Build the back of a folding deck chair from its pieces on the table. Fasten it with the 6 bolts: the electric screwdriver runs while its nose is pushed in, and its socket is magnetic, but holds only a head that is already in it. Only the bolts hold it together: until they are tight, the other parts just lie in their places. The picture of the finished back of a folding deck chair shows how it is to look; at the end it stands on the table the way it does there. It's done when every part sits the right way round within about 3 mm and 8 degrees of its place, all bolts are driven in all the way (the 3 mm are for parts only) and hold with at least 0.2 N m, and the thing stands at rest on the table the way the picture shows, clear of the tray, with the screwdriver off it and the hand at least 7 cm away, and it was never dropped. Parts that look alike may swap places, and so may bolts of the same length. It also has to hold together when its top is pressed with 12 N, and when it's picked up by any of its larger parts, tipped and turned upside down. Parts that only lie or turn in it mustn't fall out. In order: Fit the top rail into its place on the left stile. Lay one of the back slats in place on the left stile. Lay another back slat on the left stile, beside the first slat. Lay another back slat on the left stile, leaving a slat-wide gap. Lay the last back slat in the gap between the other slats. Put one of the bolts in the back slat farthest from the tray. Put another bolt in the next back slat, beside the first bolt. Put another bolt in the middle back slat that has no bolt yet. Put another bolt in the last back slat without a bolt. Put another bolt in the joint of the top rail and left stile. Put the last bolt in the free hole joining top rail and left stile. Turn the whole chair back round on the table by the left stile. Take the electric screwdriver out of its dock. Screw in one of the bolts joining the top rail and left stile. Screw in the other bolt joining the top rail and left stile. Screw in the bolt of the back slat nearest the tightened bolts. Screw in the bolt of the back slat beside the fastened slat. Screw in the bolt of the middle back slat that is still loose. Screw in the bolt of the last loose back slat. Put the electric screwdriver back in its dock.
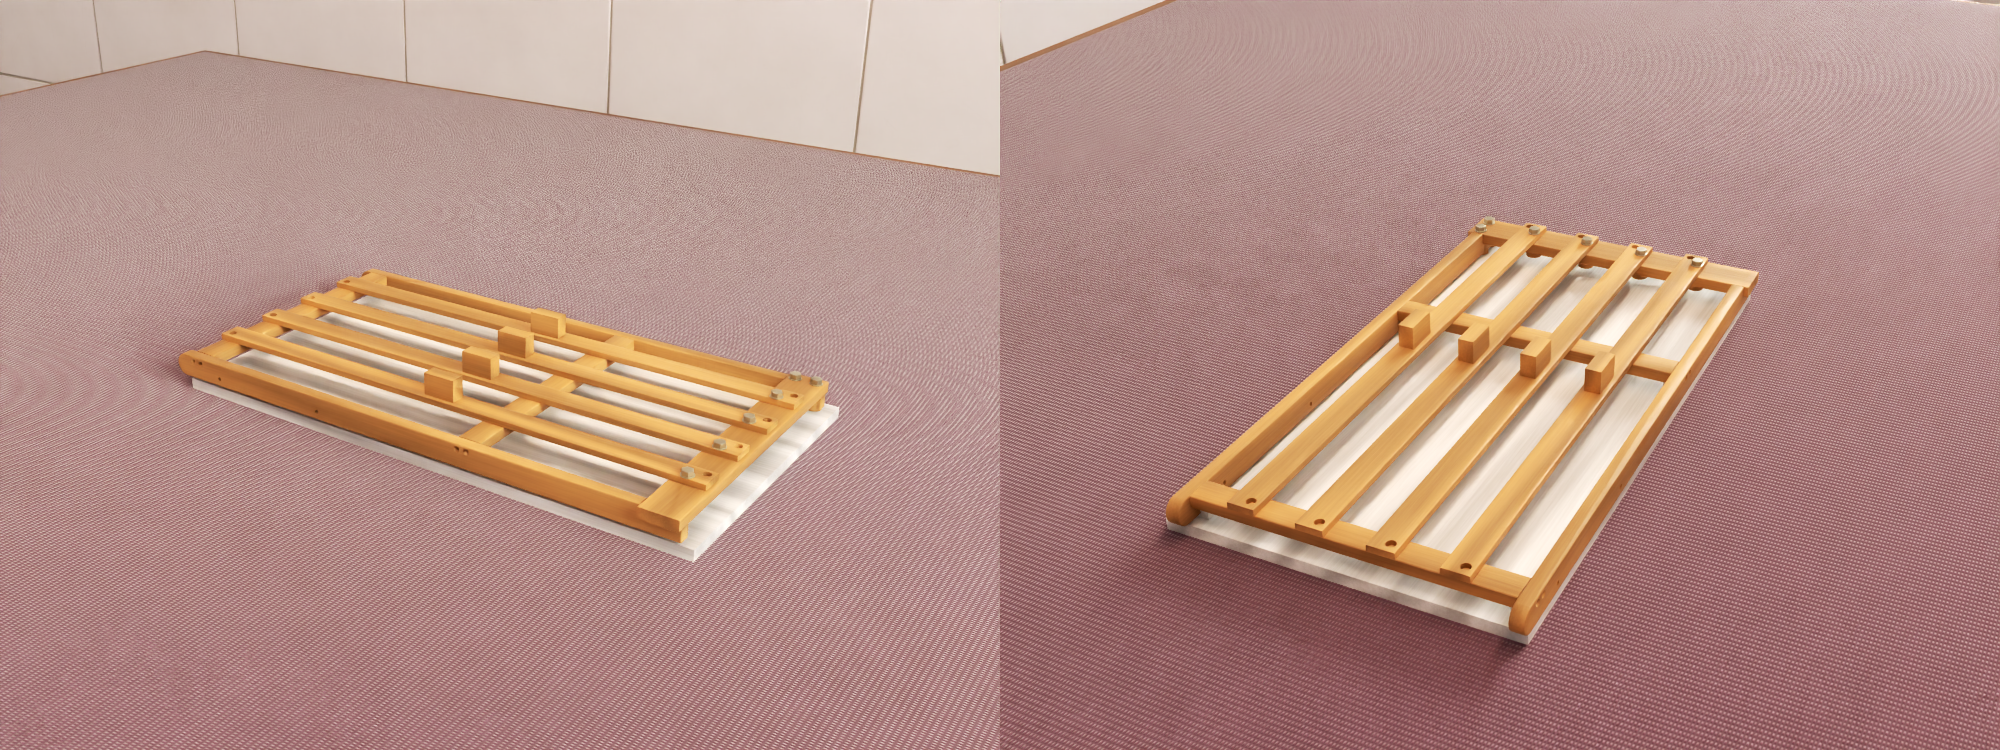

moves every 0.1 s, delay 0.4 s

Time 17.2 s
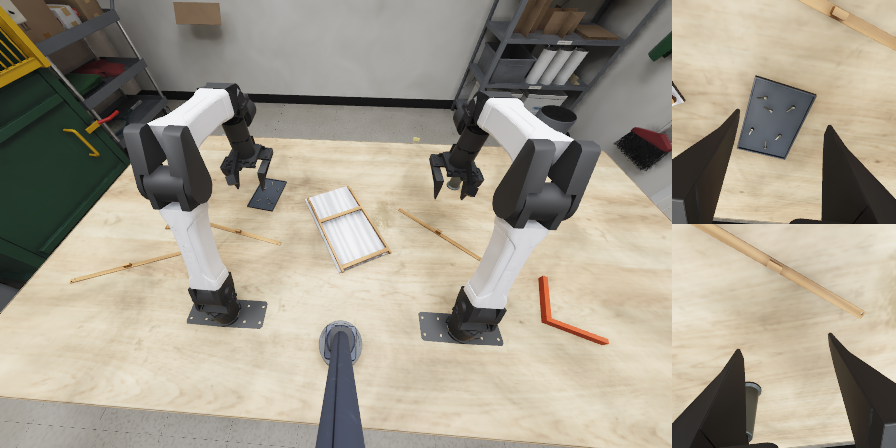C555 R583632364500600500400500506075 L434632373500600500400500506075

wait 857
L499500501
L493503504501500499500
L485506508502499498500
L471511515505499496500
L459516521507499495500
L449519522509499495500
L445520520509499495460
L441520517510500496460
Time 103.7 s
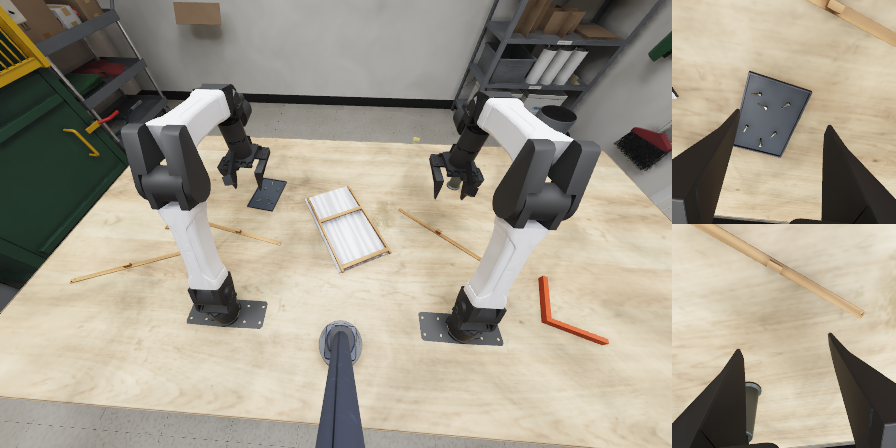C555 R583632364500600500400500506075 L429634376503600503400503505075

L439519513510500498470
L439518508510500499500
L439517505510499500500
L438516501510499500500
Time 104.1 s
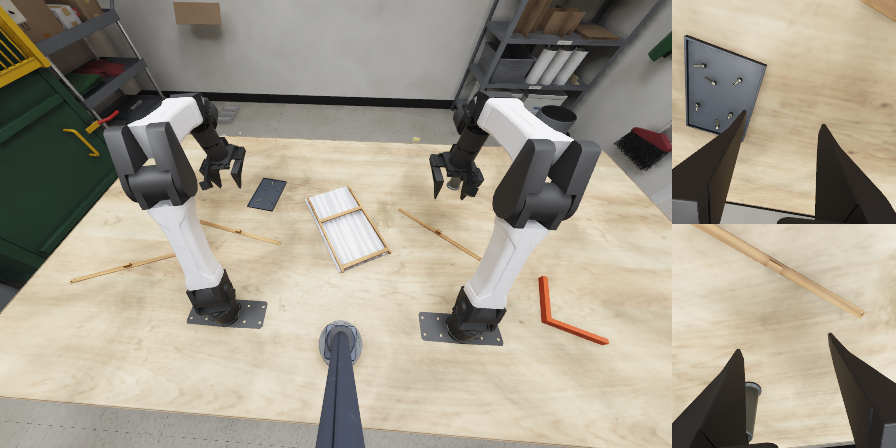C555 R583632364500600500400500506075 L412640383508599513400508504053

L439515499510500501500
L445514496509500502500
L454512494508500503500
L467508494506500502500
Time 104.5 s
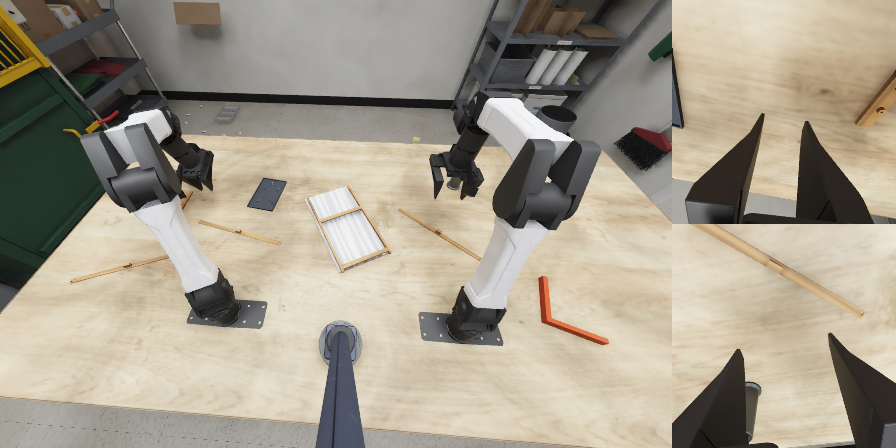C555 R583632364500600500400500506075 L388647386509596527400508504034

L478505496504500501500
L488503498
hold
hold
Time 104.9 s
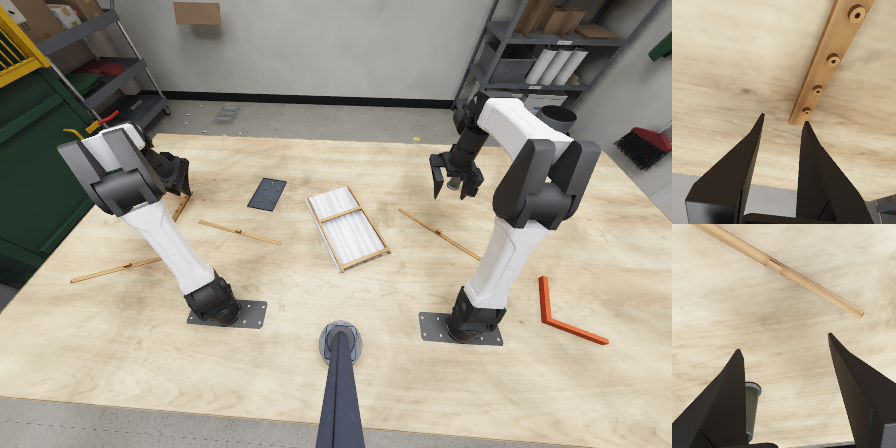C555 R583632364500600500400500506075 L369652385506593537400504505034

hold
hold
hold
hold
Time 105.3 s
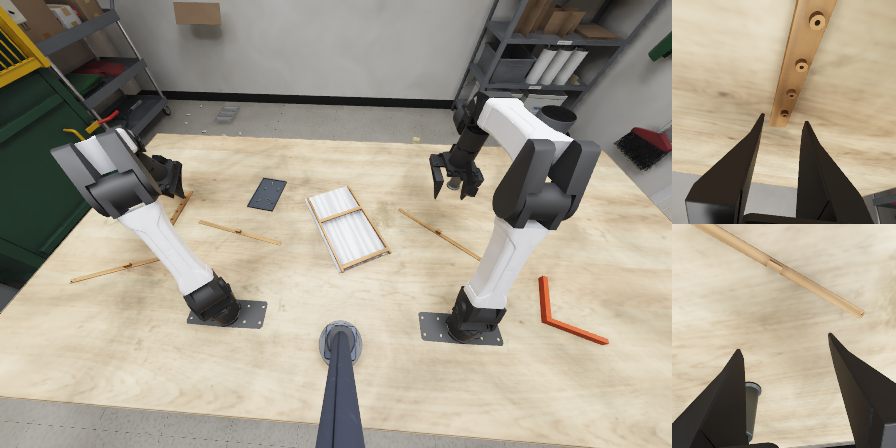C555 R583632364500600500400500506075 L365652384505592539400504505034

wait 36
L500502501
L501506502
L502510502
L502514502
L501516502500500501500
L500514502
L500510501
hold
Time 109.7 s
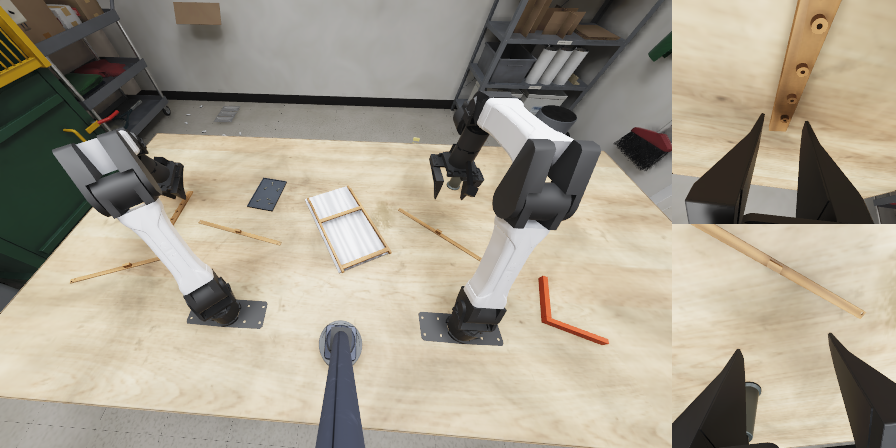C555 R583632364500600500400500506075 L365656384505592539400504505034

L500503500
hold
hold
hold
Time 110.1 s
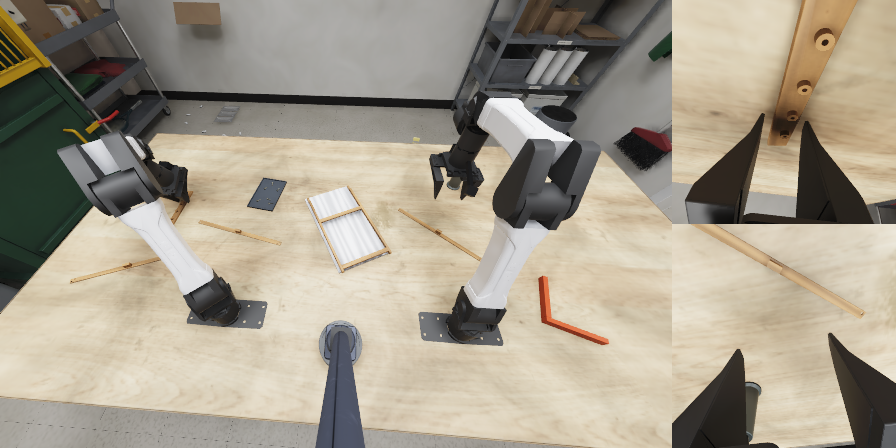C555 R583632364500600500400500506075 L365659385505592540400503505034

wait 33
L500501500500500500476
hold
hold
hold
hold
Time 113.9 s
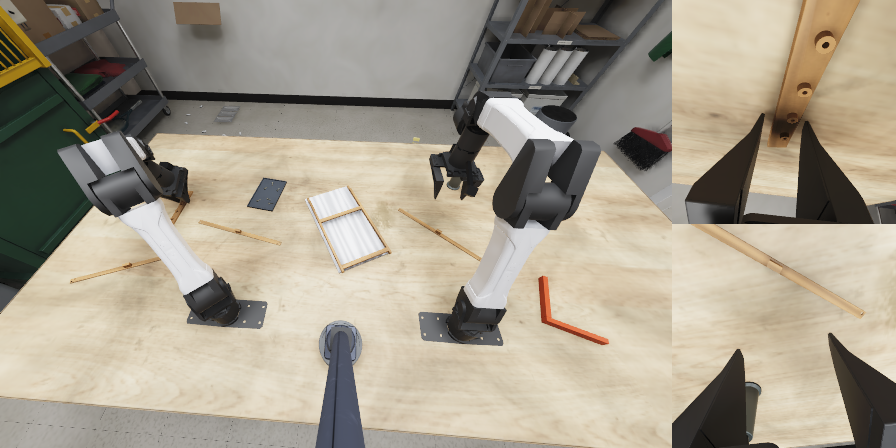C555 R583632364500600500400500506075 L365660385505592540400503505034

hold
hold
hold
hold
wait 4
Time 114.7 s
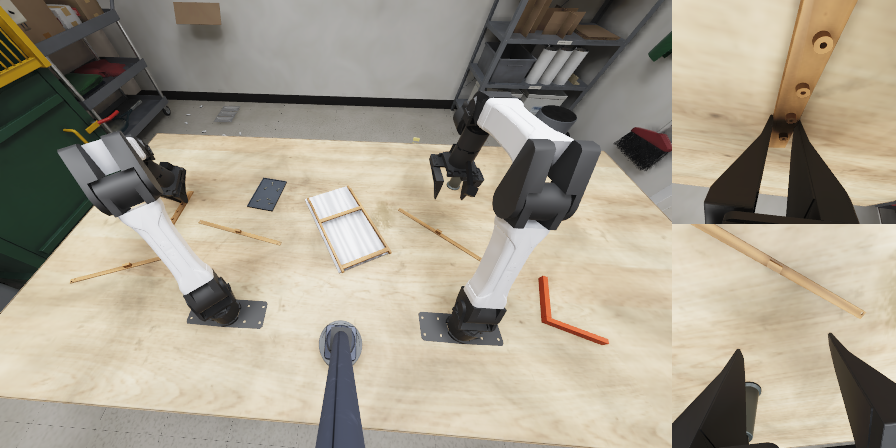C555 R583632364500600500400500506075 L365660385505592540400503505019

hold
hold
hold
hold
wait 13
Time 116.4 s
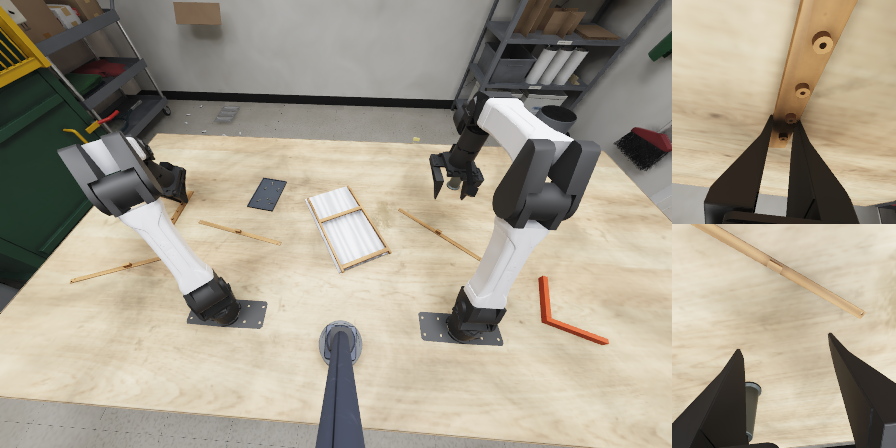C555 R583632364500600500400500506075 L365660385505592540400503505019

hold
hold
hold
hold
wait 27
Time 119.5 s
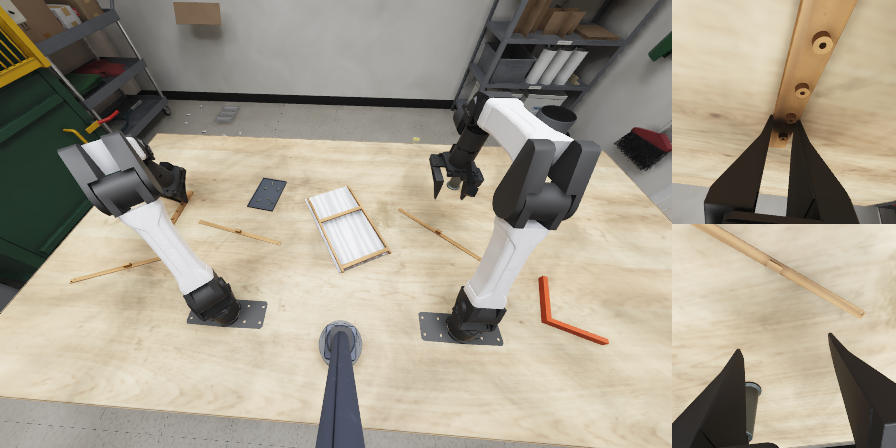C555 R583632364500600500400500506075 L365660385505592540400503505019

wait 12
R495501504503497501500 L500495500
R487502510506494502500 L502487501
R476502518512488505500 L513481505501499496500
R466502524517482507500 L528479509502497492500
R458500527521477508500 L543479513503496487500
R453498527523475509460 L553480515503496484500
R450495525524475509460 L558481514502496482500
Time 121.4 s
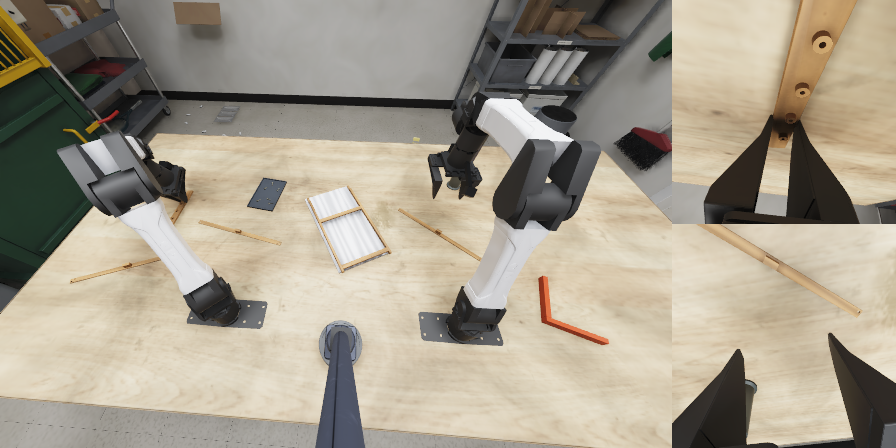C555 R581633366499600503400498503075 L366658385505592540400503505019

R448492522523475508472 L560481511501495482500
R448488518523475508500 L560480507499495481500
R447485514523475508500 L560479505498496480500
R446482509524475508500 L561478502496497480500
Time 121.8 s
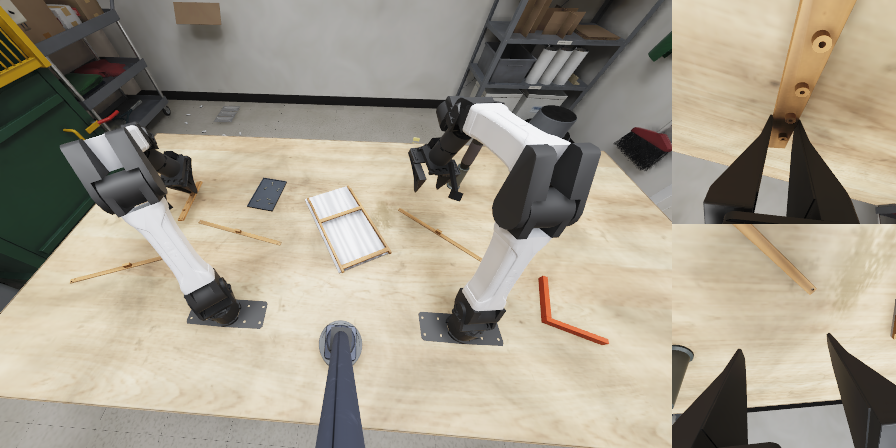C555 R564633376482594529405491471051 L382650390519588543402520501020

R447480505524475507500 L560478499495497480500
R447477500524475507500 L560477496493497480500
R447475497524475507500 L560476495492497480500
R448473491524476507500 L558476492490497480500
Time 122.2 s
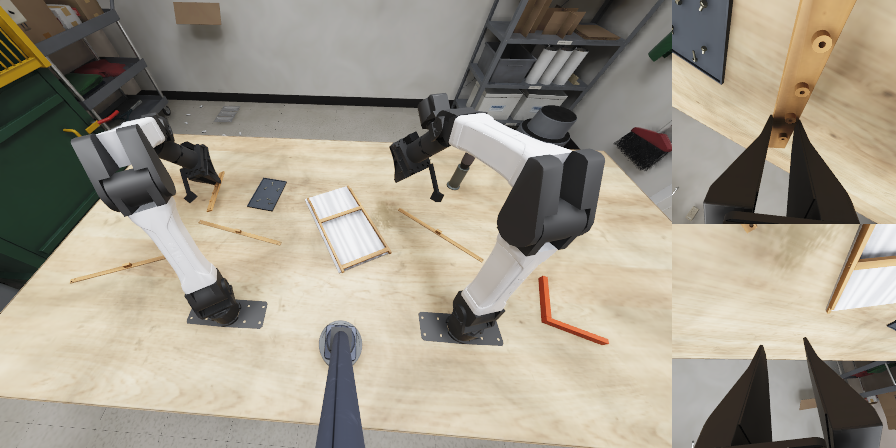C555 R544628383460579546421495439034 L405642393537581544410544495020

R449471486525476508500 L558475490489498479500
R451469481526476508500 L557473487487498479500
R454468477526476508500 L556472484485499480500
R457467472526477508500 L555471481483499480500
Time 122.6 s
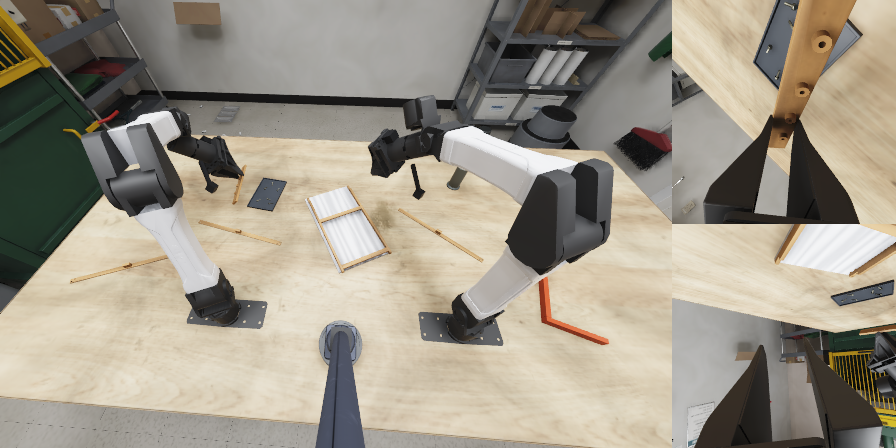C555 R527621383440561551441509420034 L424635392554574540422562488020

R460467467525478508500 L553470480482500480500
R465470466523480508500 L552469477479501480500
R472474469520483507500 L551469475477501481500
R481481476515488505500 L548468473474502482500
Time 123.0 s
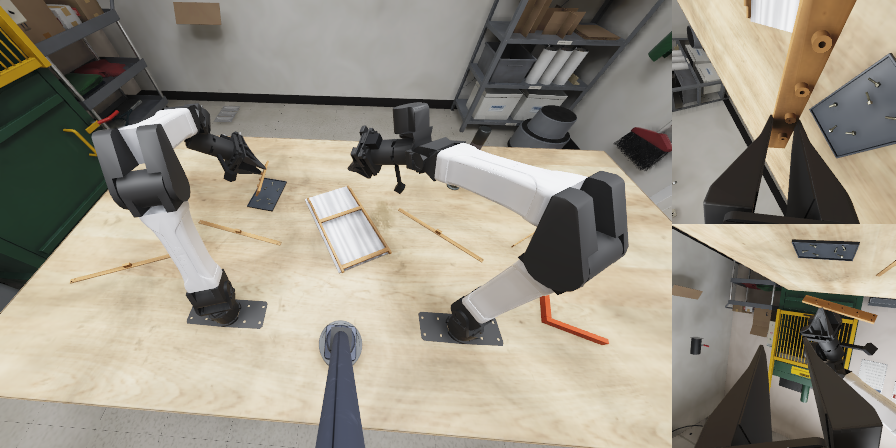C555 R506608376417535544468535412034 L448624387573562529444578473020

R488487483510492503500 L545467472473503482500
R494493490506496502500 L538471474475504485500
L531475478477503488500
L522482485483503492500
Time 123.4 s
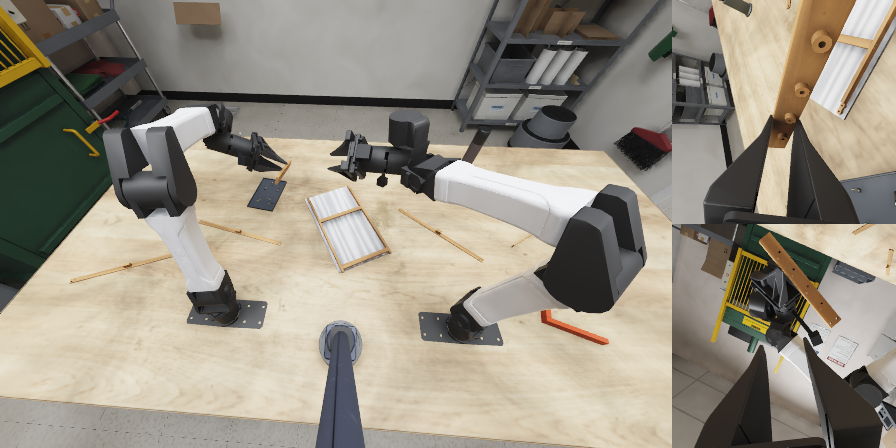C555 R494597364405515529484557419034 L468613378587547513464580451020

L514487490488502494500
L507492494
L503496497497500498500
hold
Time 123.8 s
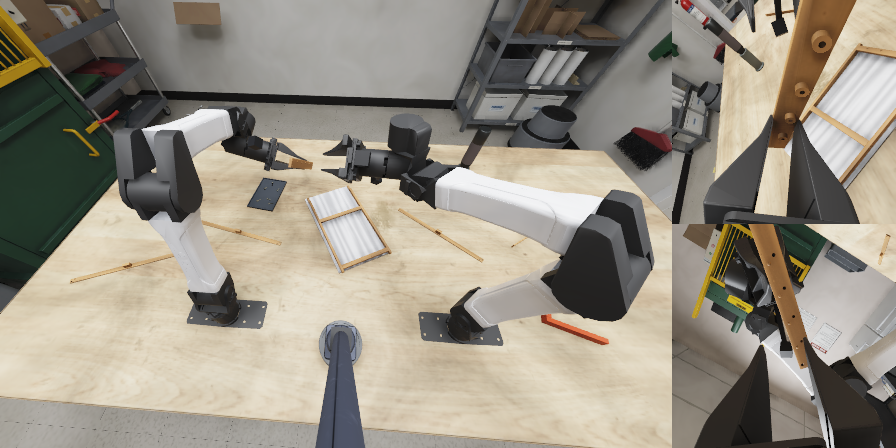C555 R492595360404511525487562423034 L481602370595532497475566429020

hold
hold
hold
hold
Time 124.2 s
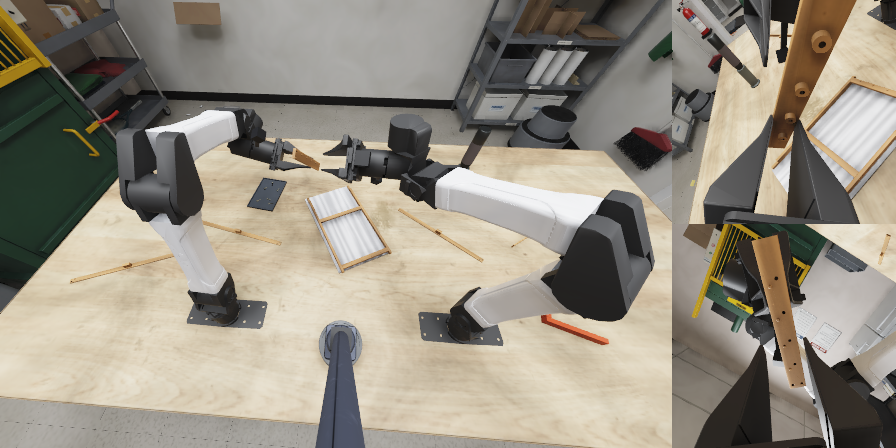C555 R492595360404511525487562423034 L484600368596528493477562425020

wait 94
R497499500
R490499501500500502500
R484500502500501503500
R480501502
R480500503500501502500
R483500503
R488500503
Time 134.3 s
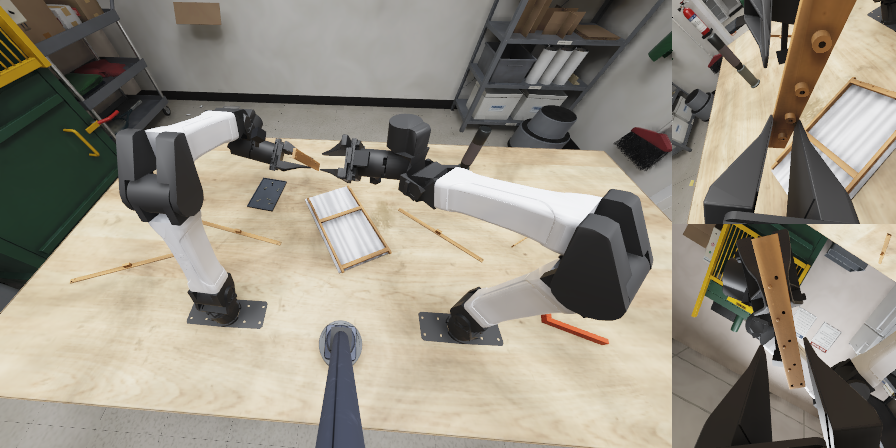C555 R491595360404510525486562423034 L484600368596528493477562425020

R493500502
hold
hold
hold
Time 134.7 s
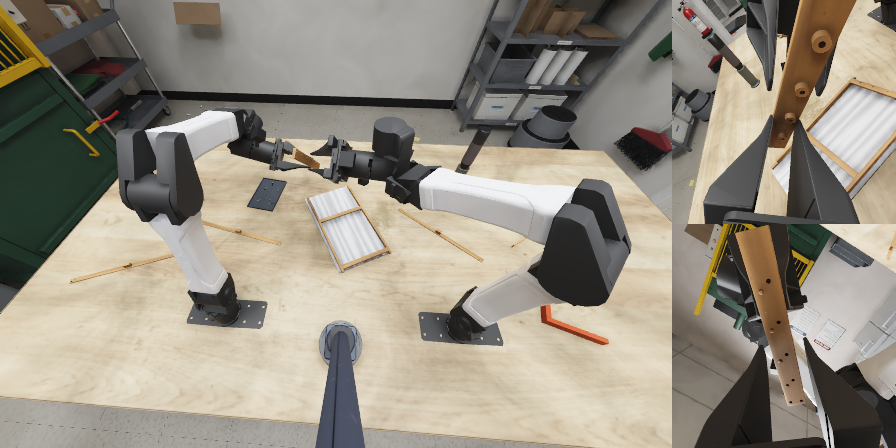C555 R483595361404508526484561423034 L484600368596528493477562425020

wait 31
R500500501500500500476
hold
hold
R500500499500500500500
hold
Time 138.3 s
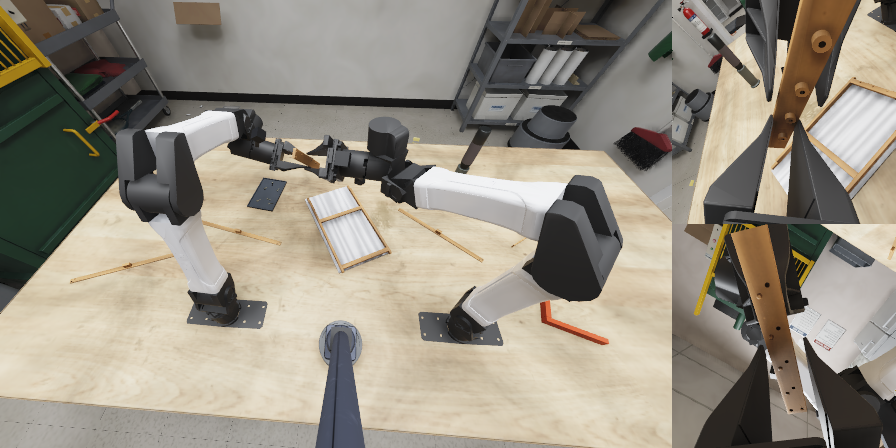C555 R482595362404508526484561423034 L484600367596528493477562425020

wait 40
L500498500499500500515
L500498500499500500514
L500499500
R506501499 L495501502
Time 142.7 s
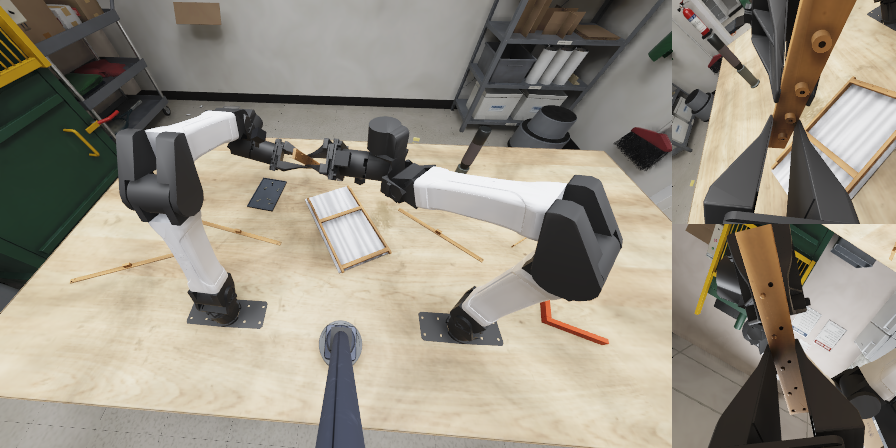C555 R482595362404508526484562423020 L484600367596528493477562425020

R514502499499501499500 L488502505501500500500
R513513500494502492500 L481505505503500502500
R507527502489504484500 L475510503505500505500
R504540502485505477500 L473520498510502512500
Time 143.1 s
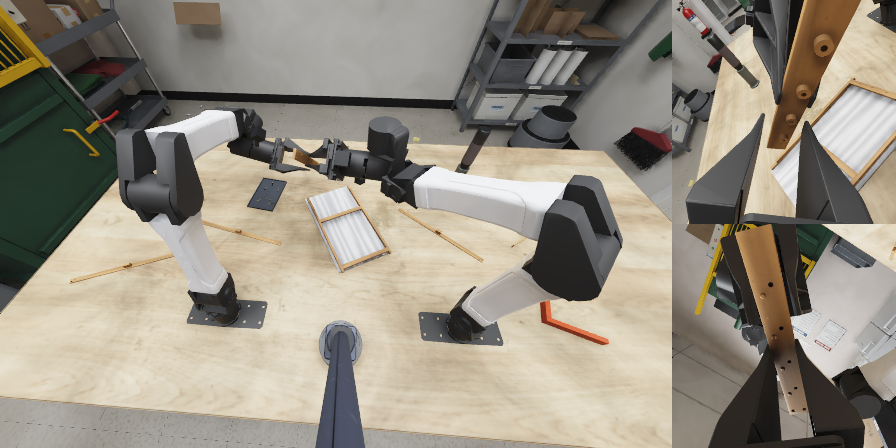C555 R482595362404508527484562423020 L484600368596528493477561425034

R506547501484505474500 L474530493515504518500
R510549496484504472500 L473537492518505523500
R515549492485503470500 L470539492519506525500
R520546488487502469500 L467538494519506527500
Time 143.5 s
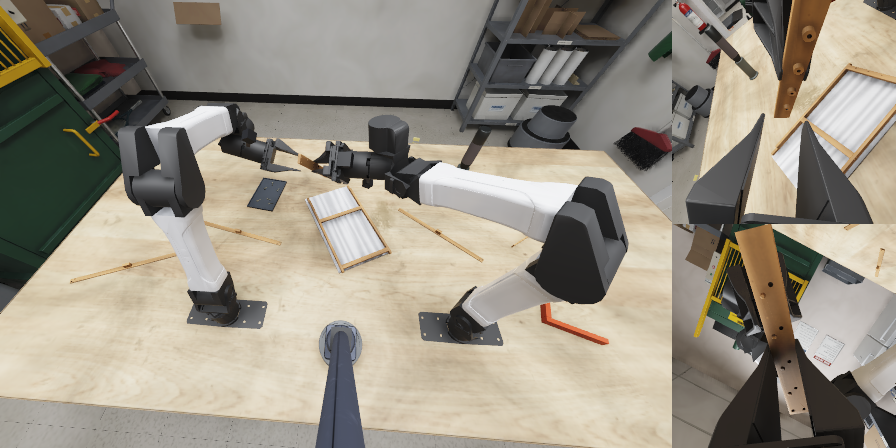C555 R486602362407523528489556418020 L476603369594533494474564428034

R524544484488500469500 L463536496518506527500
R527541482489498468500 L458533498517506528500
R529539481490497468500 L454530498516507528500
R531536481491495468500 L451526498514507529500
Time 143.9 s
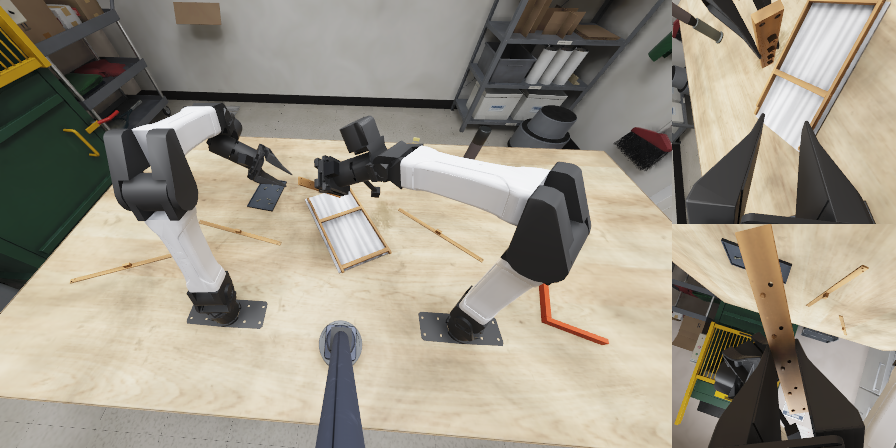C555 R490621360425561524503540408020 L466616366580560499449567446034

R532533481491493469500 L449523499513507530500
R530529483492492471500 L446519499511506531500
R527524486494492474500 L444515499510506530500
R521522490496493479500 L447510498508505528500
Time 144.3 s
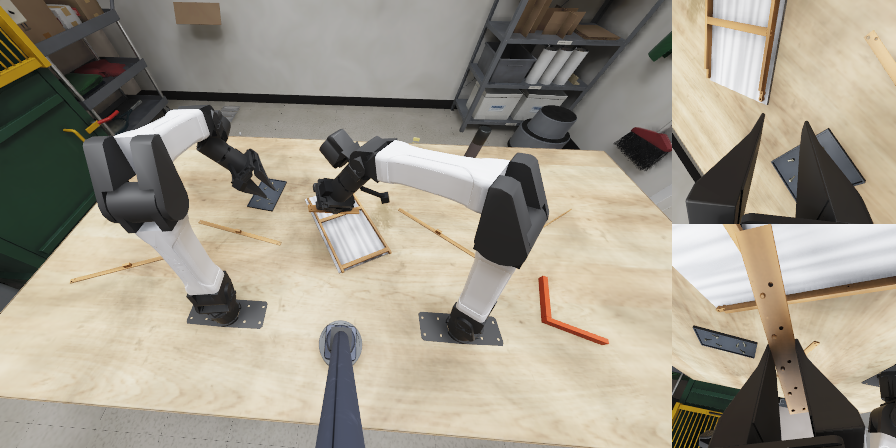C555 R500636354456589512518522404020 L450629365554584510423553465034

R514521493497494485500 L454506497506504524500
R507518496498496492500 L466502496503502518500
R504516499 L477501497502501512500
R502511500 L488500499501501506500
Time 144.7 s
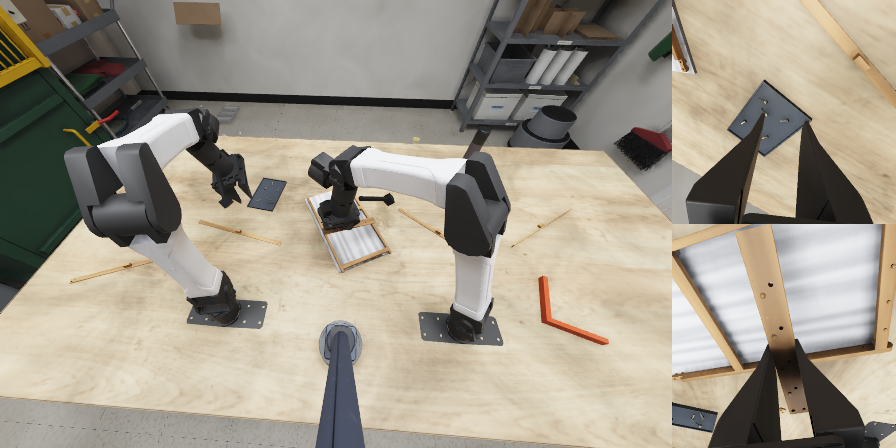C555 R512648347494600500534502406020 L427636365515597521404519478034

L495500499
hold
R500501500500500499500
L499500501
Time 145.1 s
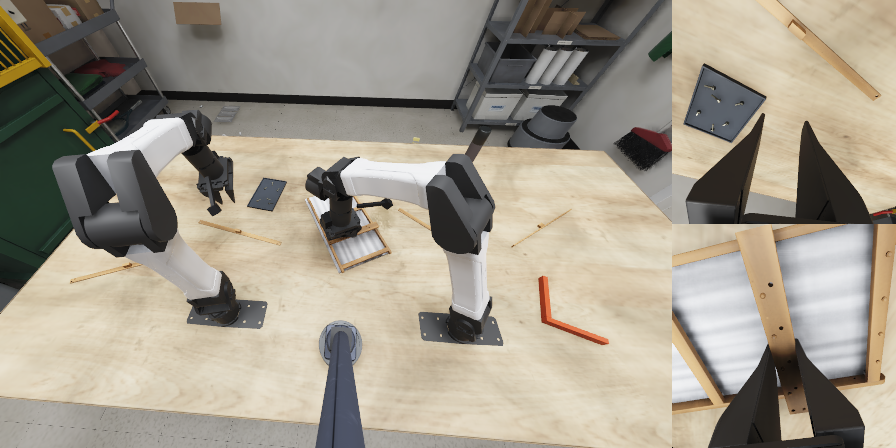C555 R514653346501600498537498407020 L418637364498597524402503480034

R500500501
hold
hold
hold
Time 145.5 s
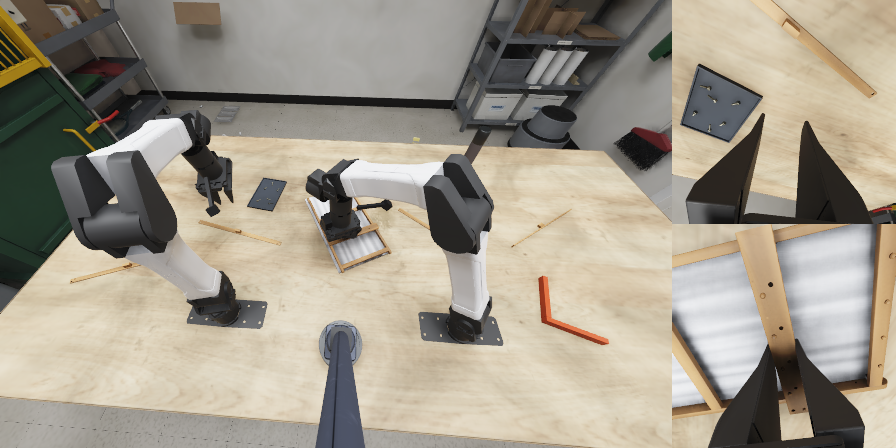C555 R514654346502600498537497407020 L417637363498597523402502481034

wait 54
R501501500
R500503500
R500505500
R500504500
R500503500
hold
hold
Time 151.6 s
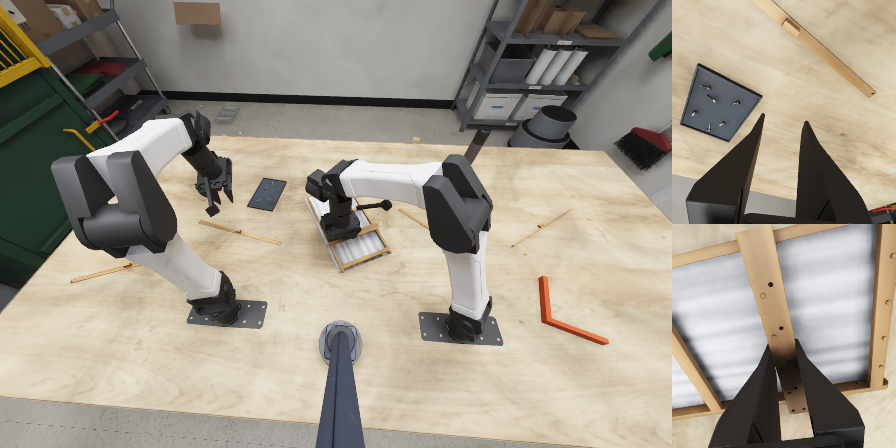C555 R514655346502600498537497407020 L417637363498597523402502481034

hold
hold
R500501500500500499500
hold
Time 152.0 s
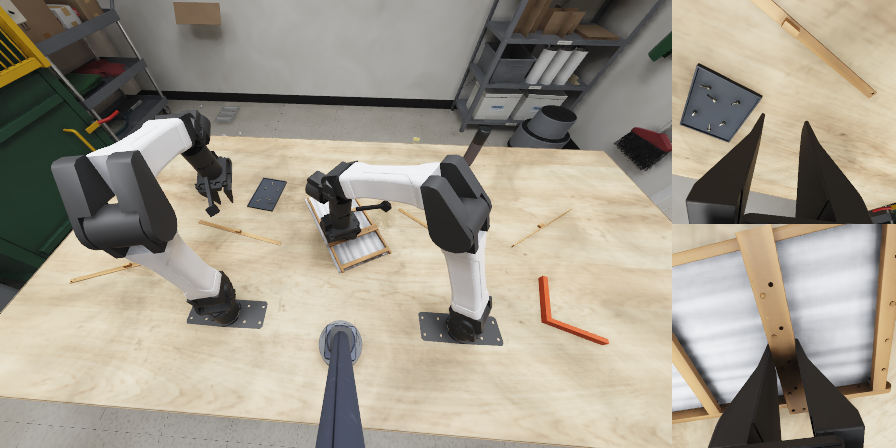C555 R514656346502600498537497407020 L417637363498597523402502481034

hold
R500501500500500500515
R500501500500500500510
hold
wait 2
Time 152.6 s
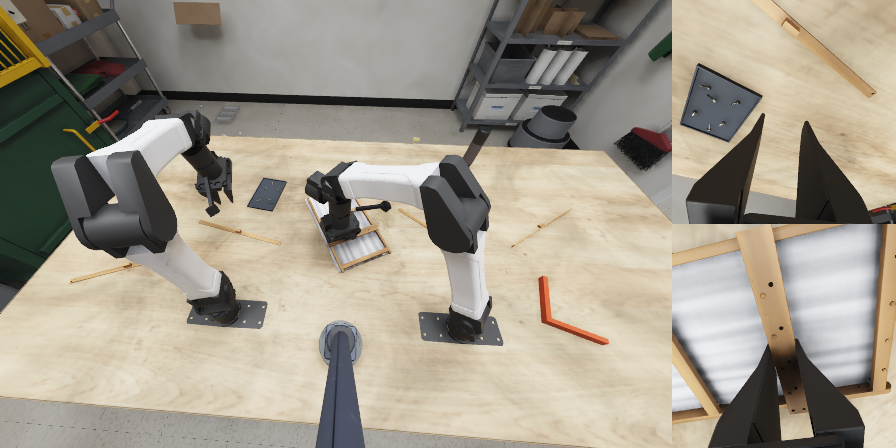C555 R514656346502600498537497407026 L417637363498597523402502481034

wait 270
R500499501
R501493501
R503485502500502500500
R512481508501509501500
R524480514501517501500
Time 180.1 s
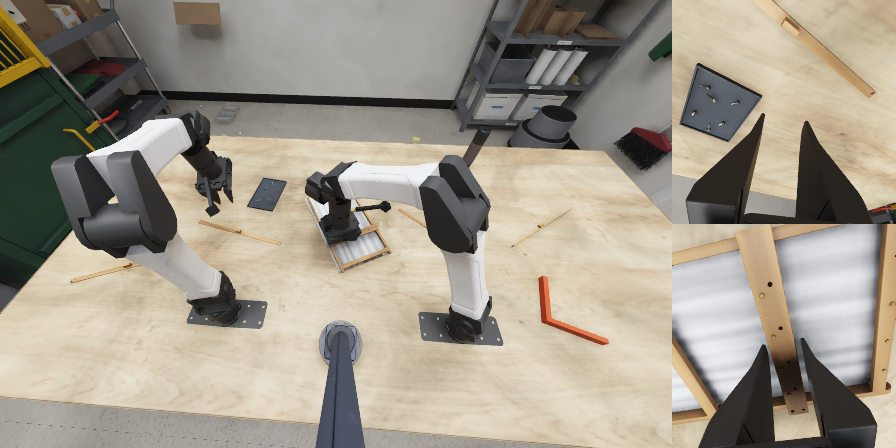C555 R514656346502600498537497407030 L417637363498597524402502481034

R536483519502526502500
R544487520503532502500
R549489520503535503500
R551491518503536503500
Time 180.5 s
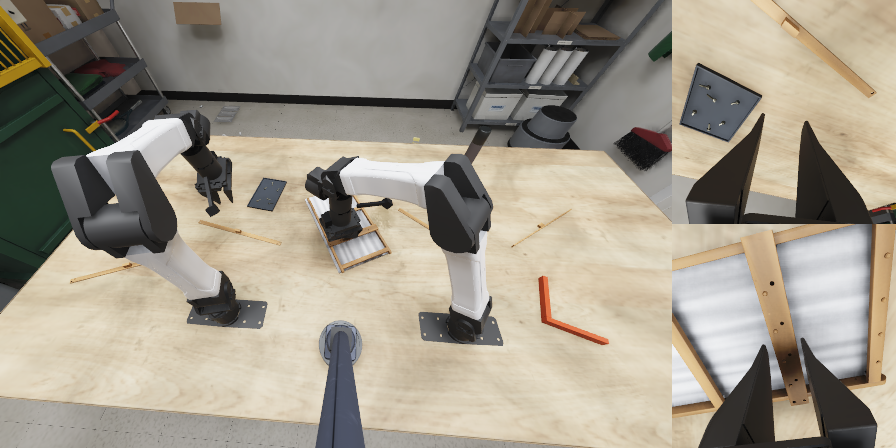C555 R517651348501600498530498405030 L417637363498597524402502481034

R551491515503536503500
R549491511503535503500
R549491508504535503500
R550492505504535502500
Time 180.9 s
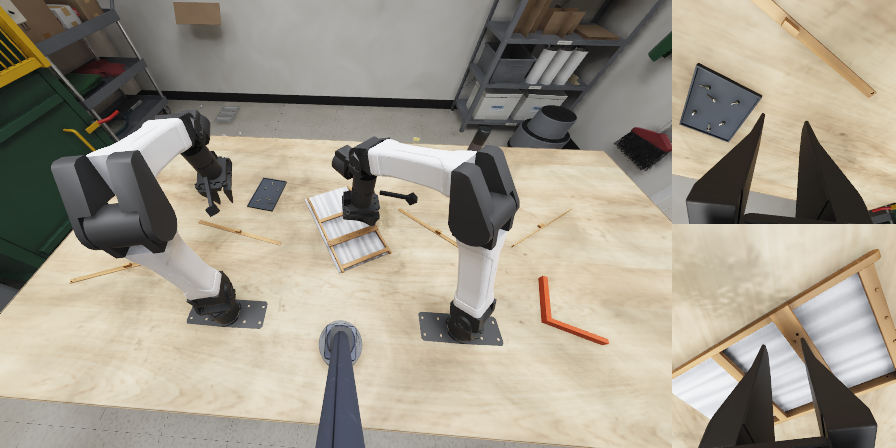C555 R533646356498600502490502401030 L417637363498597524402502481034

R549493503503536503500
R548494501503536503500
R547493499504536503500
R546493496504535503500
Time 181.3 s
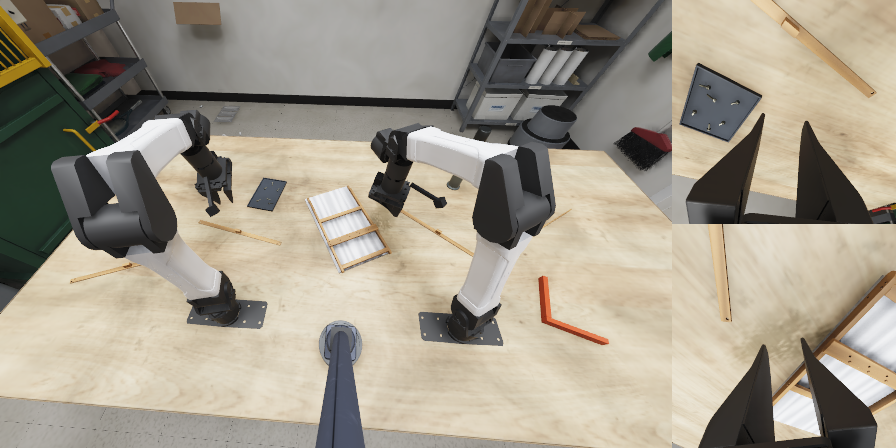C555 R552643360497600508446505416030 L417637363498597524402502481034

R545493494504535503500
R544494492504535503500
R542494490504535503500
R540495488504535503500
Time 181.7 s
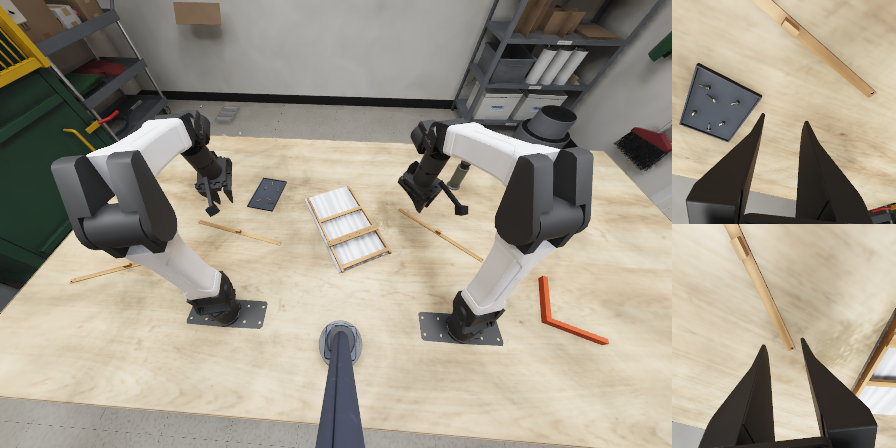C555 R570640360498599514414505450030 L417637363498597524402502481034

R535495488504531503500
R530496488504527502500
R522497491503520501500
R513498494502513501500
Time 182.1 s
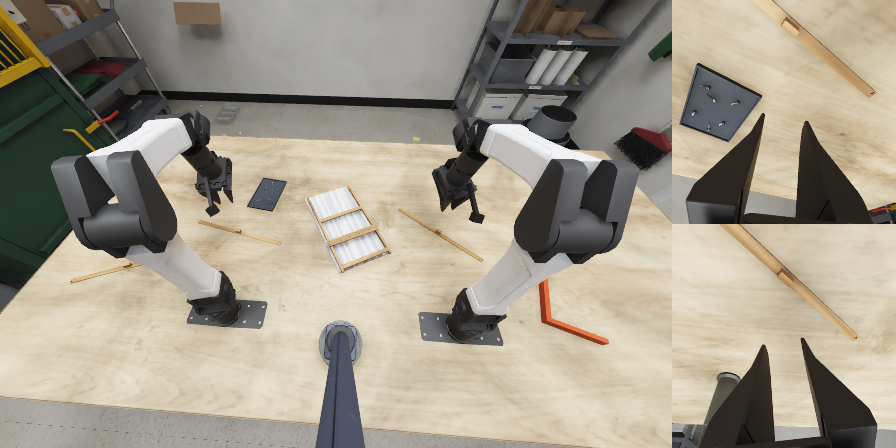C555 R585638358502598518401504488030 L417637363498597524402502481034

R507499497
hold
hold
hold
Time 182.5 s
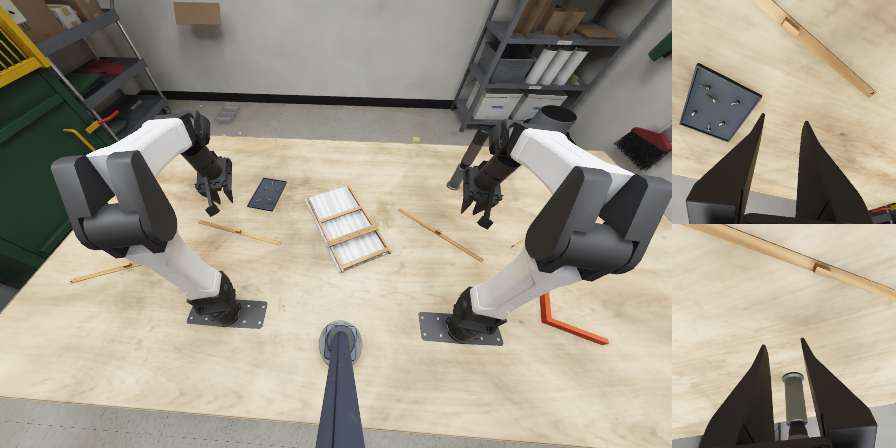C555 R596637354506597522403501524030 L417637364498597524402502481034

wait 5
L500500500
L506500503500503501500
L513501506500506501500
L525502511500511500500
L537503514500516500500
L546504515499520500500
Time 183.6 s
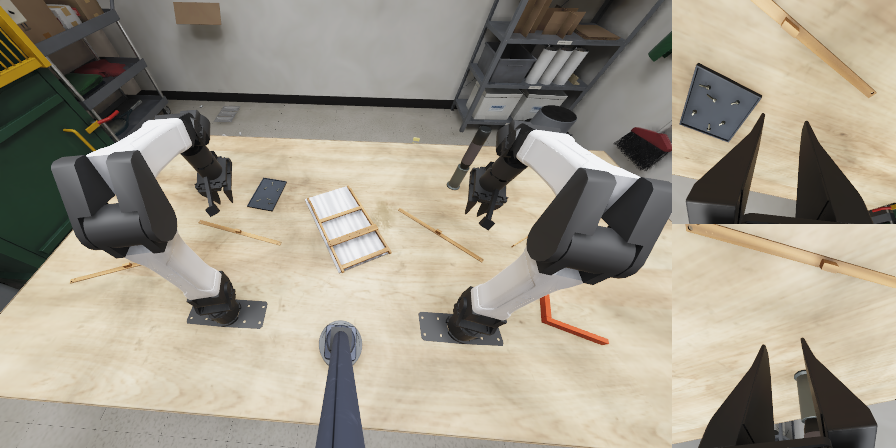C555 R598636353507597522404500529030 L417637364498597524402502481034

L551505513499522500500
L554506510499522500500
L555506506500522500500
L557506502500522501500
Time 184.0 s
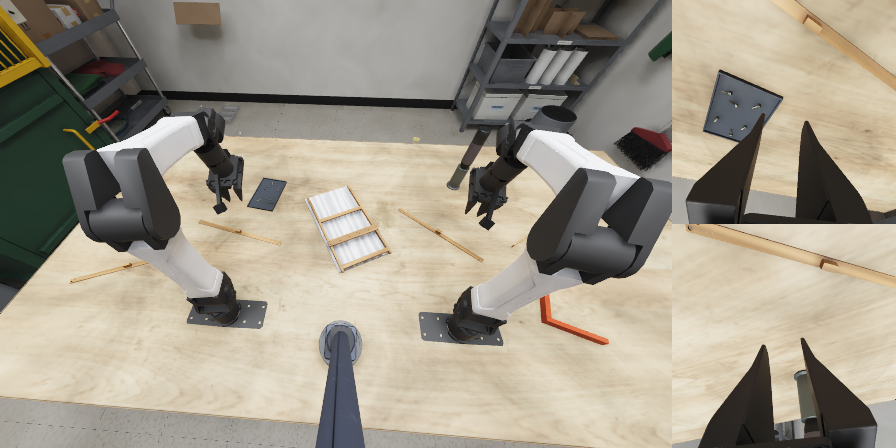C555 R598636353507597522404500529030 L426637367500597524400502494034

L558506499499522501500
L558507495499522500500
L558508491499522500500
L558508486499522500500
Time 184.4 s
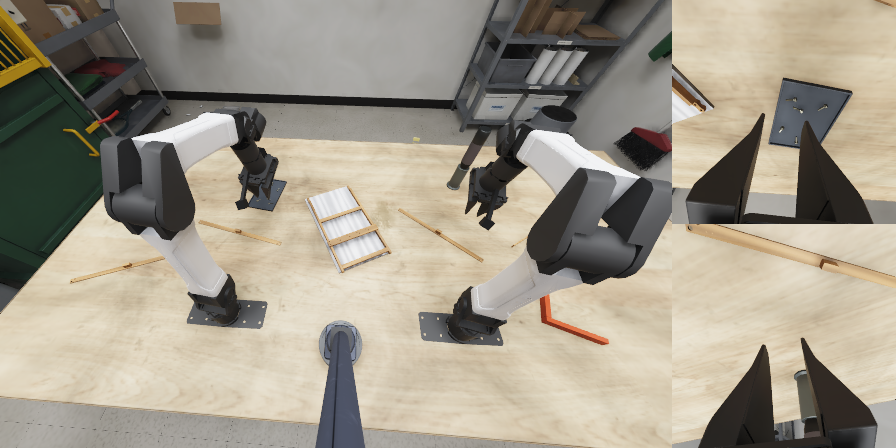C555 R598636353507597522404500529030 L448639371507597521403502526034

L558508482499522501500
L557508478499522501500
L556508474499522500500
L555508470499522500500
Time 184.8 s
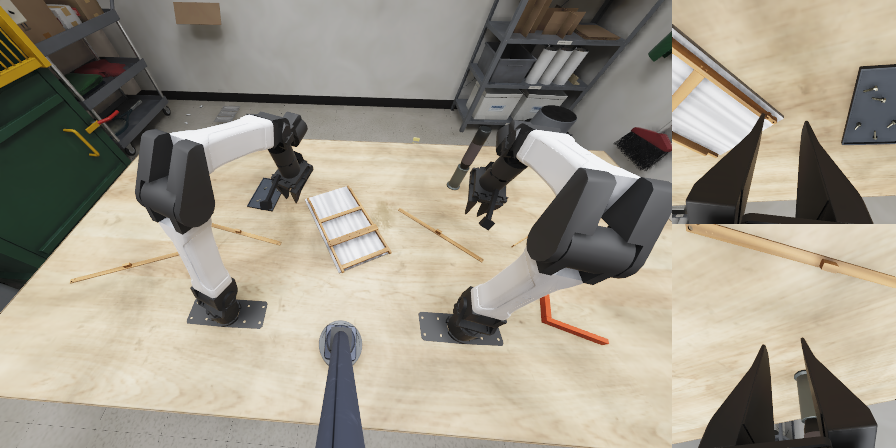C555 R598636353507597522404500529030 L470642369513598517415502552034

L552509467500521500500
L546509467500519501500
L539508470499517501500
L529506477499513500500
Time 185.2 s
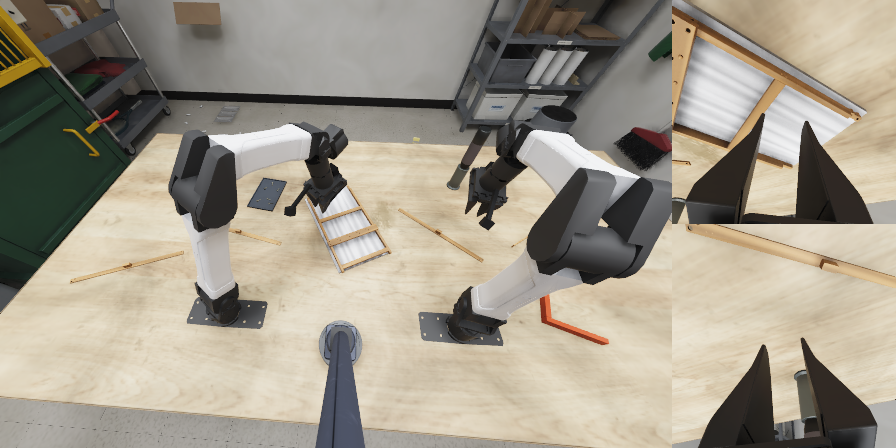C555 R598636353507597522404500529030 L489645362516598513430502572034

L518504484500508500500
L509502491500504500500
L505501496
hold
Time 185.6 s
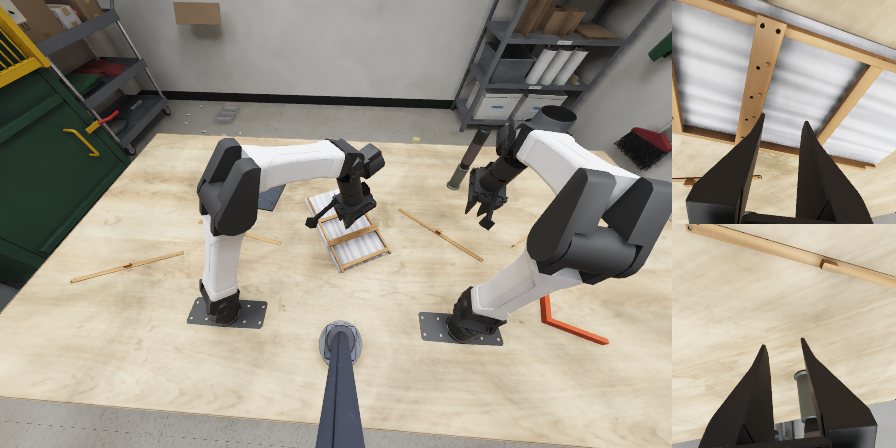C555 R598636353507597522404500529030 L508648349518598508453502588034

hold
hold
hold
hold
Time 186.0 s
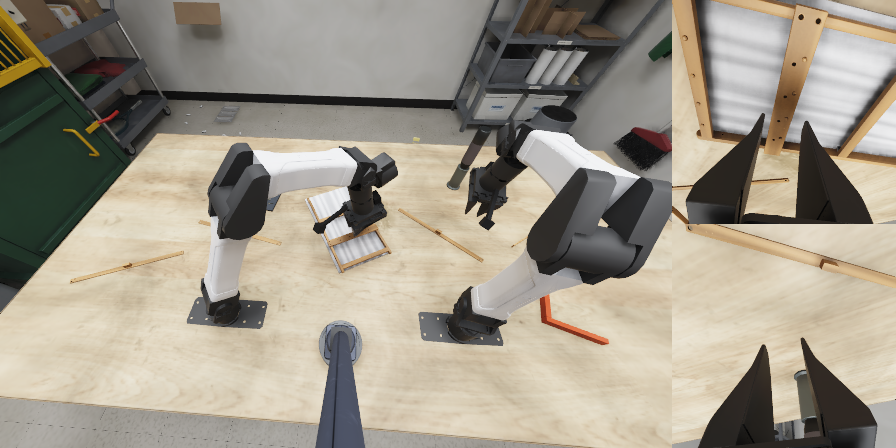C555 R598636353507597522404500529030 L512649346519598507457502590034

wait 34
L500501500
L500505500
L500510500
L501514500
L501515500
L501513501
L500509501
L500505500
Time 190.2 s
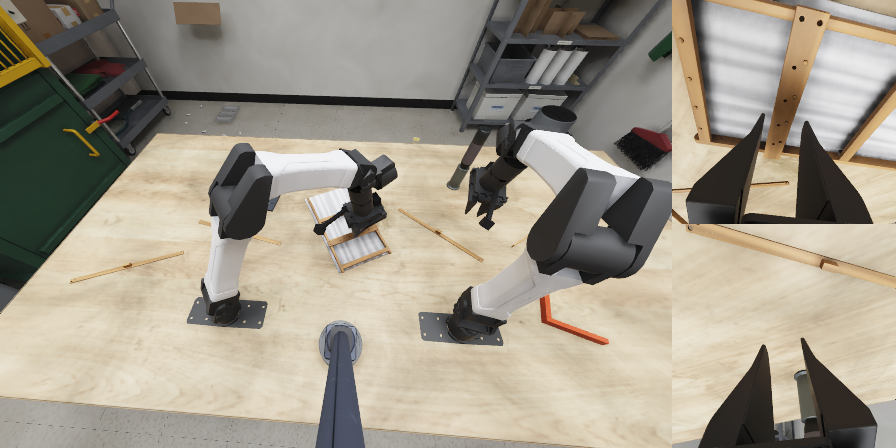C555 R598636353507597522404500529030 L512651346519598506457502590034

hold
L500502500
hold
hold
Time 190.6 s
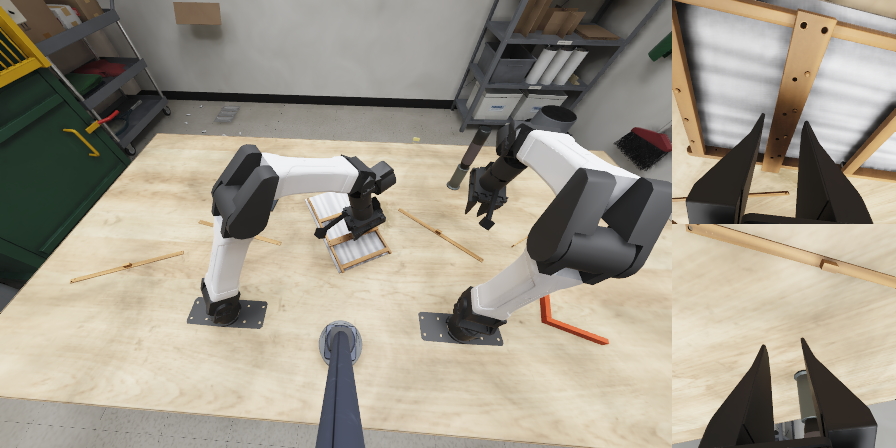C555 R598636353507597522404500529030 L512655346519598507457502590034

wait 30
L500500500500500500476
hold
hold
hold
hold
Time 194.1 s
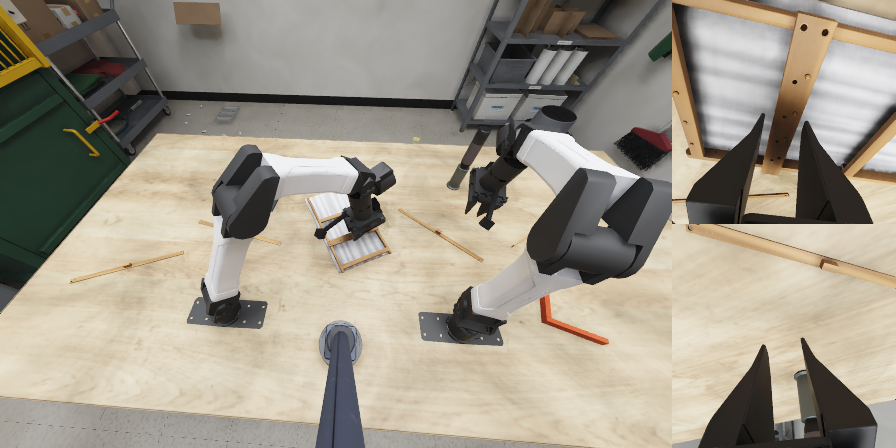C555 R598636353507597522404500529030 L512655346519598507457502590033

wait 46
L500495501
L500488502
L500482509
L499477519501500499500
L496477533502500498500
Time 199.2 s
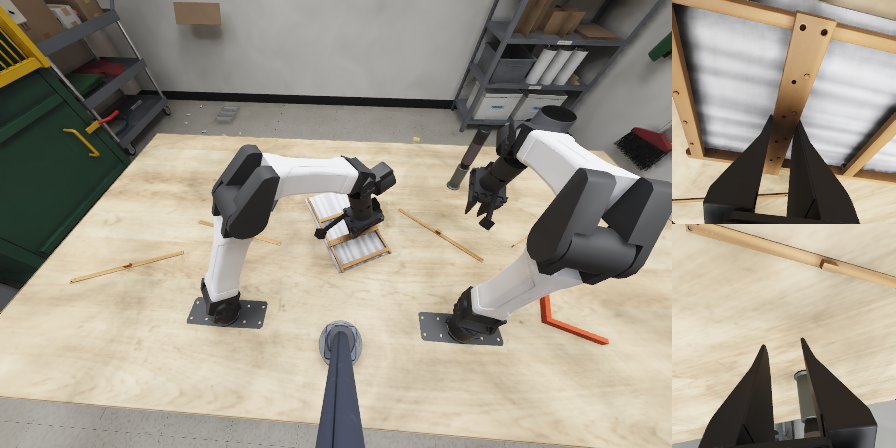C555 R598636353507597522404500529030 L512655346519598506457502590020

L492481545503500498500
L487487553
L483493555
L478500555501500500500
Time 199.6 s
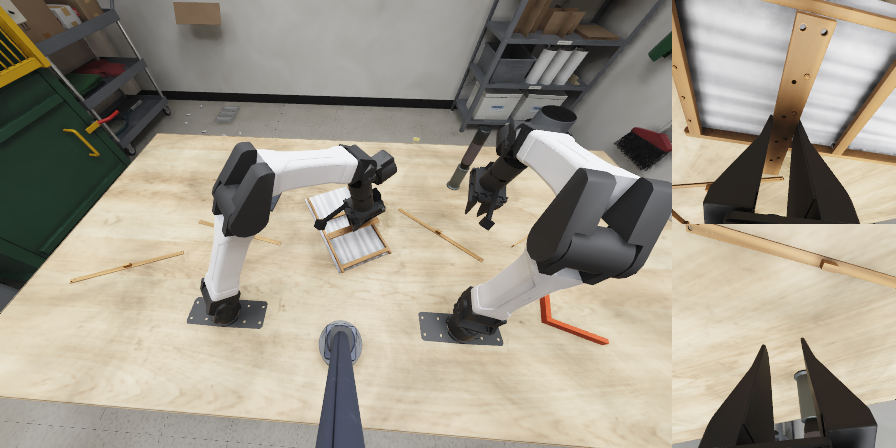C555 R598636353507597522404500529030 L512647353520598508457502590020

L474506553500500501500
L472510548
L472514541498500502500
L476516531
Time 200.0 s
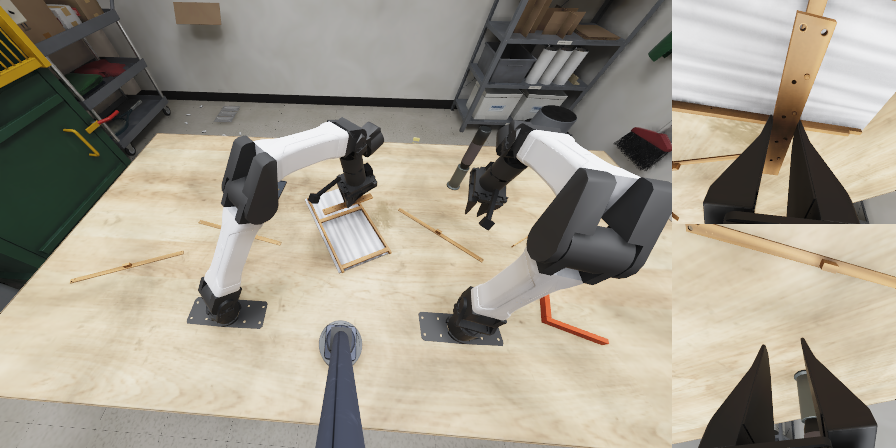C555 R598636353507597522404500529030 L507644371521597510457500590020

L482518521
L489516511499500500500
L494514506
L497510503
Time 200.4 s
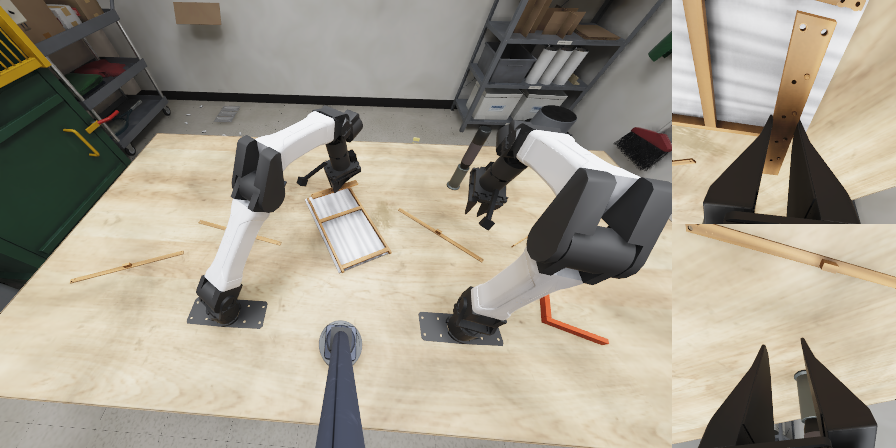C555 R598636353507597522404500529030 L496649389519598509457500590020

hold
hold
hold
hold
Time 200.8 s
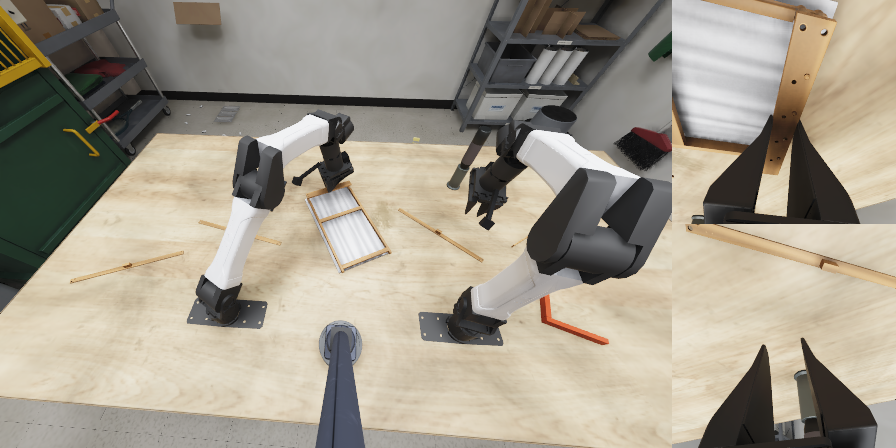C555 R598636353507597522404500529030 L492654392519598508456501590020

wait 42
L501502500
L500505501
L500507501
L502508499
L502507499
L501506499
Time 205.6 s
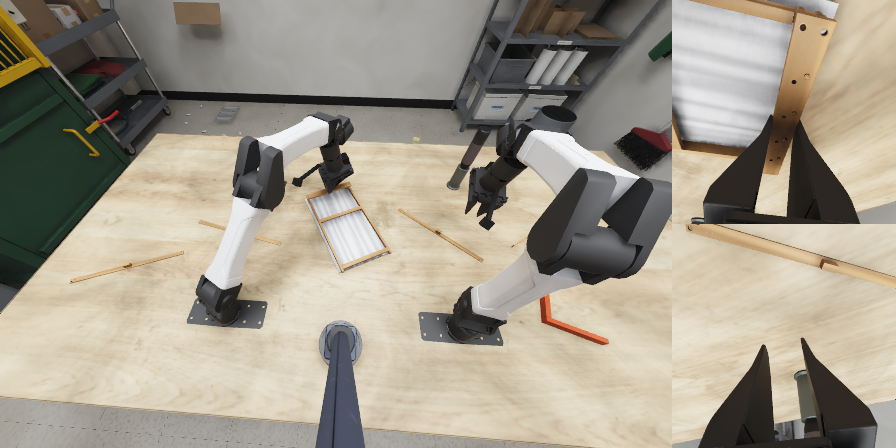C555 R598636353507597522404500529030 L492654392519598508456501590020

hold
hold
hold
hold
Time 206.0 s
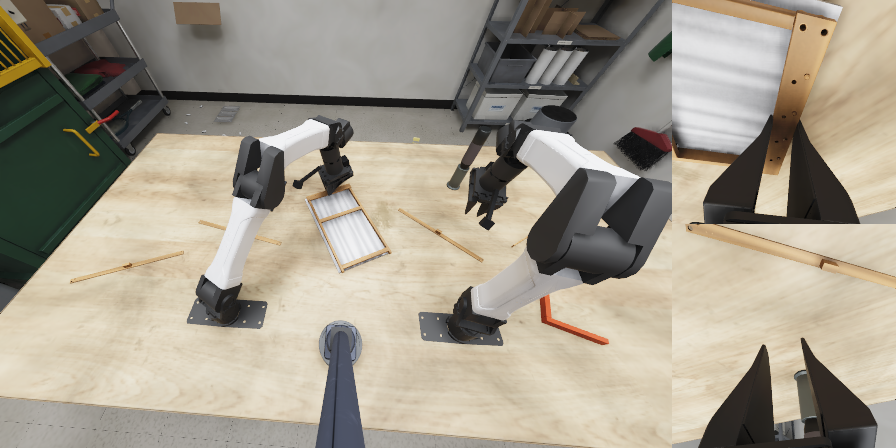C555 R598636353507597522404500529030 L493657392519598508457501590020

L501501500
hold
L501501500
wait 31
L501501500500500500515
L501501500500500500510
hold
hold
hold
hold
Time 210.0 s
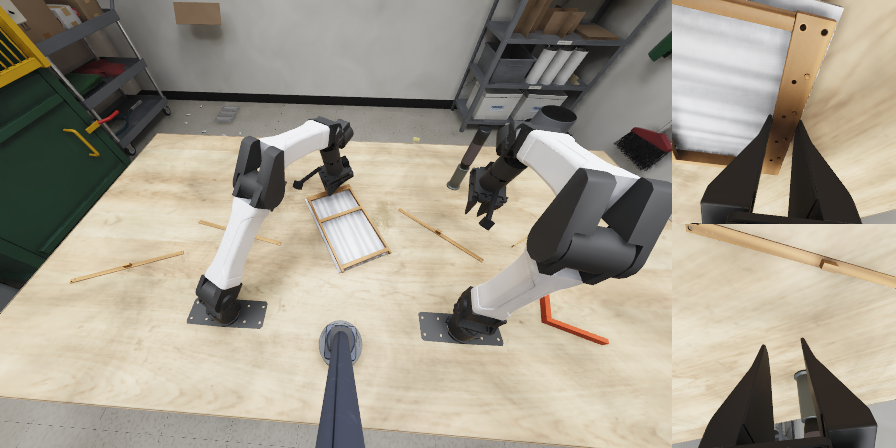C555 R598636353507597522404500529030 L493657392519598508457501590033

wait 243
L500499500
L500492500
L496485500500501500500
L482481501500503502500
L467481501500507503500
L453483500501510504500
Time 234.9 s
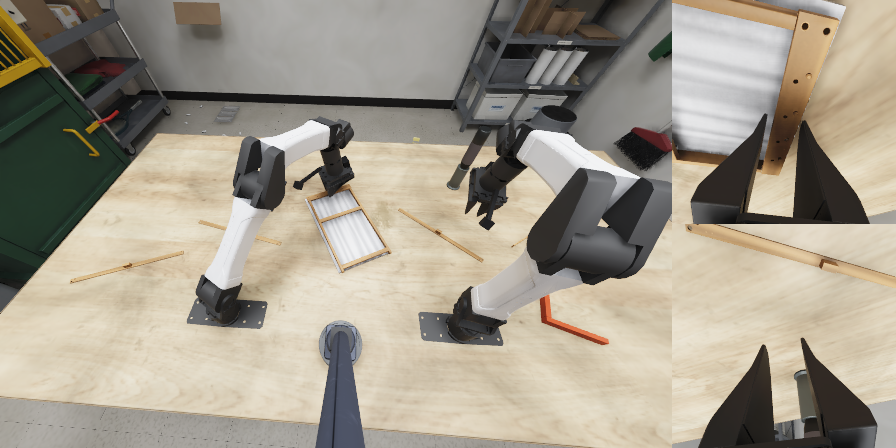C555 R598636353507597522404500529030 L493657392519598508457501590030

L444487497501512505494
L440491491501513505500
L439493487501514505500
L439495481500514505500
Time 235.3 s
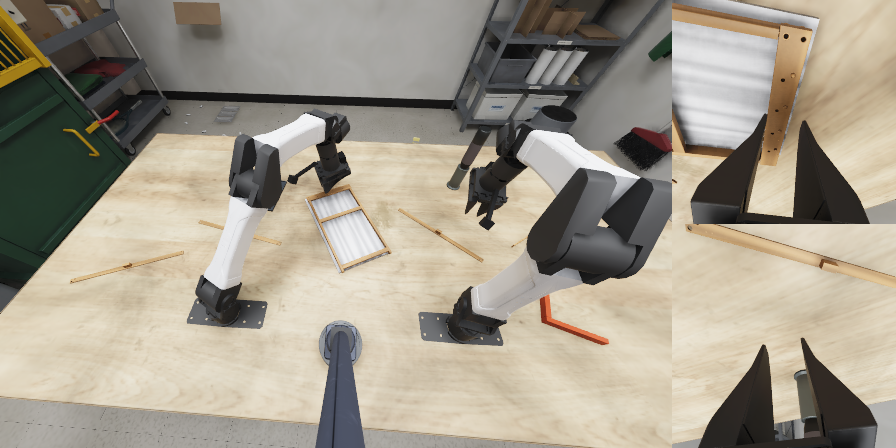C555 R598636353507597522404500529030 L485650393517598508462499593030

L442498477499514505500
L444501471499514505500
L446503467499514504500
L450505462498515504500
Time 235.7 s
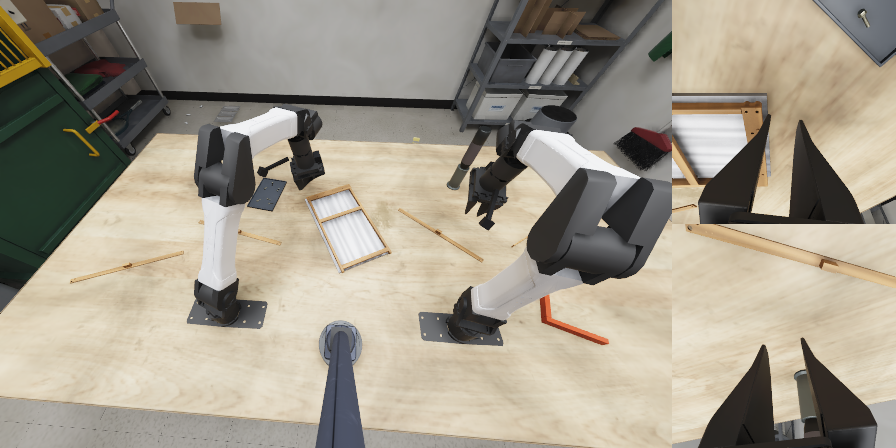C555 R598636353507597522404500529030 L462647389511599507479496598024

L453507459498515504500
L456510456497515503500
L461512455497514503500
L469512458497512502500
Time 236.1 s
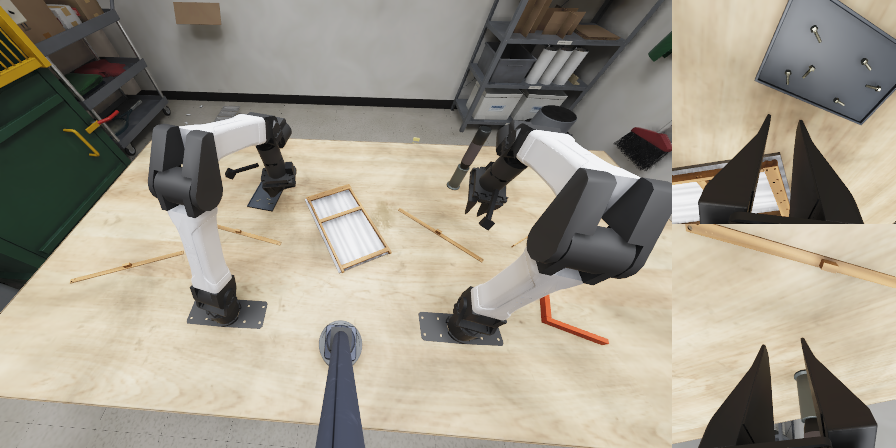C555 R598636353507597522404500529030 L441648378506600504497496600024

L476511463498510502500
L484509473499507501500
L491506483499505500500
L496503492
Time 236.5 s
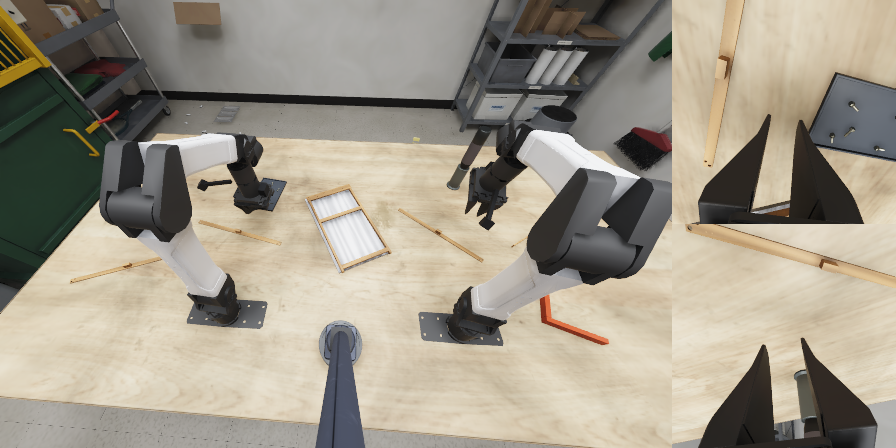C555 R598636353507597522404500529030 L426651362502600499516500599024

L498501497
hold
hold
L500500500
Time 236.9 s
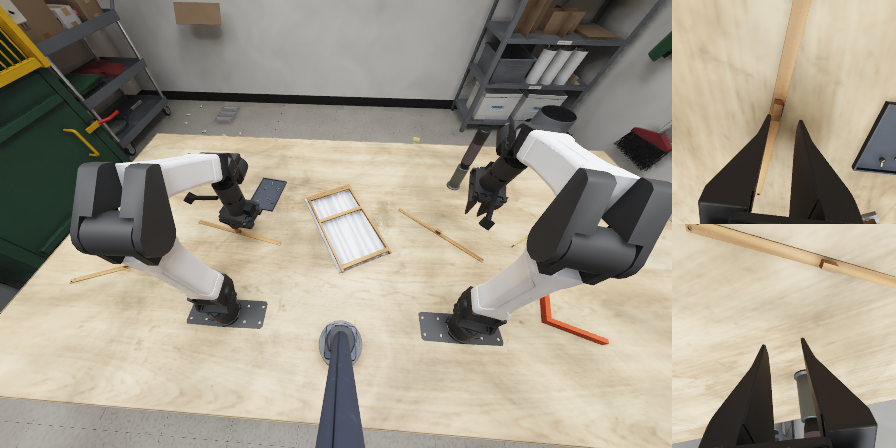C555 R598636353507597522404500529030 L420654353501600498524502597024

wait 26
L500504500
L500510500
L501513500
L501513500500500501500
L500510500
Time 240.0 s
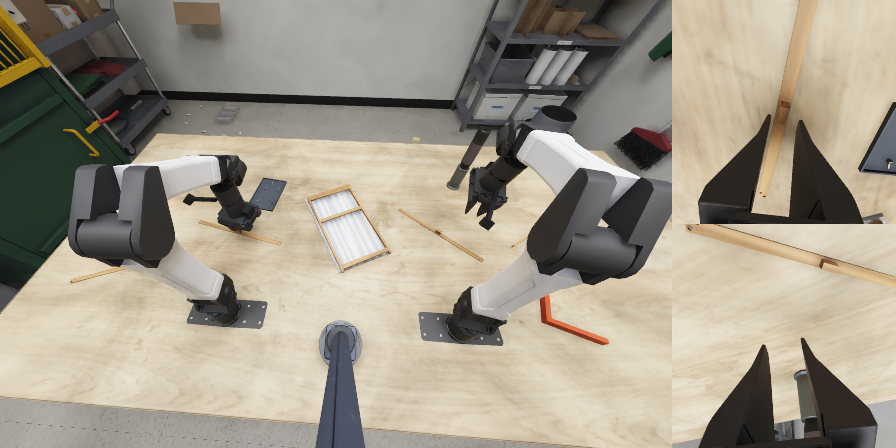C555 R598636353507597522404500529030 L420655352501600497525503597024

hold
hold
hold
hold
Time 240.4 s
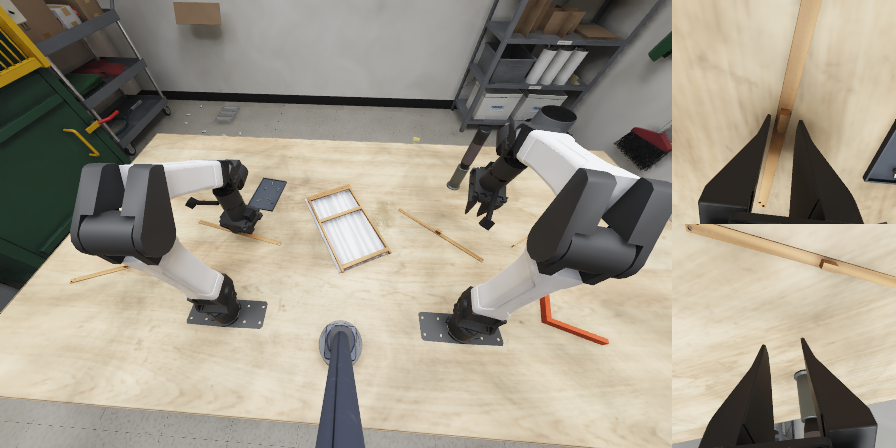C555 R598636353507597522404500529030 L420659352501600497525503597024

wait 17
L500500500500500500500
hold
hold
hold
hold
hold
hold
hold
hold
L500500500500500500476
hold
hold
hold
hold
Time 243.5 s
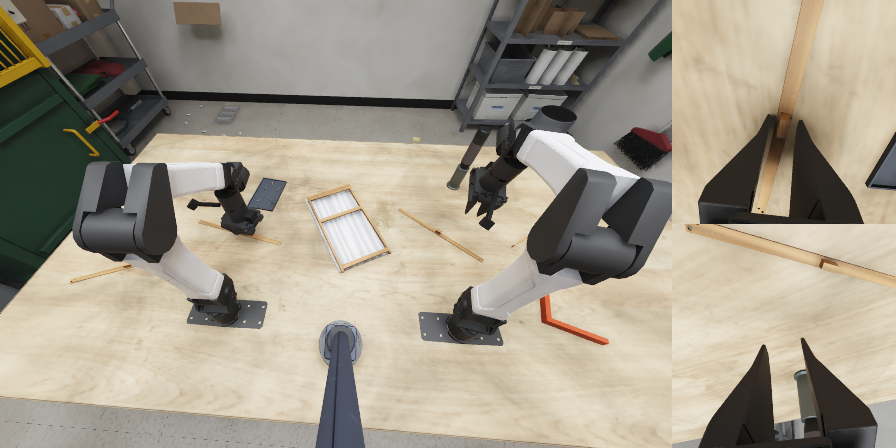C555 R598636353507597522404500529030 L420660352501600497525503597024

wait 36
L499495500
L499488500500499500500
L503480501499494500500
L509475500498487501500
L514473500497478502500
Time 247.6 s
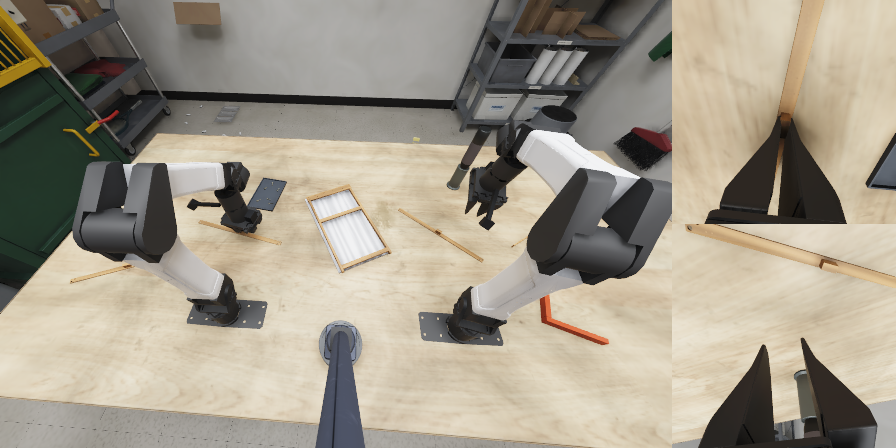C555 R598636353507597522404500529030 L420660352501600497525503597006

L519476500496471502500
L524478500496466503500
L527480499497465504500
L530483498497465505500
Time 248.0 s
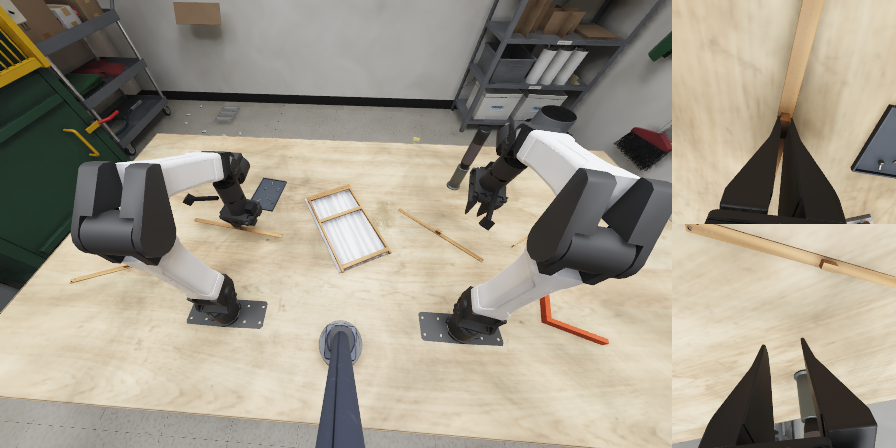C555 R598636353507597522404500529030 L422652352500600496514504599006

L533485498498465505500
L535488499499464505500
L537490500500464505500
L539493500500465505500
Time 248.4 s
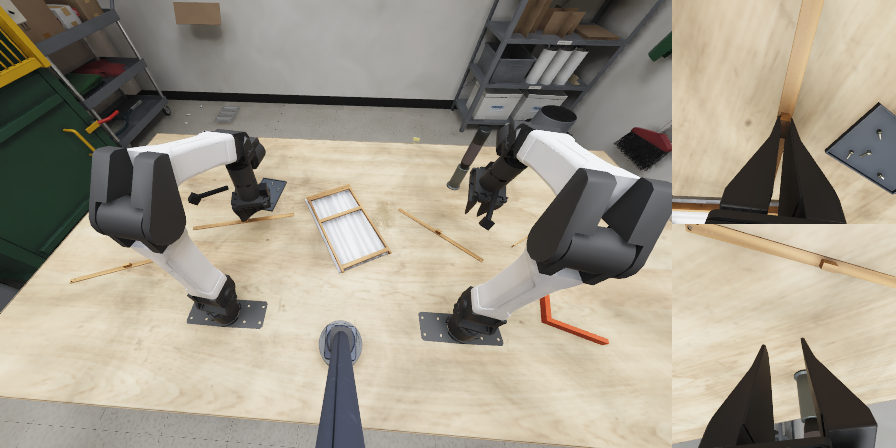C555 R598636353507597522404500529030 L431644352499600491471508595006

L542495500501465505500
L543498501501465505500
L545500502502465505500
L547504503502465504500
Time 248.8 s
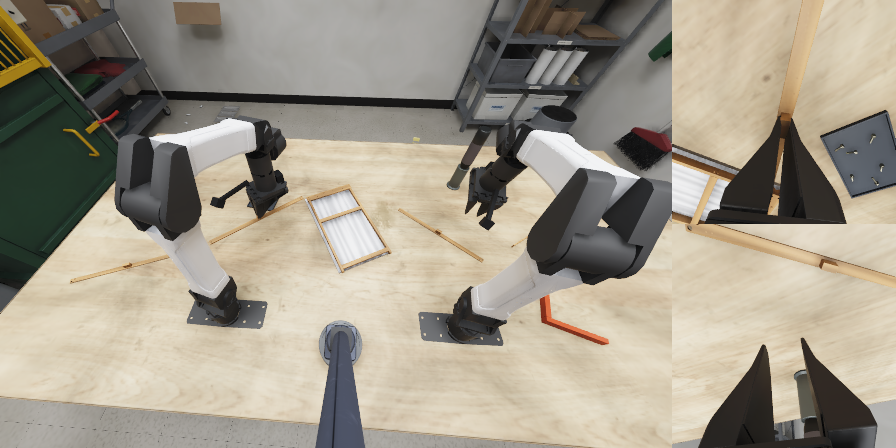C555 R598636353507597522404500529030 L446639352498599489427506568006

L549507504503464503500
L551510504504464503500
L553512505504465503500
L552513505504466501500
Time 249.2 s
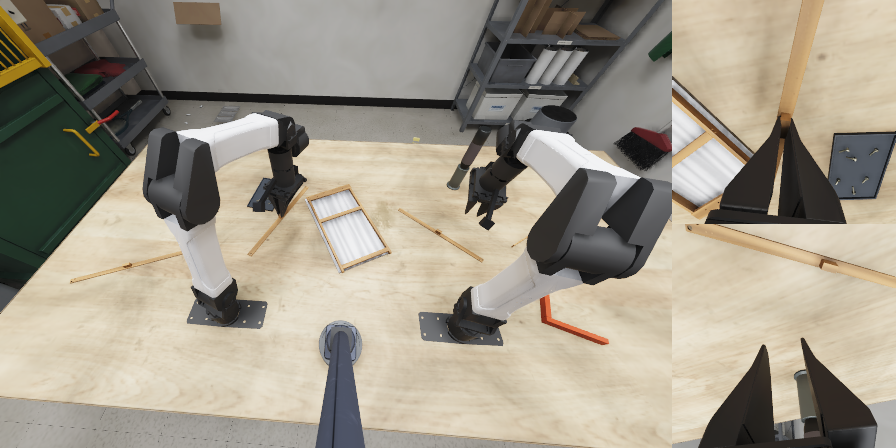C555 R598636353507597522404500529030 L463639353497599490404500528006

L548514505504469500500
L540515505503475500500
L530517504502482500500
L518517502501490500500
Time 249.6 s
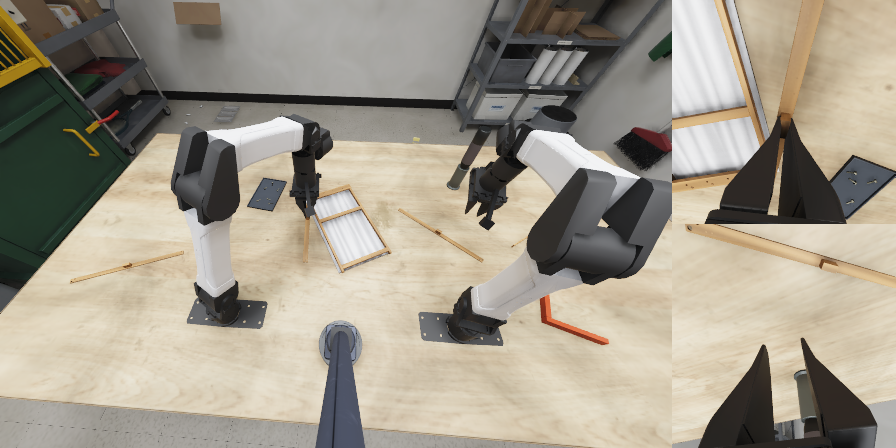C555 R598636353507597522404500529030 L483643354498600494402497482006

L509515500
L503511499
hold
L500503500
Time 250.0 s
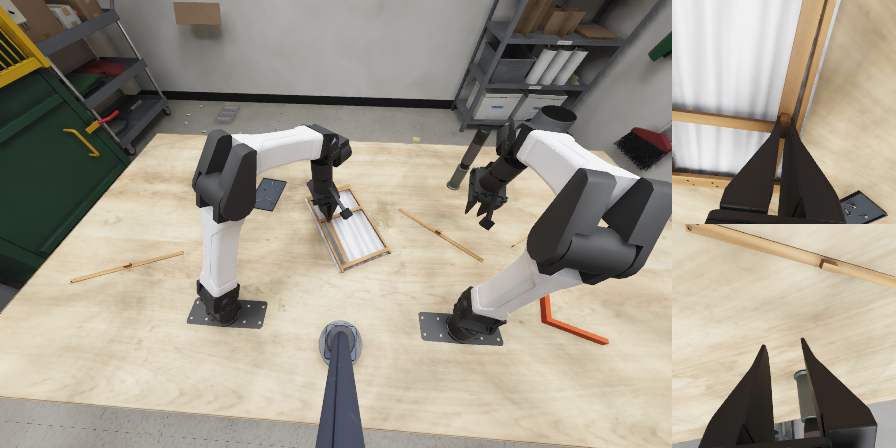C555 R598636353507597522404500529030 L495649356499600496409498458006

hold
hold
hold
hold
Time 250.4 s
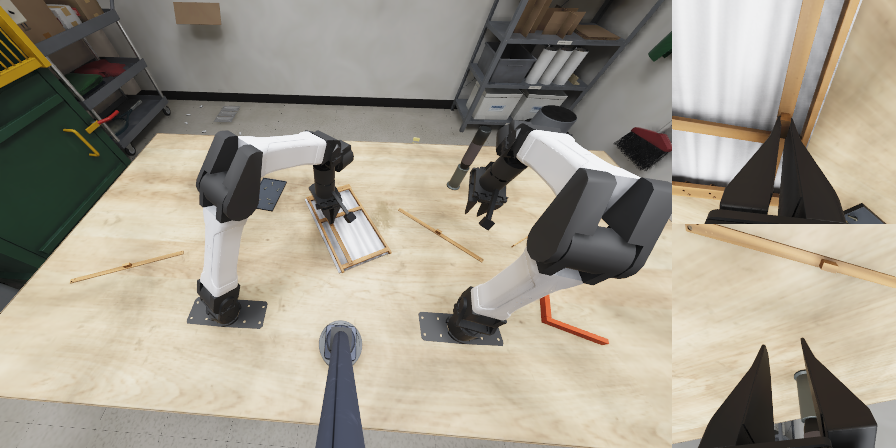C555 R598636353507597522404500529030 L495652356499600496410498457006

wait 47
L501502500
L502503499
L501505499
L500506500500500501500
L500506500
hold
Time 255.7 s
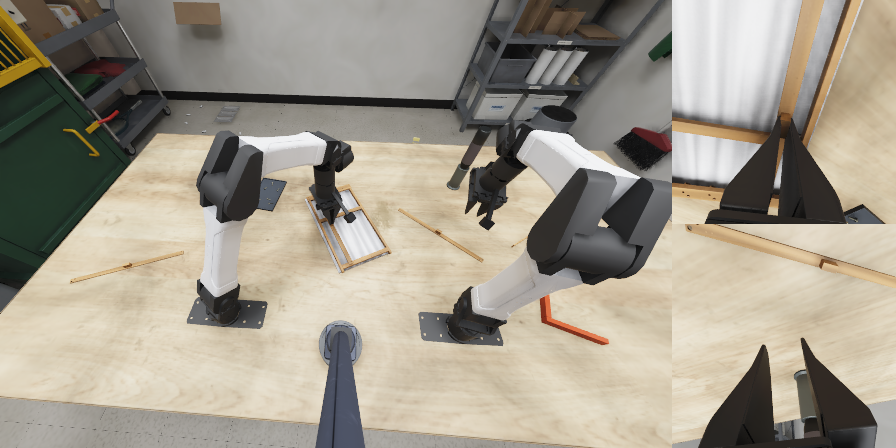C555 R598636353507597522404500529030 L496653355499600496410498457006

hold
hold
hold
hold
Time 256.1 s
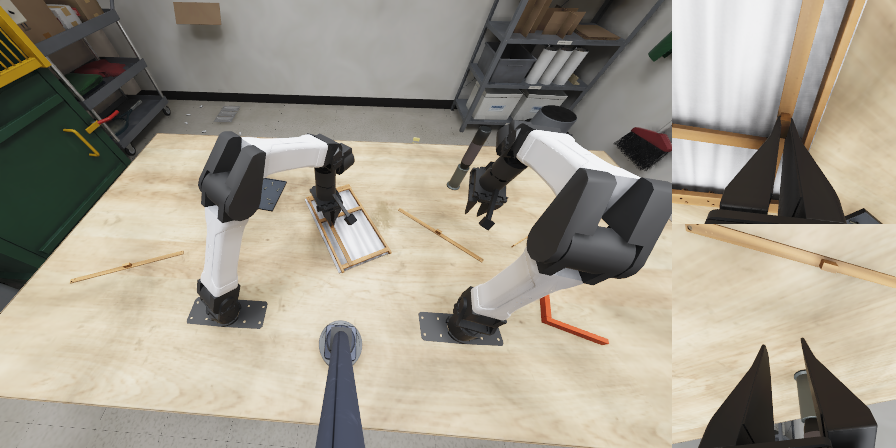C555 R598636353507597522404500529030 L496654355499600496410497457006

hold
hold
hold
hold
L500502501
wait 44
L500502501500500500514
hold
hold
hold
hold
hold
hold
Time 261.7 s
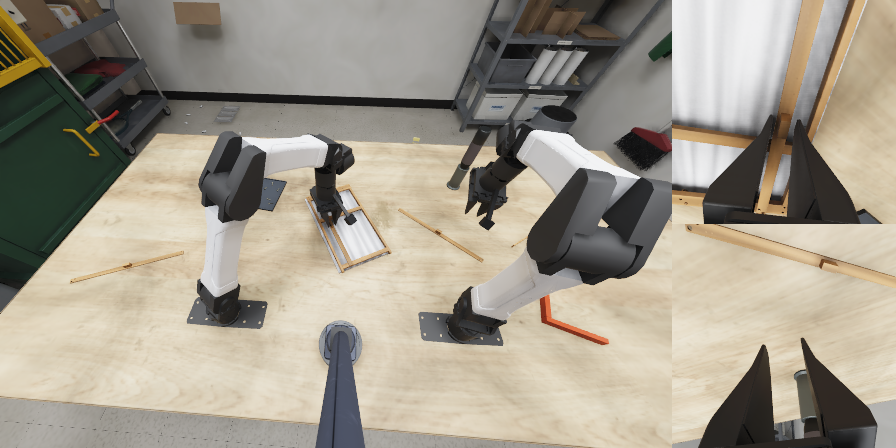C555 R598636353507597522404500529030 L496654355499600496410497457020

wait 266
L501499501
L500492502
L495485504
L483482510
L470483517499500499500
L457486522498500499500
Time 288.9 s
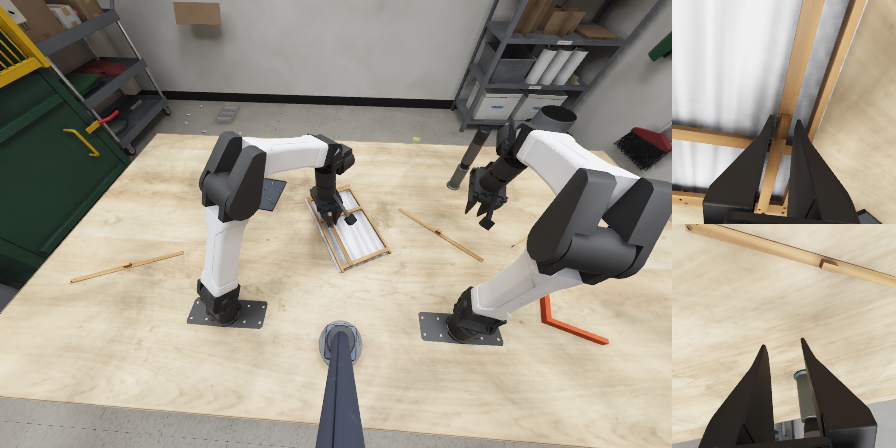C555 R598636353507597522404500529030 L496653355499600496410497457020

L449488523498501498500
L445489521
L443491519499501498512
L442492515499501497500
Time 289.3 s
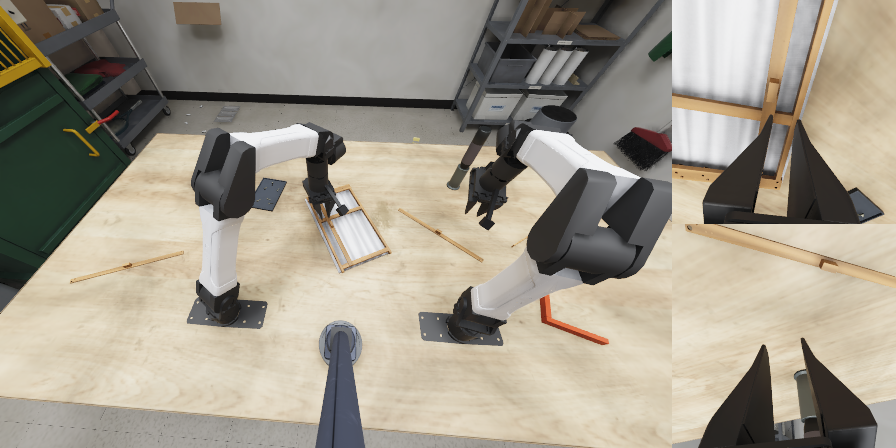C555 R598636353507597522404500529030 L488648360499600495410497457020

L441493513499501497500
L441494510500501497500
L440496507500501497500
L440496504501501497500
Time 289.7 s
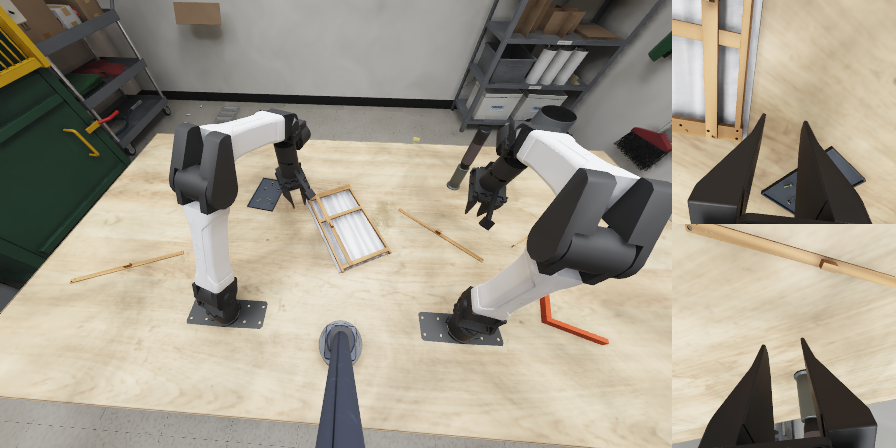C555 R598636353507597522404500529030 L467644368501600494409498458032

L440497502501501497500
L440498499502501497500
L440500495502501497500
L440500491503501498500
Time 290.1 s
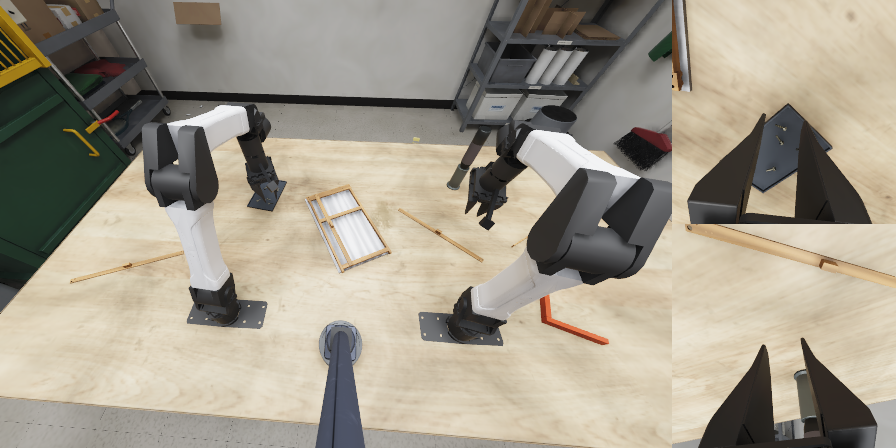C555 R598636353507597522404500529030 L445642372505600494409502459032

L440501488503501498500
L440502485504501498500
L442503482505501499500
L444504479505501500500
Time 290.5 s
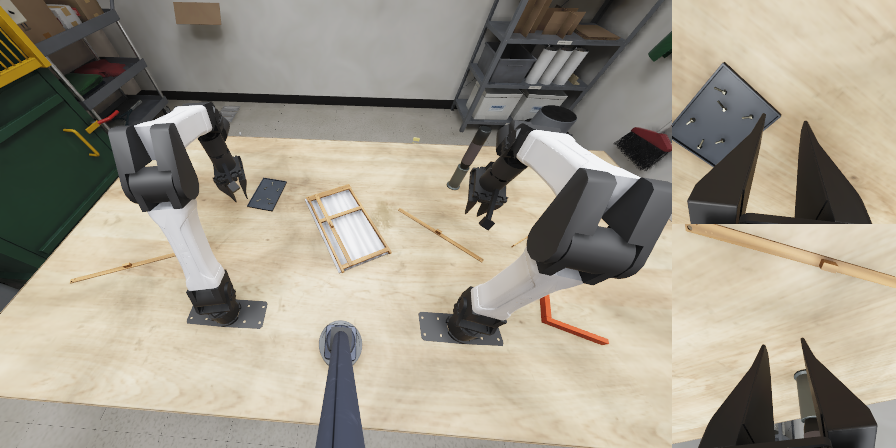C555 R598636353507597522404500529030 L419642371508600497409507460032

L445506476505501500500
L446507473505501501500
L447508471505501501500
L449508468505501502500
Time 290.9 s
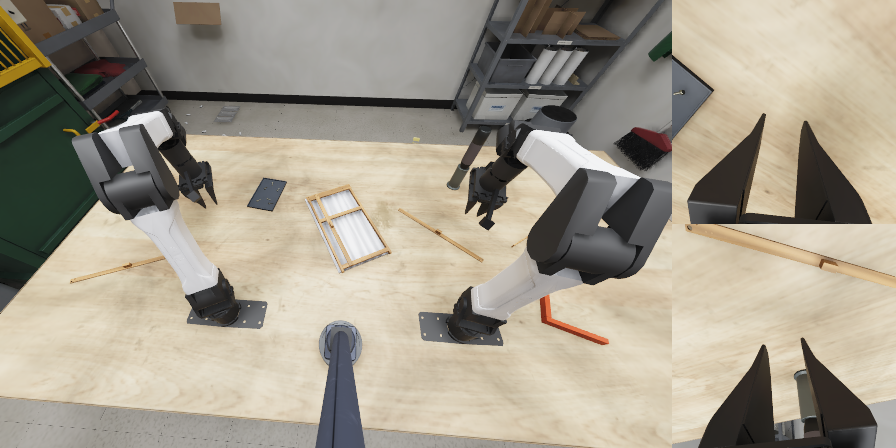C555 R598636353507597522404500529030 L397643364509600503408510461032

L451509465505501503500
L454510462505501504500
L456511460505501504500
L458511457505501505500
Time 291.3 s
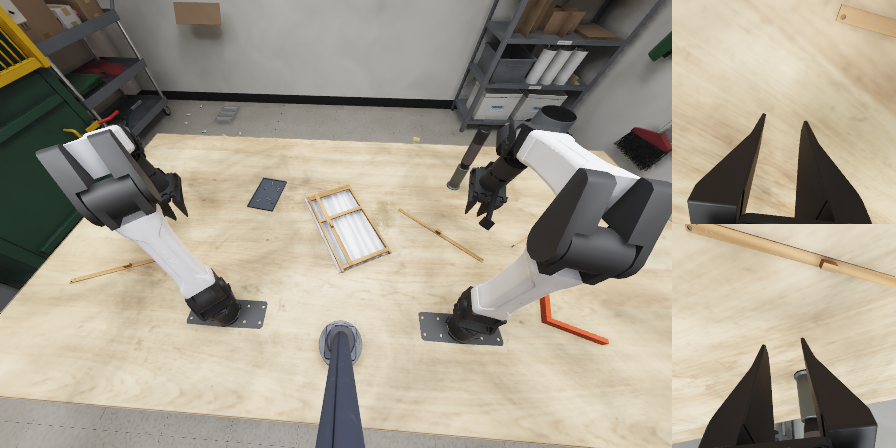C555 R598636353507597522404500529030 L377646354508599509408511463032

L461511456504501506500
L466510458503501506500
L472510463503501505500
L481512473
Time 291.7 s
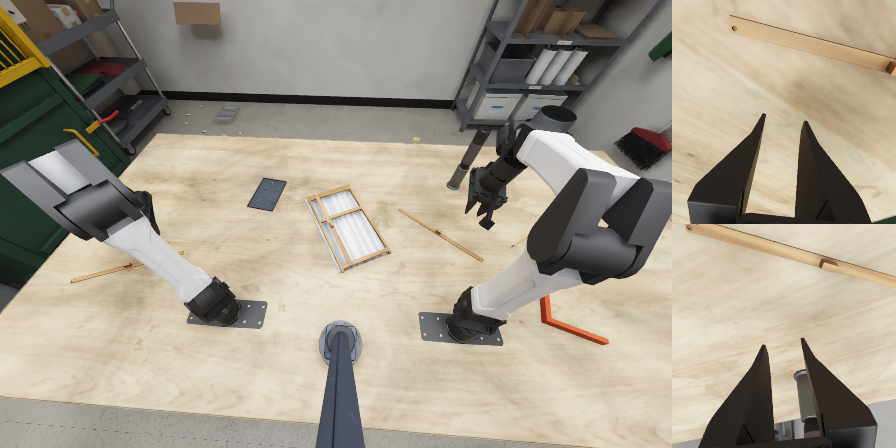C555 R598636353507597522404500529030 L360650339502599515407507464032

L489515483501500502500
L495515492
L498512497
L499507499
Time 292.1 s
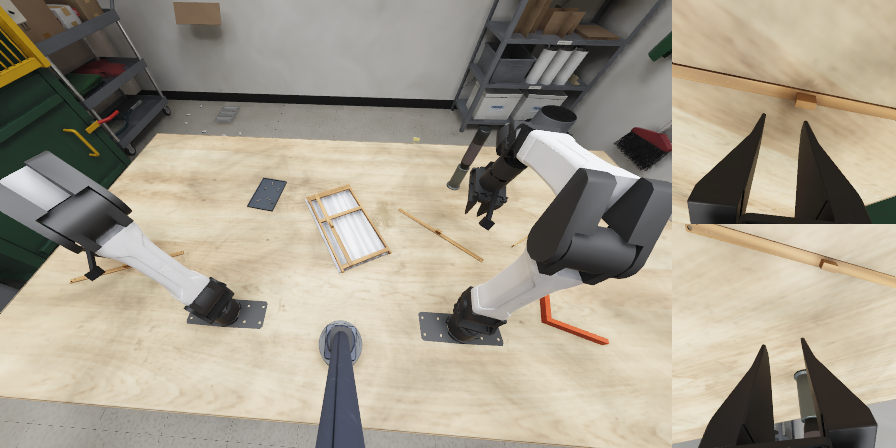C555 R598636353507597522404500529030 L350654326496598519406503465032

hold
hold
hold
hold
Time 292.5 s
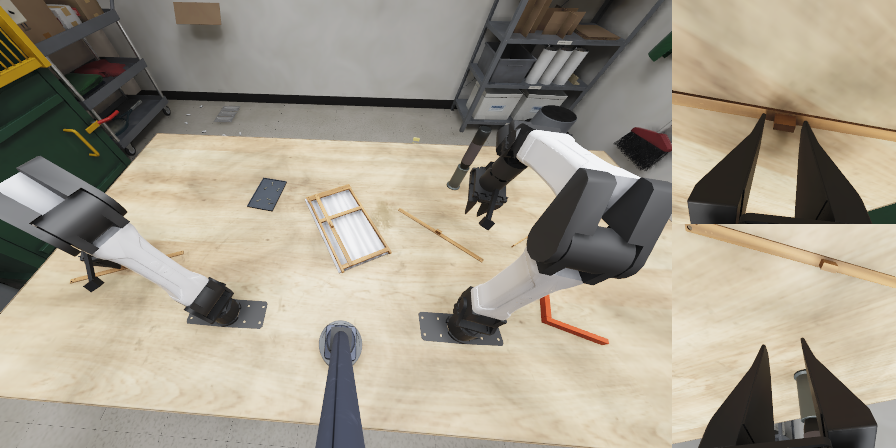C555 R598636353507597522404500529030 L348658322495598519406501465032

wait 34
L500501500501500500477
hold
L500501501500500500500
hold
hold
hold
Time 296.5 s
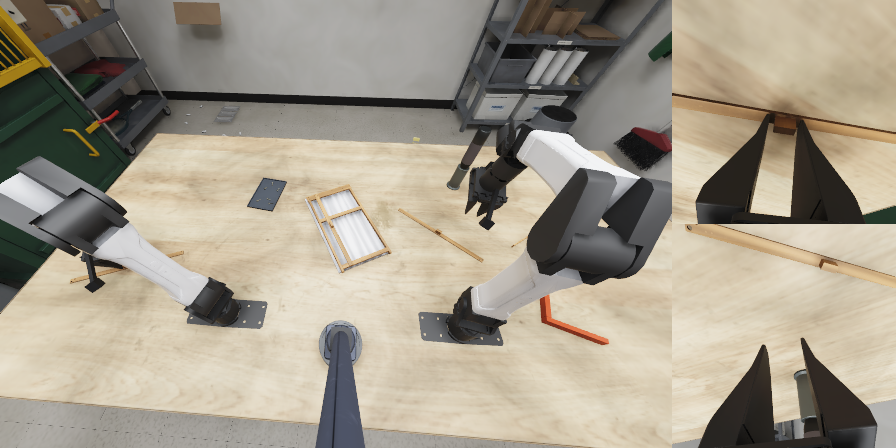C555 R598636353507597522404500529030 L348659322494598519406502465017

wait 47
L500495500
L501488501
L505481509500502500500
L510477521500506499500
L518478534499509499500
L525481543499512499500
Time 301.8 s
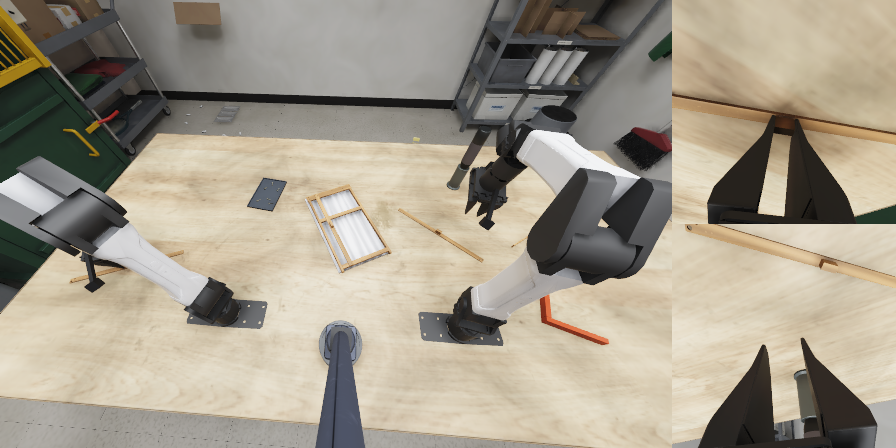C555 R598636353507597522404500529030 L348657323495598519406502465017

L531483548499514499500
L535484548499515499500
L539485546499515499500
L542486544499514499500
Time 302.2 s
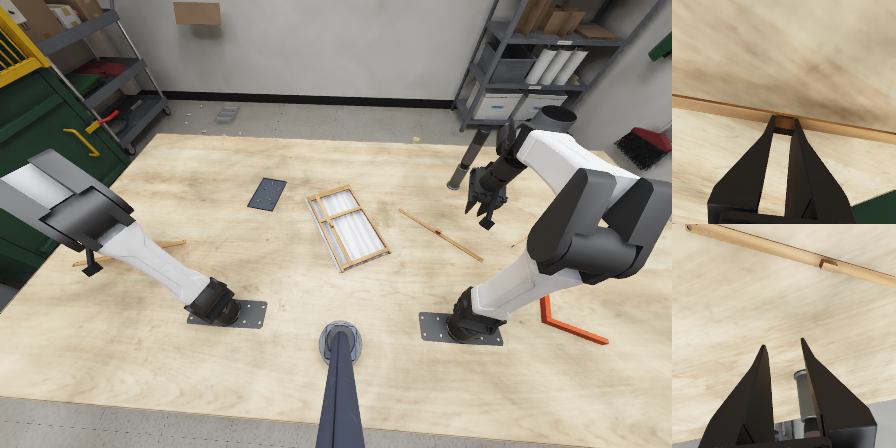C555 R598636353507597522404500529030 L354650334498598519403503475017

L544487541499514499500
L547488539499514500500
L550490535499515500500
L552492532499515500500
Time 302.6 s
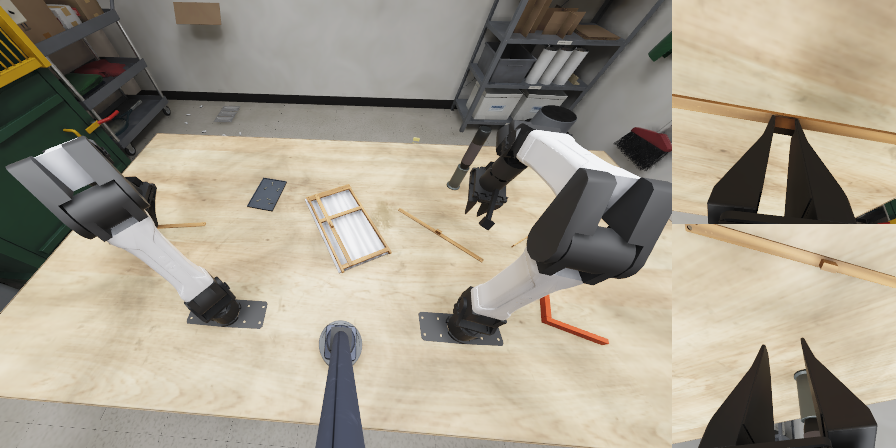C555 R598636353507597522404500529030 L366645350503598518400504493017

L553493529499515500500
L555494526499514500500
L557495523499514500500
L558495520499514500500
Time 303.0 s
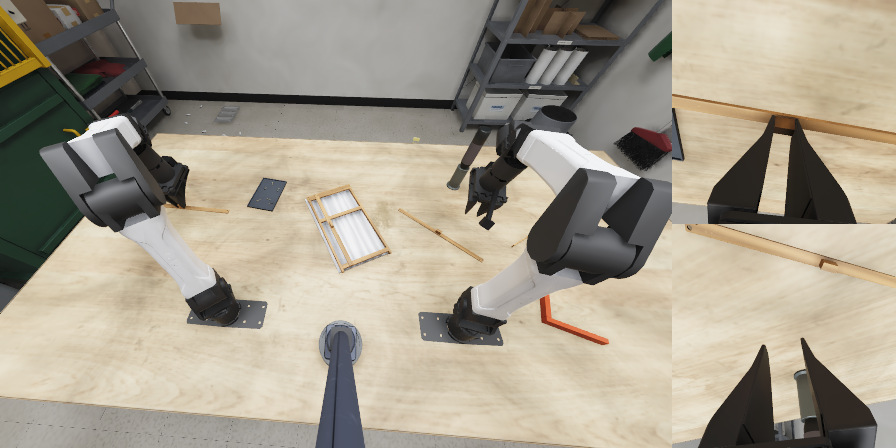C555 R598636353507597522404500529030 L386640366507598516401504514017

L559496516499515500500
L560498513499514500500
L561500510499514501500
L562501507500514501500
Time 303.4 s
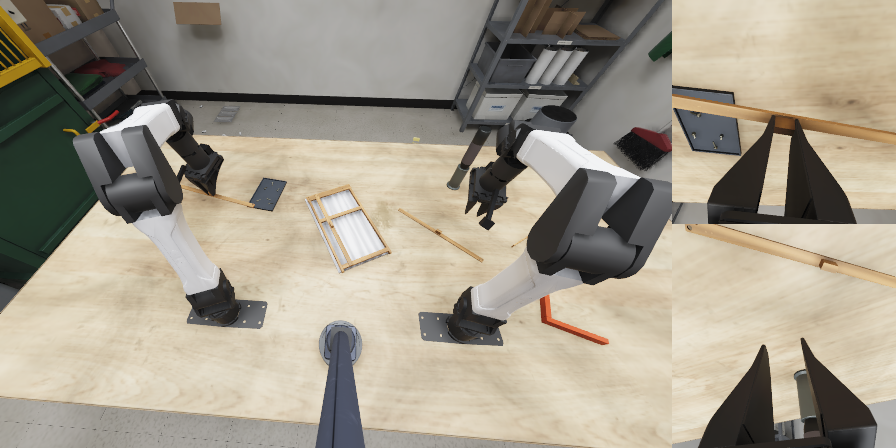C555 R598636353507597522404500529030 L404639375509599514405505531017

L562502502500514500500
L563503499500514500500
L562504496500514500500
L563505493501514500500
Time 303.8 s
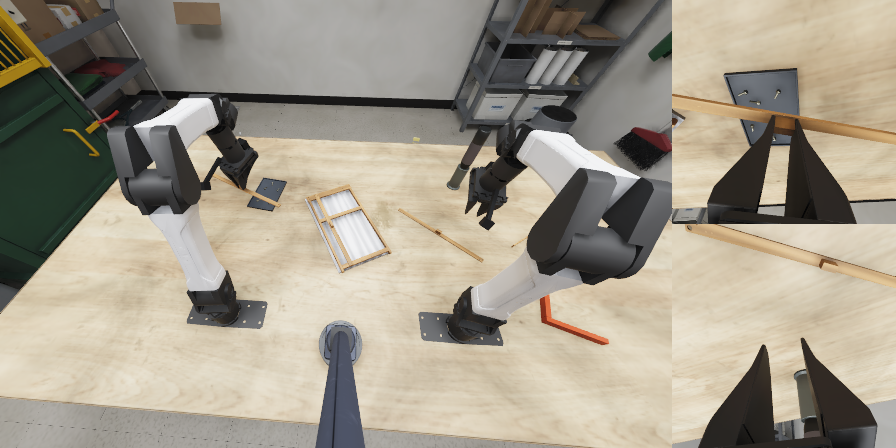C555 R598636353507597522404500529030 L430638380512599512414504550017

L561505489501514500500
L560506486501513500500
L558507483501513500500
L558509481501513500500
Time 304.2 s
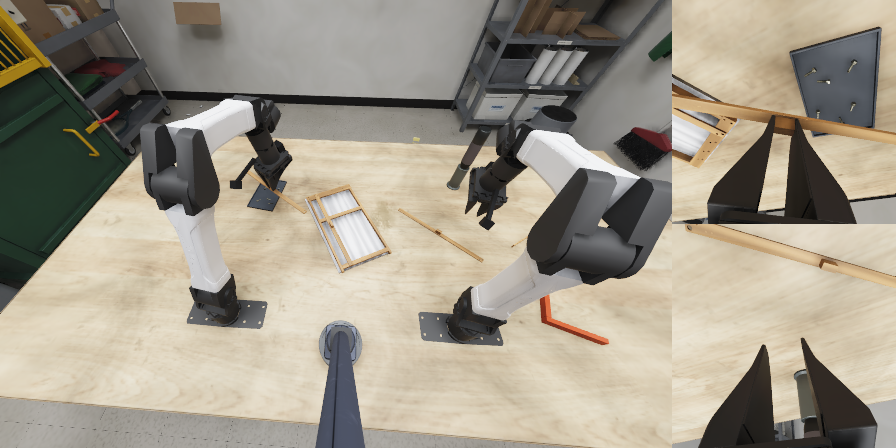C555 R598636353507597522404500529030 L451639380514599510423505564017

L556509478501513500500
L555511475501513500500
L551510473501512500500
L546510472501511499500
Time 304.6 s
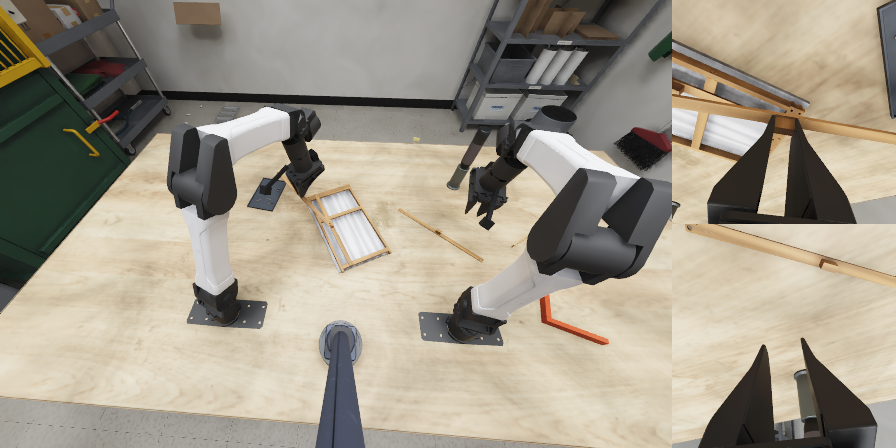C555 R598636353507597522404500529030 L473641374516598508436504577017

L535511476501509499500
L524514483501506500500
L514515490500504500500
L507515495
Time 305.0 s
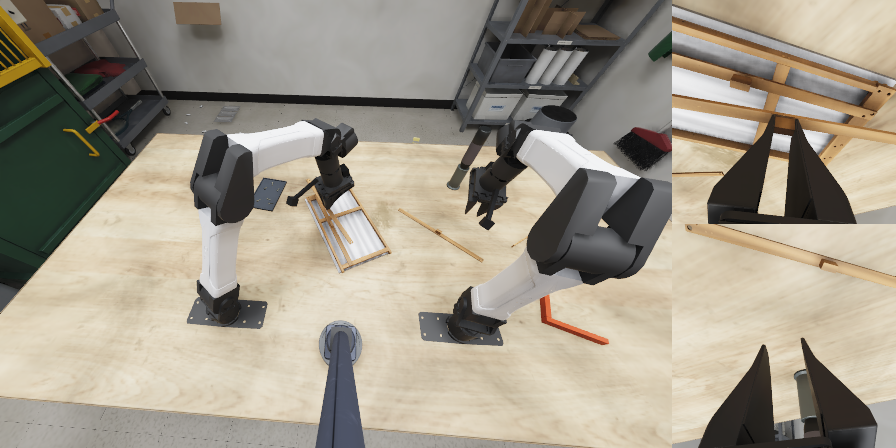C555 R598636353507597522404500529030 L494645365518598507450503586017

L502511498
hold
L500502500
hold
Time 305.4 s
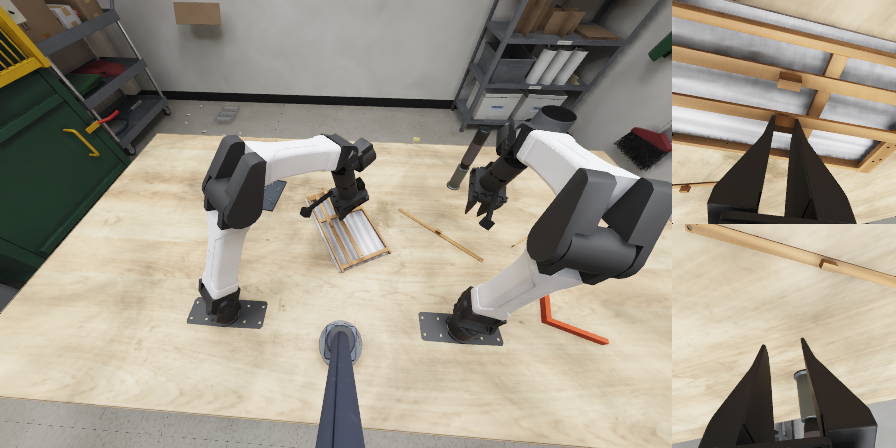C555 R598636353507597522404500529030 L502651359519598506457503590017

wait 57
L500501500
L500502500
L500504500500500500500
L500505499
L500505500
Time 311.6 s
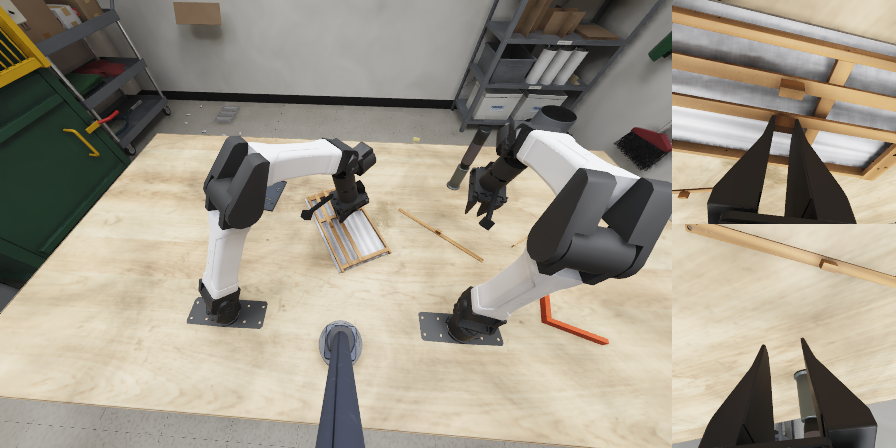C555 R598636353507597522404500529030 L502652358519598506457503590017

hold
hold
hold
hold
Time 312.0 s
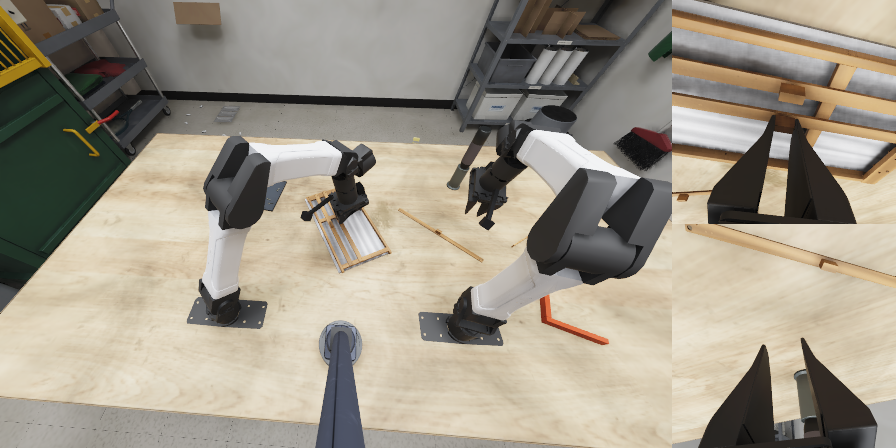C555 R598636353507597522404500529030 L502654358519598506457503590017

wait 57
L499501500500500501515
L499501500500500501511
hold
L500501500
L500501500500500500500
hold
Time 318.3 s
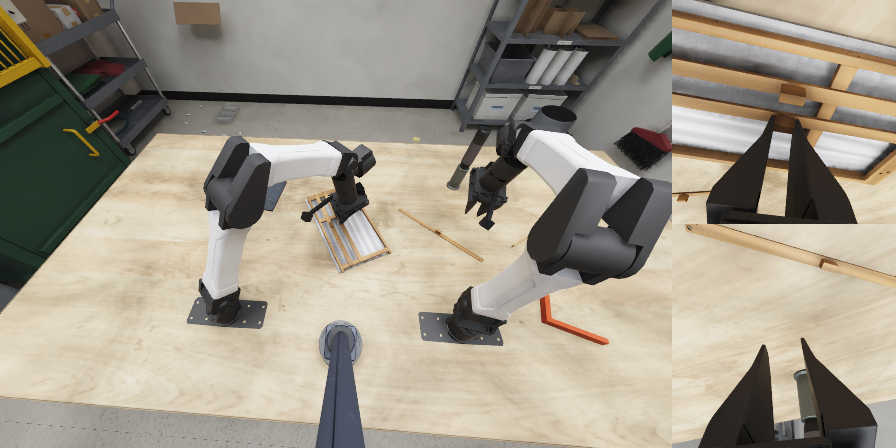C555 R598636353507597522404500529030 L502654358519598506457503590027

hold
hold
hold
hold
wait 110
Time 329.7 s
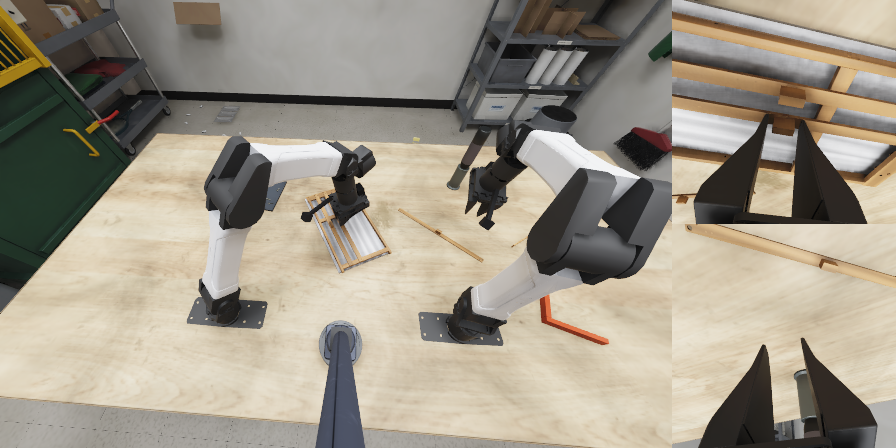C555 R598636353507597522404500529030 L502654358519598505457503590028

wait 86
R499501500500501500500
R495505501499504502500 L499494501
R490510501497507503500 L497487503500499500500
R482520501493514505500 L486482510500493500500
R473530501489522507505 L471482518500487500500
R470535500487526507500 L457484523501482500500
R471534498487526505497 L449487523501479500500
R478531498490520503500 L444489521501476500500
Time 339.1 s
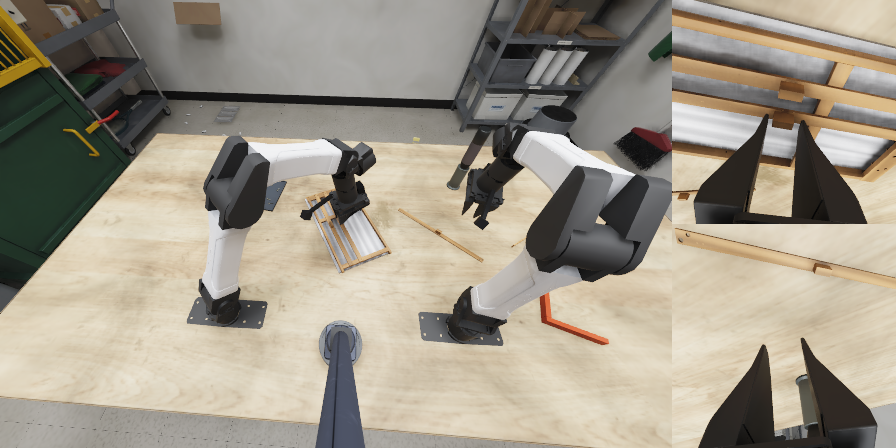C555 R596639353506598519406499535030 L501651359518598506456503590028

R486528498494513501500 L441489519500475500500
R492523499497507500500 L440490515500475500500
R497517500 L440491510501475499500
R499510501 L440492505501475500500
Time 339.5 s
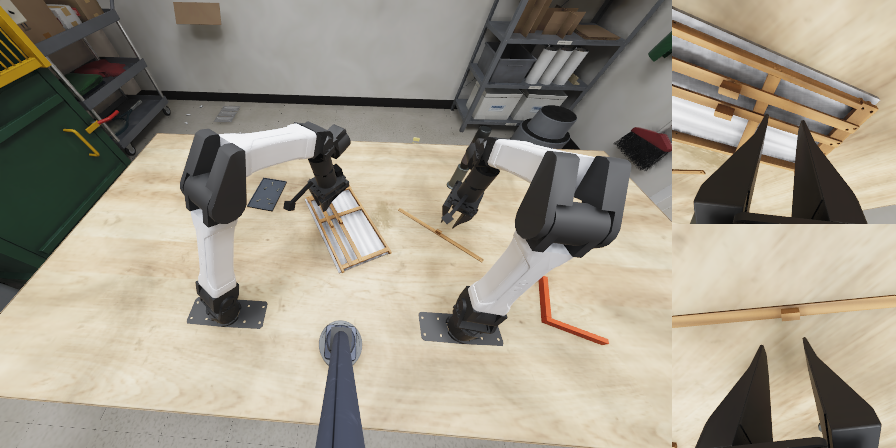C555 R584652353501600501424500565032 L483645368516598512433502574028

L439491502501474500500
L439491498501474500500
L438491493501473500500
L439493488501472500500
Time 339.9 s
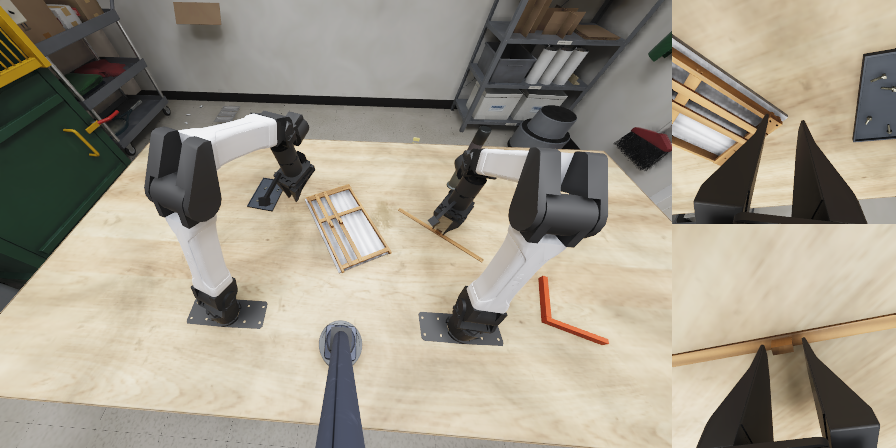C555 R582659353500600498428502569032 L460642373512598517412502548028

L441493484501472500500
L448495483501475500500
L457496483500479500500
L469497486500484499500
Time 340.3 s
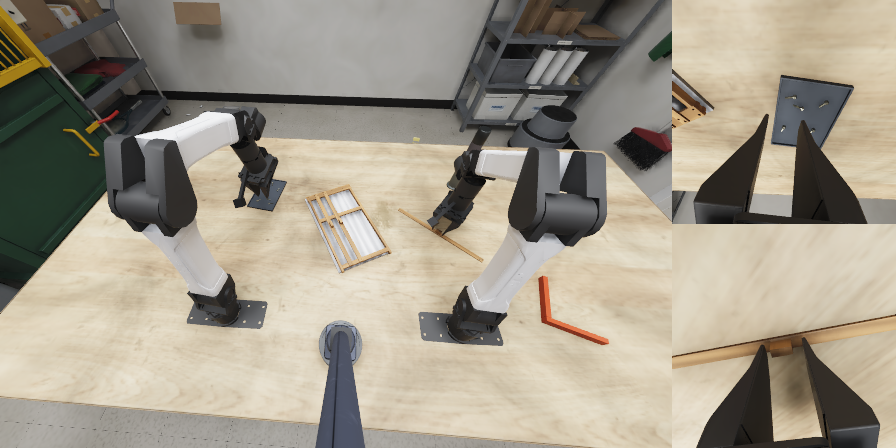C555 R582659353500600498428502569032 L437639371505597522401501515028

L479498489500489500500
L489499493500494500500
hold
hold
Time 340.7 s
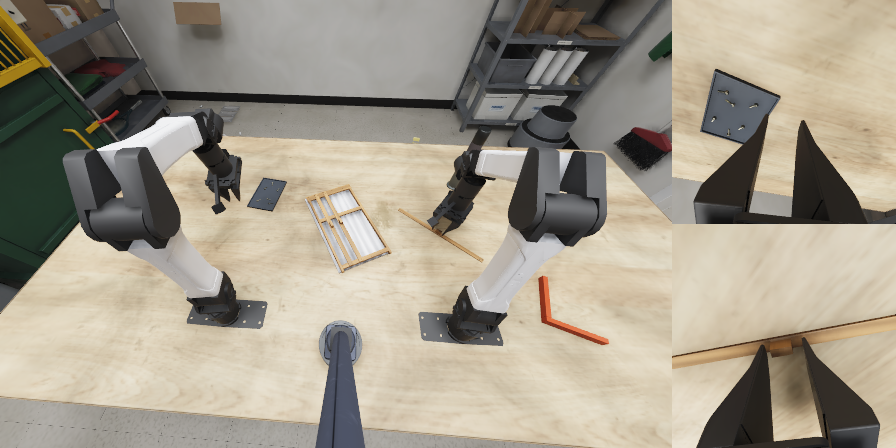C555 R582659353500600498428502569032 L421637366499597523401501488028

L500500499
hold
hold
hold
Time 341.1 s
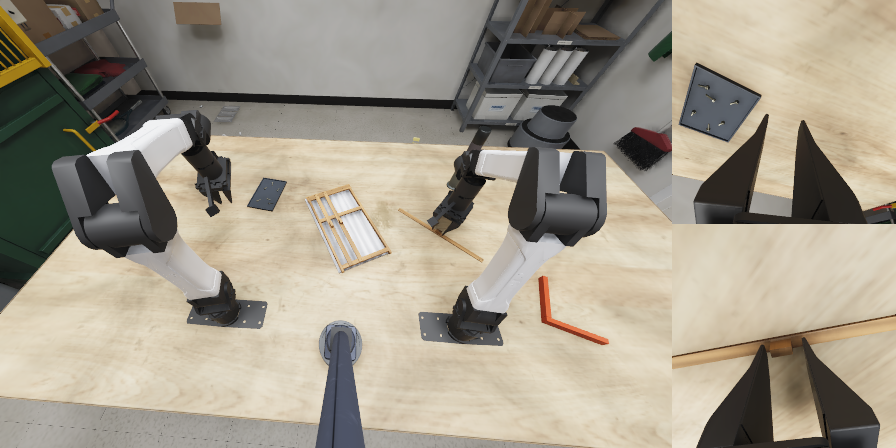C555 R582659353500600498428502569032 L417637364497597524402502481028

hold
hold
hold
hold
hold
hold
hold
hold
hold
hold
hold
hold
hold
hold
hold
hold
hold
hold
hold
hold
hold
hold
hold
hold
hold
hold
hold
hold
hold
hold
hold
hold
hold
hold
hold
R500501500500500500477
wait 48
R500500500
R500495500
R500488501500499500500
R497480502499493500500
R492476501498485501500
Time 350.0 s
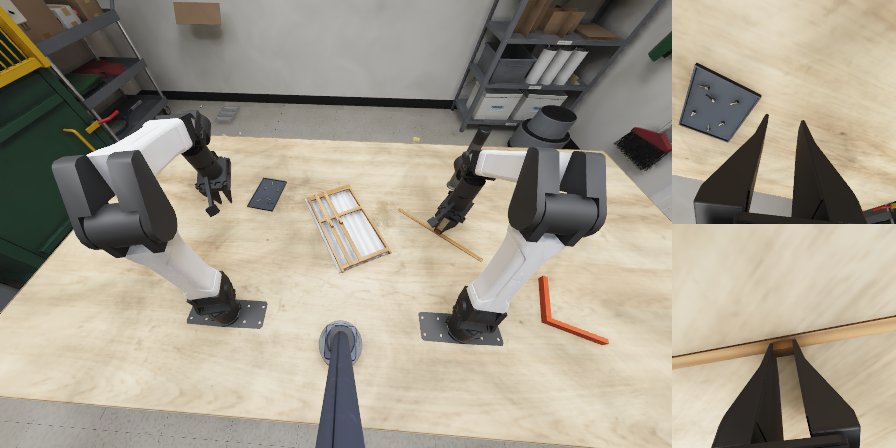C555 R582659353500600498428502569017 L417637364497597524402502481028

R486475501498477501500
R483479501497470501500
R481482502496467501500
R481485502496466502500
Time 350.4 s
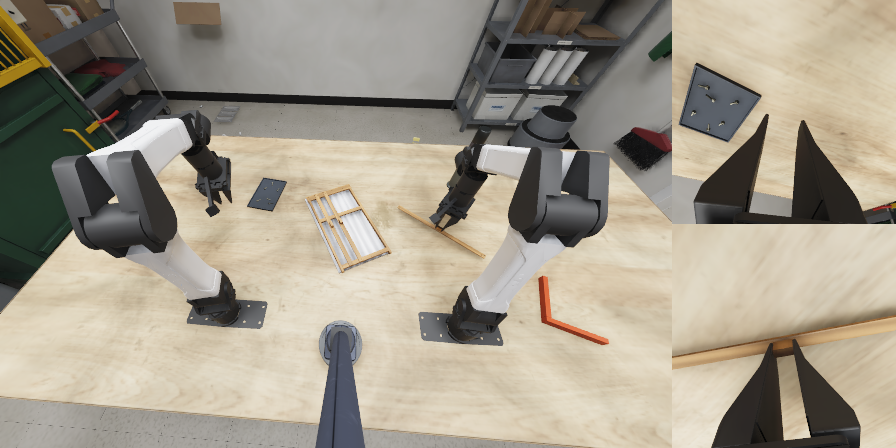C555 R581654353500600497424502565017 L417637364497597524402502481028

R481486503497465502500
R481487504498465502500
R480489505498465502500
R479490505498465502500
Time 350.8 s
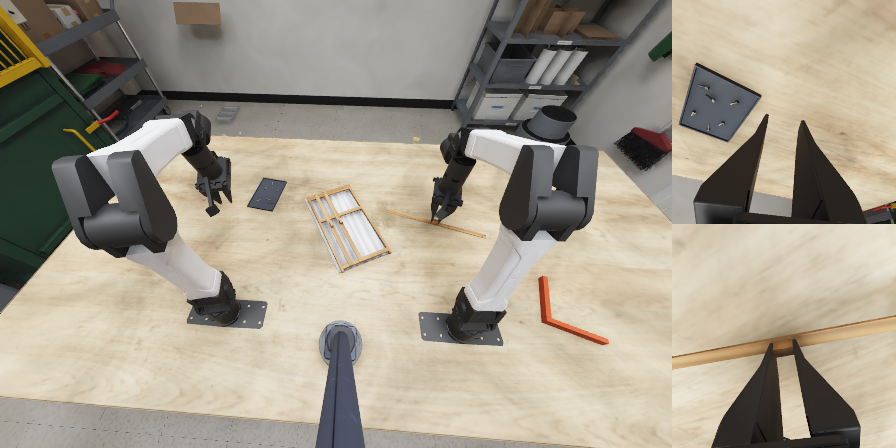C555 R574646354500600493404502526017 L417637364497597524402502481028

R479492506498465502500
R478494506498465502500
R477496507499465503500
R476497508499465503500
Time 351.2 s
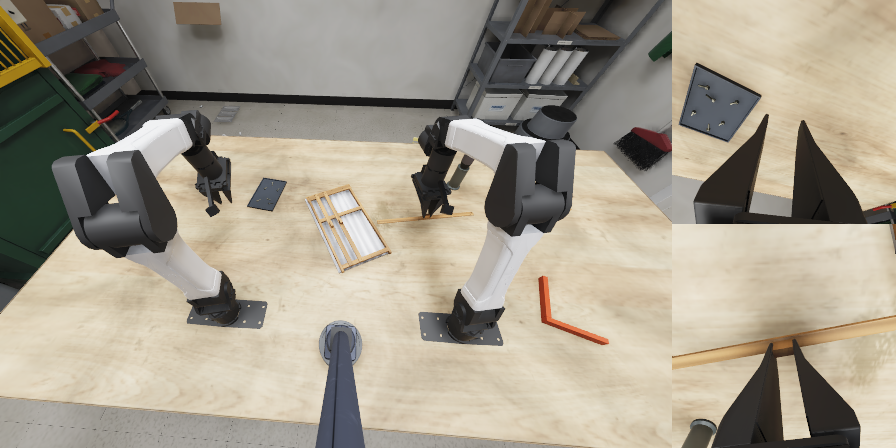C555 R568642355501600491401500486017 L417637364497597524402502481028

R474499509500465503500
R473501509500465502500
R471502508500465502500
R470504508500465503500
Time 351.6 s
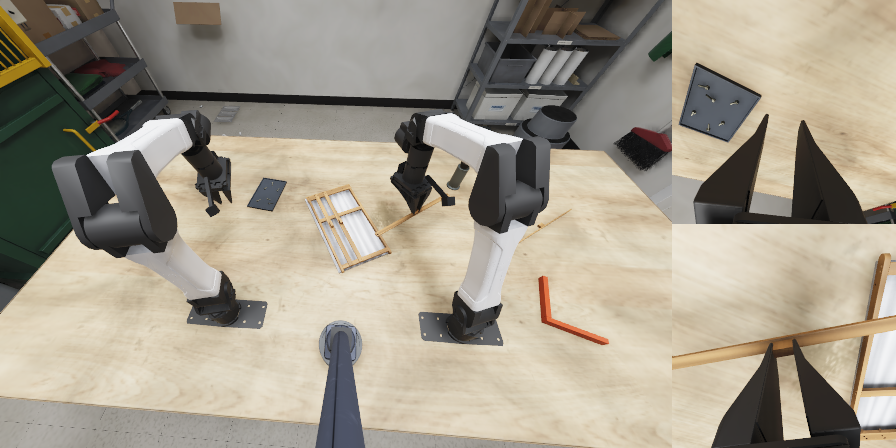C555 R559640358502599490417496444017 L417637364497597524402502481028

R468505508500465503500
R466506508501465503500
R464508507501466503500
R461509506502466503500
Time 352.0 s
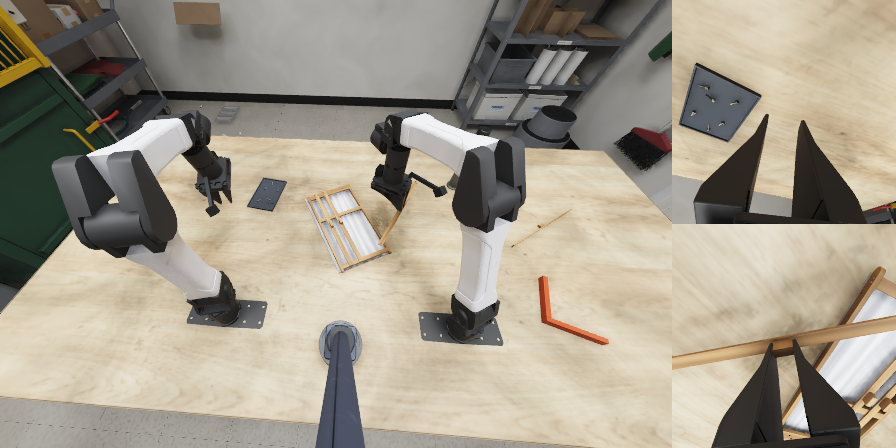C555 R547640361503600492456494410017 L417637364497597524402502481028

R461510505502467503500
R462510503502469503500
R469512502502476502500
R477515501501483501500
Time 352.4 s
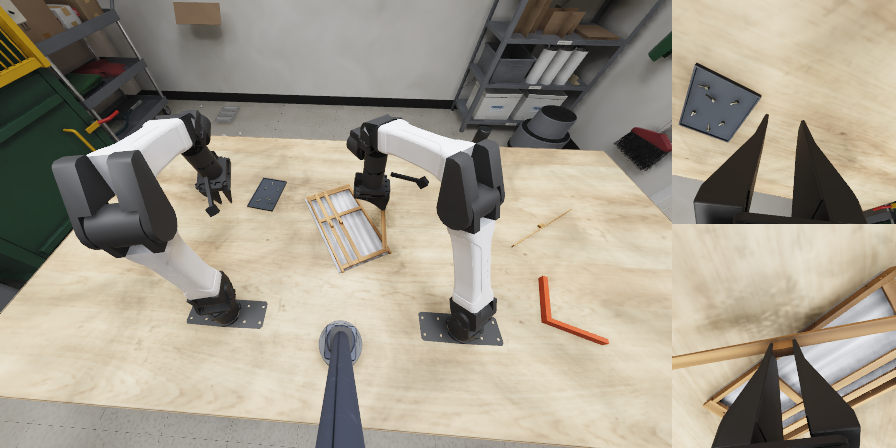C555 R534643364502600495500495400017 L417637364497597524402502481028

R485516500501490501500
R493515499
R497511499500498500500
hold
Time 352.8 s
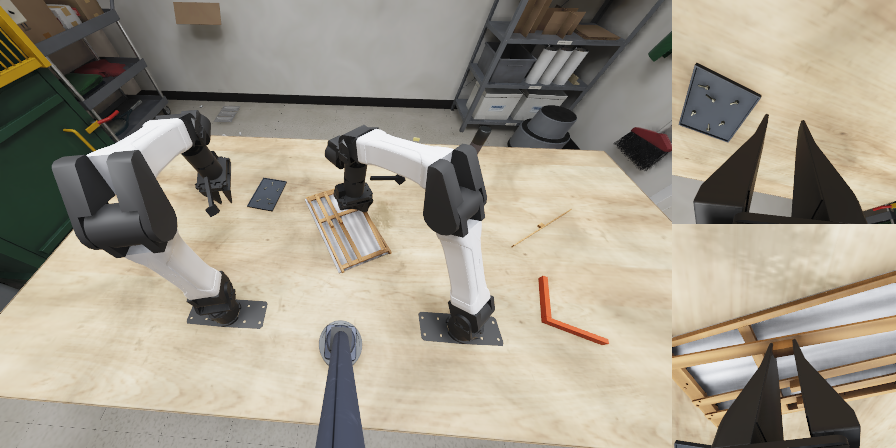C555 R523647365501600498530498405017 L417637364497597524402502481028

hold
hold
hold
hold
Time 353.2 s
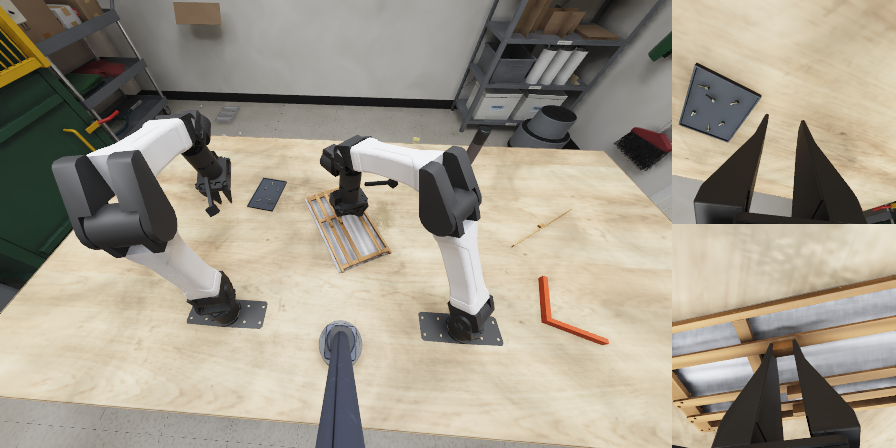C555 R520652365500600498536498407017 L417637364497597524402502481028

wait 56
R500501501
R499503501
R498505500499499500500
R499506500
R499506500
R499504500
hold
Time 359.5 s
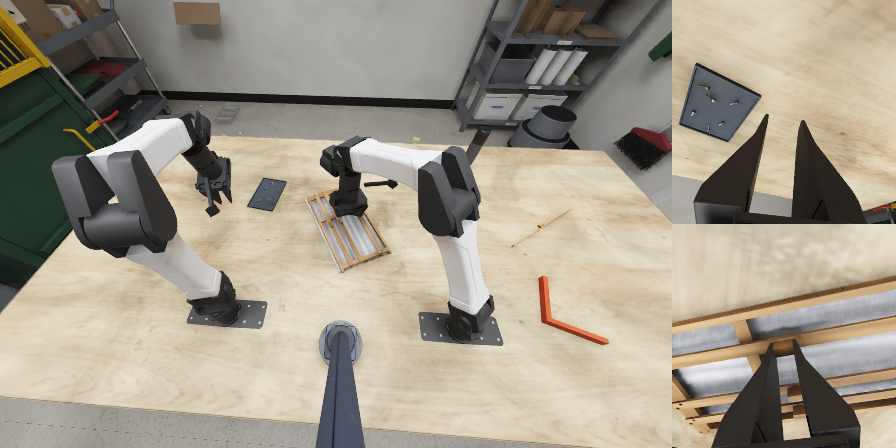C555 R520653365500600497537497407017 L417637364497597524402502481028

hold
hold
hold
hold
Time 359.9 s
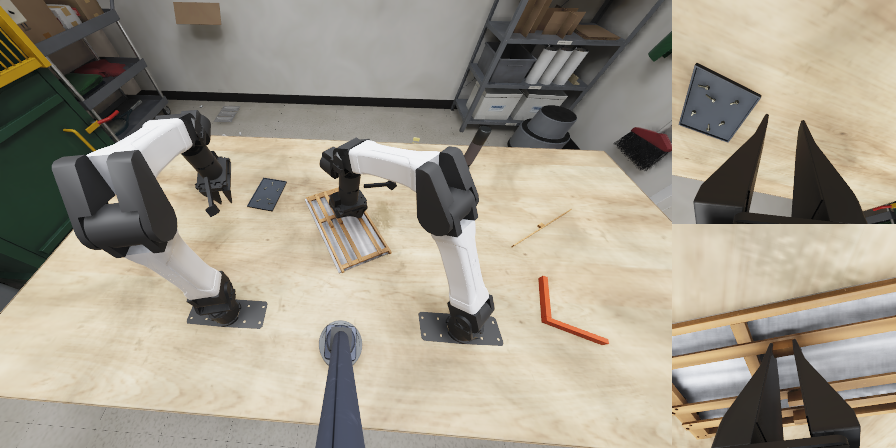C555 R520654365501600497537497407017 L417637364497597524402502481028

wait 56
R500502500500500501515
R500502500500500501511
hold
R499500500
hold
hold
hold
hold
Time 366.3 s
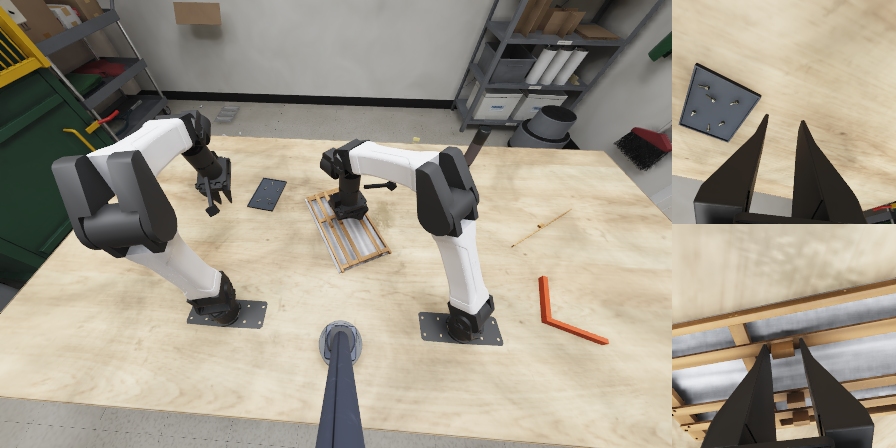C555 R520654365500600497537497407028 L417637364497597524402502481028

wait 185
R500495501
R501488501
R510482503500505500500
R526480507501514500500
R542482511503523501500
R553485512504530501500
R559488511504533501500
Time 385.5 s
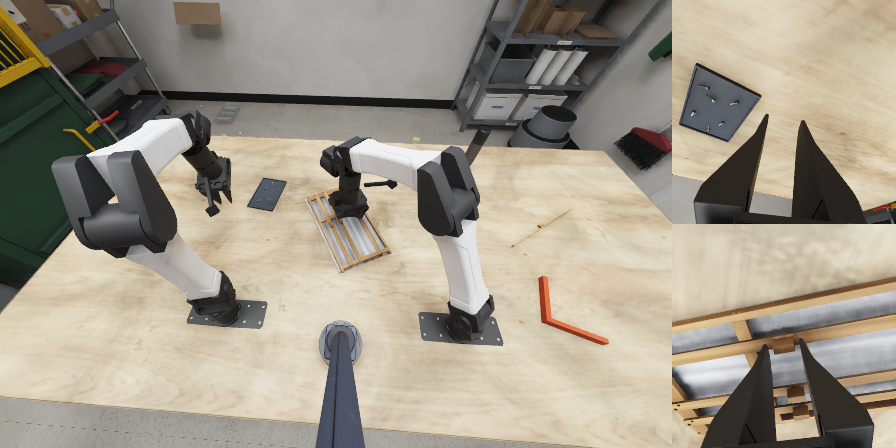C555 R520651365500600497536498407028 L417637364497597524402502481028

R560490509504535501500
R559492507504535501497
R558494505504535501507
R556495504505535501500
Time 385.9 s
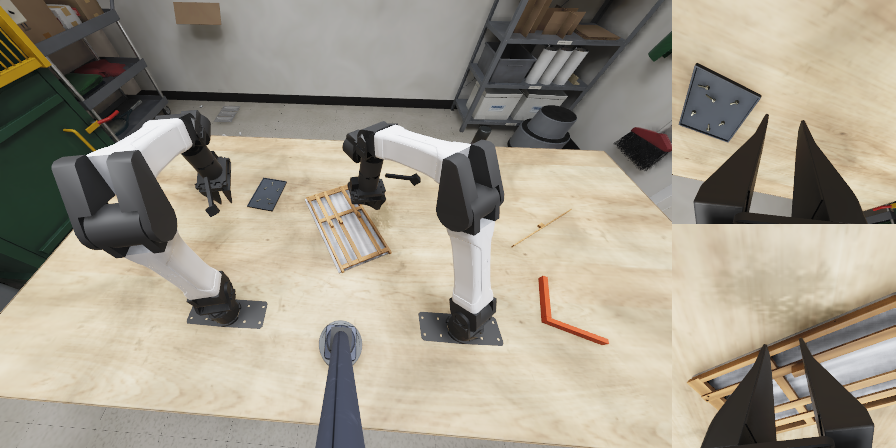C555 R536645369499600501506501400028 L417637364497597524402502481028

R556496503505536501500
R555497503505535501500
R554498502505535501500
R554499502505535501500
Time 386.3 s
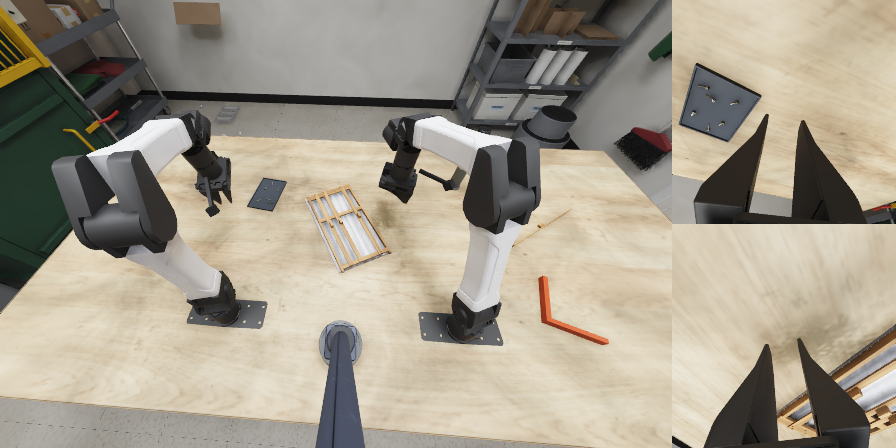C555 R559643372499600507461506408025 L417637364497597524402502481028

R554500502505536501500
R555500502506536501500
R555501502506535501500
R556502502506535501500
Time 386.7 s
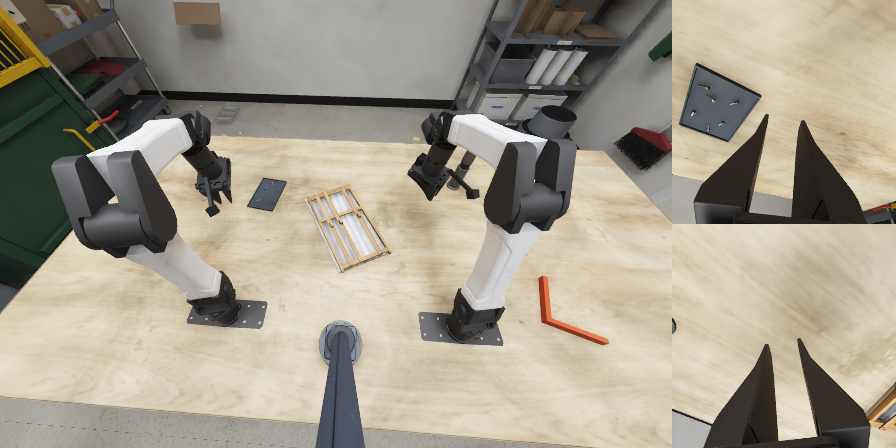C555 R579642373503599513424511436025 L417637364497597524402502481028

R557503501506535501500
R558504500507535500500
R560506500507534500500
R562506499507534500500
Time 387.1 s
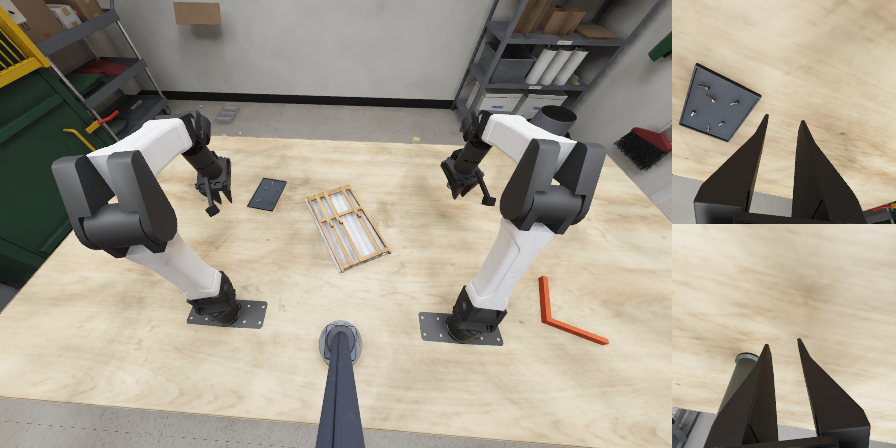C555 R602642375510598518402513484025 L417637364497597524402502481028

R564507497507534500500
R564508495507534500500
R563509493507532500500
R562510491508531499500
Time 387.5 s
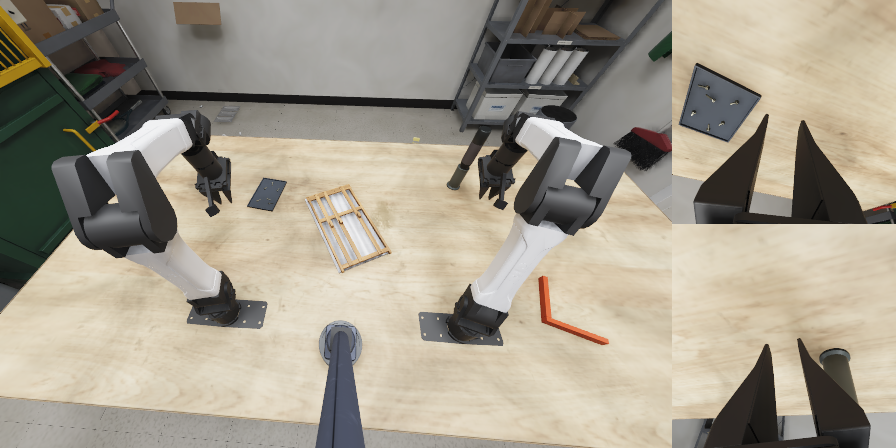C555 R622644375517596521404512524025 L417637364497597524402502481028

R562511489508530499500
R557511488507527499500
R550510488505523499500
R538508489504517499500
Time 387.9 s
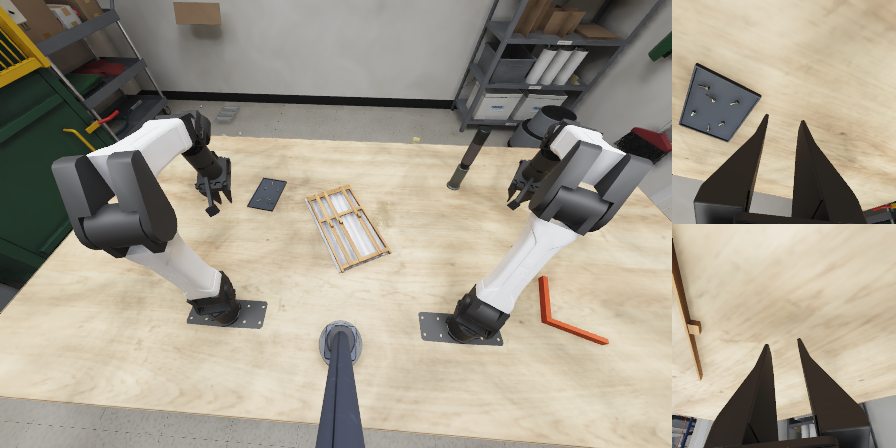C555 R648647373528594520426507567025 L417637364497597524402502481028

R527506492503512499500
R516504495502507500500
hold
R503501499
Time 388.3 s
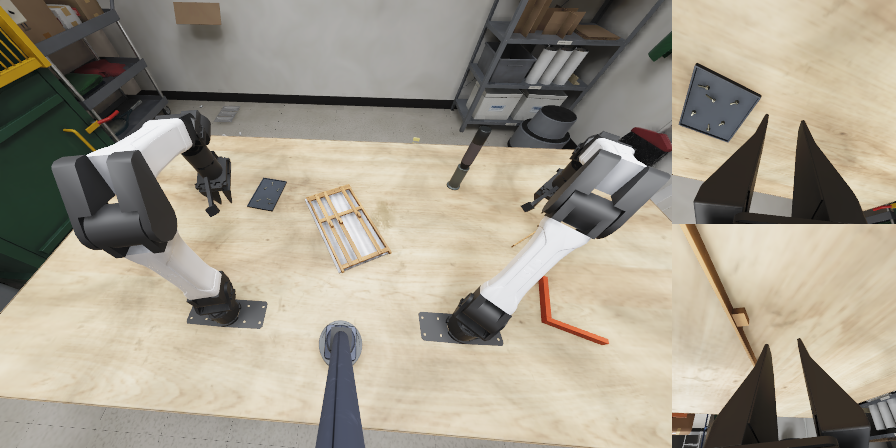C555 R667651368535592518449502586025 L417637364497597524402502481028

hold
hold
hold
hold
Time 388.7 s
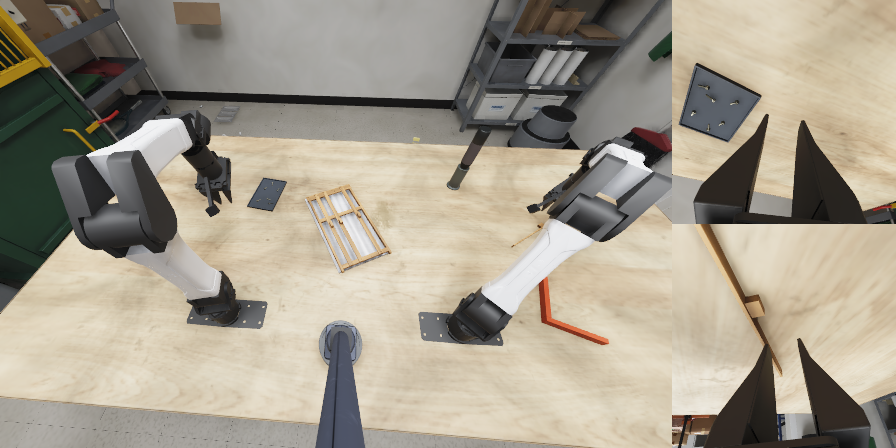C555 R671652367536592517455501589025 L417637364497597524402502481028

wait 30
R499504501
R498511502
R499516501500500500500
R501516499
R503512496
R504507494
R506503491
R507501490
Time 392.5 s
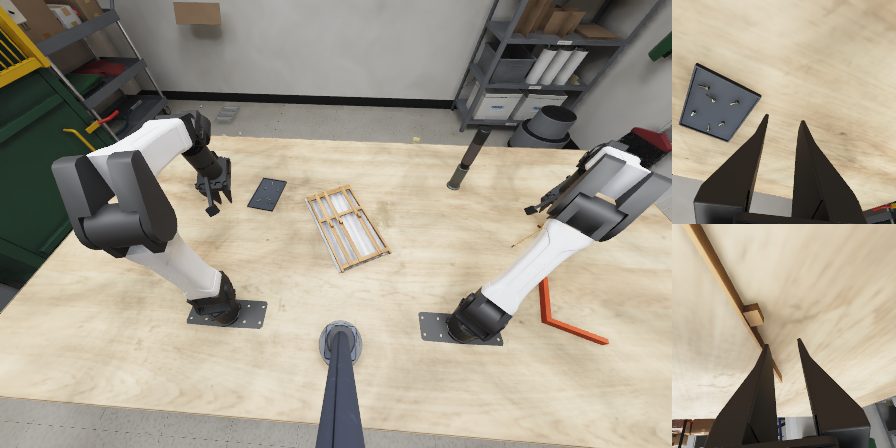C555 R671656367536592517455501589025 L417637364497597524402502481028

R506500489
R506499490
R506499490
R505499491
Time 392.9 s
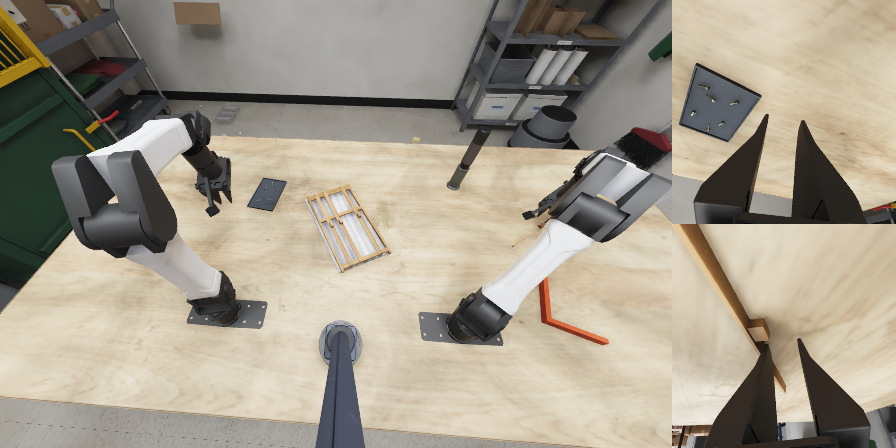C555 R672658365536592517455501589025 L417637364497597524402502481028

R503500494
hold
R501499499
hold
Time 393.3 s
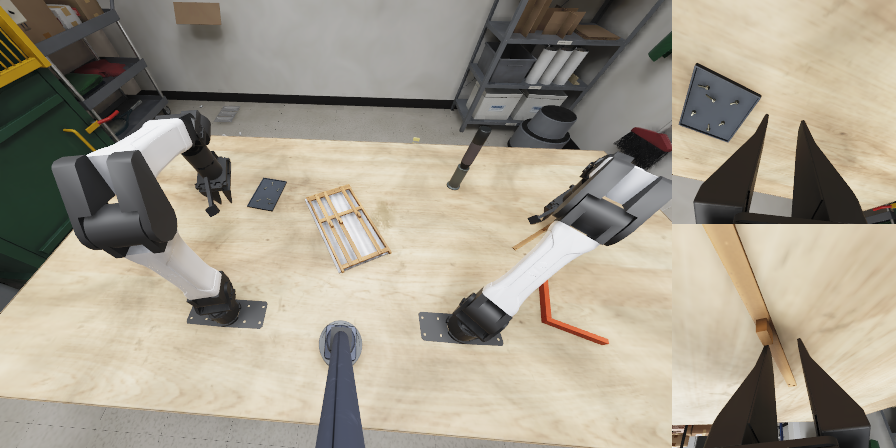C555 R675658361536592517455501589025 L417637364497597524402502481028

hold
hold
hold
hold
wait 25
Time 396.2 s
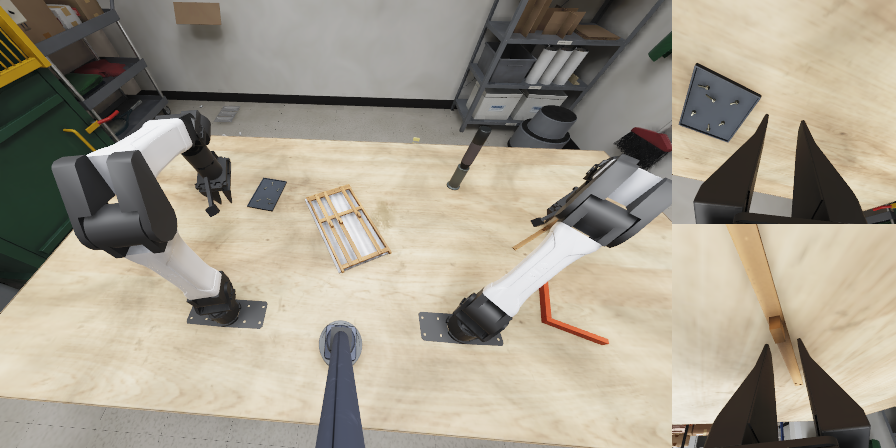C555 R675658359536592517455501589025 L417637364497597524402502481028

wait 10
R499500500
R495500499
R492501498
R491501496
R491502496
R492501496500500499500
R494501497
hold
R499500500500500500500
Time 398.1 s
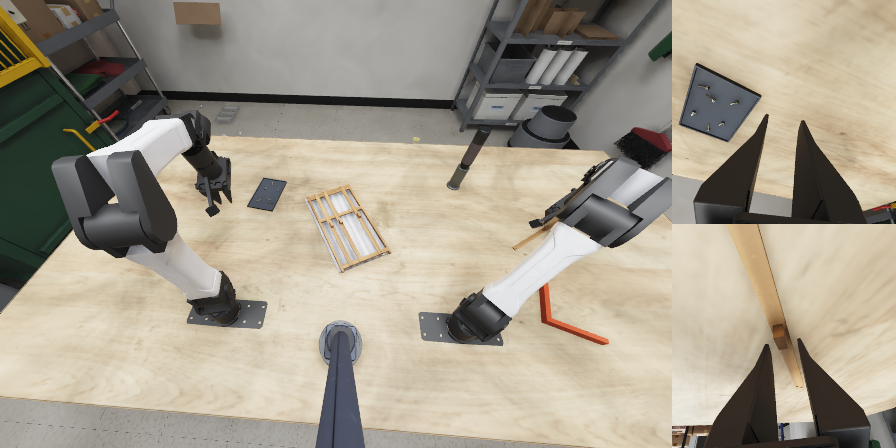C555 R673658358536592517454501589025 L417637364497597524402502481028

R500499500
R501499500500500500476
hold
hold
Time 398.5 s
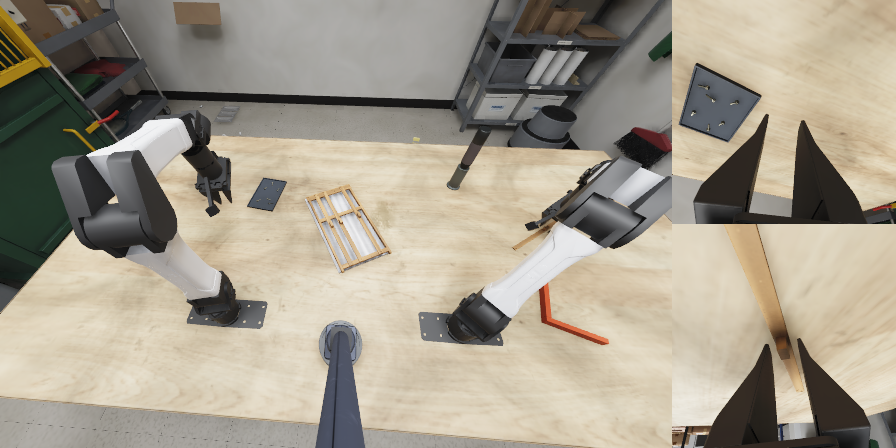C555 R671659357536592517454502589025 L417637364497597524402502481028

hold
hold
hold
hold
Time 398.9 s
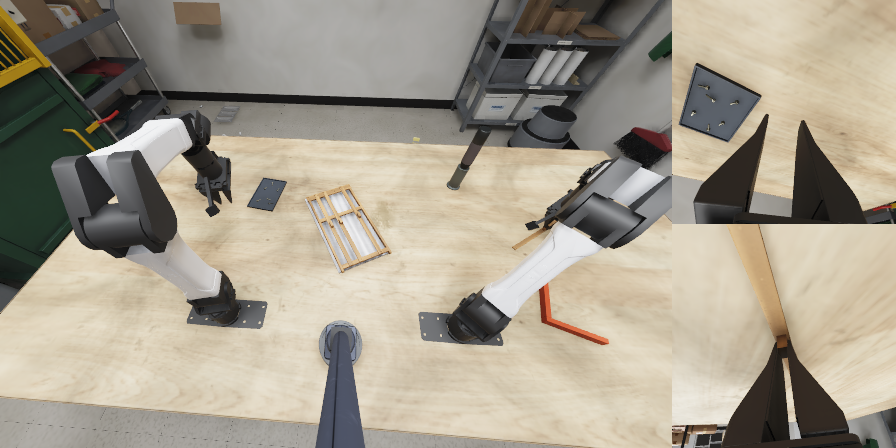C555 R671659357536592517454502589007 L417637364497597524402502481028

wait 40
R499494500
R499486501
R491479503500498500500
R478474507500496500500
R463472509499493501500
R452473510499490501500
R445476508499489502500
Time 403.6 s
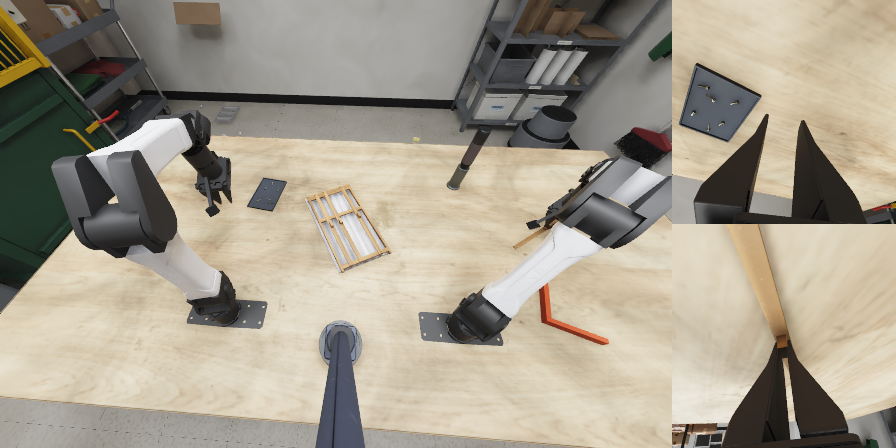C555 R670656357536592517454502589007 L417637364497597524402502481028

R442478507499488501500
R440481505498487501500
R439483503498486501500
R439485500499486502500
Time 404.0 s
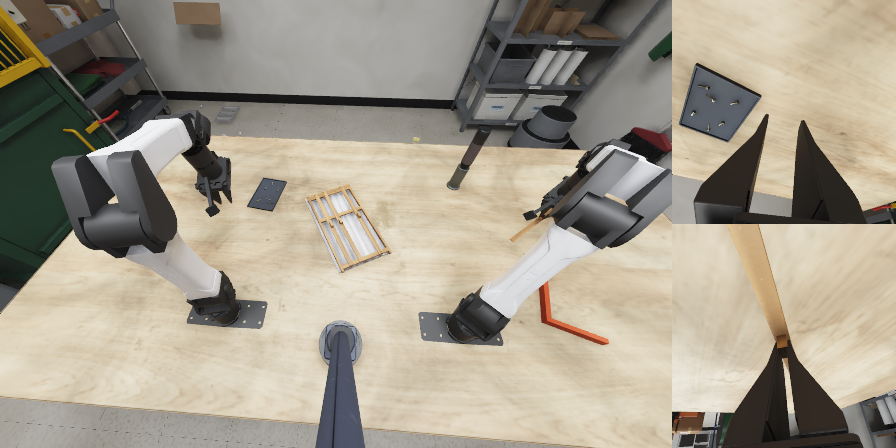C555 R656646361533592520445502583007 L417637364497597524402502481028

R439487498499486501500
R438489497499485501500
R438490496498484501500
R437492495498483501500
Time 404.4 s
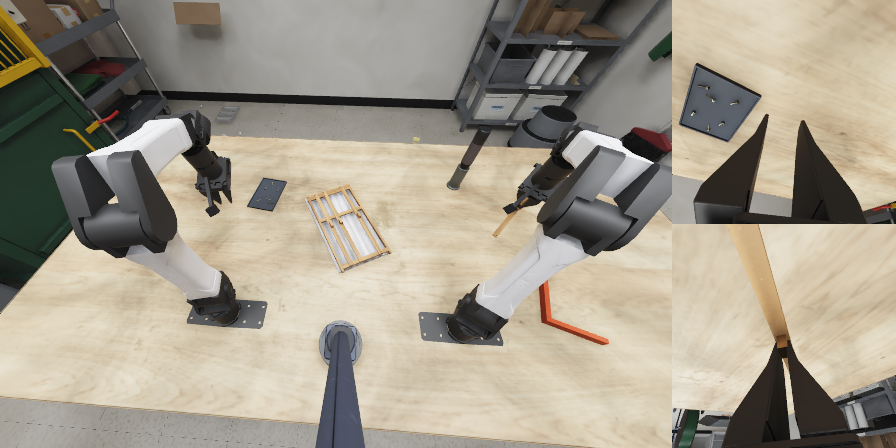C555 R633639363528593524431502572007 L417637364497597524402502481028

R436494495499482500500
R437497496499481500500
R437498497500480500500
R437500498500480500500
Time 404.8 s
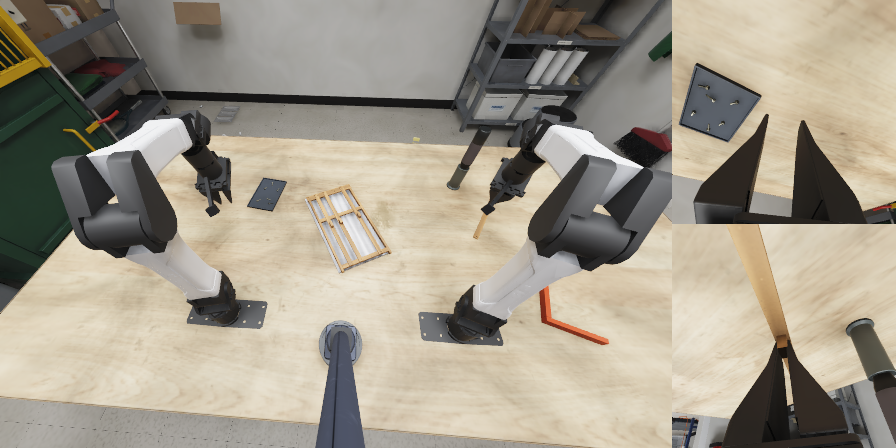C555 R610635362521594528418501557007 L417637364497597524402502481028

R437502498500480500500
R437504501500480500500
R438506503501480500500
R438508505502481500500
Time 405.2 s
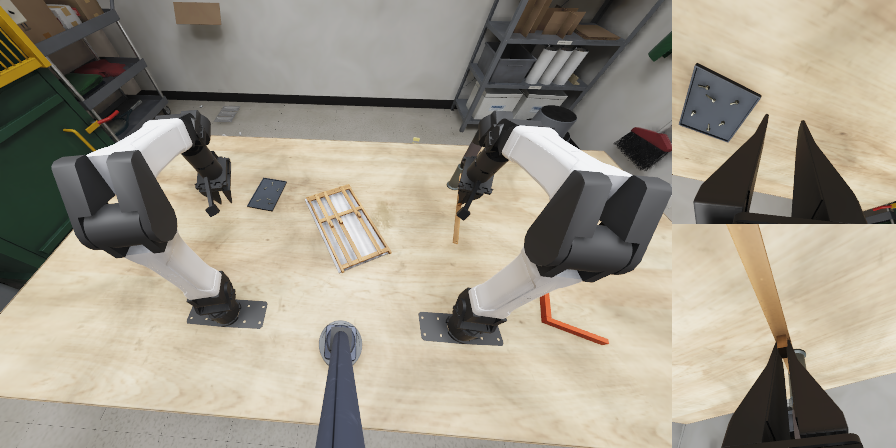C555 R586633361512594532406501533007 L417637364497597524402502481028

R439510506502482500500
R439510506502483501500
R439511505502483501500
R440512503502484501500
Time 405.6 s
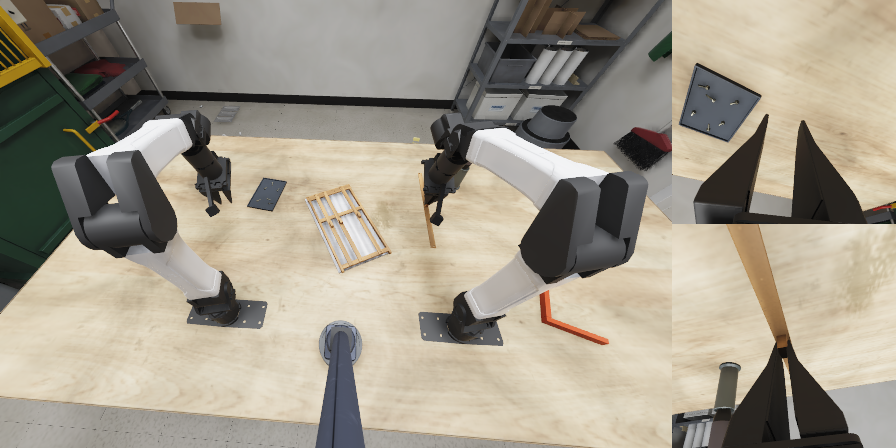C555 R562635362502594535400500507007 L417637364497597524402502481028

R439515502502485501500
R443516501502487501500
R448516500502488501500
R459516499501491501500
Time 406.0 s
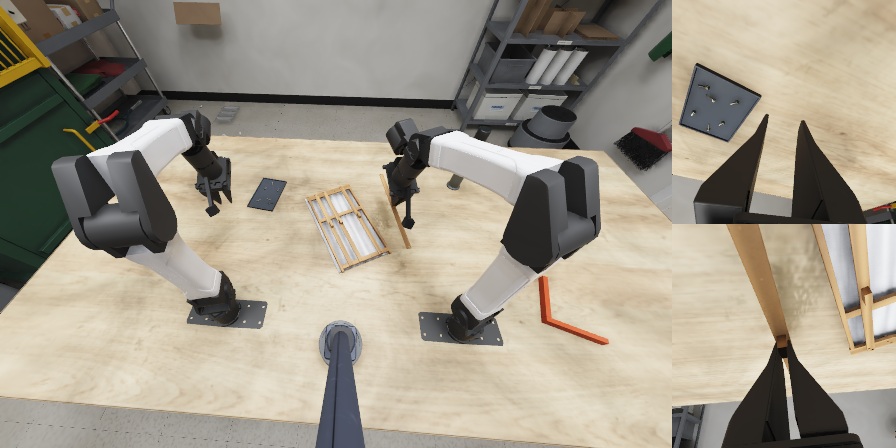C555 R541639363494593536401499487007 L417637364497597524402502481028

R472517498501494501500
R484517498
R492516499500498500500
R496511499
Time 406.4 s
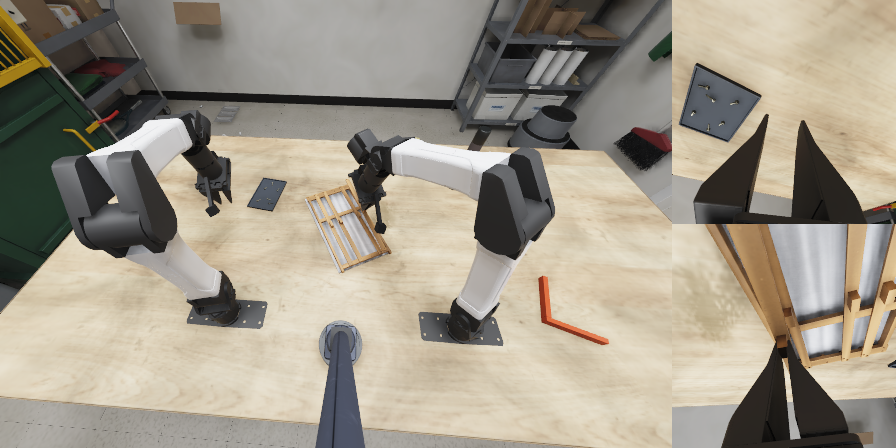C555 R518645363485592537406498467007 L417637364497597524402502481028

hold
hold
hold
R500501501
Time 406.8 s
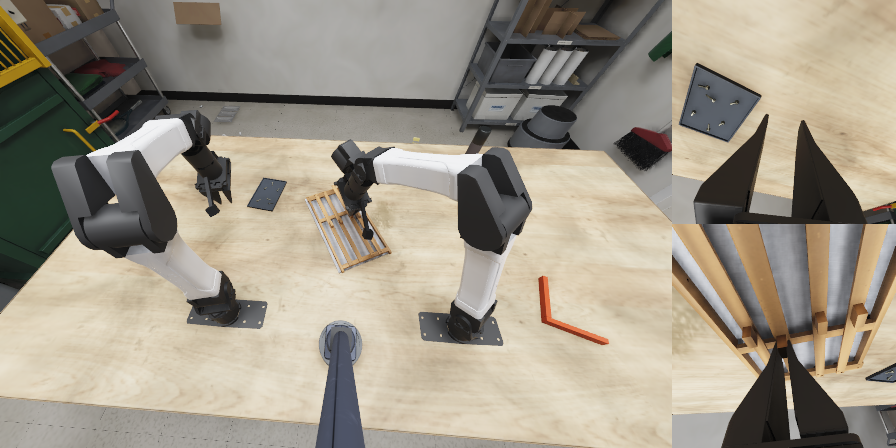C555 R512651363483592536407497463007 L417637364497597524402502481028

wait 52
R499501500
R498503499501500499500
R498505499
R499507499500500499500
R500506499
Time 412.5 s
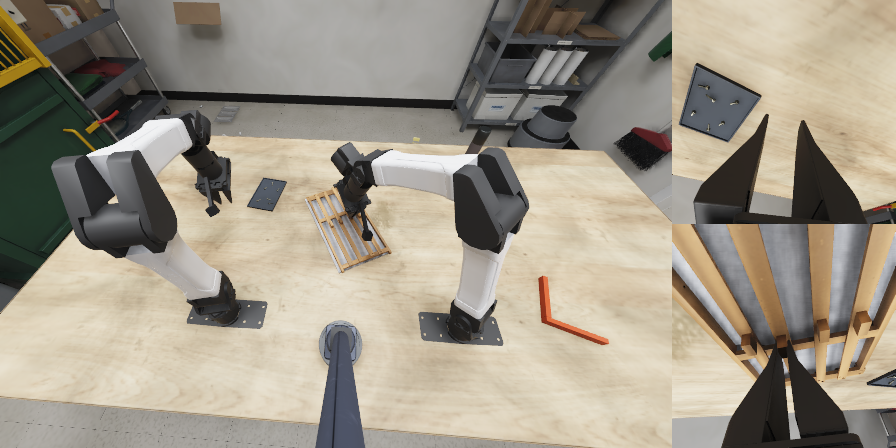C555 R512652362483592536407497463007 L417637364497597524402502481028

hold
hold
hold
hold
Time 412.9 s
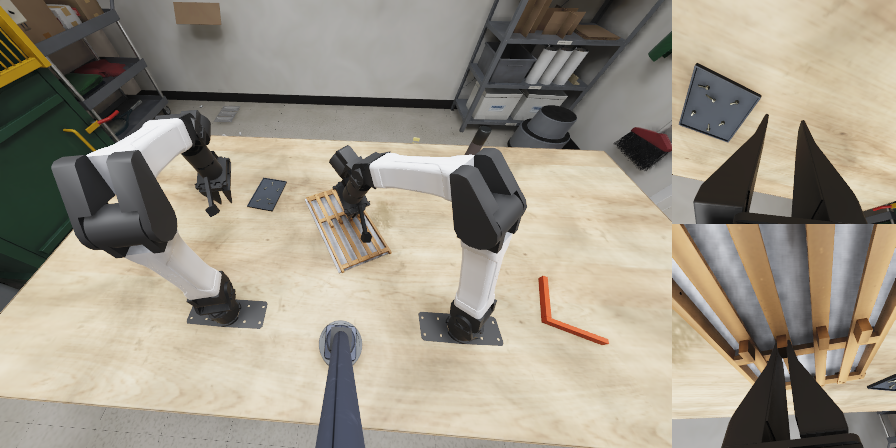C555 R511654362484592536407499463007 L417637364497597524402502481028

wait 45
L500500500
hold
hold
hold
hold
hold
hold
R501502499500500500514
hold
hold
hold
R499499501500500500500
hold
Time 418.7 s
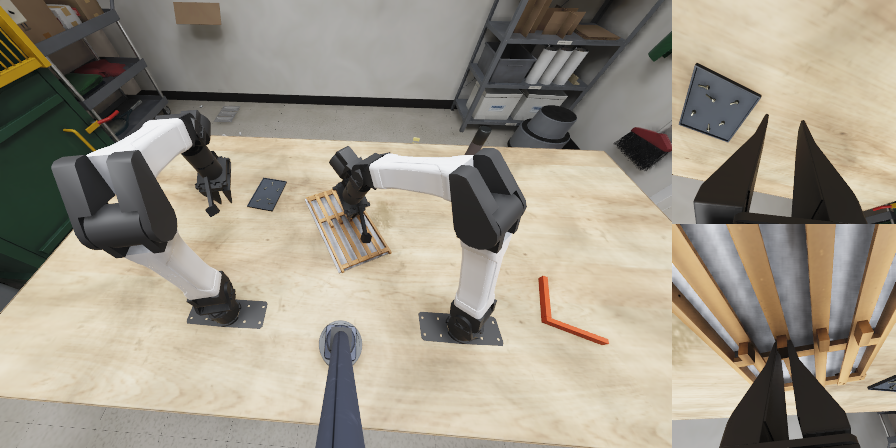C555 R512654362484592536407498463019 L417637364497597524402502481028

hold
hold
hold
hold
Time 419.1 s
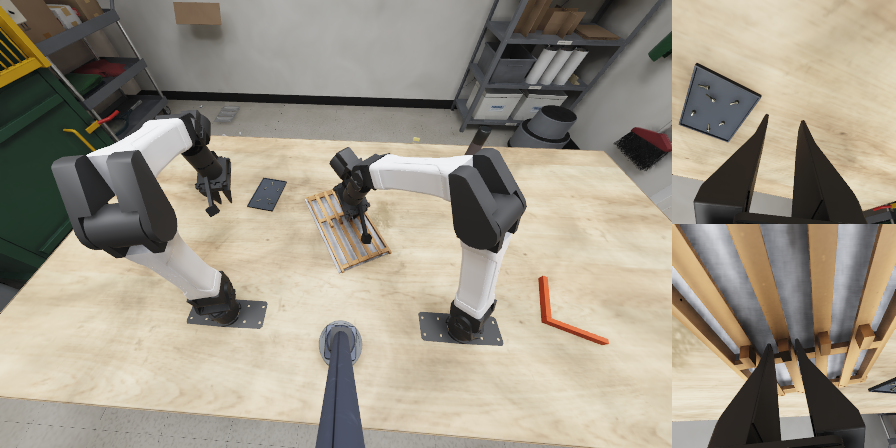C555 R512654362484592536407498463021 L417637364497597524402502481028

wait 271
R501498500 L501501501501501499500
R502490501500501500500 L503505505502504498500
R509485504500502500500 L505510510505509496500
R525485511500505500500 L508516518509516494500
R542490517500509500500 L512521524512521492500
R552494521501511500500 L514523527515524491500
R557497523502512501540 L514522527516526492484
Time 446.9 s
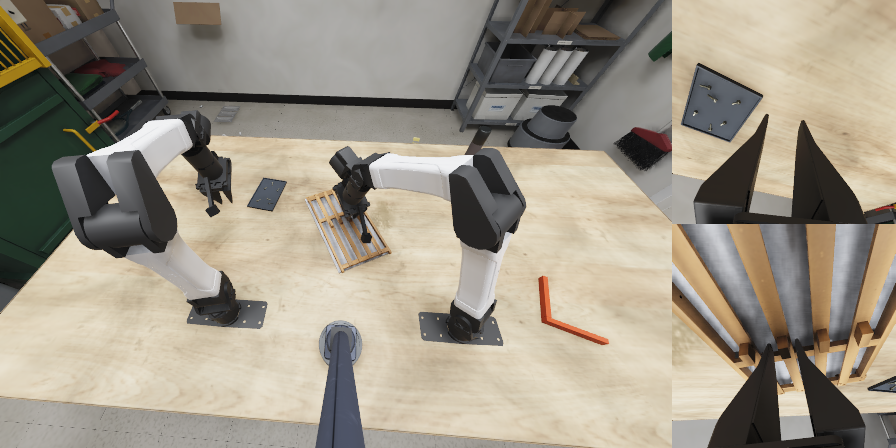C555 R512652362484592536407498463021 L418638365499597525401504484028

R559497526504512502540 L514520525518526493500
R559496527506513502527 L513518523519525494500
R560495527509513503500 L513515521520524495500
R559494526511512503500 L512512518519522496500
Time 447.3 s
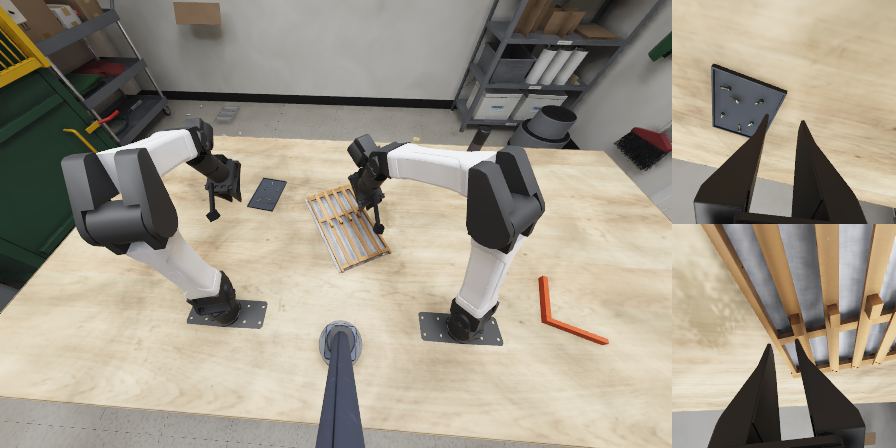C555 R525649368488592538404499473021 L421644372515592537401513508028

R559492525513512502500 L511509514516519497500
R559490525514512501500 L509506510513515498500
R559486524515511501500 L506504507510510499500
R559482523517511500500 L504502504506506500500
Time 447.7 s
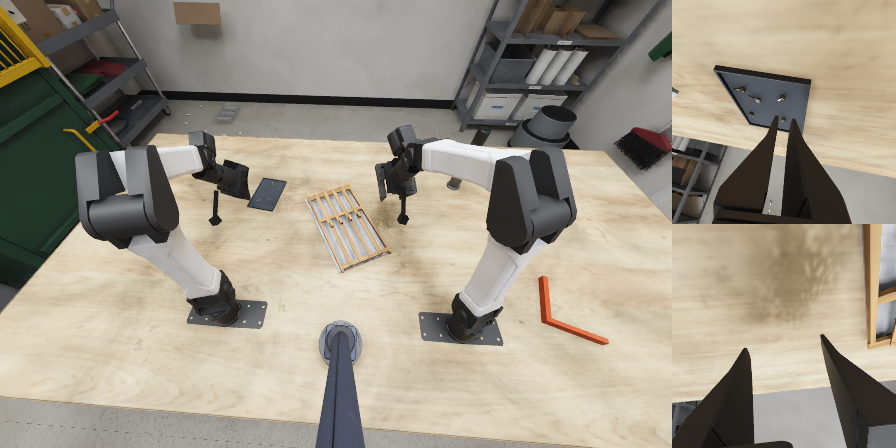C555 R547648378493588547401497489063 L426651381536579549411514543012

R559479522518511498500 L502501502503503500500
R559477519518511497500
R557474516519510497500
R553474513518509496500
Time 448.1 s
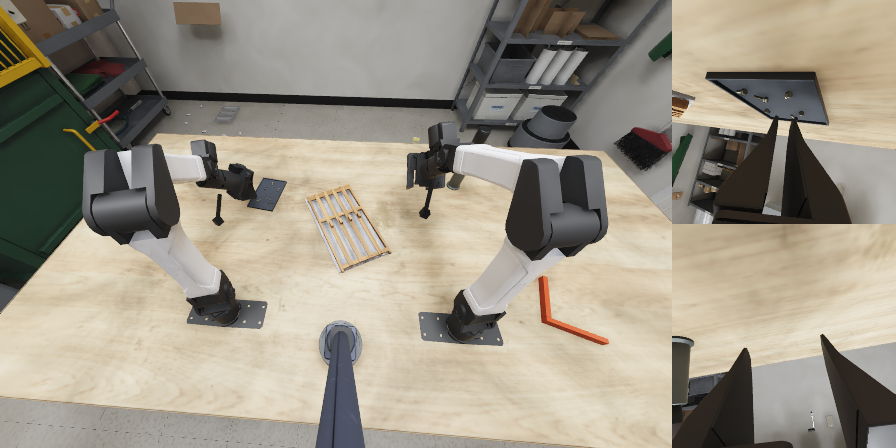C555 R570644388500578562400496505063 L430654385549569554422507562012

R546475509516507495500
R538479506513506496500
R526484503509504497500
R515490502506503498500
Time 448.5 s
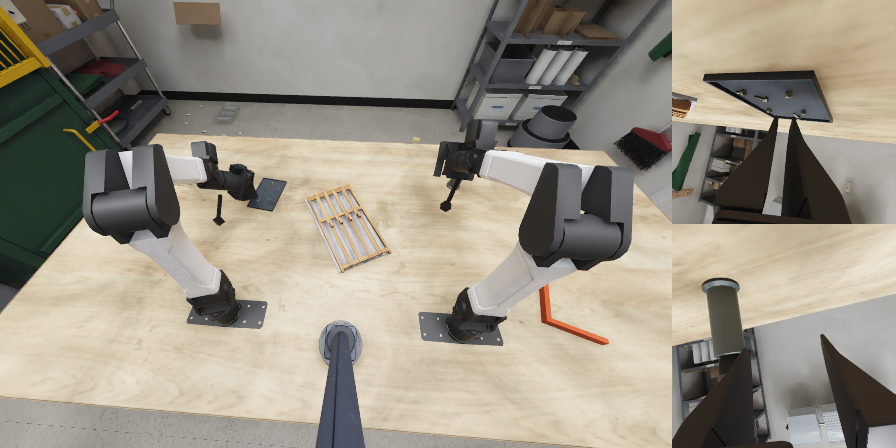C555 R594634396513559580402496520063 L430654386550567554424505564012

R507495501
hold
R500499500
hold
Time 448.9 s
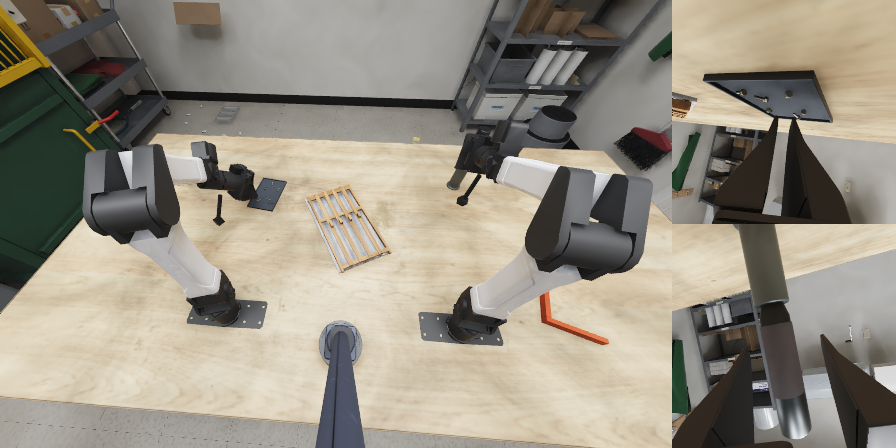C555 R607627398522546586403497526063 L430654386550567554424505564012

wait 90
L500503500
L500507500
L500510500
L500511500
L500510500
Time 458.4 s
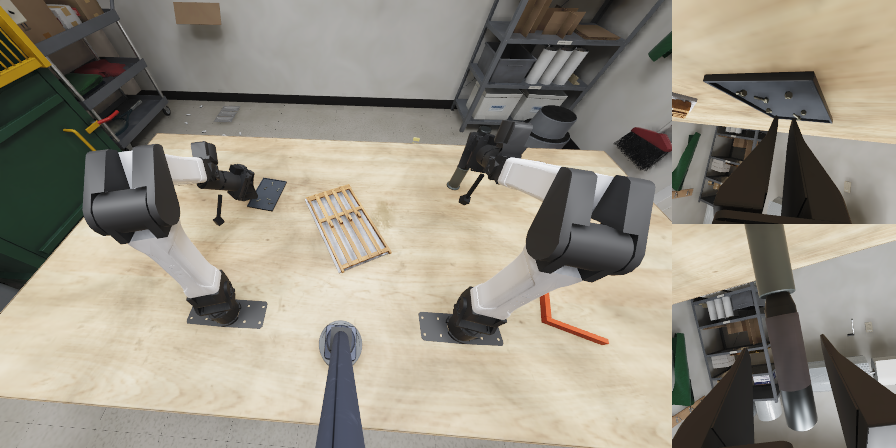C555 R608626398523544587404497527063 L430654386550567554424505564012

L500509500
L500506501
hold
hold
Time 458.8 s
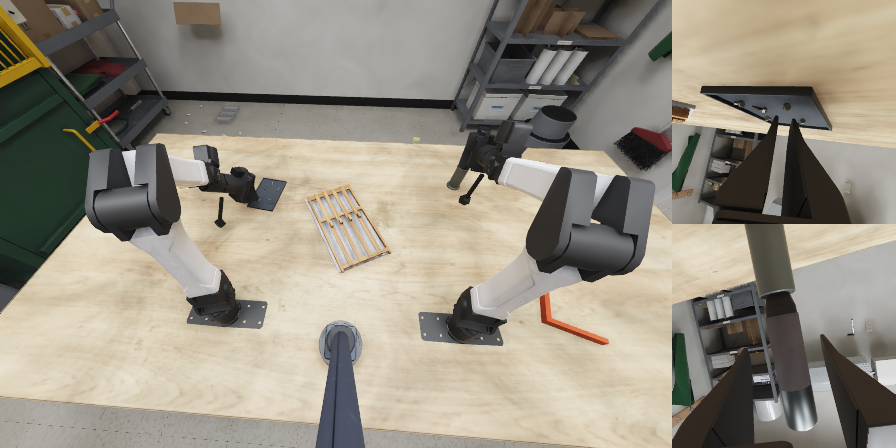C555 R608626398523544587404497527063 L430657386550567554424505564012

L501501499500501500500
hold
hold
hold
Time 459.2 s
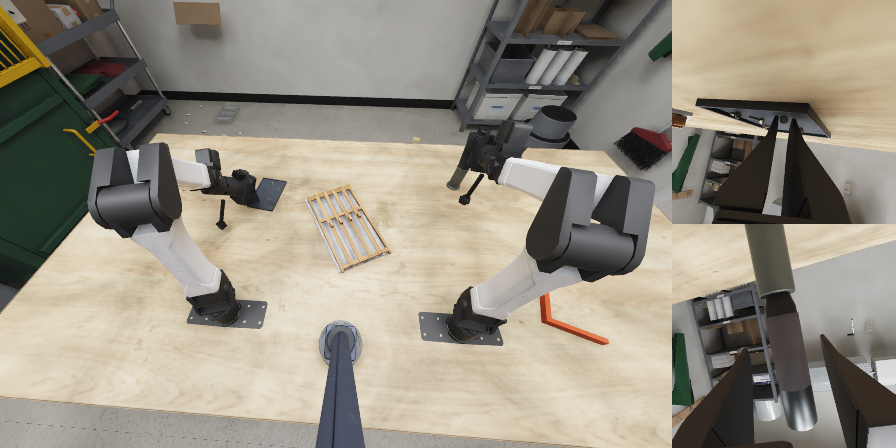C555 R608626398523544587404497527063 L430660386550567554424505565012

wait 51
L500502499500500499494
hold
hold
hold
hold
hold
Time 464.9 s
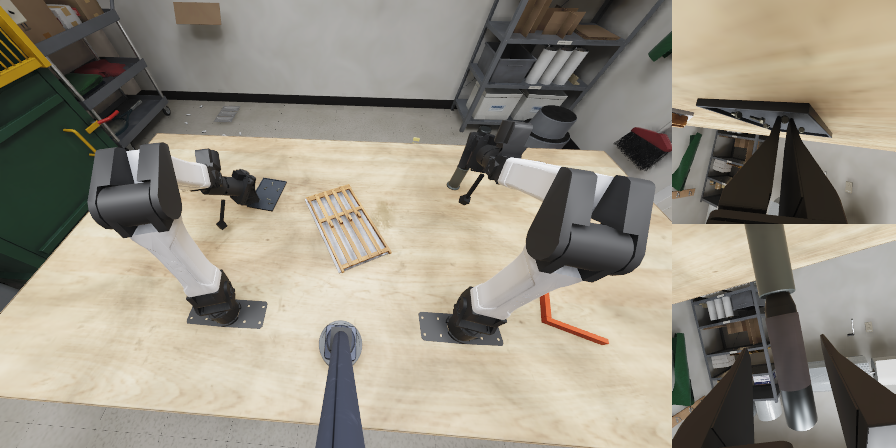C555 R608626398523544587404497527063 L430660386551566555424505565006

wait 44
L500496500
L500487501
L504480509501504505500
L511477520502509511500
L521478530503515518500
L528482536503519524500
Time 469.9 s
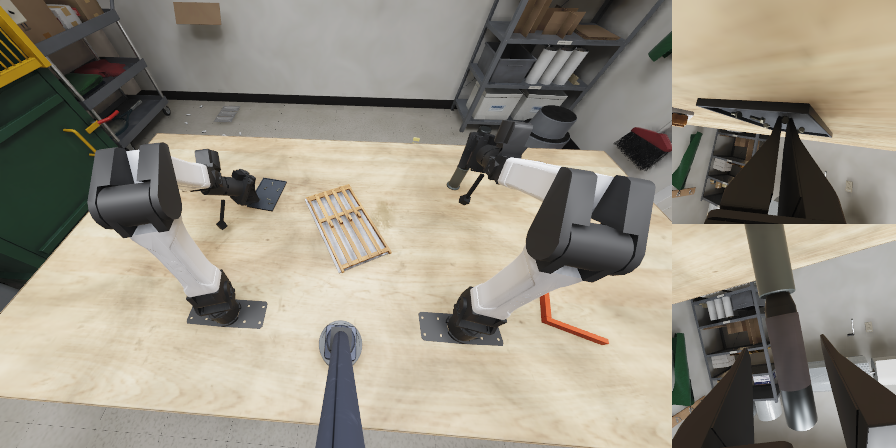C555 R608626398523544587404497527063 L430659386551567554424505565006

L534485535503522527500
L539487531502524527500
L543490524502525527500
L546493519502525527500
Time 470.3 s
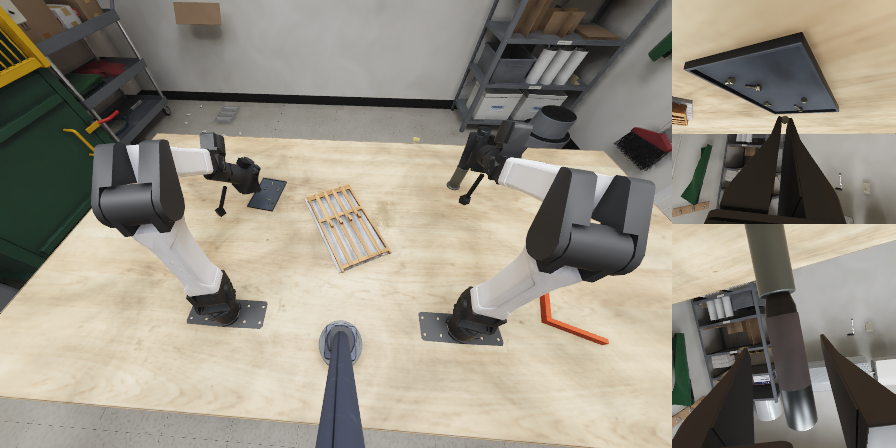C555 R608626398523544587404497527063 L434651393548571551431495573006

L547495513501525526500
L548496509500526526500
L548498504500526526500
L549499499500526526500
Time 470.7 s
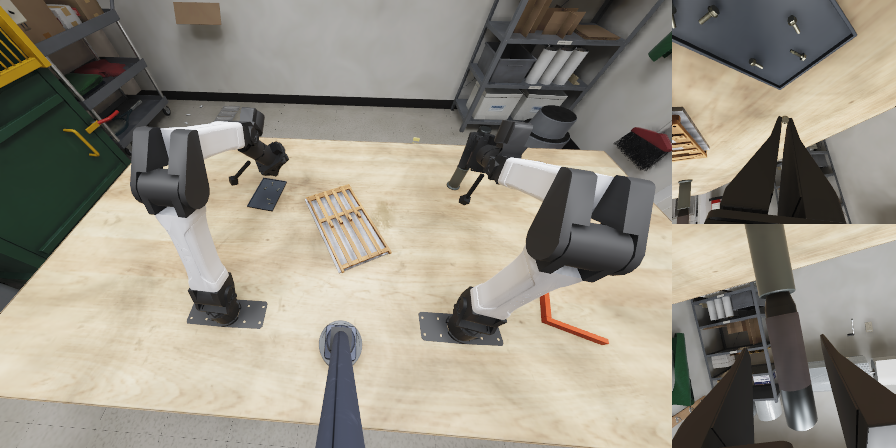C555 R608626398523544587404497527063 L448646405534584541462472588006

L549501495500526526500
L548502491500526525500
L546504487499526525500
L545505484499526525500
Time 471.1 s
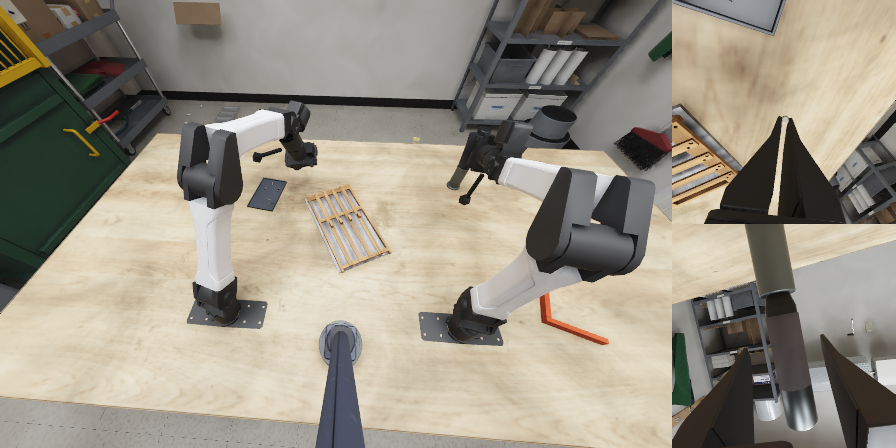C555 R608626398523544587404497527063 L468644409514593533509465593006

L542506482499526525500
L539506481499525524500
L533508482499521520500
L526510485500516516500
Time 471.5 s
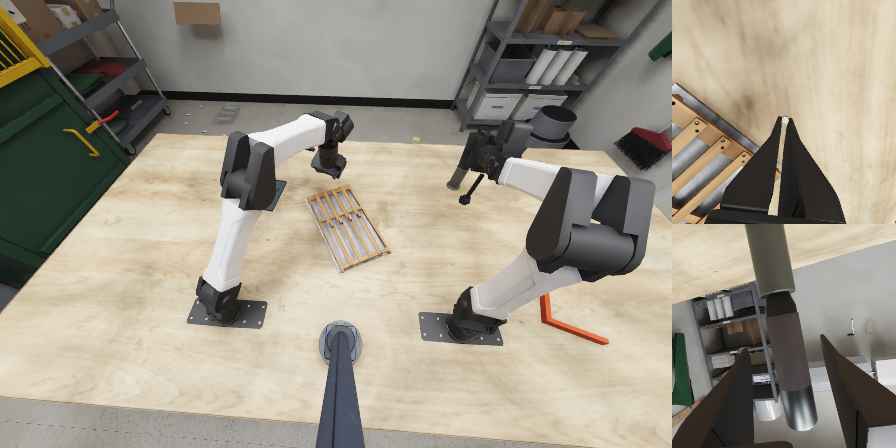C555 R608626398523544587404497527063 L484645407496595532546474585006

L517511490500510510500
L509512494500506505500
L504509497
L501506499
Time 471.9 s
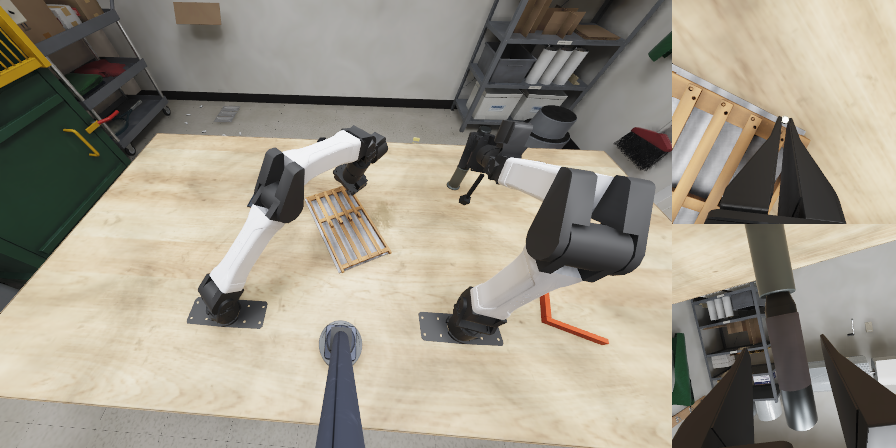C555 R608626398523544587404497527063 L500648399477591535577495564006

L500501500500500501500
L500501500
hold
hold
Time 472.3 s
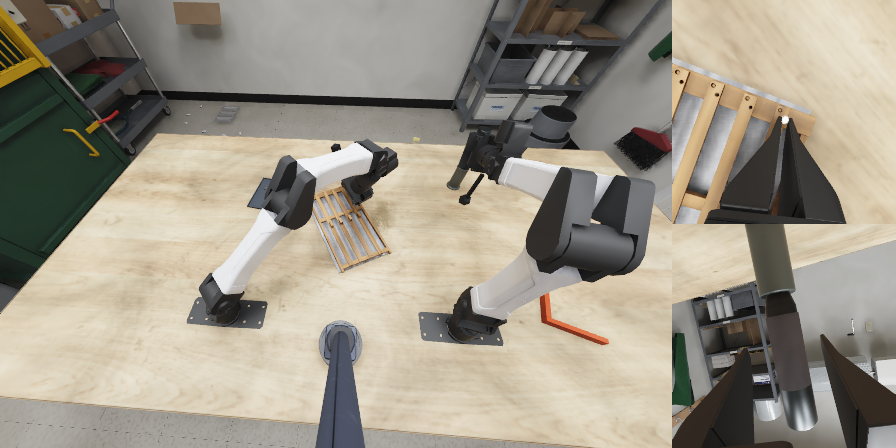C555 R608626398523544587404497527063 L504651397474589537581500558006

hold
hold
hold
hold
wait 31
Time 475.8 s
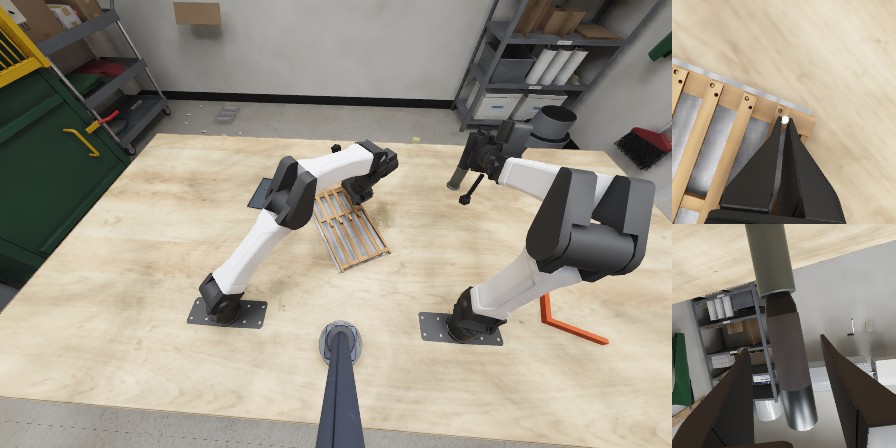C555 R608626398523544587404497527063 L504652397473589537581500558006

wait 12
L500501500
L501502500499500500500
L501503501
L501504500
L500504500
L500504500
L500504500
hold
L500503500
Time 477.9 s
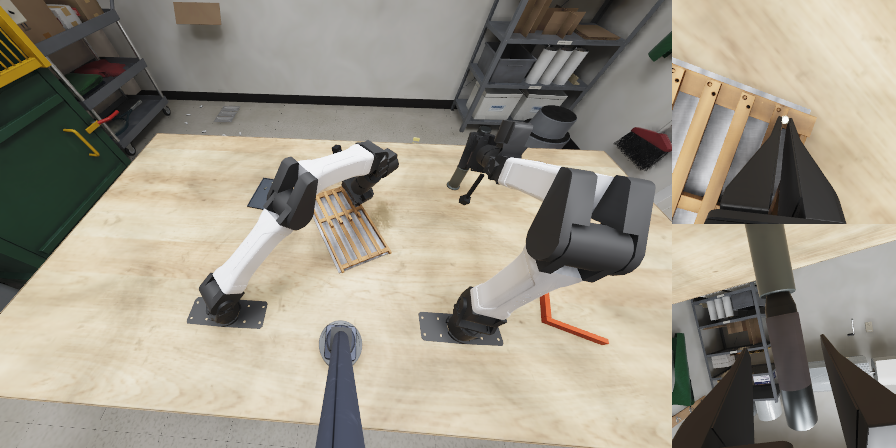C555 R608626398523544587404497527063 L504653397473589536581501558006

hold
hold
hold
hold
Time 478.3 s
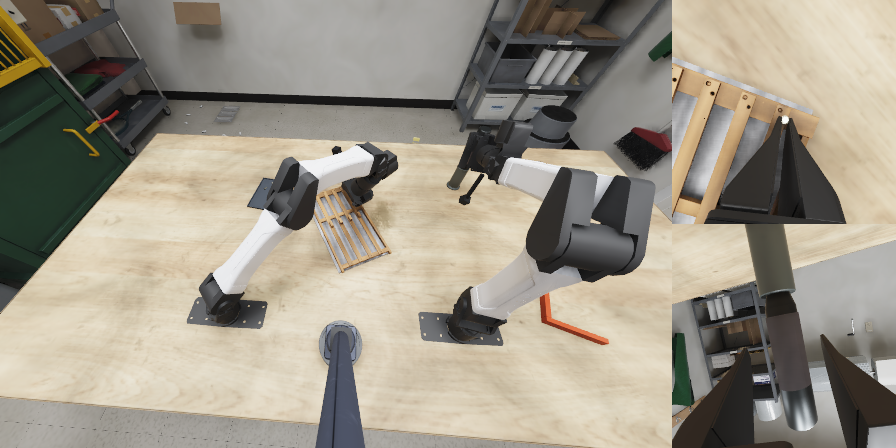C555 R608626398523544587404497527063 L504654397473589536581501558006

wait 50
L501499500500500500505
hold
hold
hold
hold
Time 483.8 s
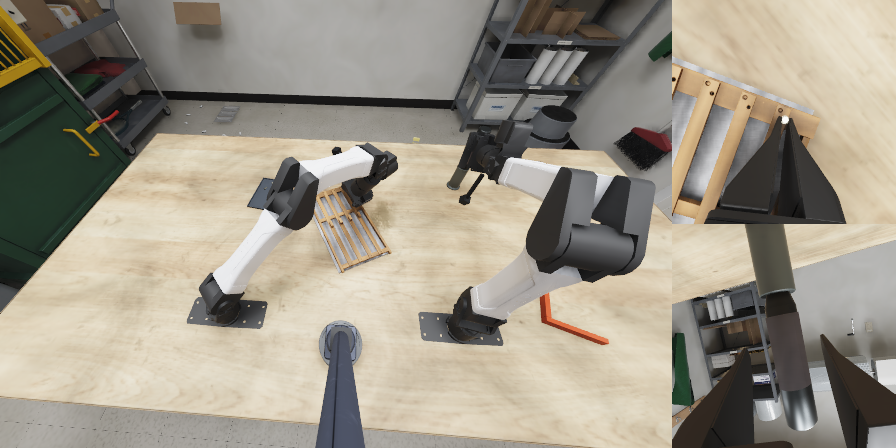C555 R608626398523543587404497527063 L504654397473589536581501558011

hold
hold
hold
hold
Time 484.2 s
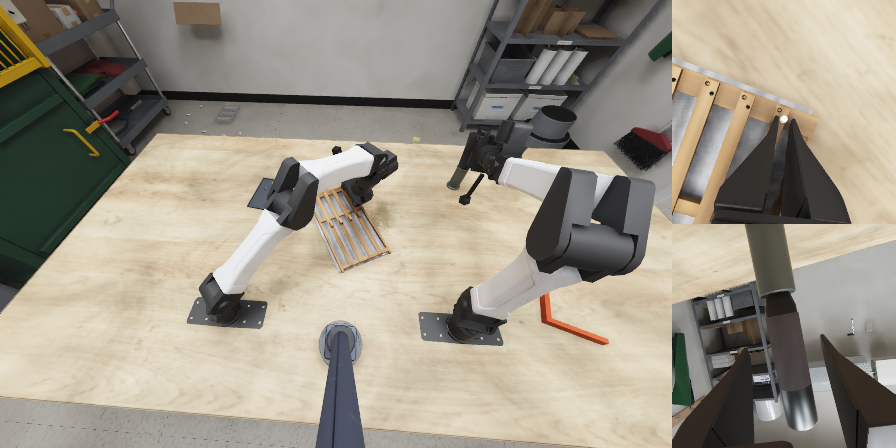C555 R608626398523543587404497527063 L504654397473589536581501558011

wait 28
L499501500
hold
hold
hold
hold
hold
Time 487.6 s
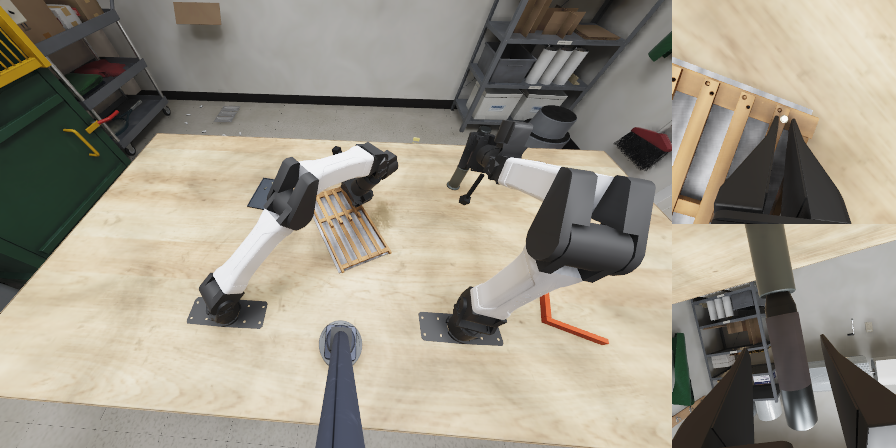C555 R608626398523543587404497527063 L504654397473589536581501558011

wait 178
L500498501
L498490501
L492484502498498498500
L475483502493492494500
L459485502489486490500
L447488500486481485500
L443491496485479482500
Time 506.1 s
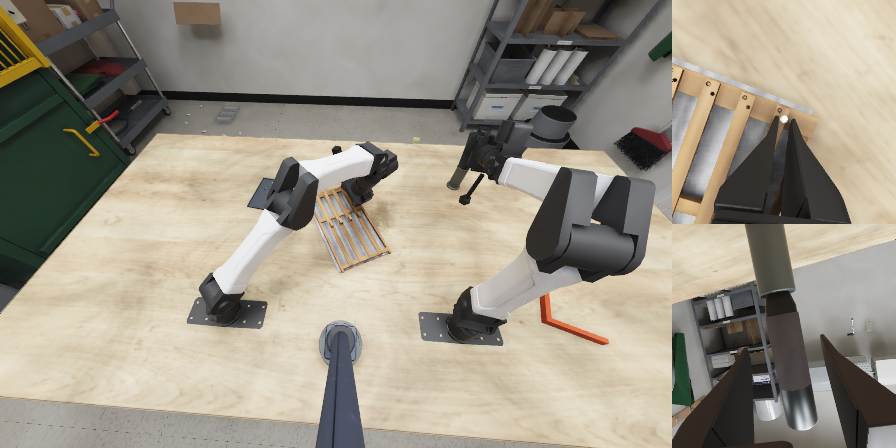C555 R608626398523543587404497527063 L504653398473589536581501558011

L444494493485477480500
L446497491485476479500
L450500489486475477500
L455502487488475476500
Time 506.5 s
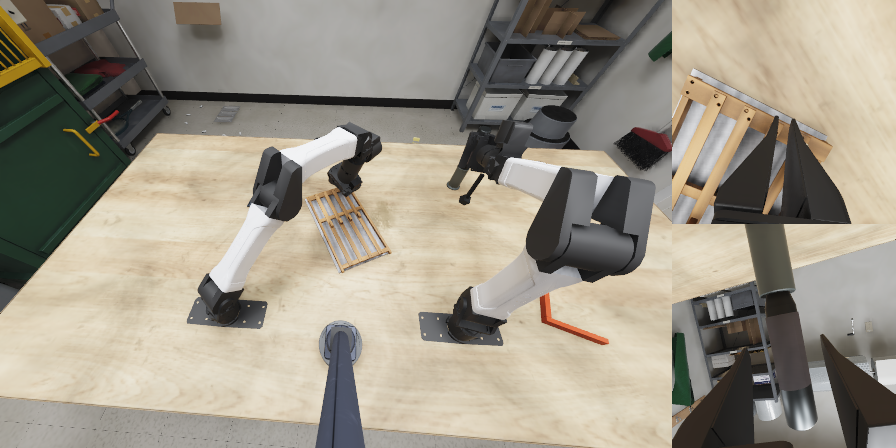C555 R608626398523543587404497527063 L490647398479596521571500570011

L459504486490475475500
L463505486491475475500
L465506486493476475500
L468508486494476474500
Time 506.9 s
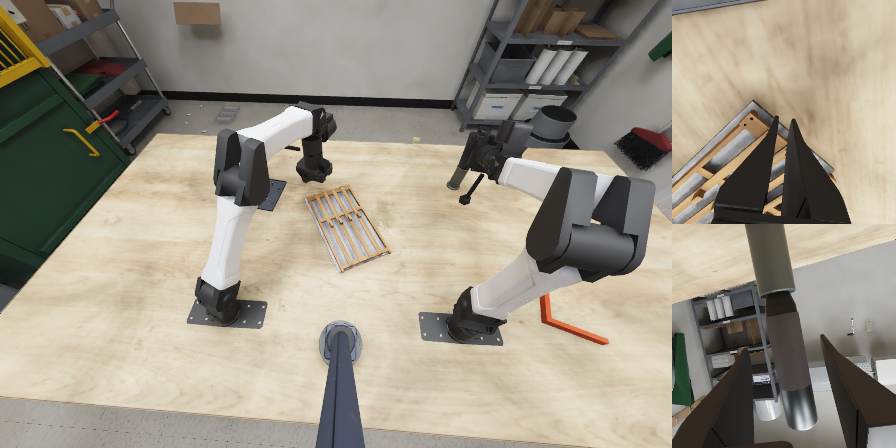C555 R608626398523543587404497527063 L470646395503600499546499589011

L469509486496476473500
L472510487498477474500
L476510487500480477500
L481509488500483481500
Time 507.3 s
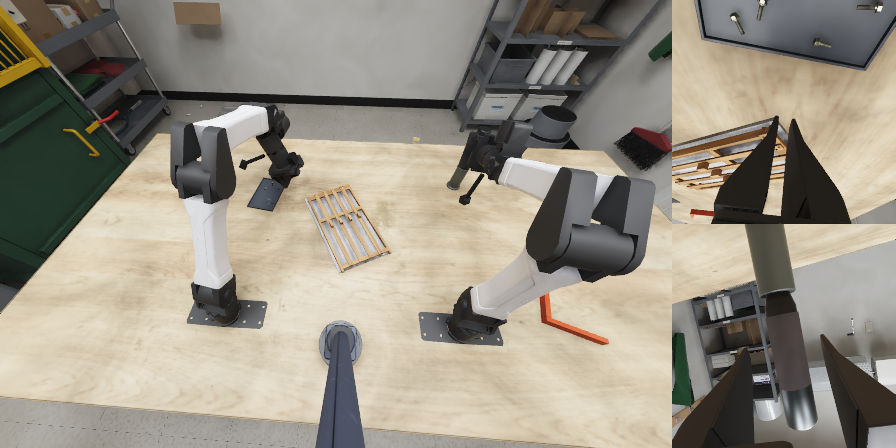C555 R608626398523543587404497527063 L454648389541591495511501599011

L487506490500488486500
L493503494501493491500
L497501497
hold
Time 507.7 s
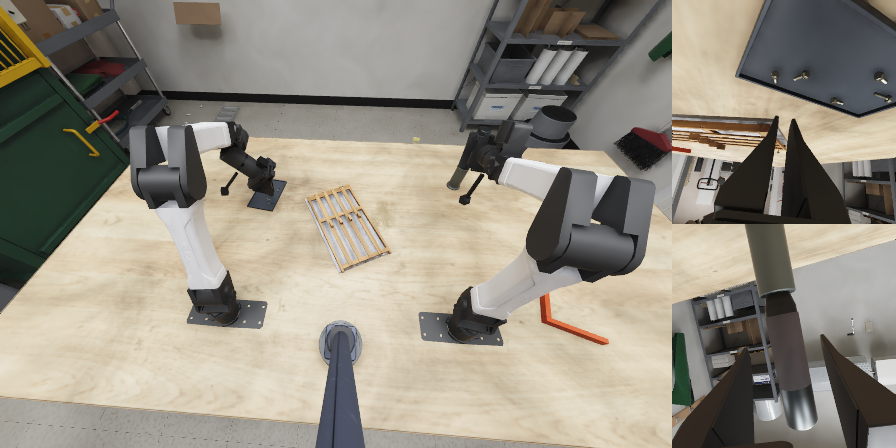C555 R608626398523543587404497527063 L444652385567574509484504599011

L500500499500499499500
hold
hold
L500499501500500500500
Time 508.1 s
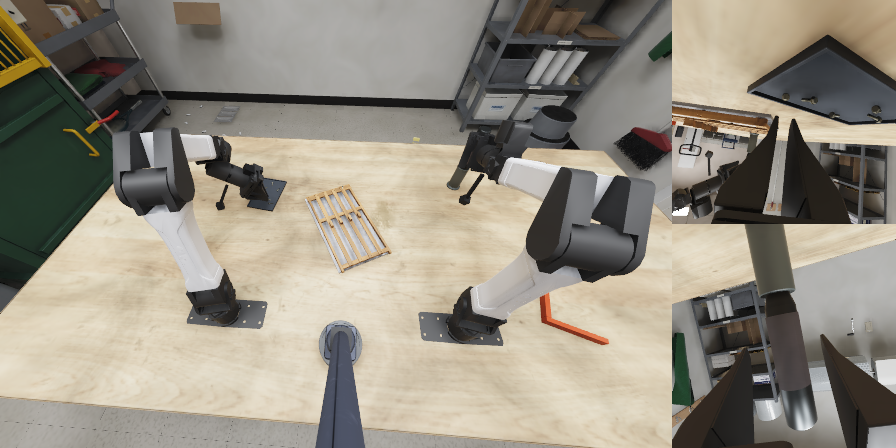C555 R608626398523543587404497527063 L441654382573566515476505597011

hold
hold
hold
hold
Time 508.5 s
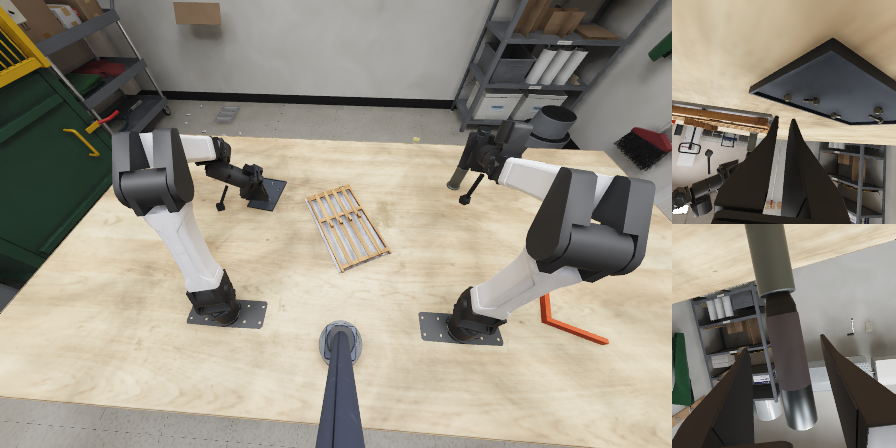C555 R608626398523543587404497527063 L441654382574566515475505597011

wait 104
L500501499
L501505499
L503509499
L502510500500499500500
L501510500
L500510500
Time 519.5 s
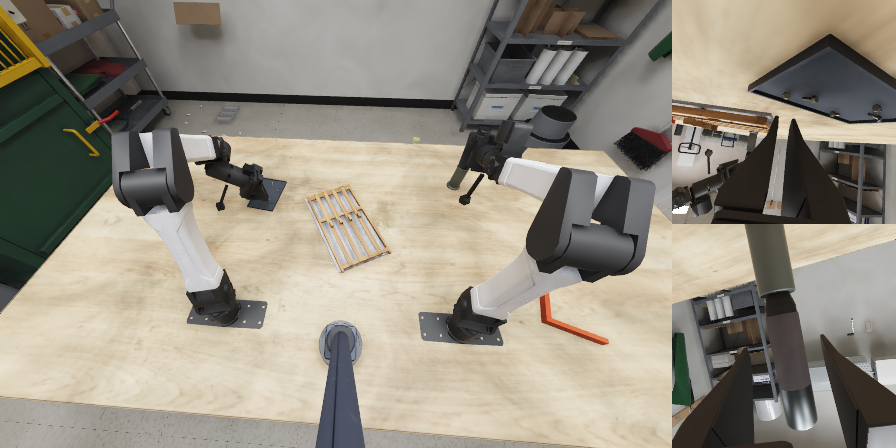C555 R608626398523543587404497527063 L441654382574566516475505597011

L500509500
hold
hold
hold
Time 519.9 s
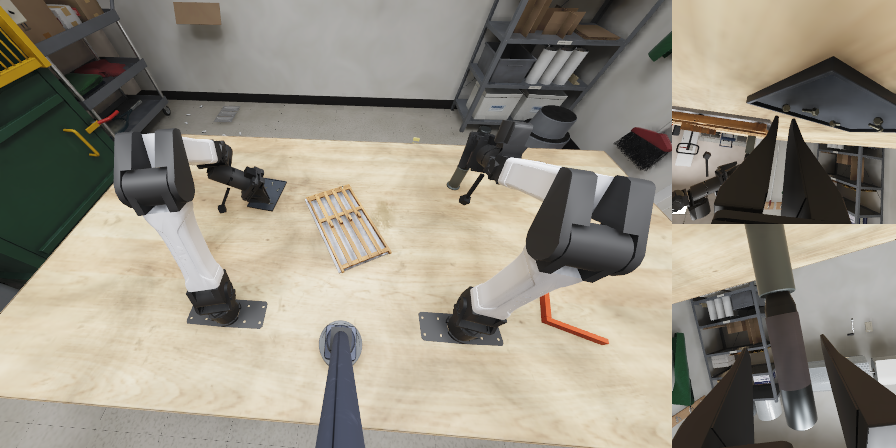C555 R608626398523543587404497527063 L441657382574566516474505597011

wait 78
L500501500500499500495
hold
L500501501500500500500
hold
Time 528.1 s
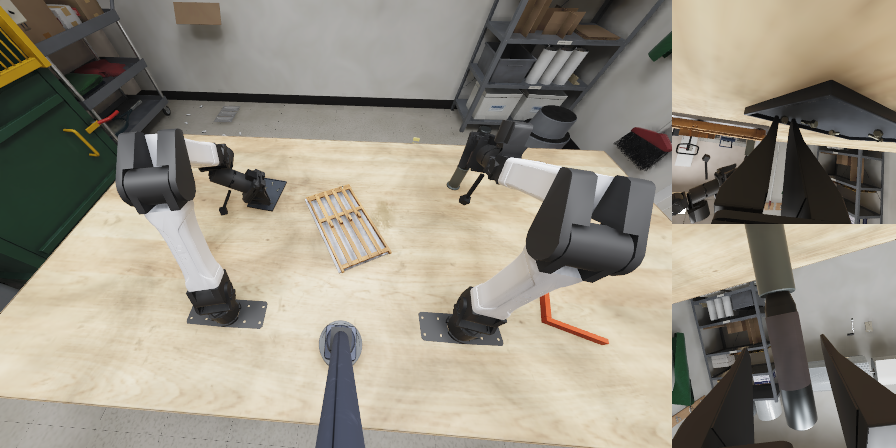C555 R608626398523543587404497527063 L442659382574566516475505597011

L499501500500500500497
hold
L500501500500500501505
hold
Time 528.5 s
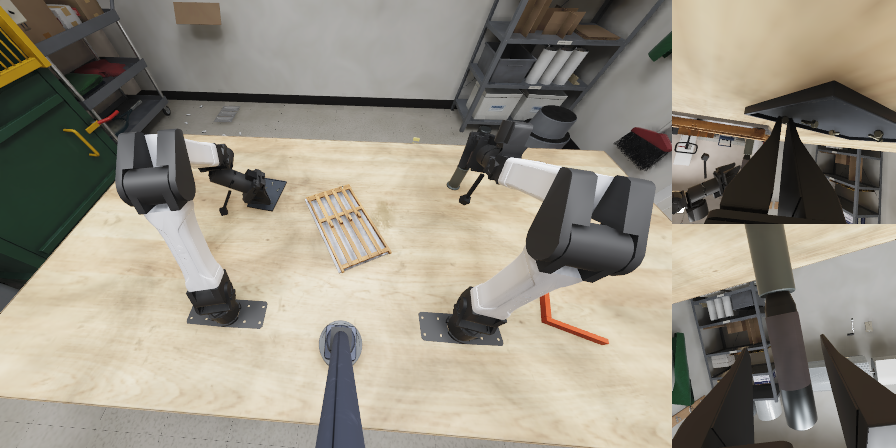C555 R608626398523543587404497527063 L442659382574565516474505596006

hold
hold
hold
hold
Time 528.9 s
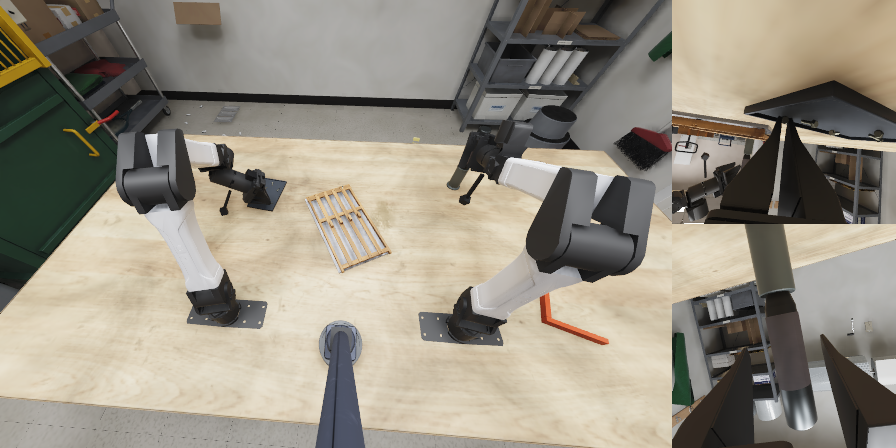C555 R608626398523543587404497527063 L442659382574565516474505596006

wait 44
L499496500
L500489500
L503483502500503504500
L509479504499508509500
L516480505499514515500
L521484505500519521500
L523489506501521524500
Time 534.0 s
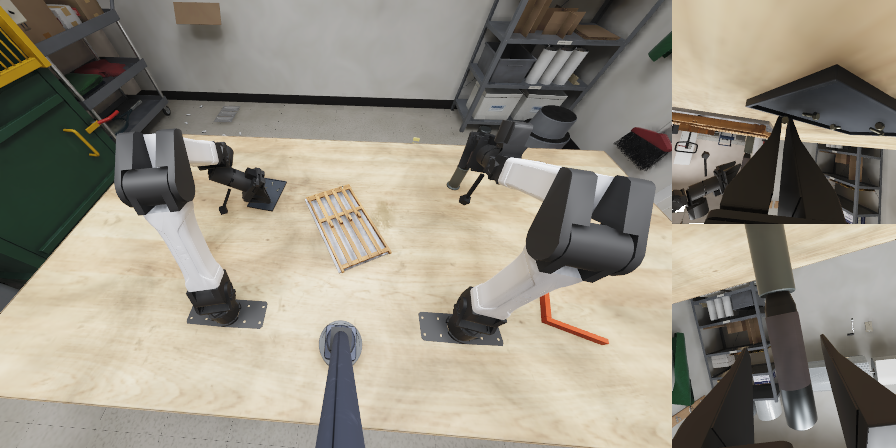C555 R608626398523543587404497527063 L442655383573566516475505597006

L524491506502523525500
L526492507504523525500
L527493508505524525500
L529494508507524524500
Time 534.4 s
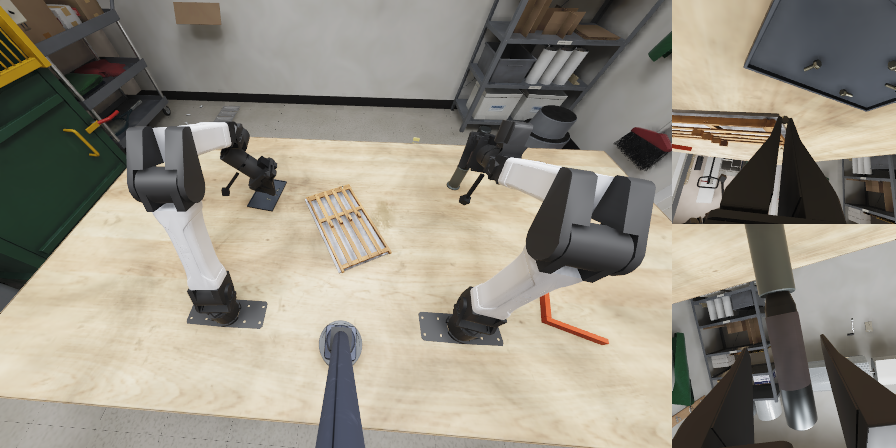C555 R608626398523543587404497527063 L449649385557582501496501600006

L531495508508524523500
L534496509509524522500
L537498510510524522500
L541500509511524521500
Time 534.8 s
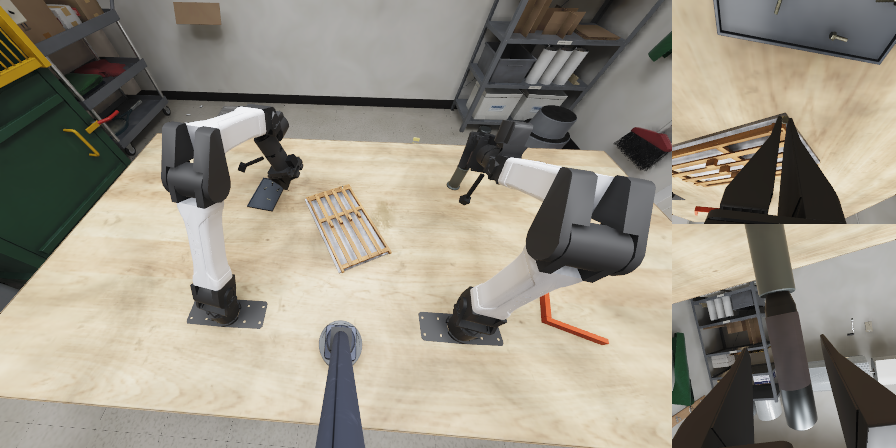C555 R608626398523543587404497527063 L458647388530595494523499597006

L545502509513524521500
L547503508513523519500
L548505506513521517500
L542507503512517514500
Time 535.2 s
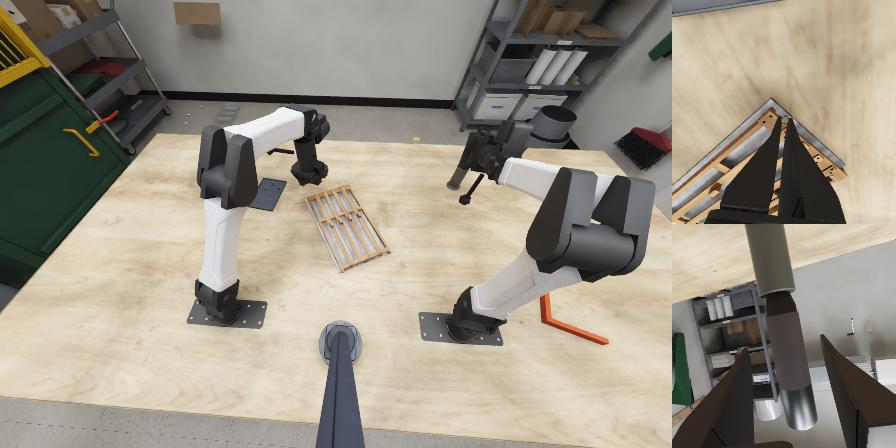C555 R608626398523543587404497527063 L471645391501600502552498585006

L532510500509513510500
L521511499506508506500
L512512499503505503500
L505510499
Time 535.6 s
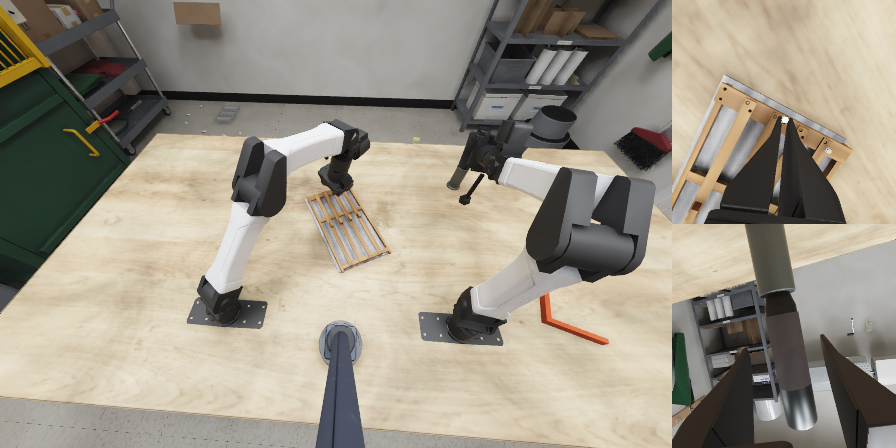C555 R608626398523543587404497527063 L491647394479595524576501565006

hold
hold
L500501501500500501500
hold
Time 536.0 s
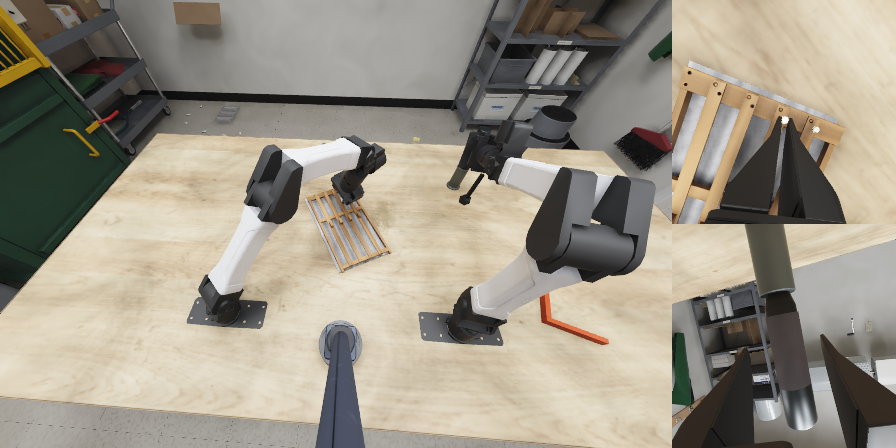C555 R608626398523543587404497527063 L496651394476592531581501559006

hold
hold
hold
hold
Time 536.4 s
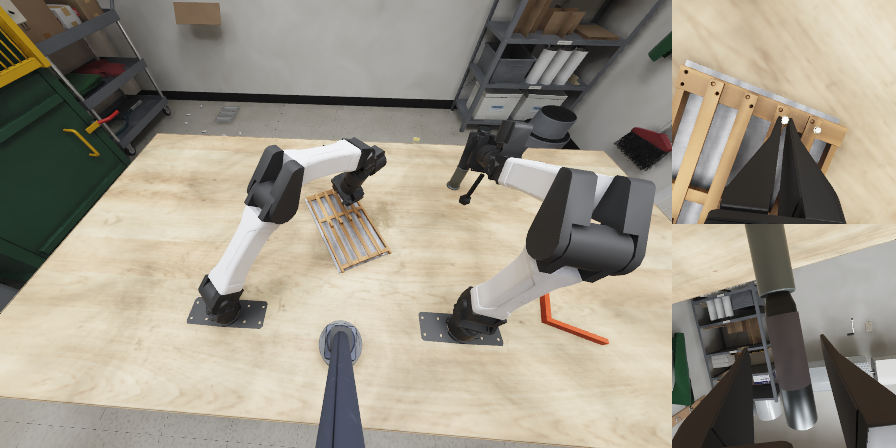C555 R608626398523543587404497527063 L496652394476592530581502559006

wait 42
L500501500500500500500
L500502500
L501503500
L501504500
L500504500
L500504500
L500504500
hold
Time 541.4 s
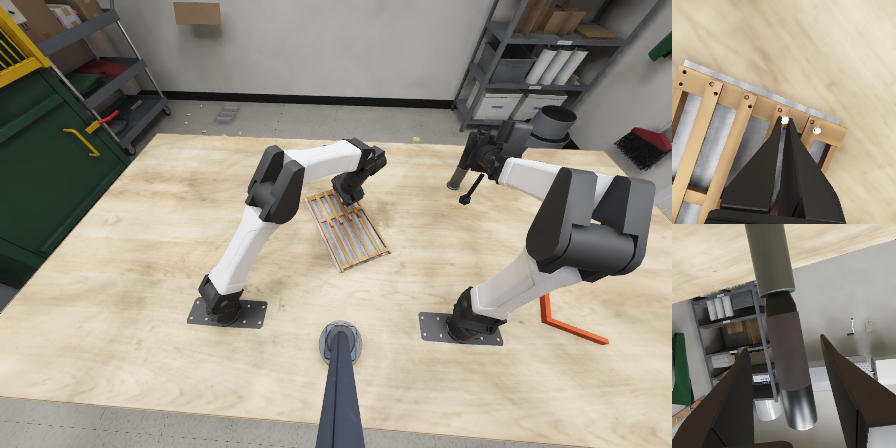C555 R608626398523543587404497527063 L497652394476592530581502559006

L500502500
hold
hold
hold
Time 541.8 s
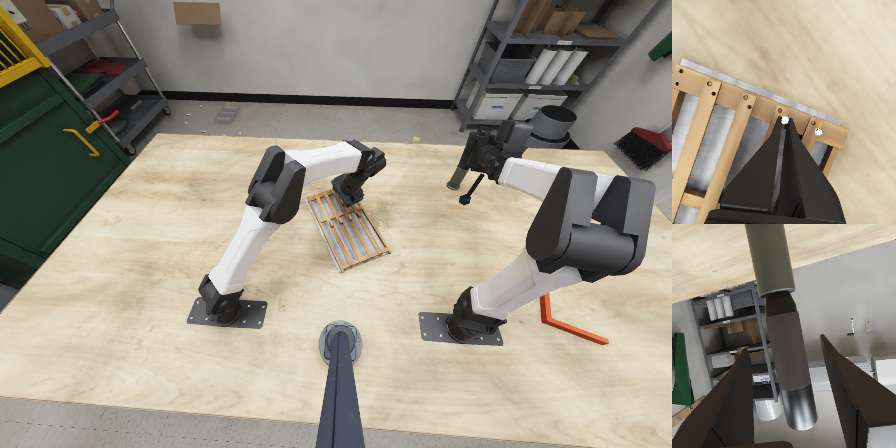C555 R608626398523543587404497527063 L497653394476592530581502559006

hold
hold
hold
hold
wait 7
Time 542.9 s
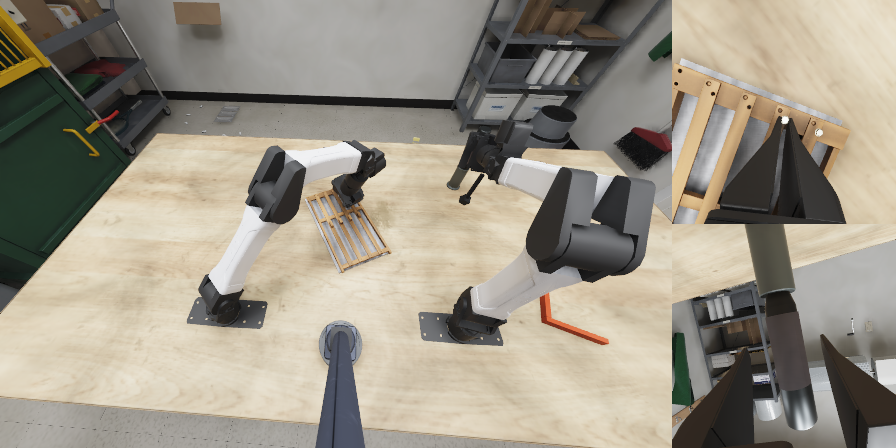C555 R608626398523543587404497527063 L497653394476592530581502559006

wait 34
L500501500500500500515
L500501500500500500505
hold
hold
hold
hold
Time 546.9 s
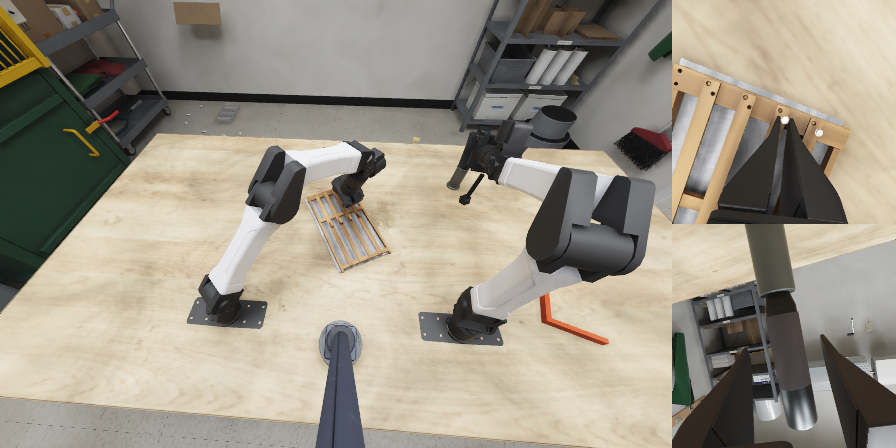C555 R608626398523543587404497527063 L497654394476592530581502558019

hold
hold
hold
hold
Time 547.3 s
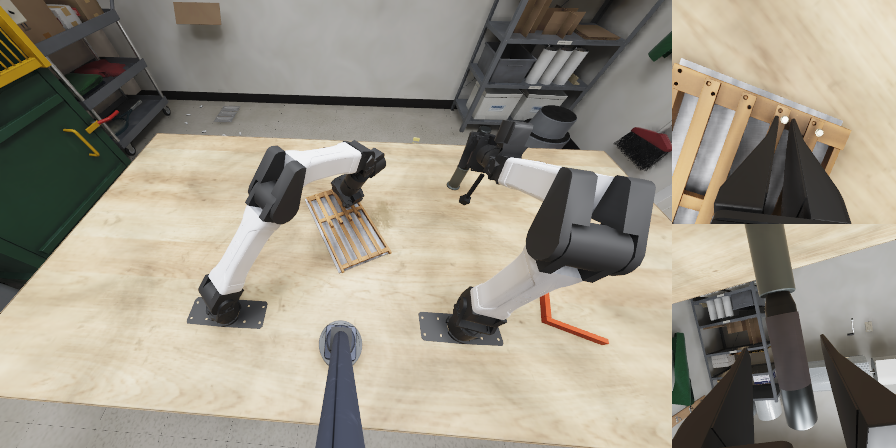C555 R608626398523543587404497527063 L497654394476592530581502559011

hold
hold
hold
hold
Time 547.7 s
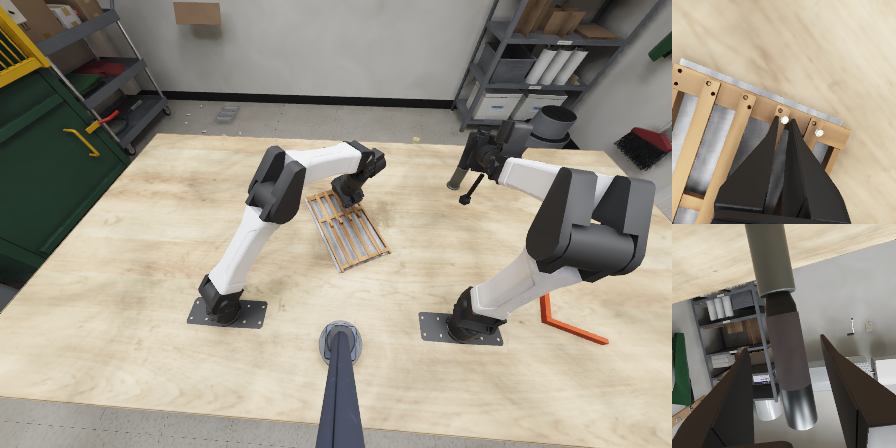C555 R608626398523543587404497527063 L497654394476592530581502559011

hold
hold
hold
hold
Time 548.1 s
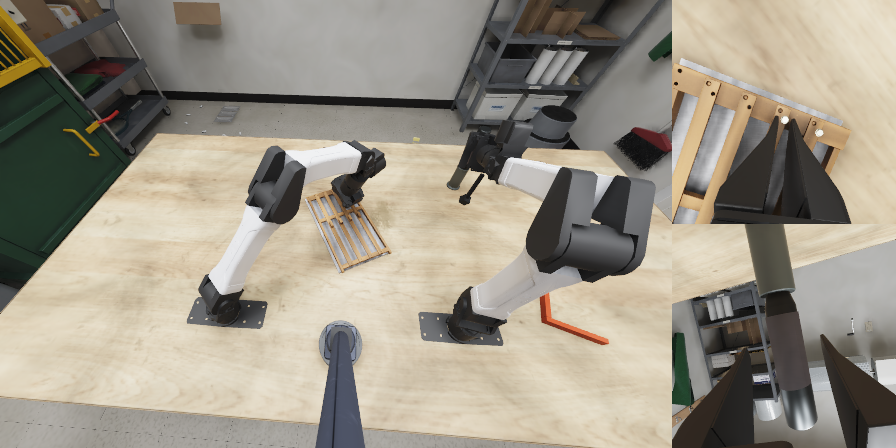C555 R608626398523543587404497527063 L497654394476592530581502559011

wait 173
L500499501
L498492502500499499500
L496485504501497497500
L488484509502490491500
L481486515504482485500
L475490518505476480500
L472493518506474478504
L470495518506473478500
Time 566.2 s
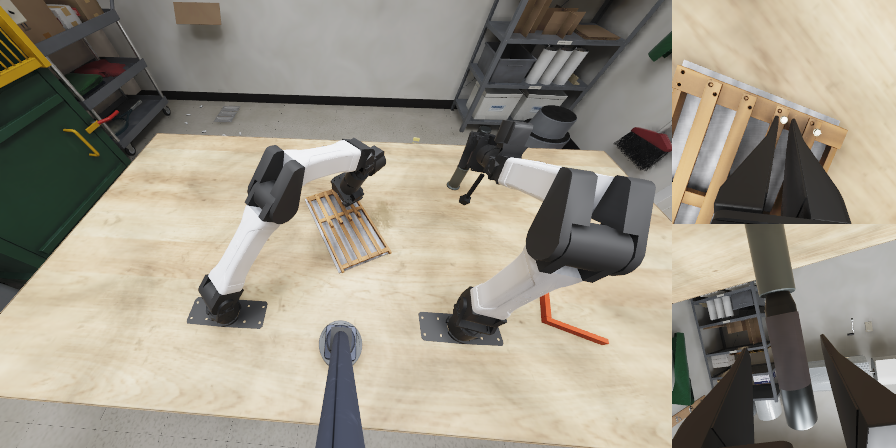C555 R608626398523543587404497527063 L495650395477593530579499561011

L469496518505473477497
L468497516505473477500
L467498514504473477500
L466499512504473477500
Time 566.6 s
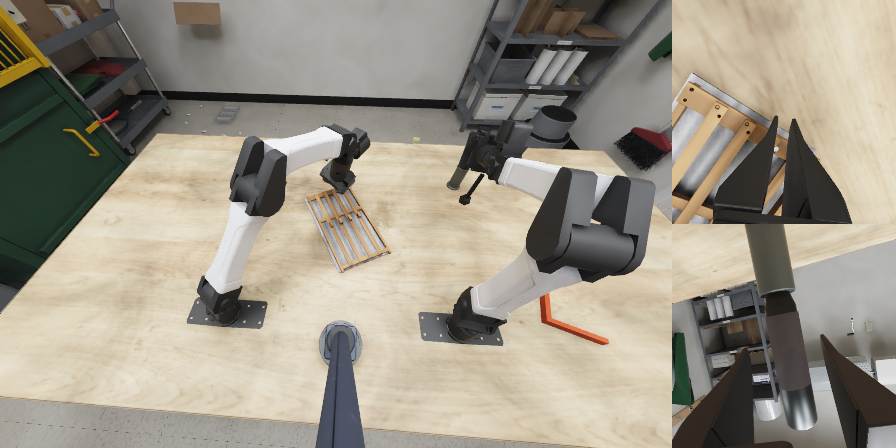C555 R608626398523543587404497527063 L487647401490594531559480578015

L466500510503473477500
L465502508503473476500
L464503506503473476500
L464504504502474476500
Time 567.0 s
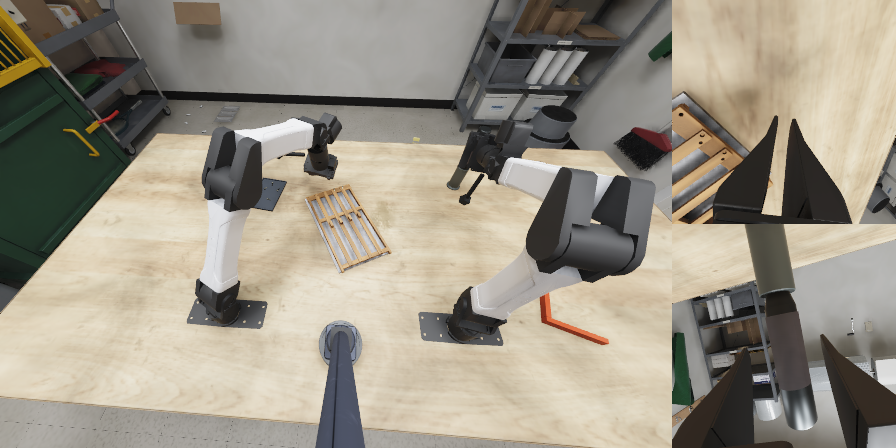C555 R608626398523543587404497527063 L475646407506593537519463591012

L464504501501474476500
L463506497501474475500
L462507494500474475500
L463509490500475475500
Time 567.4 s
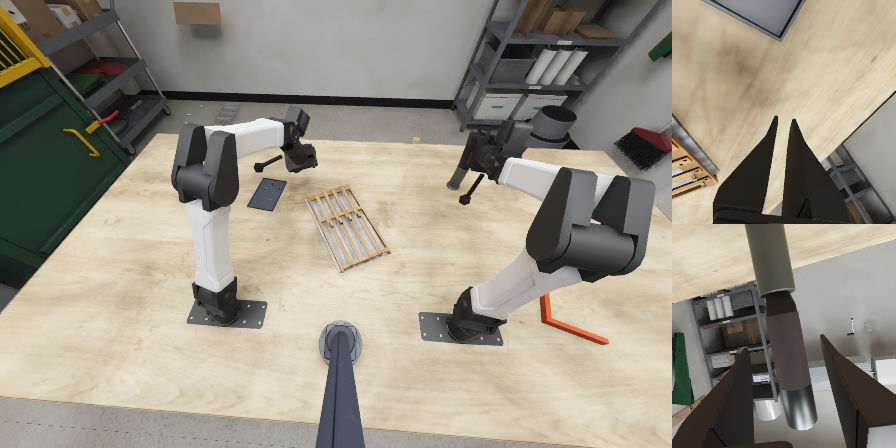C555 R608626398523543587404497527063 L460647410520586546469461587012

L466509487499476475500
L471510484499479477500
L476509485499483481500
L483507488499488486500
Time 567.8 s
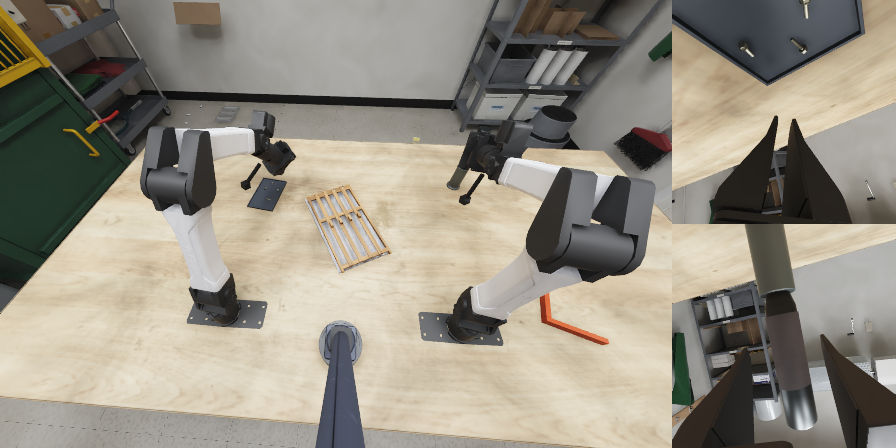C555 R608626398523543587404497527063 L446650409529578556432476569012

L489504491499492491500
L495502495500496495500
hold
hold
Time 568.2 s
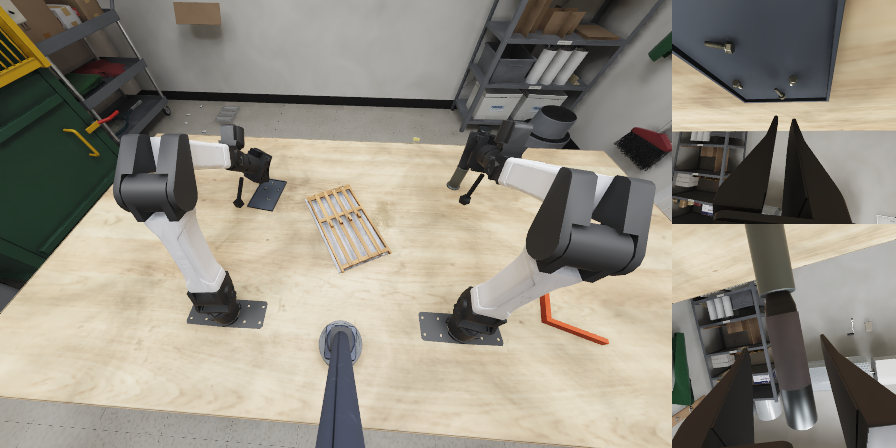C555 R608626398523543587404497527063 L436653404534570562414497551012

L500499500
hold
hold
hold
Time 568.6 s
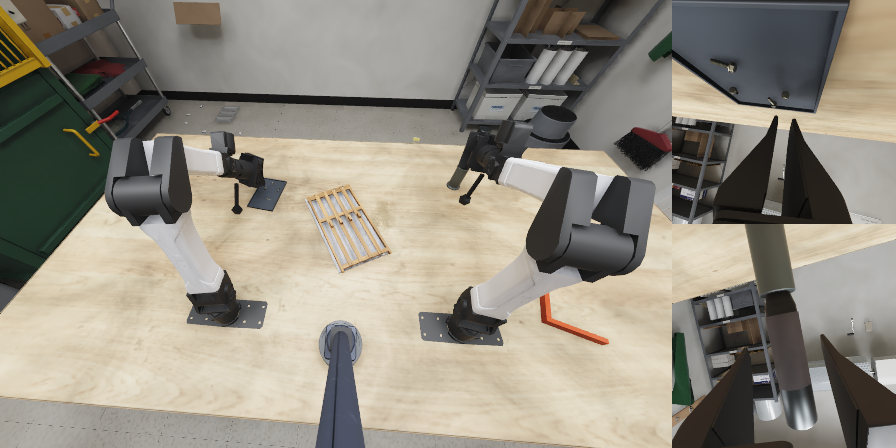C555 R608626398523543587404497527063 L433654402535568564411504544012

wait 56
L501502500
L501507500
L500510500
L500511499500501499500
L501509499
L501508500
L500506501500500500500
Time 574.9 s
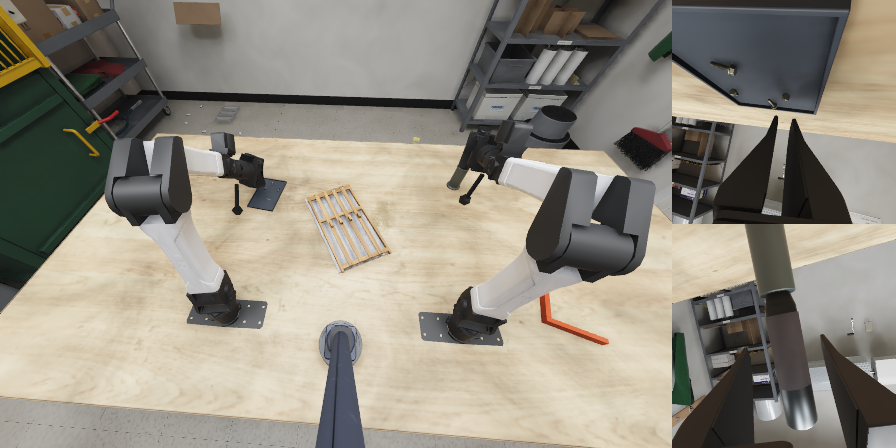C555 R608626398523543587404497527063 L434655401535568565411504545012

L500503500
hold
hold
hold
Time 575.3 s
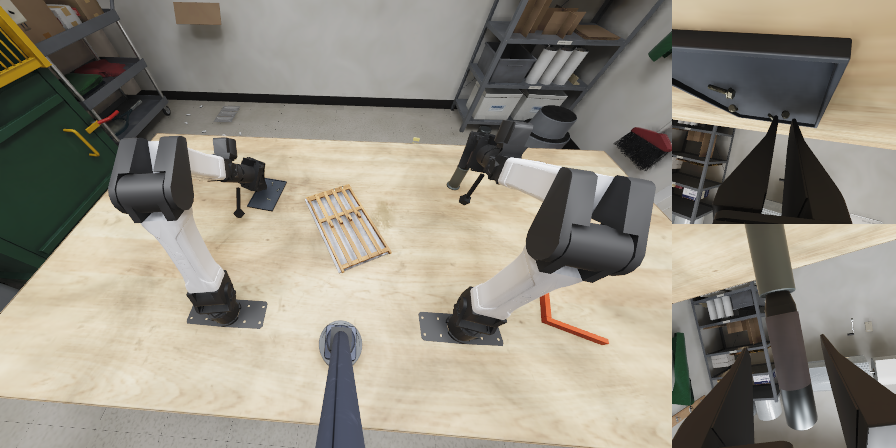C555 R608626398523543587404497527063 L434659401536568564411505545012

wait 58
L500500500500500500494
hold
hold
hold
L500500500500500500497
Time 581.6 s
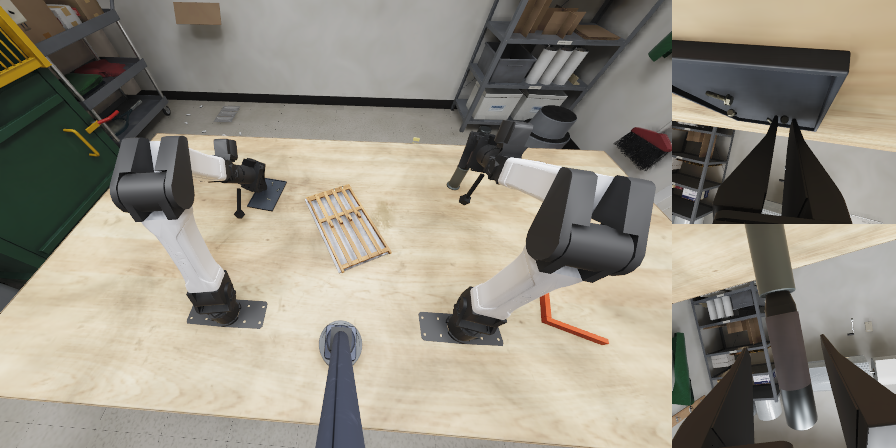C555 R608626398523543587404497527063 L434660401536568564411505545010

L500500500500500500505
hold
hold
hold
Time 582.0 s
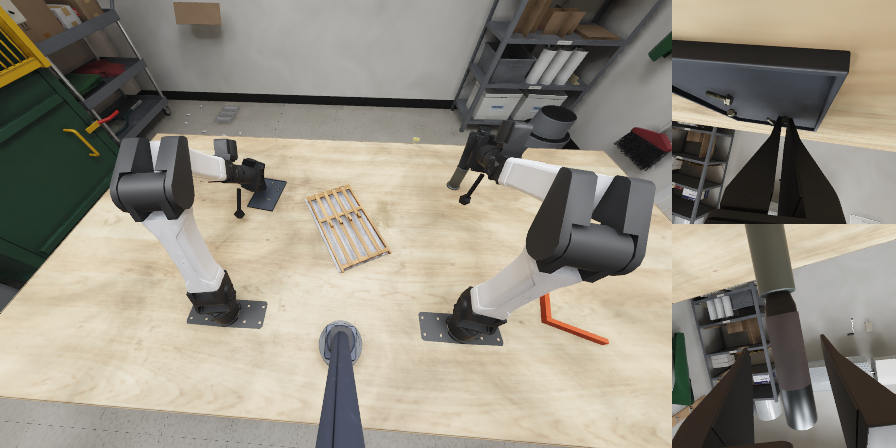C555 R608626398523543587404497527063 L434660401536568564411505545006

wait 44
L500499500
L500492500
L501485501499499499500
L510478503495496494500
L519477504491492489500
L528478504485488484500
L533481503481486481500
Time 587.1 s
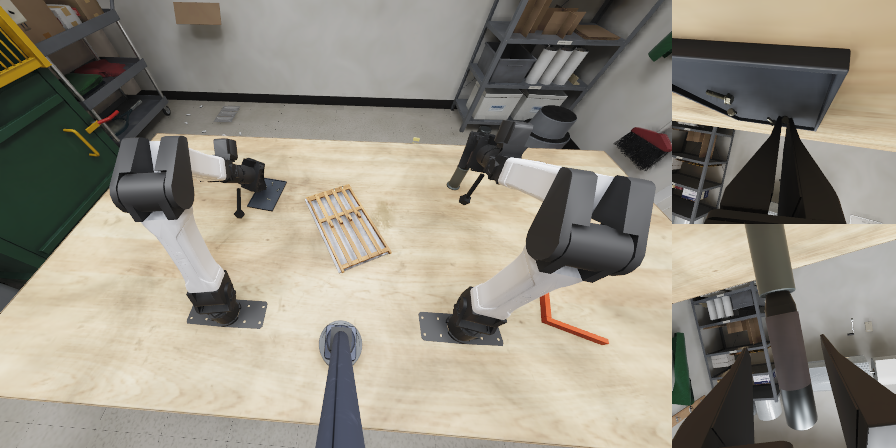C555 R608626398523543587404497527063 L434658401536568564411505545006

L536484502478484480500
L537486501477483481500
L536487499476482483500
L535488497476482484500
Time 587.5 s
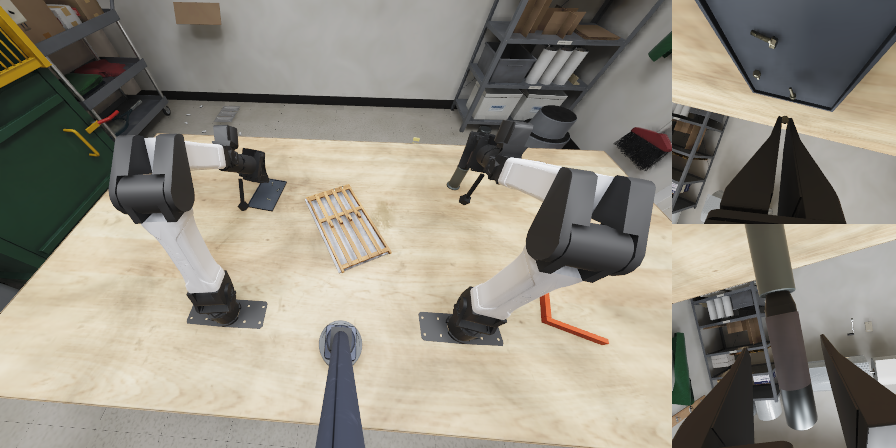C555 R608626398523543587404497527063 L440651403539569560409520536006

L534490495475482486500
L533492494474482487500
L532494493473482489500
L530495493473482490500
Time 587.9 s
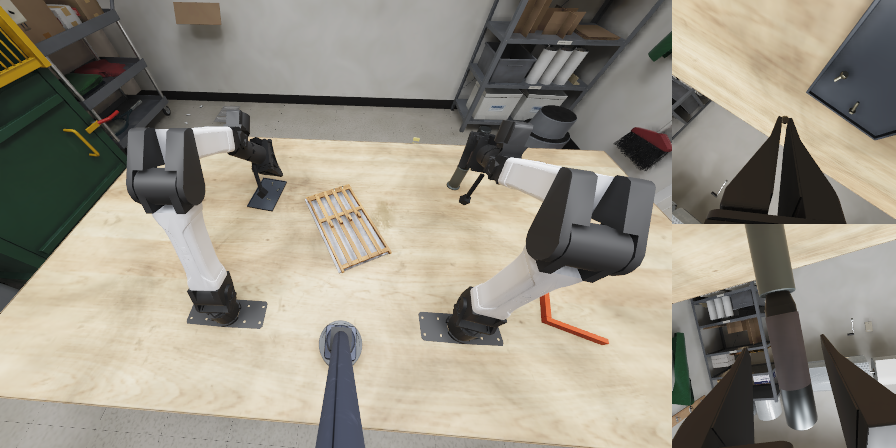C555 R608626398523543587404497527063 L455644403546576547414551501006

L529497492472481492500
L528499491472481493500
L527501491472481495500
L526503491472481497500
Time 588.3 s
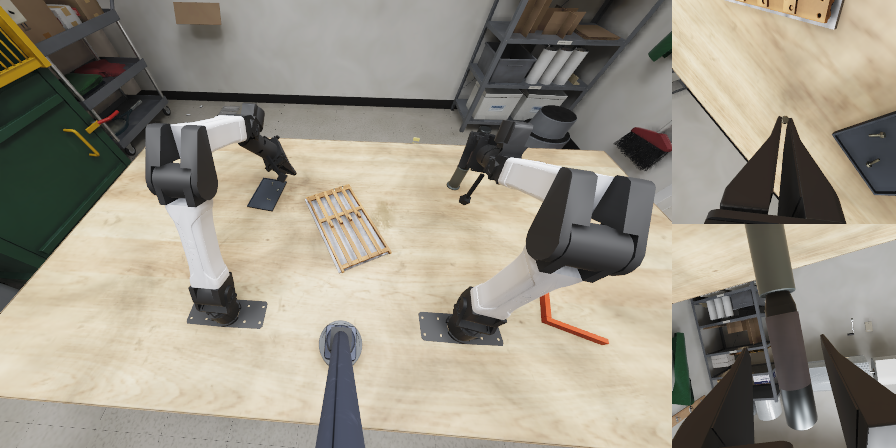C555 R608626398523543587404497527063 L467641401549581531428558463006

L524505490472481499500
L522507489472481500500
L520509489473482502500
L518511490475484503500
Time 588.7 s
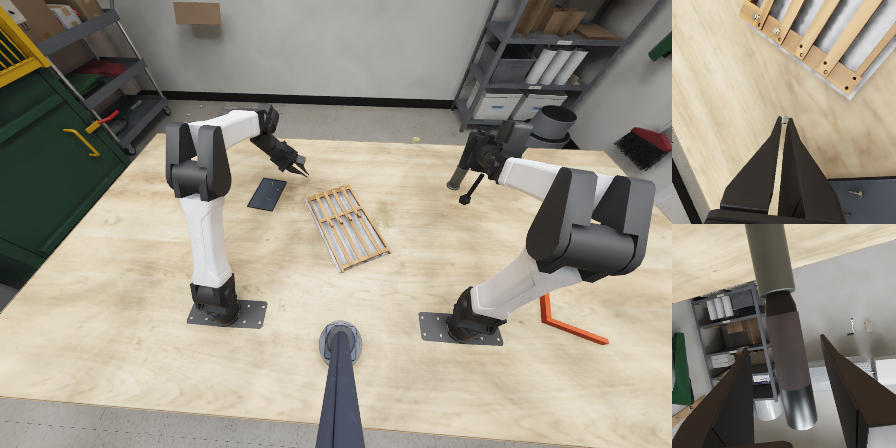C555 R608626398523543587404497527063 L476641398550585516443546432006

L515513491480487503500
L511514493485490503500
L507513496491494502500
L504512498
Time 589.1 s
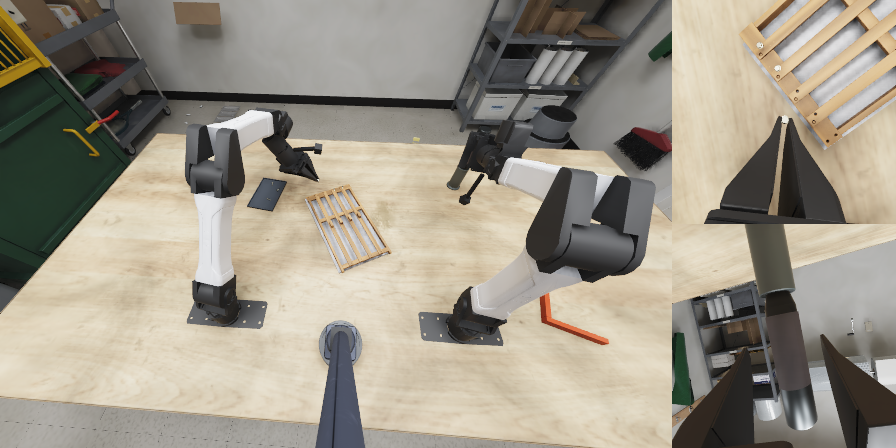C555 R608626398523543587404497527063 L485644395549587496464517408006

L502507499498499500500
hold
hold
L501501500
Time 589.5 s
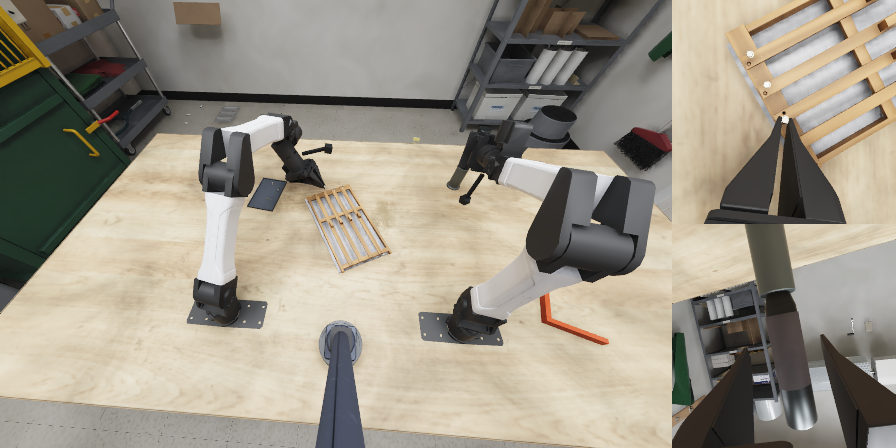C555 R608626398523543587404497527063 L489649392547587485476496403006

hold
hold
hold
hold
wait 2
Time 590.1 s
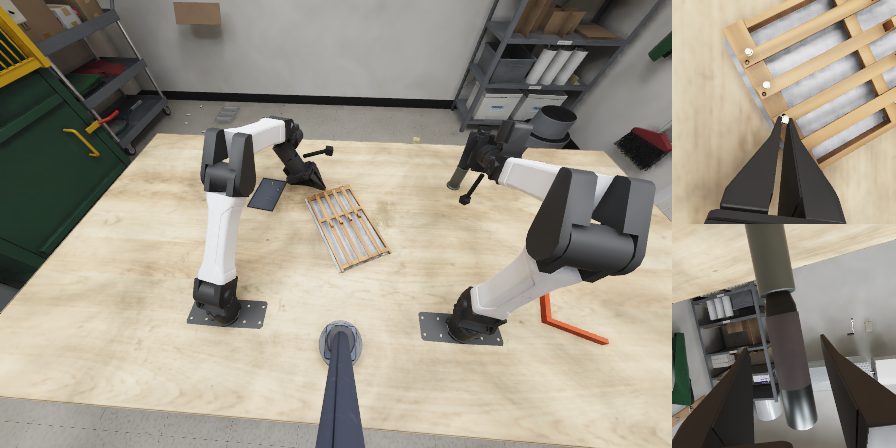C555 R608626398523543587404497527063 L489650392547587484477494403006

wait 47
L502501499500500499500
L503502498500500498500
L502503499500500498500
L502503500
L502503500
L500503500
L501504500
L502504499
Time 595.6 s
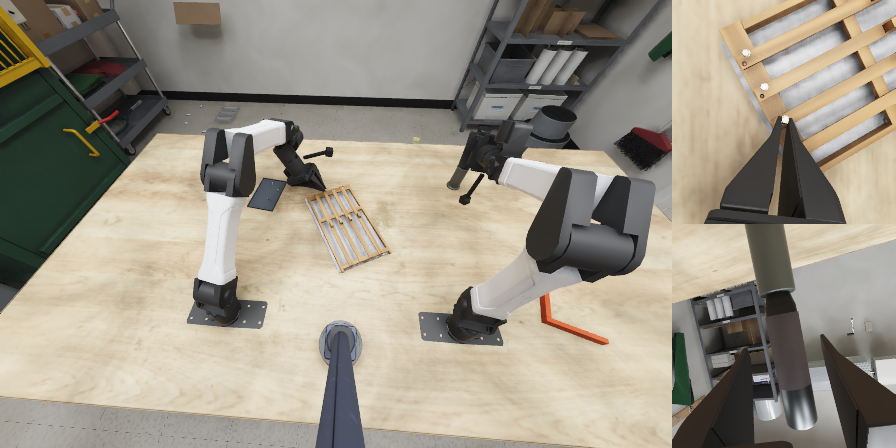C555 R608626398523543587404497527063 L490651391548586484477494403006

L501503500500500499500
hold
hold
hold
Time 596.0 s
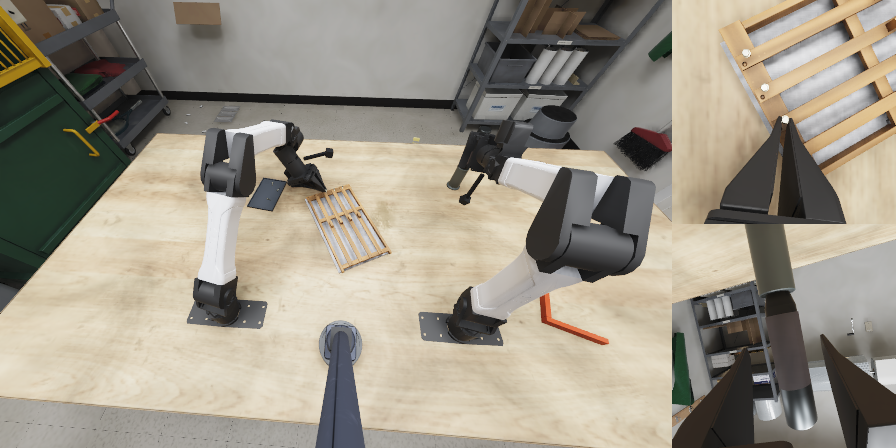C555 R608626398523543587404497527063 L490652391548586484477495403006

hold
hold
hold
hold
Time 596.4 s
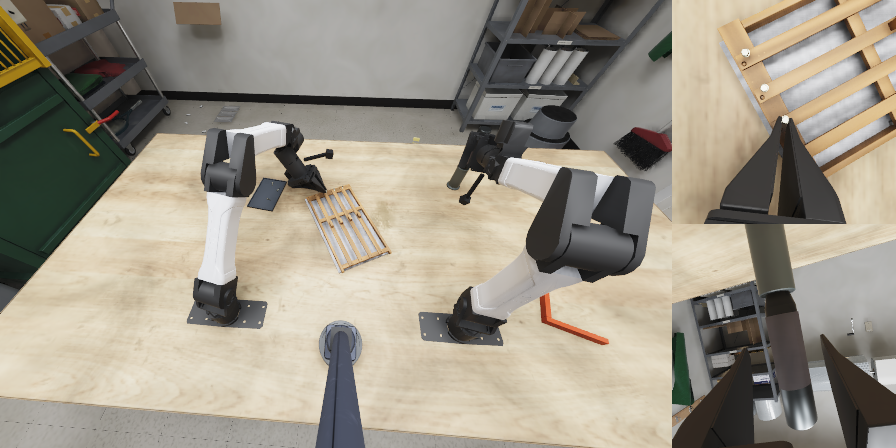C555 R608626398523543587404497527063 L490653391549586484477495403006

hold
hold
hold
hold
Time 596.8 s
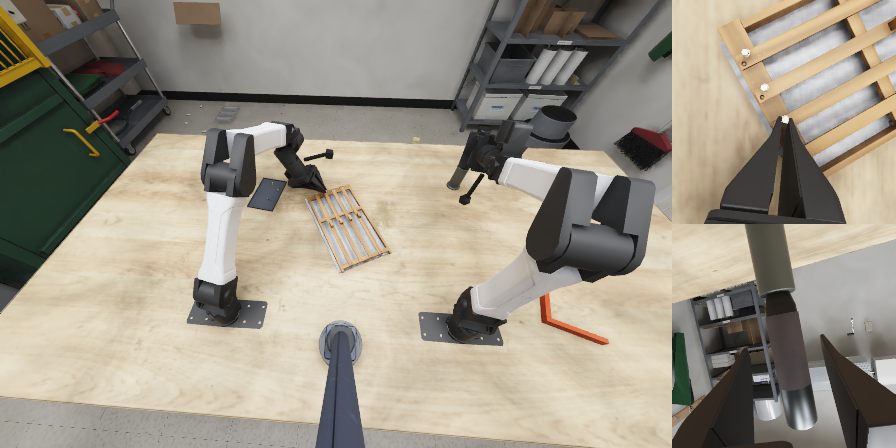C555 R608626398523543587404497527063 L490653391549586484477495403006

hold
hold
hold
hold
hold
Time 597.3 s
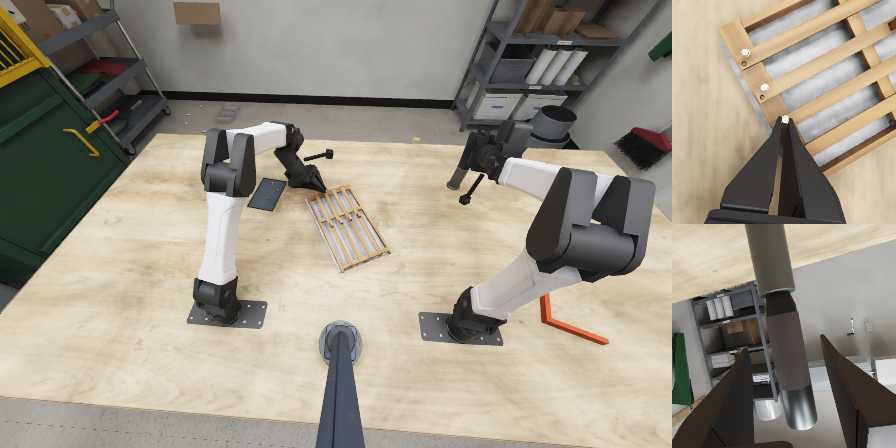C555 R608626398523543587404497527063 L490653391549586484477495403006

hold
hold
hold
hold
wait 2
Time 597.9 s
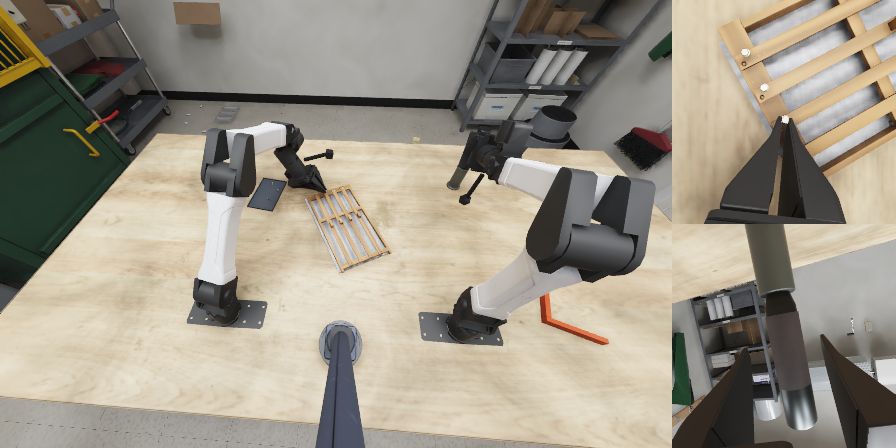C555 R608626398523543587404497527063 L490653391549586484477495403006

hold
hold
hold
hold
hold
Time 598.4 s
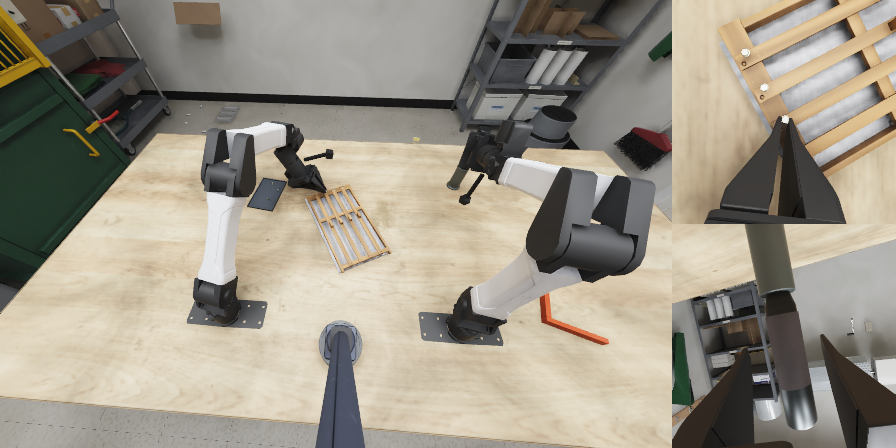C555 R608626398523543587404497527063 L490653391549586484477495403006

hold
hold
hold
hold
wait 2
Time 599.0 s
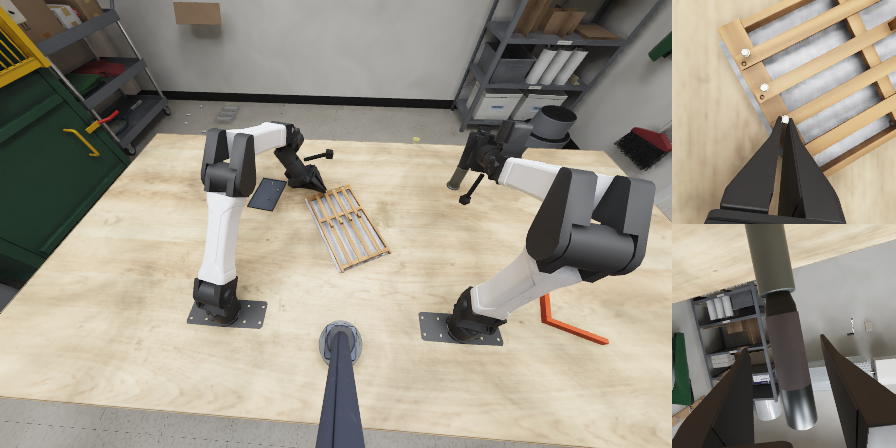C555 R608626398523543587404497527063 L490653391549586484477495403006

hold
hold
hold
hold
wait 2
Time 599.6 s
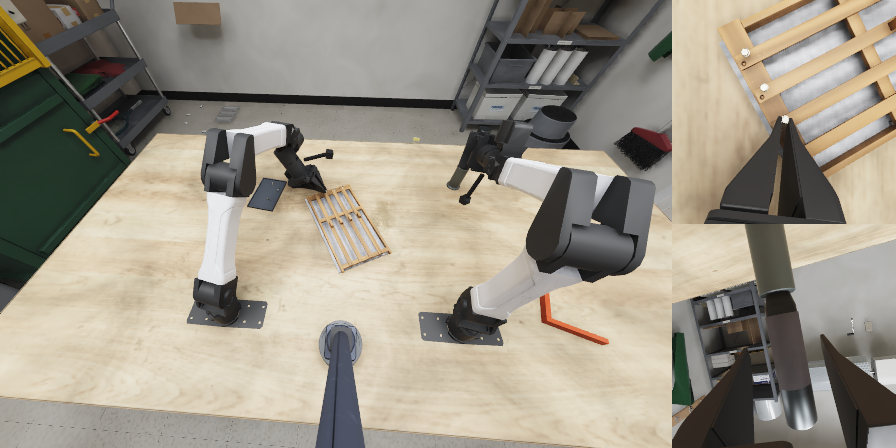C555 R608626398523543587404497527063 L490653391549586484477495403006

hold
hold
hold
hold
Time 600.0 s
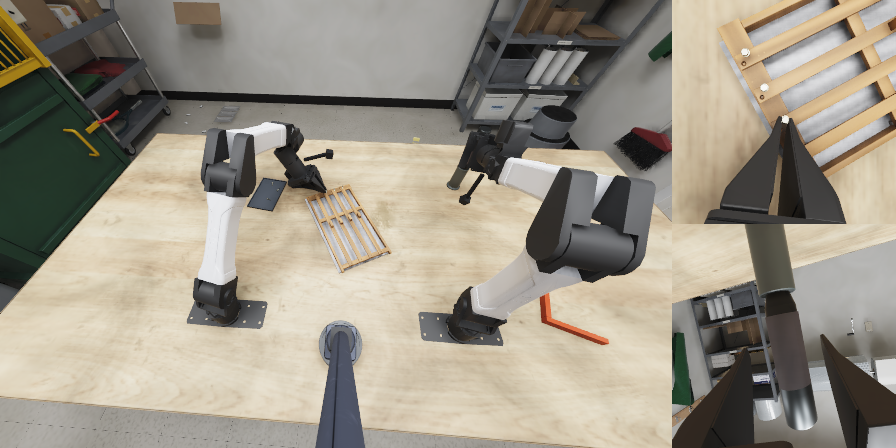C555 R608626398523543587404497527063 L490653391549586484477495403006

hold
hold
hold
hold
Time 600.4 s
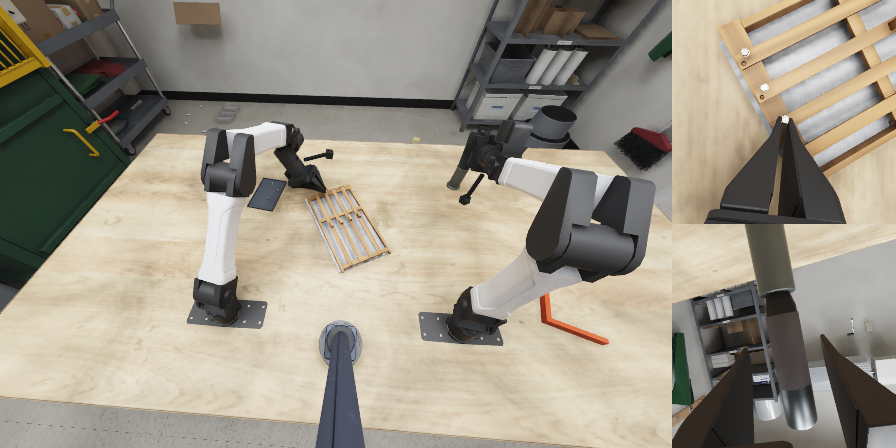C555 R608626398523543587404497527063 L490653391549586484477495403006

hold
hold
hold
hold
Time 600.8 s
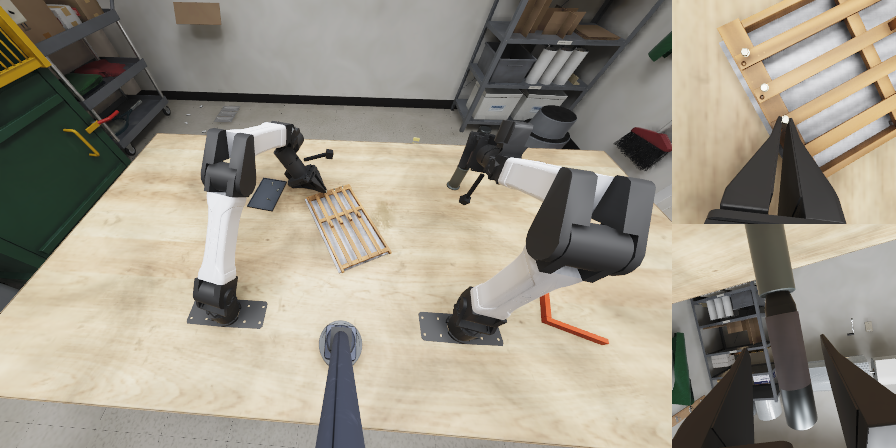C555 R608626398523543587404497527063 L490653391549586484477495403006

hold
hold
hold
hold
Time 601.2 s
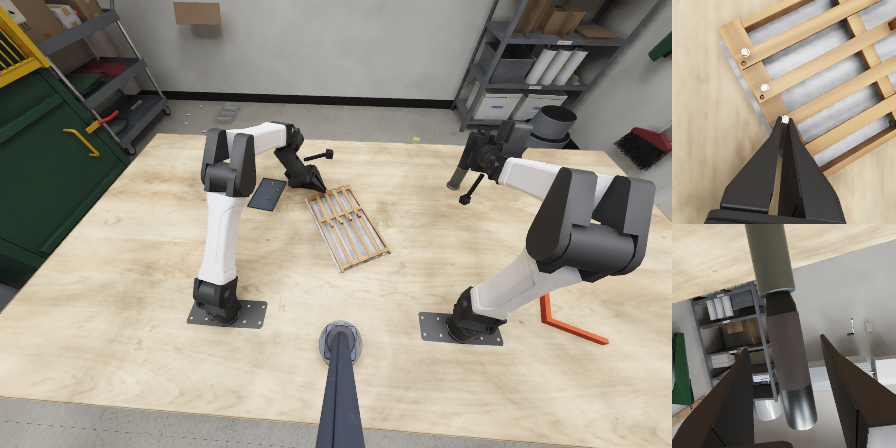C555 R608626398523543587404497527063 L490653391549586484477495403006

hold
hold
L501500500500500499514
L501500500500500499505
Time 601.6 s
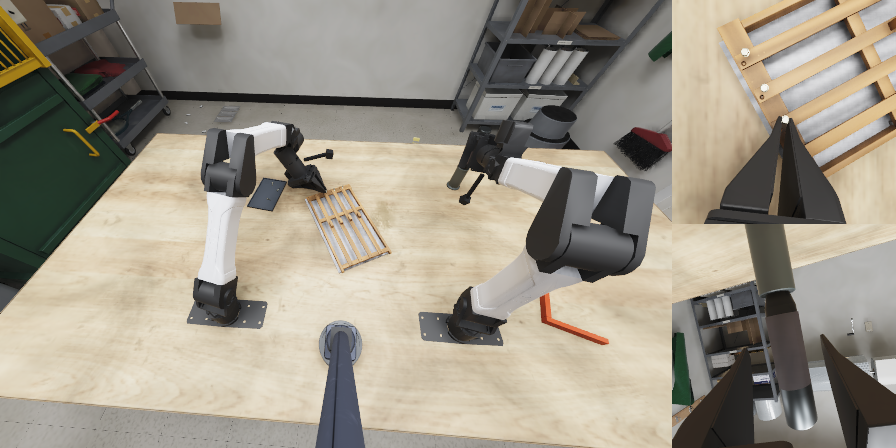C555 R608626398523543587404497527063 L490653391549586484477495403006

hold
hold
hold
hold
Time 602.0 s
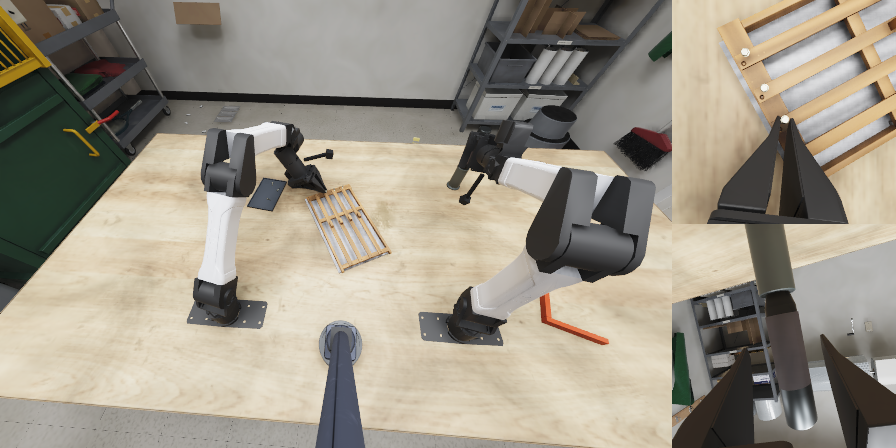C555 R608626398523543587404497527063 L490653391549586484477495403019

hold
hold
hold
hold
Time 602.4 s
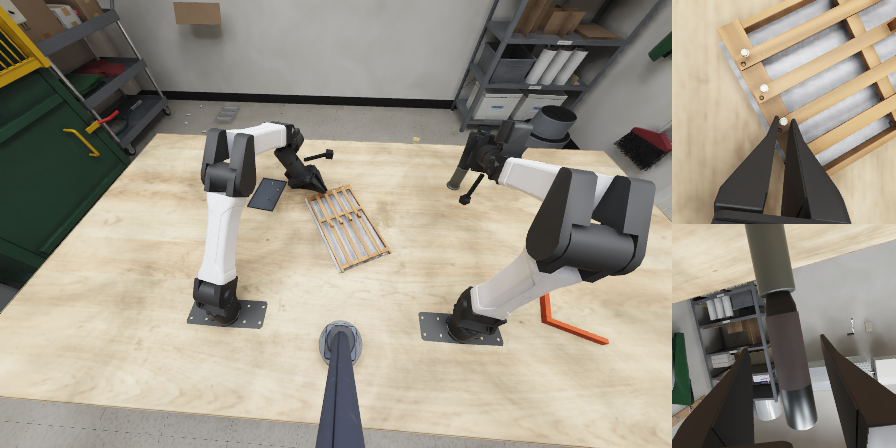C555 R608626398523543587404497527063 L490653391549586484477495403011

hold
hold
hold
hold
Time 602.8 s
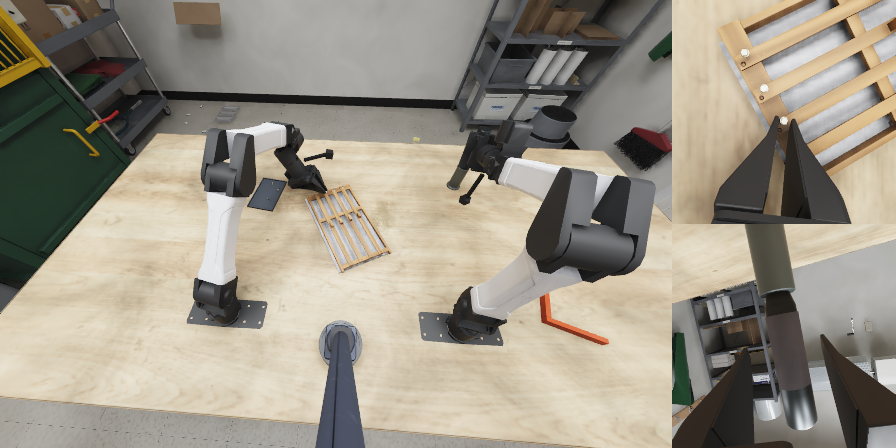C555 R608626398523543587404497527063 L490653391549586484477495403011

hold
hold
hold
hold
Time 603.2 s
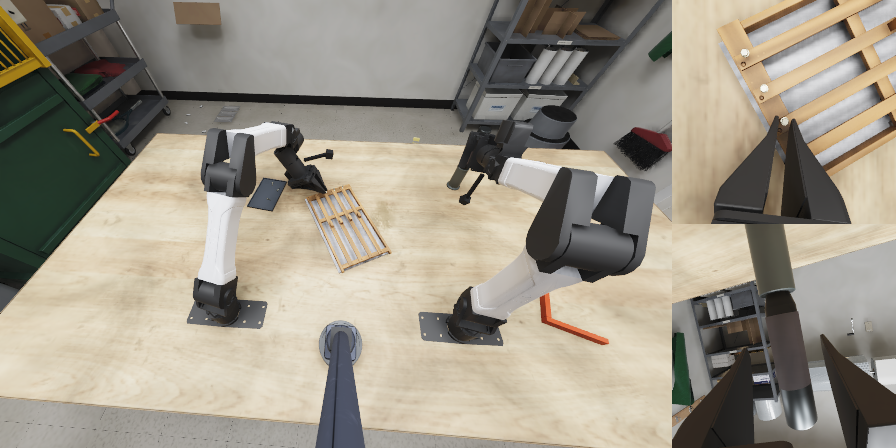C555 R608626398523543587404497527063 L490653391549586484477495403011

hold
hold
hold
hold
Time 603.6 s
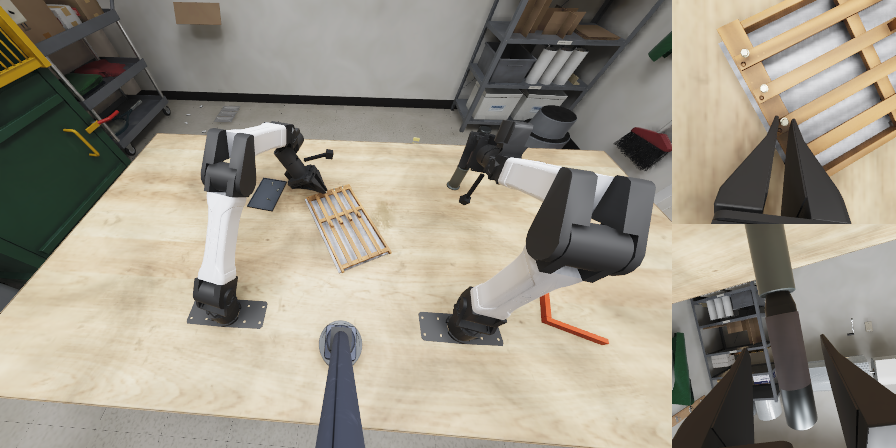C555 R608626398523543587404497527063 L490653391549586484477495403011

hold
hold
hold
hold
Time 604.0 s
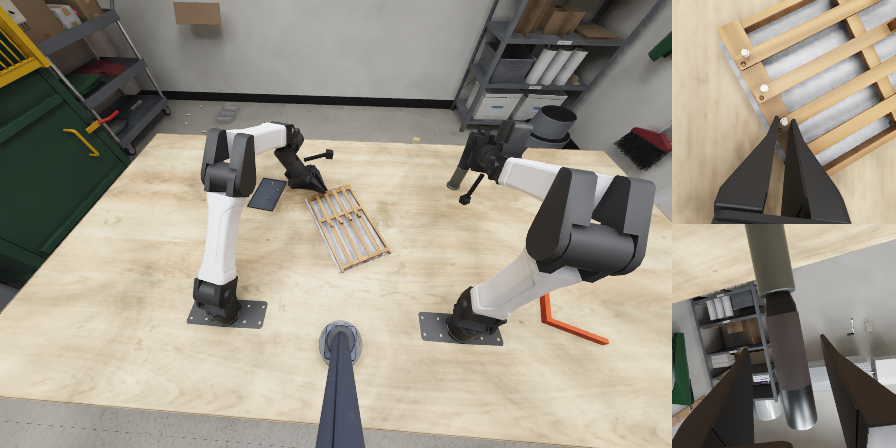C555 R608626398523543587404497527063 L490653391549586484477495403011

hold
hold
hold
hold
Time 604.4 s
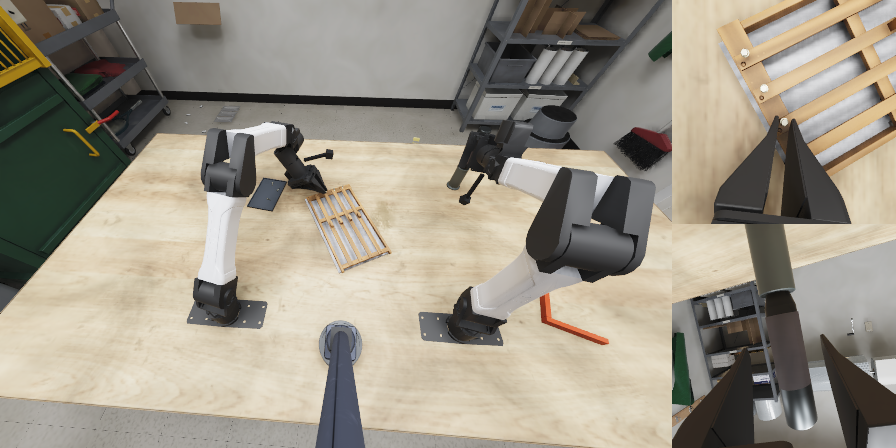C555 R608626398523543587404497527063 L490653391549586484477495403011

hold
hold
hold
hold
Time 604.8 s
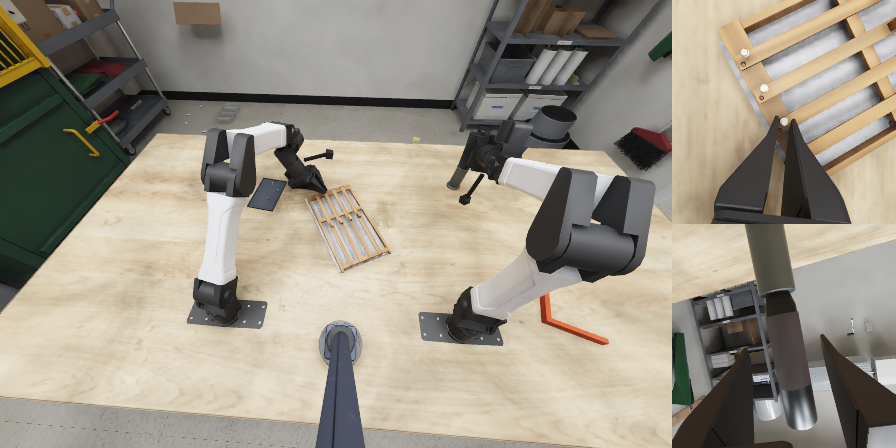C555 R608626398523543587404497527063 L490653391549586484477495403011

hold
hold
hold
hold
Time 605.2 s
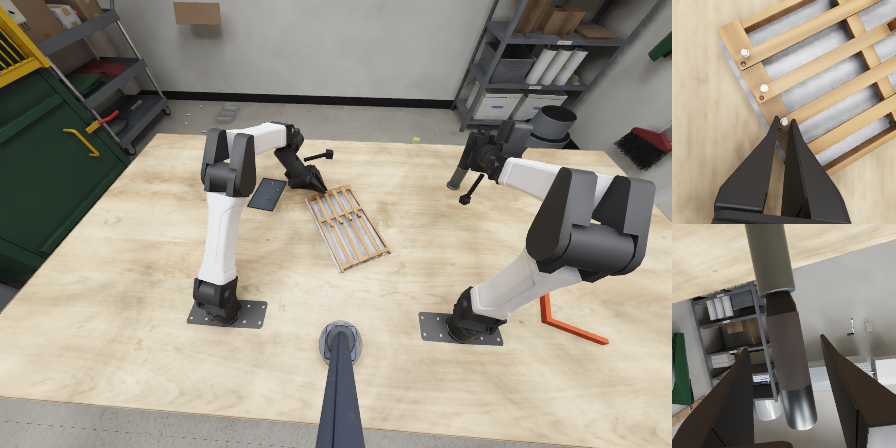C555 R608626398523543587404497527063 L490653391549586484477495403011

hold
hold
hold
hold
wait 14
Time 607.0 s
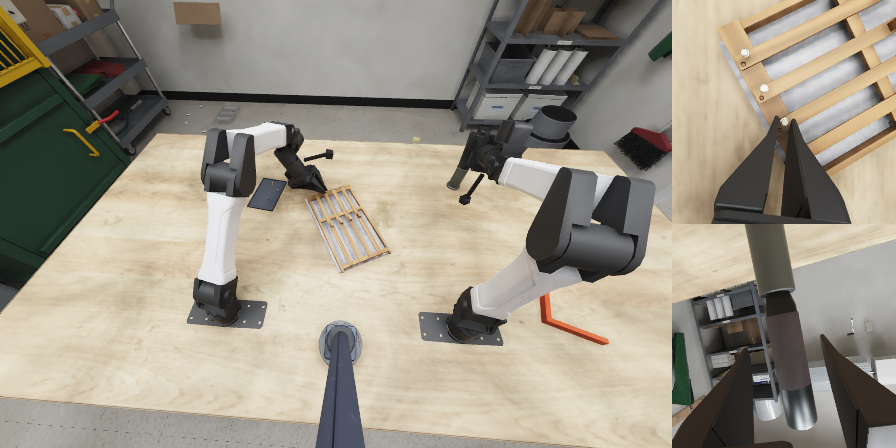C555 R608626398523543587404497527063 L490653391549586484477495403011

hold
hold
hold
hold
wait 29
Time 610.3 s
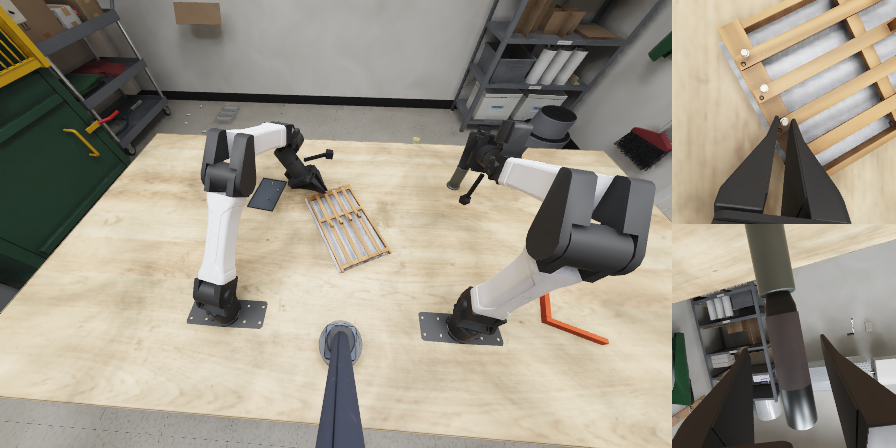C555 R608626398523543587404497527063 L490653391549586484477495403011

hold
hold
hold
hold
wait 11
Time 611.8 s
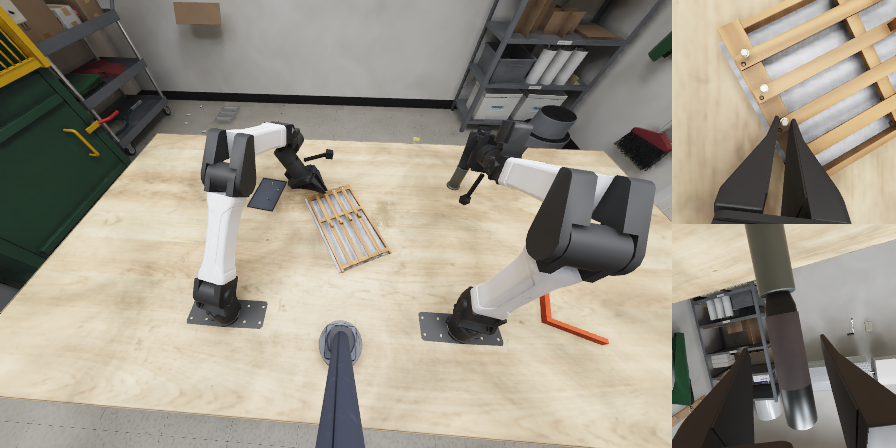C555 R608626398523543587404497527063 L490653391549586484477495403011

hold
hold
hold
hold
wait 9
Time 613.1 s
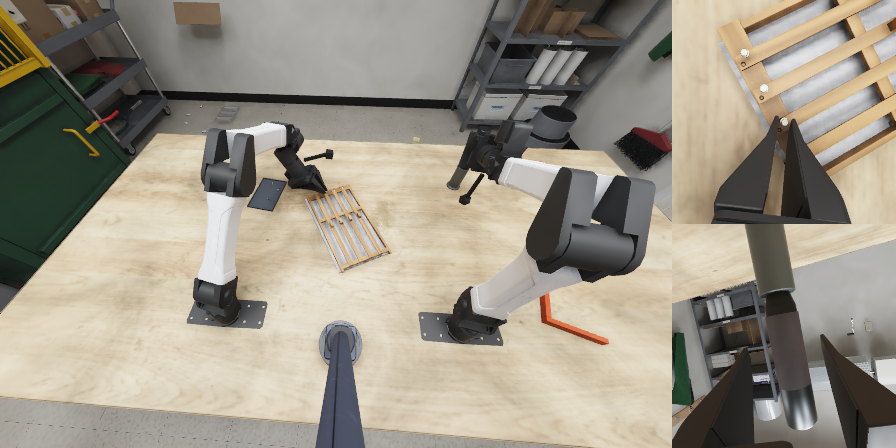C555 R608626398523543587404497527063 L490653391549586484477495403011

hold
hold
hold
hold
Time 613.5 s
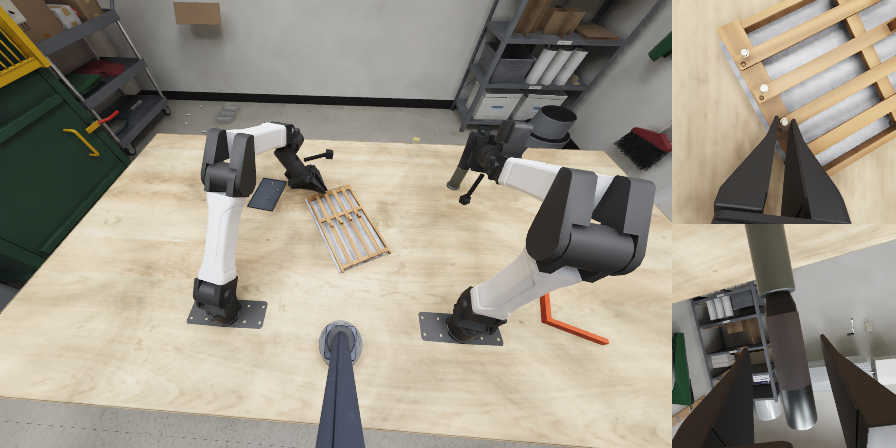C555 R608626398523543587404497527063 L490653391549586484477495403011

hold
hold
hold
hold
hold
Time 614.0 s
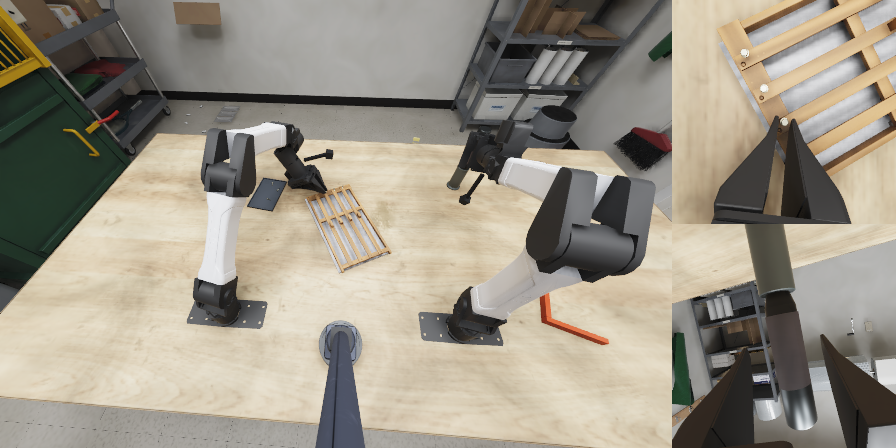C555 R608626398523543587404497527063 L490653391549586484477495403011

hold
hold
hold
hold
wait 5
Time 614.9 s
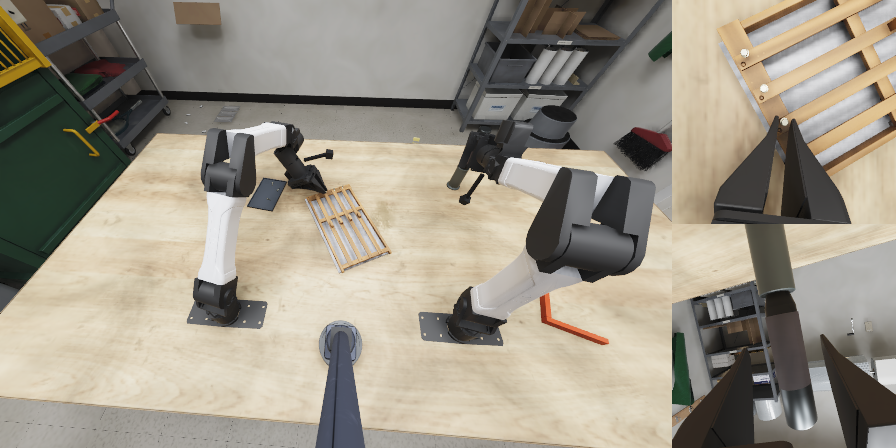C555 R608626398523543587404497527063 L490653391549586484477495403011

hold
hold
hold
hold
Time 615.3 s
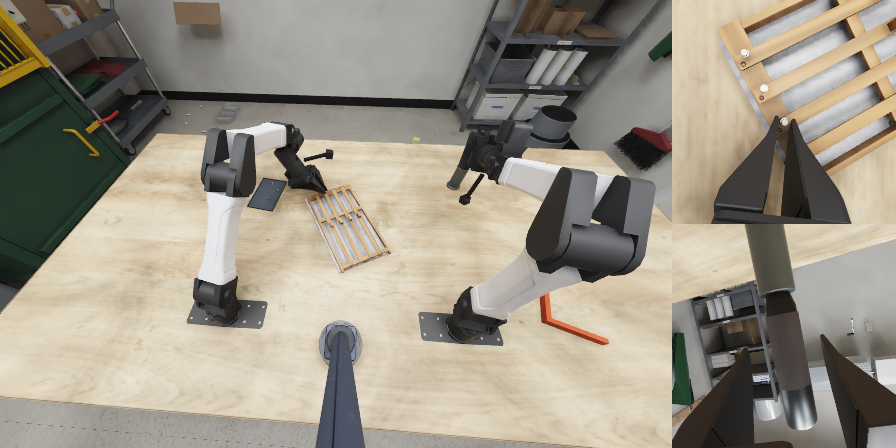C555 R608626398523543587404497527063 L490653391549586484477495403011

hold
hold
hold
hold
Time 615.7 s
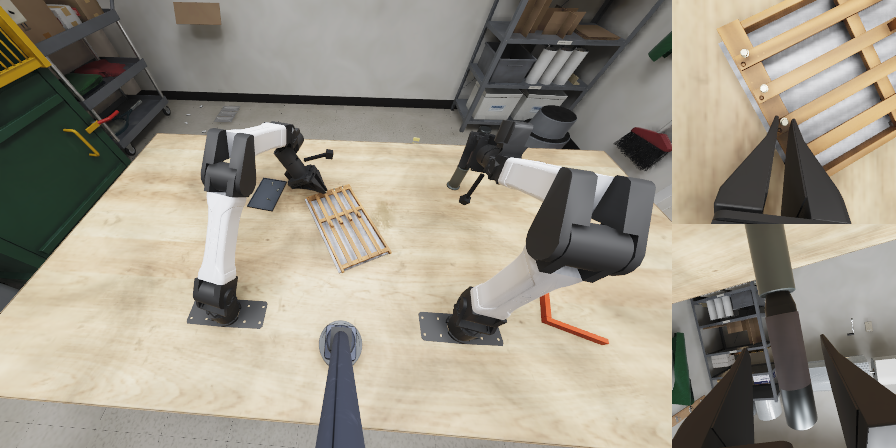C555 R608626398523543587404497527063 L490653391549586484477495403011

hold
hold
hold
hold
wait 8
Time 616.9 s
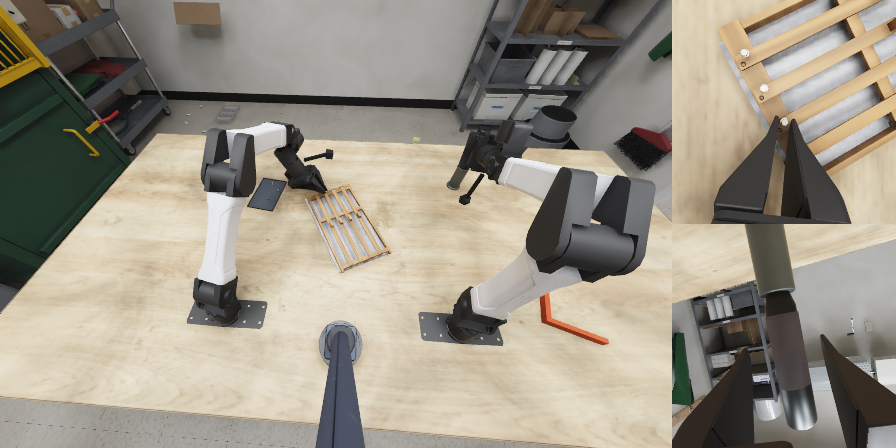C555 R608626398523543587404497527063 L490653391549586484477495403011

hold
hold
hold
hold
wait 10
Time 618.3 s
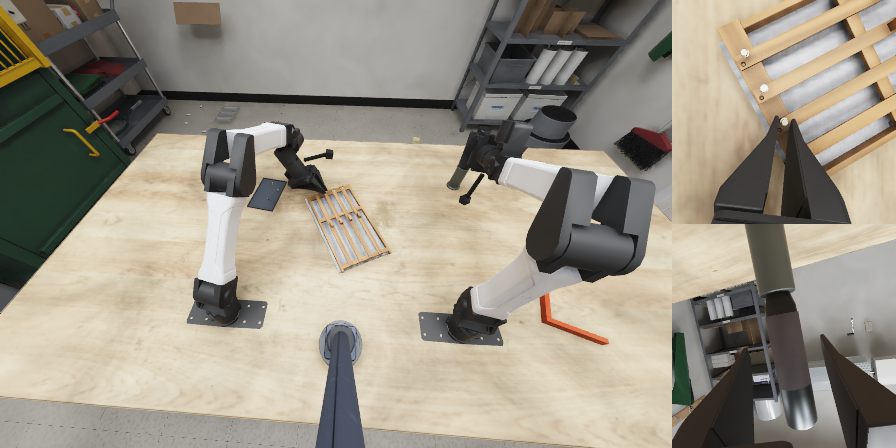C555 R608626398523543587404497527063 L490653391549586484477495403011

hold
hold
hold
hold
hold
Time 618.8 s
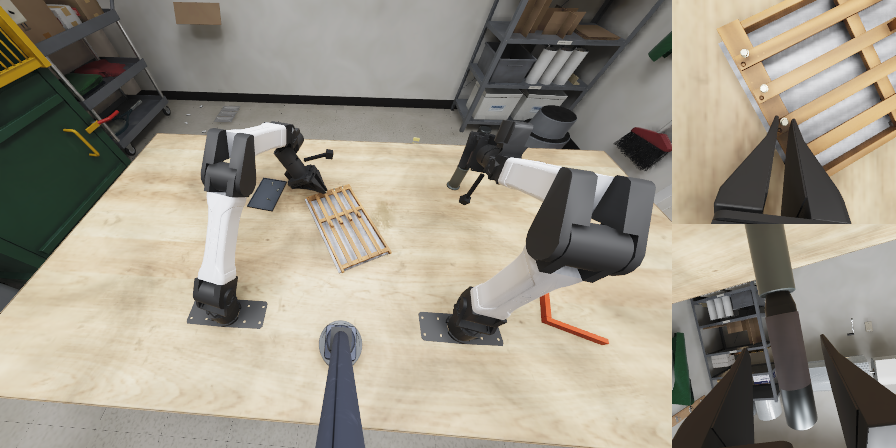C555 R608626398523543587404497527063 L490653391549586484477495403011

hold
hold
hold
hold
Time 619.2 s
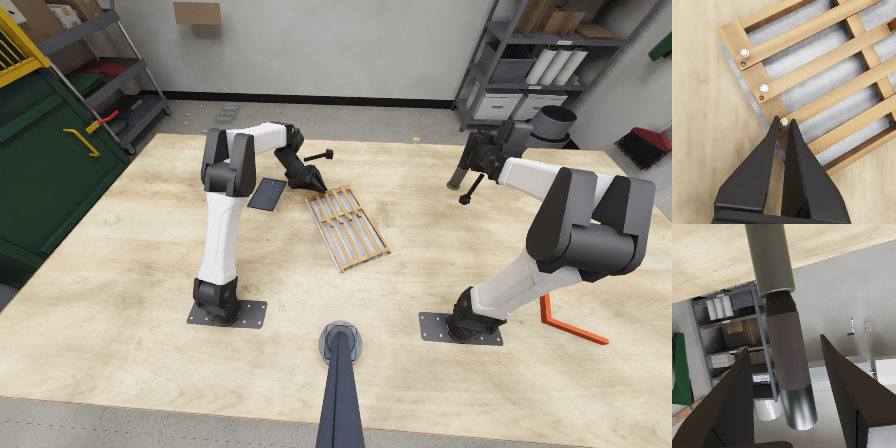C555 R608626398523543587404497527063 L490653391549586484477495403011

hold
hold
hold
hold
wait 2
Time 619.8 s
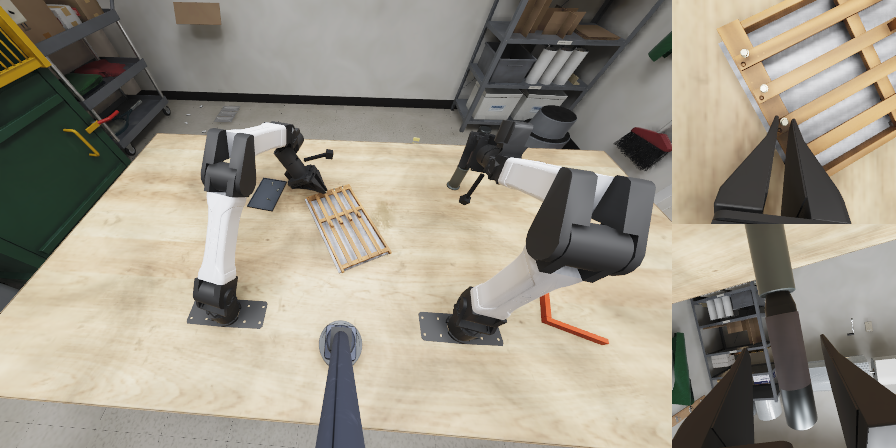C555 R608626398523543587404497527063 L490653391549586484477495403011

hold
hold
hold
hold
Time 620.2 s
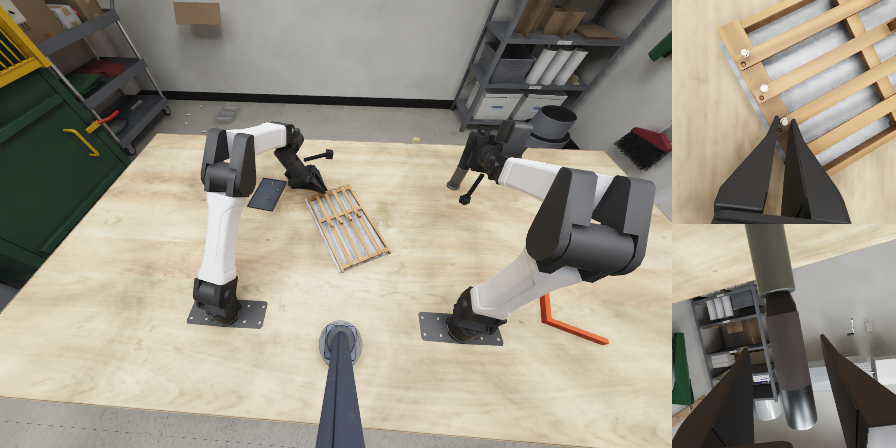C555 R608626398523543587404497527063 L490653391549586484477495403011

hold
hold
hold
hold
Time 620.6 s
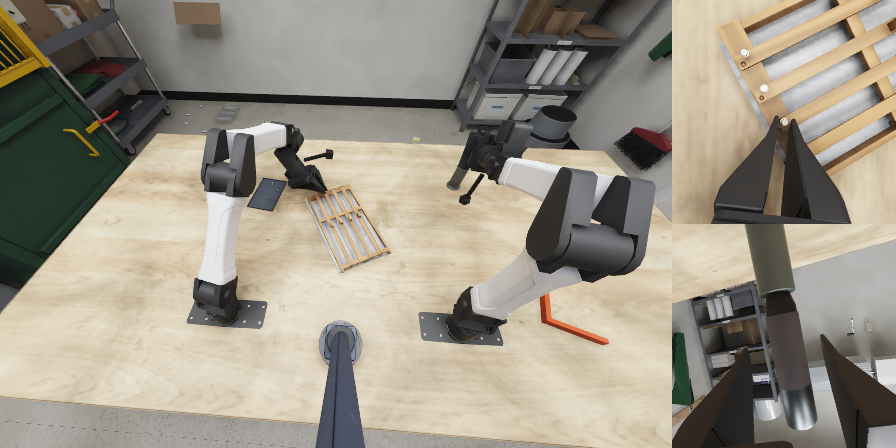C555 R608626398523543587404497527063 L490653391549586484477495403011

hold
hold
hold
hold
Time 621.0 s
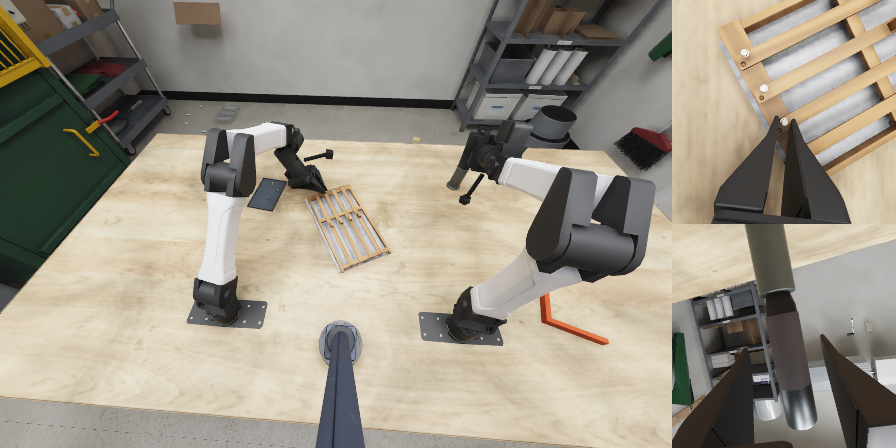C555 R608626398523543587404497527063 L490653391549586484477495403011

hold
hold
hold
hold
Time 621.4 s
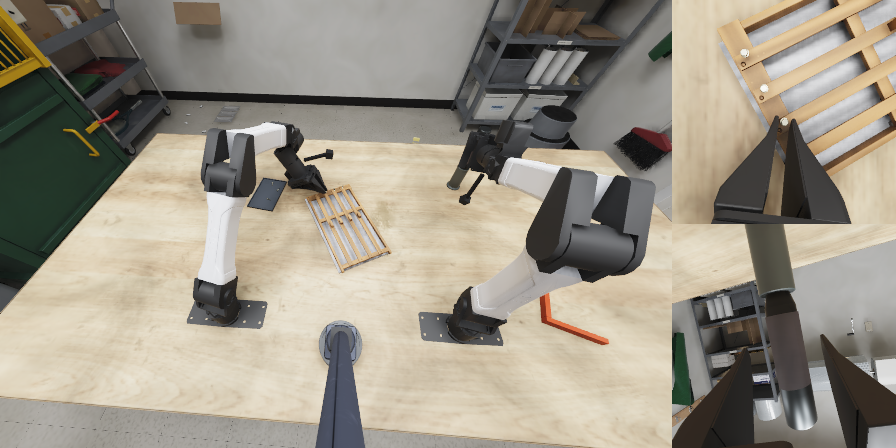C555 R608626398523543587404497527063 L490653391549586484477495403011

hold
hold
hold
hold
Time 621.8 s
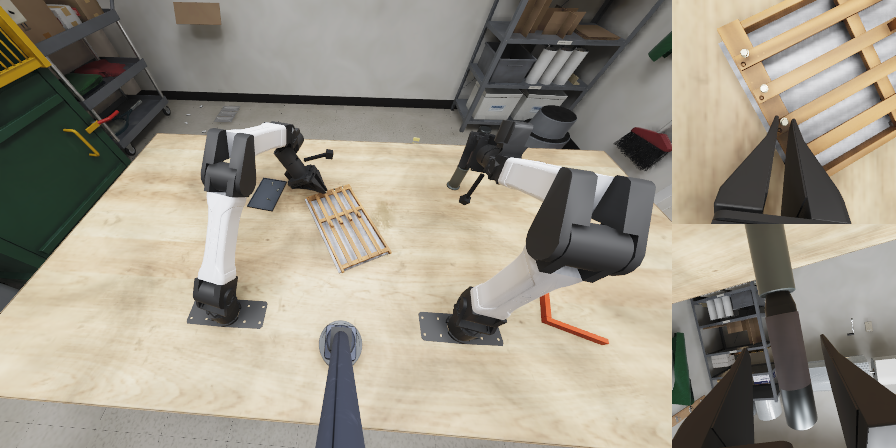C555 R608626398523543587404497527063 L490653391549586484477495403011

hold
hold
hold
hold
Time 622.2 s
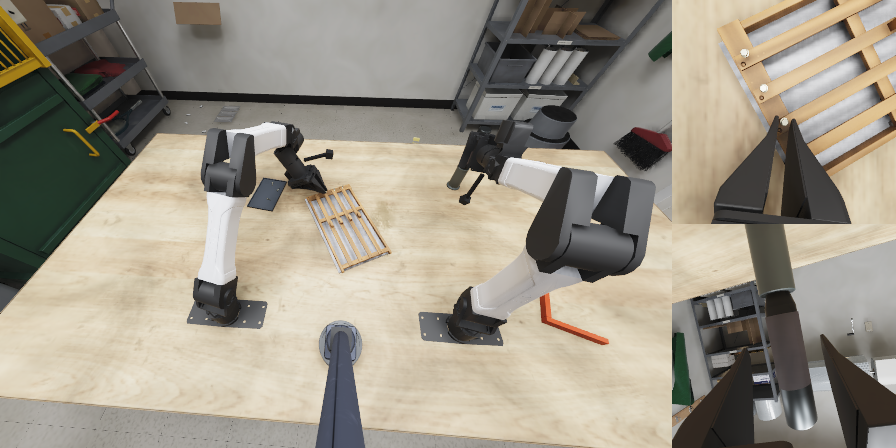C555 R608626398523543587404497527063 L490653391549586484477495403011

hold
hold
hold
hold
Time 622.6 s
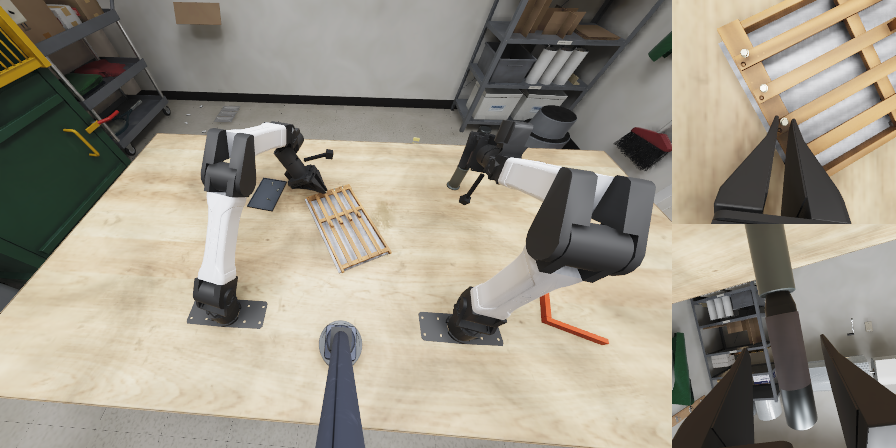C555 R608626398523543587404497527063 L490653391549586484477495403011

hold
hold
hold
hold
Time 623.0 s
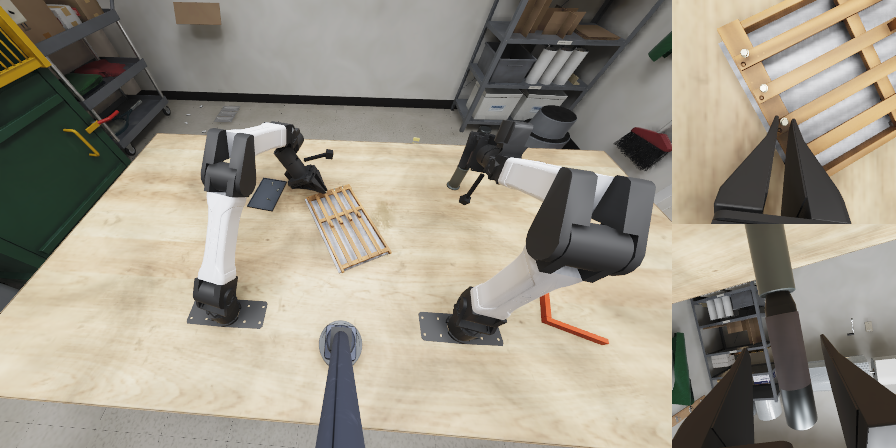C555 R608626398523543587404497527063 L490653391549586484477495403011

hold
hold
hold
hold
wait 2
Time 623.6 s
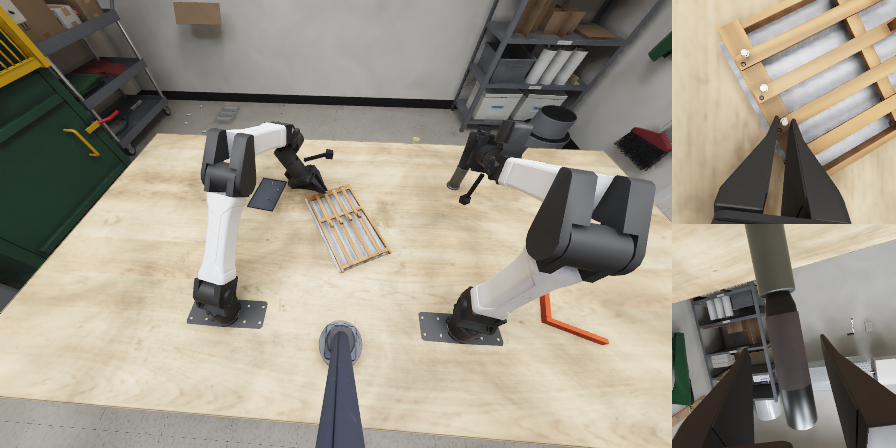C555 R608626398523543587404497527063 L490653391549586484477495403011

L500497500
L500490500500501500500
L499484502503503499500
L494481505511507498500
L490483507518511498500
L487486509524515499500
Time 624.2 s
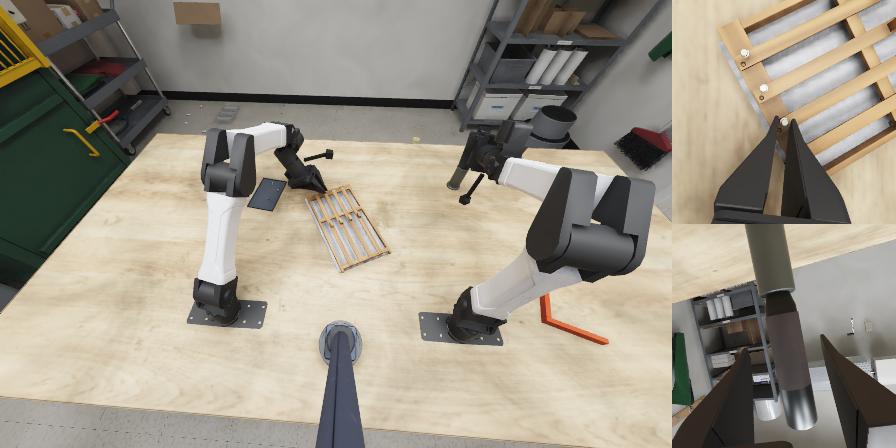C555 R608626398523543587404497527063 L490653391549586484477495403011

L485490510527517500500
L483493510529519501500
L482495509529519503500
L481497509529519504500
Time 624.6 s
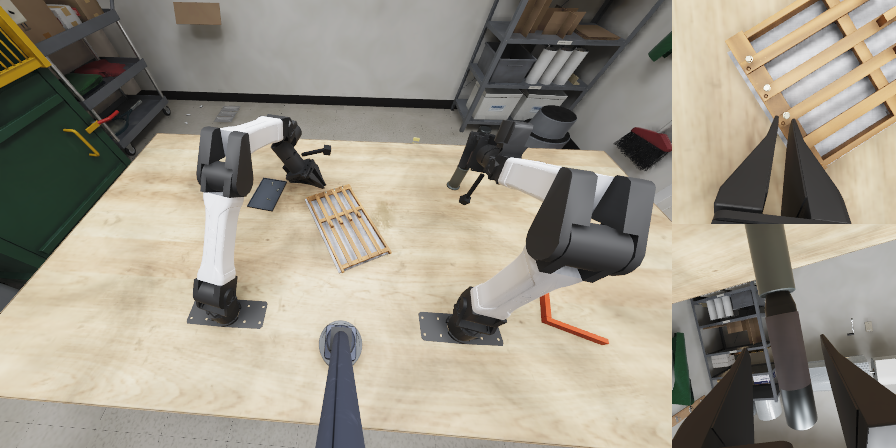C555 R608626398523543587404497527063 L488646393549587492467510406011

L479498509528519506500
L478500508528519508500
L477502507527518509500
L476504507527518510500
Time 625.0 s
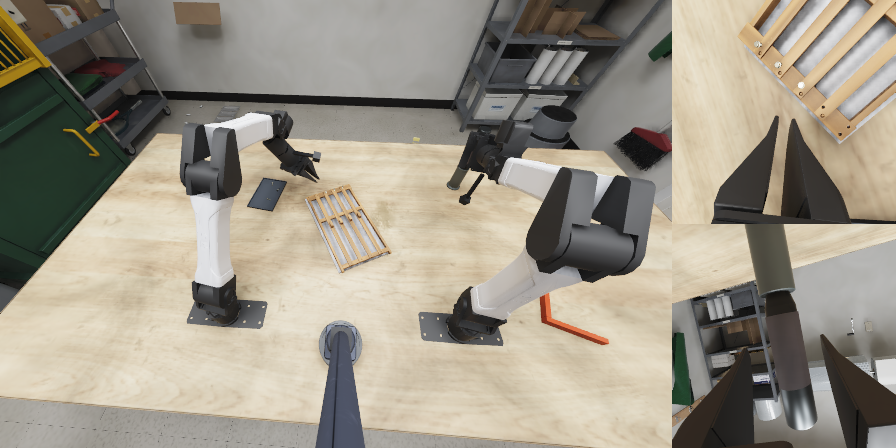C555 R608626398523543587404497527063 L481644397548587513446541427011

L474505506526518512500
L473507505526518514500
L472508504525517516500
L469510503524517517500
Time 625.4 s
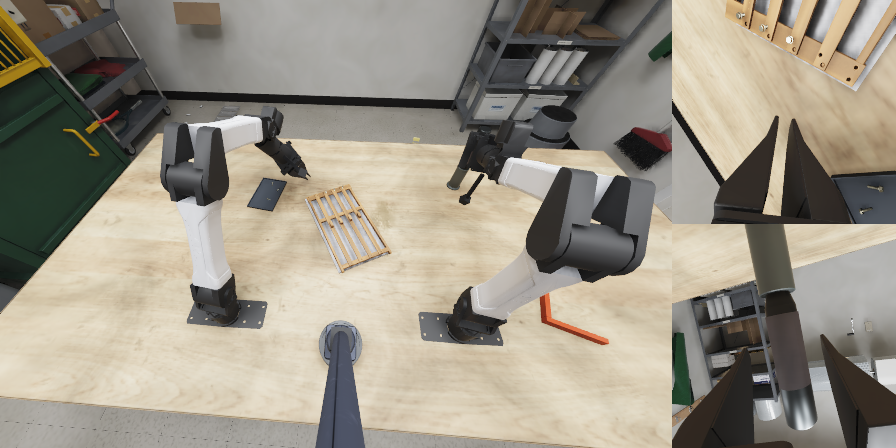C555 R608626398523543587404497527063 L474644399546584530429555456011

L468511501523517519500
L467513499522516520500
L468513497520515520500
L472512495517513518500
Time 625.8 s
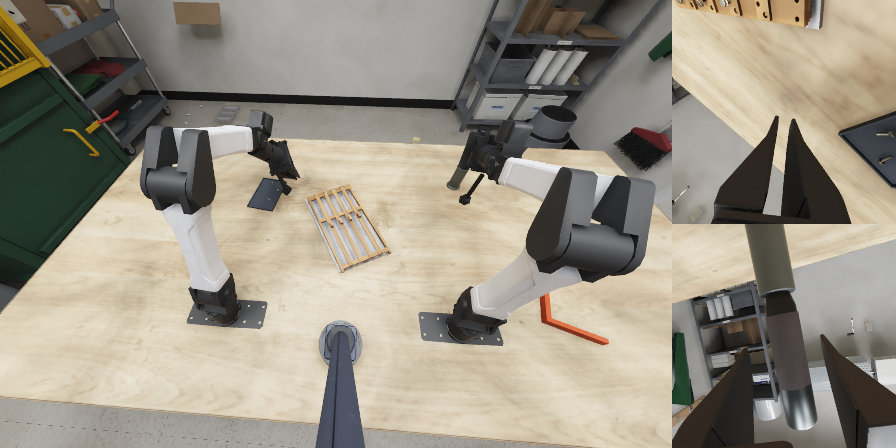C555 R608626398523543587404497527063 L463647401540577549412547497011

L478510495513510516500
L484507496509507511500
L490504498505504507500
L495502499
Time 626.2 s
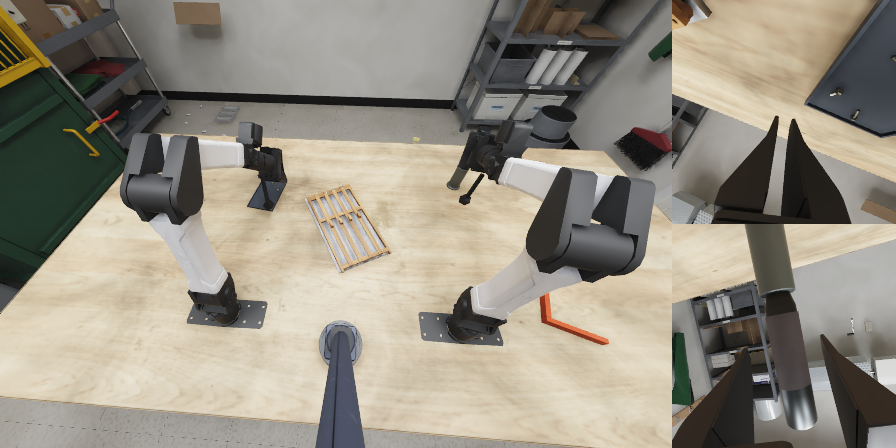C555 R608626398523543587404497527063 L451652401532571562406521526011

hold
hold
hold
hold
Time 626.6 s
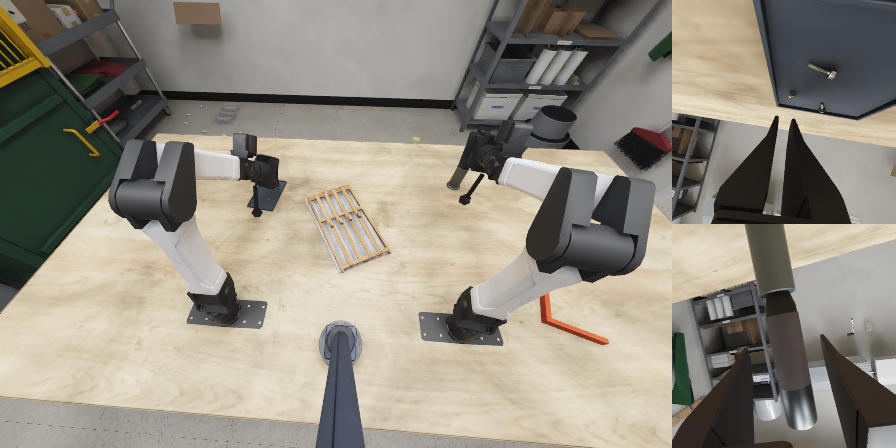C555 R608626398523543587404497527063 L446654399529569567406505535011

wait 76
L500500500
L500505500501500501500
L499509500
L499511500501501500500
L500510500
L500509500
L500507501
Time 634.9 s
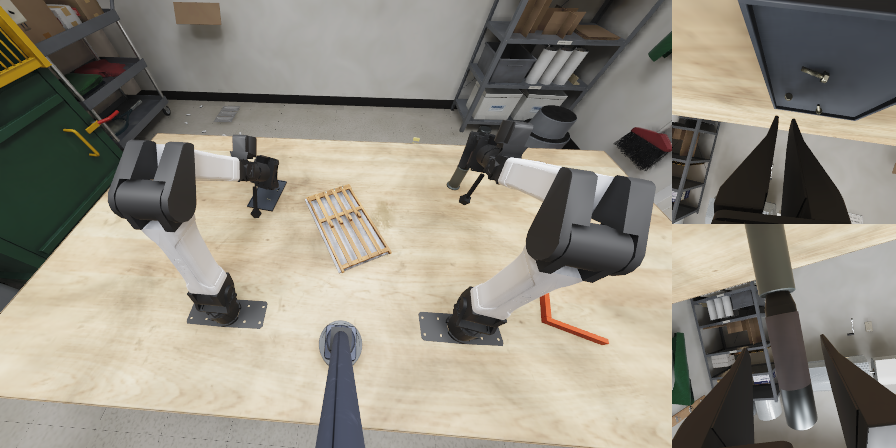C555 R608626398523543587404497527063 L446655399528569567406504535011

L500504501
hold
L500501500
hold
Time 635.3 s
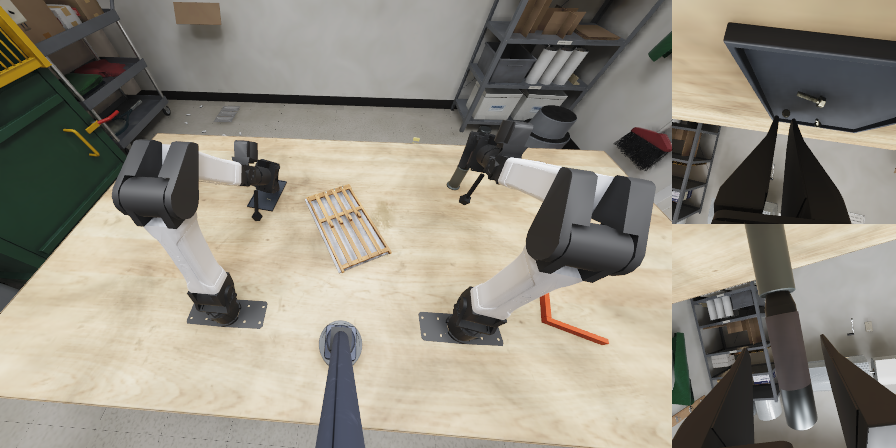C555 R608626398523543587404497527063 L445659399529568567407504536011

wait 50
L500501500500500500495
hold
hold
hold
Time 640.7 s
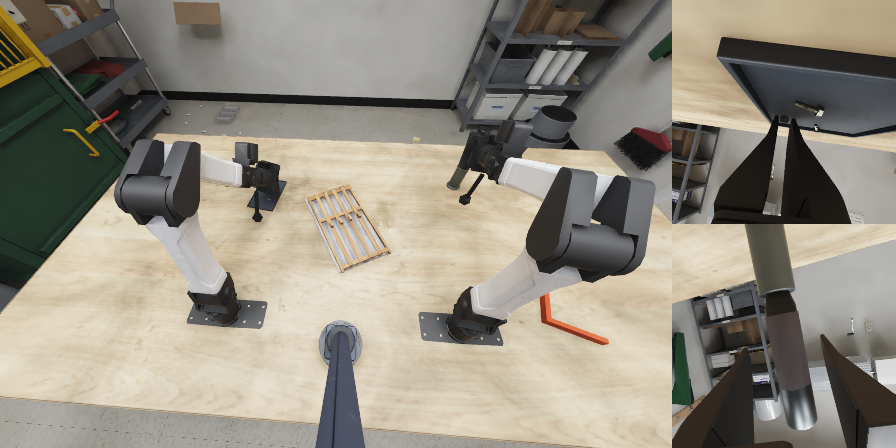C555 R608626398523543587404497527063 L445660399529568567407504536011

L500500500500500500497
L500500500500500500505
hold
hold
hold
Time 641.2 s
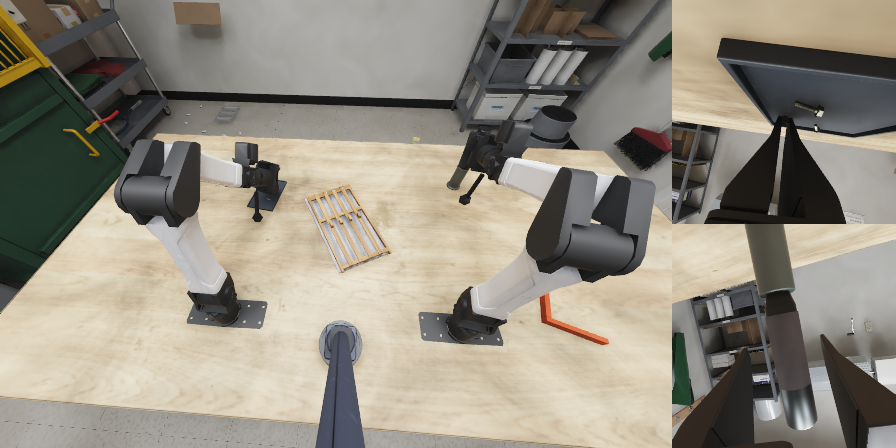C555 R608626398523543587404497527063 L445660399529568567407504536006

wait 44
L500493501
L501485501499499499500
L508479502495497495500
L516478503490493489500
L523479503485489484500
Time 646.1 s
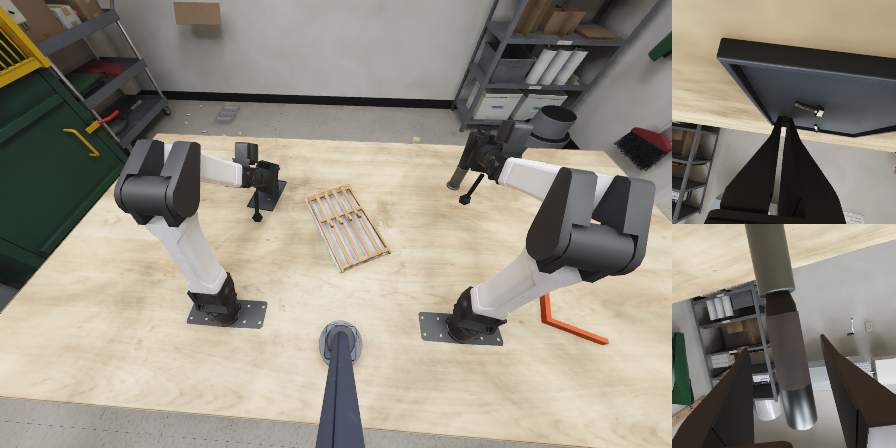C555 R608626398523543587404497527063 L445660399529568567407504536006

L528483502480487480500
L529487500477485480500
L528489498475484481500
L527490496474483483500
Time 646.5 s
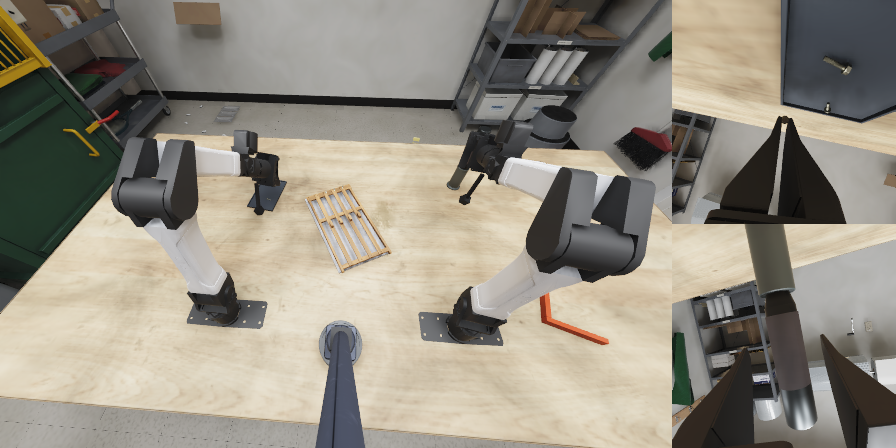C555 R608626398523543587404497527063 L450651400532571562406519527006

L526492494474483484500
L524494492473483486500
L523495491472482487500
L521495491472482489500
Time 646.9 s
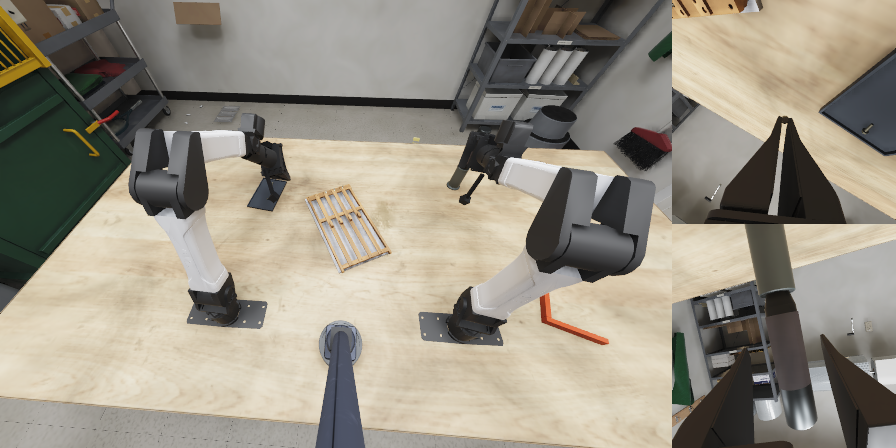C555 R608626398523543587404497527063 L460647400539578548410544502006

L520496490472482491500
L519498490471482493500
L518500490470482494500
L517501490470482496500
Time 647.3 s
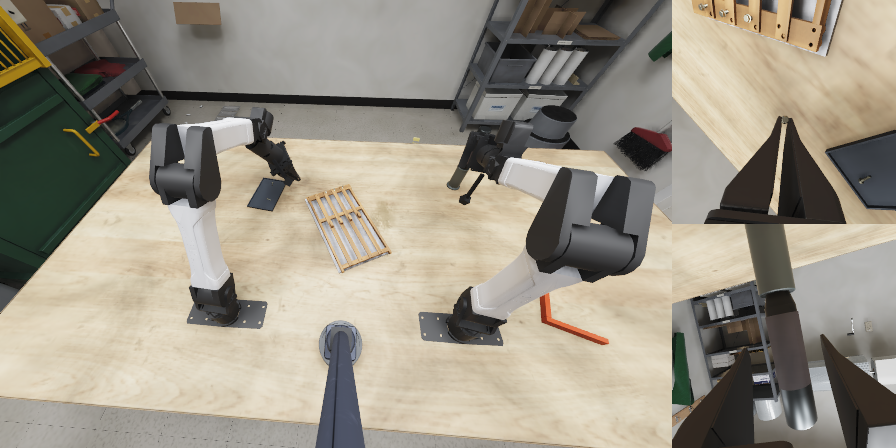C555 R608626398523543587404497527063 L469645397545584529423553465006

L515502489470482497500
L514503489471482499500
L513505490472483500500
L510507492476486501500
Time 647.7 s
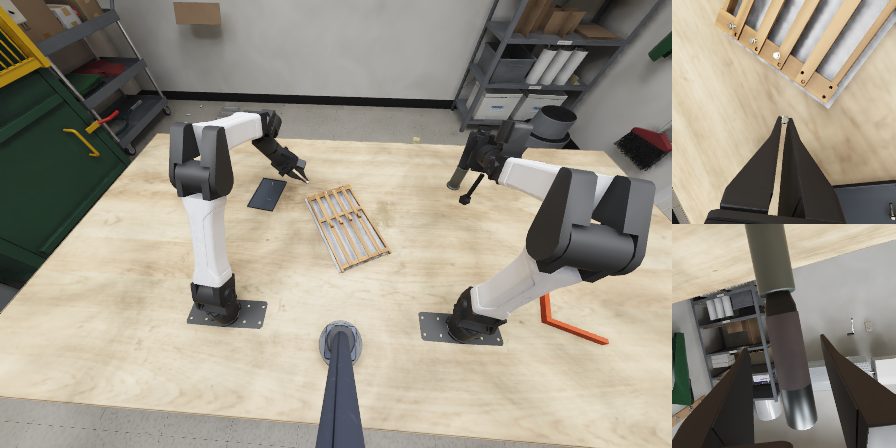C555 R608626398523543587404497527063 L476644394549587507440539430006

L508510494481489501500
L505512496488493501500
L502512499
L501509500498498500500
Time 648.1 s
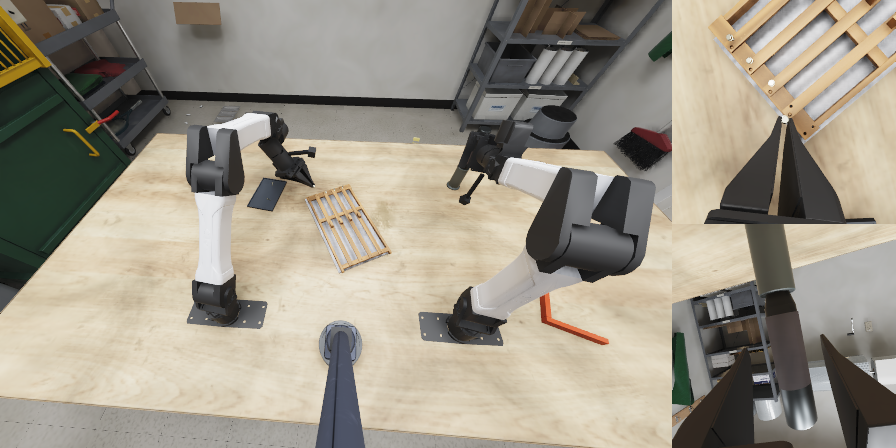C555 R608626398523543587404497527063 L481646390551585486459509409006

L501504500499499500500
hold
hold
hold
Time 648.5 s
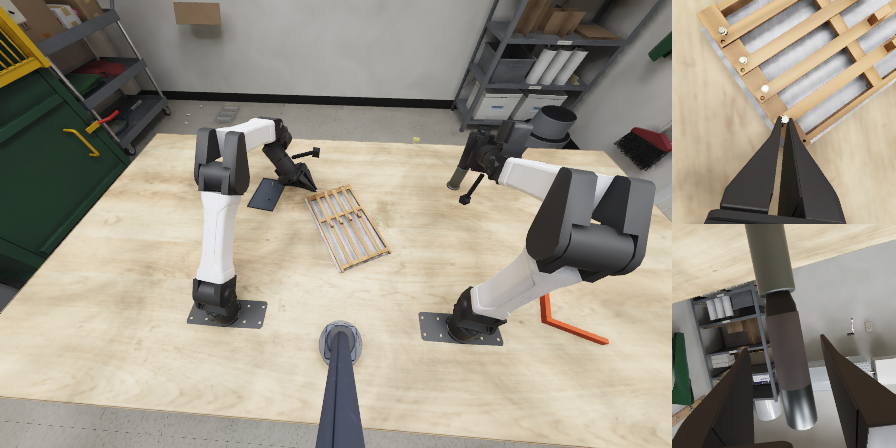C555 R608626398523543587404497527063 L482650389551583478467496406006

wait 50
L501501500
L501502499500500499500
L501503498500500498500
L501503498
L501502499
L501502500
L501503501
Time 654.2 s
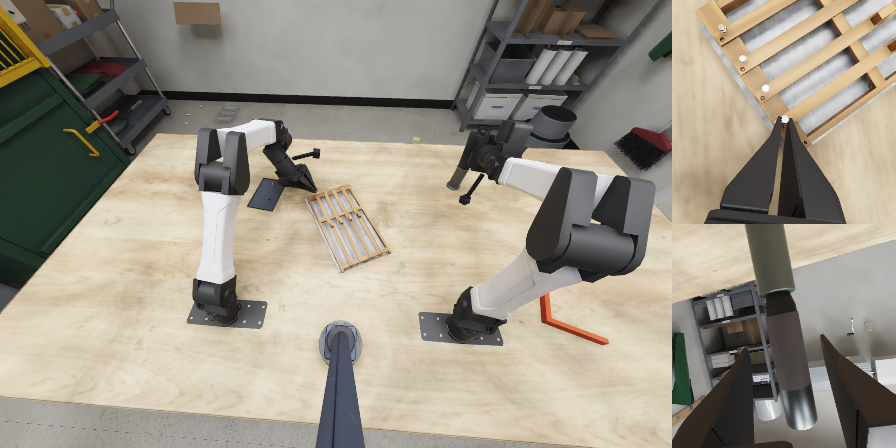C555 R608626398523543587404497527063 L482651388552583478467496406006

L500503501
L500504500
hold
hold
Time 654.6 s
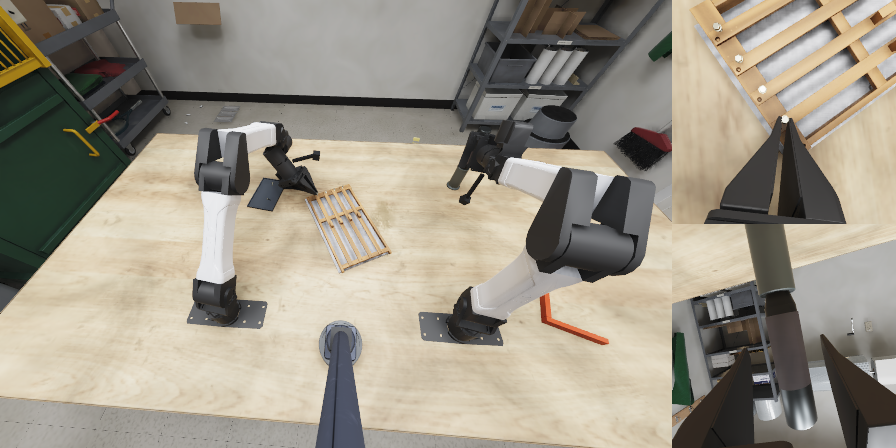C555 R608626398523543587404497527063 L483652388552582478467496406006

hold
hold
hold
hold
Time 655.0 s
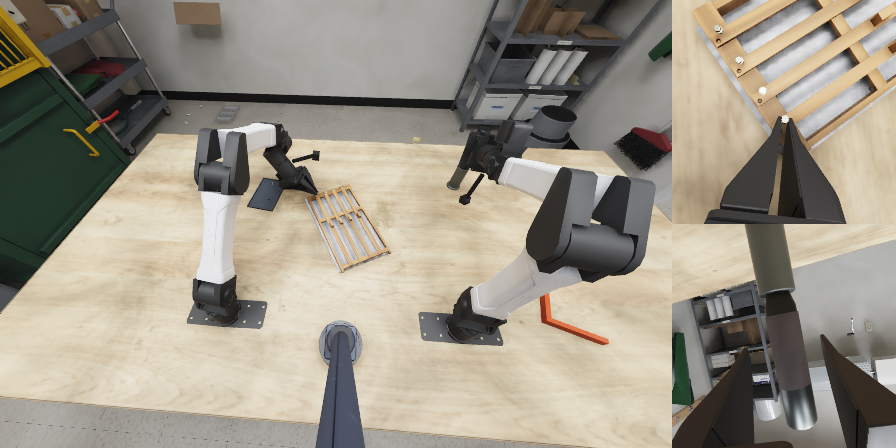C555 R608626398523543587404497527063 L483652388554582478467496406006

hold
hold
hold
hold
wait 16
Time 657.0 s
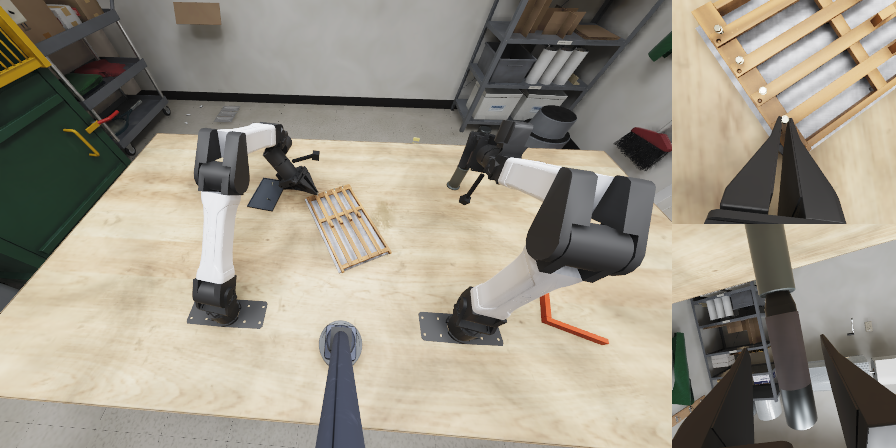C555 R608626398523543587404497527063 L483652388554582478467496406006

hold
hold
hold
hold
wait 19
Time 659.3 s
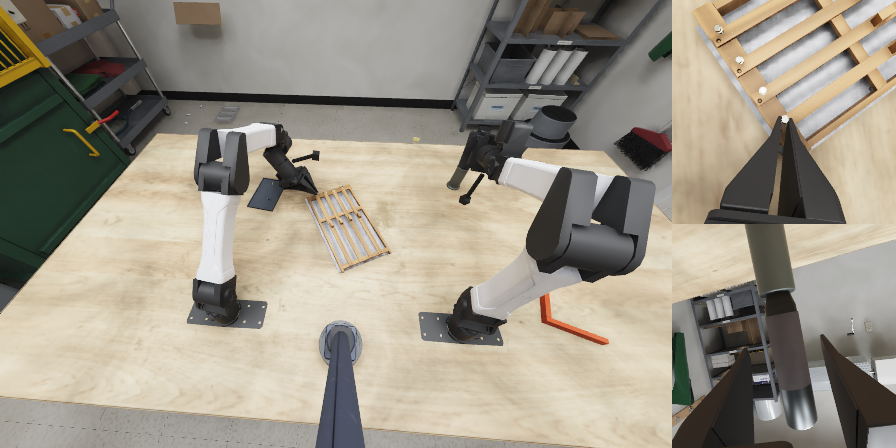C555 R608626398523543587404497527063 L483652388554582478467496406006

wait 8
L499502501
L500499500500500500500
L500497501
L500498501501500501500
L500499501502501501500
L499501501
L499502500
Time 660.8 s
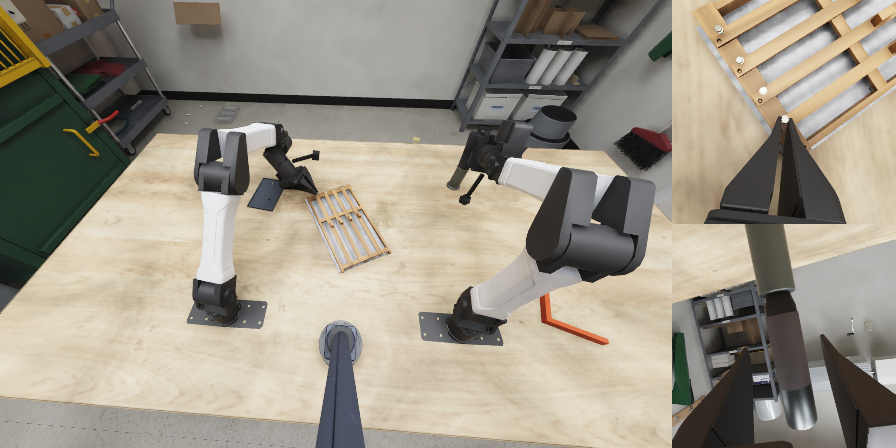C555 R608626398523543587404497527063 L483652388554581478467496406006

L500503500
L500504500
L500504500
L499504500
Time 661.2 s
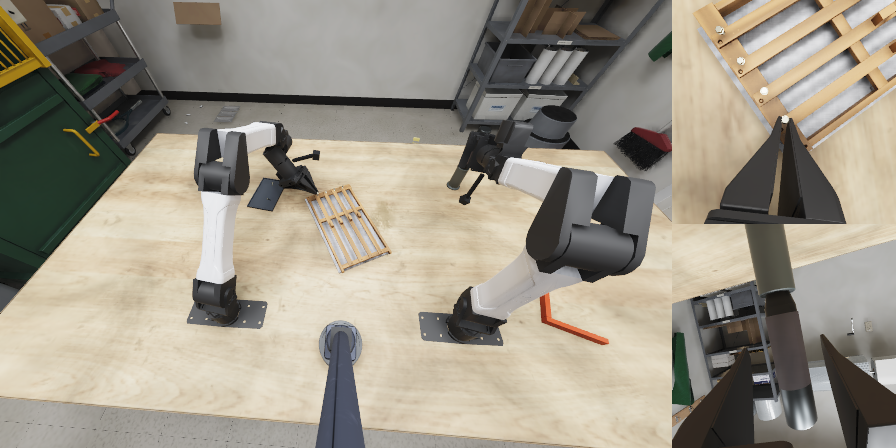C555 R608626398523543587404497527063 L483652388553582479467497406006

L499504500500500501500
hold
hold
hold
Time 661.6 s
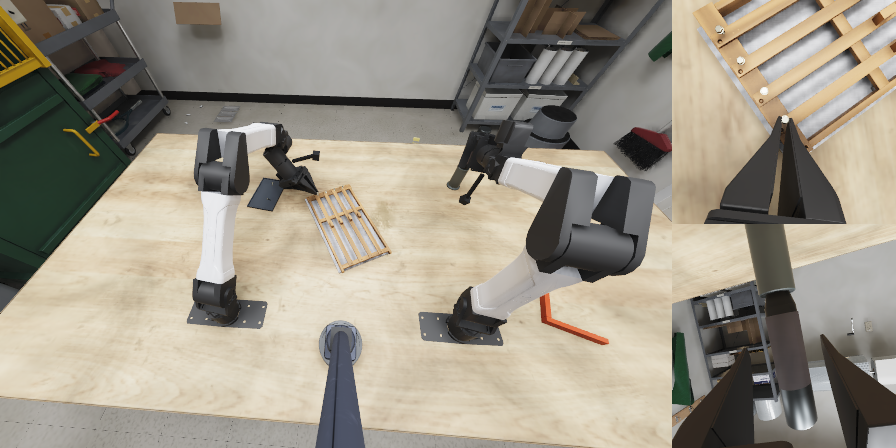C555 R608626398523543587404497527063 L483652388554582479467497406006

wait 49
L499502500
L500499500500500500500
L500497500
L500498500500500501500
L499499500
L499500501501500501500
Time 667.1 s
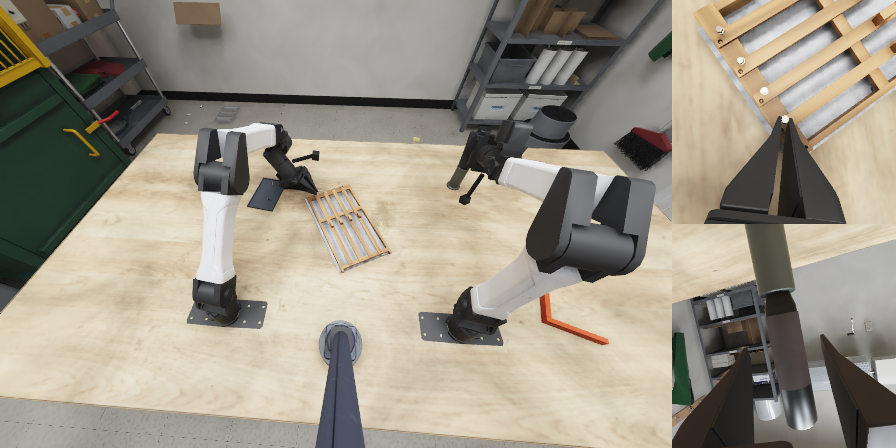C555 R608626398523543587404497527063 L483652388554582479467497406006

L500501500
L499503500
L499504500
L500504500
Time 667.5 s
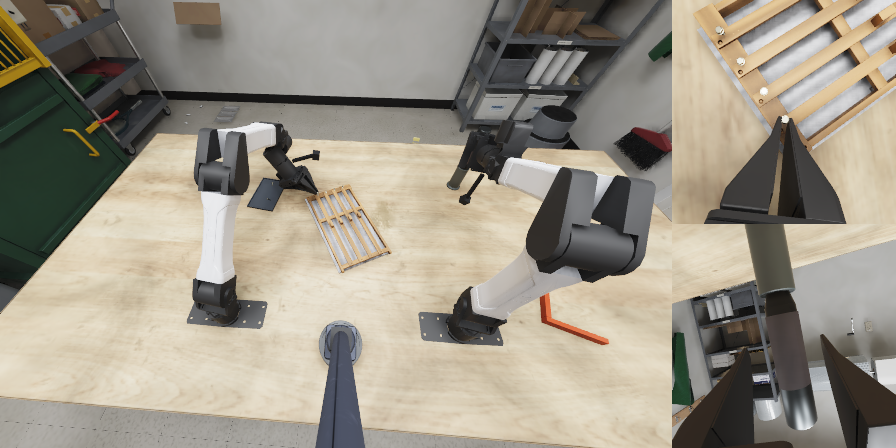C555 R608626398523543587404497527063 L483651388553582479467497406006

L500504500
hold
hold
hold
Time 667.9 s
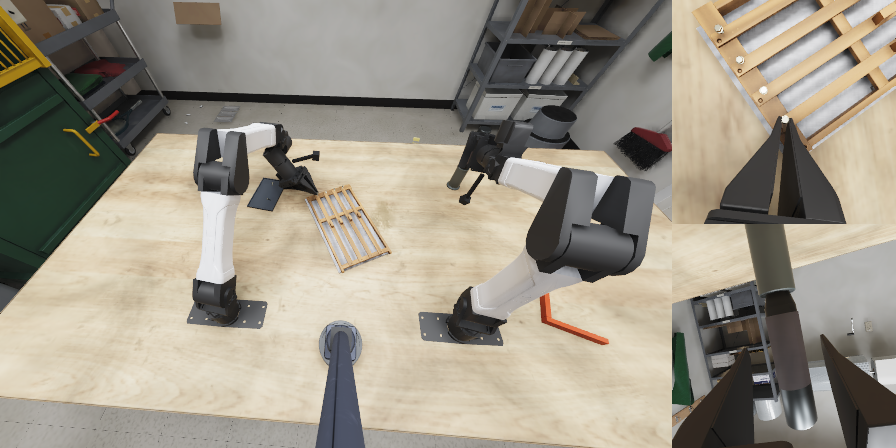C555 R608626398523543587404497527063 L483652388553582479467497406006

hold
hold
hold
hold
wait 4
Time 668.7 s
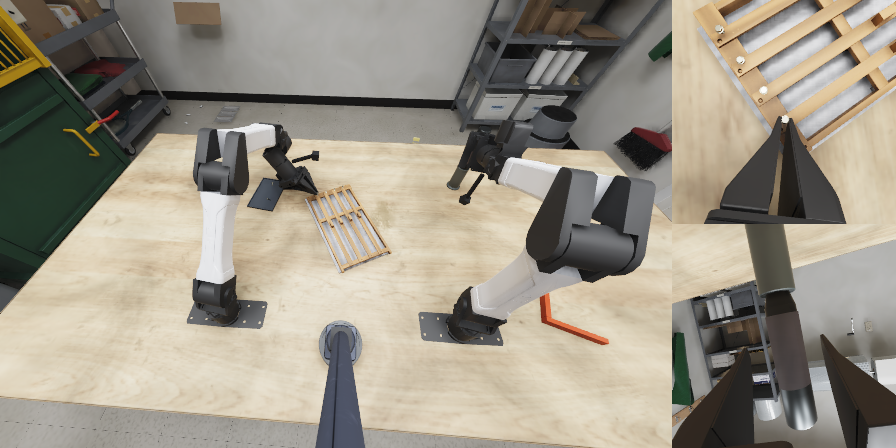C555 R608626398523543587404497527063 L483652388554581479467497406006

hold
hold
hold
hold
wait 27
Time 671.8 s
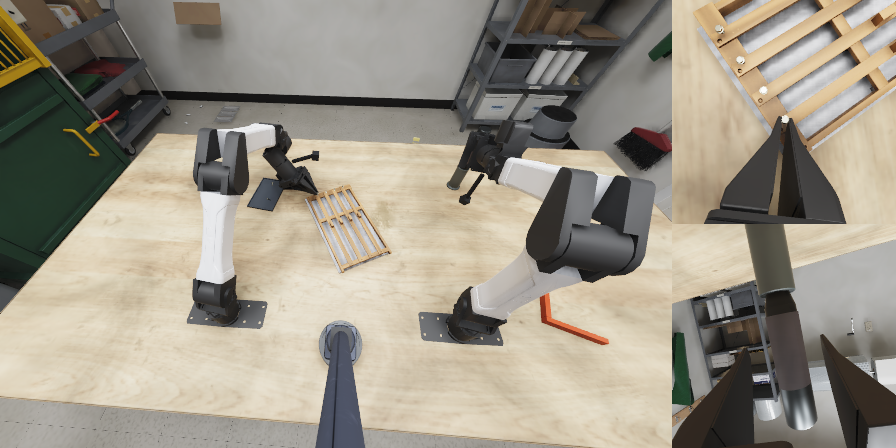C555 R608626398523543587404497527063 L483652388554581479467497406006

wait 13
L499503500
L500500500500500501500
L501498500500500500500
L500498500
L499499501500500501500
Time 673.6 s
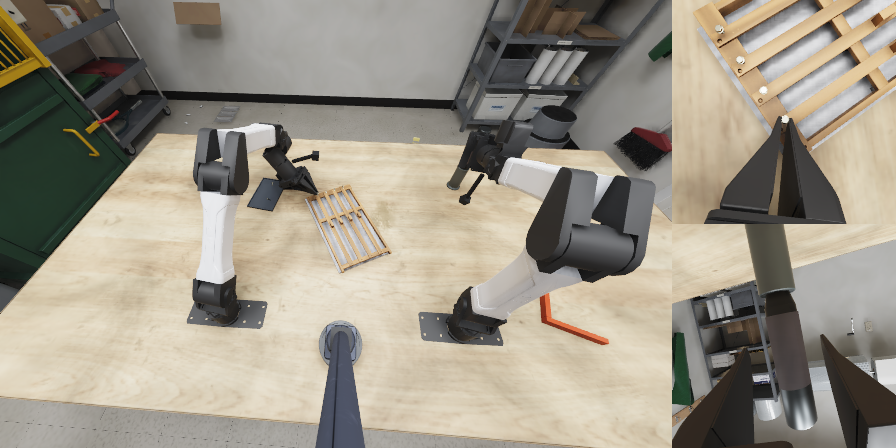C555 R608626398523543587404497527063 L483652388554581479467498406006

hold
L500501501
L500503500
L499504500
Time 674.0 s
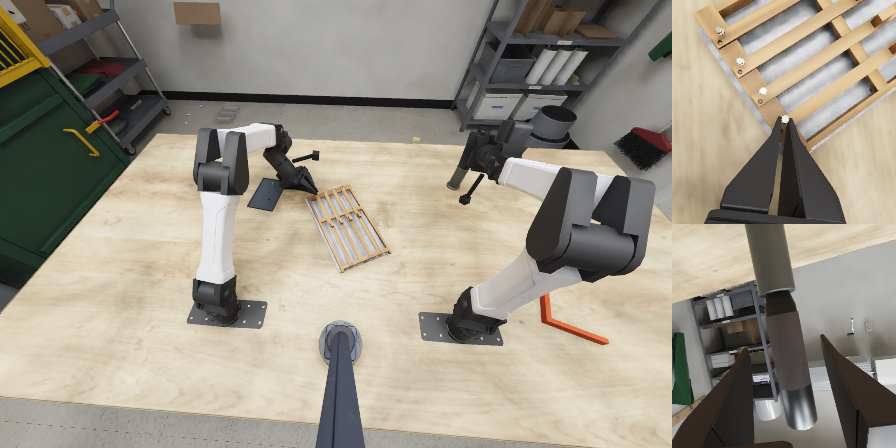C555 R608626398523543587404497527063 L483651388554581479467497406006

L499505500
L500505500
hold
hold
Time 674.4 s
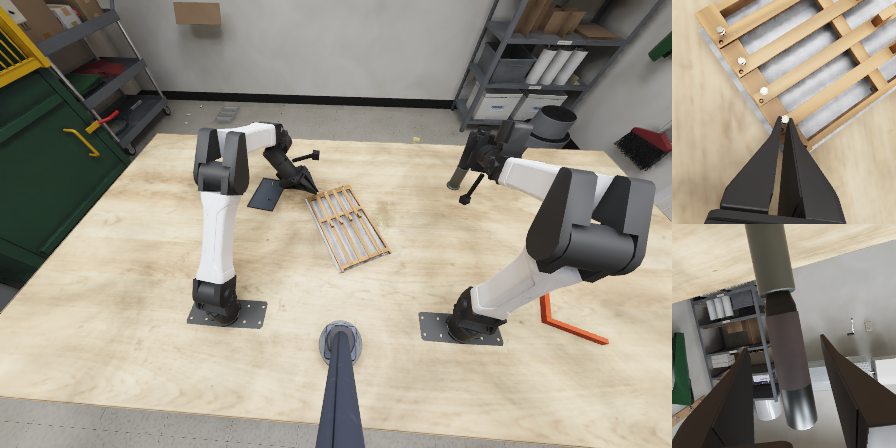C555 R608626398523543587404497527063 L483652388554582479467497406006

hold
hold
hold
hold
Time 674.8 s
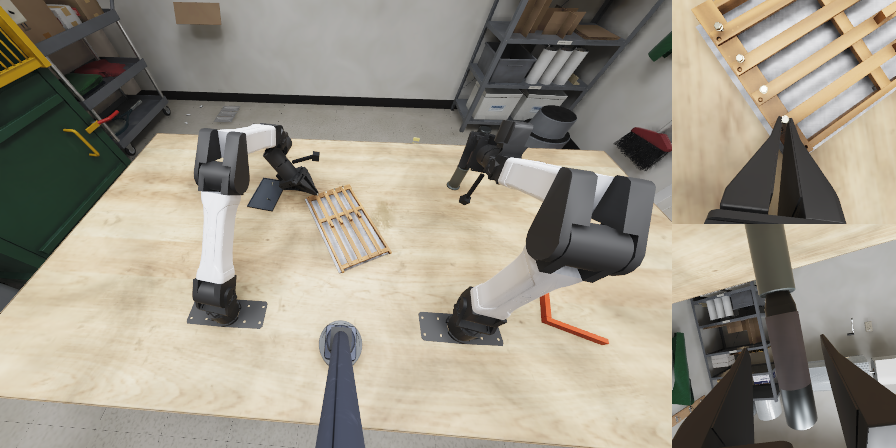C555 R608626398523543587404497527063 L483653388554582479467497406006

hold
hold
hold
hold
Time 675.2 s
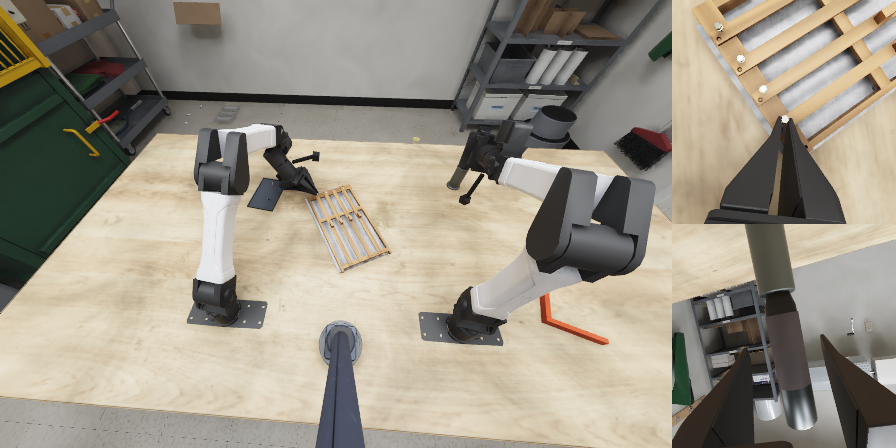C555 R608626398523543587404497527063 L483653388554582479467497406006

hold
hold
hold
hold
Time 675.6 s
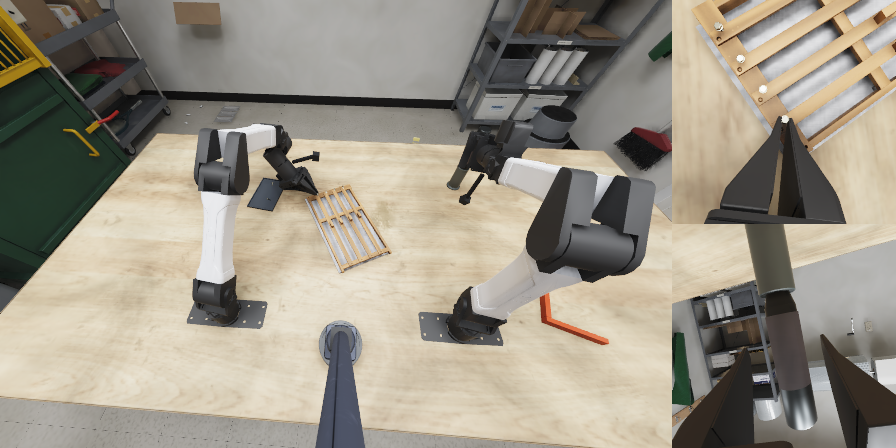C555 R608626398523543587404497527063 L483653388554582479467497406006

hold
hold
hold
hold
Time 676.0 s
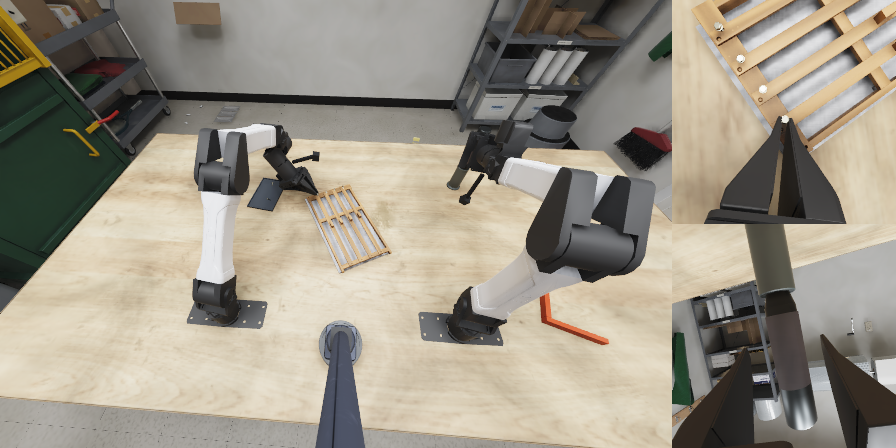C555 R608626398523543587404497527063 L483653388554582479467497406006

hold
hold
hold
hold
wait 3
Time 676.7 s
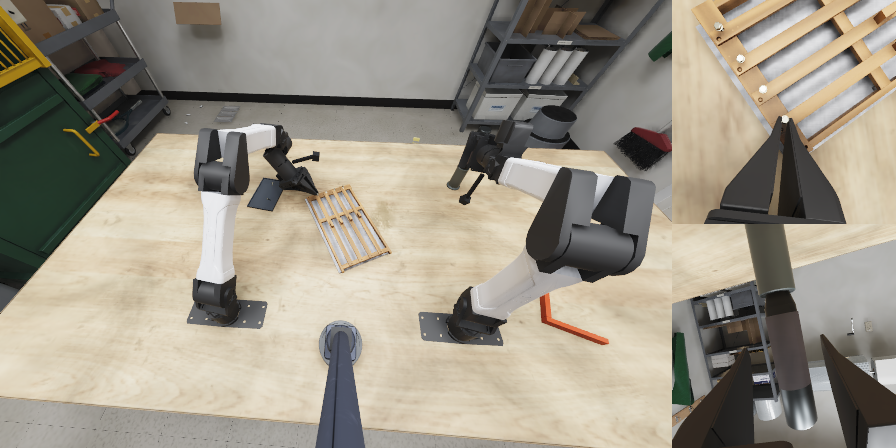C555 R608626398523543587404497527063 L483653388554582479467497406006

hold
hold
hold
hold
hold
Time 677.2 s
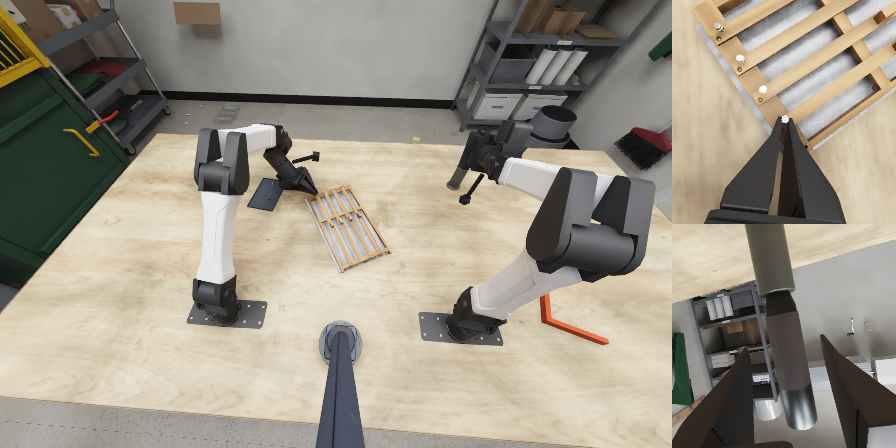C555 R608626398523543587404497527063 L483653388554582479467497406006

hold
hold
hold
hold
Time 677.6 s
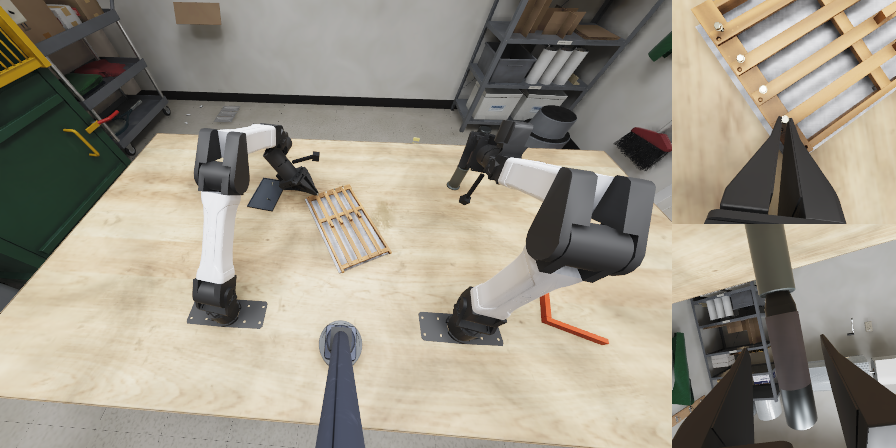C555 R608626398523543587404497527063 L483653388554582479467497406006

hold
hold
hold
hold
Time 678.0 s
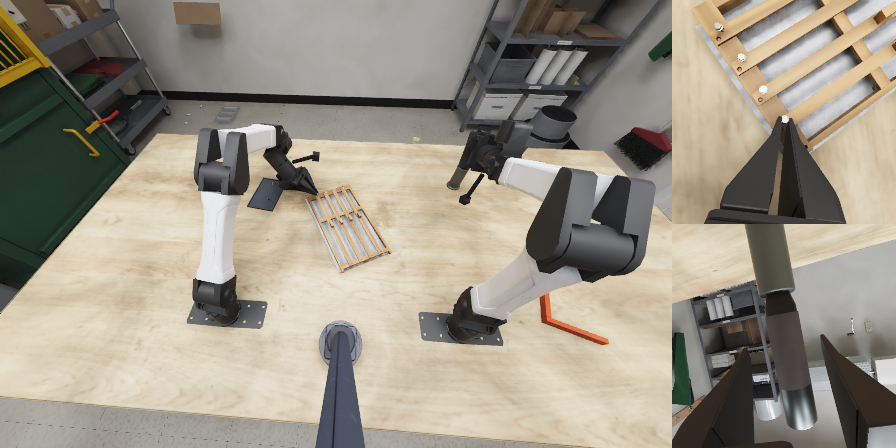C555 R608626398523543587404497527063 L483653388554582479467497406006

hold
hold
hold
hold
hold
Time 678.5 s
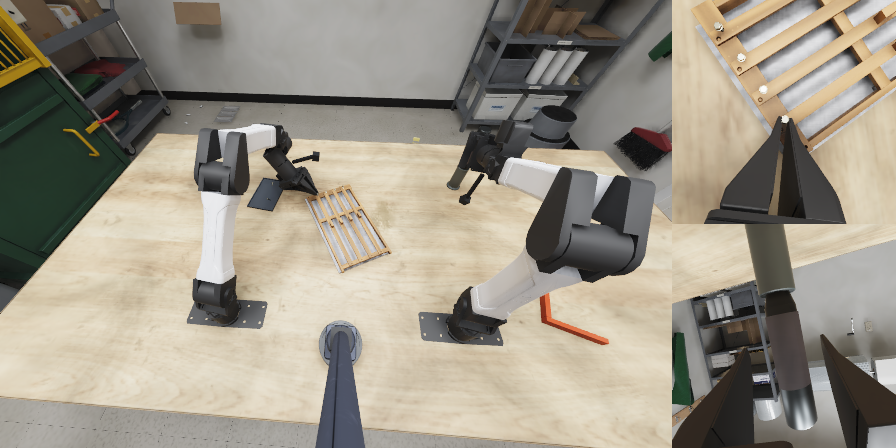C555 R608626398523543587404497527063 L483653388554582479467497406006

hold
hold
hold
hold
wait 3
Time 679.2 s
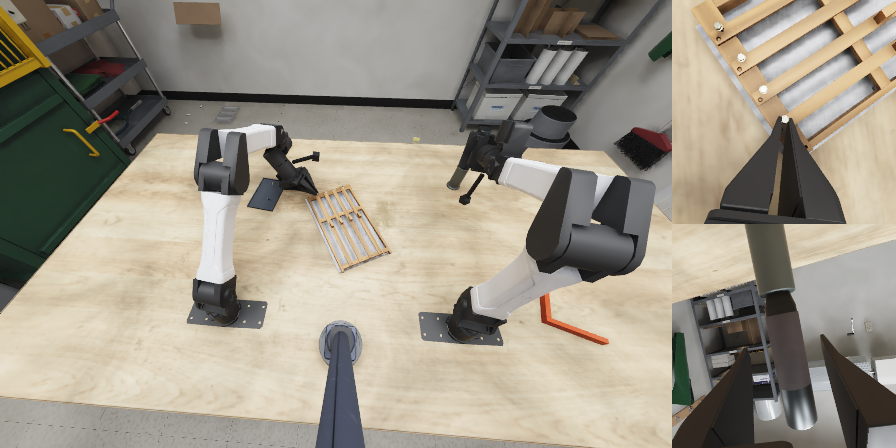C555 R608626398523543587404497527063 L483653388554582479467497406006

hold
hold
hold
L500501500
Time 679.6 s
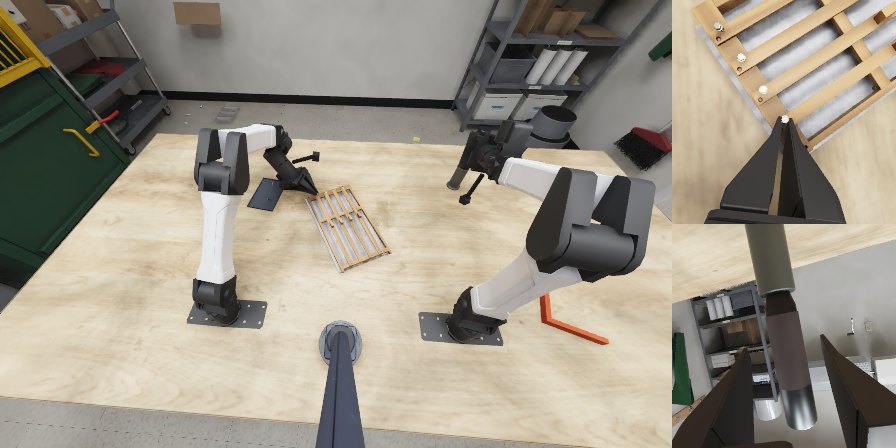C555 R608626398523543587404497527063 L483653388554582479467497406006

hold
hold
hold
L500501500500500500514
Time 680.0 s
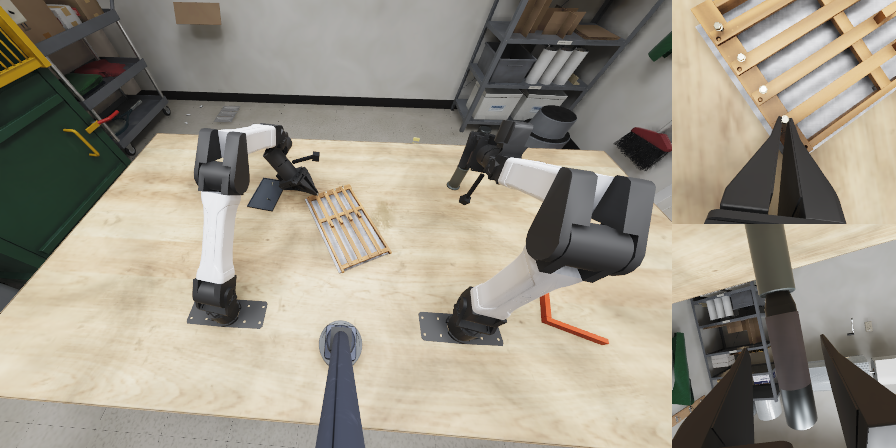C555 R608626398523543587404497527063 L483653388554582479467497406006

L500501500500500500505
hold
hold
hold
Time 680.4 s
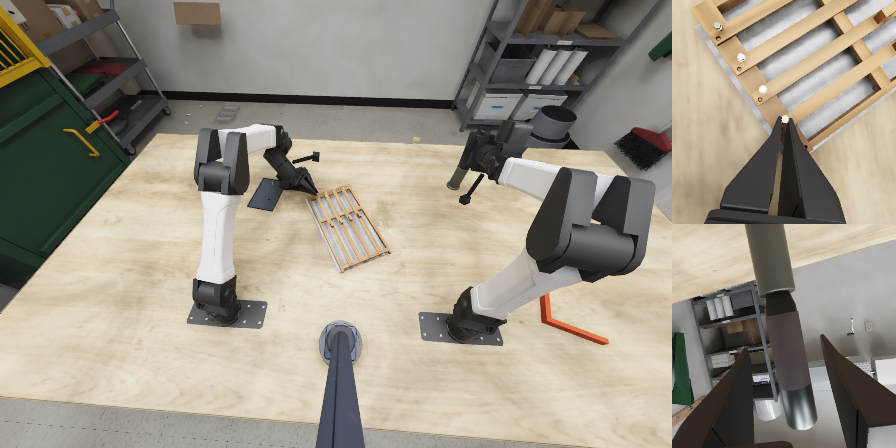C555 R608626398523543587404497527063 L483653388554582479467497406006

hold
hold
hold
hold
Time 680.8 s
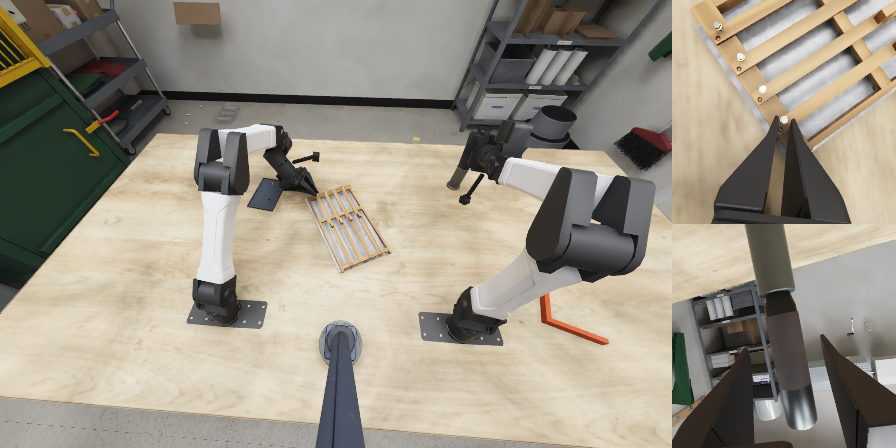C555 R608626398523543587404497527063 L483653388554582479467497406011

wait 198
L500497501
L500491501
L494485502502500501500
L483481504503500502500
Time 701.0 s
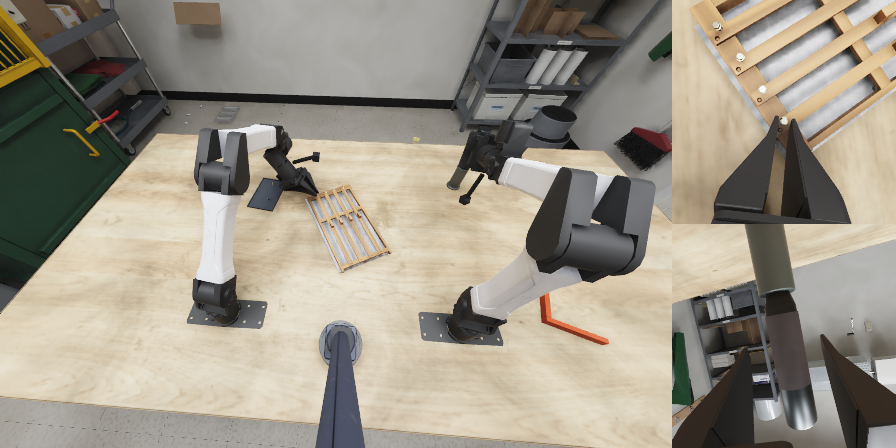C555 R608626398523543587404497527063 L483653388554582479467497406011

L469483506505500504500
L455490507506500505500
L447497505505500506500
L444503503504500507500
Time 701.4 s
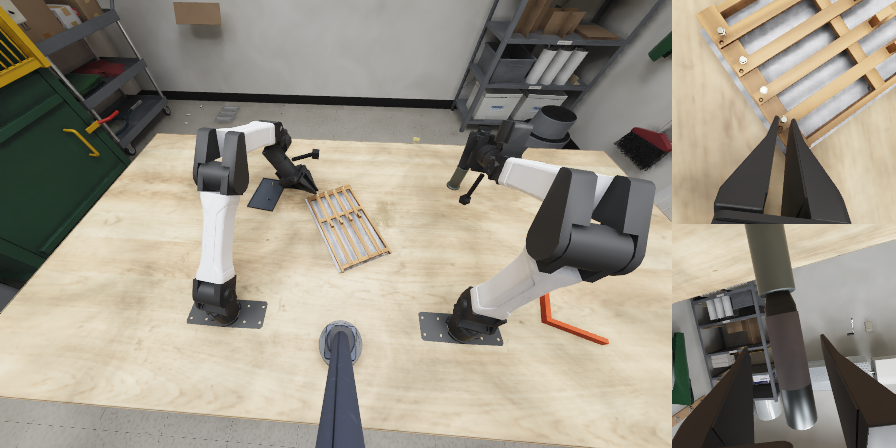C555 R608626398523543587404497527063 L482649389553582480467498405011

L444508500502500507500
L446512497500500506500
L451514494499501505500
L460514493498501504500
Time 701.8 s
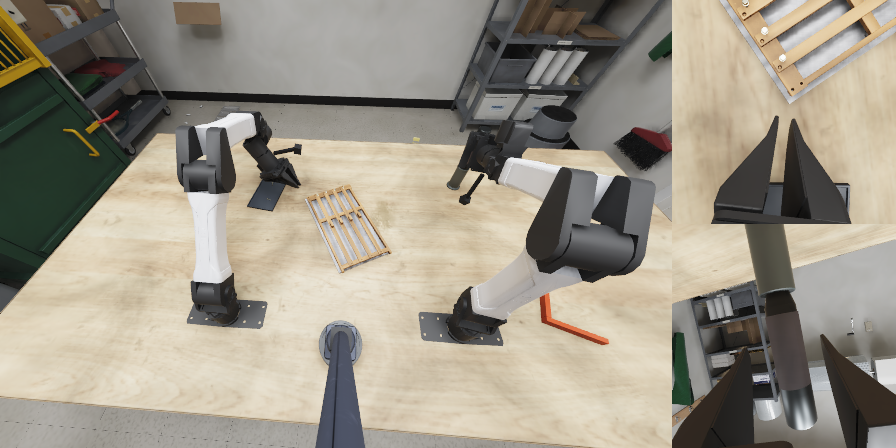C555 R608626398523543587404497527063 L465646391548587485468502405011

L471512493497501503500
L480508494
L488505496
L495502498499500501500
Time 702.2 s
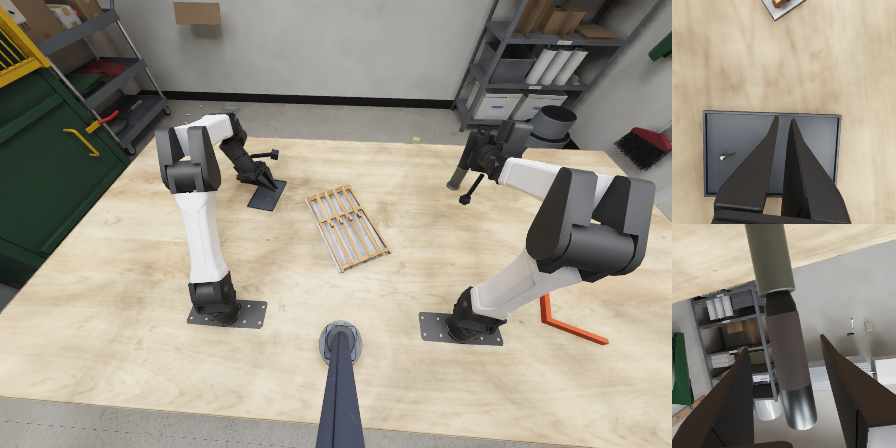C555 R608626398523543587404497527063 L444651390540590485467499406011

hold
L499501500
L499501500
hold
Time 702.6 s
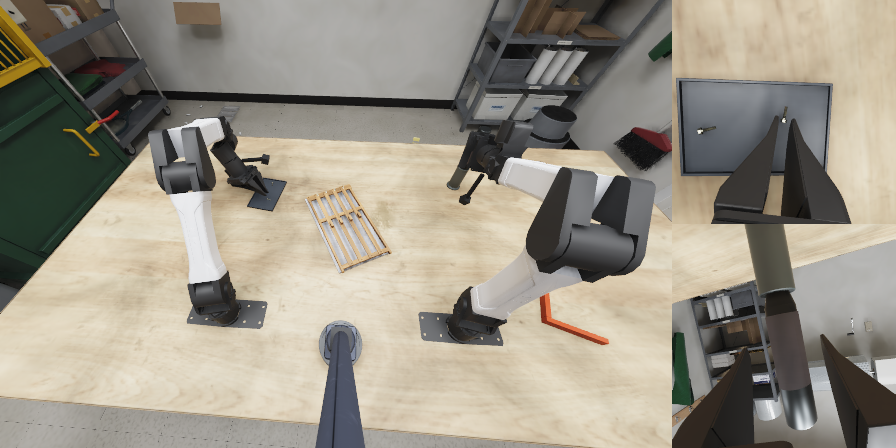C555 R608626398523543587404497527063 L439653388539591484467497406011

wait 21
L500503499
L500508499500501500500
L500511499
L500512500
L500511500
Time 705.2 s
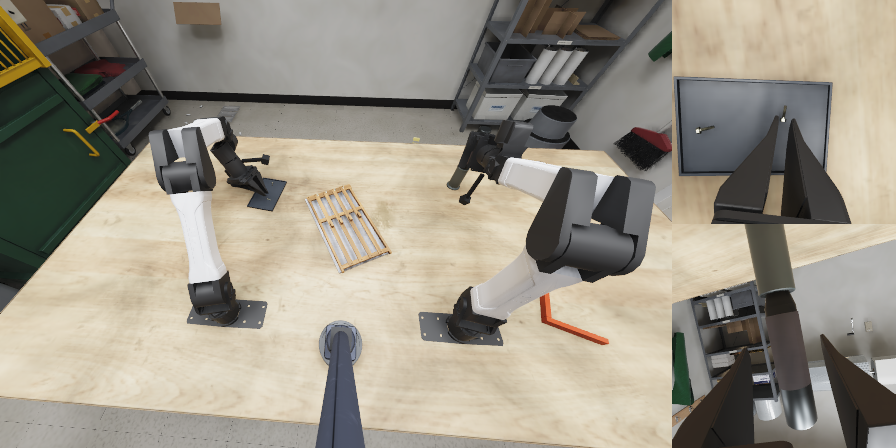C555 R608626398523543587404497527063 L438654388538591483467497406011

L500509500
L500506499
hold
L500502500
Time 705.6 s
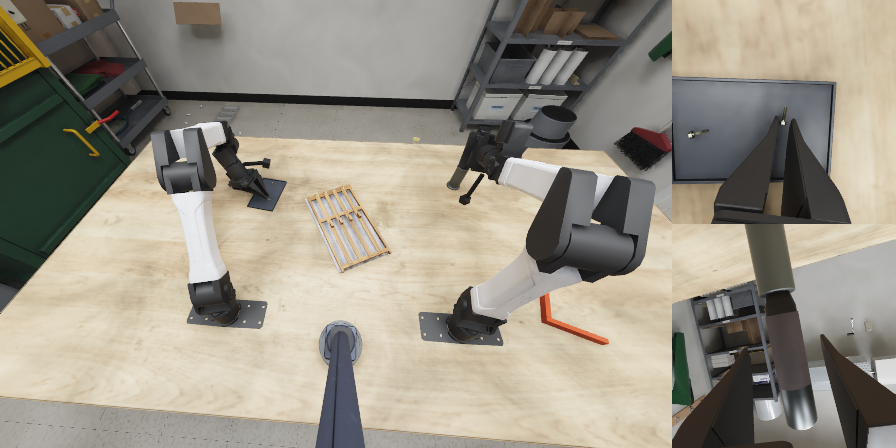C555 R608626398523543587404497527063 L439657388538591483466497406011

L500502500
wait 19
L502502500500501500500
L502502500500501500495
hold
hold
hold
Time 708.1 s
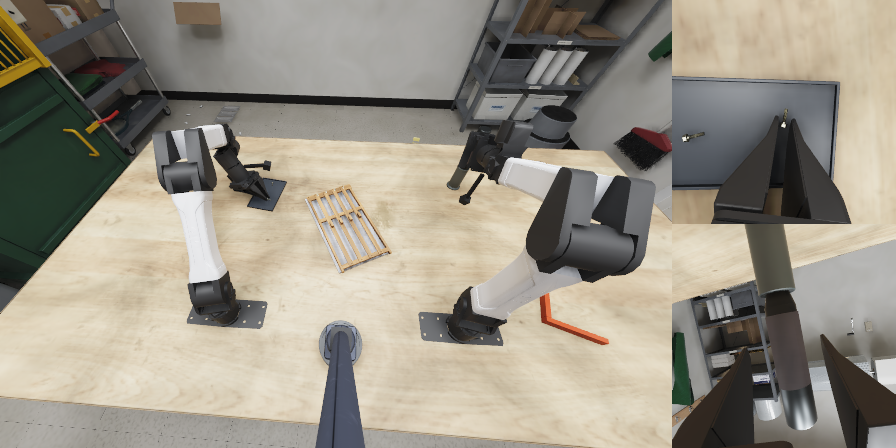C555 R608626398523543587404497527063 L439659388539591483466497406011

L501502500500500500497
L501502500500500500505
hold
L499502501
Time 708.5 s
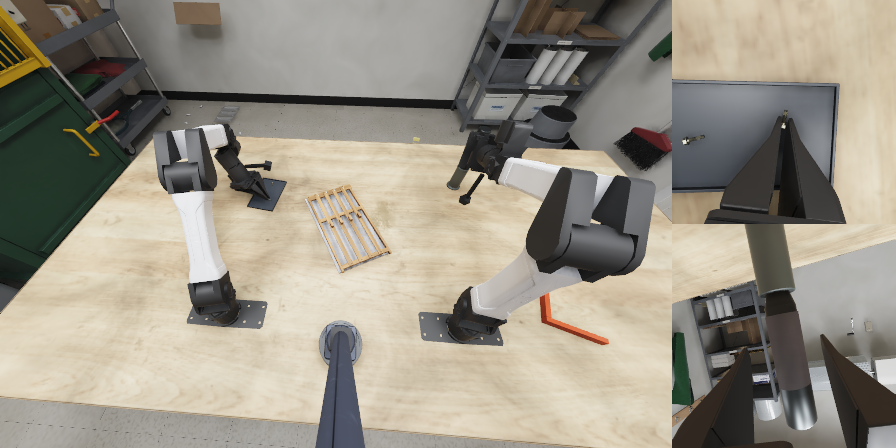C555 R608626398523543587404497527063 L439659388538591483466497406006

hold
hold
hold
hold
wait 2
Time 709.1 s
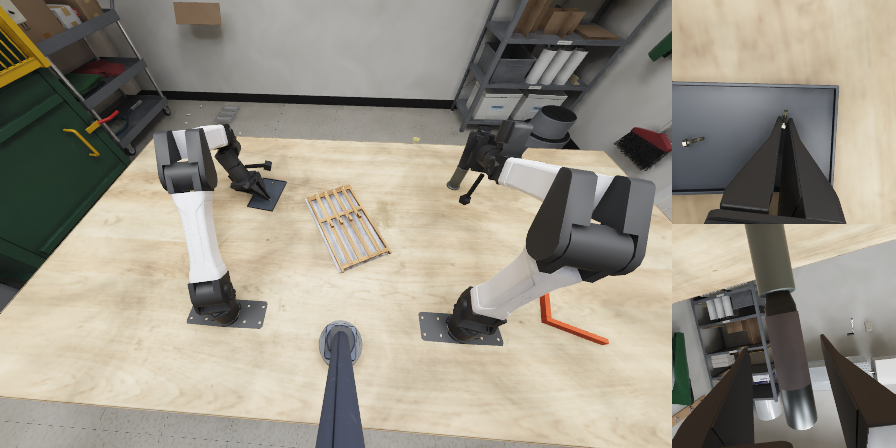C555 R608626398523543587404497527063 L439659387539590482466497406006

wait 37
L499501501
L500495501
L501488500500501501500
L504480498504505503500
L509475497508510505500
L515476496514517508500
L518480496517521511500
L520484497520523513500
L520488498521524513500
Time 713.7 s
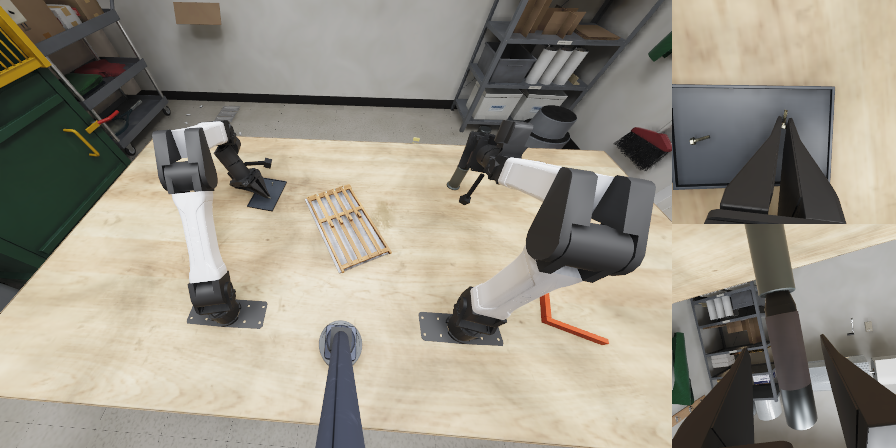C555 R608626398523543587404497527063 L440655387537591483464498407006

L521491498521524513500
L521494500521523513500
L522496501522522513500
L523498503523522513500
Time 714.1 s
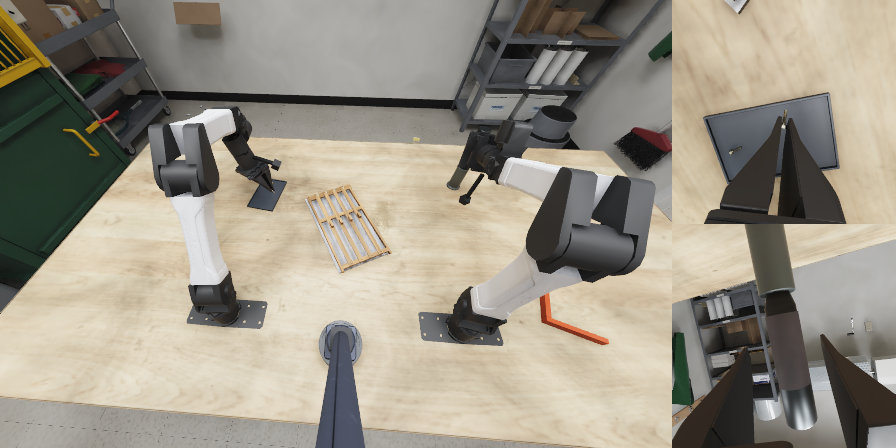C555 R608626398523543587404497527063 L447647386520598498438512422006

L524500503523522513500
L524502504524521513500
L526505502525520513500
L527507500526519512500
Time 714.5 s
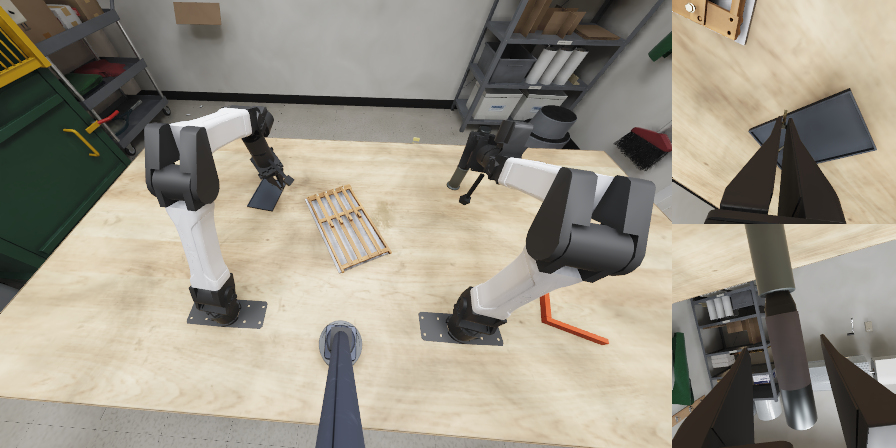C555 R608626398523543587404497527063 L455645387508598519418517446006

L527508497525517511500
L524509494524515510500
L520511491520511507500
L514512491516508505500
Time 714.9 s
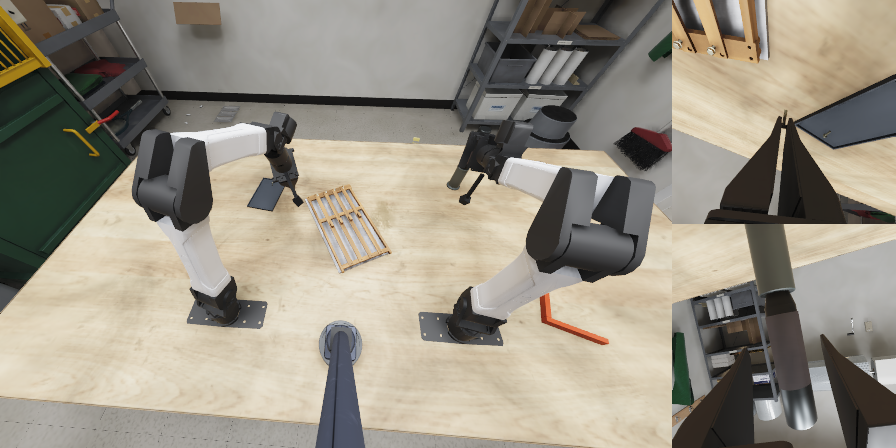C555 R608626398523543587404497527063 L464646388501588548404514476006

L509512493510505503500
L505512496505503502500
hold
L500504499
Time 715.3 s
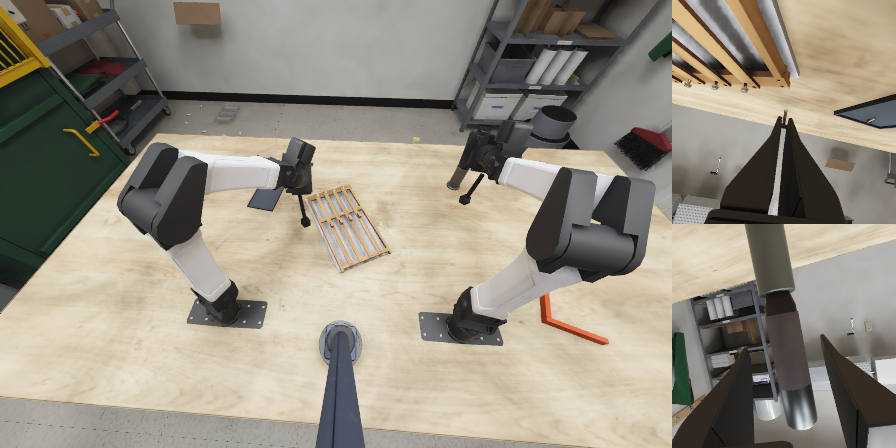C555 R608626398523543587404497527063 L474650386504568574400505500006

hold
L499501500
hold
hold
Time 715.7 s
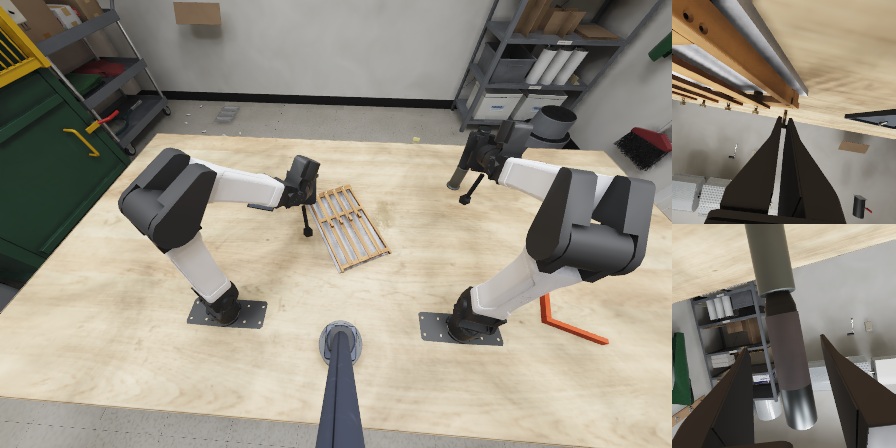C555 R608626398523543587404497527063 L476653384505563578400503504006

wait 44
L500500501
L500499501501501501500
L500500501
L499502501
L500503500
L500504500
hold
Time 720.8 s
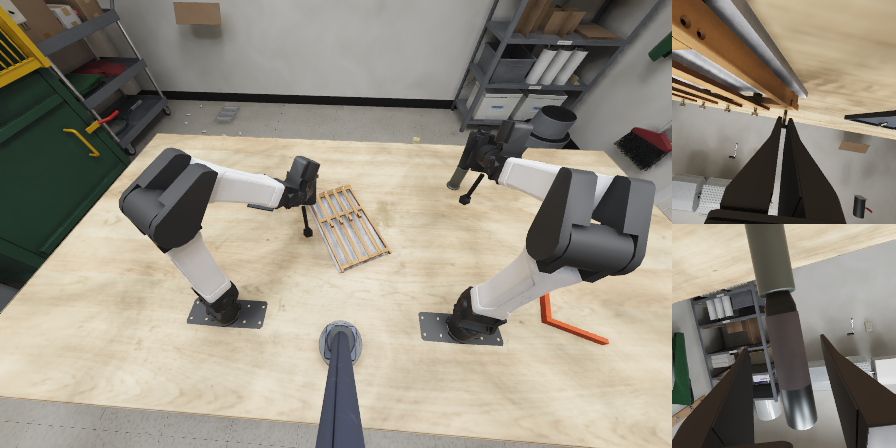C555 R608626398523543587404497527063 L476653384506562578400503505006

L500502500
hold
hold
hold
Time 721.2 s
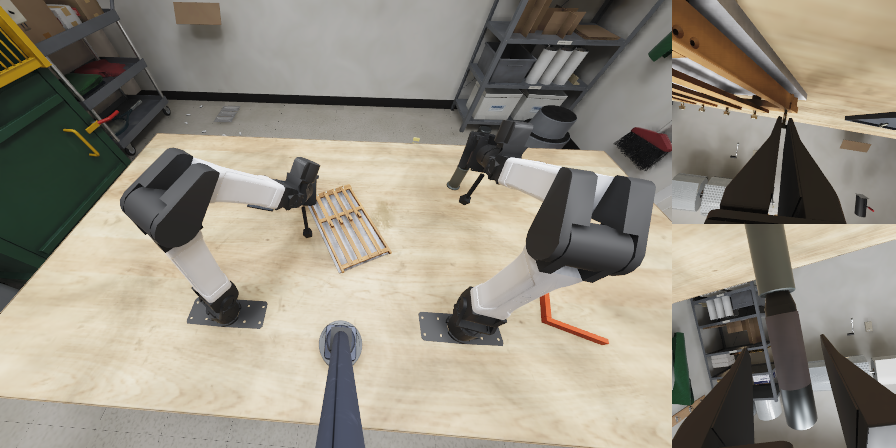C555 R608626398523543587404497527063 L476655384506562578400502505006

hold
hold
hold
hold
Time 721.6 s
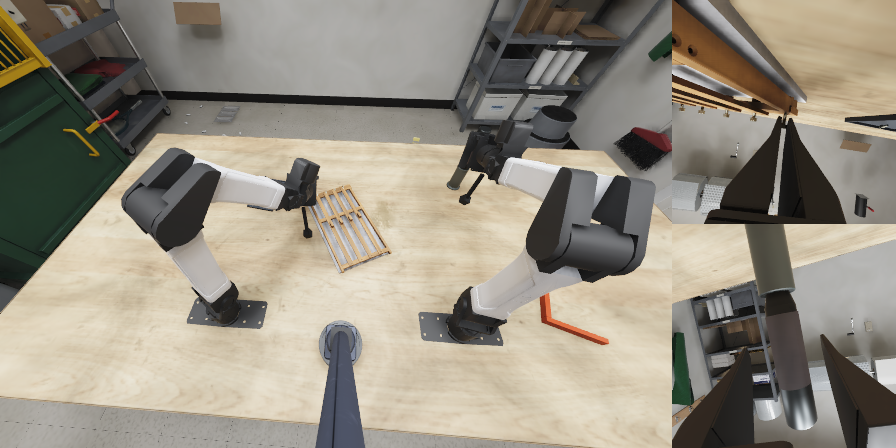C555 R608626398523543587404497527063 L476655384506562578400502505006

hold
hold
hold
hold
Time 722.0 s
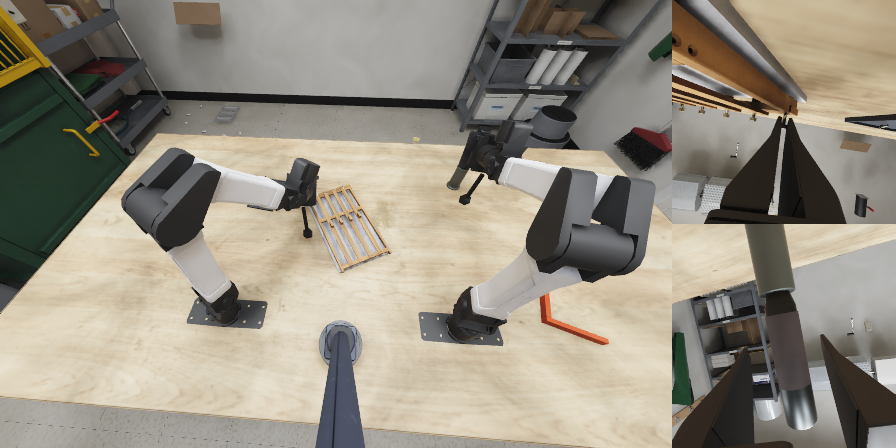C555 R608626398523543587404497527063 L476655384506562578400502505006

hold
hold
hold
hold
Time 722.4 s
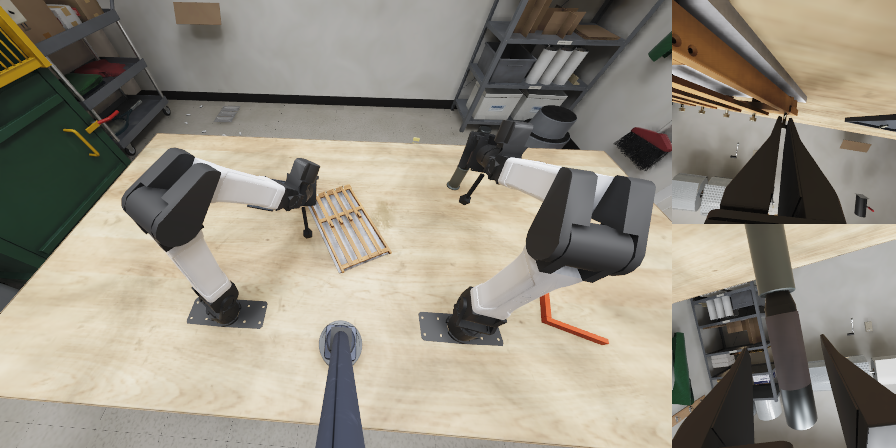C555 R608626398523543587404497527063 L476655384506562578400502505006

hold
hold
hold
hold
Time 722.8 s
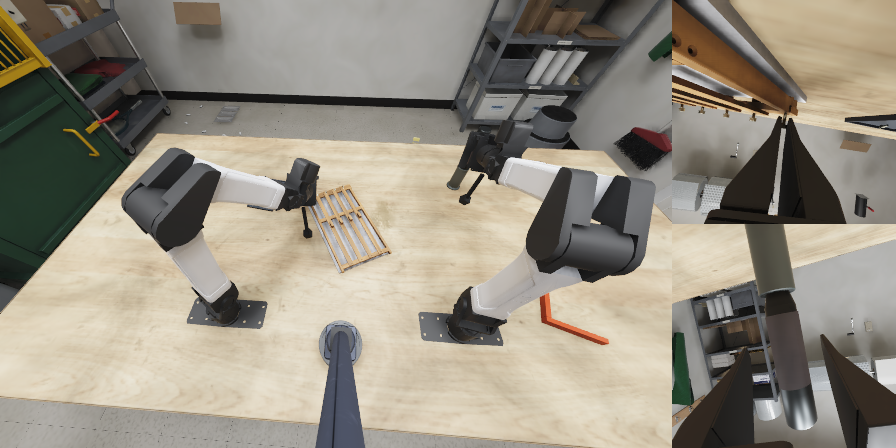C555 R608626398523543587404497527063 L476655384506562578400502505006

hold
hold
hold
hold
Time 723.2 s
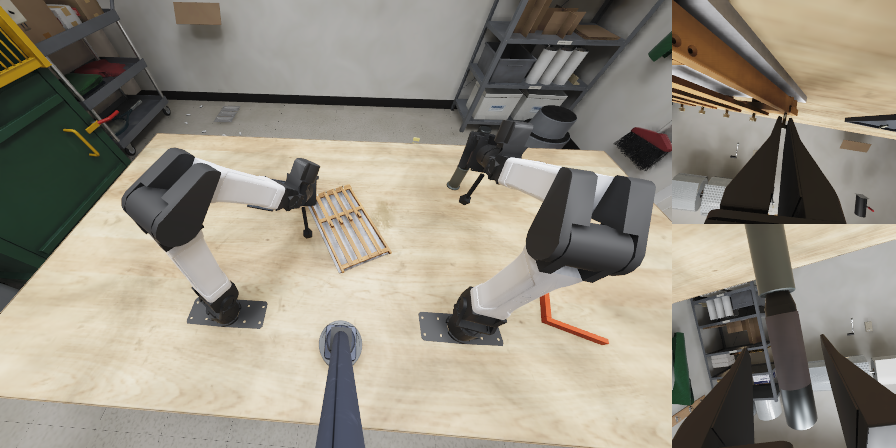C555 R608626398523543587404497527063 L476655384506562578400502505006

hold
hold
hold
hold
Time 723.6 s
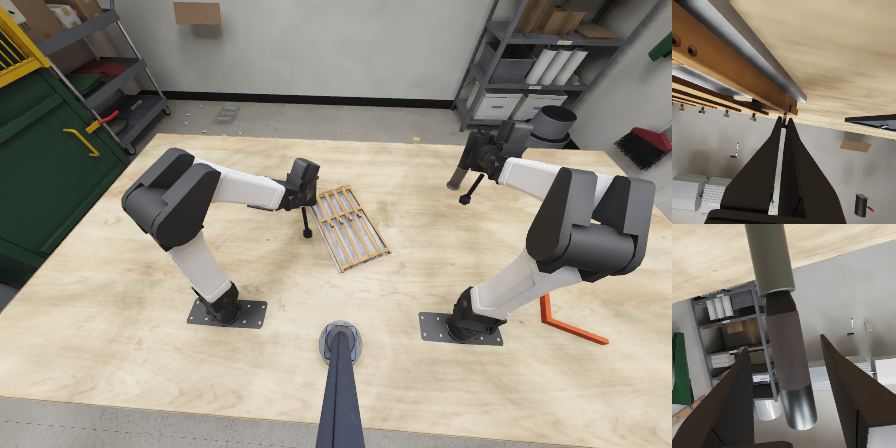C555 R608626398523543587404497527063 L476655384506562578400502505006

hold
hold
hold
hold
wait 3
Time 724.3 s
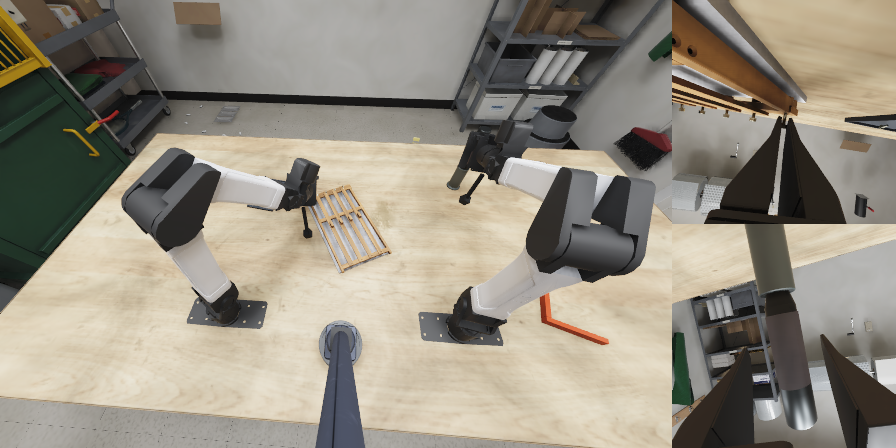C555 R608626398523543587404497527063 L476655384506562578400502505006

hold
hold
hold
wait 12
L500501500501500500514
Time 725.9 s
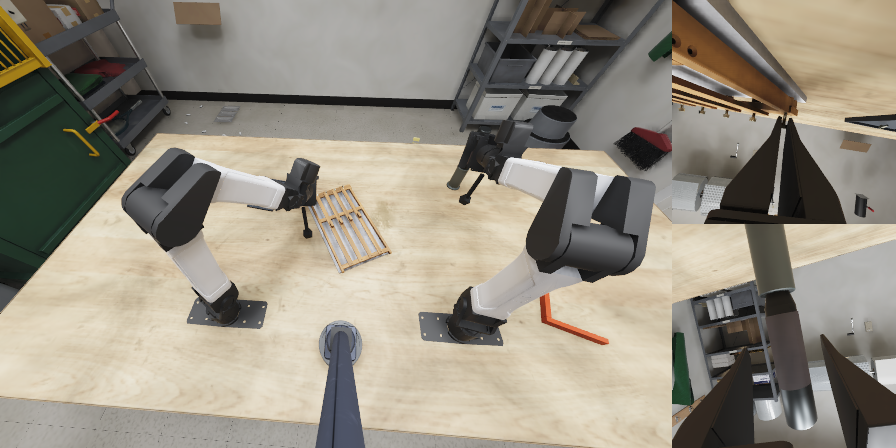C555 R608626398523543587404497527063 L476655384506562578400502505006

L500501500501500500505
hold
hold
hold
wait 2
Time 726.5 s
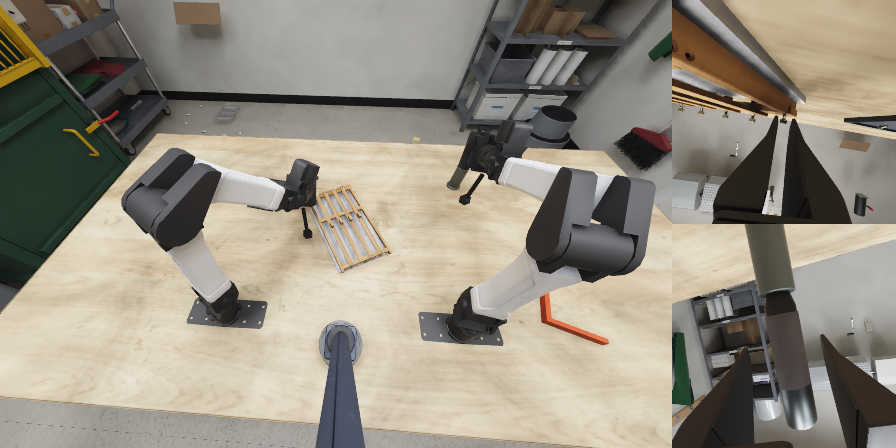C555 R608626398523543587404497527063 L476655384506562579400503505011

hold
hold
hold
hold
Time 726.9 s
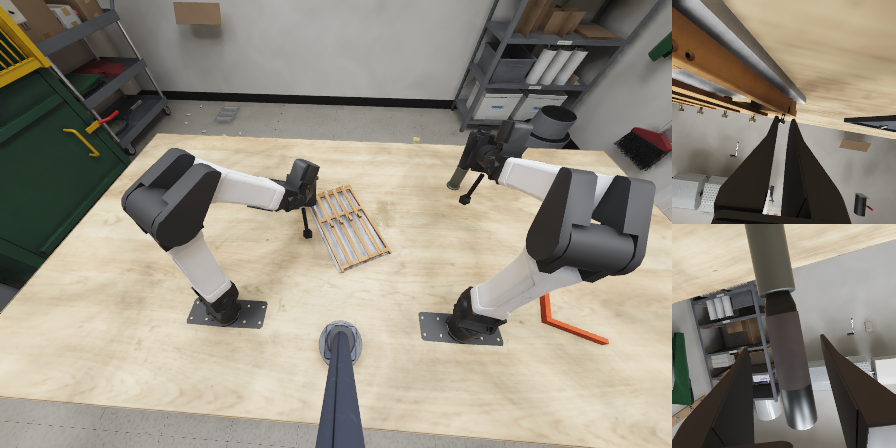C555 R608626398523543587404497527063 L476655384506562579400503505011

hold
hold
hold
hold
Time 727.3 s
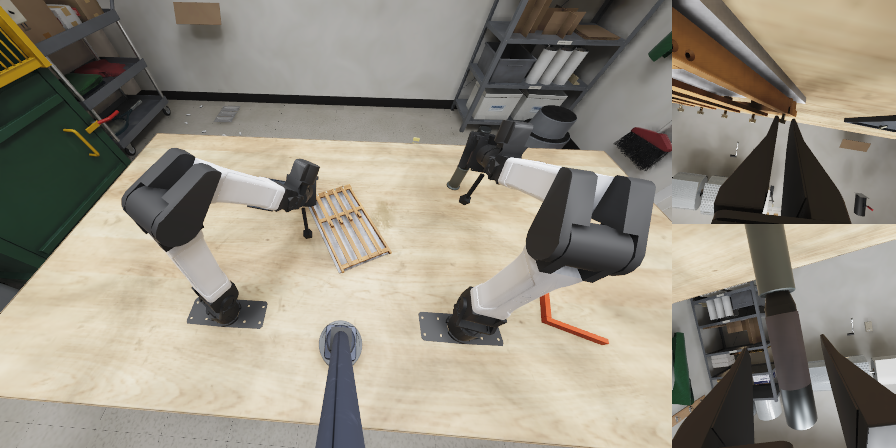C555 R608626398523543587404497527063 L476655384506562579400503505011

hold
hold
hold
hold
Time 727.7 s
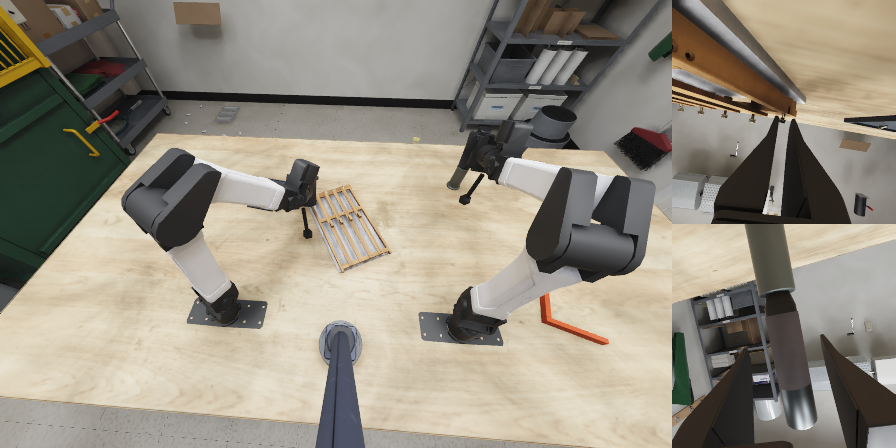C555 R608626398523543587404497527063 L476655384506562579400503505011

hold
hold
hold
hold
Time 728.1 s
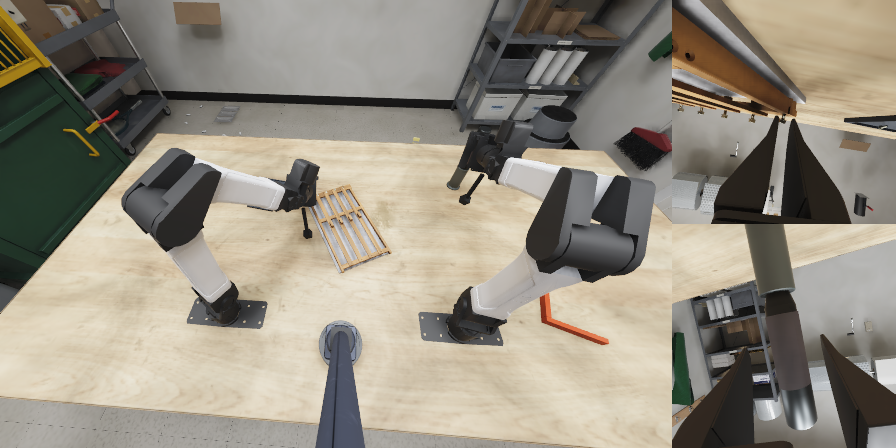C555 R608626398523543587404497527063 L476655384506562579400503505011

hold
hold
hold
hold
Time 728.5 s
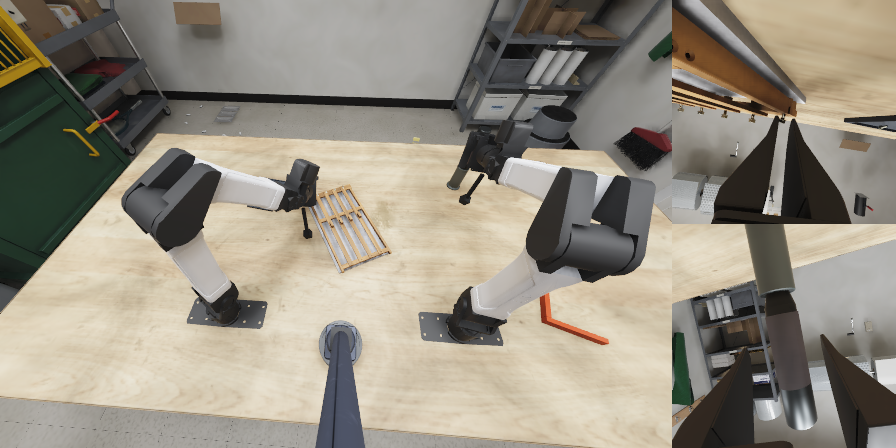C555 R608626398523543587404497527063 L476655384506562579400503505011

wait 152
L500499501
hold
hold
hold
hold
hold
hold
hold
hold
hold
hold
hold
hold
hold
hold
hold
hold
hold
hold
hold
hold
hold
hold
hold
hold
hold
hold
hold
hold
hold
hold
hold
hold
hold
hold
hold
hold
hold
hold
hold
hold
hold
hold
hold
hold
hold
hold
L499496500
L499489501
L497483504498503504500
L493482510495508510500
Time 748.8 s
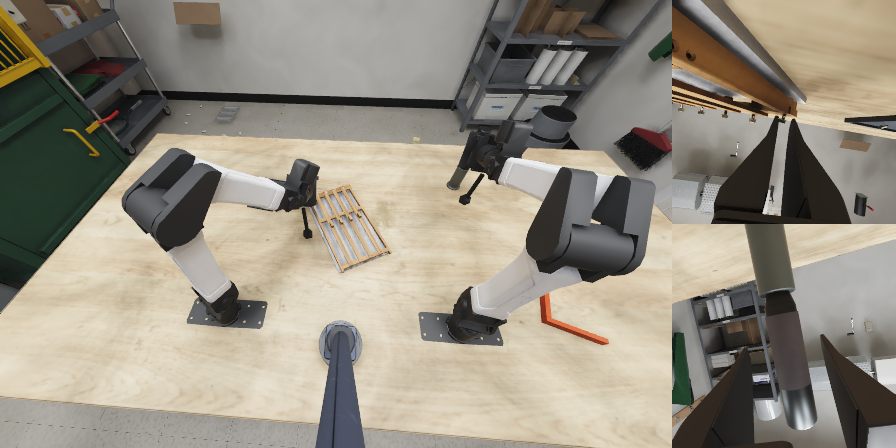C555 R608626398523543587404497527063 L476655384506562579400503505011

L488486515491514515500
L483492519488519519500
L480497520486522520512
L478498520485524519500
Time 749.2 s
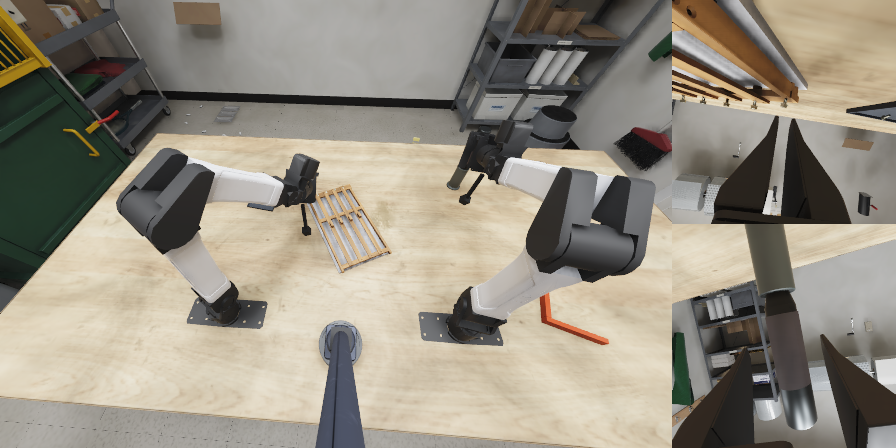C555 R608626398523543587404497527063 L475650386505564577400497509011

L476499520485525517500
L474500520485527515500
L473501518484528513500
L473502517484529511500
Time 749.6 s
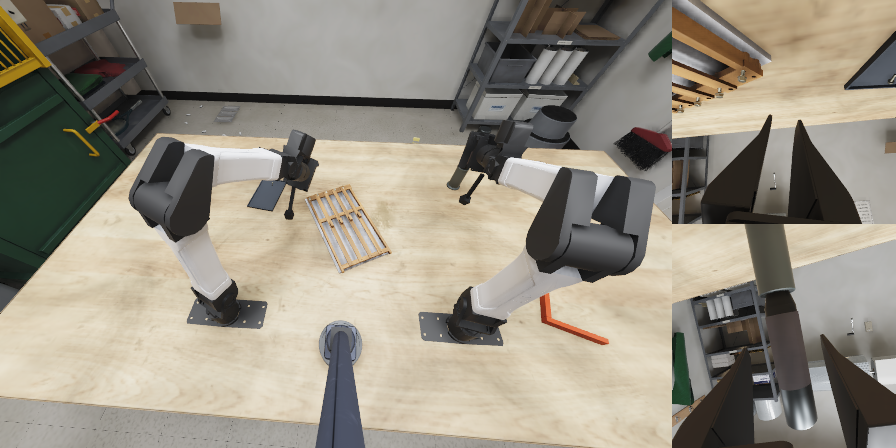C555 R608626398523543587404497527063 L469648392507575565408479533023

L472504515484529508500
L472506513484530504500
L472508511484530501500
L472510509485530497500
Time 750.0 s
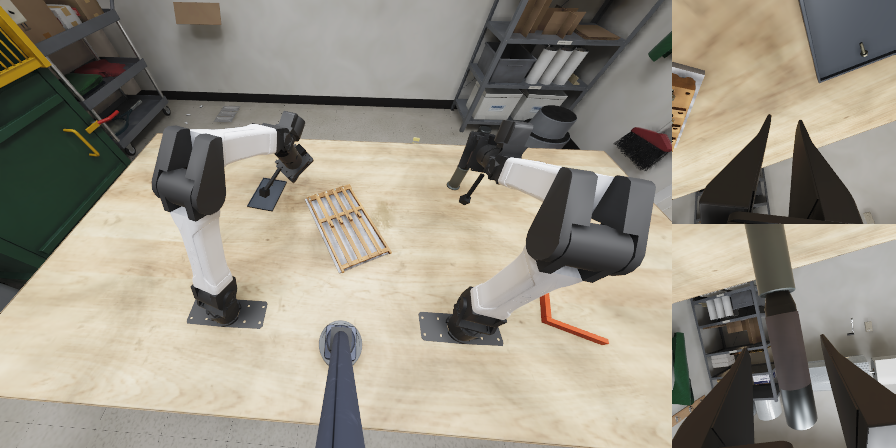C555 R608626398523543587404497527063 L458648401511590543434474571023

L474511506487528495500
L478511503490524493500
L484509501492518493500
L489507501495512494500
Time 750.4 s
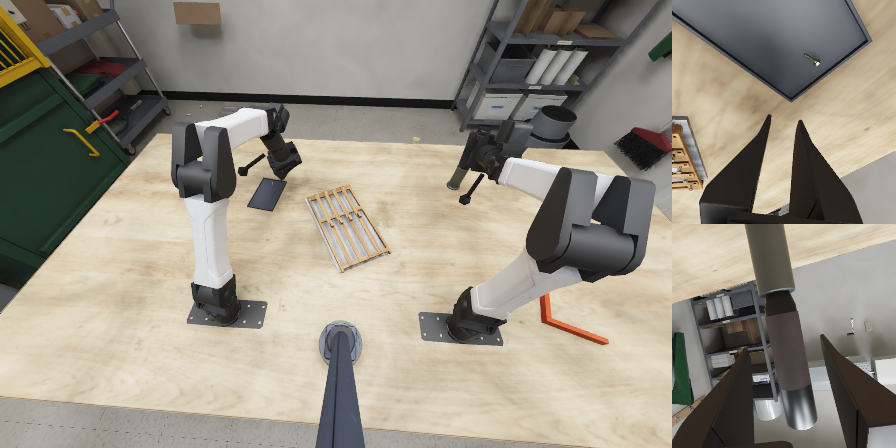C555 R608626398523543587404497527063 L449650405519596521463487592023

L494504501497507496500
hold
L499501500
L500501500
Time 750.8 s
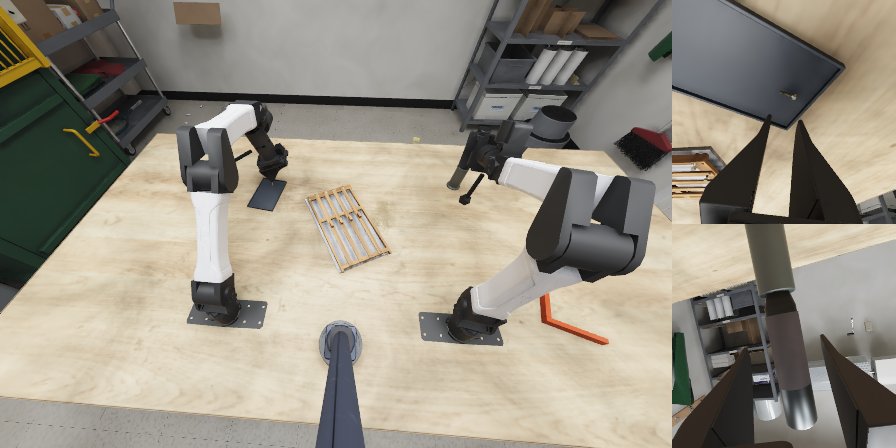C555 R608626398523543587404497527063 L441654406531595500492502600023

hold
hold
hold
hold
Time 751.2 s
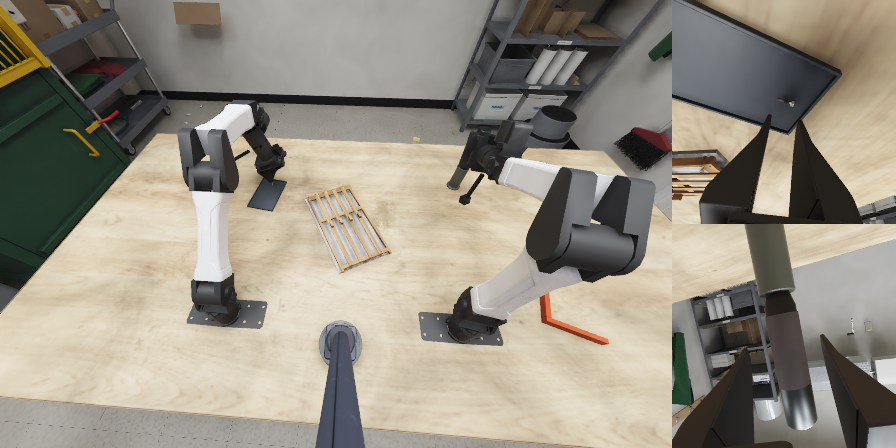C555 R608626398523543587404497527063 L440654406532595498495504600023

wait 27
L501502500
L501506500
L501510500
L501512500
L500511500
L500510500
L501507500
L501504500
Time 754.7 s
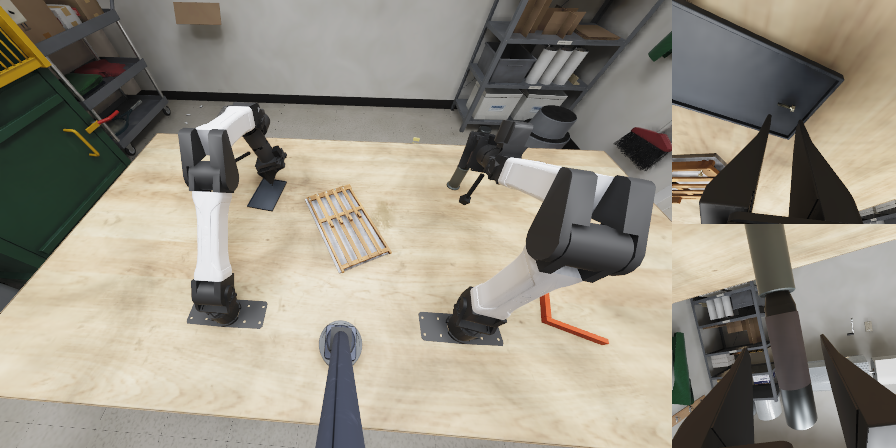C555 R608626398523543587404497527063 L440657406532595498495504600023

hold
hold
hold
hold
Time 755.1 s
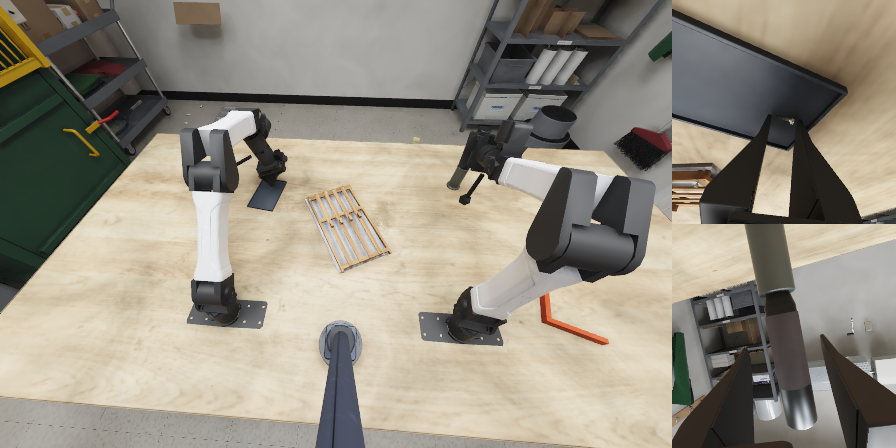C555 R608626398523543587404497527063 L440660406532595498495503600023

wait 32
L501501500500500500490
hold
hold
hold
L500501501
L500501501500500499497
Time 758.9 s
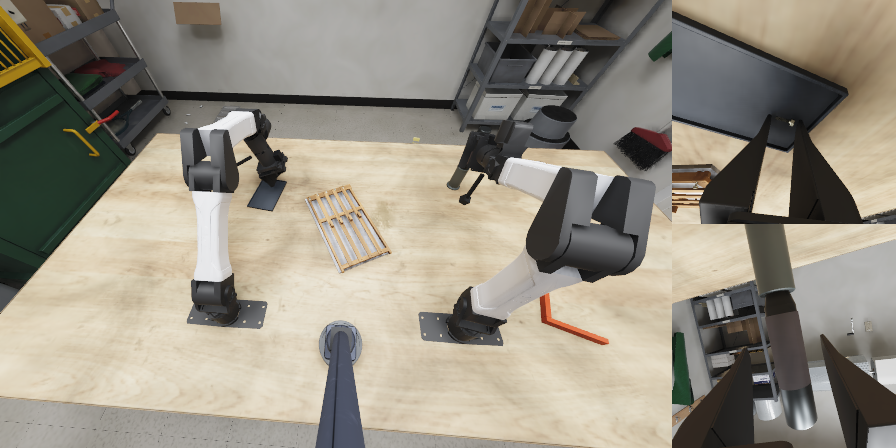C555 R608626398523543587404497527063 L440660406532595498495504600015

hold
L502500500500496500500
L502500501500490501500
L502500501500482501500
L503499501500475501500
L503499502500470500500
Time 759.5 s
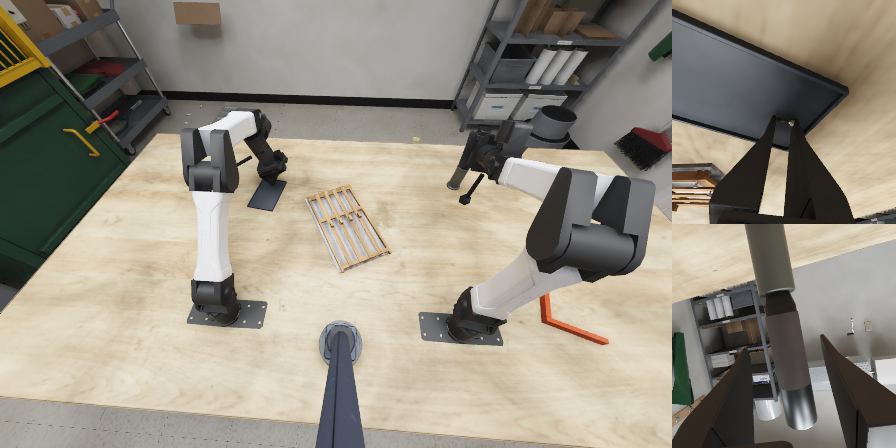C555 R608626398523543587404497527063 L440660406533595498495504600015

L502500503499468500500
L501500503499467501500
L501500502500467501500
L501500502500467501500
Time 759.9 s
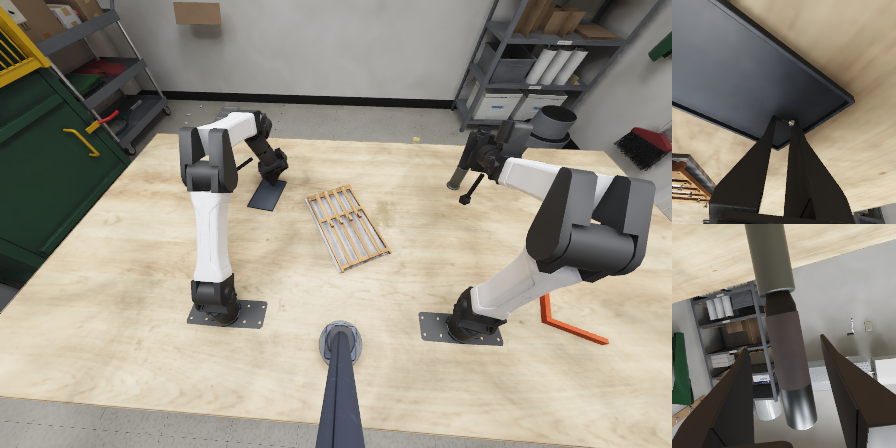C555 R608626398523543587404497527063 L441660406531595506470503595015

L501500502500467501500
L500500502500467501500
L500500502500467501500
L500500503500467501500
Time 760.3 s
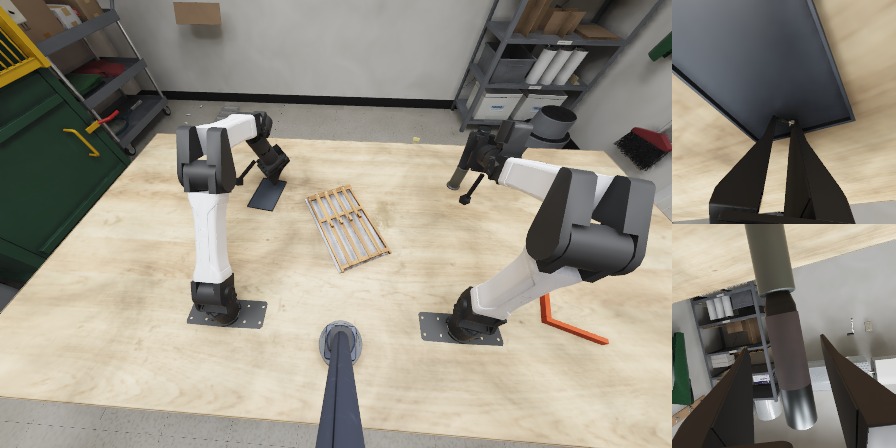C555 R608626398523543587404497527063 L442660407524595519429504570015

L500499503499467501500
L499499503500468501500
L499500503500469501500
L499501502500475500500
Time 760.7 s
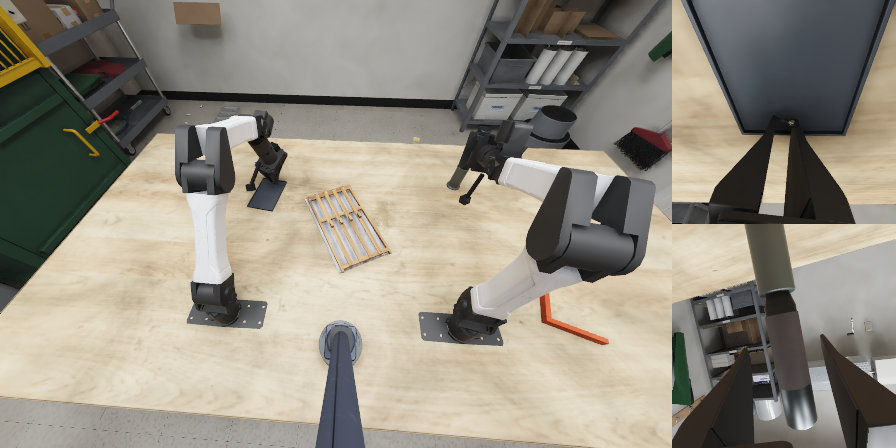C555 R608626398523543587404497527063 L442660408514596526408503539015

L499501502500481500508
L500501501500489500500
hold
hold
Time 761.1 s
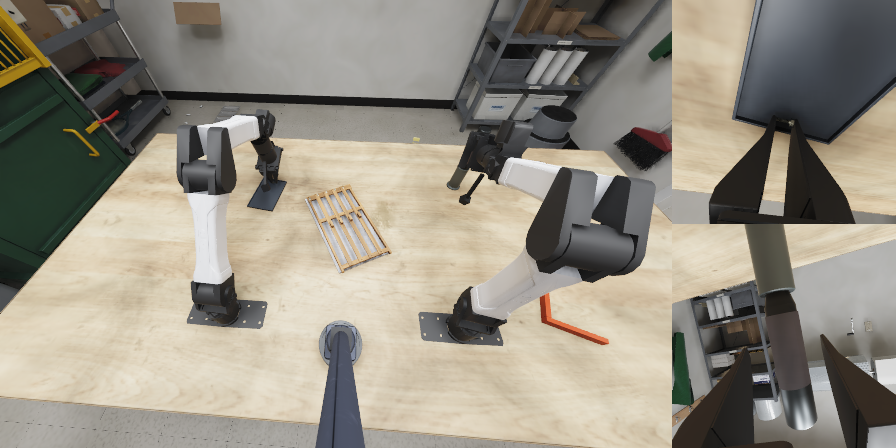C555 R608626398523543587404497527063 L441660409500596529400502495015

hold
hold
hold
hold
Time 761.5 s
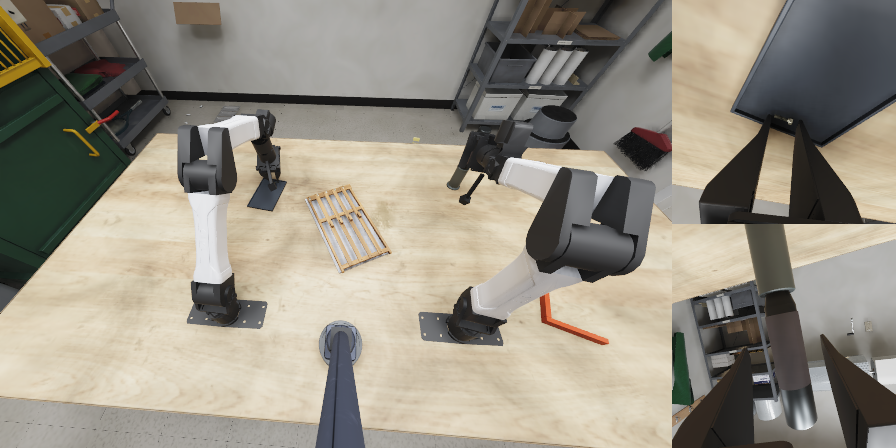C555 R608626398523543587404497527063 L441660409498596529401502486023

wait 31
L500499500
L500494500500500500500
L499490499500504499500
L498489497498513498500
L497491495497522496500
L496493493498529494500
L496496492498532493500
L496496494500533491500
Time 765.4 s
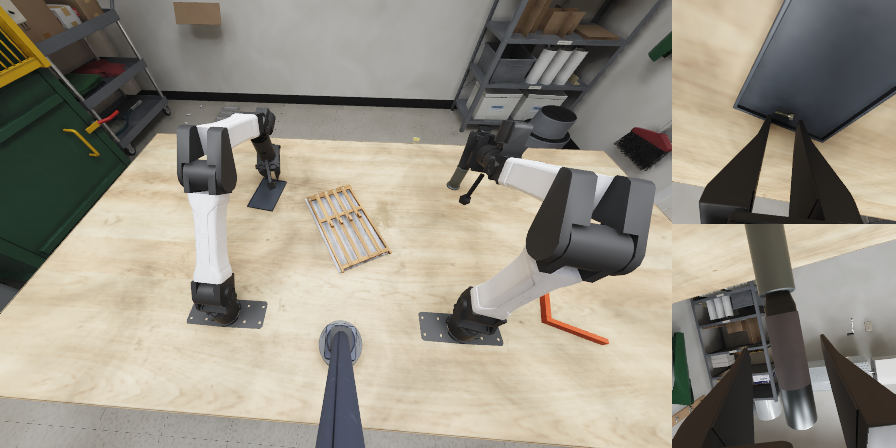C555 R608626398523543587404497527063 L441657409501596528400503492023

L496497496502533490500
L498498497504534490500
L499500497505533489500
L500501499506532488500
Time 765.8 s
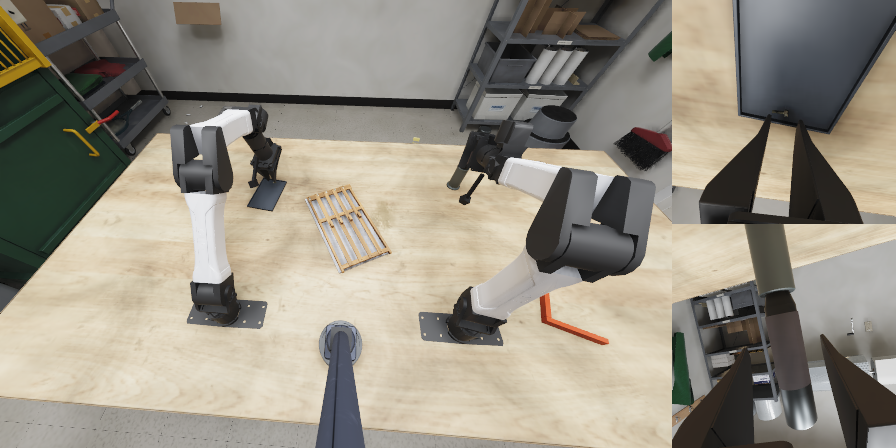C555 R608626398523543587404497527063 L439655406519596522406512531023

L501502500508531487489
L502502502511530486500
L503502502513529484500
L504502504514527484500
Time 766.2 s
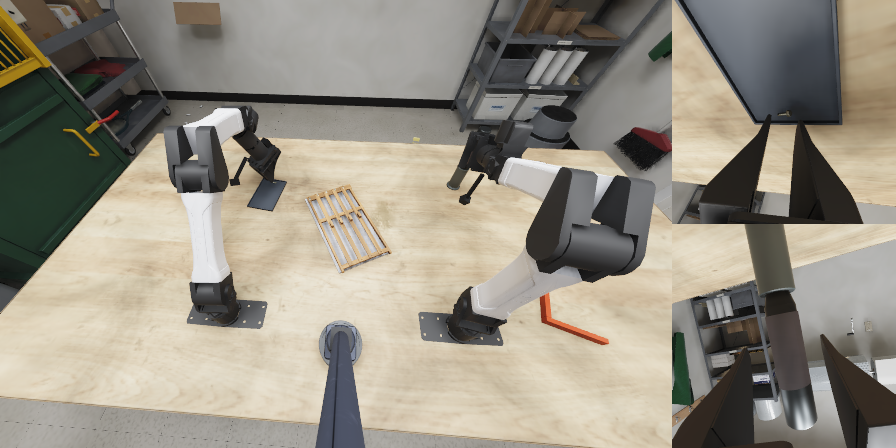C555 R608626398523543587404497527063 L439655405541590514430521568023

L504502505515524484500
L503502505514520486500
L503502504512515488500
L502504504508509492500
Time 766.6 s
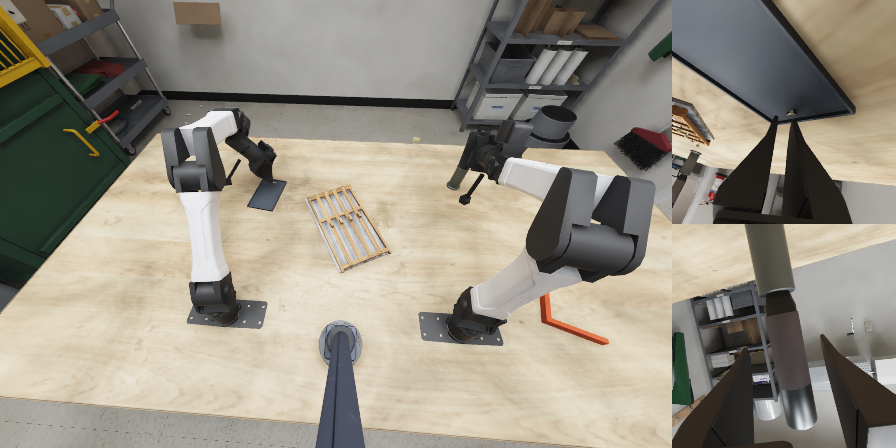C555 R608626398523543587404497527063 L440655406559580508461519590012

L502506503505505495500
L501507501
L501507500
hold
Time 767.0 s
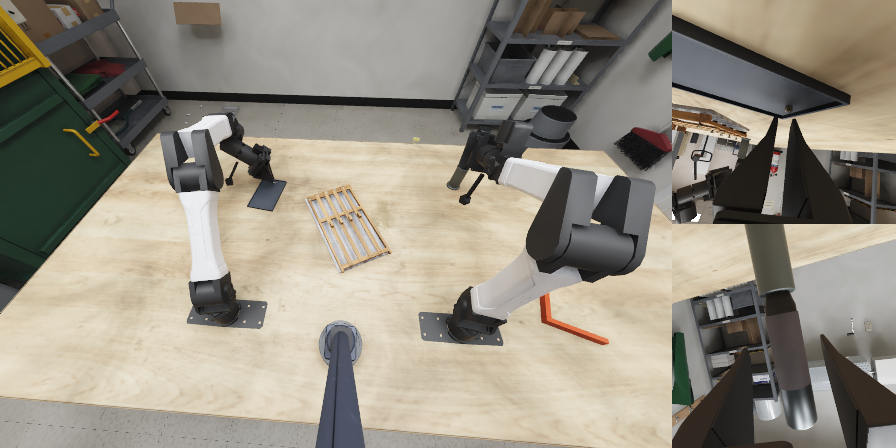C555 R608626398523543587404497527063 L441656408574567505488507599012

L500502500500500500494
hold
hold
hold
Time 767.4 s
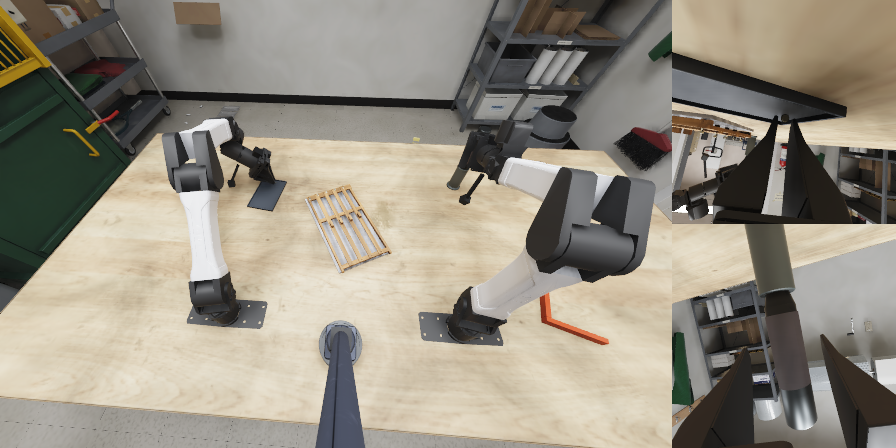C555 R608626398523543587404497527063 L441659408575566505489505599012

hold
hold
hold
L500501500500500500497
hold
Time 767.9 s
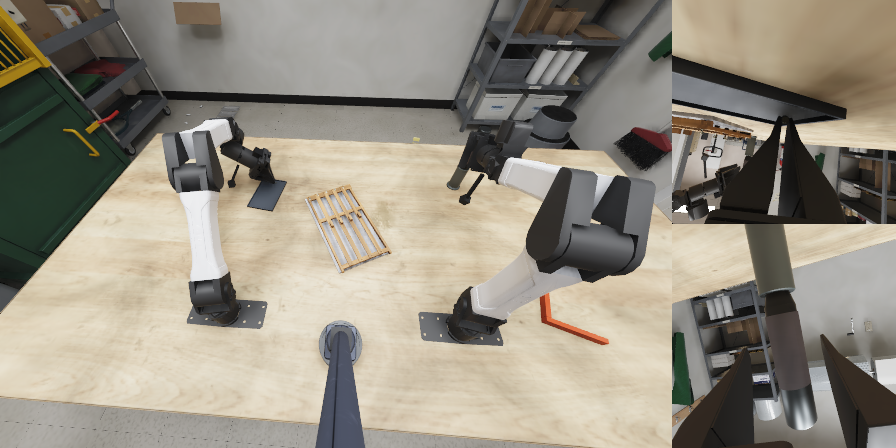C555 R608626398523543587404497527063 L441659408575566505489505599006

hold
L499501500500500500505
hold
hold
hold
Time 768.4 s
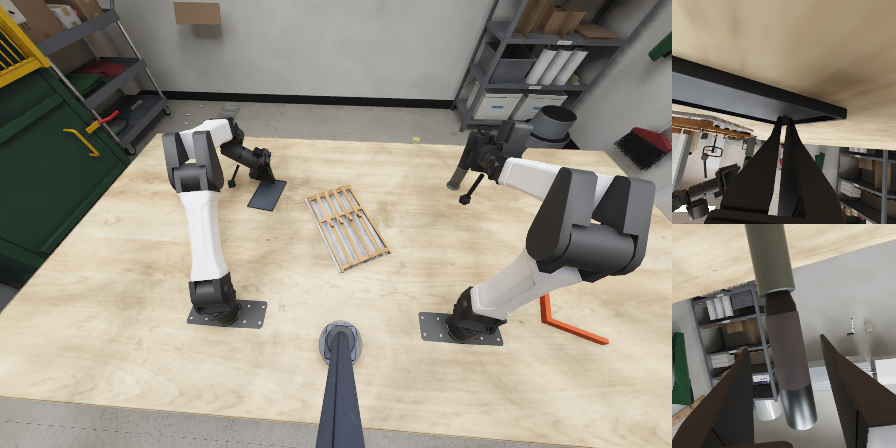C555 R608626398523543587404497527063 L441659408575565505489505599006

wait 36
L500497500
L500489500
L501482498497497500500
L505479495490492501500
L508480490483486502500
L510482487478481503500
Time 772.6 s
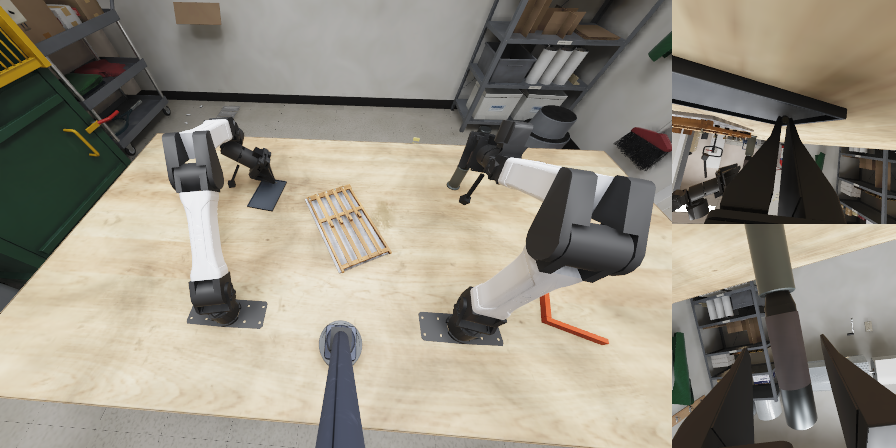C555 R608626398523543587404497527063 L441658408576565505489505599006

L512485485475478503500
L513487485474476503500
L514488485474476503500
L514489485474476503500
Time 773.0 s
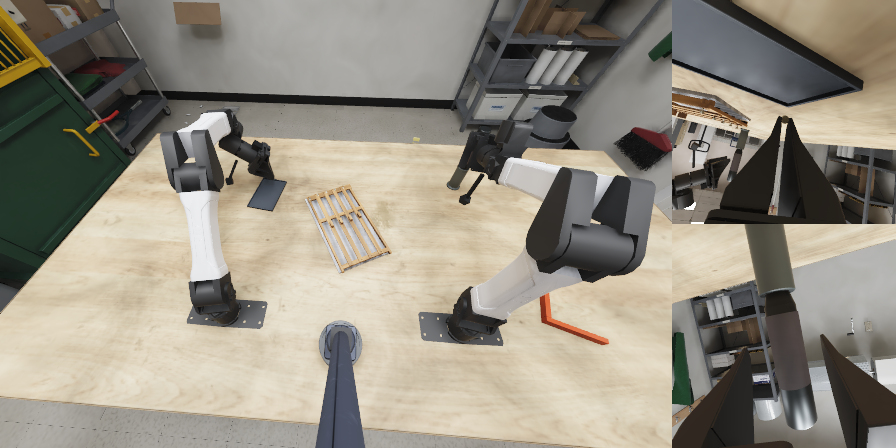C555 R608626398523543587404497527063 L443652406574567504480516597006

L515490485474476503500
L515491486475476503500
L515492487475476504500
L516492488475475504500
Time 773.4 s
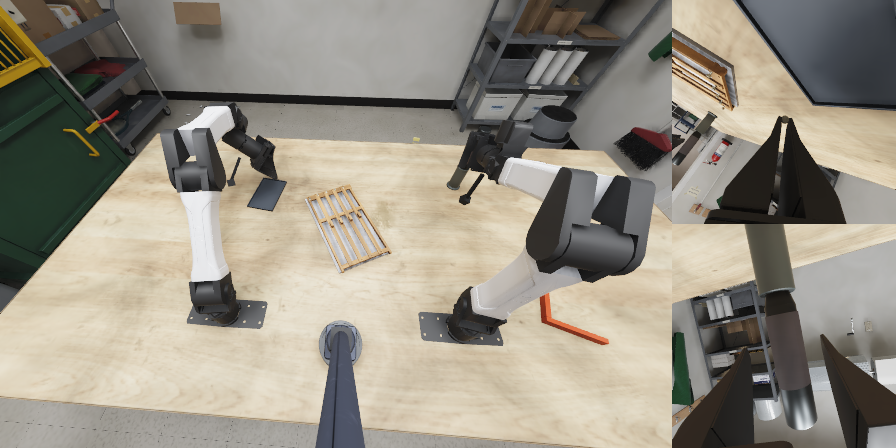C555 R608626398523543587404497527063 L448646401571570503453544576006

L517493489475475504500
L517494490475475504500
L517496492475475505500
L517498493475475505500
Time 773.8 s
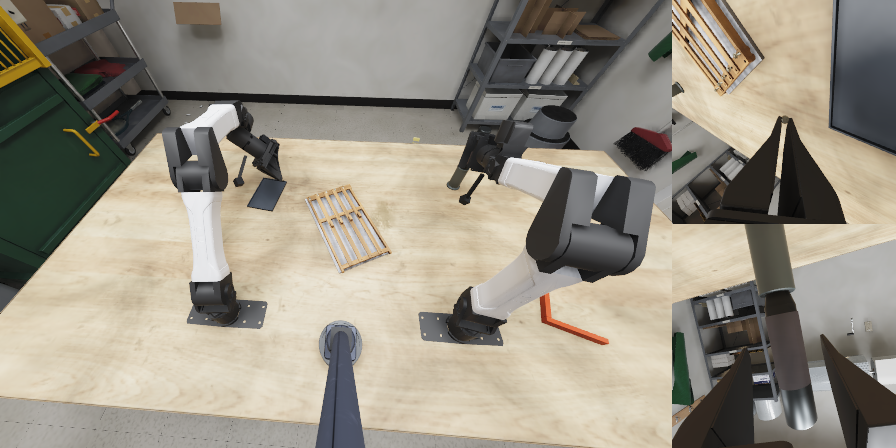C555 R608626398523543587404497527063 L454643395567574500430563535006

L517499494475475506500
L516500494476476506500
L515501495476475507500
L515504495476475507500
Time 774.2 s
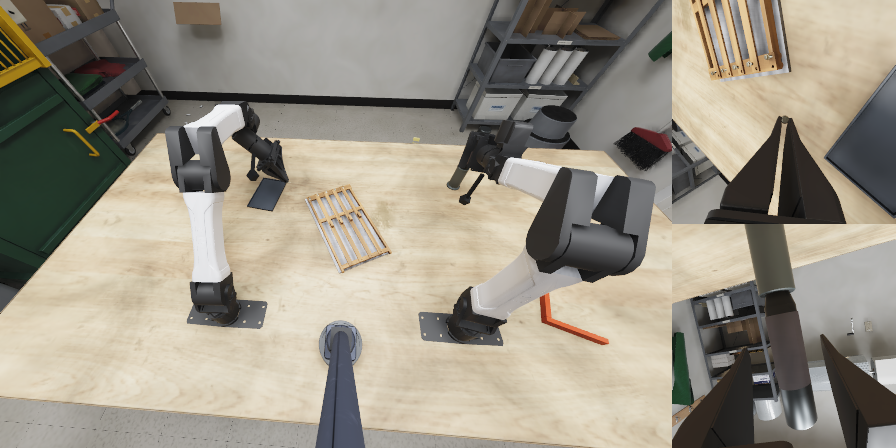C555 R608626398523543587404497527063 L460641392564577497423564495006

L514506496476475508500
L513507497476475508500
L512508498477475509500
L511511497478476509500
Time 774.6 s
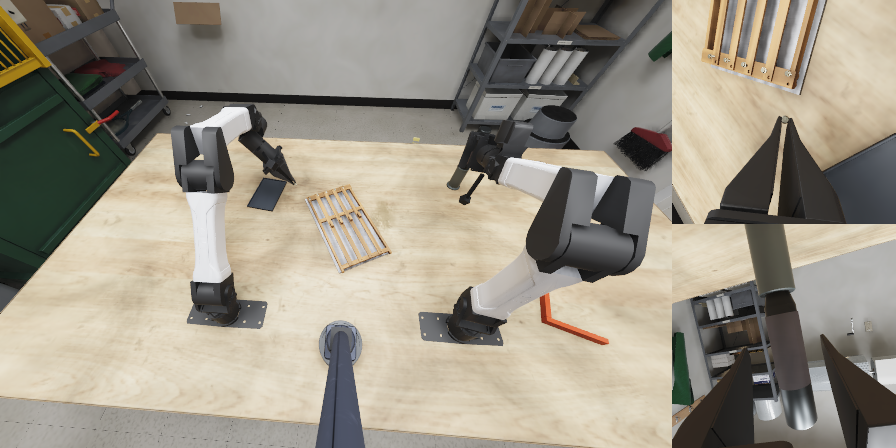C555 R608626398523543587404497527063 L467641389559580491429546446006

L510513497480479508500
L508515498484483507500
L505516499489489505500
L503515499494494503500
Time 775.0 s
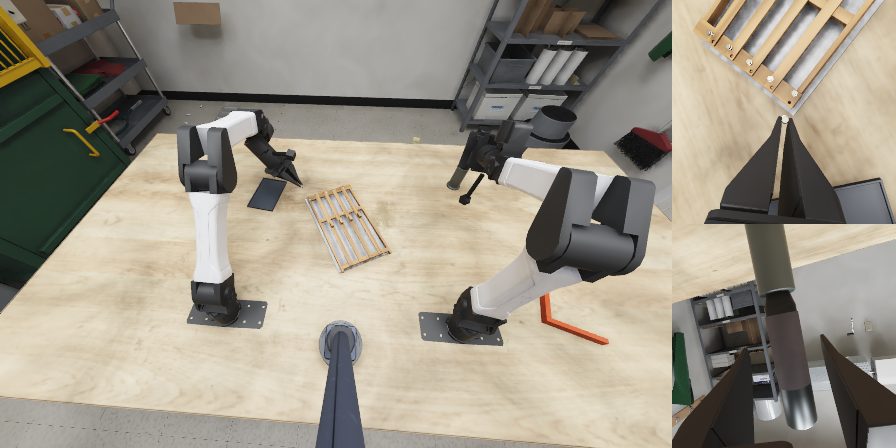C555 R608626398523543587404497527063 L471643388555582485446522419006

L501512499
L500507499499499501500
hold
hold
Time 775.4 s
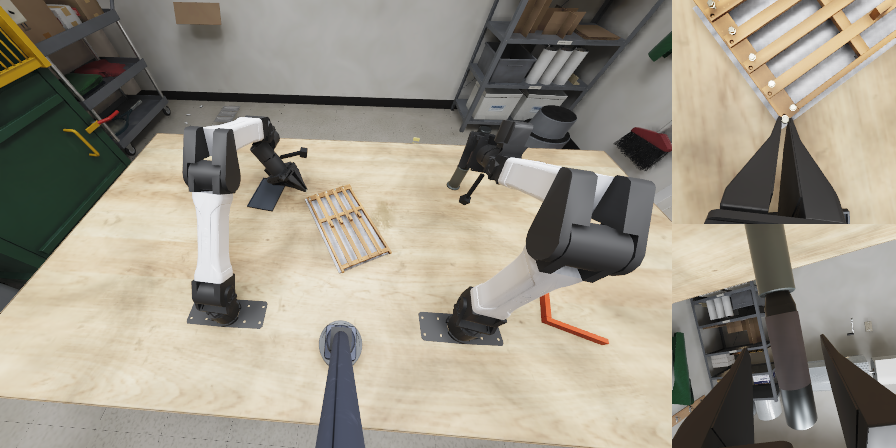C555 R608626398523543587404497527063 L474649387551583479466498406006

hold
hold
hold
hold
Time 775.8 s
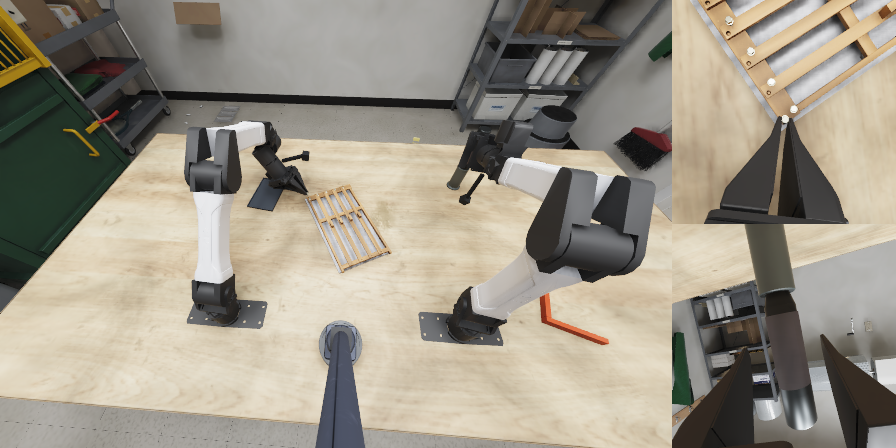C555 R608626398523543587404497527063 L474651387551583479467496406006

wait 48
L501502500
L501503500500499499500
L501503500
L501503499
L500503500
L500503500
L500503500500500500500
L501503500
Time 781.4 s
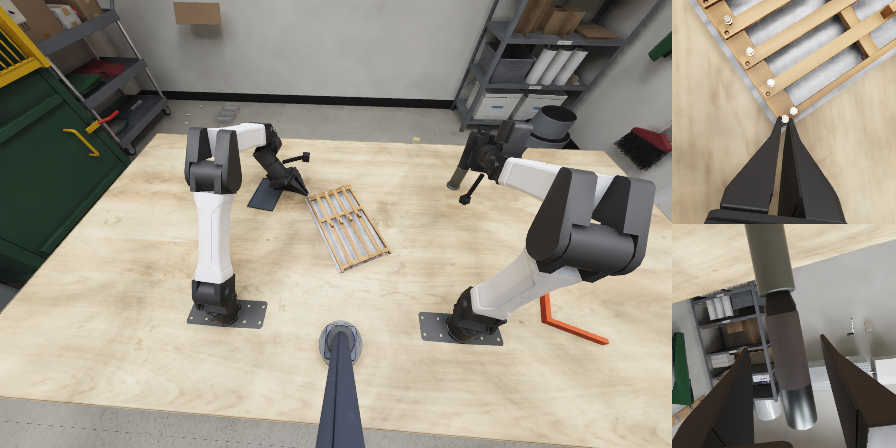C555 R608626398523543587404497527063 L475652387552583479468496406006

hold
hold
L500501500
hold
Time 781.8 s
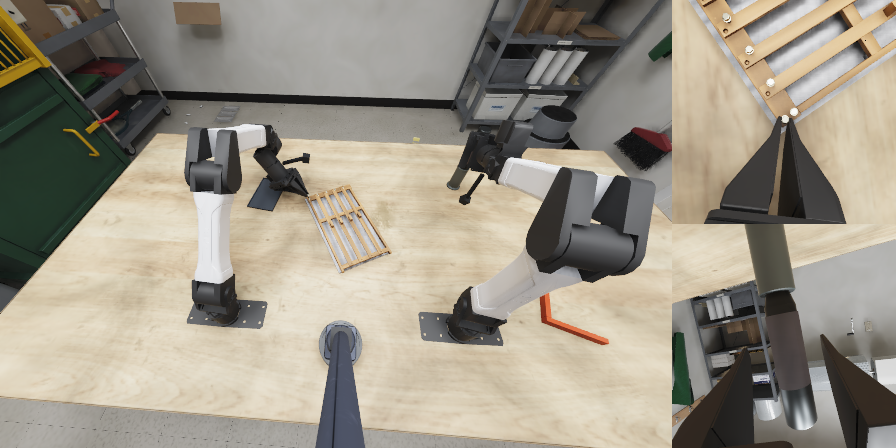C555 R608626398523543587404497527063 L475653387552583479467496406006

hold
hold
hold
hold
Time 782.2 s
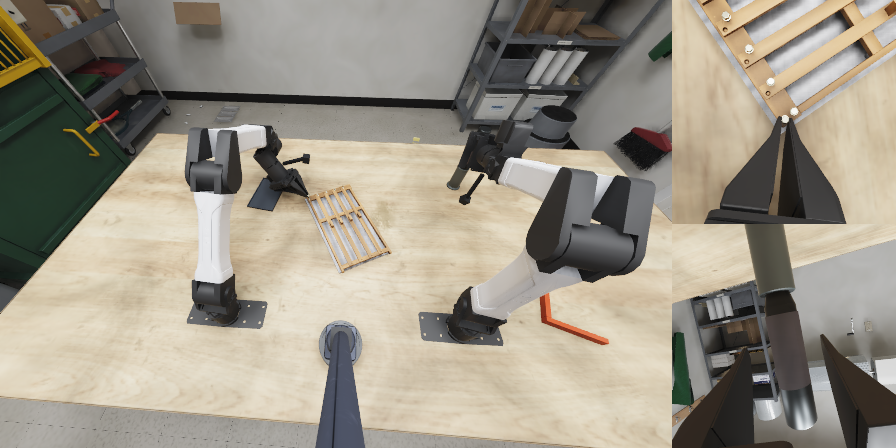C555 R608626398523543587404497527063 L475654387552583479468496405006

hold
hold
hold
hold
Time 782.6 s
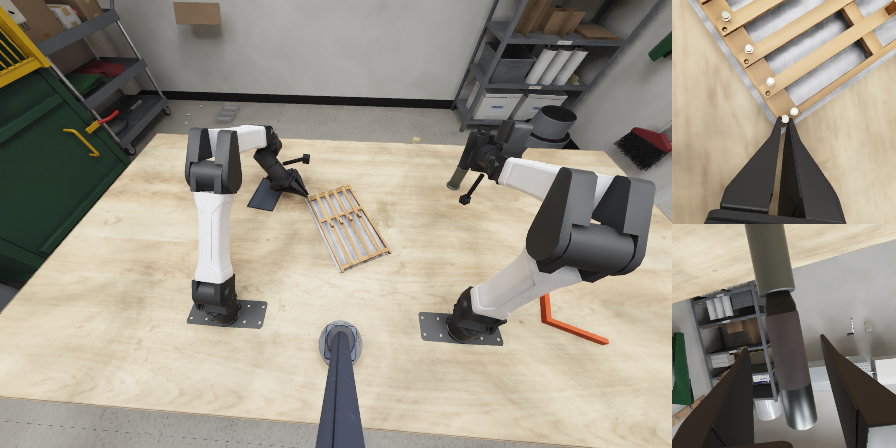C555 R608626398523543587404497527063 L475654387552583479468496406006

hold
hold
hold
hold
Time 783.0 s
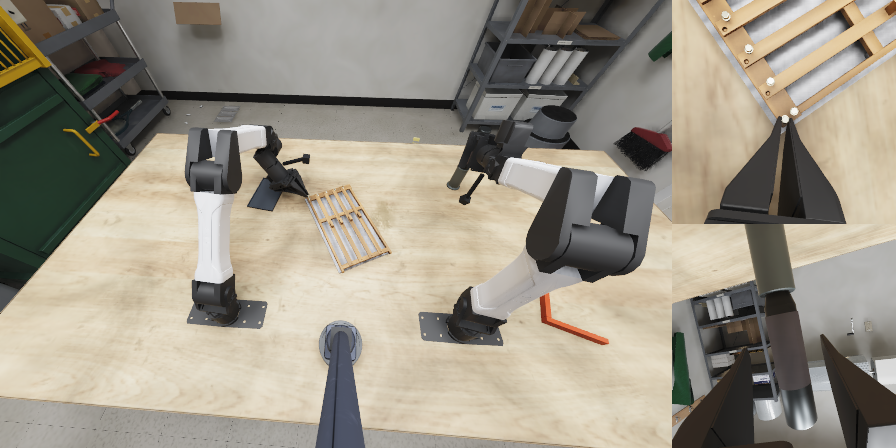C555 R608626398523543587404497527063 L475654387552583479468496406006

hold
hold
hold
hold
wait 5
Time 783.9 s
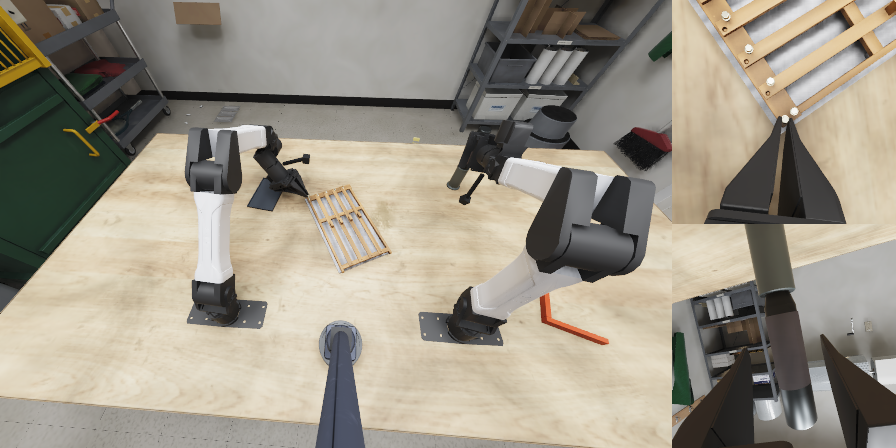C555 R608626398523543587404497527063 L475654387552583479468496406006

hold
hold
hold
hold
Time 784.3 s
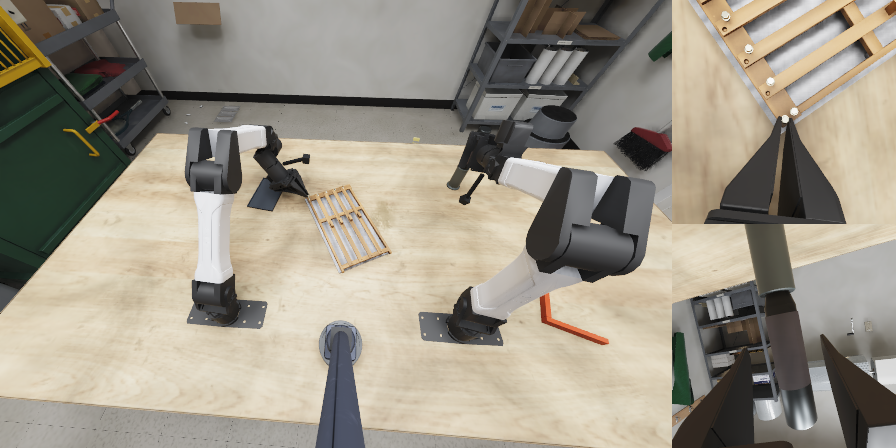C555 R608626398523543587404497527063 L475654387552583479468496406006

hold
hold
hold
hold
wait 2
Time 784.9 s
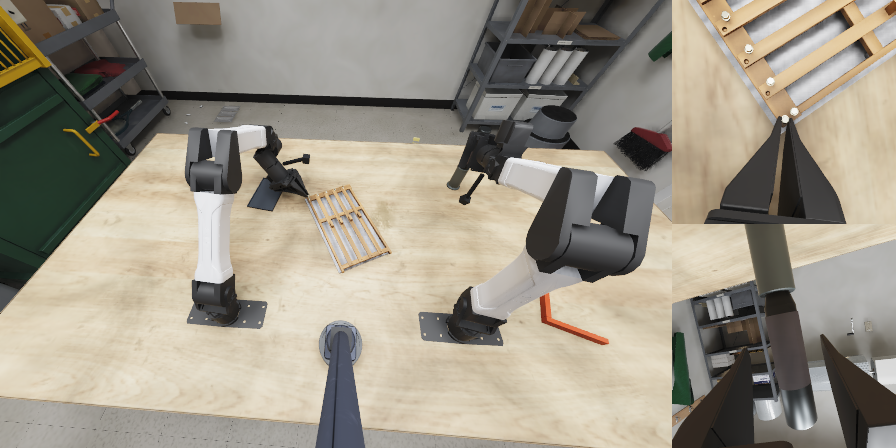C555 R608626398523543587404497527063 L475654387552583479468496406006

hold
hold
hold
hold
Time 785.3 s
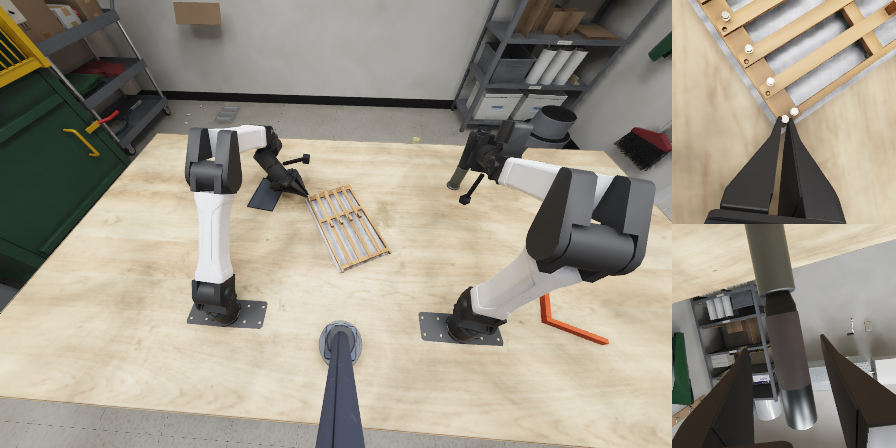C555 R608626398523543587404497527063 L475654387552583479468496406006

hold
hold
hold
hold
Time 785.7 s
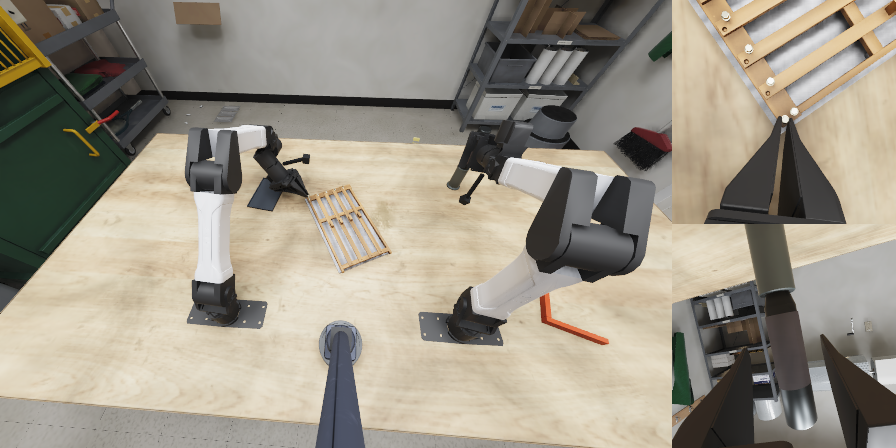C555 R608626398523543587404497527063 L475654387552583479468496406006

hold
hold
hold
hold
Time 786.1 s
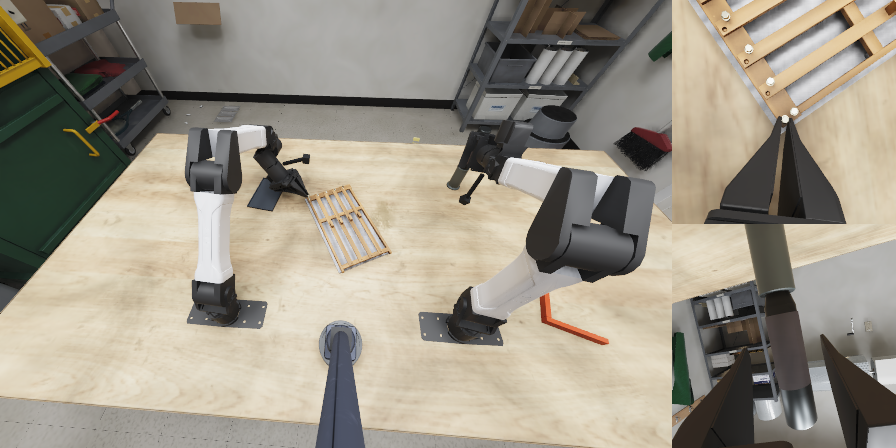C555 R608626398523543587404497527063 L475654387552583479468496406006

hold
hold
hold
hold
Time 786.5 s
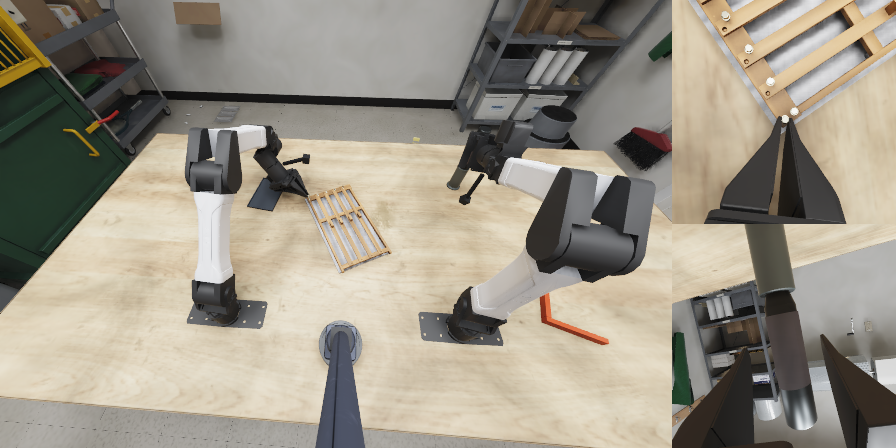C555 R608626398523543587404497527063 L475654387552583479468496406006

hold
hold
hold
hold
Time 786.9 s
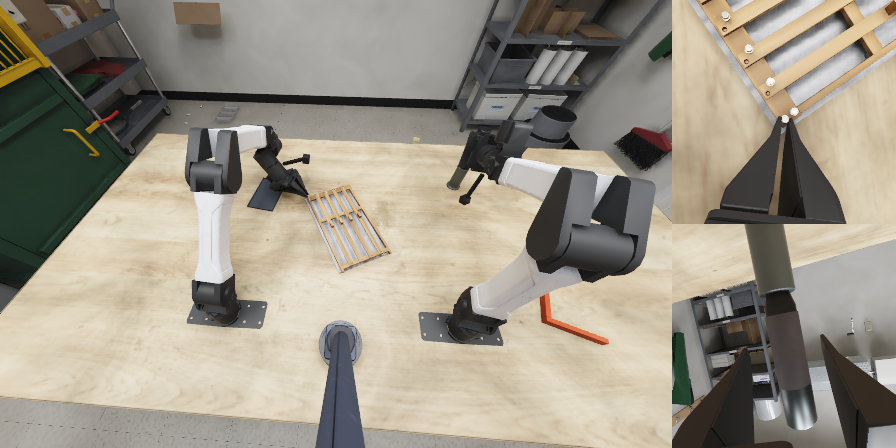C555 R608626398523543587404497527063 L475654387552583479468496406006

hold
hold
L500500500500500500514
L500500500500500500505
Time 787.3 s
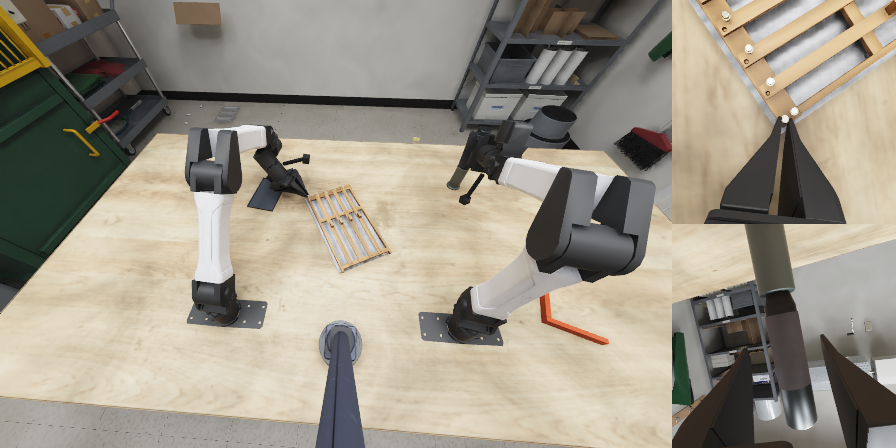C555 R608626398523543587404497527063 L475654387552583479468496406006

hold
hold
hold
hold
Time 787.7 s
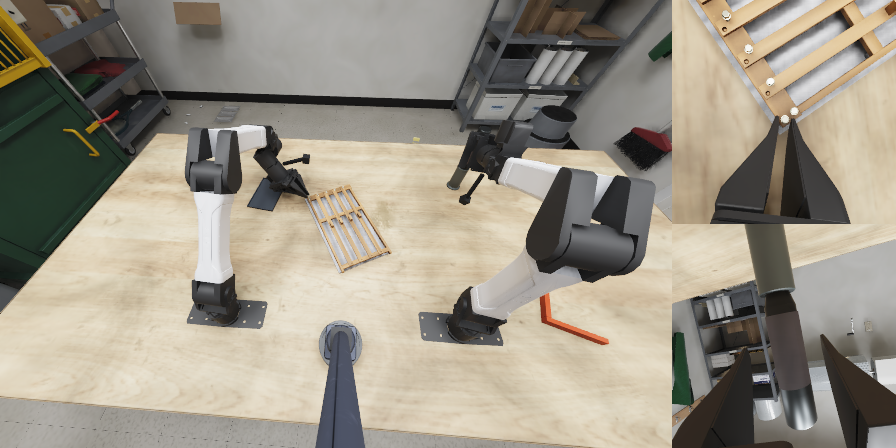C555 R608626398523543587404497527063 L475654387552583479467496406020

hold
hold
hold
hold
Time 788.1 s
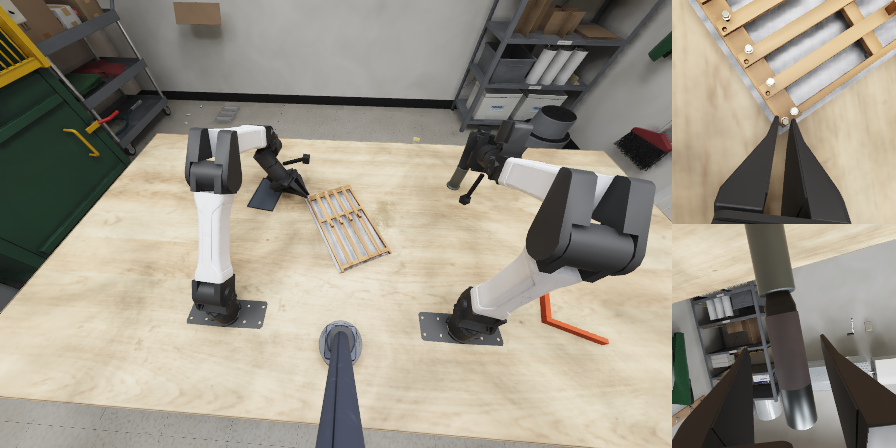C555 R608626398523543587404497527063 L475654387552583479467496406011

hold
hold
hold
hold
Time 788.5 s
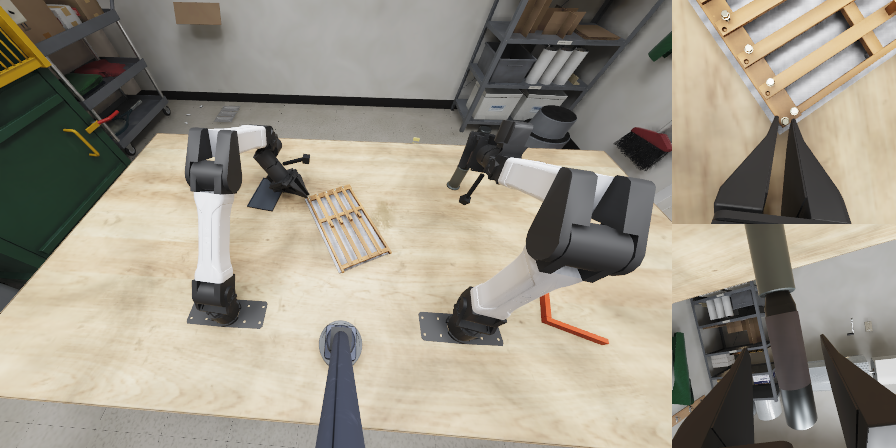C555 R608626398523543587404497527063 L475654387552583479467496406011

hold
hold
hold
hold
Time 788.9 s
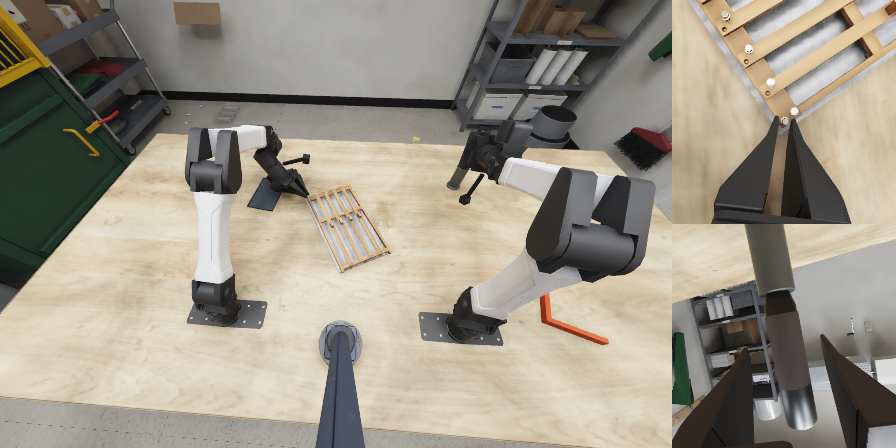C555 R608626398523543587404497527063 L475654387552583479467496406011

hold
hold
hold
hold
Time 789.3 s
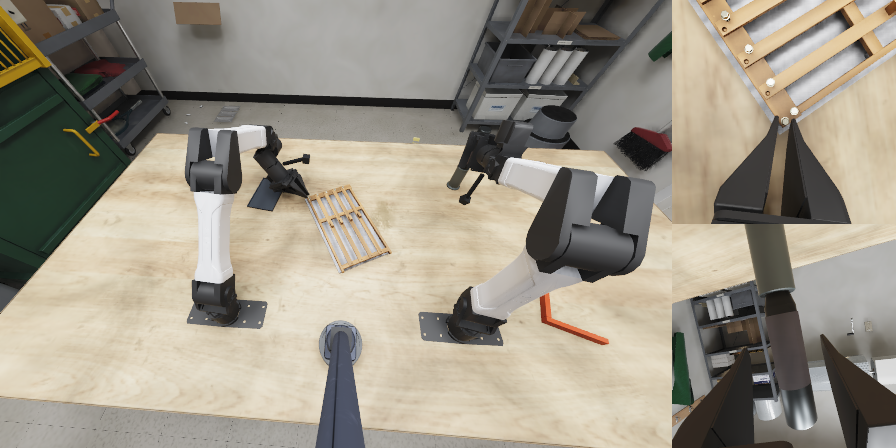C555 R608626398523543587404497527063 L475654387552583479467496406011

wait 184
L500497501
L500491501
L503485497502502502500
L508483490504506505500
L513485482508512509500
L518491473512517514500
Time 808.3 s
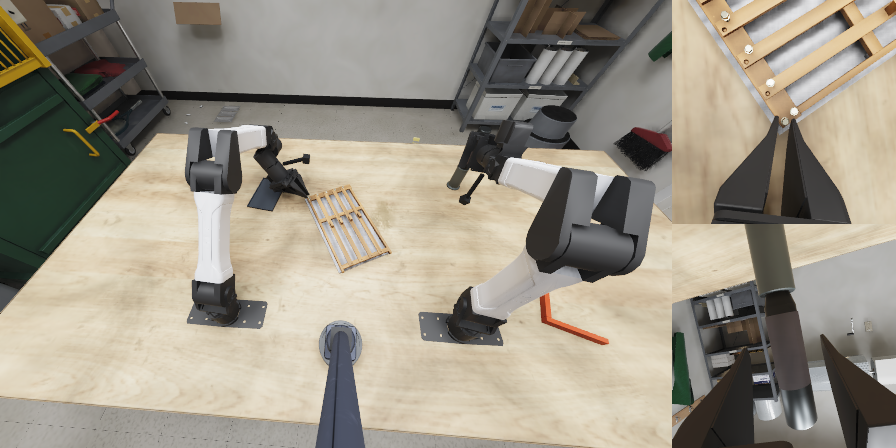C555 R608626398523543587404497527063 L475653387552583479468496406011

L519497467515521517506
L518501465516522517500
L516503465516522517500
L512504466517522518500
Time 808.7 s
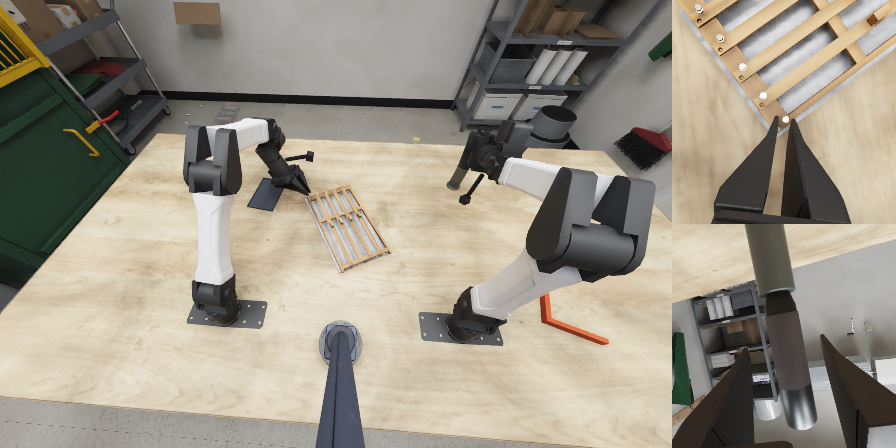C555 R608626398523543587404497527063 L477648384545587480461499408011

L509506468517522518500
L506507469517521517500
L504508471516520516500
L502508475515518515500
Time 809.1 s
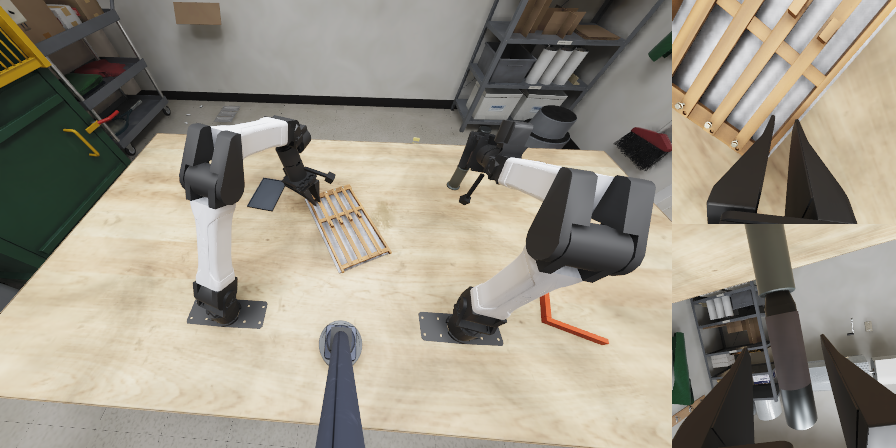C555 R608626398523543587404497527063 L484648371521597489436505423017

L502510481512514511500
L501513488507509507500
L501514493503505504500
L501512497
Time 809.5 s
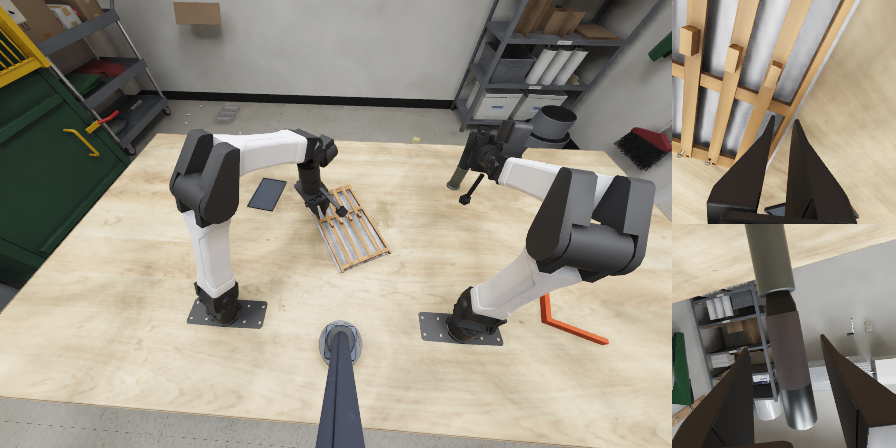C555 R608626398523543587404497527063 L488651358496599512415503447017

L501510498
hold
hold
hold
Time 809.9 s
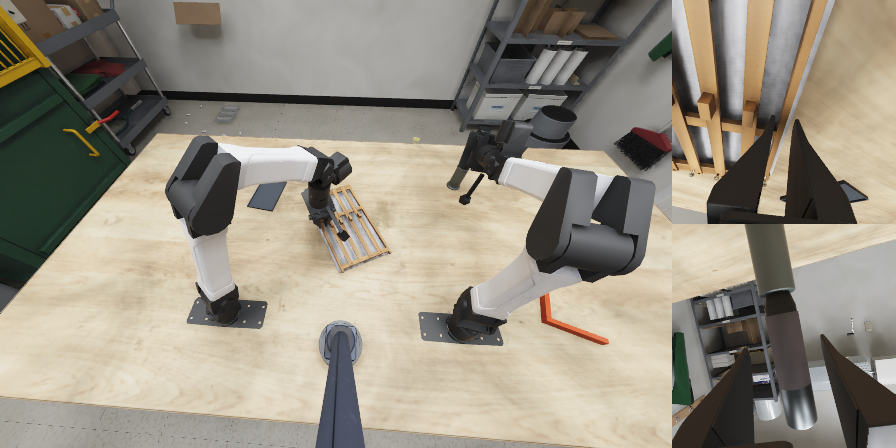C555 R608626398523543587404497527063 L488655354489597521410499457017

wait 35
L500501501500500500483
hold
hold
L500500500
hold
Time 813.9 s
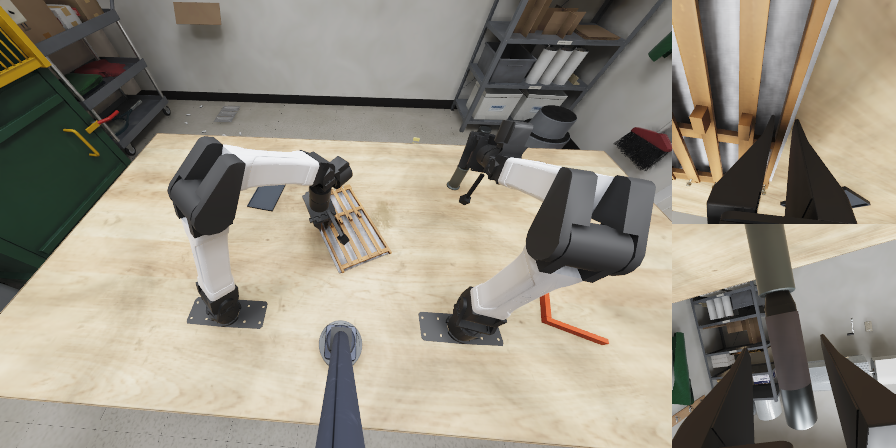C555 R608626398523543587404497527063 L488657354489597521410499457017

hold
hold
hold
hold
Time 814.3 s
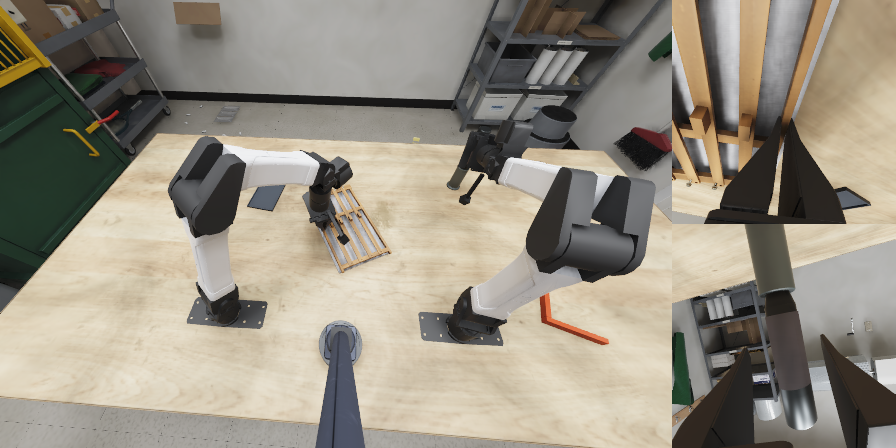C555 R608626398523543587404497527063 L488657354489597521410499457006

hold
hold
hold
hold
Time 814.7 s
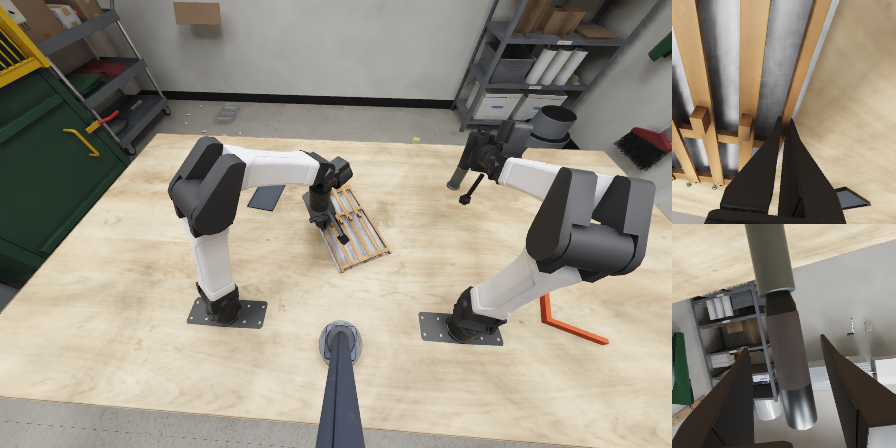C555 R608626398523543587404497527063 L488657354489597521410499457006

hold
hold
L499500501500501500500
L499501503500503500500
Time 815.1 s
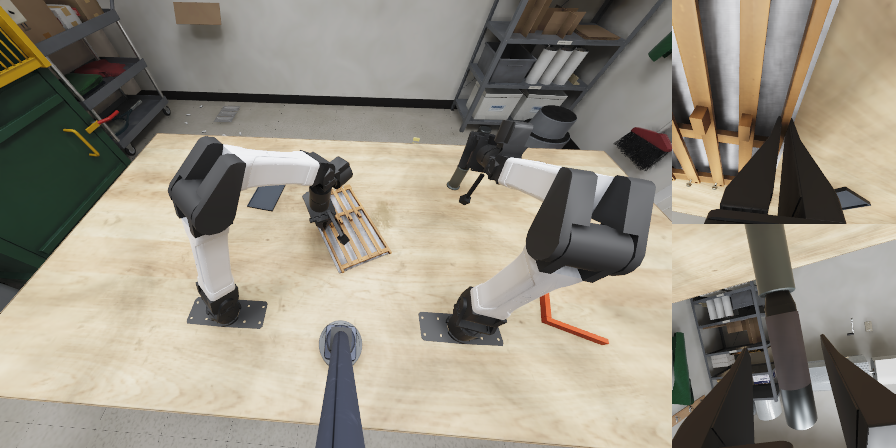C555 R608626398523543587404497527063 L488657354489597521410499457006

L499501503500505500500
L499501505501507500500
L498501507501510500500
L498501509501513500500
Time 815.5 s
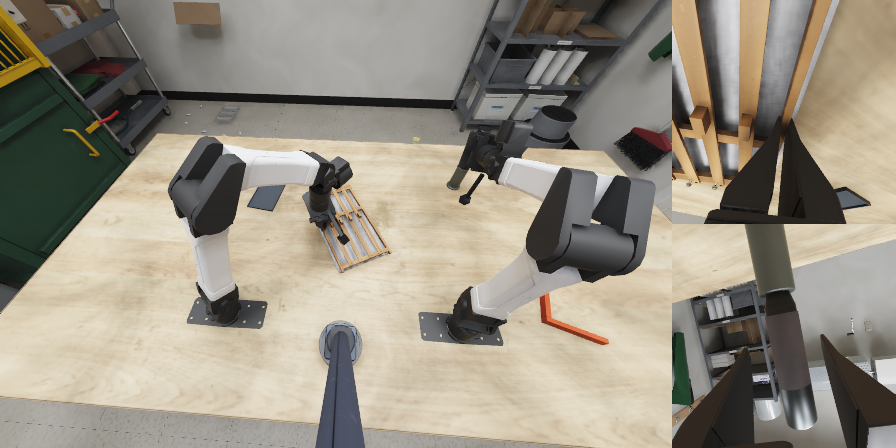C555 R608626398523543587404497527063 L488657354489597521410499457006

L498500511502517500500
L498500512502518500500
L499501512501519500500
L499501511500519500500
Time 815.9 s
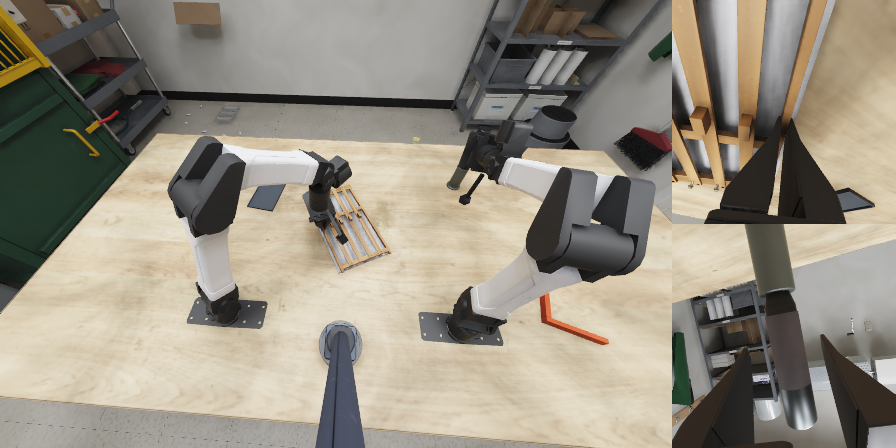C555 R608626398523543587404497527063 L488657354491597520408499460006

L499500512501519501500
L499500512501520501500
L500500511501520500500
L500501510500520500500
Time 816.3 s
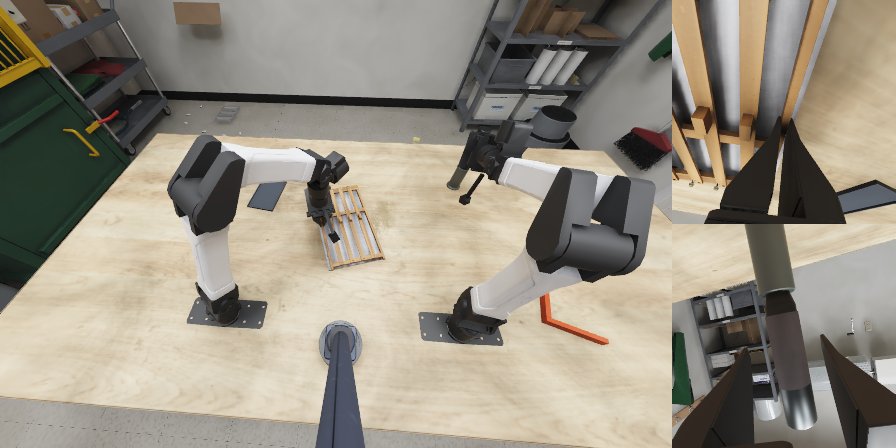C555 R608626398523543587404497527063 L488658358496597523403501478006

L501501511500519500500
L502500511500519500500
L502500511501520500500
L503501510501520500500
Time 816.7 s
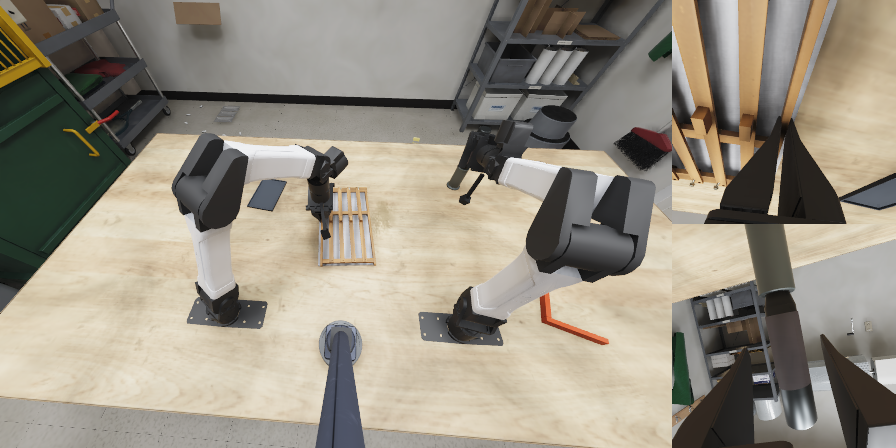C555 R608626398523543587404497527063 L488658362501597523400501498006

L504500510501520500500
L505500511501520500500
L505500511501520500500
L505500510501520500500
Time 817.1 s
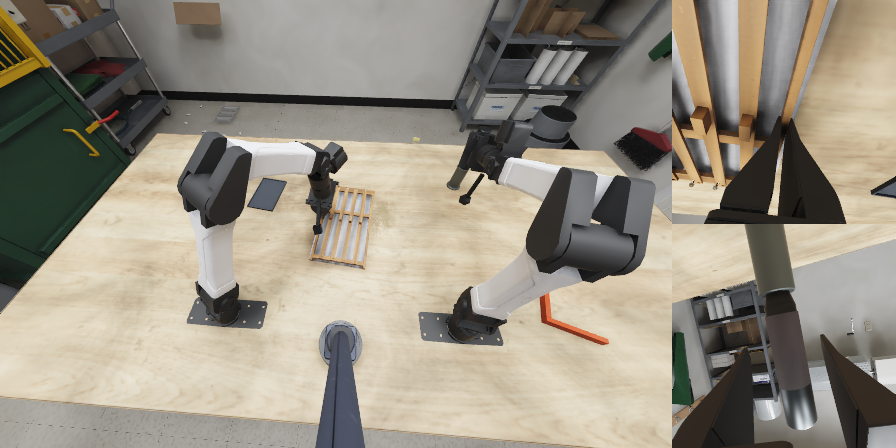C555 R608626398523543587404497527063 L488658366507597522402502521006

L505500510501520500500
L506500510501520500500
L507500509501520500500
L508500508501520500500
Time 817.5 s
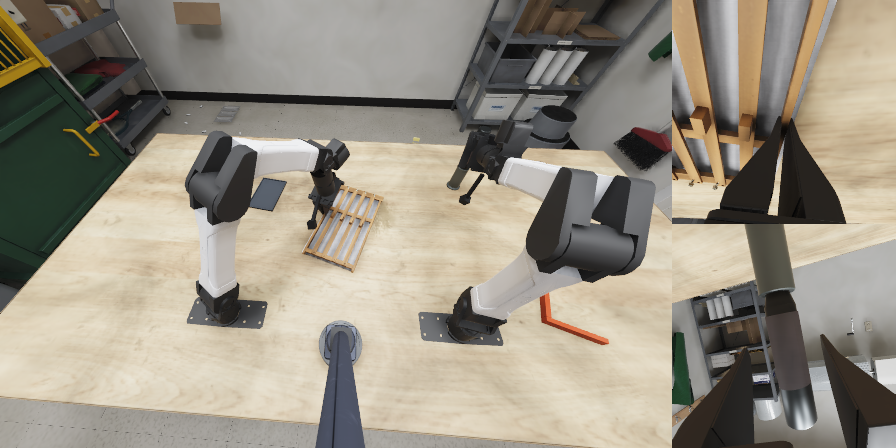C555 R608626398523543587404497527063 L490658369512597521409503541006

L508500509501519500500
L507500509501519500500
L508500508501519500500
L508500507501519500500
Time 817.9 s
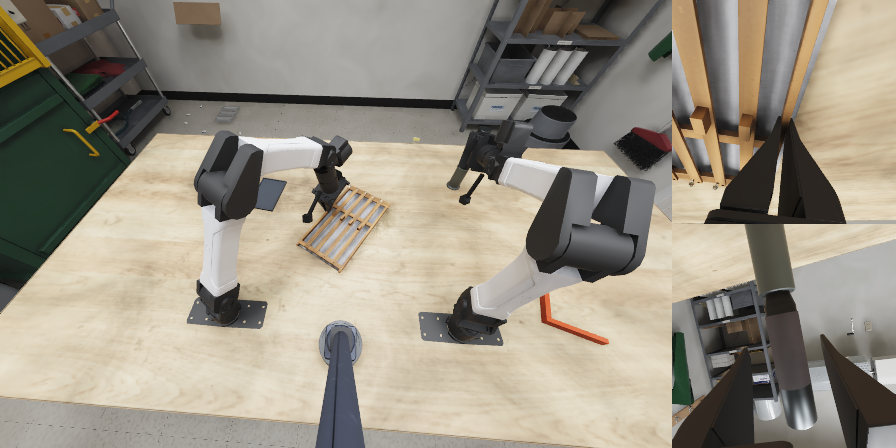C555 R608626398523543587404497527063 L493657372517597517420503560006

L508500506501519500500
L508500505501519500500
L508500505501518500500
L507501505501517500500
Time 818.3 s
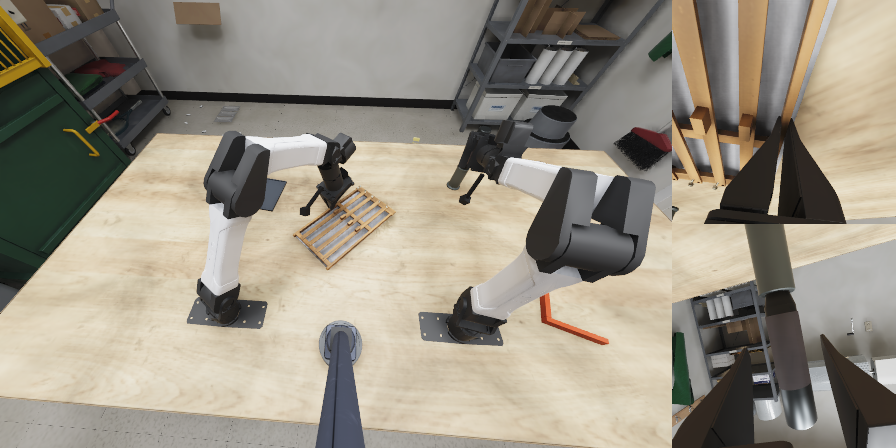C555 R608626398523543587404497527063 L496657375520597514432503573006

L507500504501515500500
L506500504501514500500
L506500503501514500500
L505501502501512500500
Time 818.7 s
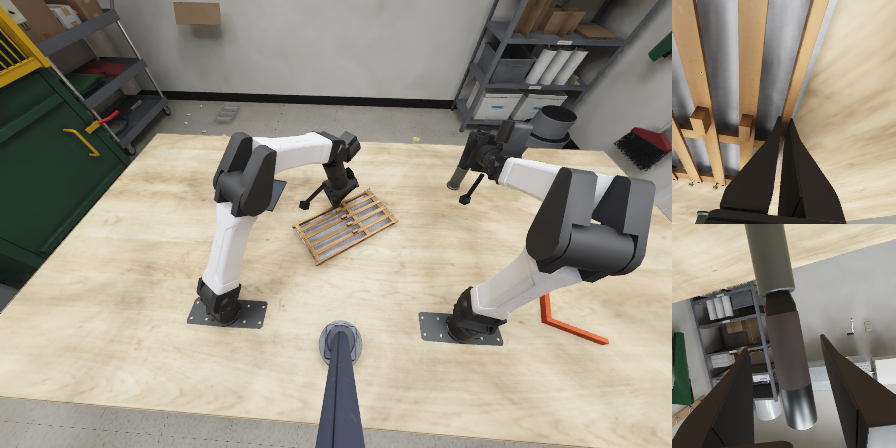C555 R608626398523543587404497527063 L499657376523597510448504585006

L505501502501511500500
L504501502501510500500
L503500502500509500500
L502500502500508500500
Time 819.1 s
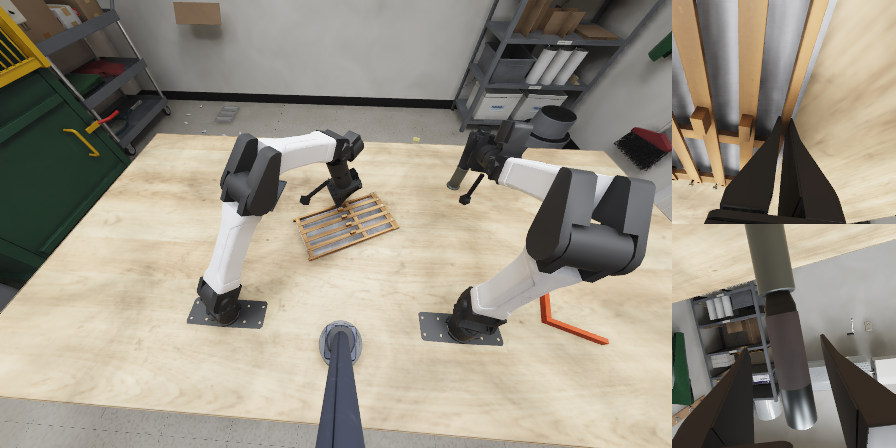C555 R608626398523543587404497527063 L502657377525597506462504592006

hold
L501500499500505500500
hold
hold
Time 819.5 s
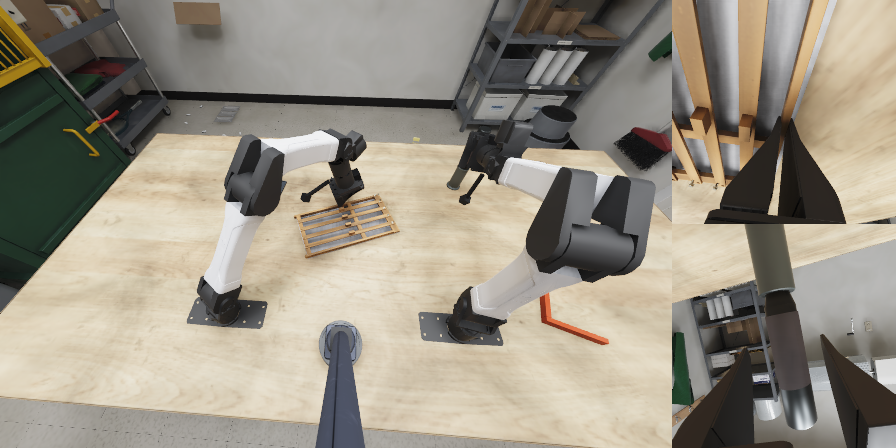C555 R608626398523543587404497527063 L503657378525597505468504595006

hold
hold
hold
hold
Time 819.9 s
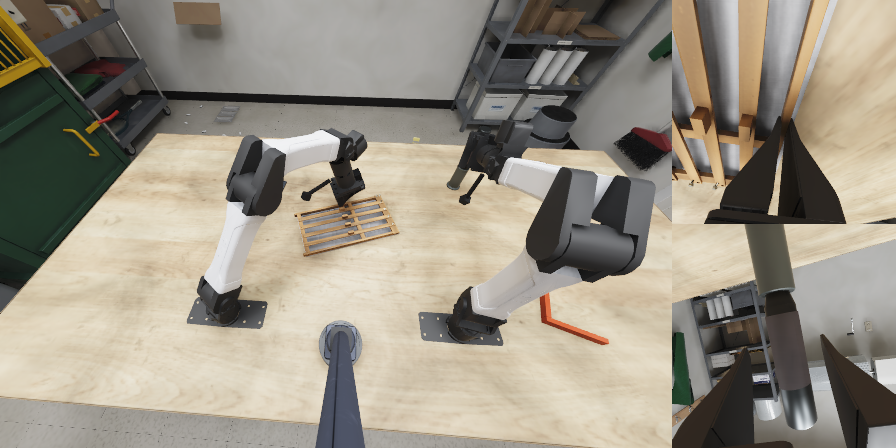C555 R608626398523543587404497527063 L503657378526597504471504596006

hold
L500501500500504500514
L500501500500504500513
hold
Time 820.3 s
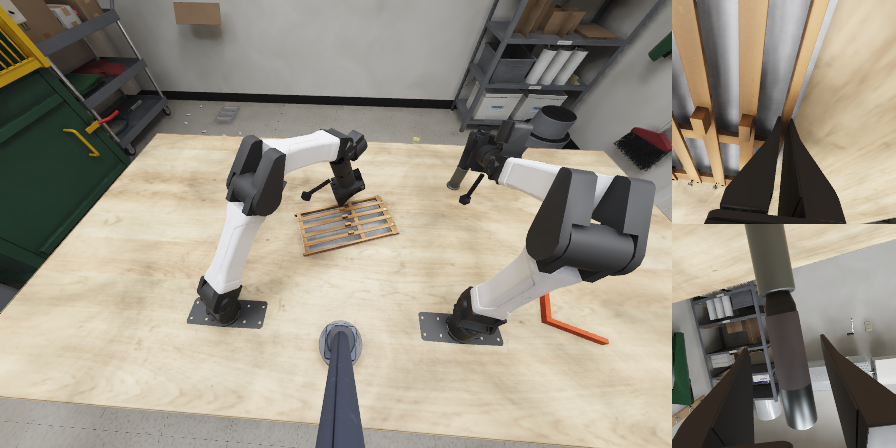C555 R608626398523543587404497527063 L503657378526597504471504596006

hold
L500500499500501500500
hold
hold
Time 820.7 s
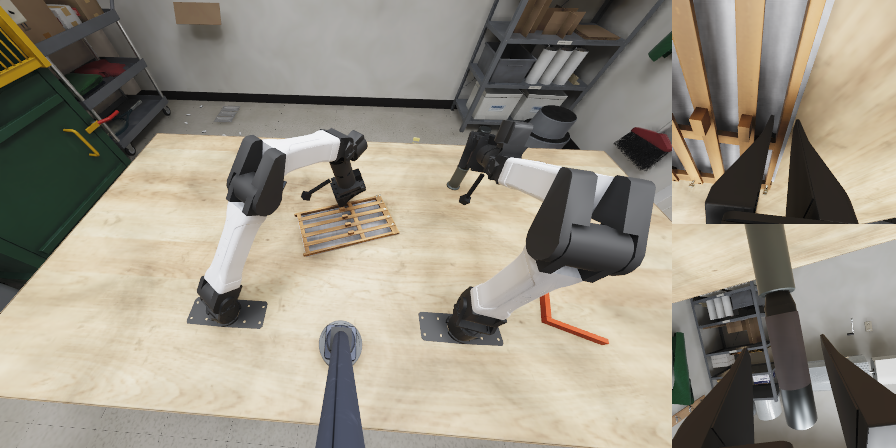C555 R608626398523543587404497527063 L503657378526597504473503596019

hold
hold
hold
hold
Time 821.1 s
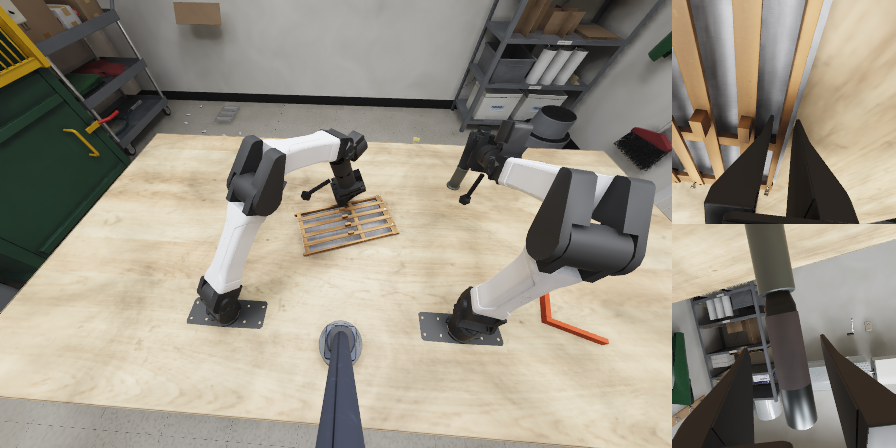C555 R608626398523543587404497527063 L503657378526597504473503596019

hold
hold
hold
hold
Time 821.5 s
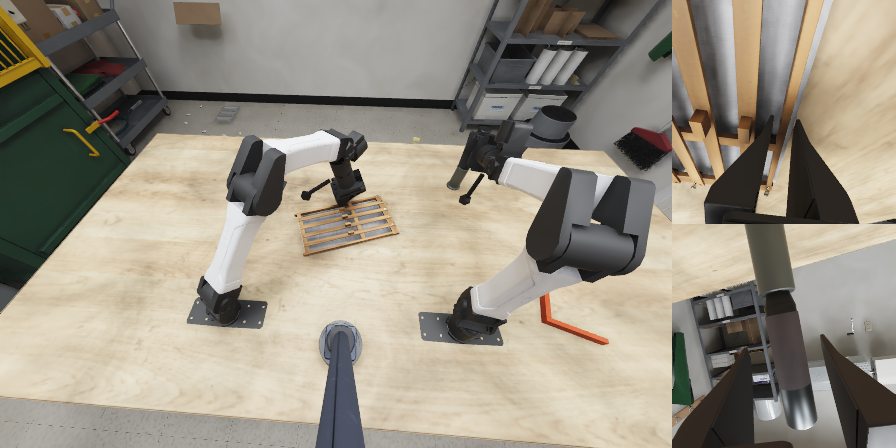C555 R608626398523543587404497527063 L503658378526597504473503596019

hold
hold
hold
hold
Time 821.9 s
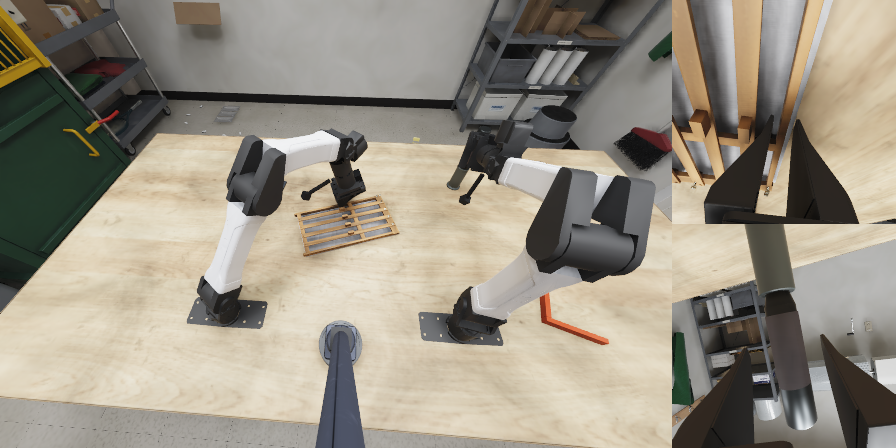C555 R608626398523543587404497527063 L503658378526597504473503596019

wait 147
R501500502
R502501507
R503502513
R505502518
R506502521
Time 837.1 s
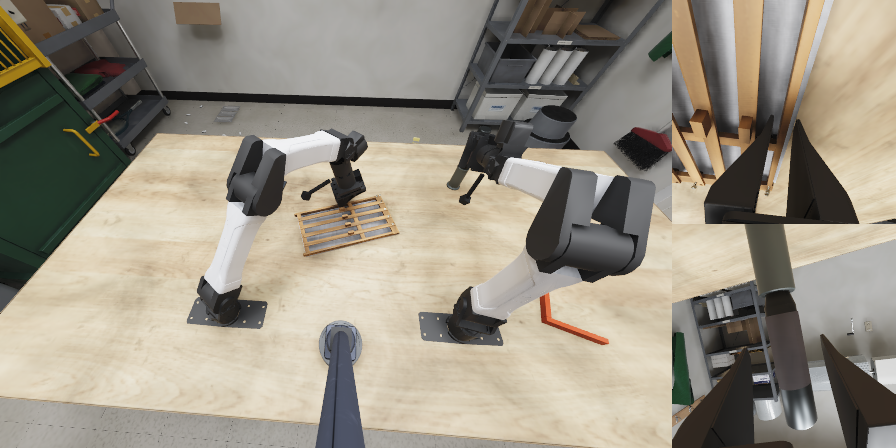C555 R608626399523543587404497527063 L503657378526597504473503596019

R506504523
R505505521
R505504516
R503502511
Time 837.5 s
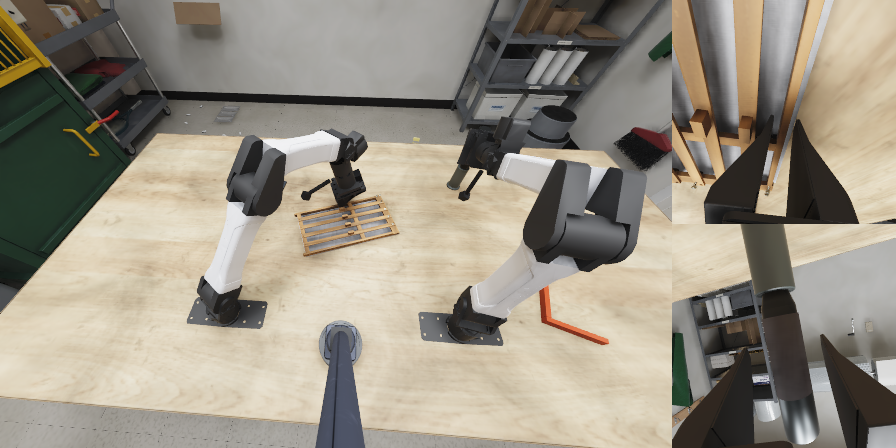C555 R610627404523543587404497527063 L503657378526597504473503596019

R501501506
hold
hold
hold
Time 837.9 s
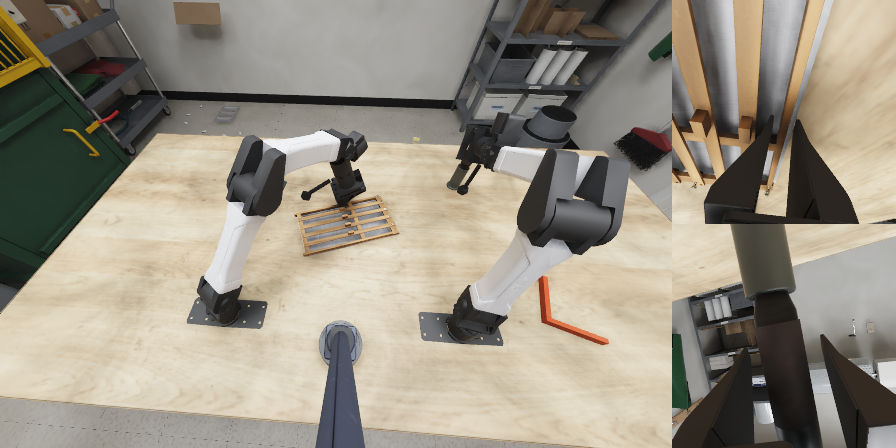C555 R611628411523543587404497527063 L503657378526597504473503596019

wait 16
R501500501500500500460
R501500501500500500460
R500500501500499500460
R499500500500499500490
R499500500500500500490
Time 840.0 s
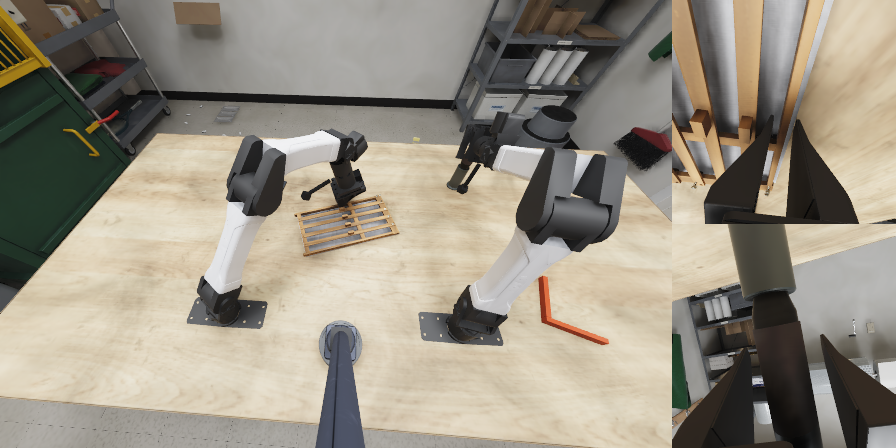C555 R612628411523543587404497527063 L503657378526597504473503596019

R500500500500500500490
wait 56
R500497502 L500496500
R502490506503500499500 L500488500
R503479508505500499500 L499480498500496500500
R503466510507500499500 L496475496500487500500
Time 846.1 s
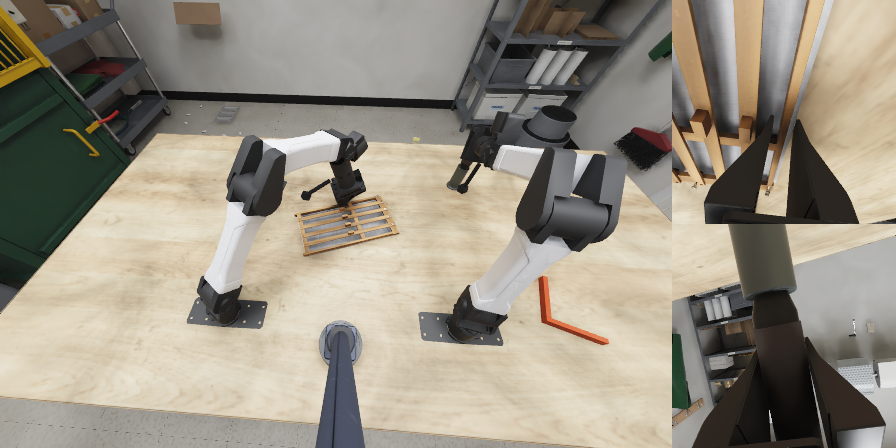C555 R612628412523543587404497527037 L503657378526597504473503596019

R503455511 L493475494501478500500
R502448510 L492478491501471501500
R502445509 L491485490500467501487
R502445508 L492491490500465500500
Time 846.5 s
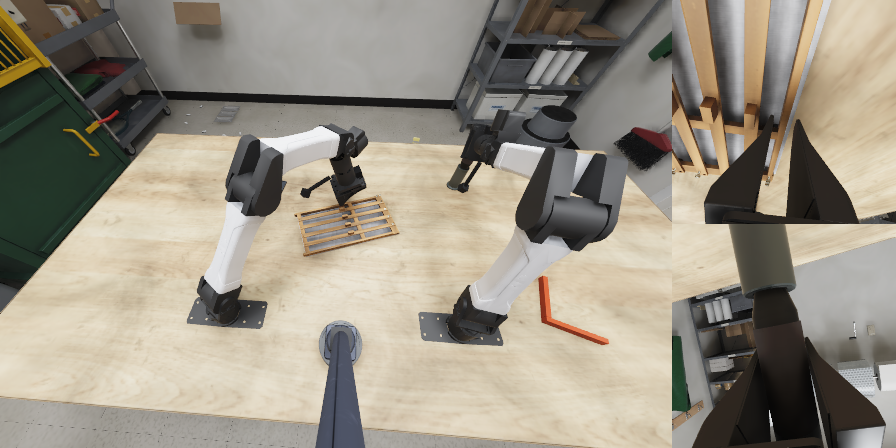C555 R612626412523545586404497527037 L502651378525597505467503594019

R500445509508500498500 L492497491500465500500
R498446508508499498500 L493501491499466500500
R486453508509497498500 L494505492499468501500
R467467508510493498500 L495508494499472501500
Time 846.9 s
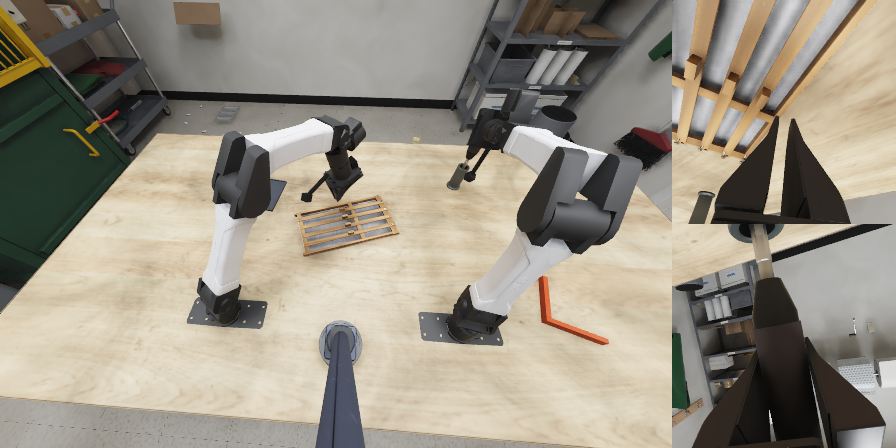C555 R612613412523545586404497527037 L500645374520597515433502574002

R450481506510489499500 L496512496500479501500
R442488503509487499500 L498515497500487500500
R439490501510486499500 L498515499500493500500
R439490498511486499500 L499514499
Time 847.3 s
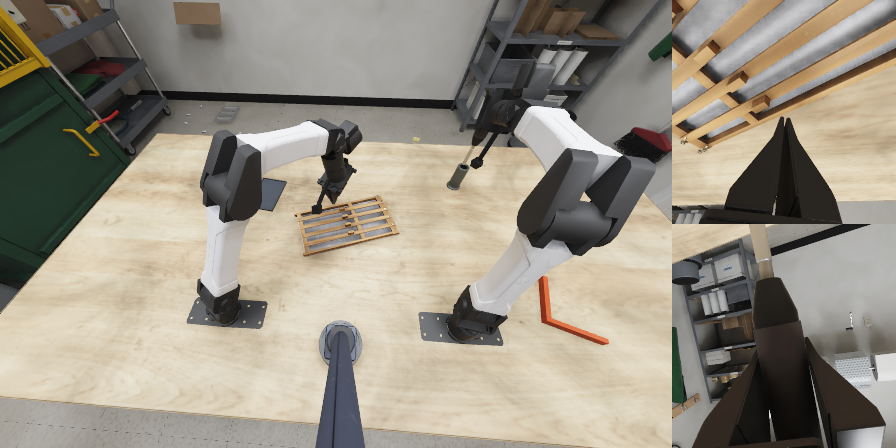C555 R606602413520543588403497523037 L497647371512597521408502540002

R438491495511486500500 L500511500
R439491491511486500500 L500508500500499500500
R439492488511486501500 L499506499
R440492485511486501500 L497506499499499502500
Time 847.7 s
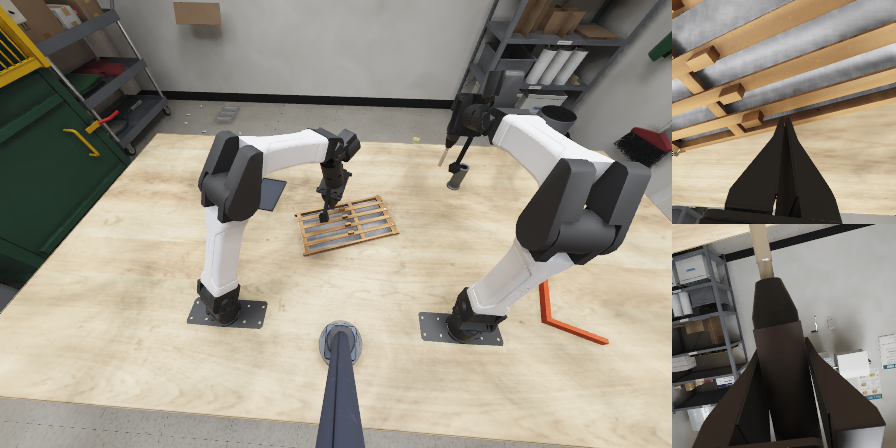C555 R583605410504541591400496506037 L496652370509597522404502529002

R442493483511485502500 L497506498
R444493480511485502500 L496506497498500502500
R451492480510487502500 L496507497
R459491482510489503500 L496506496
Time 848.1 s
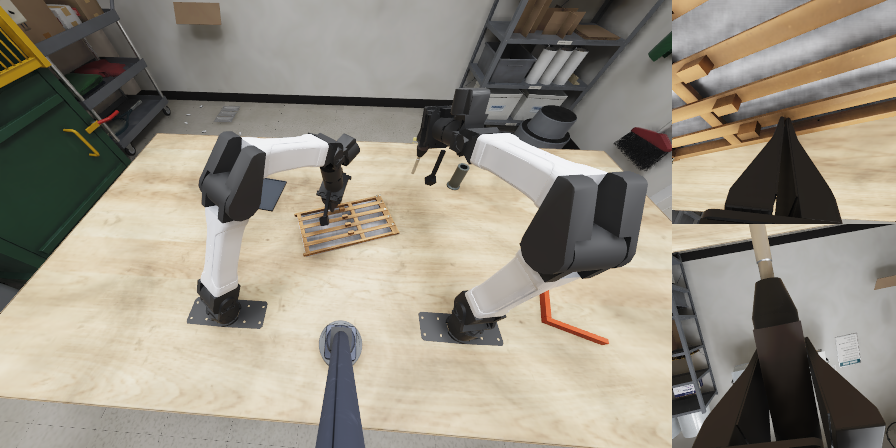C555 R561610403487538591401496487037 L496655370508597522404502528002

R469491488510492503500
R478492495509495503500
R484493500509497503500 L496506497498500503500
R489492503
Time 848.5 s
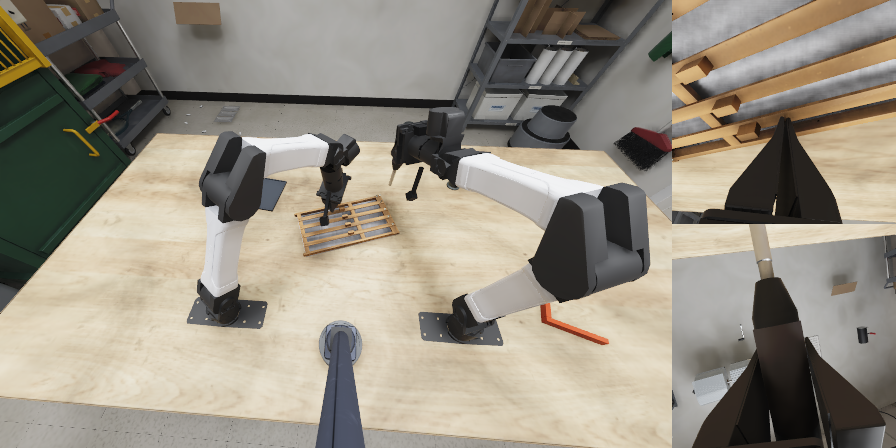C555 R544613393472536589404495471037 L496655370508597521404502528002

R493489506508499503500
R495485508
hold
hold
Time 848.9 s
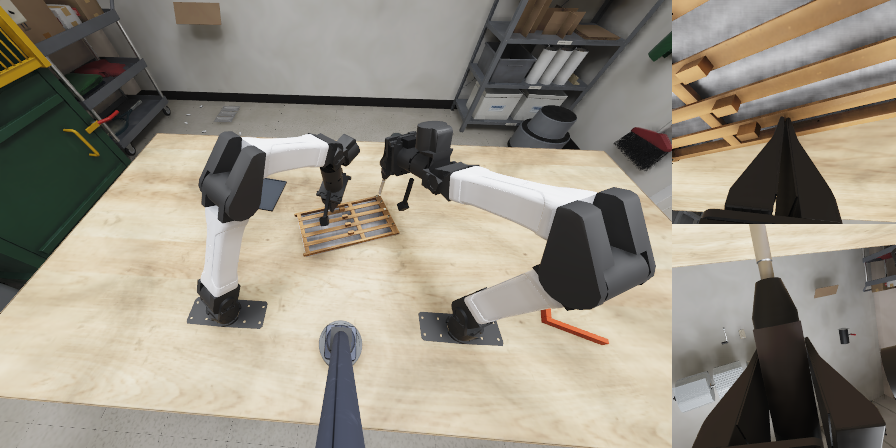C555 R537619388465535587407495465037 L496655370508597521404502528002

R497481508
hold
hold
hold
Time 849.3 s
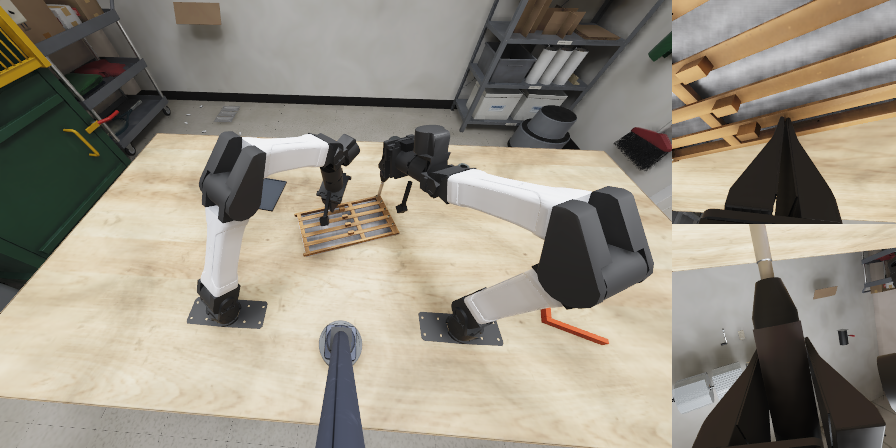C555 R536620388465535587407495464037 L496655370508597521404502528002

hold
hold
hold
hold
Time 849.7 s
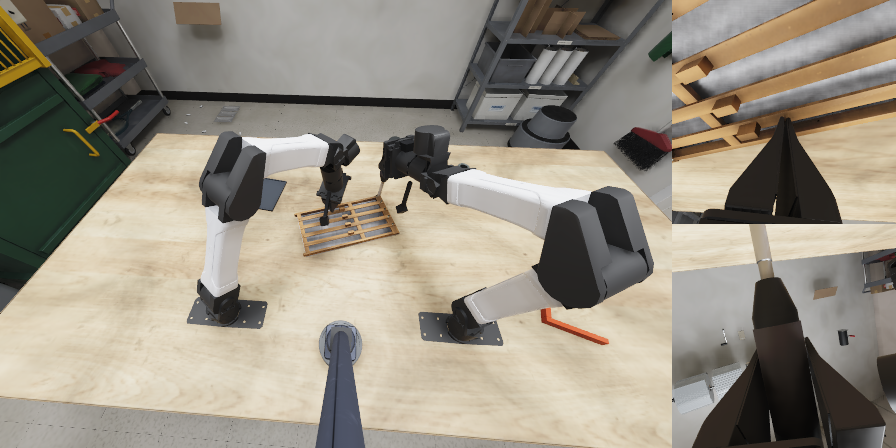C555 R536620388465535587407495464037 L496655370508597521404502528002

hold
hold
hold
hold
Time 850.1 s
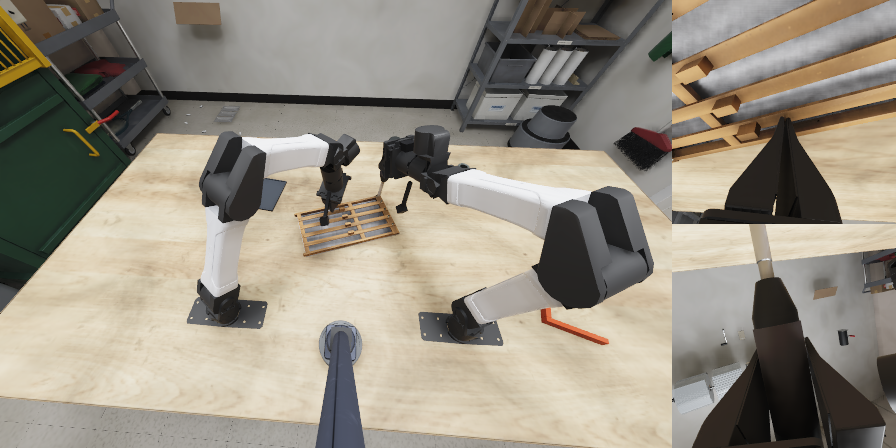C555 R536620388465535587407495464037 L496655370508597521404502528002

hold
hold
hold
hold
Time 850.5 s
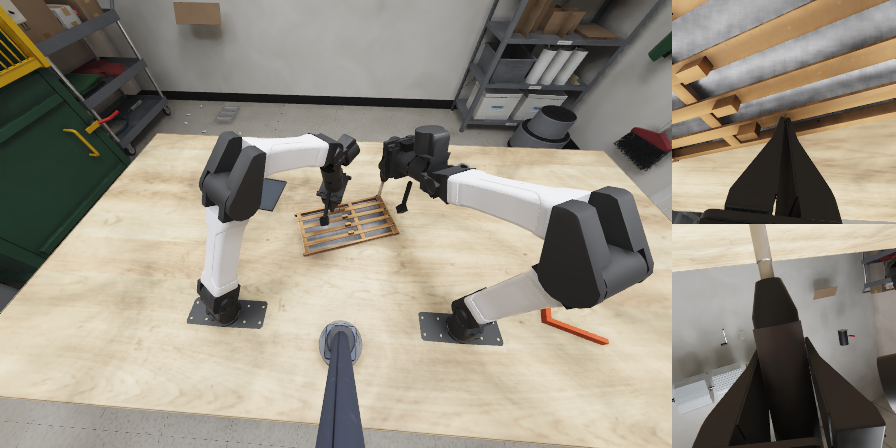C555 R536620388465535587407495464037 L496655370508597521404502528002

hold
hold
hold
hold
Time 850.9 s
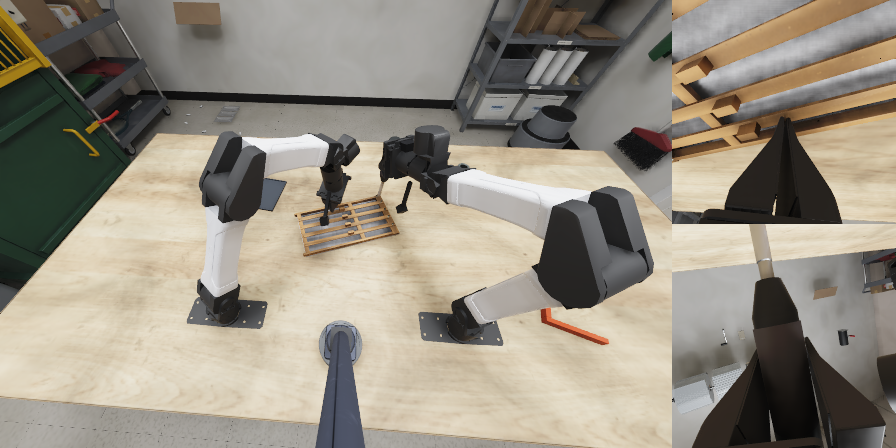C555 R536620388465535587407495464037 L496655370508597521404502528002

hold
hold
hold
hold
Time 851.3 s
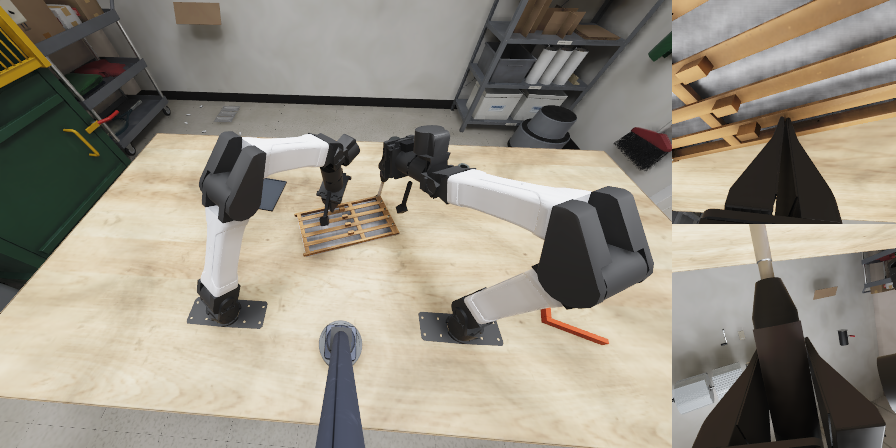C555 R536620388465535587407495464037 L496655370508597521404502528002

hold
hold
hold
hold
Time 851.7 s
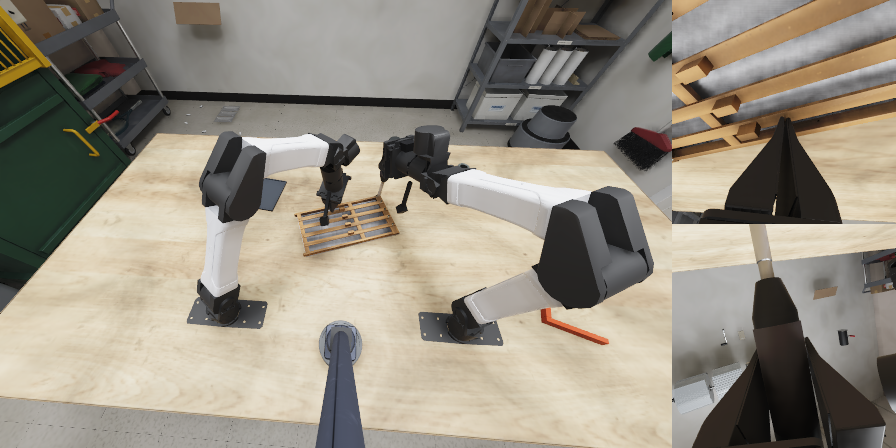C555 R536620388465535587407495464037 L496655370508597521404502528002

hold
hold
hold
hold
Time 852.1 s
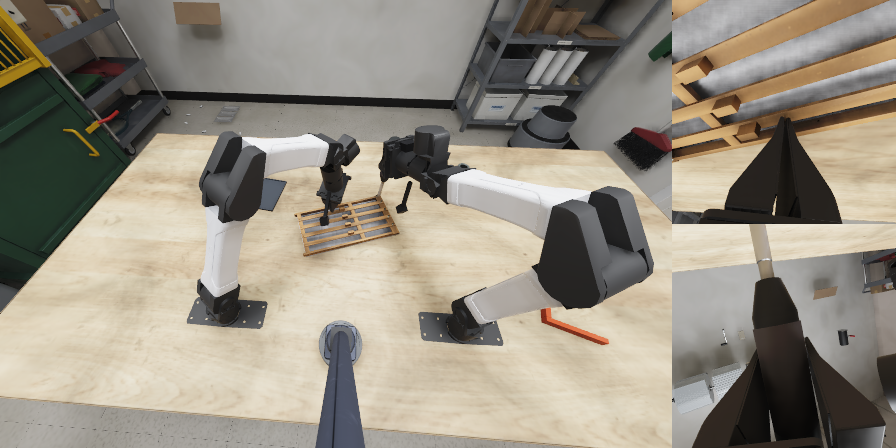C555 R536620388465535587407495464037 L496655370508597521404502528002

hold
hold
hold
hold
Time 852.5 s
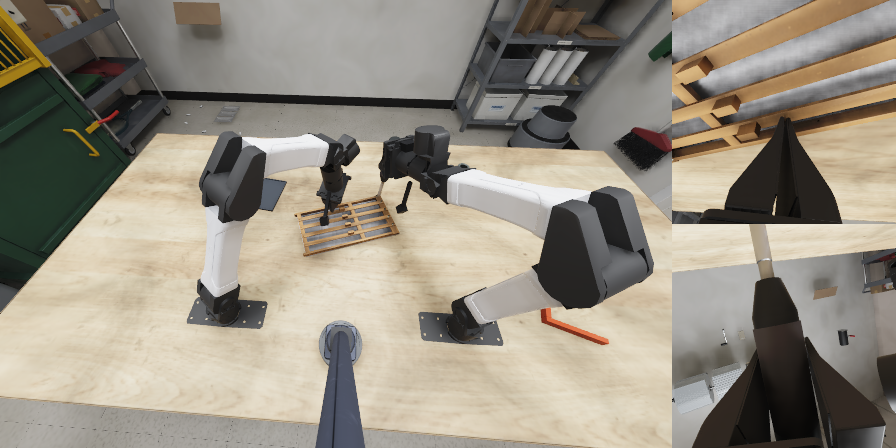C555 R536620388465535587407495464037 L496655370508597521404502528002

hold
hold
hold
hold
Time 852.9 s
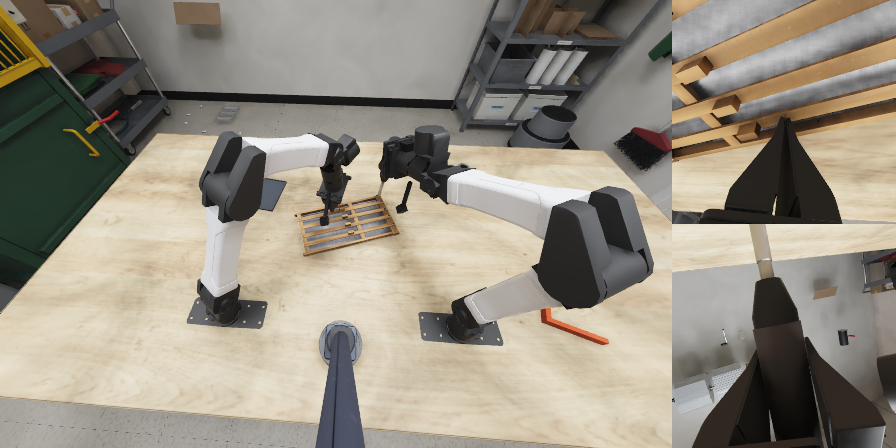C555 R536620388465535587407495464037 L496655370508597521404502528002

hold
hold
hold
hold
hold
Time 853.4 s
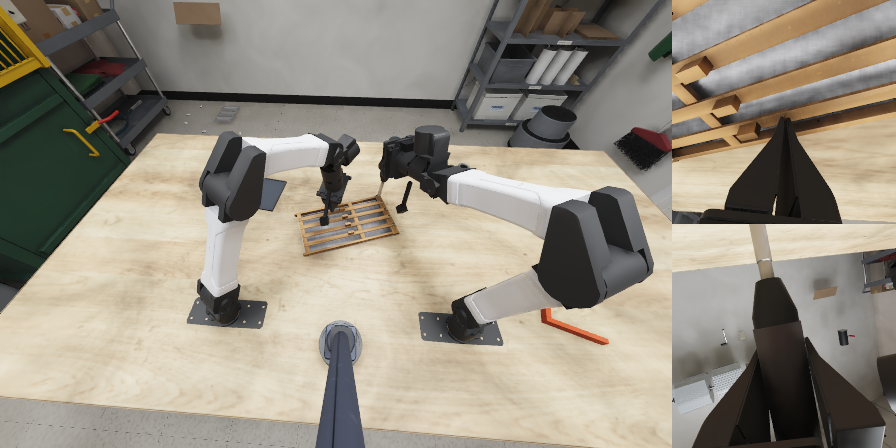C555 R536620388465535587407495464037 L496655370508597521404502528002

hold
hold
hold
hold
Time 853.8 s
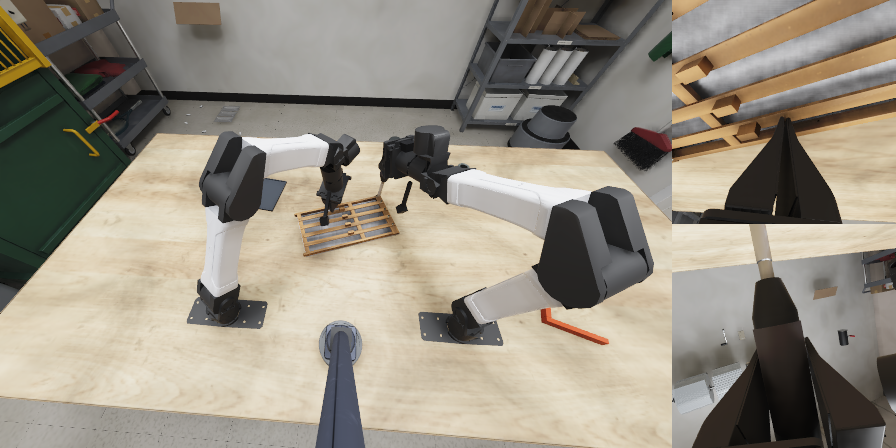C555 R536620388465535587407495464037 L496655370508597521404502528002

hold
hold
hold
hold
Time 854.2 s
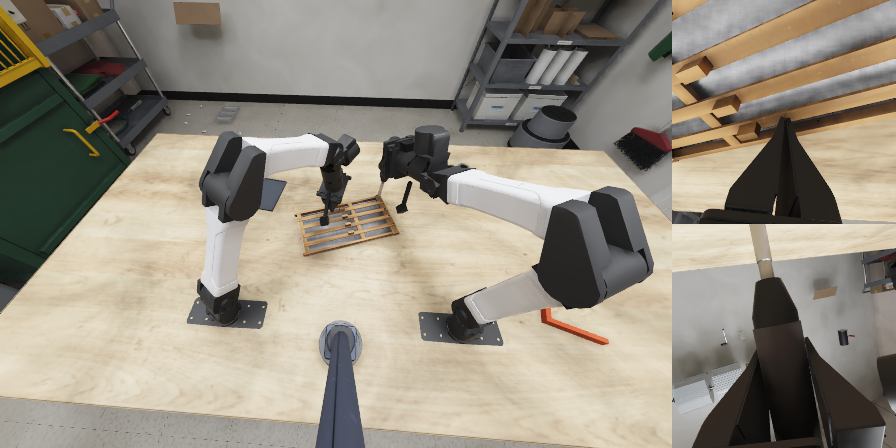C555 R536620388465535587407495464037 L496655370508597521404502528002

hold
hold
hold
hold
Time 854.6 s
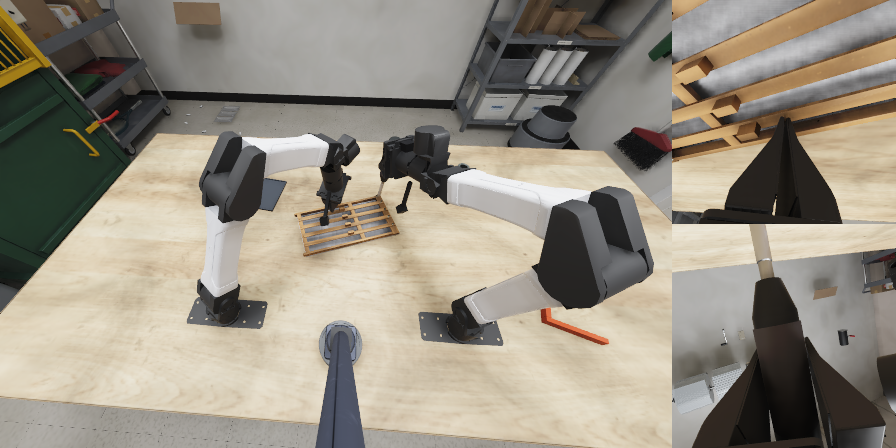C555 R536620388465535587407495464037 L496655370508597521404502528002

hold
hold
hold
hold
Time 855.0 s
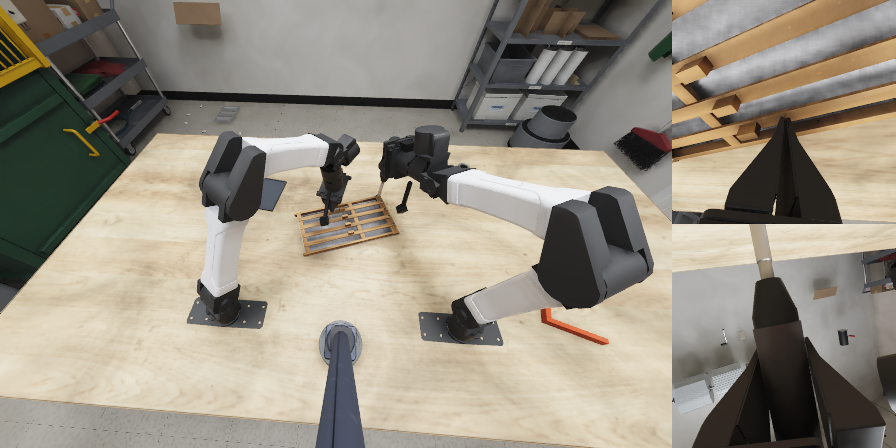C555 R536620388465535587407495464037 L496655370508597521404502528002

hold
hold
hold
hold
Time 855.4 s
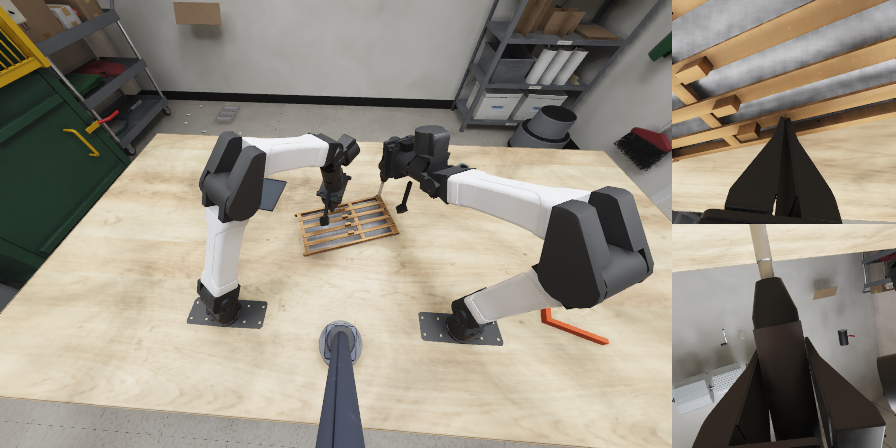C555 R536620388465535587407495464037 L496655370508597521404502528002

hold
hold
hold
hold
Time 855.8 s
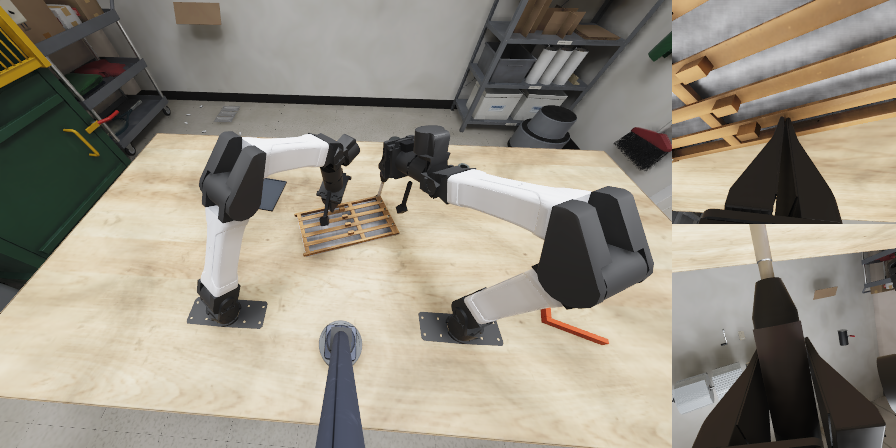C555 R536620388465535587407495464037 L496655370508597521404502528002

hold
hold
hold
hold
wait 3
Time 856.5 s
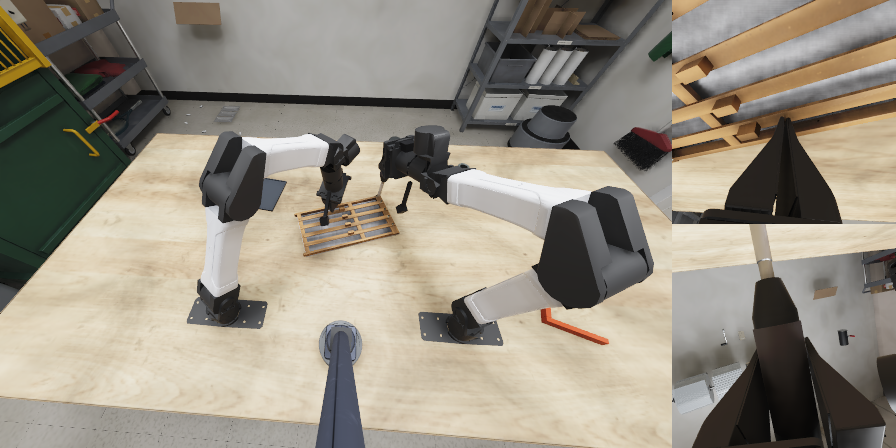C555 R536620388465535587407495464037 L496655370508597521404502528002

hold
hold
hold
hold
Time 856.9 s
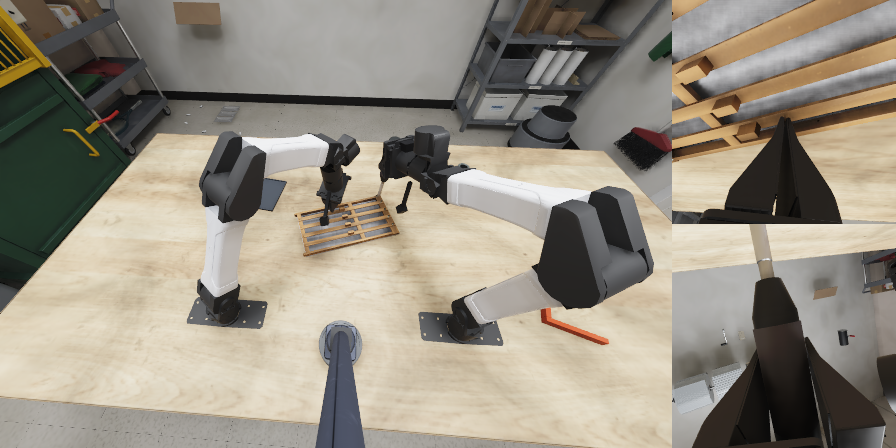C555 R536620388465535587407495464037 L496655370508597521404502528002

hold
hold
hold
hold
hold
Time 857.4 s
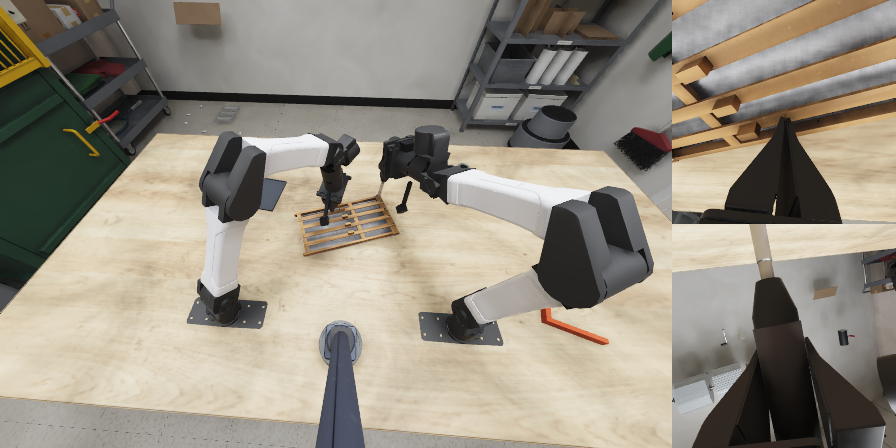C555 R536620388465535587407495464037 L496655370508597521404502528002

hold
hold
hold
hold
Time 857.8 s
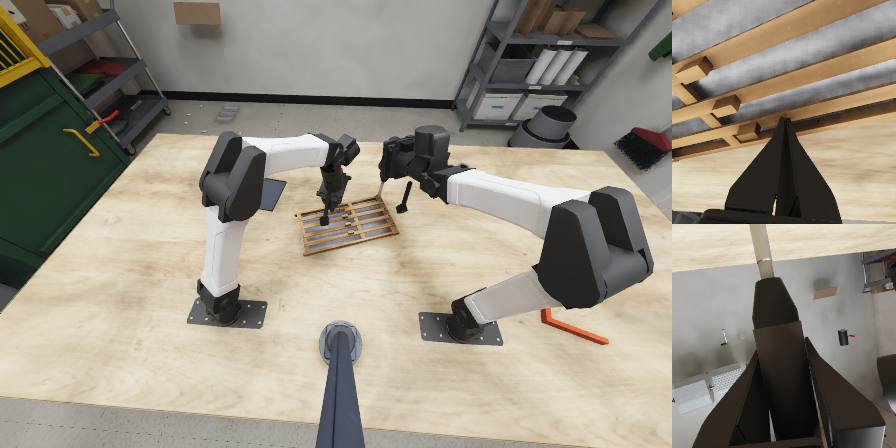C555 R536620388465535587407495464037 L496655370508597521404502528002

hold
hold
hold
hold
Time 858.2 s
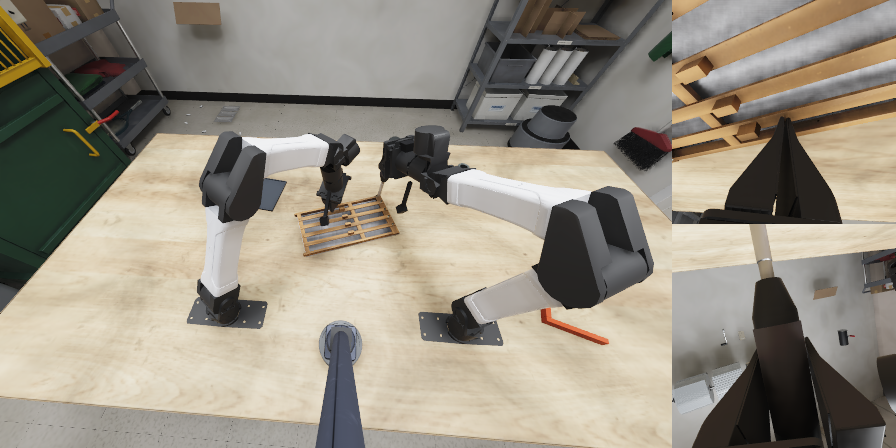C555 R536620388465535587407495464037 L496655370508597521404502528002

hold
hold
hold
hold
hold
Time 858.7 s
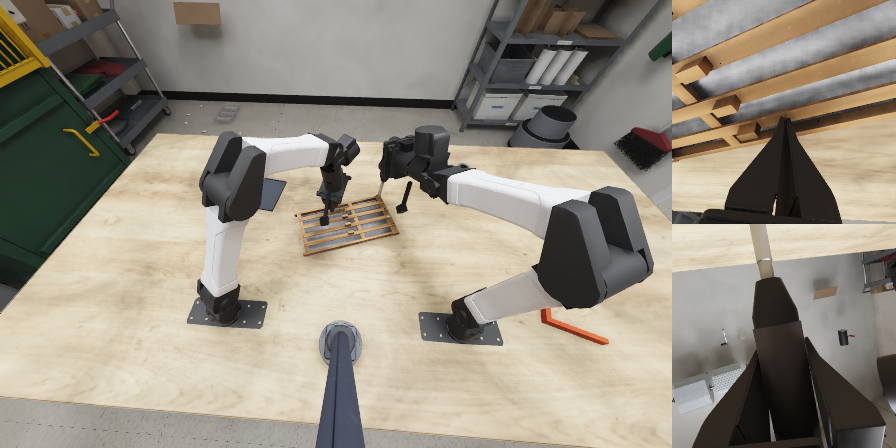C555 R536620388465535587407495464037 L496655370508597521404502528002

hold
hold
hold
hold
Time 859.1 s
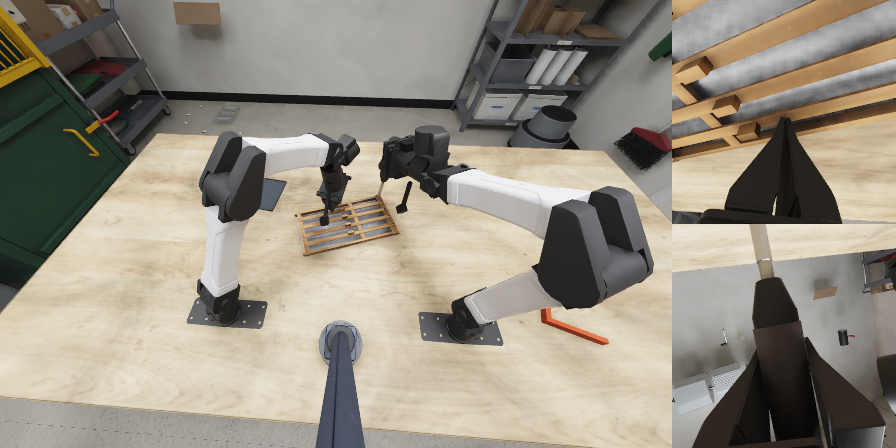C555 R536620388465535587407495464037 L496655370508597521404502528002

hold
hold
hold
hold
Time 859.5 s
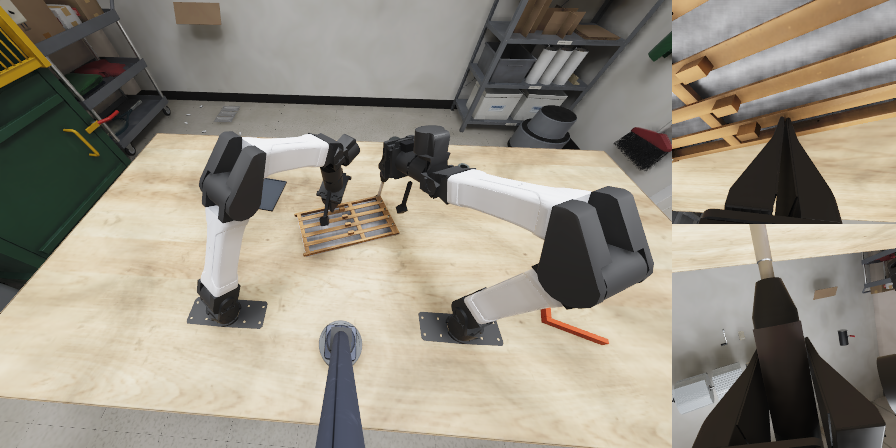C555 R536620388465535587407495464037 L496655370508597521404502528002

R496481510
R495482511
R495483512
R495483512
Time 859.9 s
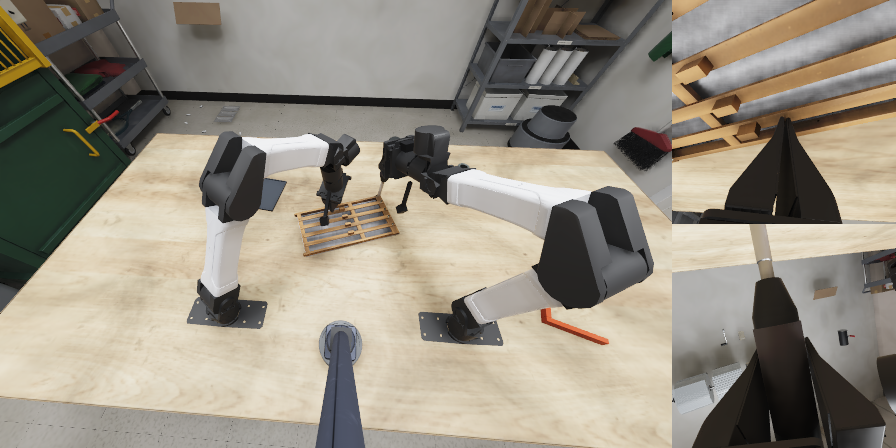C555 R536620388465535587407495464037 L496655370508597521404502528002

R495483511
R496484510
R497484509
hold
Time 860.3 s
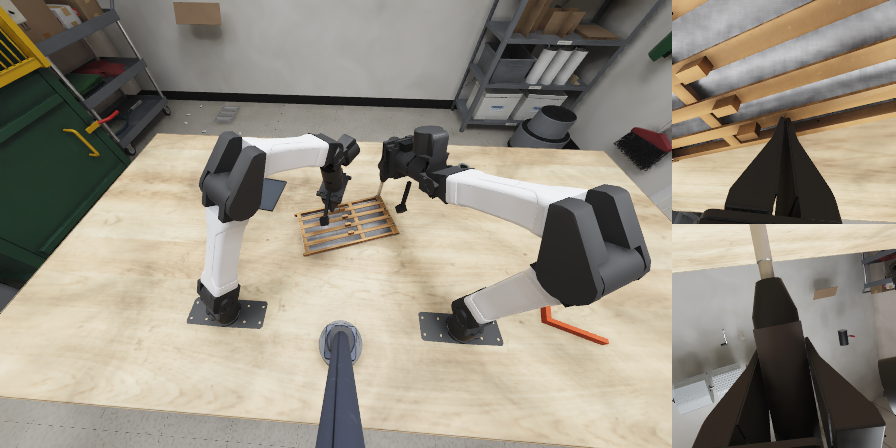C555 R536621389465535587407495464037 L496655370508597521404502528002

R497483508
R497483509
R497483508
R496484508
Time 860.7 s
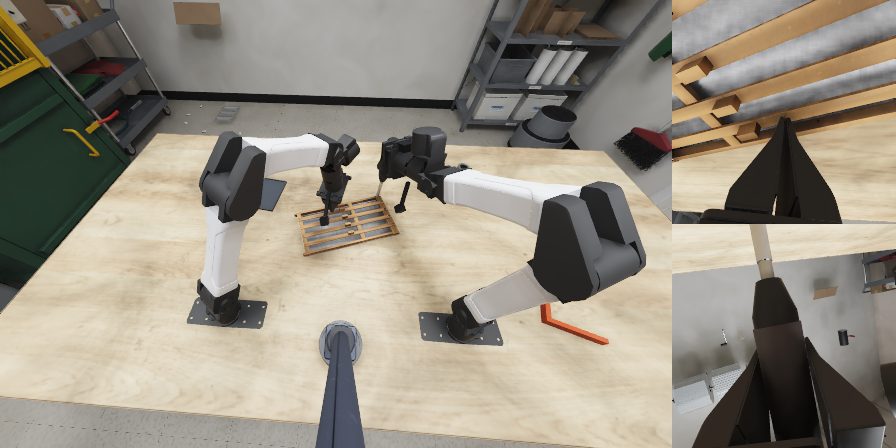C555 R536622390465535587407495464037 L496655370508597521404502528002

R497485508
hold
R497486507
R497485507
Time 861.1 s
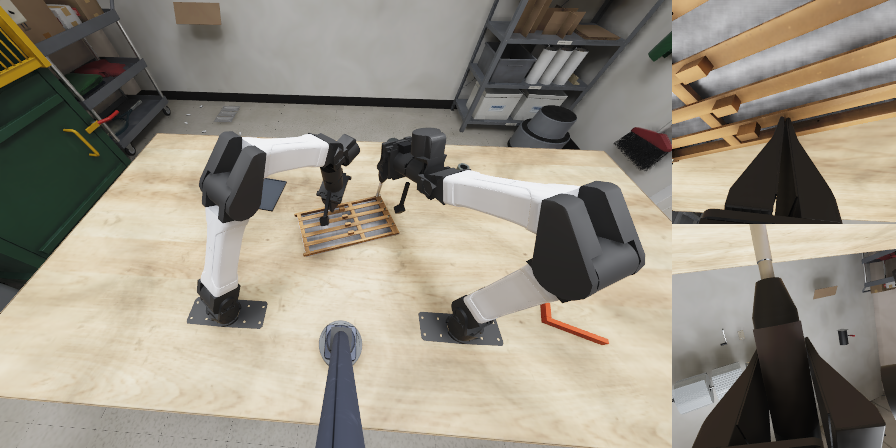C555 R536622390465535587407495464037 L496655370508597521404502528002

hold
R497484507
hold
hold
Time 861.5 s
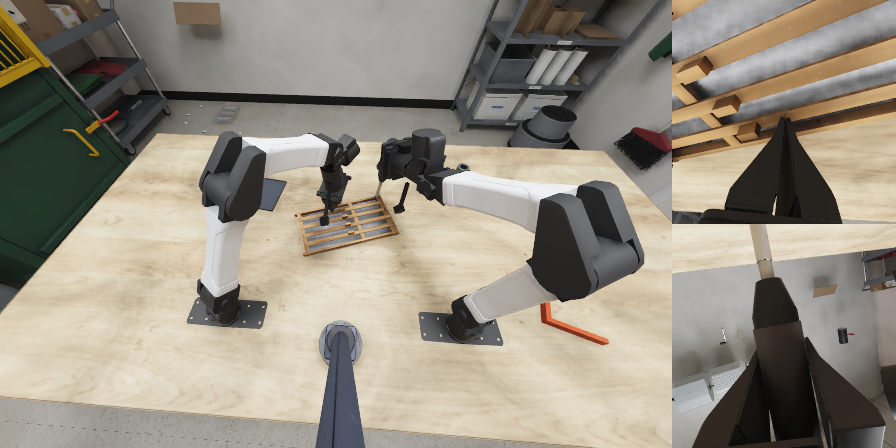C555 R535623390465534587407495464037 L496655370508597521404502528002

hold
hold
hold
hold
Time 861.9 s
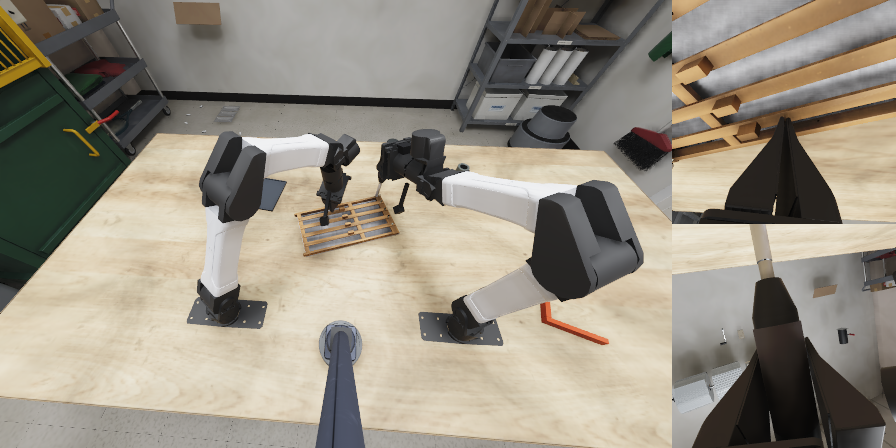C555 R535623390465534587407495464037 L496655370508597521404502528002

hold
hold
hold
hold
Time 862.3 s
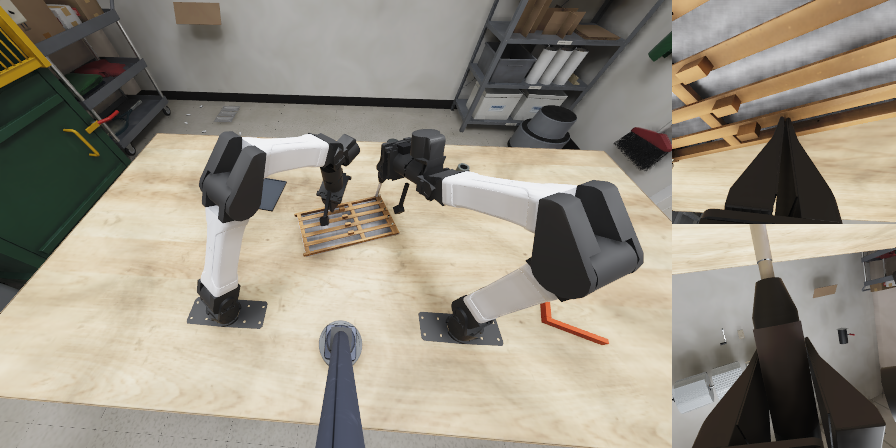C555 R535623390465534587407495464037 L496655370508597521404502528002

hold
hold
hold
hold
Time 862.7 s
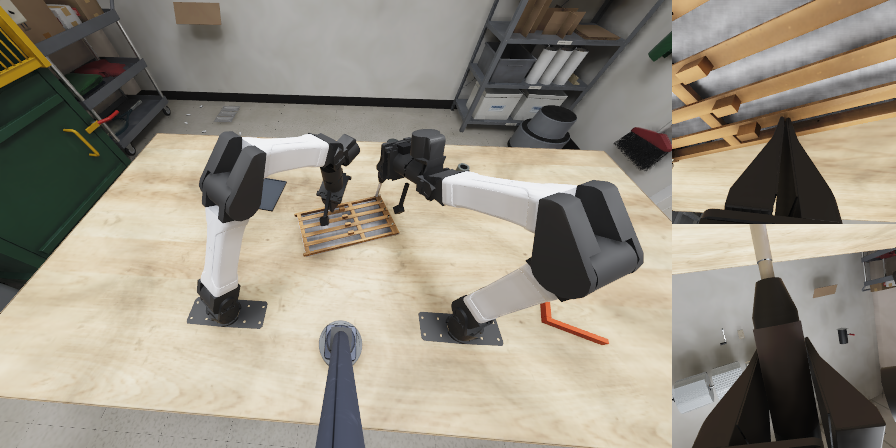C555 R535623390465534587407495464037 L496655370508597521404502528002

hold
hold
hold
hold
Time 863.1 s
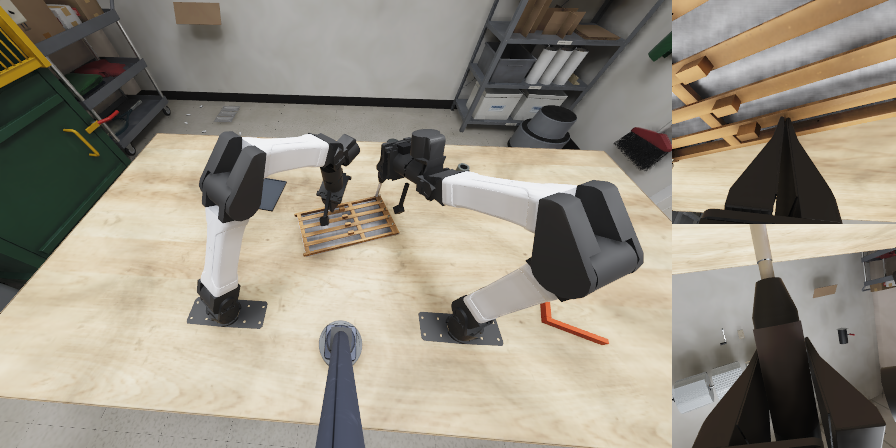C555 R535623390465534587407495464037 L496655370508597521404502528002

hold
hold
hold
hold
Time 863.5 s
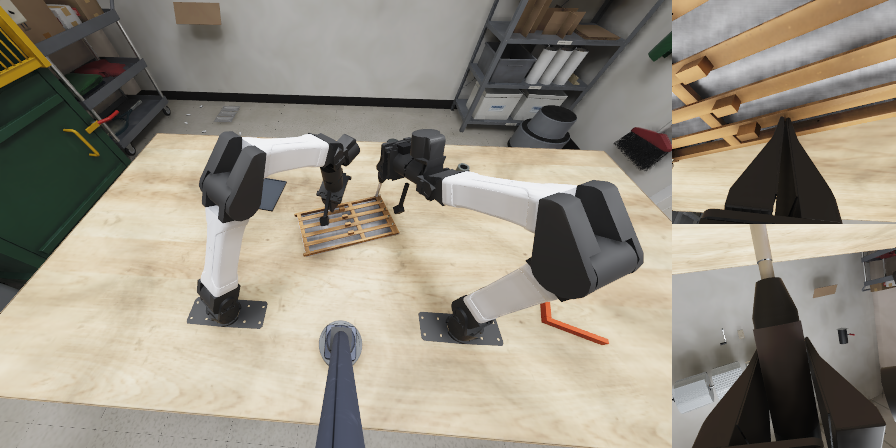C555 R535623390465534587407495464037 L496655370508597521404502528002

hold
hold
hold
hold
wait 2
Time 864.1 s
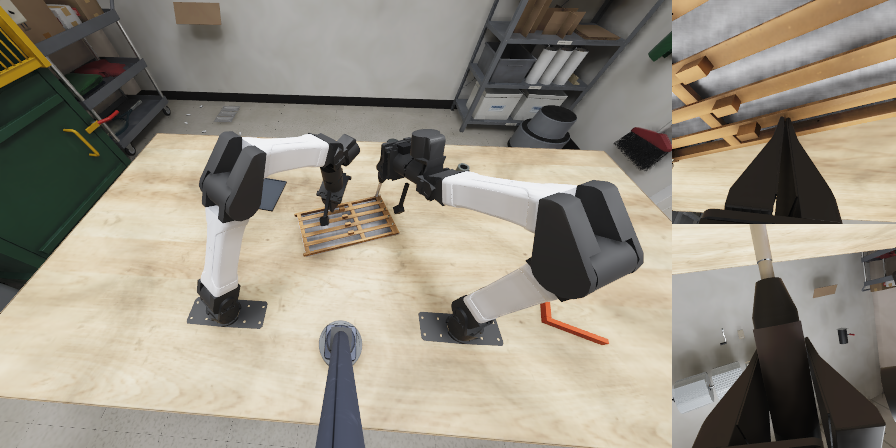C555 R535623390465534587407495464037 L496655370508597521404502528002

hold
hold
hold
hold
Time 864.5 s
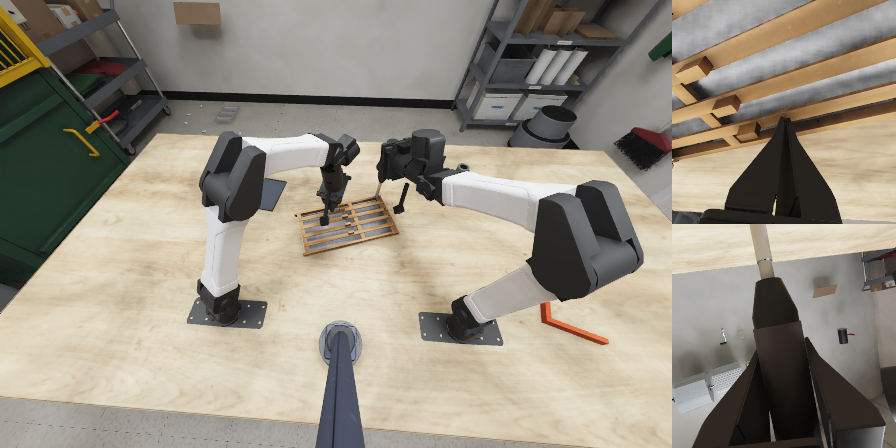C555 R535623390465534587407495464037 L496655370508597521404502528002

hold
hold
hold
hold
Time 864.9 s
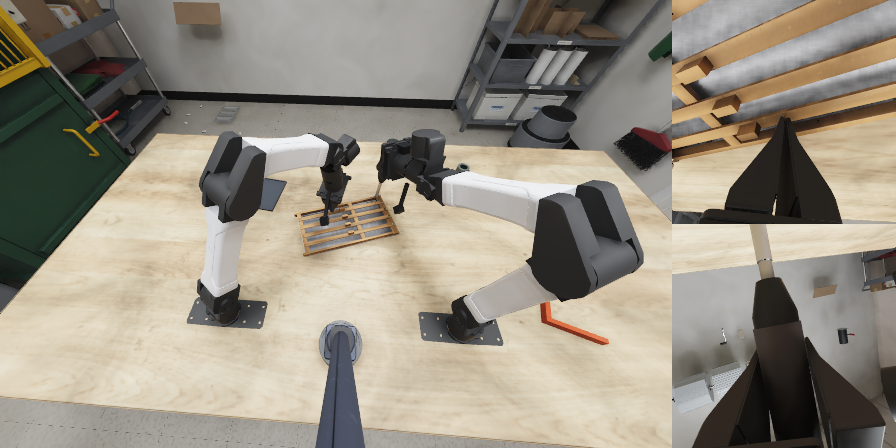C555 R535623390465534587407495464037 L496655370508597521404502528002

hold
hold
hold
hold
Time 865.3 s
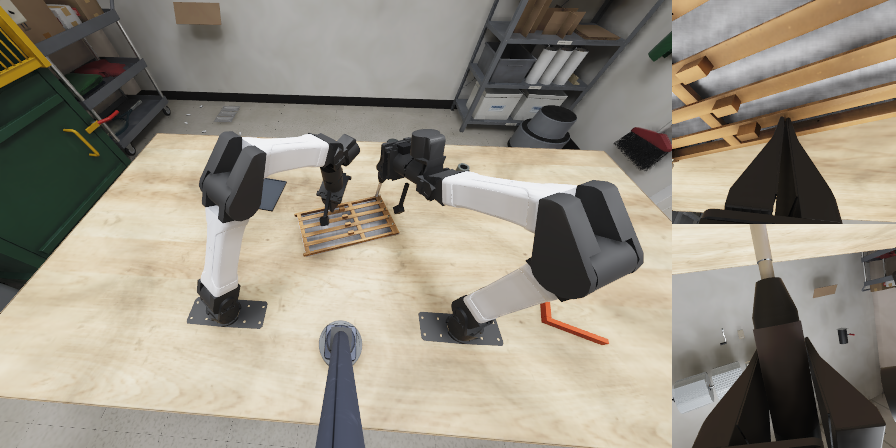C555 R535623390465534587407495464037 L496655370508597521404502528002

hold
hold
hold
hold
hold
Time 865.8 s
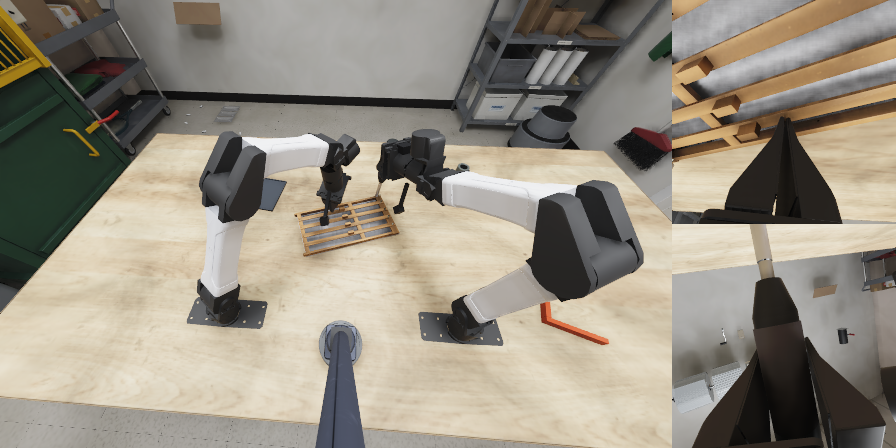C555 R535623390465534587407495464037 L496655370508597521404502528002

hold
hold
hold
hold
hold
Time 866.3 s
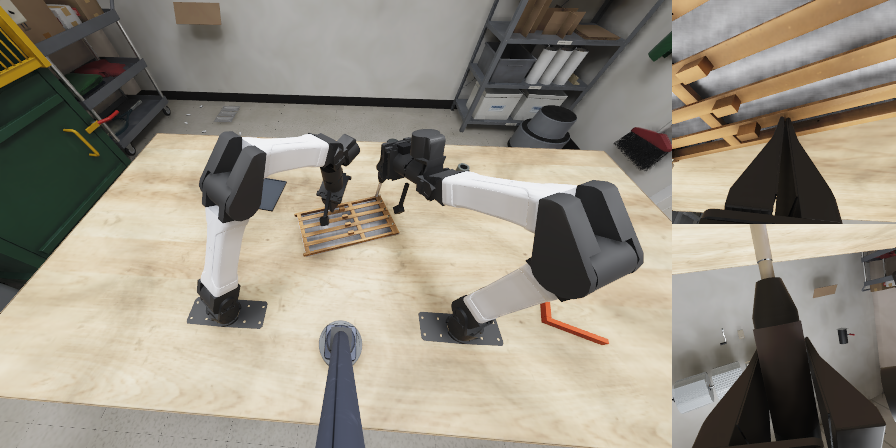C555 R535623390465534587407495464037 L496655370508597521404502528002

hold
hold
hold
hold
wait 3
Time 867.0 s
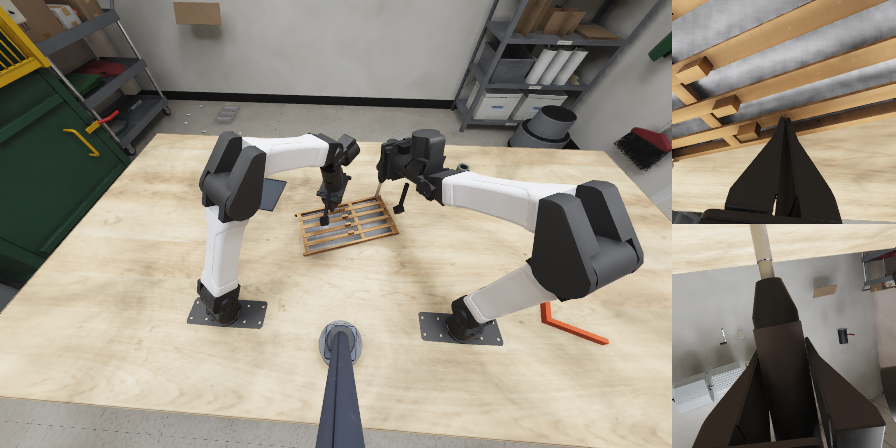C555 R535623390465534587407495464037 L496655370508597521404502528002

hold
hold
hold
hold
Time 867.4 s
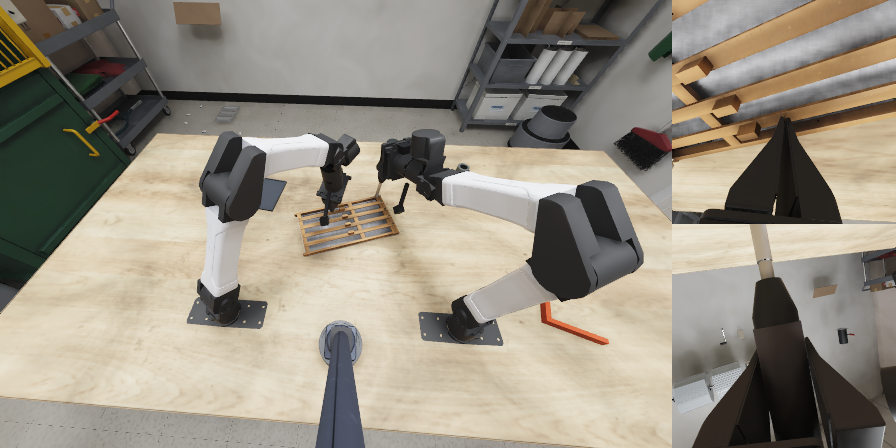C555 R535623390465534587407495464037 L496655370508597521404502528002

hold
hold
hold
hold
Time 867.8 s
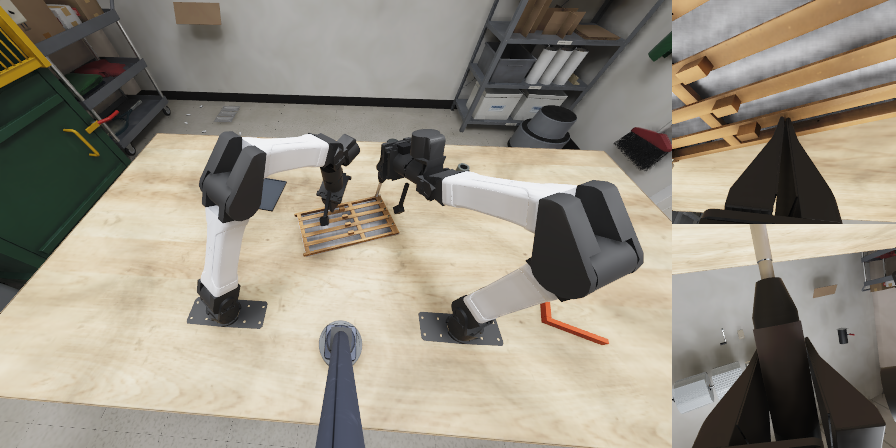C555 R535623390465534587407495464037 L496655370508597521404502528002

hold
hold
R497485507506500502500
R497490505503500500500
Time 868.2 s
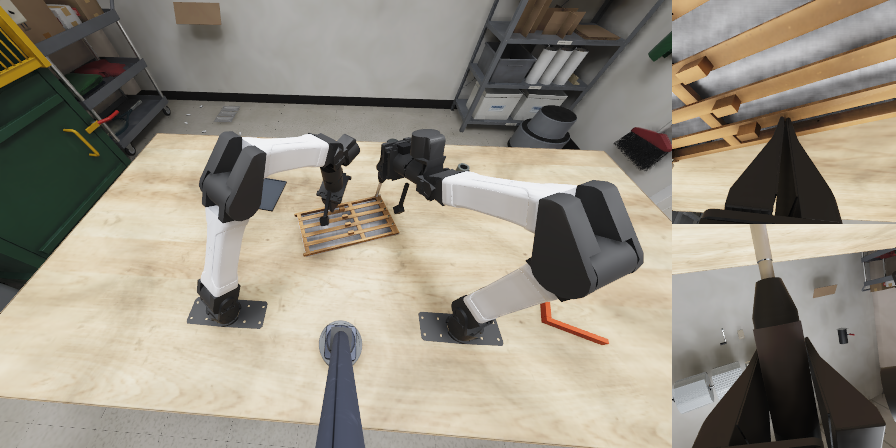C555 R535623390465534587407495464037 L496655370508597521404502528002

R497495504499500498500
R496496505498500498500
R497496506497500499500
R497495506497500499500
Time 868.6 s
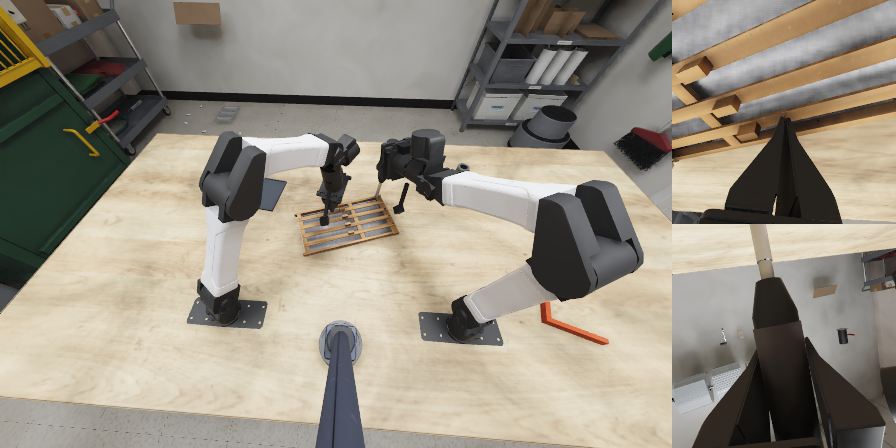C555 R535623390465534587407495464037 L496655370508597521404502528002

R497496506497500499500
R499500503497500499500
R500504499497500499500
R502510496496500498500
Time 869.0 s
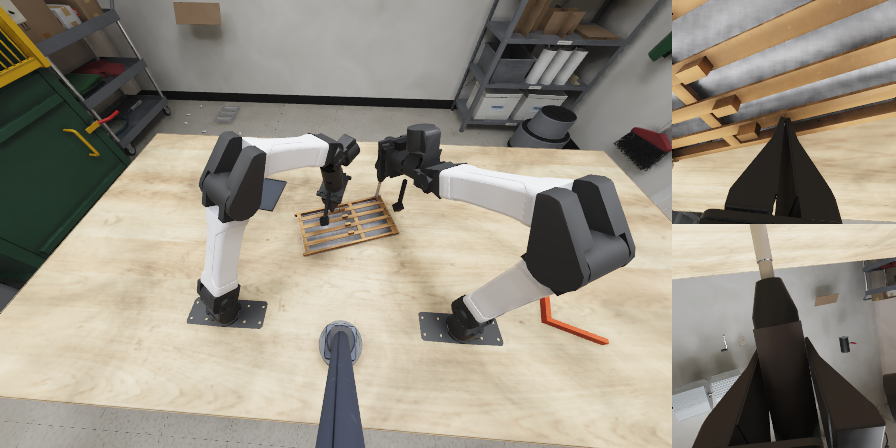C555 R534623391466540585407496464037 L496655370508597521404502528002

R504515493494500497500
R504521489491500496500
R505525487490500496500
R506525486490500496500
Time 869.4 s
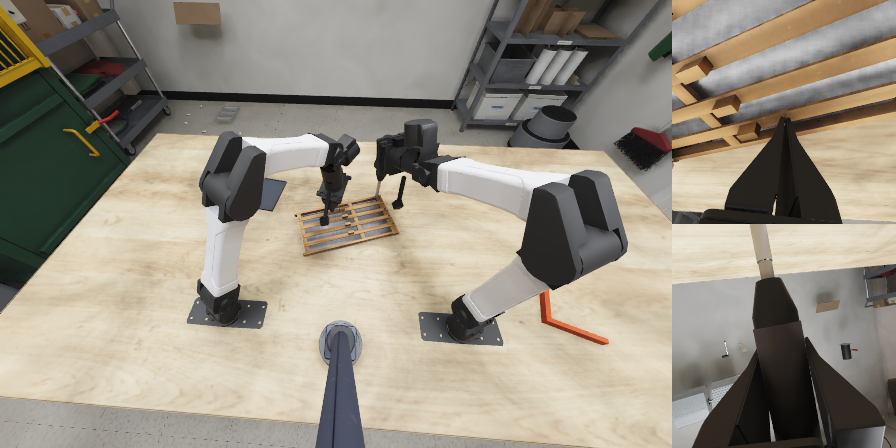C555 R534623392467543584407496465037 L496655370508597521404502528002

R505525486
R505524487
hold
hold
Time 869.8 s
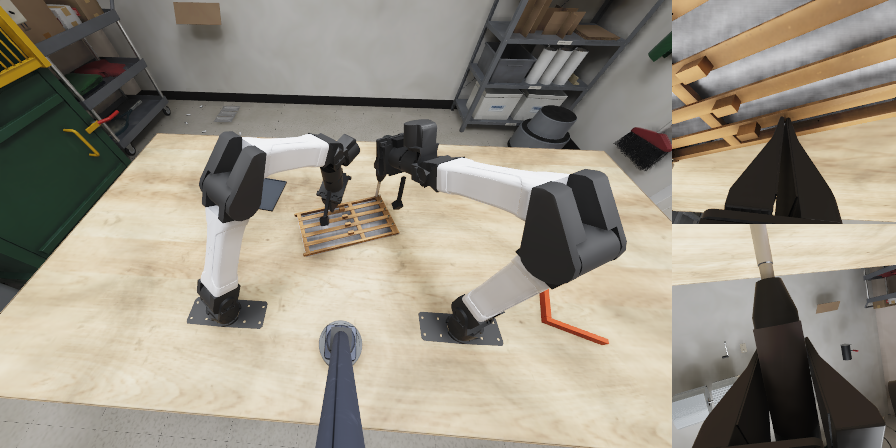C555 R534624392467544584407496465037 L496655370508597521404502528002

hold
hold
hold
hold
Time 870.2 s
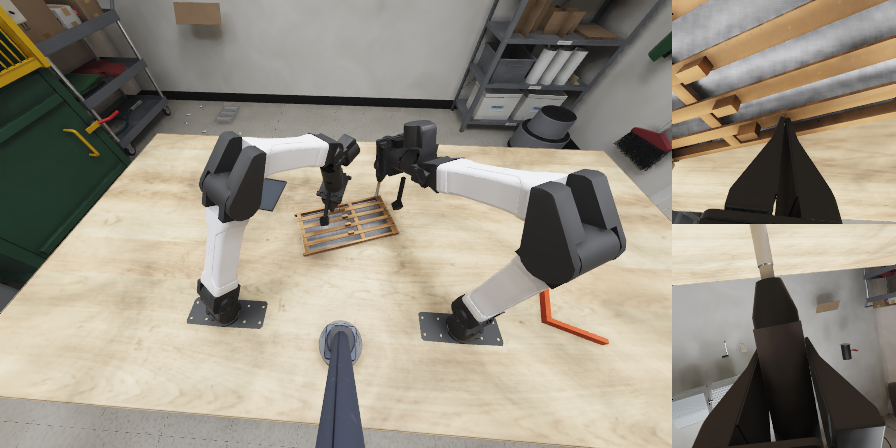C555 R534624392467544584407497465037 L496655370508597521404502528002

hold
R505524487
hold
hold
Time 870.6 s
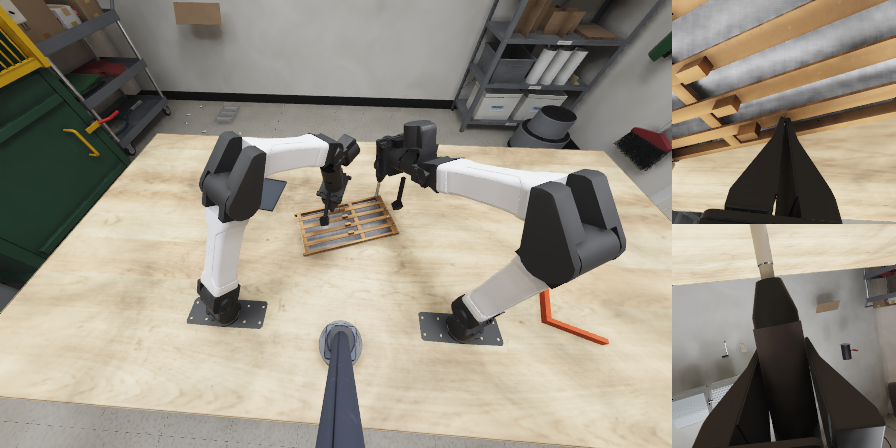C555 R534624392467543584407497465037 L496655370508597521404502528002

R506523487
hold
hold
hold
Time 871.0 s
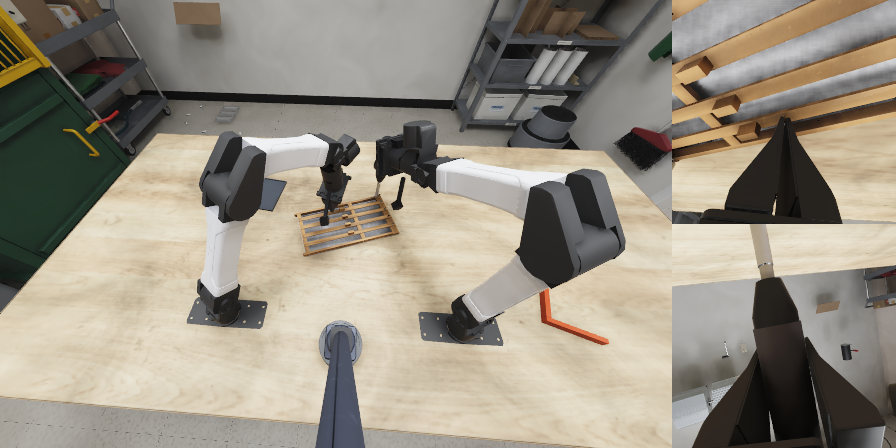C555 R534625392467544584407497465037 L496655370508597521404502528002

hold
R505524487
hold
hold
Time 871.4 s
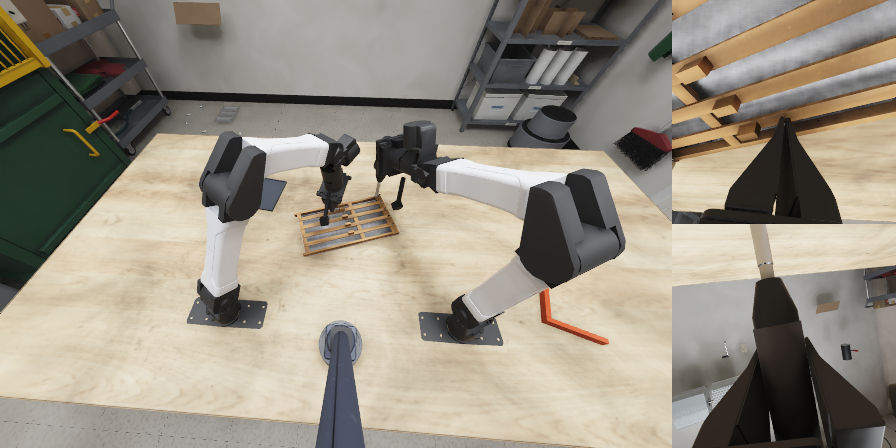C555 R534625392467544584407497465037 L496655370508597521404502528002

hold
hold
hold
hold
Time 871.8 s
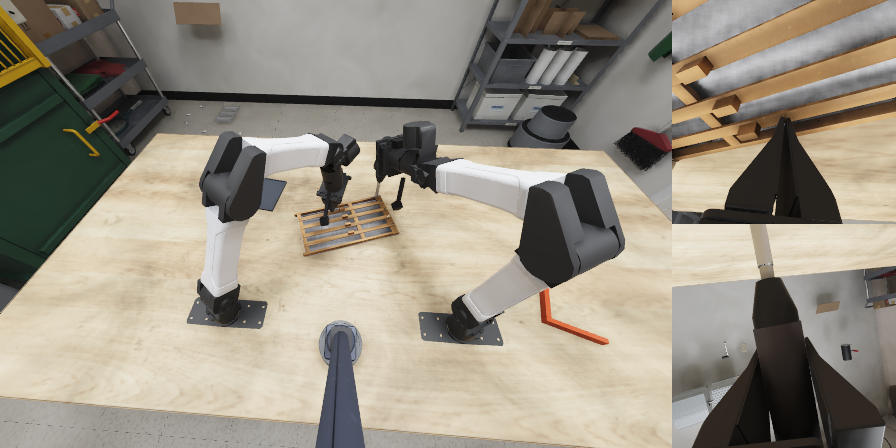C555 R534625392467544584407497465037 L496655370508597521404502528002

hold
R506524486
hold
hold
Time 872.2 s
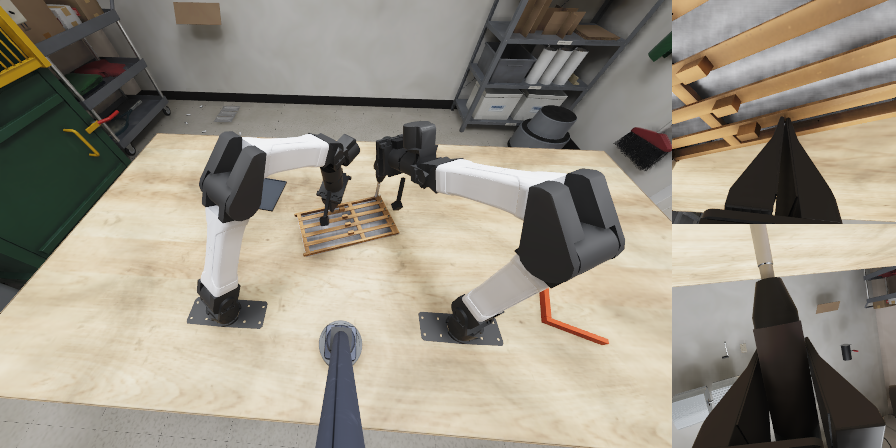C555 R534625392467544584407497465037 L496655370508597521404502528002

R505523487
hold
hold
hold
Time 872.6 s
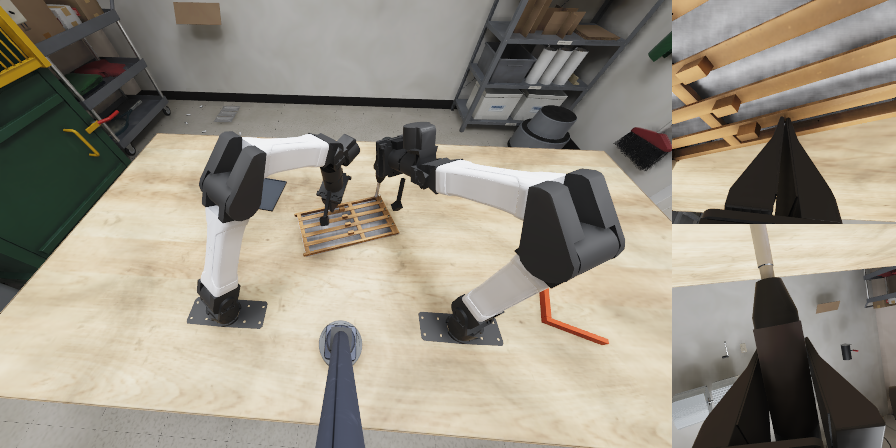C555 R534625392467543584407497465037 L496655370508597521404502528002

hold
R505523487
hold
R506523487
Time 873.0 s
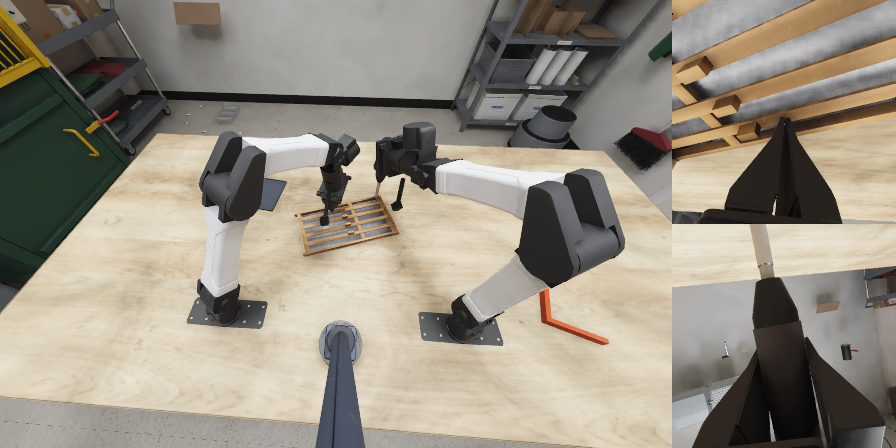C555 R534625392467544584407497465037 L496655370508597521404502528002

hold
hold
hold
hold
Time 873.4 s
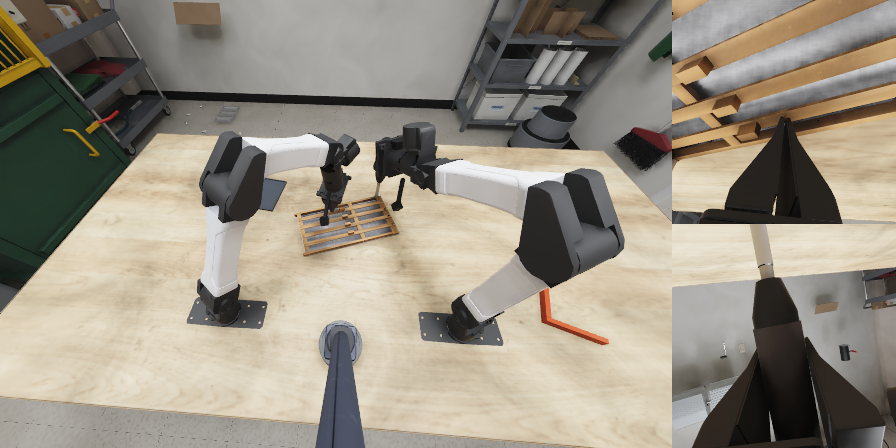C555 R534626392466544583407497464037 L496655370508597521404502528002

hold
hold
hold
hold
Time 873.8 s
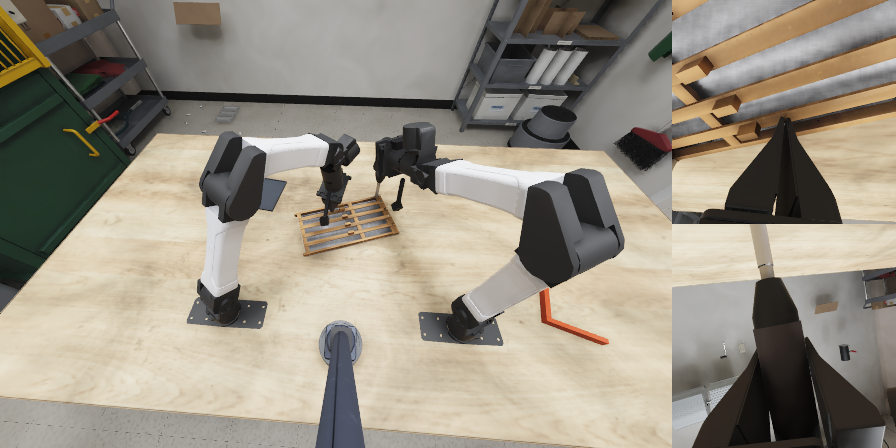C555 R534626392466544583407497464037 L496655370508597521404502528002

hold
hold
hold
hold
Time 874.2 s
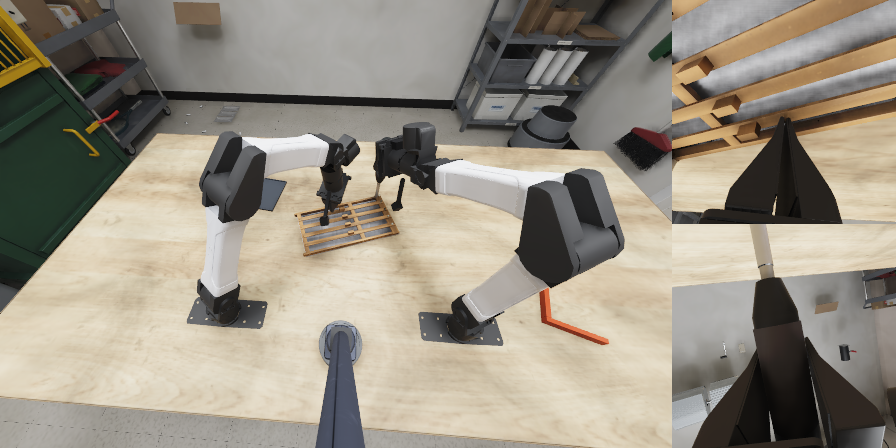C555 R534626392466544583407497464037 L496655370508597521404502528002

hold
hold
hold
hold
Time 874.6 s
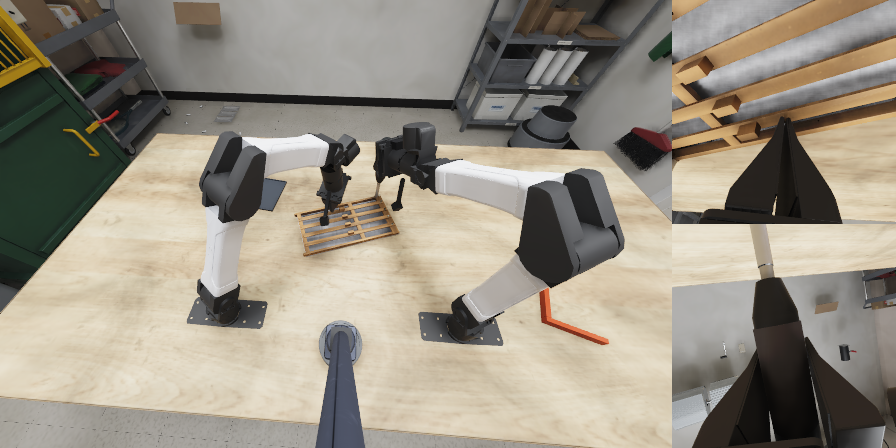C555 R534626392466544583407497464037 L496655370508597521404502528002

hold
hold
hold
hold
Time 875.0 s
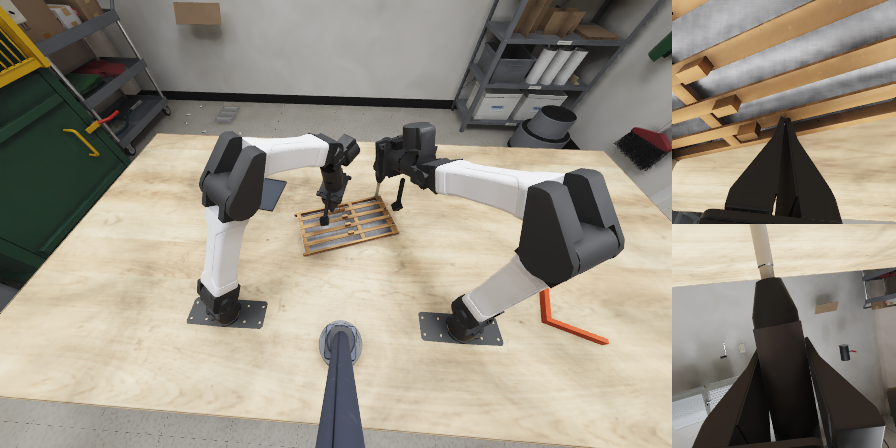C555 R534626392466544583407497464037 L496655370508597521404502528002

hold
hold
hold
hold
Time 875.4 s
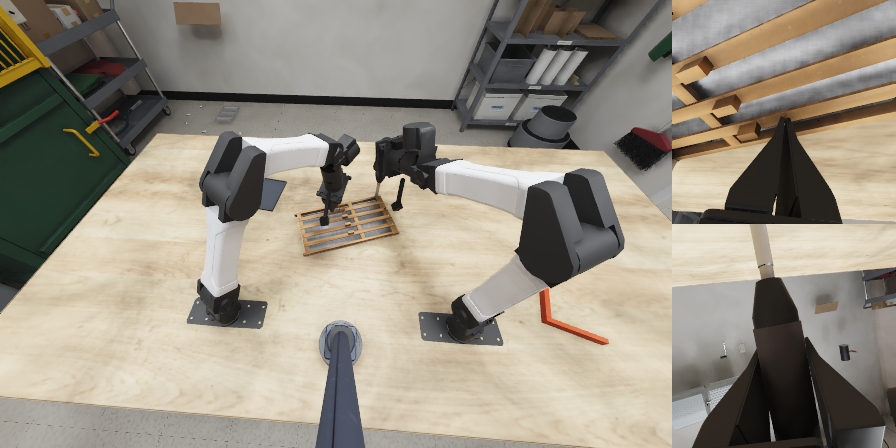C555 R534626392466544583407497464037 L496655370508597521404502528002

hold
hold
hold
hold
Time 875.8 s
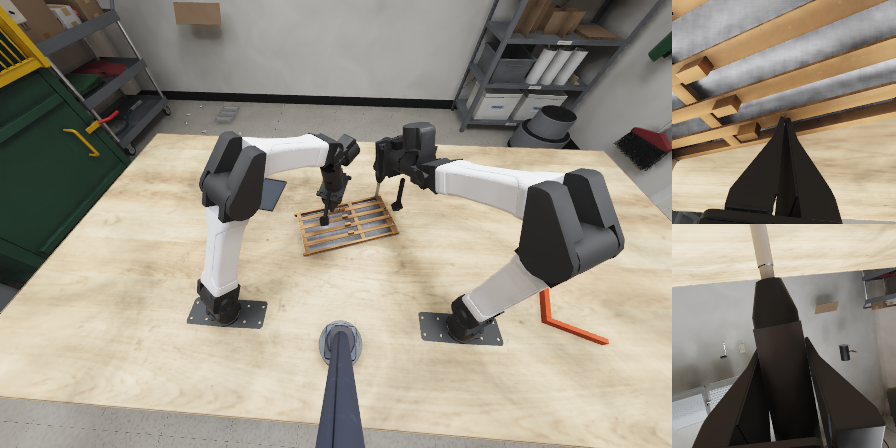C555 R534626392466544583407497464037 L496655370508597521404502528002

hold
hold
hold
hold
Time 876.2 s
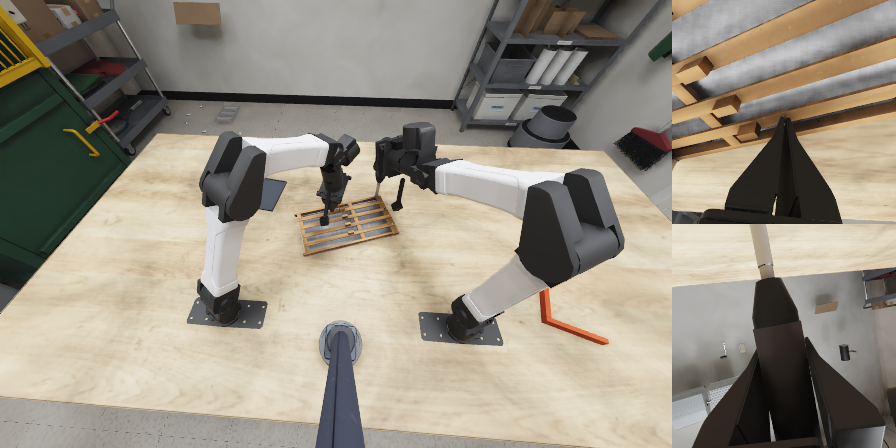C555 R534626392466544583407497464037 L496655370508597521404502528002

hold
hold
hold
hold
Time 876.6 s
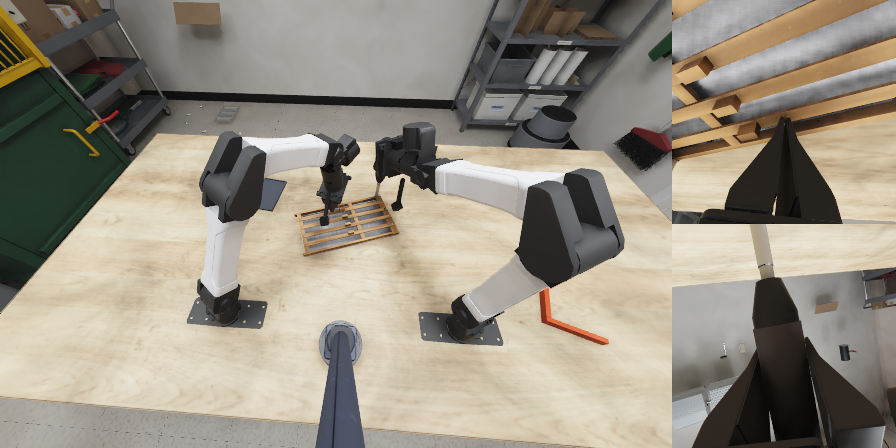C555 R534626392466544583407497464037 L496655370508597521404502528002

hold
hold
hold
hold
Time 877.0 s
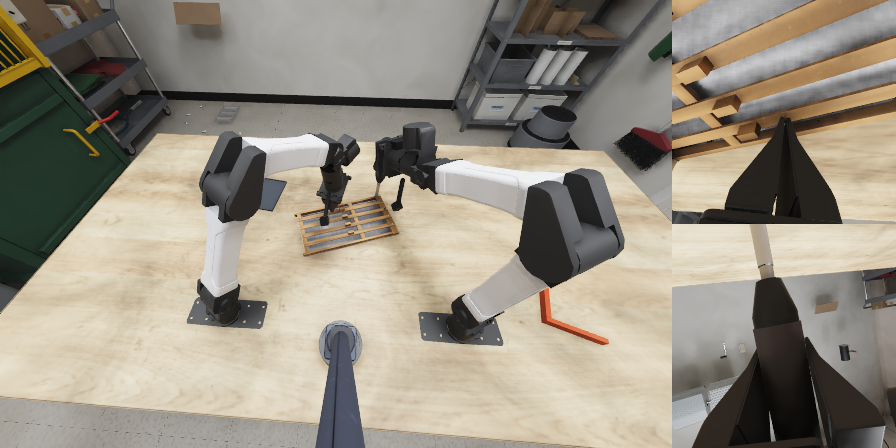C555 R534626392466544583407497464037 L496655370508597521404502528002

hold
hold
hold
hold
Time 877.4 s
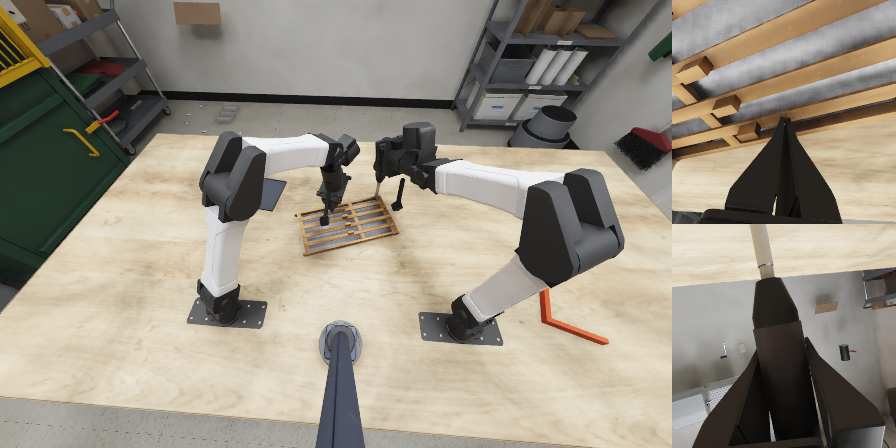C555 R534626392466544583407497464037 L496655370508597521404502528002

hold
hold
hold
hold
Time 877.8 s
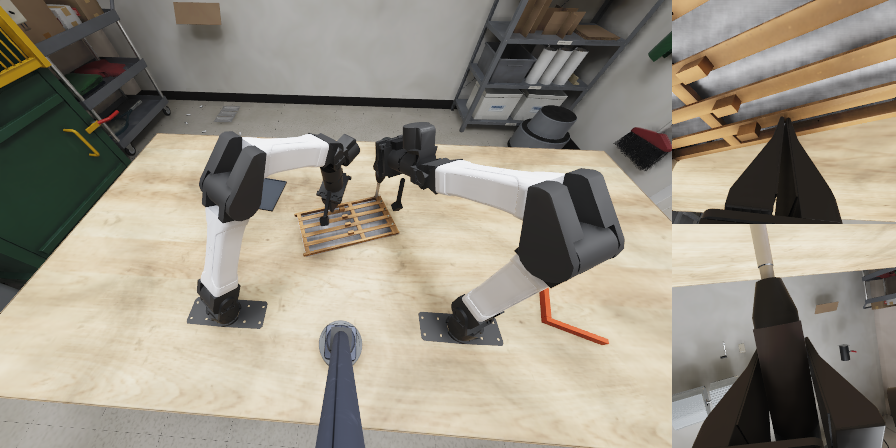C555 R534626392466544583407497464037 L496655370508597521404502528002

hold
hold
hold
hold
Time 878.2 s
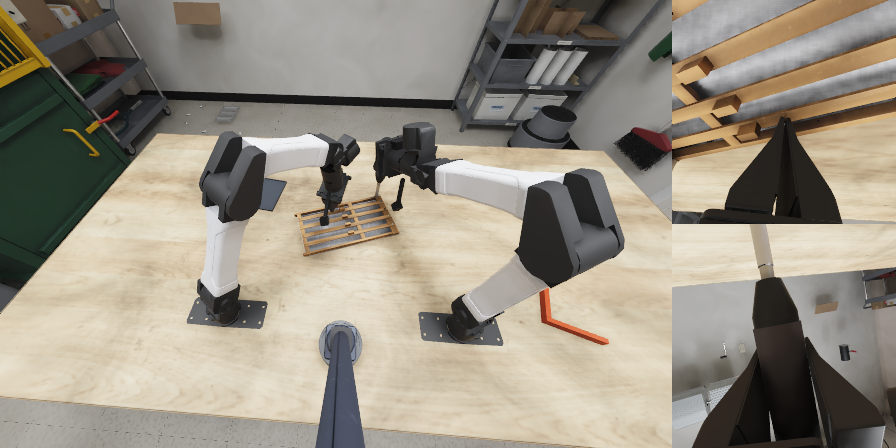C555 R534626392466544583407497464037 L496655370508597521404502528002

hold
hold
hold
hold
hold
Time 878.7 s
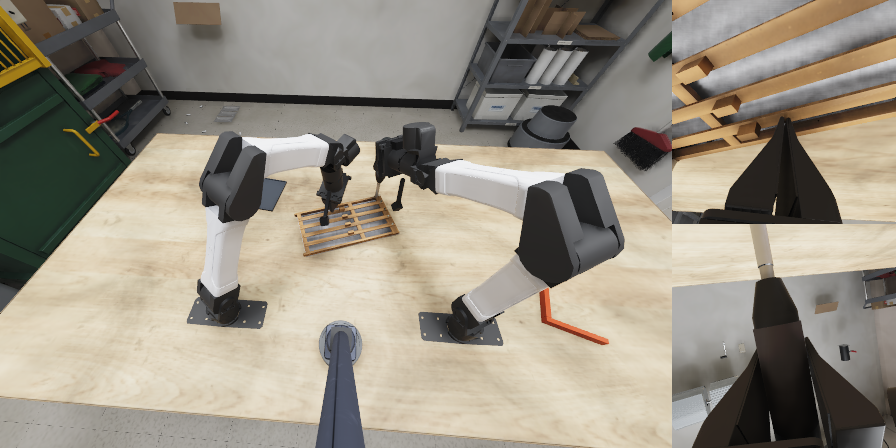C555 R534626392466544583407497464037 L496655370508597521404502528002

hold
hold
hold
hold
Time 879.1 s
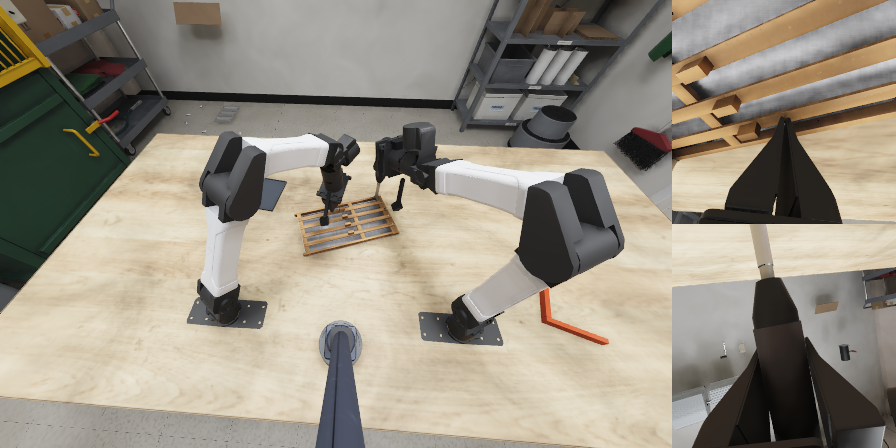C555 R534626392466544583407497464037 L496655370508597521404502528002

hold
hold
hold
hold
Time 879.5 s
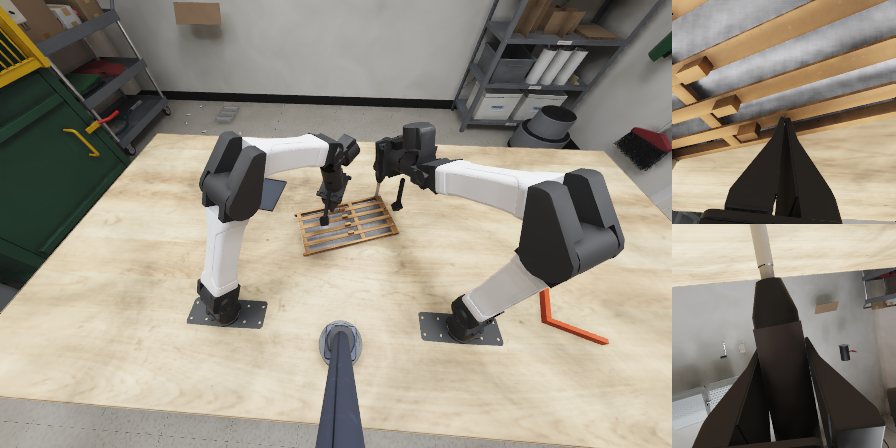C555 R534626392466544583407497464037 L496655370508597521404502528002

hold
hold
hold
hold
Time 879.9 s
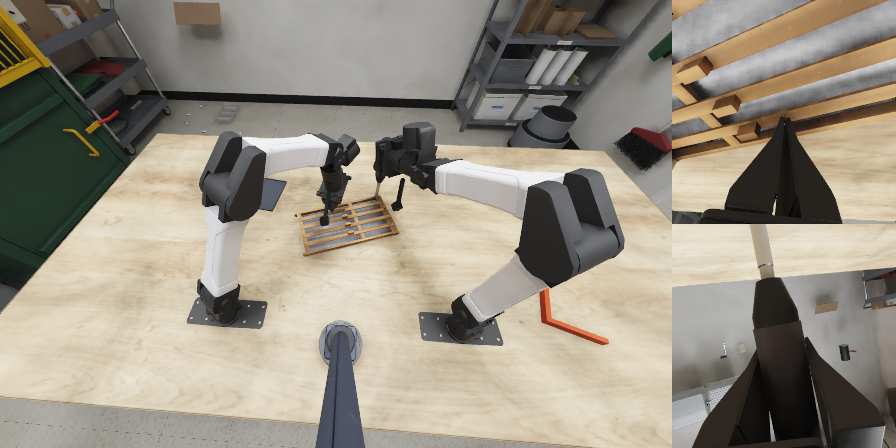C555 R534626392466544583407497464037 L496655370508597522404502528002

hold
hold
hold
hold
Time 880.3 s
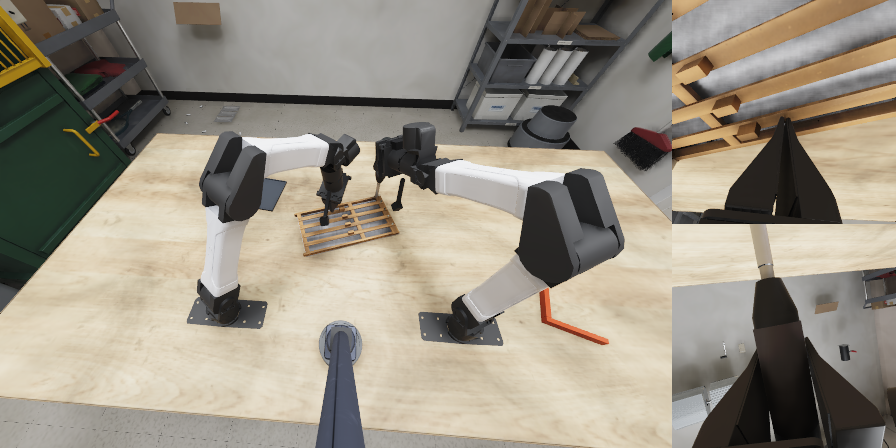C555 R534626392466544583407497464037 L496655370508597522404502528002

hold
hold
hold
hold
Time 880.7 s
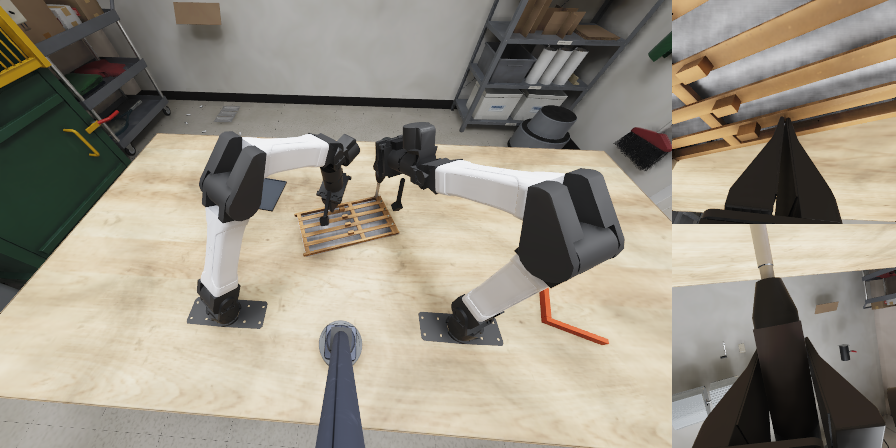C555 R534626392466544583407497464037 L496655370508597522404502528002

hold
hold
hold
hold
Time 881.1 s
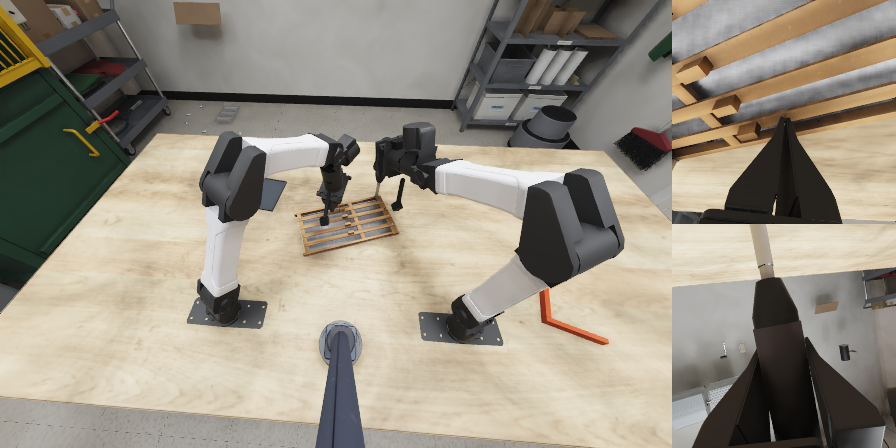C555 R534626392466544583407497464037 L496655370508597522404502528002

hold
hold
hold
hold
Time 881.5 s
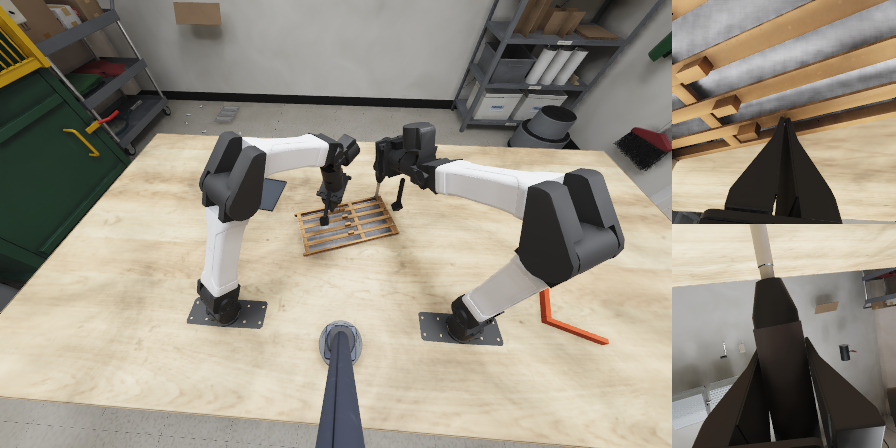C555 R534626392466544583407497464037 L496655370508597522404502528002

hold
hold
hold
hold
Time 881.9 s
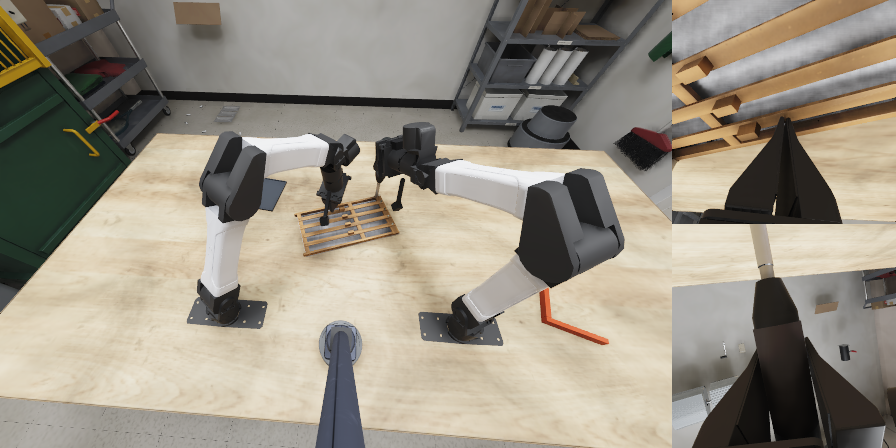C555 R534626392466544583407497464037 L496655370508597522404502528002

hold
hold
hold
hold
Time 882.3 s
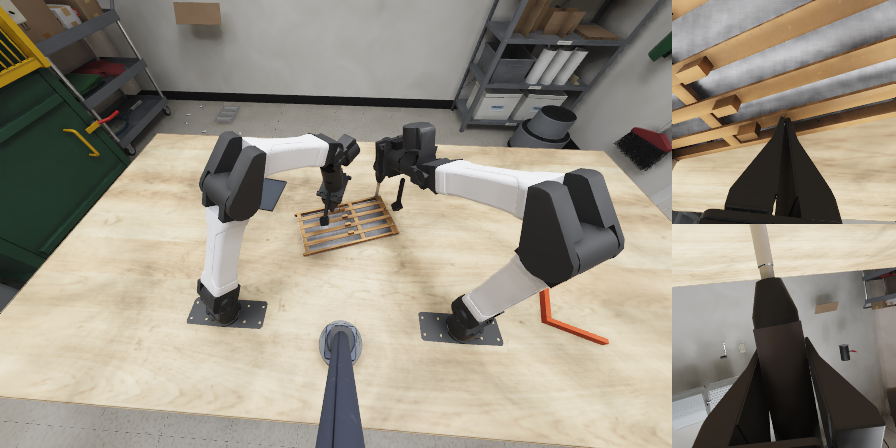C555 R534626392466544583407497464037 L496655370508597522404502528002

hold
hold
hold
hold
hold
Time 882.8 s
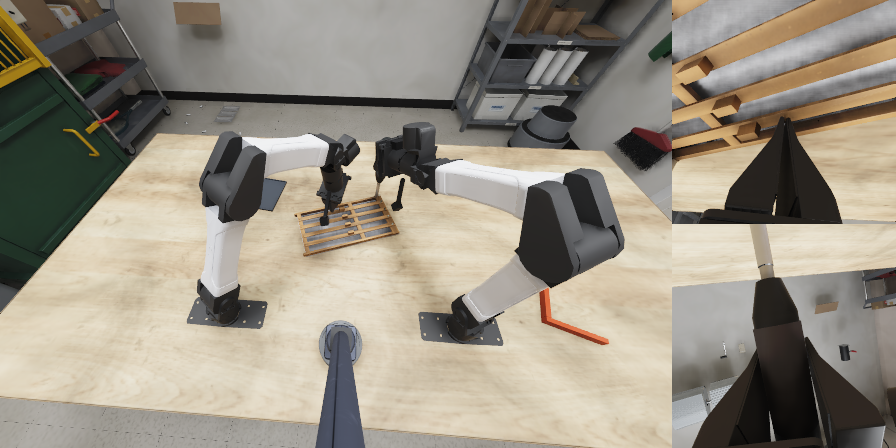C555 R534626392466544583407497464037 L496655370508597522404502528002

hold
hold
hold
hold
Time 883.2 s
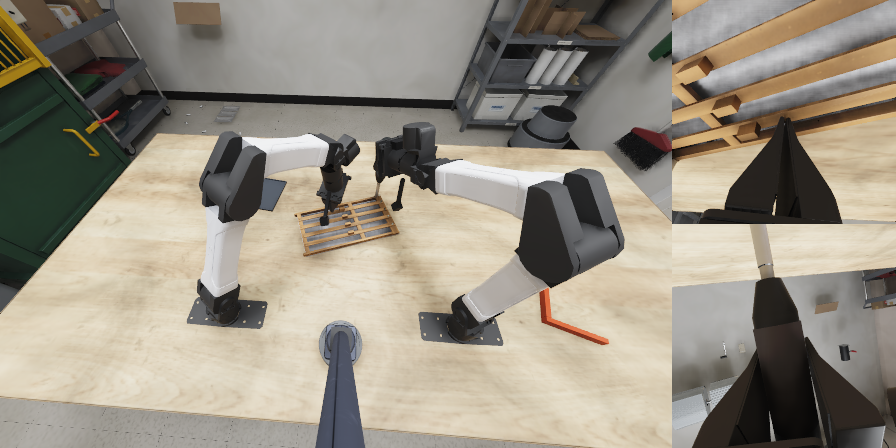C555 R534626392466544583407497464037 L496655370508597522404502528002

hold
hold
hold
hold
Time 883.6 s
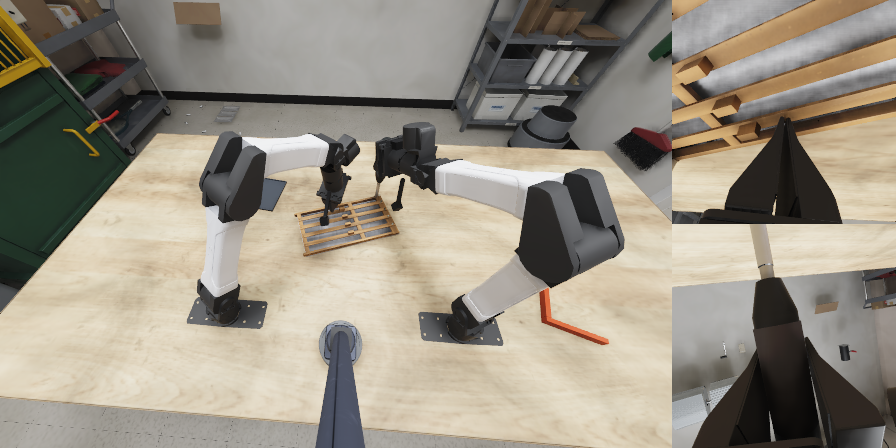C555 R534626392466544583407497464037 L496655370508597522404502528002

hold
R505521488491501497500
R504517490493501498500
R503510494495501499500
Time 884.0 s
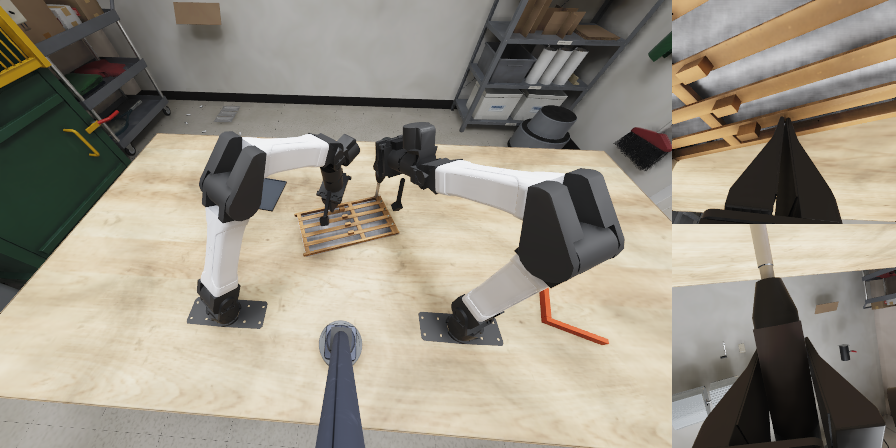C555 R534626392466544583407497464037 L496655370508597522404502528002

R501501499498501500500
R499493503501501501500
R498485507505500502500
R496477510508500504500
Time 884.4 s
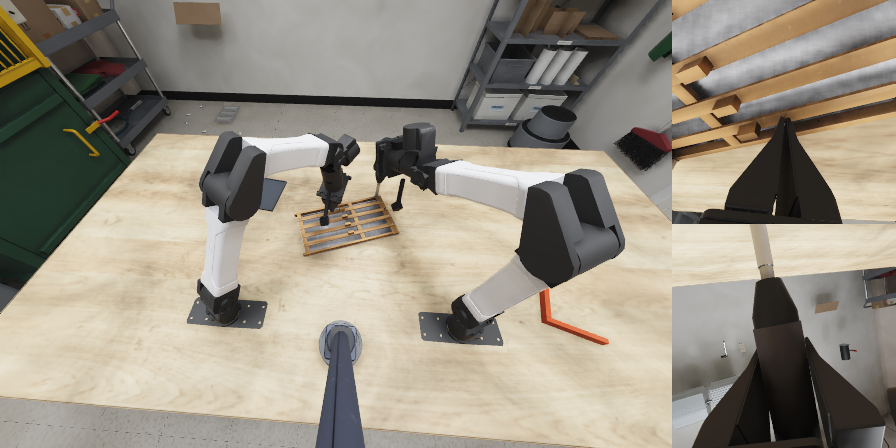C555 R534625392466543584407497464037 L496655370508597522404502528002

R494469512510500505500
R496462513512501505500
R504461509512502505500
R512467501511502505500
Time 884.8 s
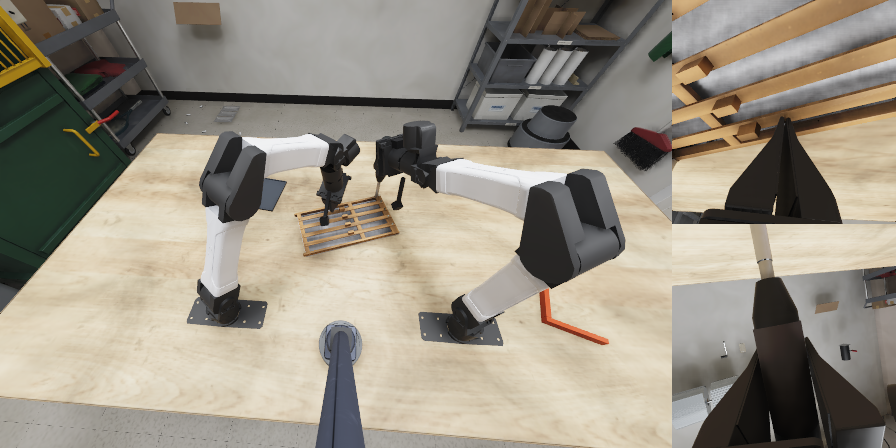C555 R534624393466543584407497464037 L496655370508597522404502528002

R515476497512502505500
R513484497513502505500
R505489500 L496506496
R498489503
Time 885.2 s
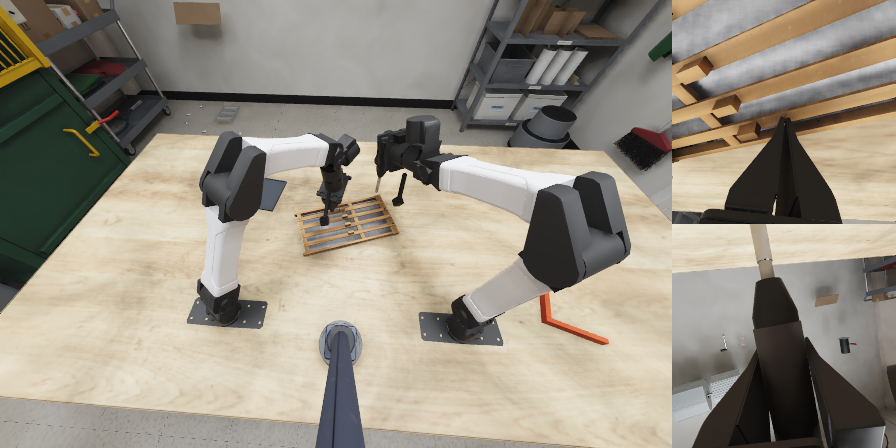C555 R536618392467538586406496465037 L496655370508597522404502528002

R496486506
hold
hold
hold
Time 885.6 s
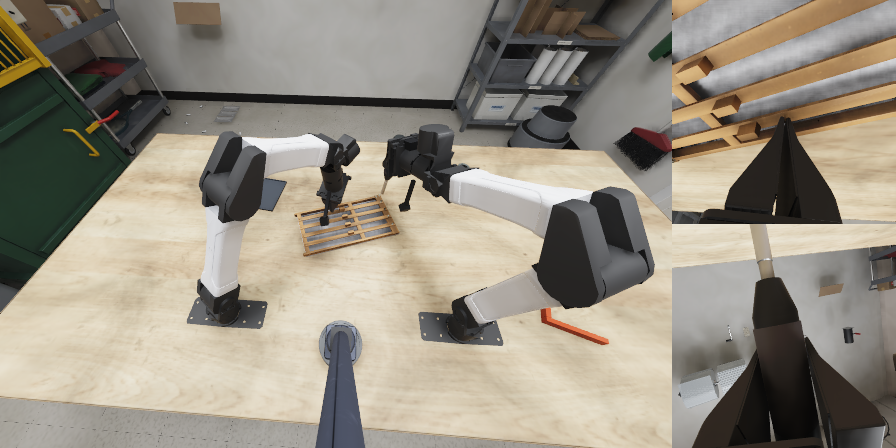C555 R539620389468534588406496467037 L496655370508597522404502528002

hold
hold
hold
hold
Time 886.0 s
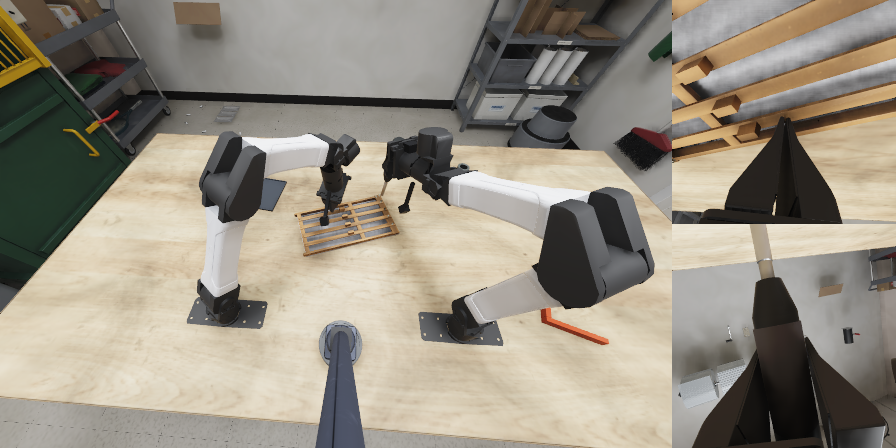C555 R539621389468534588406496467037 L496655370508597522404502528002

hold
hold
hold
hold
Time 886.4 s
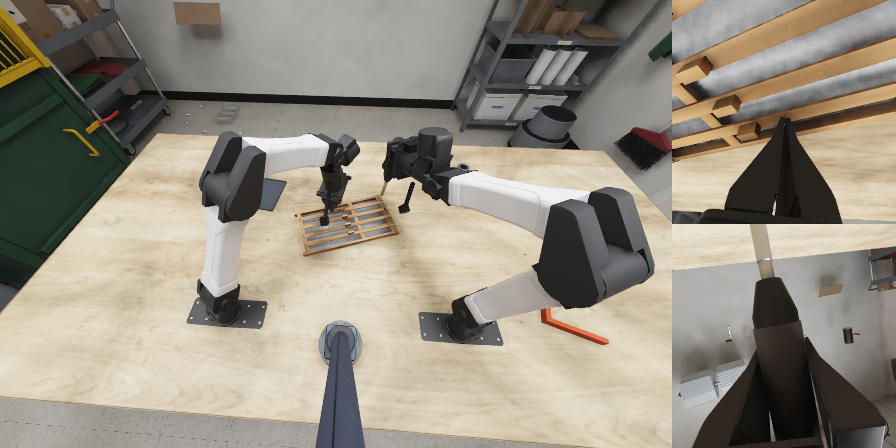C555 R539621389468534588406496467037 L496655370508597522404502528002

hold
hold
hold
hold
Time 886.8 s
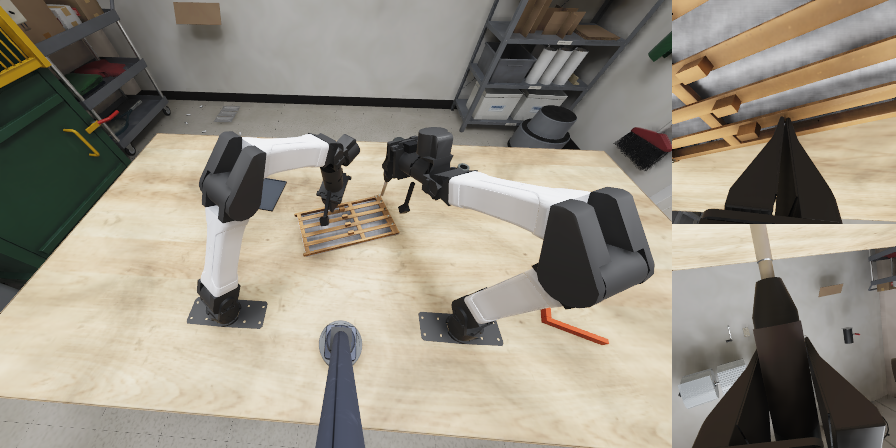C555 R539621389468534588406496467037 L496655370508597522404502528002

hold
hold
hold
hold
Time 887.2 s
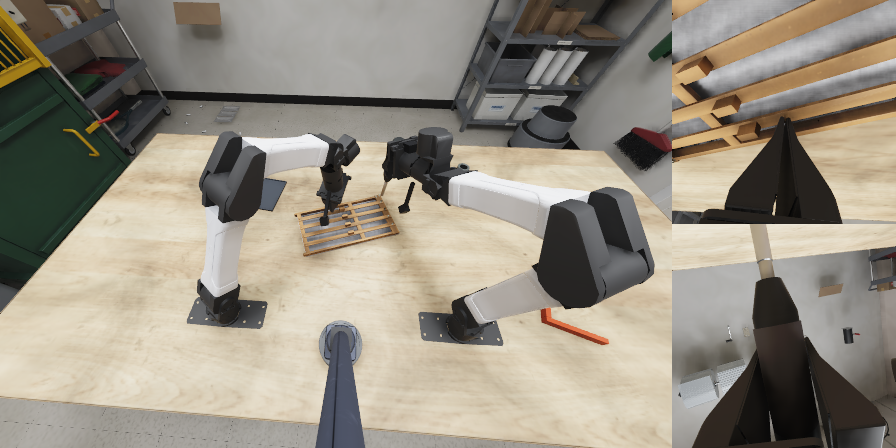C555 R539621389468534588406496467037 L496655370508597522404502528002

hold
hold
hold
hold
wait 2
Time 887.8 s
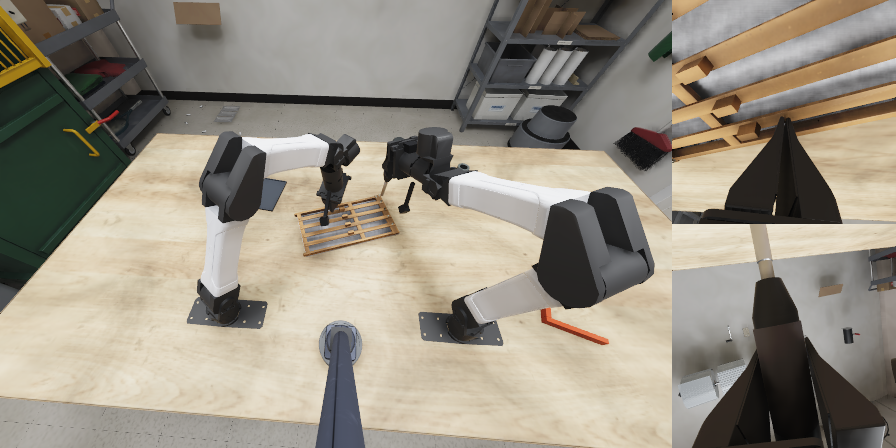C555 R539621389468534588406496467037 L496655370508597522404502528002

hold
hold
hold
hold
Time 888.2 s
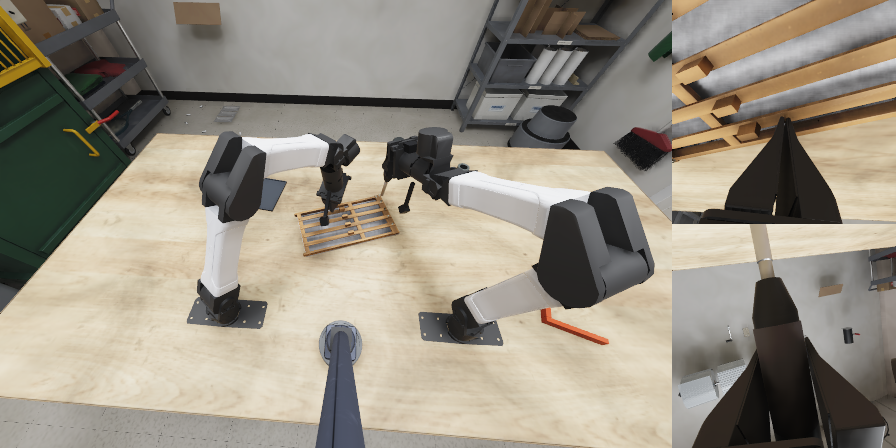C555 R539621389468534588406496467037 L496655370508597522404502528002

hold
hold
hold
hold
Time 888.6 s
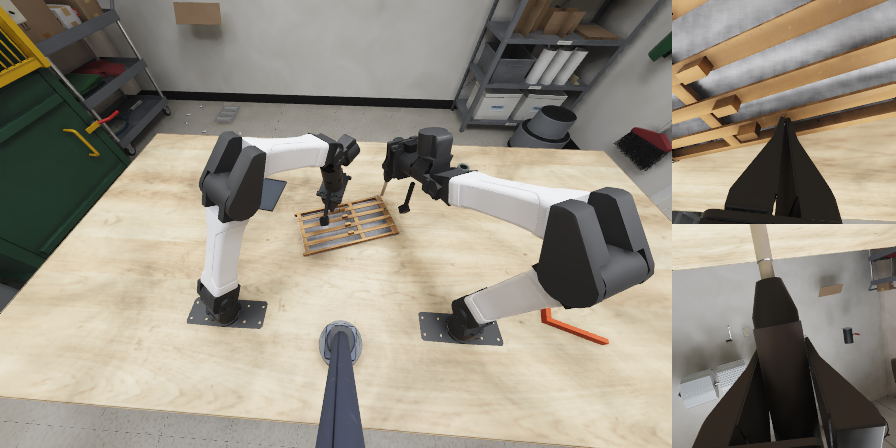C555 R539621389468534588406496467037 L496655370508597522404502528002

hold
hold
hold
hold
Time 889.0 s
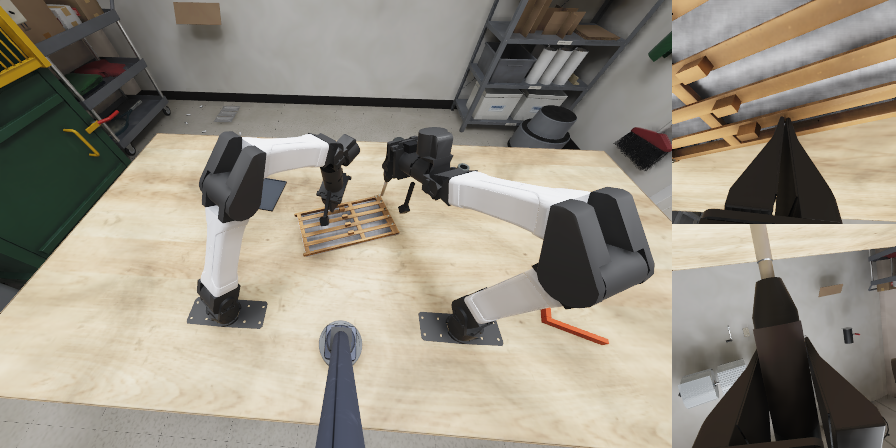C555 R539621389468534588406496467037 L496655370508597522404502528002

hold
hold
hold
hold
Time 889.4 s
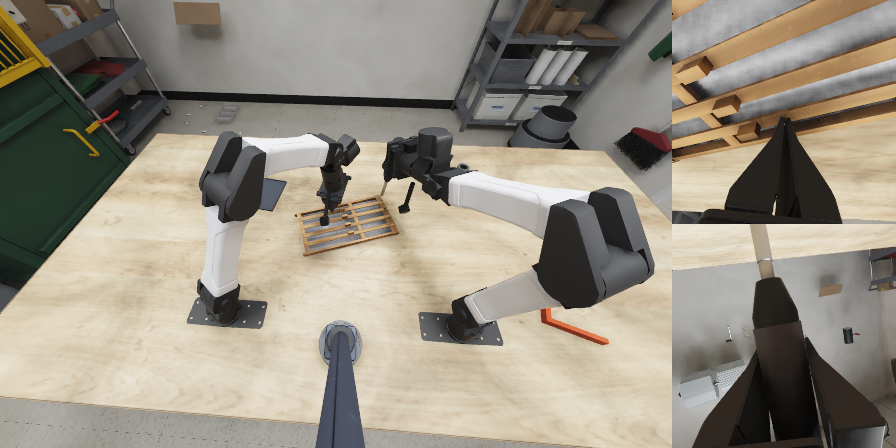C555 R539621389468534588406496467037 L496655370508597522404502528002

hold
hold
hold
hold
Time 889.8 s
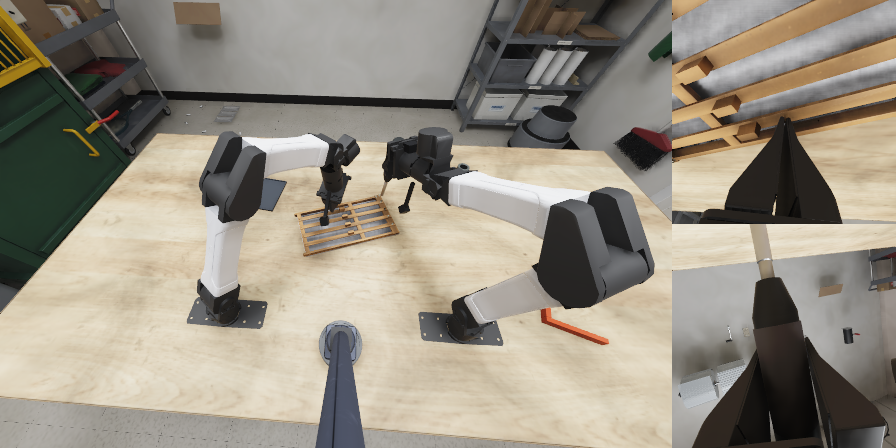C555 R539621389468534588406496467037 L496655370508597522404502528002

hold
hold
hold
hold
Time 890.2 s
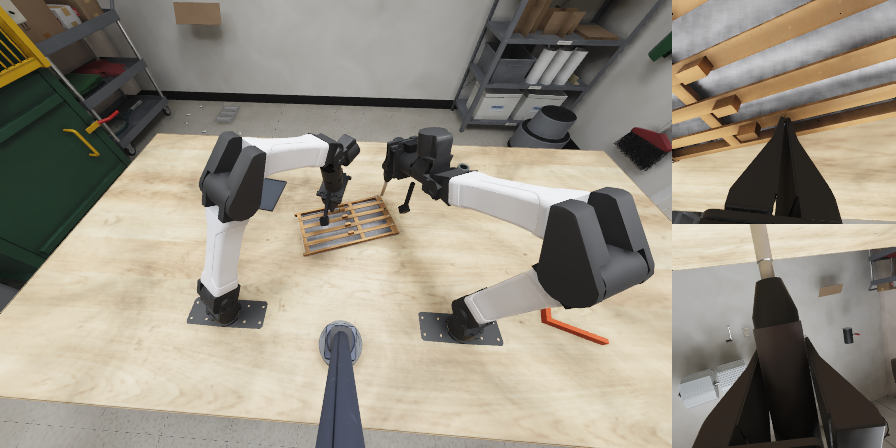C555 R539621389468534588406496467037 L496655370508597522404502528002

hold
hold
hold
hold
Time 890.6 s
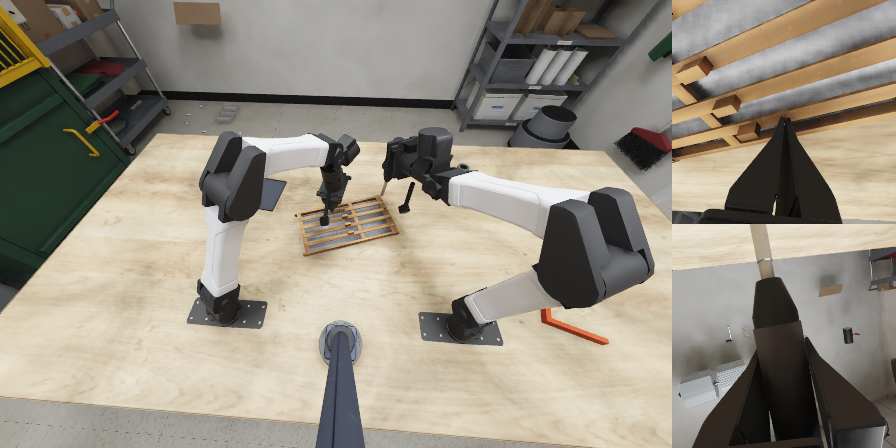C555 R539621389468534588406496467037 L496655370508597522404502528002

hold
hold
hold
hold
hold
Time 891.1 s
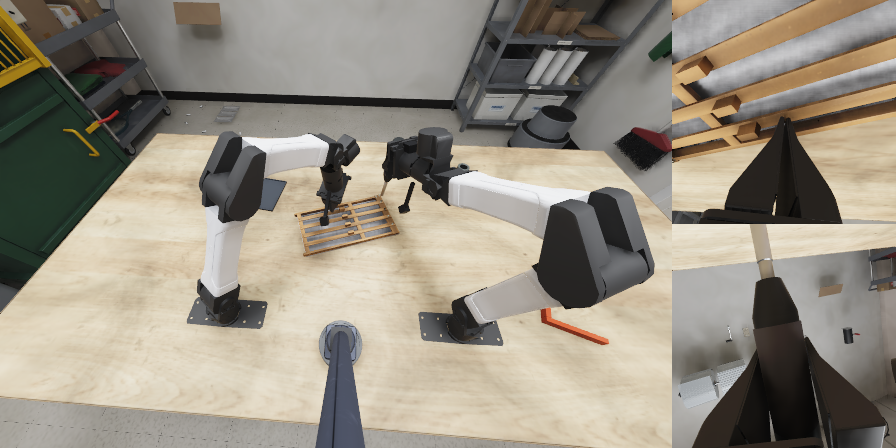C555 R539621389468534588406496467037 L496655370508597522404502528002

hold
hold
hold
hold
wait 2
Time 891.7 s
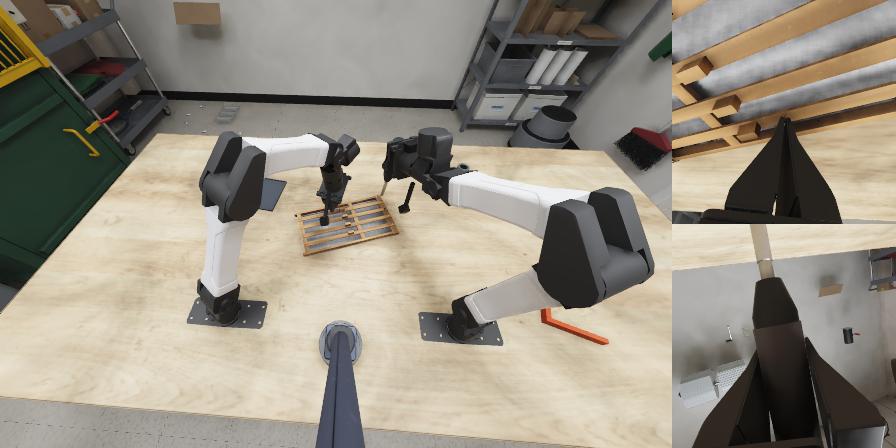C555 R539621389468534588406496467037 L496655370508597522404502528002

hold
hold
hold
hold
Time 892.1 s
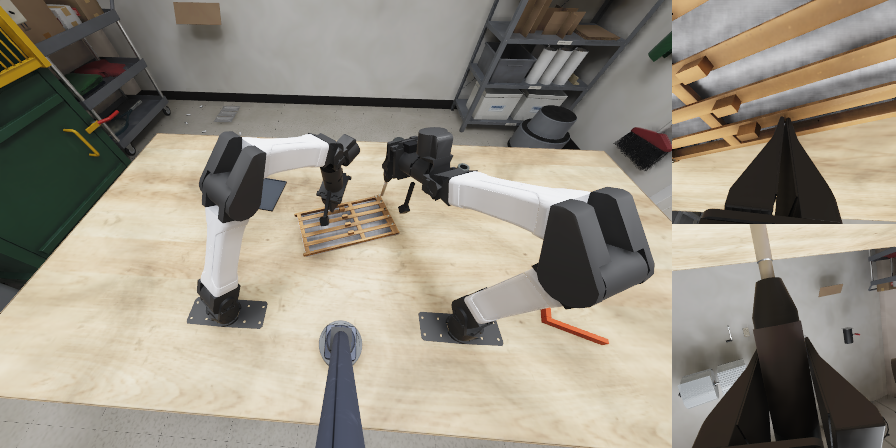C555 R539621389468534588406496467037 L496655370508597522404502528002

hold
hold
hold
hold
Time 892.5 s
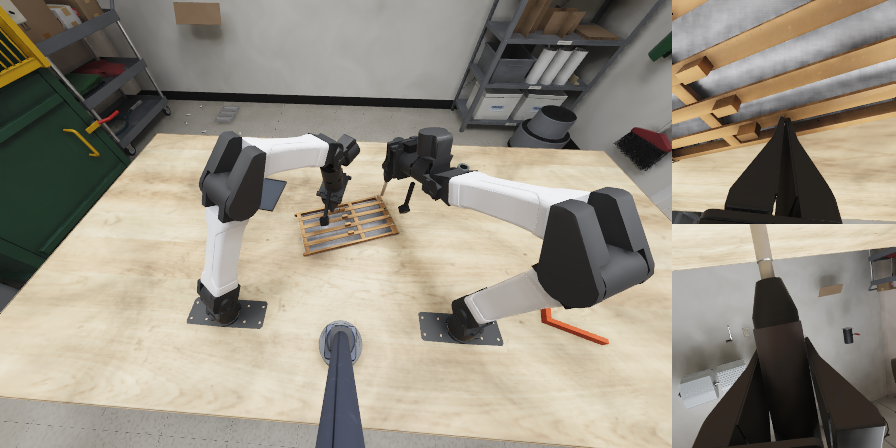C555 R539621389468534588406496467037 L496655370508597522404502528002

hold
hold
hold
hold
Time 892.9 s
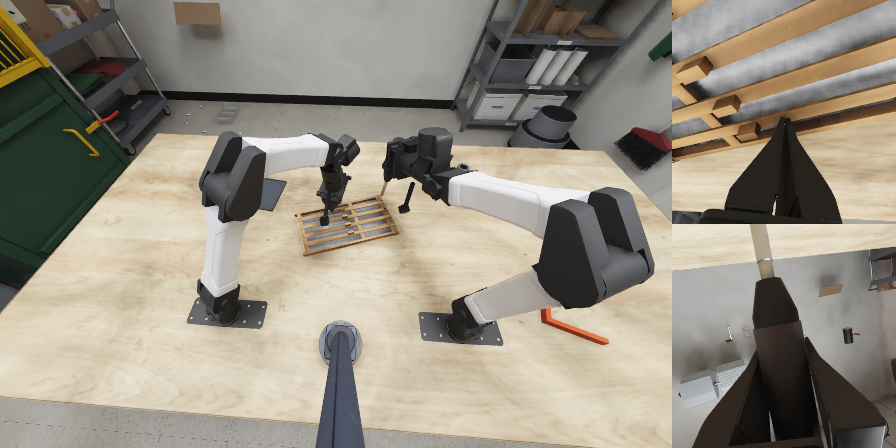C555 R539621389468534588406496467037 L496655370508597522404502528002

hold
hold
hold
hold
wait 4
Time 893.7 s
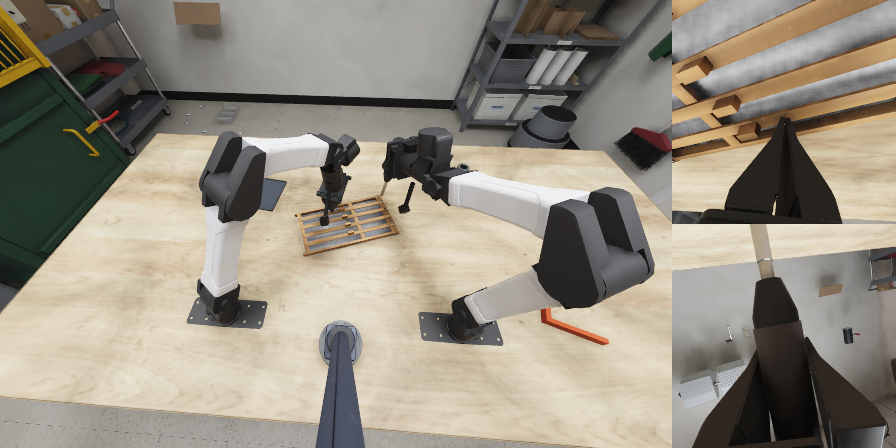C555 R539621389468534588406496467037 L496655370508597522404502528002

R496480509
R494480510
R493481510
R493481511
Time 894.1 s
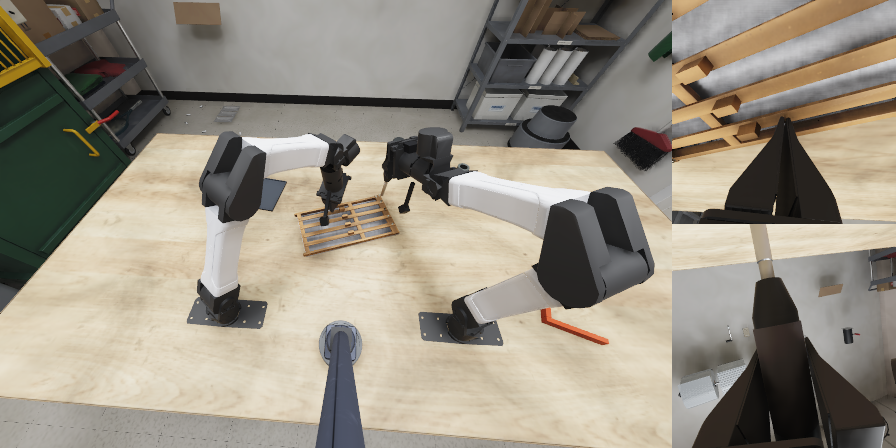C555 R539621389468534588406496467037 L496655370508597522404502528002

R494482510
R496482510
R497482509
R497483509
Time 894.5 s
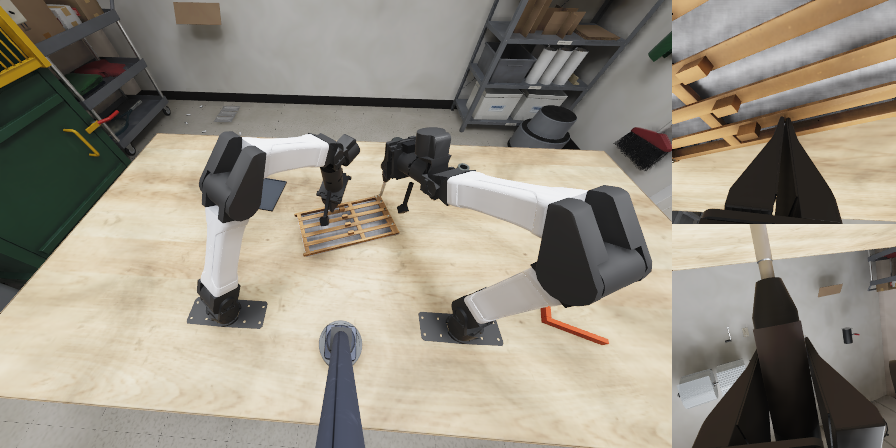C555 R538621389467534588406496467037 L496655370508597522404502528002

hold
R497483508
R497483508
R497484508
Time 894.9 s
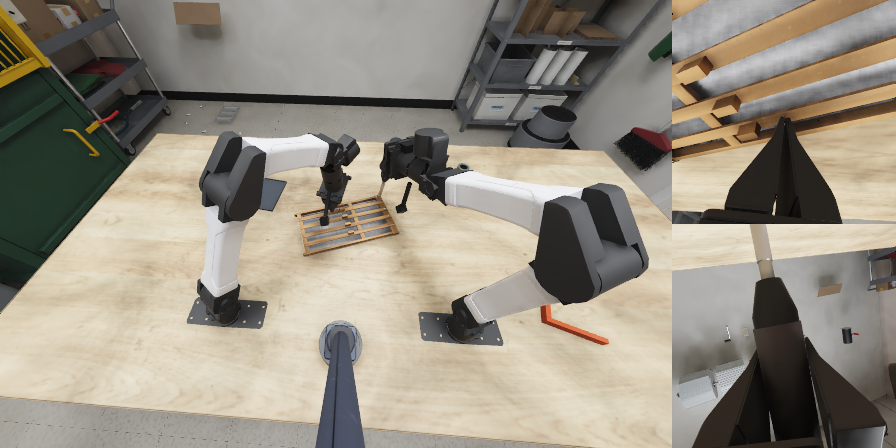C555 R538622390467534588406496467037 L496655370508597522404502528002

hold
R498485508
hold
hold
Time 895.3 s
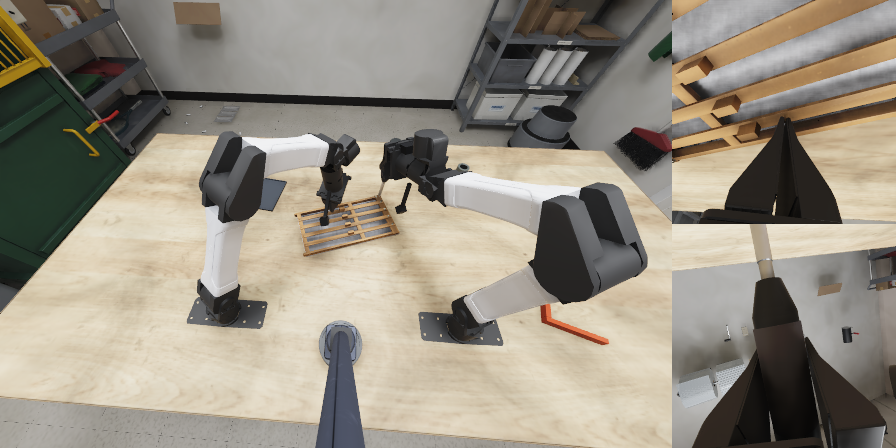C555 R538622390467533588406496467037 L496655370508597522404502528002

R497485508
hold
hold
hold
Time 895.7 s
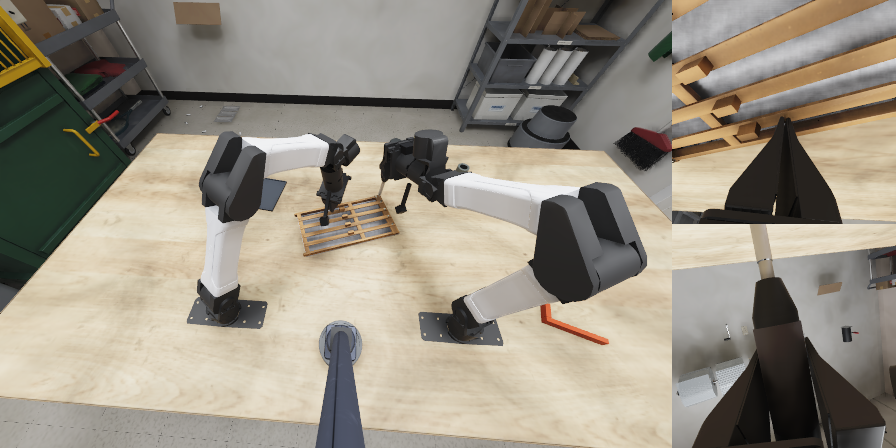C555 R538622390467533589406497467037 L496655370508597522404502528002

hold
hold
hold
hold
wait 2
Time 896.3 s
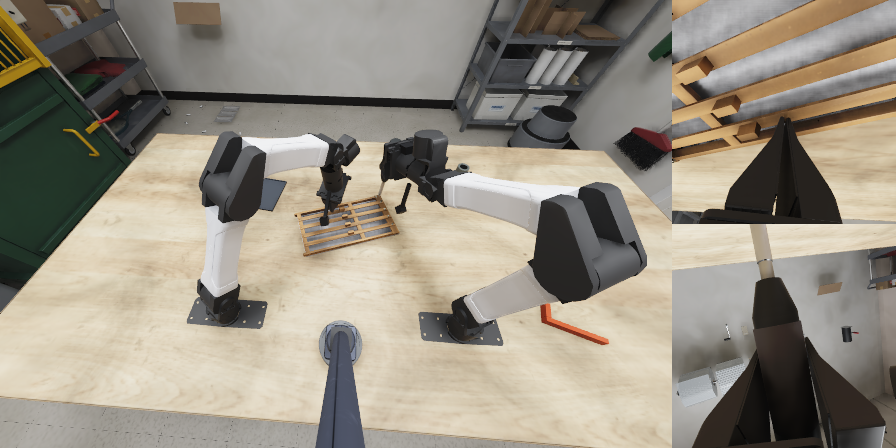C555 R538622390467533589406497467037 L496655370508597522404502528002

hold
hold
hold
hold
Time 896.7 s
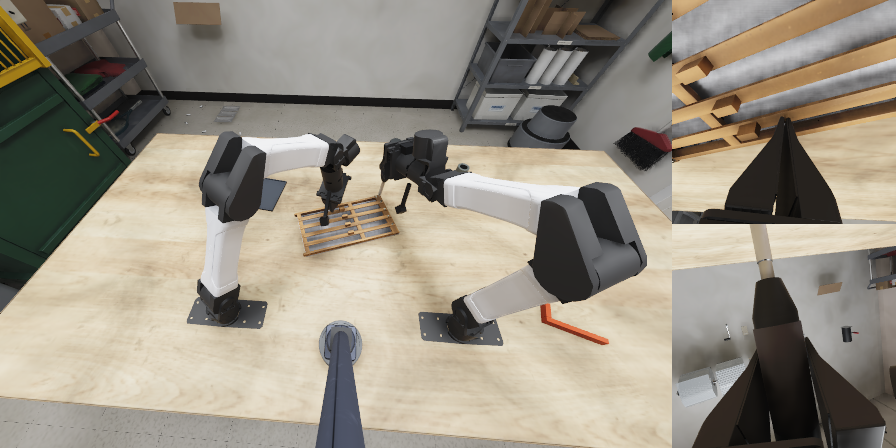C555 R538622390467533589406497467037 L496655370508597522404502528002

hold
hold
hold
hold
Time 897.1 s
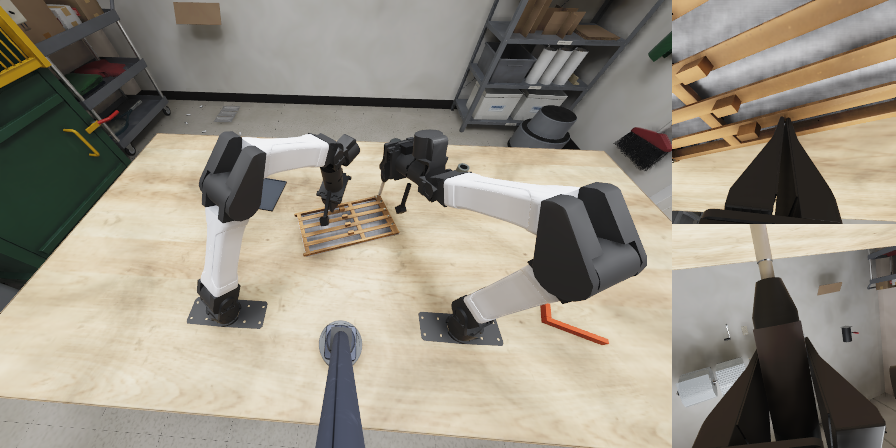C555 R538622390467533589406497467037 L496655370508597522404502528002

hold
hold
hold
hold
hold
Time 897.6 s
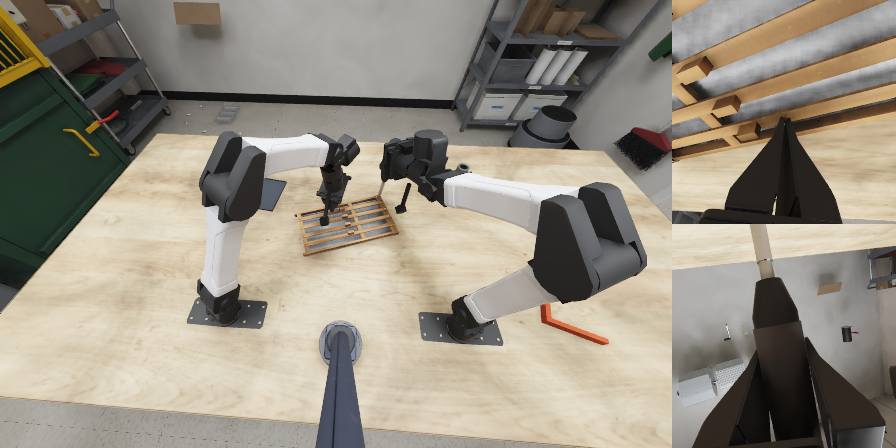C555 R538622390467533589406497467037 L496655370508597522404502528002

hold
hold
hold
hold
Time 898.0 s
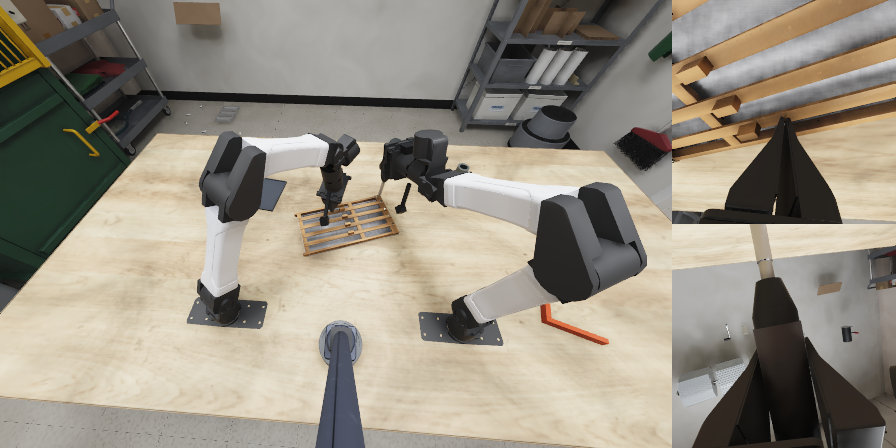C555 R538622390467533589406497467037 L496655370508597522404502528002

hold
hold
hold
hold
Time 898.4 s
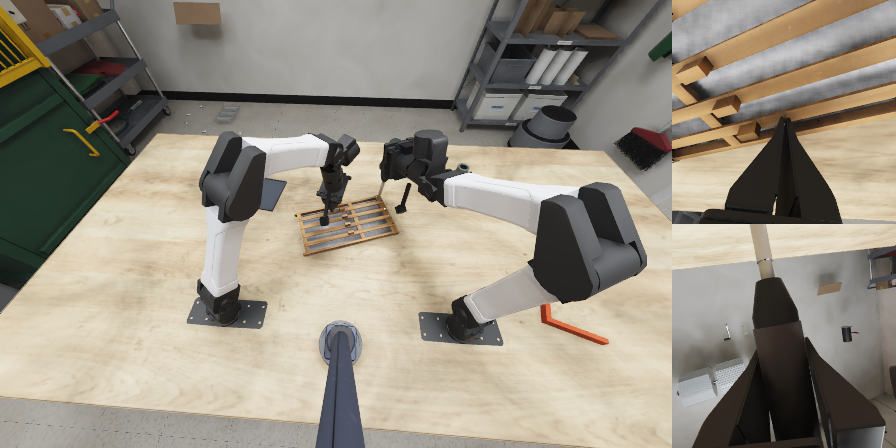C555 R538622390467533589406497467037 L496655370508597522404502528002

hold
hold
hold
hold
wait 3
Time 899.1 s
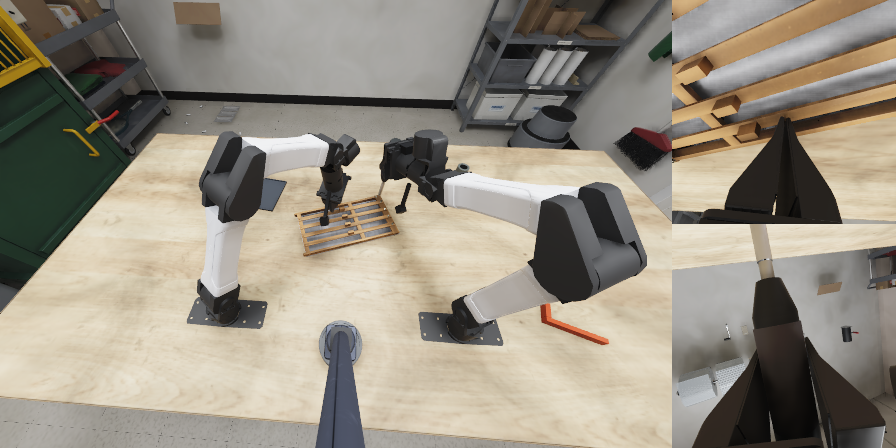C555 R538622390467533589406497467037 L496655370508597522404502528002

hold
hold
hold
hold
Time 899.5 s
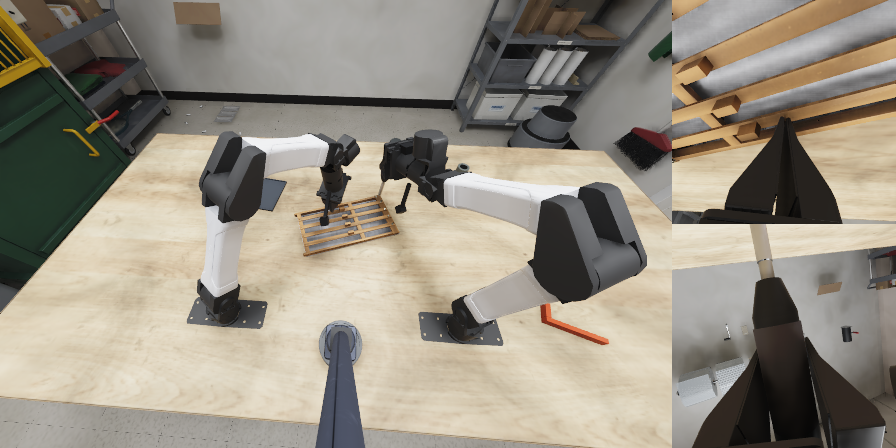C555 R538622390467533589406497467037 L496655370508597522404502528002

hold
hold
hold
hold
hold
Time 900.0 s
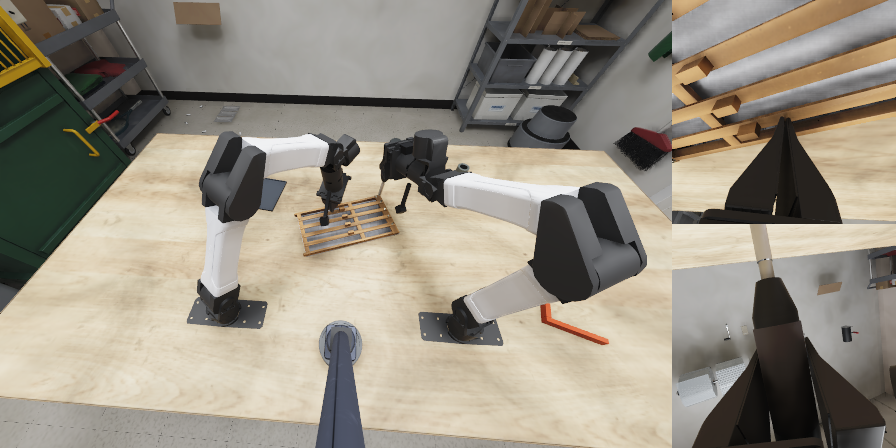C555 R538622390467533589406497467037 L496655370508597522404502528002

hold
hold
hold
hold
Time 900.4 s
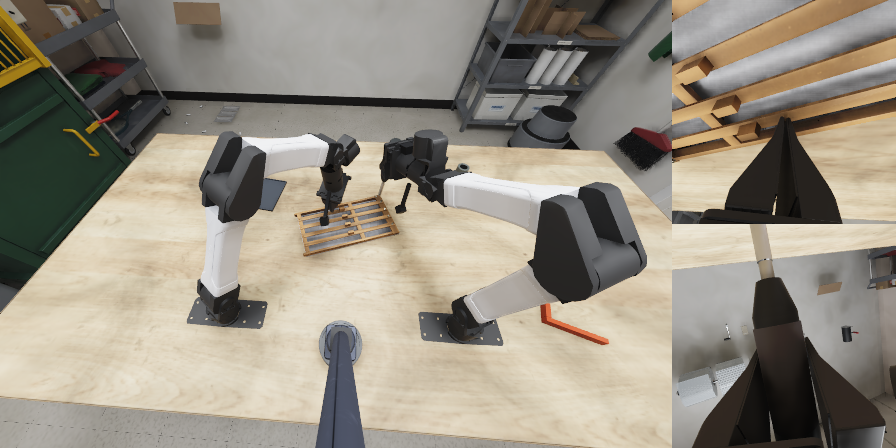C555 R538622390467533589406497467037 L496655370508597522404502528002

hold
hold
hold
hold
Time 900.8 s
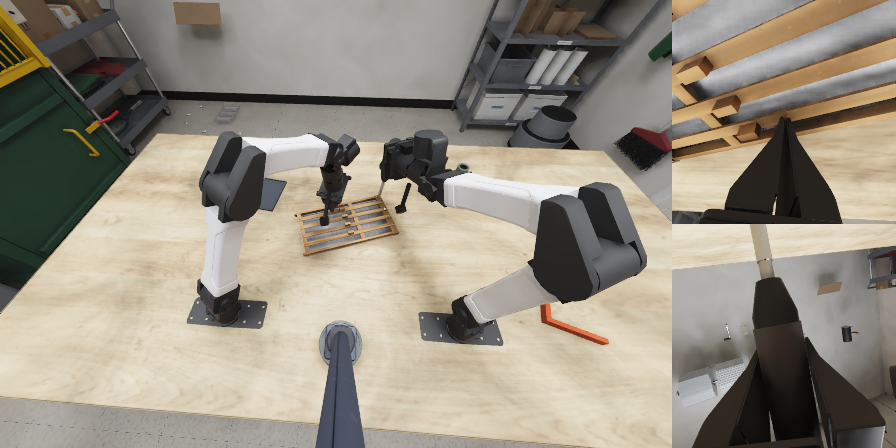C555 R538622390467533589406497467037 L496655370508597522404502528002

hold
hold
hold
hold
hold
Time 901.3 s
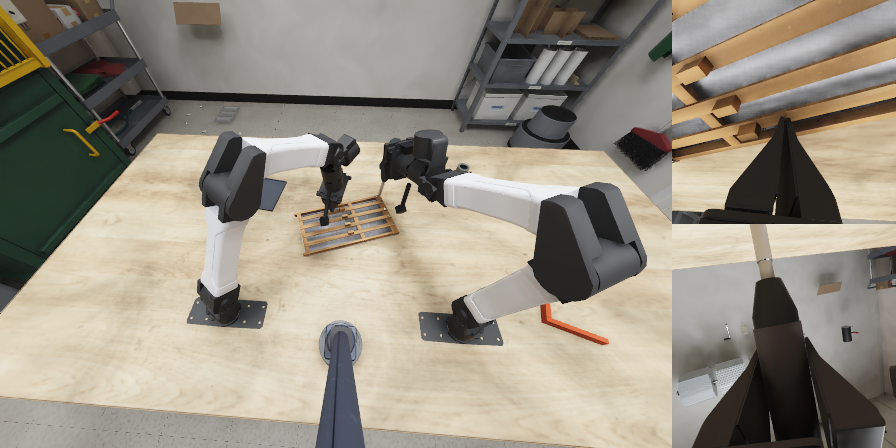C555 R538622390467533589406497467037 L496655370508597522404502528002

hold
hold
hold
hold
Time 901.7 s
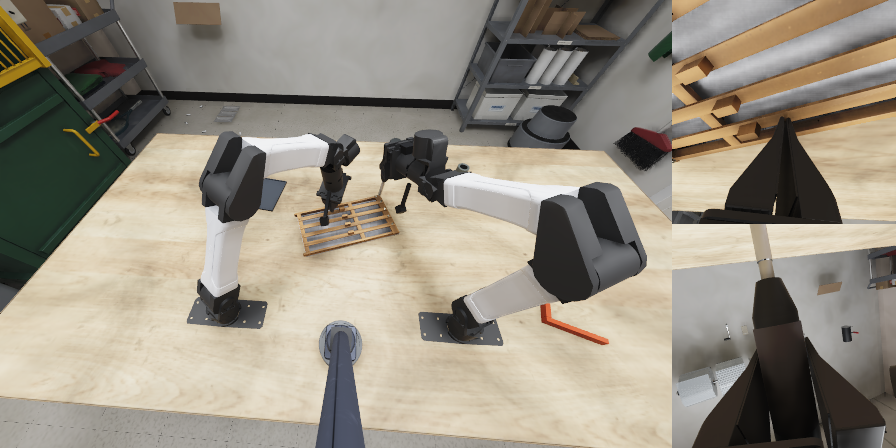C555 R538622390467533589406497467037 L496655370508597522404502528002

hold
hold
hold
hold
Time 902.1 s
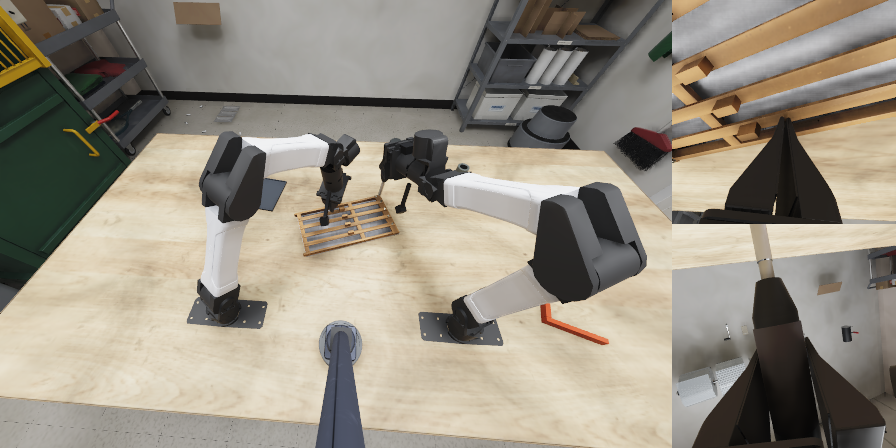C555 R538622390467533589406497467037 L496655370508597522404502528002

hold
hold
hold
R497486507
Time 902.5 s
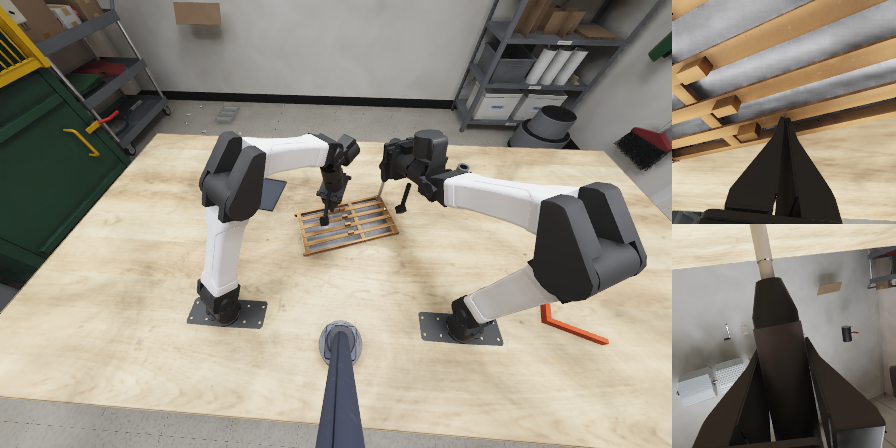C555 R538622390467533589406497467037 L496655370508597522404502528002

R497491506503500501500
R498496505498500500500
R498497506497500499500
R497497507496500499500
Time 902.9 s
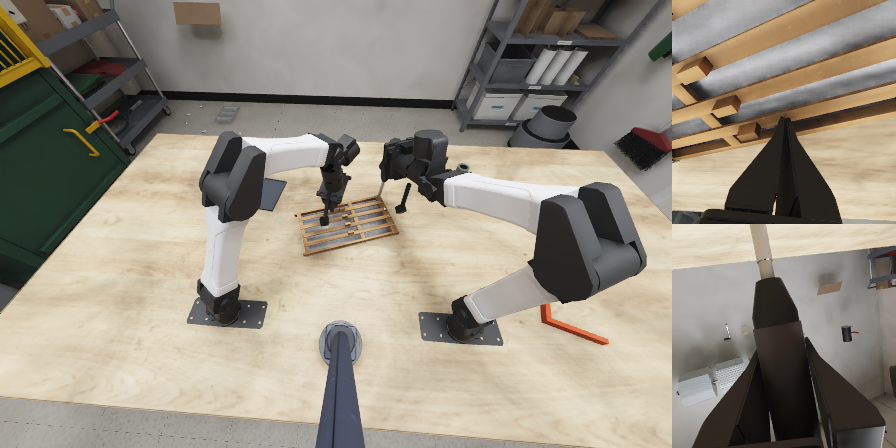C555 R538622390467533589406497467037 L496655370508597522404502528002

R497496508497500499500
R497496506497500499500
R499499504497500499500
R500504501496500499500
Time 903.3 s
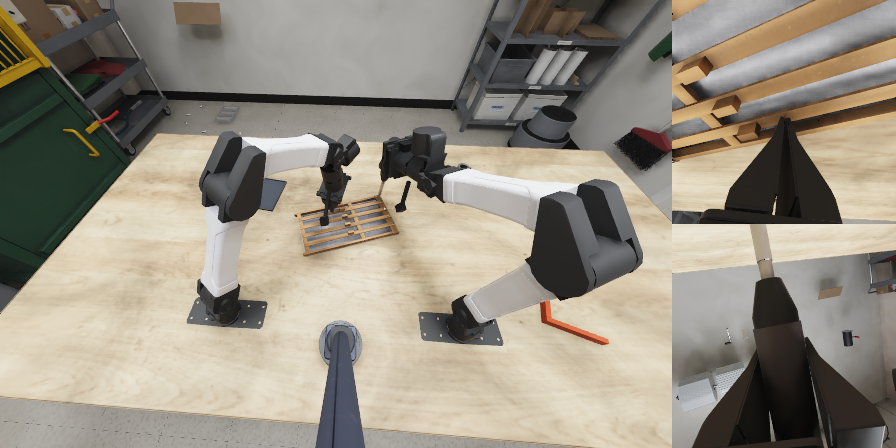C555 R537623391468537587406497467037 L496655370508597522404502528002

R501509496495500498500
R503515492494500498500
R505521489492500497500
R505525487490500496500
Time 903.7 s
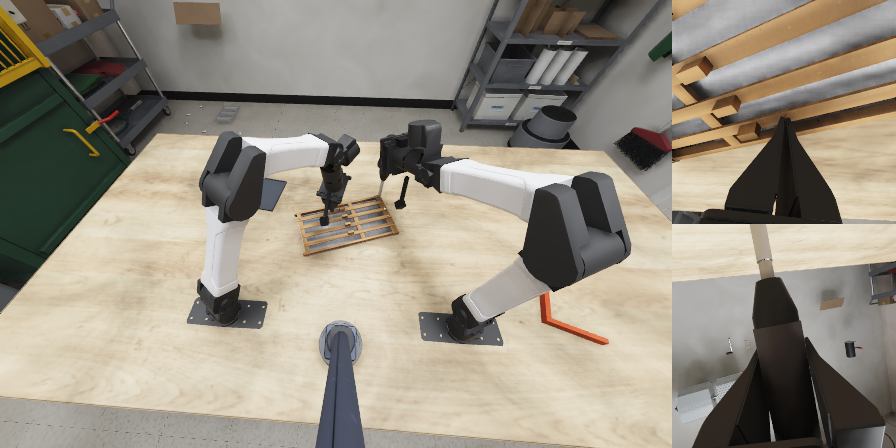C555 R537623393469543585406497467037 L496655370508597522404502528002

R505525486
R505525486
hold
R504523487
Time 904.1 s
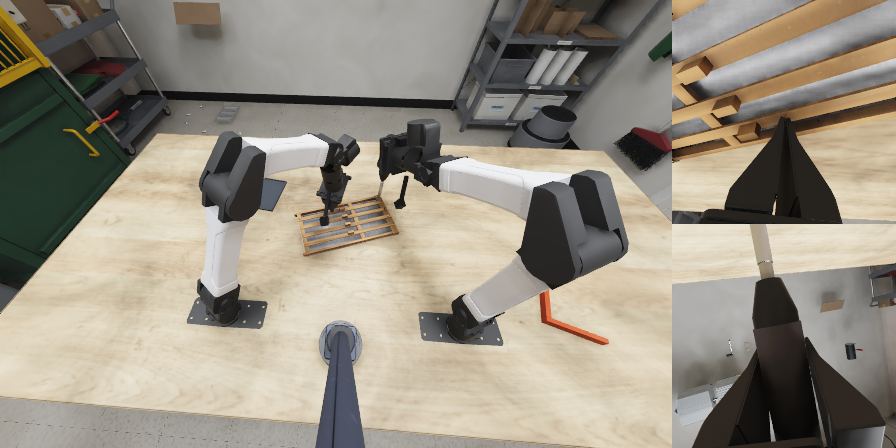C555 R537624393469543585406497467037 L496655370508597522404502528002

hold
R505523487
hold
hold
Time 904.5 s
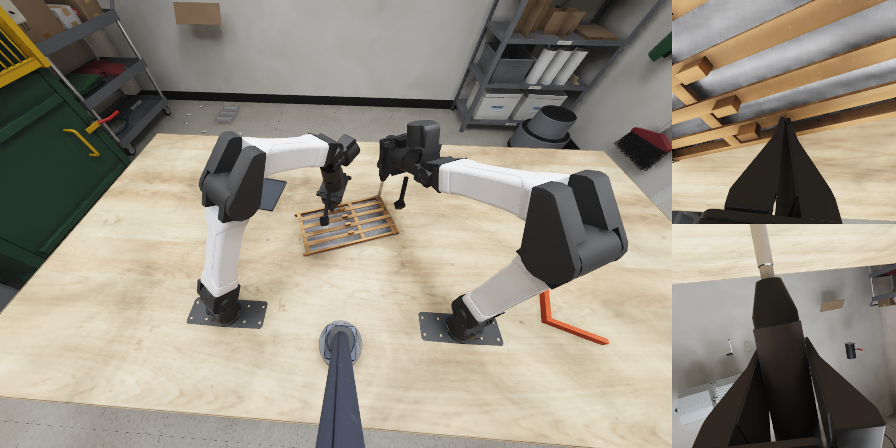C555 R537624393469543585406497467037 L496655370508597522404502528002

hold
hold
R505524487
hold
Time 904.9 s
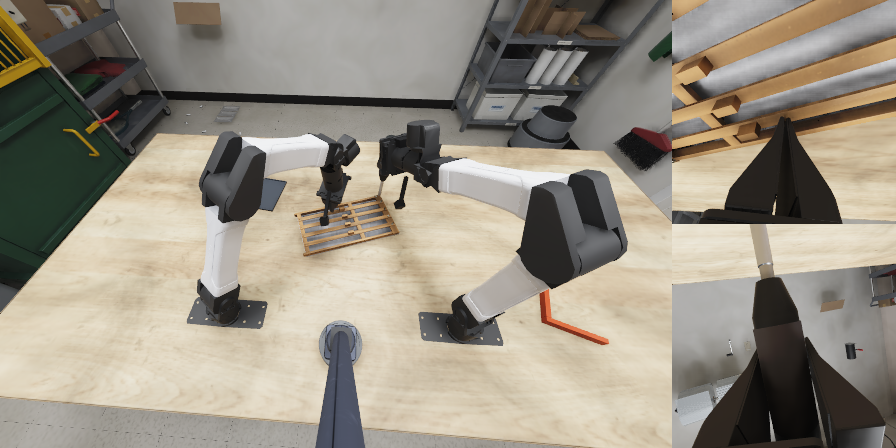C555 R536624393469543585406497467037 L496655370508597522404502528002

hold
hold
hold
hold
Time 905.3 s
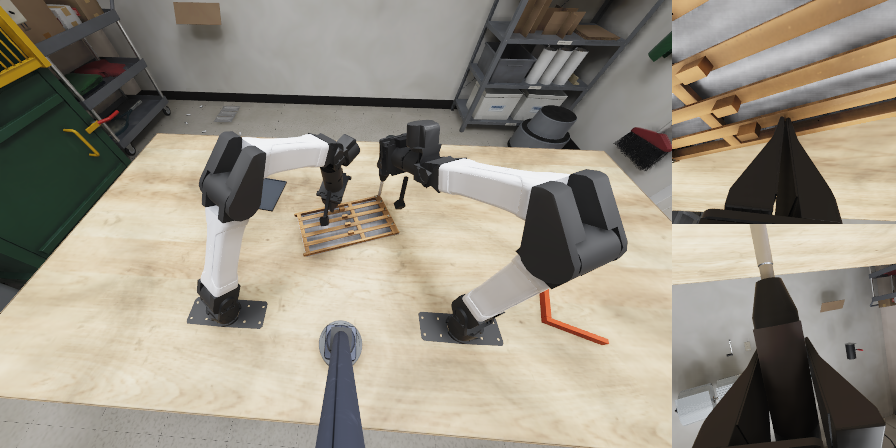C555 R536625393469543585406497467037 L496655370508597522404502528002

R505524487
hold
hold
hold
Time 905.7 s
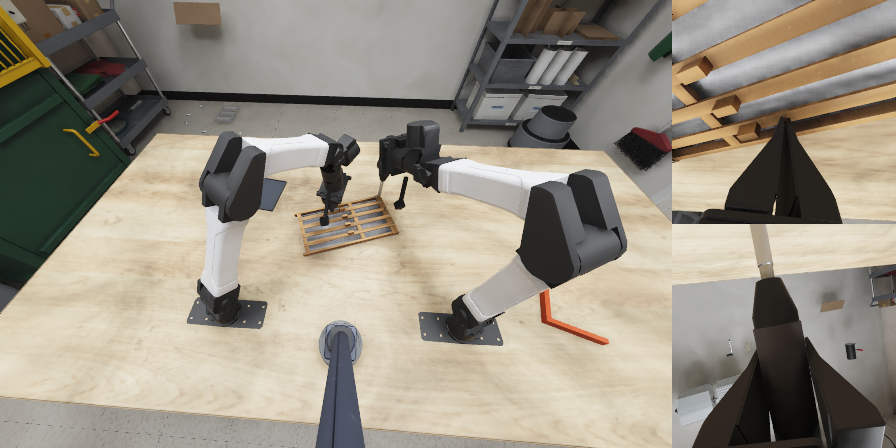C555 R536625393469543585406497467037 L496655370508597522404502528002

hold
hold
hold
hold
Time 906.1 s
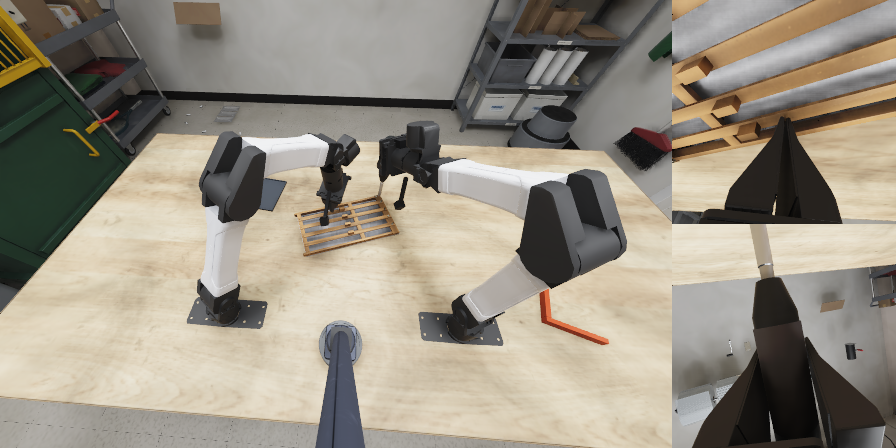C555 R537625393469543585406497467037 L496655370508597522404502528002

R505524486
hold
hold
hold
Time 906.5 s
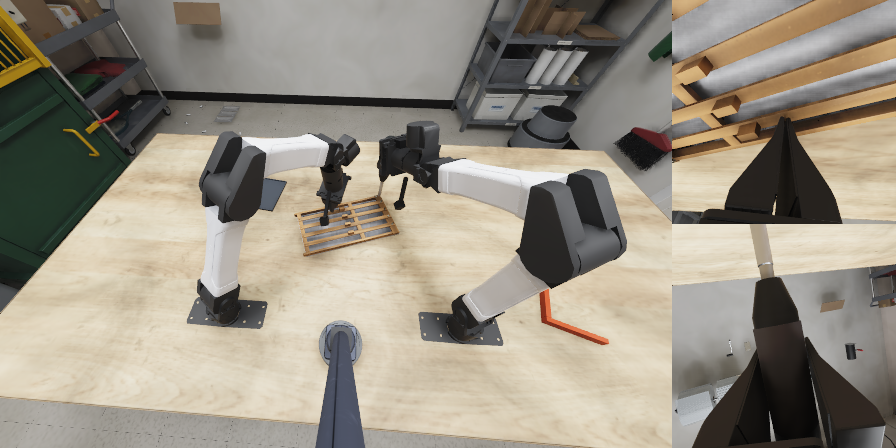C555 R537625393469543585406497467037 L496655370508597522404502528002

hold
R505523487
hold
hold
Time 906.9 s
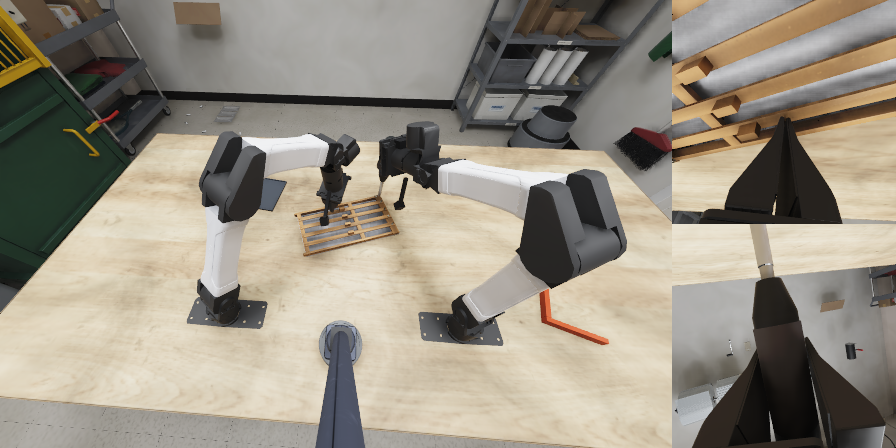C555 R536625393469543585406497467037 L496655370508597522404502528002

R505523487
hold
R505523487
hold
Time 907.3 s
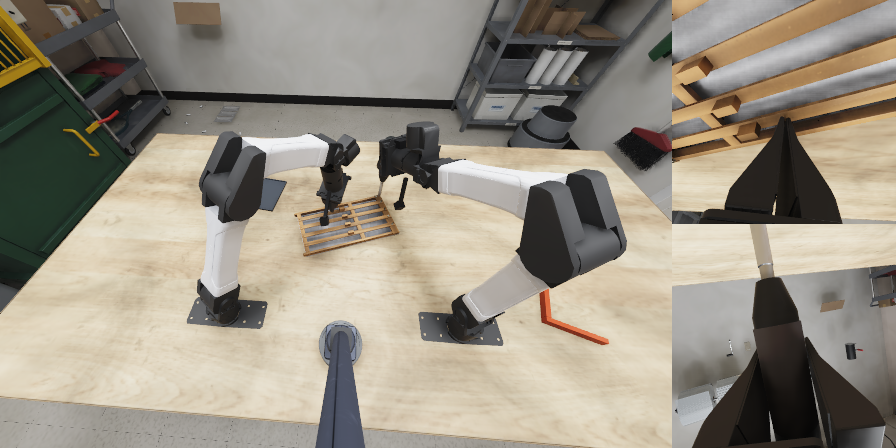C555 R536625393469543585406497467037 L496655370508597522404502528002

hold
hold
hold
hold
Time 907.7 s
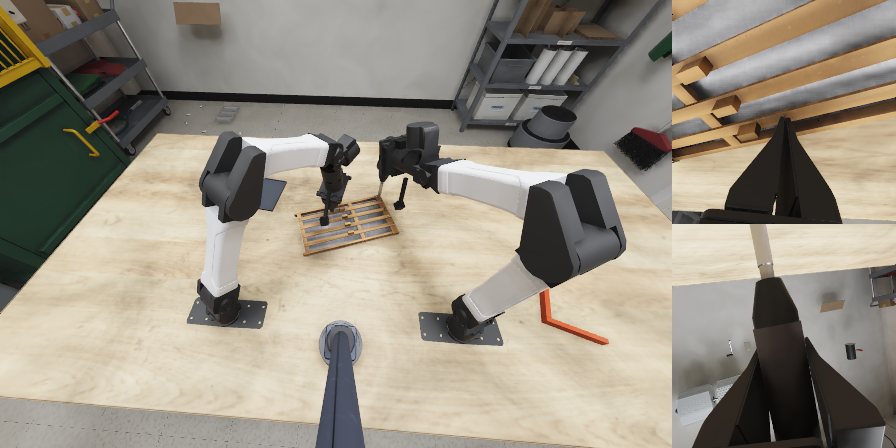C555 R536626393469543585406497467037 L496655370508597522404502528002

hold
hold
hold
hold
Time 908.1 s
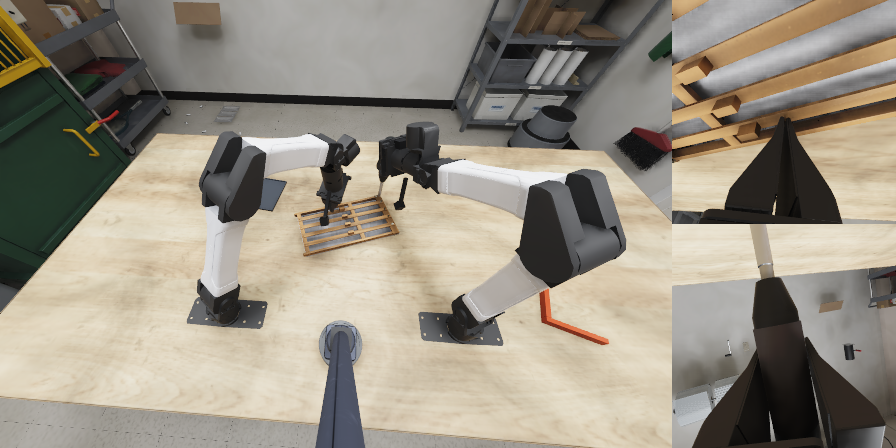C555 R536626393468543584406497466037 L496655370508597522404502528002

hold
hold
hold
hold
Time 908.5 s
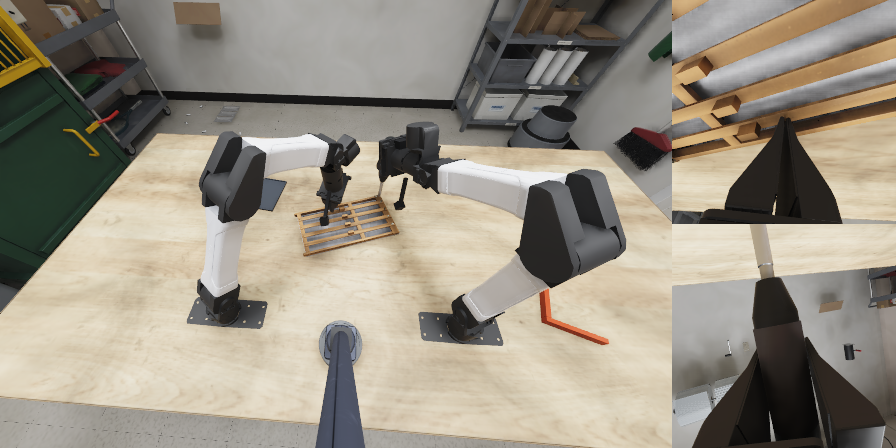C555 R536626393468543584406497466037 L496655370508597522404502528002

hold
hold
hold
hold
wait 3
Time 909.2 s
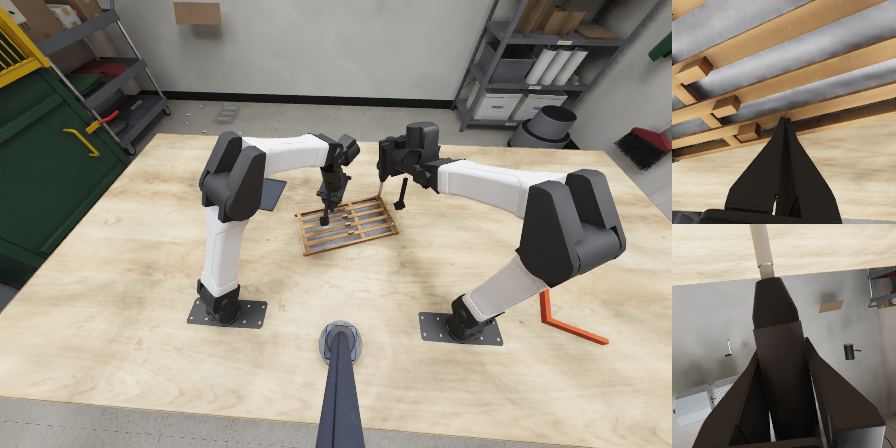C555 R536626393468543584406497466037 L496655370508597522404502528002

hold
hold
hold
hold
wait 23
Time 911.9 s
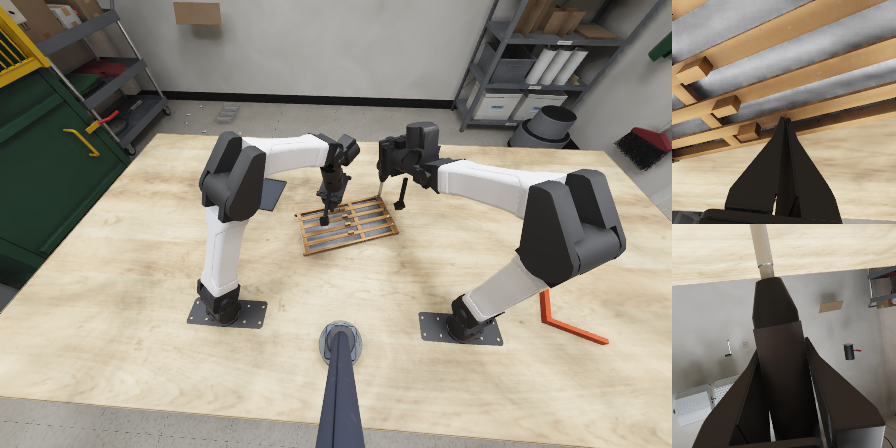C555 R536626393468543584406497466037 L496655370508597522404502528002

hold
hold
hold
hold
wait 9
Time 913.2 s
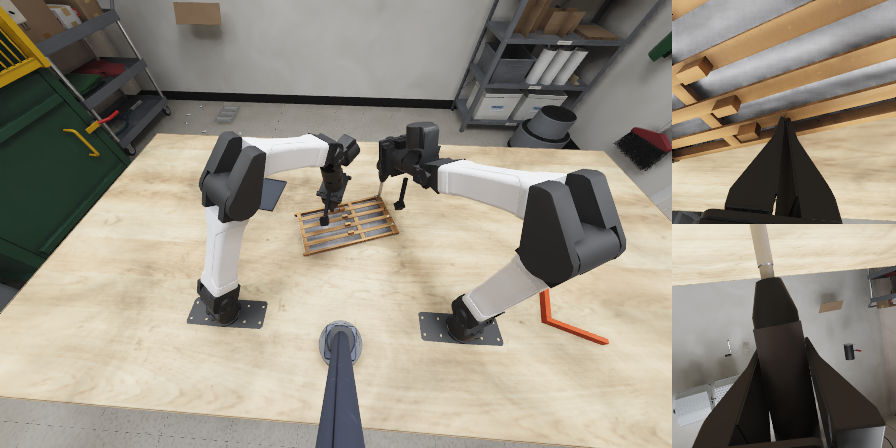C555 R536626393468543584406497466036 L496655370508597522404502528002

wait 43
R505521488491501497500
R504515491493501498500
R503508495496501499500
R500499499499501501500
R498490504503501502500
R497481509506501503500
R496472512509501504500
R495464512
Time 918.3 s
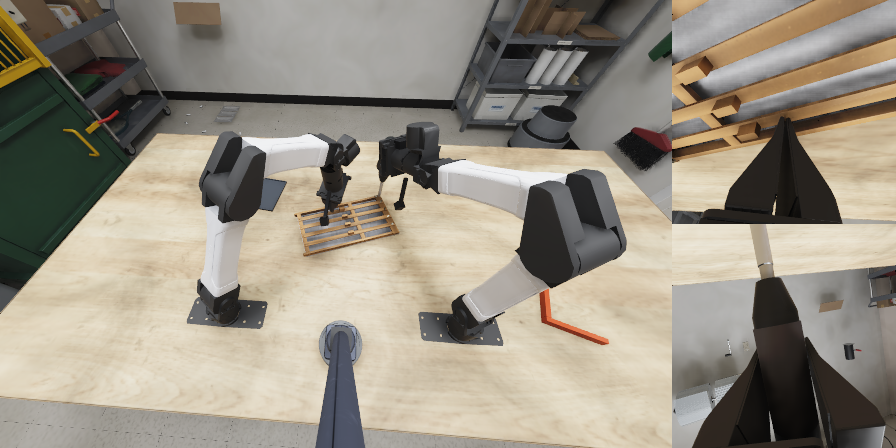C555 R536625393468543585406497466036 L496655370508597522404502528002

R497459508510500504500
R503463495511499505500
R508473482512499505500
R509482476512499505500
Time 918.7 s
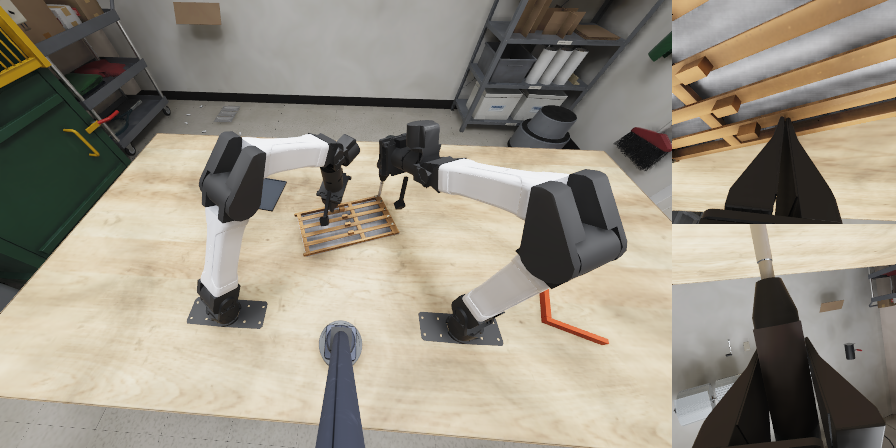C555 R536623394469542585406497467037 L496655370508597522404502528002

R507486479512499504500
R501488487511499504500
R496488496
R495486503509499503500
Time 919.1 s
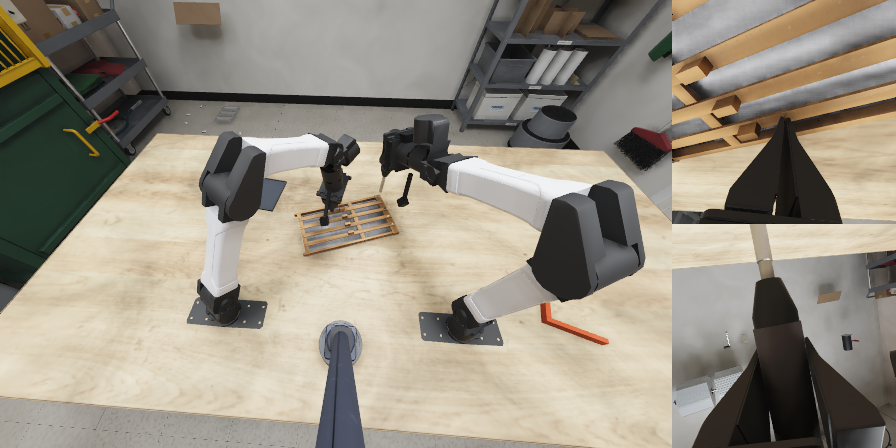C555 R538617390467538587406496466037 L496655370508597522404502528002

hold
R496480507
hold
hold
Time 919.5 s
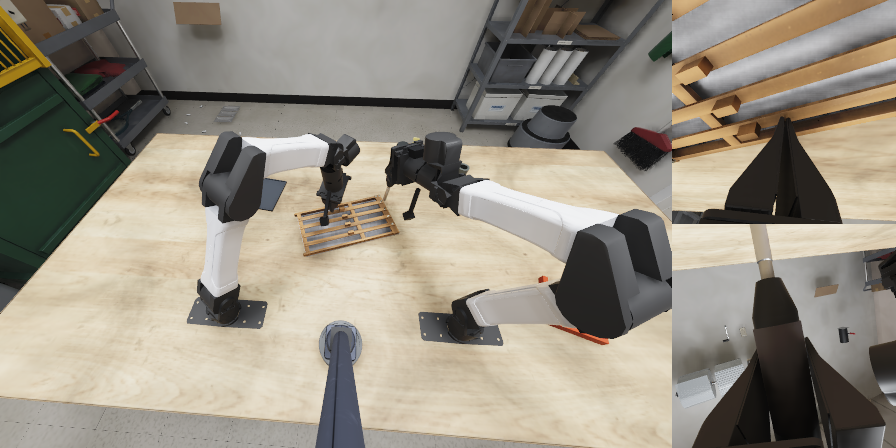C555 R540619381466534588407496465036 L496655370508597522404502528002

hold
hold
hold
hold
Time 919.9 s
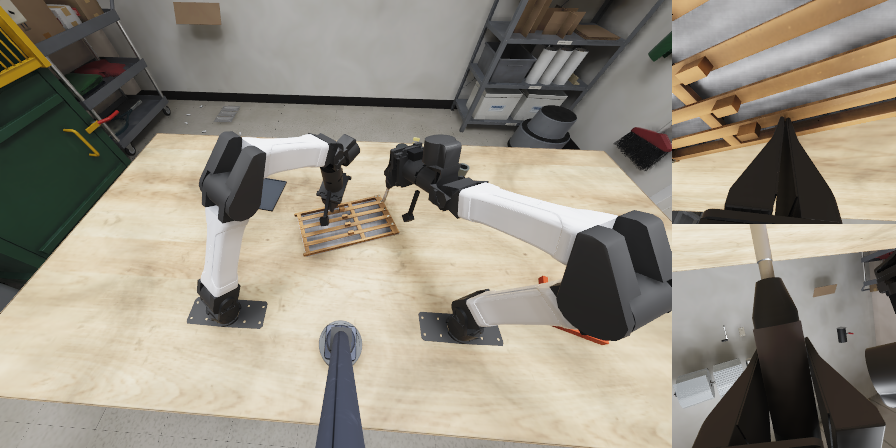C555 R540620381465534587407496464036 L496655370508597522404502528002

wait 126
R496481509
R495482510
R494482512
R494482512
R494482512
R495483510
R496483509
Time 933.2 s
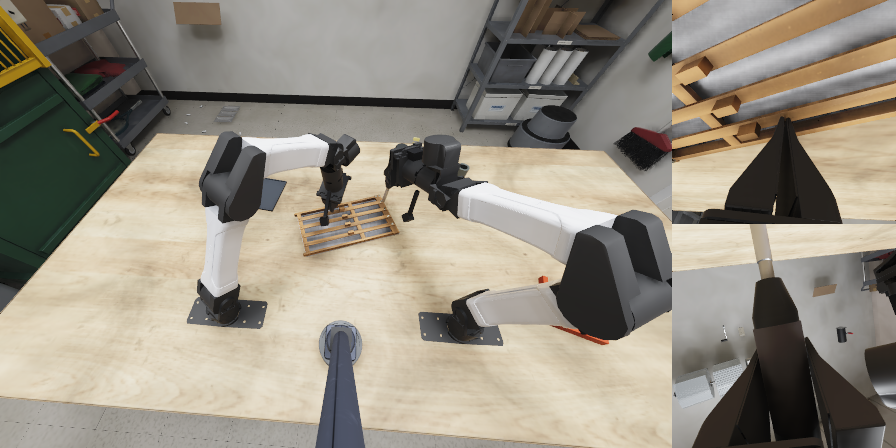C555 R539620381465534587407496464036 L496655370508597522404502528002

R497483509
R497483509
R497483508
R498484508
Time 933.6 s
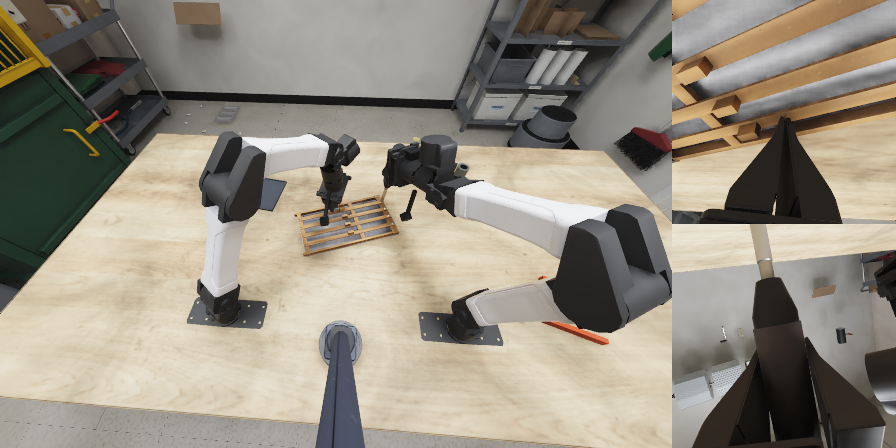C555 R538621382465534587407496464036 L496655370508597522404502528002

hold
R497485507
hold
hold
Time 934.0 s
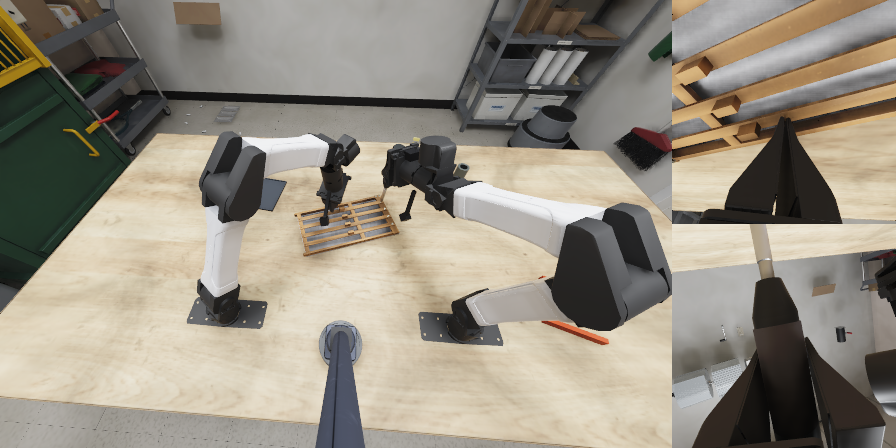C555 R538621382465533588407496464036 L496655370508597522404502528002

R497485507
R497485506507500503500
hold
hold
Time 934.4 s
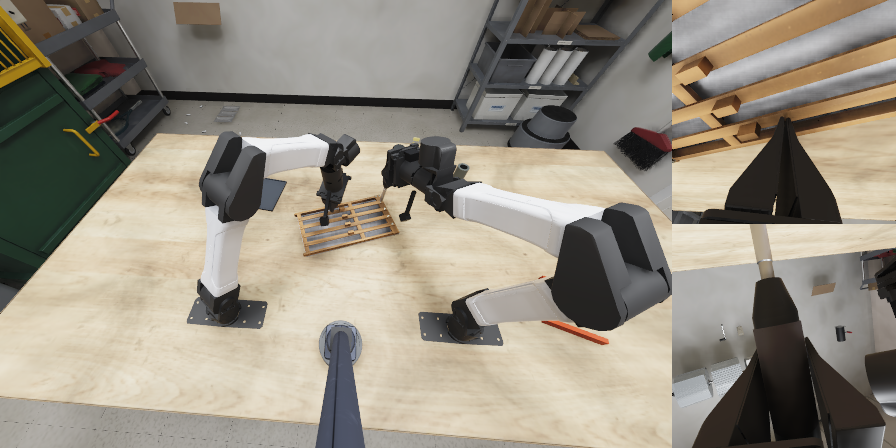C555 R538621382465533588407496464036 L496655370508597522404502528002

hold
hold
hold
hold
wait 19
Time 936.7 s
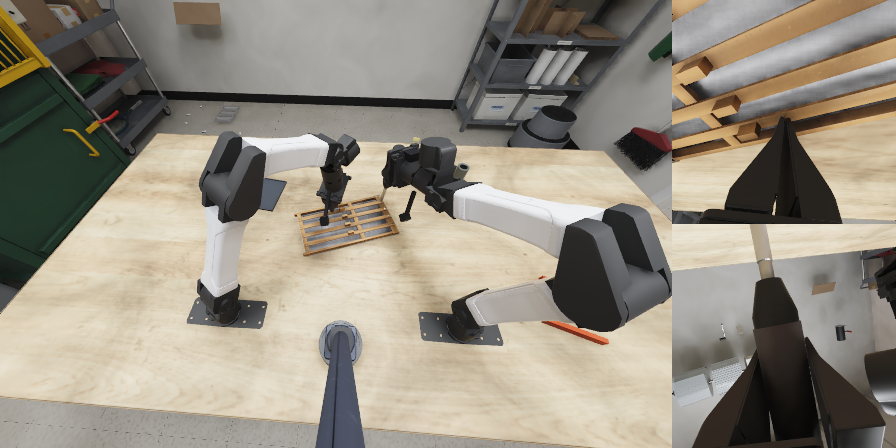C555 R538621382465532588407496464036 L496655370508597522404502528002

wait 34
R497489506504500502500
R498495504500500500500
R498497504498501499500
R497497506496501498500
R497497507496500498500
R497498507496500499500
R497500505496500499500
R499503502496500499500
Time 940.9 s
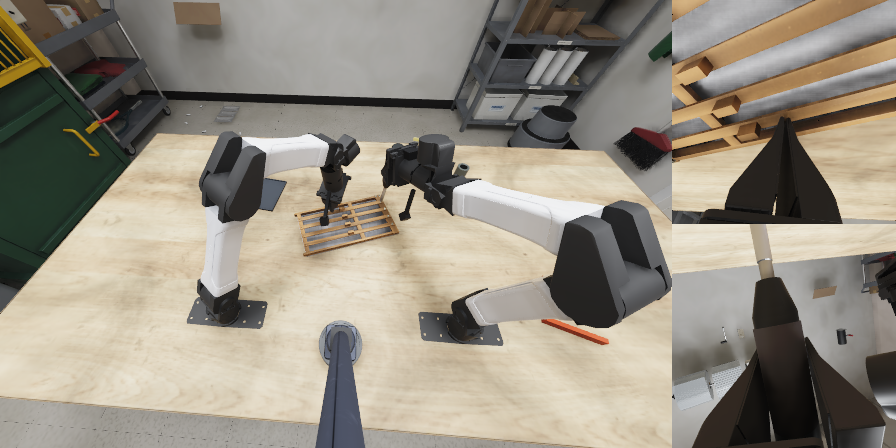C555 R538621383466536587407497464036 L496655370508597522404502528002

R501508497495500498500
R502514493494500498500
R504520490492500497500
R505525487490500496500
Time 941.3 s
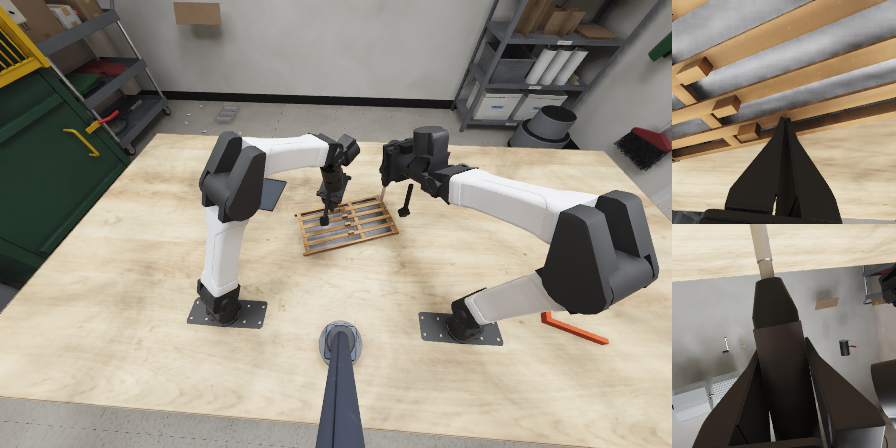C555 R537622385467542584407497465036 L496655370508597522404501528002

R505526485
R505526485489500496500
R506525486489500496500
R505525487490500496500
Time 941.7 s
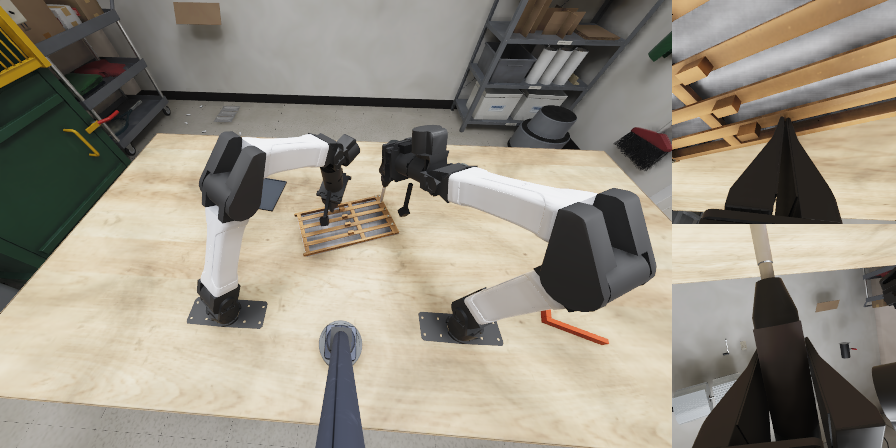C555 R537623385467543584407497465036 L496655370508597522404502528002

hold
R505524487
hold
hold
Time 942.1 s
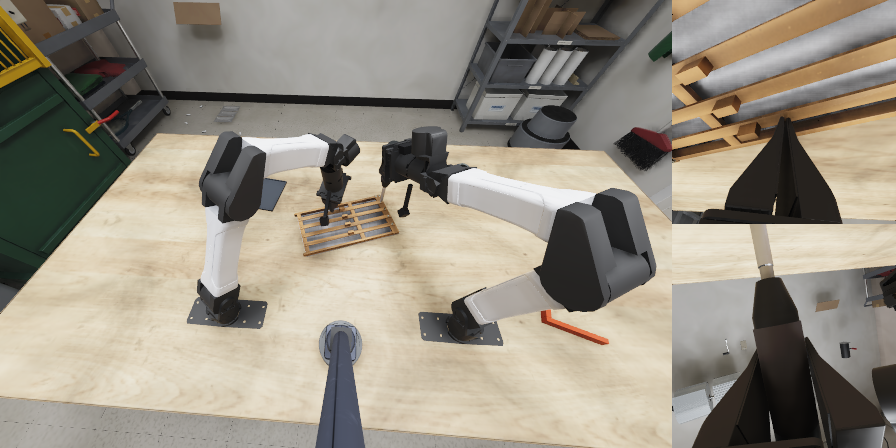C555 R537623385467543584407498465036 L496655370508597522404501528002

hold
R505524487
hold
hold
hold
R505524487
hold
R505525487
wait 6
R505525487
hold
R505526487
hold
hold
hold
hold
hold
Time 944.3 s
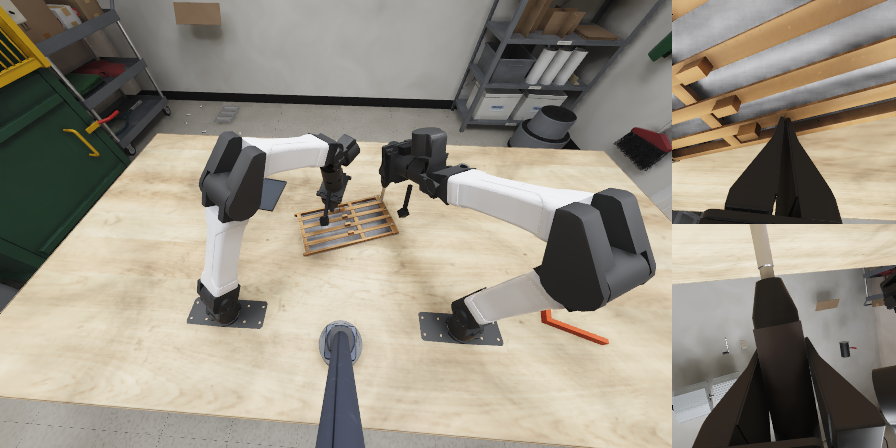C555 R537624385467542584407498465036 L496655370508597522404501528002

R505526487
hold
hold
R505527487
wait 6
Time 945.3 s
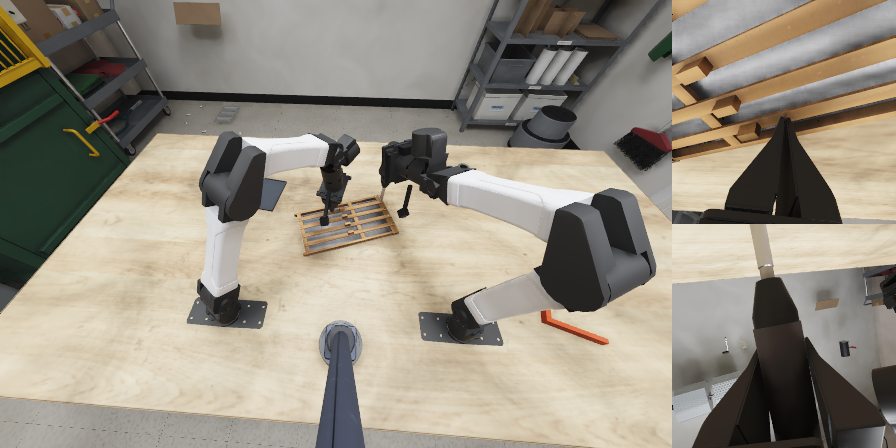C555 R537624385467542584407498465036 L496655370508597522404501528002

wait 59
R505525487
R504520490491500497500
R503513493493500498500
R501505496496500499500
R499497500498500500500
R498490504501500501500
R498483506505500503500
R500476506508500504500
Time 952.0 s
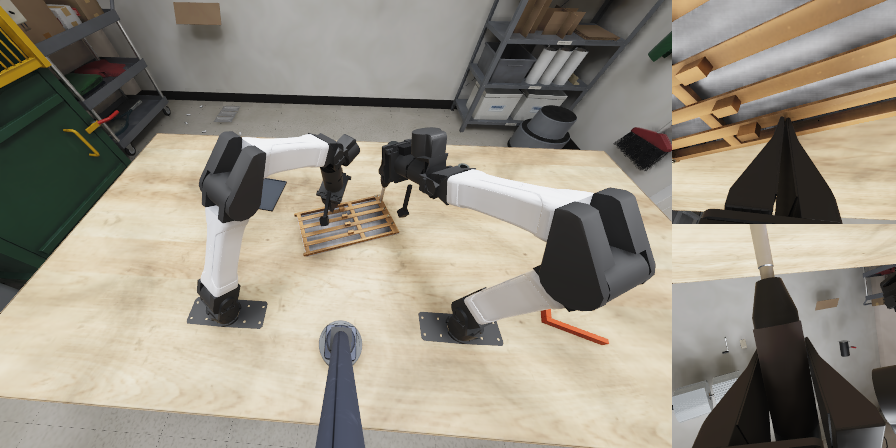C555 R537623385467542585406497465036 L496655370508597522404501528002

R503472503511500505500
R507473498514500505500
R507477496515500505500
R501482498513500505500
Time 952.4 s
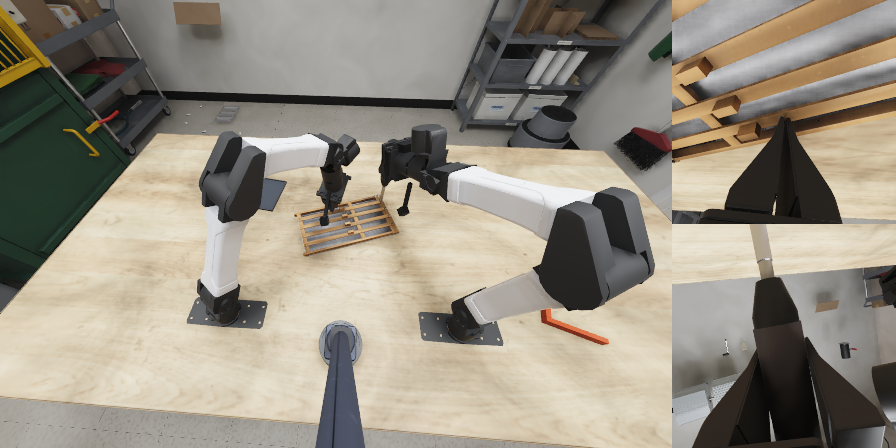C555 R537622386467542584406497465036 L496655370508597522404501528002

R496485502
hold
hold
hold
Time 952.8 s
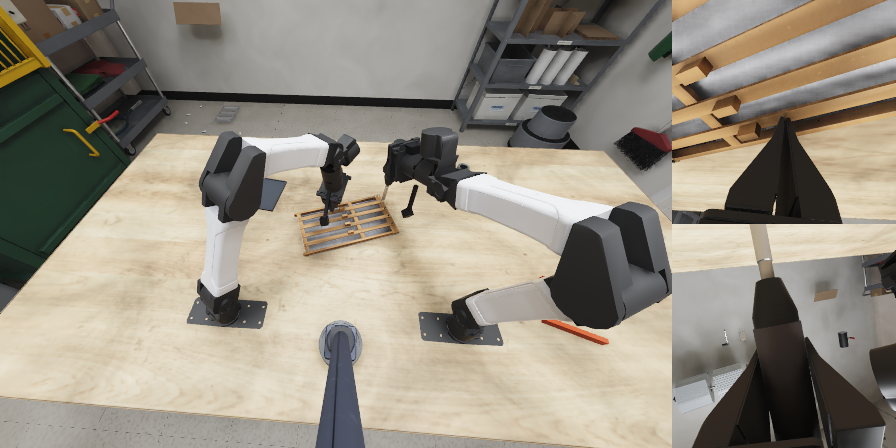C555 R540619382466535587407496465036 L496655370508597522404501528002

hold
R496480508509500503500
hold
hold
hold
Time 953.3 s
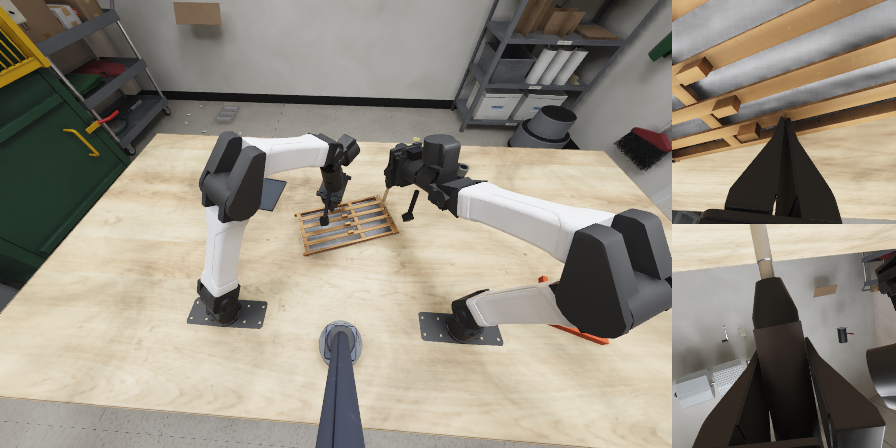C555 R539620381465534587407496464036 L496655370508597522404501528002

hold
hold
hold
hold
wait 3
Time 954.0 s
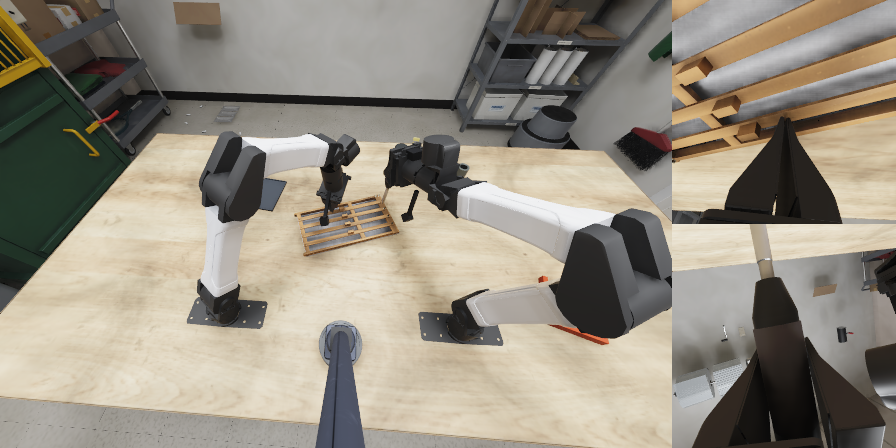C555 R539620381465534588407496464036 L496655370508597522404501528002

hold
hold
hold
hold
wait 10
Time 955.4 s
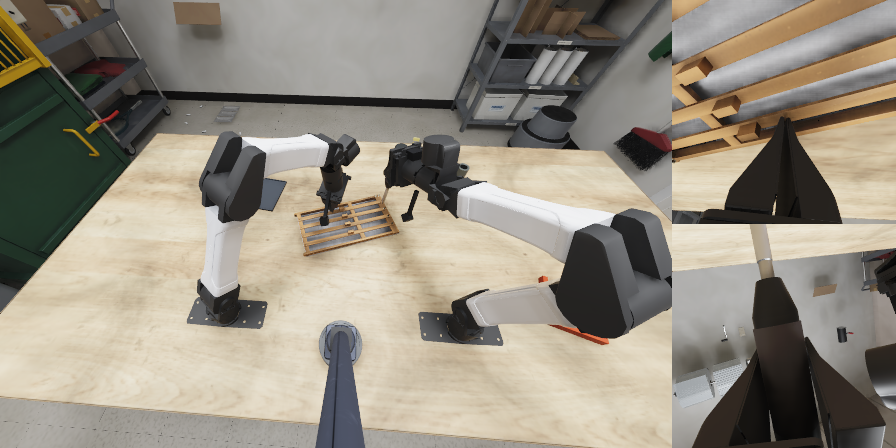C555 R539620381465534588407496464036 L496655370508597522404501528002

hold
hold
hold
hold
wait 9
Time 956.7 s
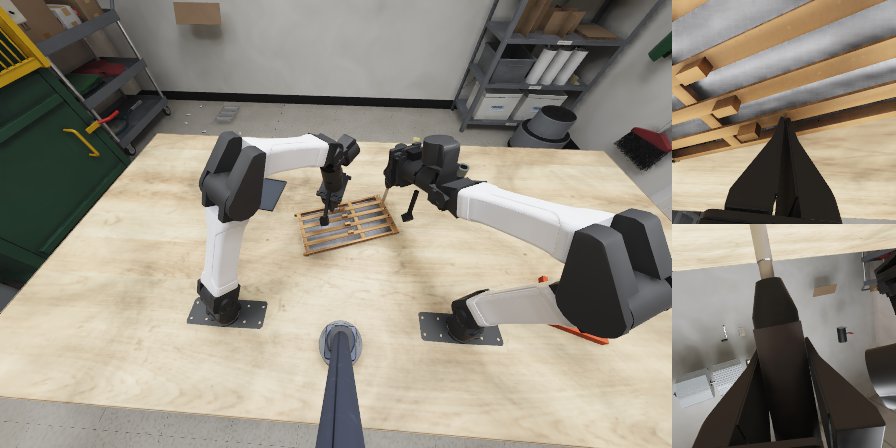C555 R539620381465534588407496464036 L496655370508597522404501528002

hold
hold
hold
hold
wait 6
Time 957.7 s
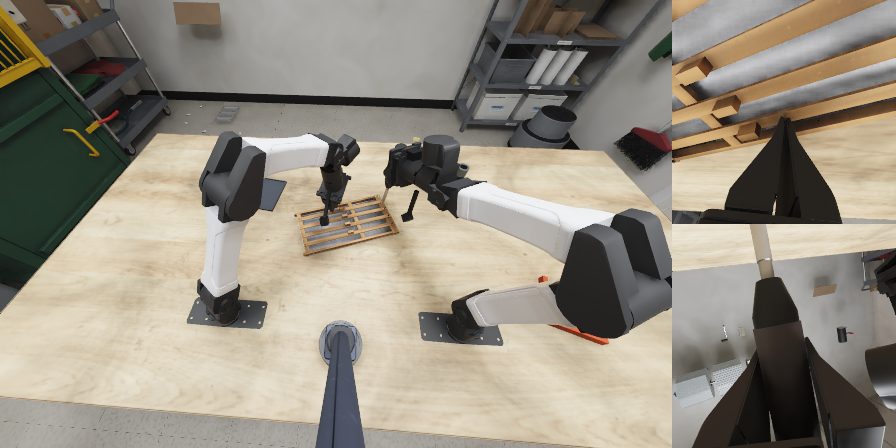C555 R539620381465534588407496464036 L496655370508597522404501528002

hold
hold
hold
hold
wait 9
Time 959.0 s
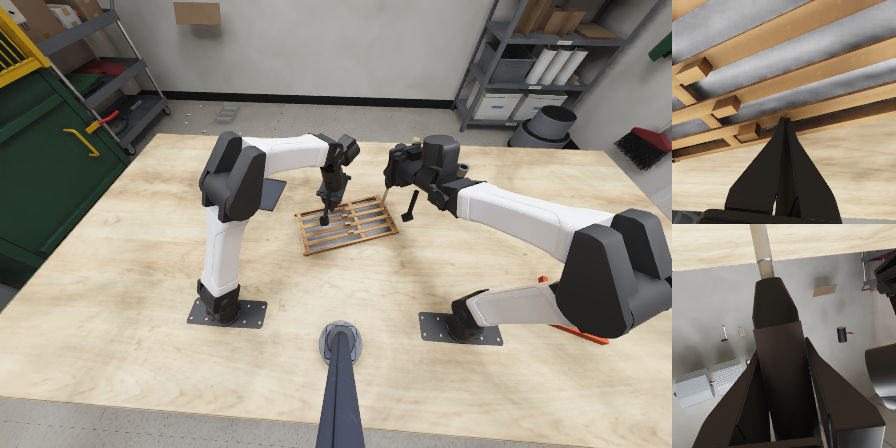C555 R539620381465534588407496464036 L496655370508597522404501528002

hold
hold
hold
hold
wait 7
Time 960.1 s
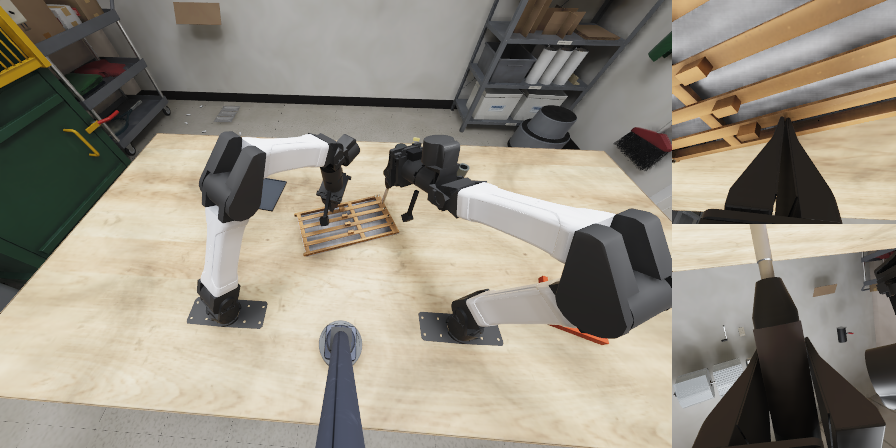C555 R539620381465534588407496464036 L496655370508597522404501528002

hold
hold
hold
hold
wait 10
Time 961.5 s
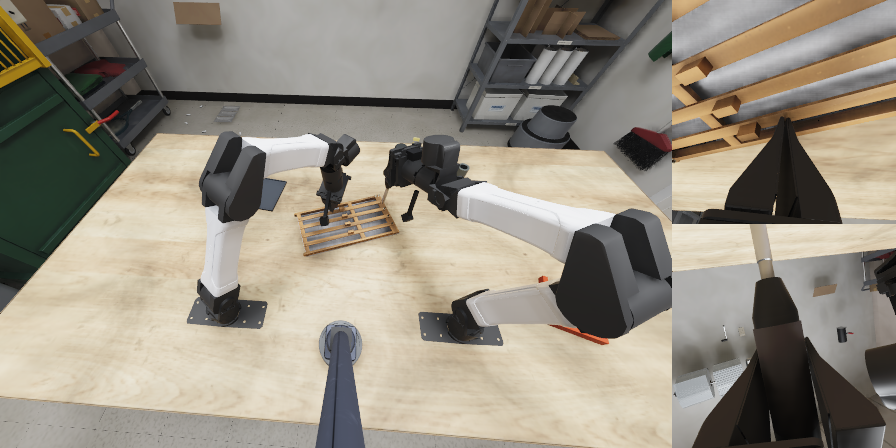C555 R539620381465534588407496464036 L496655370508597522404501528002

hold
hold
hold
hold
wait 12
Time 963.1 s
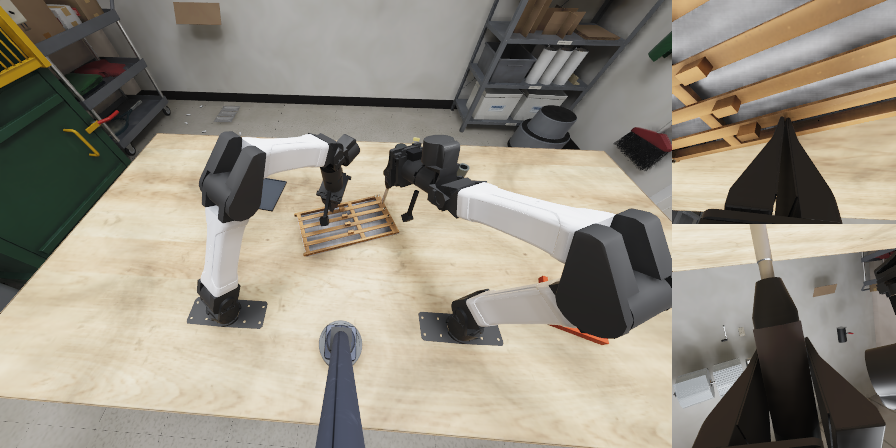C555 R539620381465534588407496464036 L496655370508597522404501528002

hold
hold
hold
hold
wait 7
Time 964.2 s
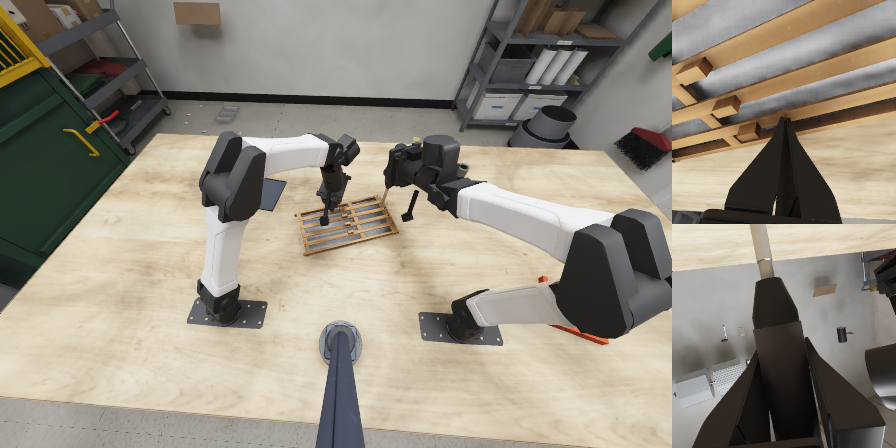C555 R539620381465534588407496464036 L496655370508597522404501528002

hold
hold
hold
hold
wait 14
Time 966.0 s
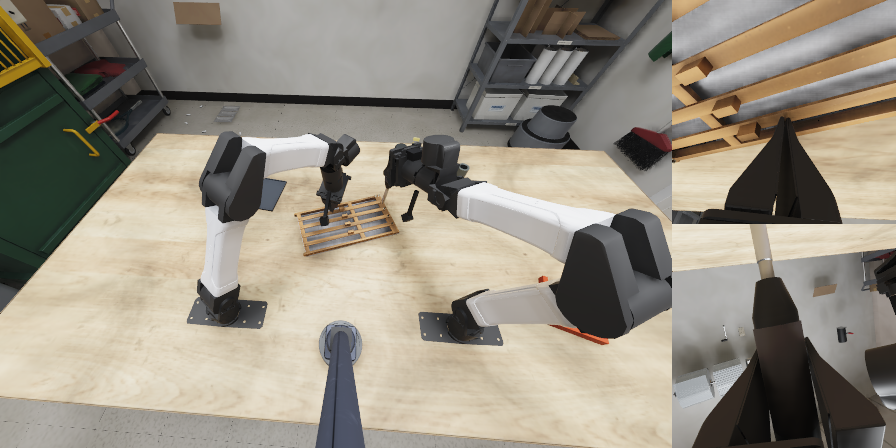C555 R539620381465534588407496464036 L496655370508597522404501528002

hold
hold
hold
hold
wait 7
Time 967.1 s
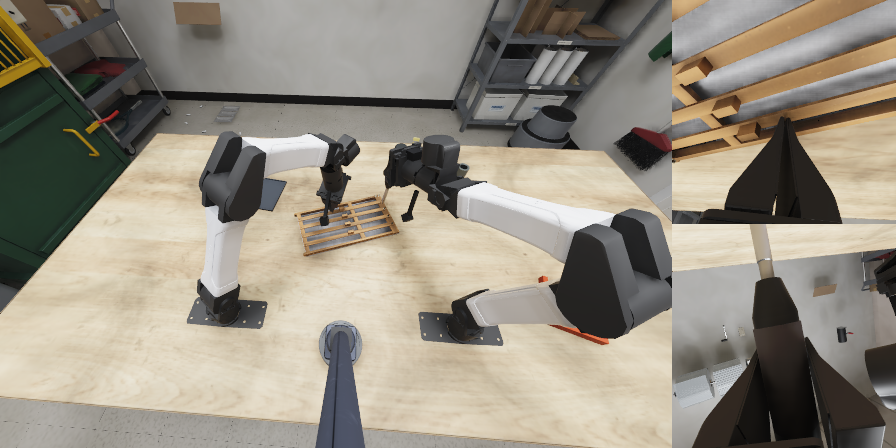C555 R539620381465534588407496464036 L496655370508597522404501528002

hold
hold
hold
hold
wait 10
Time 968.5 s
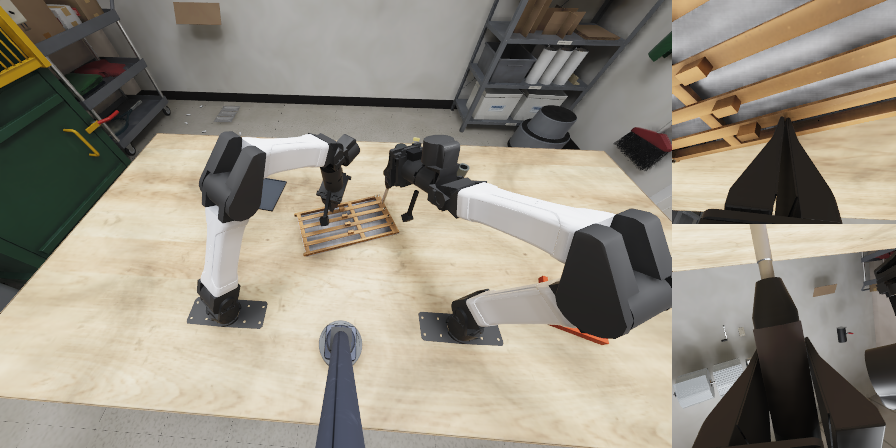C555 R539620381465534588407496464036 L496655370508597522404501528002

hold
hold
hold
hold
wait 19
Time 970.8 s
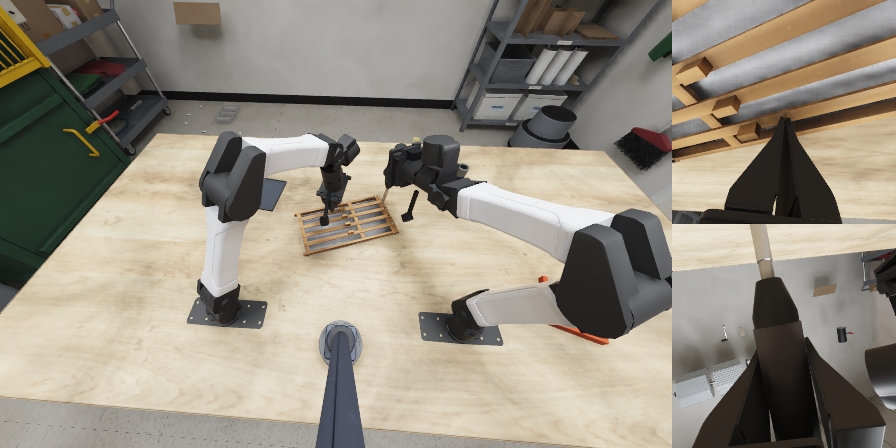C555 R539620381465534588407496464036 L496655370508597522404501528002

hold
hold
hold
hold
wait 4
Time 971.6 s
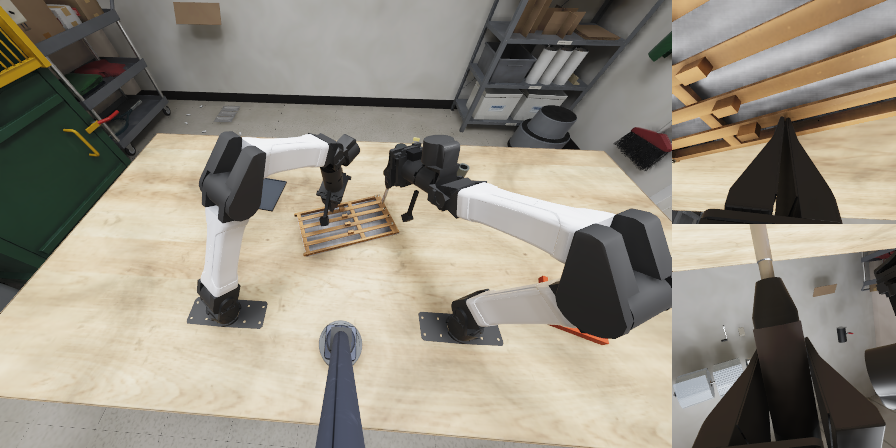C555 R539620381465534588407496464036 L496655370508597522404501528002

hold
hold
hold
hold
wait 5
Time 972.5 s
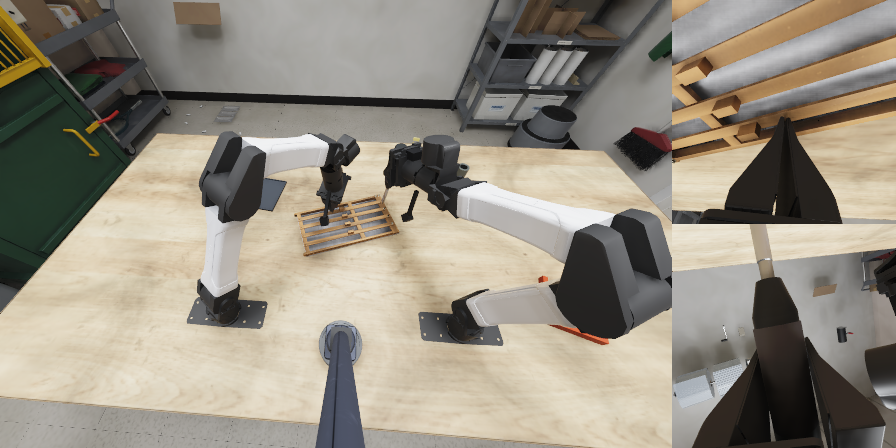C555 R539620381465534588407496464036 L496655370508597522404501528002

hold
hold
hold
hold
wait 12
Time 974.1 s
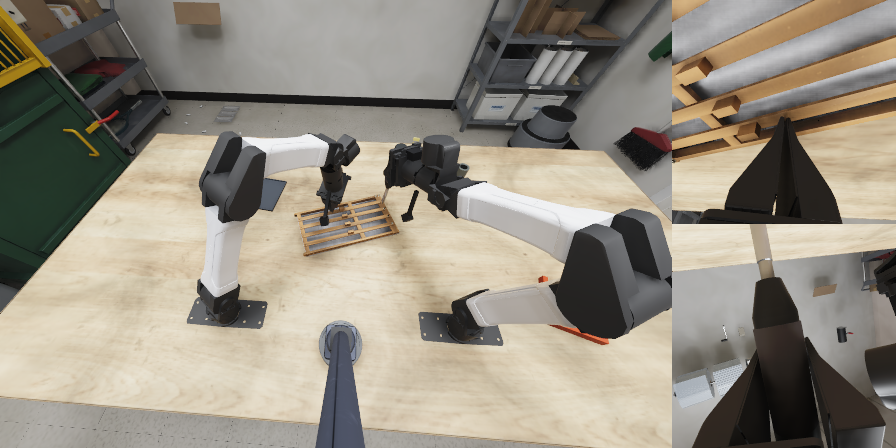C555 R539620381465534588407496464036 L496655370508597522404501528002

hold
hold
hold
hold
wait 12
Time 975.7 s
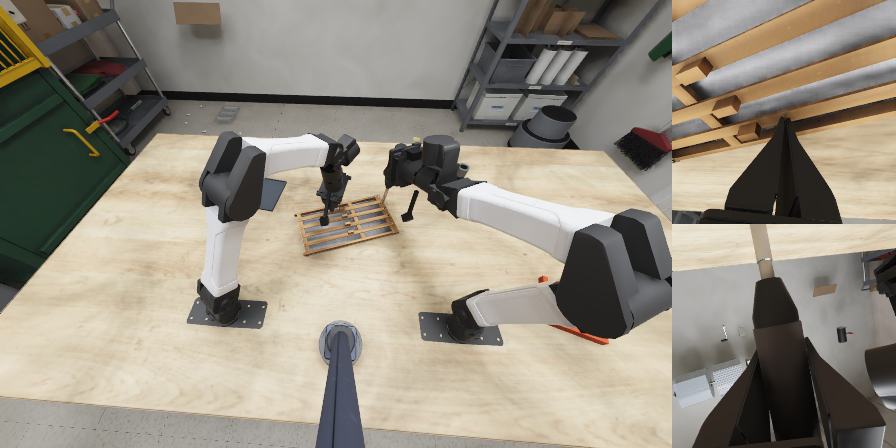C555 R539620381465534588407496464036 L496655370508597522404501528002

hold
hold
hold
hold
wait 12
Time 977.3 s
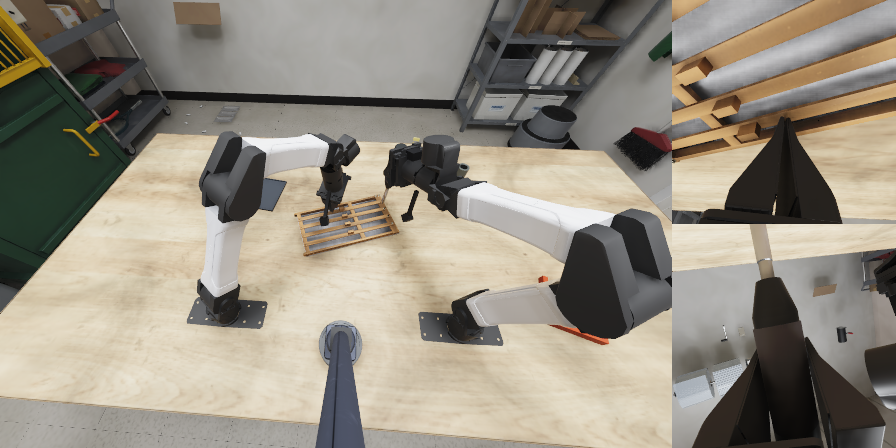C555 R539620381465534588407496464036 L496655370508597522404501528002

hold
hold
hold
hold
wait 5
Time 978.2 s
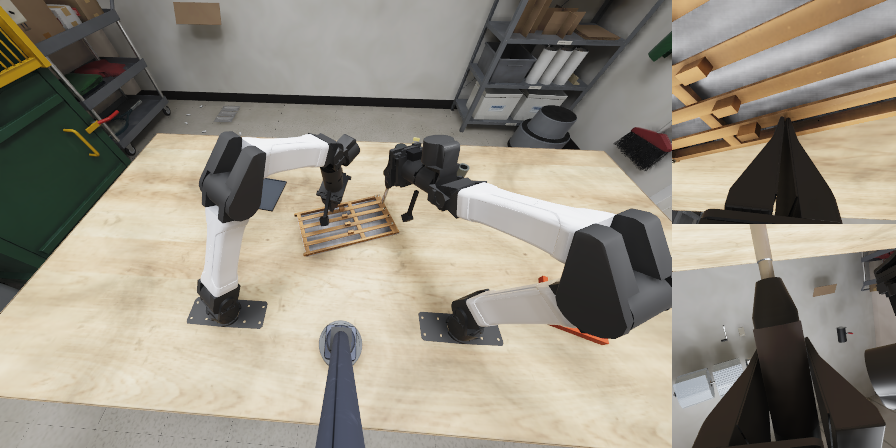C555 R539620381465534588407496464036 L496655370508597522404501528002

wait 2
R497478509508500503500
R497475510
R495474513506500502500
R492477516503500501500
R492480518502500500500
R492482517502500500500
R493484515503500501500
R494486513
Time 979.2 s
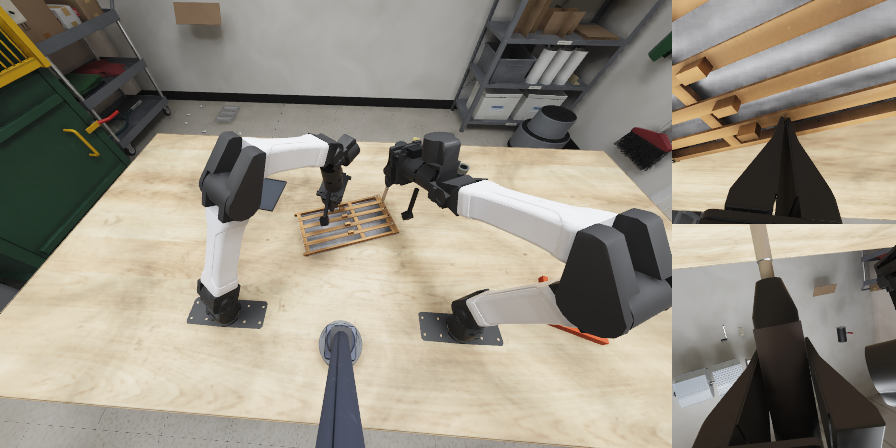C555 R539618382465534587407496464036 L496655370508597522404501528002

R495486511
hold
R496482510507500503500
R497482510
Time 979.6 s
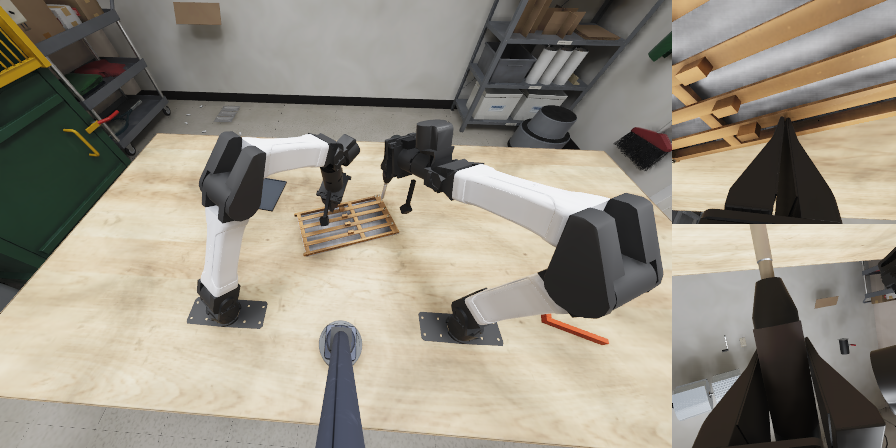C555 R537618385466541585407497464036 L496655370508597522404501528002

hold
hold
hold
hold
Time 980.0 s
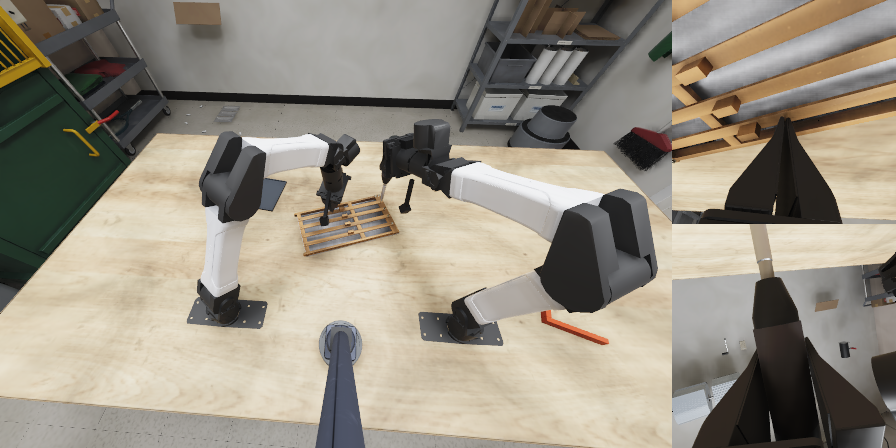C555 R537619386466543584407497464036 L496655370508597522404501528002

hold
hold
hold
hold
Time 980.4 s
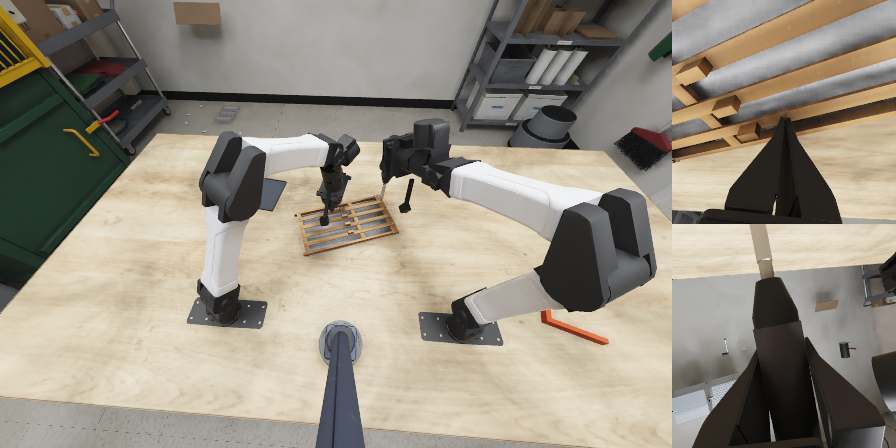C555 R537619386467542584407497464036 L496655370508597522404501528002

hold
hold
hold
hold
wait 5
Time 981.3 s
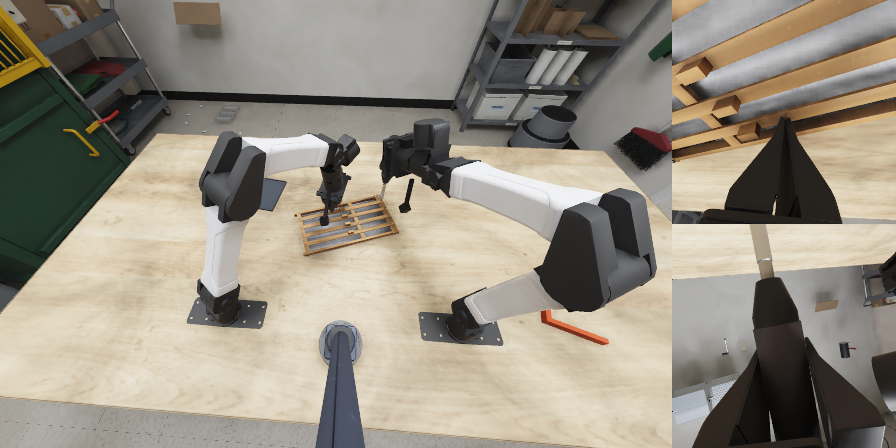C555 R537619386467542584407497464036 L496655370508597522404501528002

hold
hold
hold
hold
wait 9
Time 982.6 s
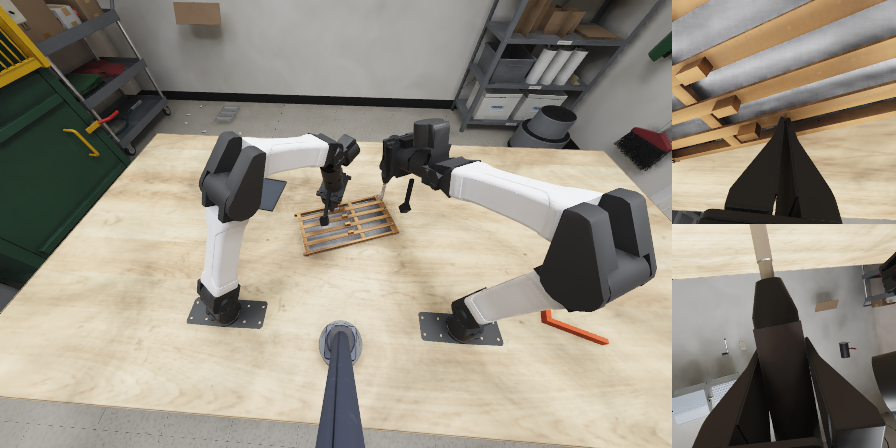C555 R537619386467542584407497464036 L496655370508597522404501528002

hold
hold
hold
hold
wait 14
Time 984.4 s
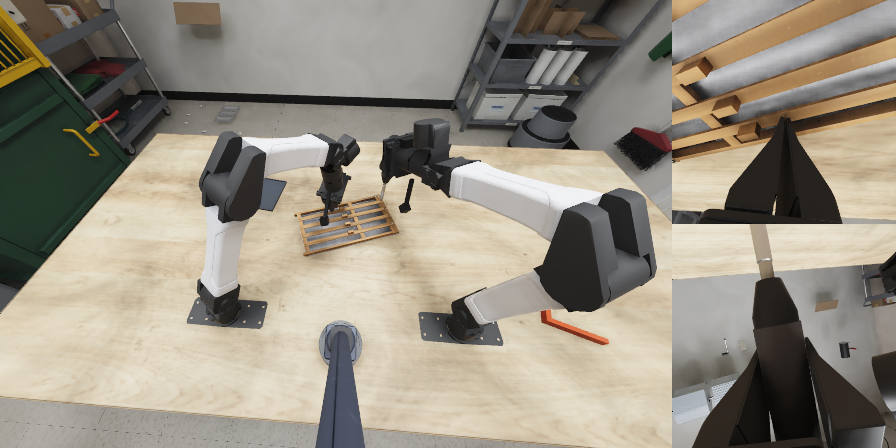C555 R537619386467542584407497464036 L496655370508597522404501528002

hold
hold
hold
hold
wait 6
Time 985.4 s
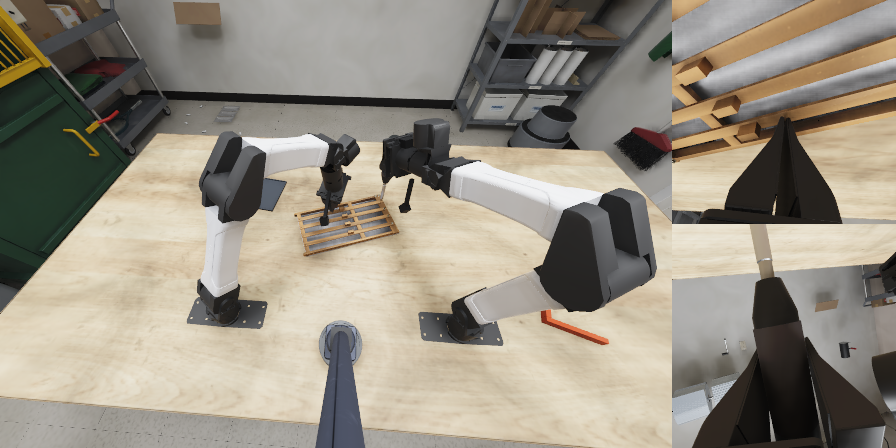C555 R537619386467542584407497464036 L496655370508597522404501528002

hold
hold
hold
hold
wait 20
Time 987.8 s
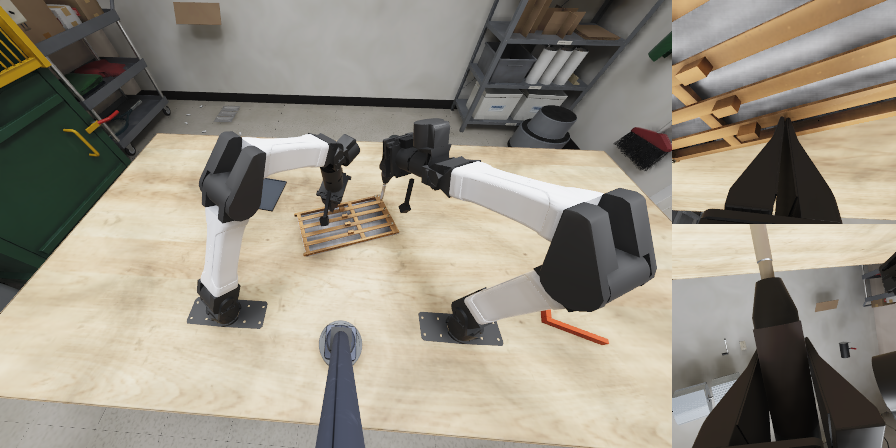C555 R537619386466542584407497464036 L496655370508597522404501528002

hold
hold
hold
hold
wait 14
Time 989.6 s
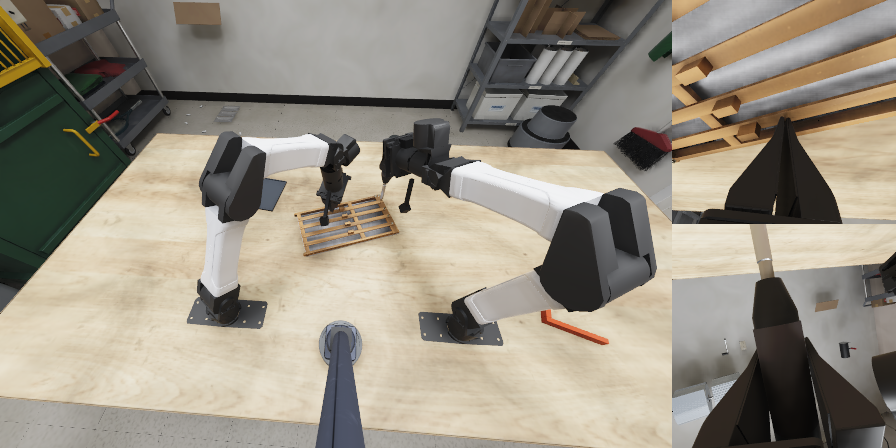C555 R537619386466542584407497464036 L496655370508597522404501528002

hold
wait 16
R496484508
R496485507
R496486507
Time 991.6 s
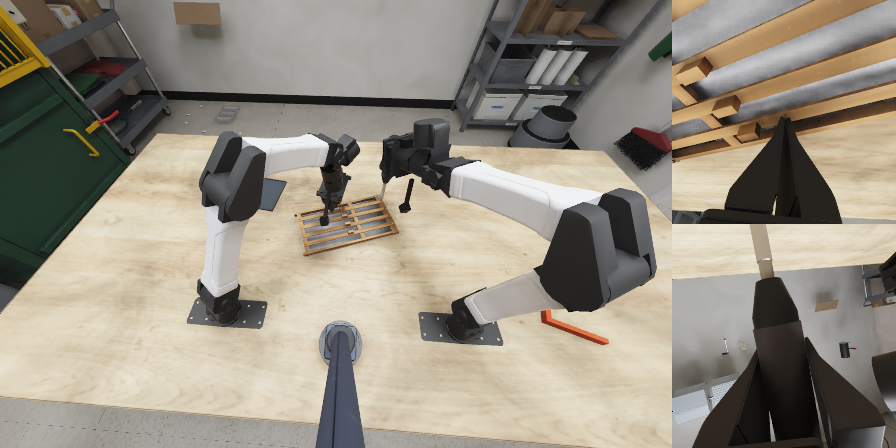C555 R537619386466542584407497464036 L496655370508597522404501528002

hold
R496484508
hold
R497484509
R497485509
hold
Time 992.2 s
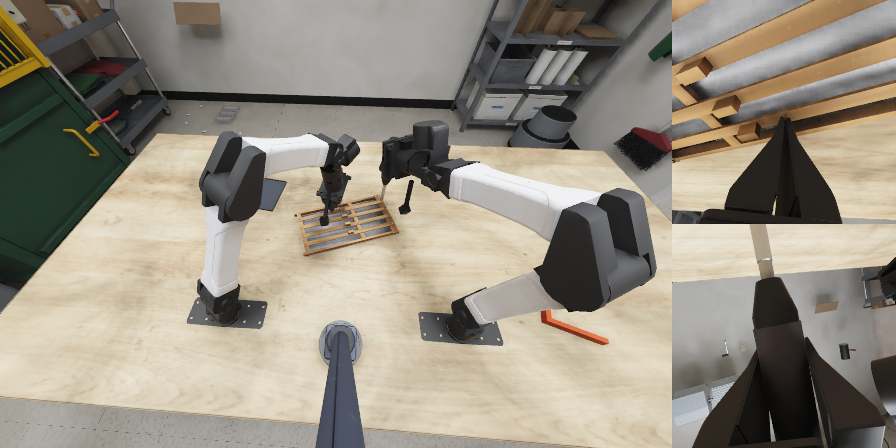C555 R537620385466543584407497464036 L496655370508597522404501528002

R497485509
hold
R497485509
R497485508
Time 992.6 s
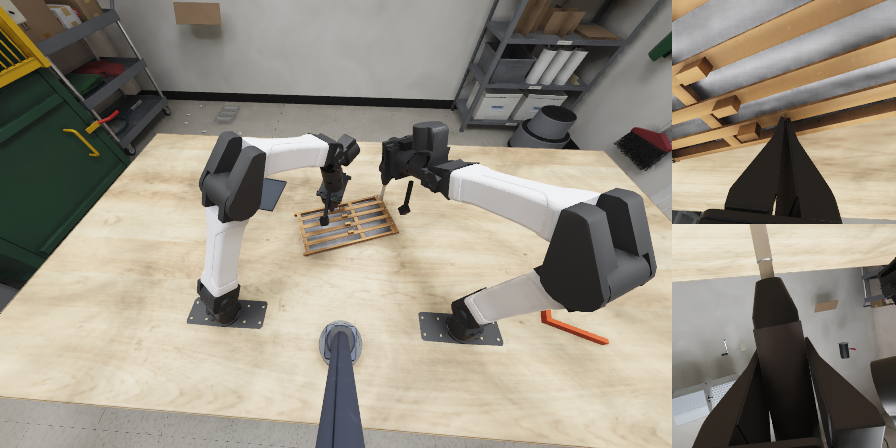C555 R536620385466542584407497464036 L496655370508597522404501528002

hold
hold
hold
hold
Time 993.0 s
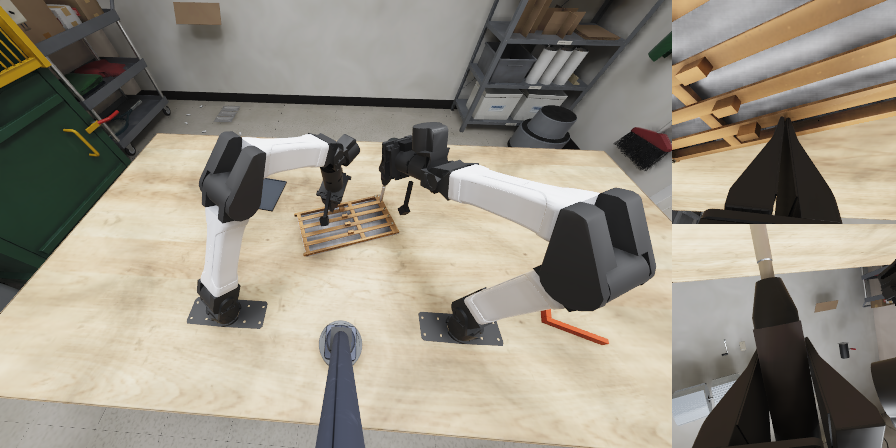C555 R536621385466542584407497464036 L496655370508597522404501528002

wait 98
R497484509
R497485509
hold
R497486509
R497488508
R498490506505500502500
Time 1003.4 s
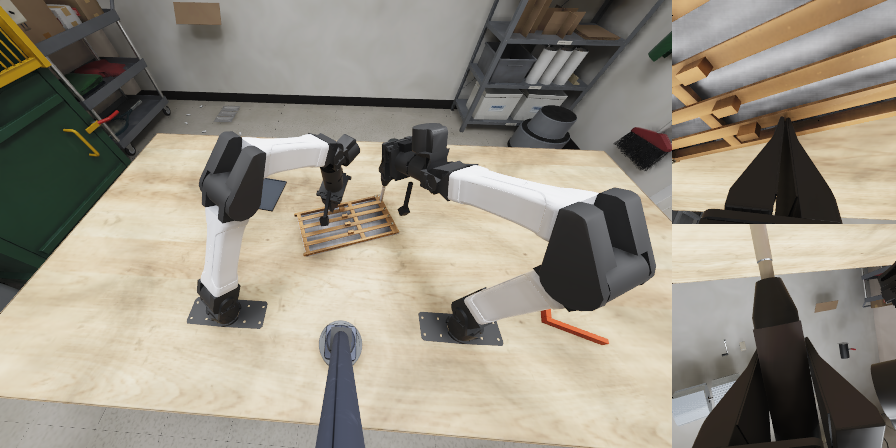C555 R536621385466542584407497464036 L496655370508597522404501528002

R499492505504500501500
R499495503503500501500
R500498502501500501500
R500501500500500500500
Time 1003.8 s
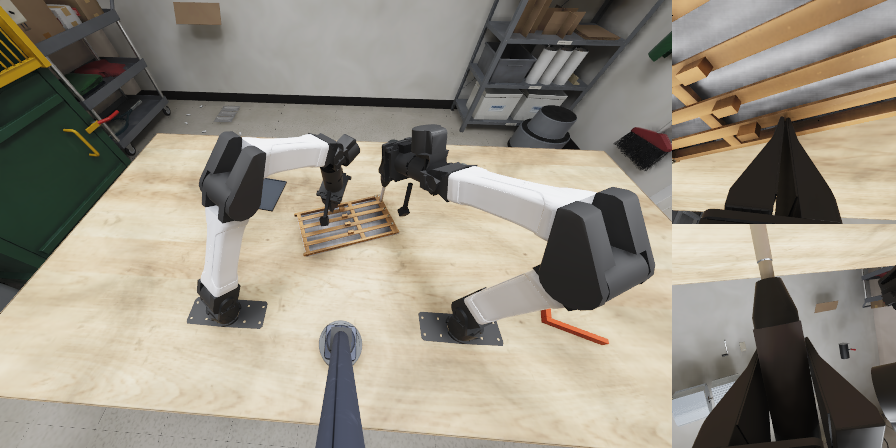C555 R537622385466542584407497464036 L496655370508597522404501528002

hold
R500501500
hold
hold
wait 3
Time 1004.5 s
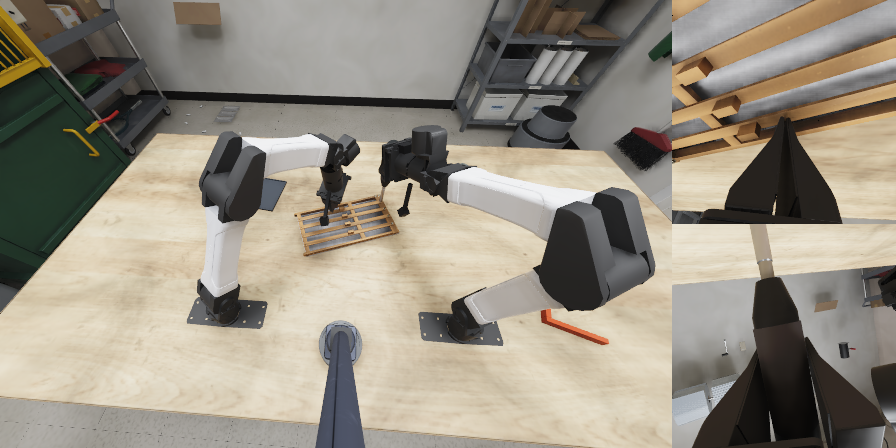C555 R537622385466542584407497464036 L496655370508597522404501528002

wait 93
R501502499
R501505498498501499500
R502510496496500498500
R504514494495500498500
R504518491493500497500
R505523488491500496500
R506525487
R506525487490500496500
R505524487
hold
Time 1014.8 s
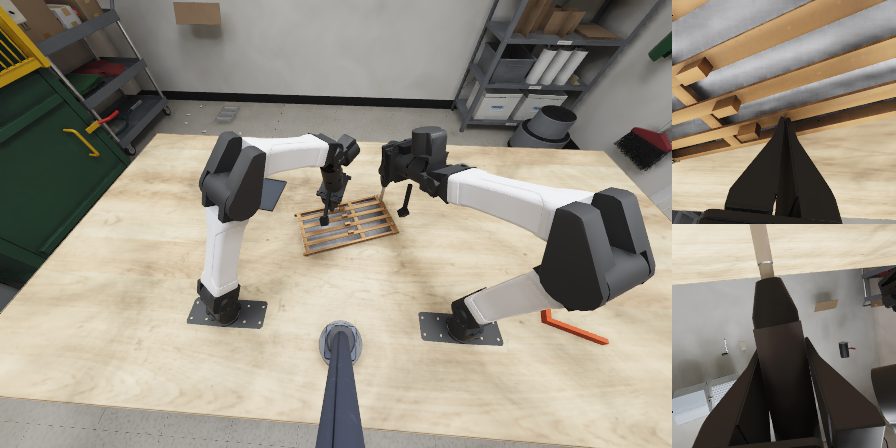C555 R537623385467543584407497464036 L496655370508597522404501528002

hold
hold
hold
R506524487
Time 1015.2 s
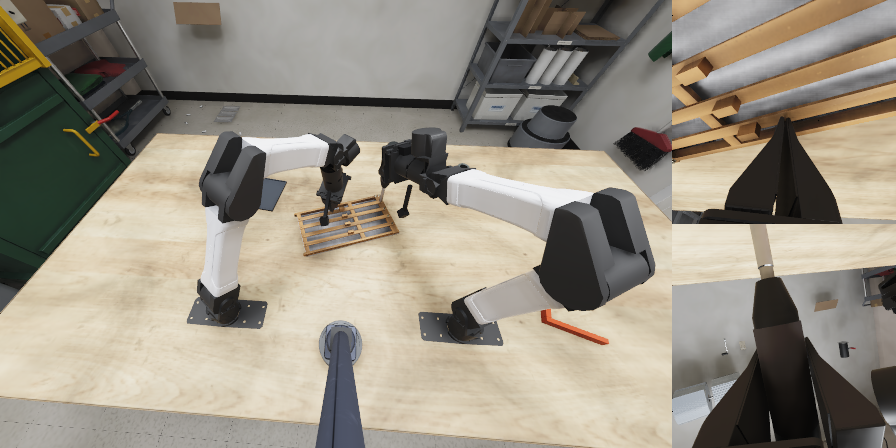C555 R537624385466543584407497464036 L496655370508597522404501528002

hold
hold
hold
hold
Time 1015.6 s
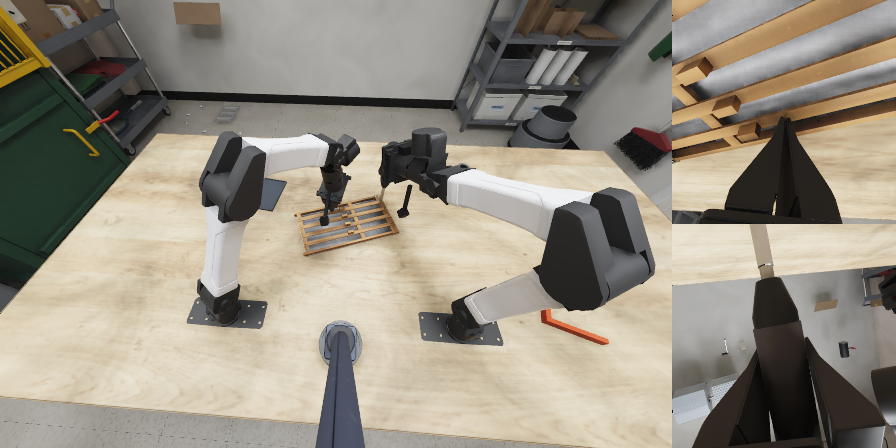C555 R537624385466543584407497464036 L496655370508597522404501528002

R505524487
hold
hold
hold
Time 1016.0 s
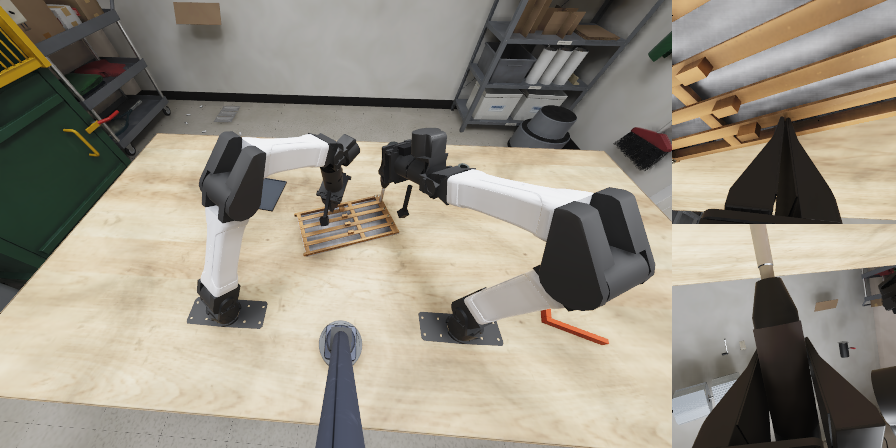C555 R537624385467543584407497464036 L496655370508597522404501528002

hold
hold
R506524487
hold
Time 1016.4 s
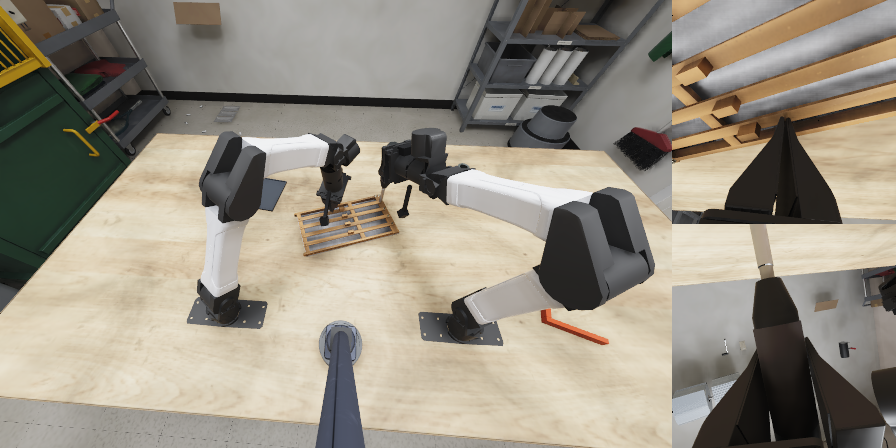C555 R537624385466543584407497464036 L496655370508597522404501528002

R505524487
hold
hold
hold
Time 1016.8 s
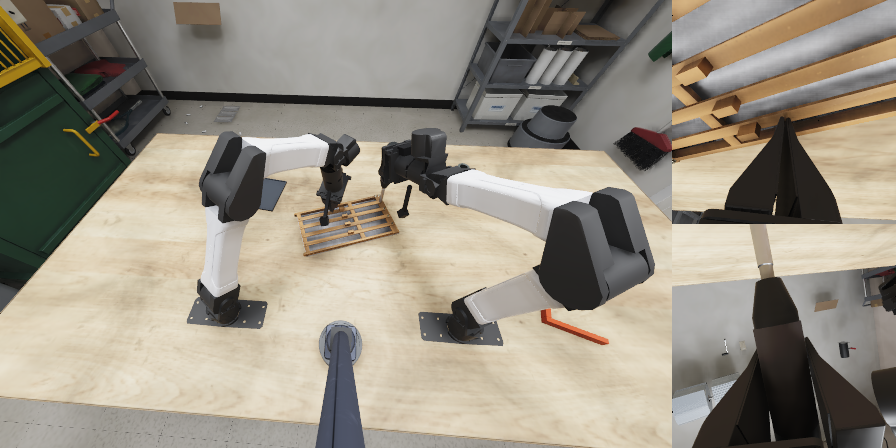C555 R537624385466543584407497464036 L496655370508597522404501528002

R506524487
hold
R505524487
hold
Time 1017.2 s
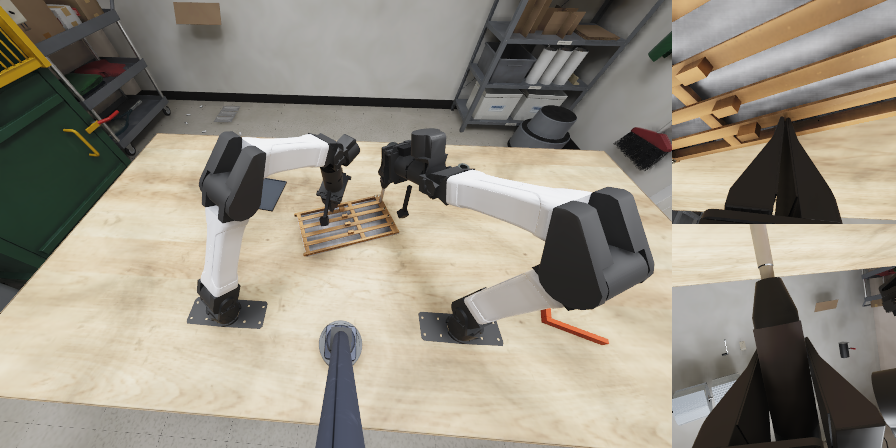C555 R537624385466543584407497464036 L496655370508597522404501528002

hold
hold
hold
R506524487
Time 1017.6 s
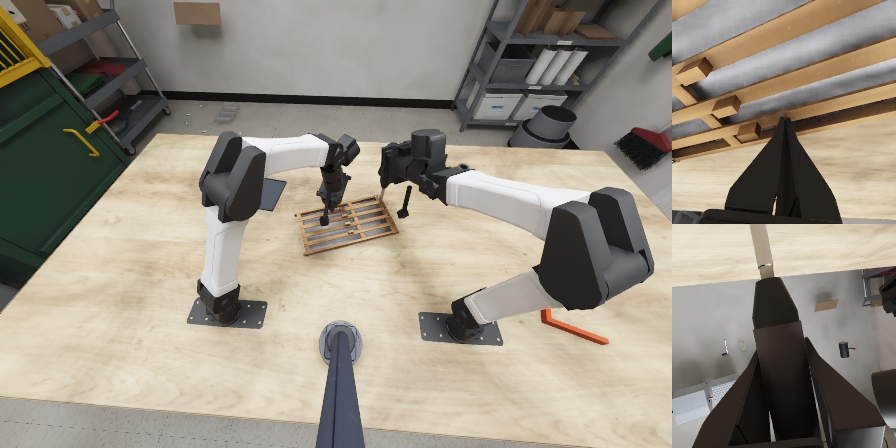C555 R537625385467543584407497464036 L496655370508597522404501528002

hold
hold
hold
hold
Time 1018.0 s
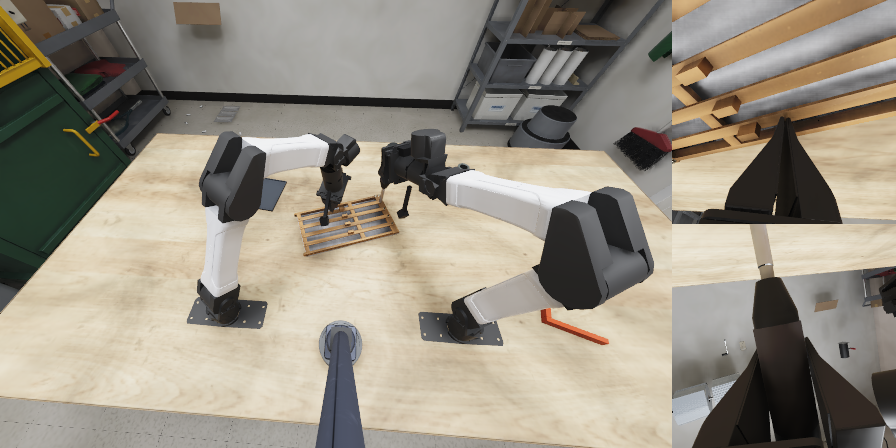C555 R537625385466543584407497464036 L496655370508597522404501528002

hold
hold
hold
hold
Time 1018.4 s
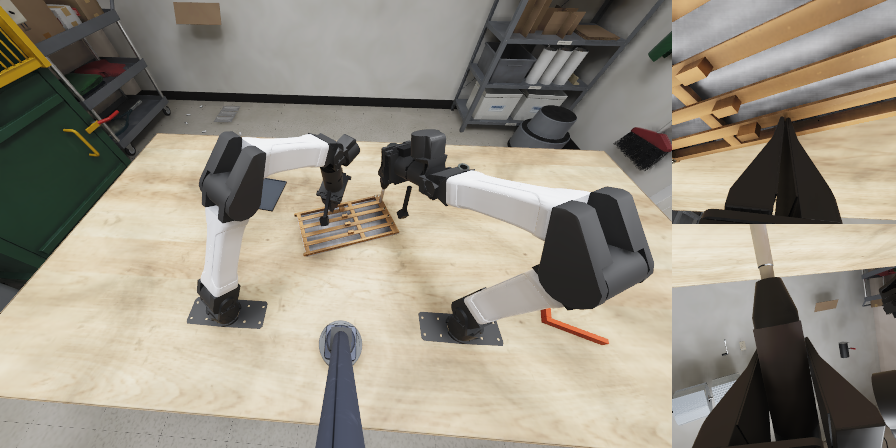C555 R537625385467543584407497464036 L496655370508597522404501528002

hold
hold
hold
hold
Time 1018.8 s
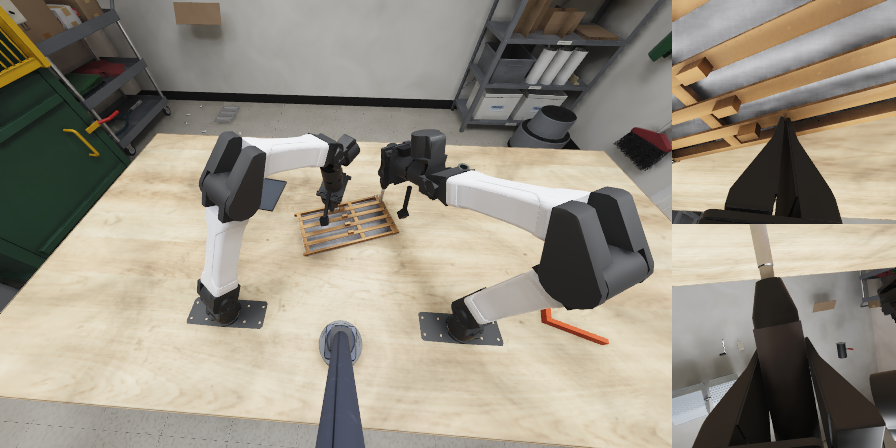C555 R537625385466543584407498463036 L496655370508597522404501528002

hold
hold
hold
hold
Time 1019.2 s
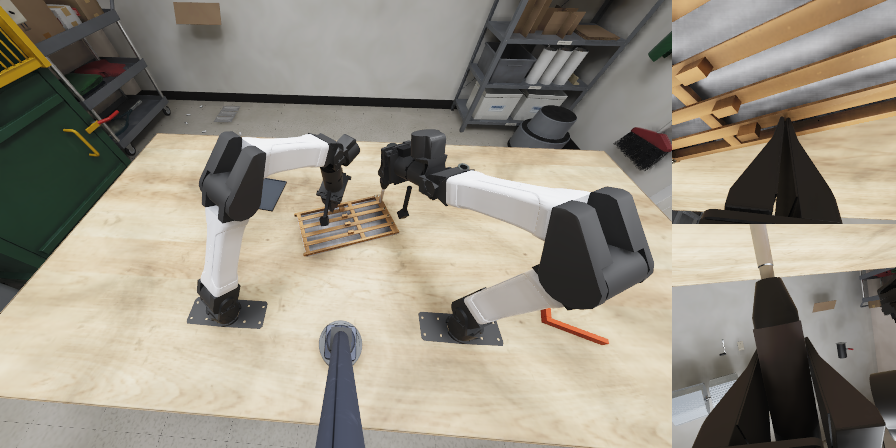C555 R537625385466543584407498463036 L496655370508597522404501528002

hold
hold
hold
hold
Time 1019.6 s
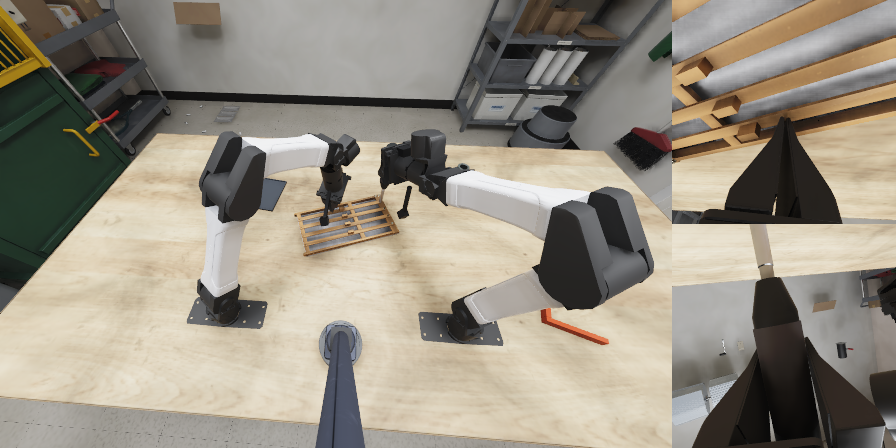C555 R537625385466543584407498463036 L496655370508597522404501528002

hold
hold
hold
hold
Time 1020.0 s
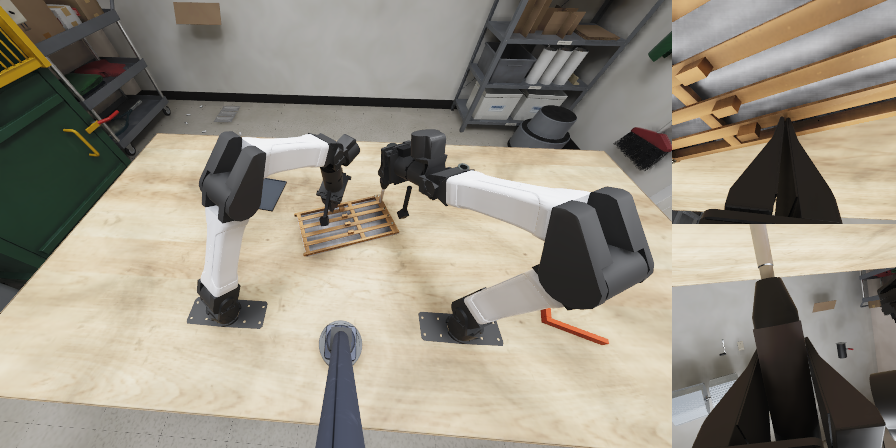C555 R537625385466543584407498463036 L496655370508597522404501528002

hold
hold
hold
hold
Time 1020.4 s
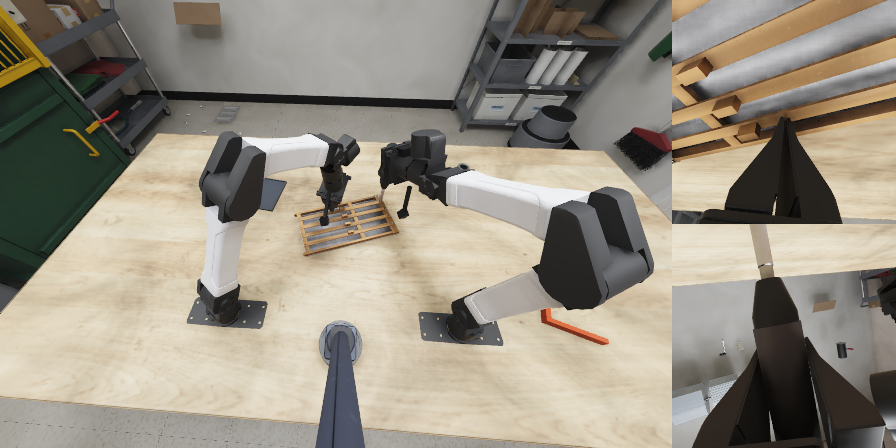C555 R537625385466543584407498463036 L496655370508597522404501528002

hold
hold
hold
hold
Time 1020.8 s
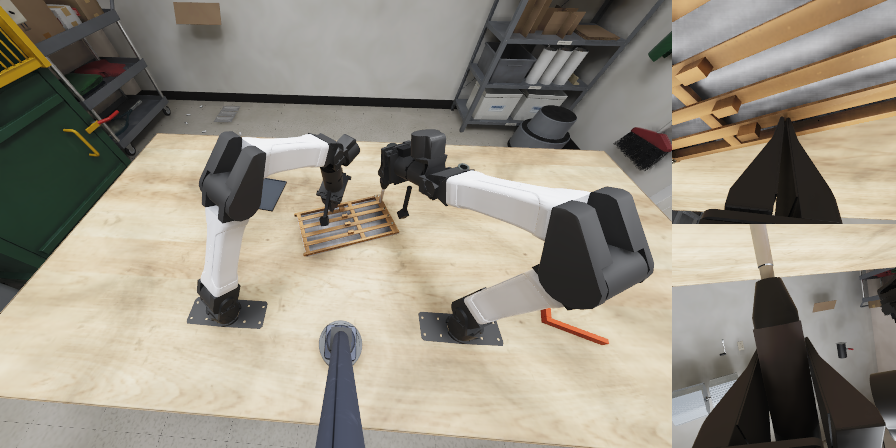C555 R537625385466543584407498463036 L496655370508597522404501528002

hold
hold
hold
hold
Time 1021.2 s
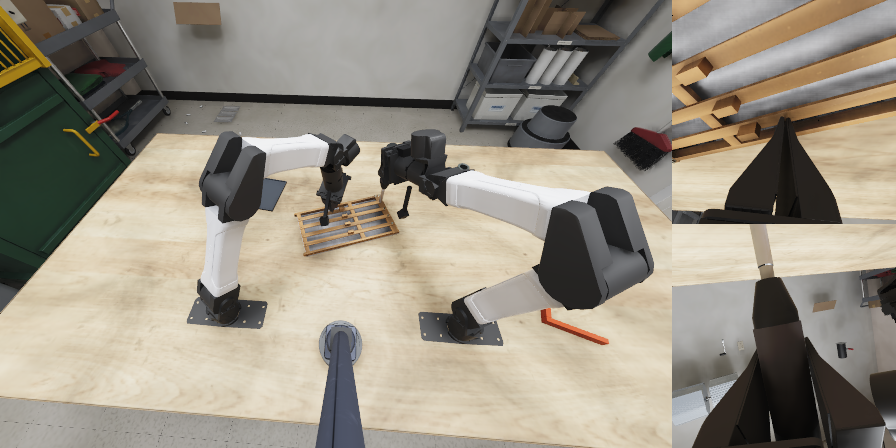C555 R537625385466543584407498463036 L496655370508597522404501528002

hold
hold
hold
hold
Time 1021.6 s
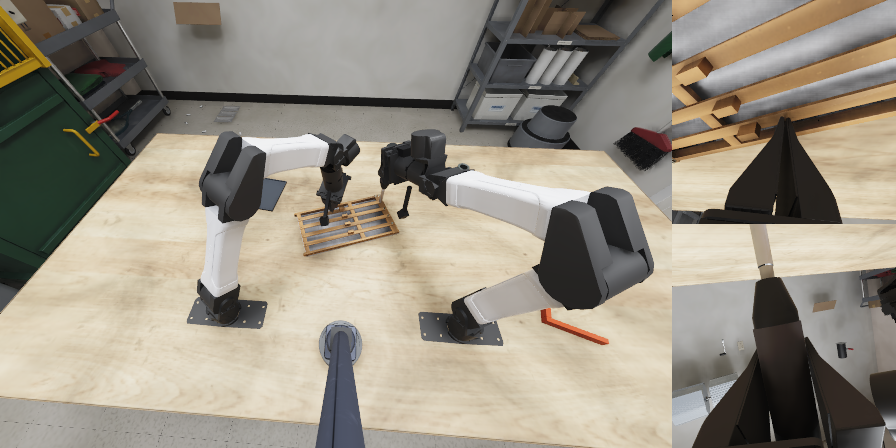C555 R537625385466543584407498463036 L496655370508597522404501528002

hold
hold
hold
hold
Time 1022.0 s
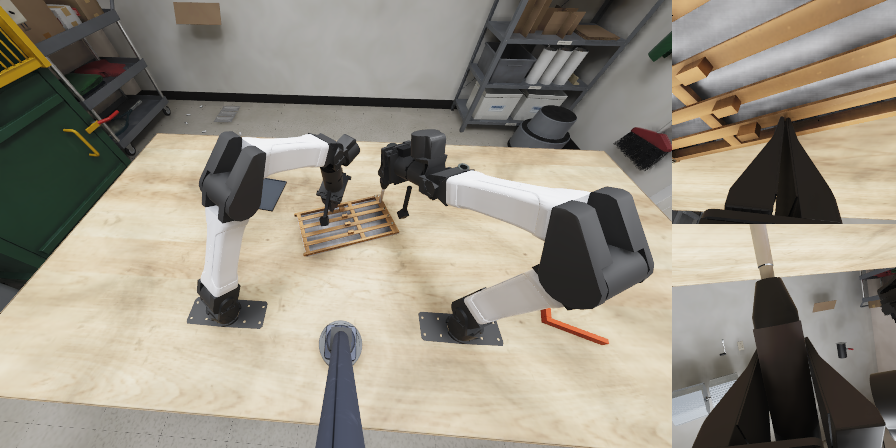C555 R537625385466543584407498463036 L496655370508597522404501528002

hold
hold
hold
hold
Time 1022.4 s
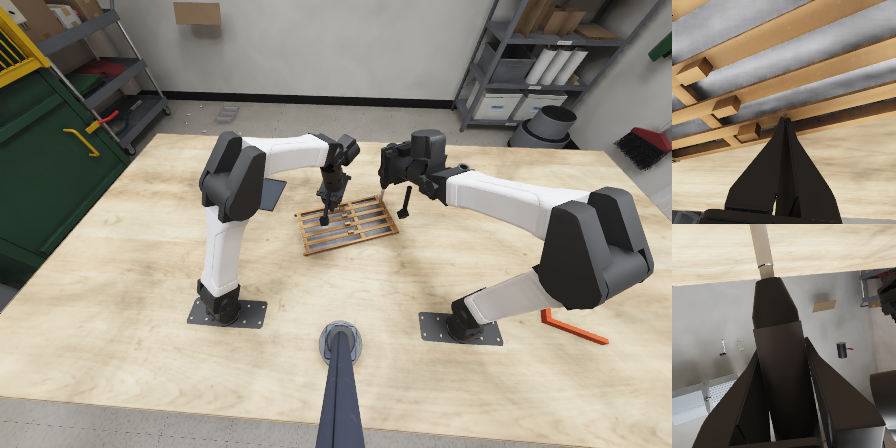C555 R537625385466543584407498463036 L496655370508597522404501528002

hold
hold
hold
hold
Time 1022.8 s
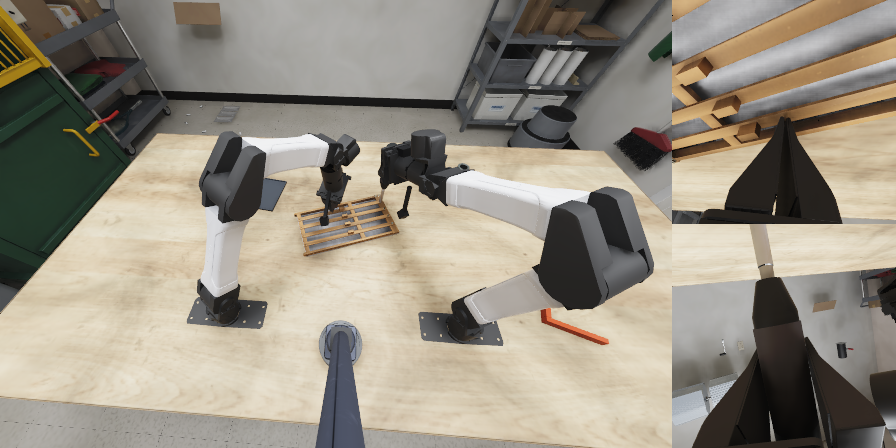C555 R537625385466543584407498463036 L496655370508597522404501528002

hold
hold
hold
hold
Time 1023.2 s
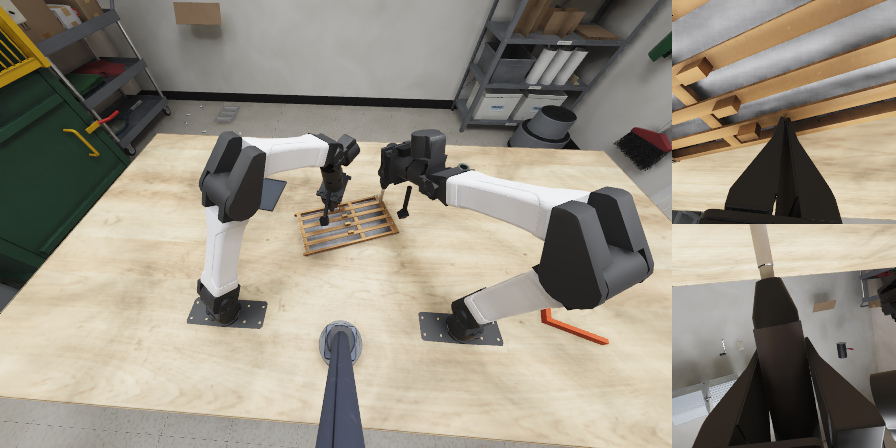C555 R537625385466543584407498463036 L496655370508597522404501528002

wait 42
R506522488
R505517491492501497500
R503510494495501499500
R502501499499501500500
R500492504502501502500
R497483508506501503500
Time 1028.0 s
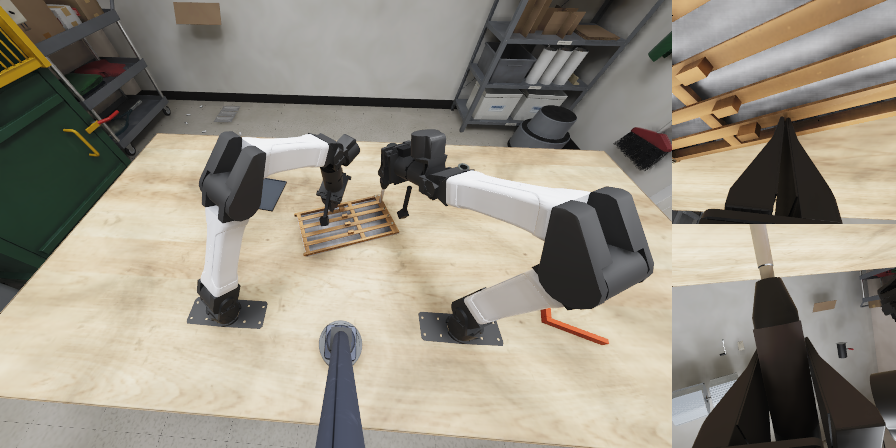C555 R537625385466543584407498463036 L496655370508597522404501528002

R496474512509501504500
R497466512
R499459510510501504500
R504463499511501504500
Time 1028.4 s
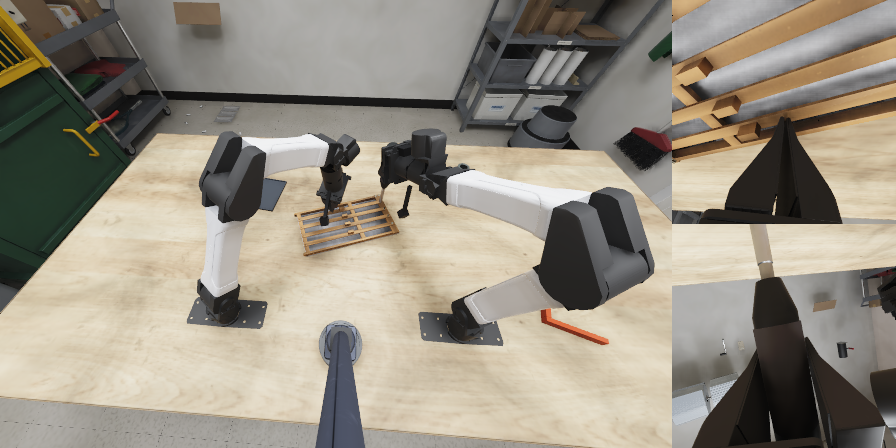C555 R537623385466542584407497464036 L496655370508597522404501528002

R509473486512501505500
R512482479512500505500
R511487479512500505500 L497505496
R504489486511499504500 L498500499499499501500
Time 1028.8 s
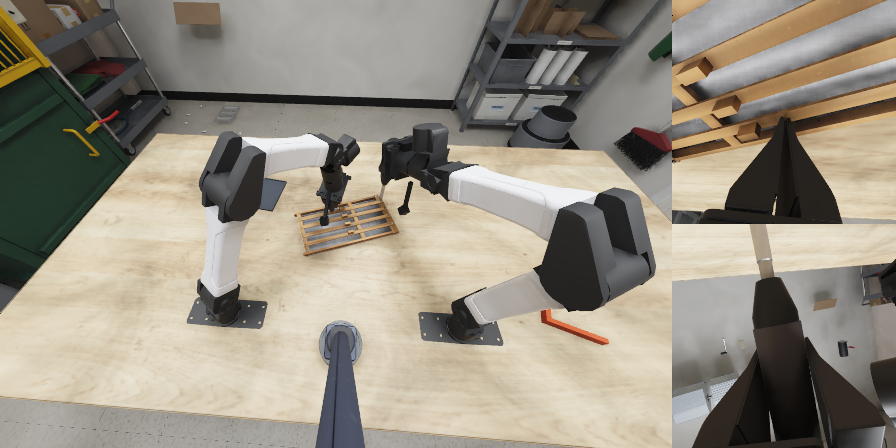C555 R537619386466540585407497464036 L496655370508597522404501528002

R498489495 L499494501500498500500
R496486502 L502491493
R495483506509500503500 L505491484500500500500
R496481507 L505494480
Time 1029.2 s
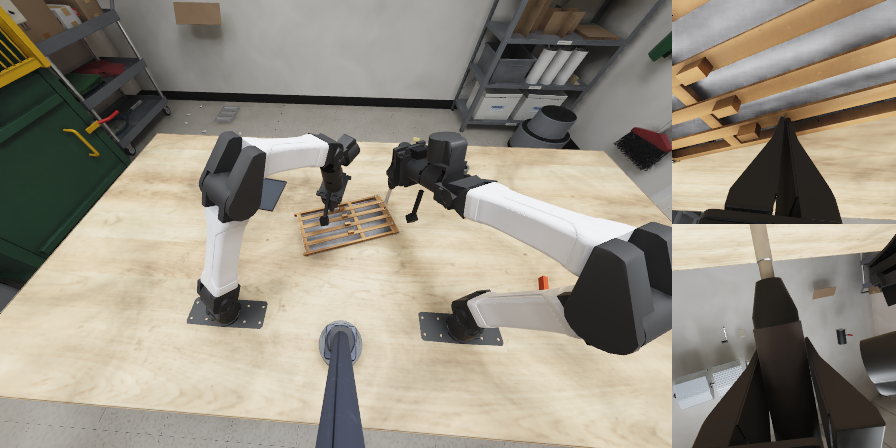C555 R542618376465534587407496464036 L496655370508597522404501528002

L505499481
L503502488
L502504495
L501505499
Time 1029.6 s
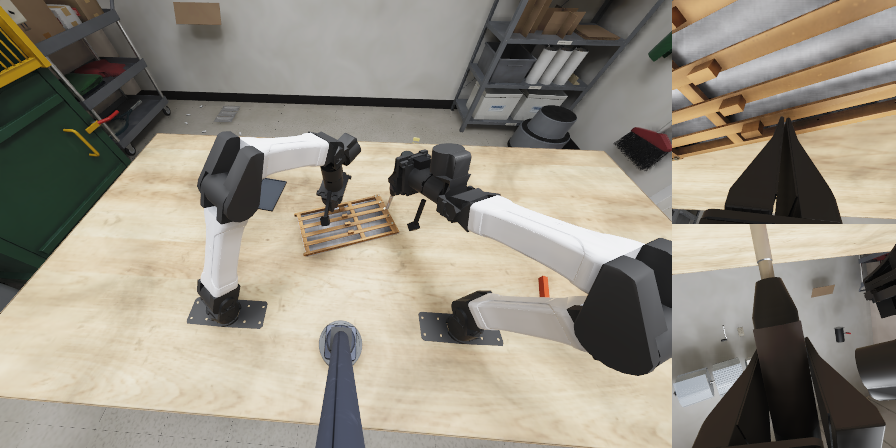C555 R542620373465534587407496464036 L497652368508597522404501527002

L500505500
L500505500
L499505500
L498505499499500501500
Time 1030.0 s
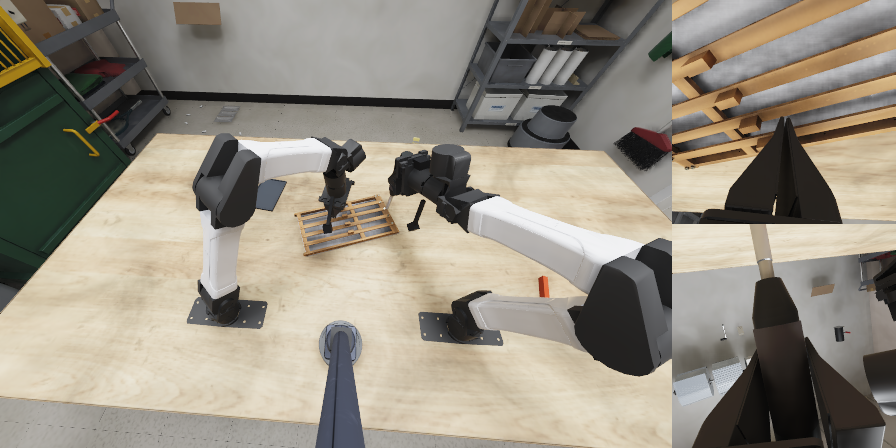C555 R542620373464533587407497463036 L498653363508597522404501527002

L497506498
L497506497499500502500
L496507496498500503500
L495507497
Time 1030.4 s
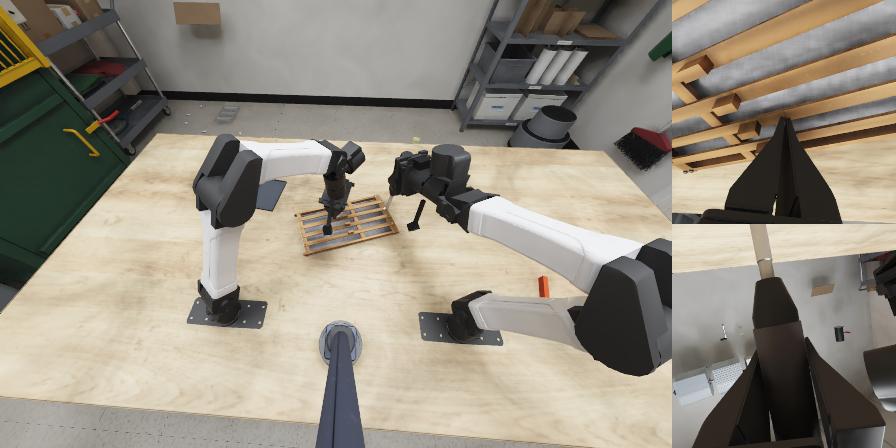C555 R542620373464533587407497463036 L498655363508597522404501527002

hold
hold
hold
hold
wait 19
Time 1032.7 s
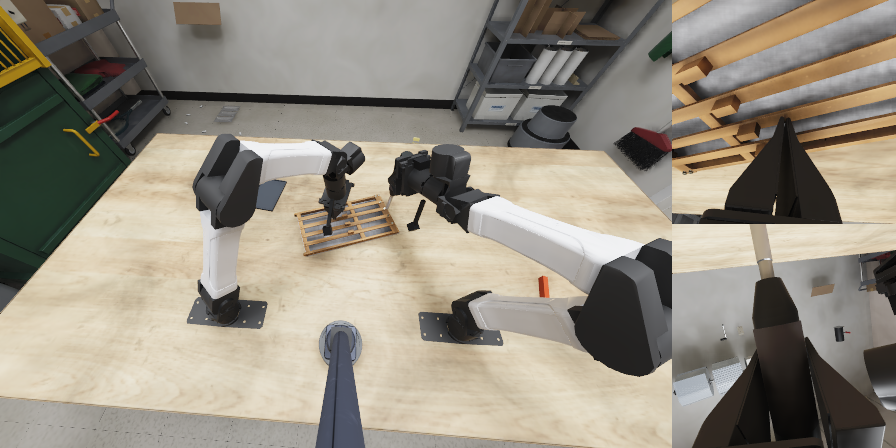C555 R542620373464533587407497463036 L498655362507597522404501527002

hold
hold
hold
hold
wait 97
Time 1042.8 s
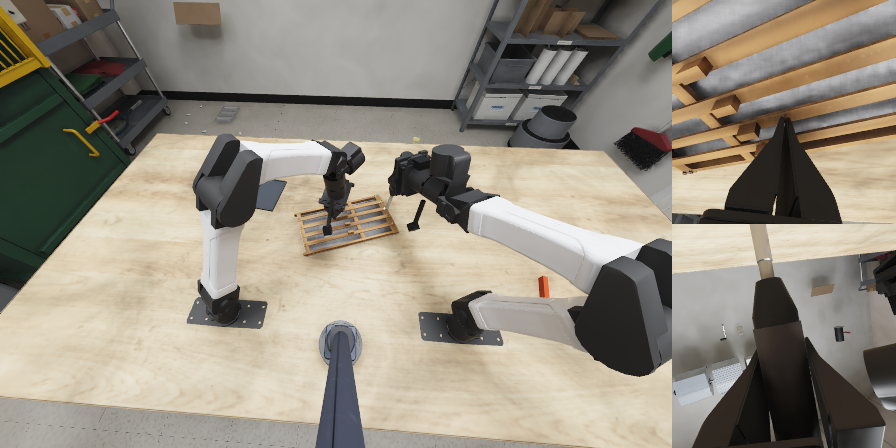C555 R542620373464533587407497463036 L498655362507597522404501527002

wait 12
R496481509
R494481510
R494482510
R494482510
R495482510
R496483509
hold
R497483508
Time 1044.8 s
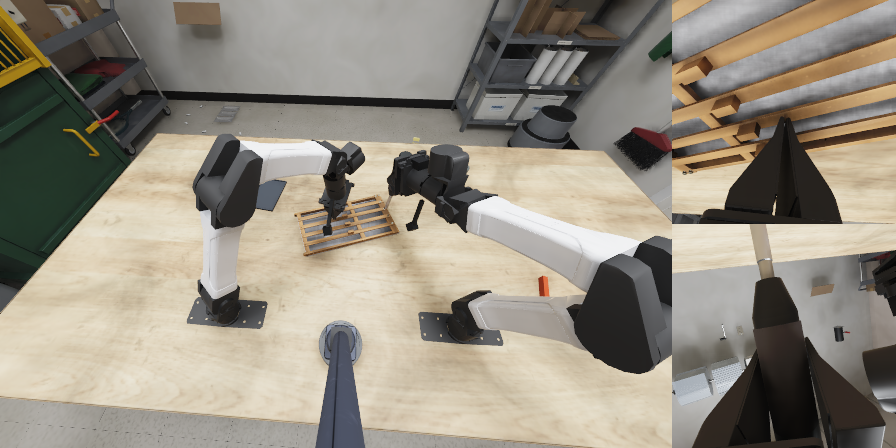C555 R541620374464533587407497463036 L498655362507597522404501527002

R497483508
R498484508
hold
R497485507
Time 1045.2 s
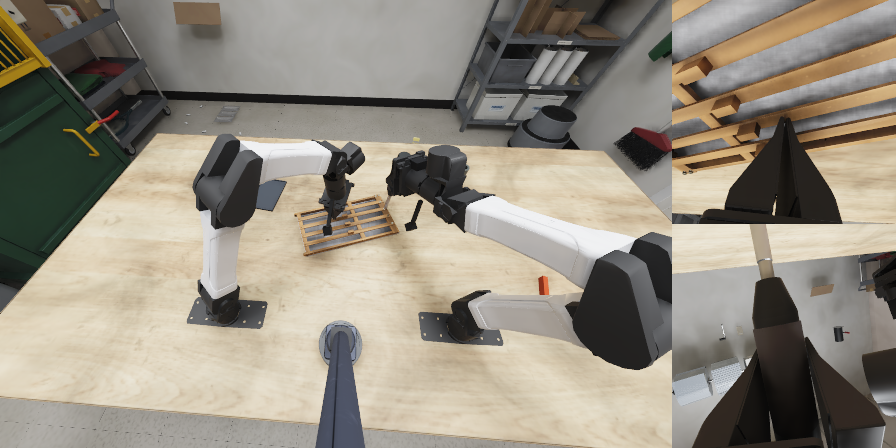C555 R540621374464533587407497463036 L498655362507597522404501527002

hold
R498486507
R498486508
R497486508
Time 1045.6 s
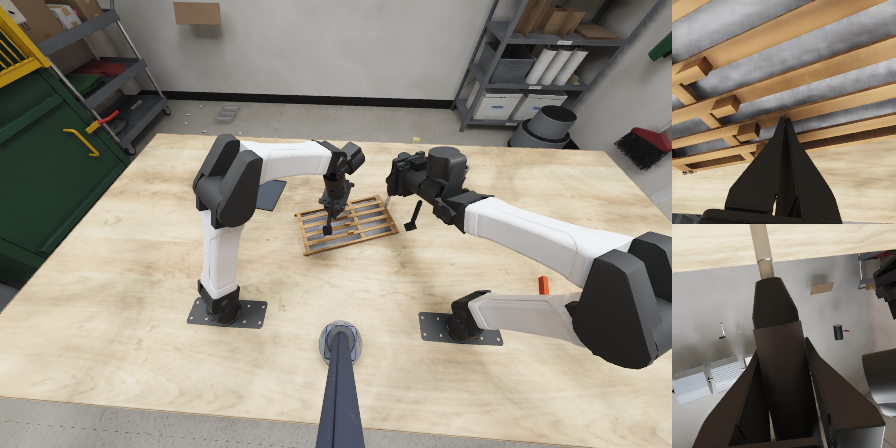C555 R540621374464532588407497463036 L498655362507597522404501527002

hold
hold
hold
hold
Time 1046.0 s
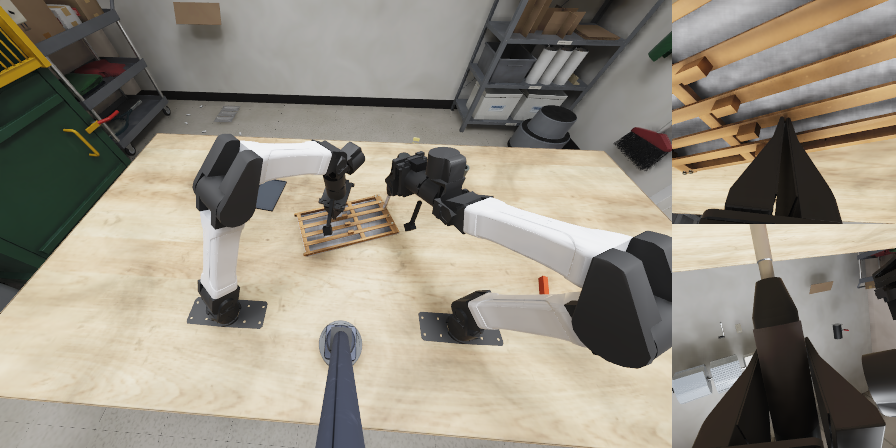C555 R540622375464532588407497463036 L498655363507597522404501527002

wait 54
R498486507505500502500
R498492505502500501500
R498496504499500500500
R498496506497500499500
R497495508496500499500
R496495508497500499500
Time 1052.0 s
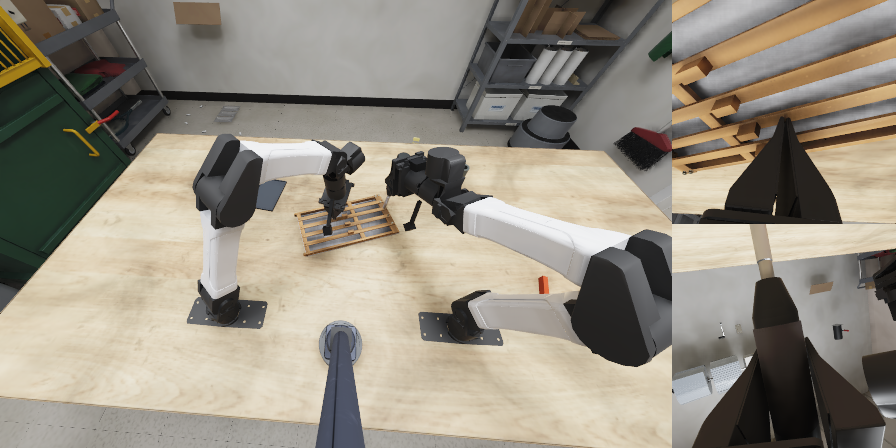C555 R540622375464532588407497463036 L498655363507597522404501527002

R497497507497500499500
R499500504497500499500
R499504500496500498500
R501509496495500498500
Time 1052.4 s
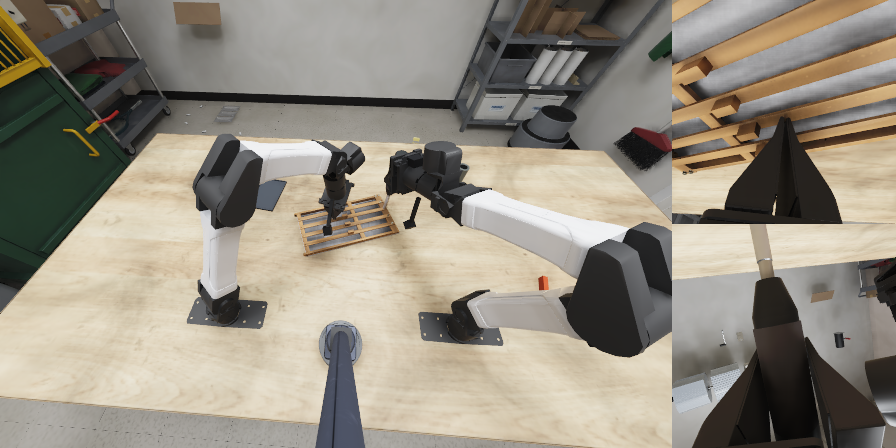C555 R539622376465539585407497463036 L498655362507597522404501527002

R504515493494501497500
R505521489492500496500
R506525487490500496500
R506525487
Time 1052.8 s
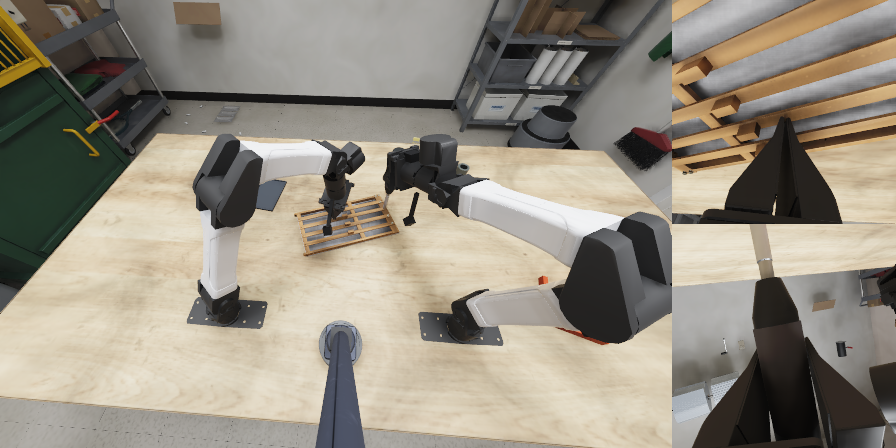C555 R539622377465542584407497463036 L498655363507597522404501527002

hold
R505523487
hold
hold
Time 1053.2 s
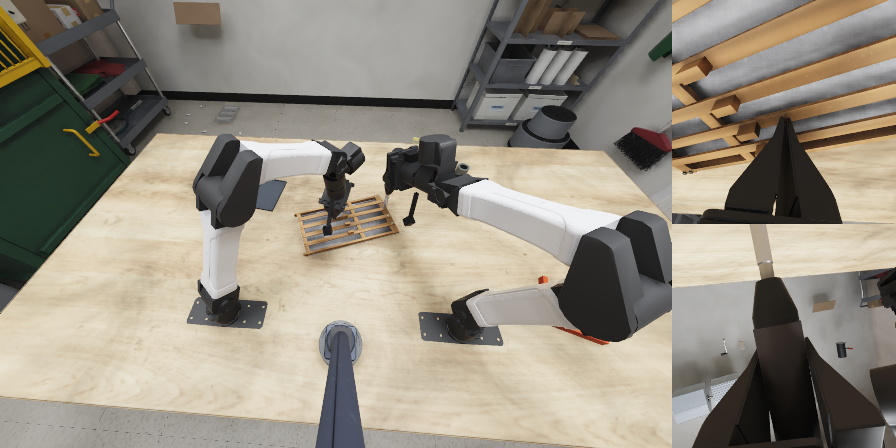C555 R539623377466543584407497463036 L498655363507597522404501527002

R505522488491500496500
hold
R505522488
R505522488
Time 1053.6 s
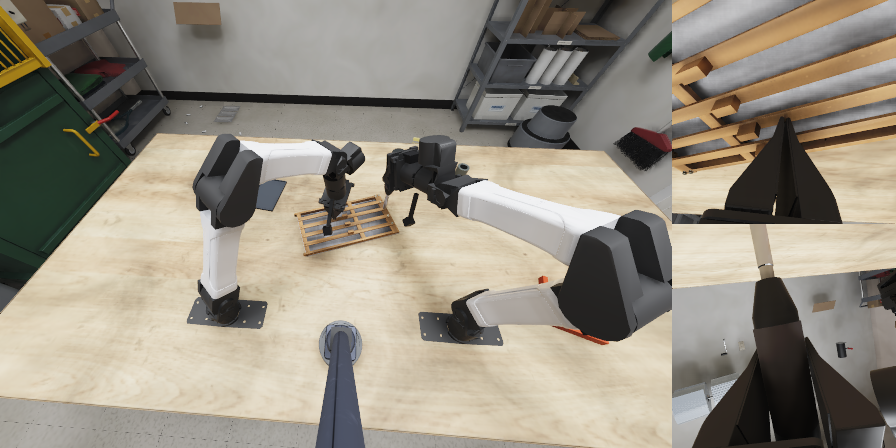C555 R539624377466543584407497463036 L498655363507597522404501527002

hold
R505522488
hold
R506522488
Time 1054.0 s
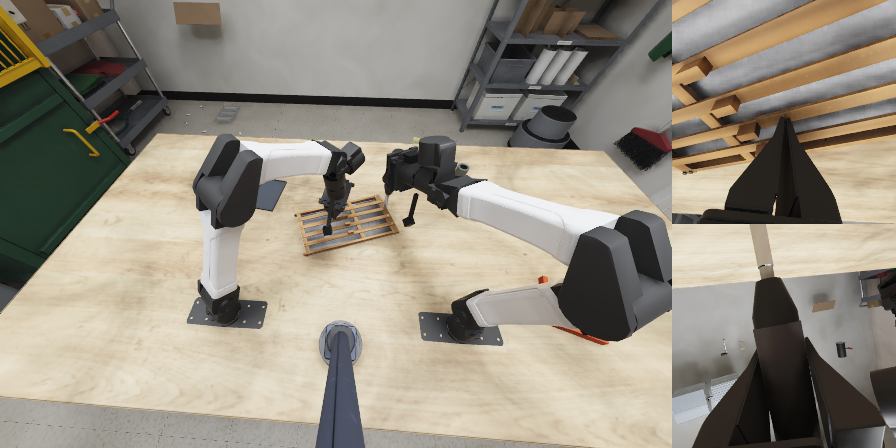C555 R539624377466543584407497463036 L498655363507597522404501527002

hold
hold
hold
R505522488
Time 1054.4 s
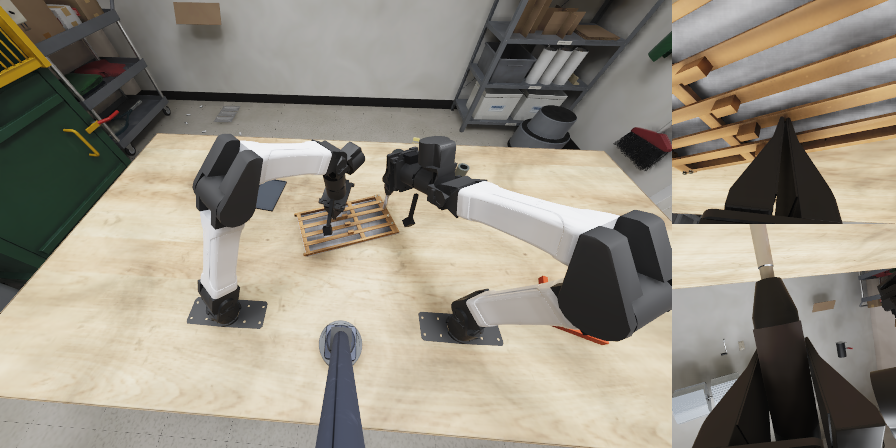C555 R539624377465543584407497463036 L498655363507597522404501527002

hold
R506522488
hold
R505522488
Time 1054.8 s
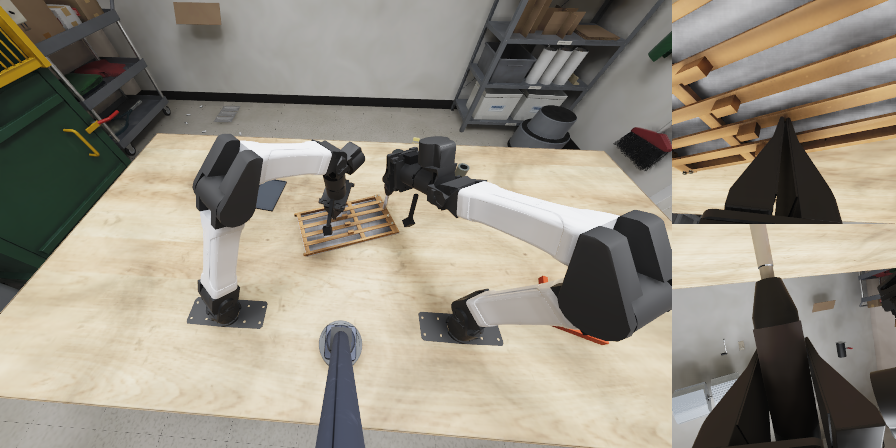C555 R539624377466543584407497463036 L498655363507597522404501527002

hold
hold
hold
R506522488
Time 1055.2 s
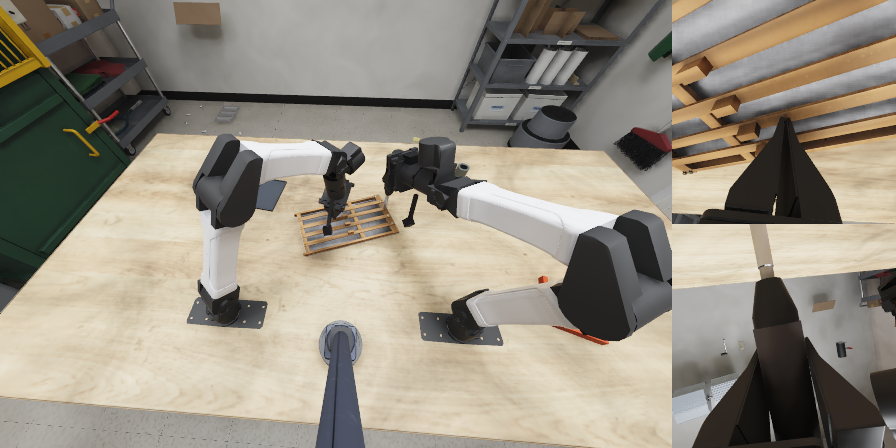C555 R539624377465543584407497463036 L498655363507597522404501527002

hold
R505522488
hold
R505522488
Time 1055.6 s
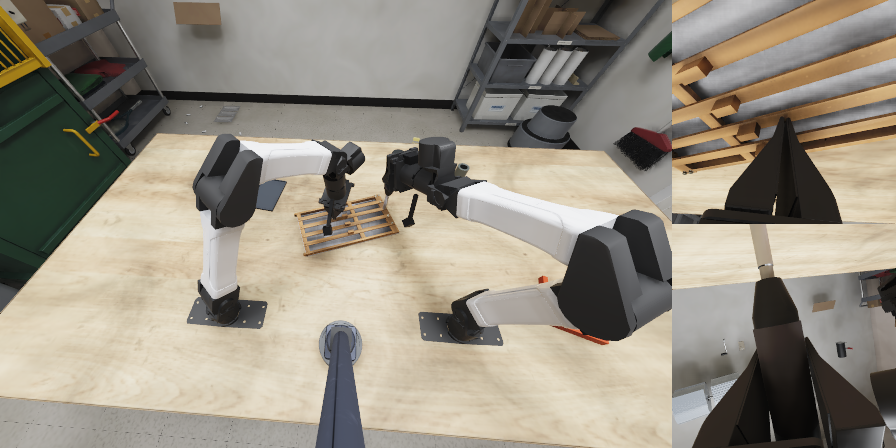C555 R539624377466543584407497463036 L498655363507597522404501527002

hold
R506522488
hold
R505522488
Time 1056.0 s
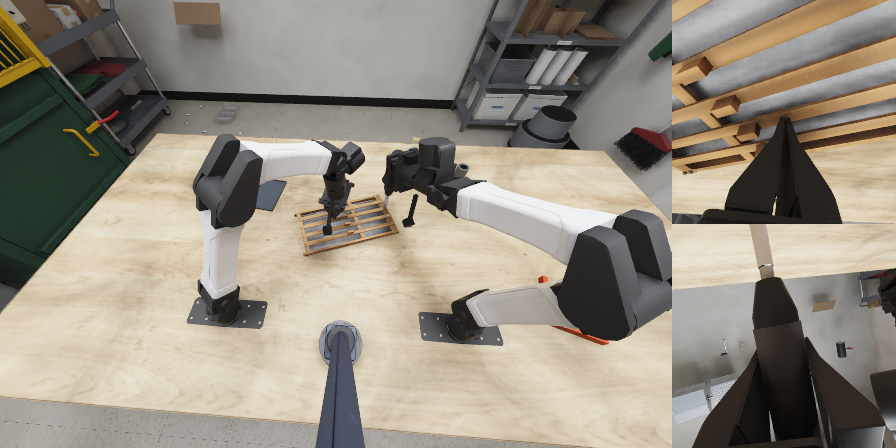C555 R539625377466543584407497463036 L498655363507597522404501527002

hold
hold
hold
hold
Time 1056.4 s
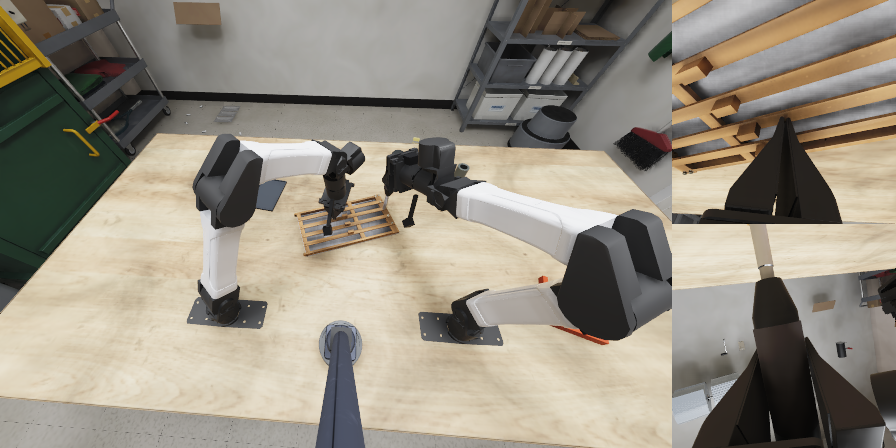C555 R539625377465543584407497463036 L498655363507597522404501527002

R506522488
hold
hold
hold
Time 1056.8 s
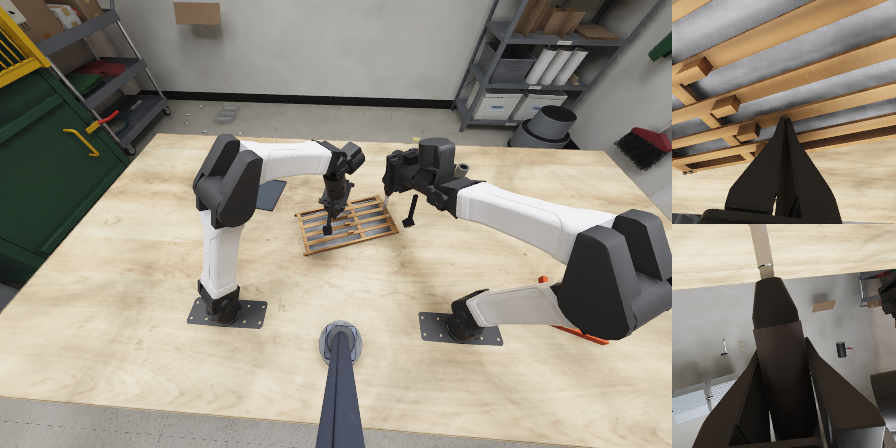C555 R539625377465543584407497463036 L498655363507597522404501527002

hold
hold
hold
hold
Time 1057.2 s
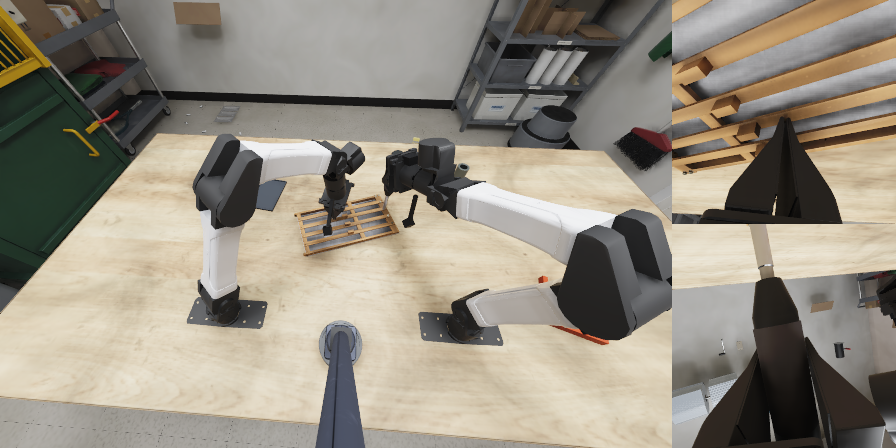C555 R539625377465543583407498462036 L498655363507597522404501527002

hold
hold
hold
hold
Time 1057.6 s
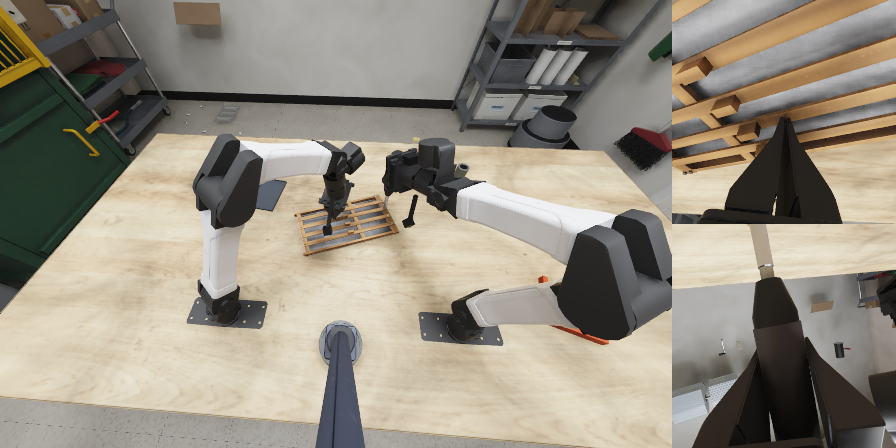C555 R539625377465543583407498462036 L498655363507597522404501527002

hold
hold
hold
hold
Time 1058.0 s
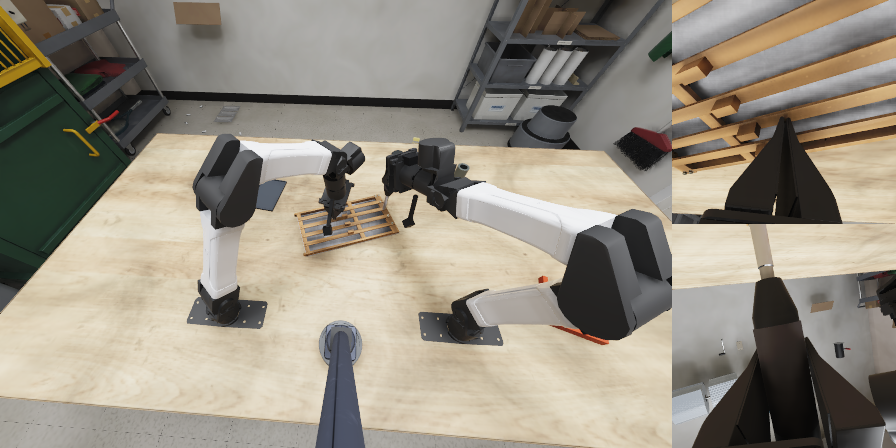C555 R539625377465543583407498462036 L498655363507597522404501527002

hold
hold
hold
hold
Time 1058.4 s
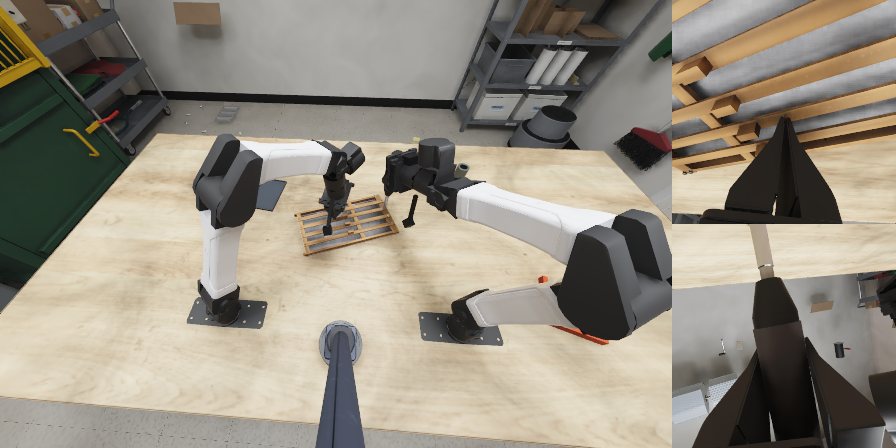C555 R539625377465543583407498462036 L498655363507597522404501527002

hold
hold
hold
hold
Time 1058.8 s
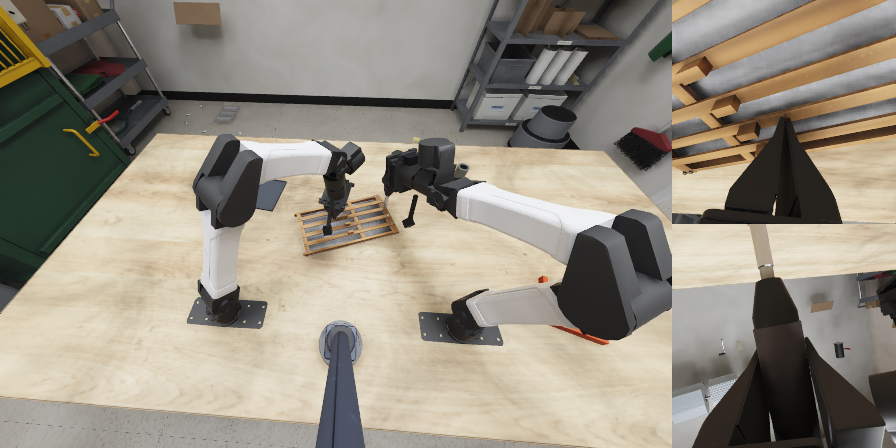C555 R539625377465543583407498462036 L498655363507597522404501527002

hold
hold
hold
hold
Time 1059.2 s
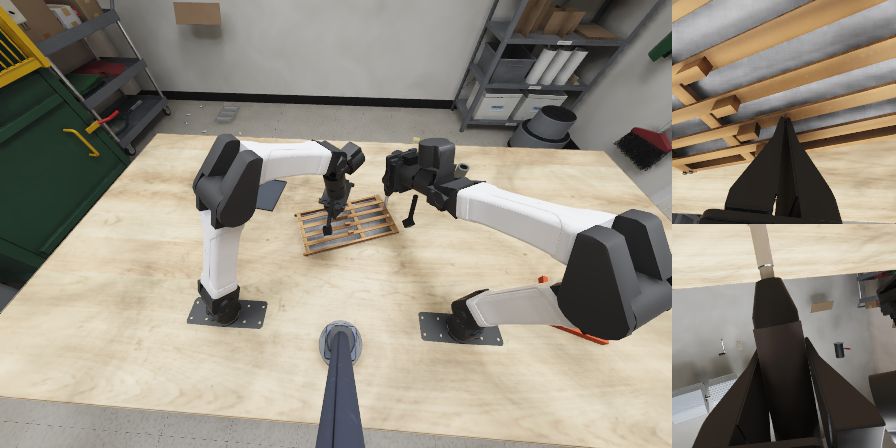C555 R539625377465543583407498462036 L498655363507597522404501527002

hold
hold
hold
hold
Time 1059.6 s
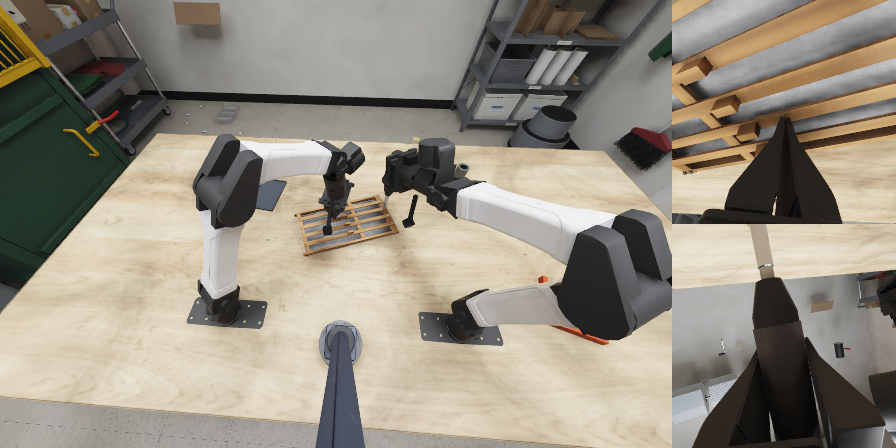C555 R539625377465543583407498462036 L498655363507597522404501527002

hold
hold
hold
hold
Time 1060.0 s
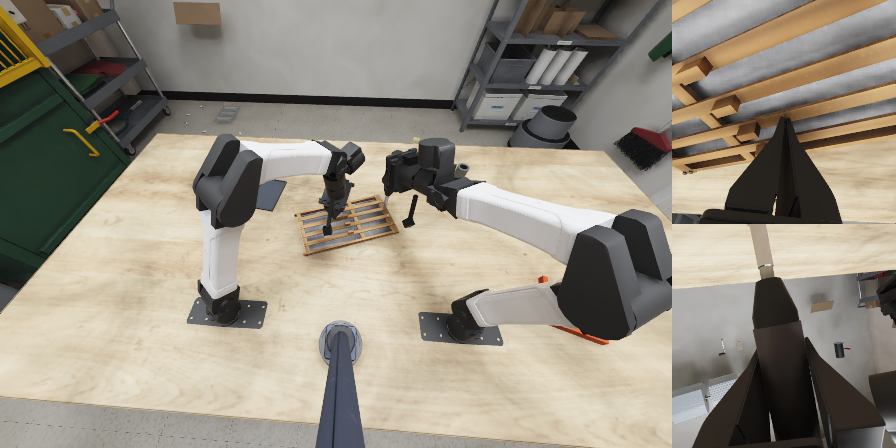C555 R539625377465543583407498462036 L498655363507597522404501527002

hold
hold
hold
hold
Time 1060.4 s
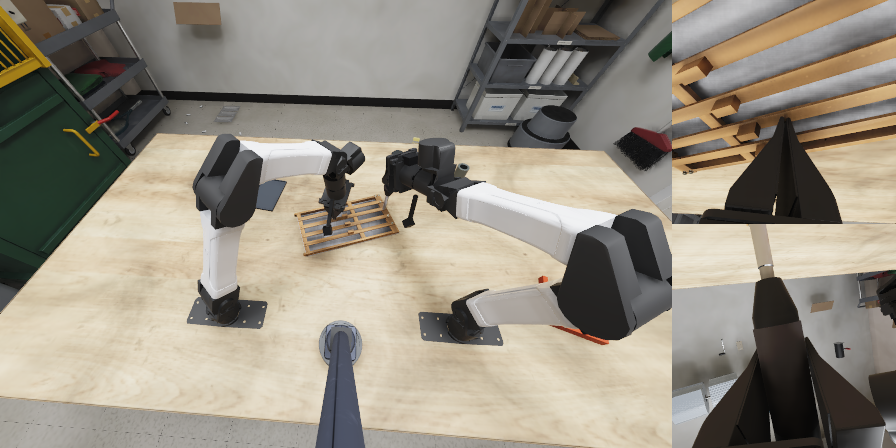C555 R539625377465543583407498462036 L498655363507597522404501527002

hold
hold
hold
hold
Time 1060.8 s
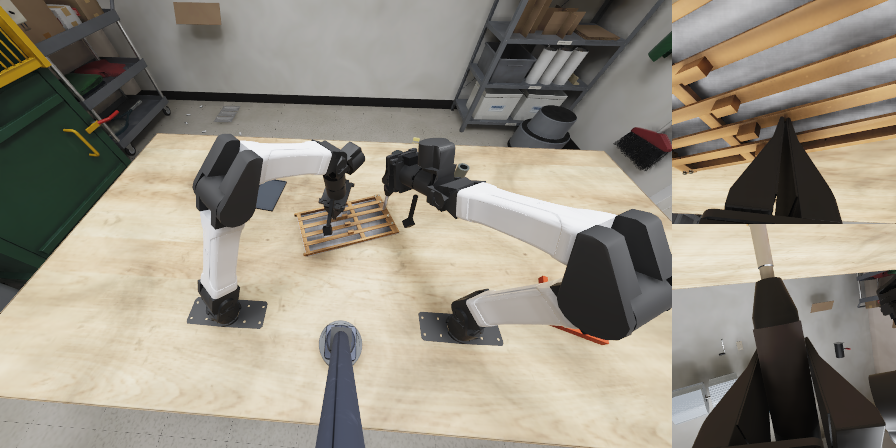C555 R539625377465543583407498462036 L498655363507597522404501527002

hold
hold
hold
hold
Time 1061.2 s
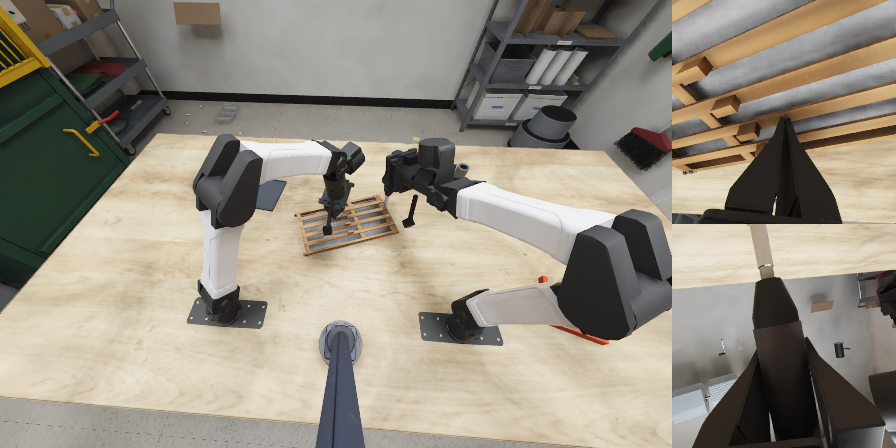C555 R539625377465543583407498462036 L498655363507597522404501527002

hold
hold
hold
hold
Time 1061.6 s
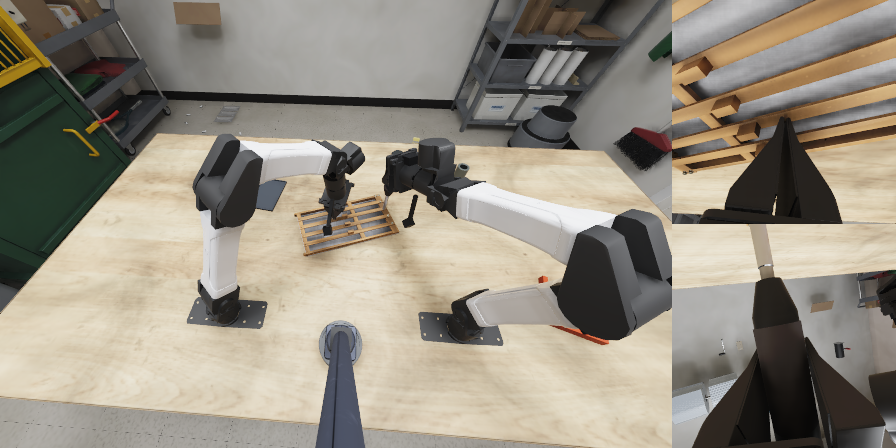C555 R539625377465543583407498462036 L498655363507597522404501527002

hold
hold
hold
hold
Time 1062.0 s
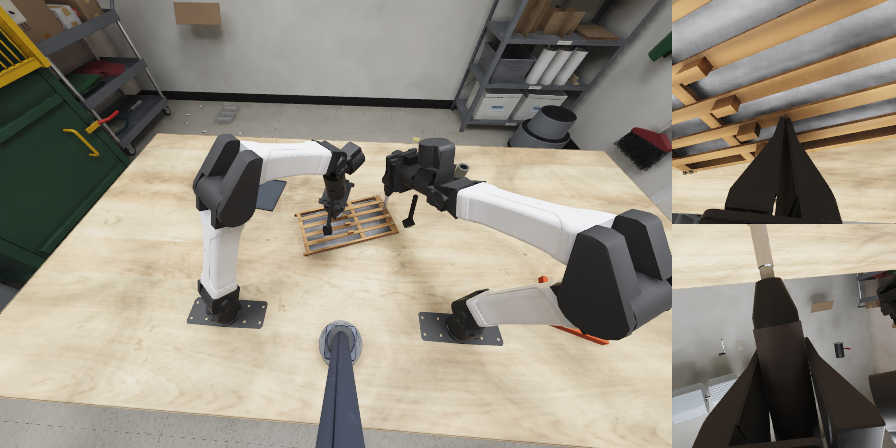C555 R539625377465543583407498462036 L498655363507597522404501527002

hold
hold
hold
hold
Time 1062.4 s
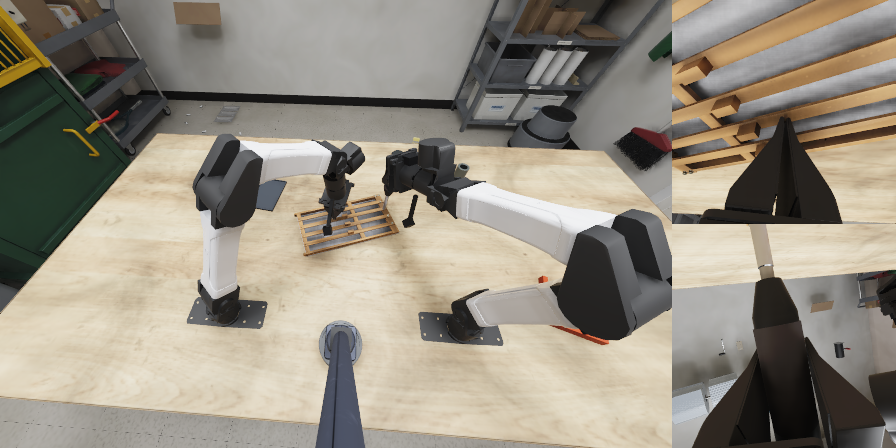C555 R539625377465543583407498462036 L498655363507597522404501527002

hold
hold
hold
hold
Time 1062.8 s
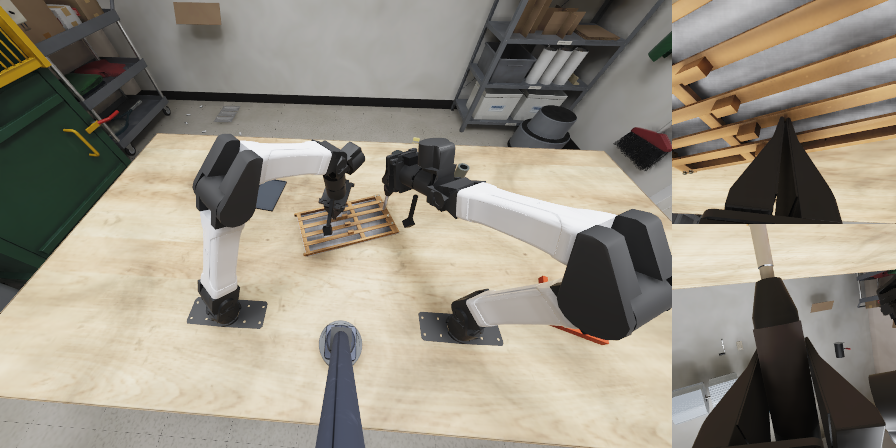C555 R539625377465543583407498462036 L498655363507597522404501527002

hold
hold
hold
hold
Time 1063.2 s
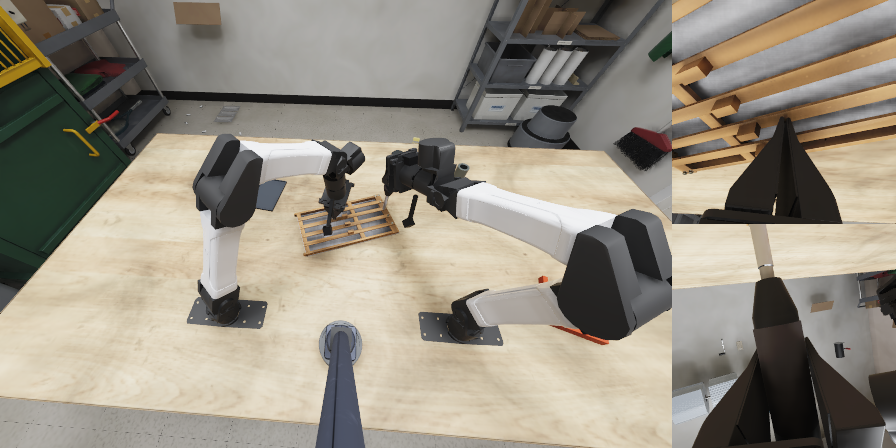C555 R539625377465543583407498462036 L498655363507597522404501527002

hold
hold
hold
hold
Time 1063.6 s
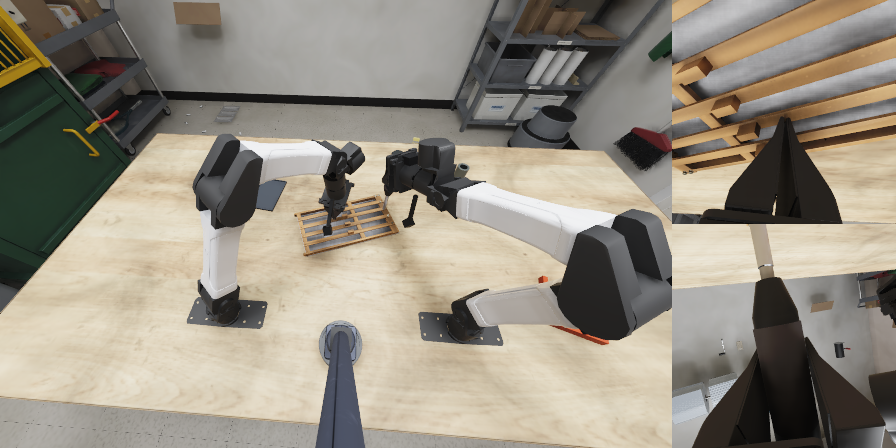C555 R539625377465543583407498462036 L498655363507597522404501527002

hold
hold
hold
hold
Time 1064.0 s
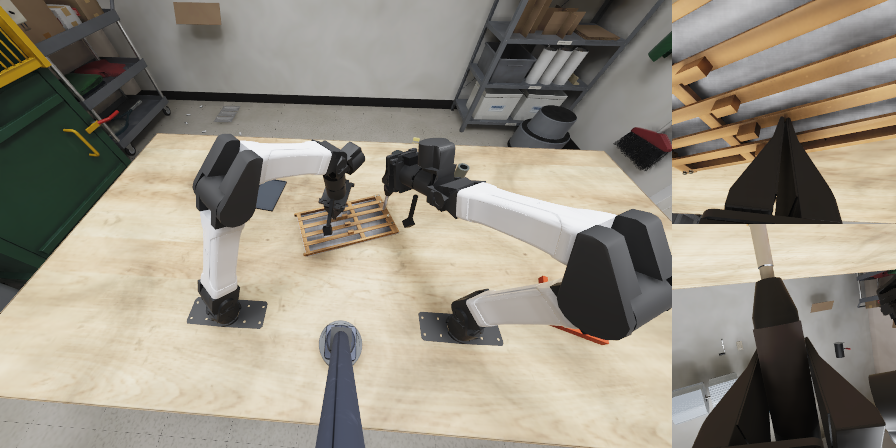C555 R539625377465543583407498462036 L498655363507597522404501527002

hold
hold
hold
hold
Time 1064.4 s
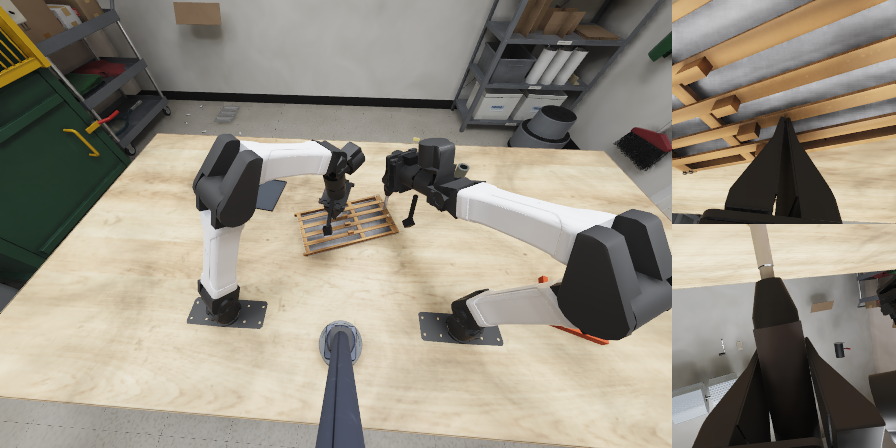C555 R539625377465543583407498462036 L498655363507597522404501527002

hold
hold
hold
hold
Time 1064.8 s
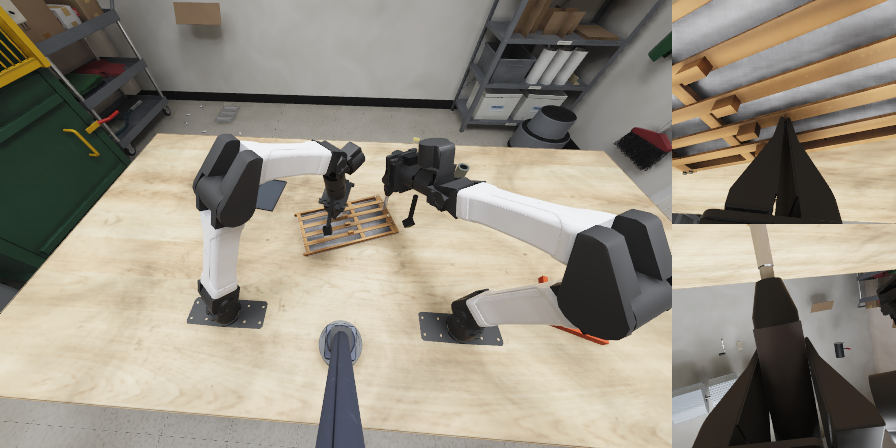C555 R539625377465543583407498462036 L498655363507597522404501527002

hold
hold
hold
hold
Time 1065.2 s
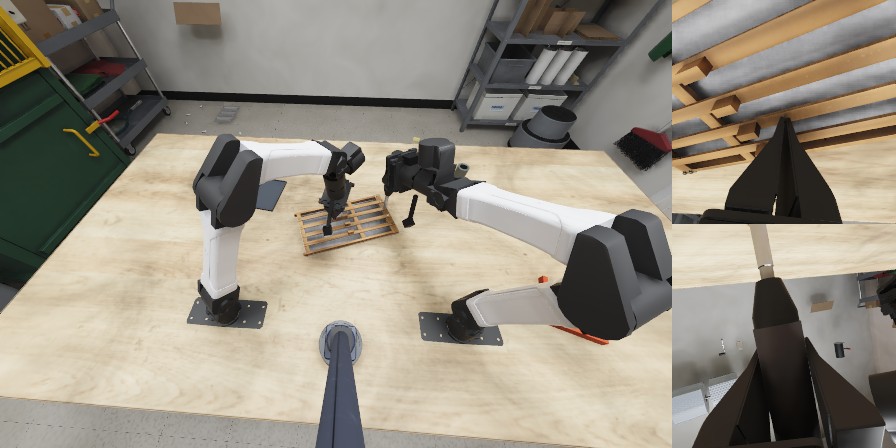C555 R539625377465543583407498462036 L498655363507597522404501527002

hold
hold
hold
hold
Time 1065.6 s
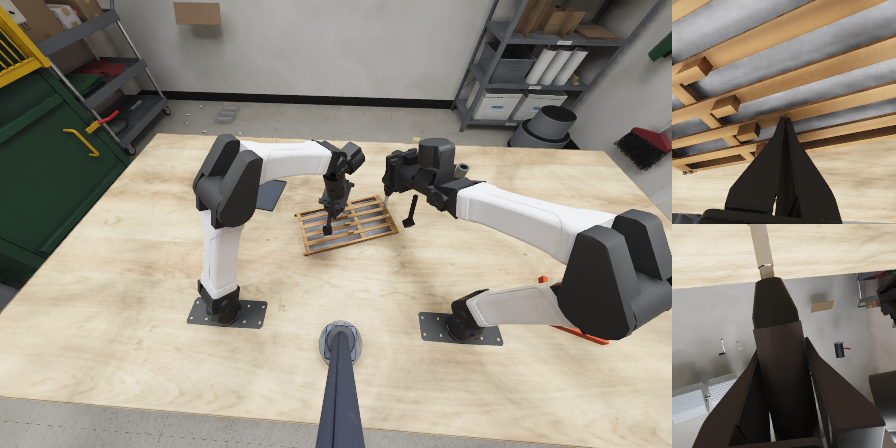C555 R539625377465543583407498462036 L498655363507597522404501527002

hold
hold
hold
hold
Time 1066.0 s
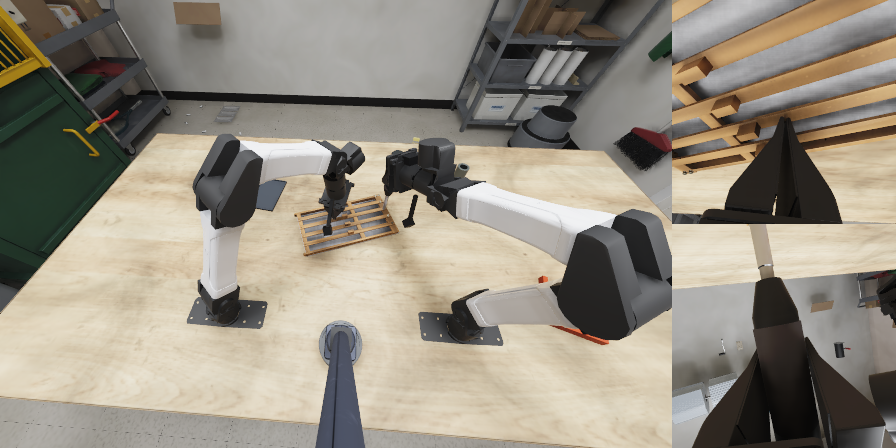C555 R539625377465543583407498462036 L498655363507597522404501527002

hold
hold
hold
hold
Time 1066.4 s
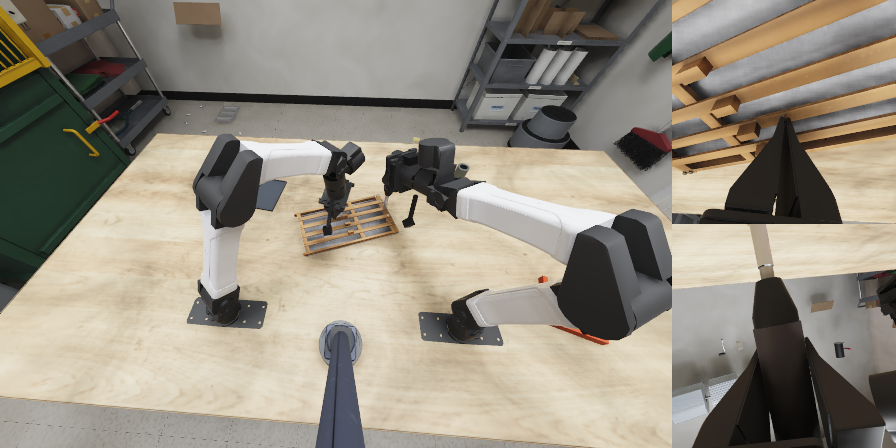C555 R539625377465543583407498462036 L498655363507597522404501527002

hold
hold
R504517491492502497500
R503510494495502498500
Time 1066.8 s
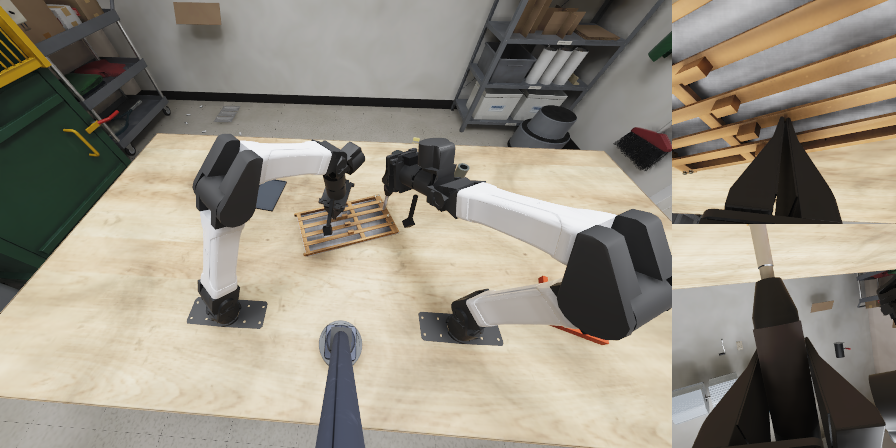C555 R539625377465543583407498462036 L498655363507597522404501527002

R502501499498501500500
R499493504502500501500
R496484508505500503500
R495475512509500504500
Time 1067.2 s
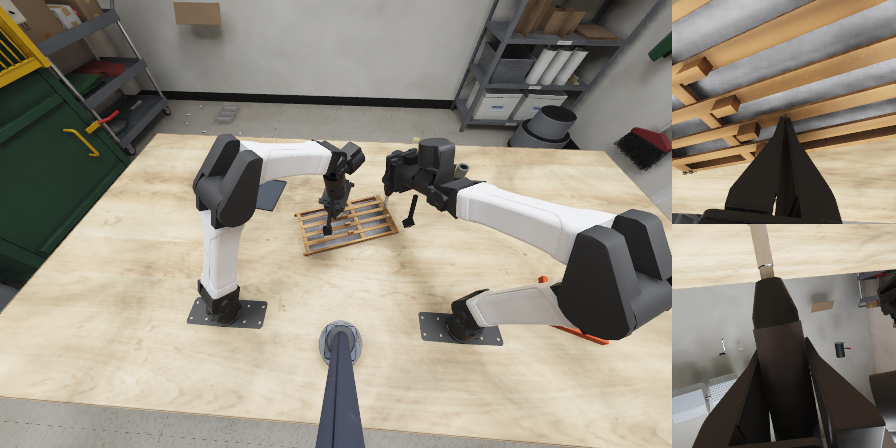C555 R539625377466542584407497463036 L498655363507597522404501527002

R495467512510500504500
R498458511510501504500
R503460501511500505500
R509471488512500505500
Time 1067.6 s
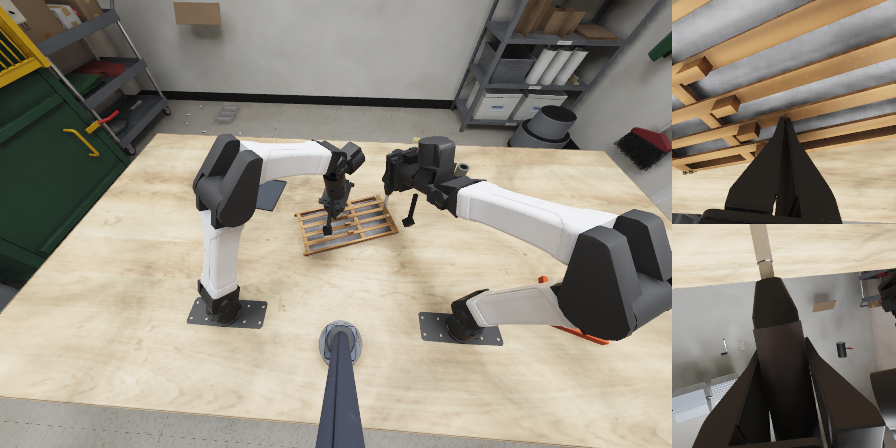C555 R539623378466542584407497463036 L498655363507597522404501527002

R512482479512500505500
R512488478512499505500
R506490485511499504500 L497501499499499501500
R498490493510499504500 L499495501500499500500
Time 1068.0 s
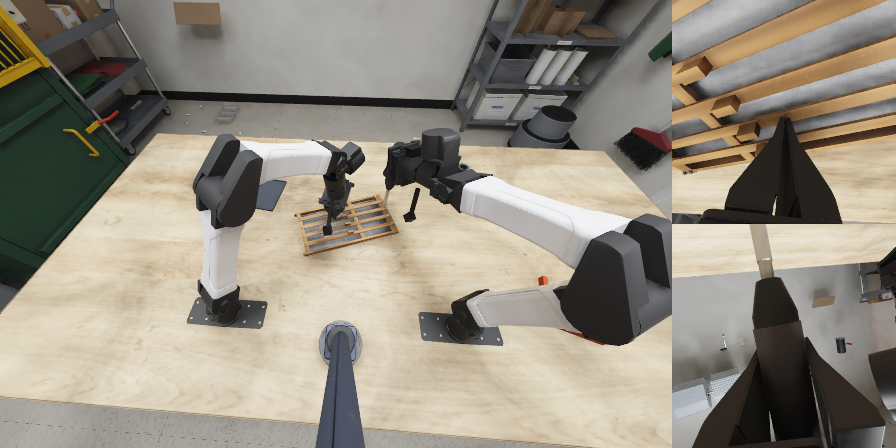C555 R540616377465538585407497464036 L498655363507597522404501527002

R495487501 L502492495
R495484505 L505491486
L505493481
L505497480
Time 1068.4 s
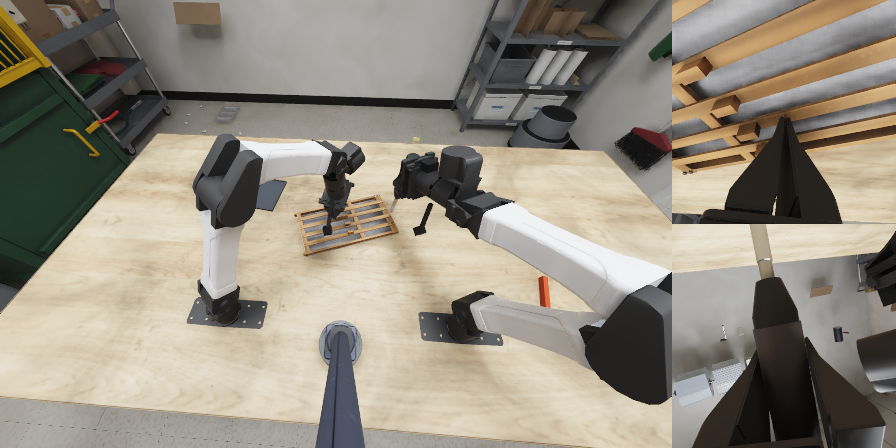C555 R544618368464534587407496463036 L498655363507597522404501527002

L503501486
L502504493
L501505498
L500505501
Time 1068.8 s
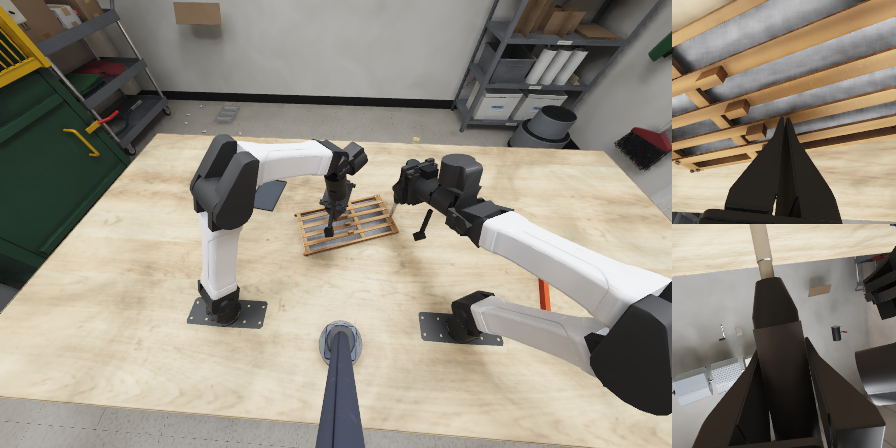C555 R544620366463533587407496462036 L499652359507597522404501526002

L500505501
L500505501
L498505499500500501500
L497505498
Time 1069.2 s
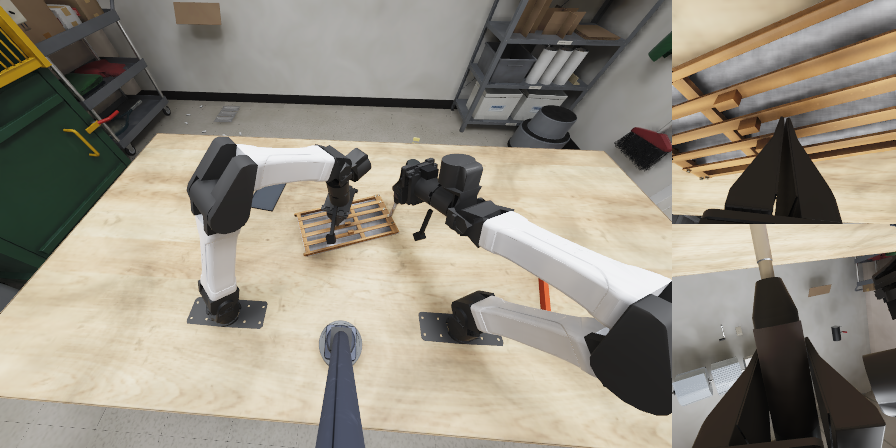C555 R544620366463533587408496462036 L500653355507597522404501526002

L496506498499500502500
L495507497498500503500
L495507497
L495507496
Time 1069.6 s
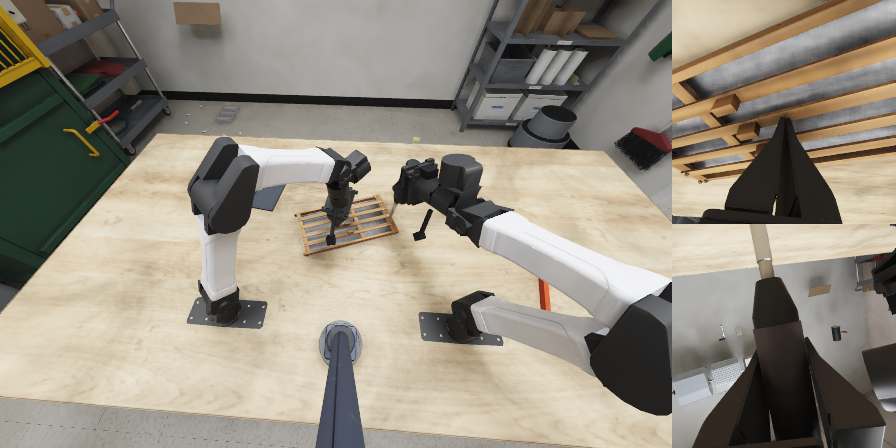C555 R544620366463533587408496462036 L500655355507597522404501527002

hold
hold
hold
hold
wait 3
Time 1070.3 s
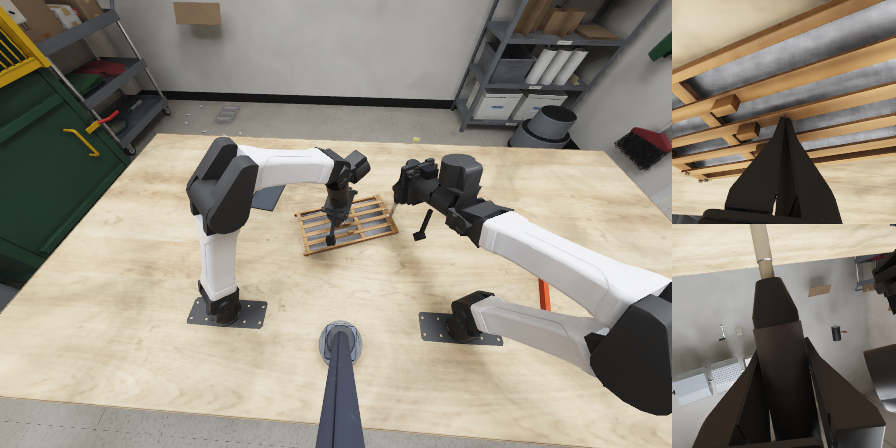C555 R544620366463533587408496462036 L500655355508597522404501527002

hold
hold
hold
hold
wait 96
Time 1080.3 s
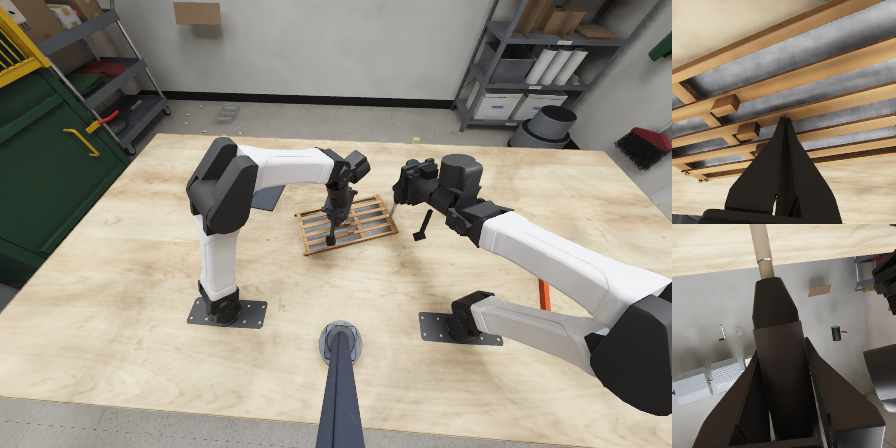C555 R544620366463533587408496462036 L500655355508597522404501527002

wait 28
R496481510
R495481511
R494481511
R495482510
R496483509
hold
R497483509
R497483509
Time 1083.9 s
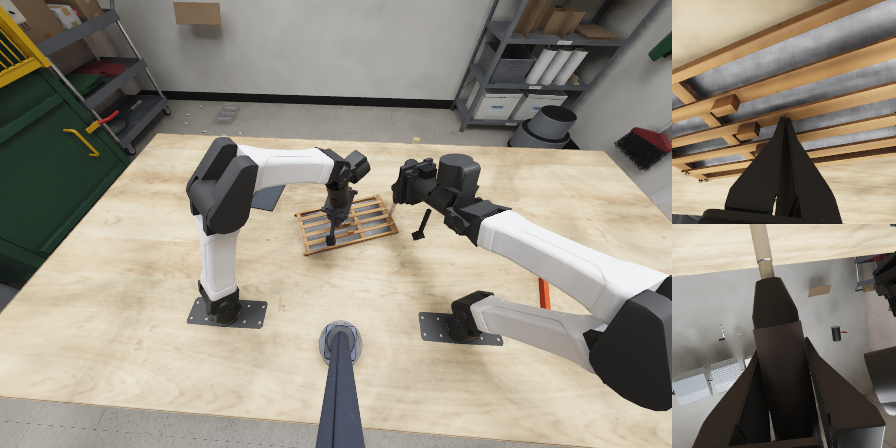C555 R543621367463533587407496462036 L500655355508597522404501527002

R497483508
R497483508
R497484508
hold
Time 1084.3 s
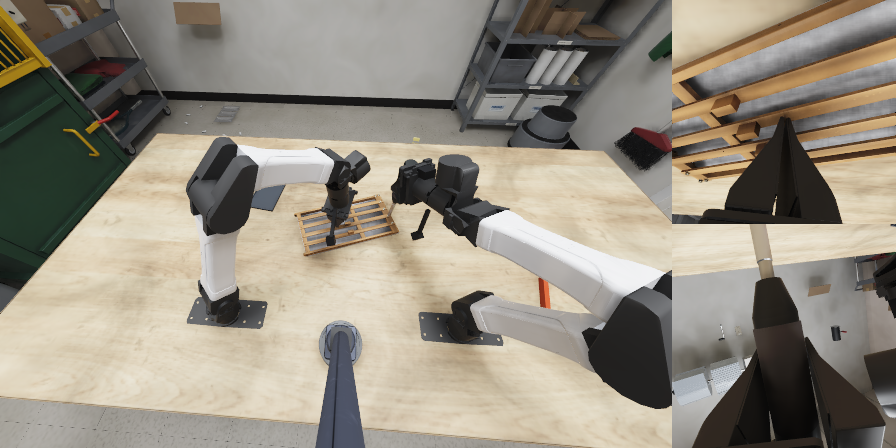C555 R543621367463533587408496462036 L500655355508597522404501527002

R497485507
hold
hold
hold
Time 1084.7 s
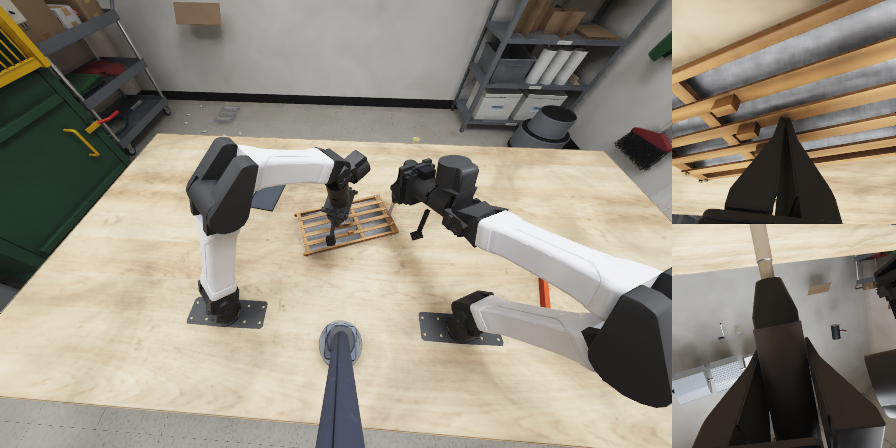C555 R543621367463532587408496462036 L500655355508597522404501527002

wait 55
R499483506
R501476507507501503500
R501473506
R499475505
R498481503
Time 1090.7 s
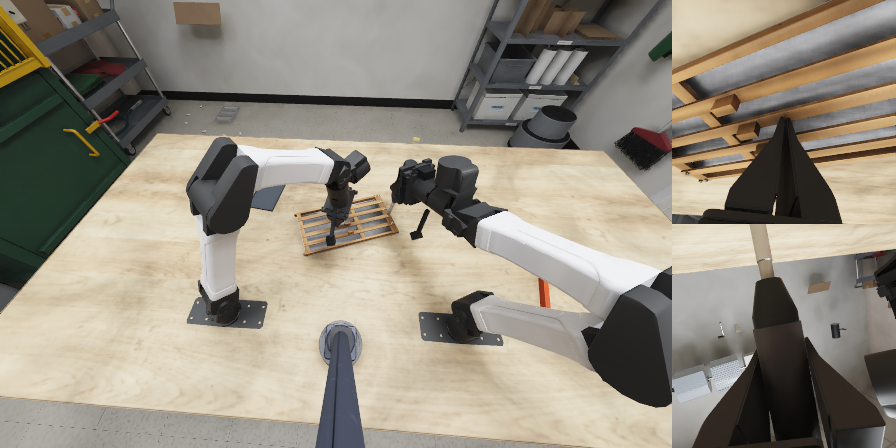C555 R543621367463531587408496462036 L500655355508597522404501527002

hold
R497483506507500502500
R497482507
hold
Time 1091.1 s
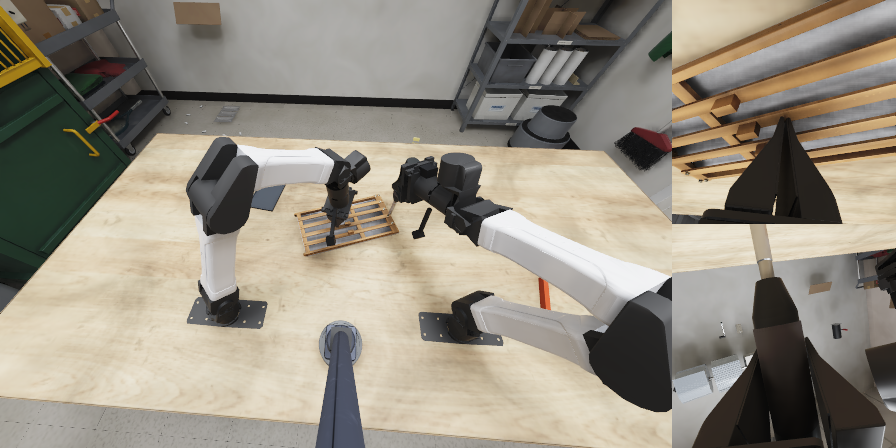C555 R544619367464532587407496463036 L500655355508597522404501527002

hold
R497482508508500503500
hold
hold
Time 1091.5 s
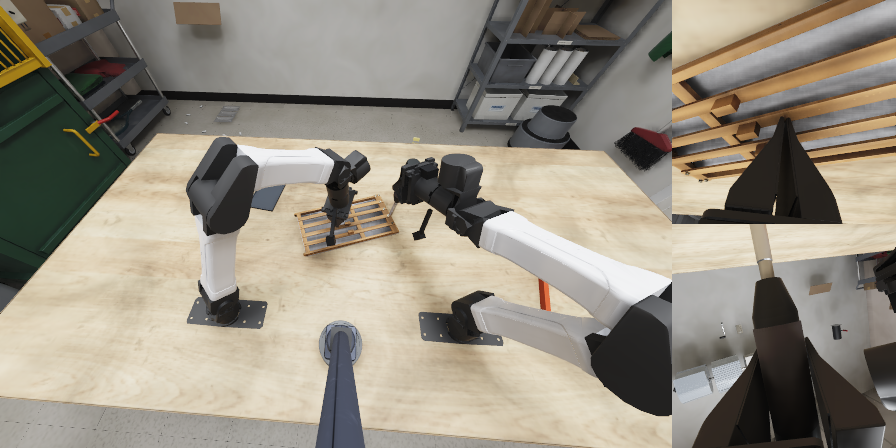C555 R544619366464533587407497463036 L500655355508597522404501527002

hold
hold
hold
hold
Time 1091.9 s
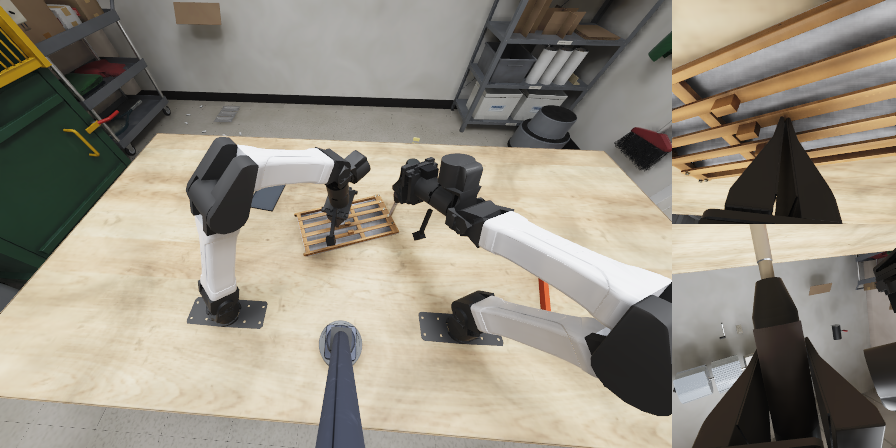C555 R544619366464533587407496463036 L500655355508597522404501527002

hold
hold
hold
hold
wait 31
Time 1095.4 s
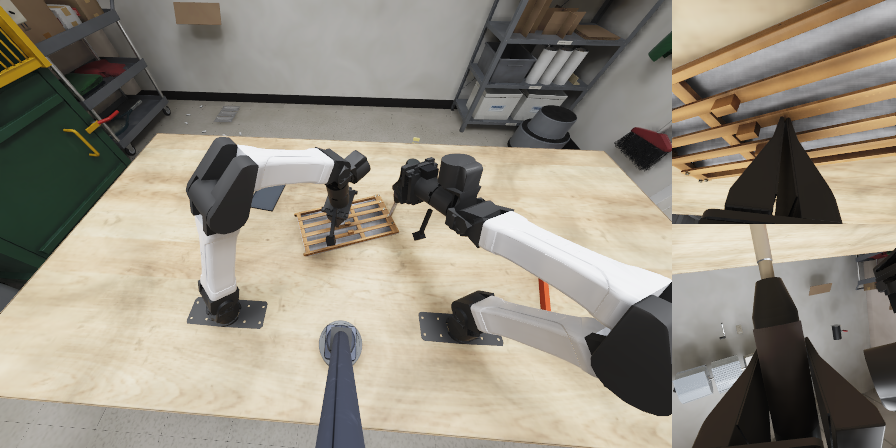C555 R544620366464533587407497463036 L500655355508597522404501527002

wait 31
R496482508
R495483509
R494483509
R494484509
R496484509
R497484509
R496483508
R497483508
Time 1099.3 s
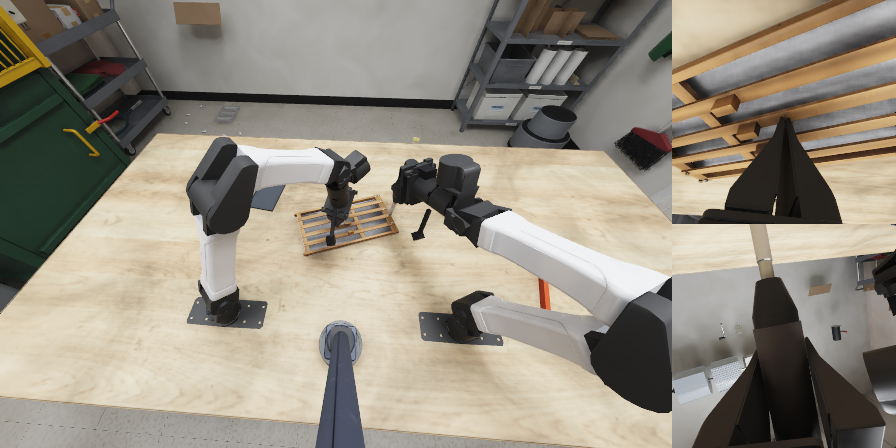C555 R543620366464533587407497463036 L500655355508597522404501527002

R497483508
R496484508
R497484507
R498485507
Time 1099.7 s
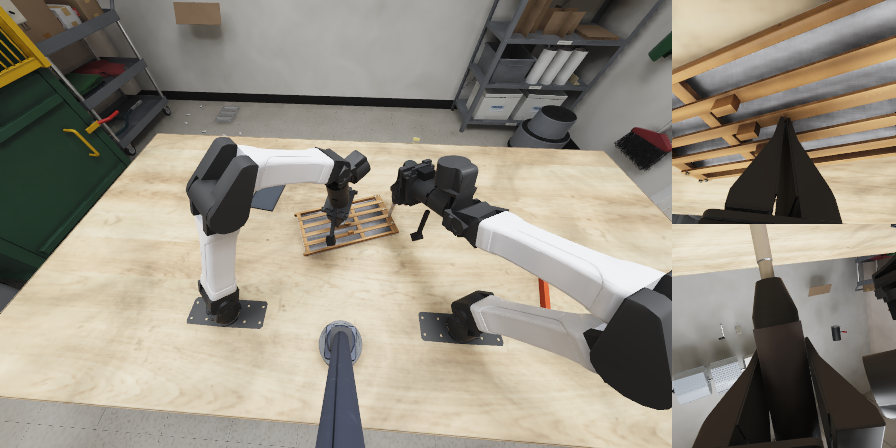C555 R543621366464533587407497463036 L500655355508597522404501527002

R498486507
hold
hold
hold
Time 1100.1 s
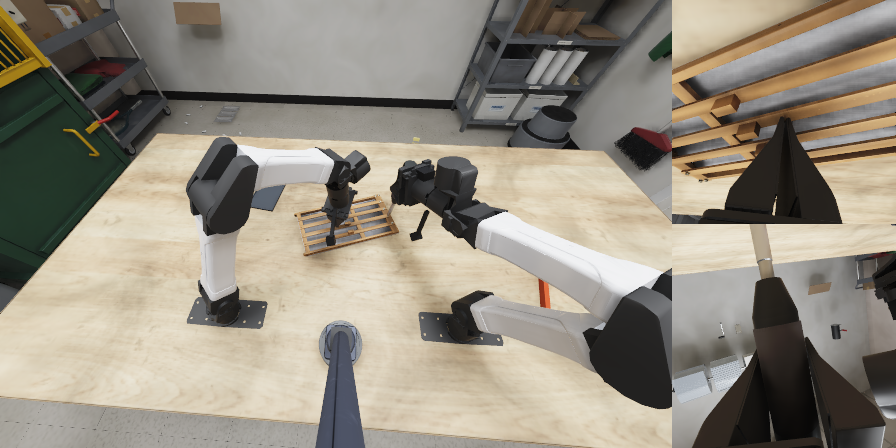C555 R543621367463532588407497462036 L500655355508597522404501526002

hold
hold
hold
hold
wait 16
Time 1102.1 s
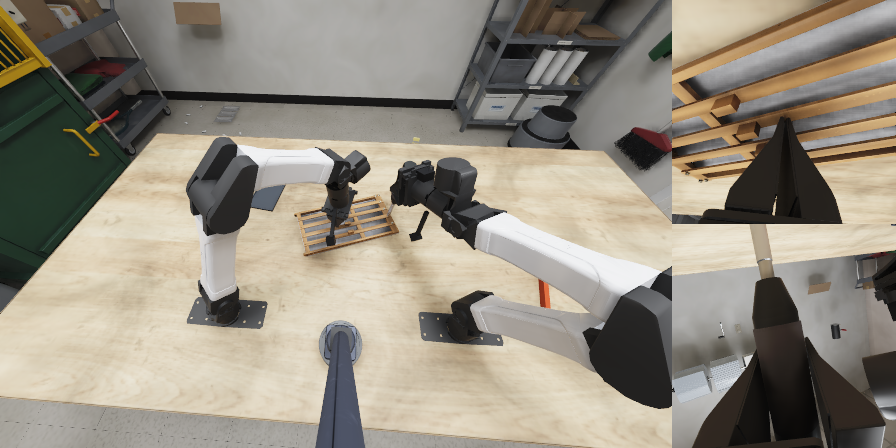C555 R543622367463532588407497462036 L500655355508597522404501527002

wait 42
R497488506504500502500
R497494505500500500500
R498497506498500499500
R497497507496500499500
R496497508496500499500
R497497508496500499500
R498499506497500499500
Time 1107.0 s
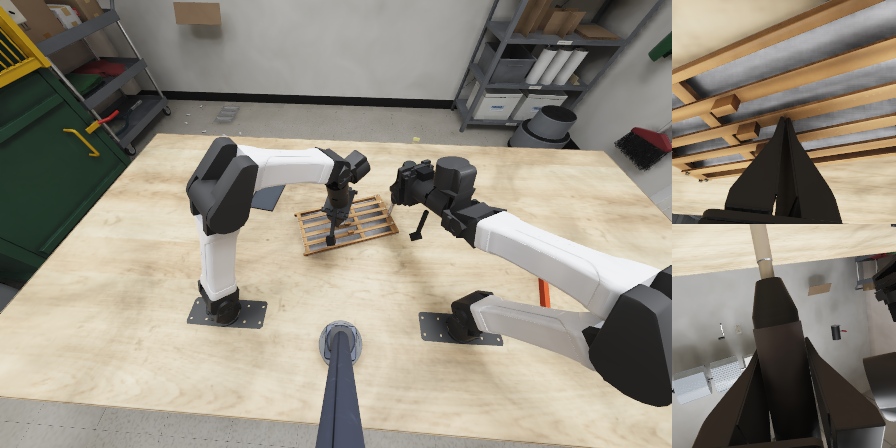C555 R542622367464534587407497462036 L500655355508597522404501527002

R499502502496500498500
R500507498496500498500
R502513494494500498500
R504519491493500497500
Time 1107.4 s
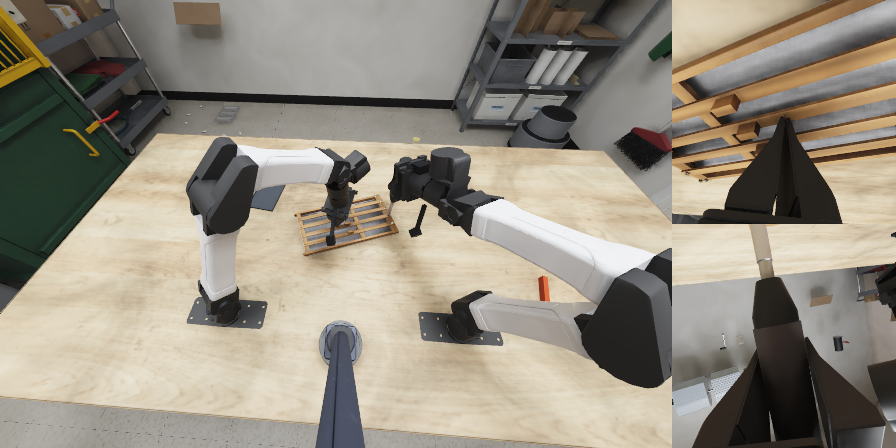C555 R541622369465541584407497463036 L500655355508597522404501527002

R505524488491500496500
R506525487490500496500
hold
hold
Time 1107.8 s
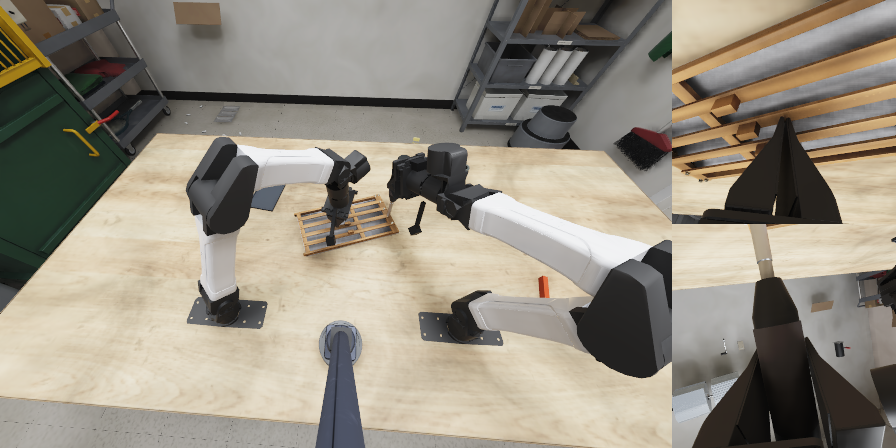C555 R541623370465543583407497463036 L500655355508597522404501527002

R505522487
R505522488
hold
R505521487491500496500
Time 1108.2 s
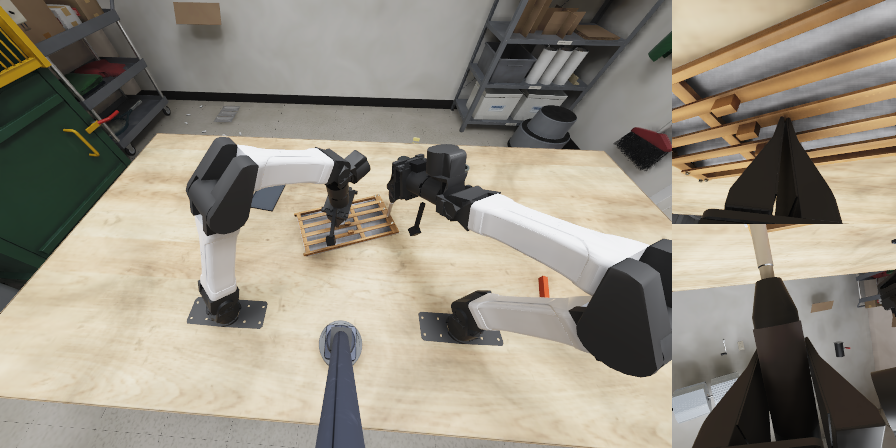C555 R541624370465543583407497463036 L500655355508597522404501527002

R505521487
hold
hold
hold
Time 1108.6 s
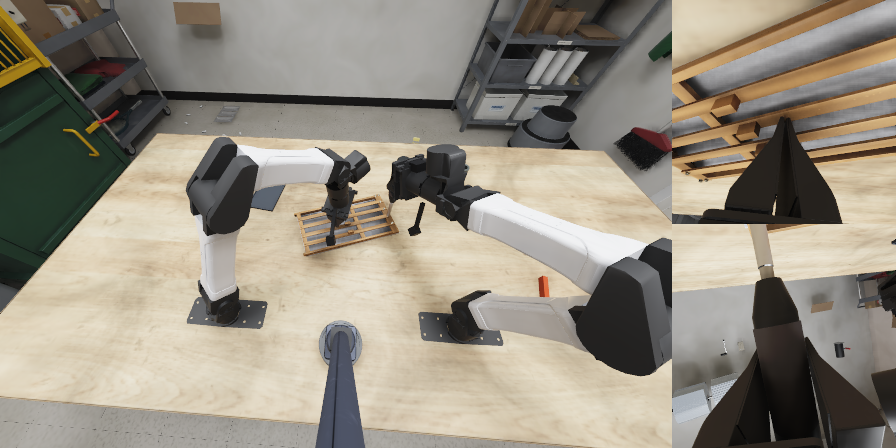C555 R541624370465543583407497463036 L500655355508597522404501527002

R505522488
hold
hold
hold
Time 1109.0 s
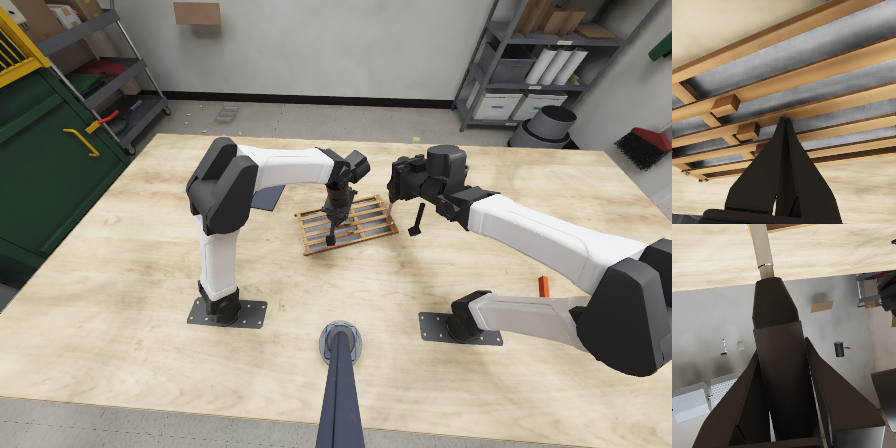C555 R541624370465543583407497462036 L500655355508597522404501527002

hold
hold
R505521487
hold
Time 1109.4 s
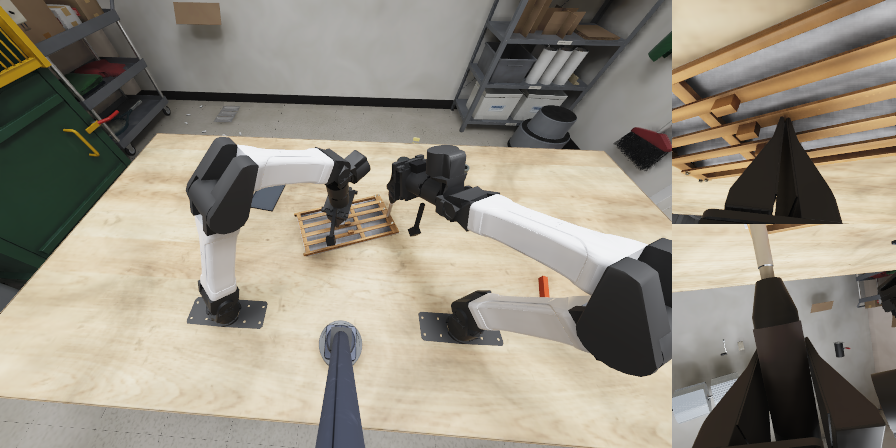C555 R541624370465543583407497462036 L500655355508597522404501526002

hold
R506522488
hold
hold
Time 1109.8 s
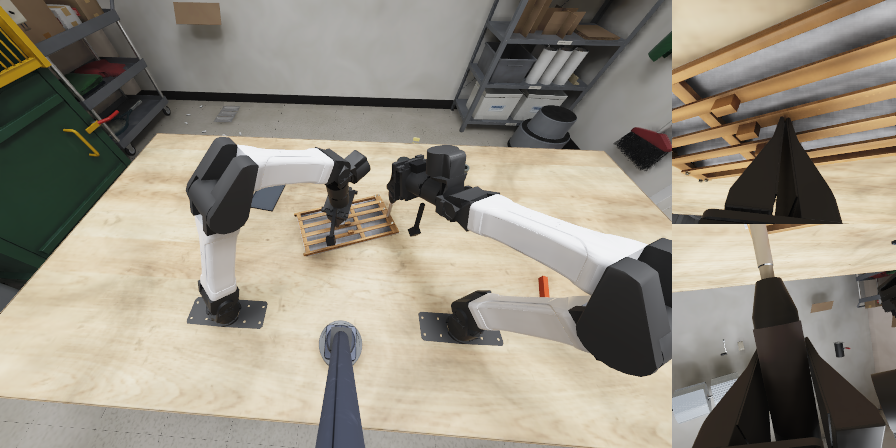C555 R541624370465543583407497462036 L500655355508597522404501526002

hold
hold
hold
R505522488
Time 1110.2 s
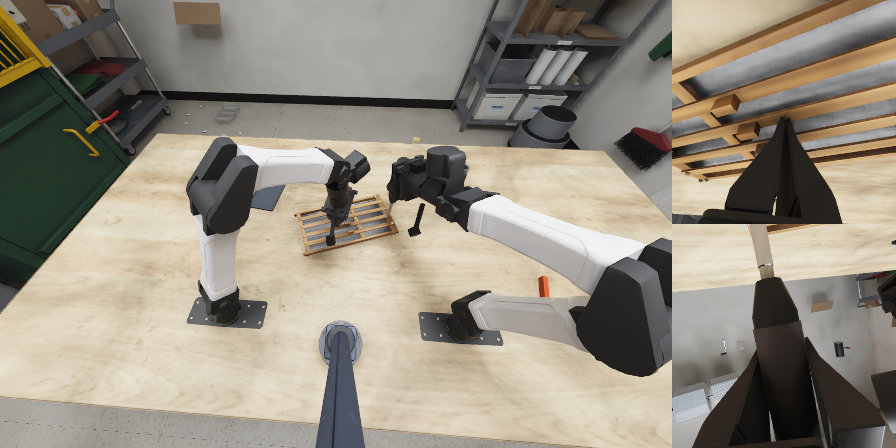C555 R541624370465543583407497462036 L500655355508597522404501526002

hold
hold
hold
hold
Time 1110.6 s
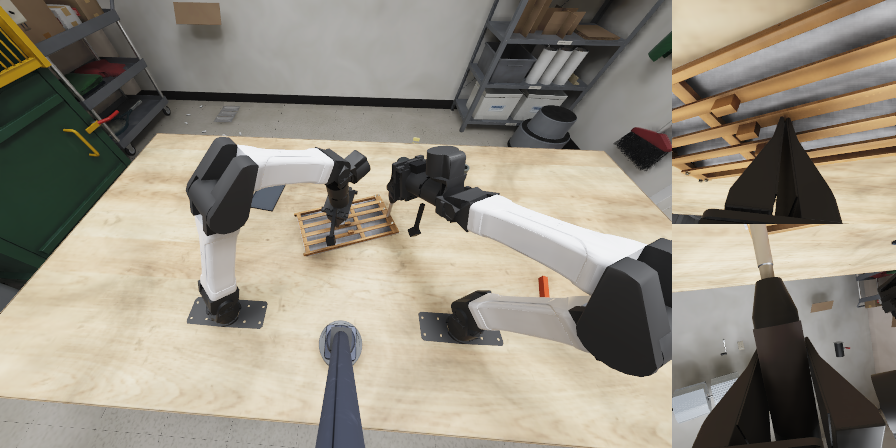C555 R541624370465543583407497462036 L500655355508597522404501526002

hold
hold
R505522488
hold
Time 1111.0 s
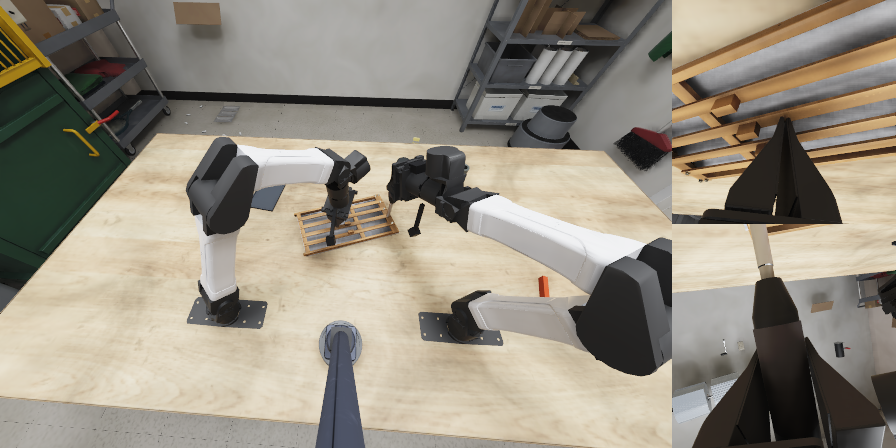C555 R541625370465543583407497462036 L500655355508597522404501526002

hold
hold
hold
hold
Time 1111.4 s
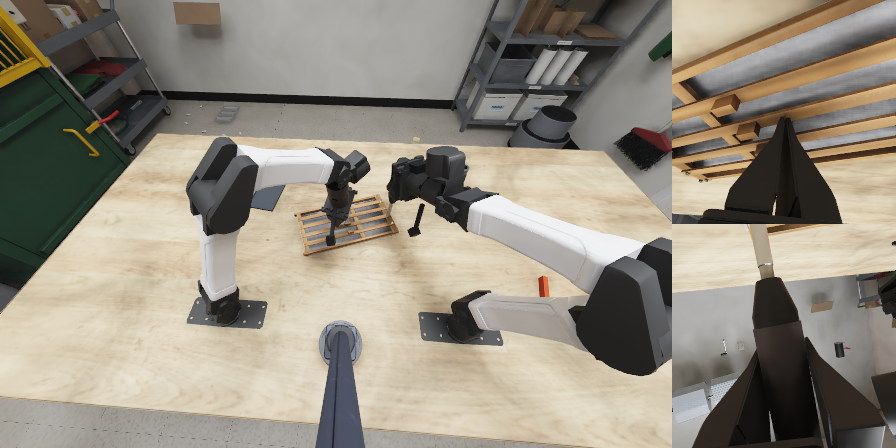C555 R541625370465543583407497462036 L500655355508597522404501527002

R506521488
hold
hold
hold
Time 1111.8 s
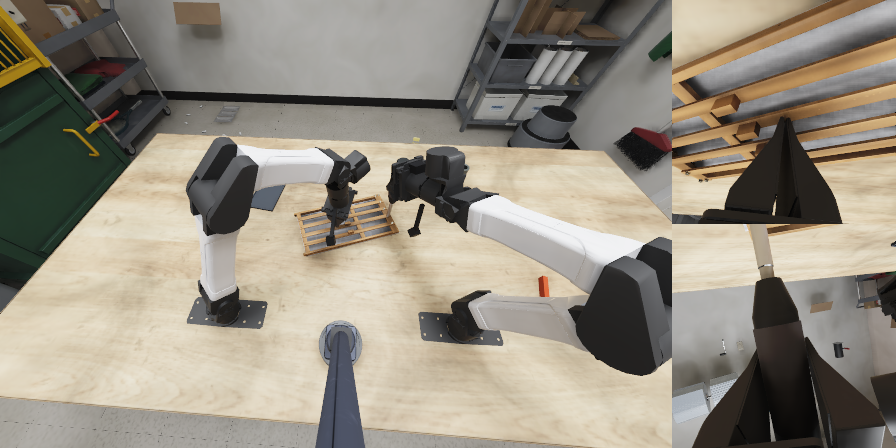C555 R541625370465543583408497462036 L500655355508597522404501527002

hold
hold
hold
hold
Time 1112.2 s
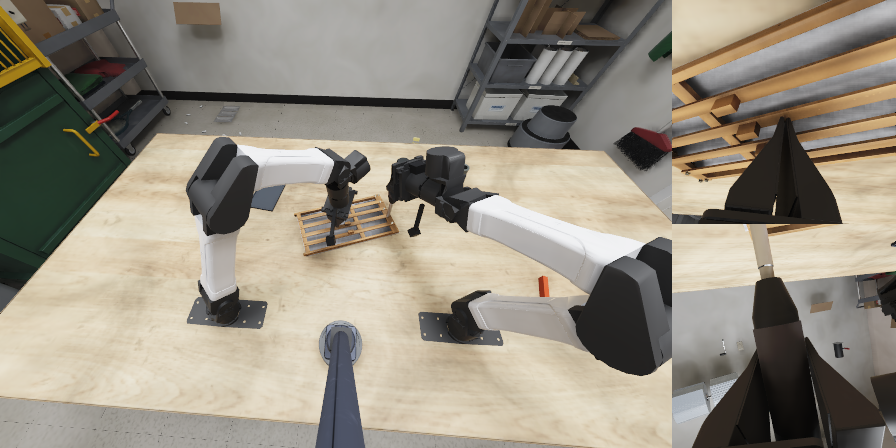C555 R541625370465543583408497462036 L500655355508597522404501527002

hold
hold
hold
hold
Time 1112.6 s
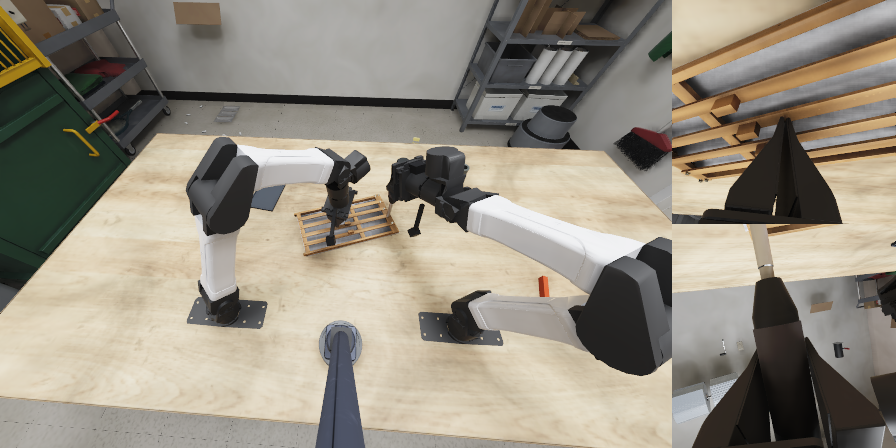C555 R541625370465543583407497462036 L500655355508597522404501527002

hold
hold
hold
hold
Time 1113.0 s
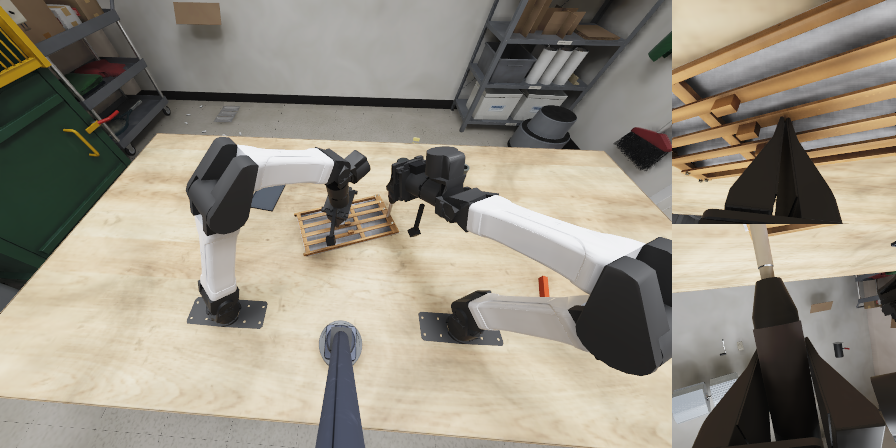C555 R541625370465543583407497462036 L500655355508597522404501527002

hold
hold
hold
hold
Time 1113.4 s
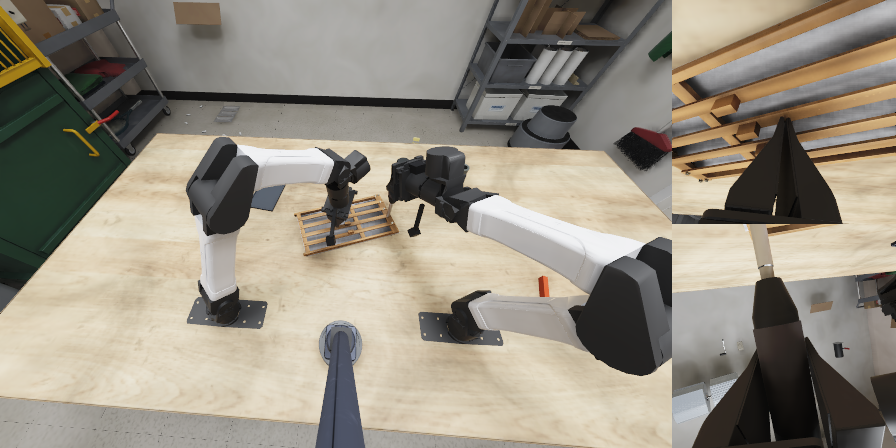C555 R541625370465543583407497462036 L500655355508597522404501527002

hold
hold
hold
hold
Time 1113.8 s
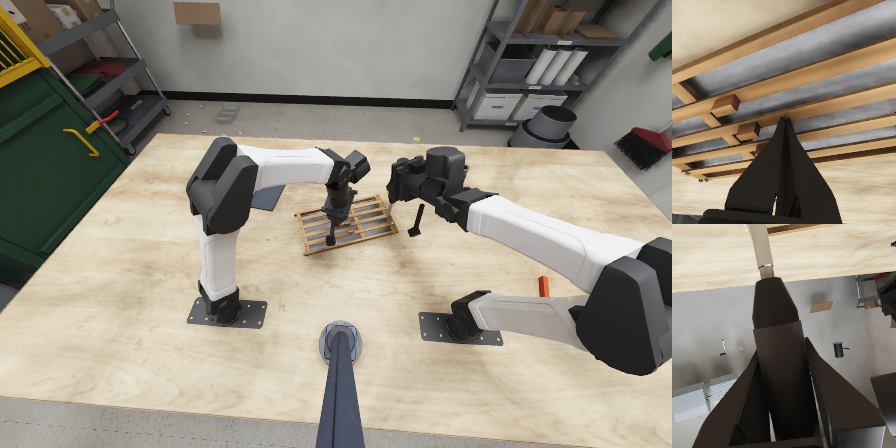C555 R541625370465543583407497462036 L500655355508597522404501527002

hold
hold
hold
hold
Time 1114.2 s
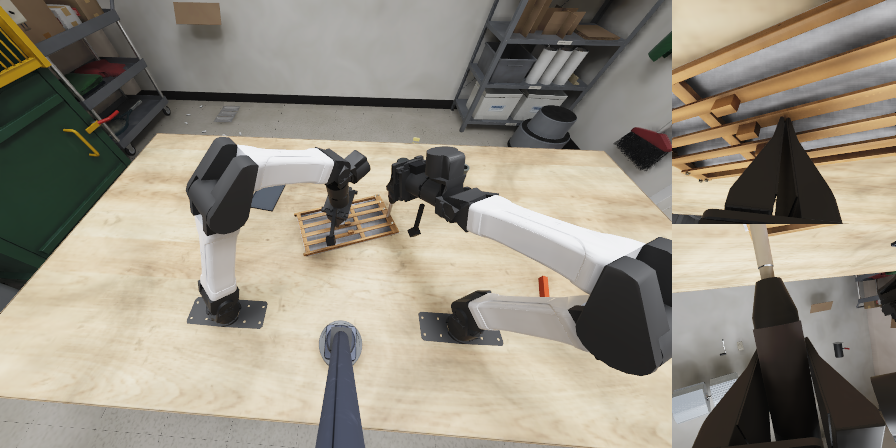C555 R541625370465543583407497462036 L500655355508597522404501527002

hold
hold
hold
hold
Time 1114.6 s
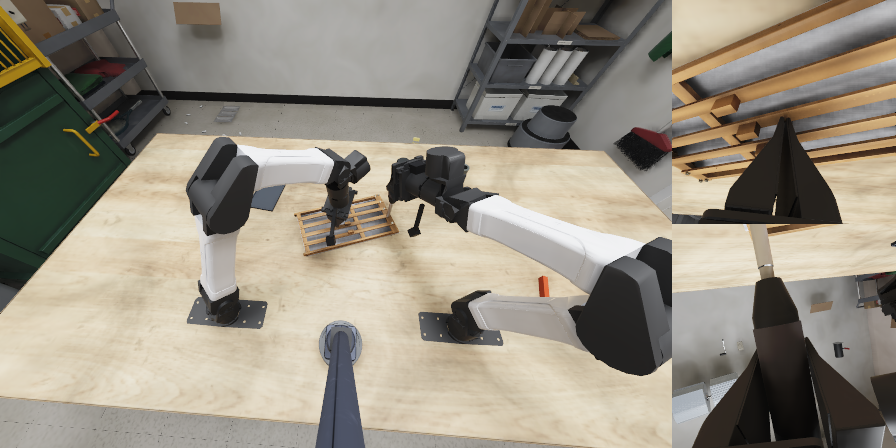C555 R541625370465543583407497462036 L500655355508597522404501527002

hold
hold
hold
hold
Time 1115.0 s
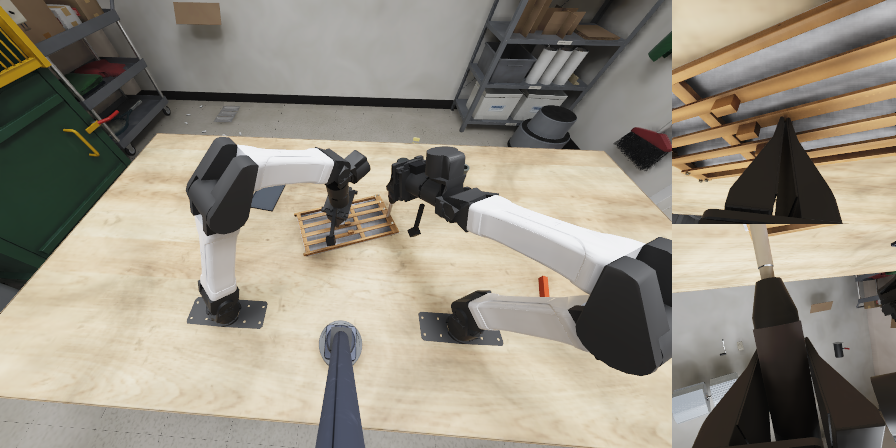C555 R541625370465543583407497462036 L500655355508597522404501527002

hold
hold
hold
hold
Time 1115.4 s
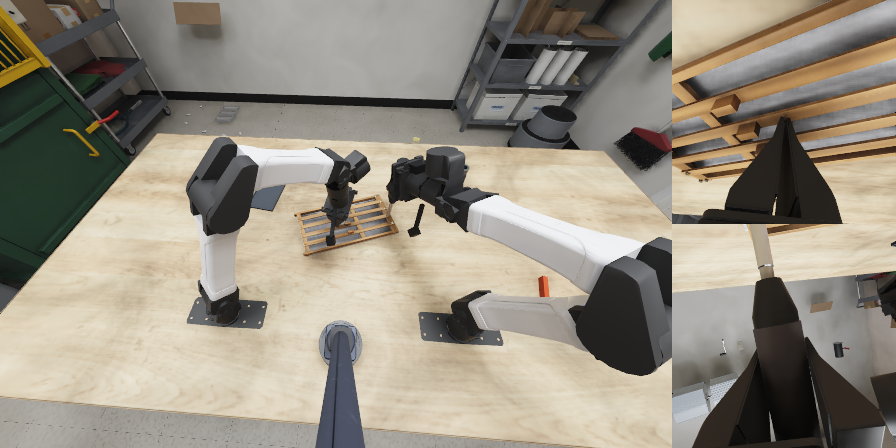C555 R541625370465543583407497462036 L500655355508597522404501527002

hold
hold
hold
hold
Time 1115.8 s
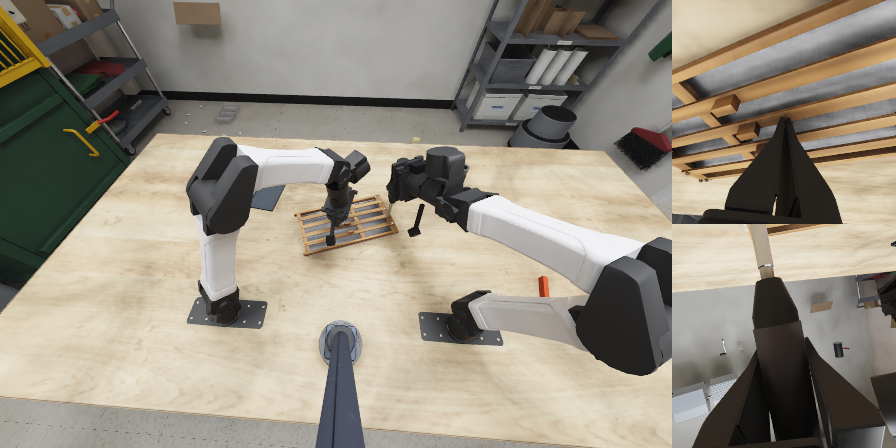C555 R541625370465543583407497462036 L500655355508597522404501527002

hold
hold
hold
hold
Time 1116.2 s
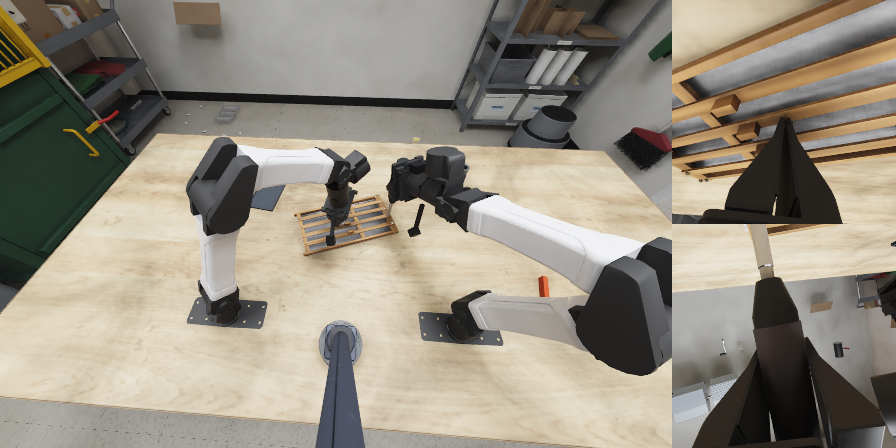C555 R541625370465543583407497462036 L500655355508597522404501527002

hold
hold
hold
hold
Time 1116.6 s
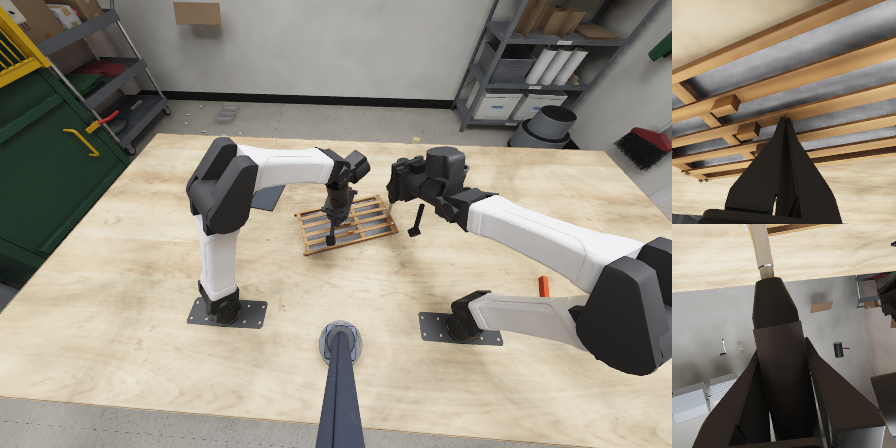C555 R541625370465543583407497462036 L500655355508597522404501527002

hold
hold
hold
hold
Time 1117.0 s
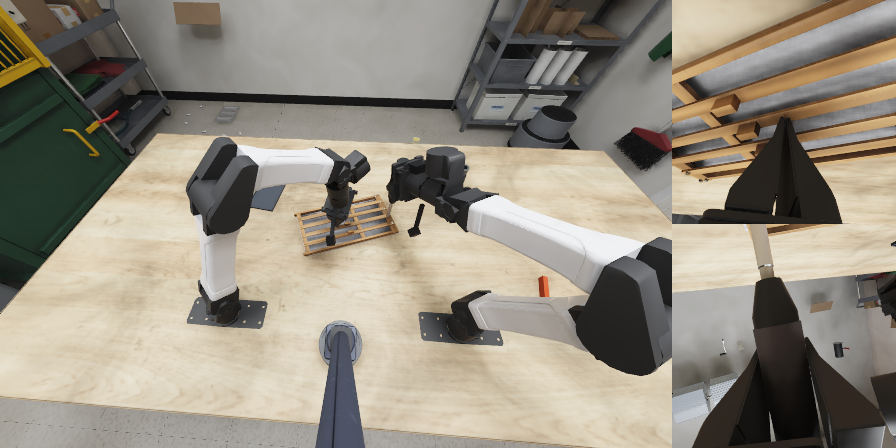C555 R541625370465543583407497462036 L500655355508597522404501527002

hold
hold
hold
hold
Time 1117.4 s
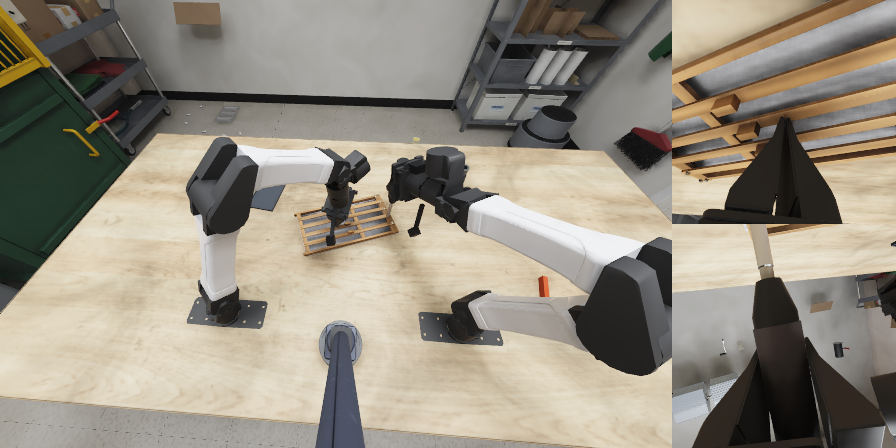C555 R541625370465543583407497462036 L500655355508597522404501527002

hold
hold
hold
hold
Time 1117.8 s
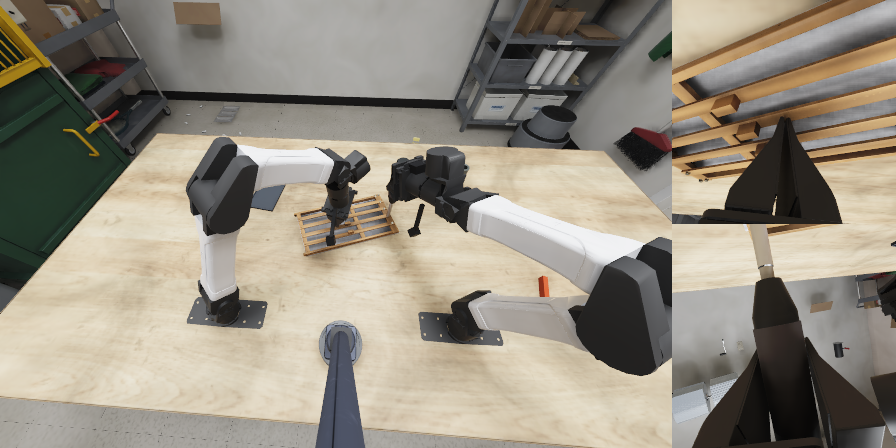C555 R541625370465543583407497462036 L500655355508597522404501527002

hold
hold
hold
hold
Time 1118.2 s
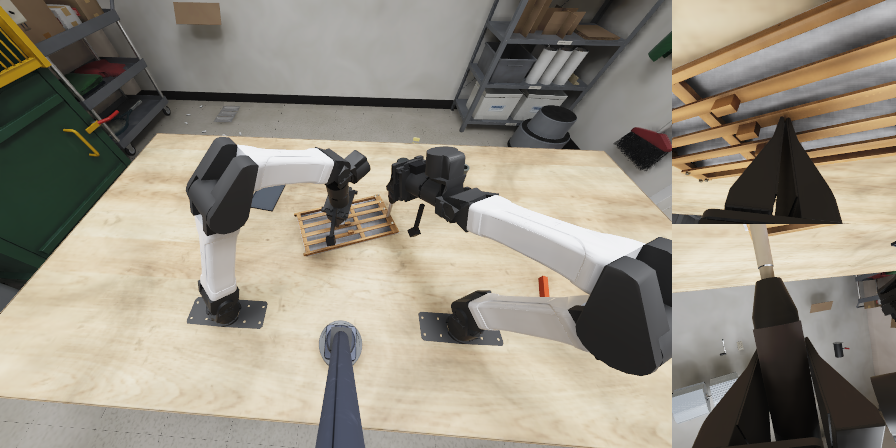C555 R541625370465543583407497462036 L500655355508597522404501527002

hold
hold
hold
hold
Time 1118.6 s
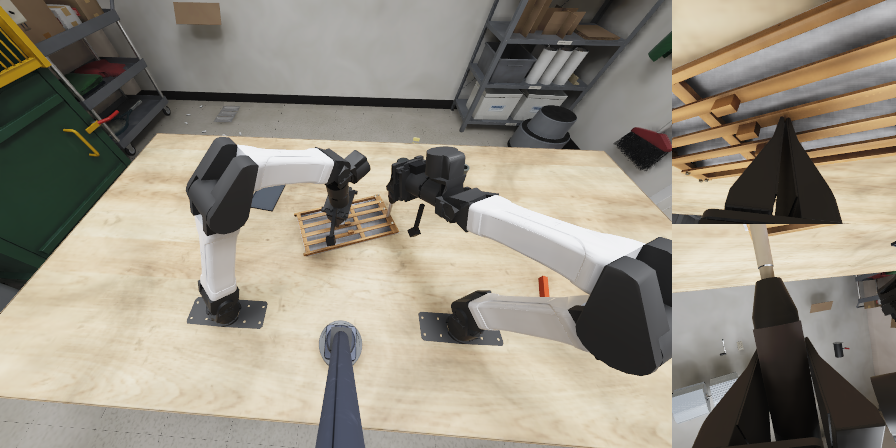C555 R541625370465543583407497462036 L500655355508597522404501526002

hold
hold
hold
hold
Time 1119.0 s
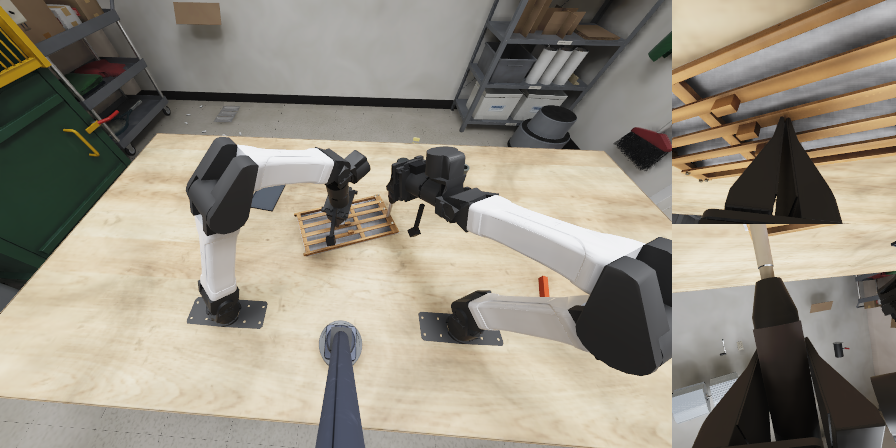C555 R541625370465543583407497462036 L500655355508597522404501526002

hold
hold
hold
hold
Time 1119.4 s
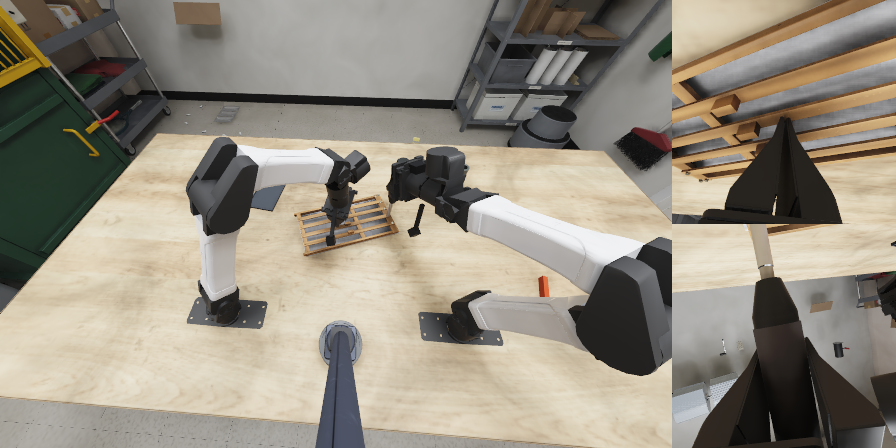C555 R541625370465543583407497462036 L500655355508597522404501526002

hold
hold
hold
hold
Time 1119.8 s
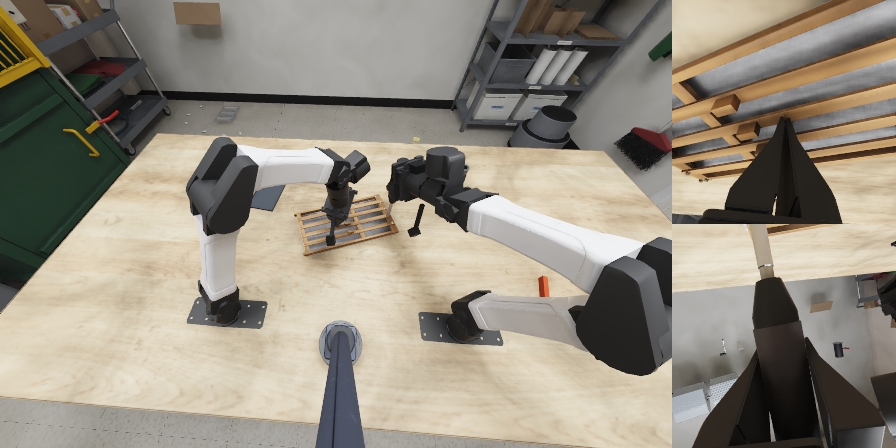C555 R541625370465543583407497462036 L500655355508597522404501526002

hold
hold
hold
hold
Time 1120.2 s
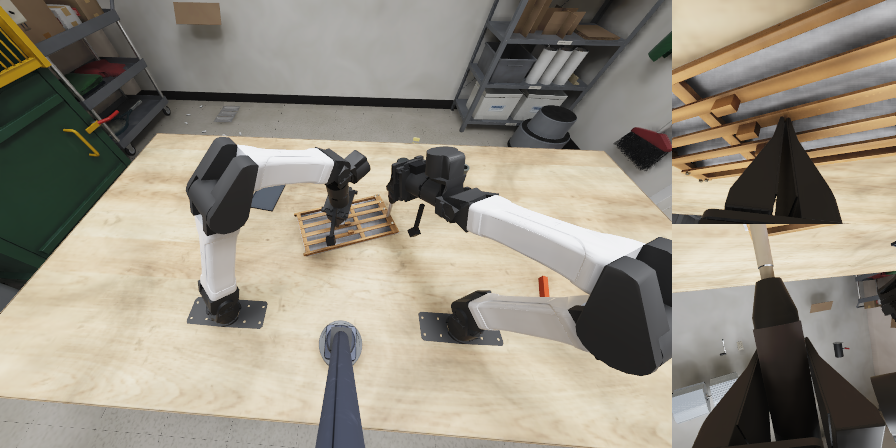C555 R541625370465543583407497462036 L500655355508597522404501526002

hold
hold
hold
hold
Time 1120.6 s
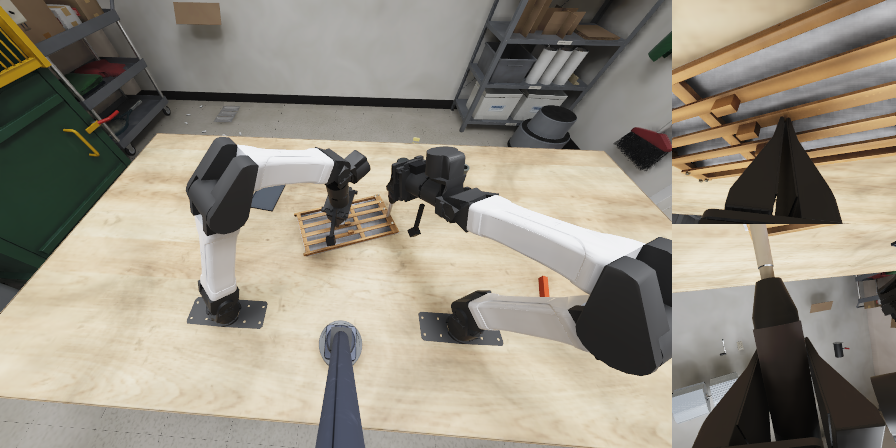C555 R541625370465543583407497462036 L500655355508597522404501526002

hold
hold
hold
hold
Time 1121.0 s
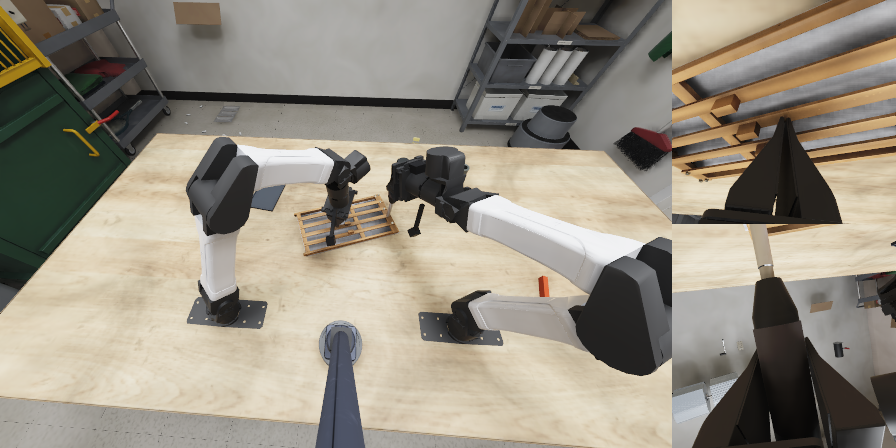C555 R541625370465543583407497462036 L500655355508597522404501526002

R505518489492501497500
R503512493494501498500
R501503497497500499500
R499494502501500500500
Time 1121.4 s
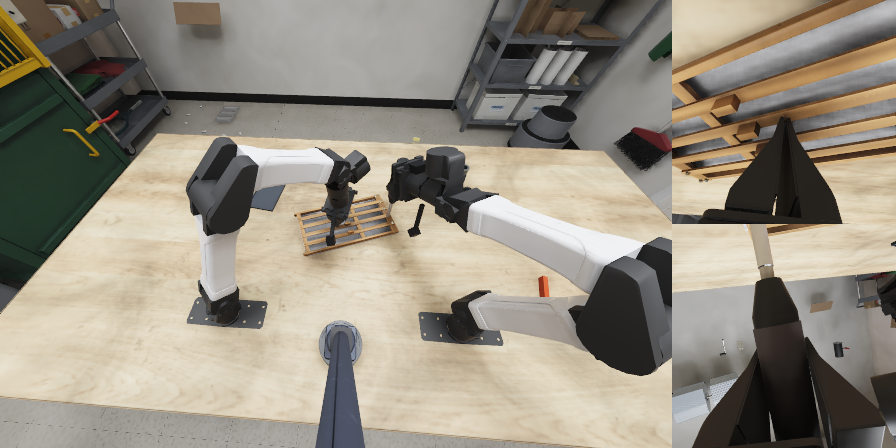C555 R541625370465543583407497462036 L500655355508597522404501526002

R497486506504500502500
R496477510508500504500
R495469511510500504500
R496461511
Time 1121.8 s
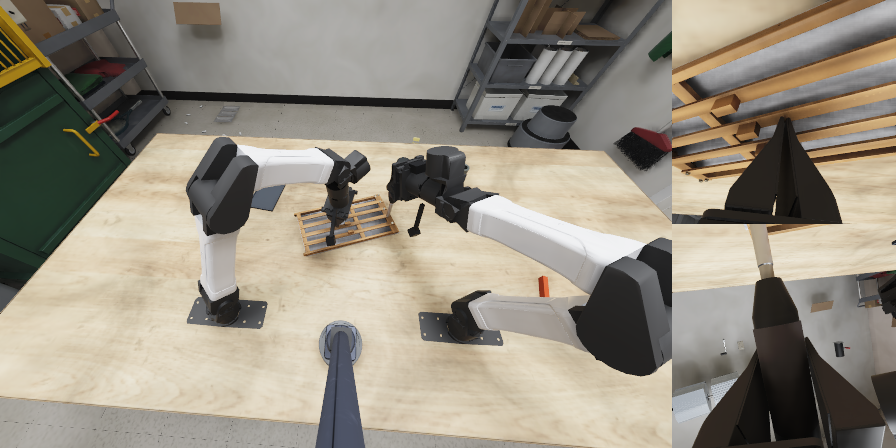C555 R541624370465542583407497462036 L500655355508597522404501526002

R501460504510501504500
R507469490511500505500
R512479479511499505500
R513487477512499505500
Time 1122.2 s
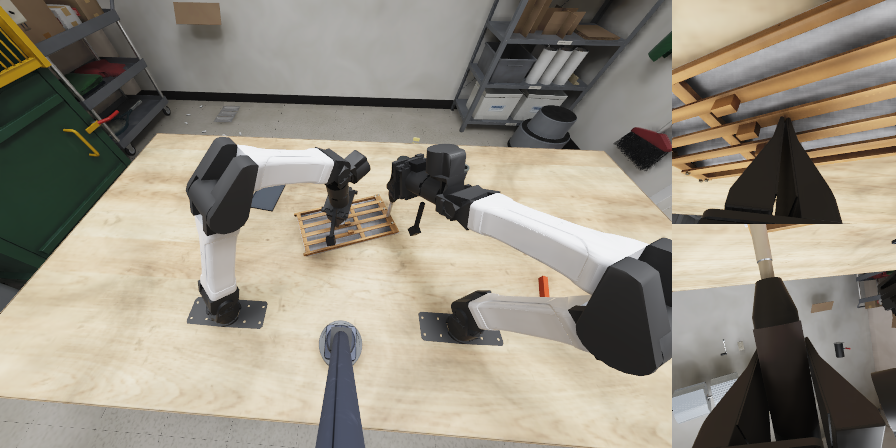C555 R541622370465542584407497462036 L500655355508597522404501526002

R508491482511499504500 L496503498
R501492491510499504500 L498497501499500501500
R496490499 L501493497500500500500
L504491489
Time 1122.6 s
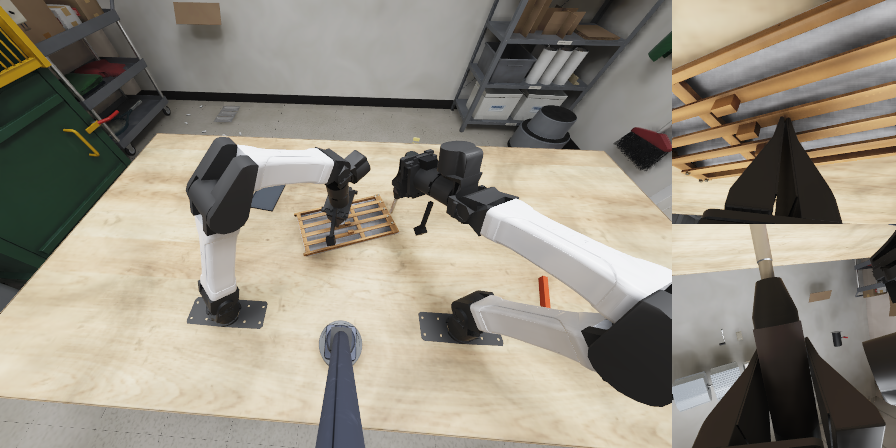C555 R545616364463536586408496462036 L500655355508597522404501526002

L505492483
L506496480
L504501484
L502503491
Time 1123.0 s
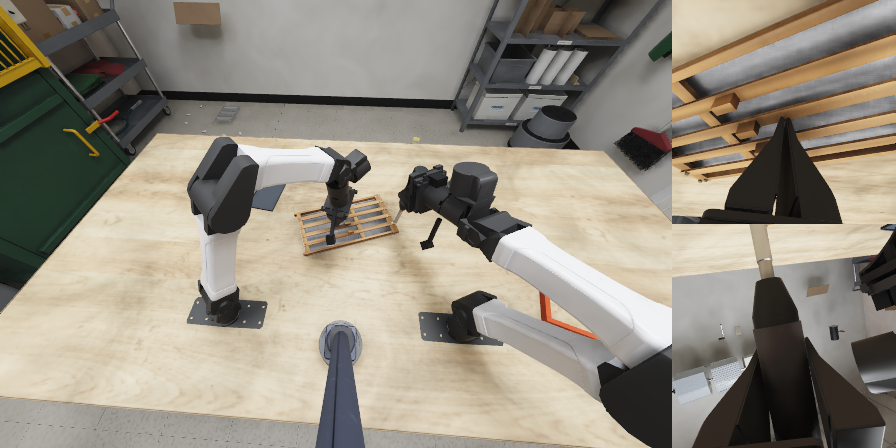C555 R546620358462533586408496461036 L500653354507597522404501527002

L501505497
L500505500
L500505500
L500505500
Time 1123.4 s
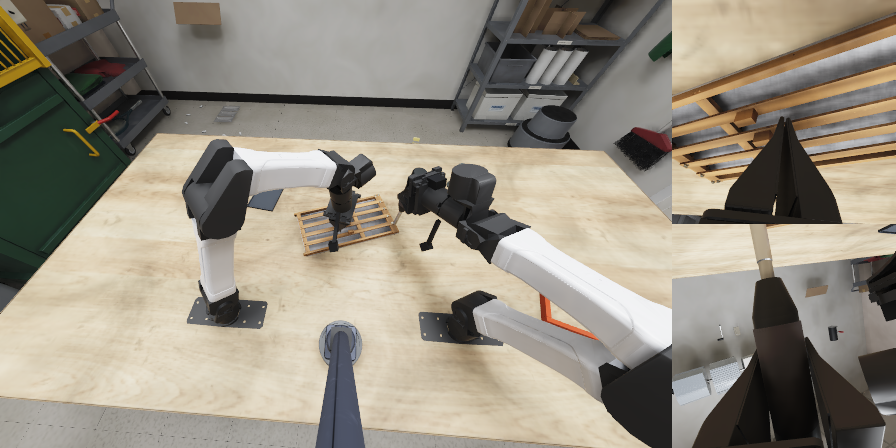C555 R546620358462533586408496461036 L502652348507597522404501527002

L499505500500500501500
L497505499
L496506498499499502500
L495507497
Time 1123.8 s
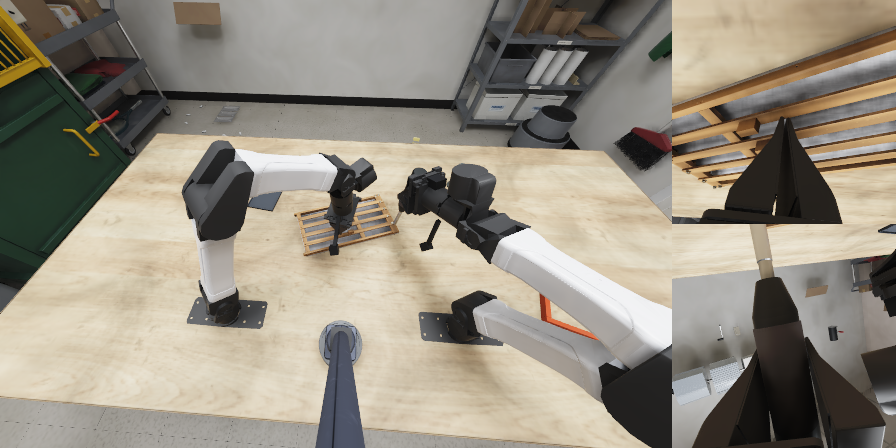C555 R546620358462533586408496461036 L502654347507597522404501527002

L494507497499500503500
hold
hold
hold
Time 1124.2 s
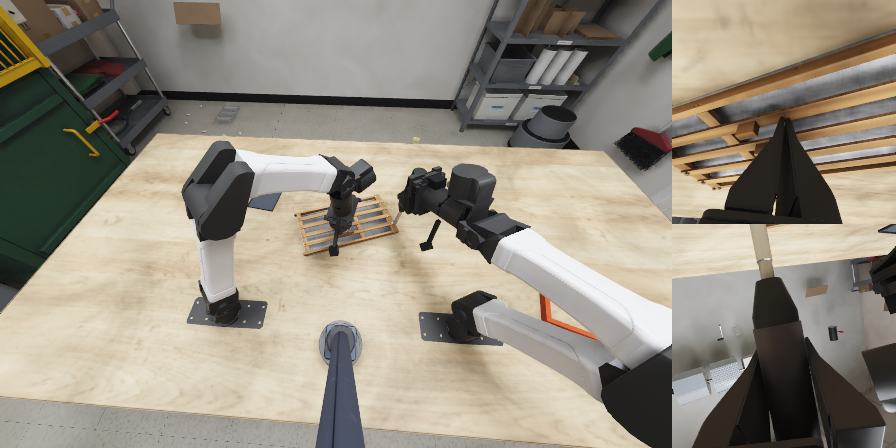C555 R546620358462533586408496461036 L502655347507597522404501527002

hold
hold
hold
hold
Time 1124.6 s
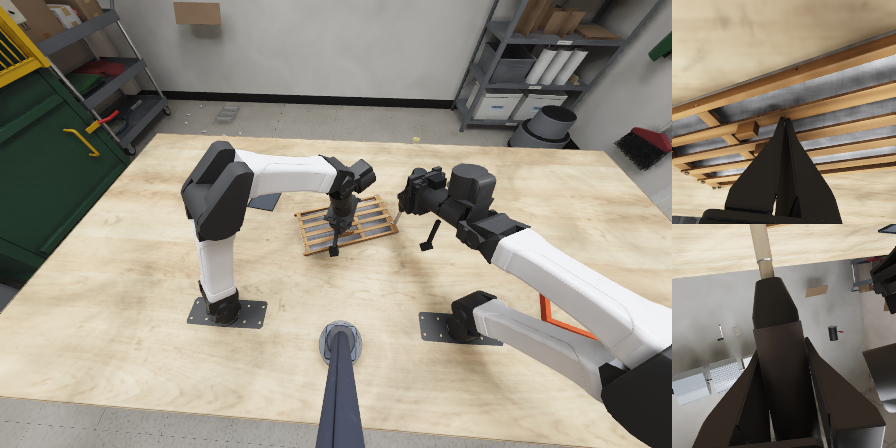C555 R546620358462533586408496461036 L502655347508597522404501527002

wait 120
R497480509
R496481511
R495481512
R495482512
R495482511
R496483510
R497483509
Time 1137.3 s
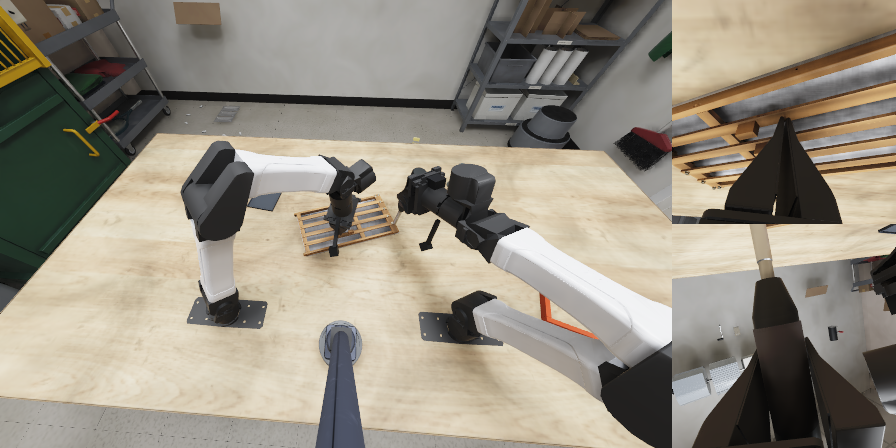C555 R546620359462533586408496461036 L502655347508597522404501527002

R497484508
hold
R497484508
hold
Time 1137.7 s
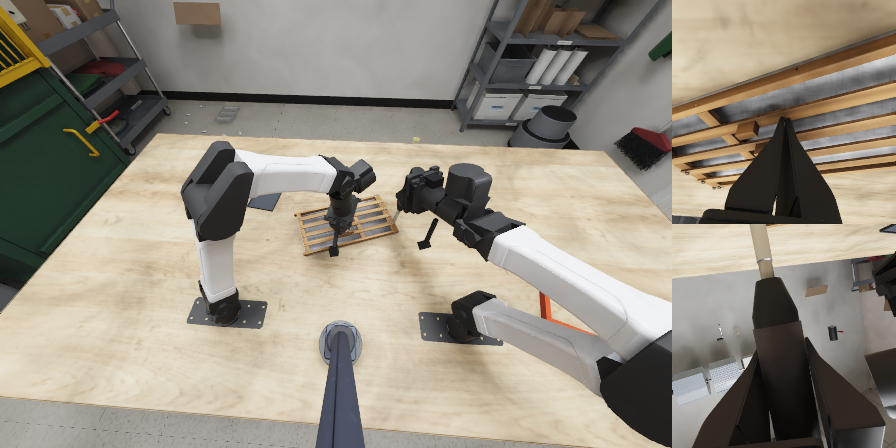C555 R545621359462533586408496461036 L502655347508597522404501527002

R497484507
R497485507
hold
R497486507
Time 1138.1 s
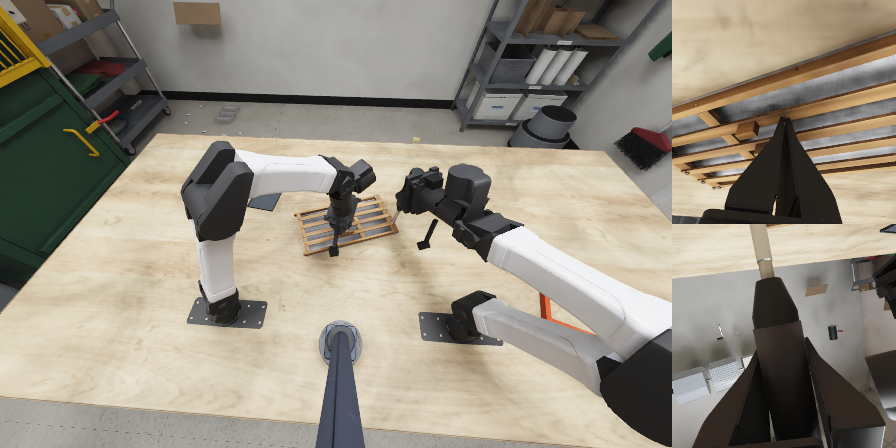C555 R545621360462532587408496461036 L502655347508597522404501527002

hold
hold
hold
hold
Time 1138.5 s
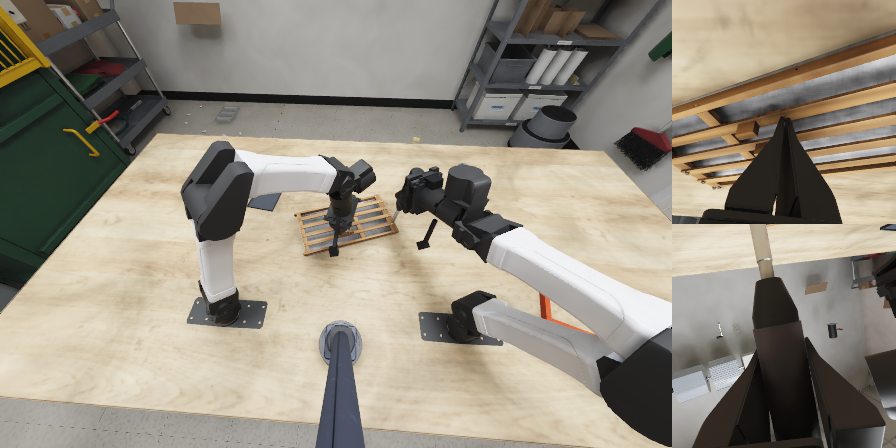C555 R545621360462532587408496461036 L502655347508597522404501527002

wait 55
R498483506
R498479507507501503500
R500475506
R504473504
R502477502507500502500
R498482503
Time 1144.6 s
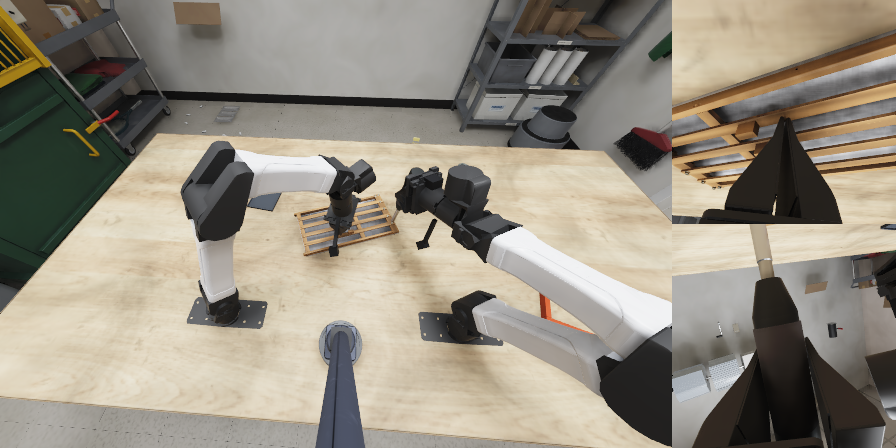C555 R545621360462531587408496461036 L502655347508597522404501527002

R496485505
R496484506
hold
hold
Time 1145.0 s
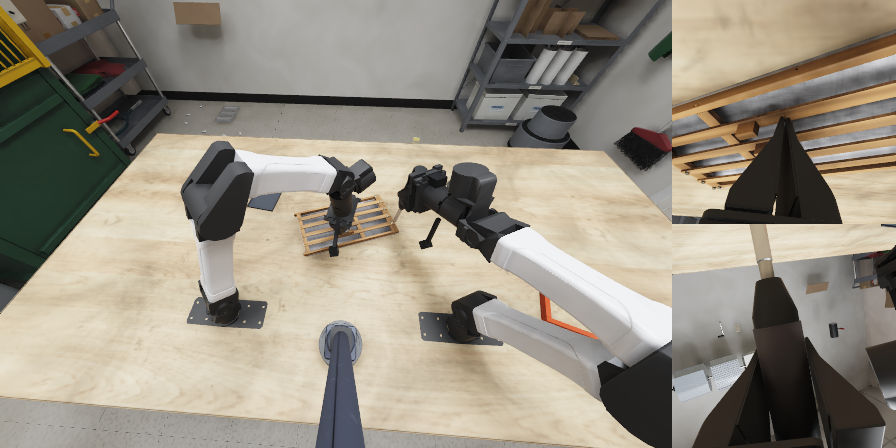C555 R546619359462532587408496461036 L502655347508597522404501527002

hold
hold
hold
hold
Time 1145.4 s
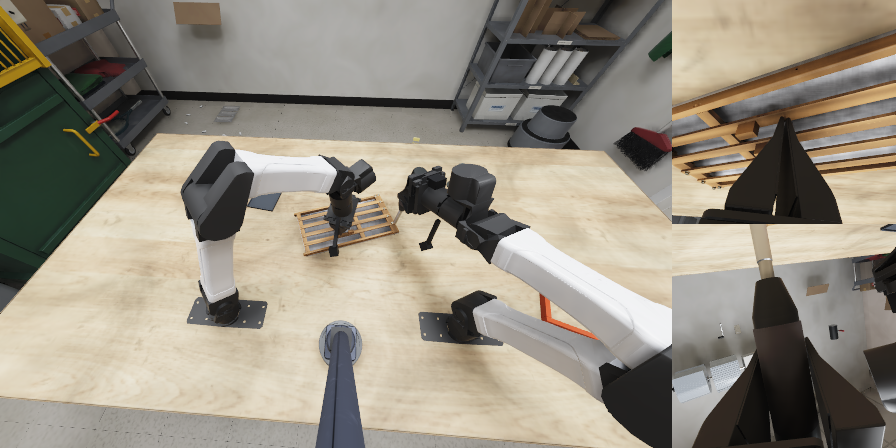C555 R546619358463533587408497461036 L502655347508597522404501527002

hold
hold
hold
hold
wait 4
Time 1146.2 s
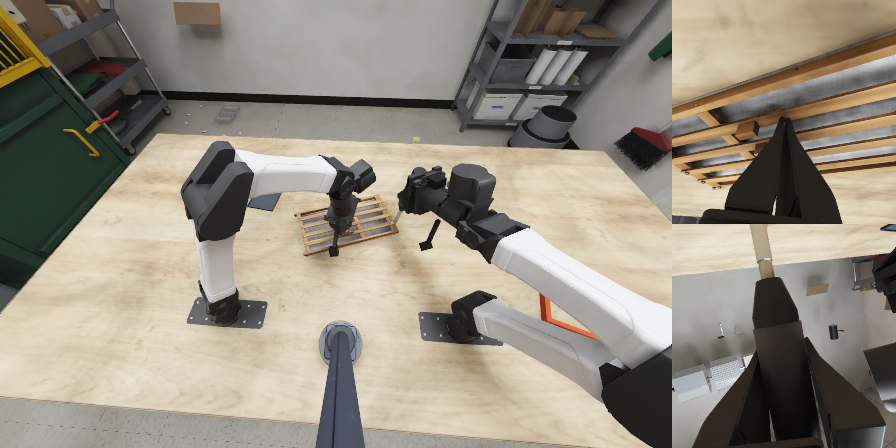C555 R546619358462533587408497461036 L502655347508597522404501527002

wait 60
R497482508
R495483509
R494484509
R494484509
R495484509
R496484509
R497484509
R497484508
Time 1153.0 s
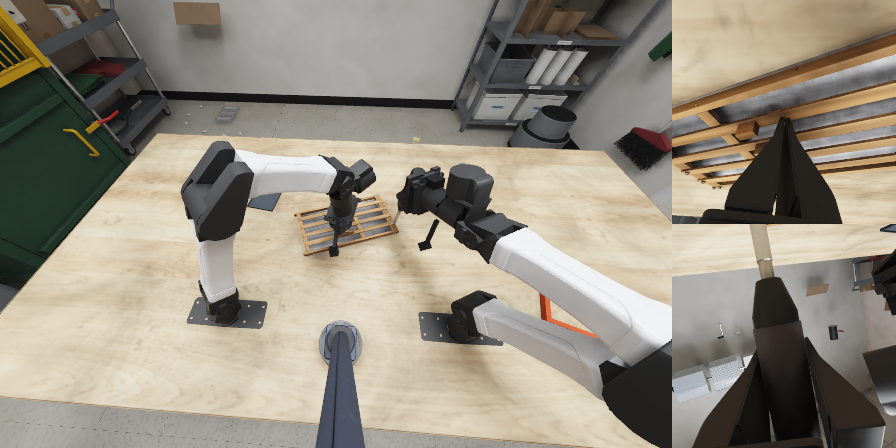C555 R545620358463533587408497461036 L502655347508597522404501527002

hold
R497484508
hold
R498485507
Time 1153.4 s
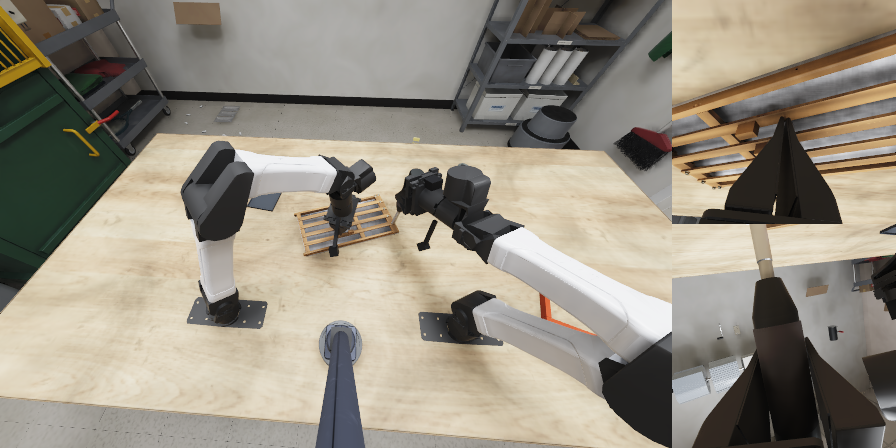C555 R545621359462532587408497461036 L502655347508597522404501527002

R498486507
R498487507
hold
hold
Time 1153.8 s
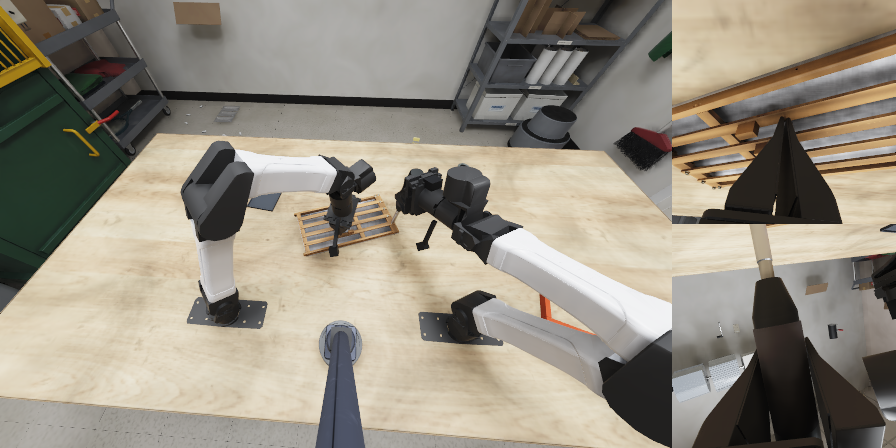C555 R545621359462532587408497461036 L502655347508597522404501527002

hold
hold
hold
hold
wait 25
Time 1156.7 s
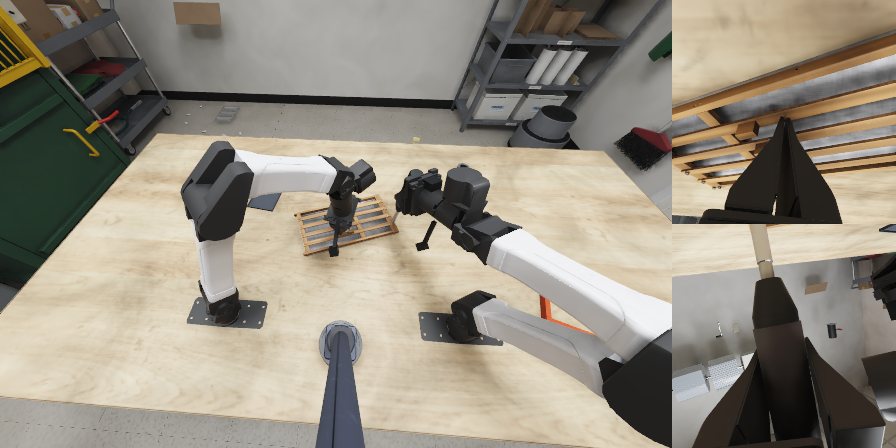C555 R545622359462531587408497461036 L502655347508597523404501527002

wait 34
R498489506504500502500
R498494505500500500500
R497497505497500499500
R497497507496501499500
R497497508496500499500
R497497508496500499500
R497499505496500498500
R499503502496500498500
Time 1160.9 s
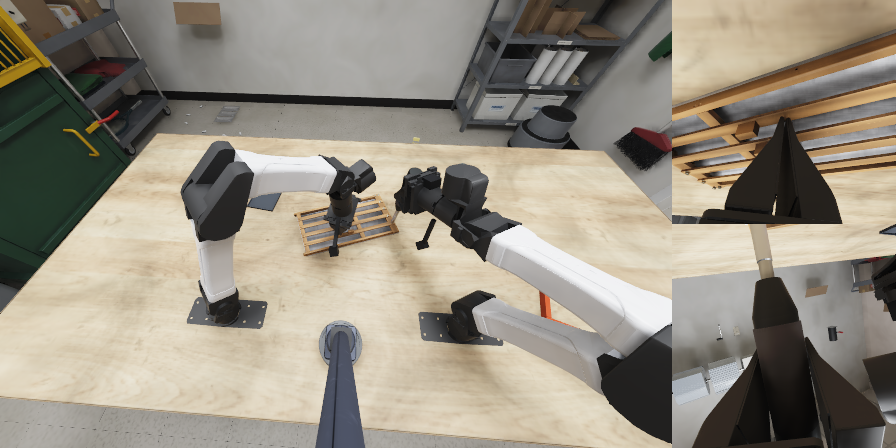C555 R544622360462534586408497461036 L502655347508597523404501527002

R501508498495500498500
R502513494494500498500
R504519491493500497500
R506524488491500496500
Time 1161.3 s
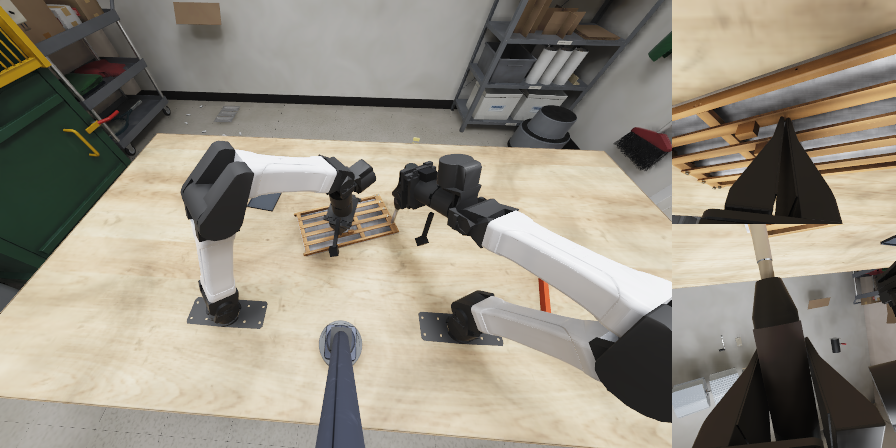C555 R543622362464541584408497461036 L502655347508597523404501527002

R506525486490500496500
R505524486
hold
R506523488
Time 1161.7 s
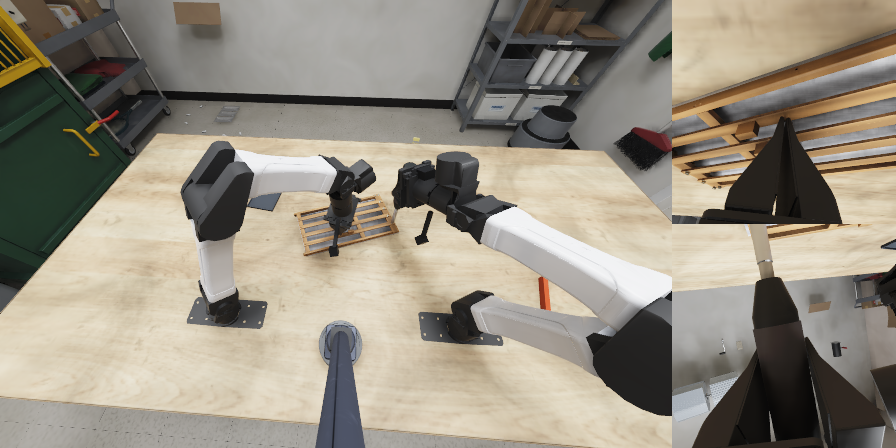C555 R543623362464543583408497461036 L502655347508597523404501527002

hold
R505522487
hold
hold
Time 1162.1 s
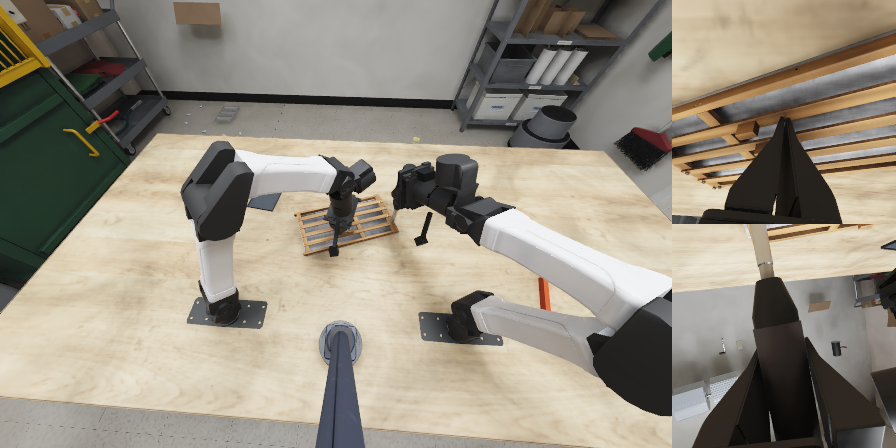C555 R543623362464543583408497461036 L502655347508597523404501527002

hold
hold
hold
hold
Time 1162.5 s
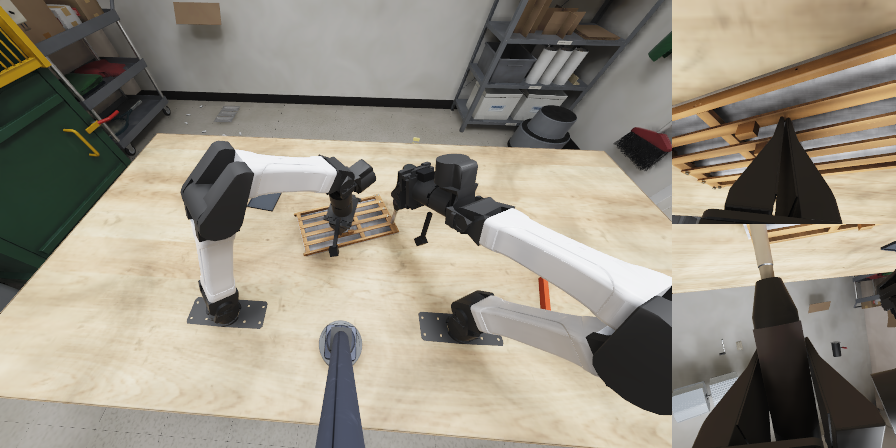C555 R543624362464543583408497461036 L502655347508597523404501527002

R505522487
hold
R506522487
hold
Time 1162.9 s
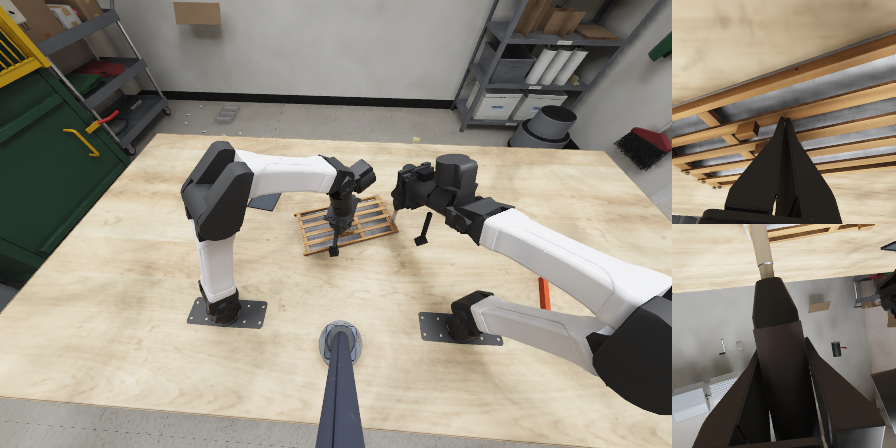C555 R543624362464543583408497461036 L502655347508597523404501527002

hold
R506522487
hold
hold
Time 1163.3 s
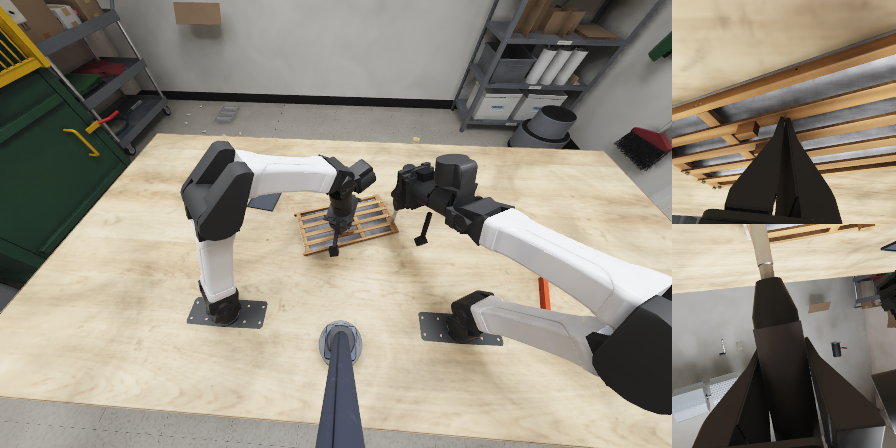C555 R543624362464543583408497461036 L502655347508597523404501527002

R505522487
hold
R506522487
hold
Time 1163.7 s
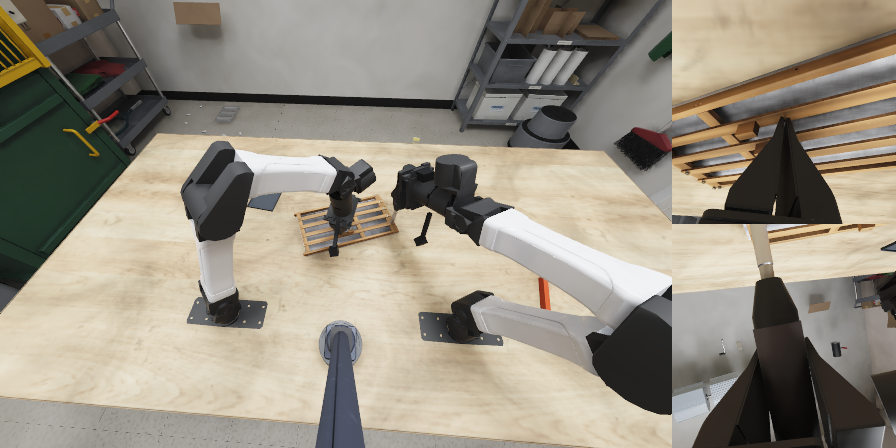C555 R543624362464543583408497461036 L502655347508597523404501527002

hold
R505522487
hold
R506522487
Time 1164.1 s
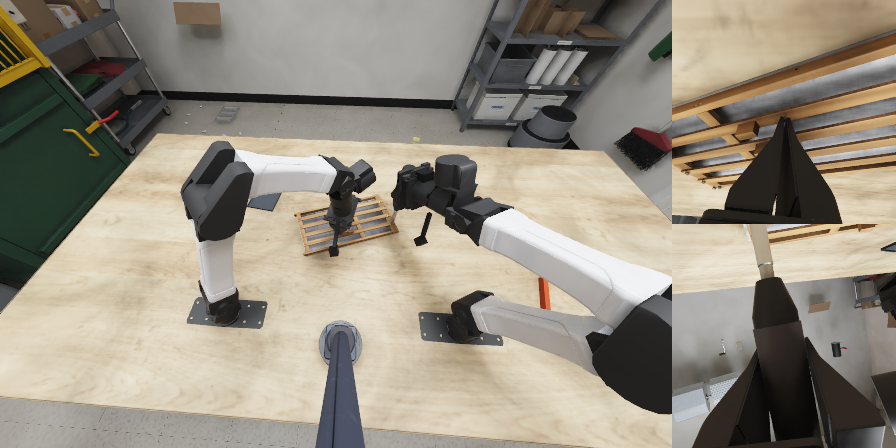C555 R543624362464543583408497461036 L502655347508597523404501527002

R506522487
hold
hold
R505522487
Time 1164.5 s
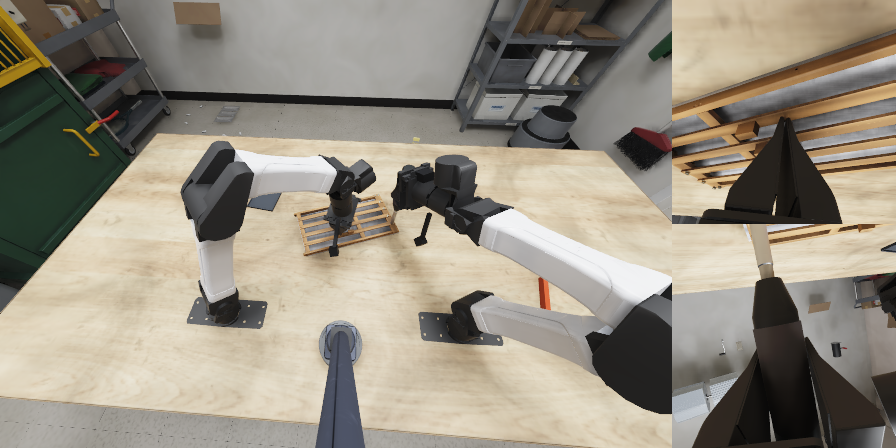C555 R543624362464543583408497461036 L502655347508597523404501527002

hold
R506522487
hold
hold
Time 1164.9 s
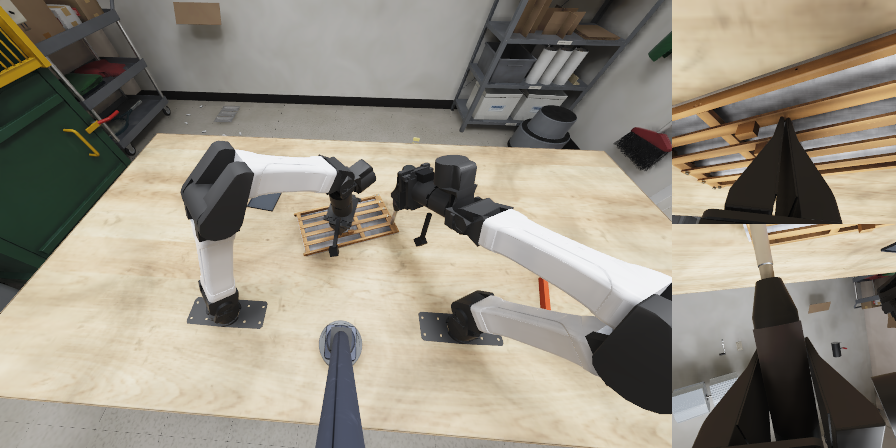C555 R543625362464543583408497461036 L502655347508597523404501527002

hold
R506522487
hold
hold
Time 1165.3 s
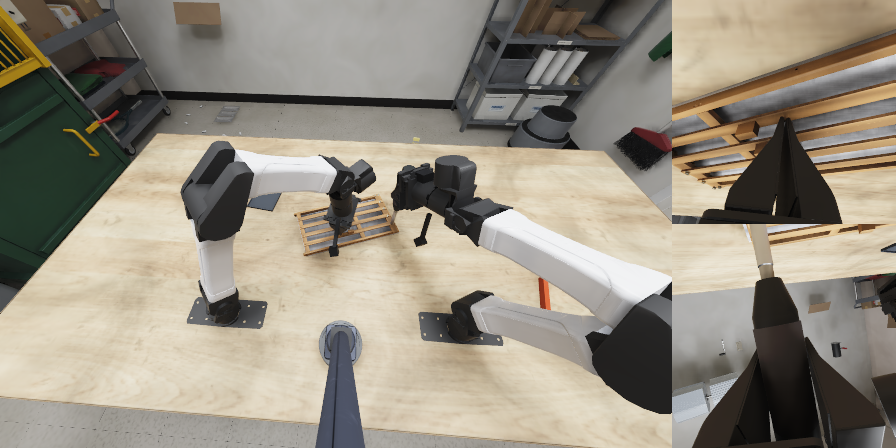C555 R543625362464543583408497461036 L502655347508597523404501527002

hold
hold
hold
hold
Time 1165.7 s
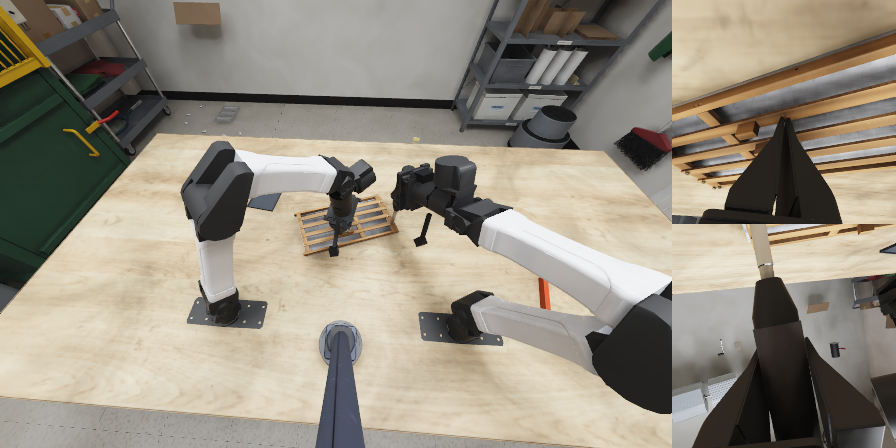C555 R543625362464543583408497461036 L502655347508597523404501527002

hold
hold
hold
hold
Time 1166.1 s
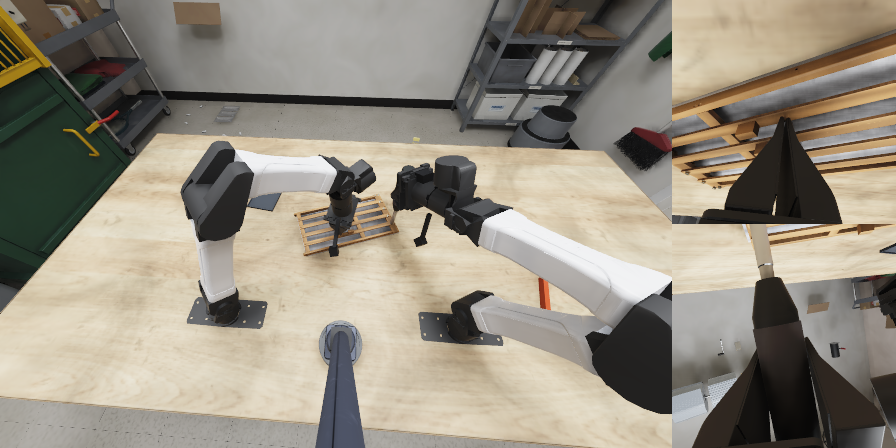C555 R543625362464543583408497461036 L502655347508597523404501527002

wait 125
R505519489492501497500
R504513492494501498500
R502503497497501500500
R499492503502501501500
R497481508506501503500
R497469512509501504500
R501459518510502505500
R509453527508506504500
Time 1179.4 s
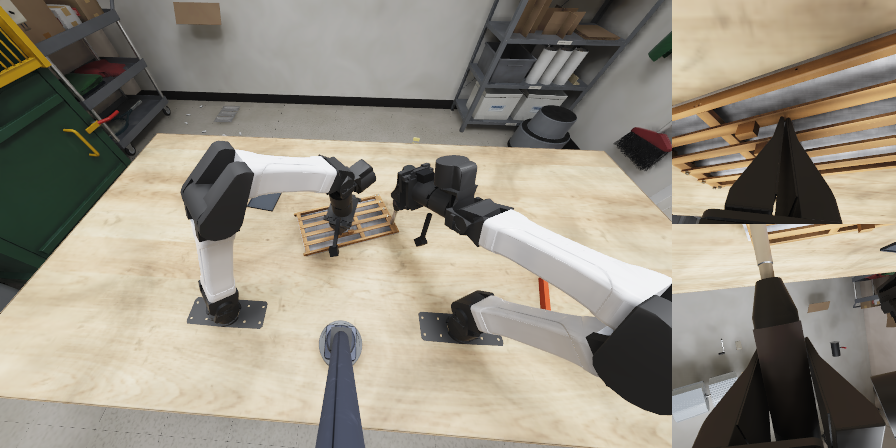C555 R543624362464542583408497461036 L502655347508597523404501527002

R519454536506509502500
R527456545506512502500
R533459551507514502500 L496503498
R537463552507514501500 L498498499499500502500
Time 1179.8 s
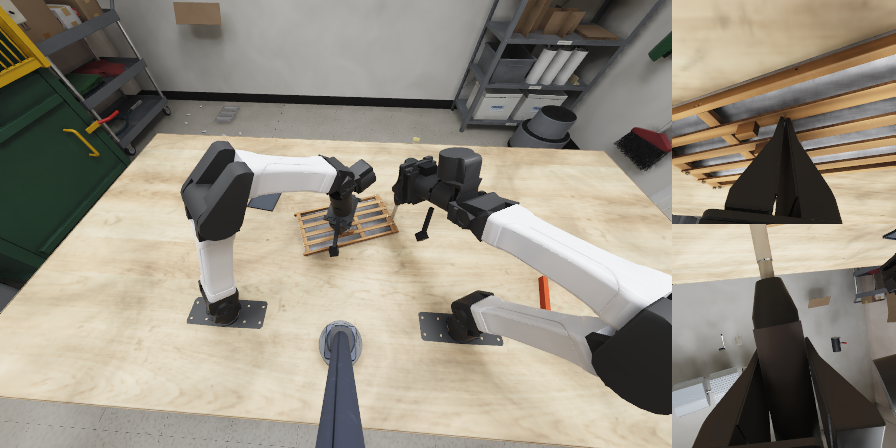C555 R544618365464539585407496463036 L502655347508597523404501527002

R541465551507514501500 L499489499499500501500
R544466549507514501500 L497479498500500500500
R547468547508514501500 L490470493
R550470545508514500500 L478465485500499500500
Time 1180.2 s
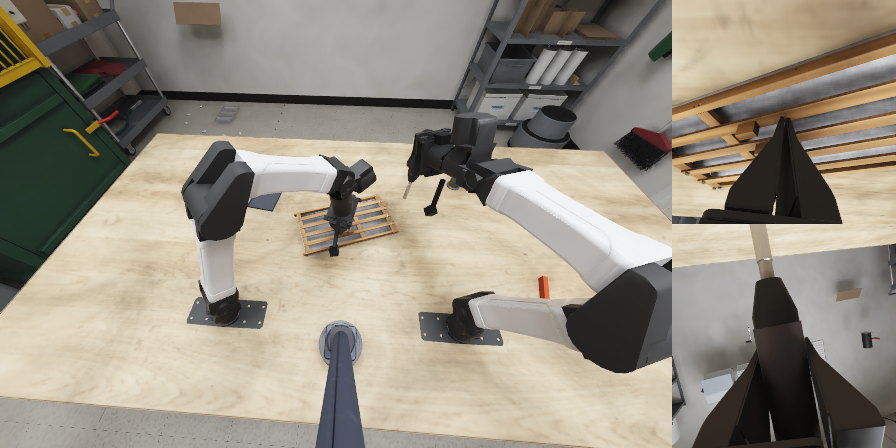C555 R555608379478541589403497478036 L502655347507597522404501527002

R553472542507513500500 L469465478499499501538
R556473540507513500500 L463466473
R557475537507513499500 L462469471
R558477533508513499500 L460472470500500501500
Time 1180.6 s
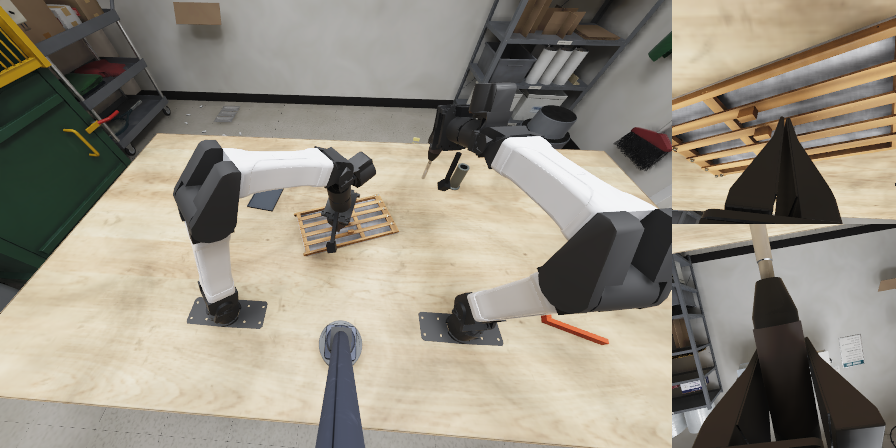C555 R572601394495541591400497496036 L500646346507597522404501527002

R555479528508512499500 L462476471
R549481524507510499500 L467481474499500501500
R539485519507507498500 L474487479
R527491514507505498500 L482492485
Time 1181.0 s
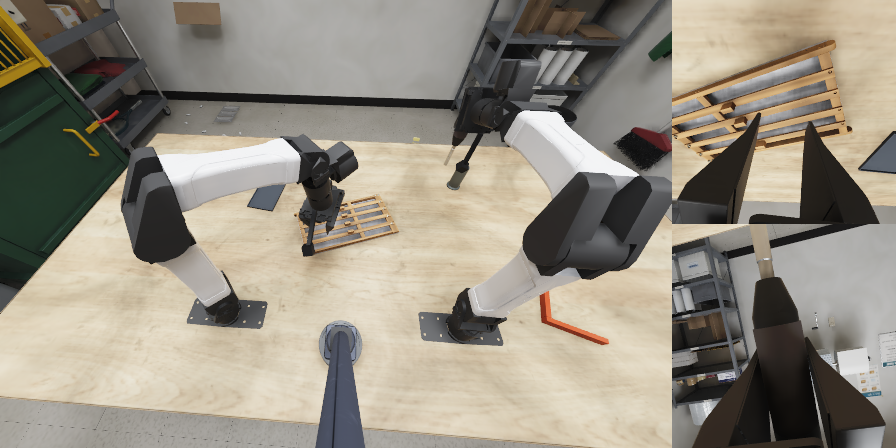C555 R592598406511542590401498513036 L486634336506597521403500526040

R517495510 L489495491
R510494509508502498500 L495498496500500501500
R506495509
R504497509
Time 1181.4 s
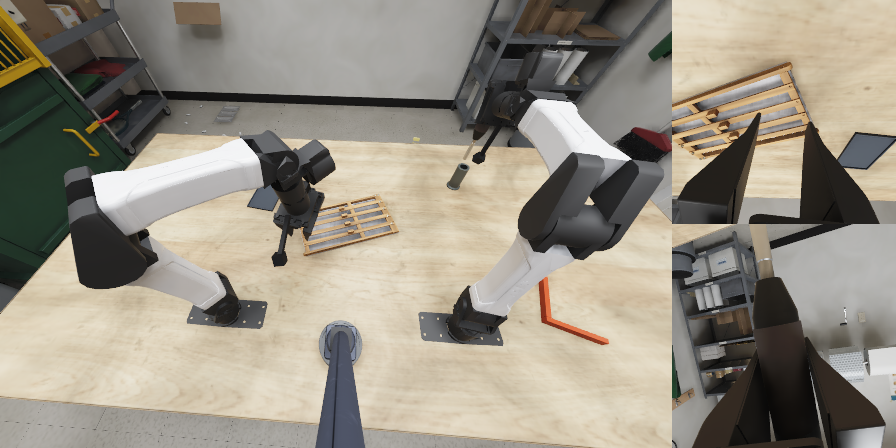C555 R610599412522542588403498525036 L474627326505598521404500526040

R502500509
R502505509
R503510509
R502513509
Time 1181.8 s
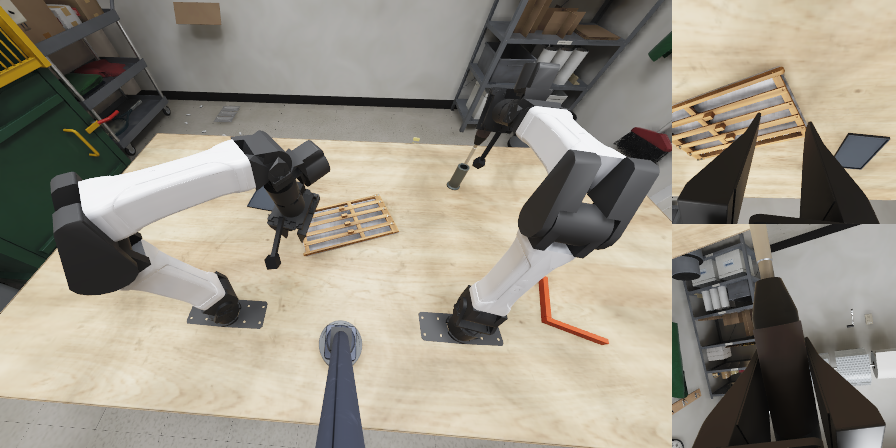C555 R612603412524542587404498527036 L473627325505598521404499527040

R503514509
R503515509
R502512509
R503505509
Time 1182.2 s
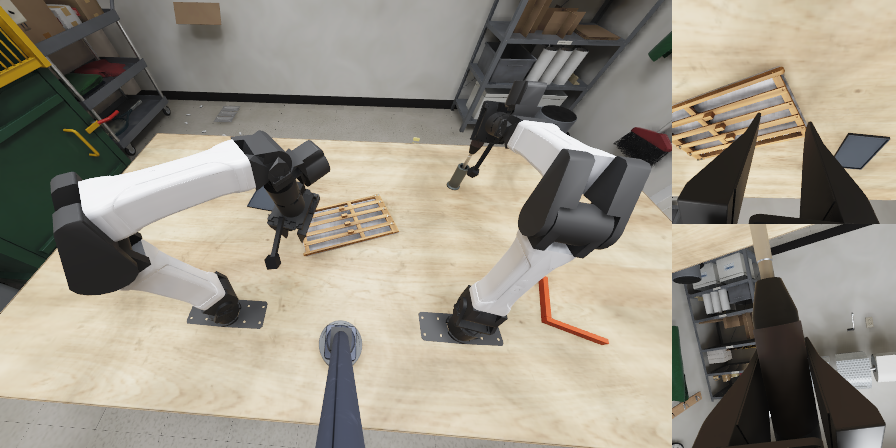C555 R612612412524543587404498527036 L473627325505598521404499527040

R503499509508500499500
R502497507506500499500
R501497505504500499500
R501498503503500499500
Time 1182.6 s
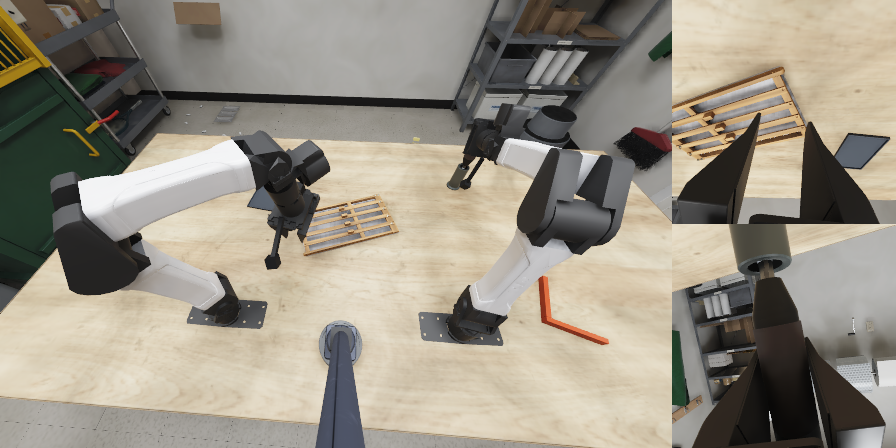C555 R612624412524543587404498527036 L473627325505598521404499527040

R501499501502500500500
hold
hold
hold
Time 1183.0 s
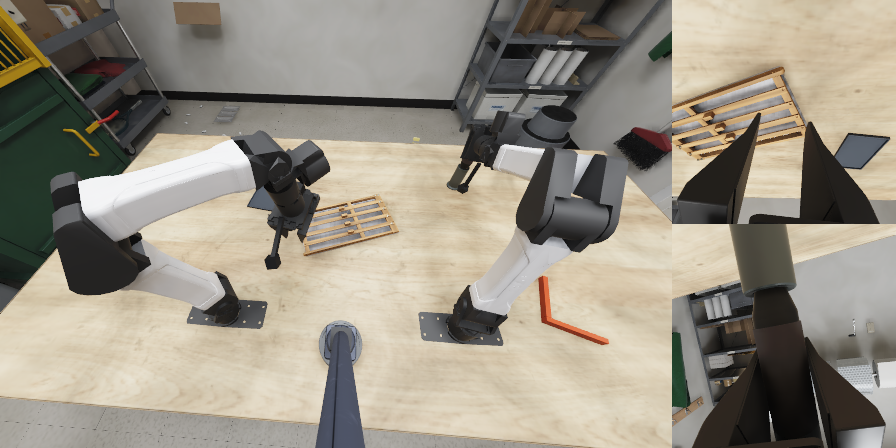C555 R612628412524543587404498527036 L473627325505598521404499527040

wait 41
R500498501501499500526
hold
hold
hold
hold
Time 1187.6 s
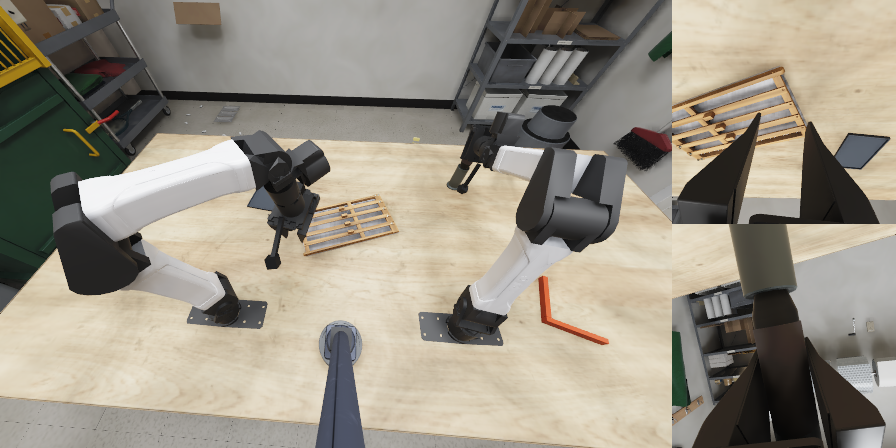C555 R612628412524542587404498527038 L473627325505598521404499527040

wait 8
R499497499
R498497495
R497496488
R495496480
R493495474
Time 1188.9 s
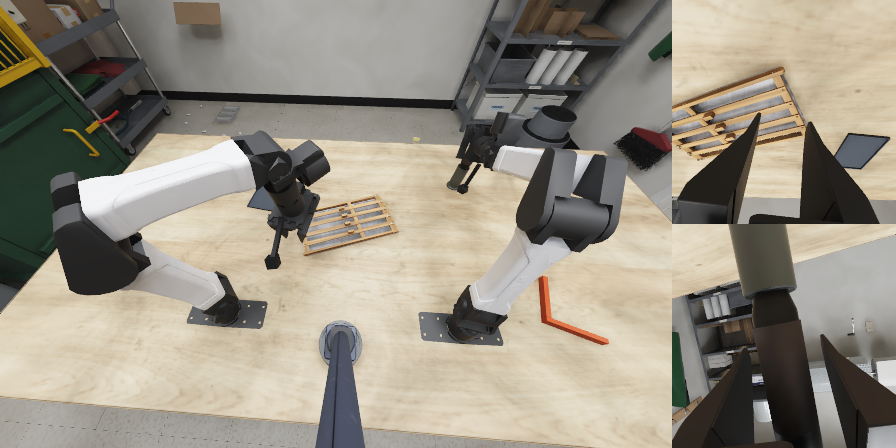C555 R612628412523542588404498527062 L473627325505598521404499527040

R493496473
R494497476
R495499483
R497499489
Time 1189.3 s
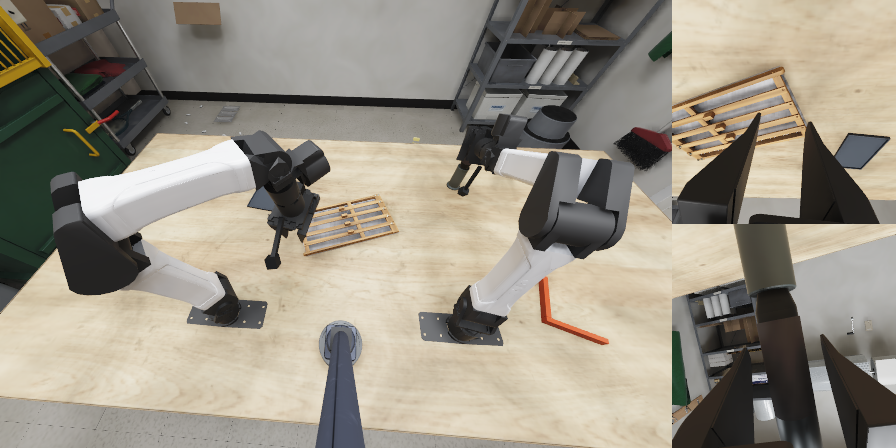C555 R611627407523542588404498527062 L473627325505598521404499527040

hold
hold
hold
hold
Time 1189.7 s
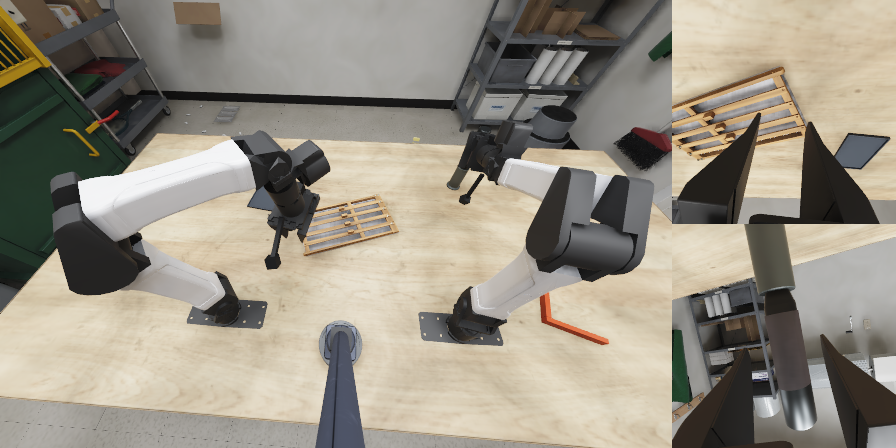C555 R608626398523542588404498527062 L473627325505598521404499527040

hold
hold
hold
hold
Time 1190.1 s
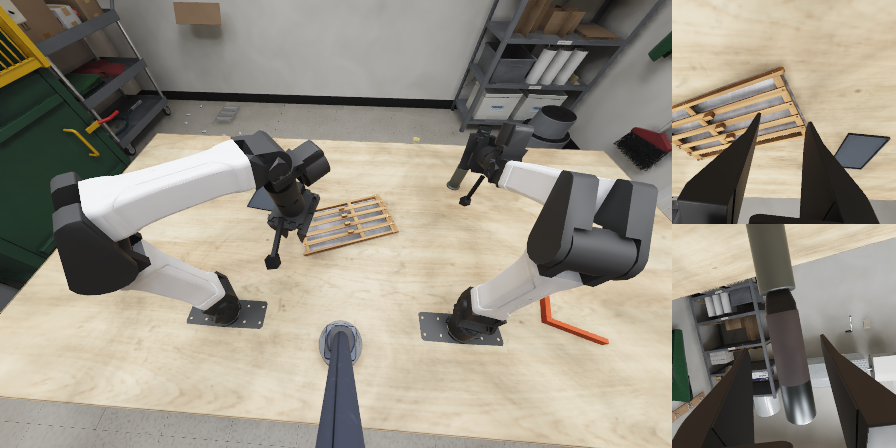C555 R608626397523542588404497527062 L473627325505598521404499527040

hold
hold
hold
hold
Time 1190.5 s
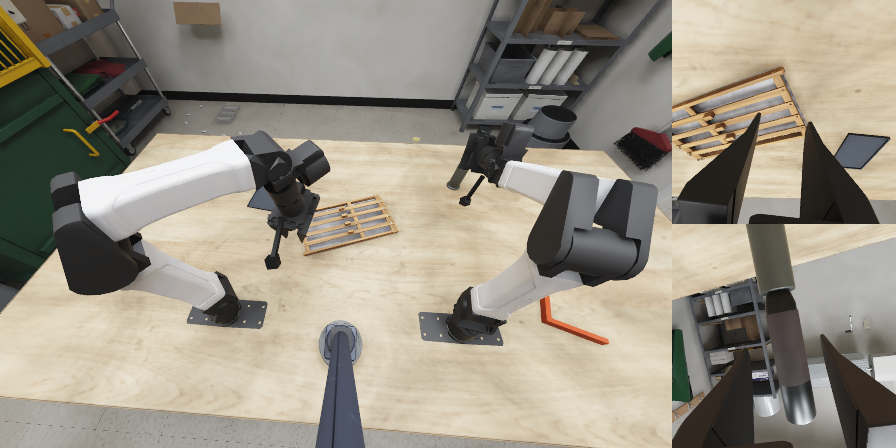C555 R608626397523542588404497527062 L473627325505598521404499527040

hold
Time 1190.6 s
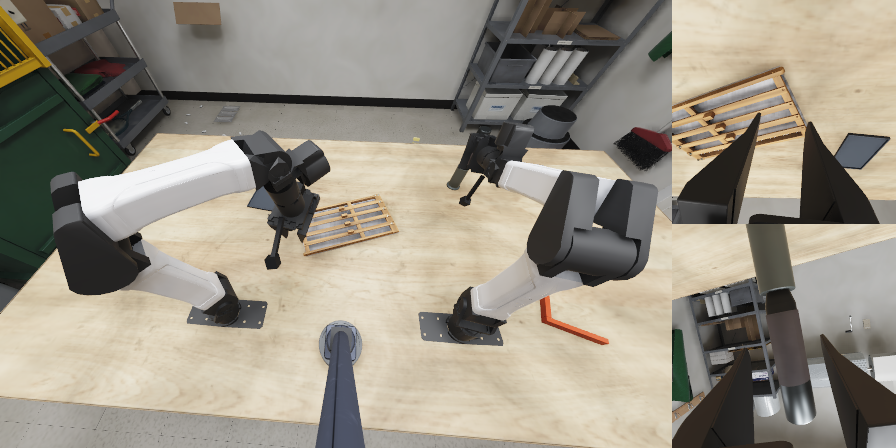C555 R608626397523542588404497527062 L473627325505598521404499527040

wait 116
R500500500
done
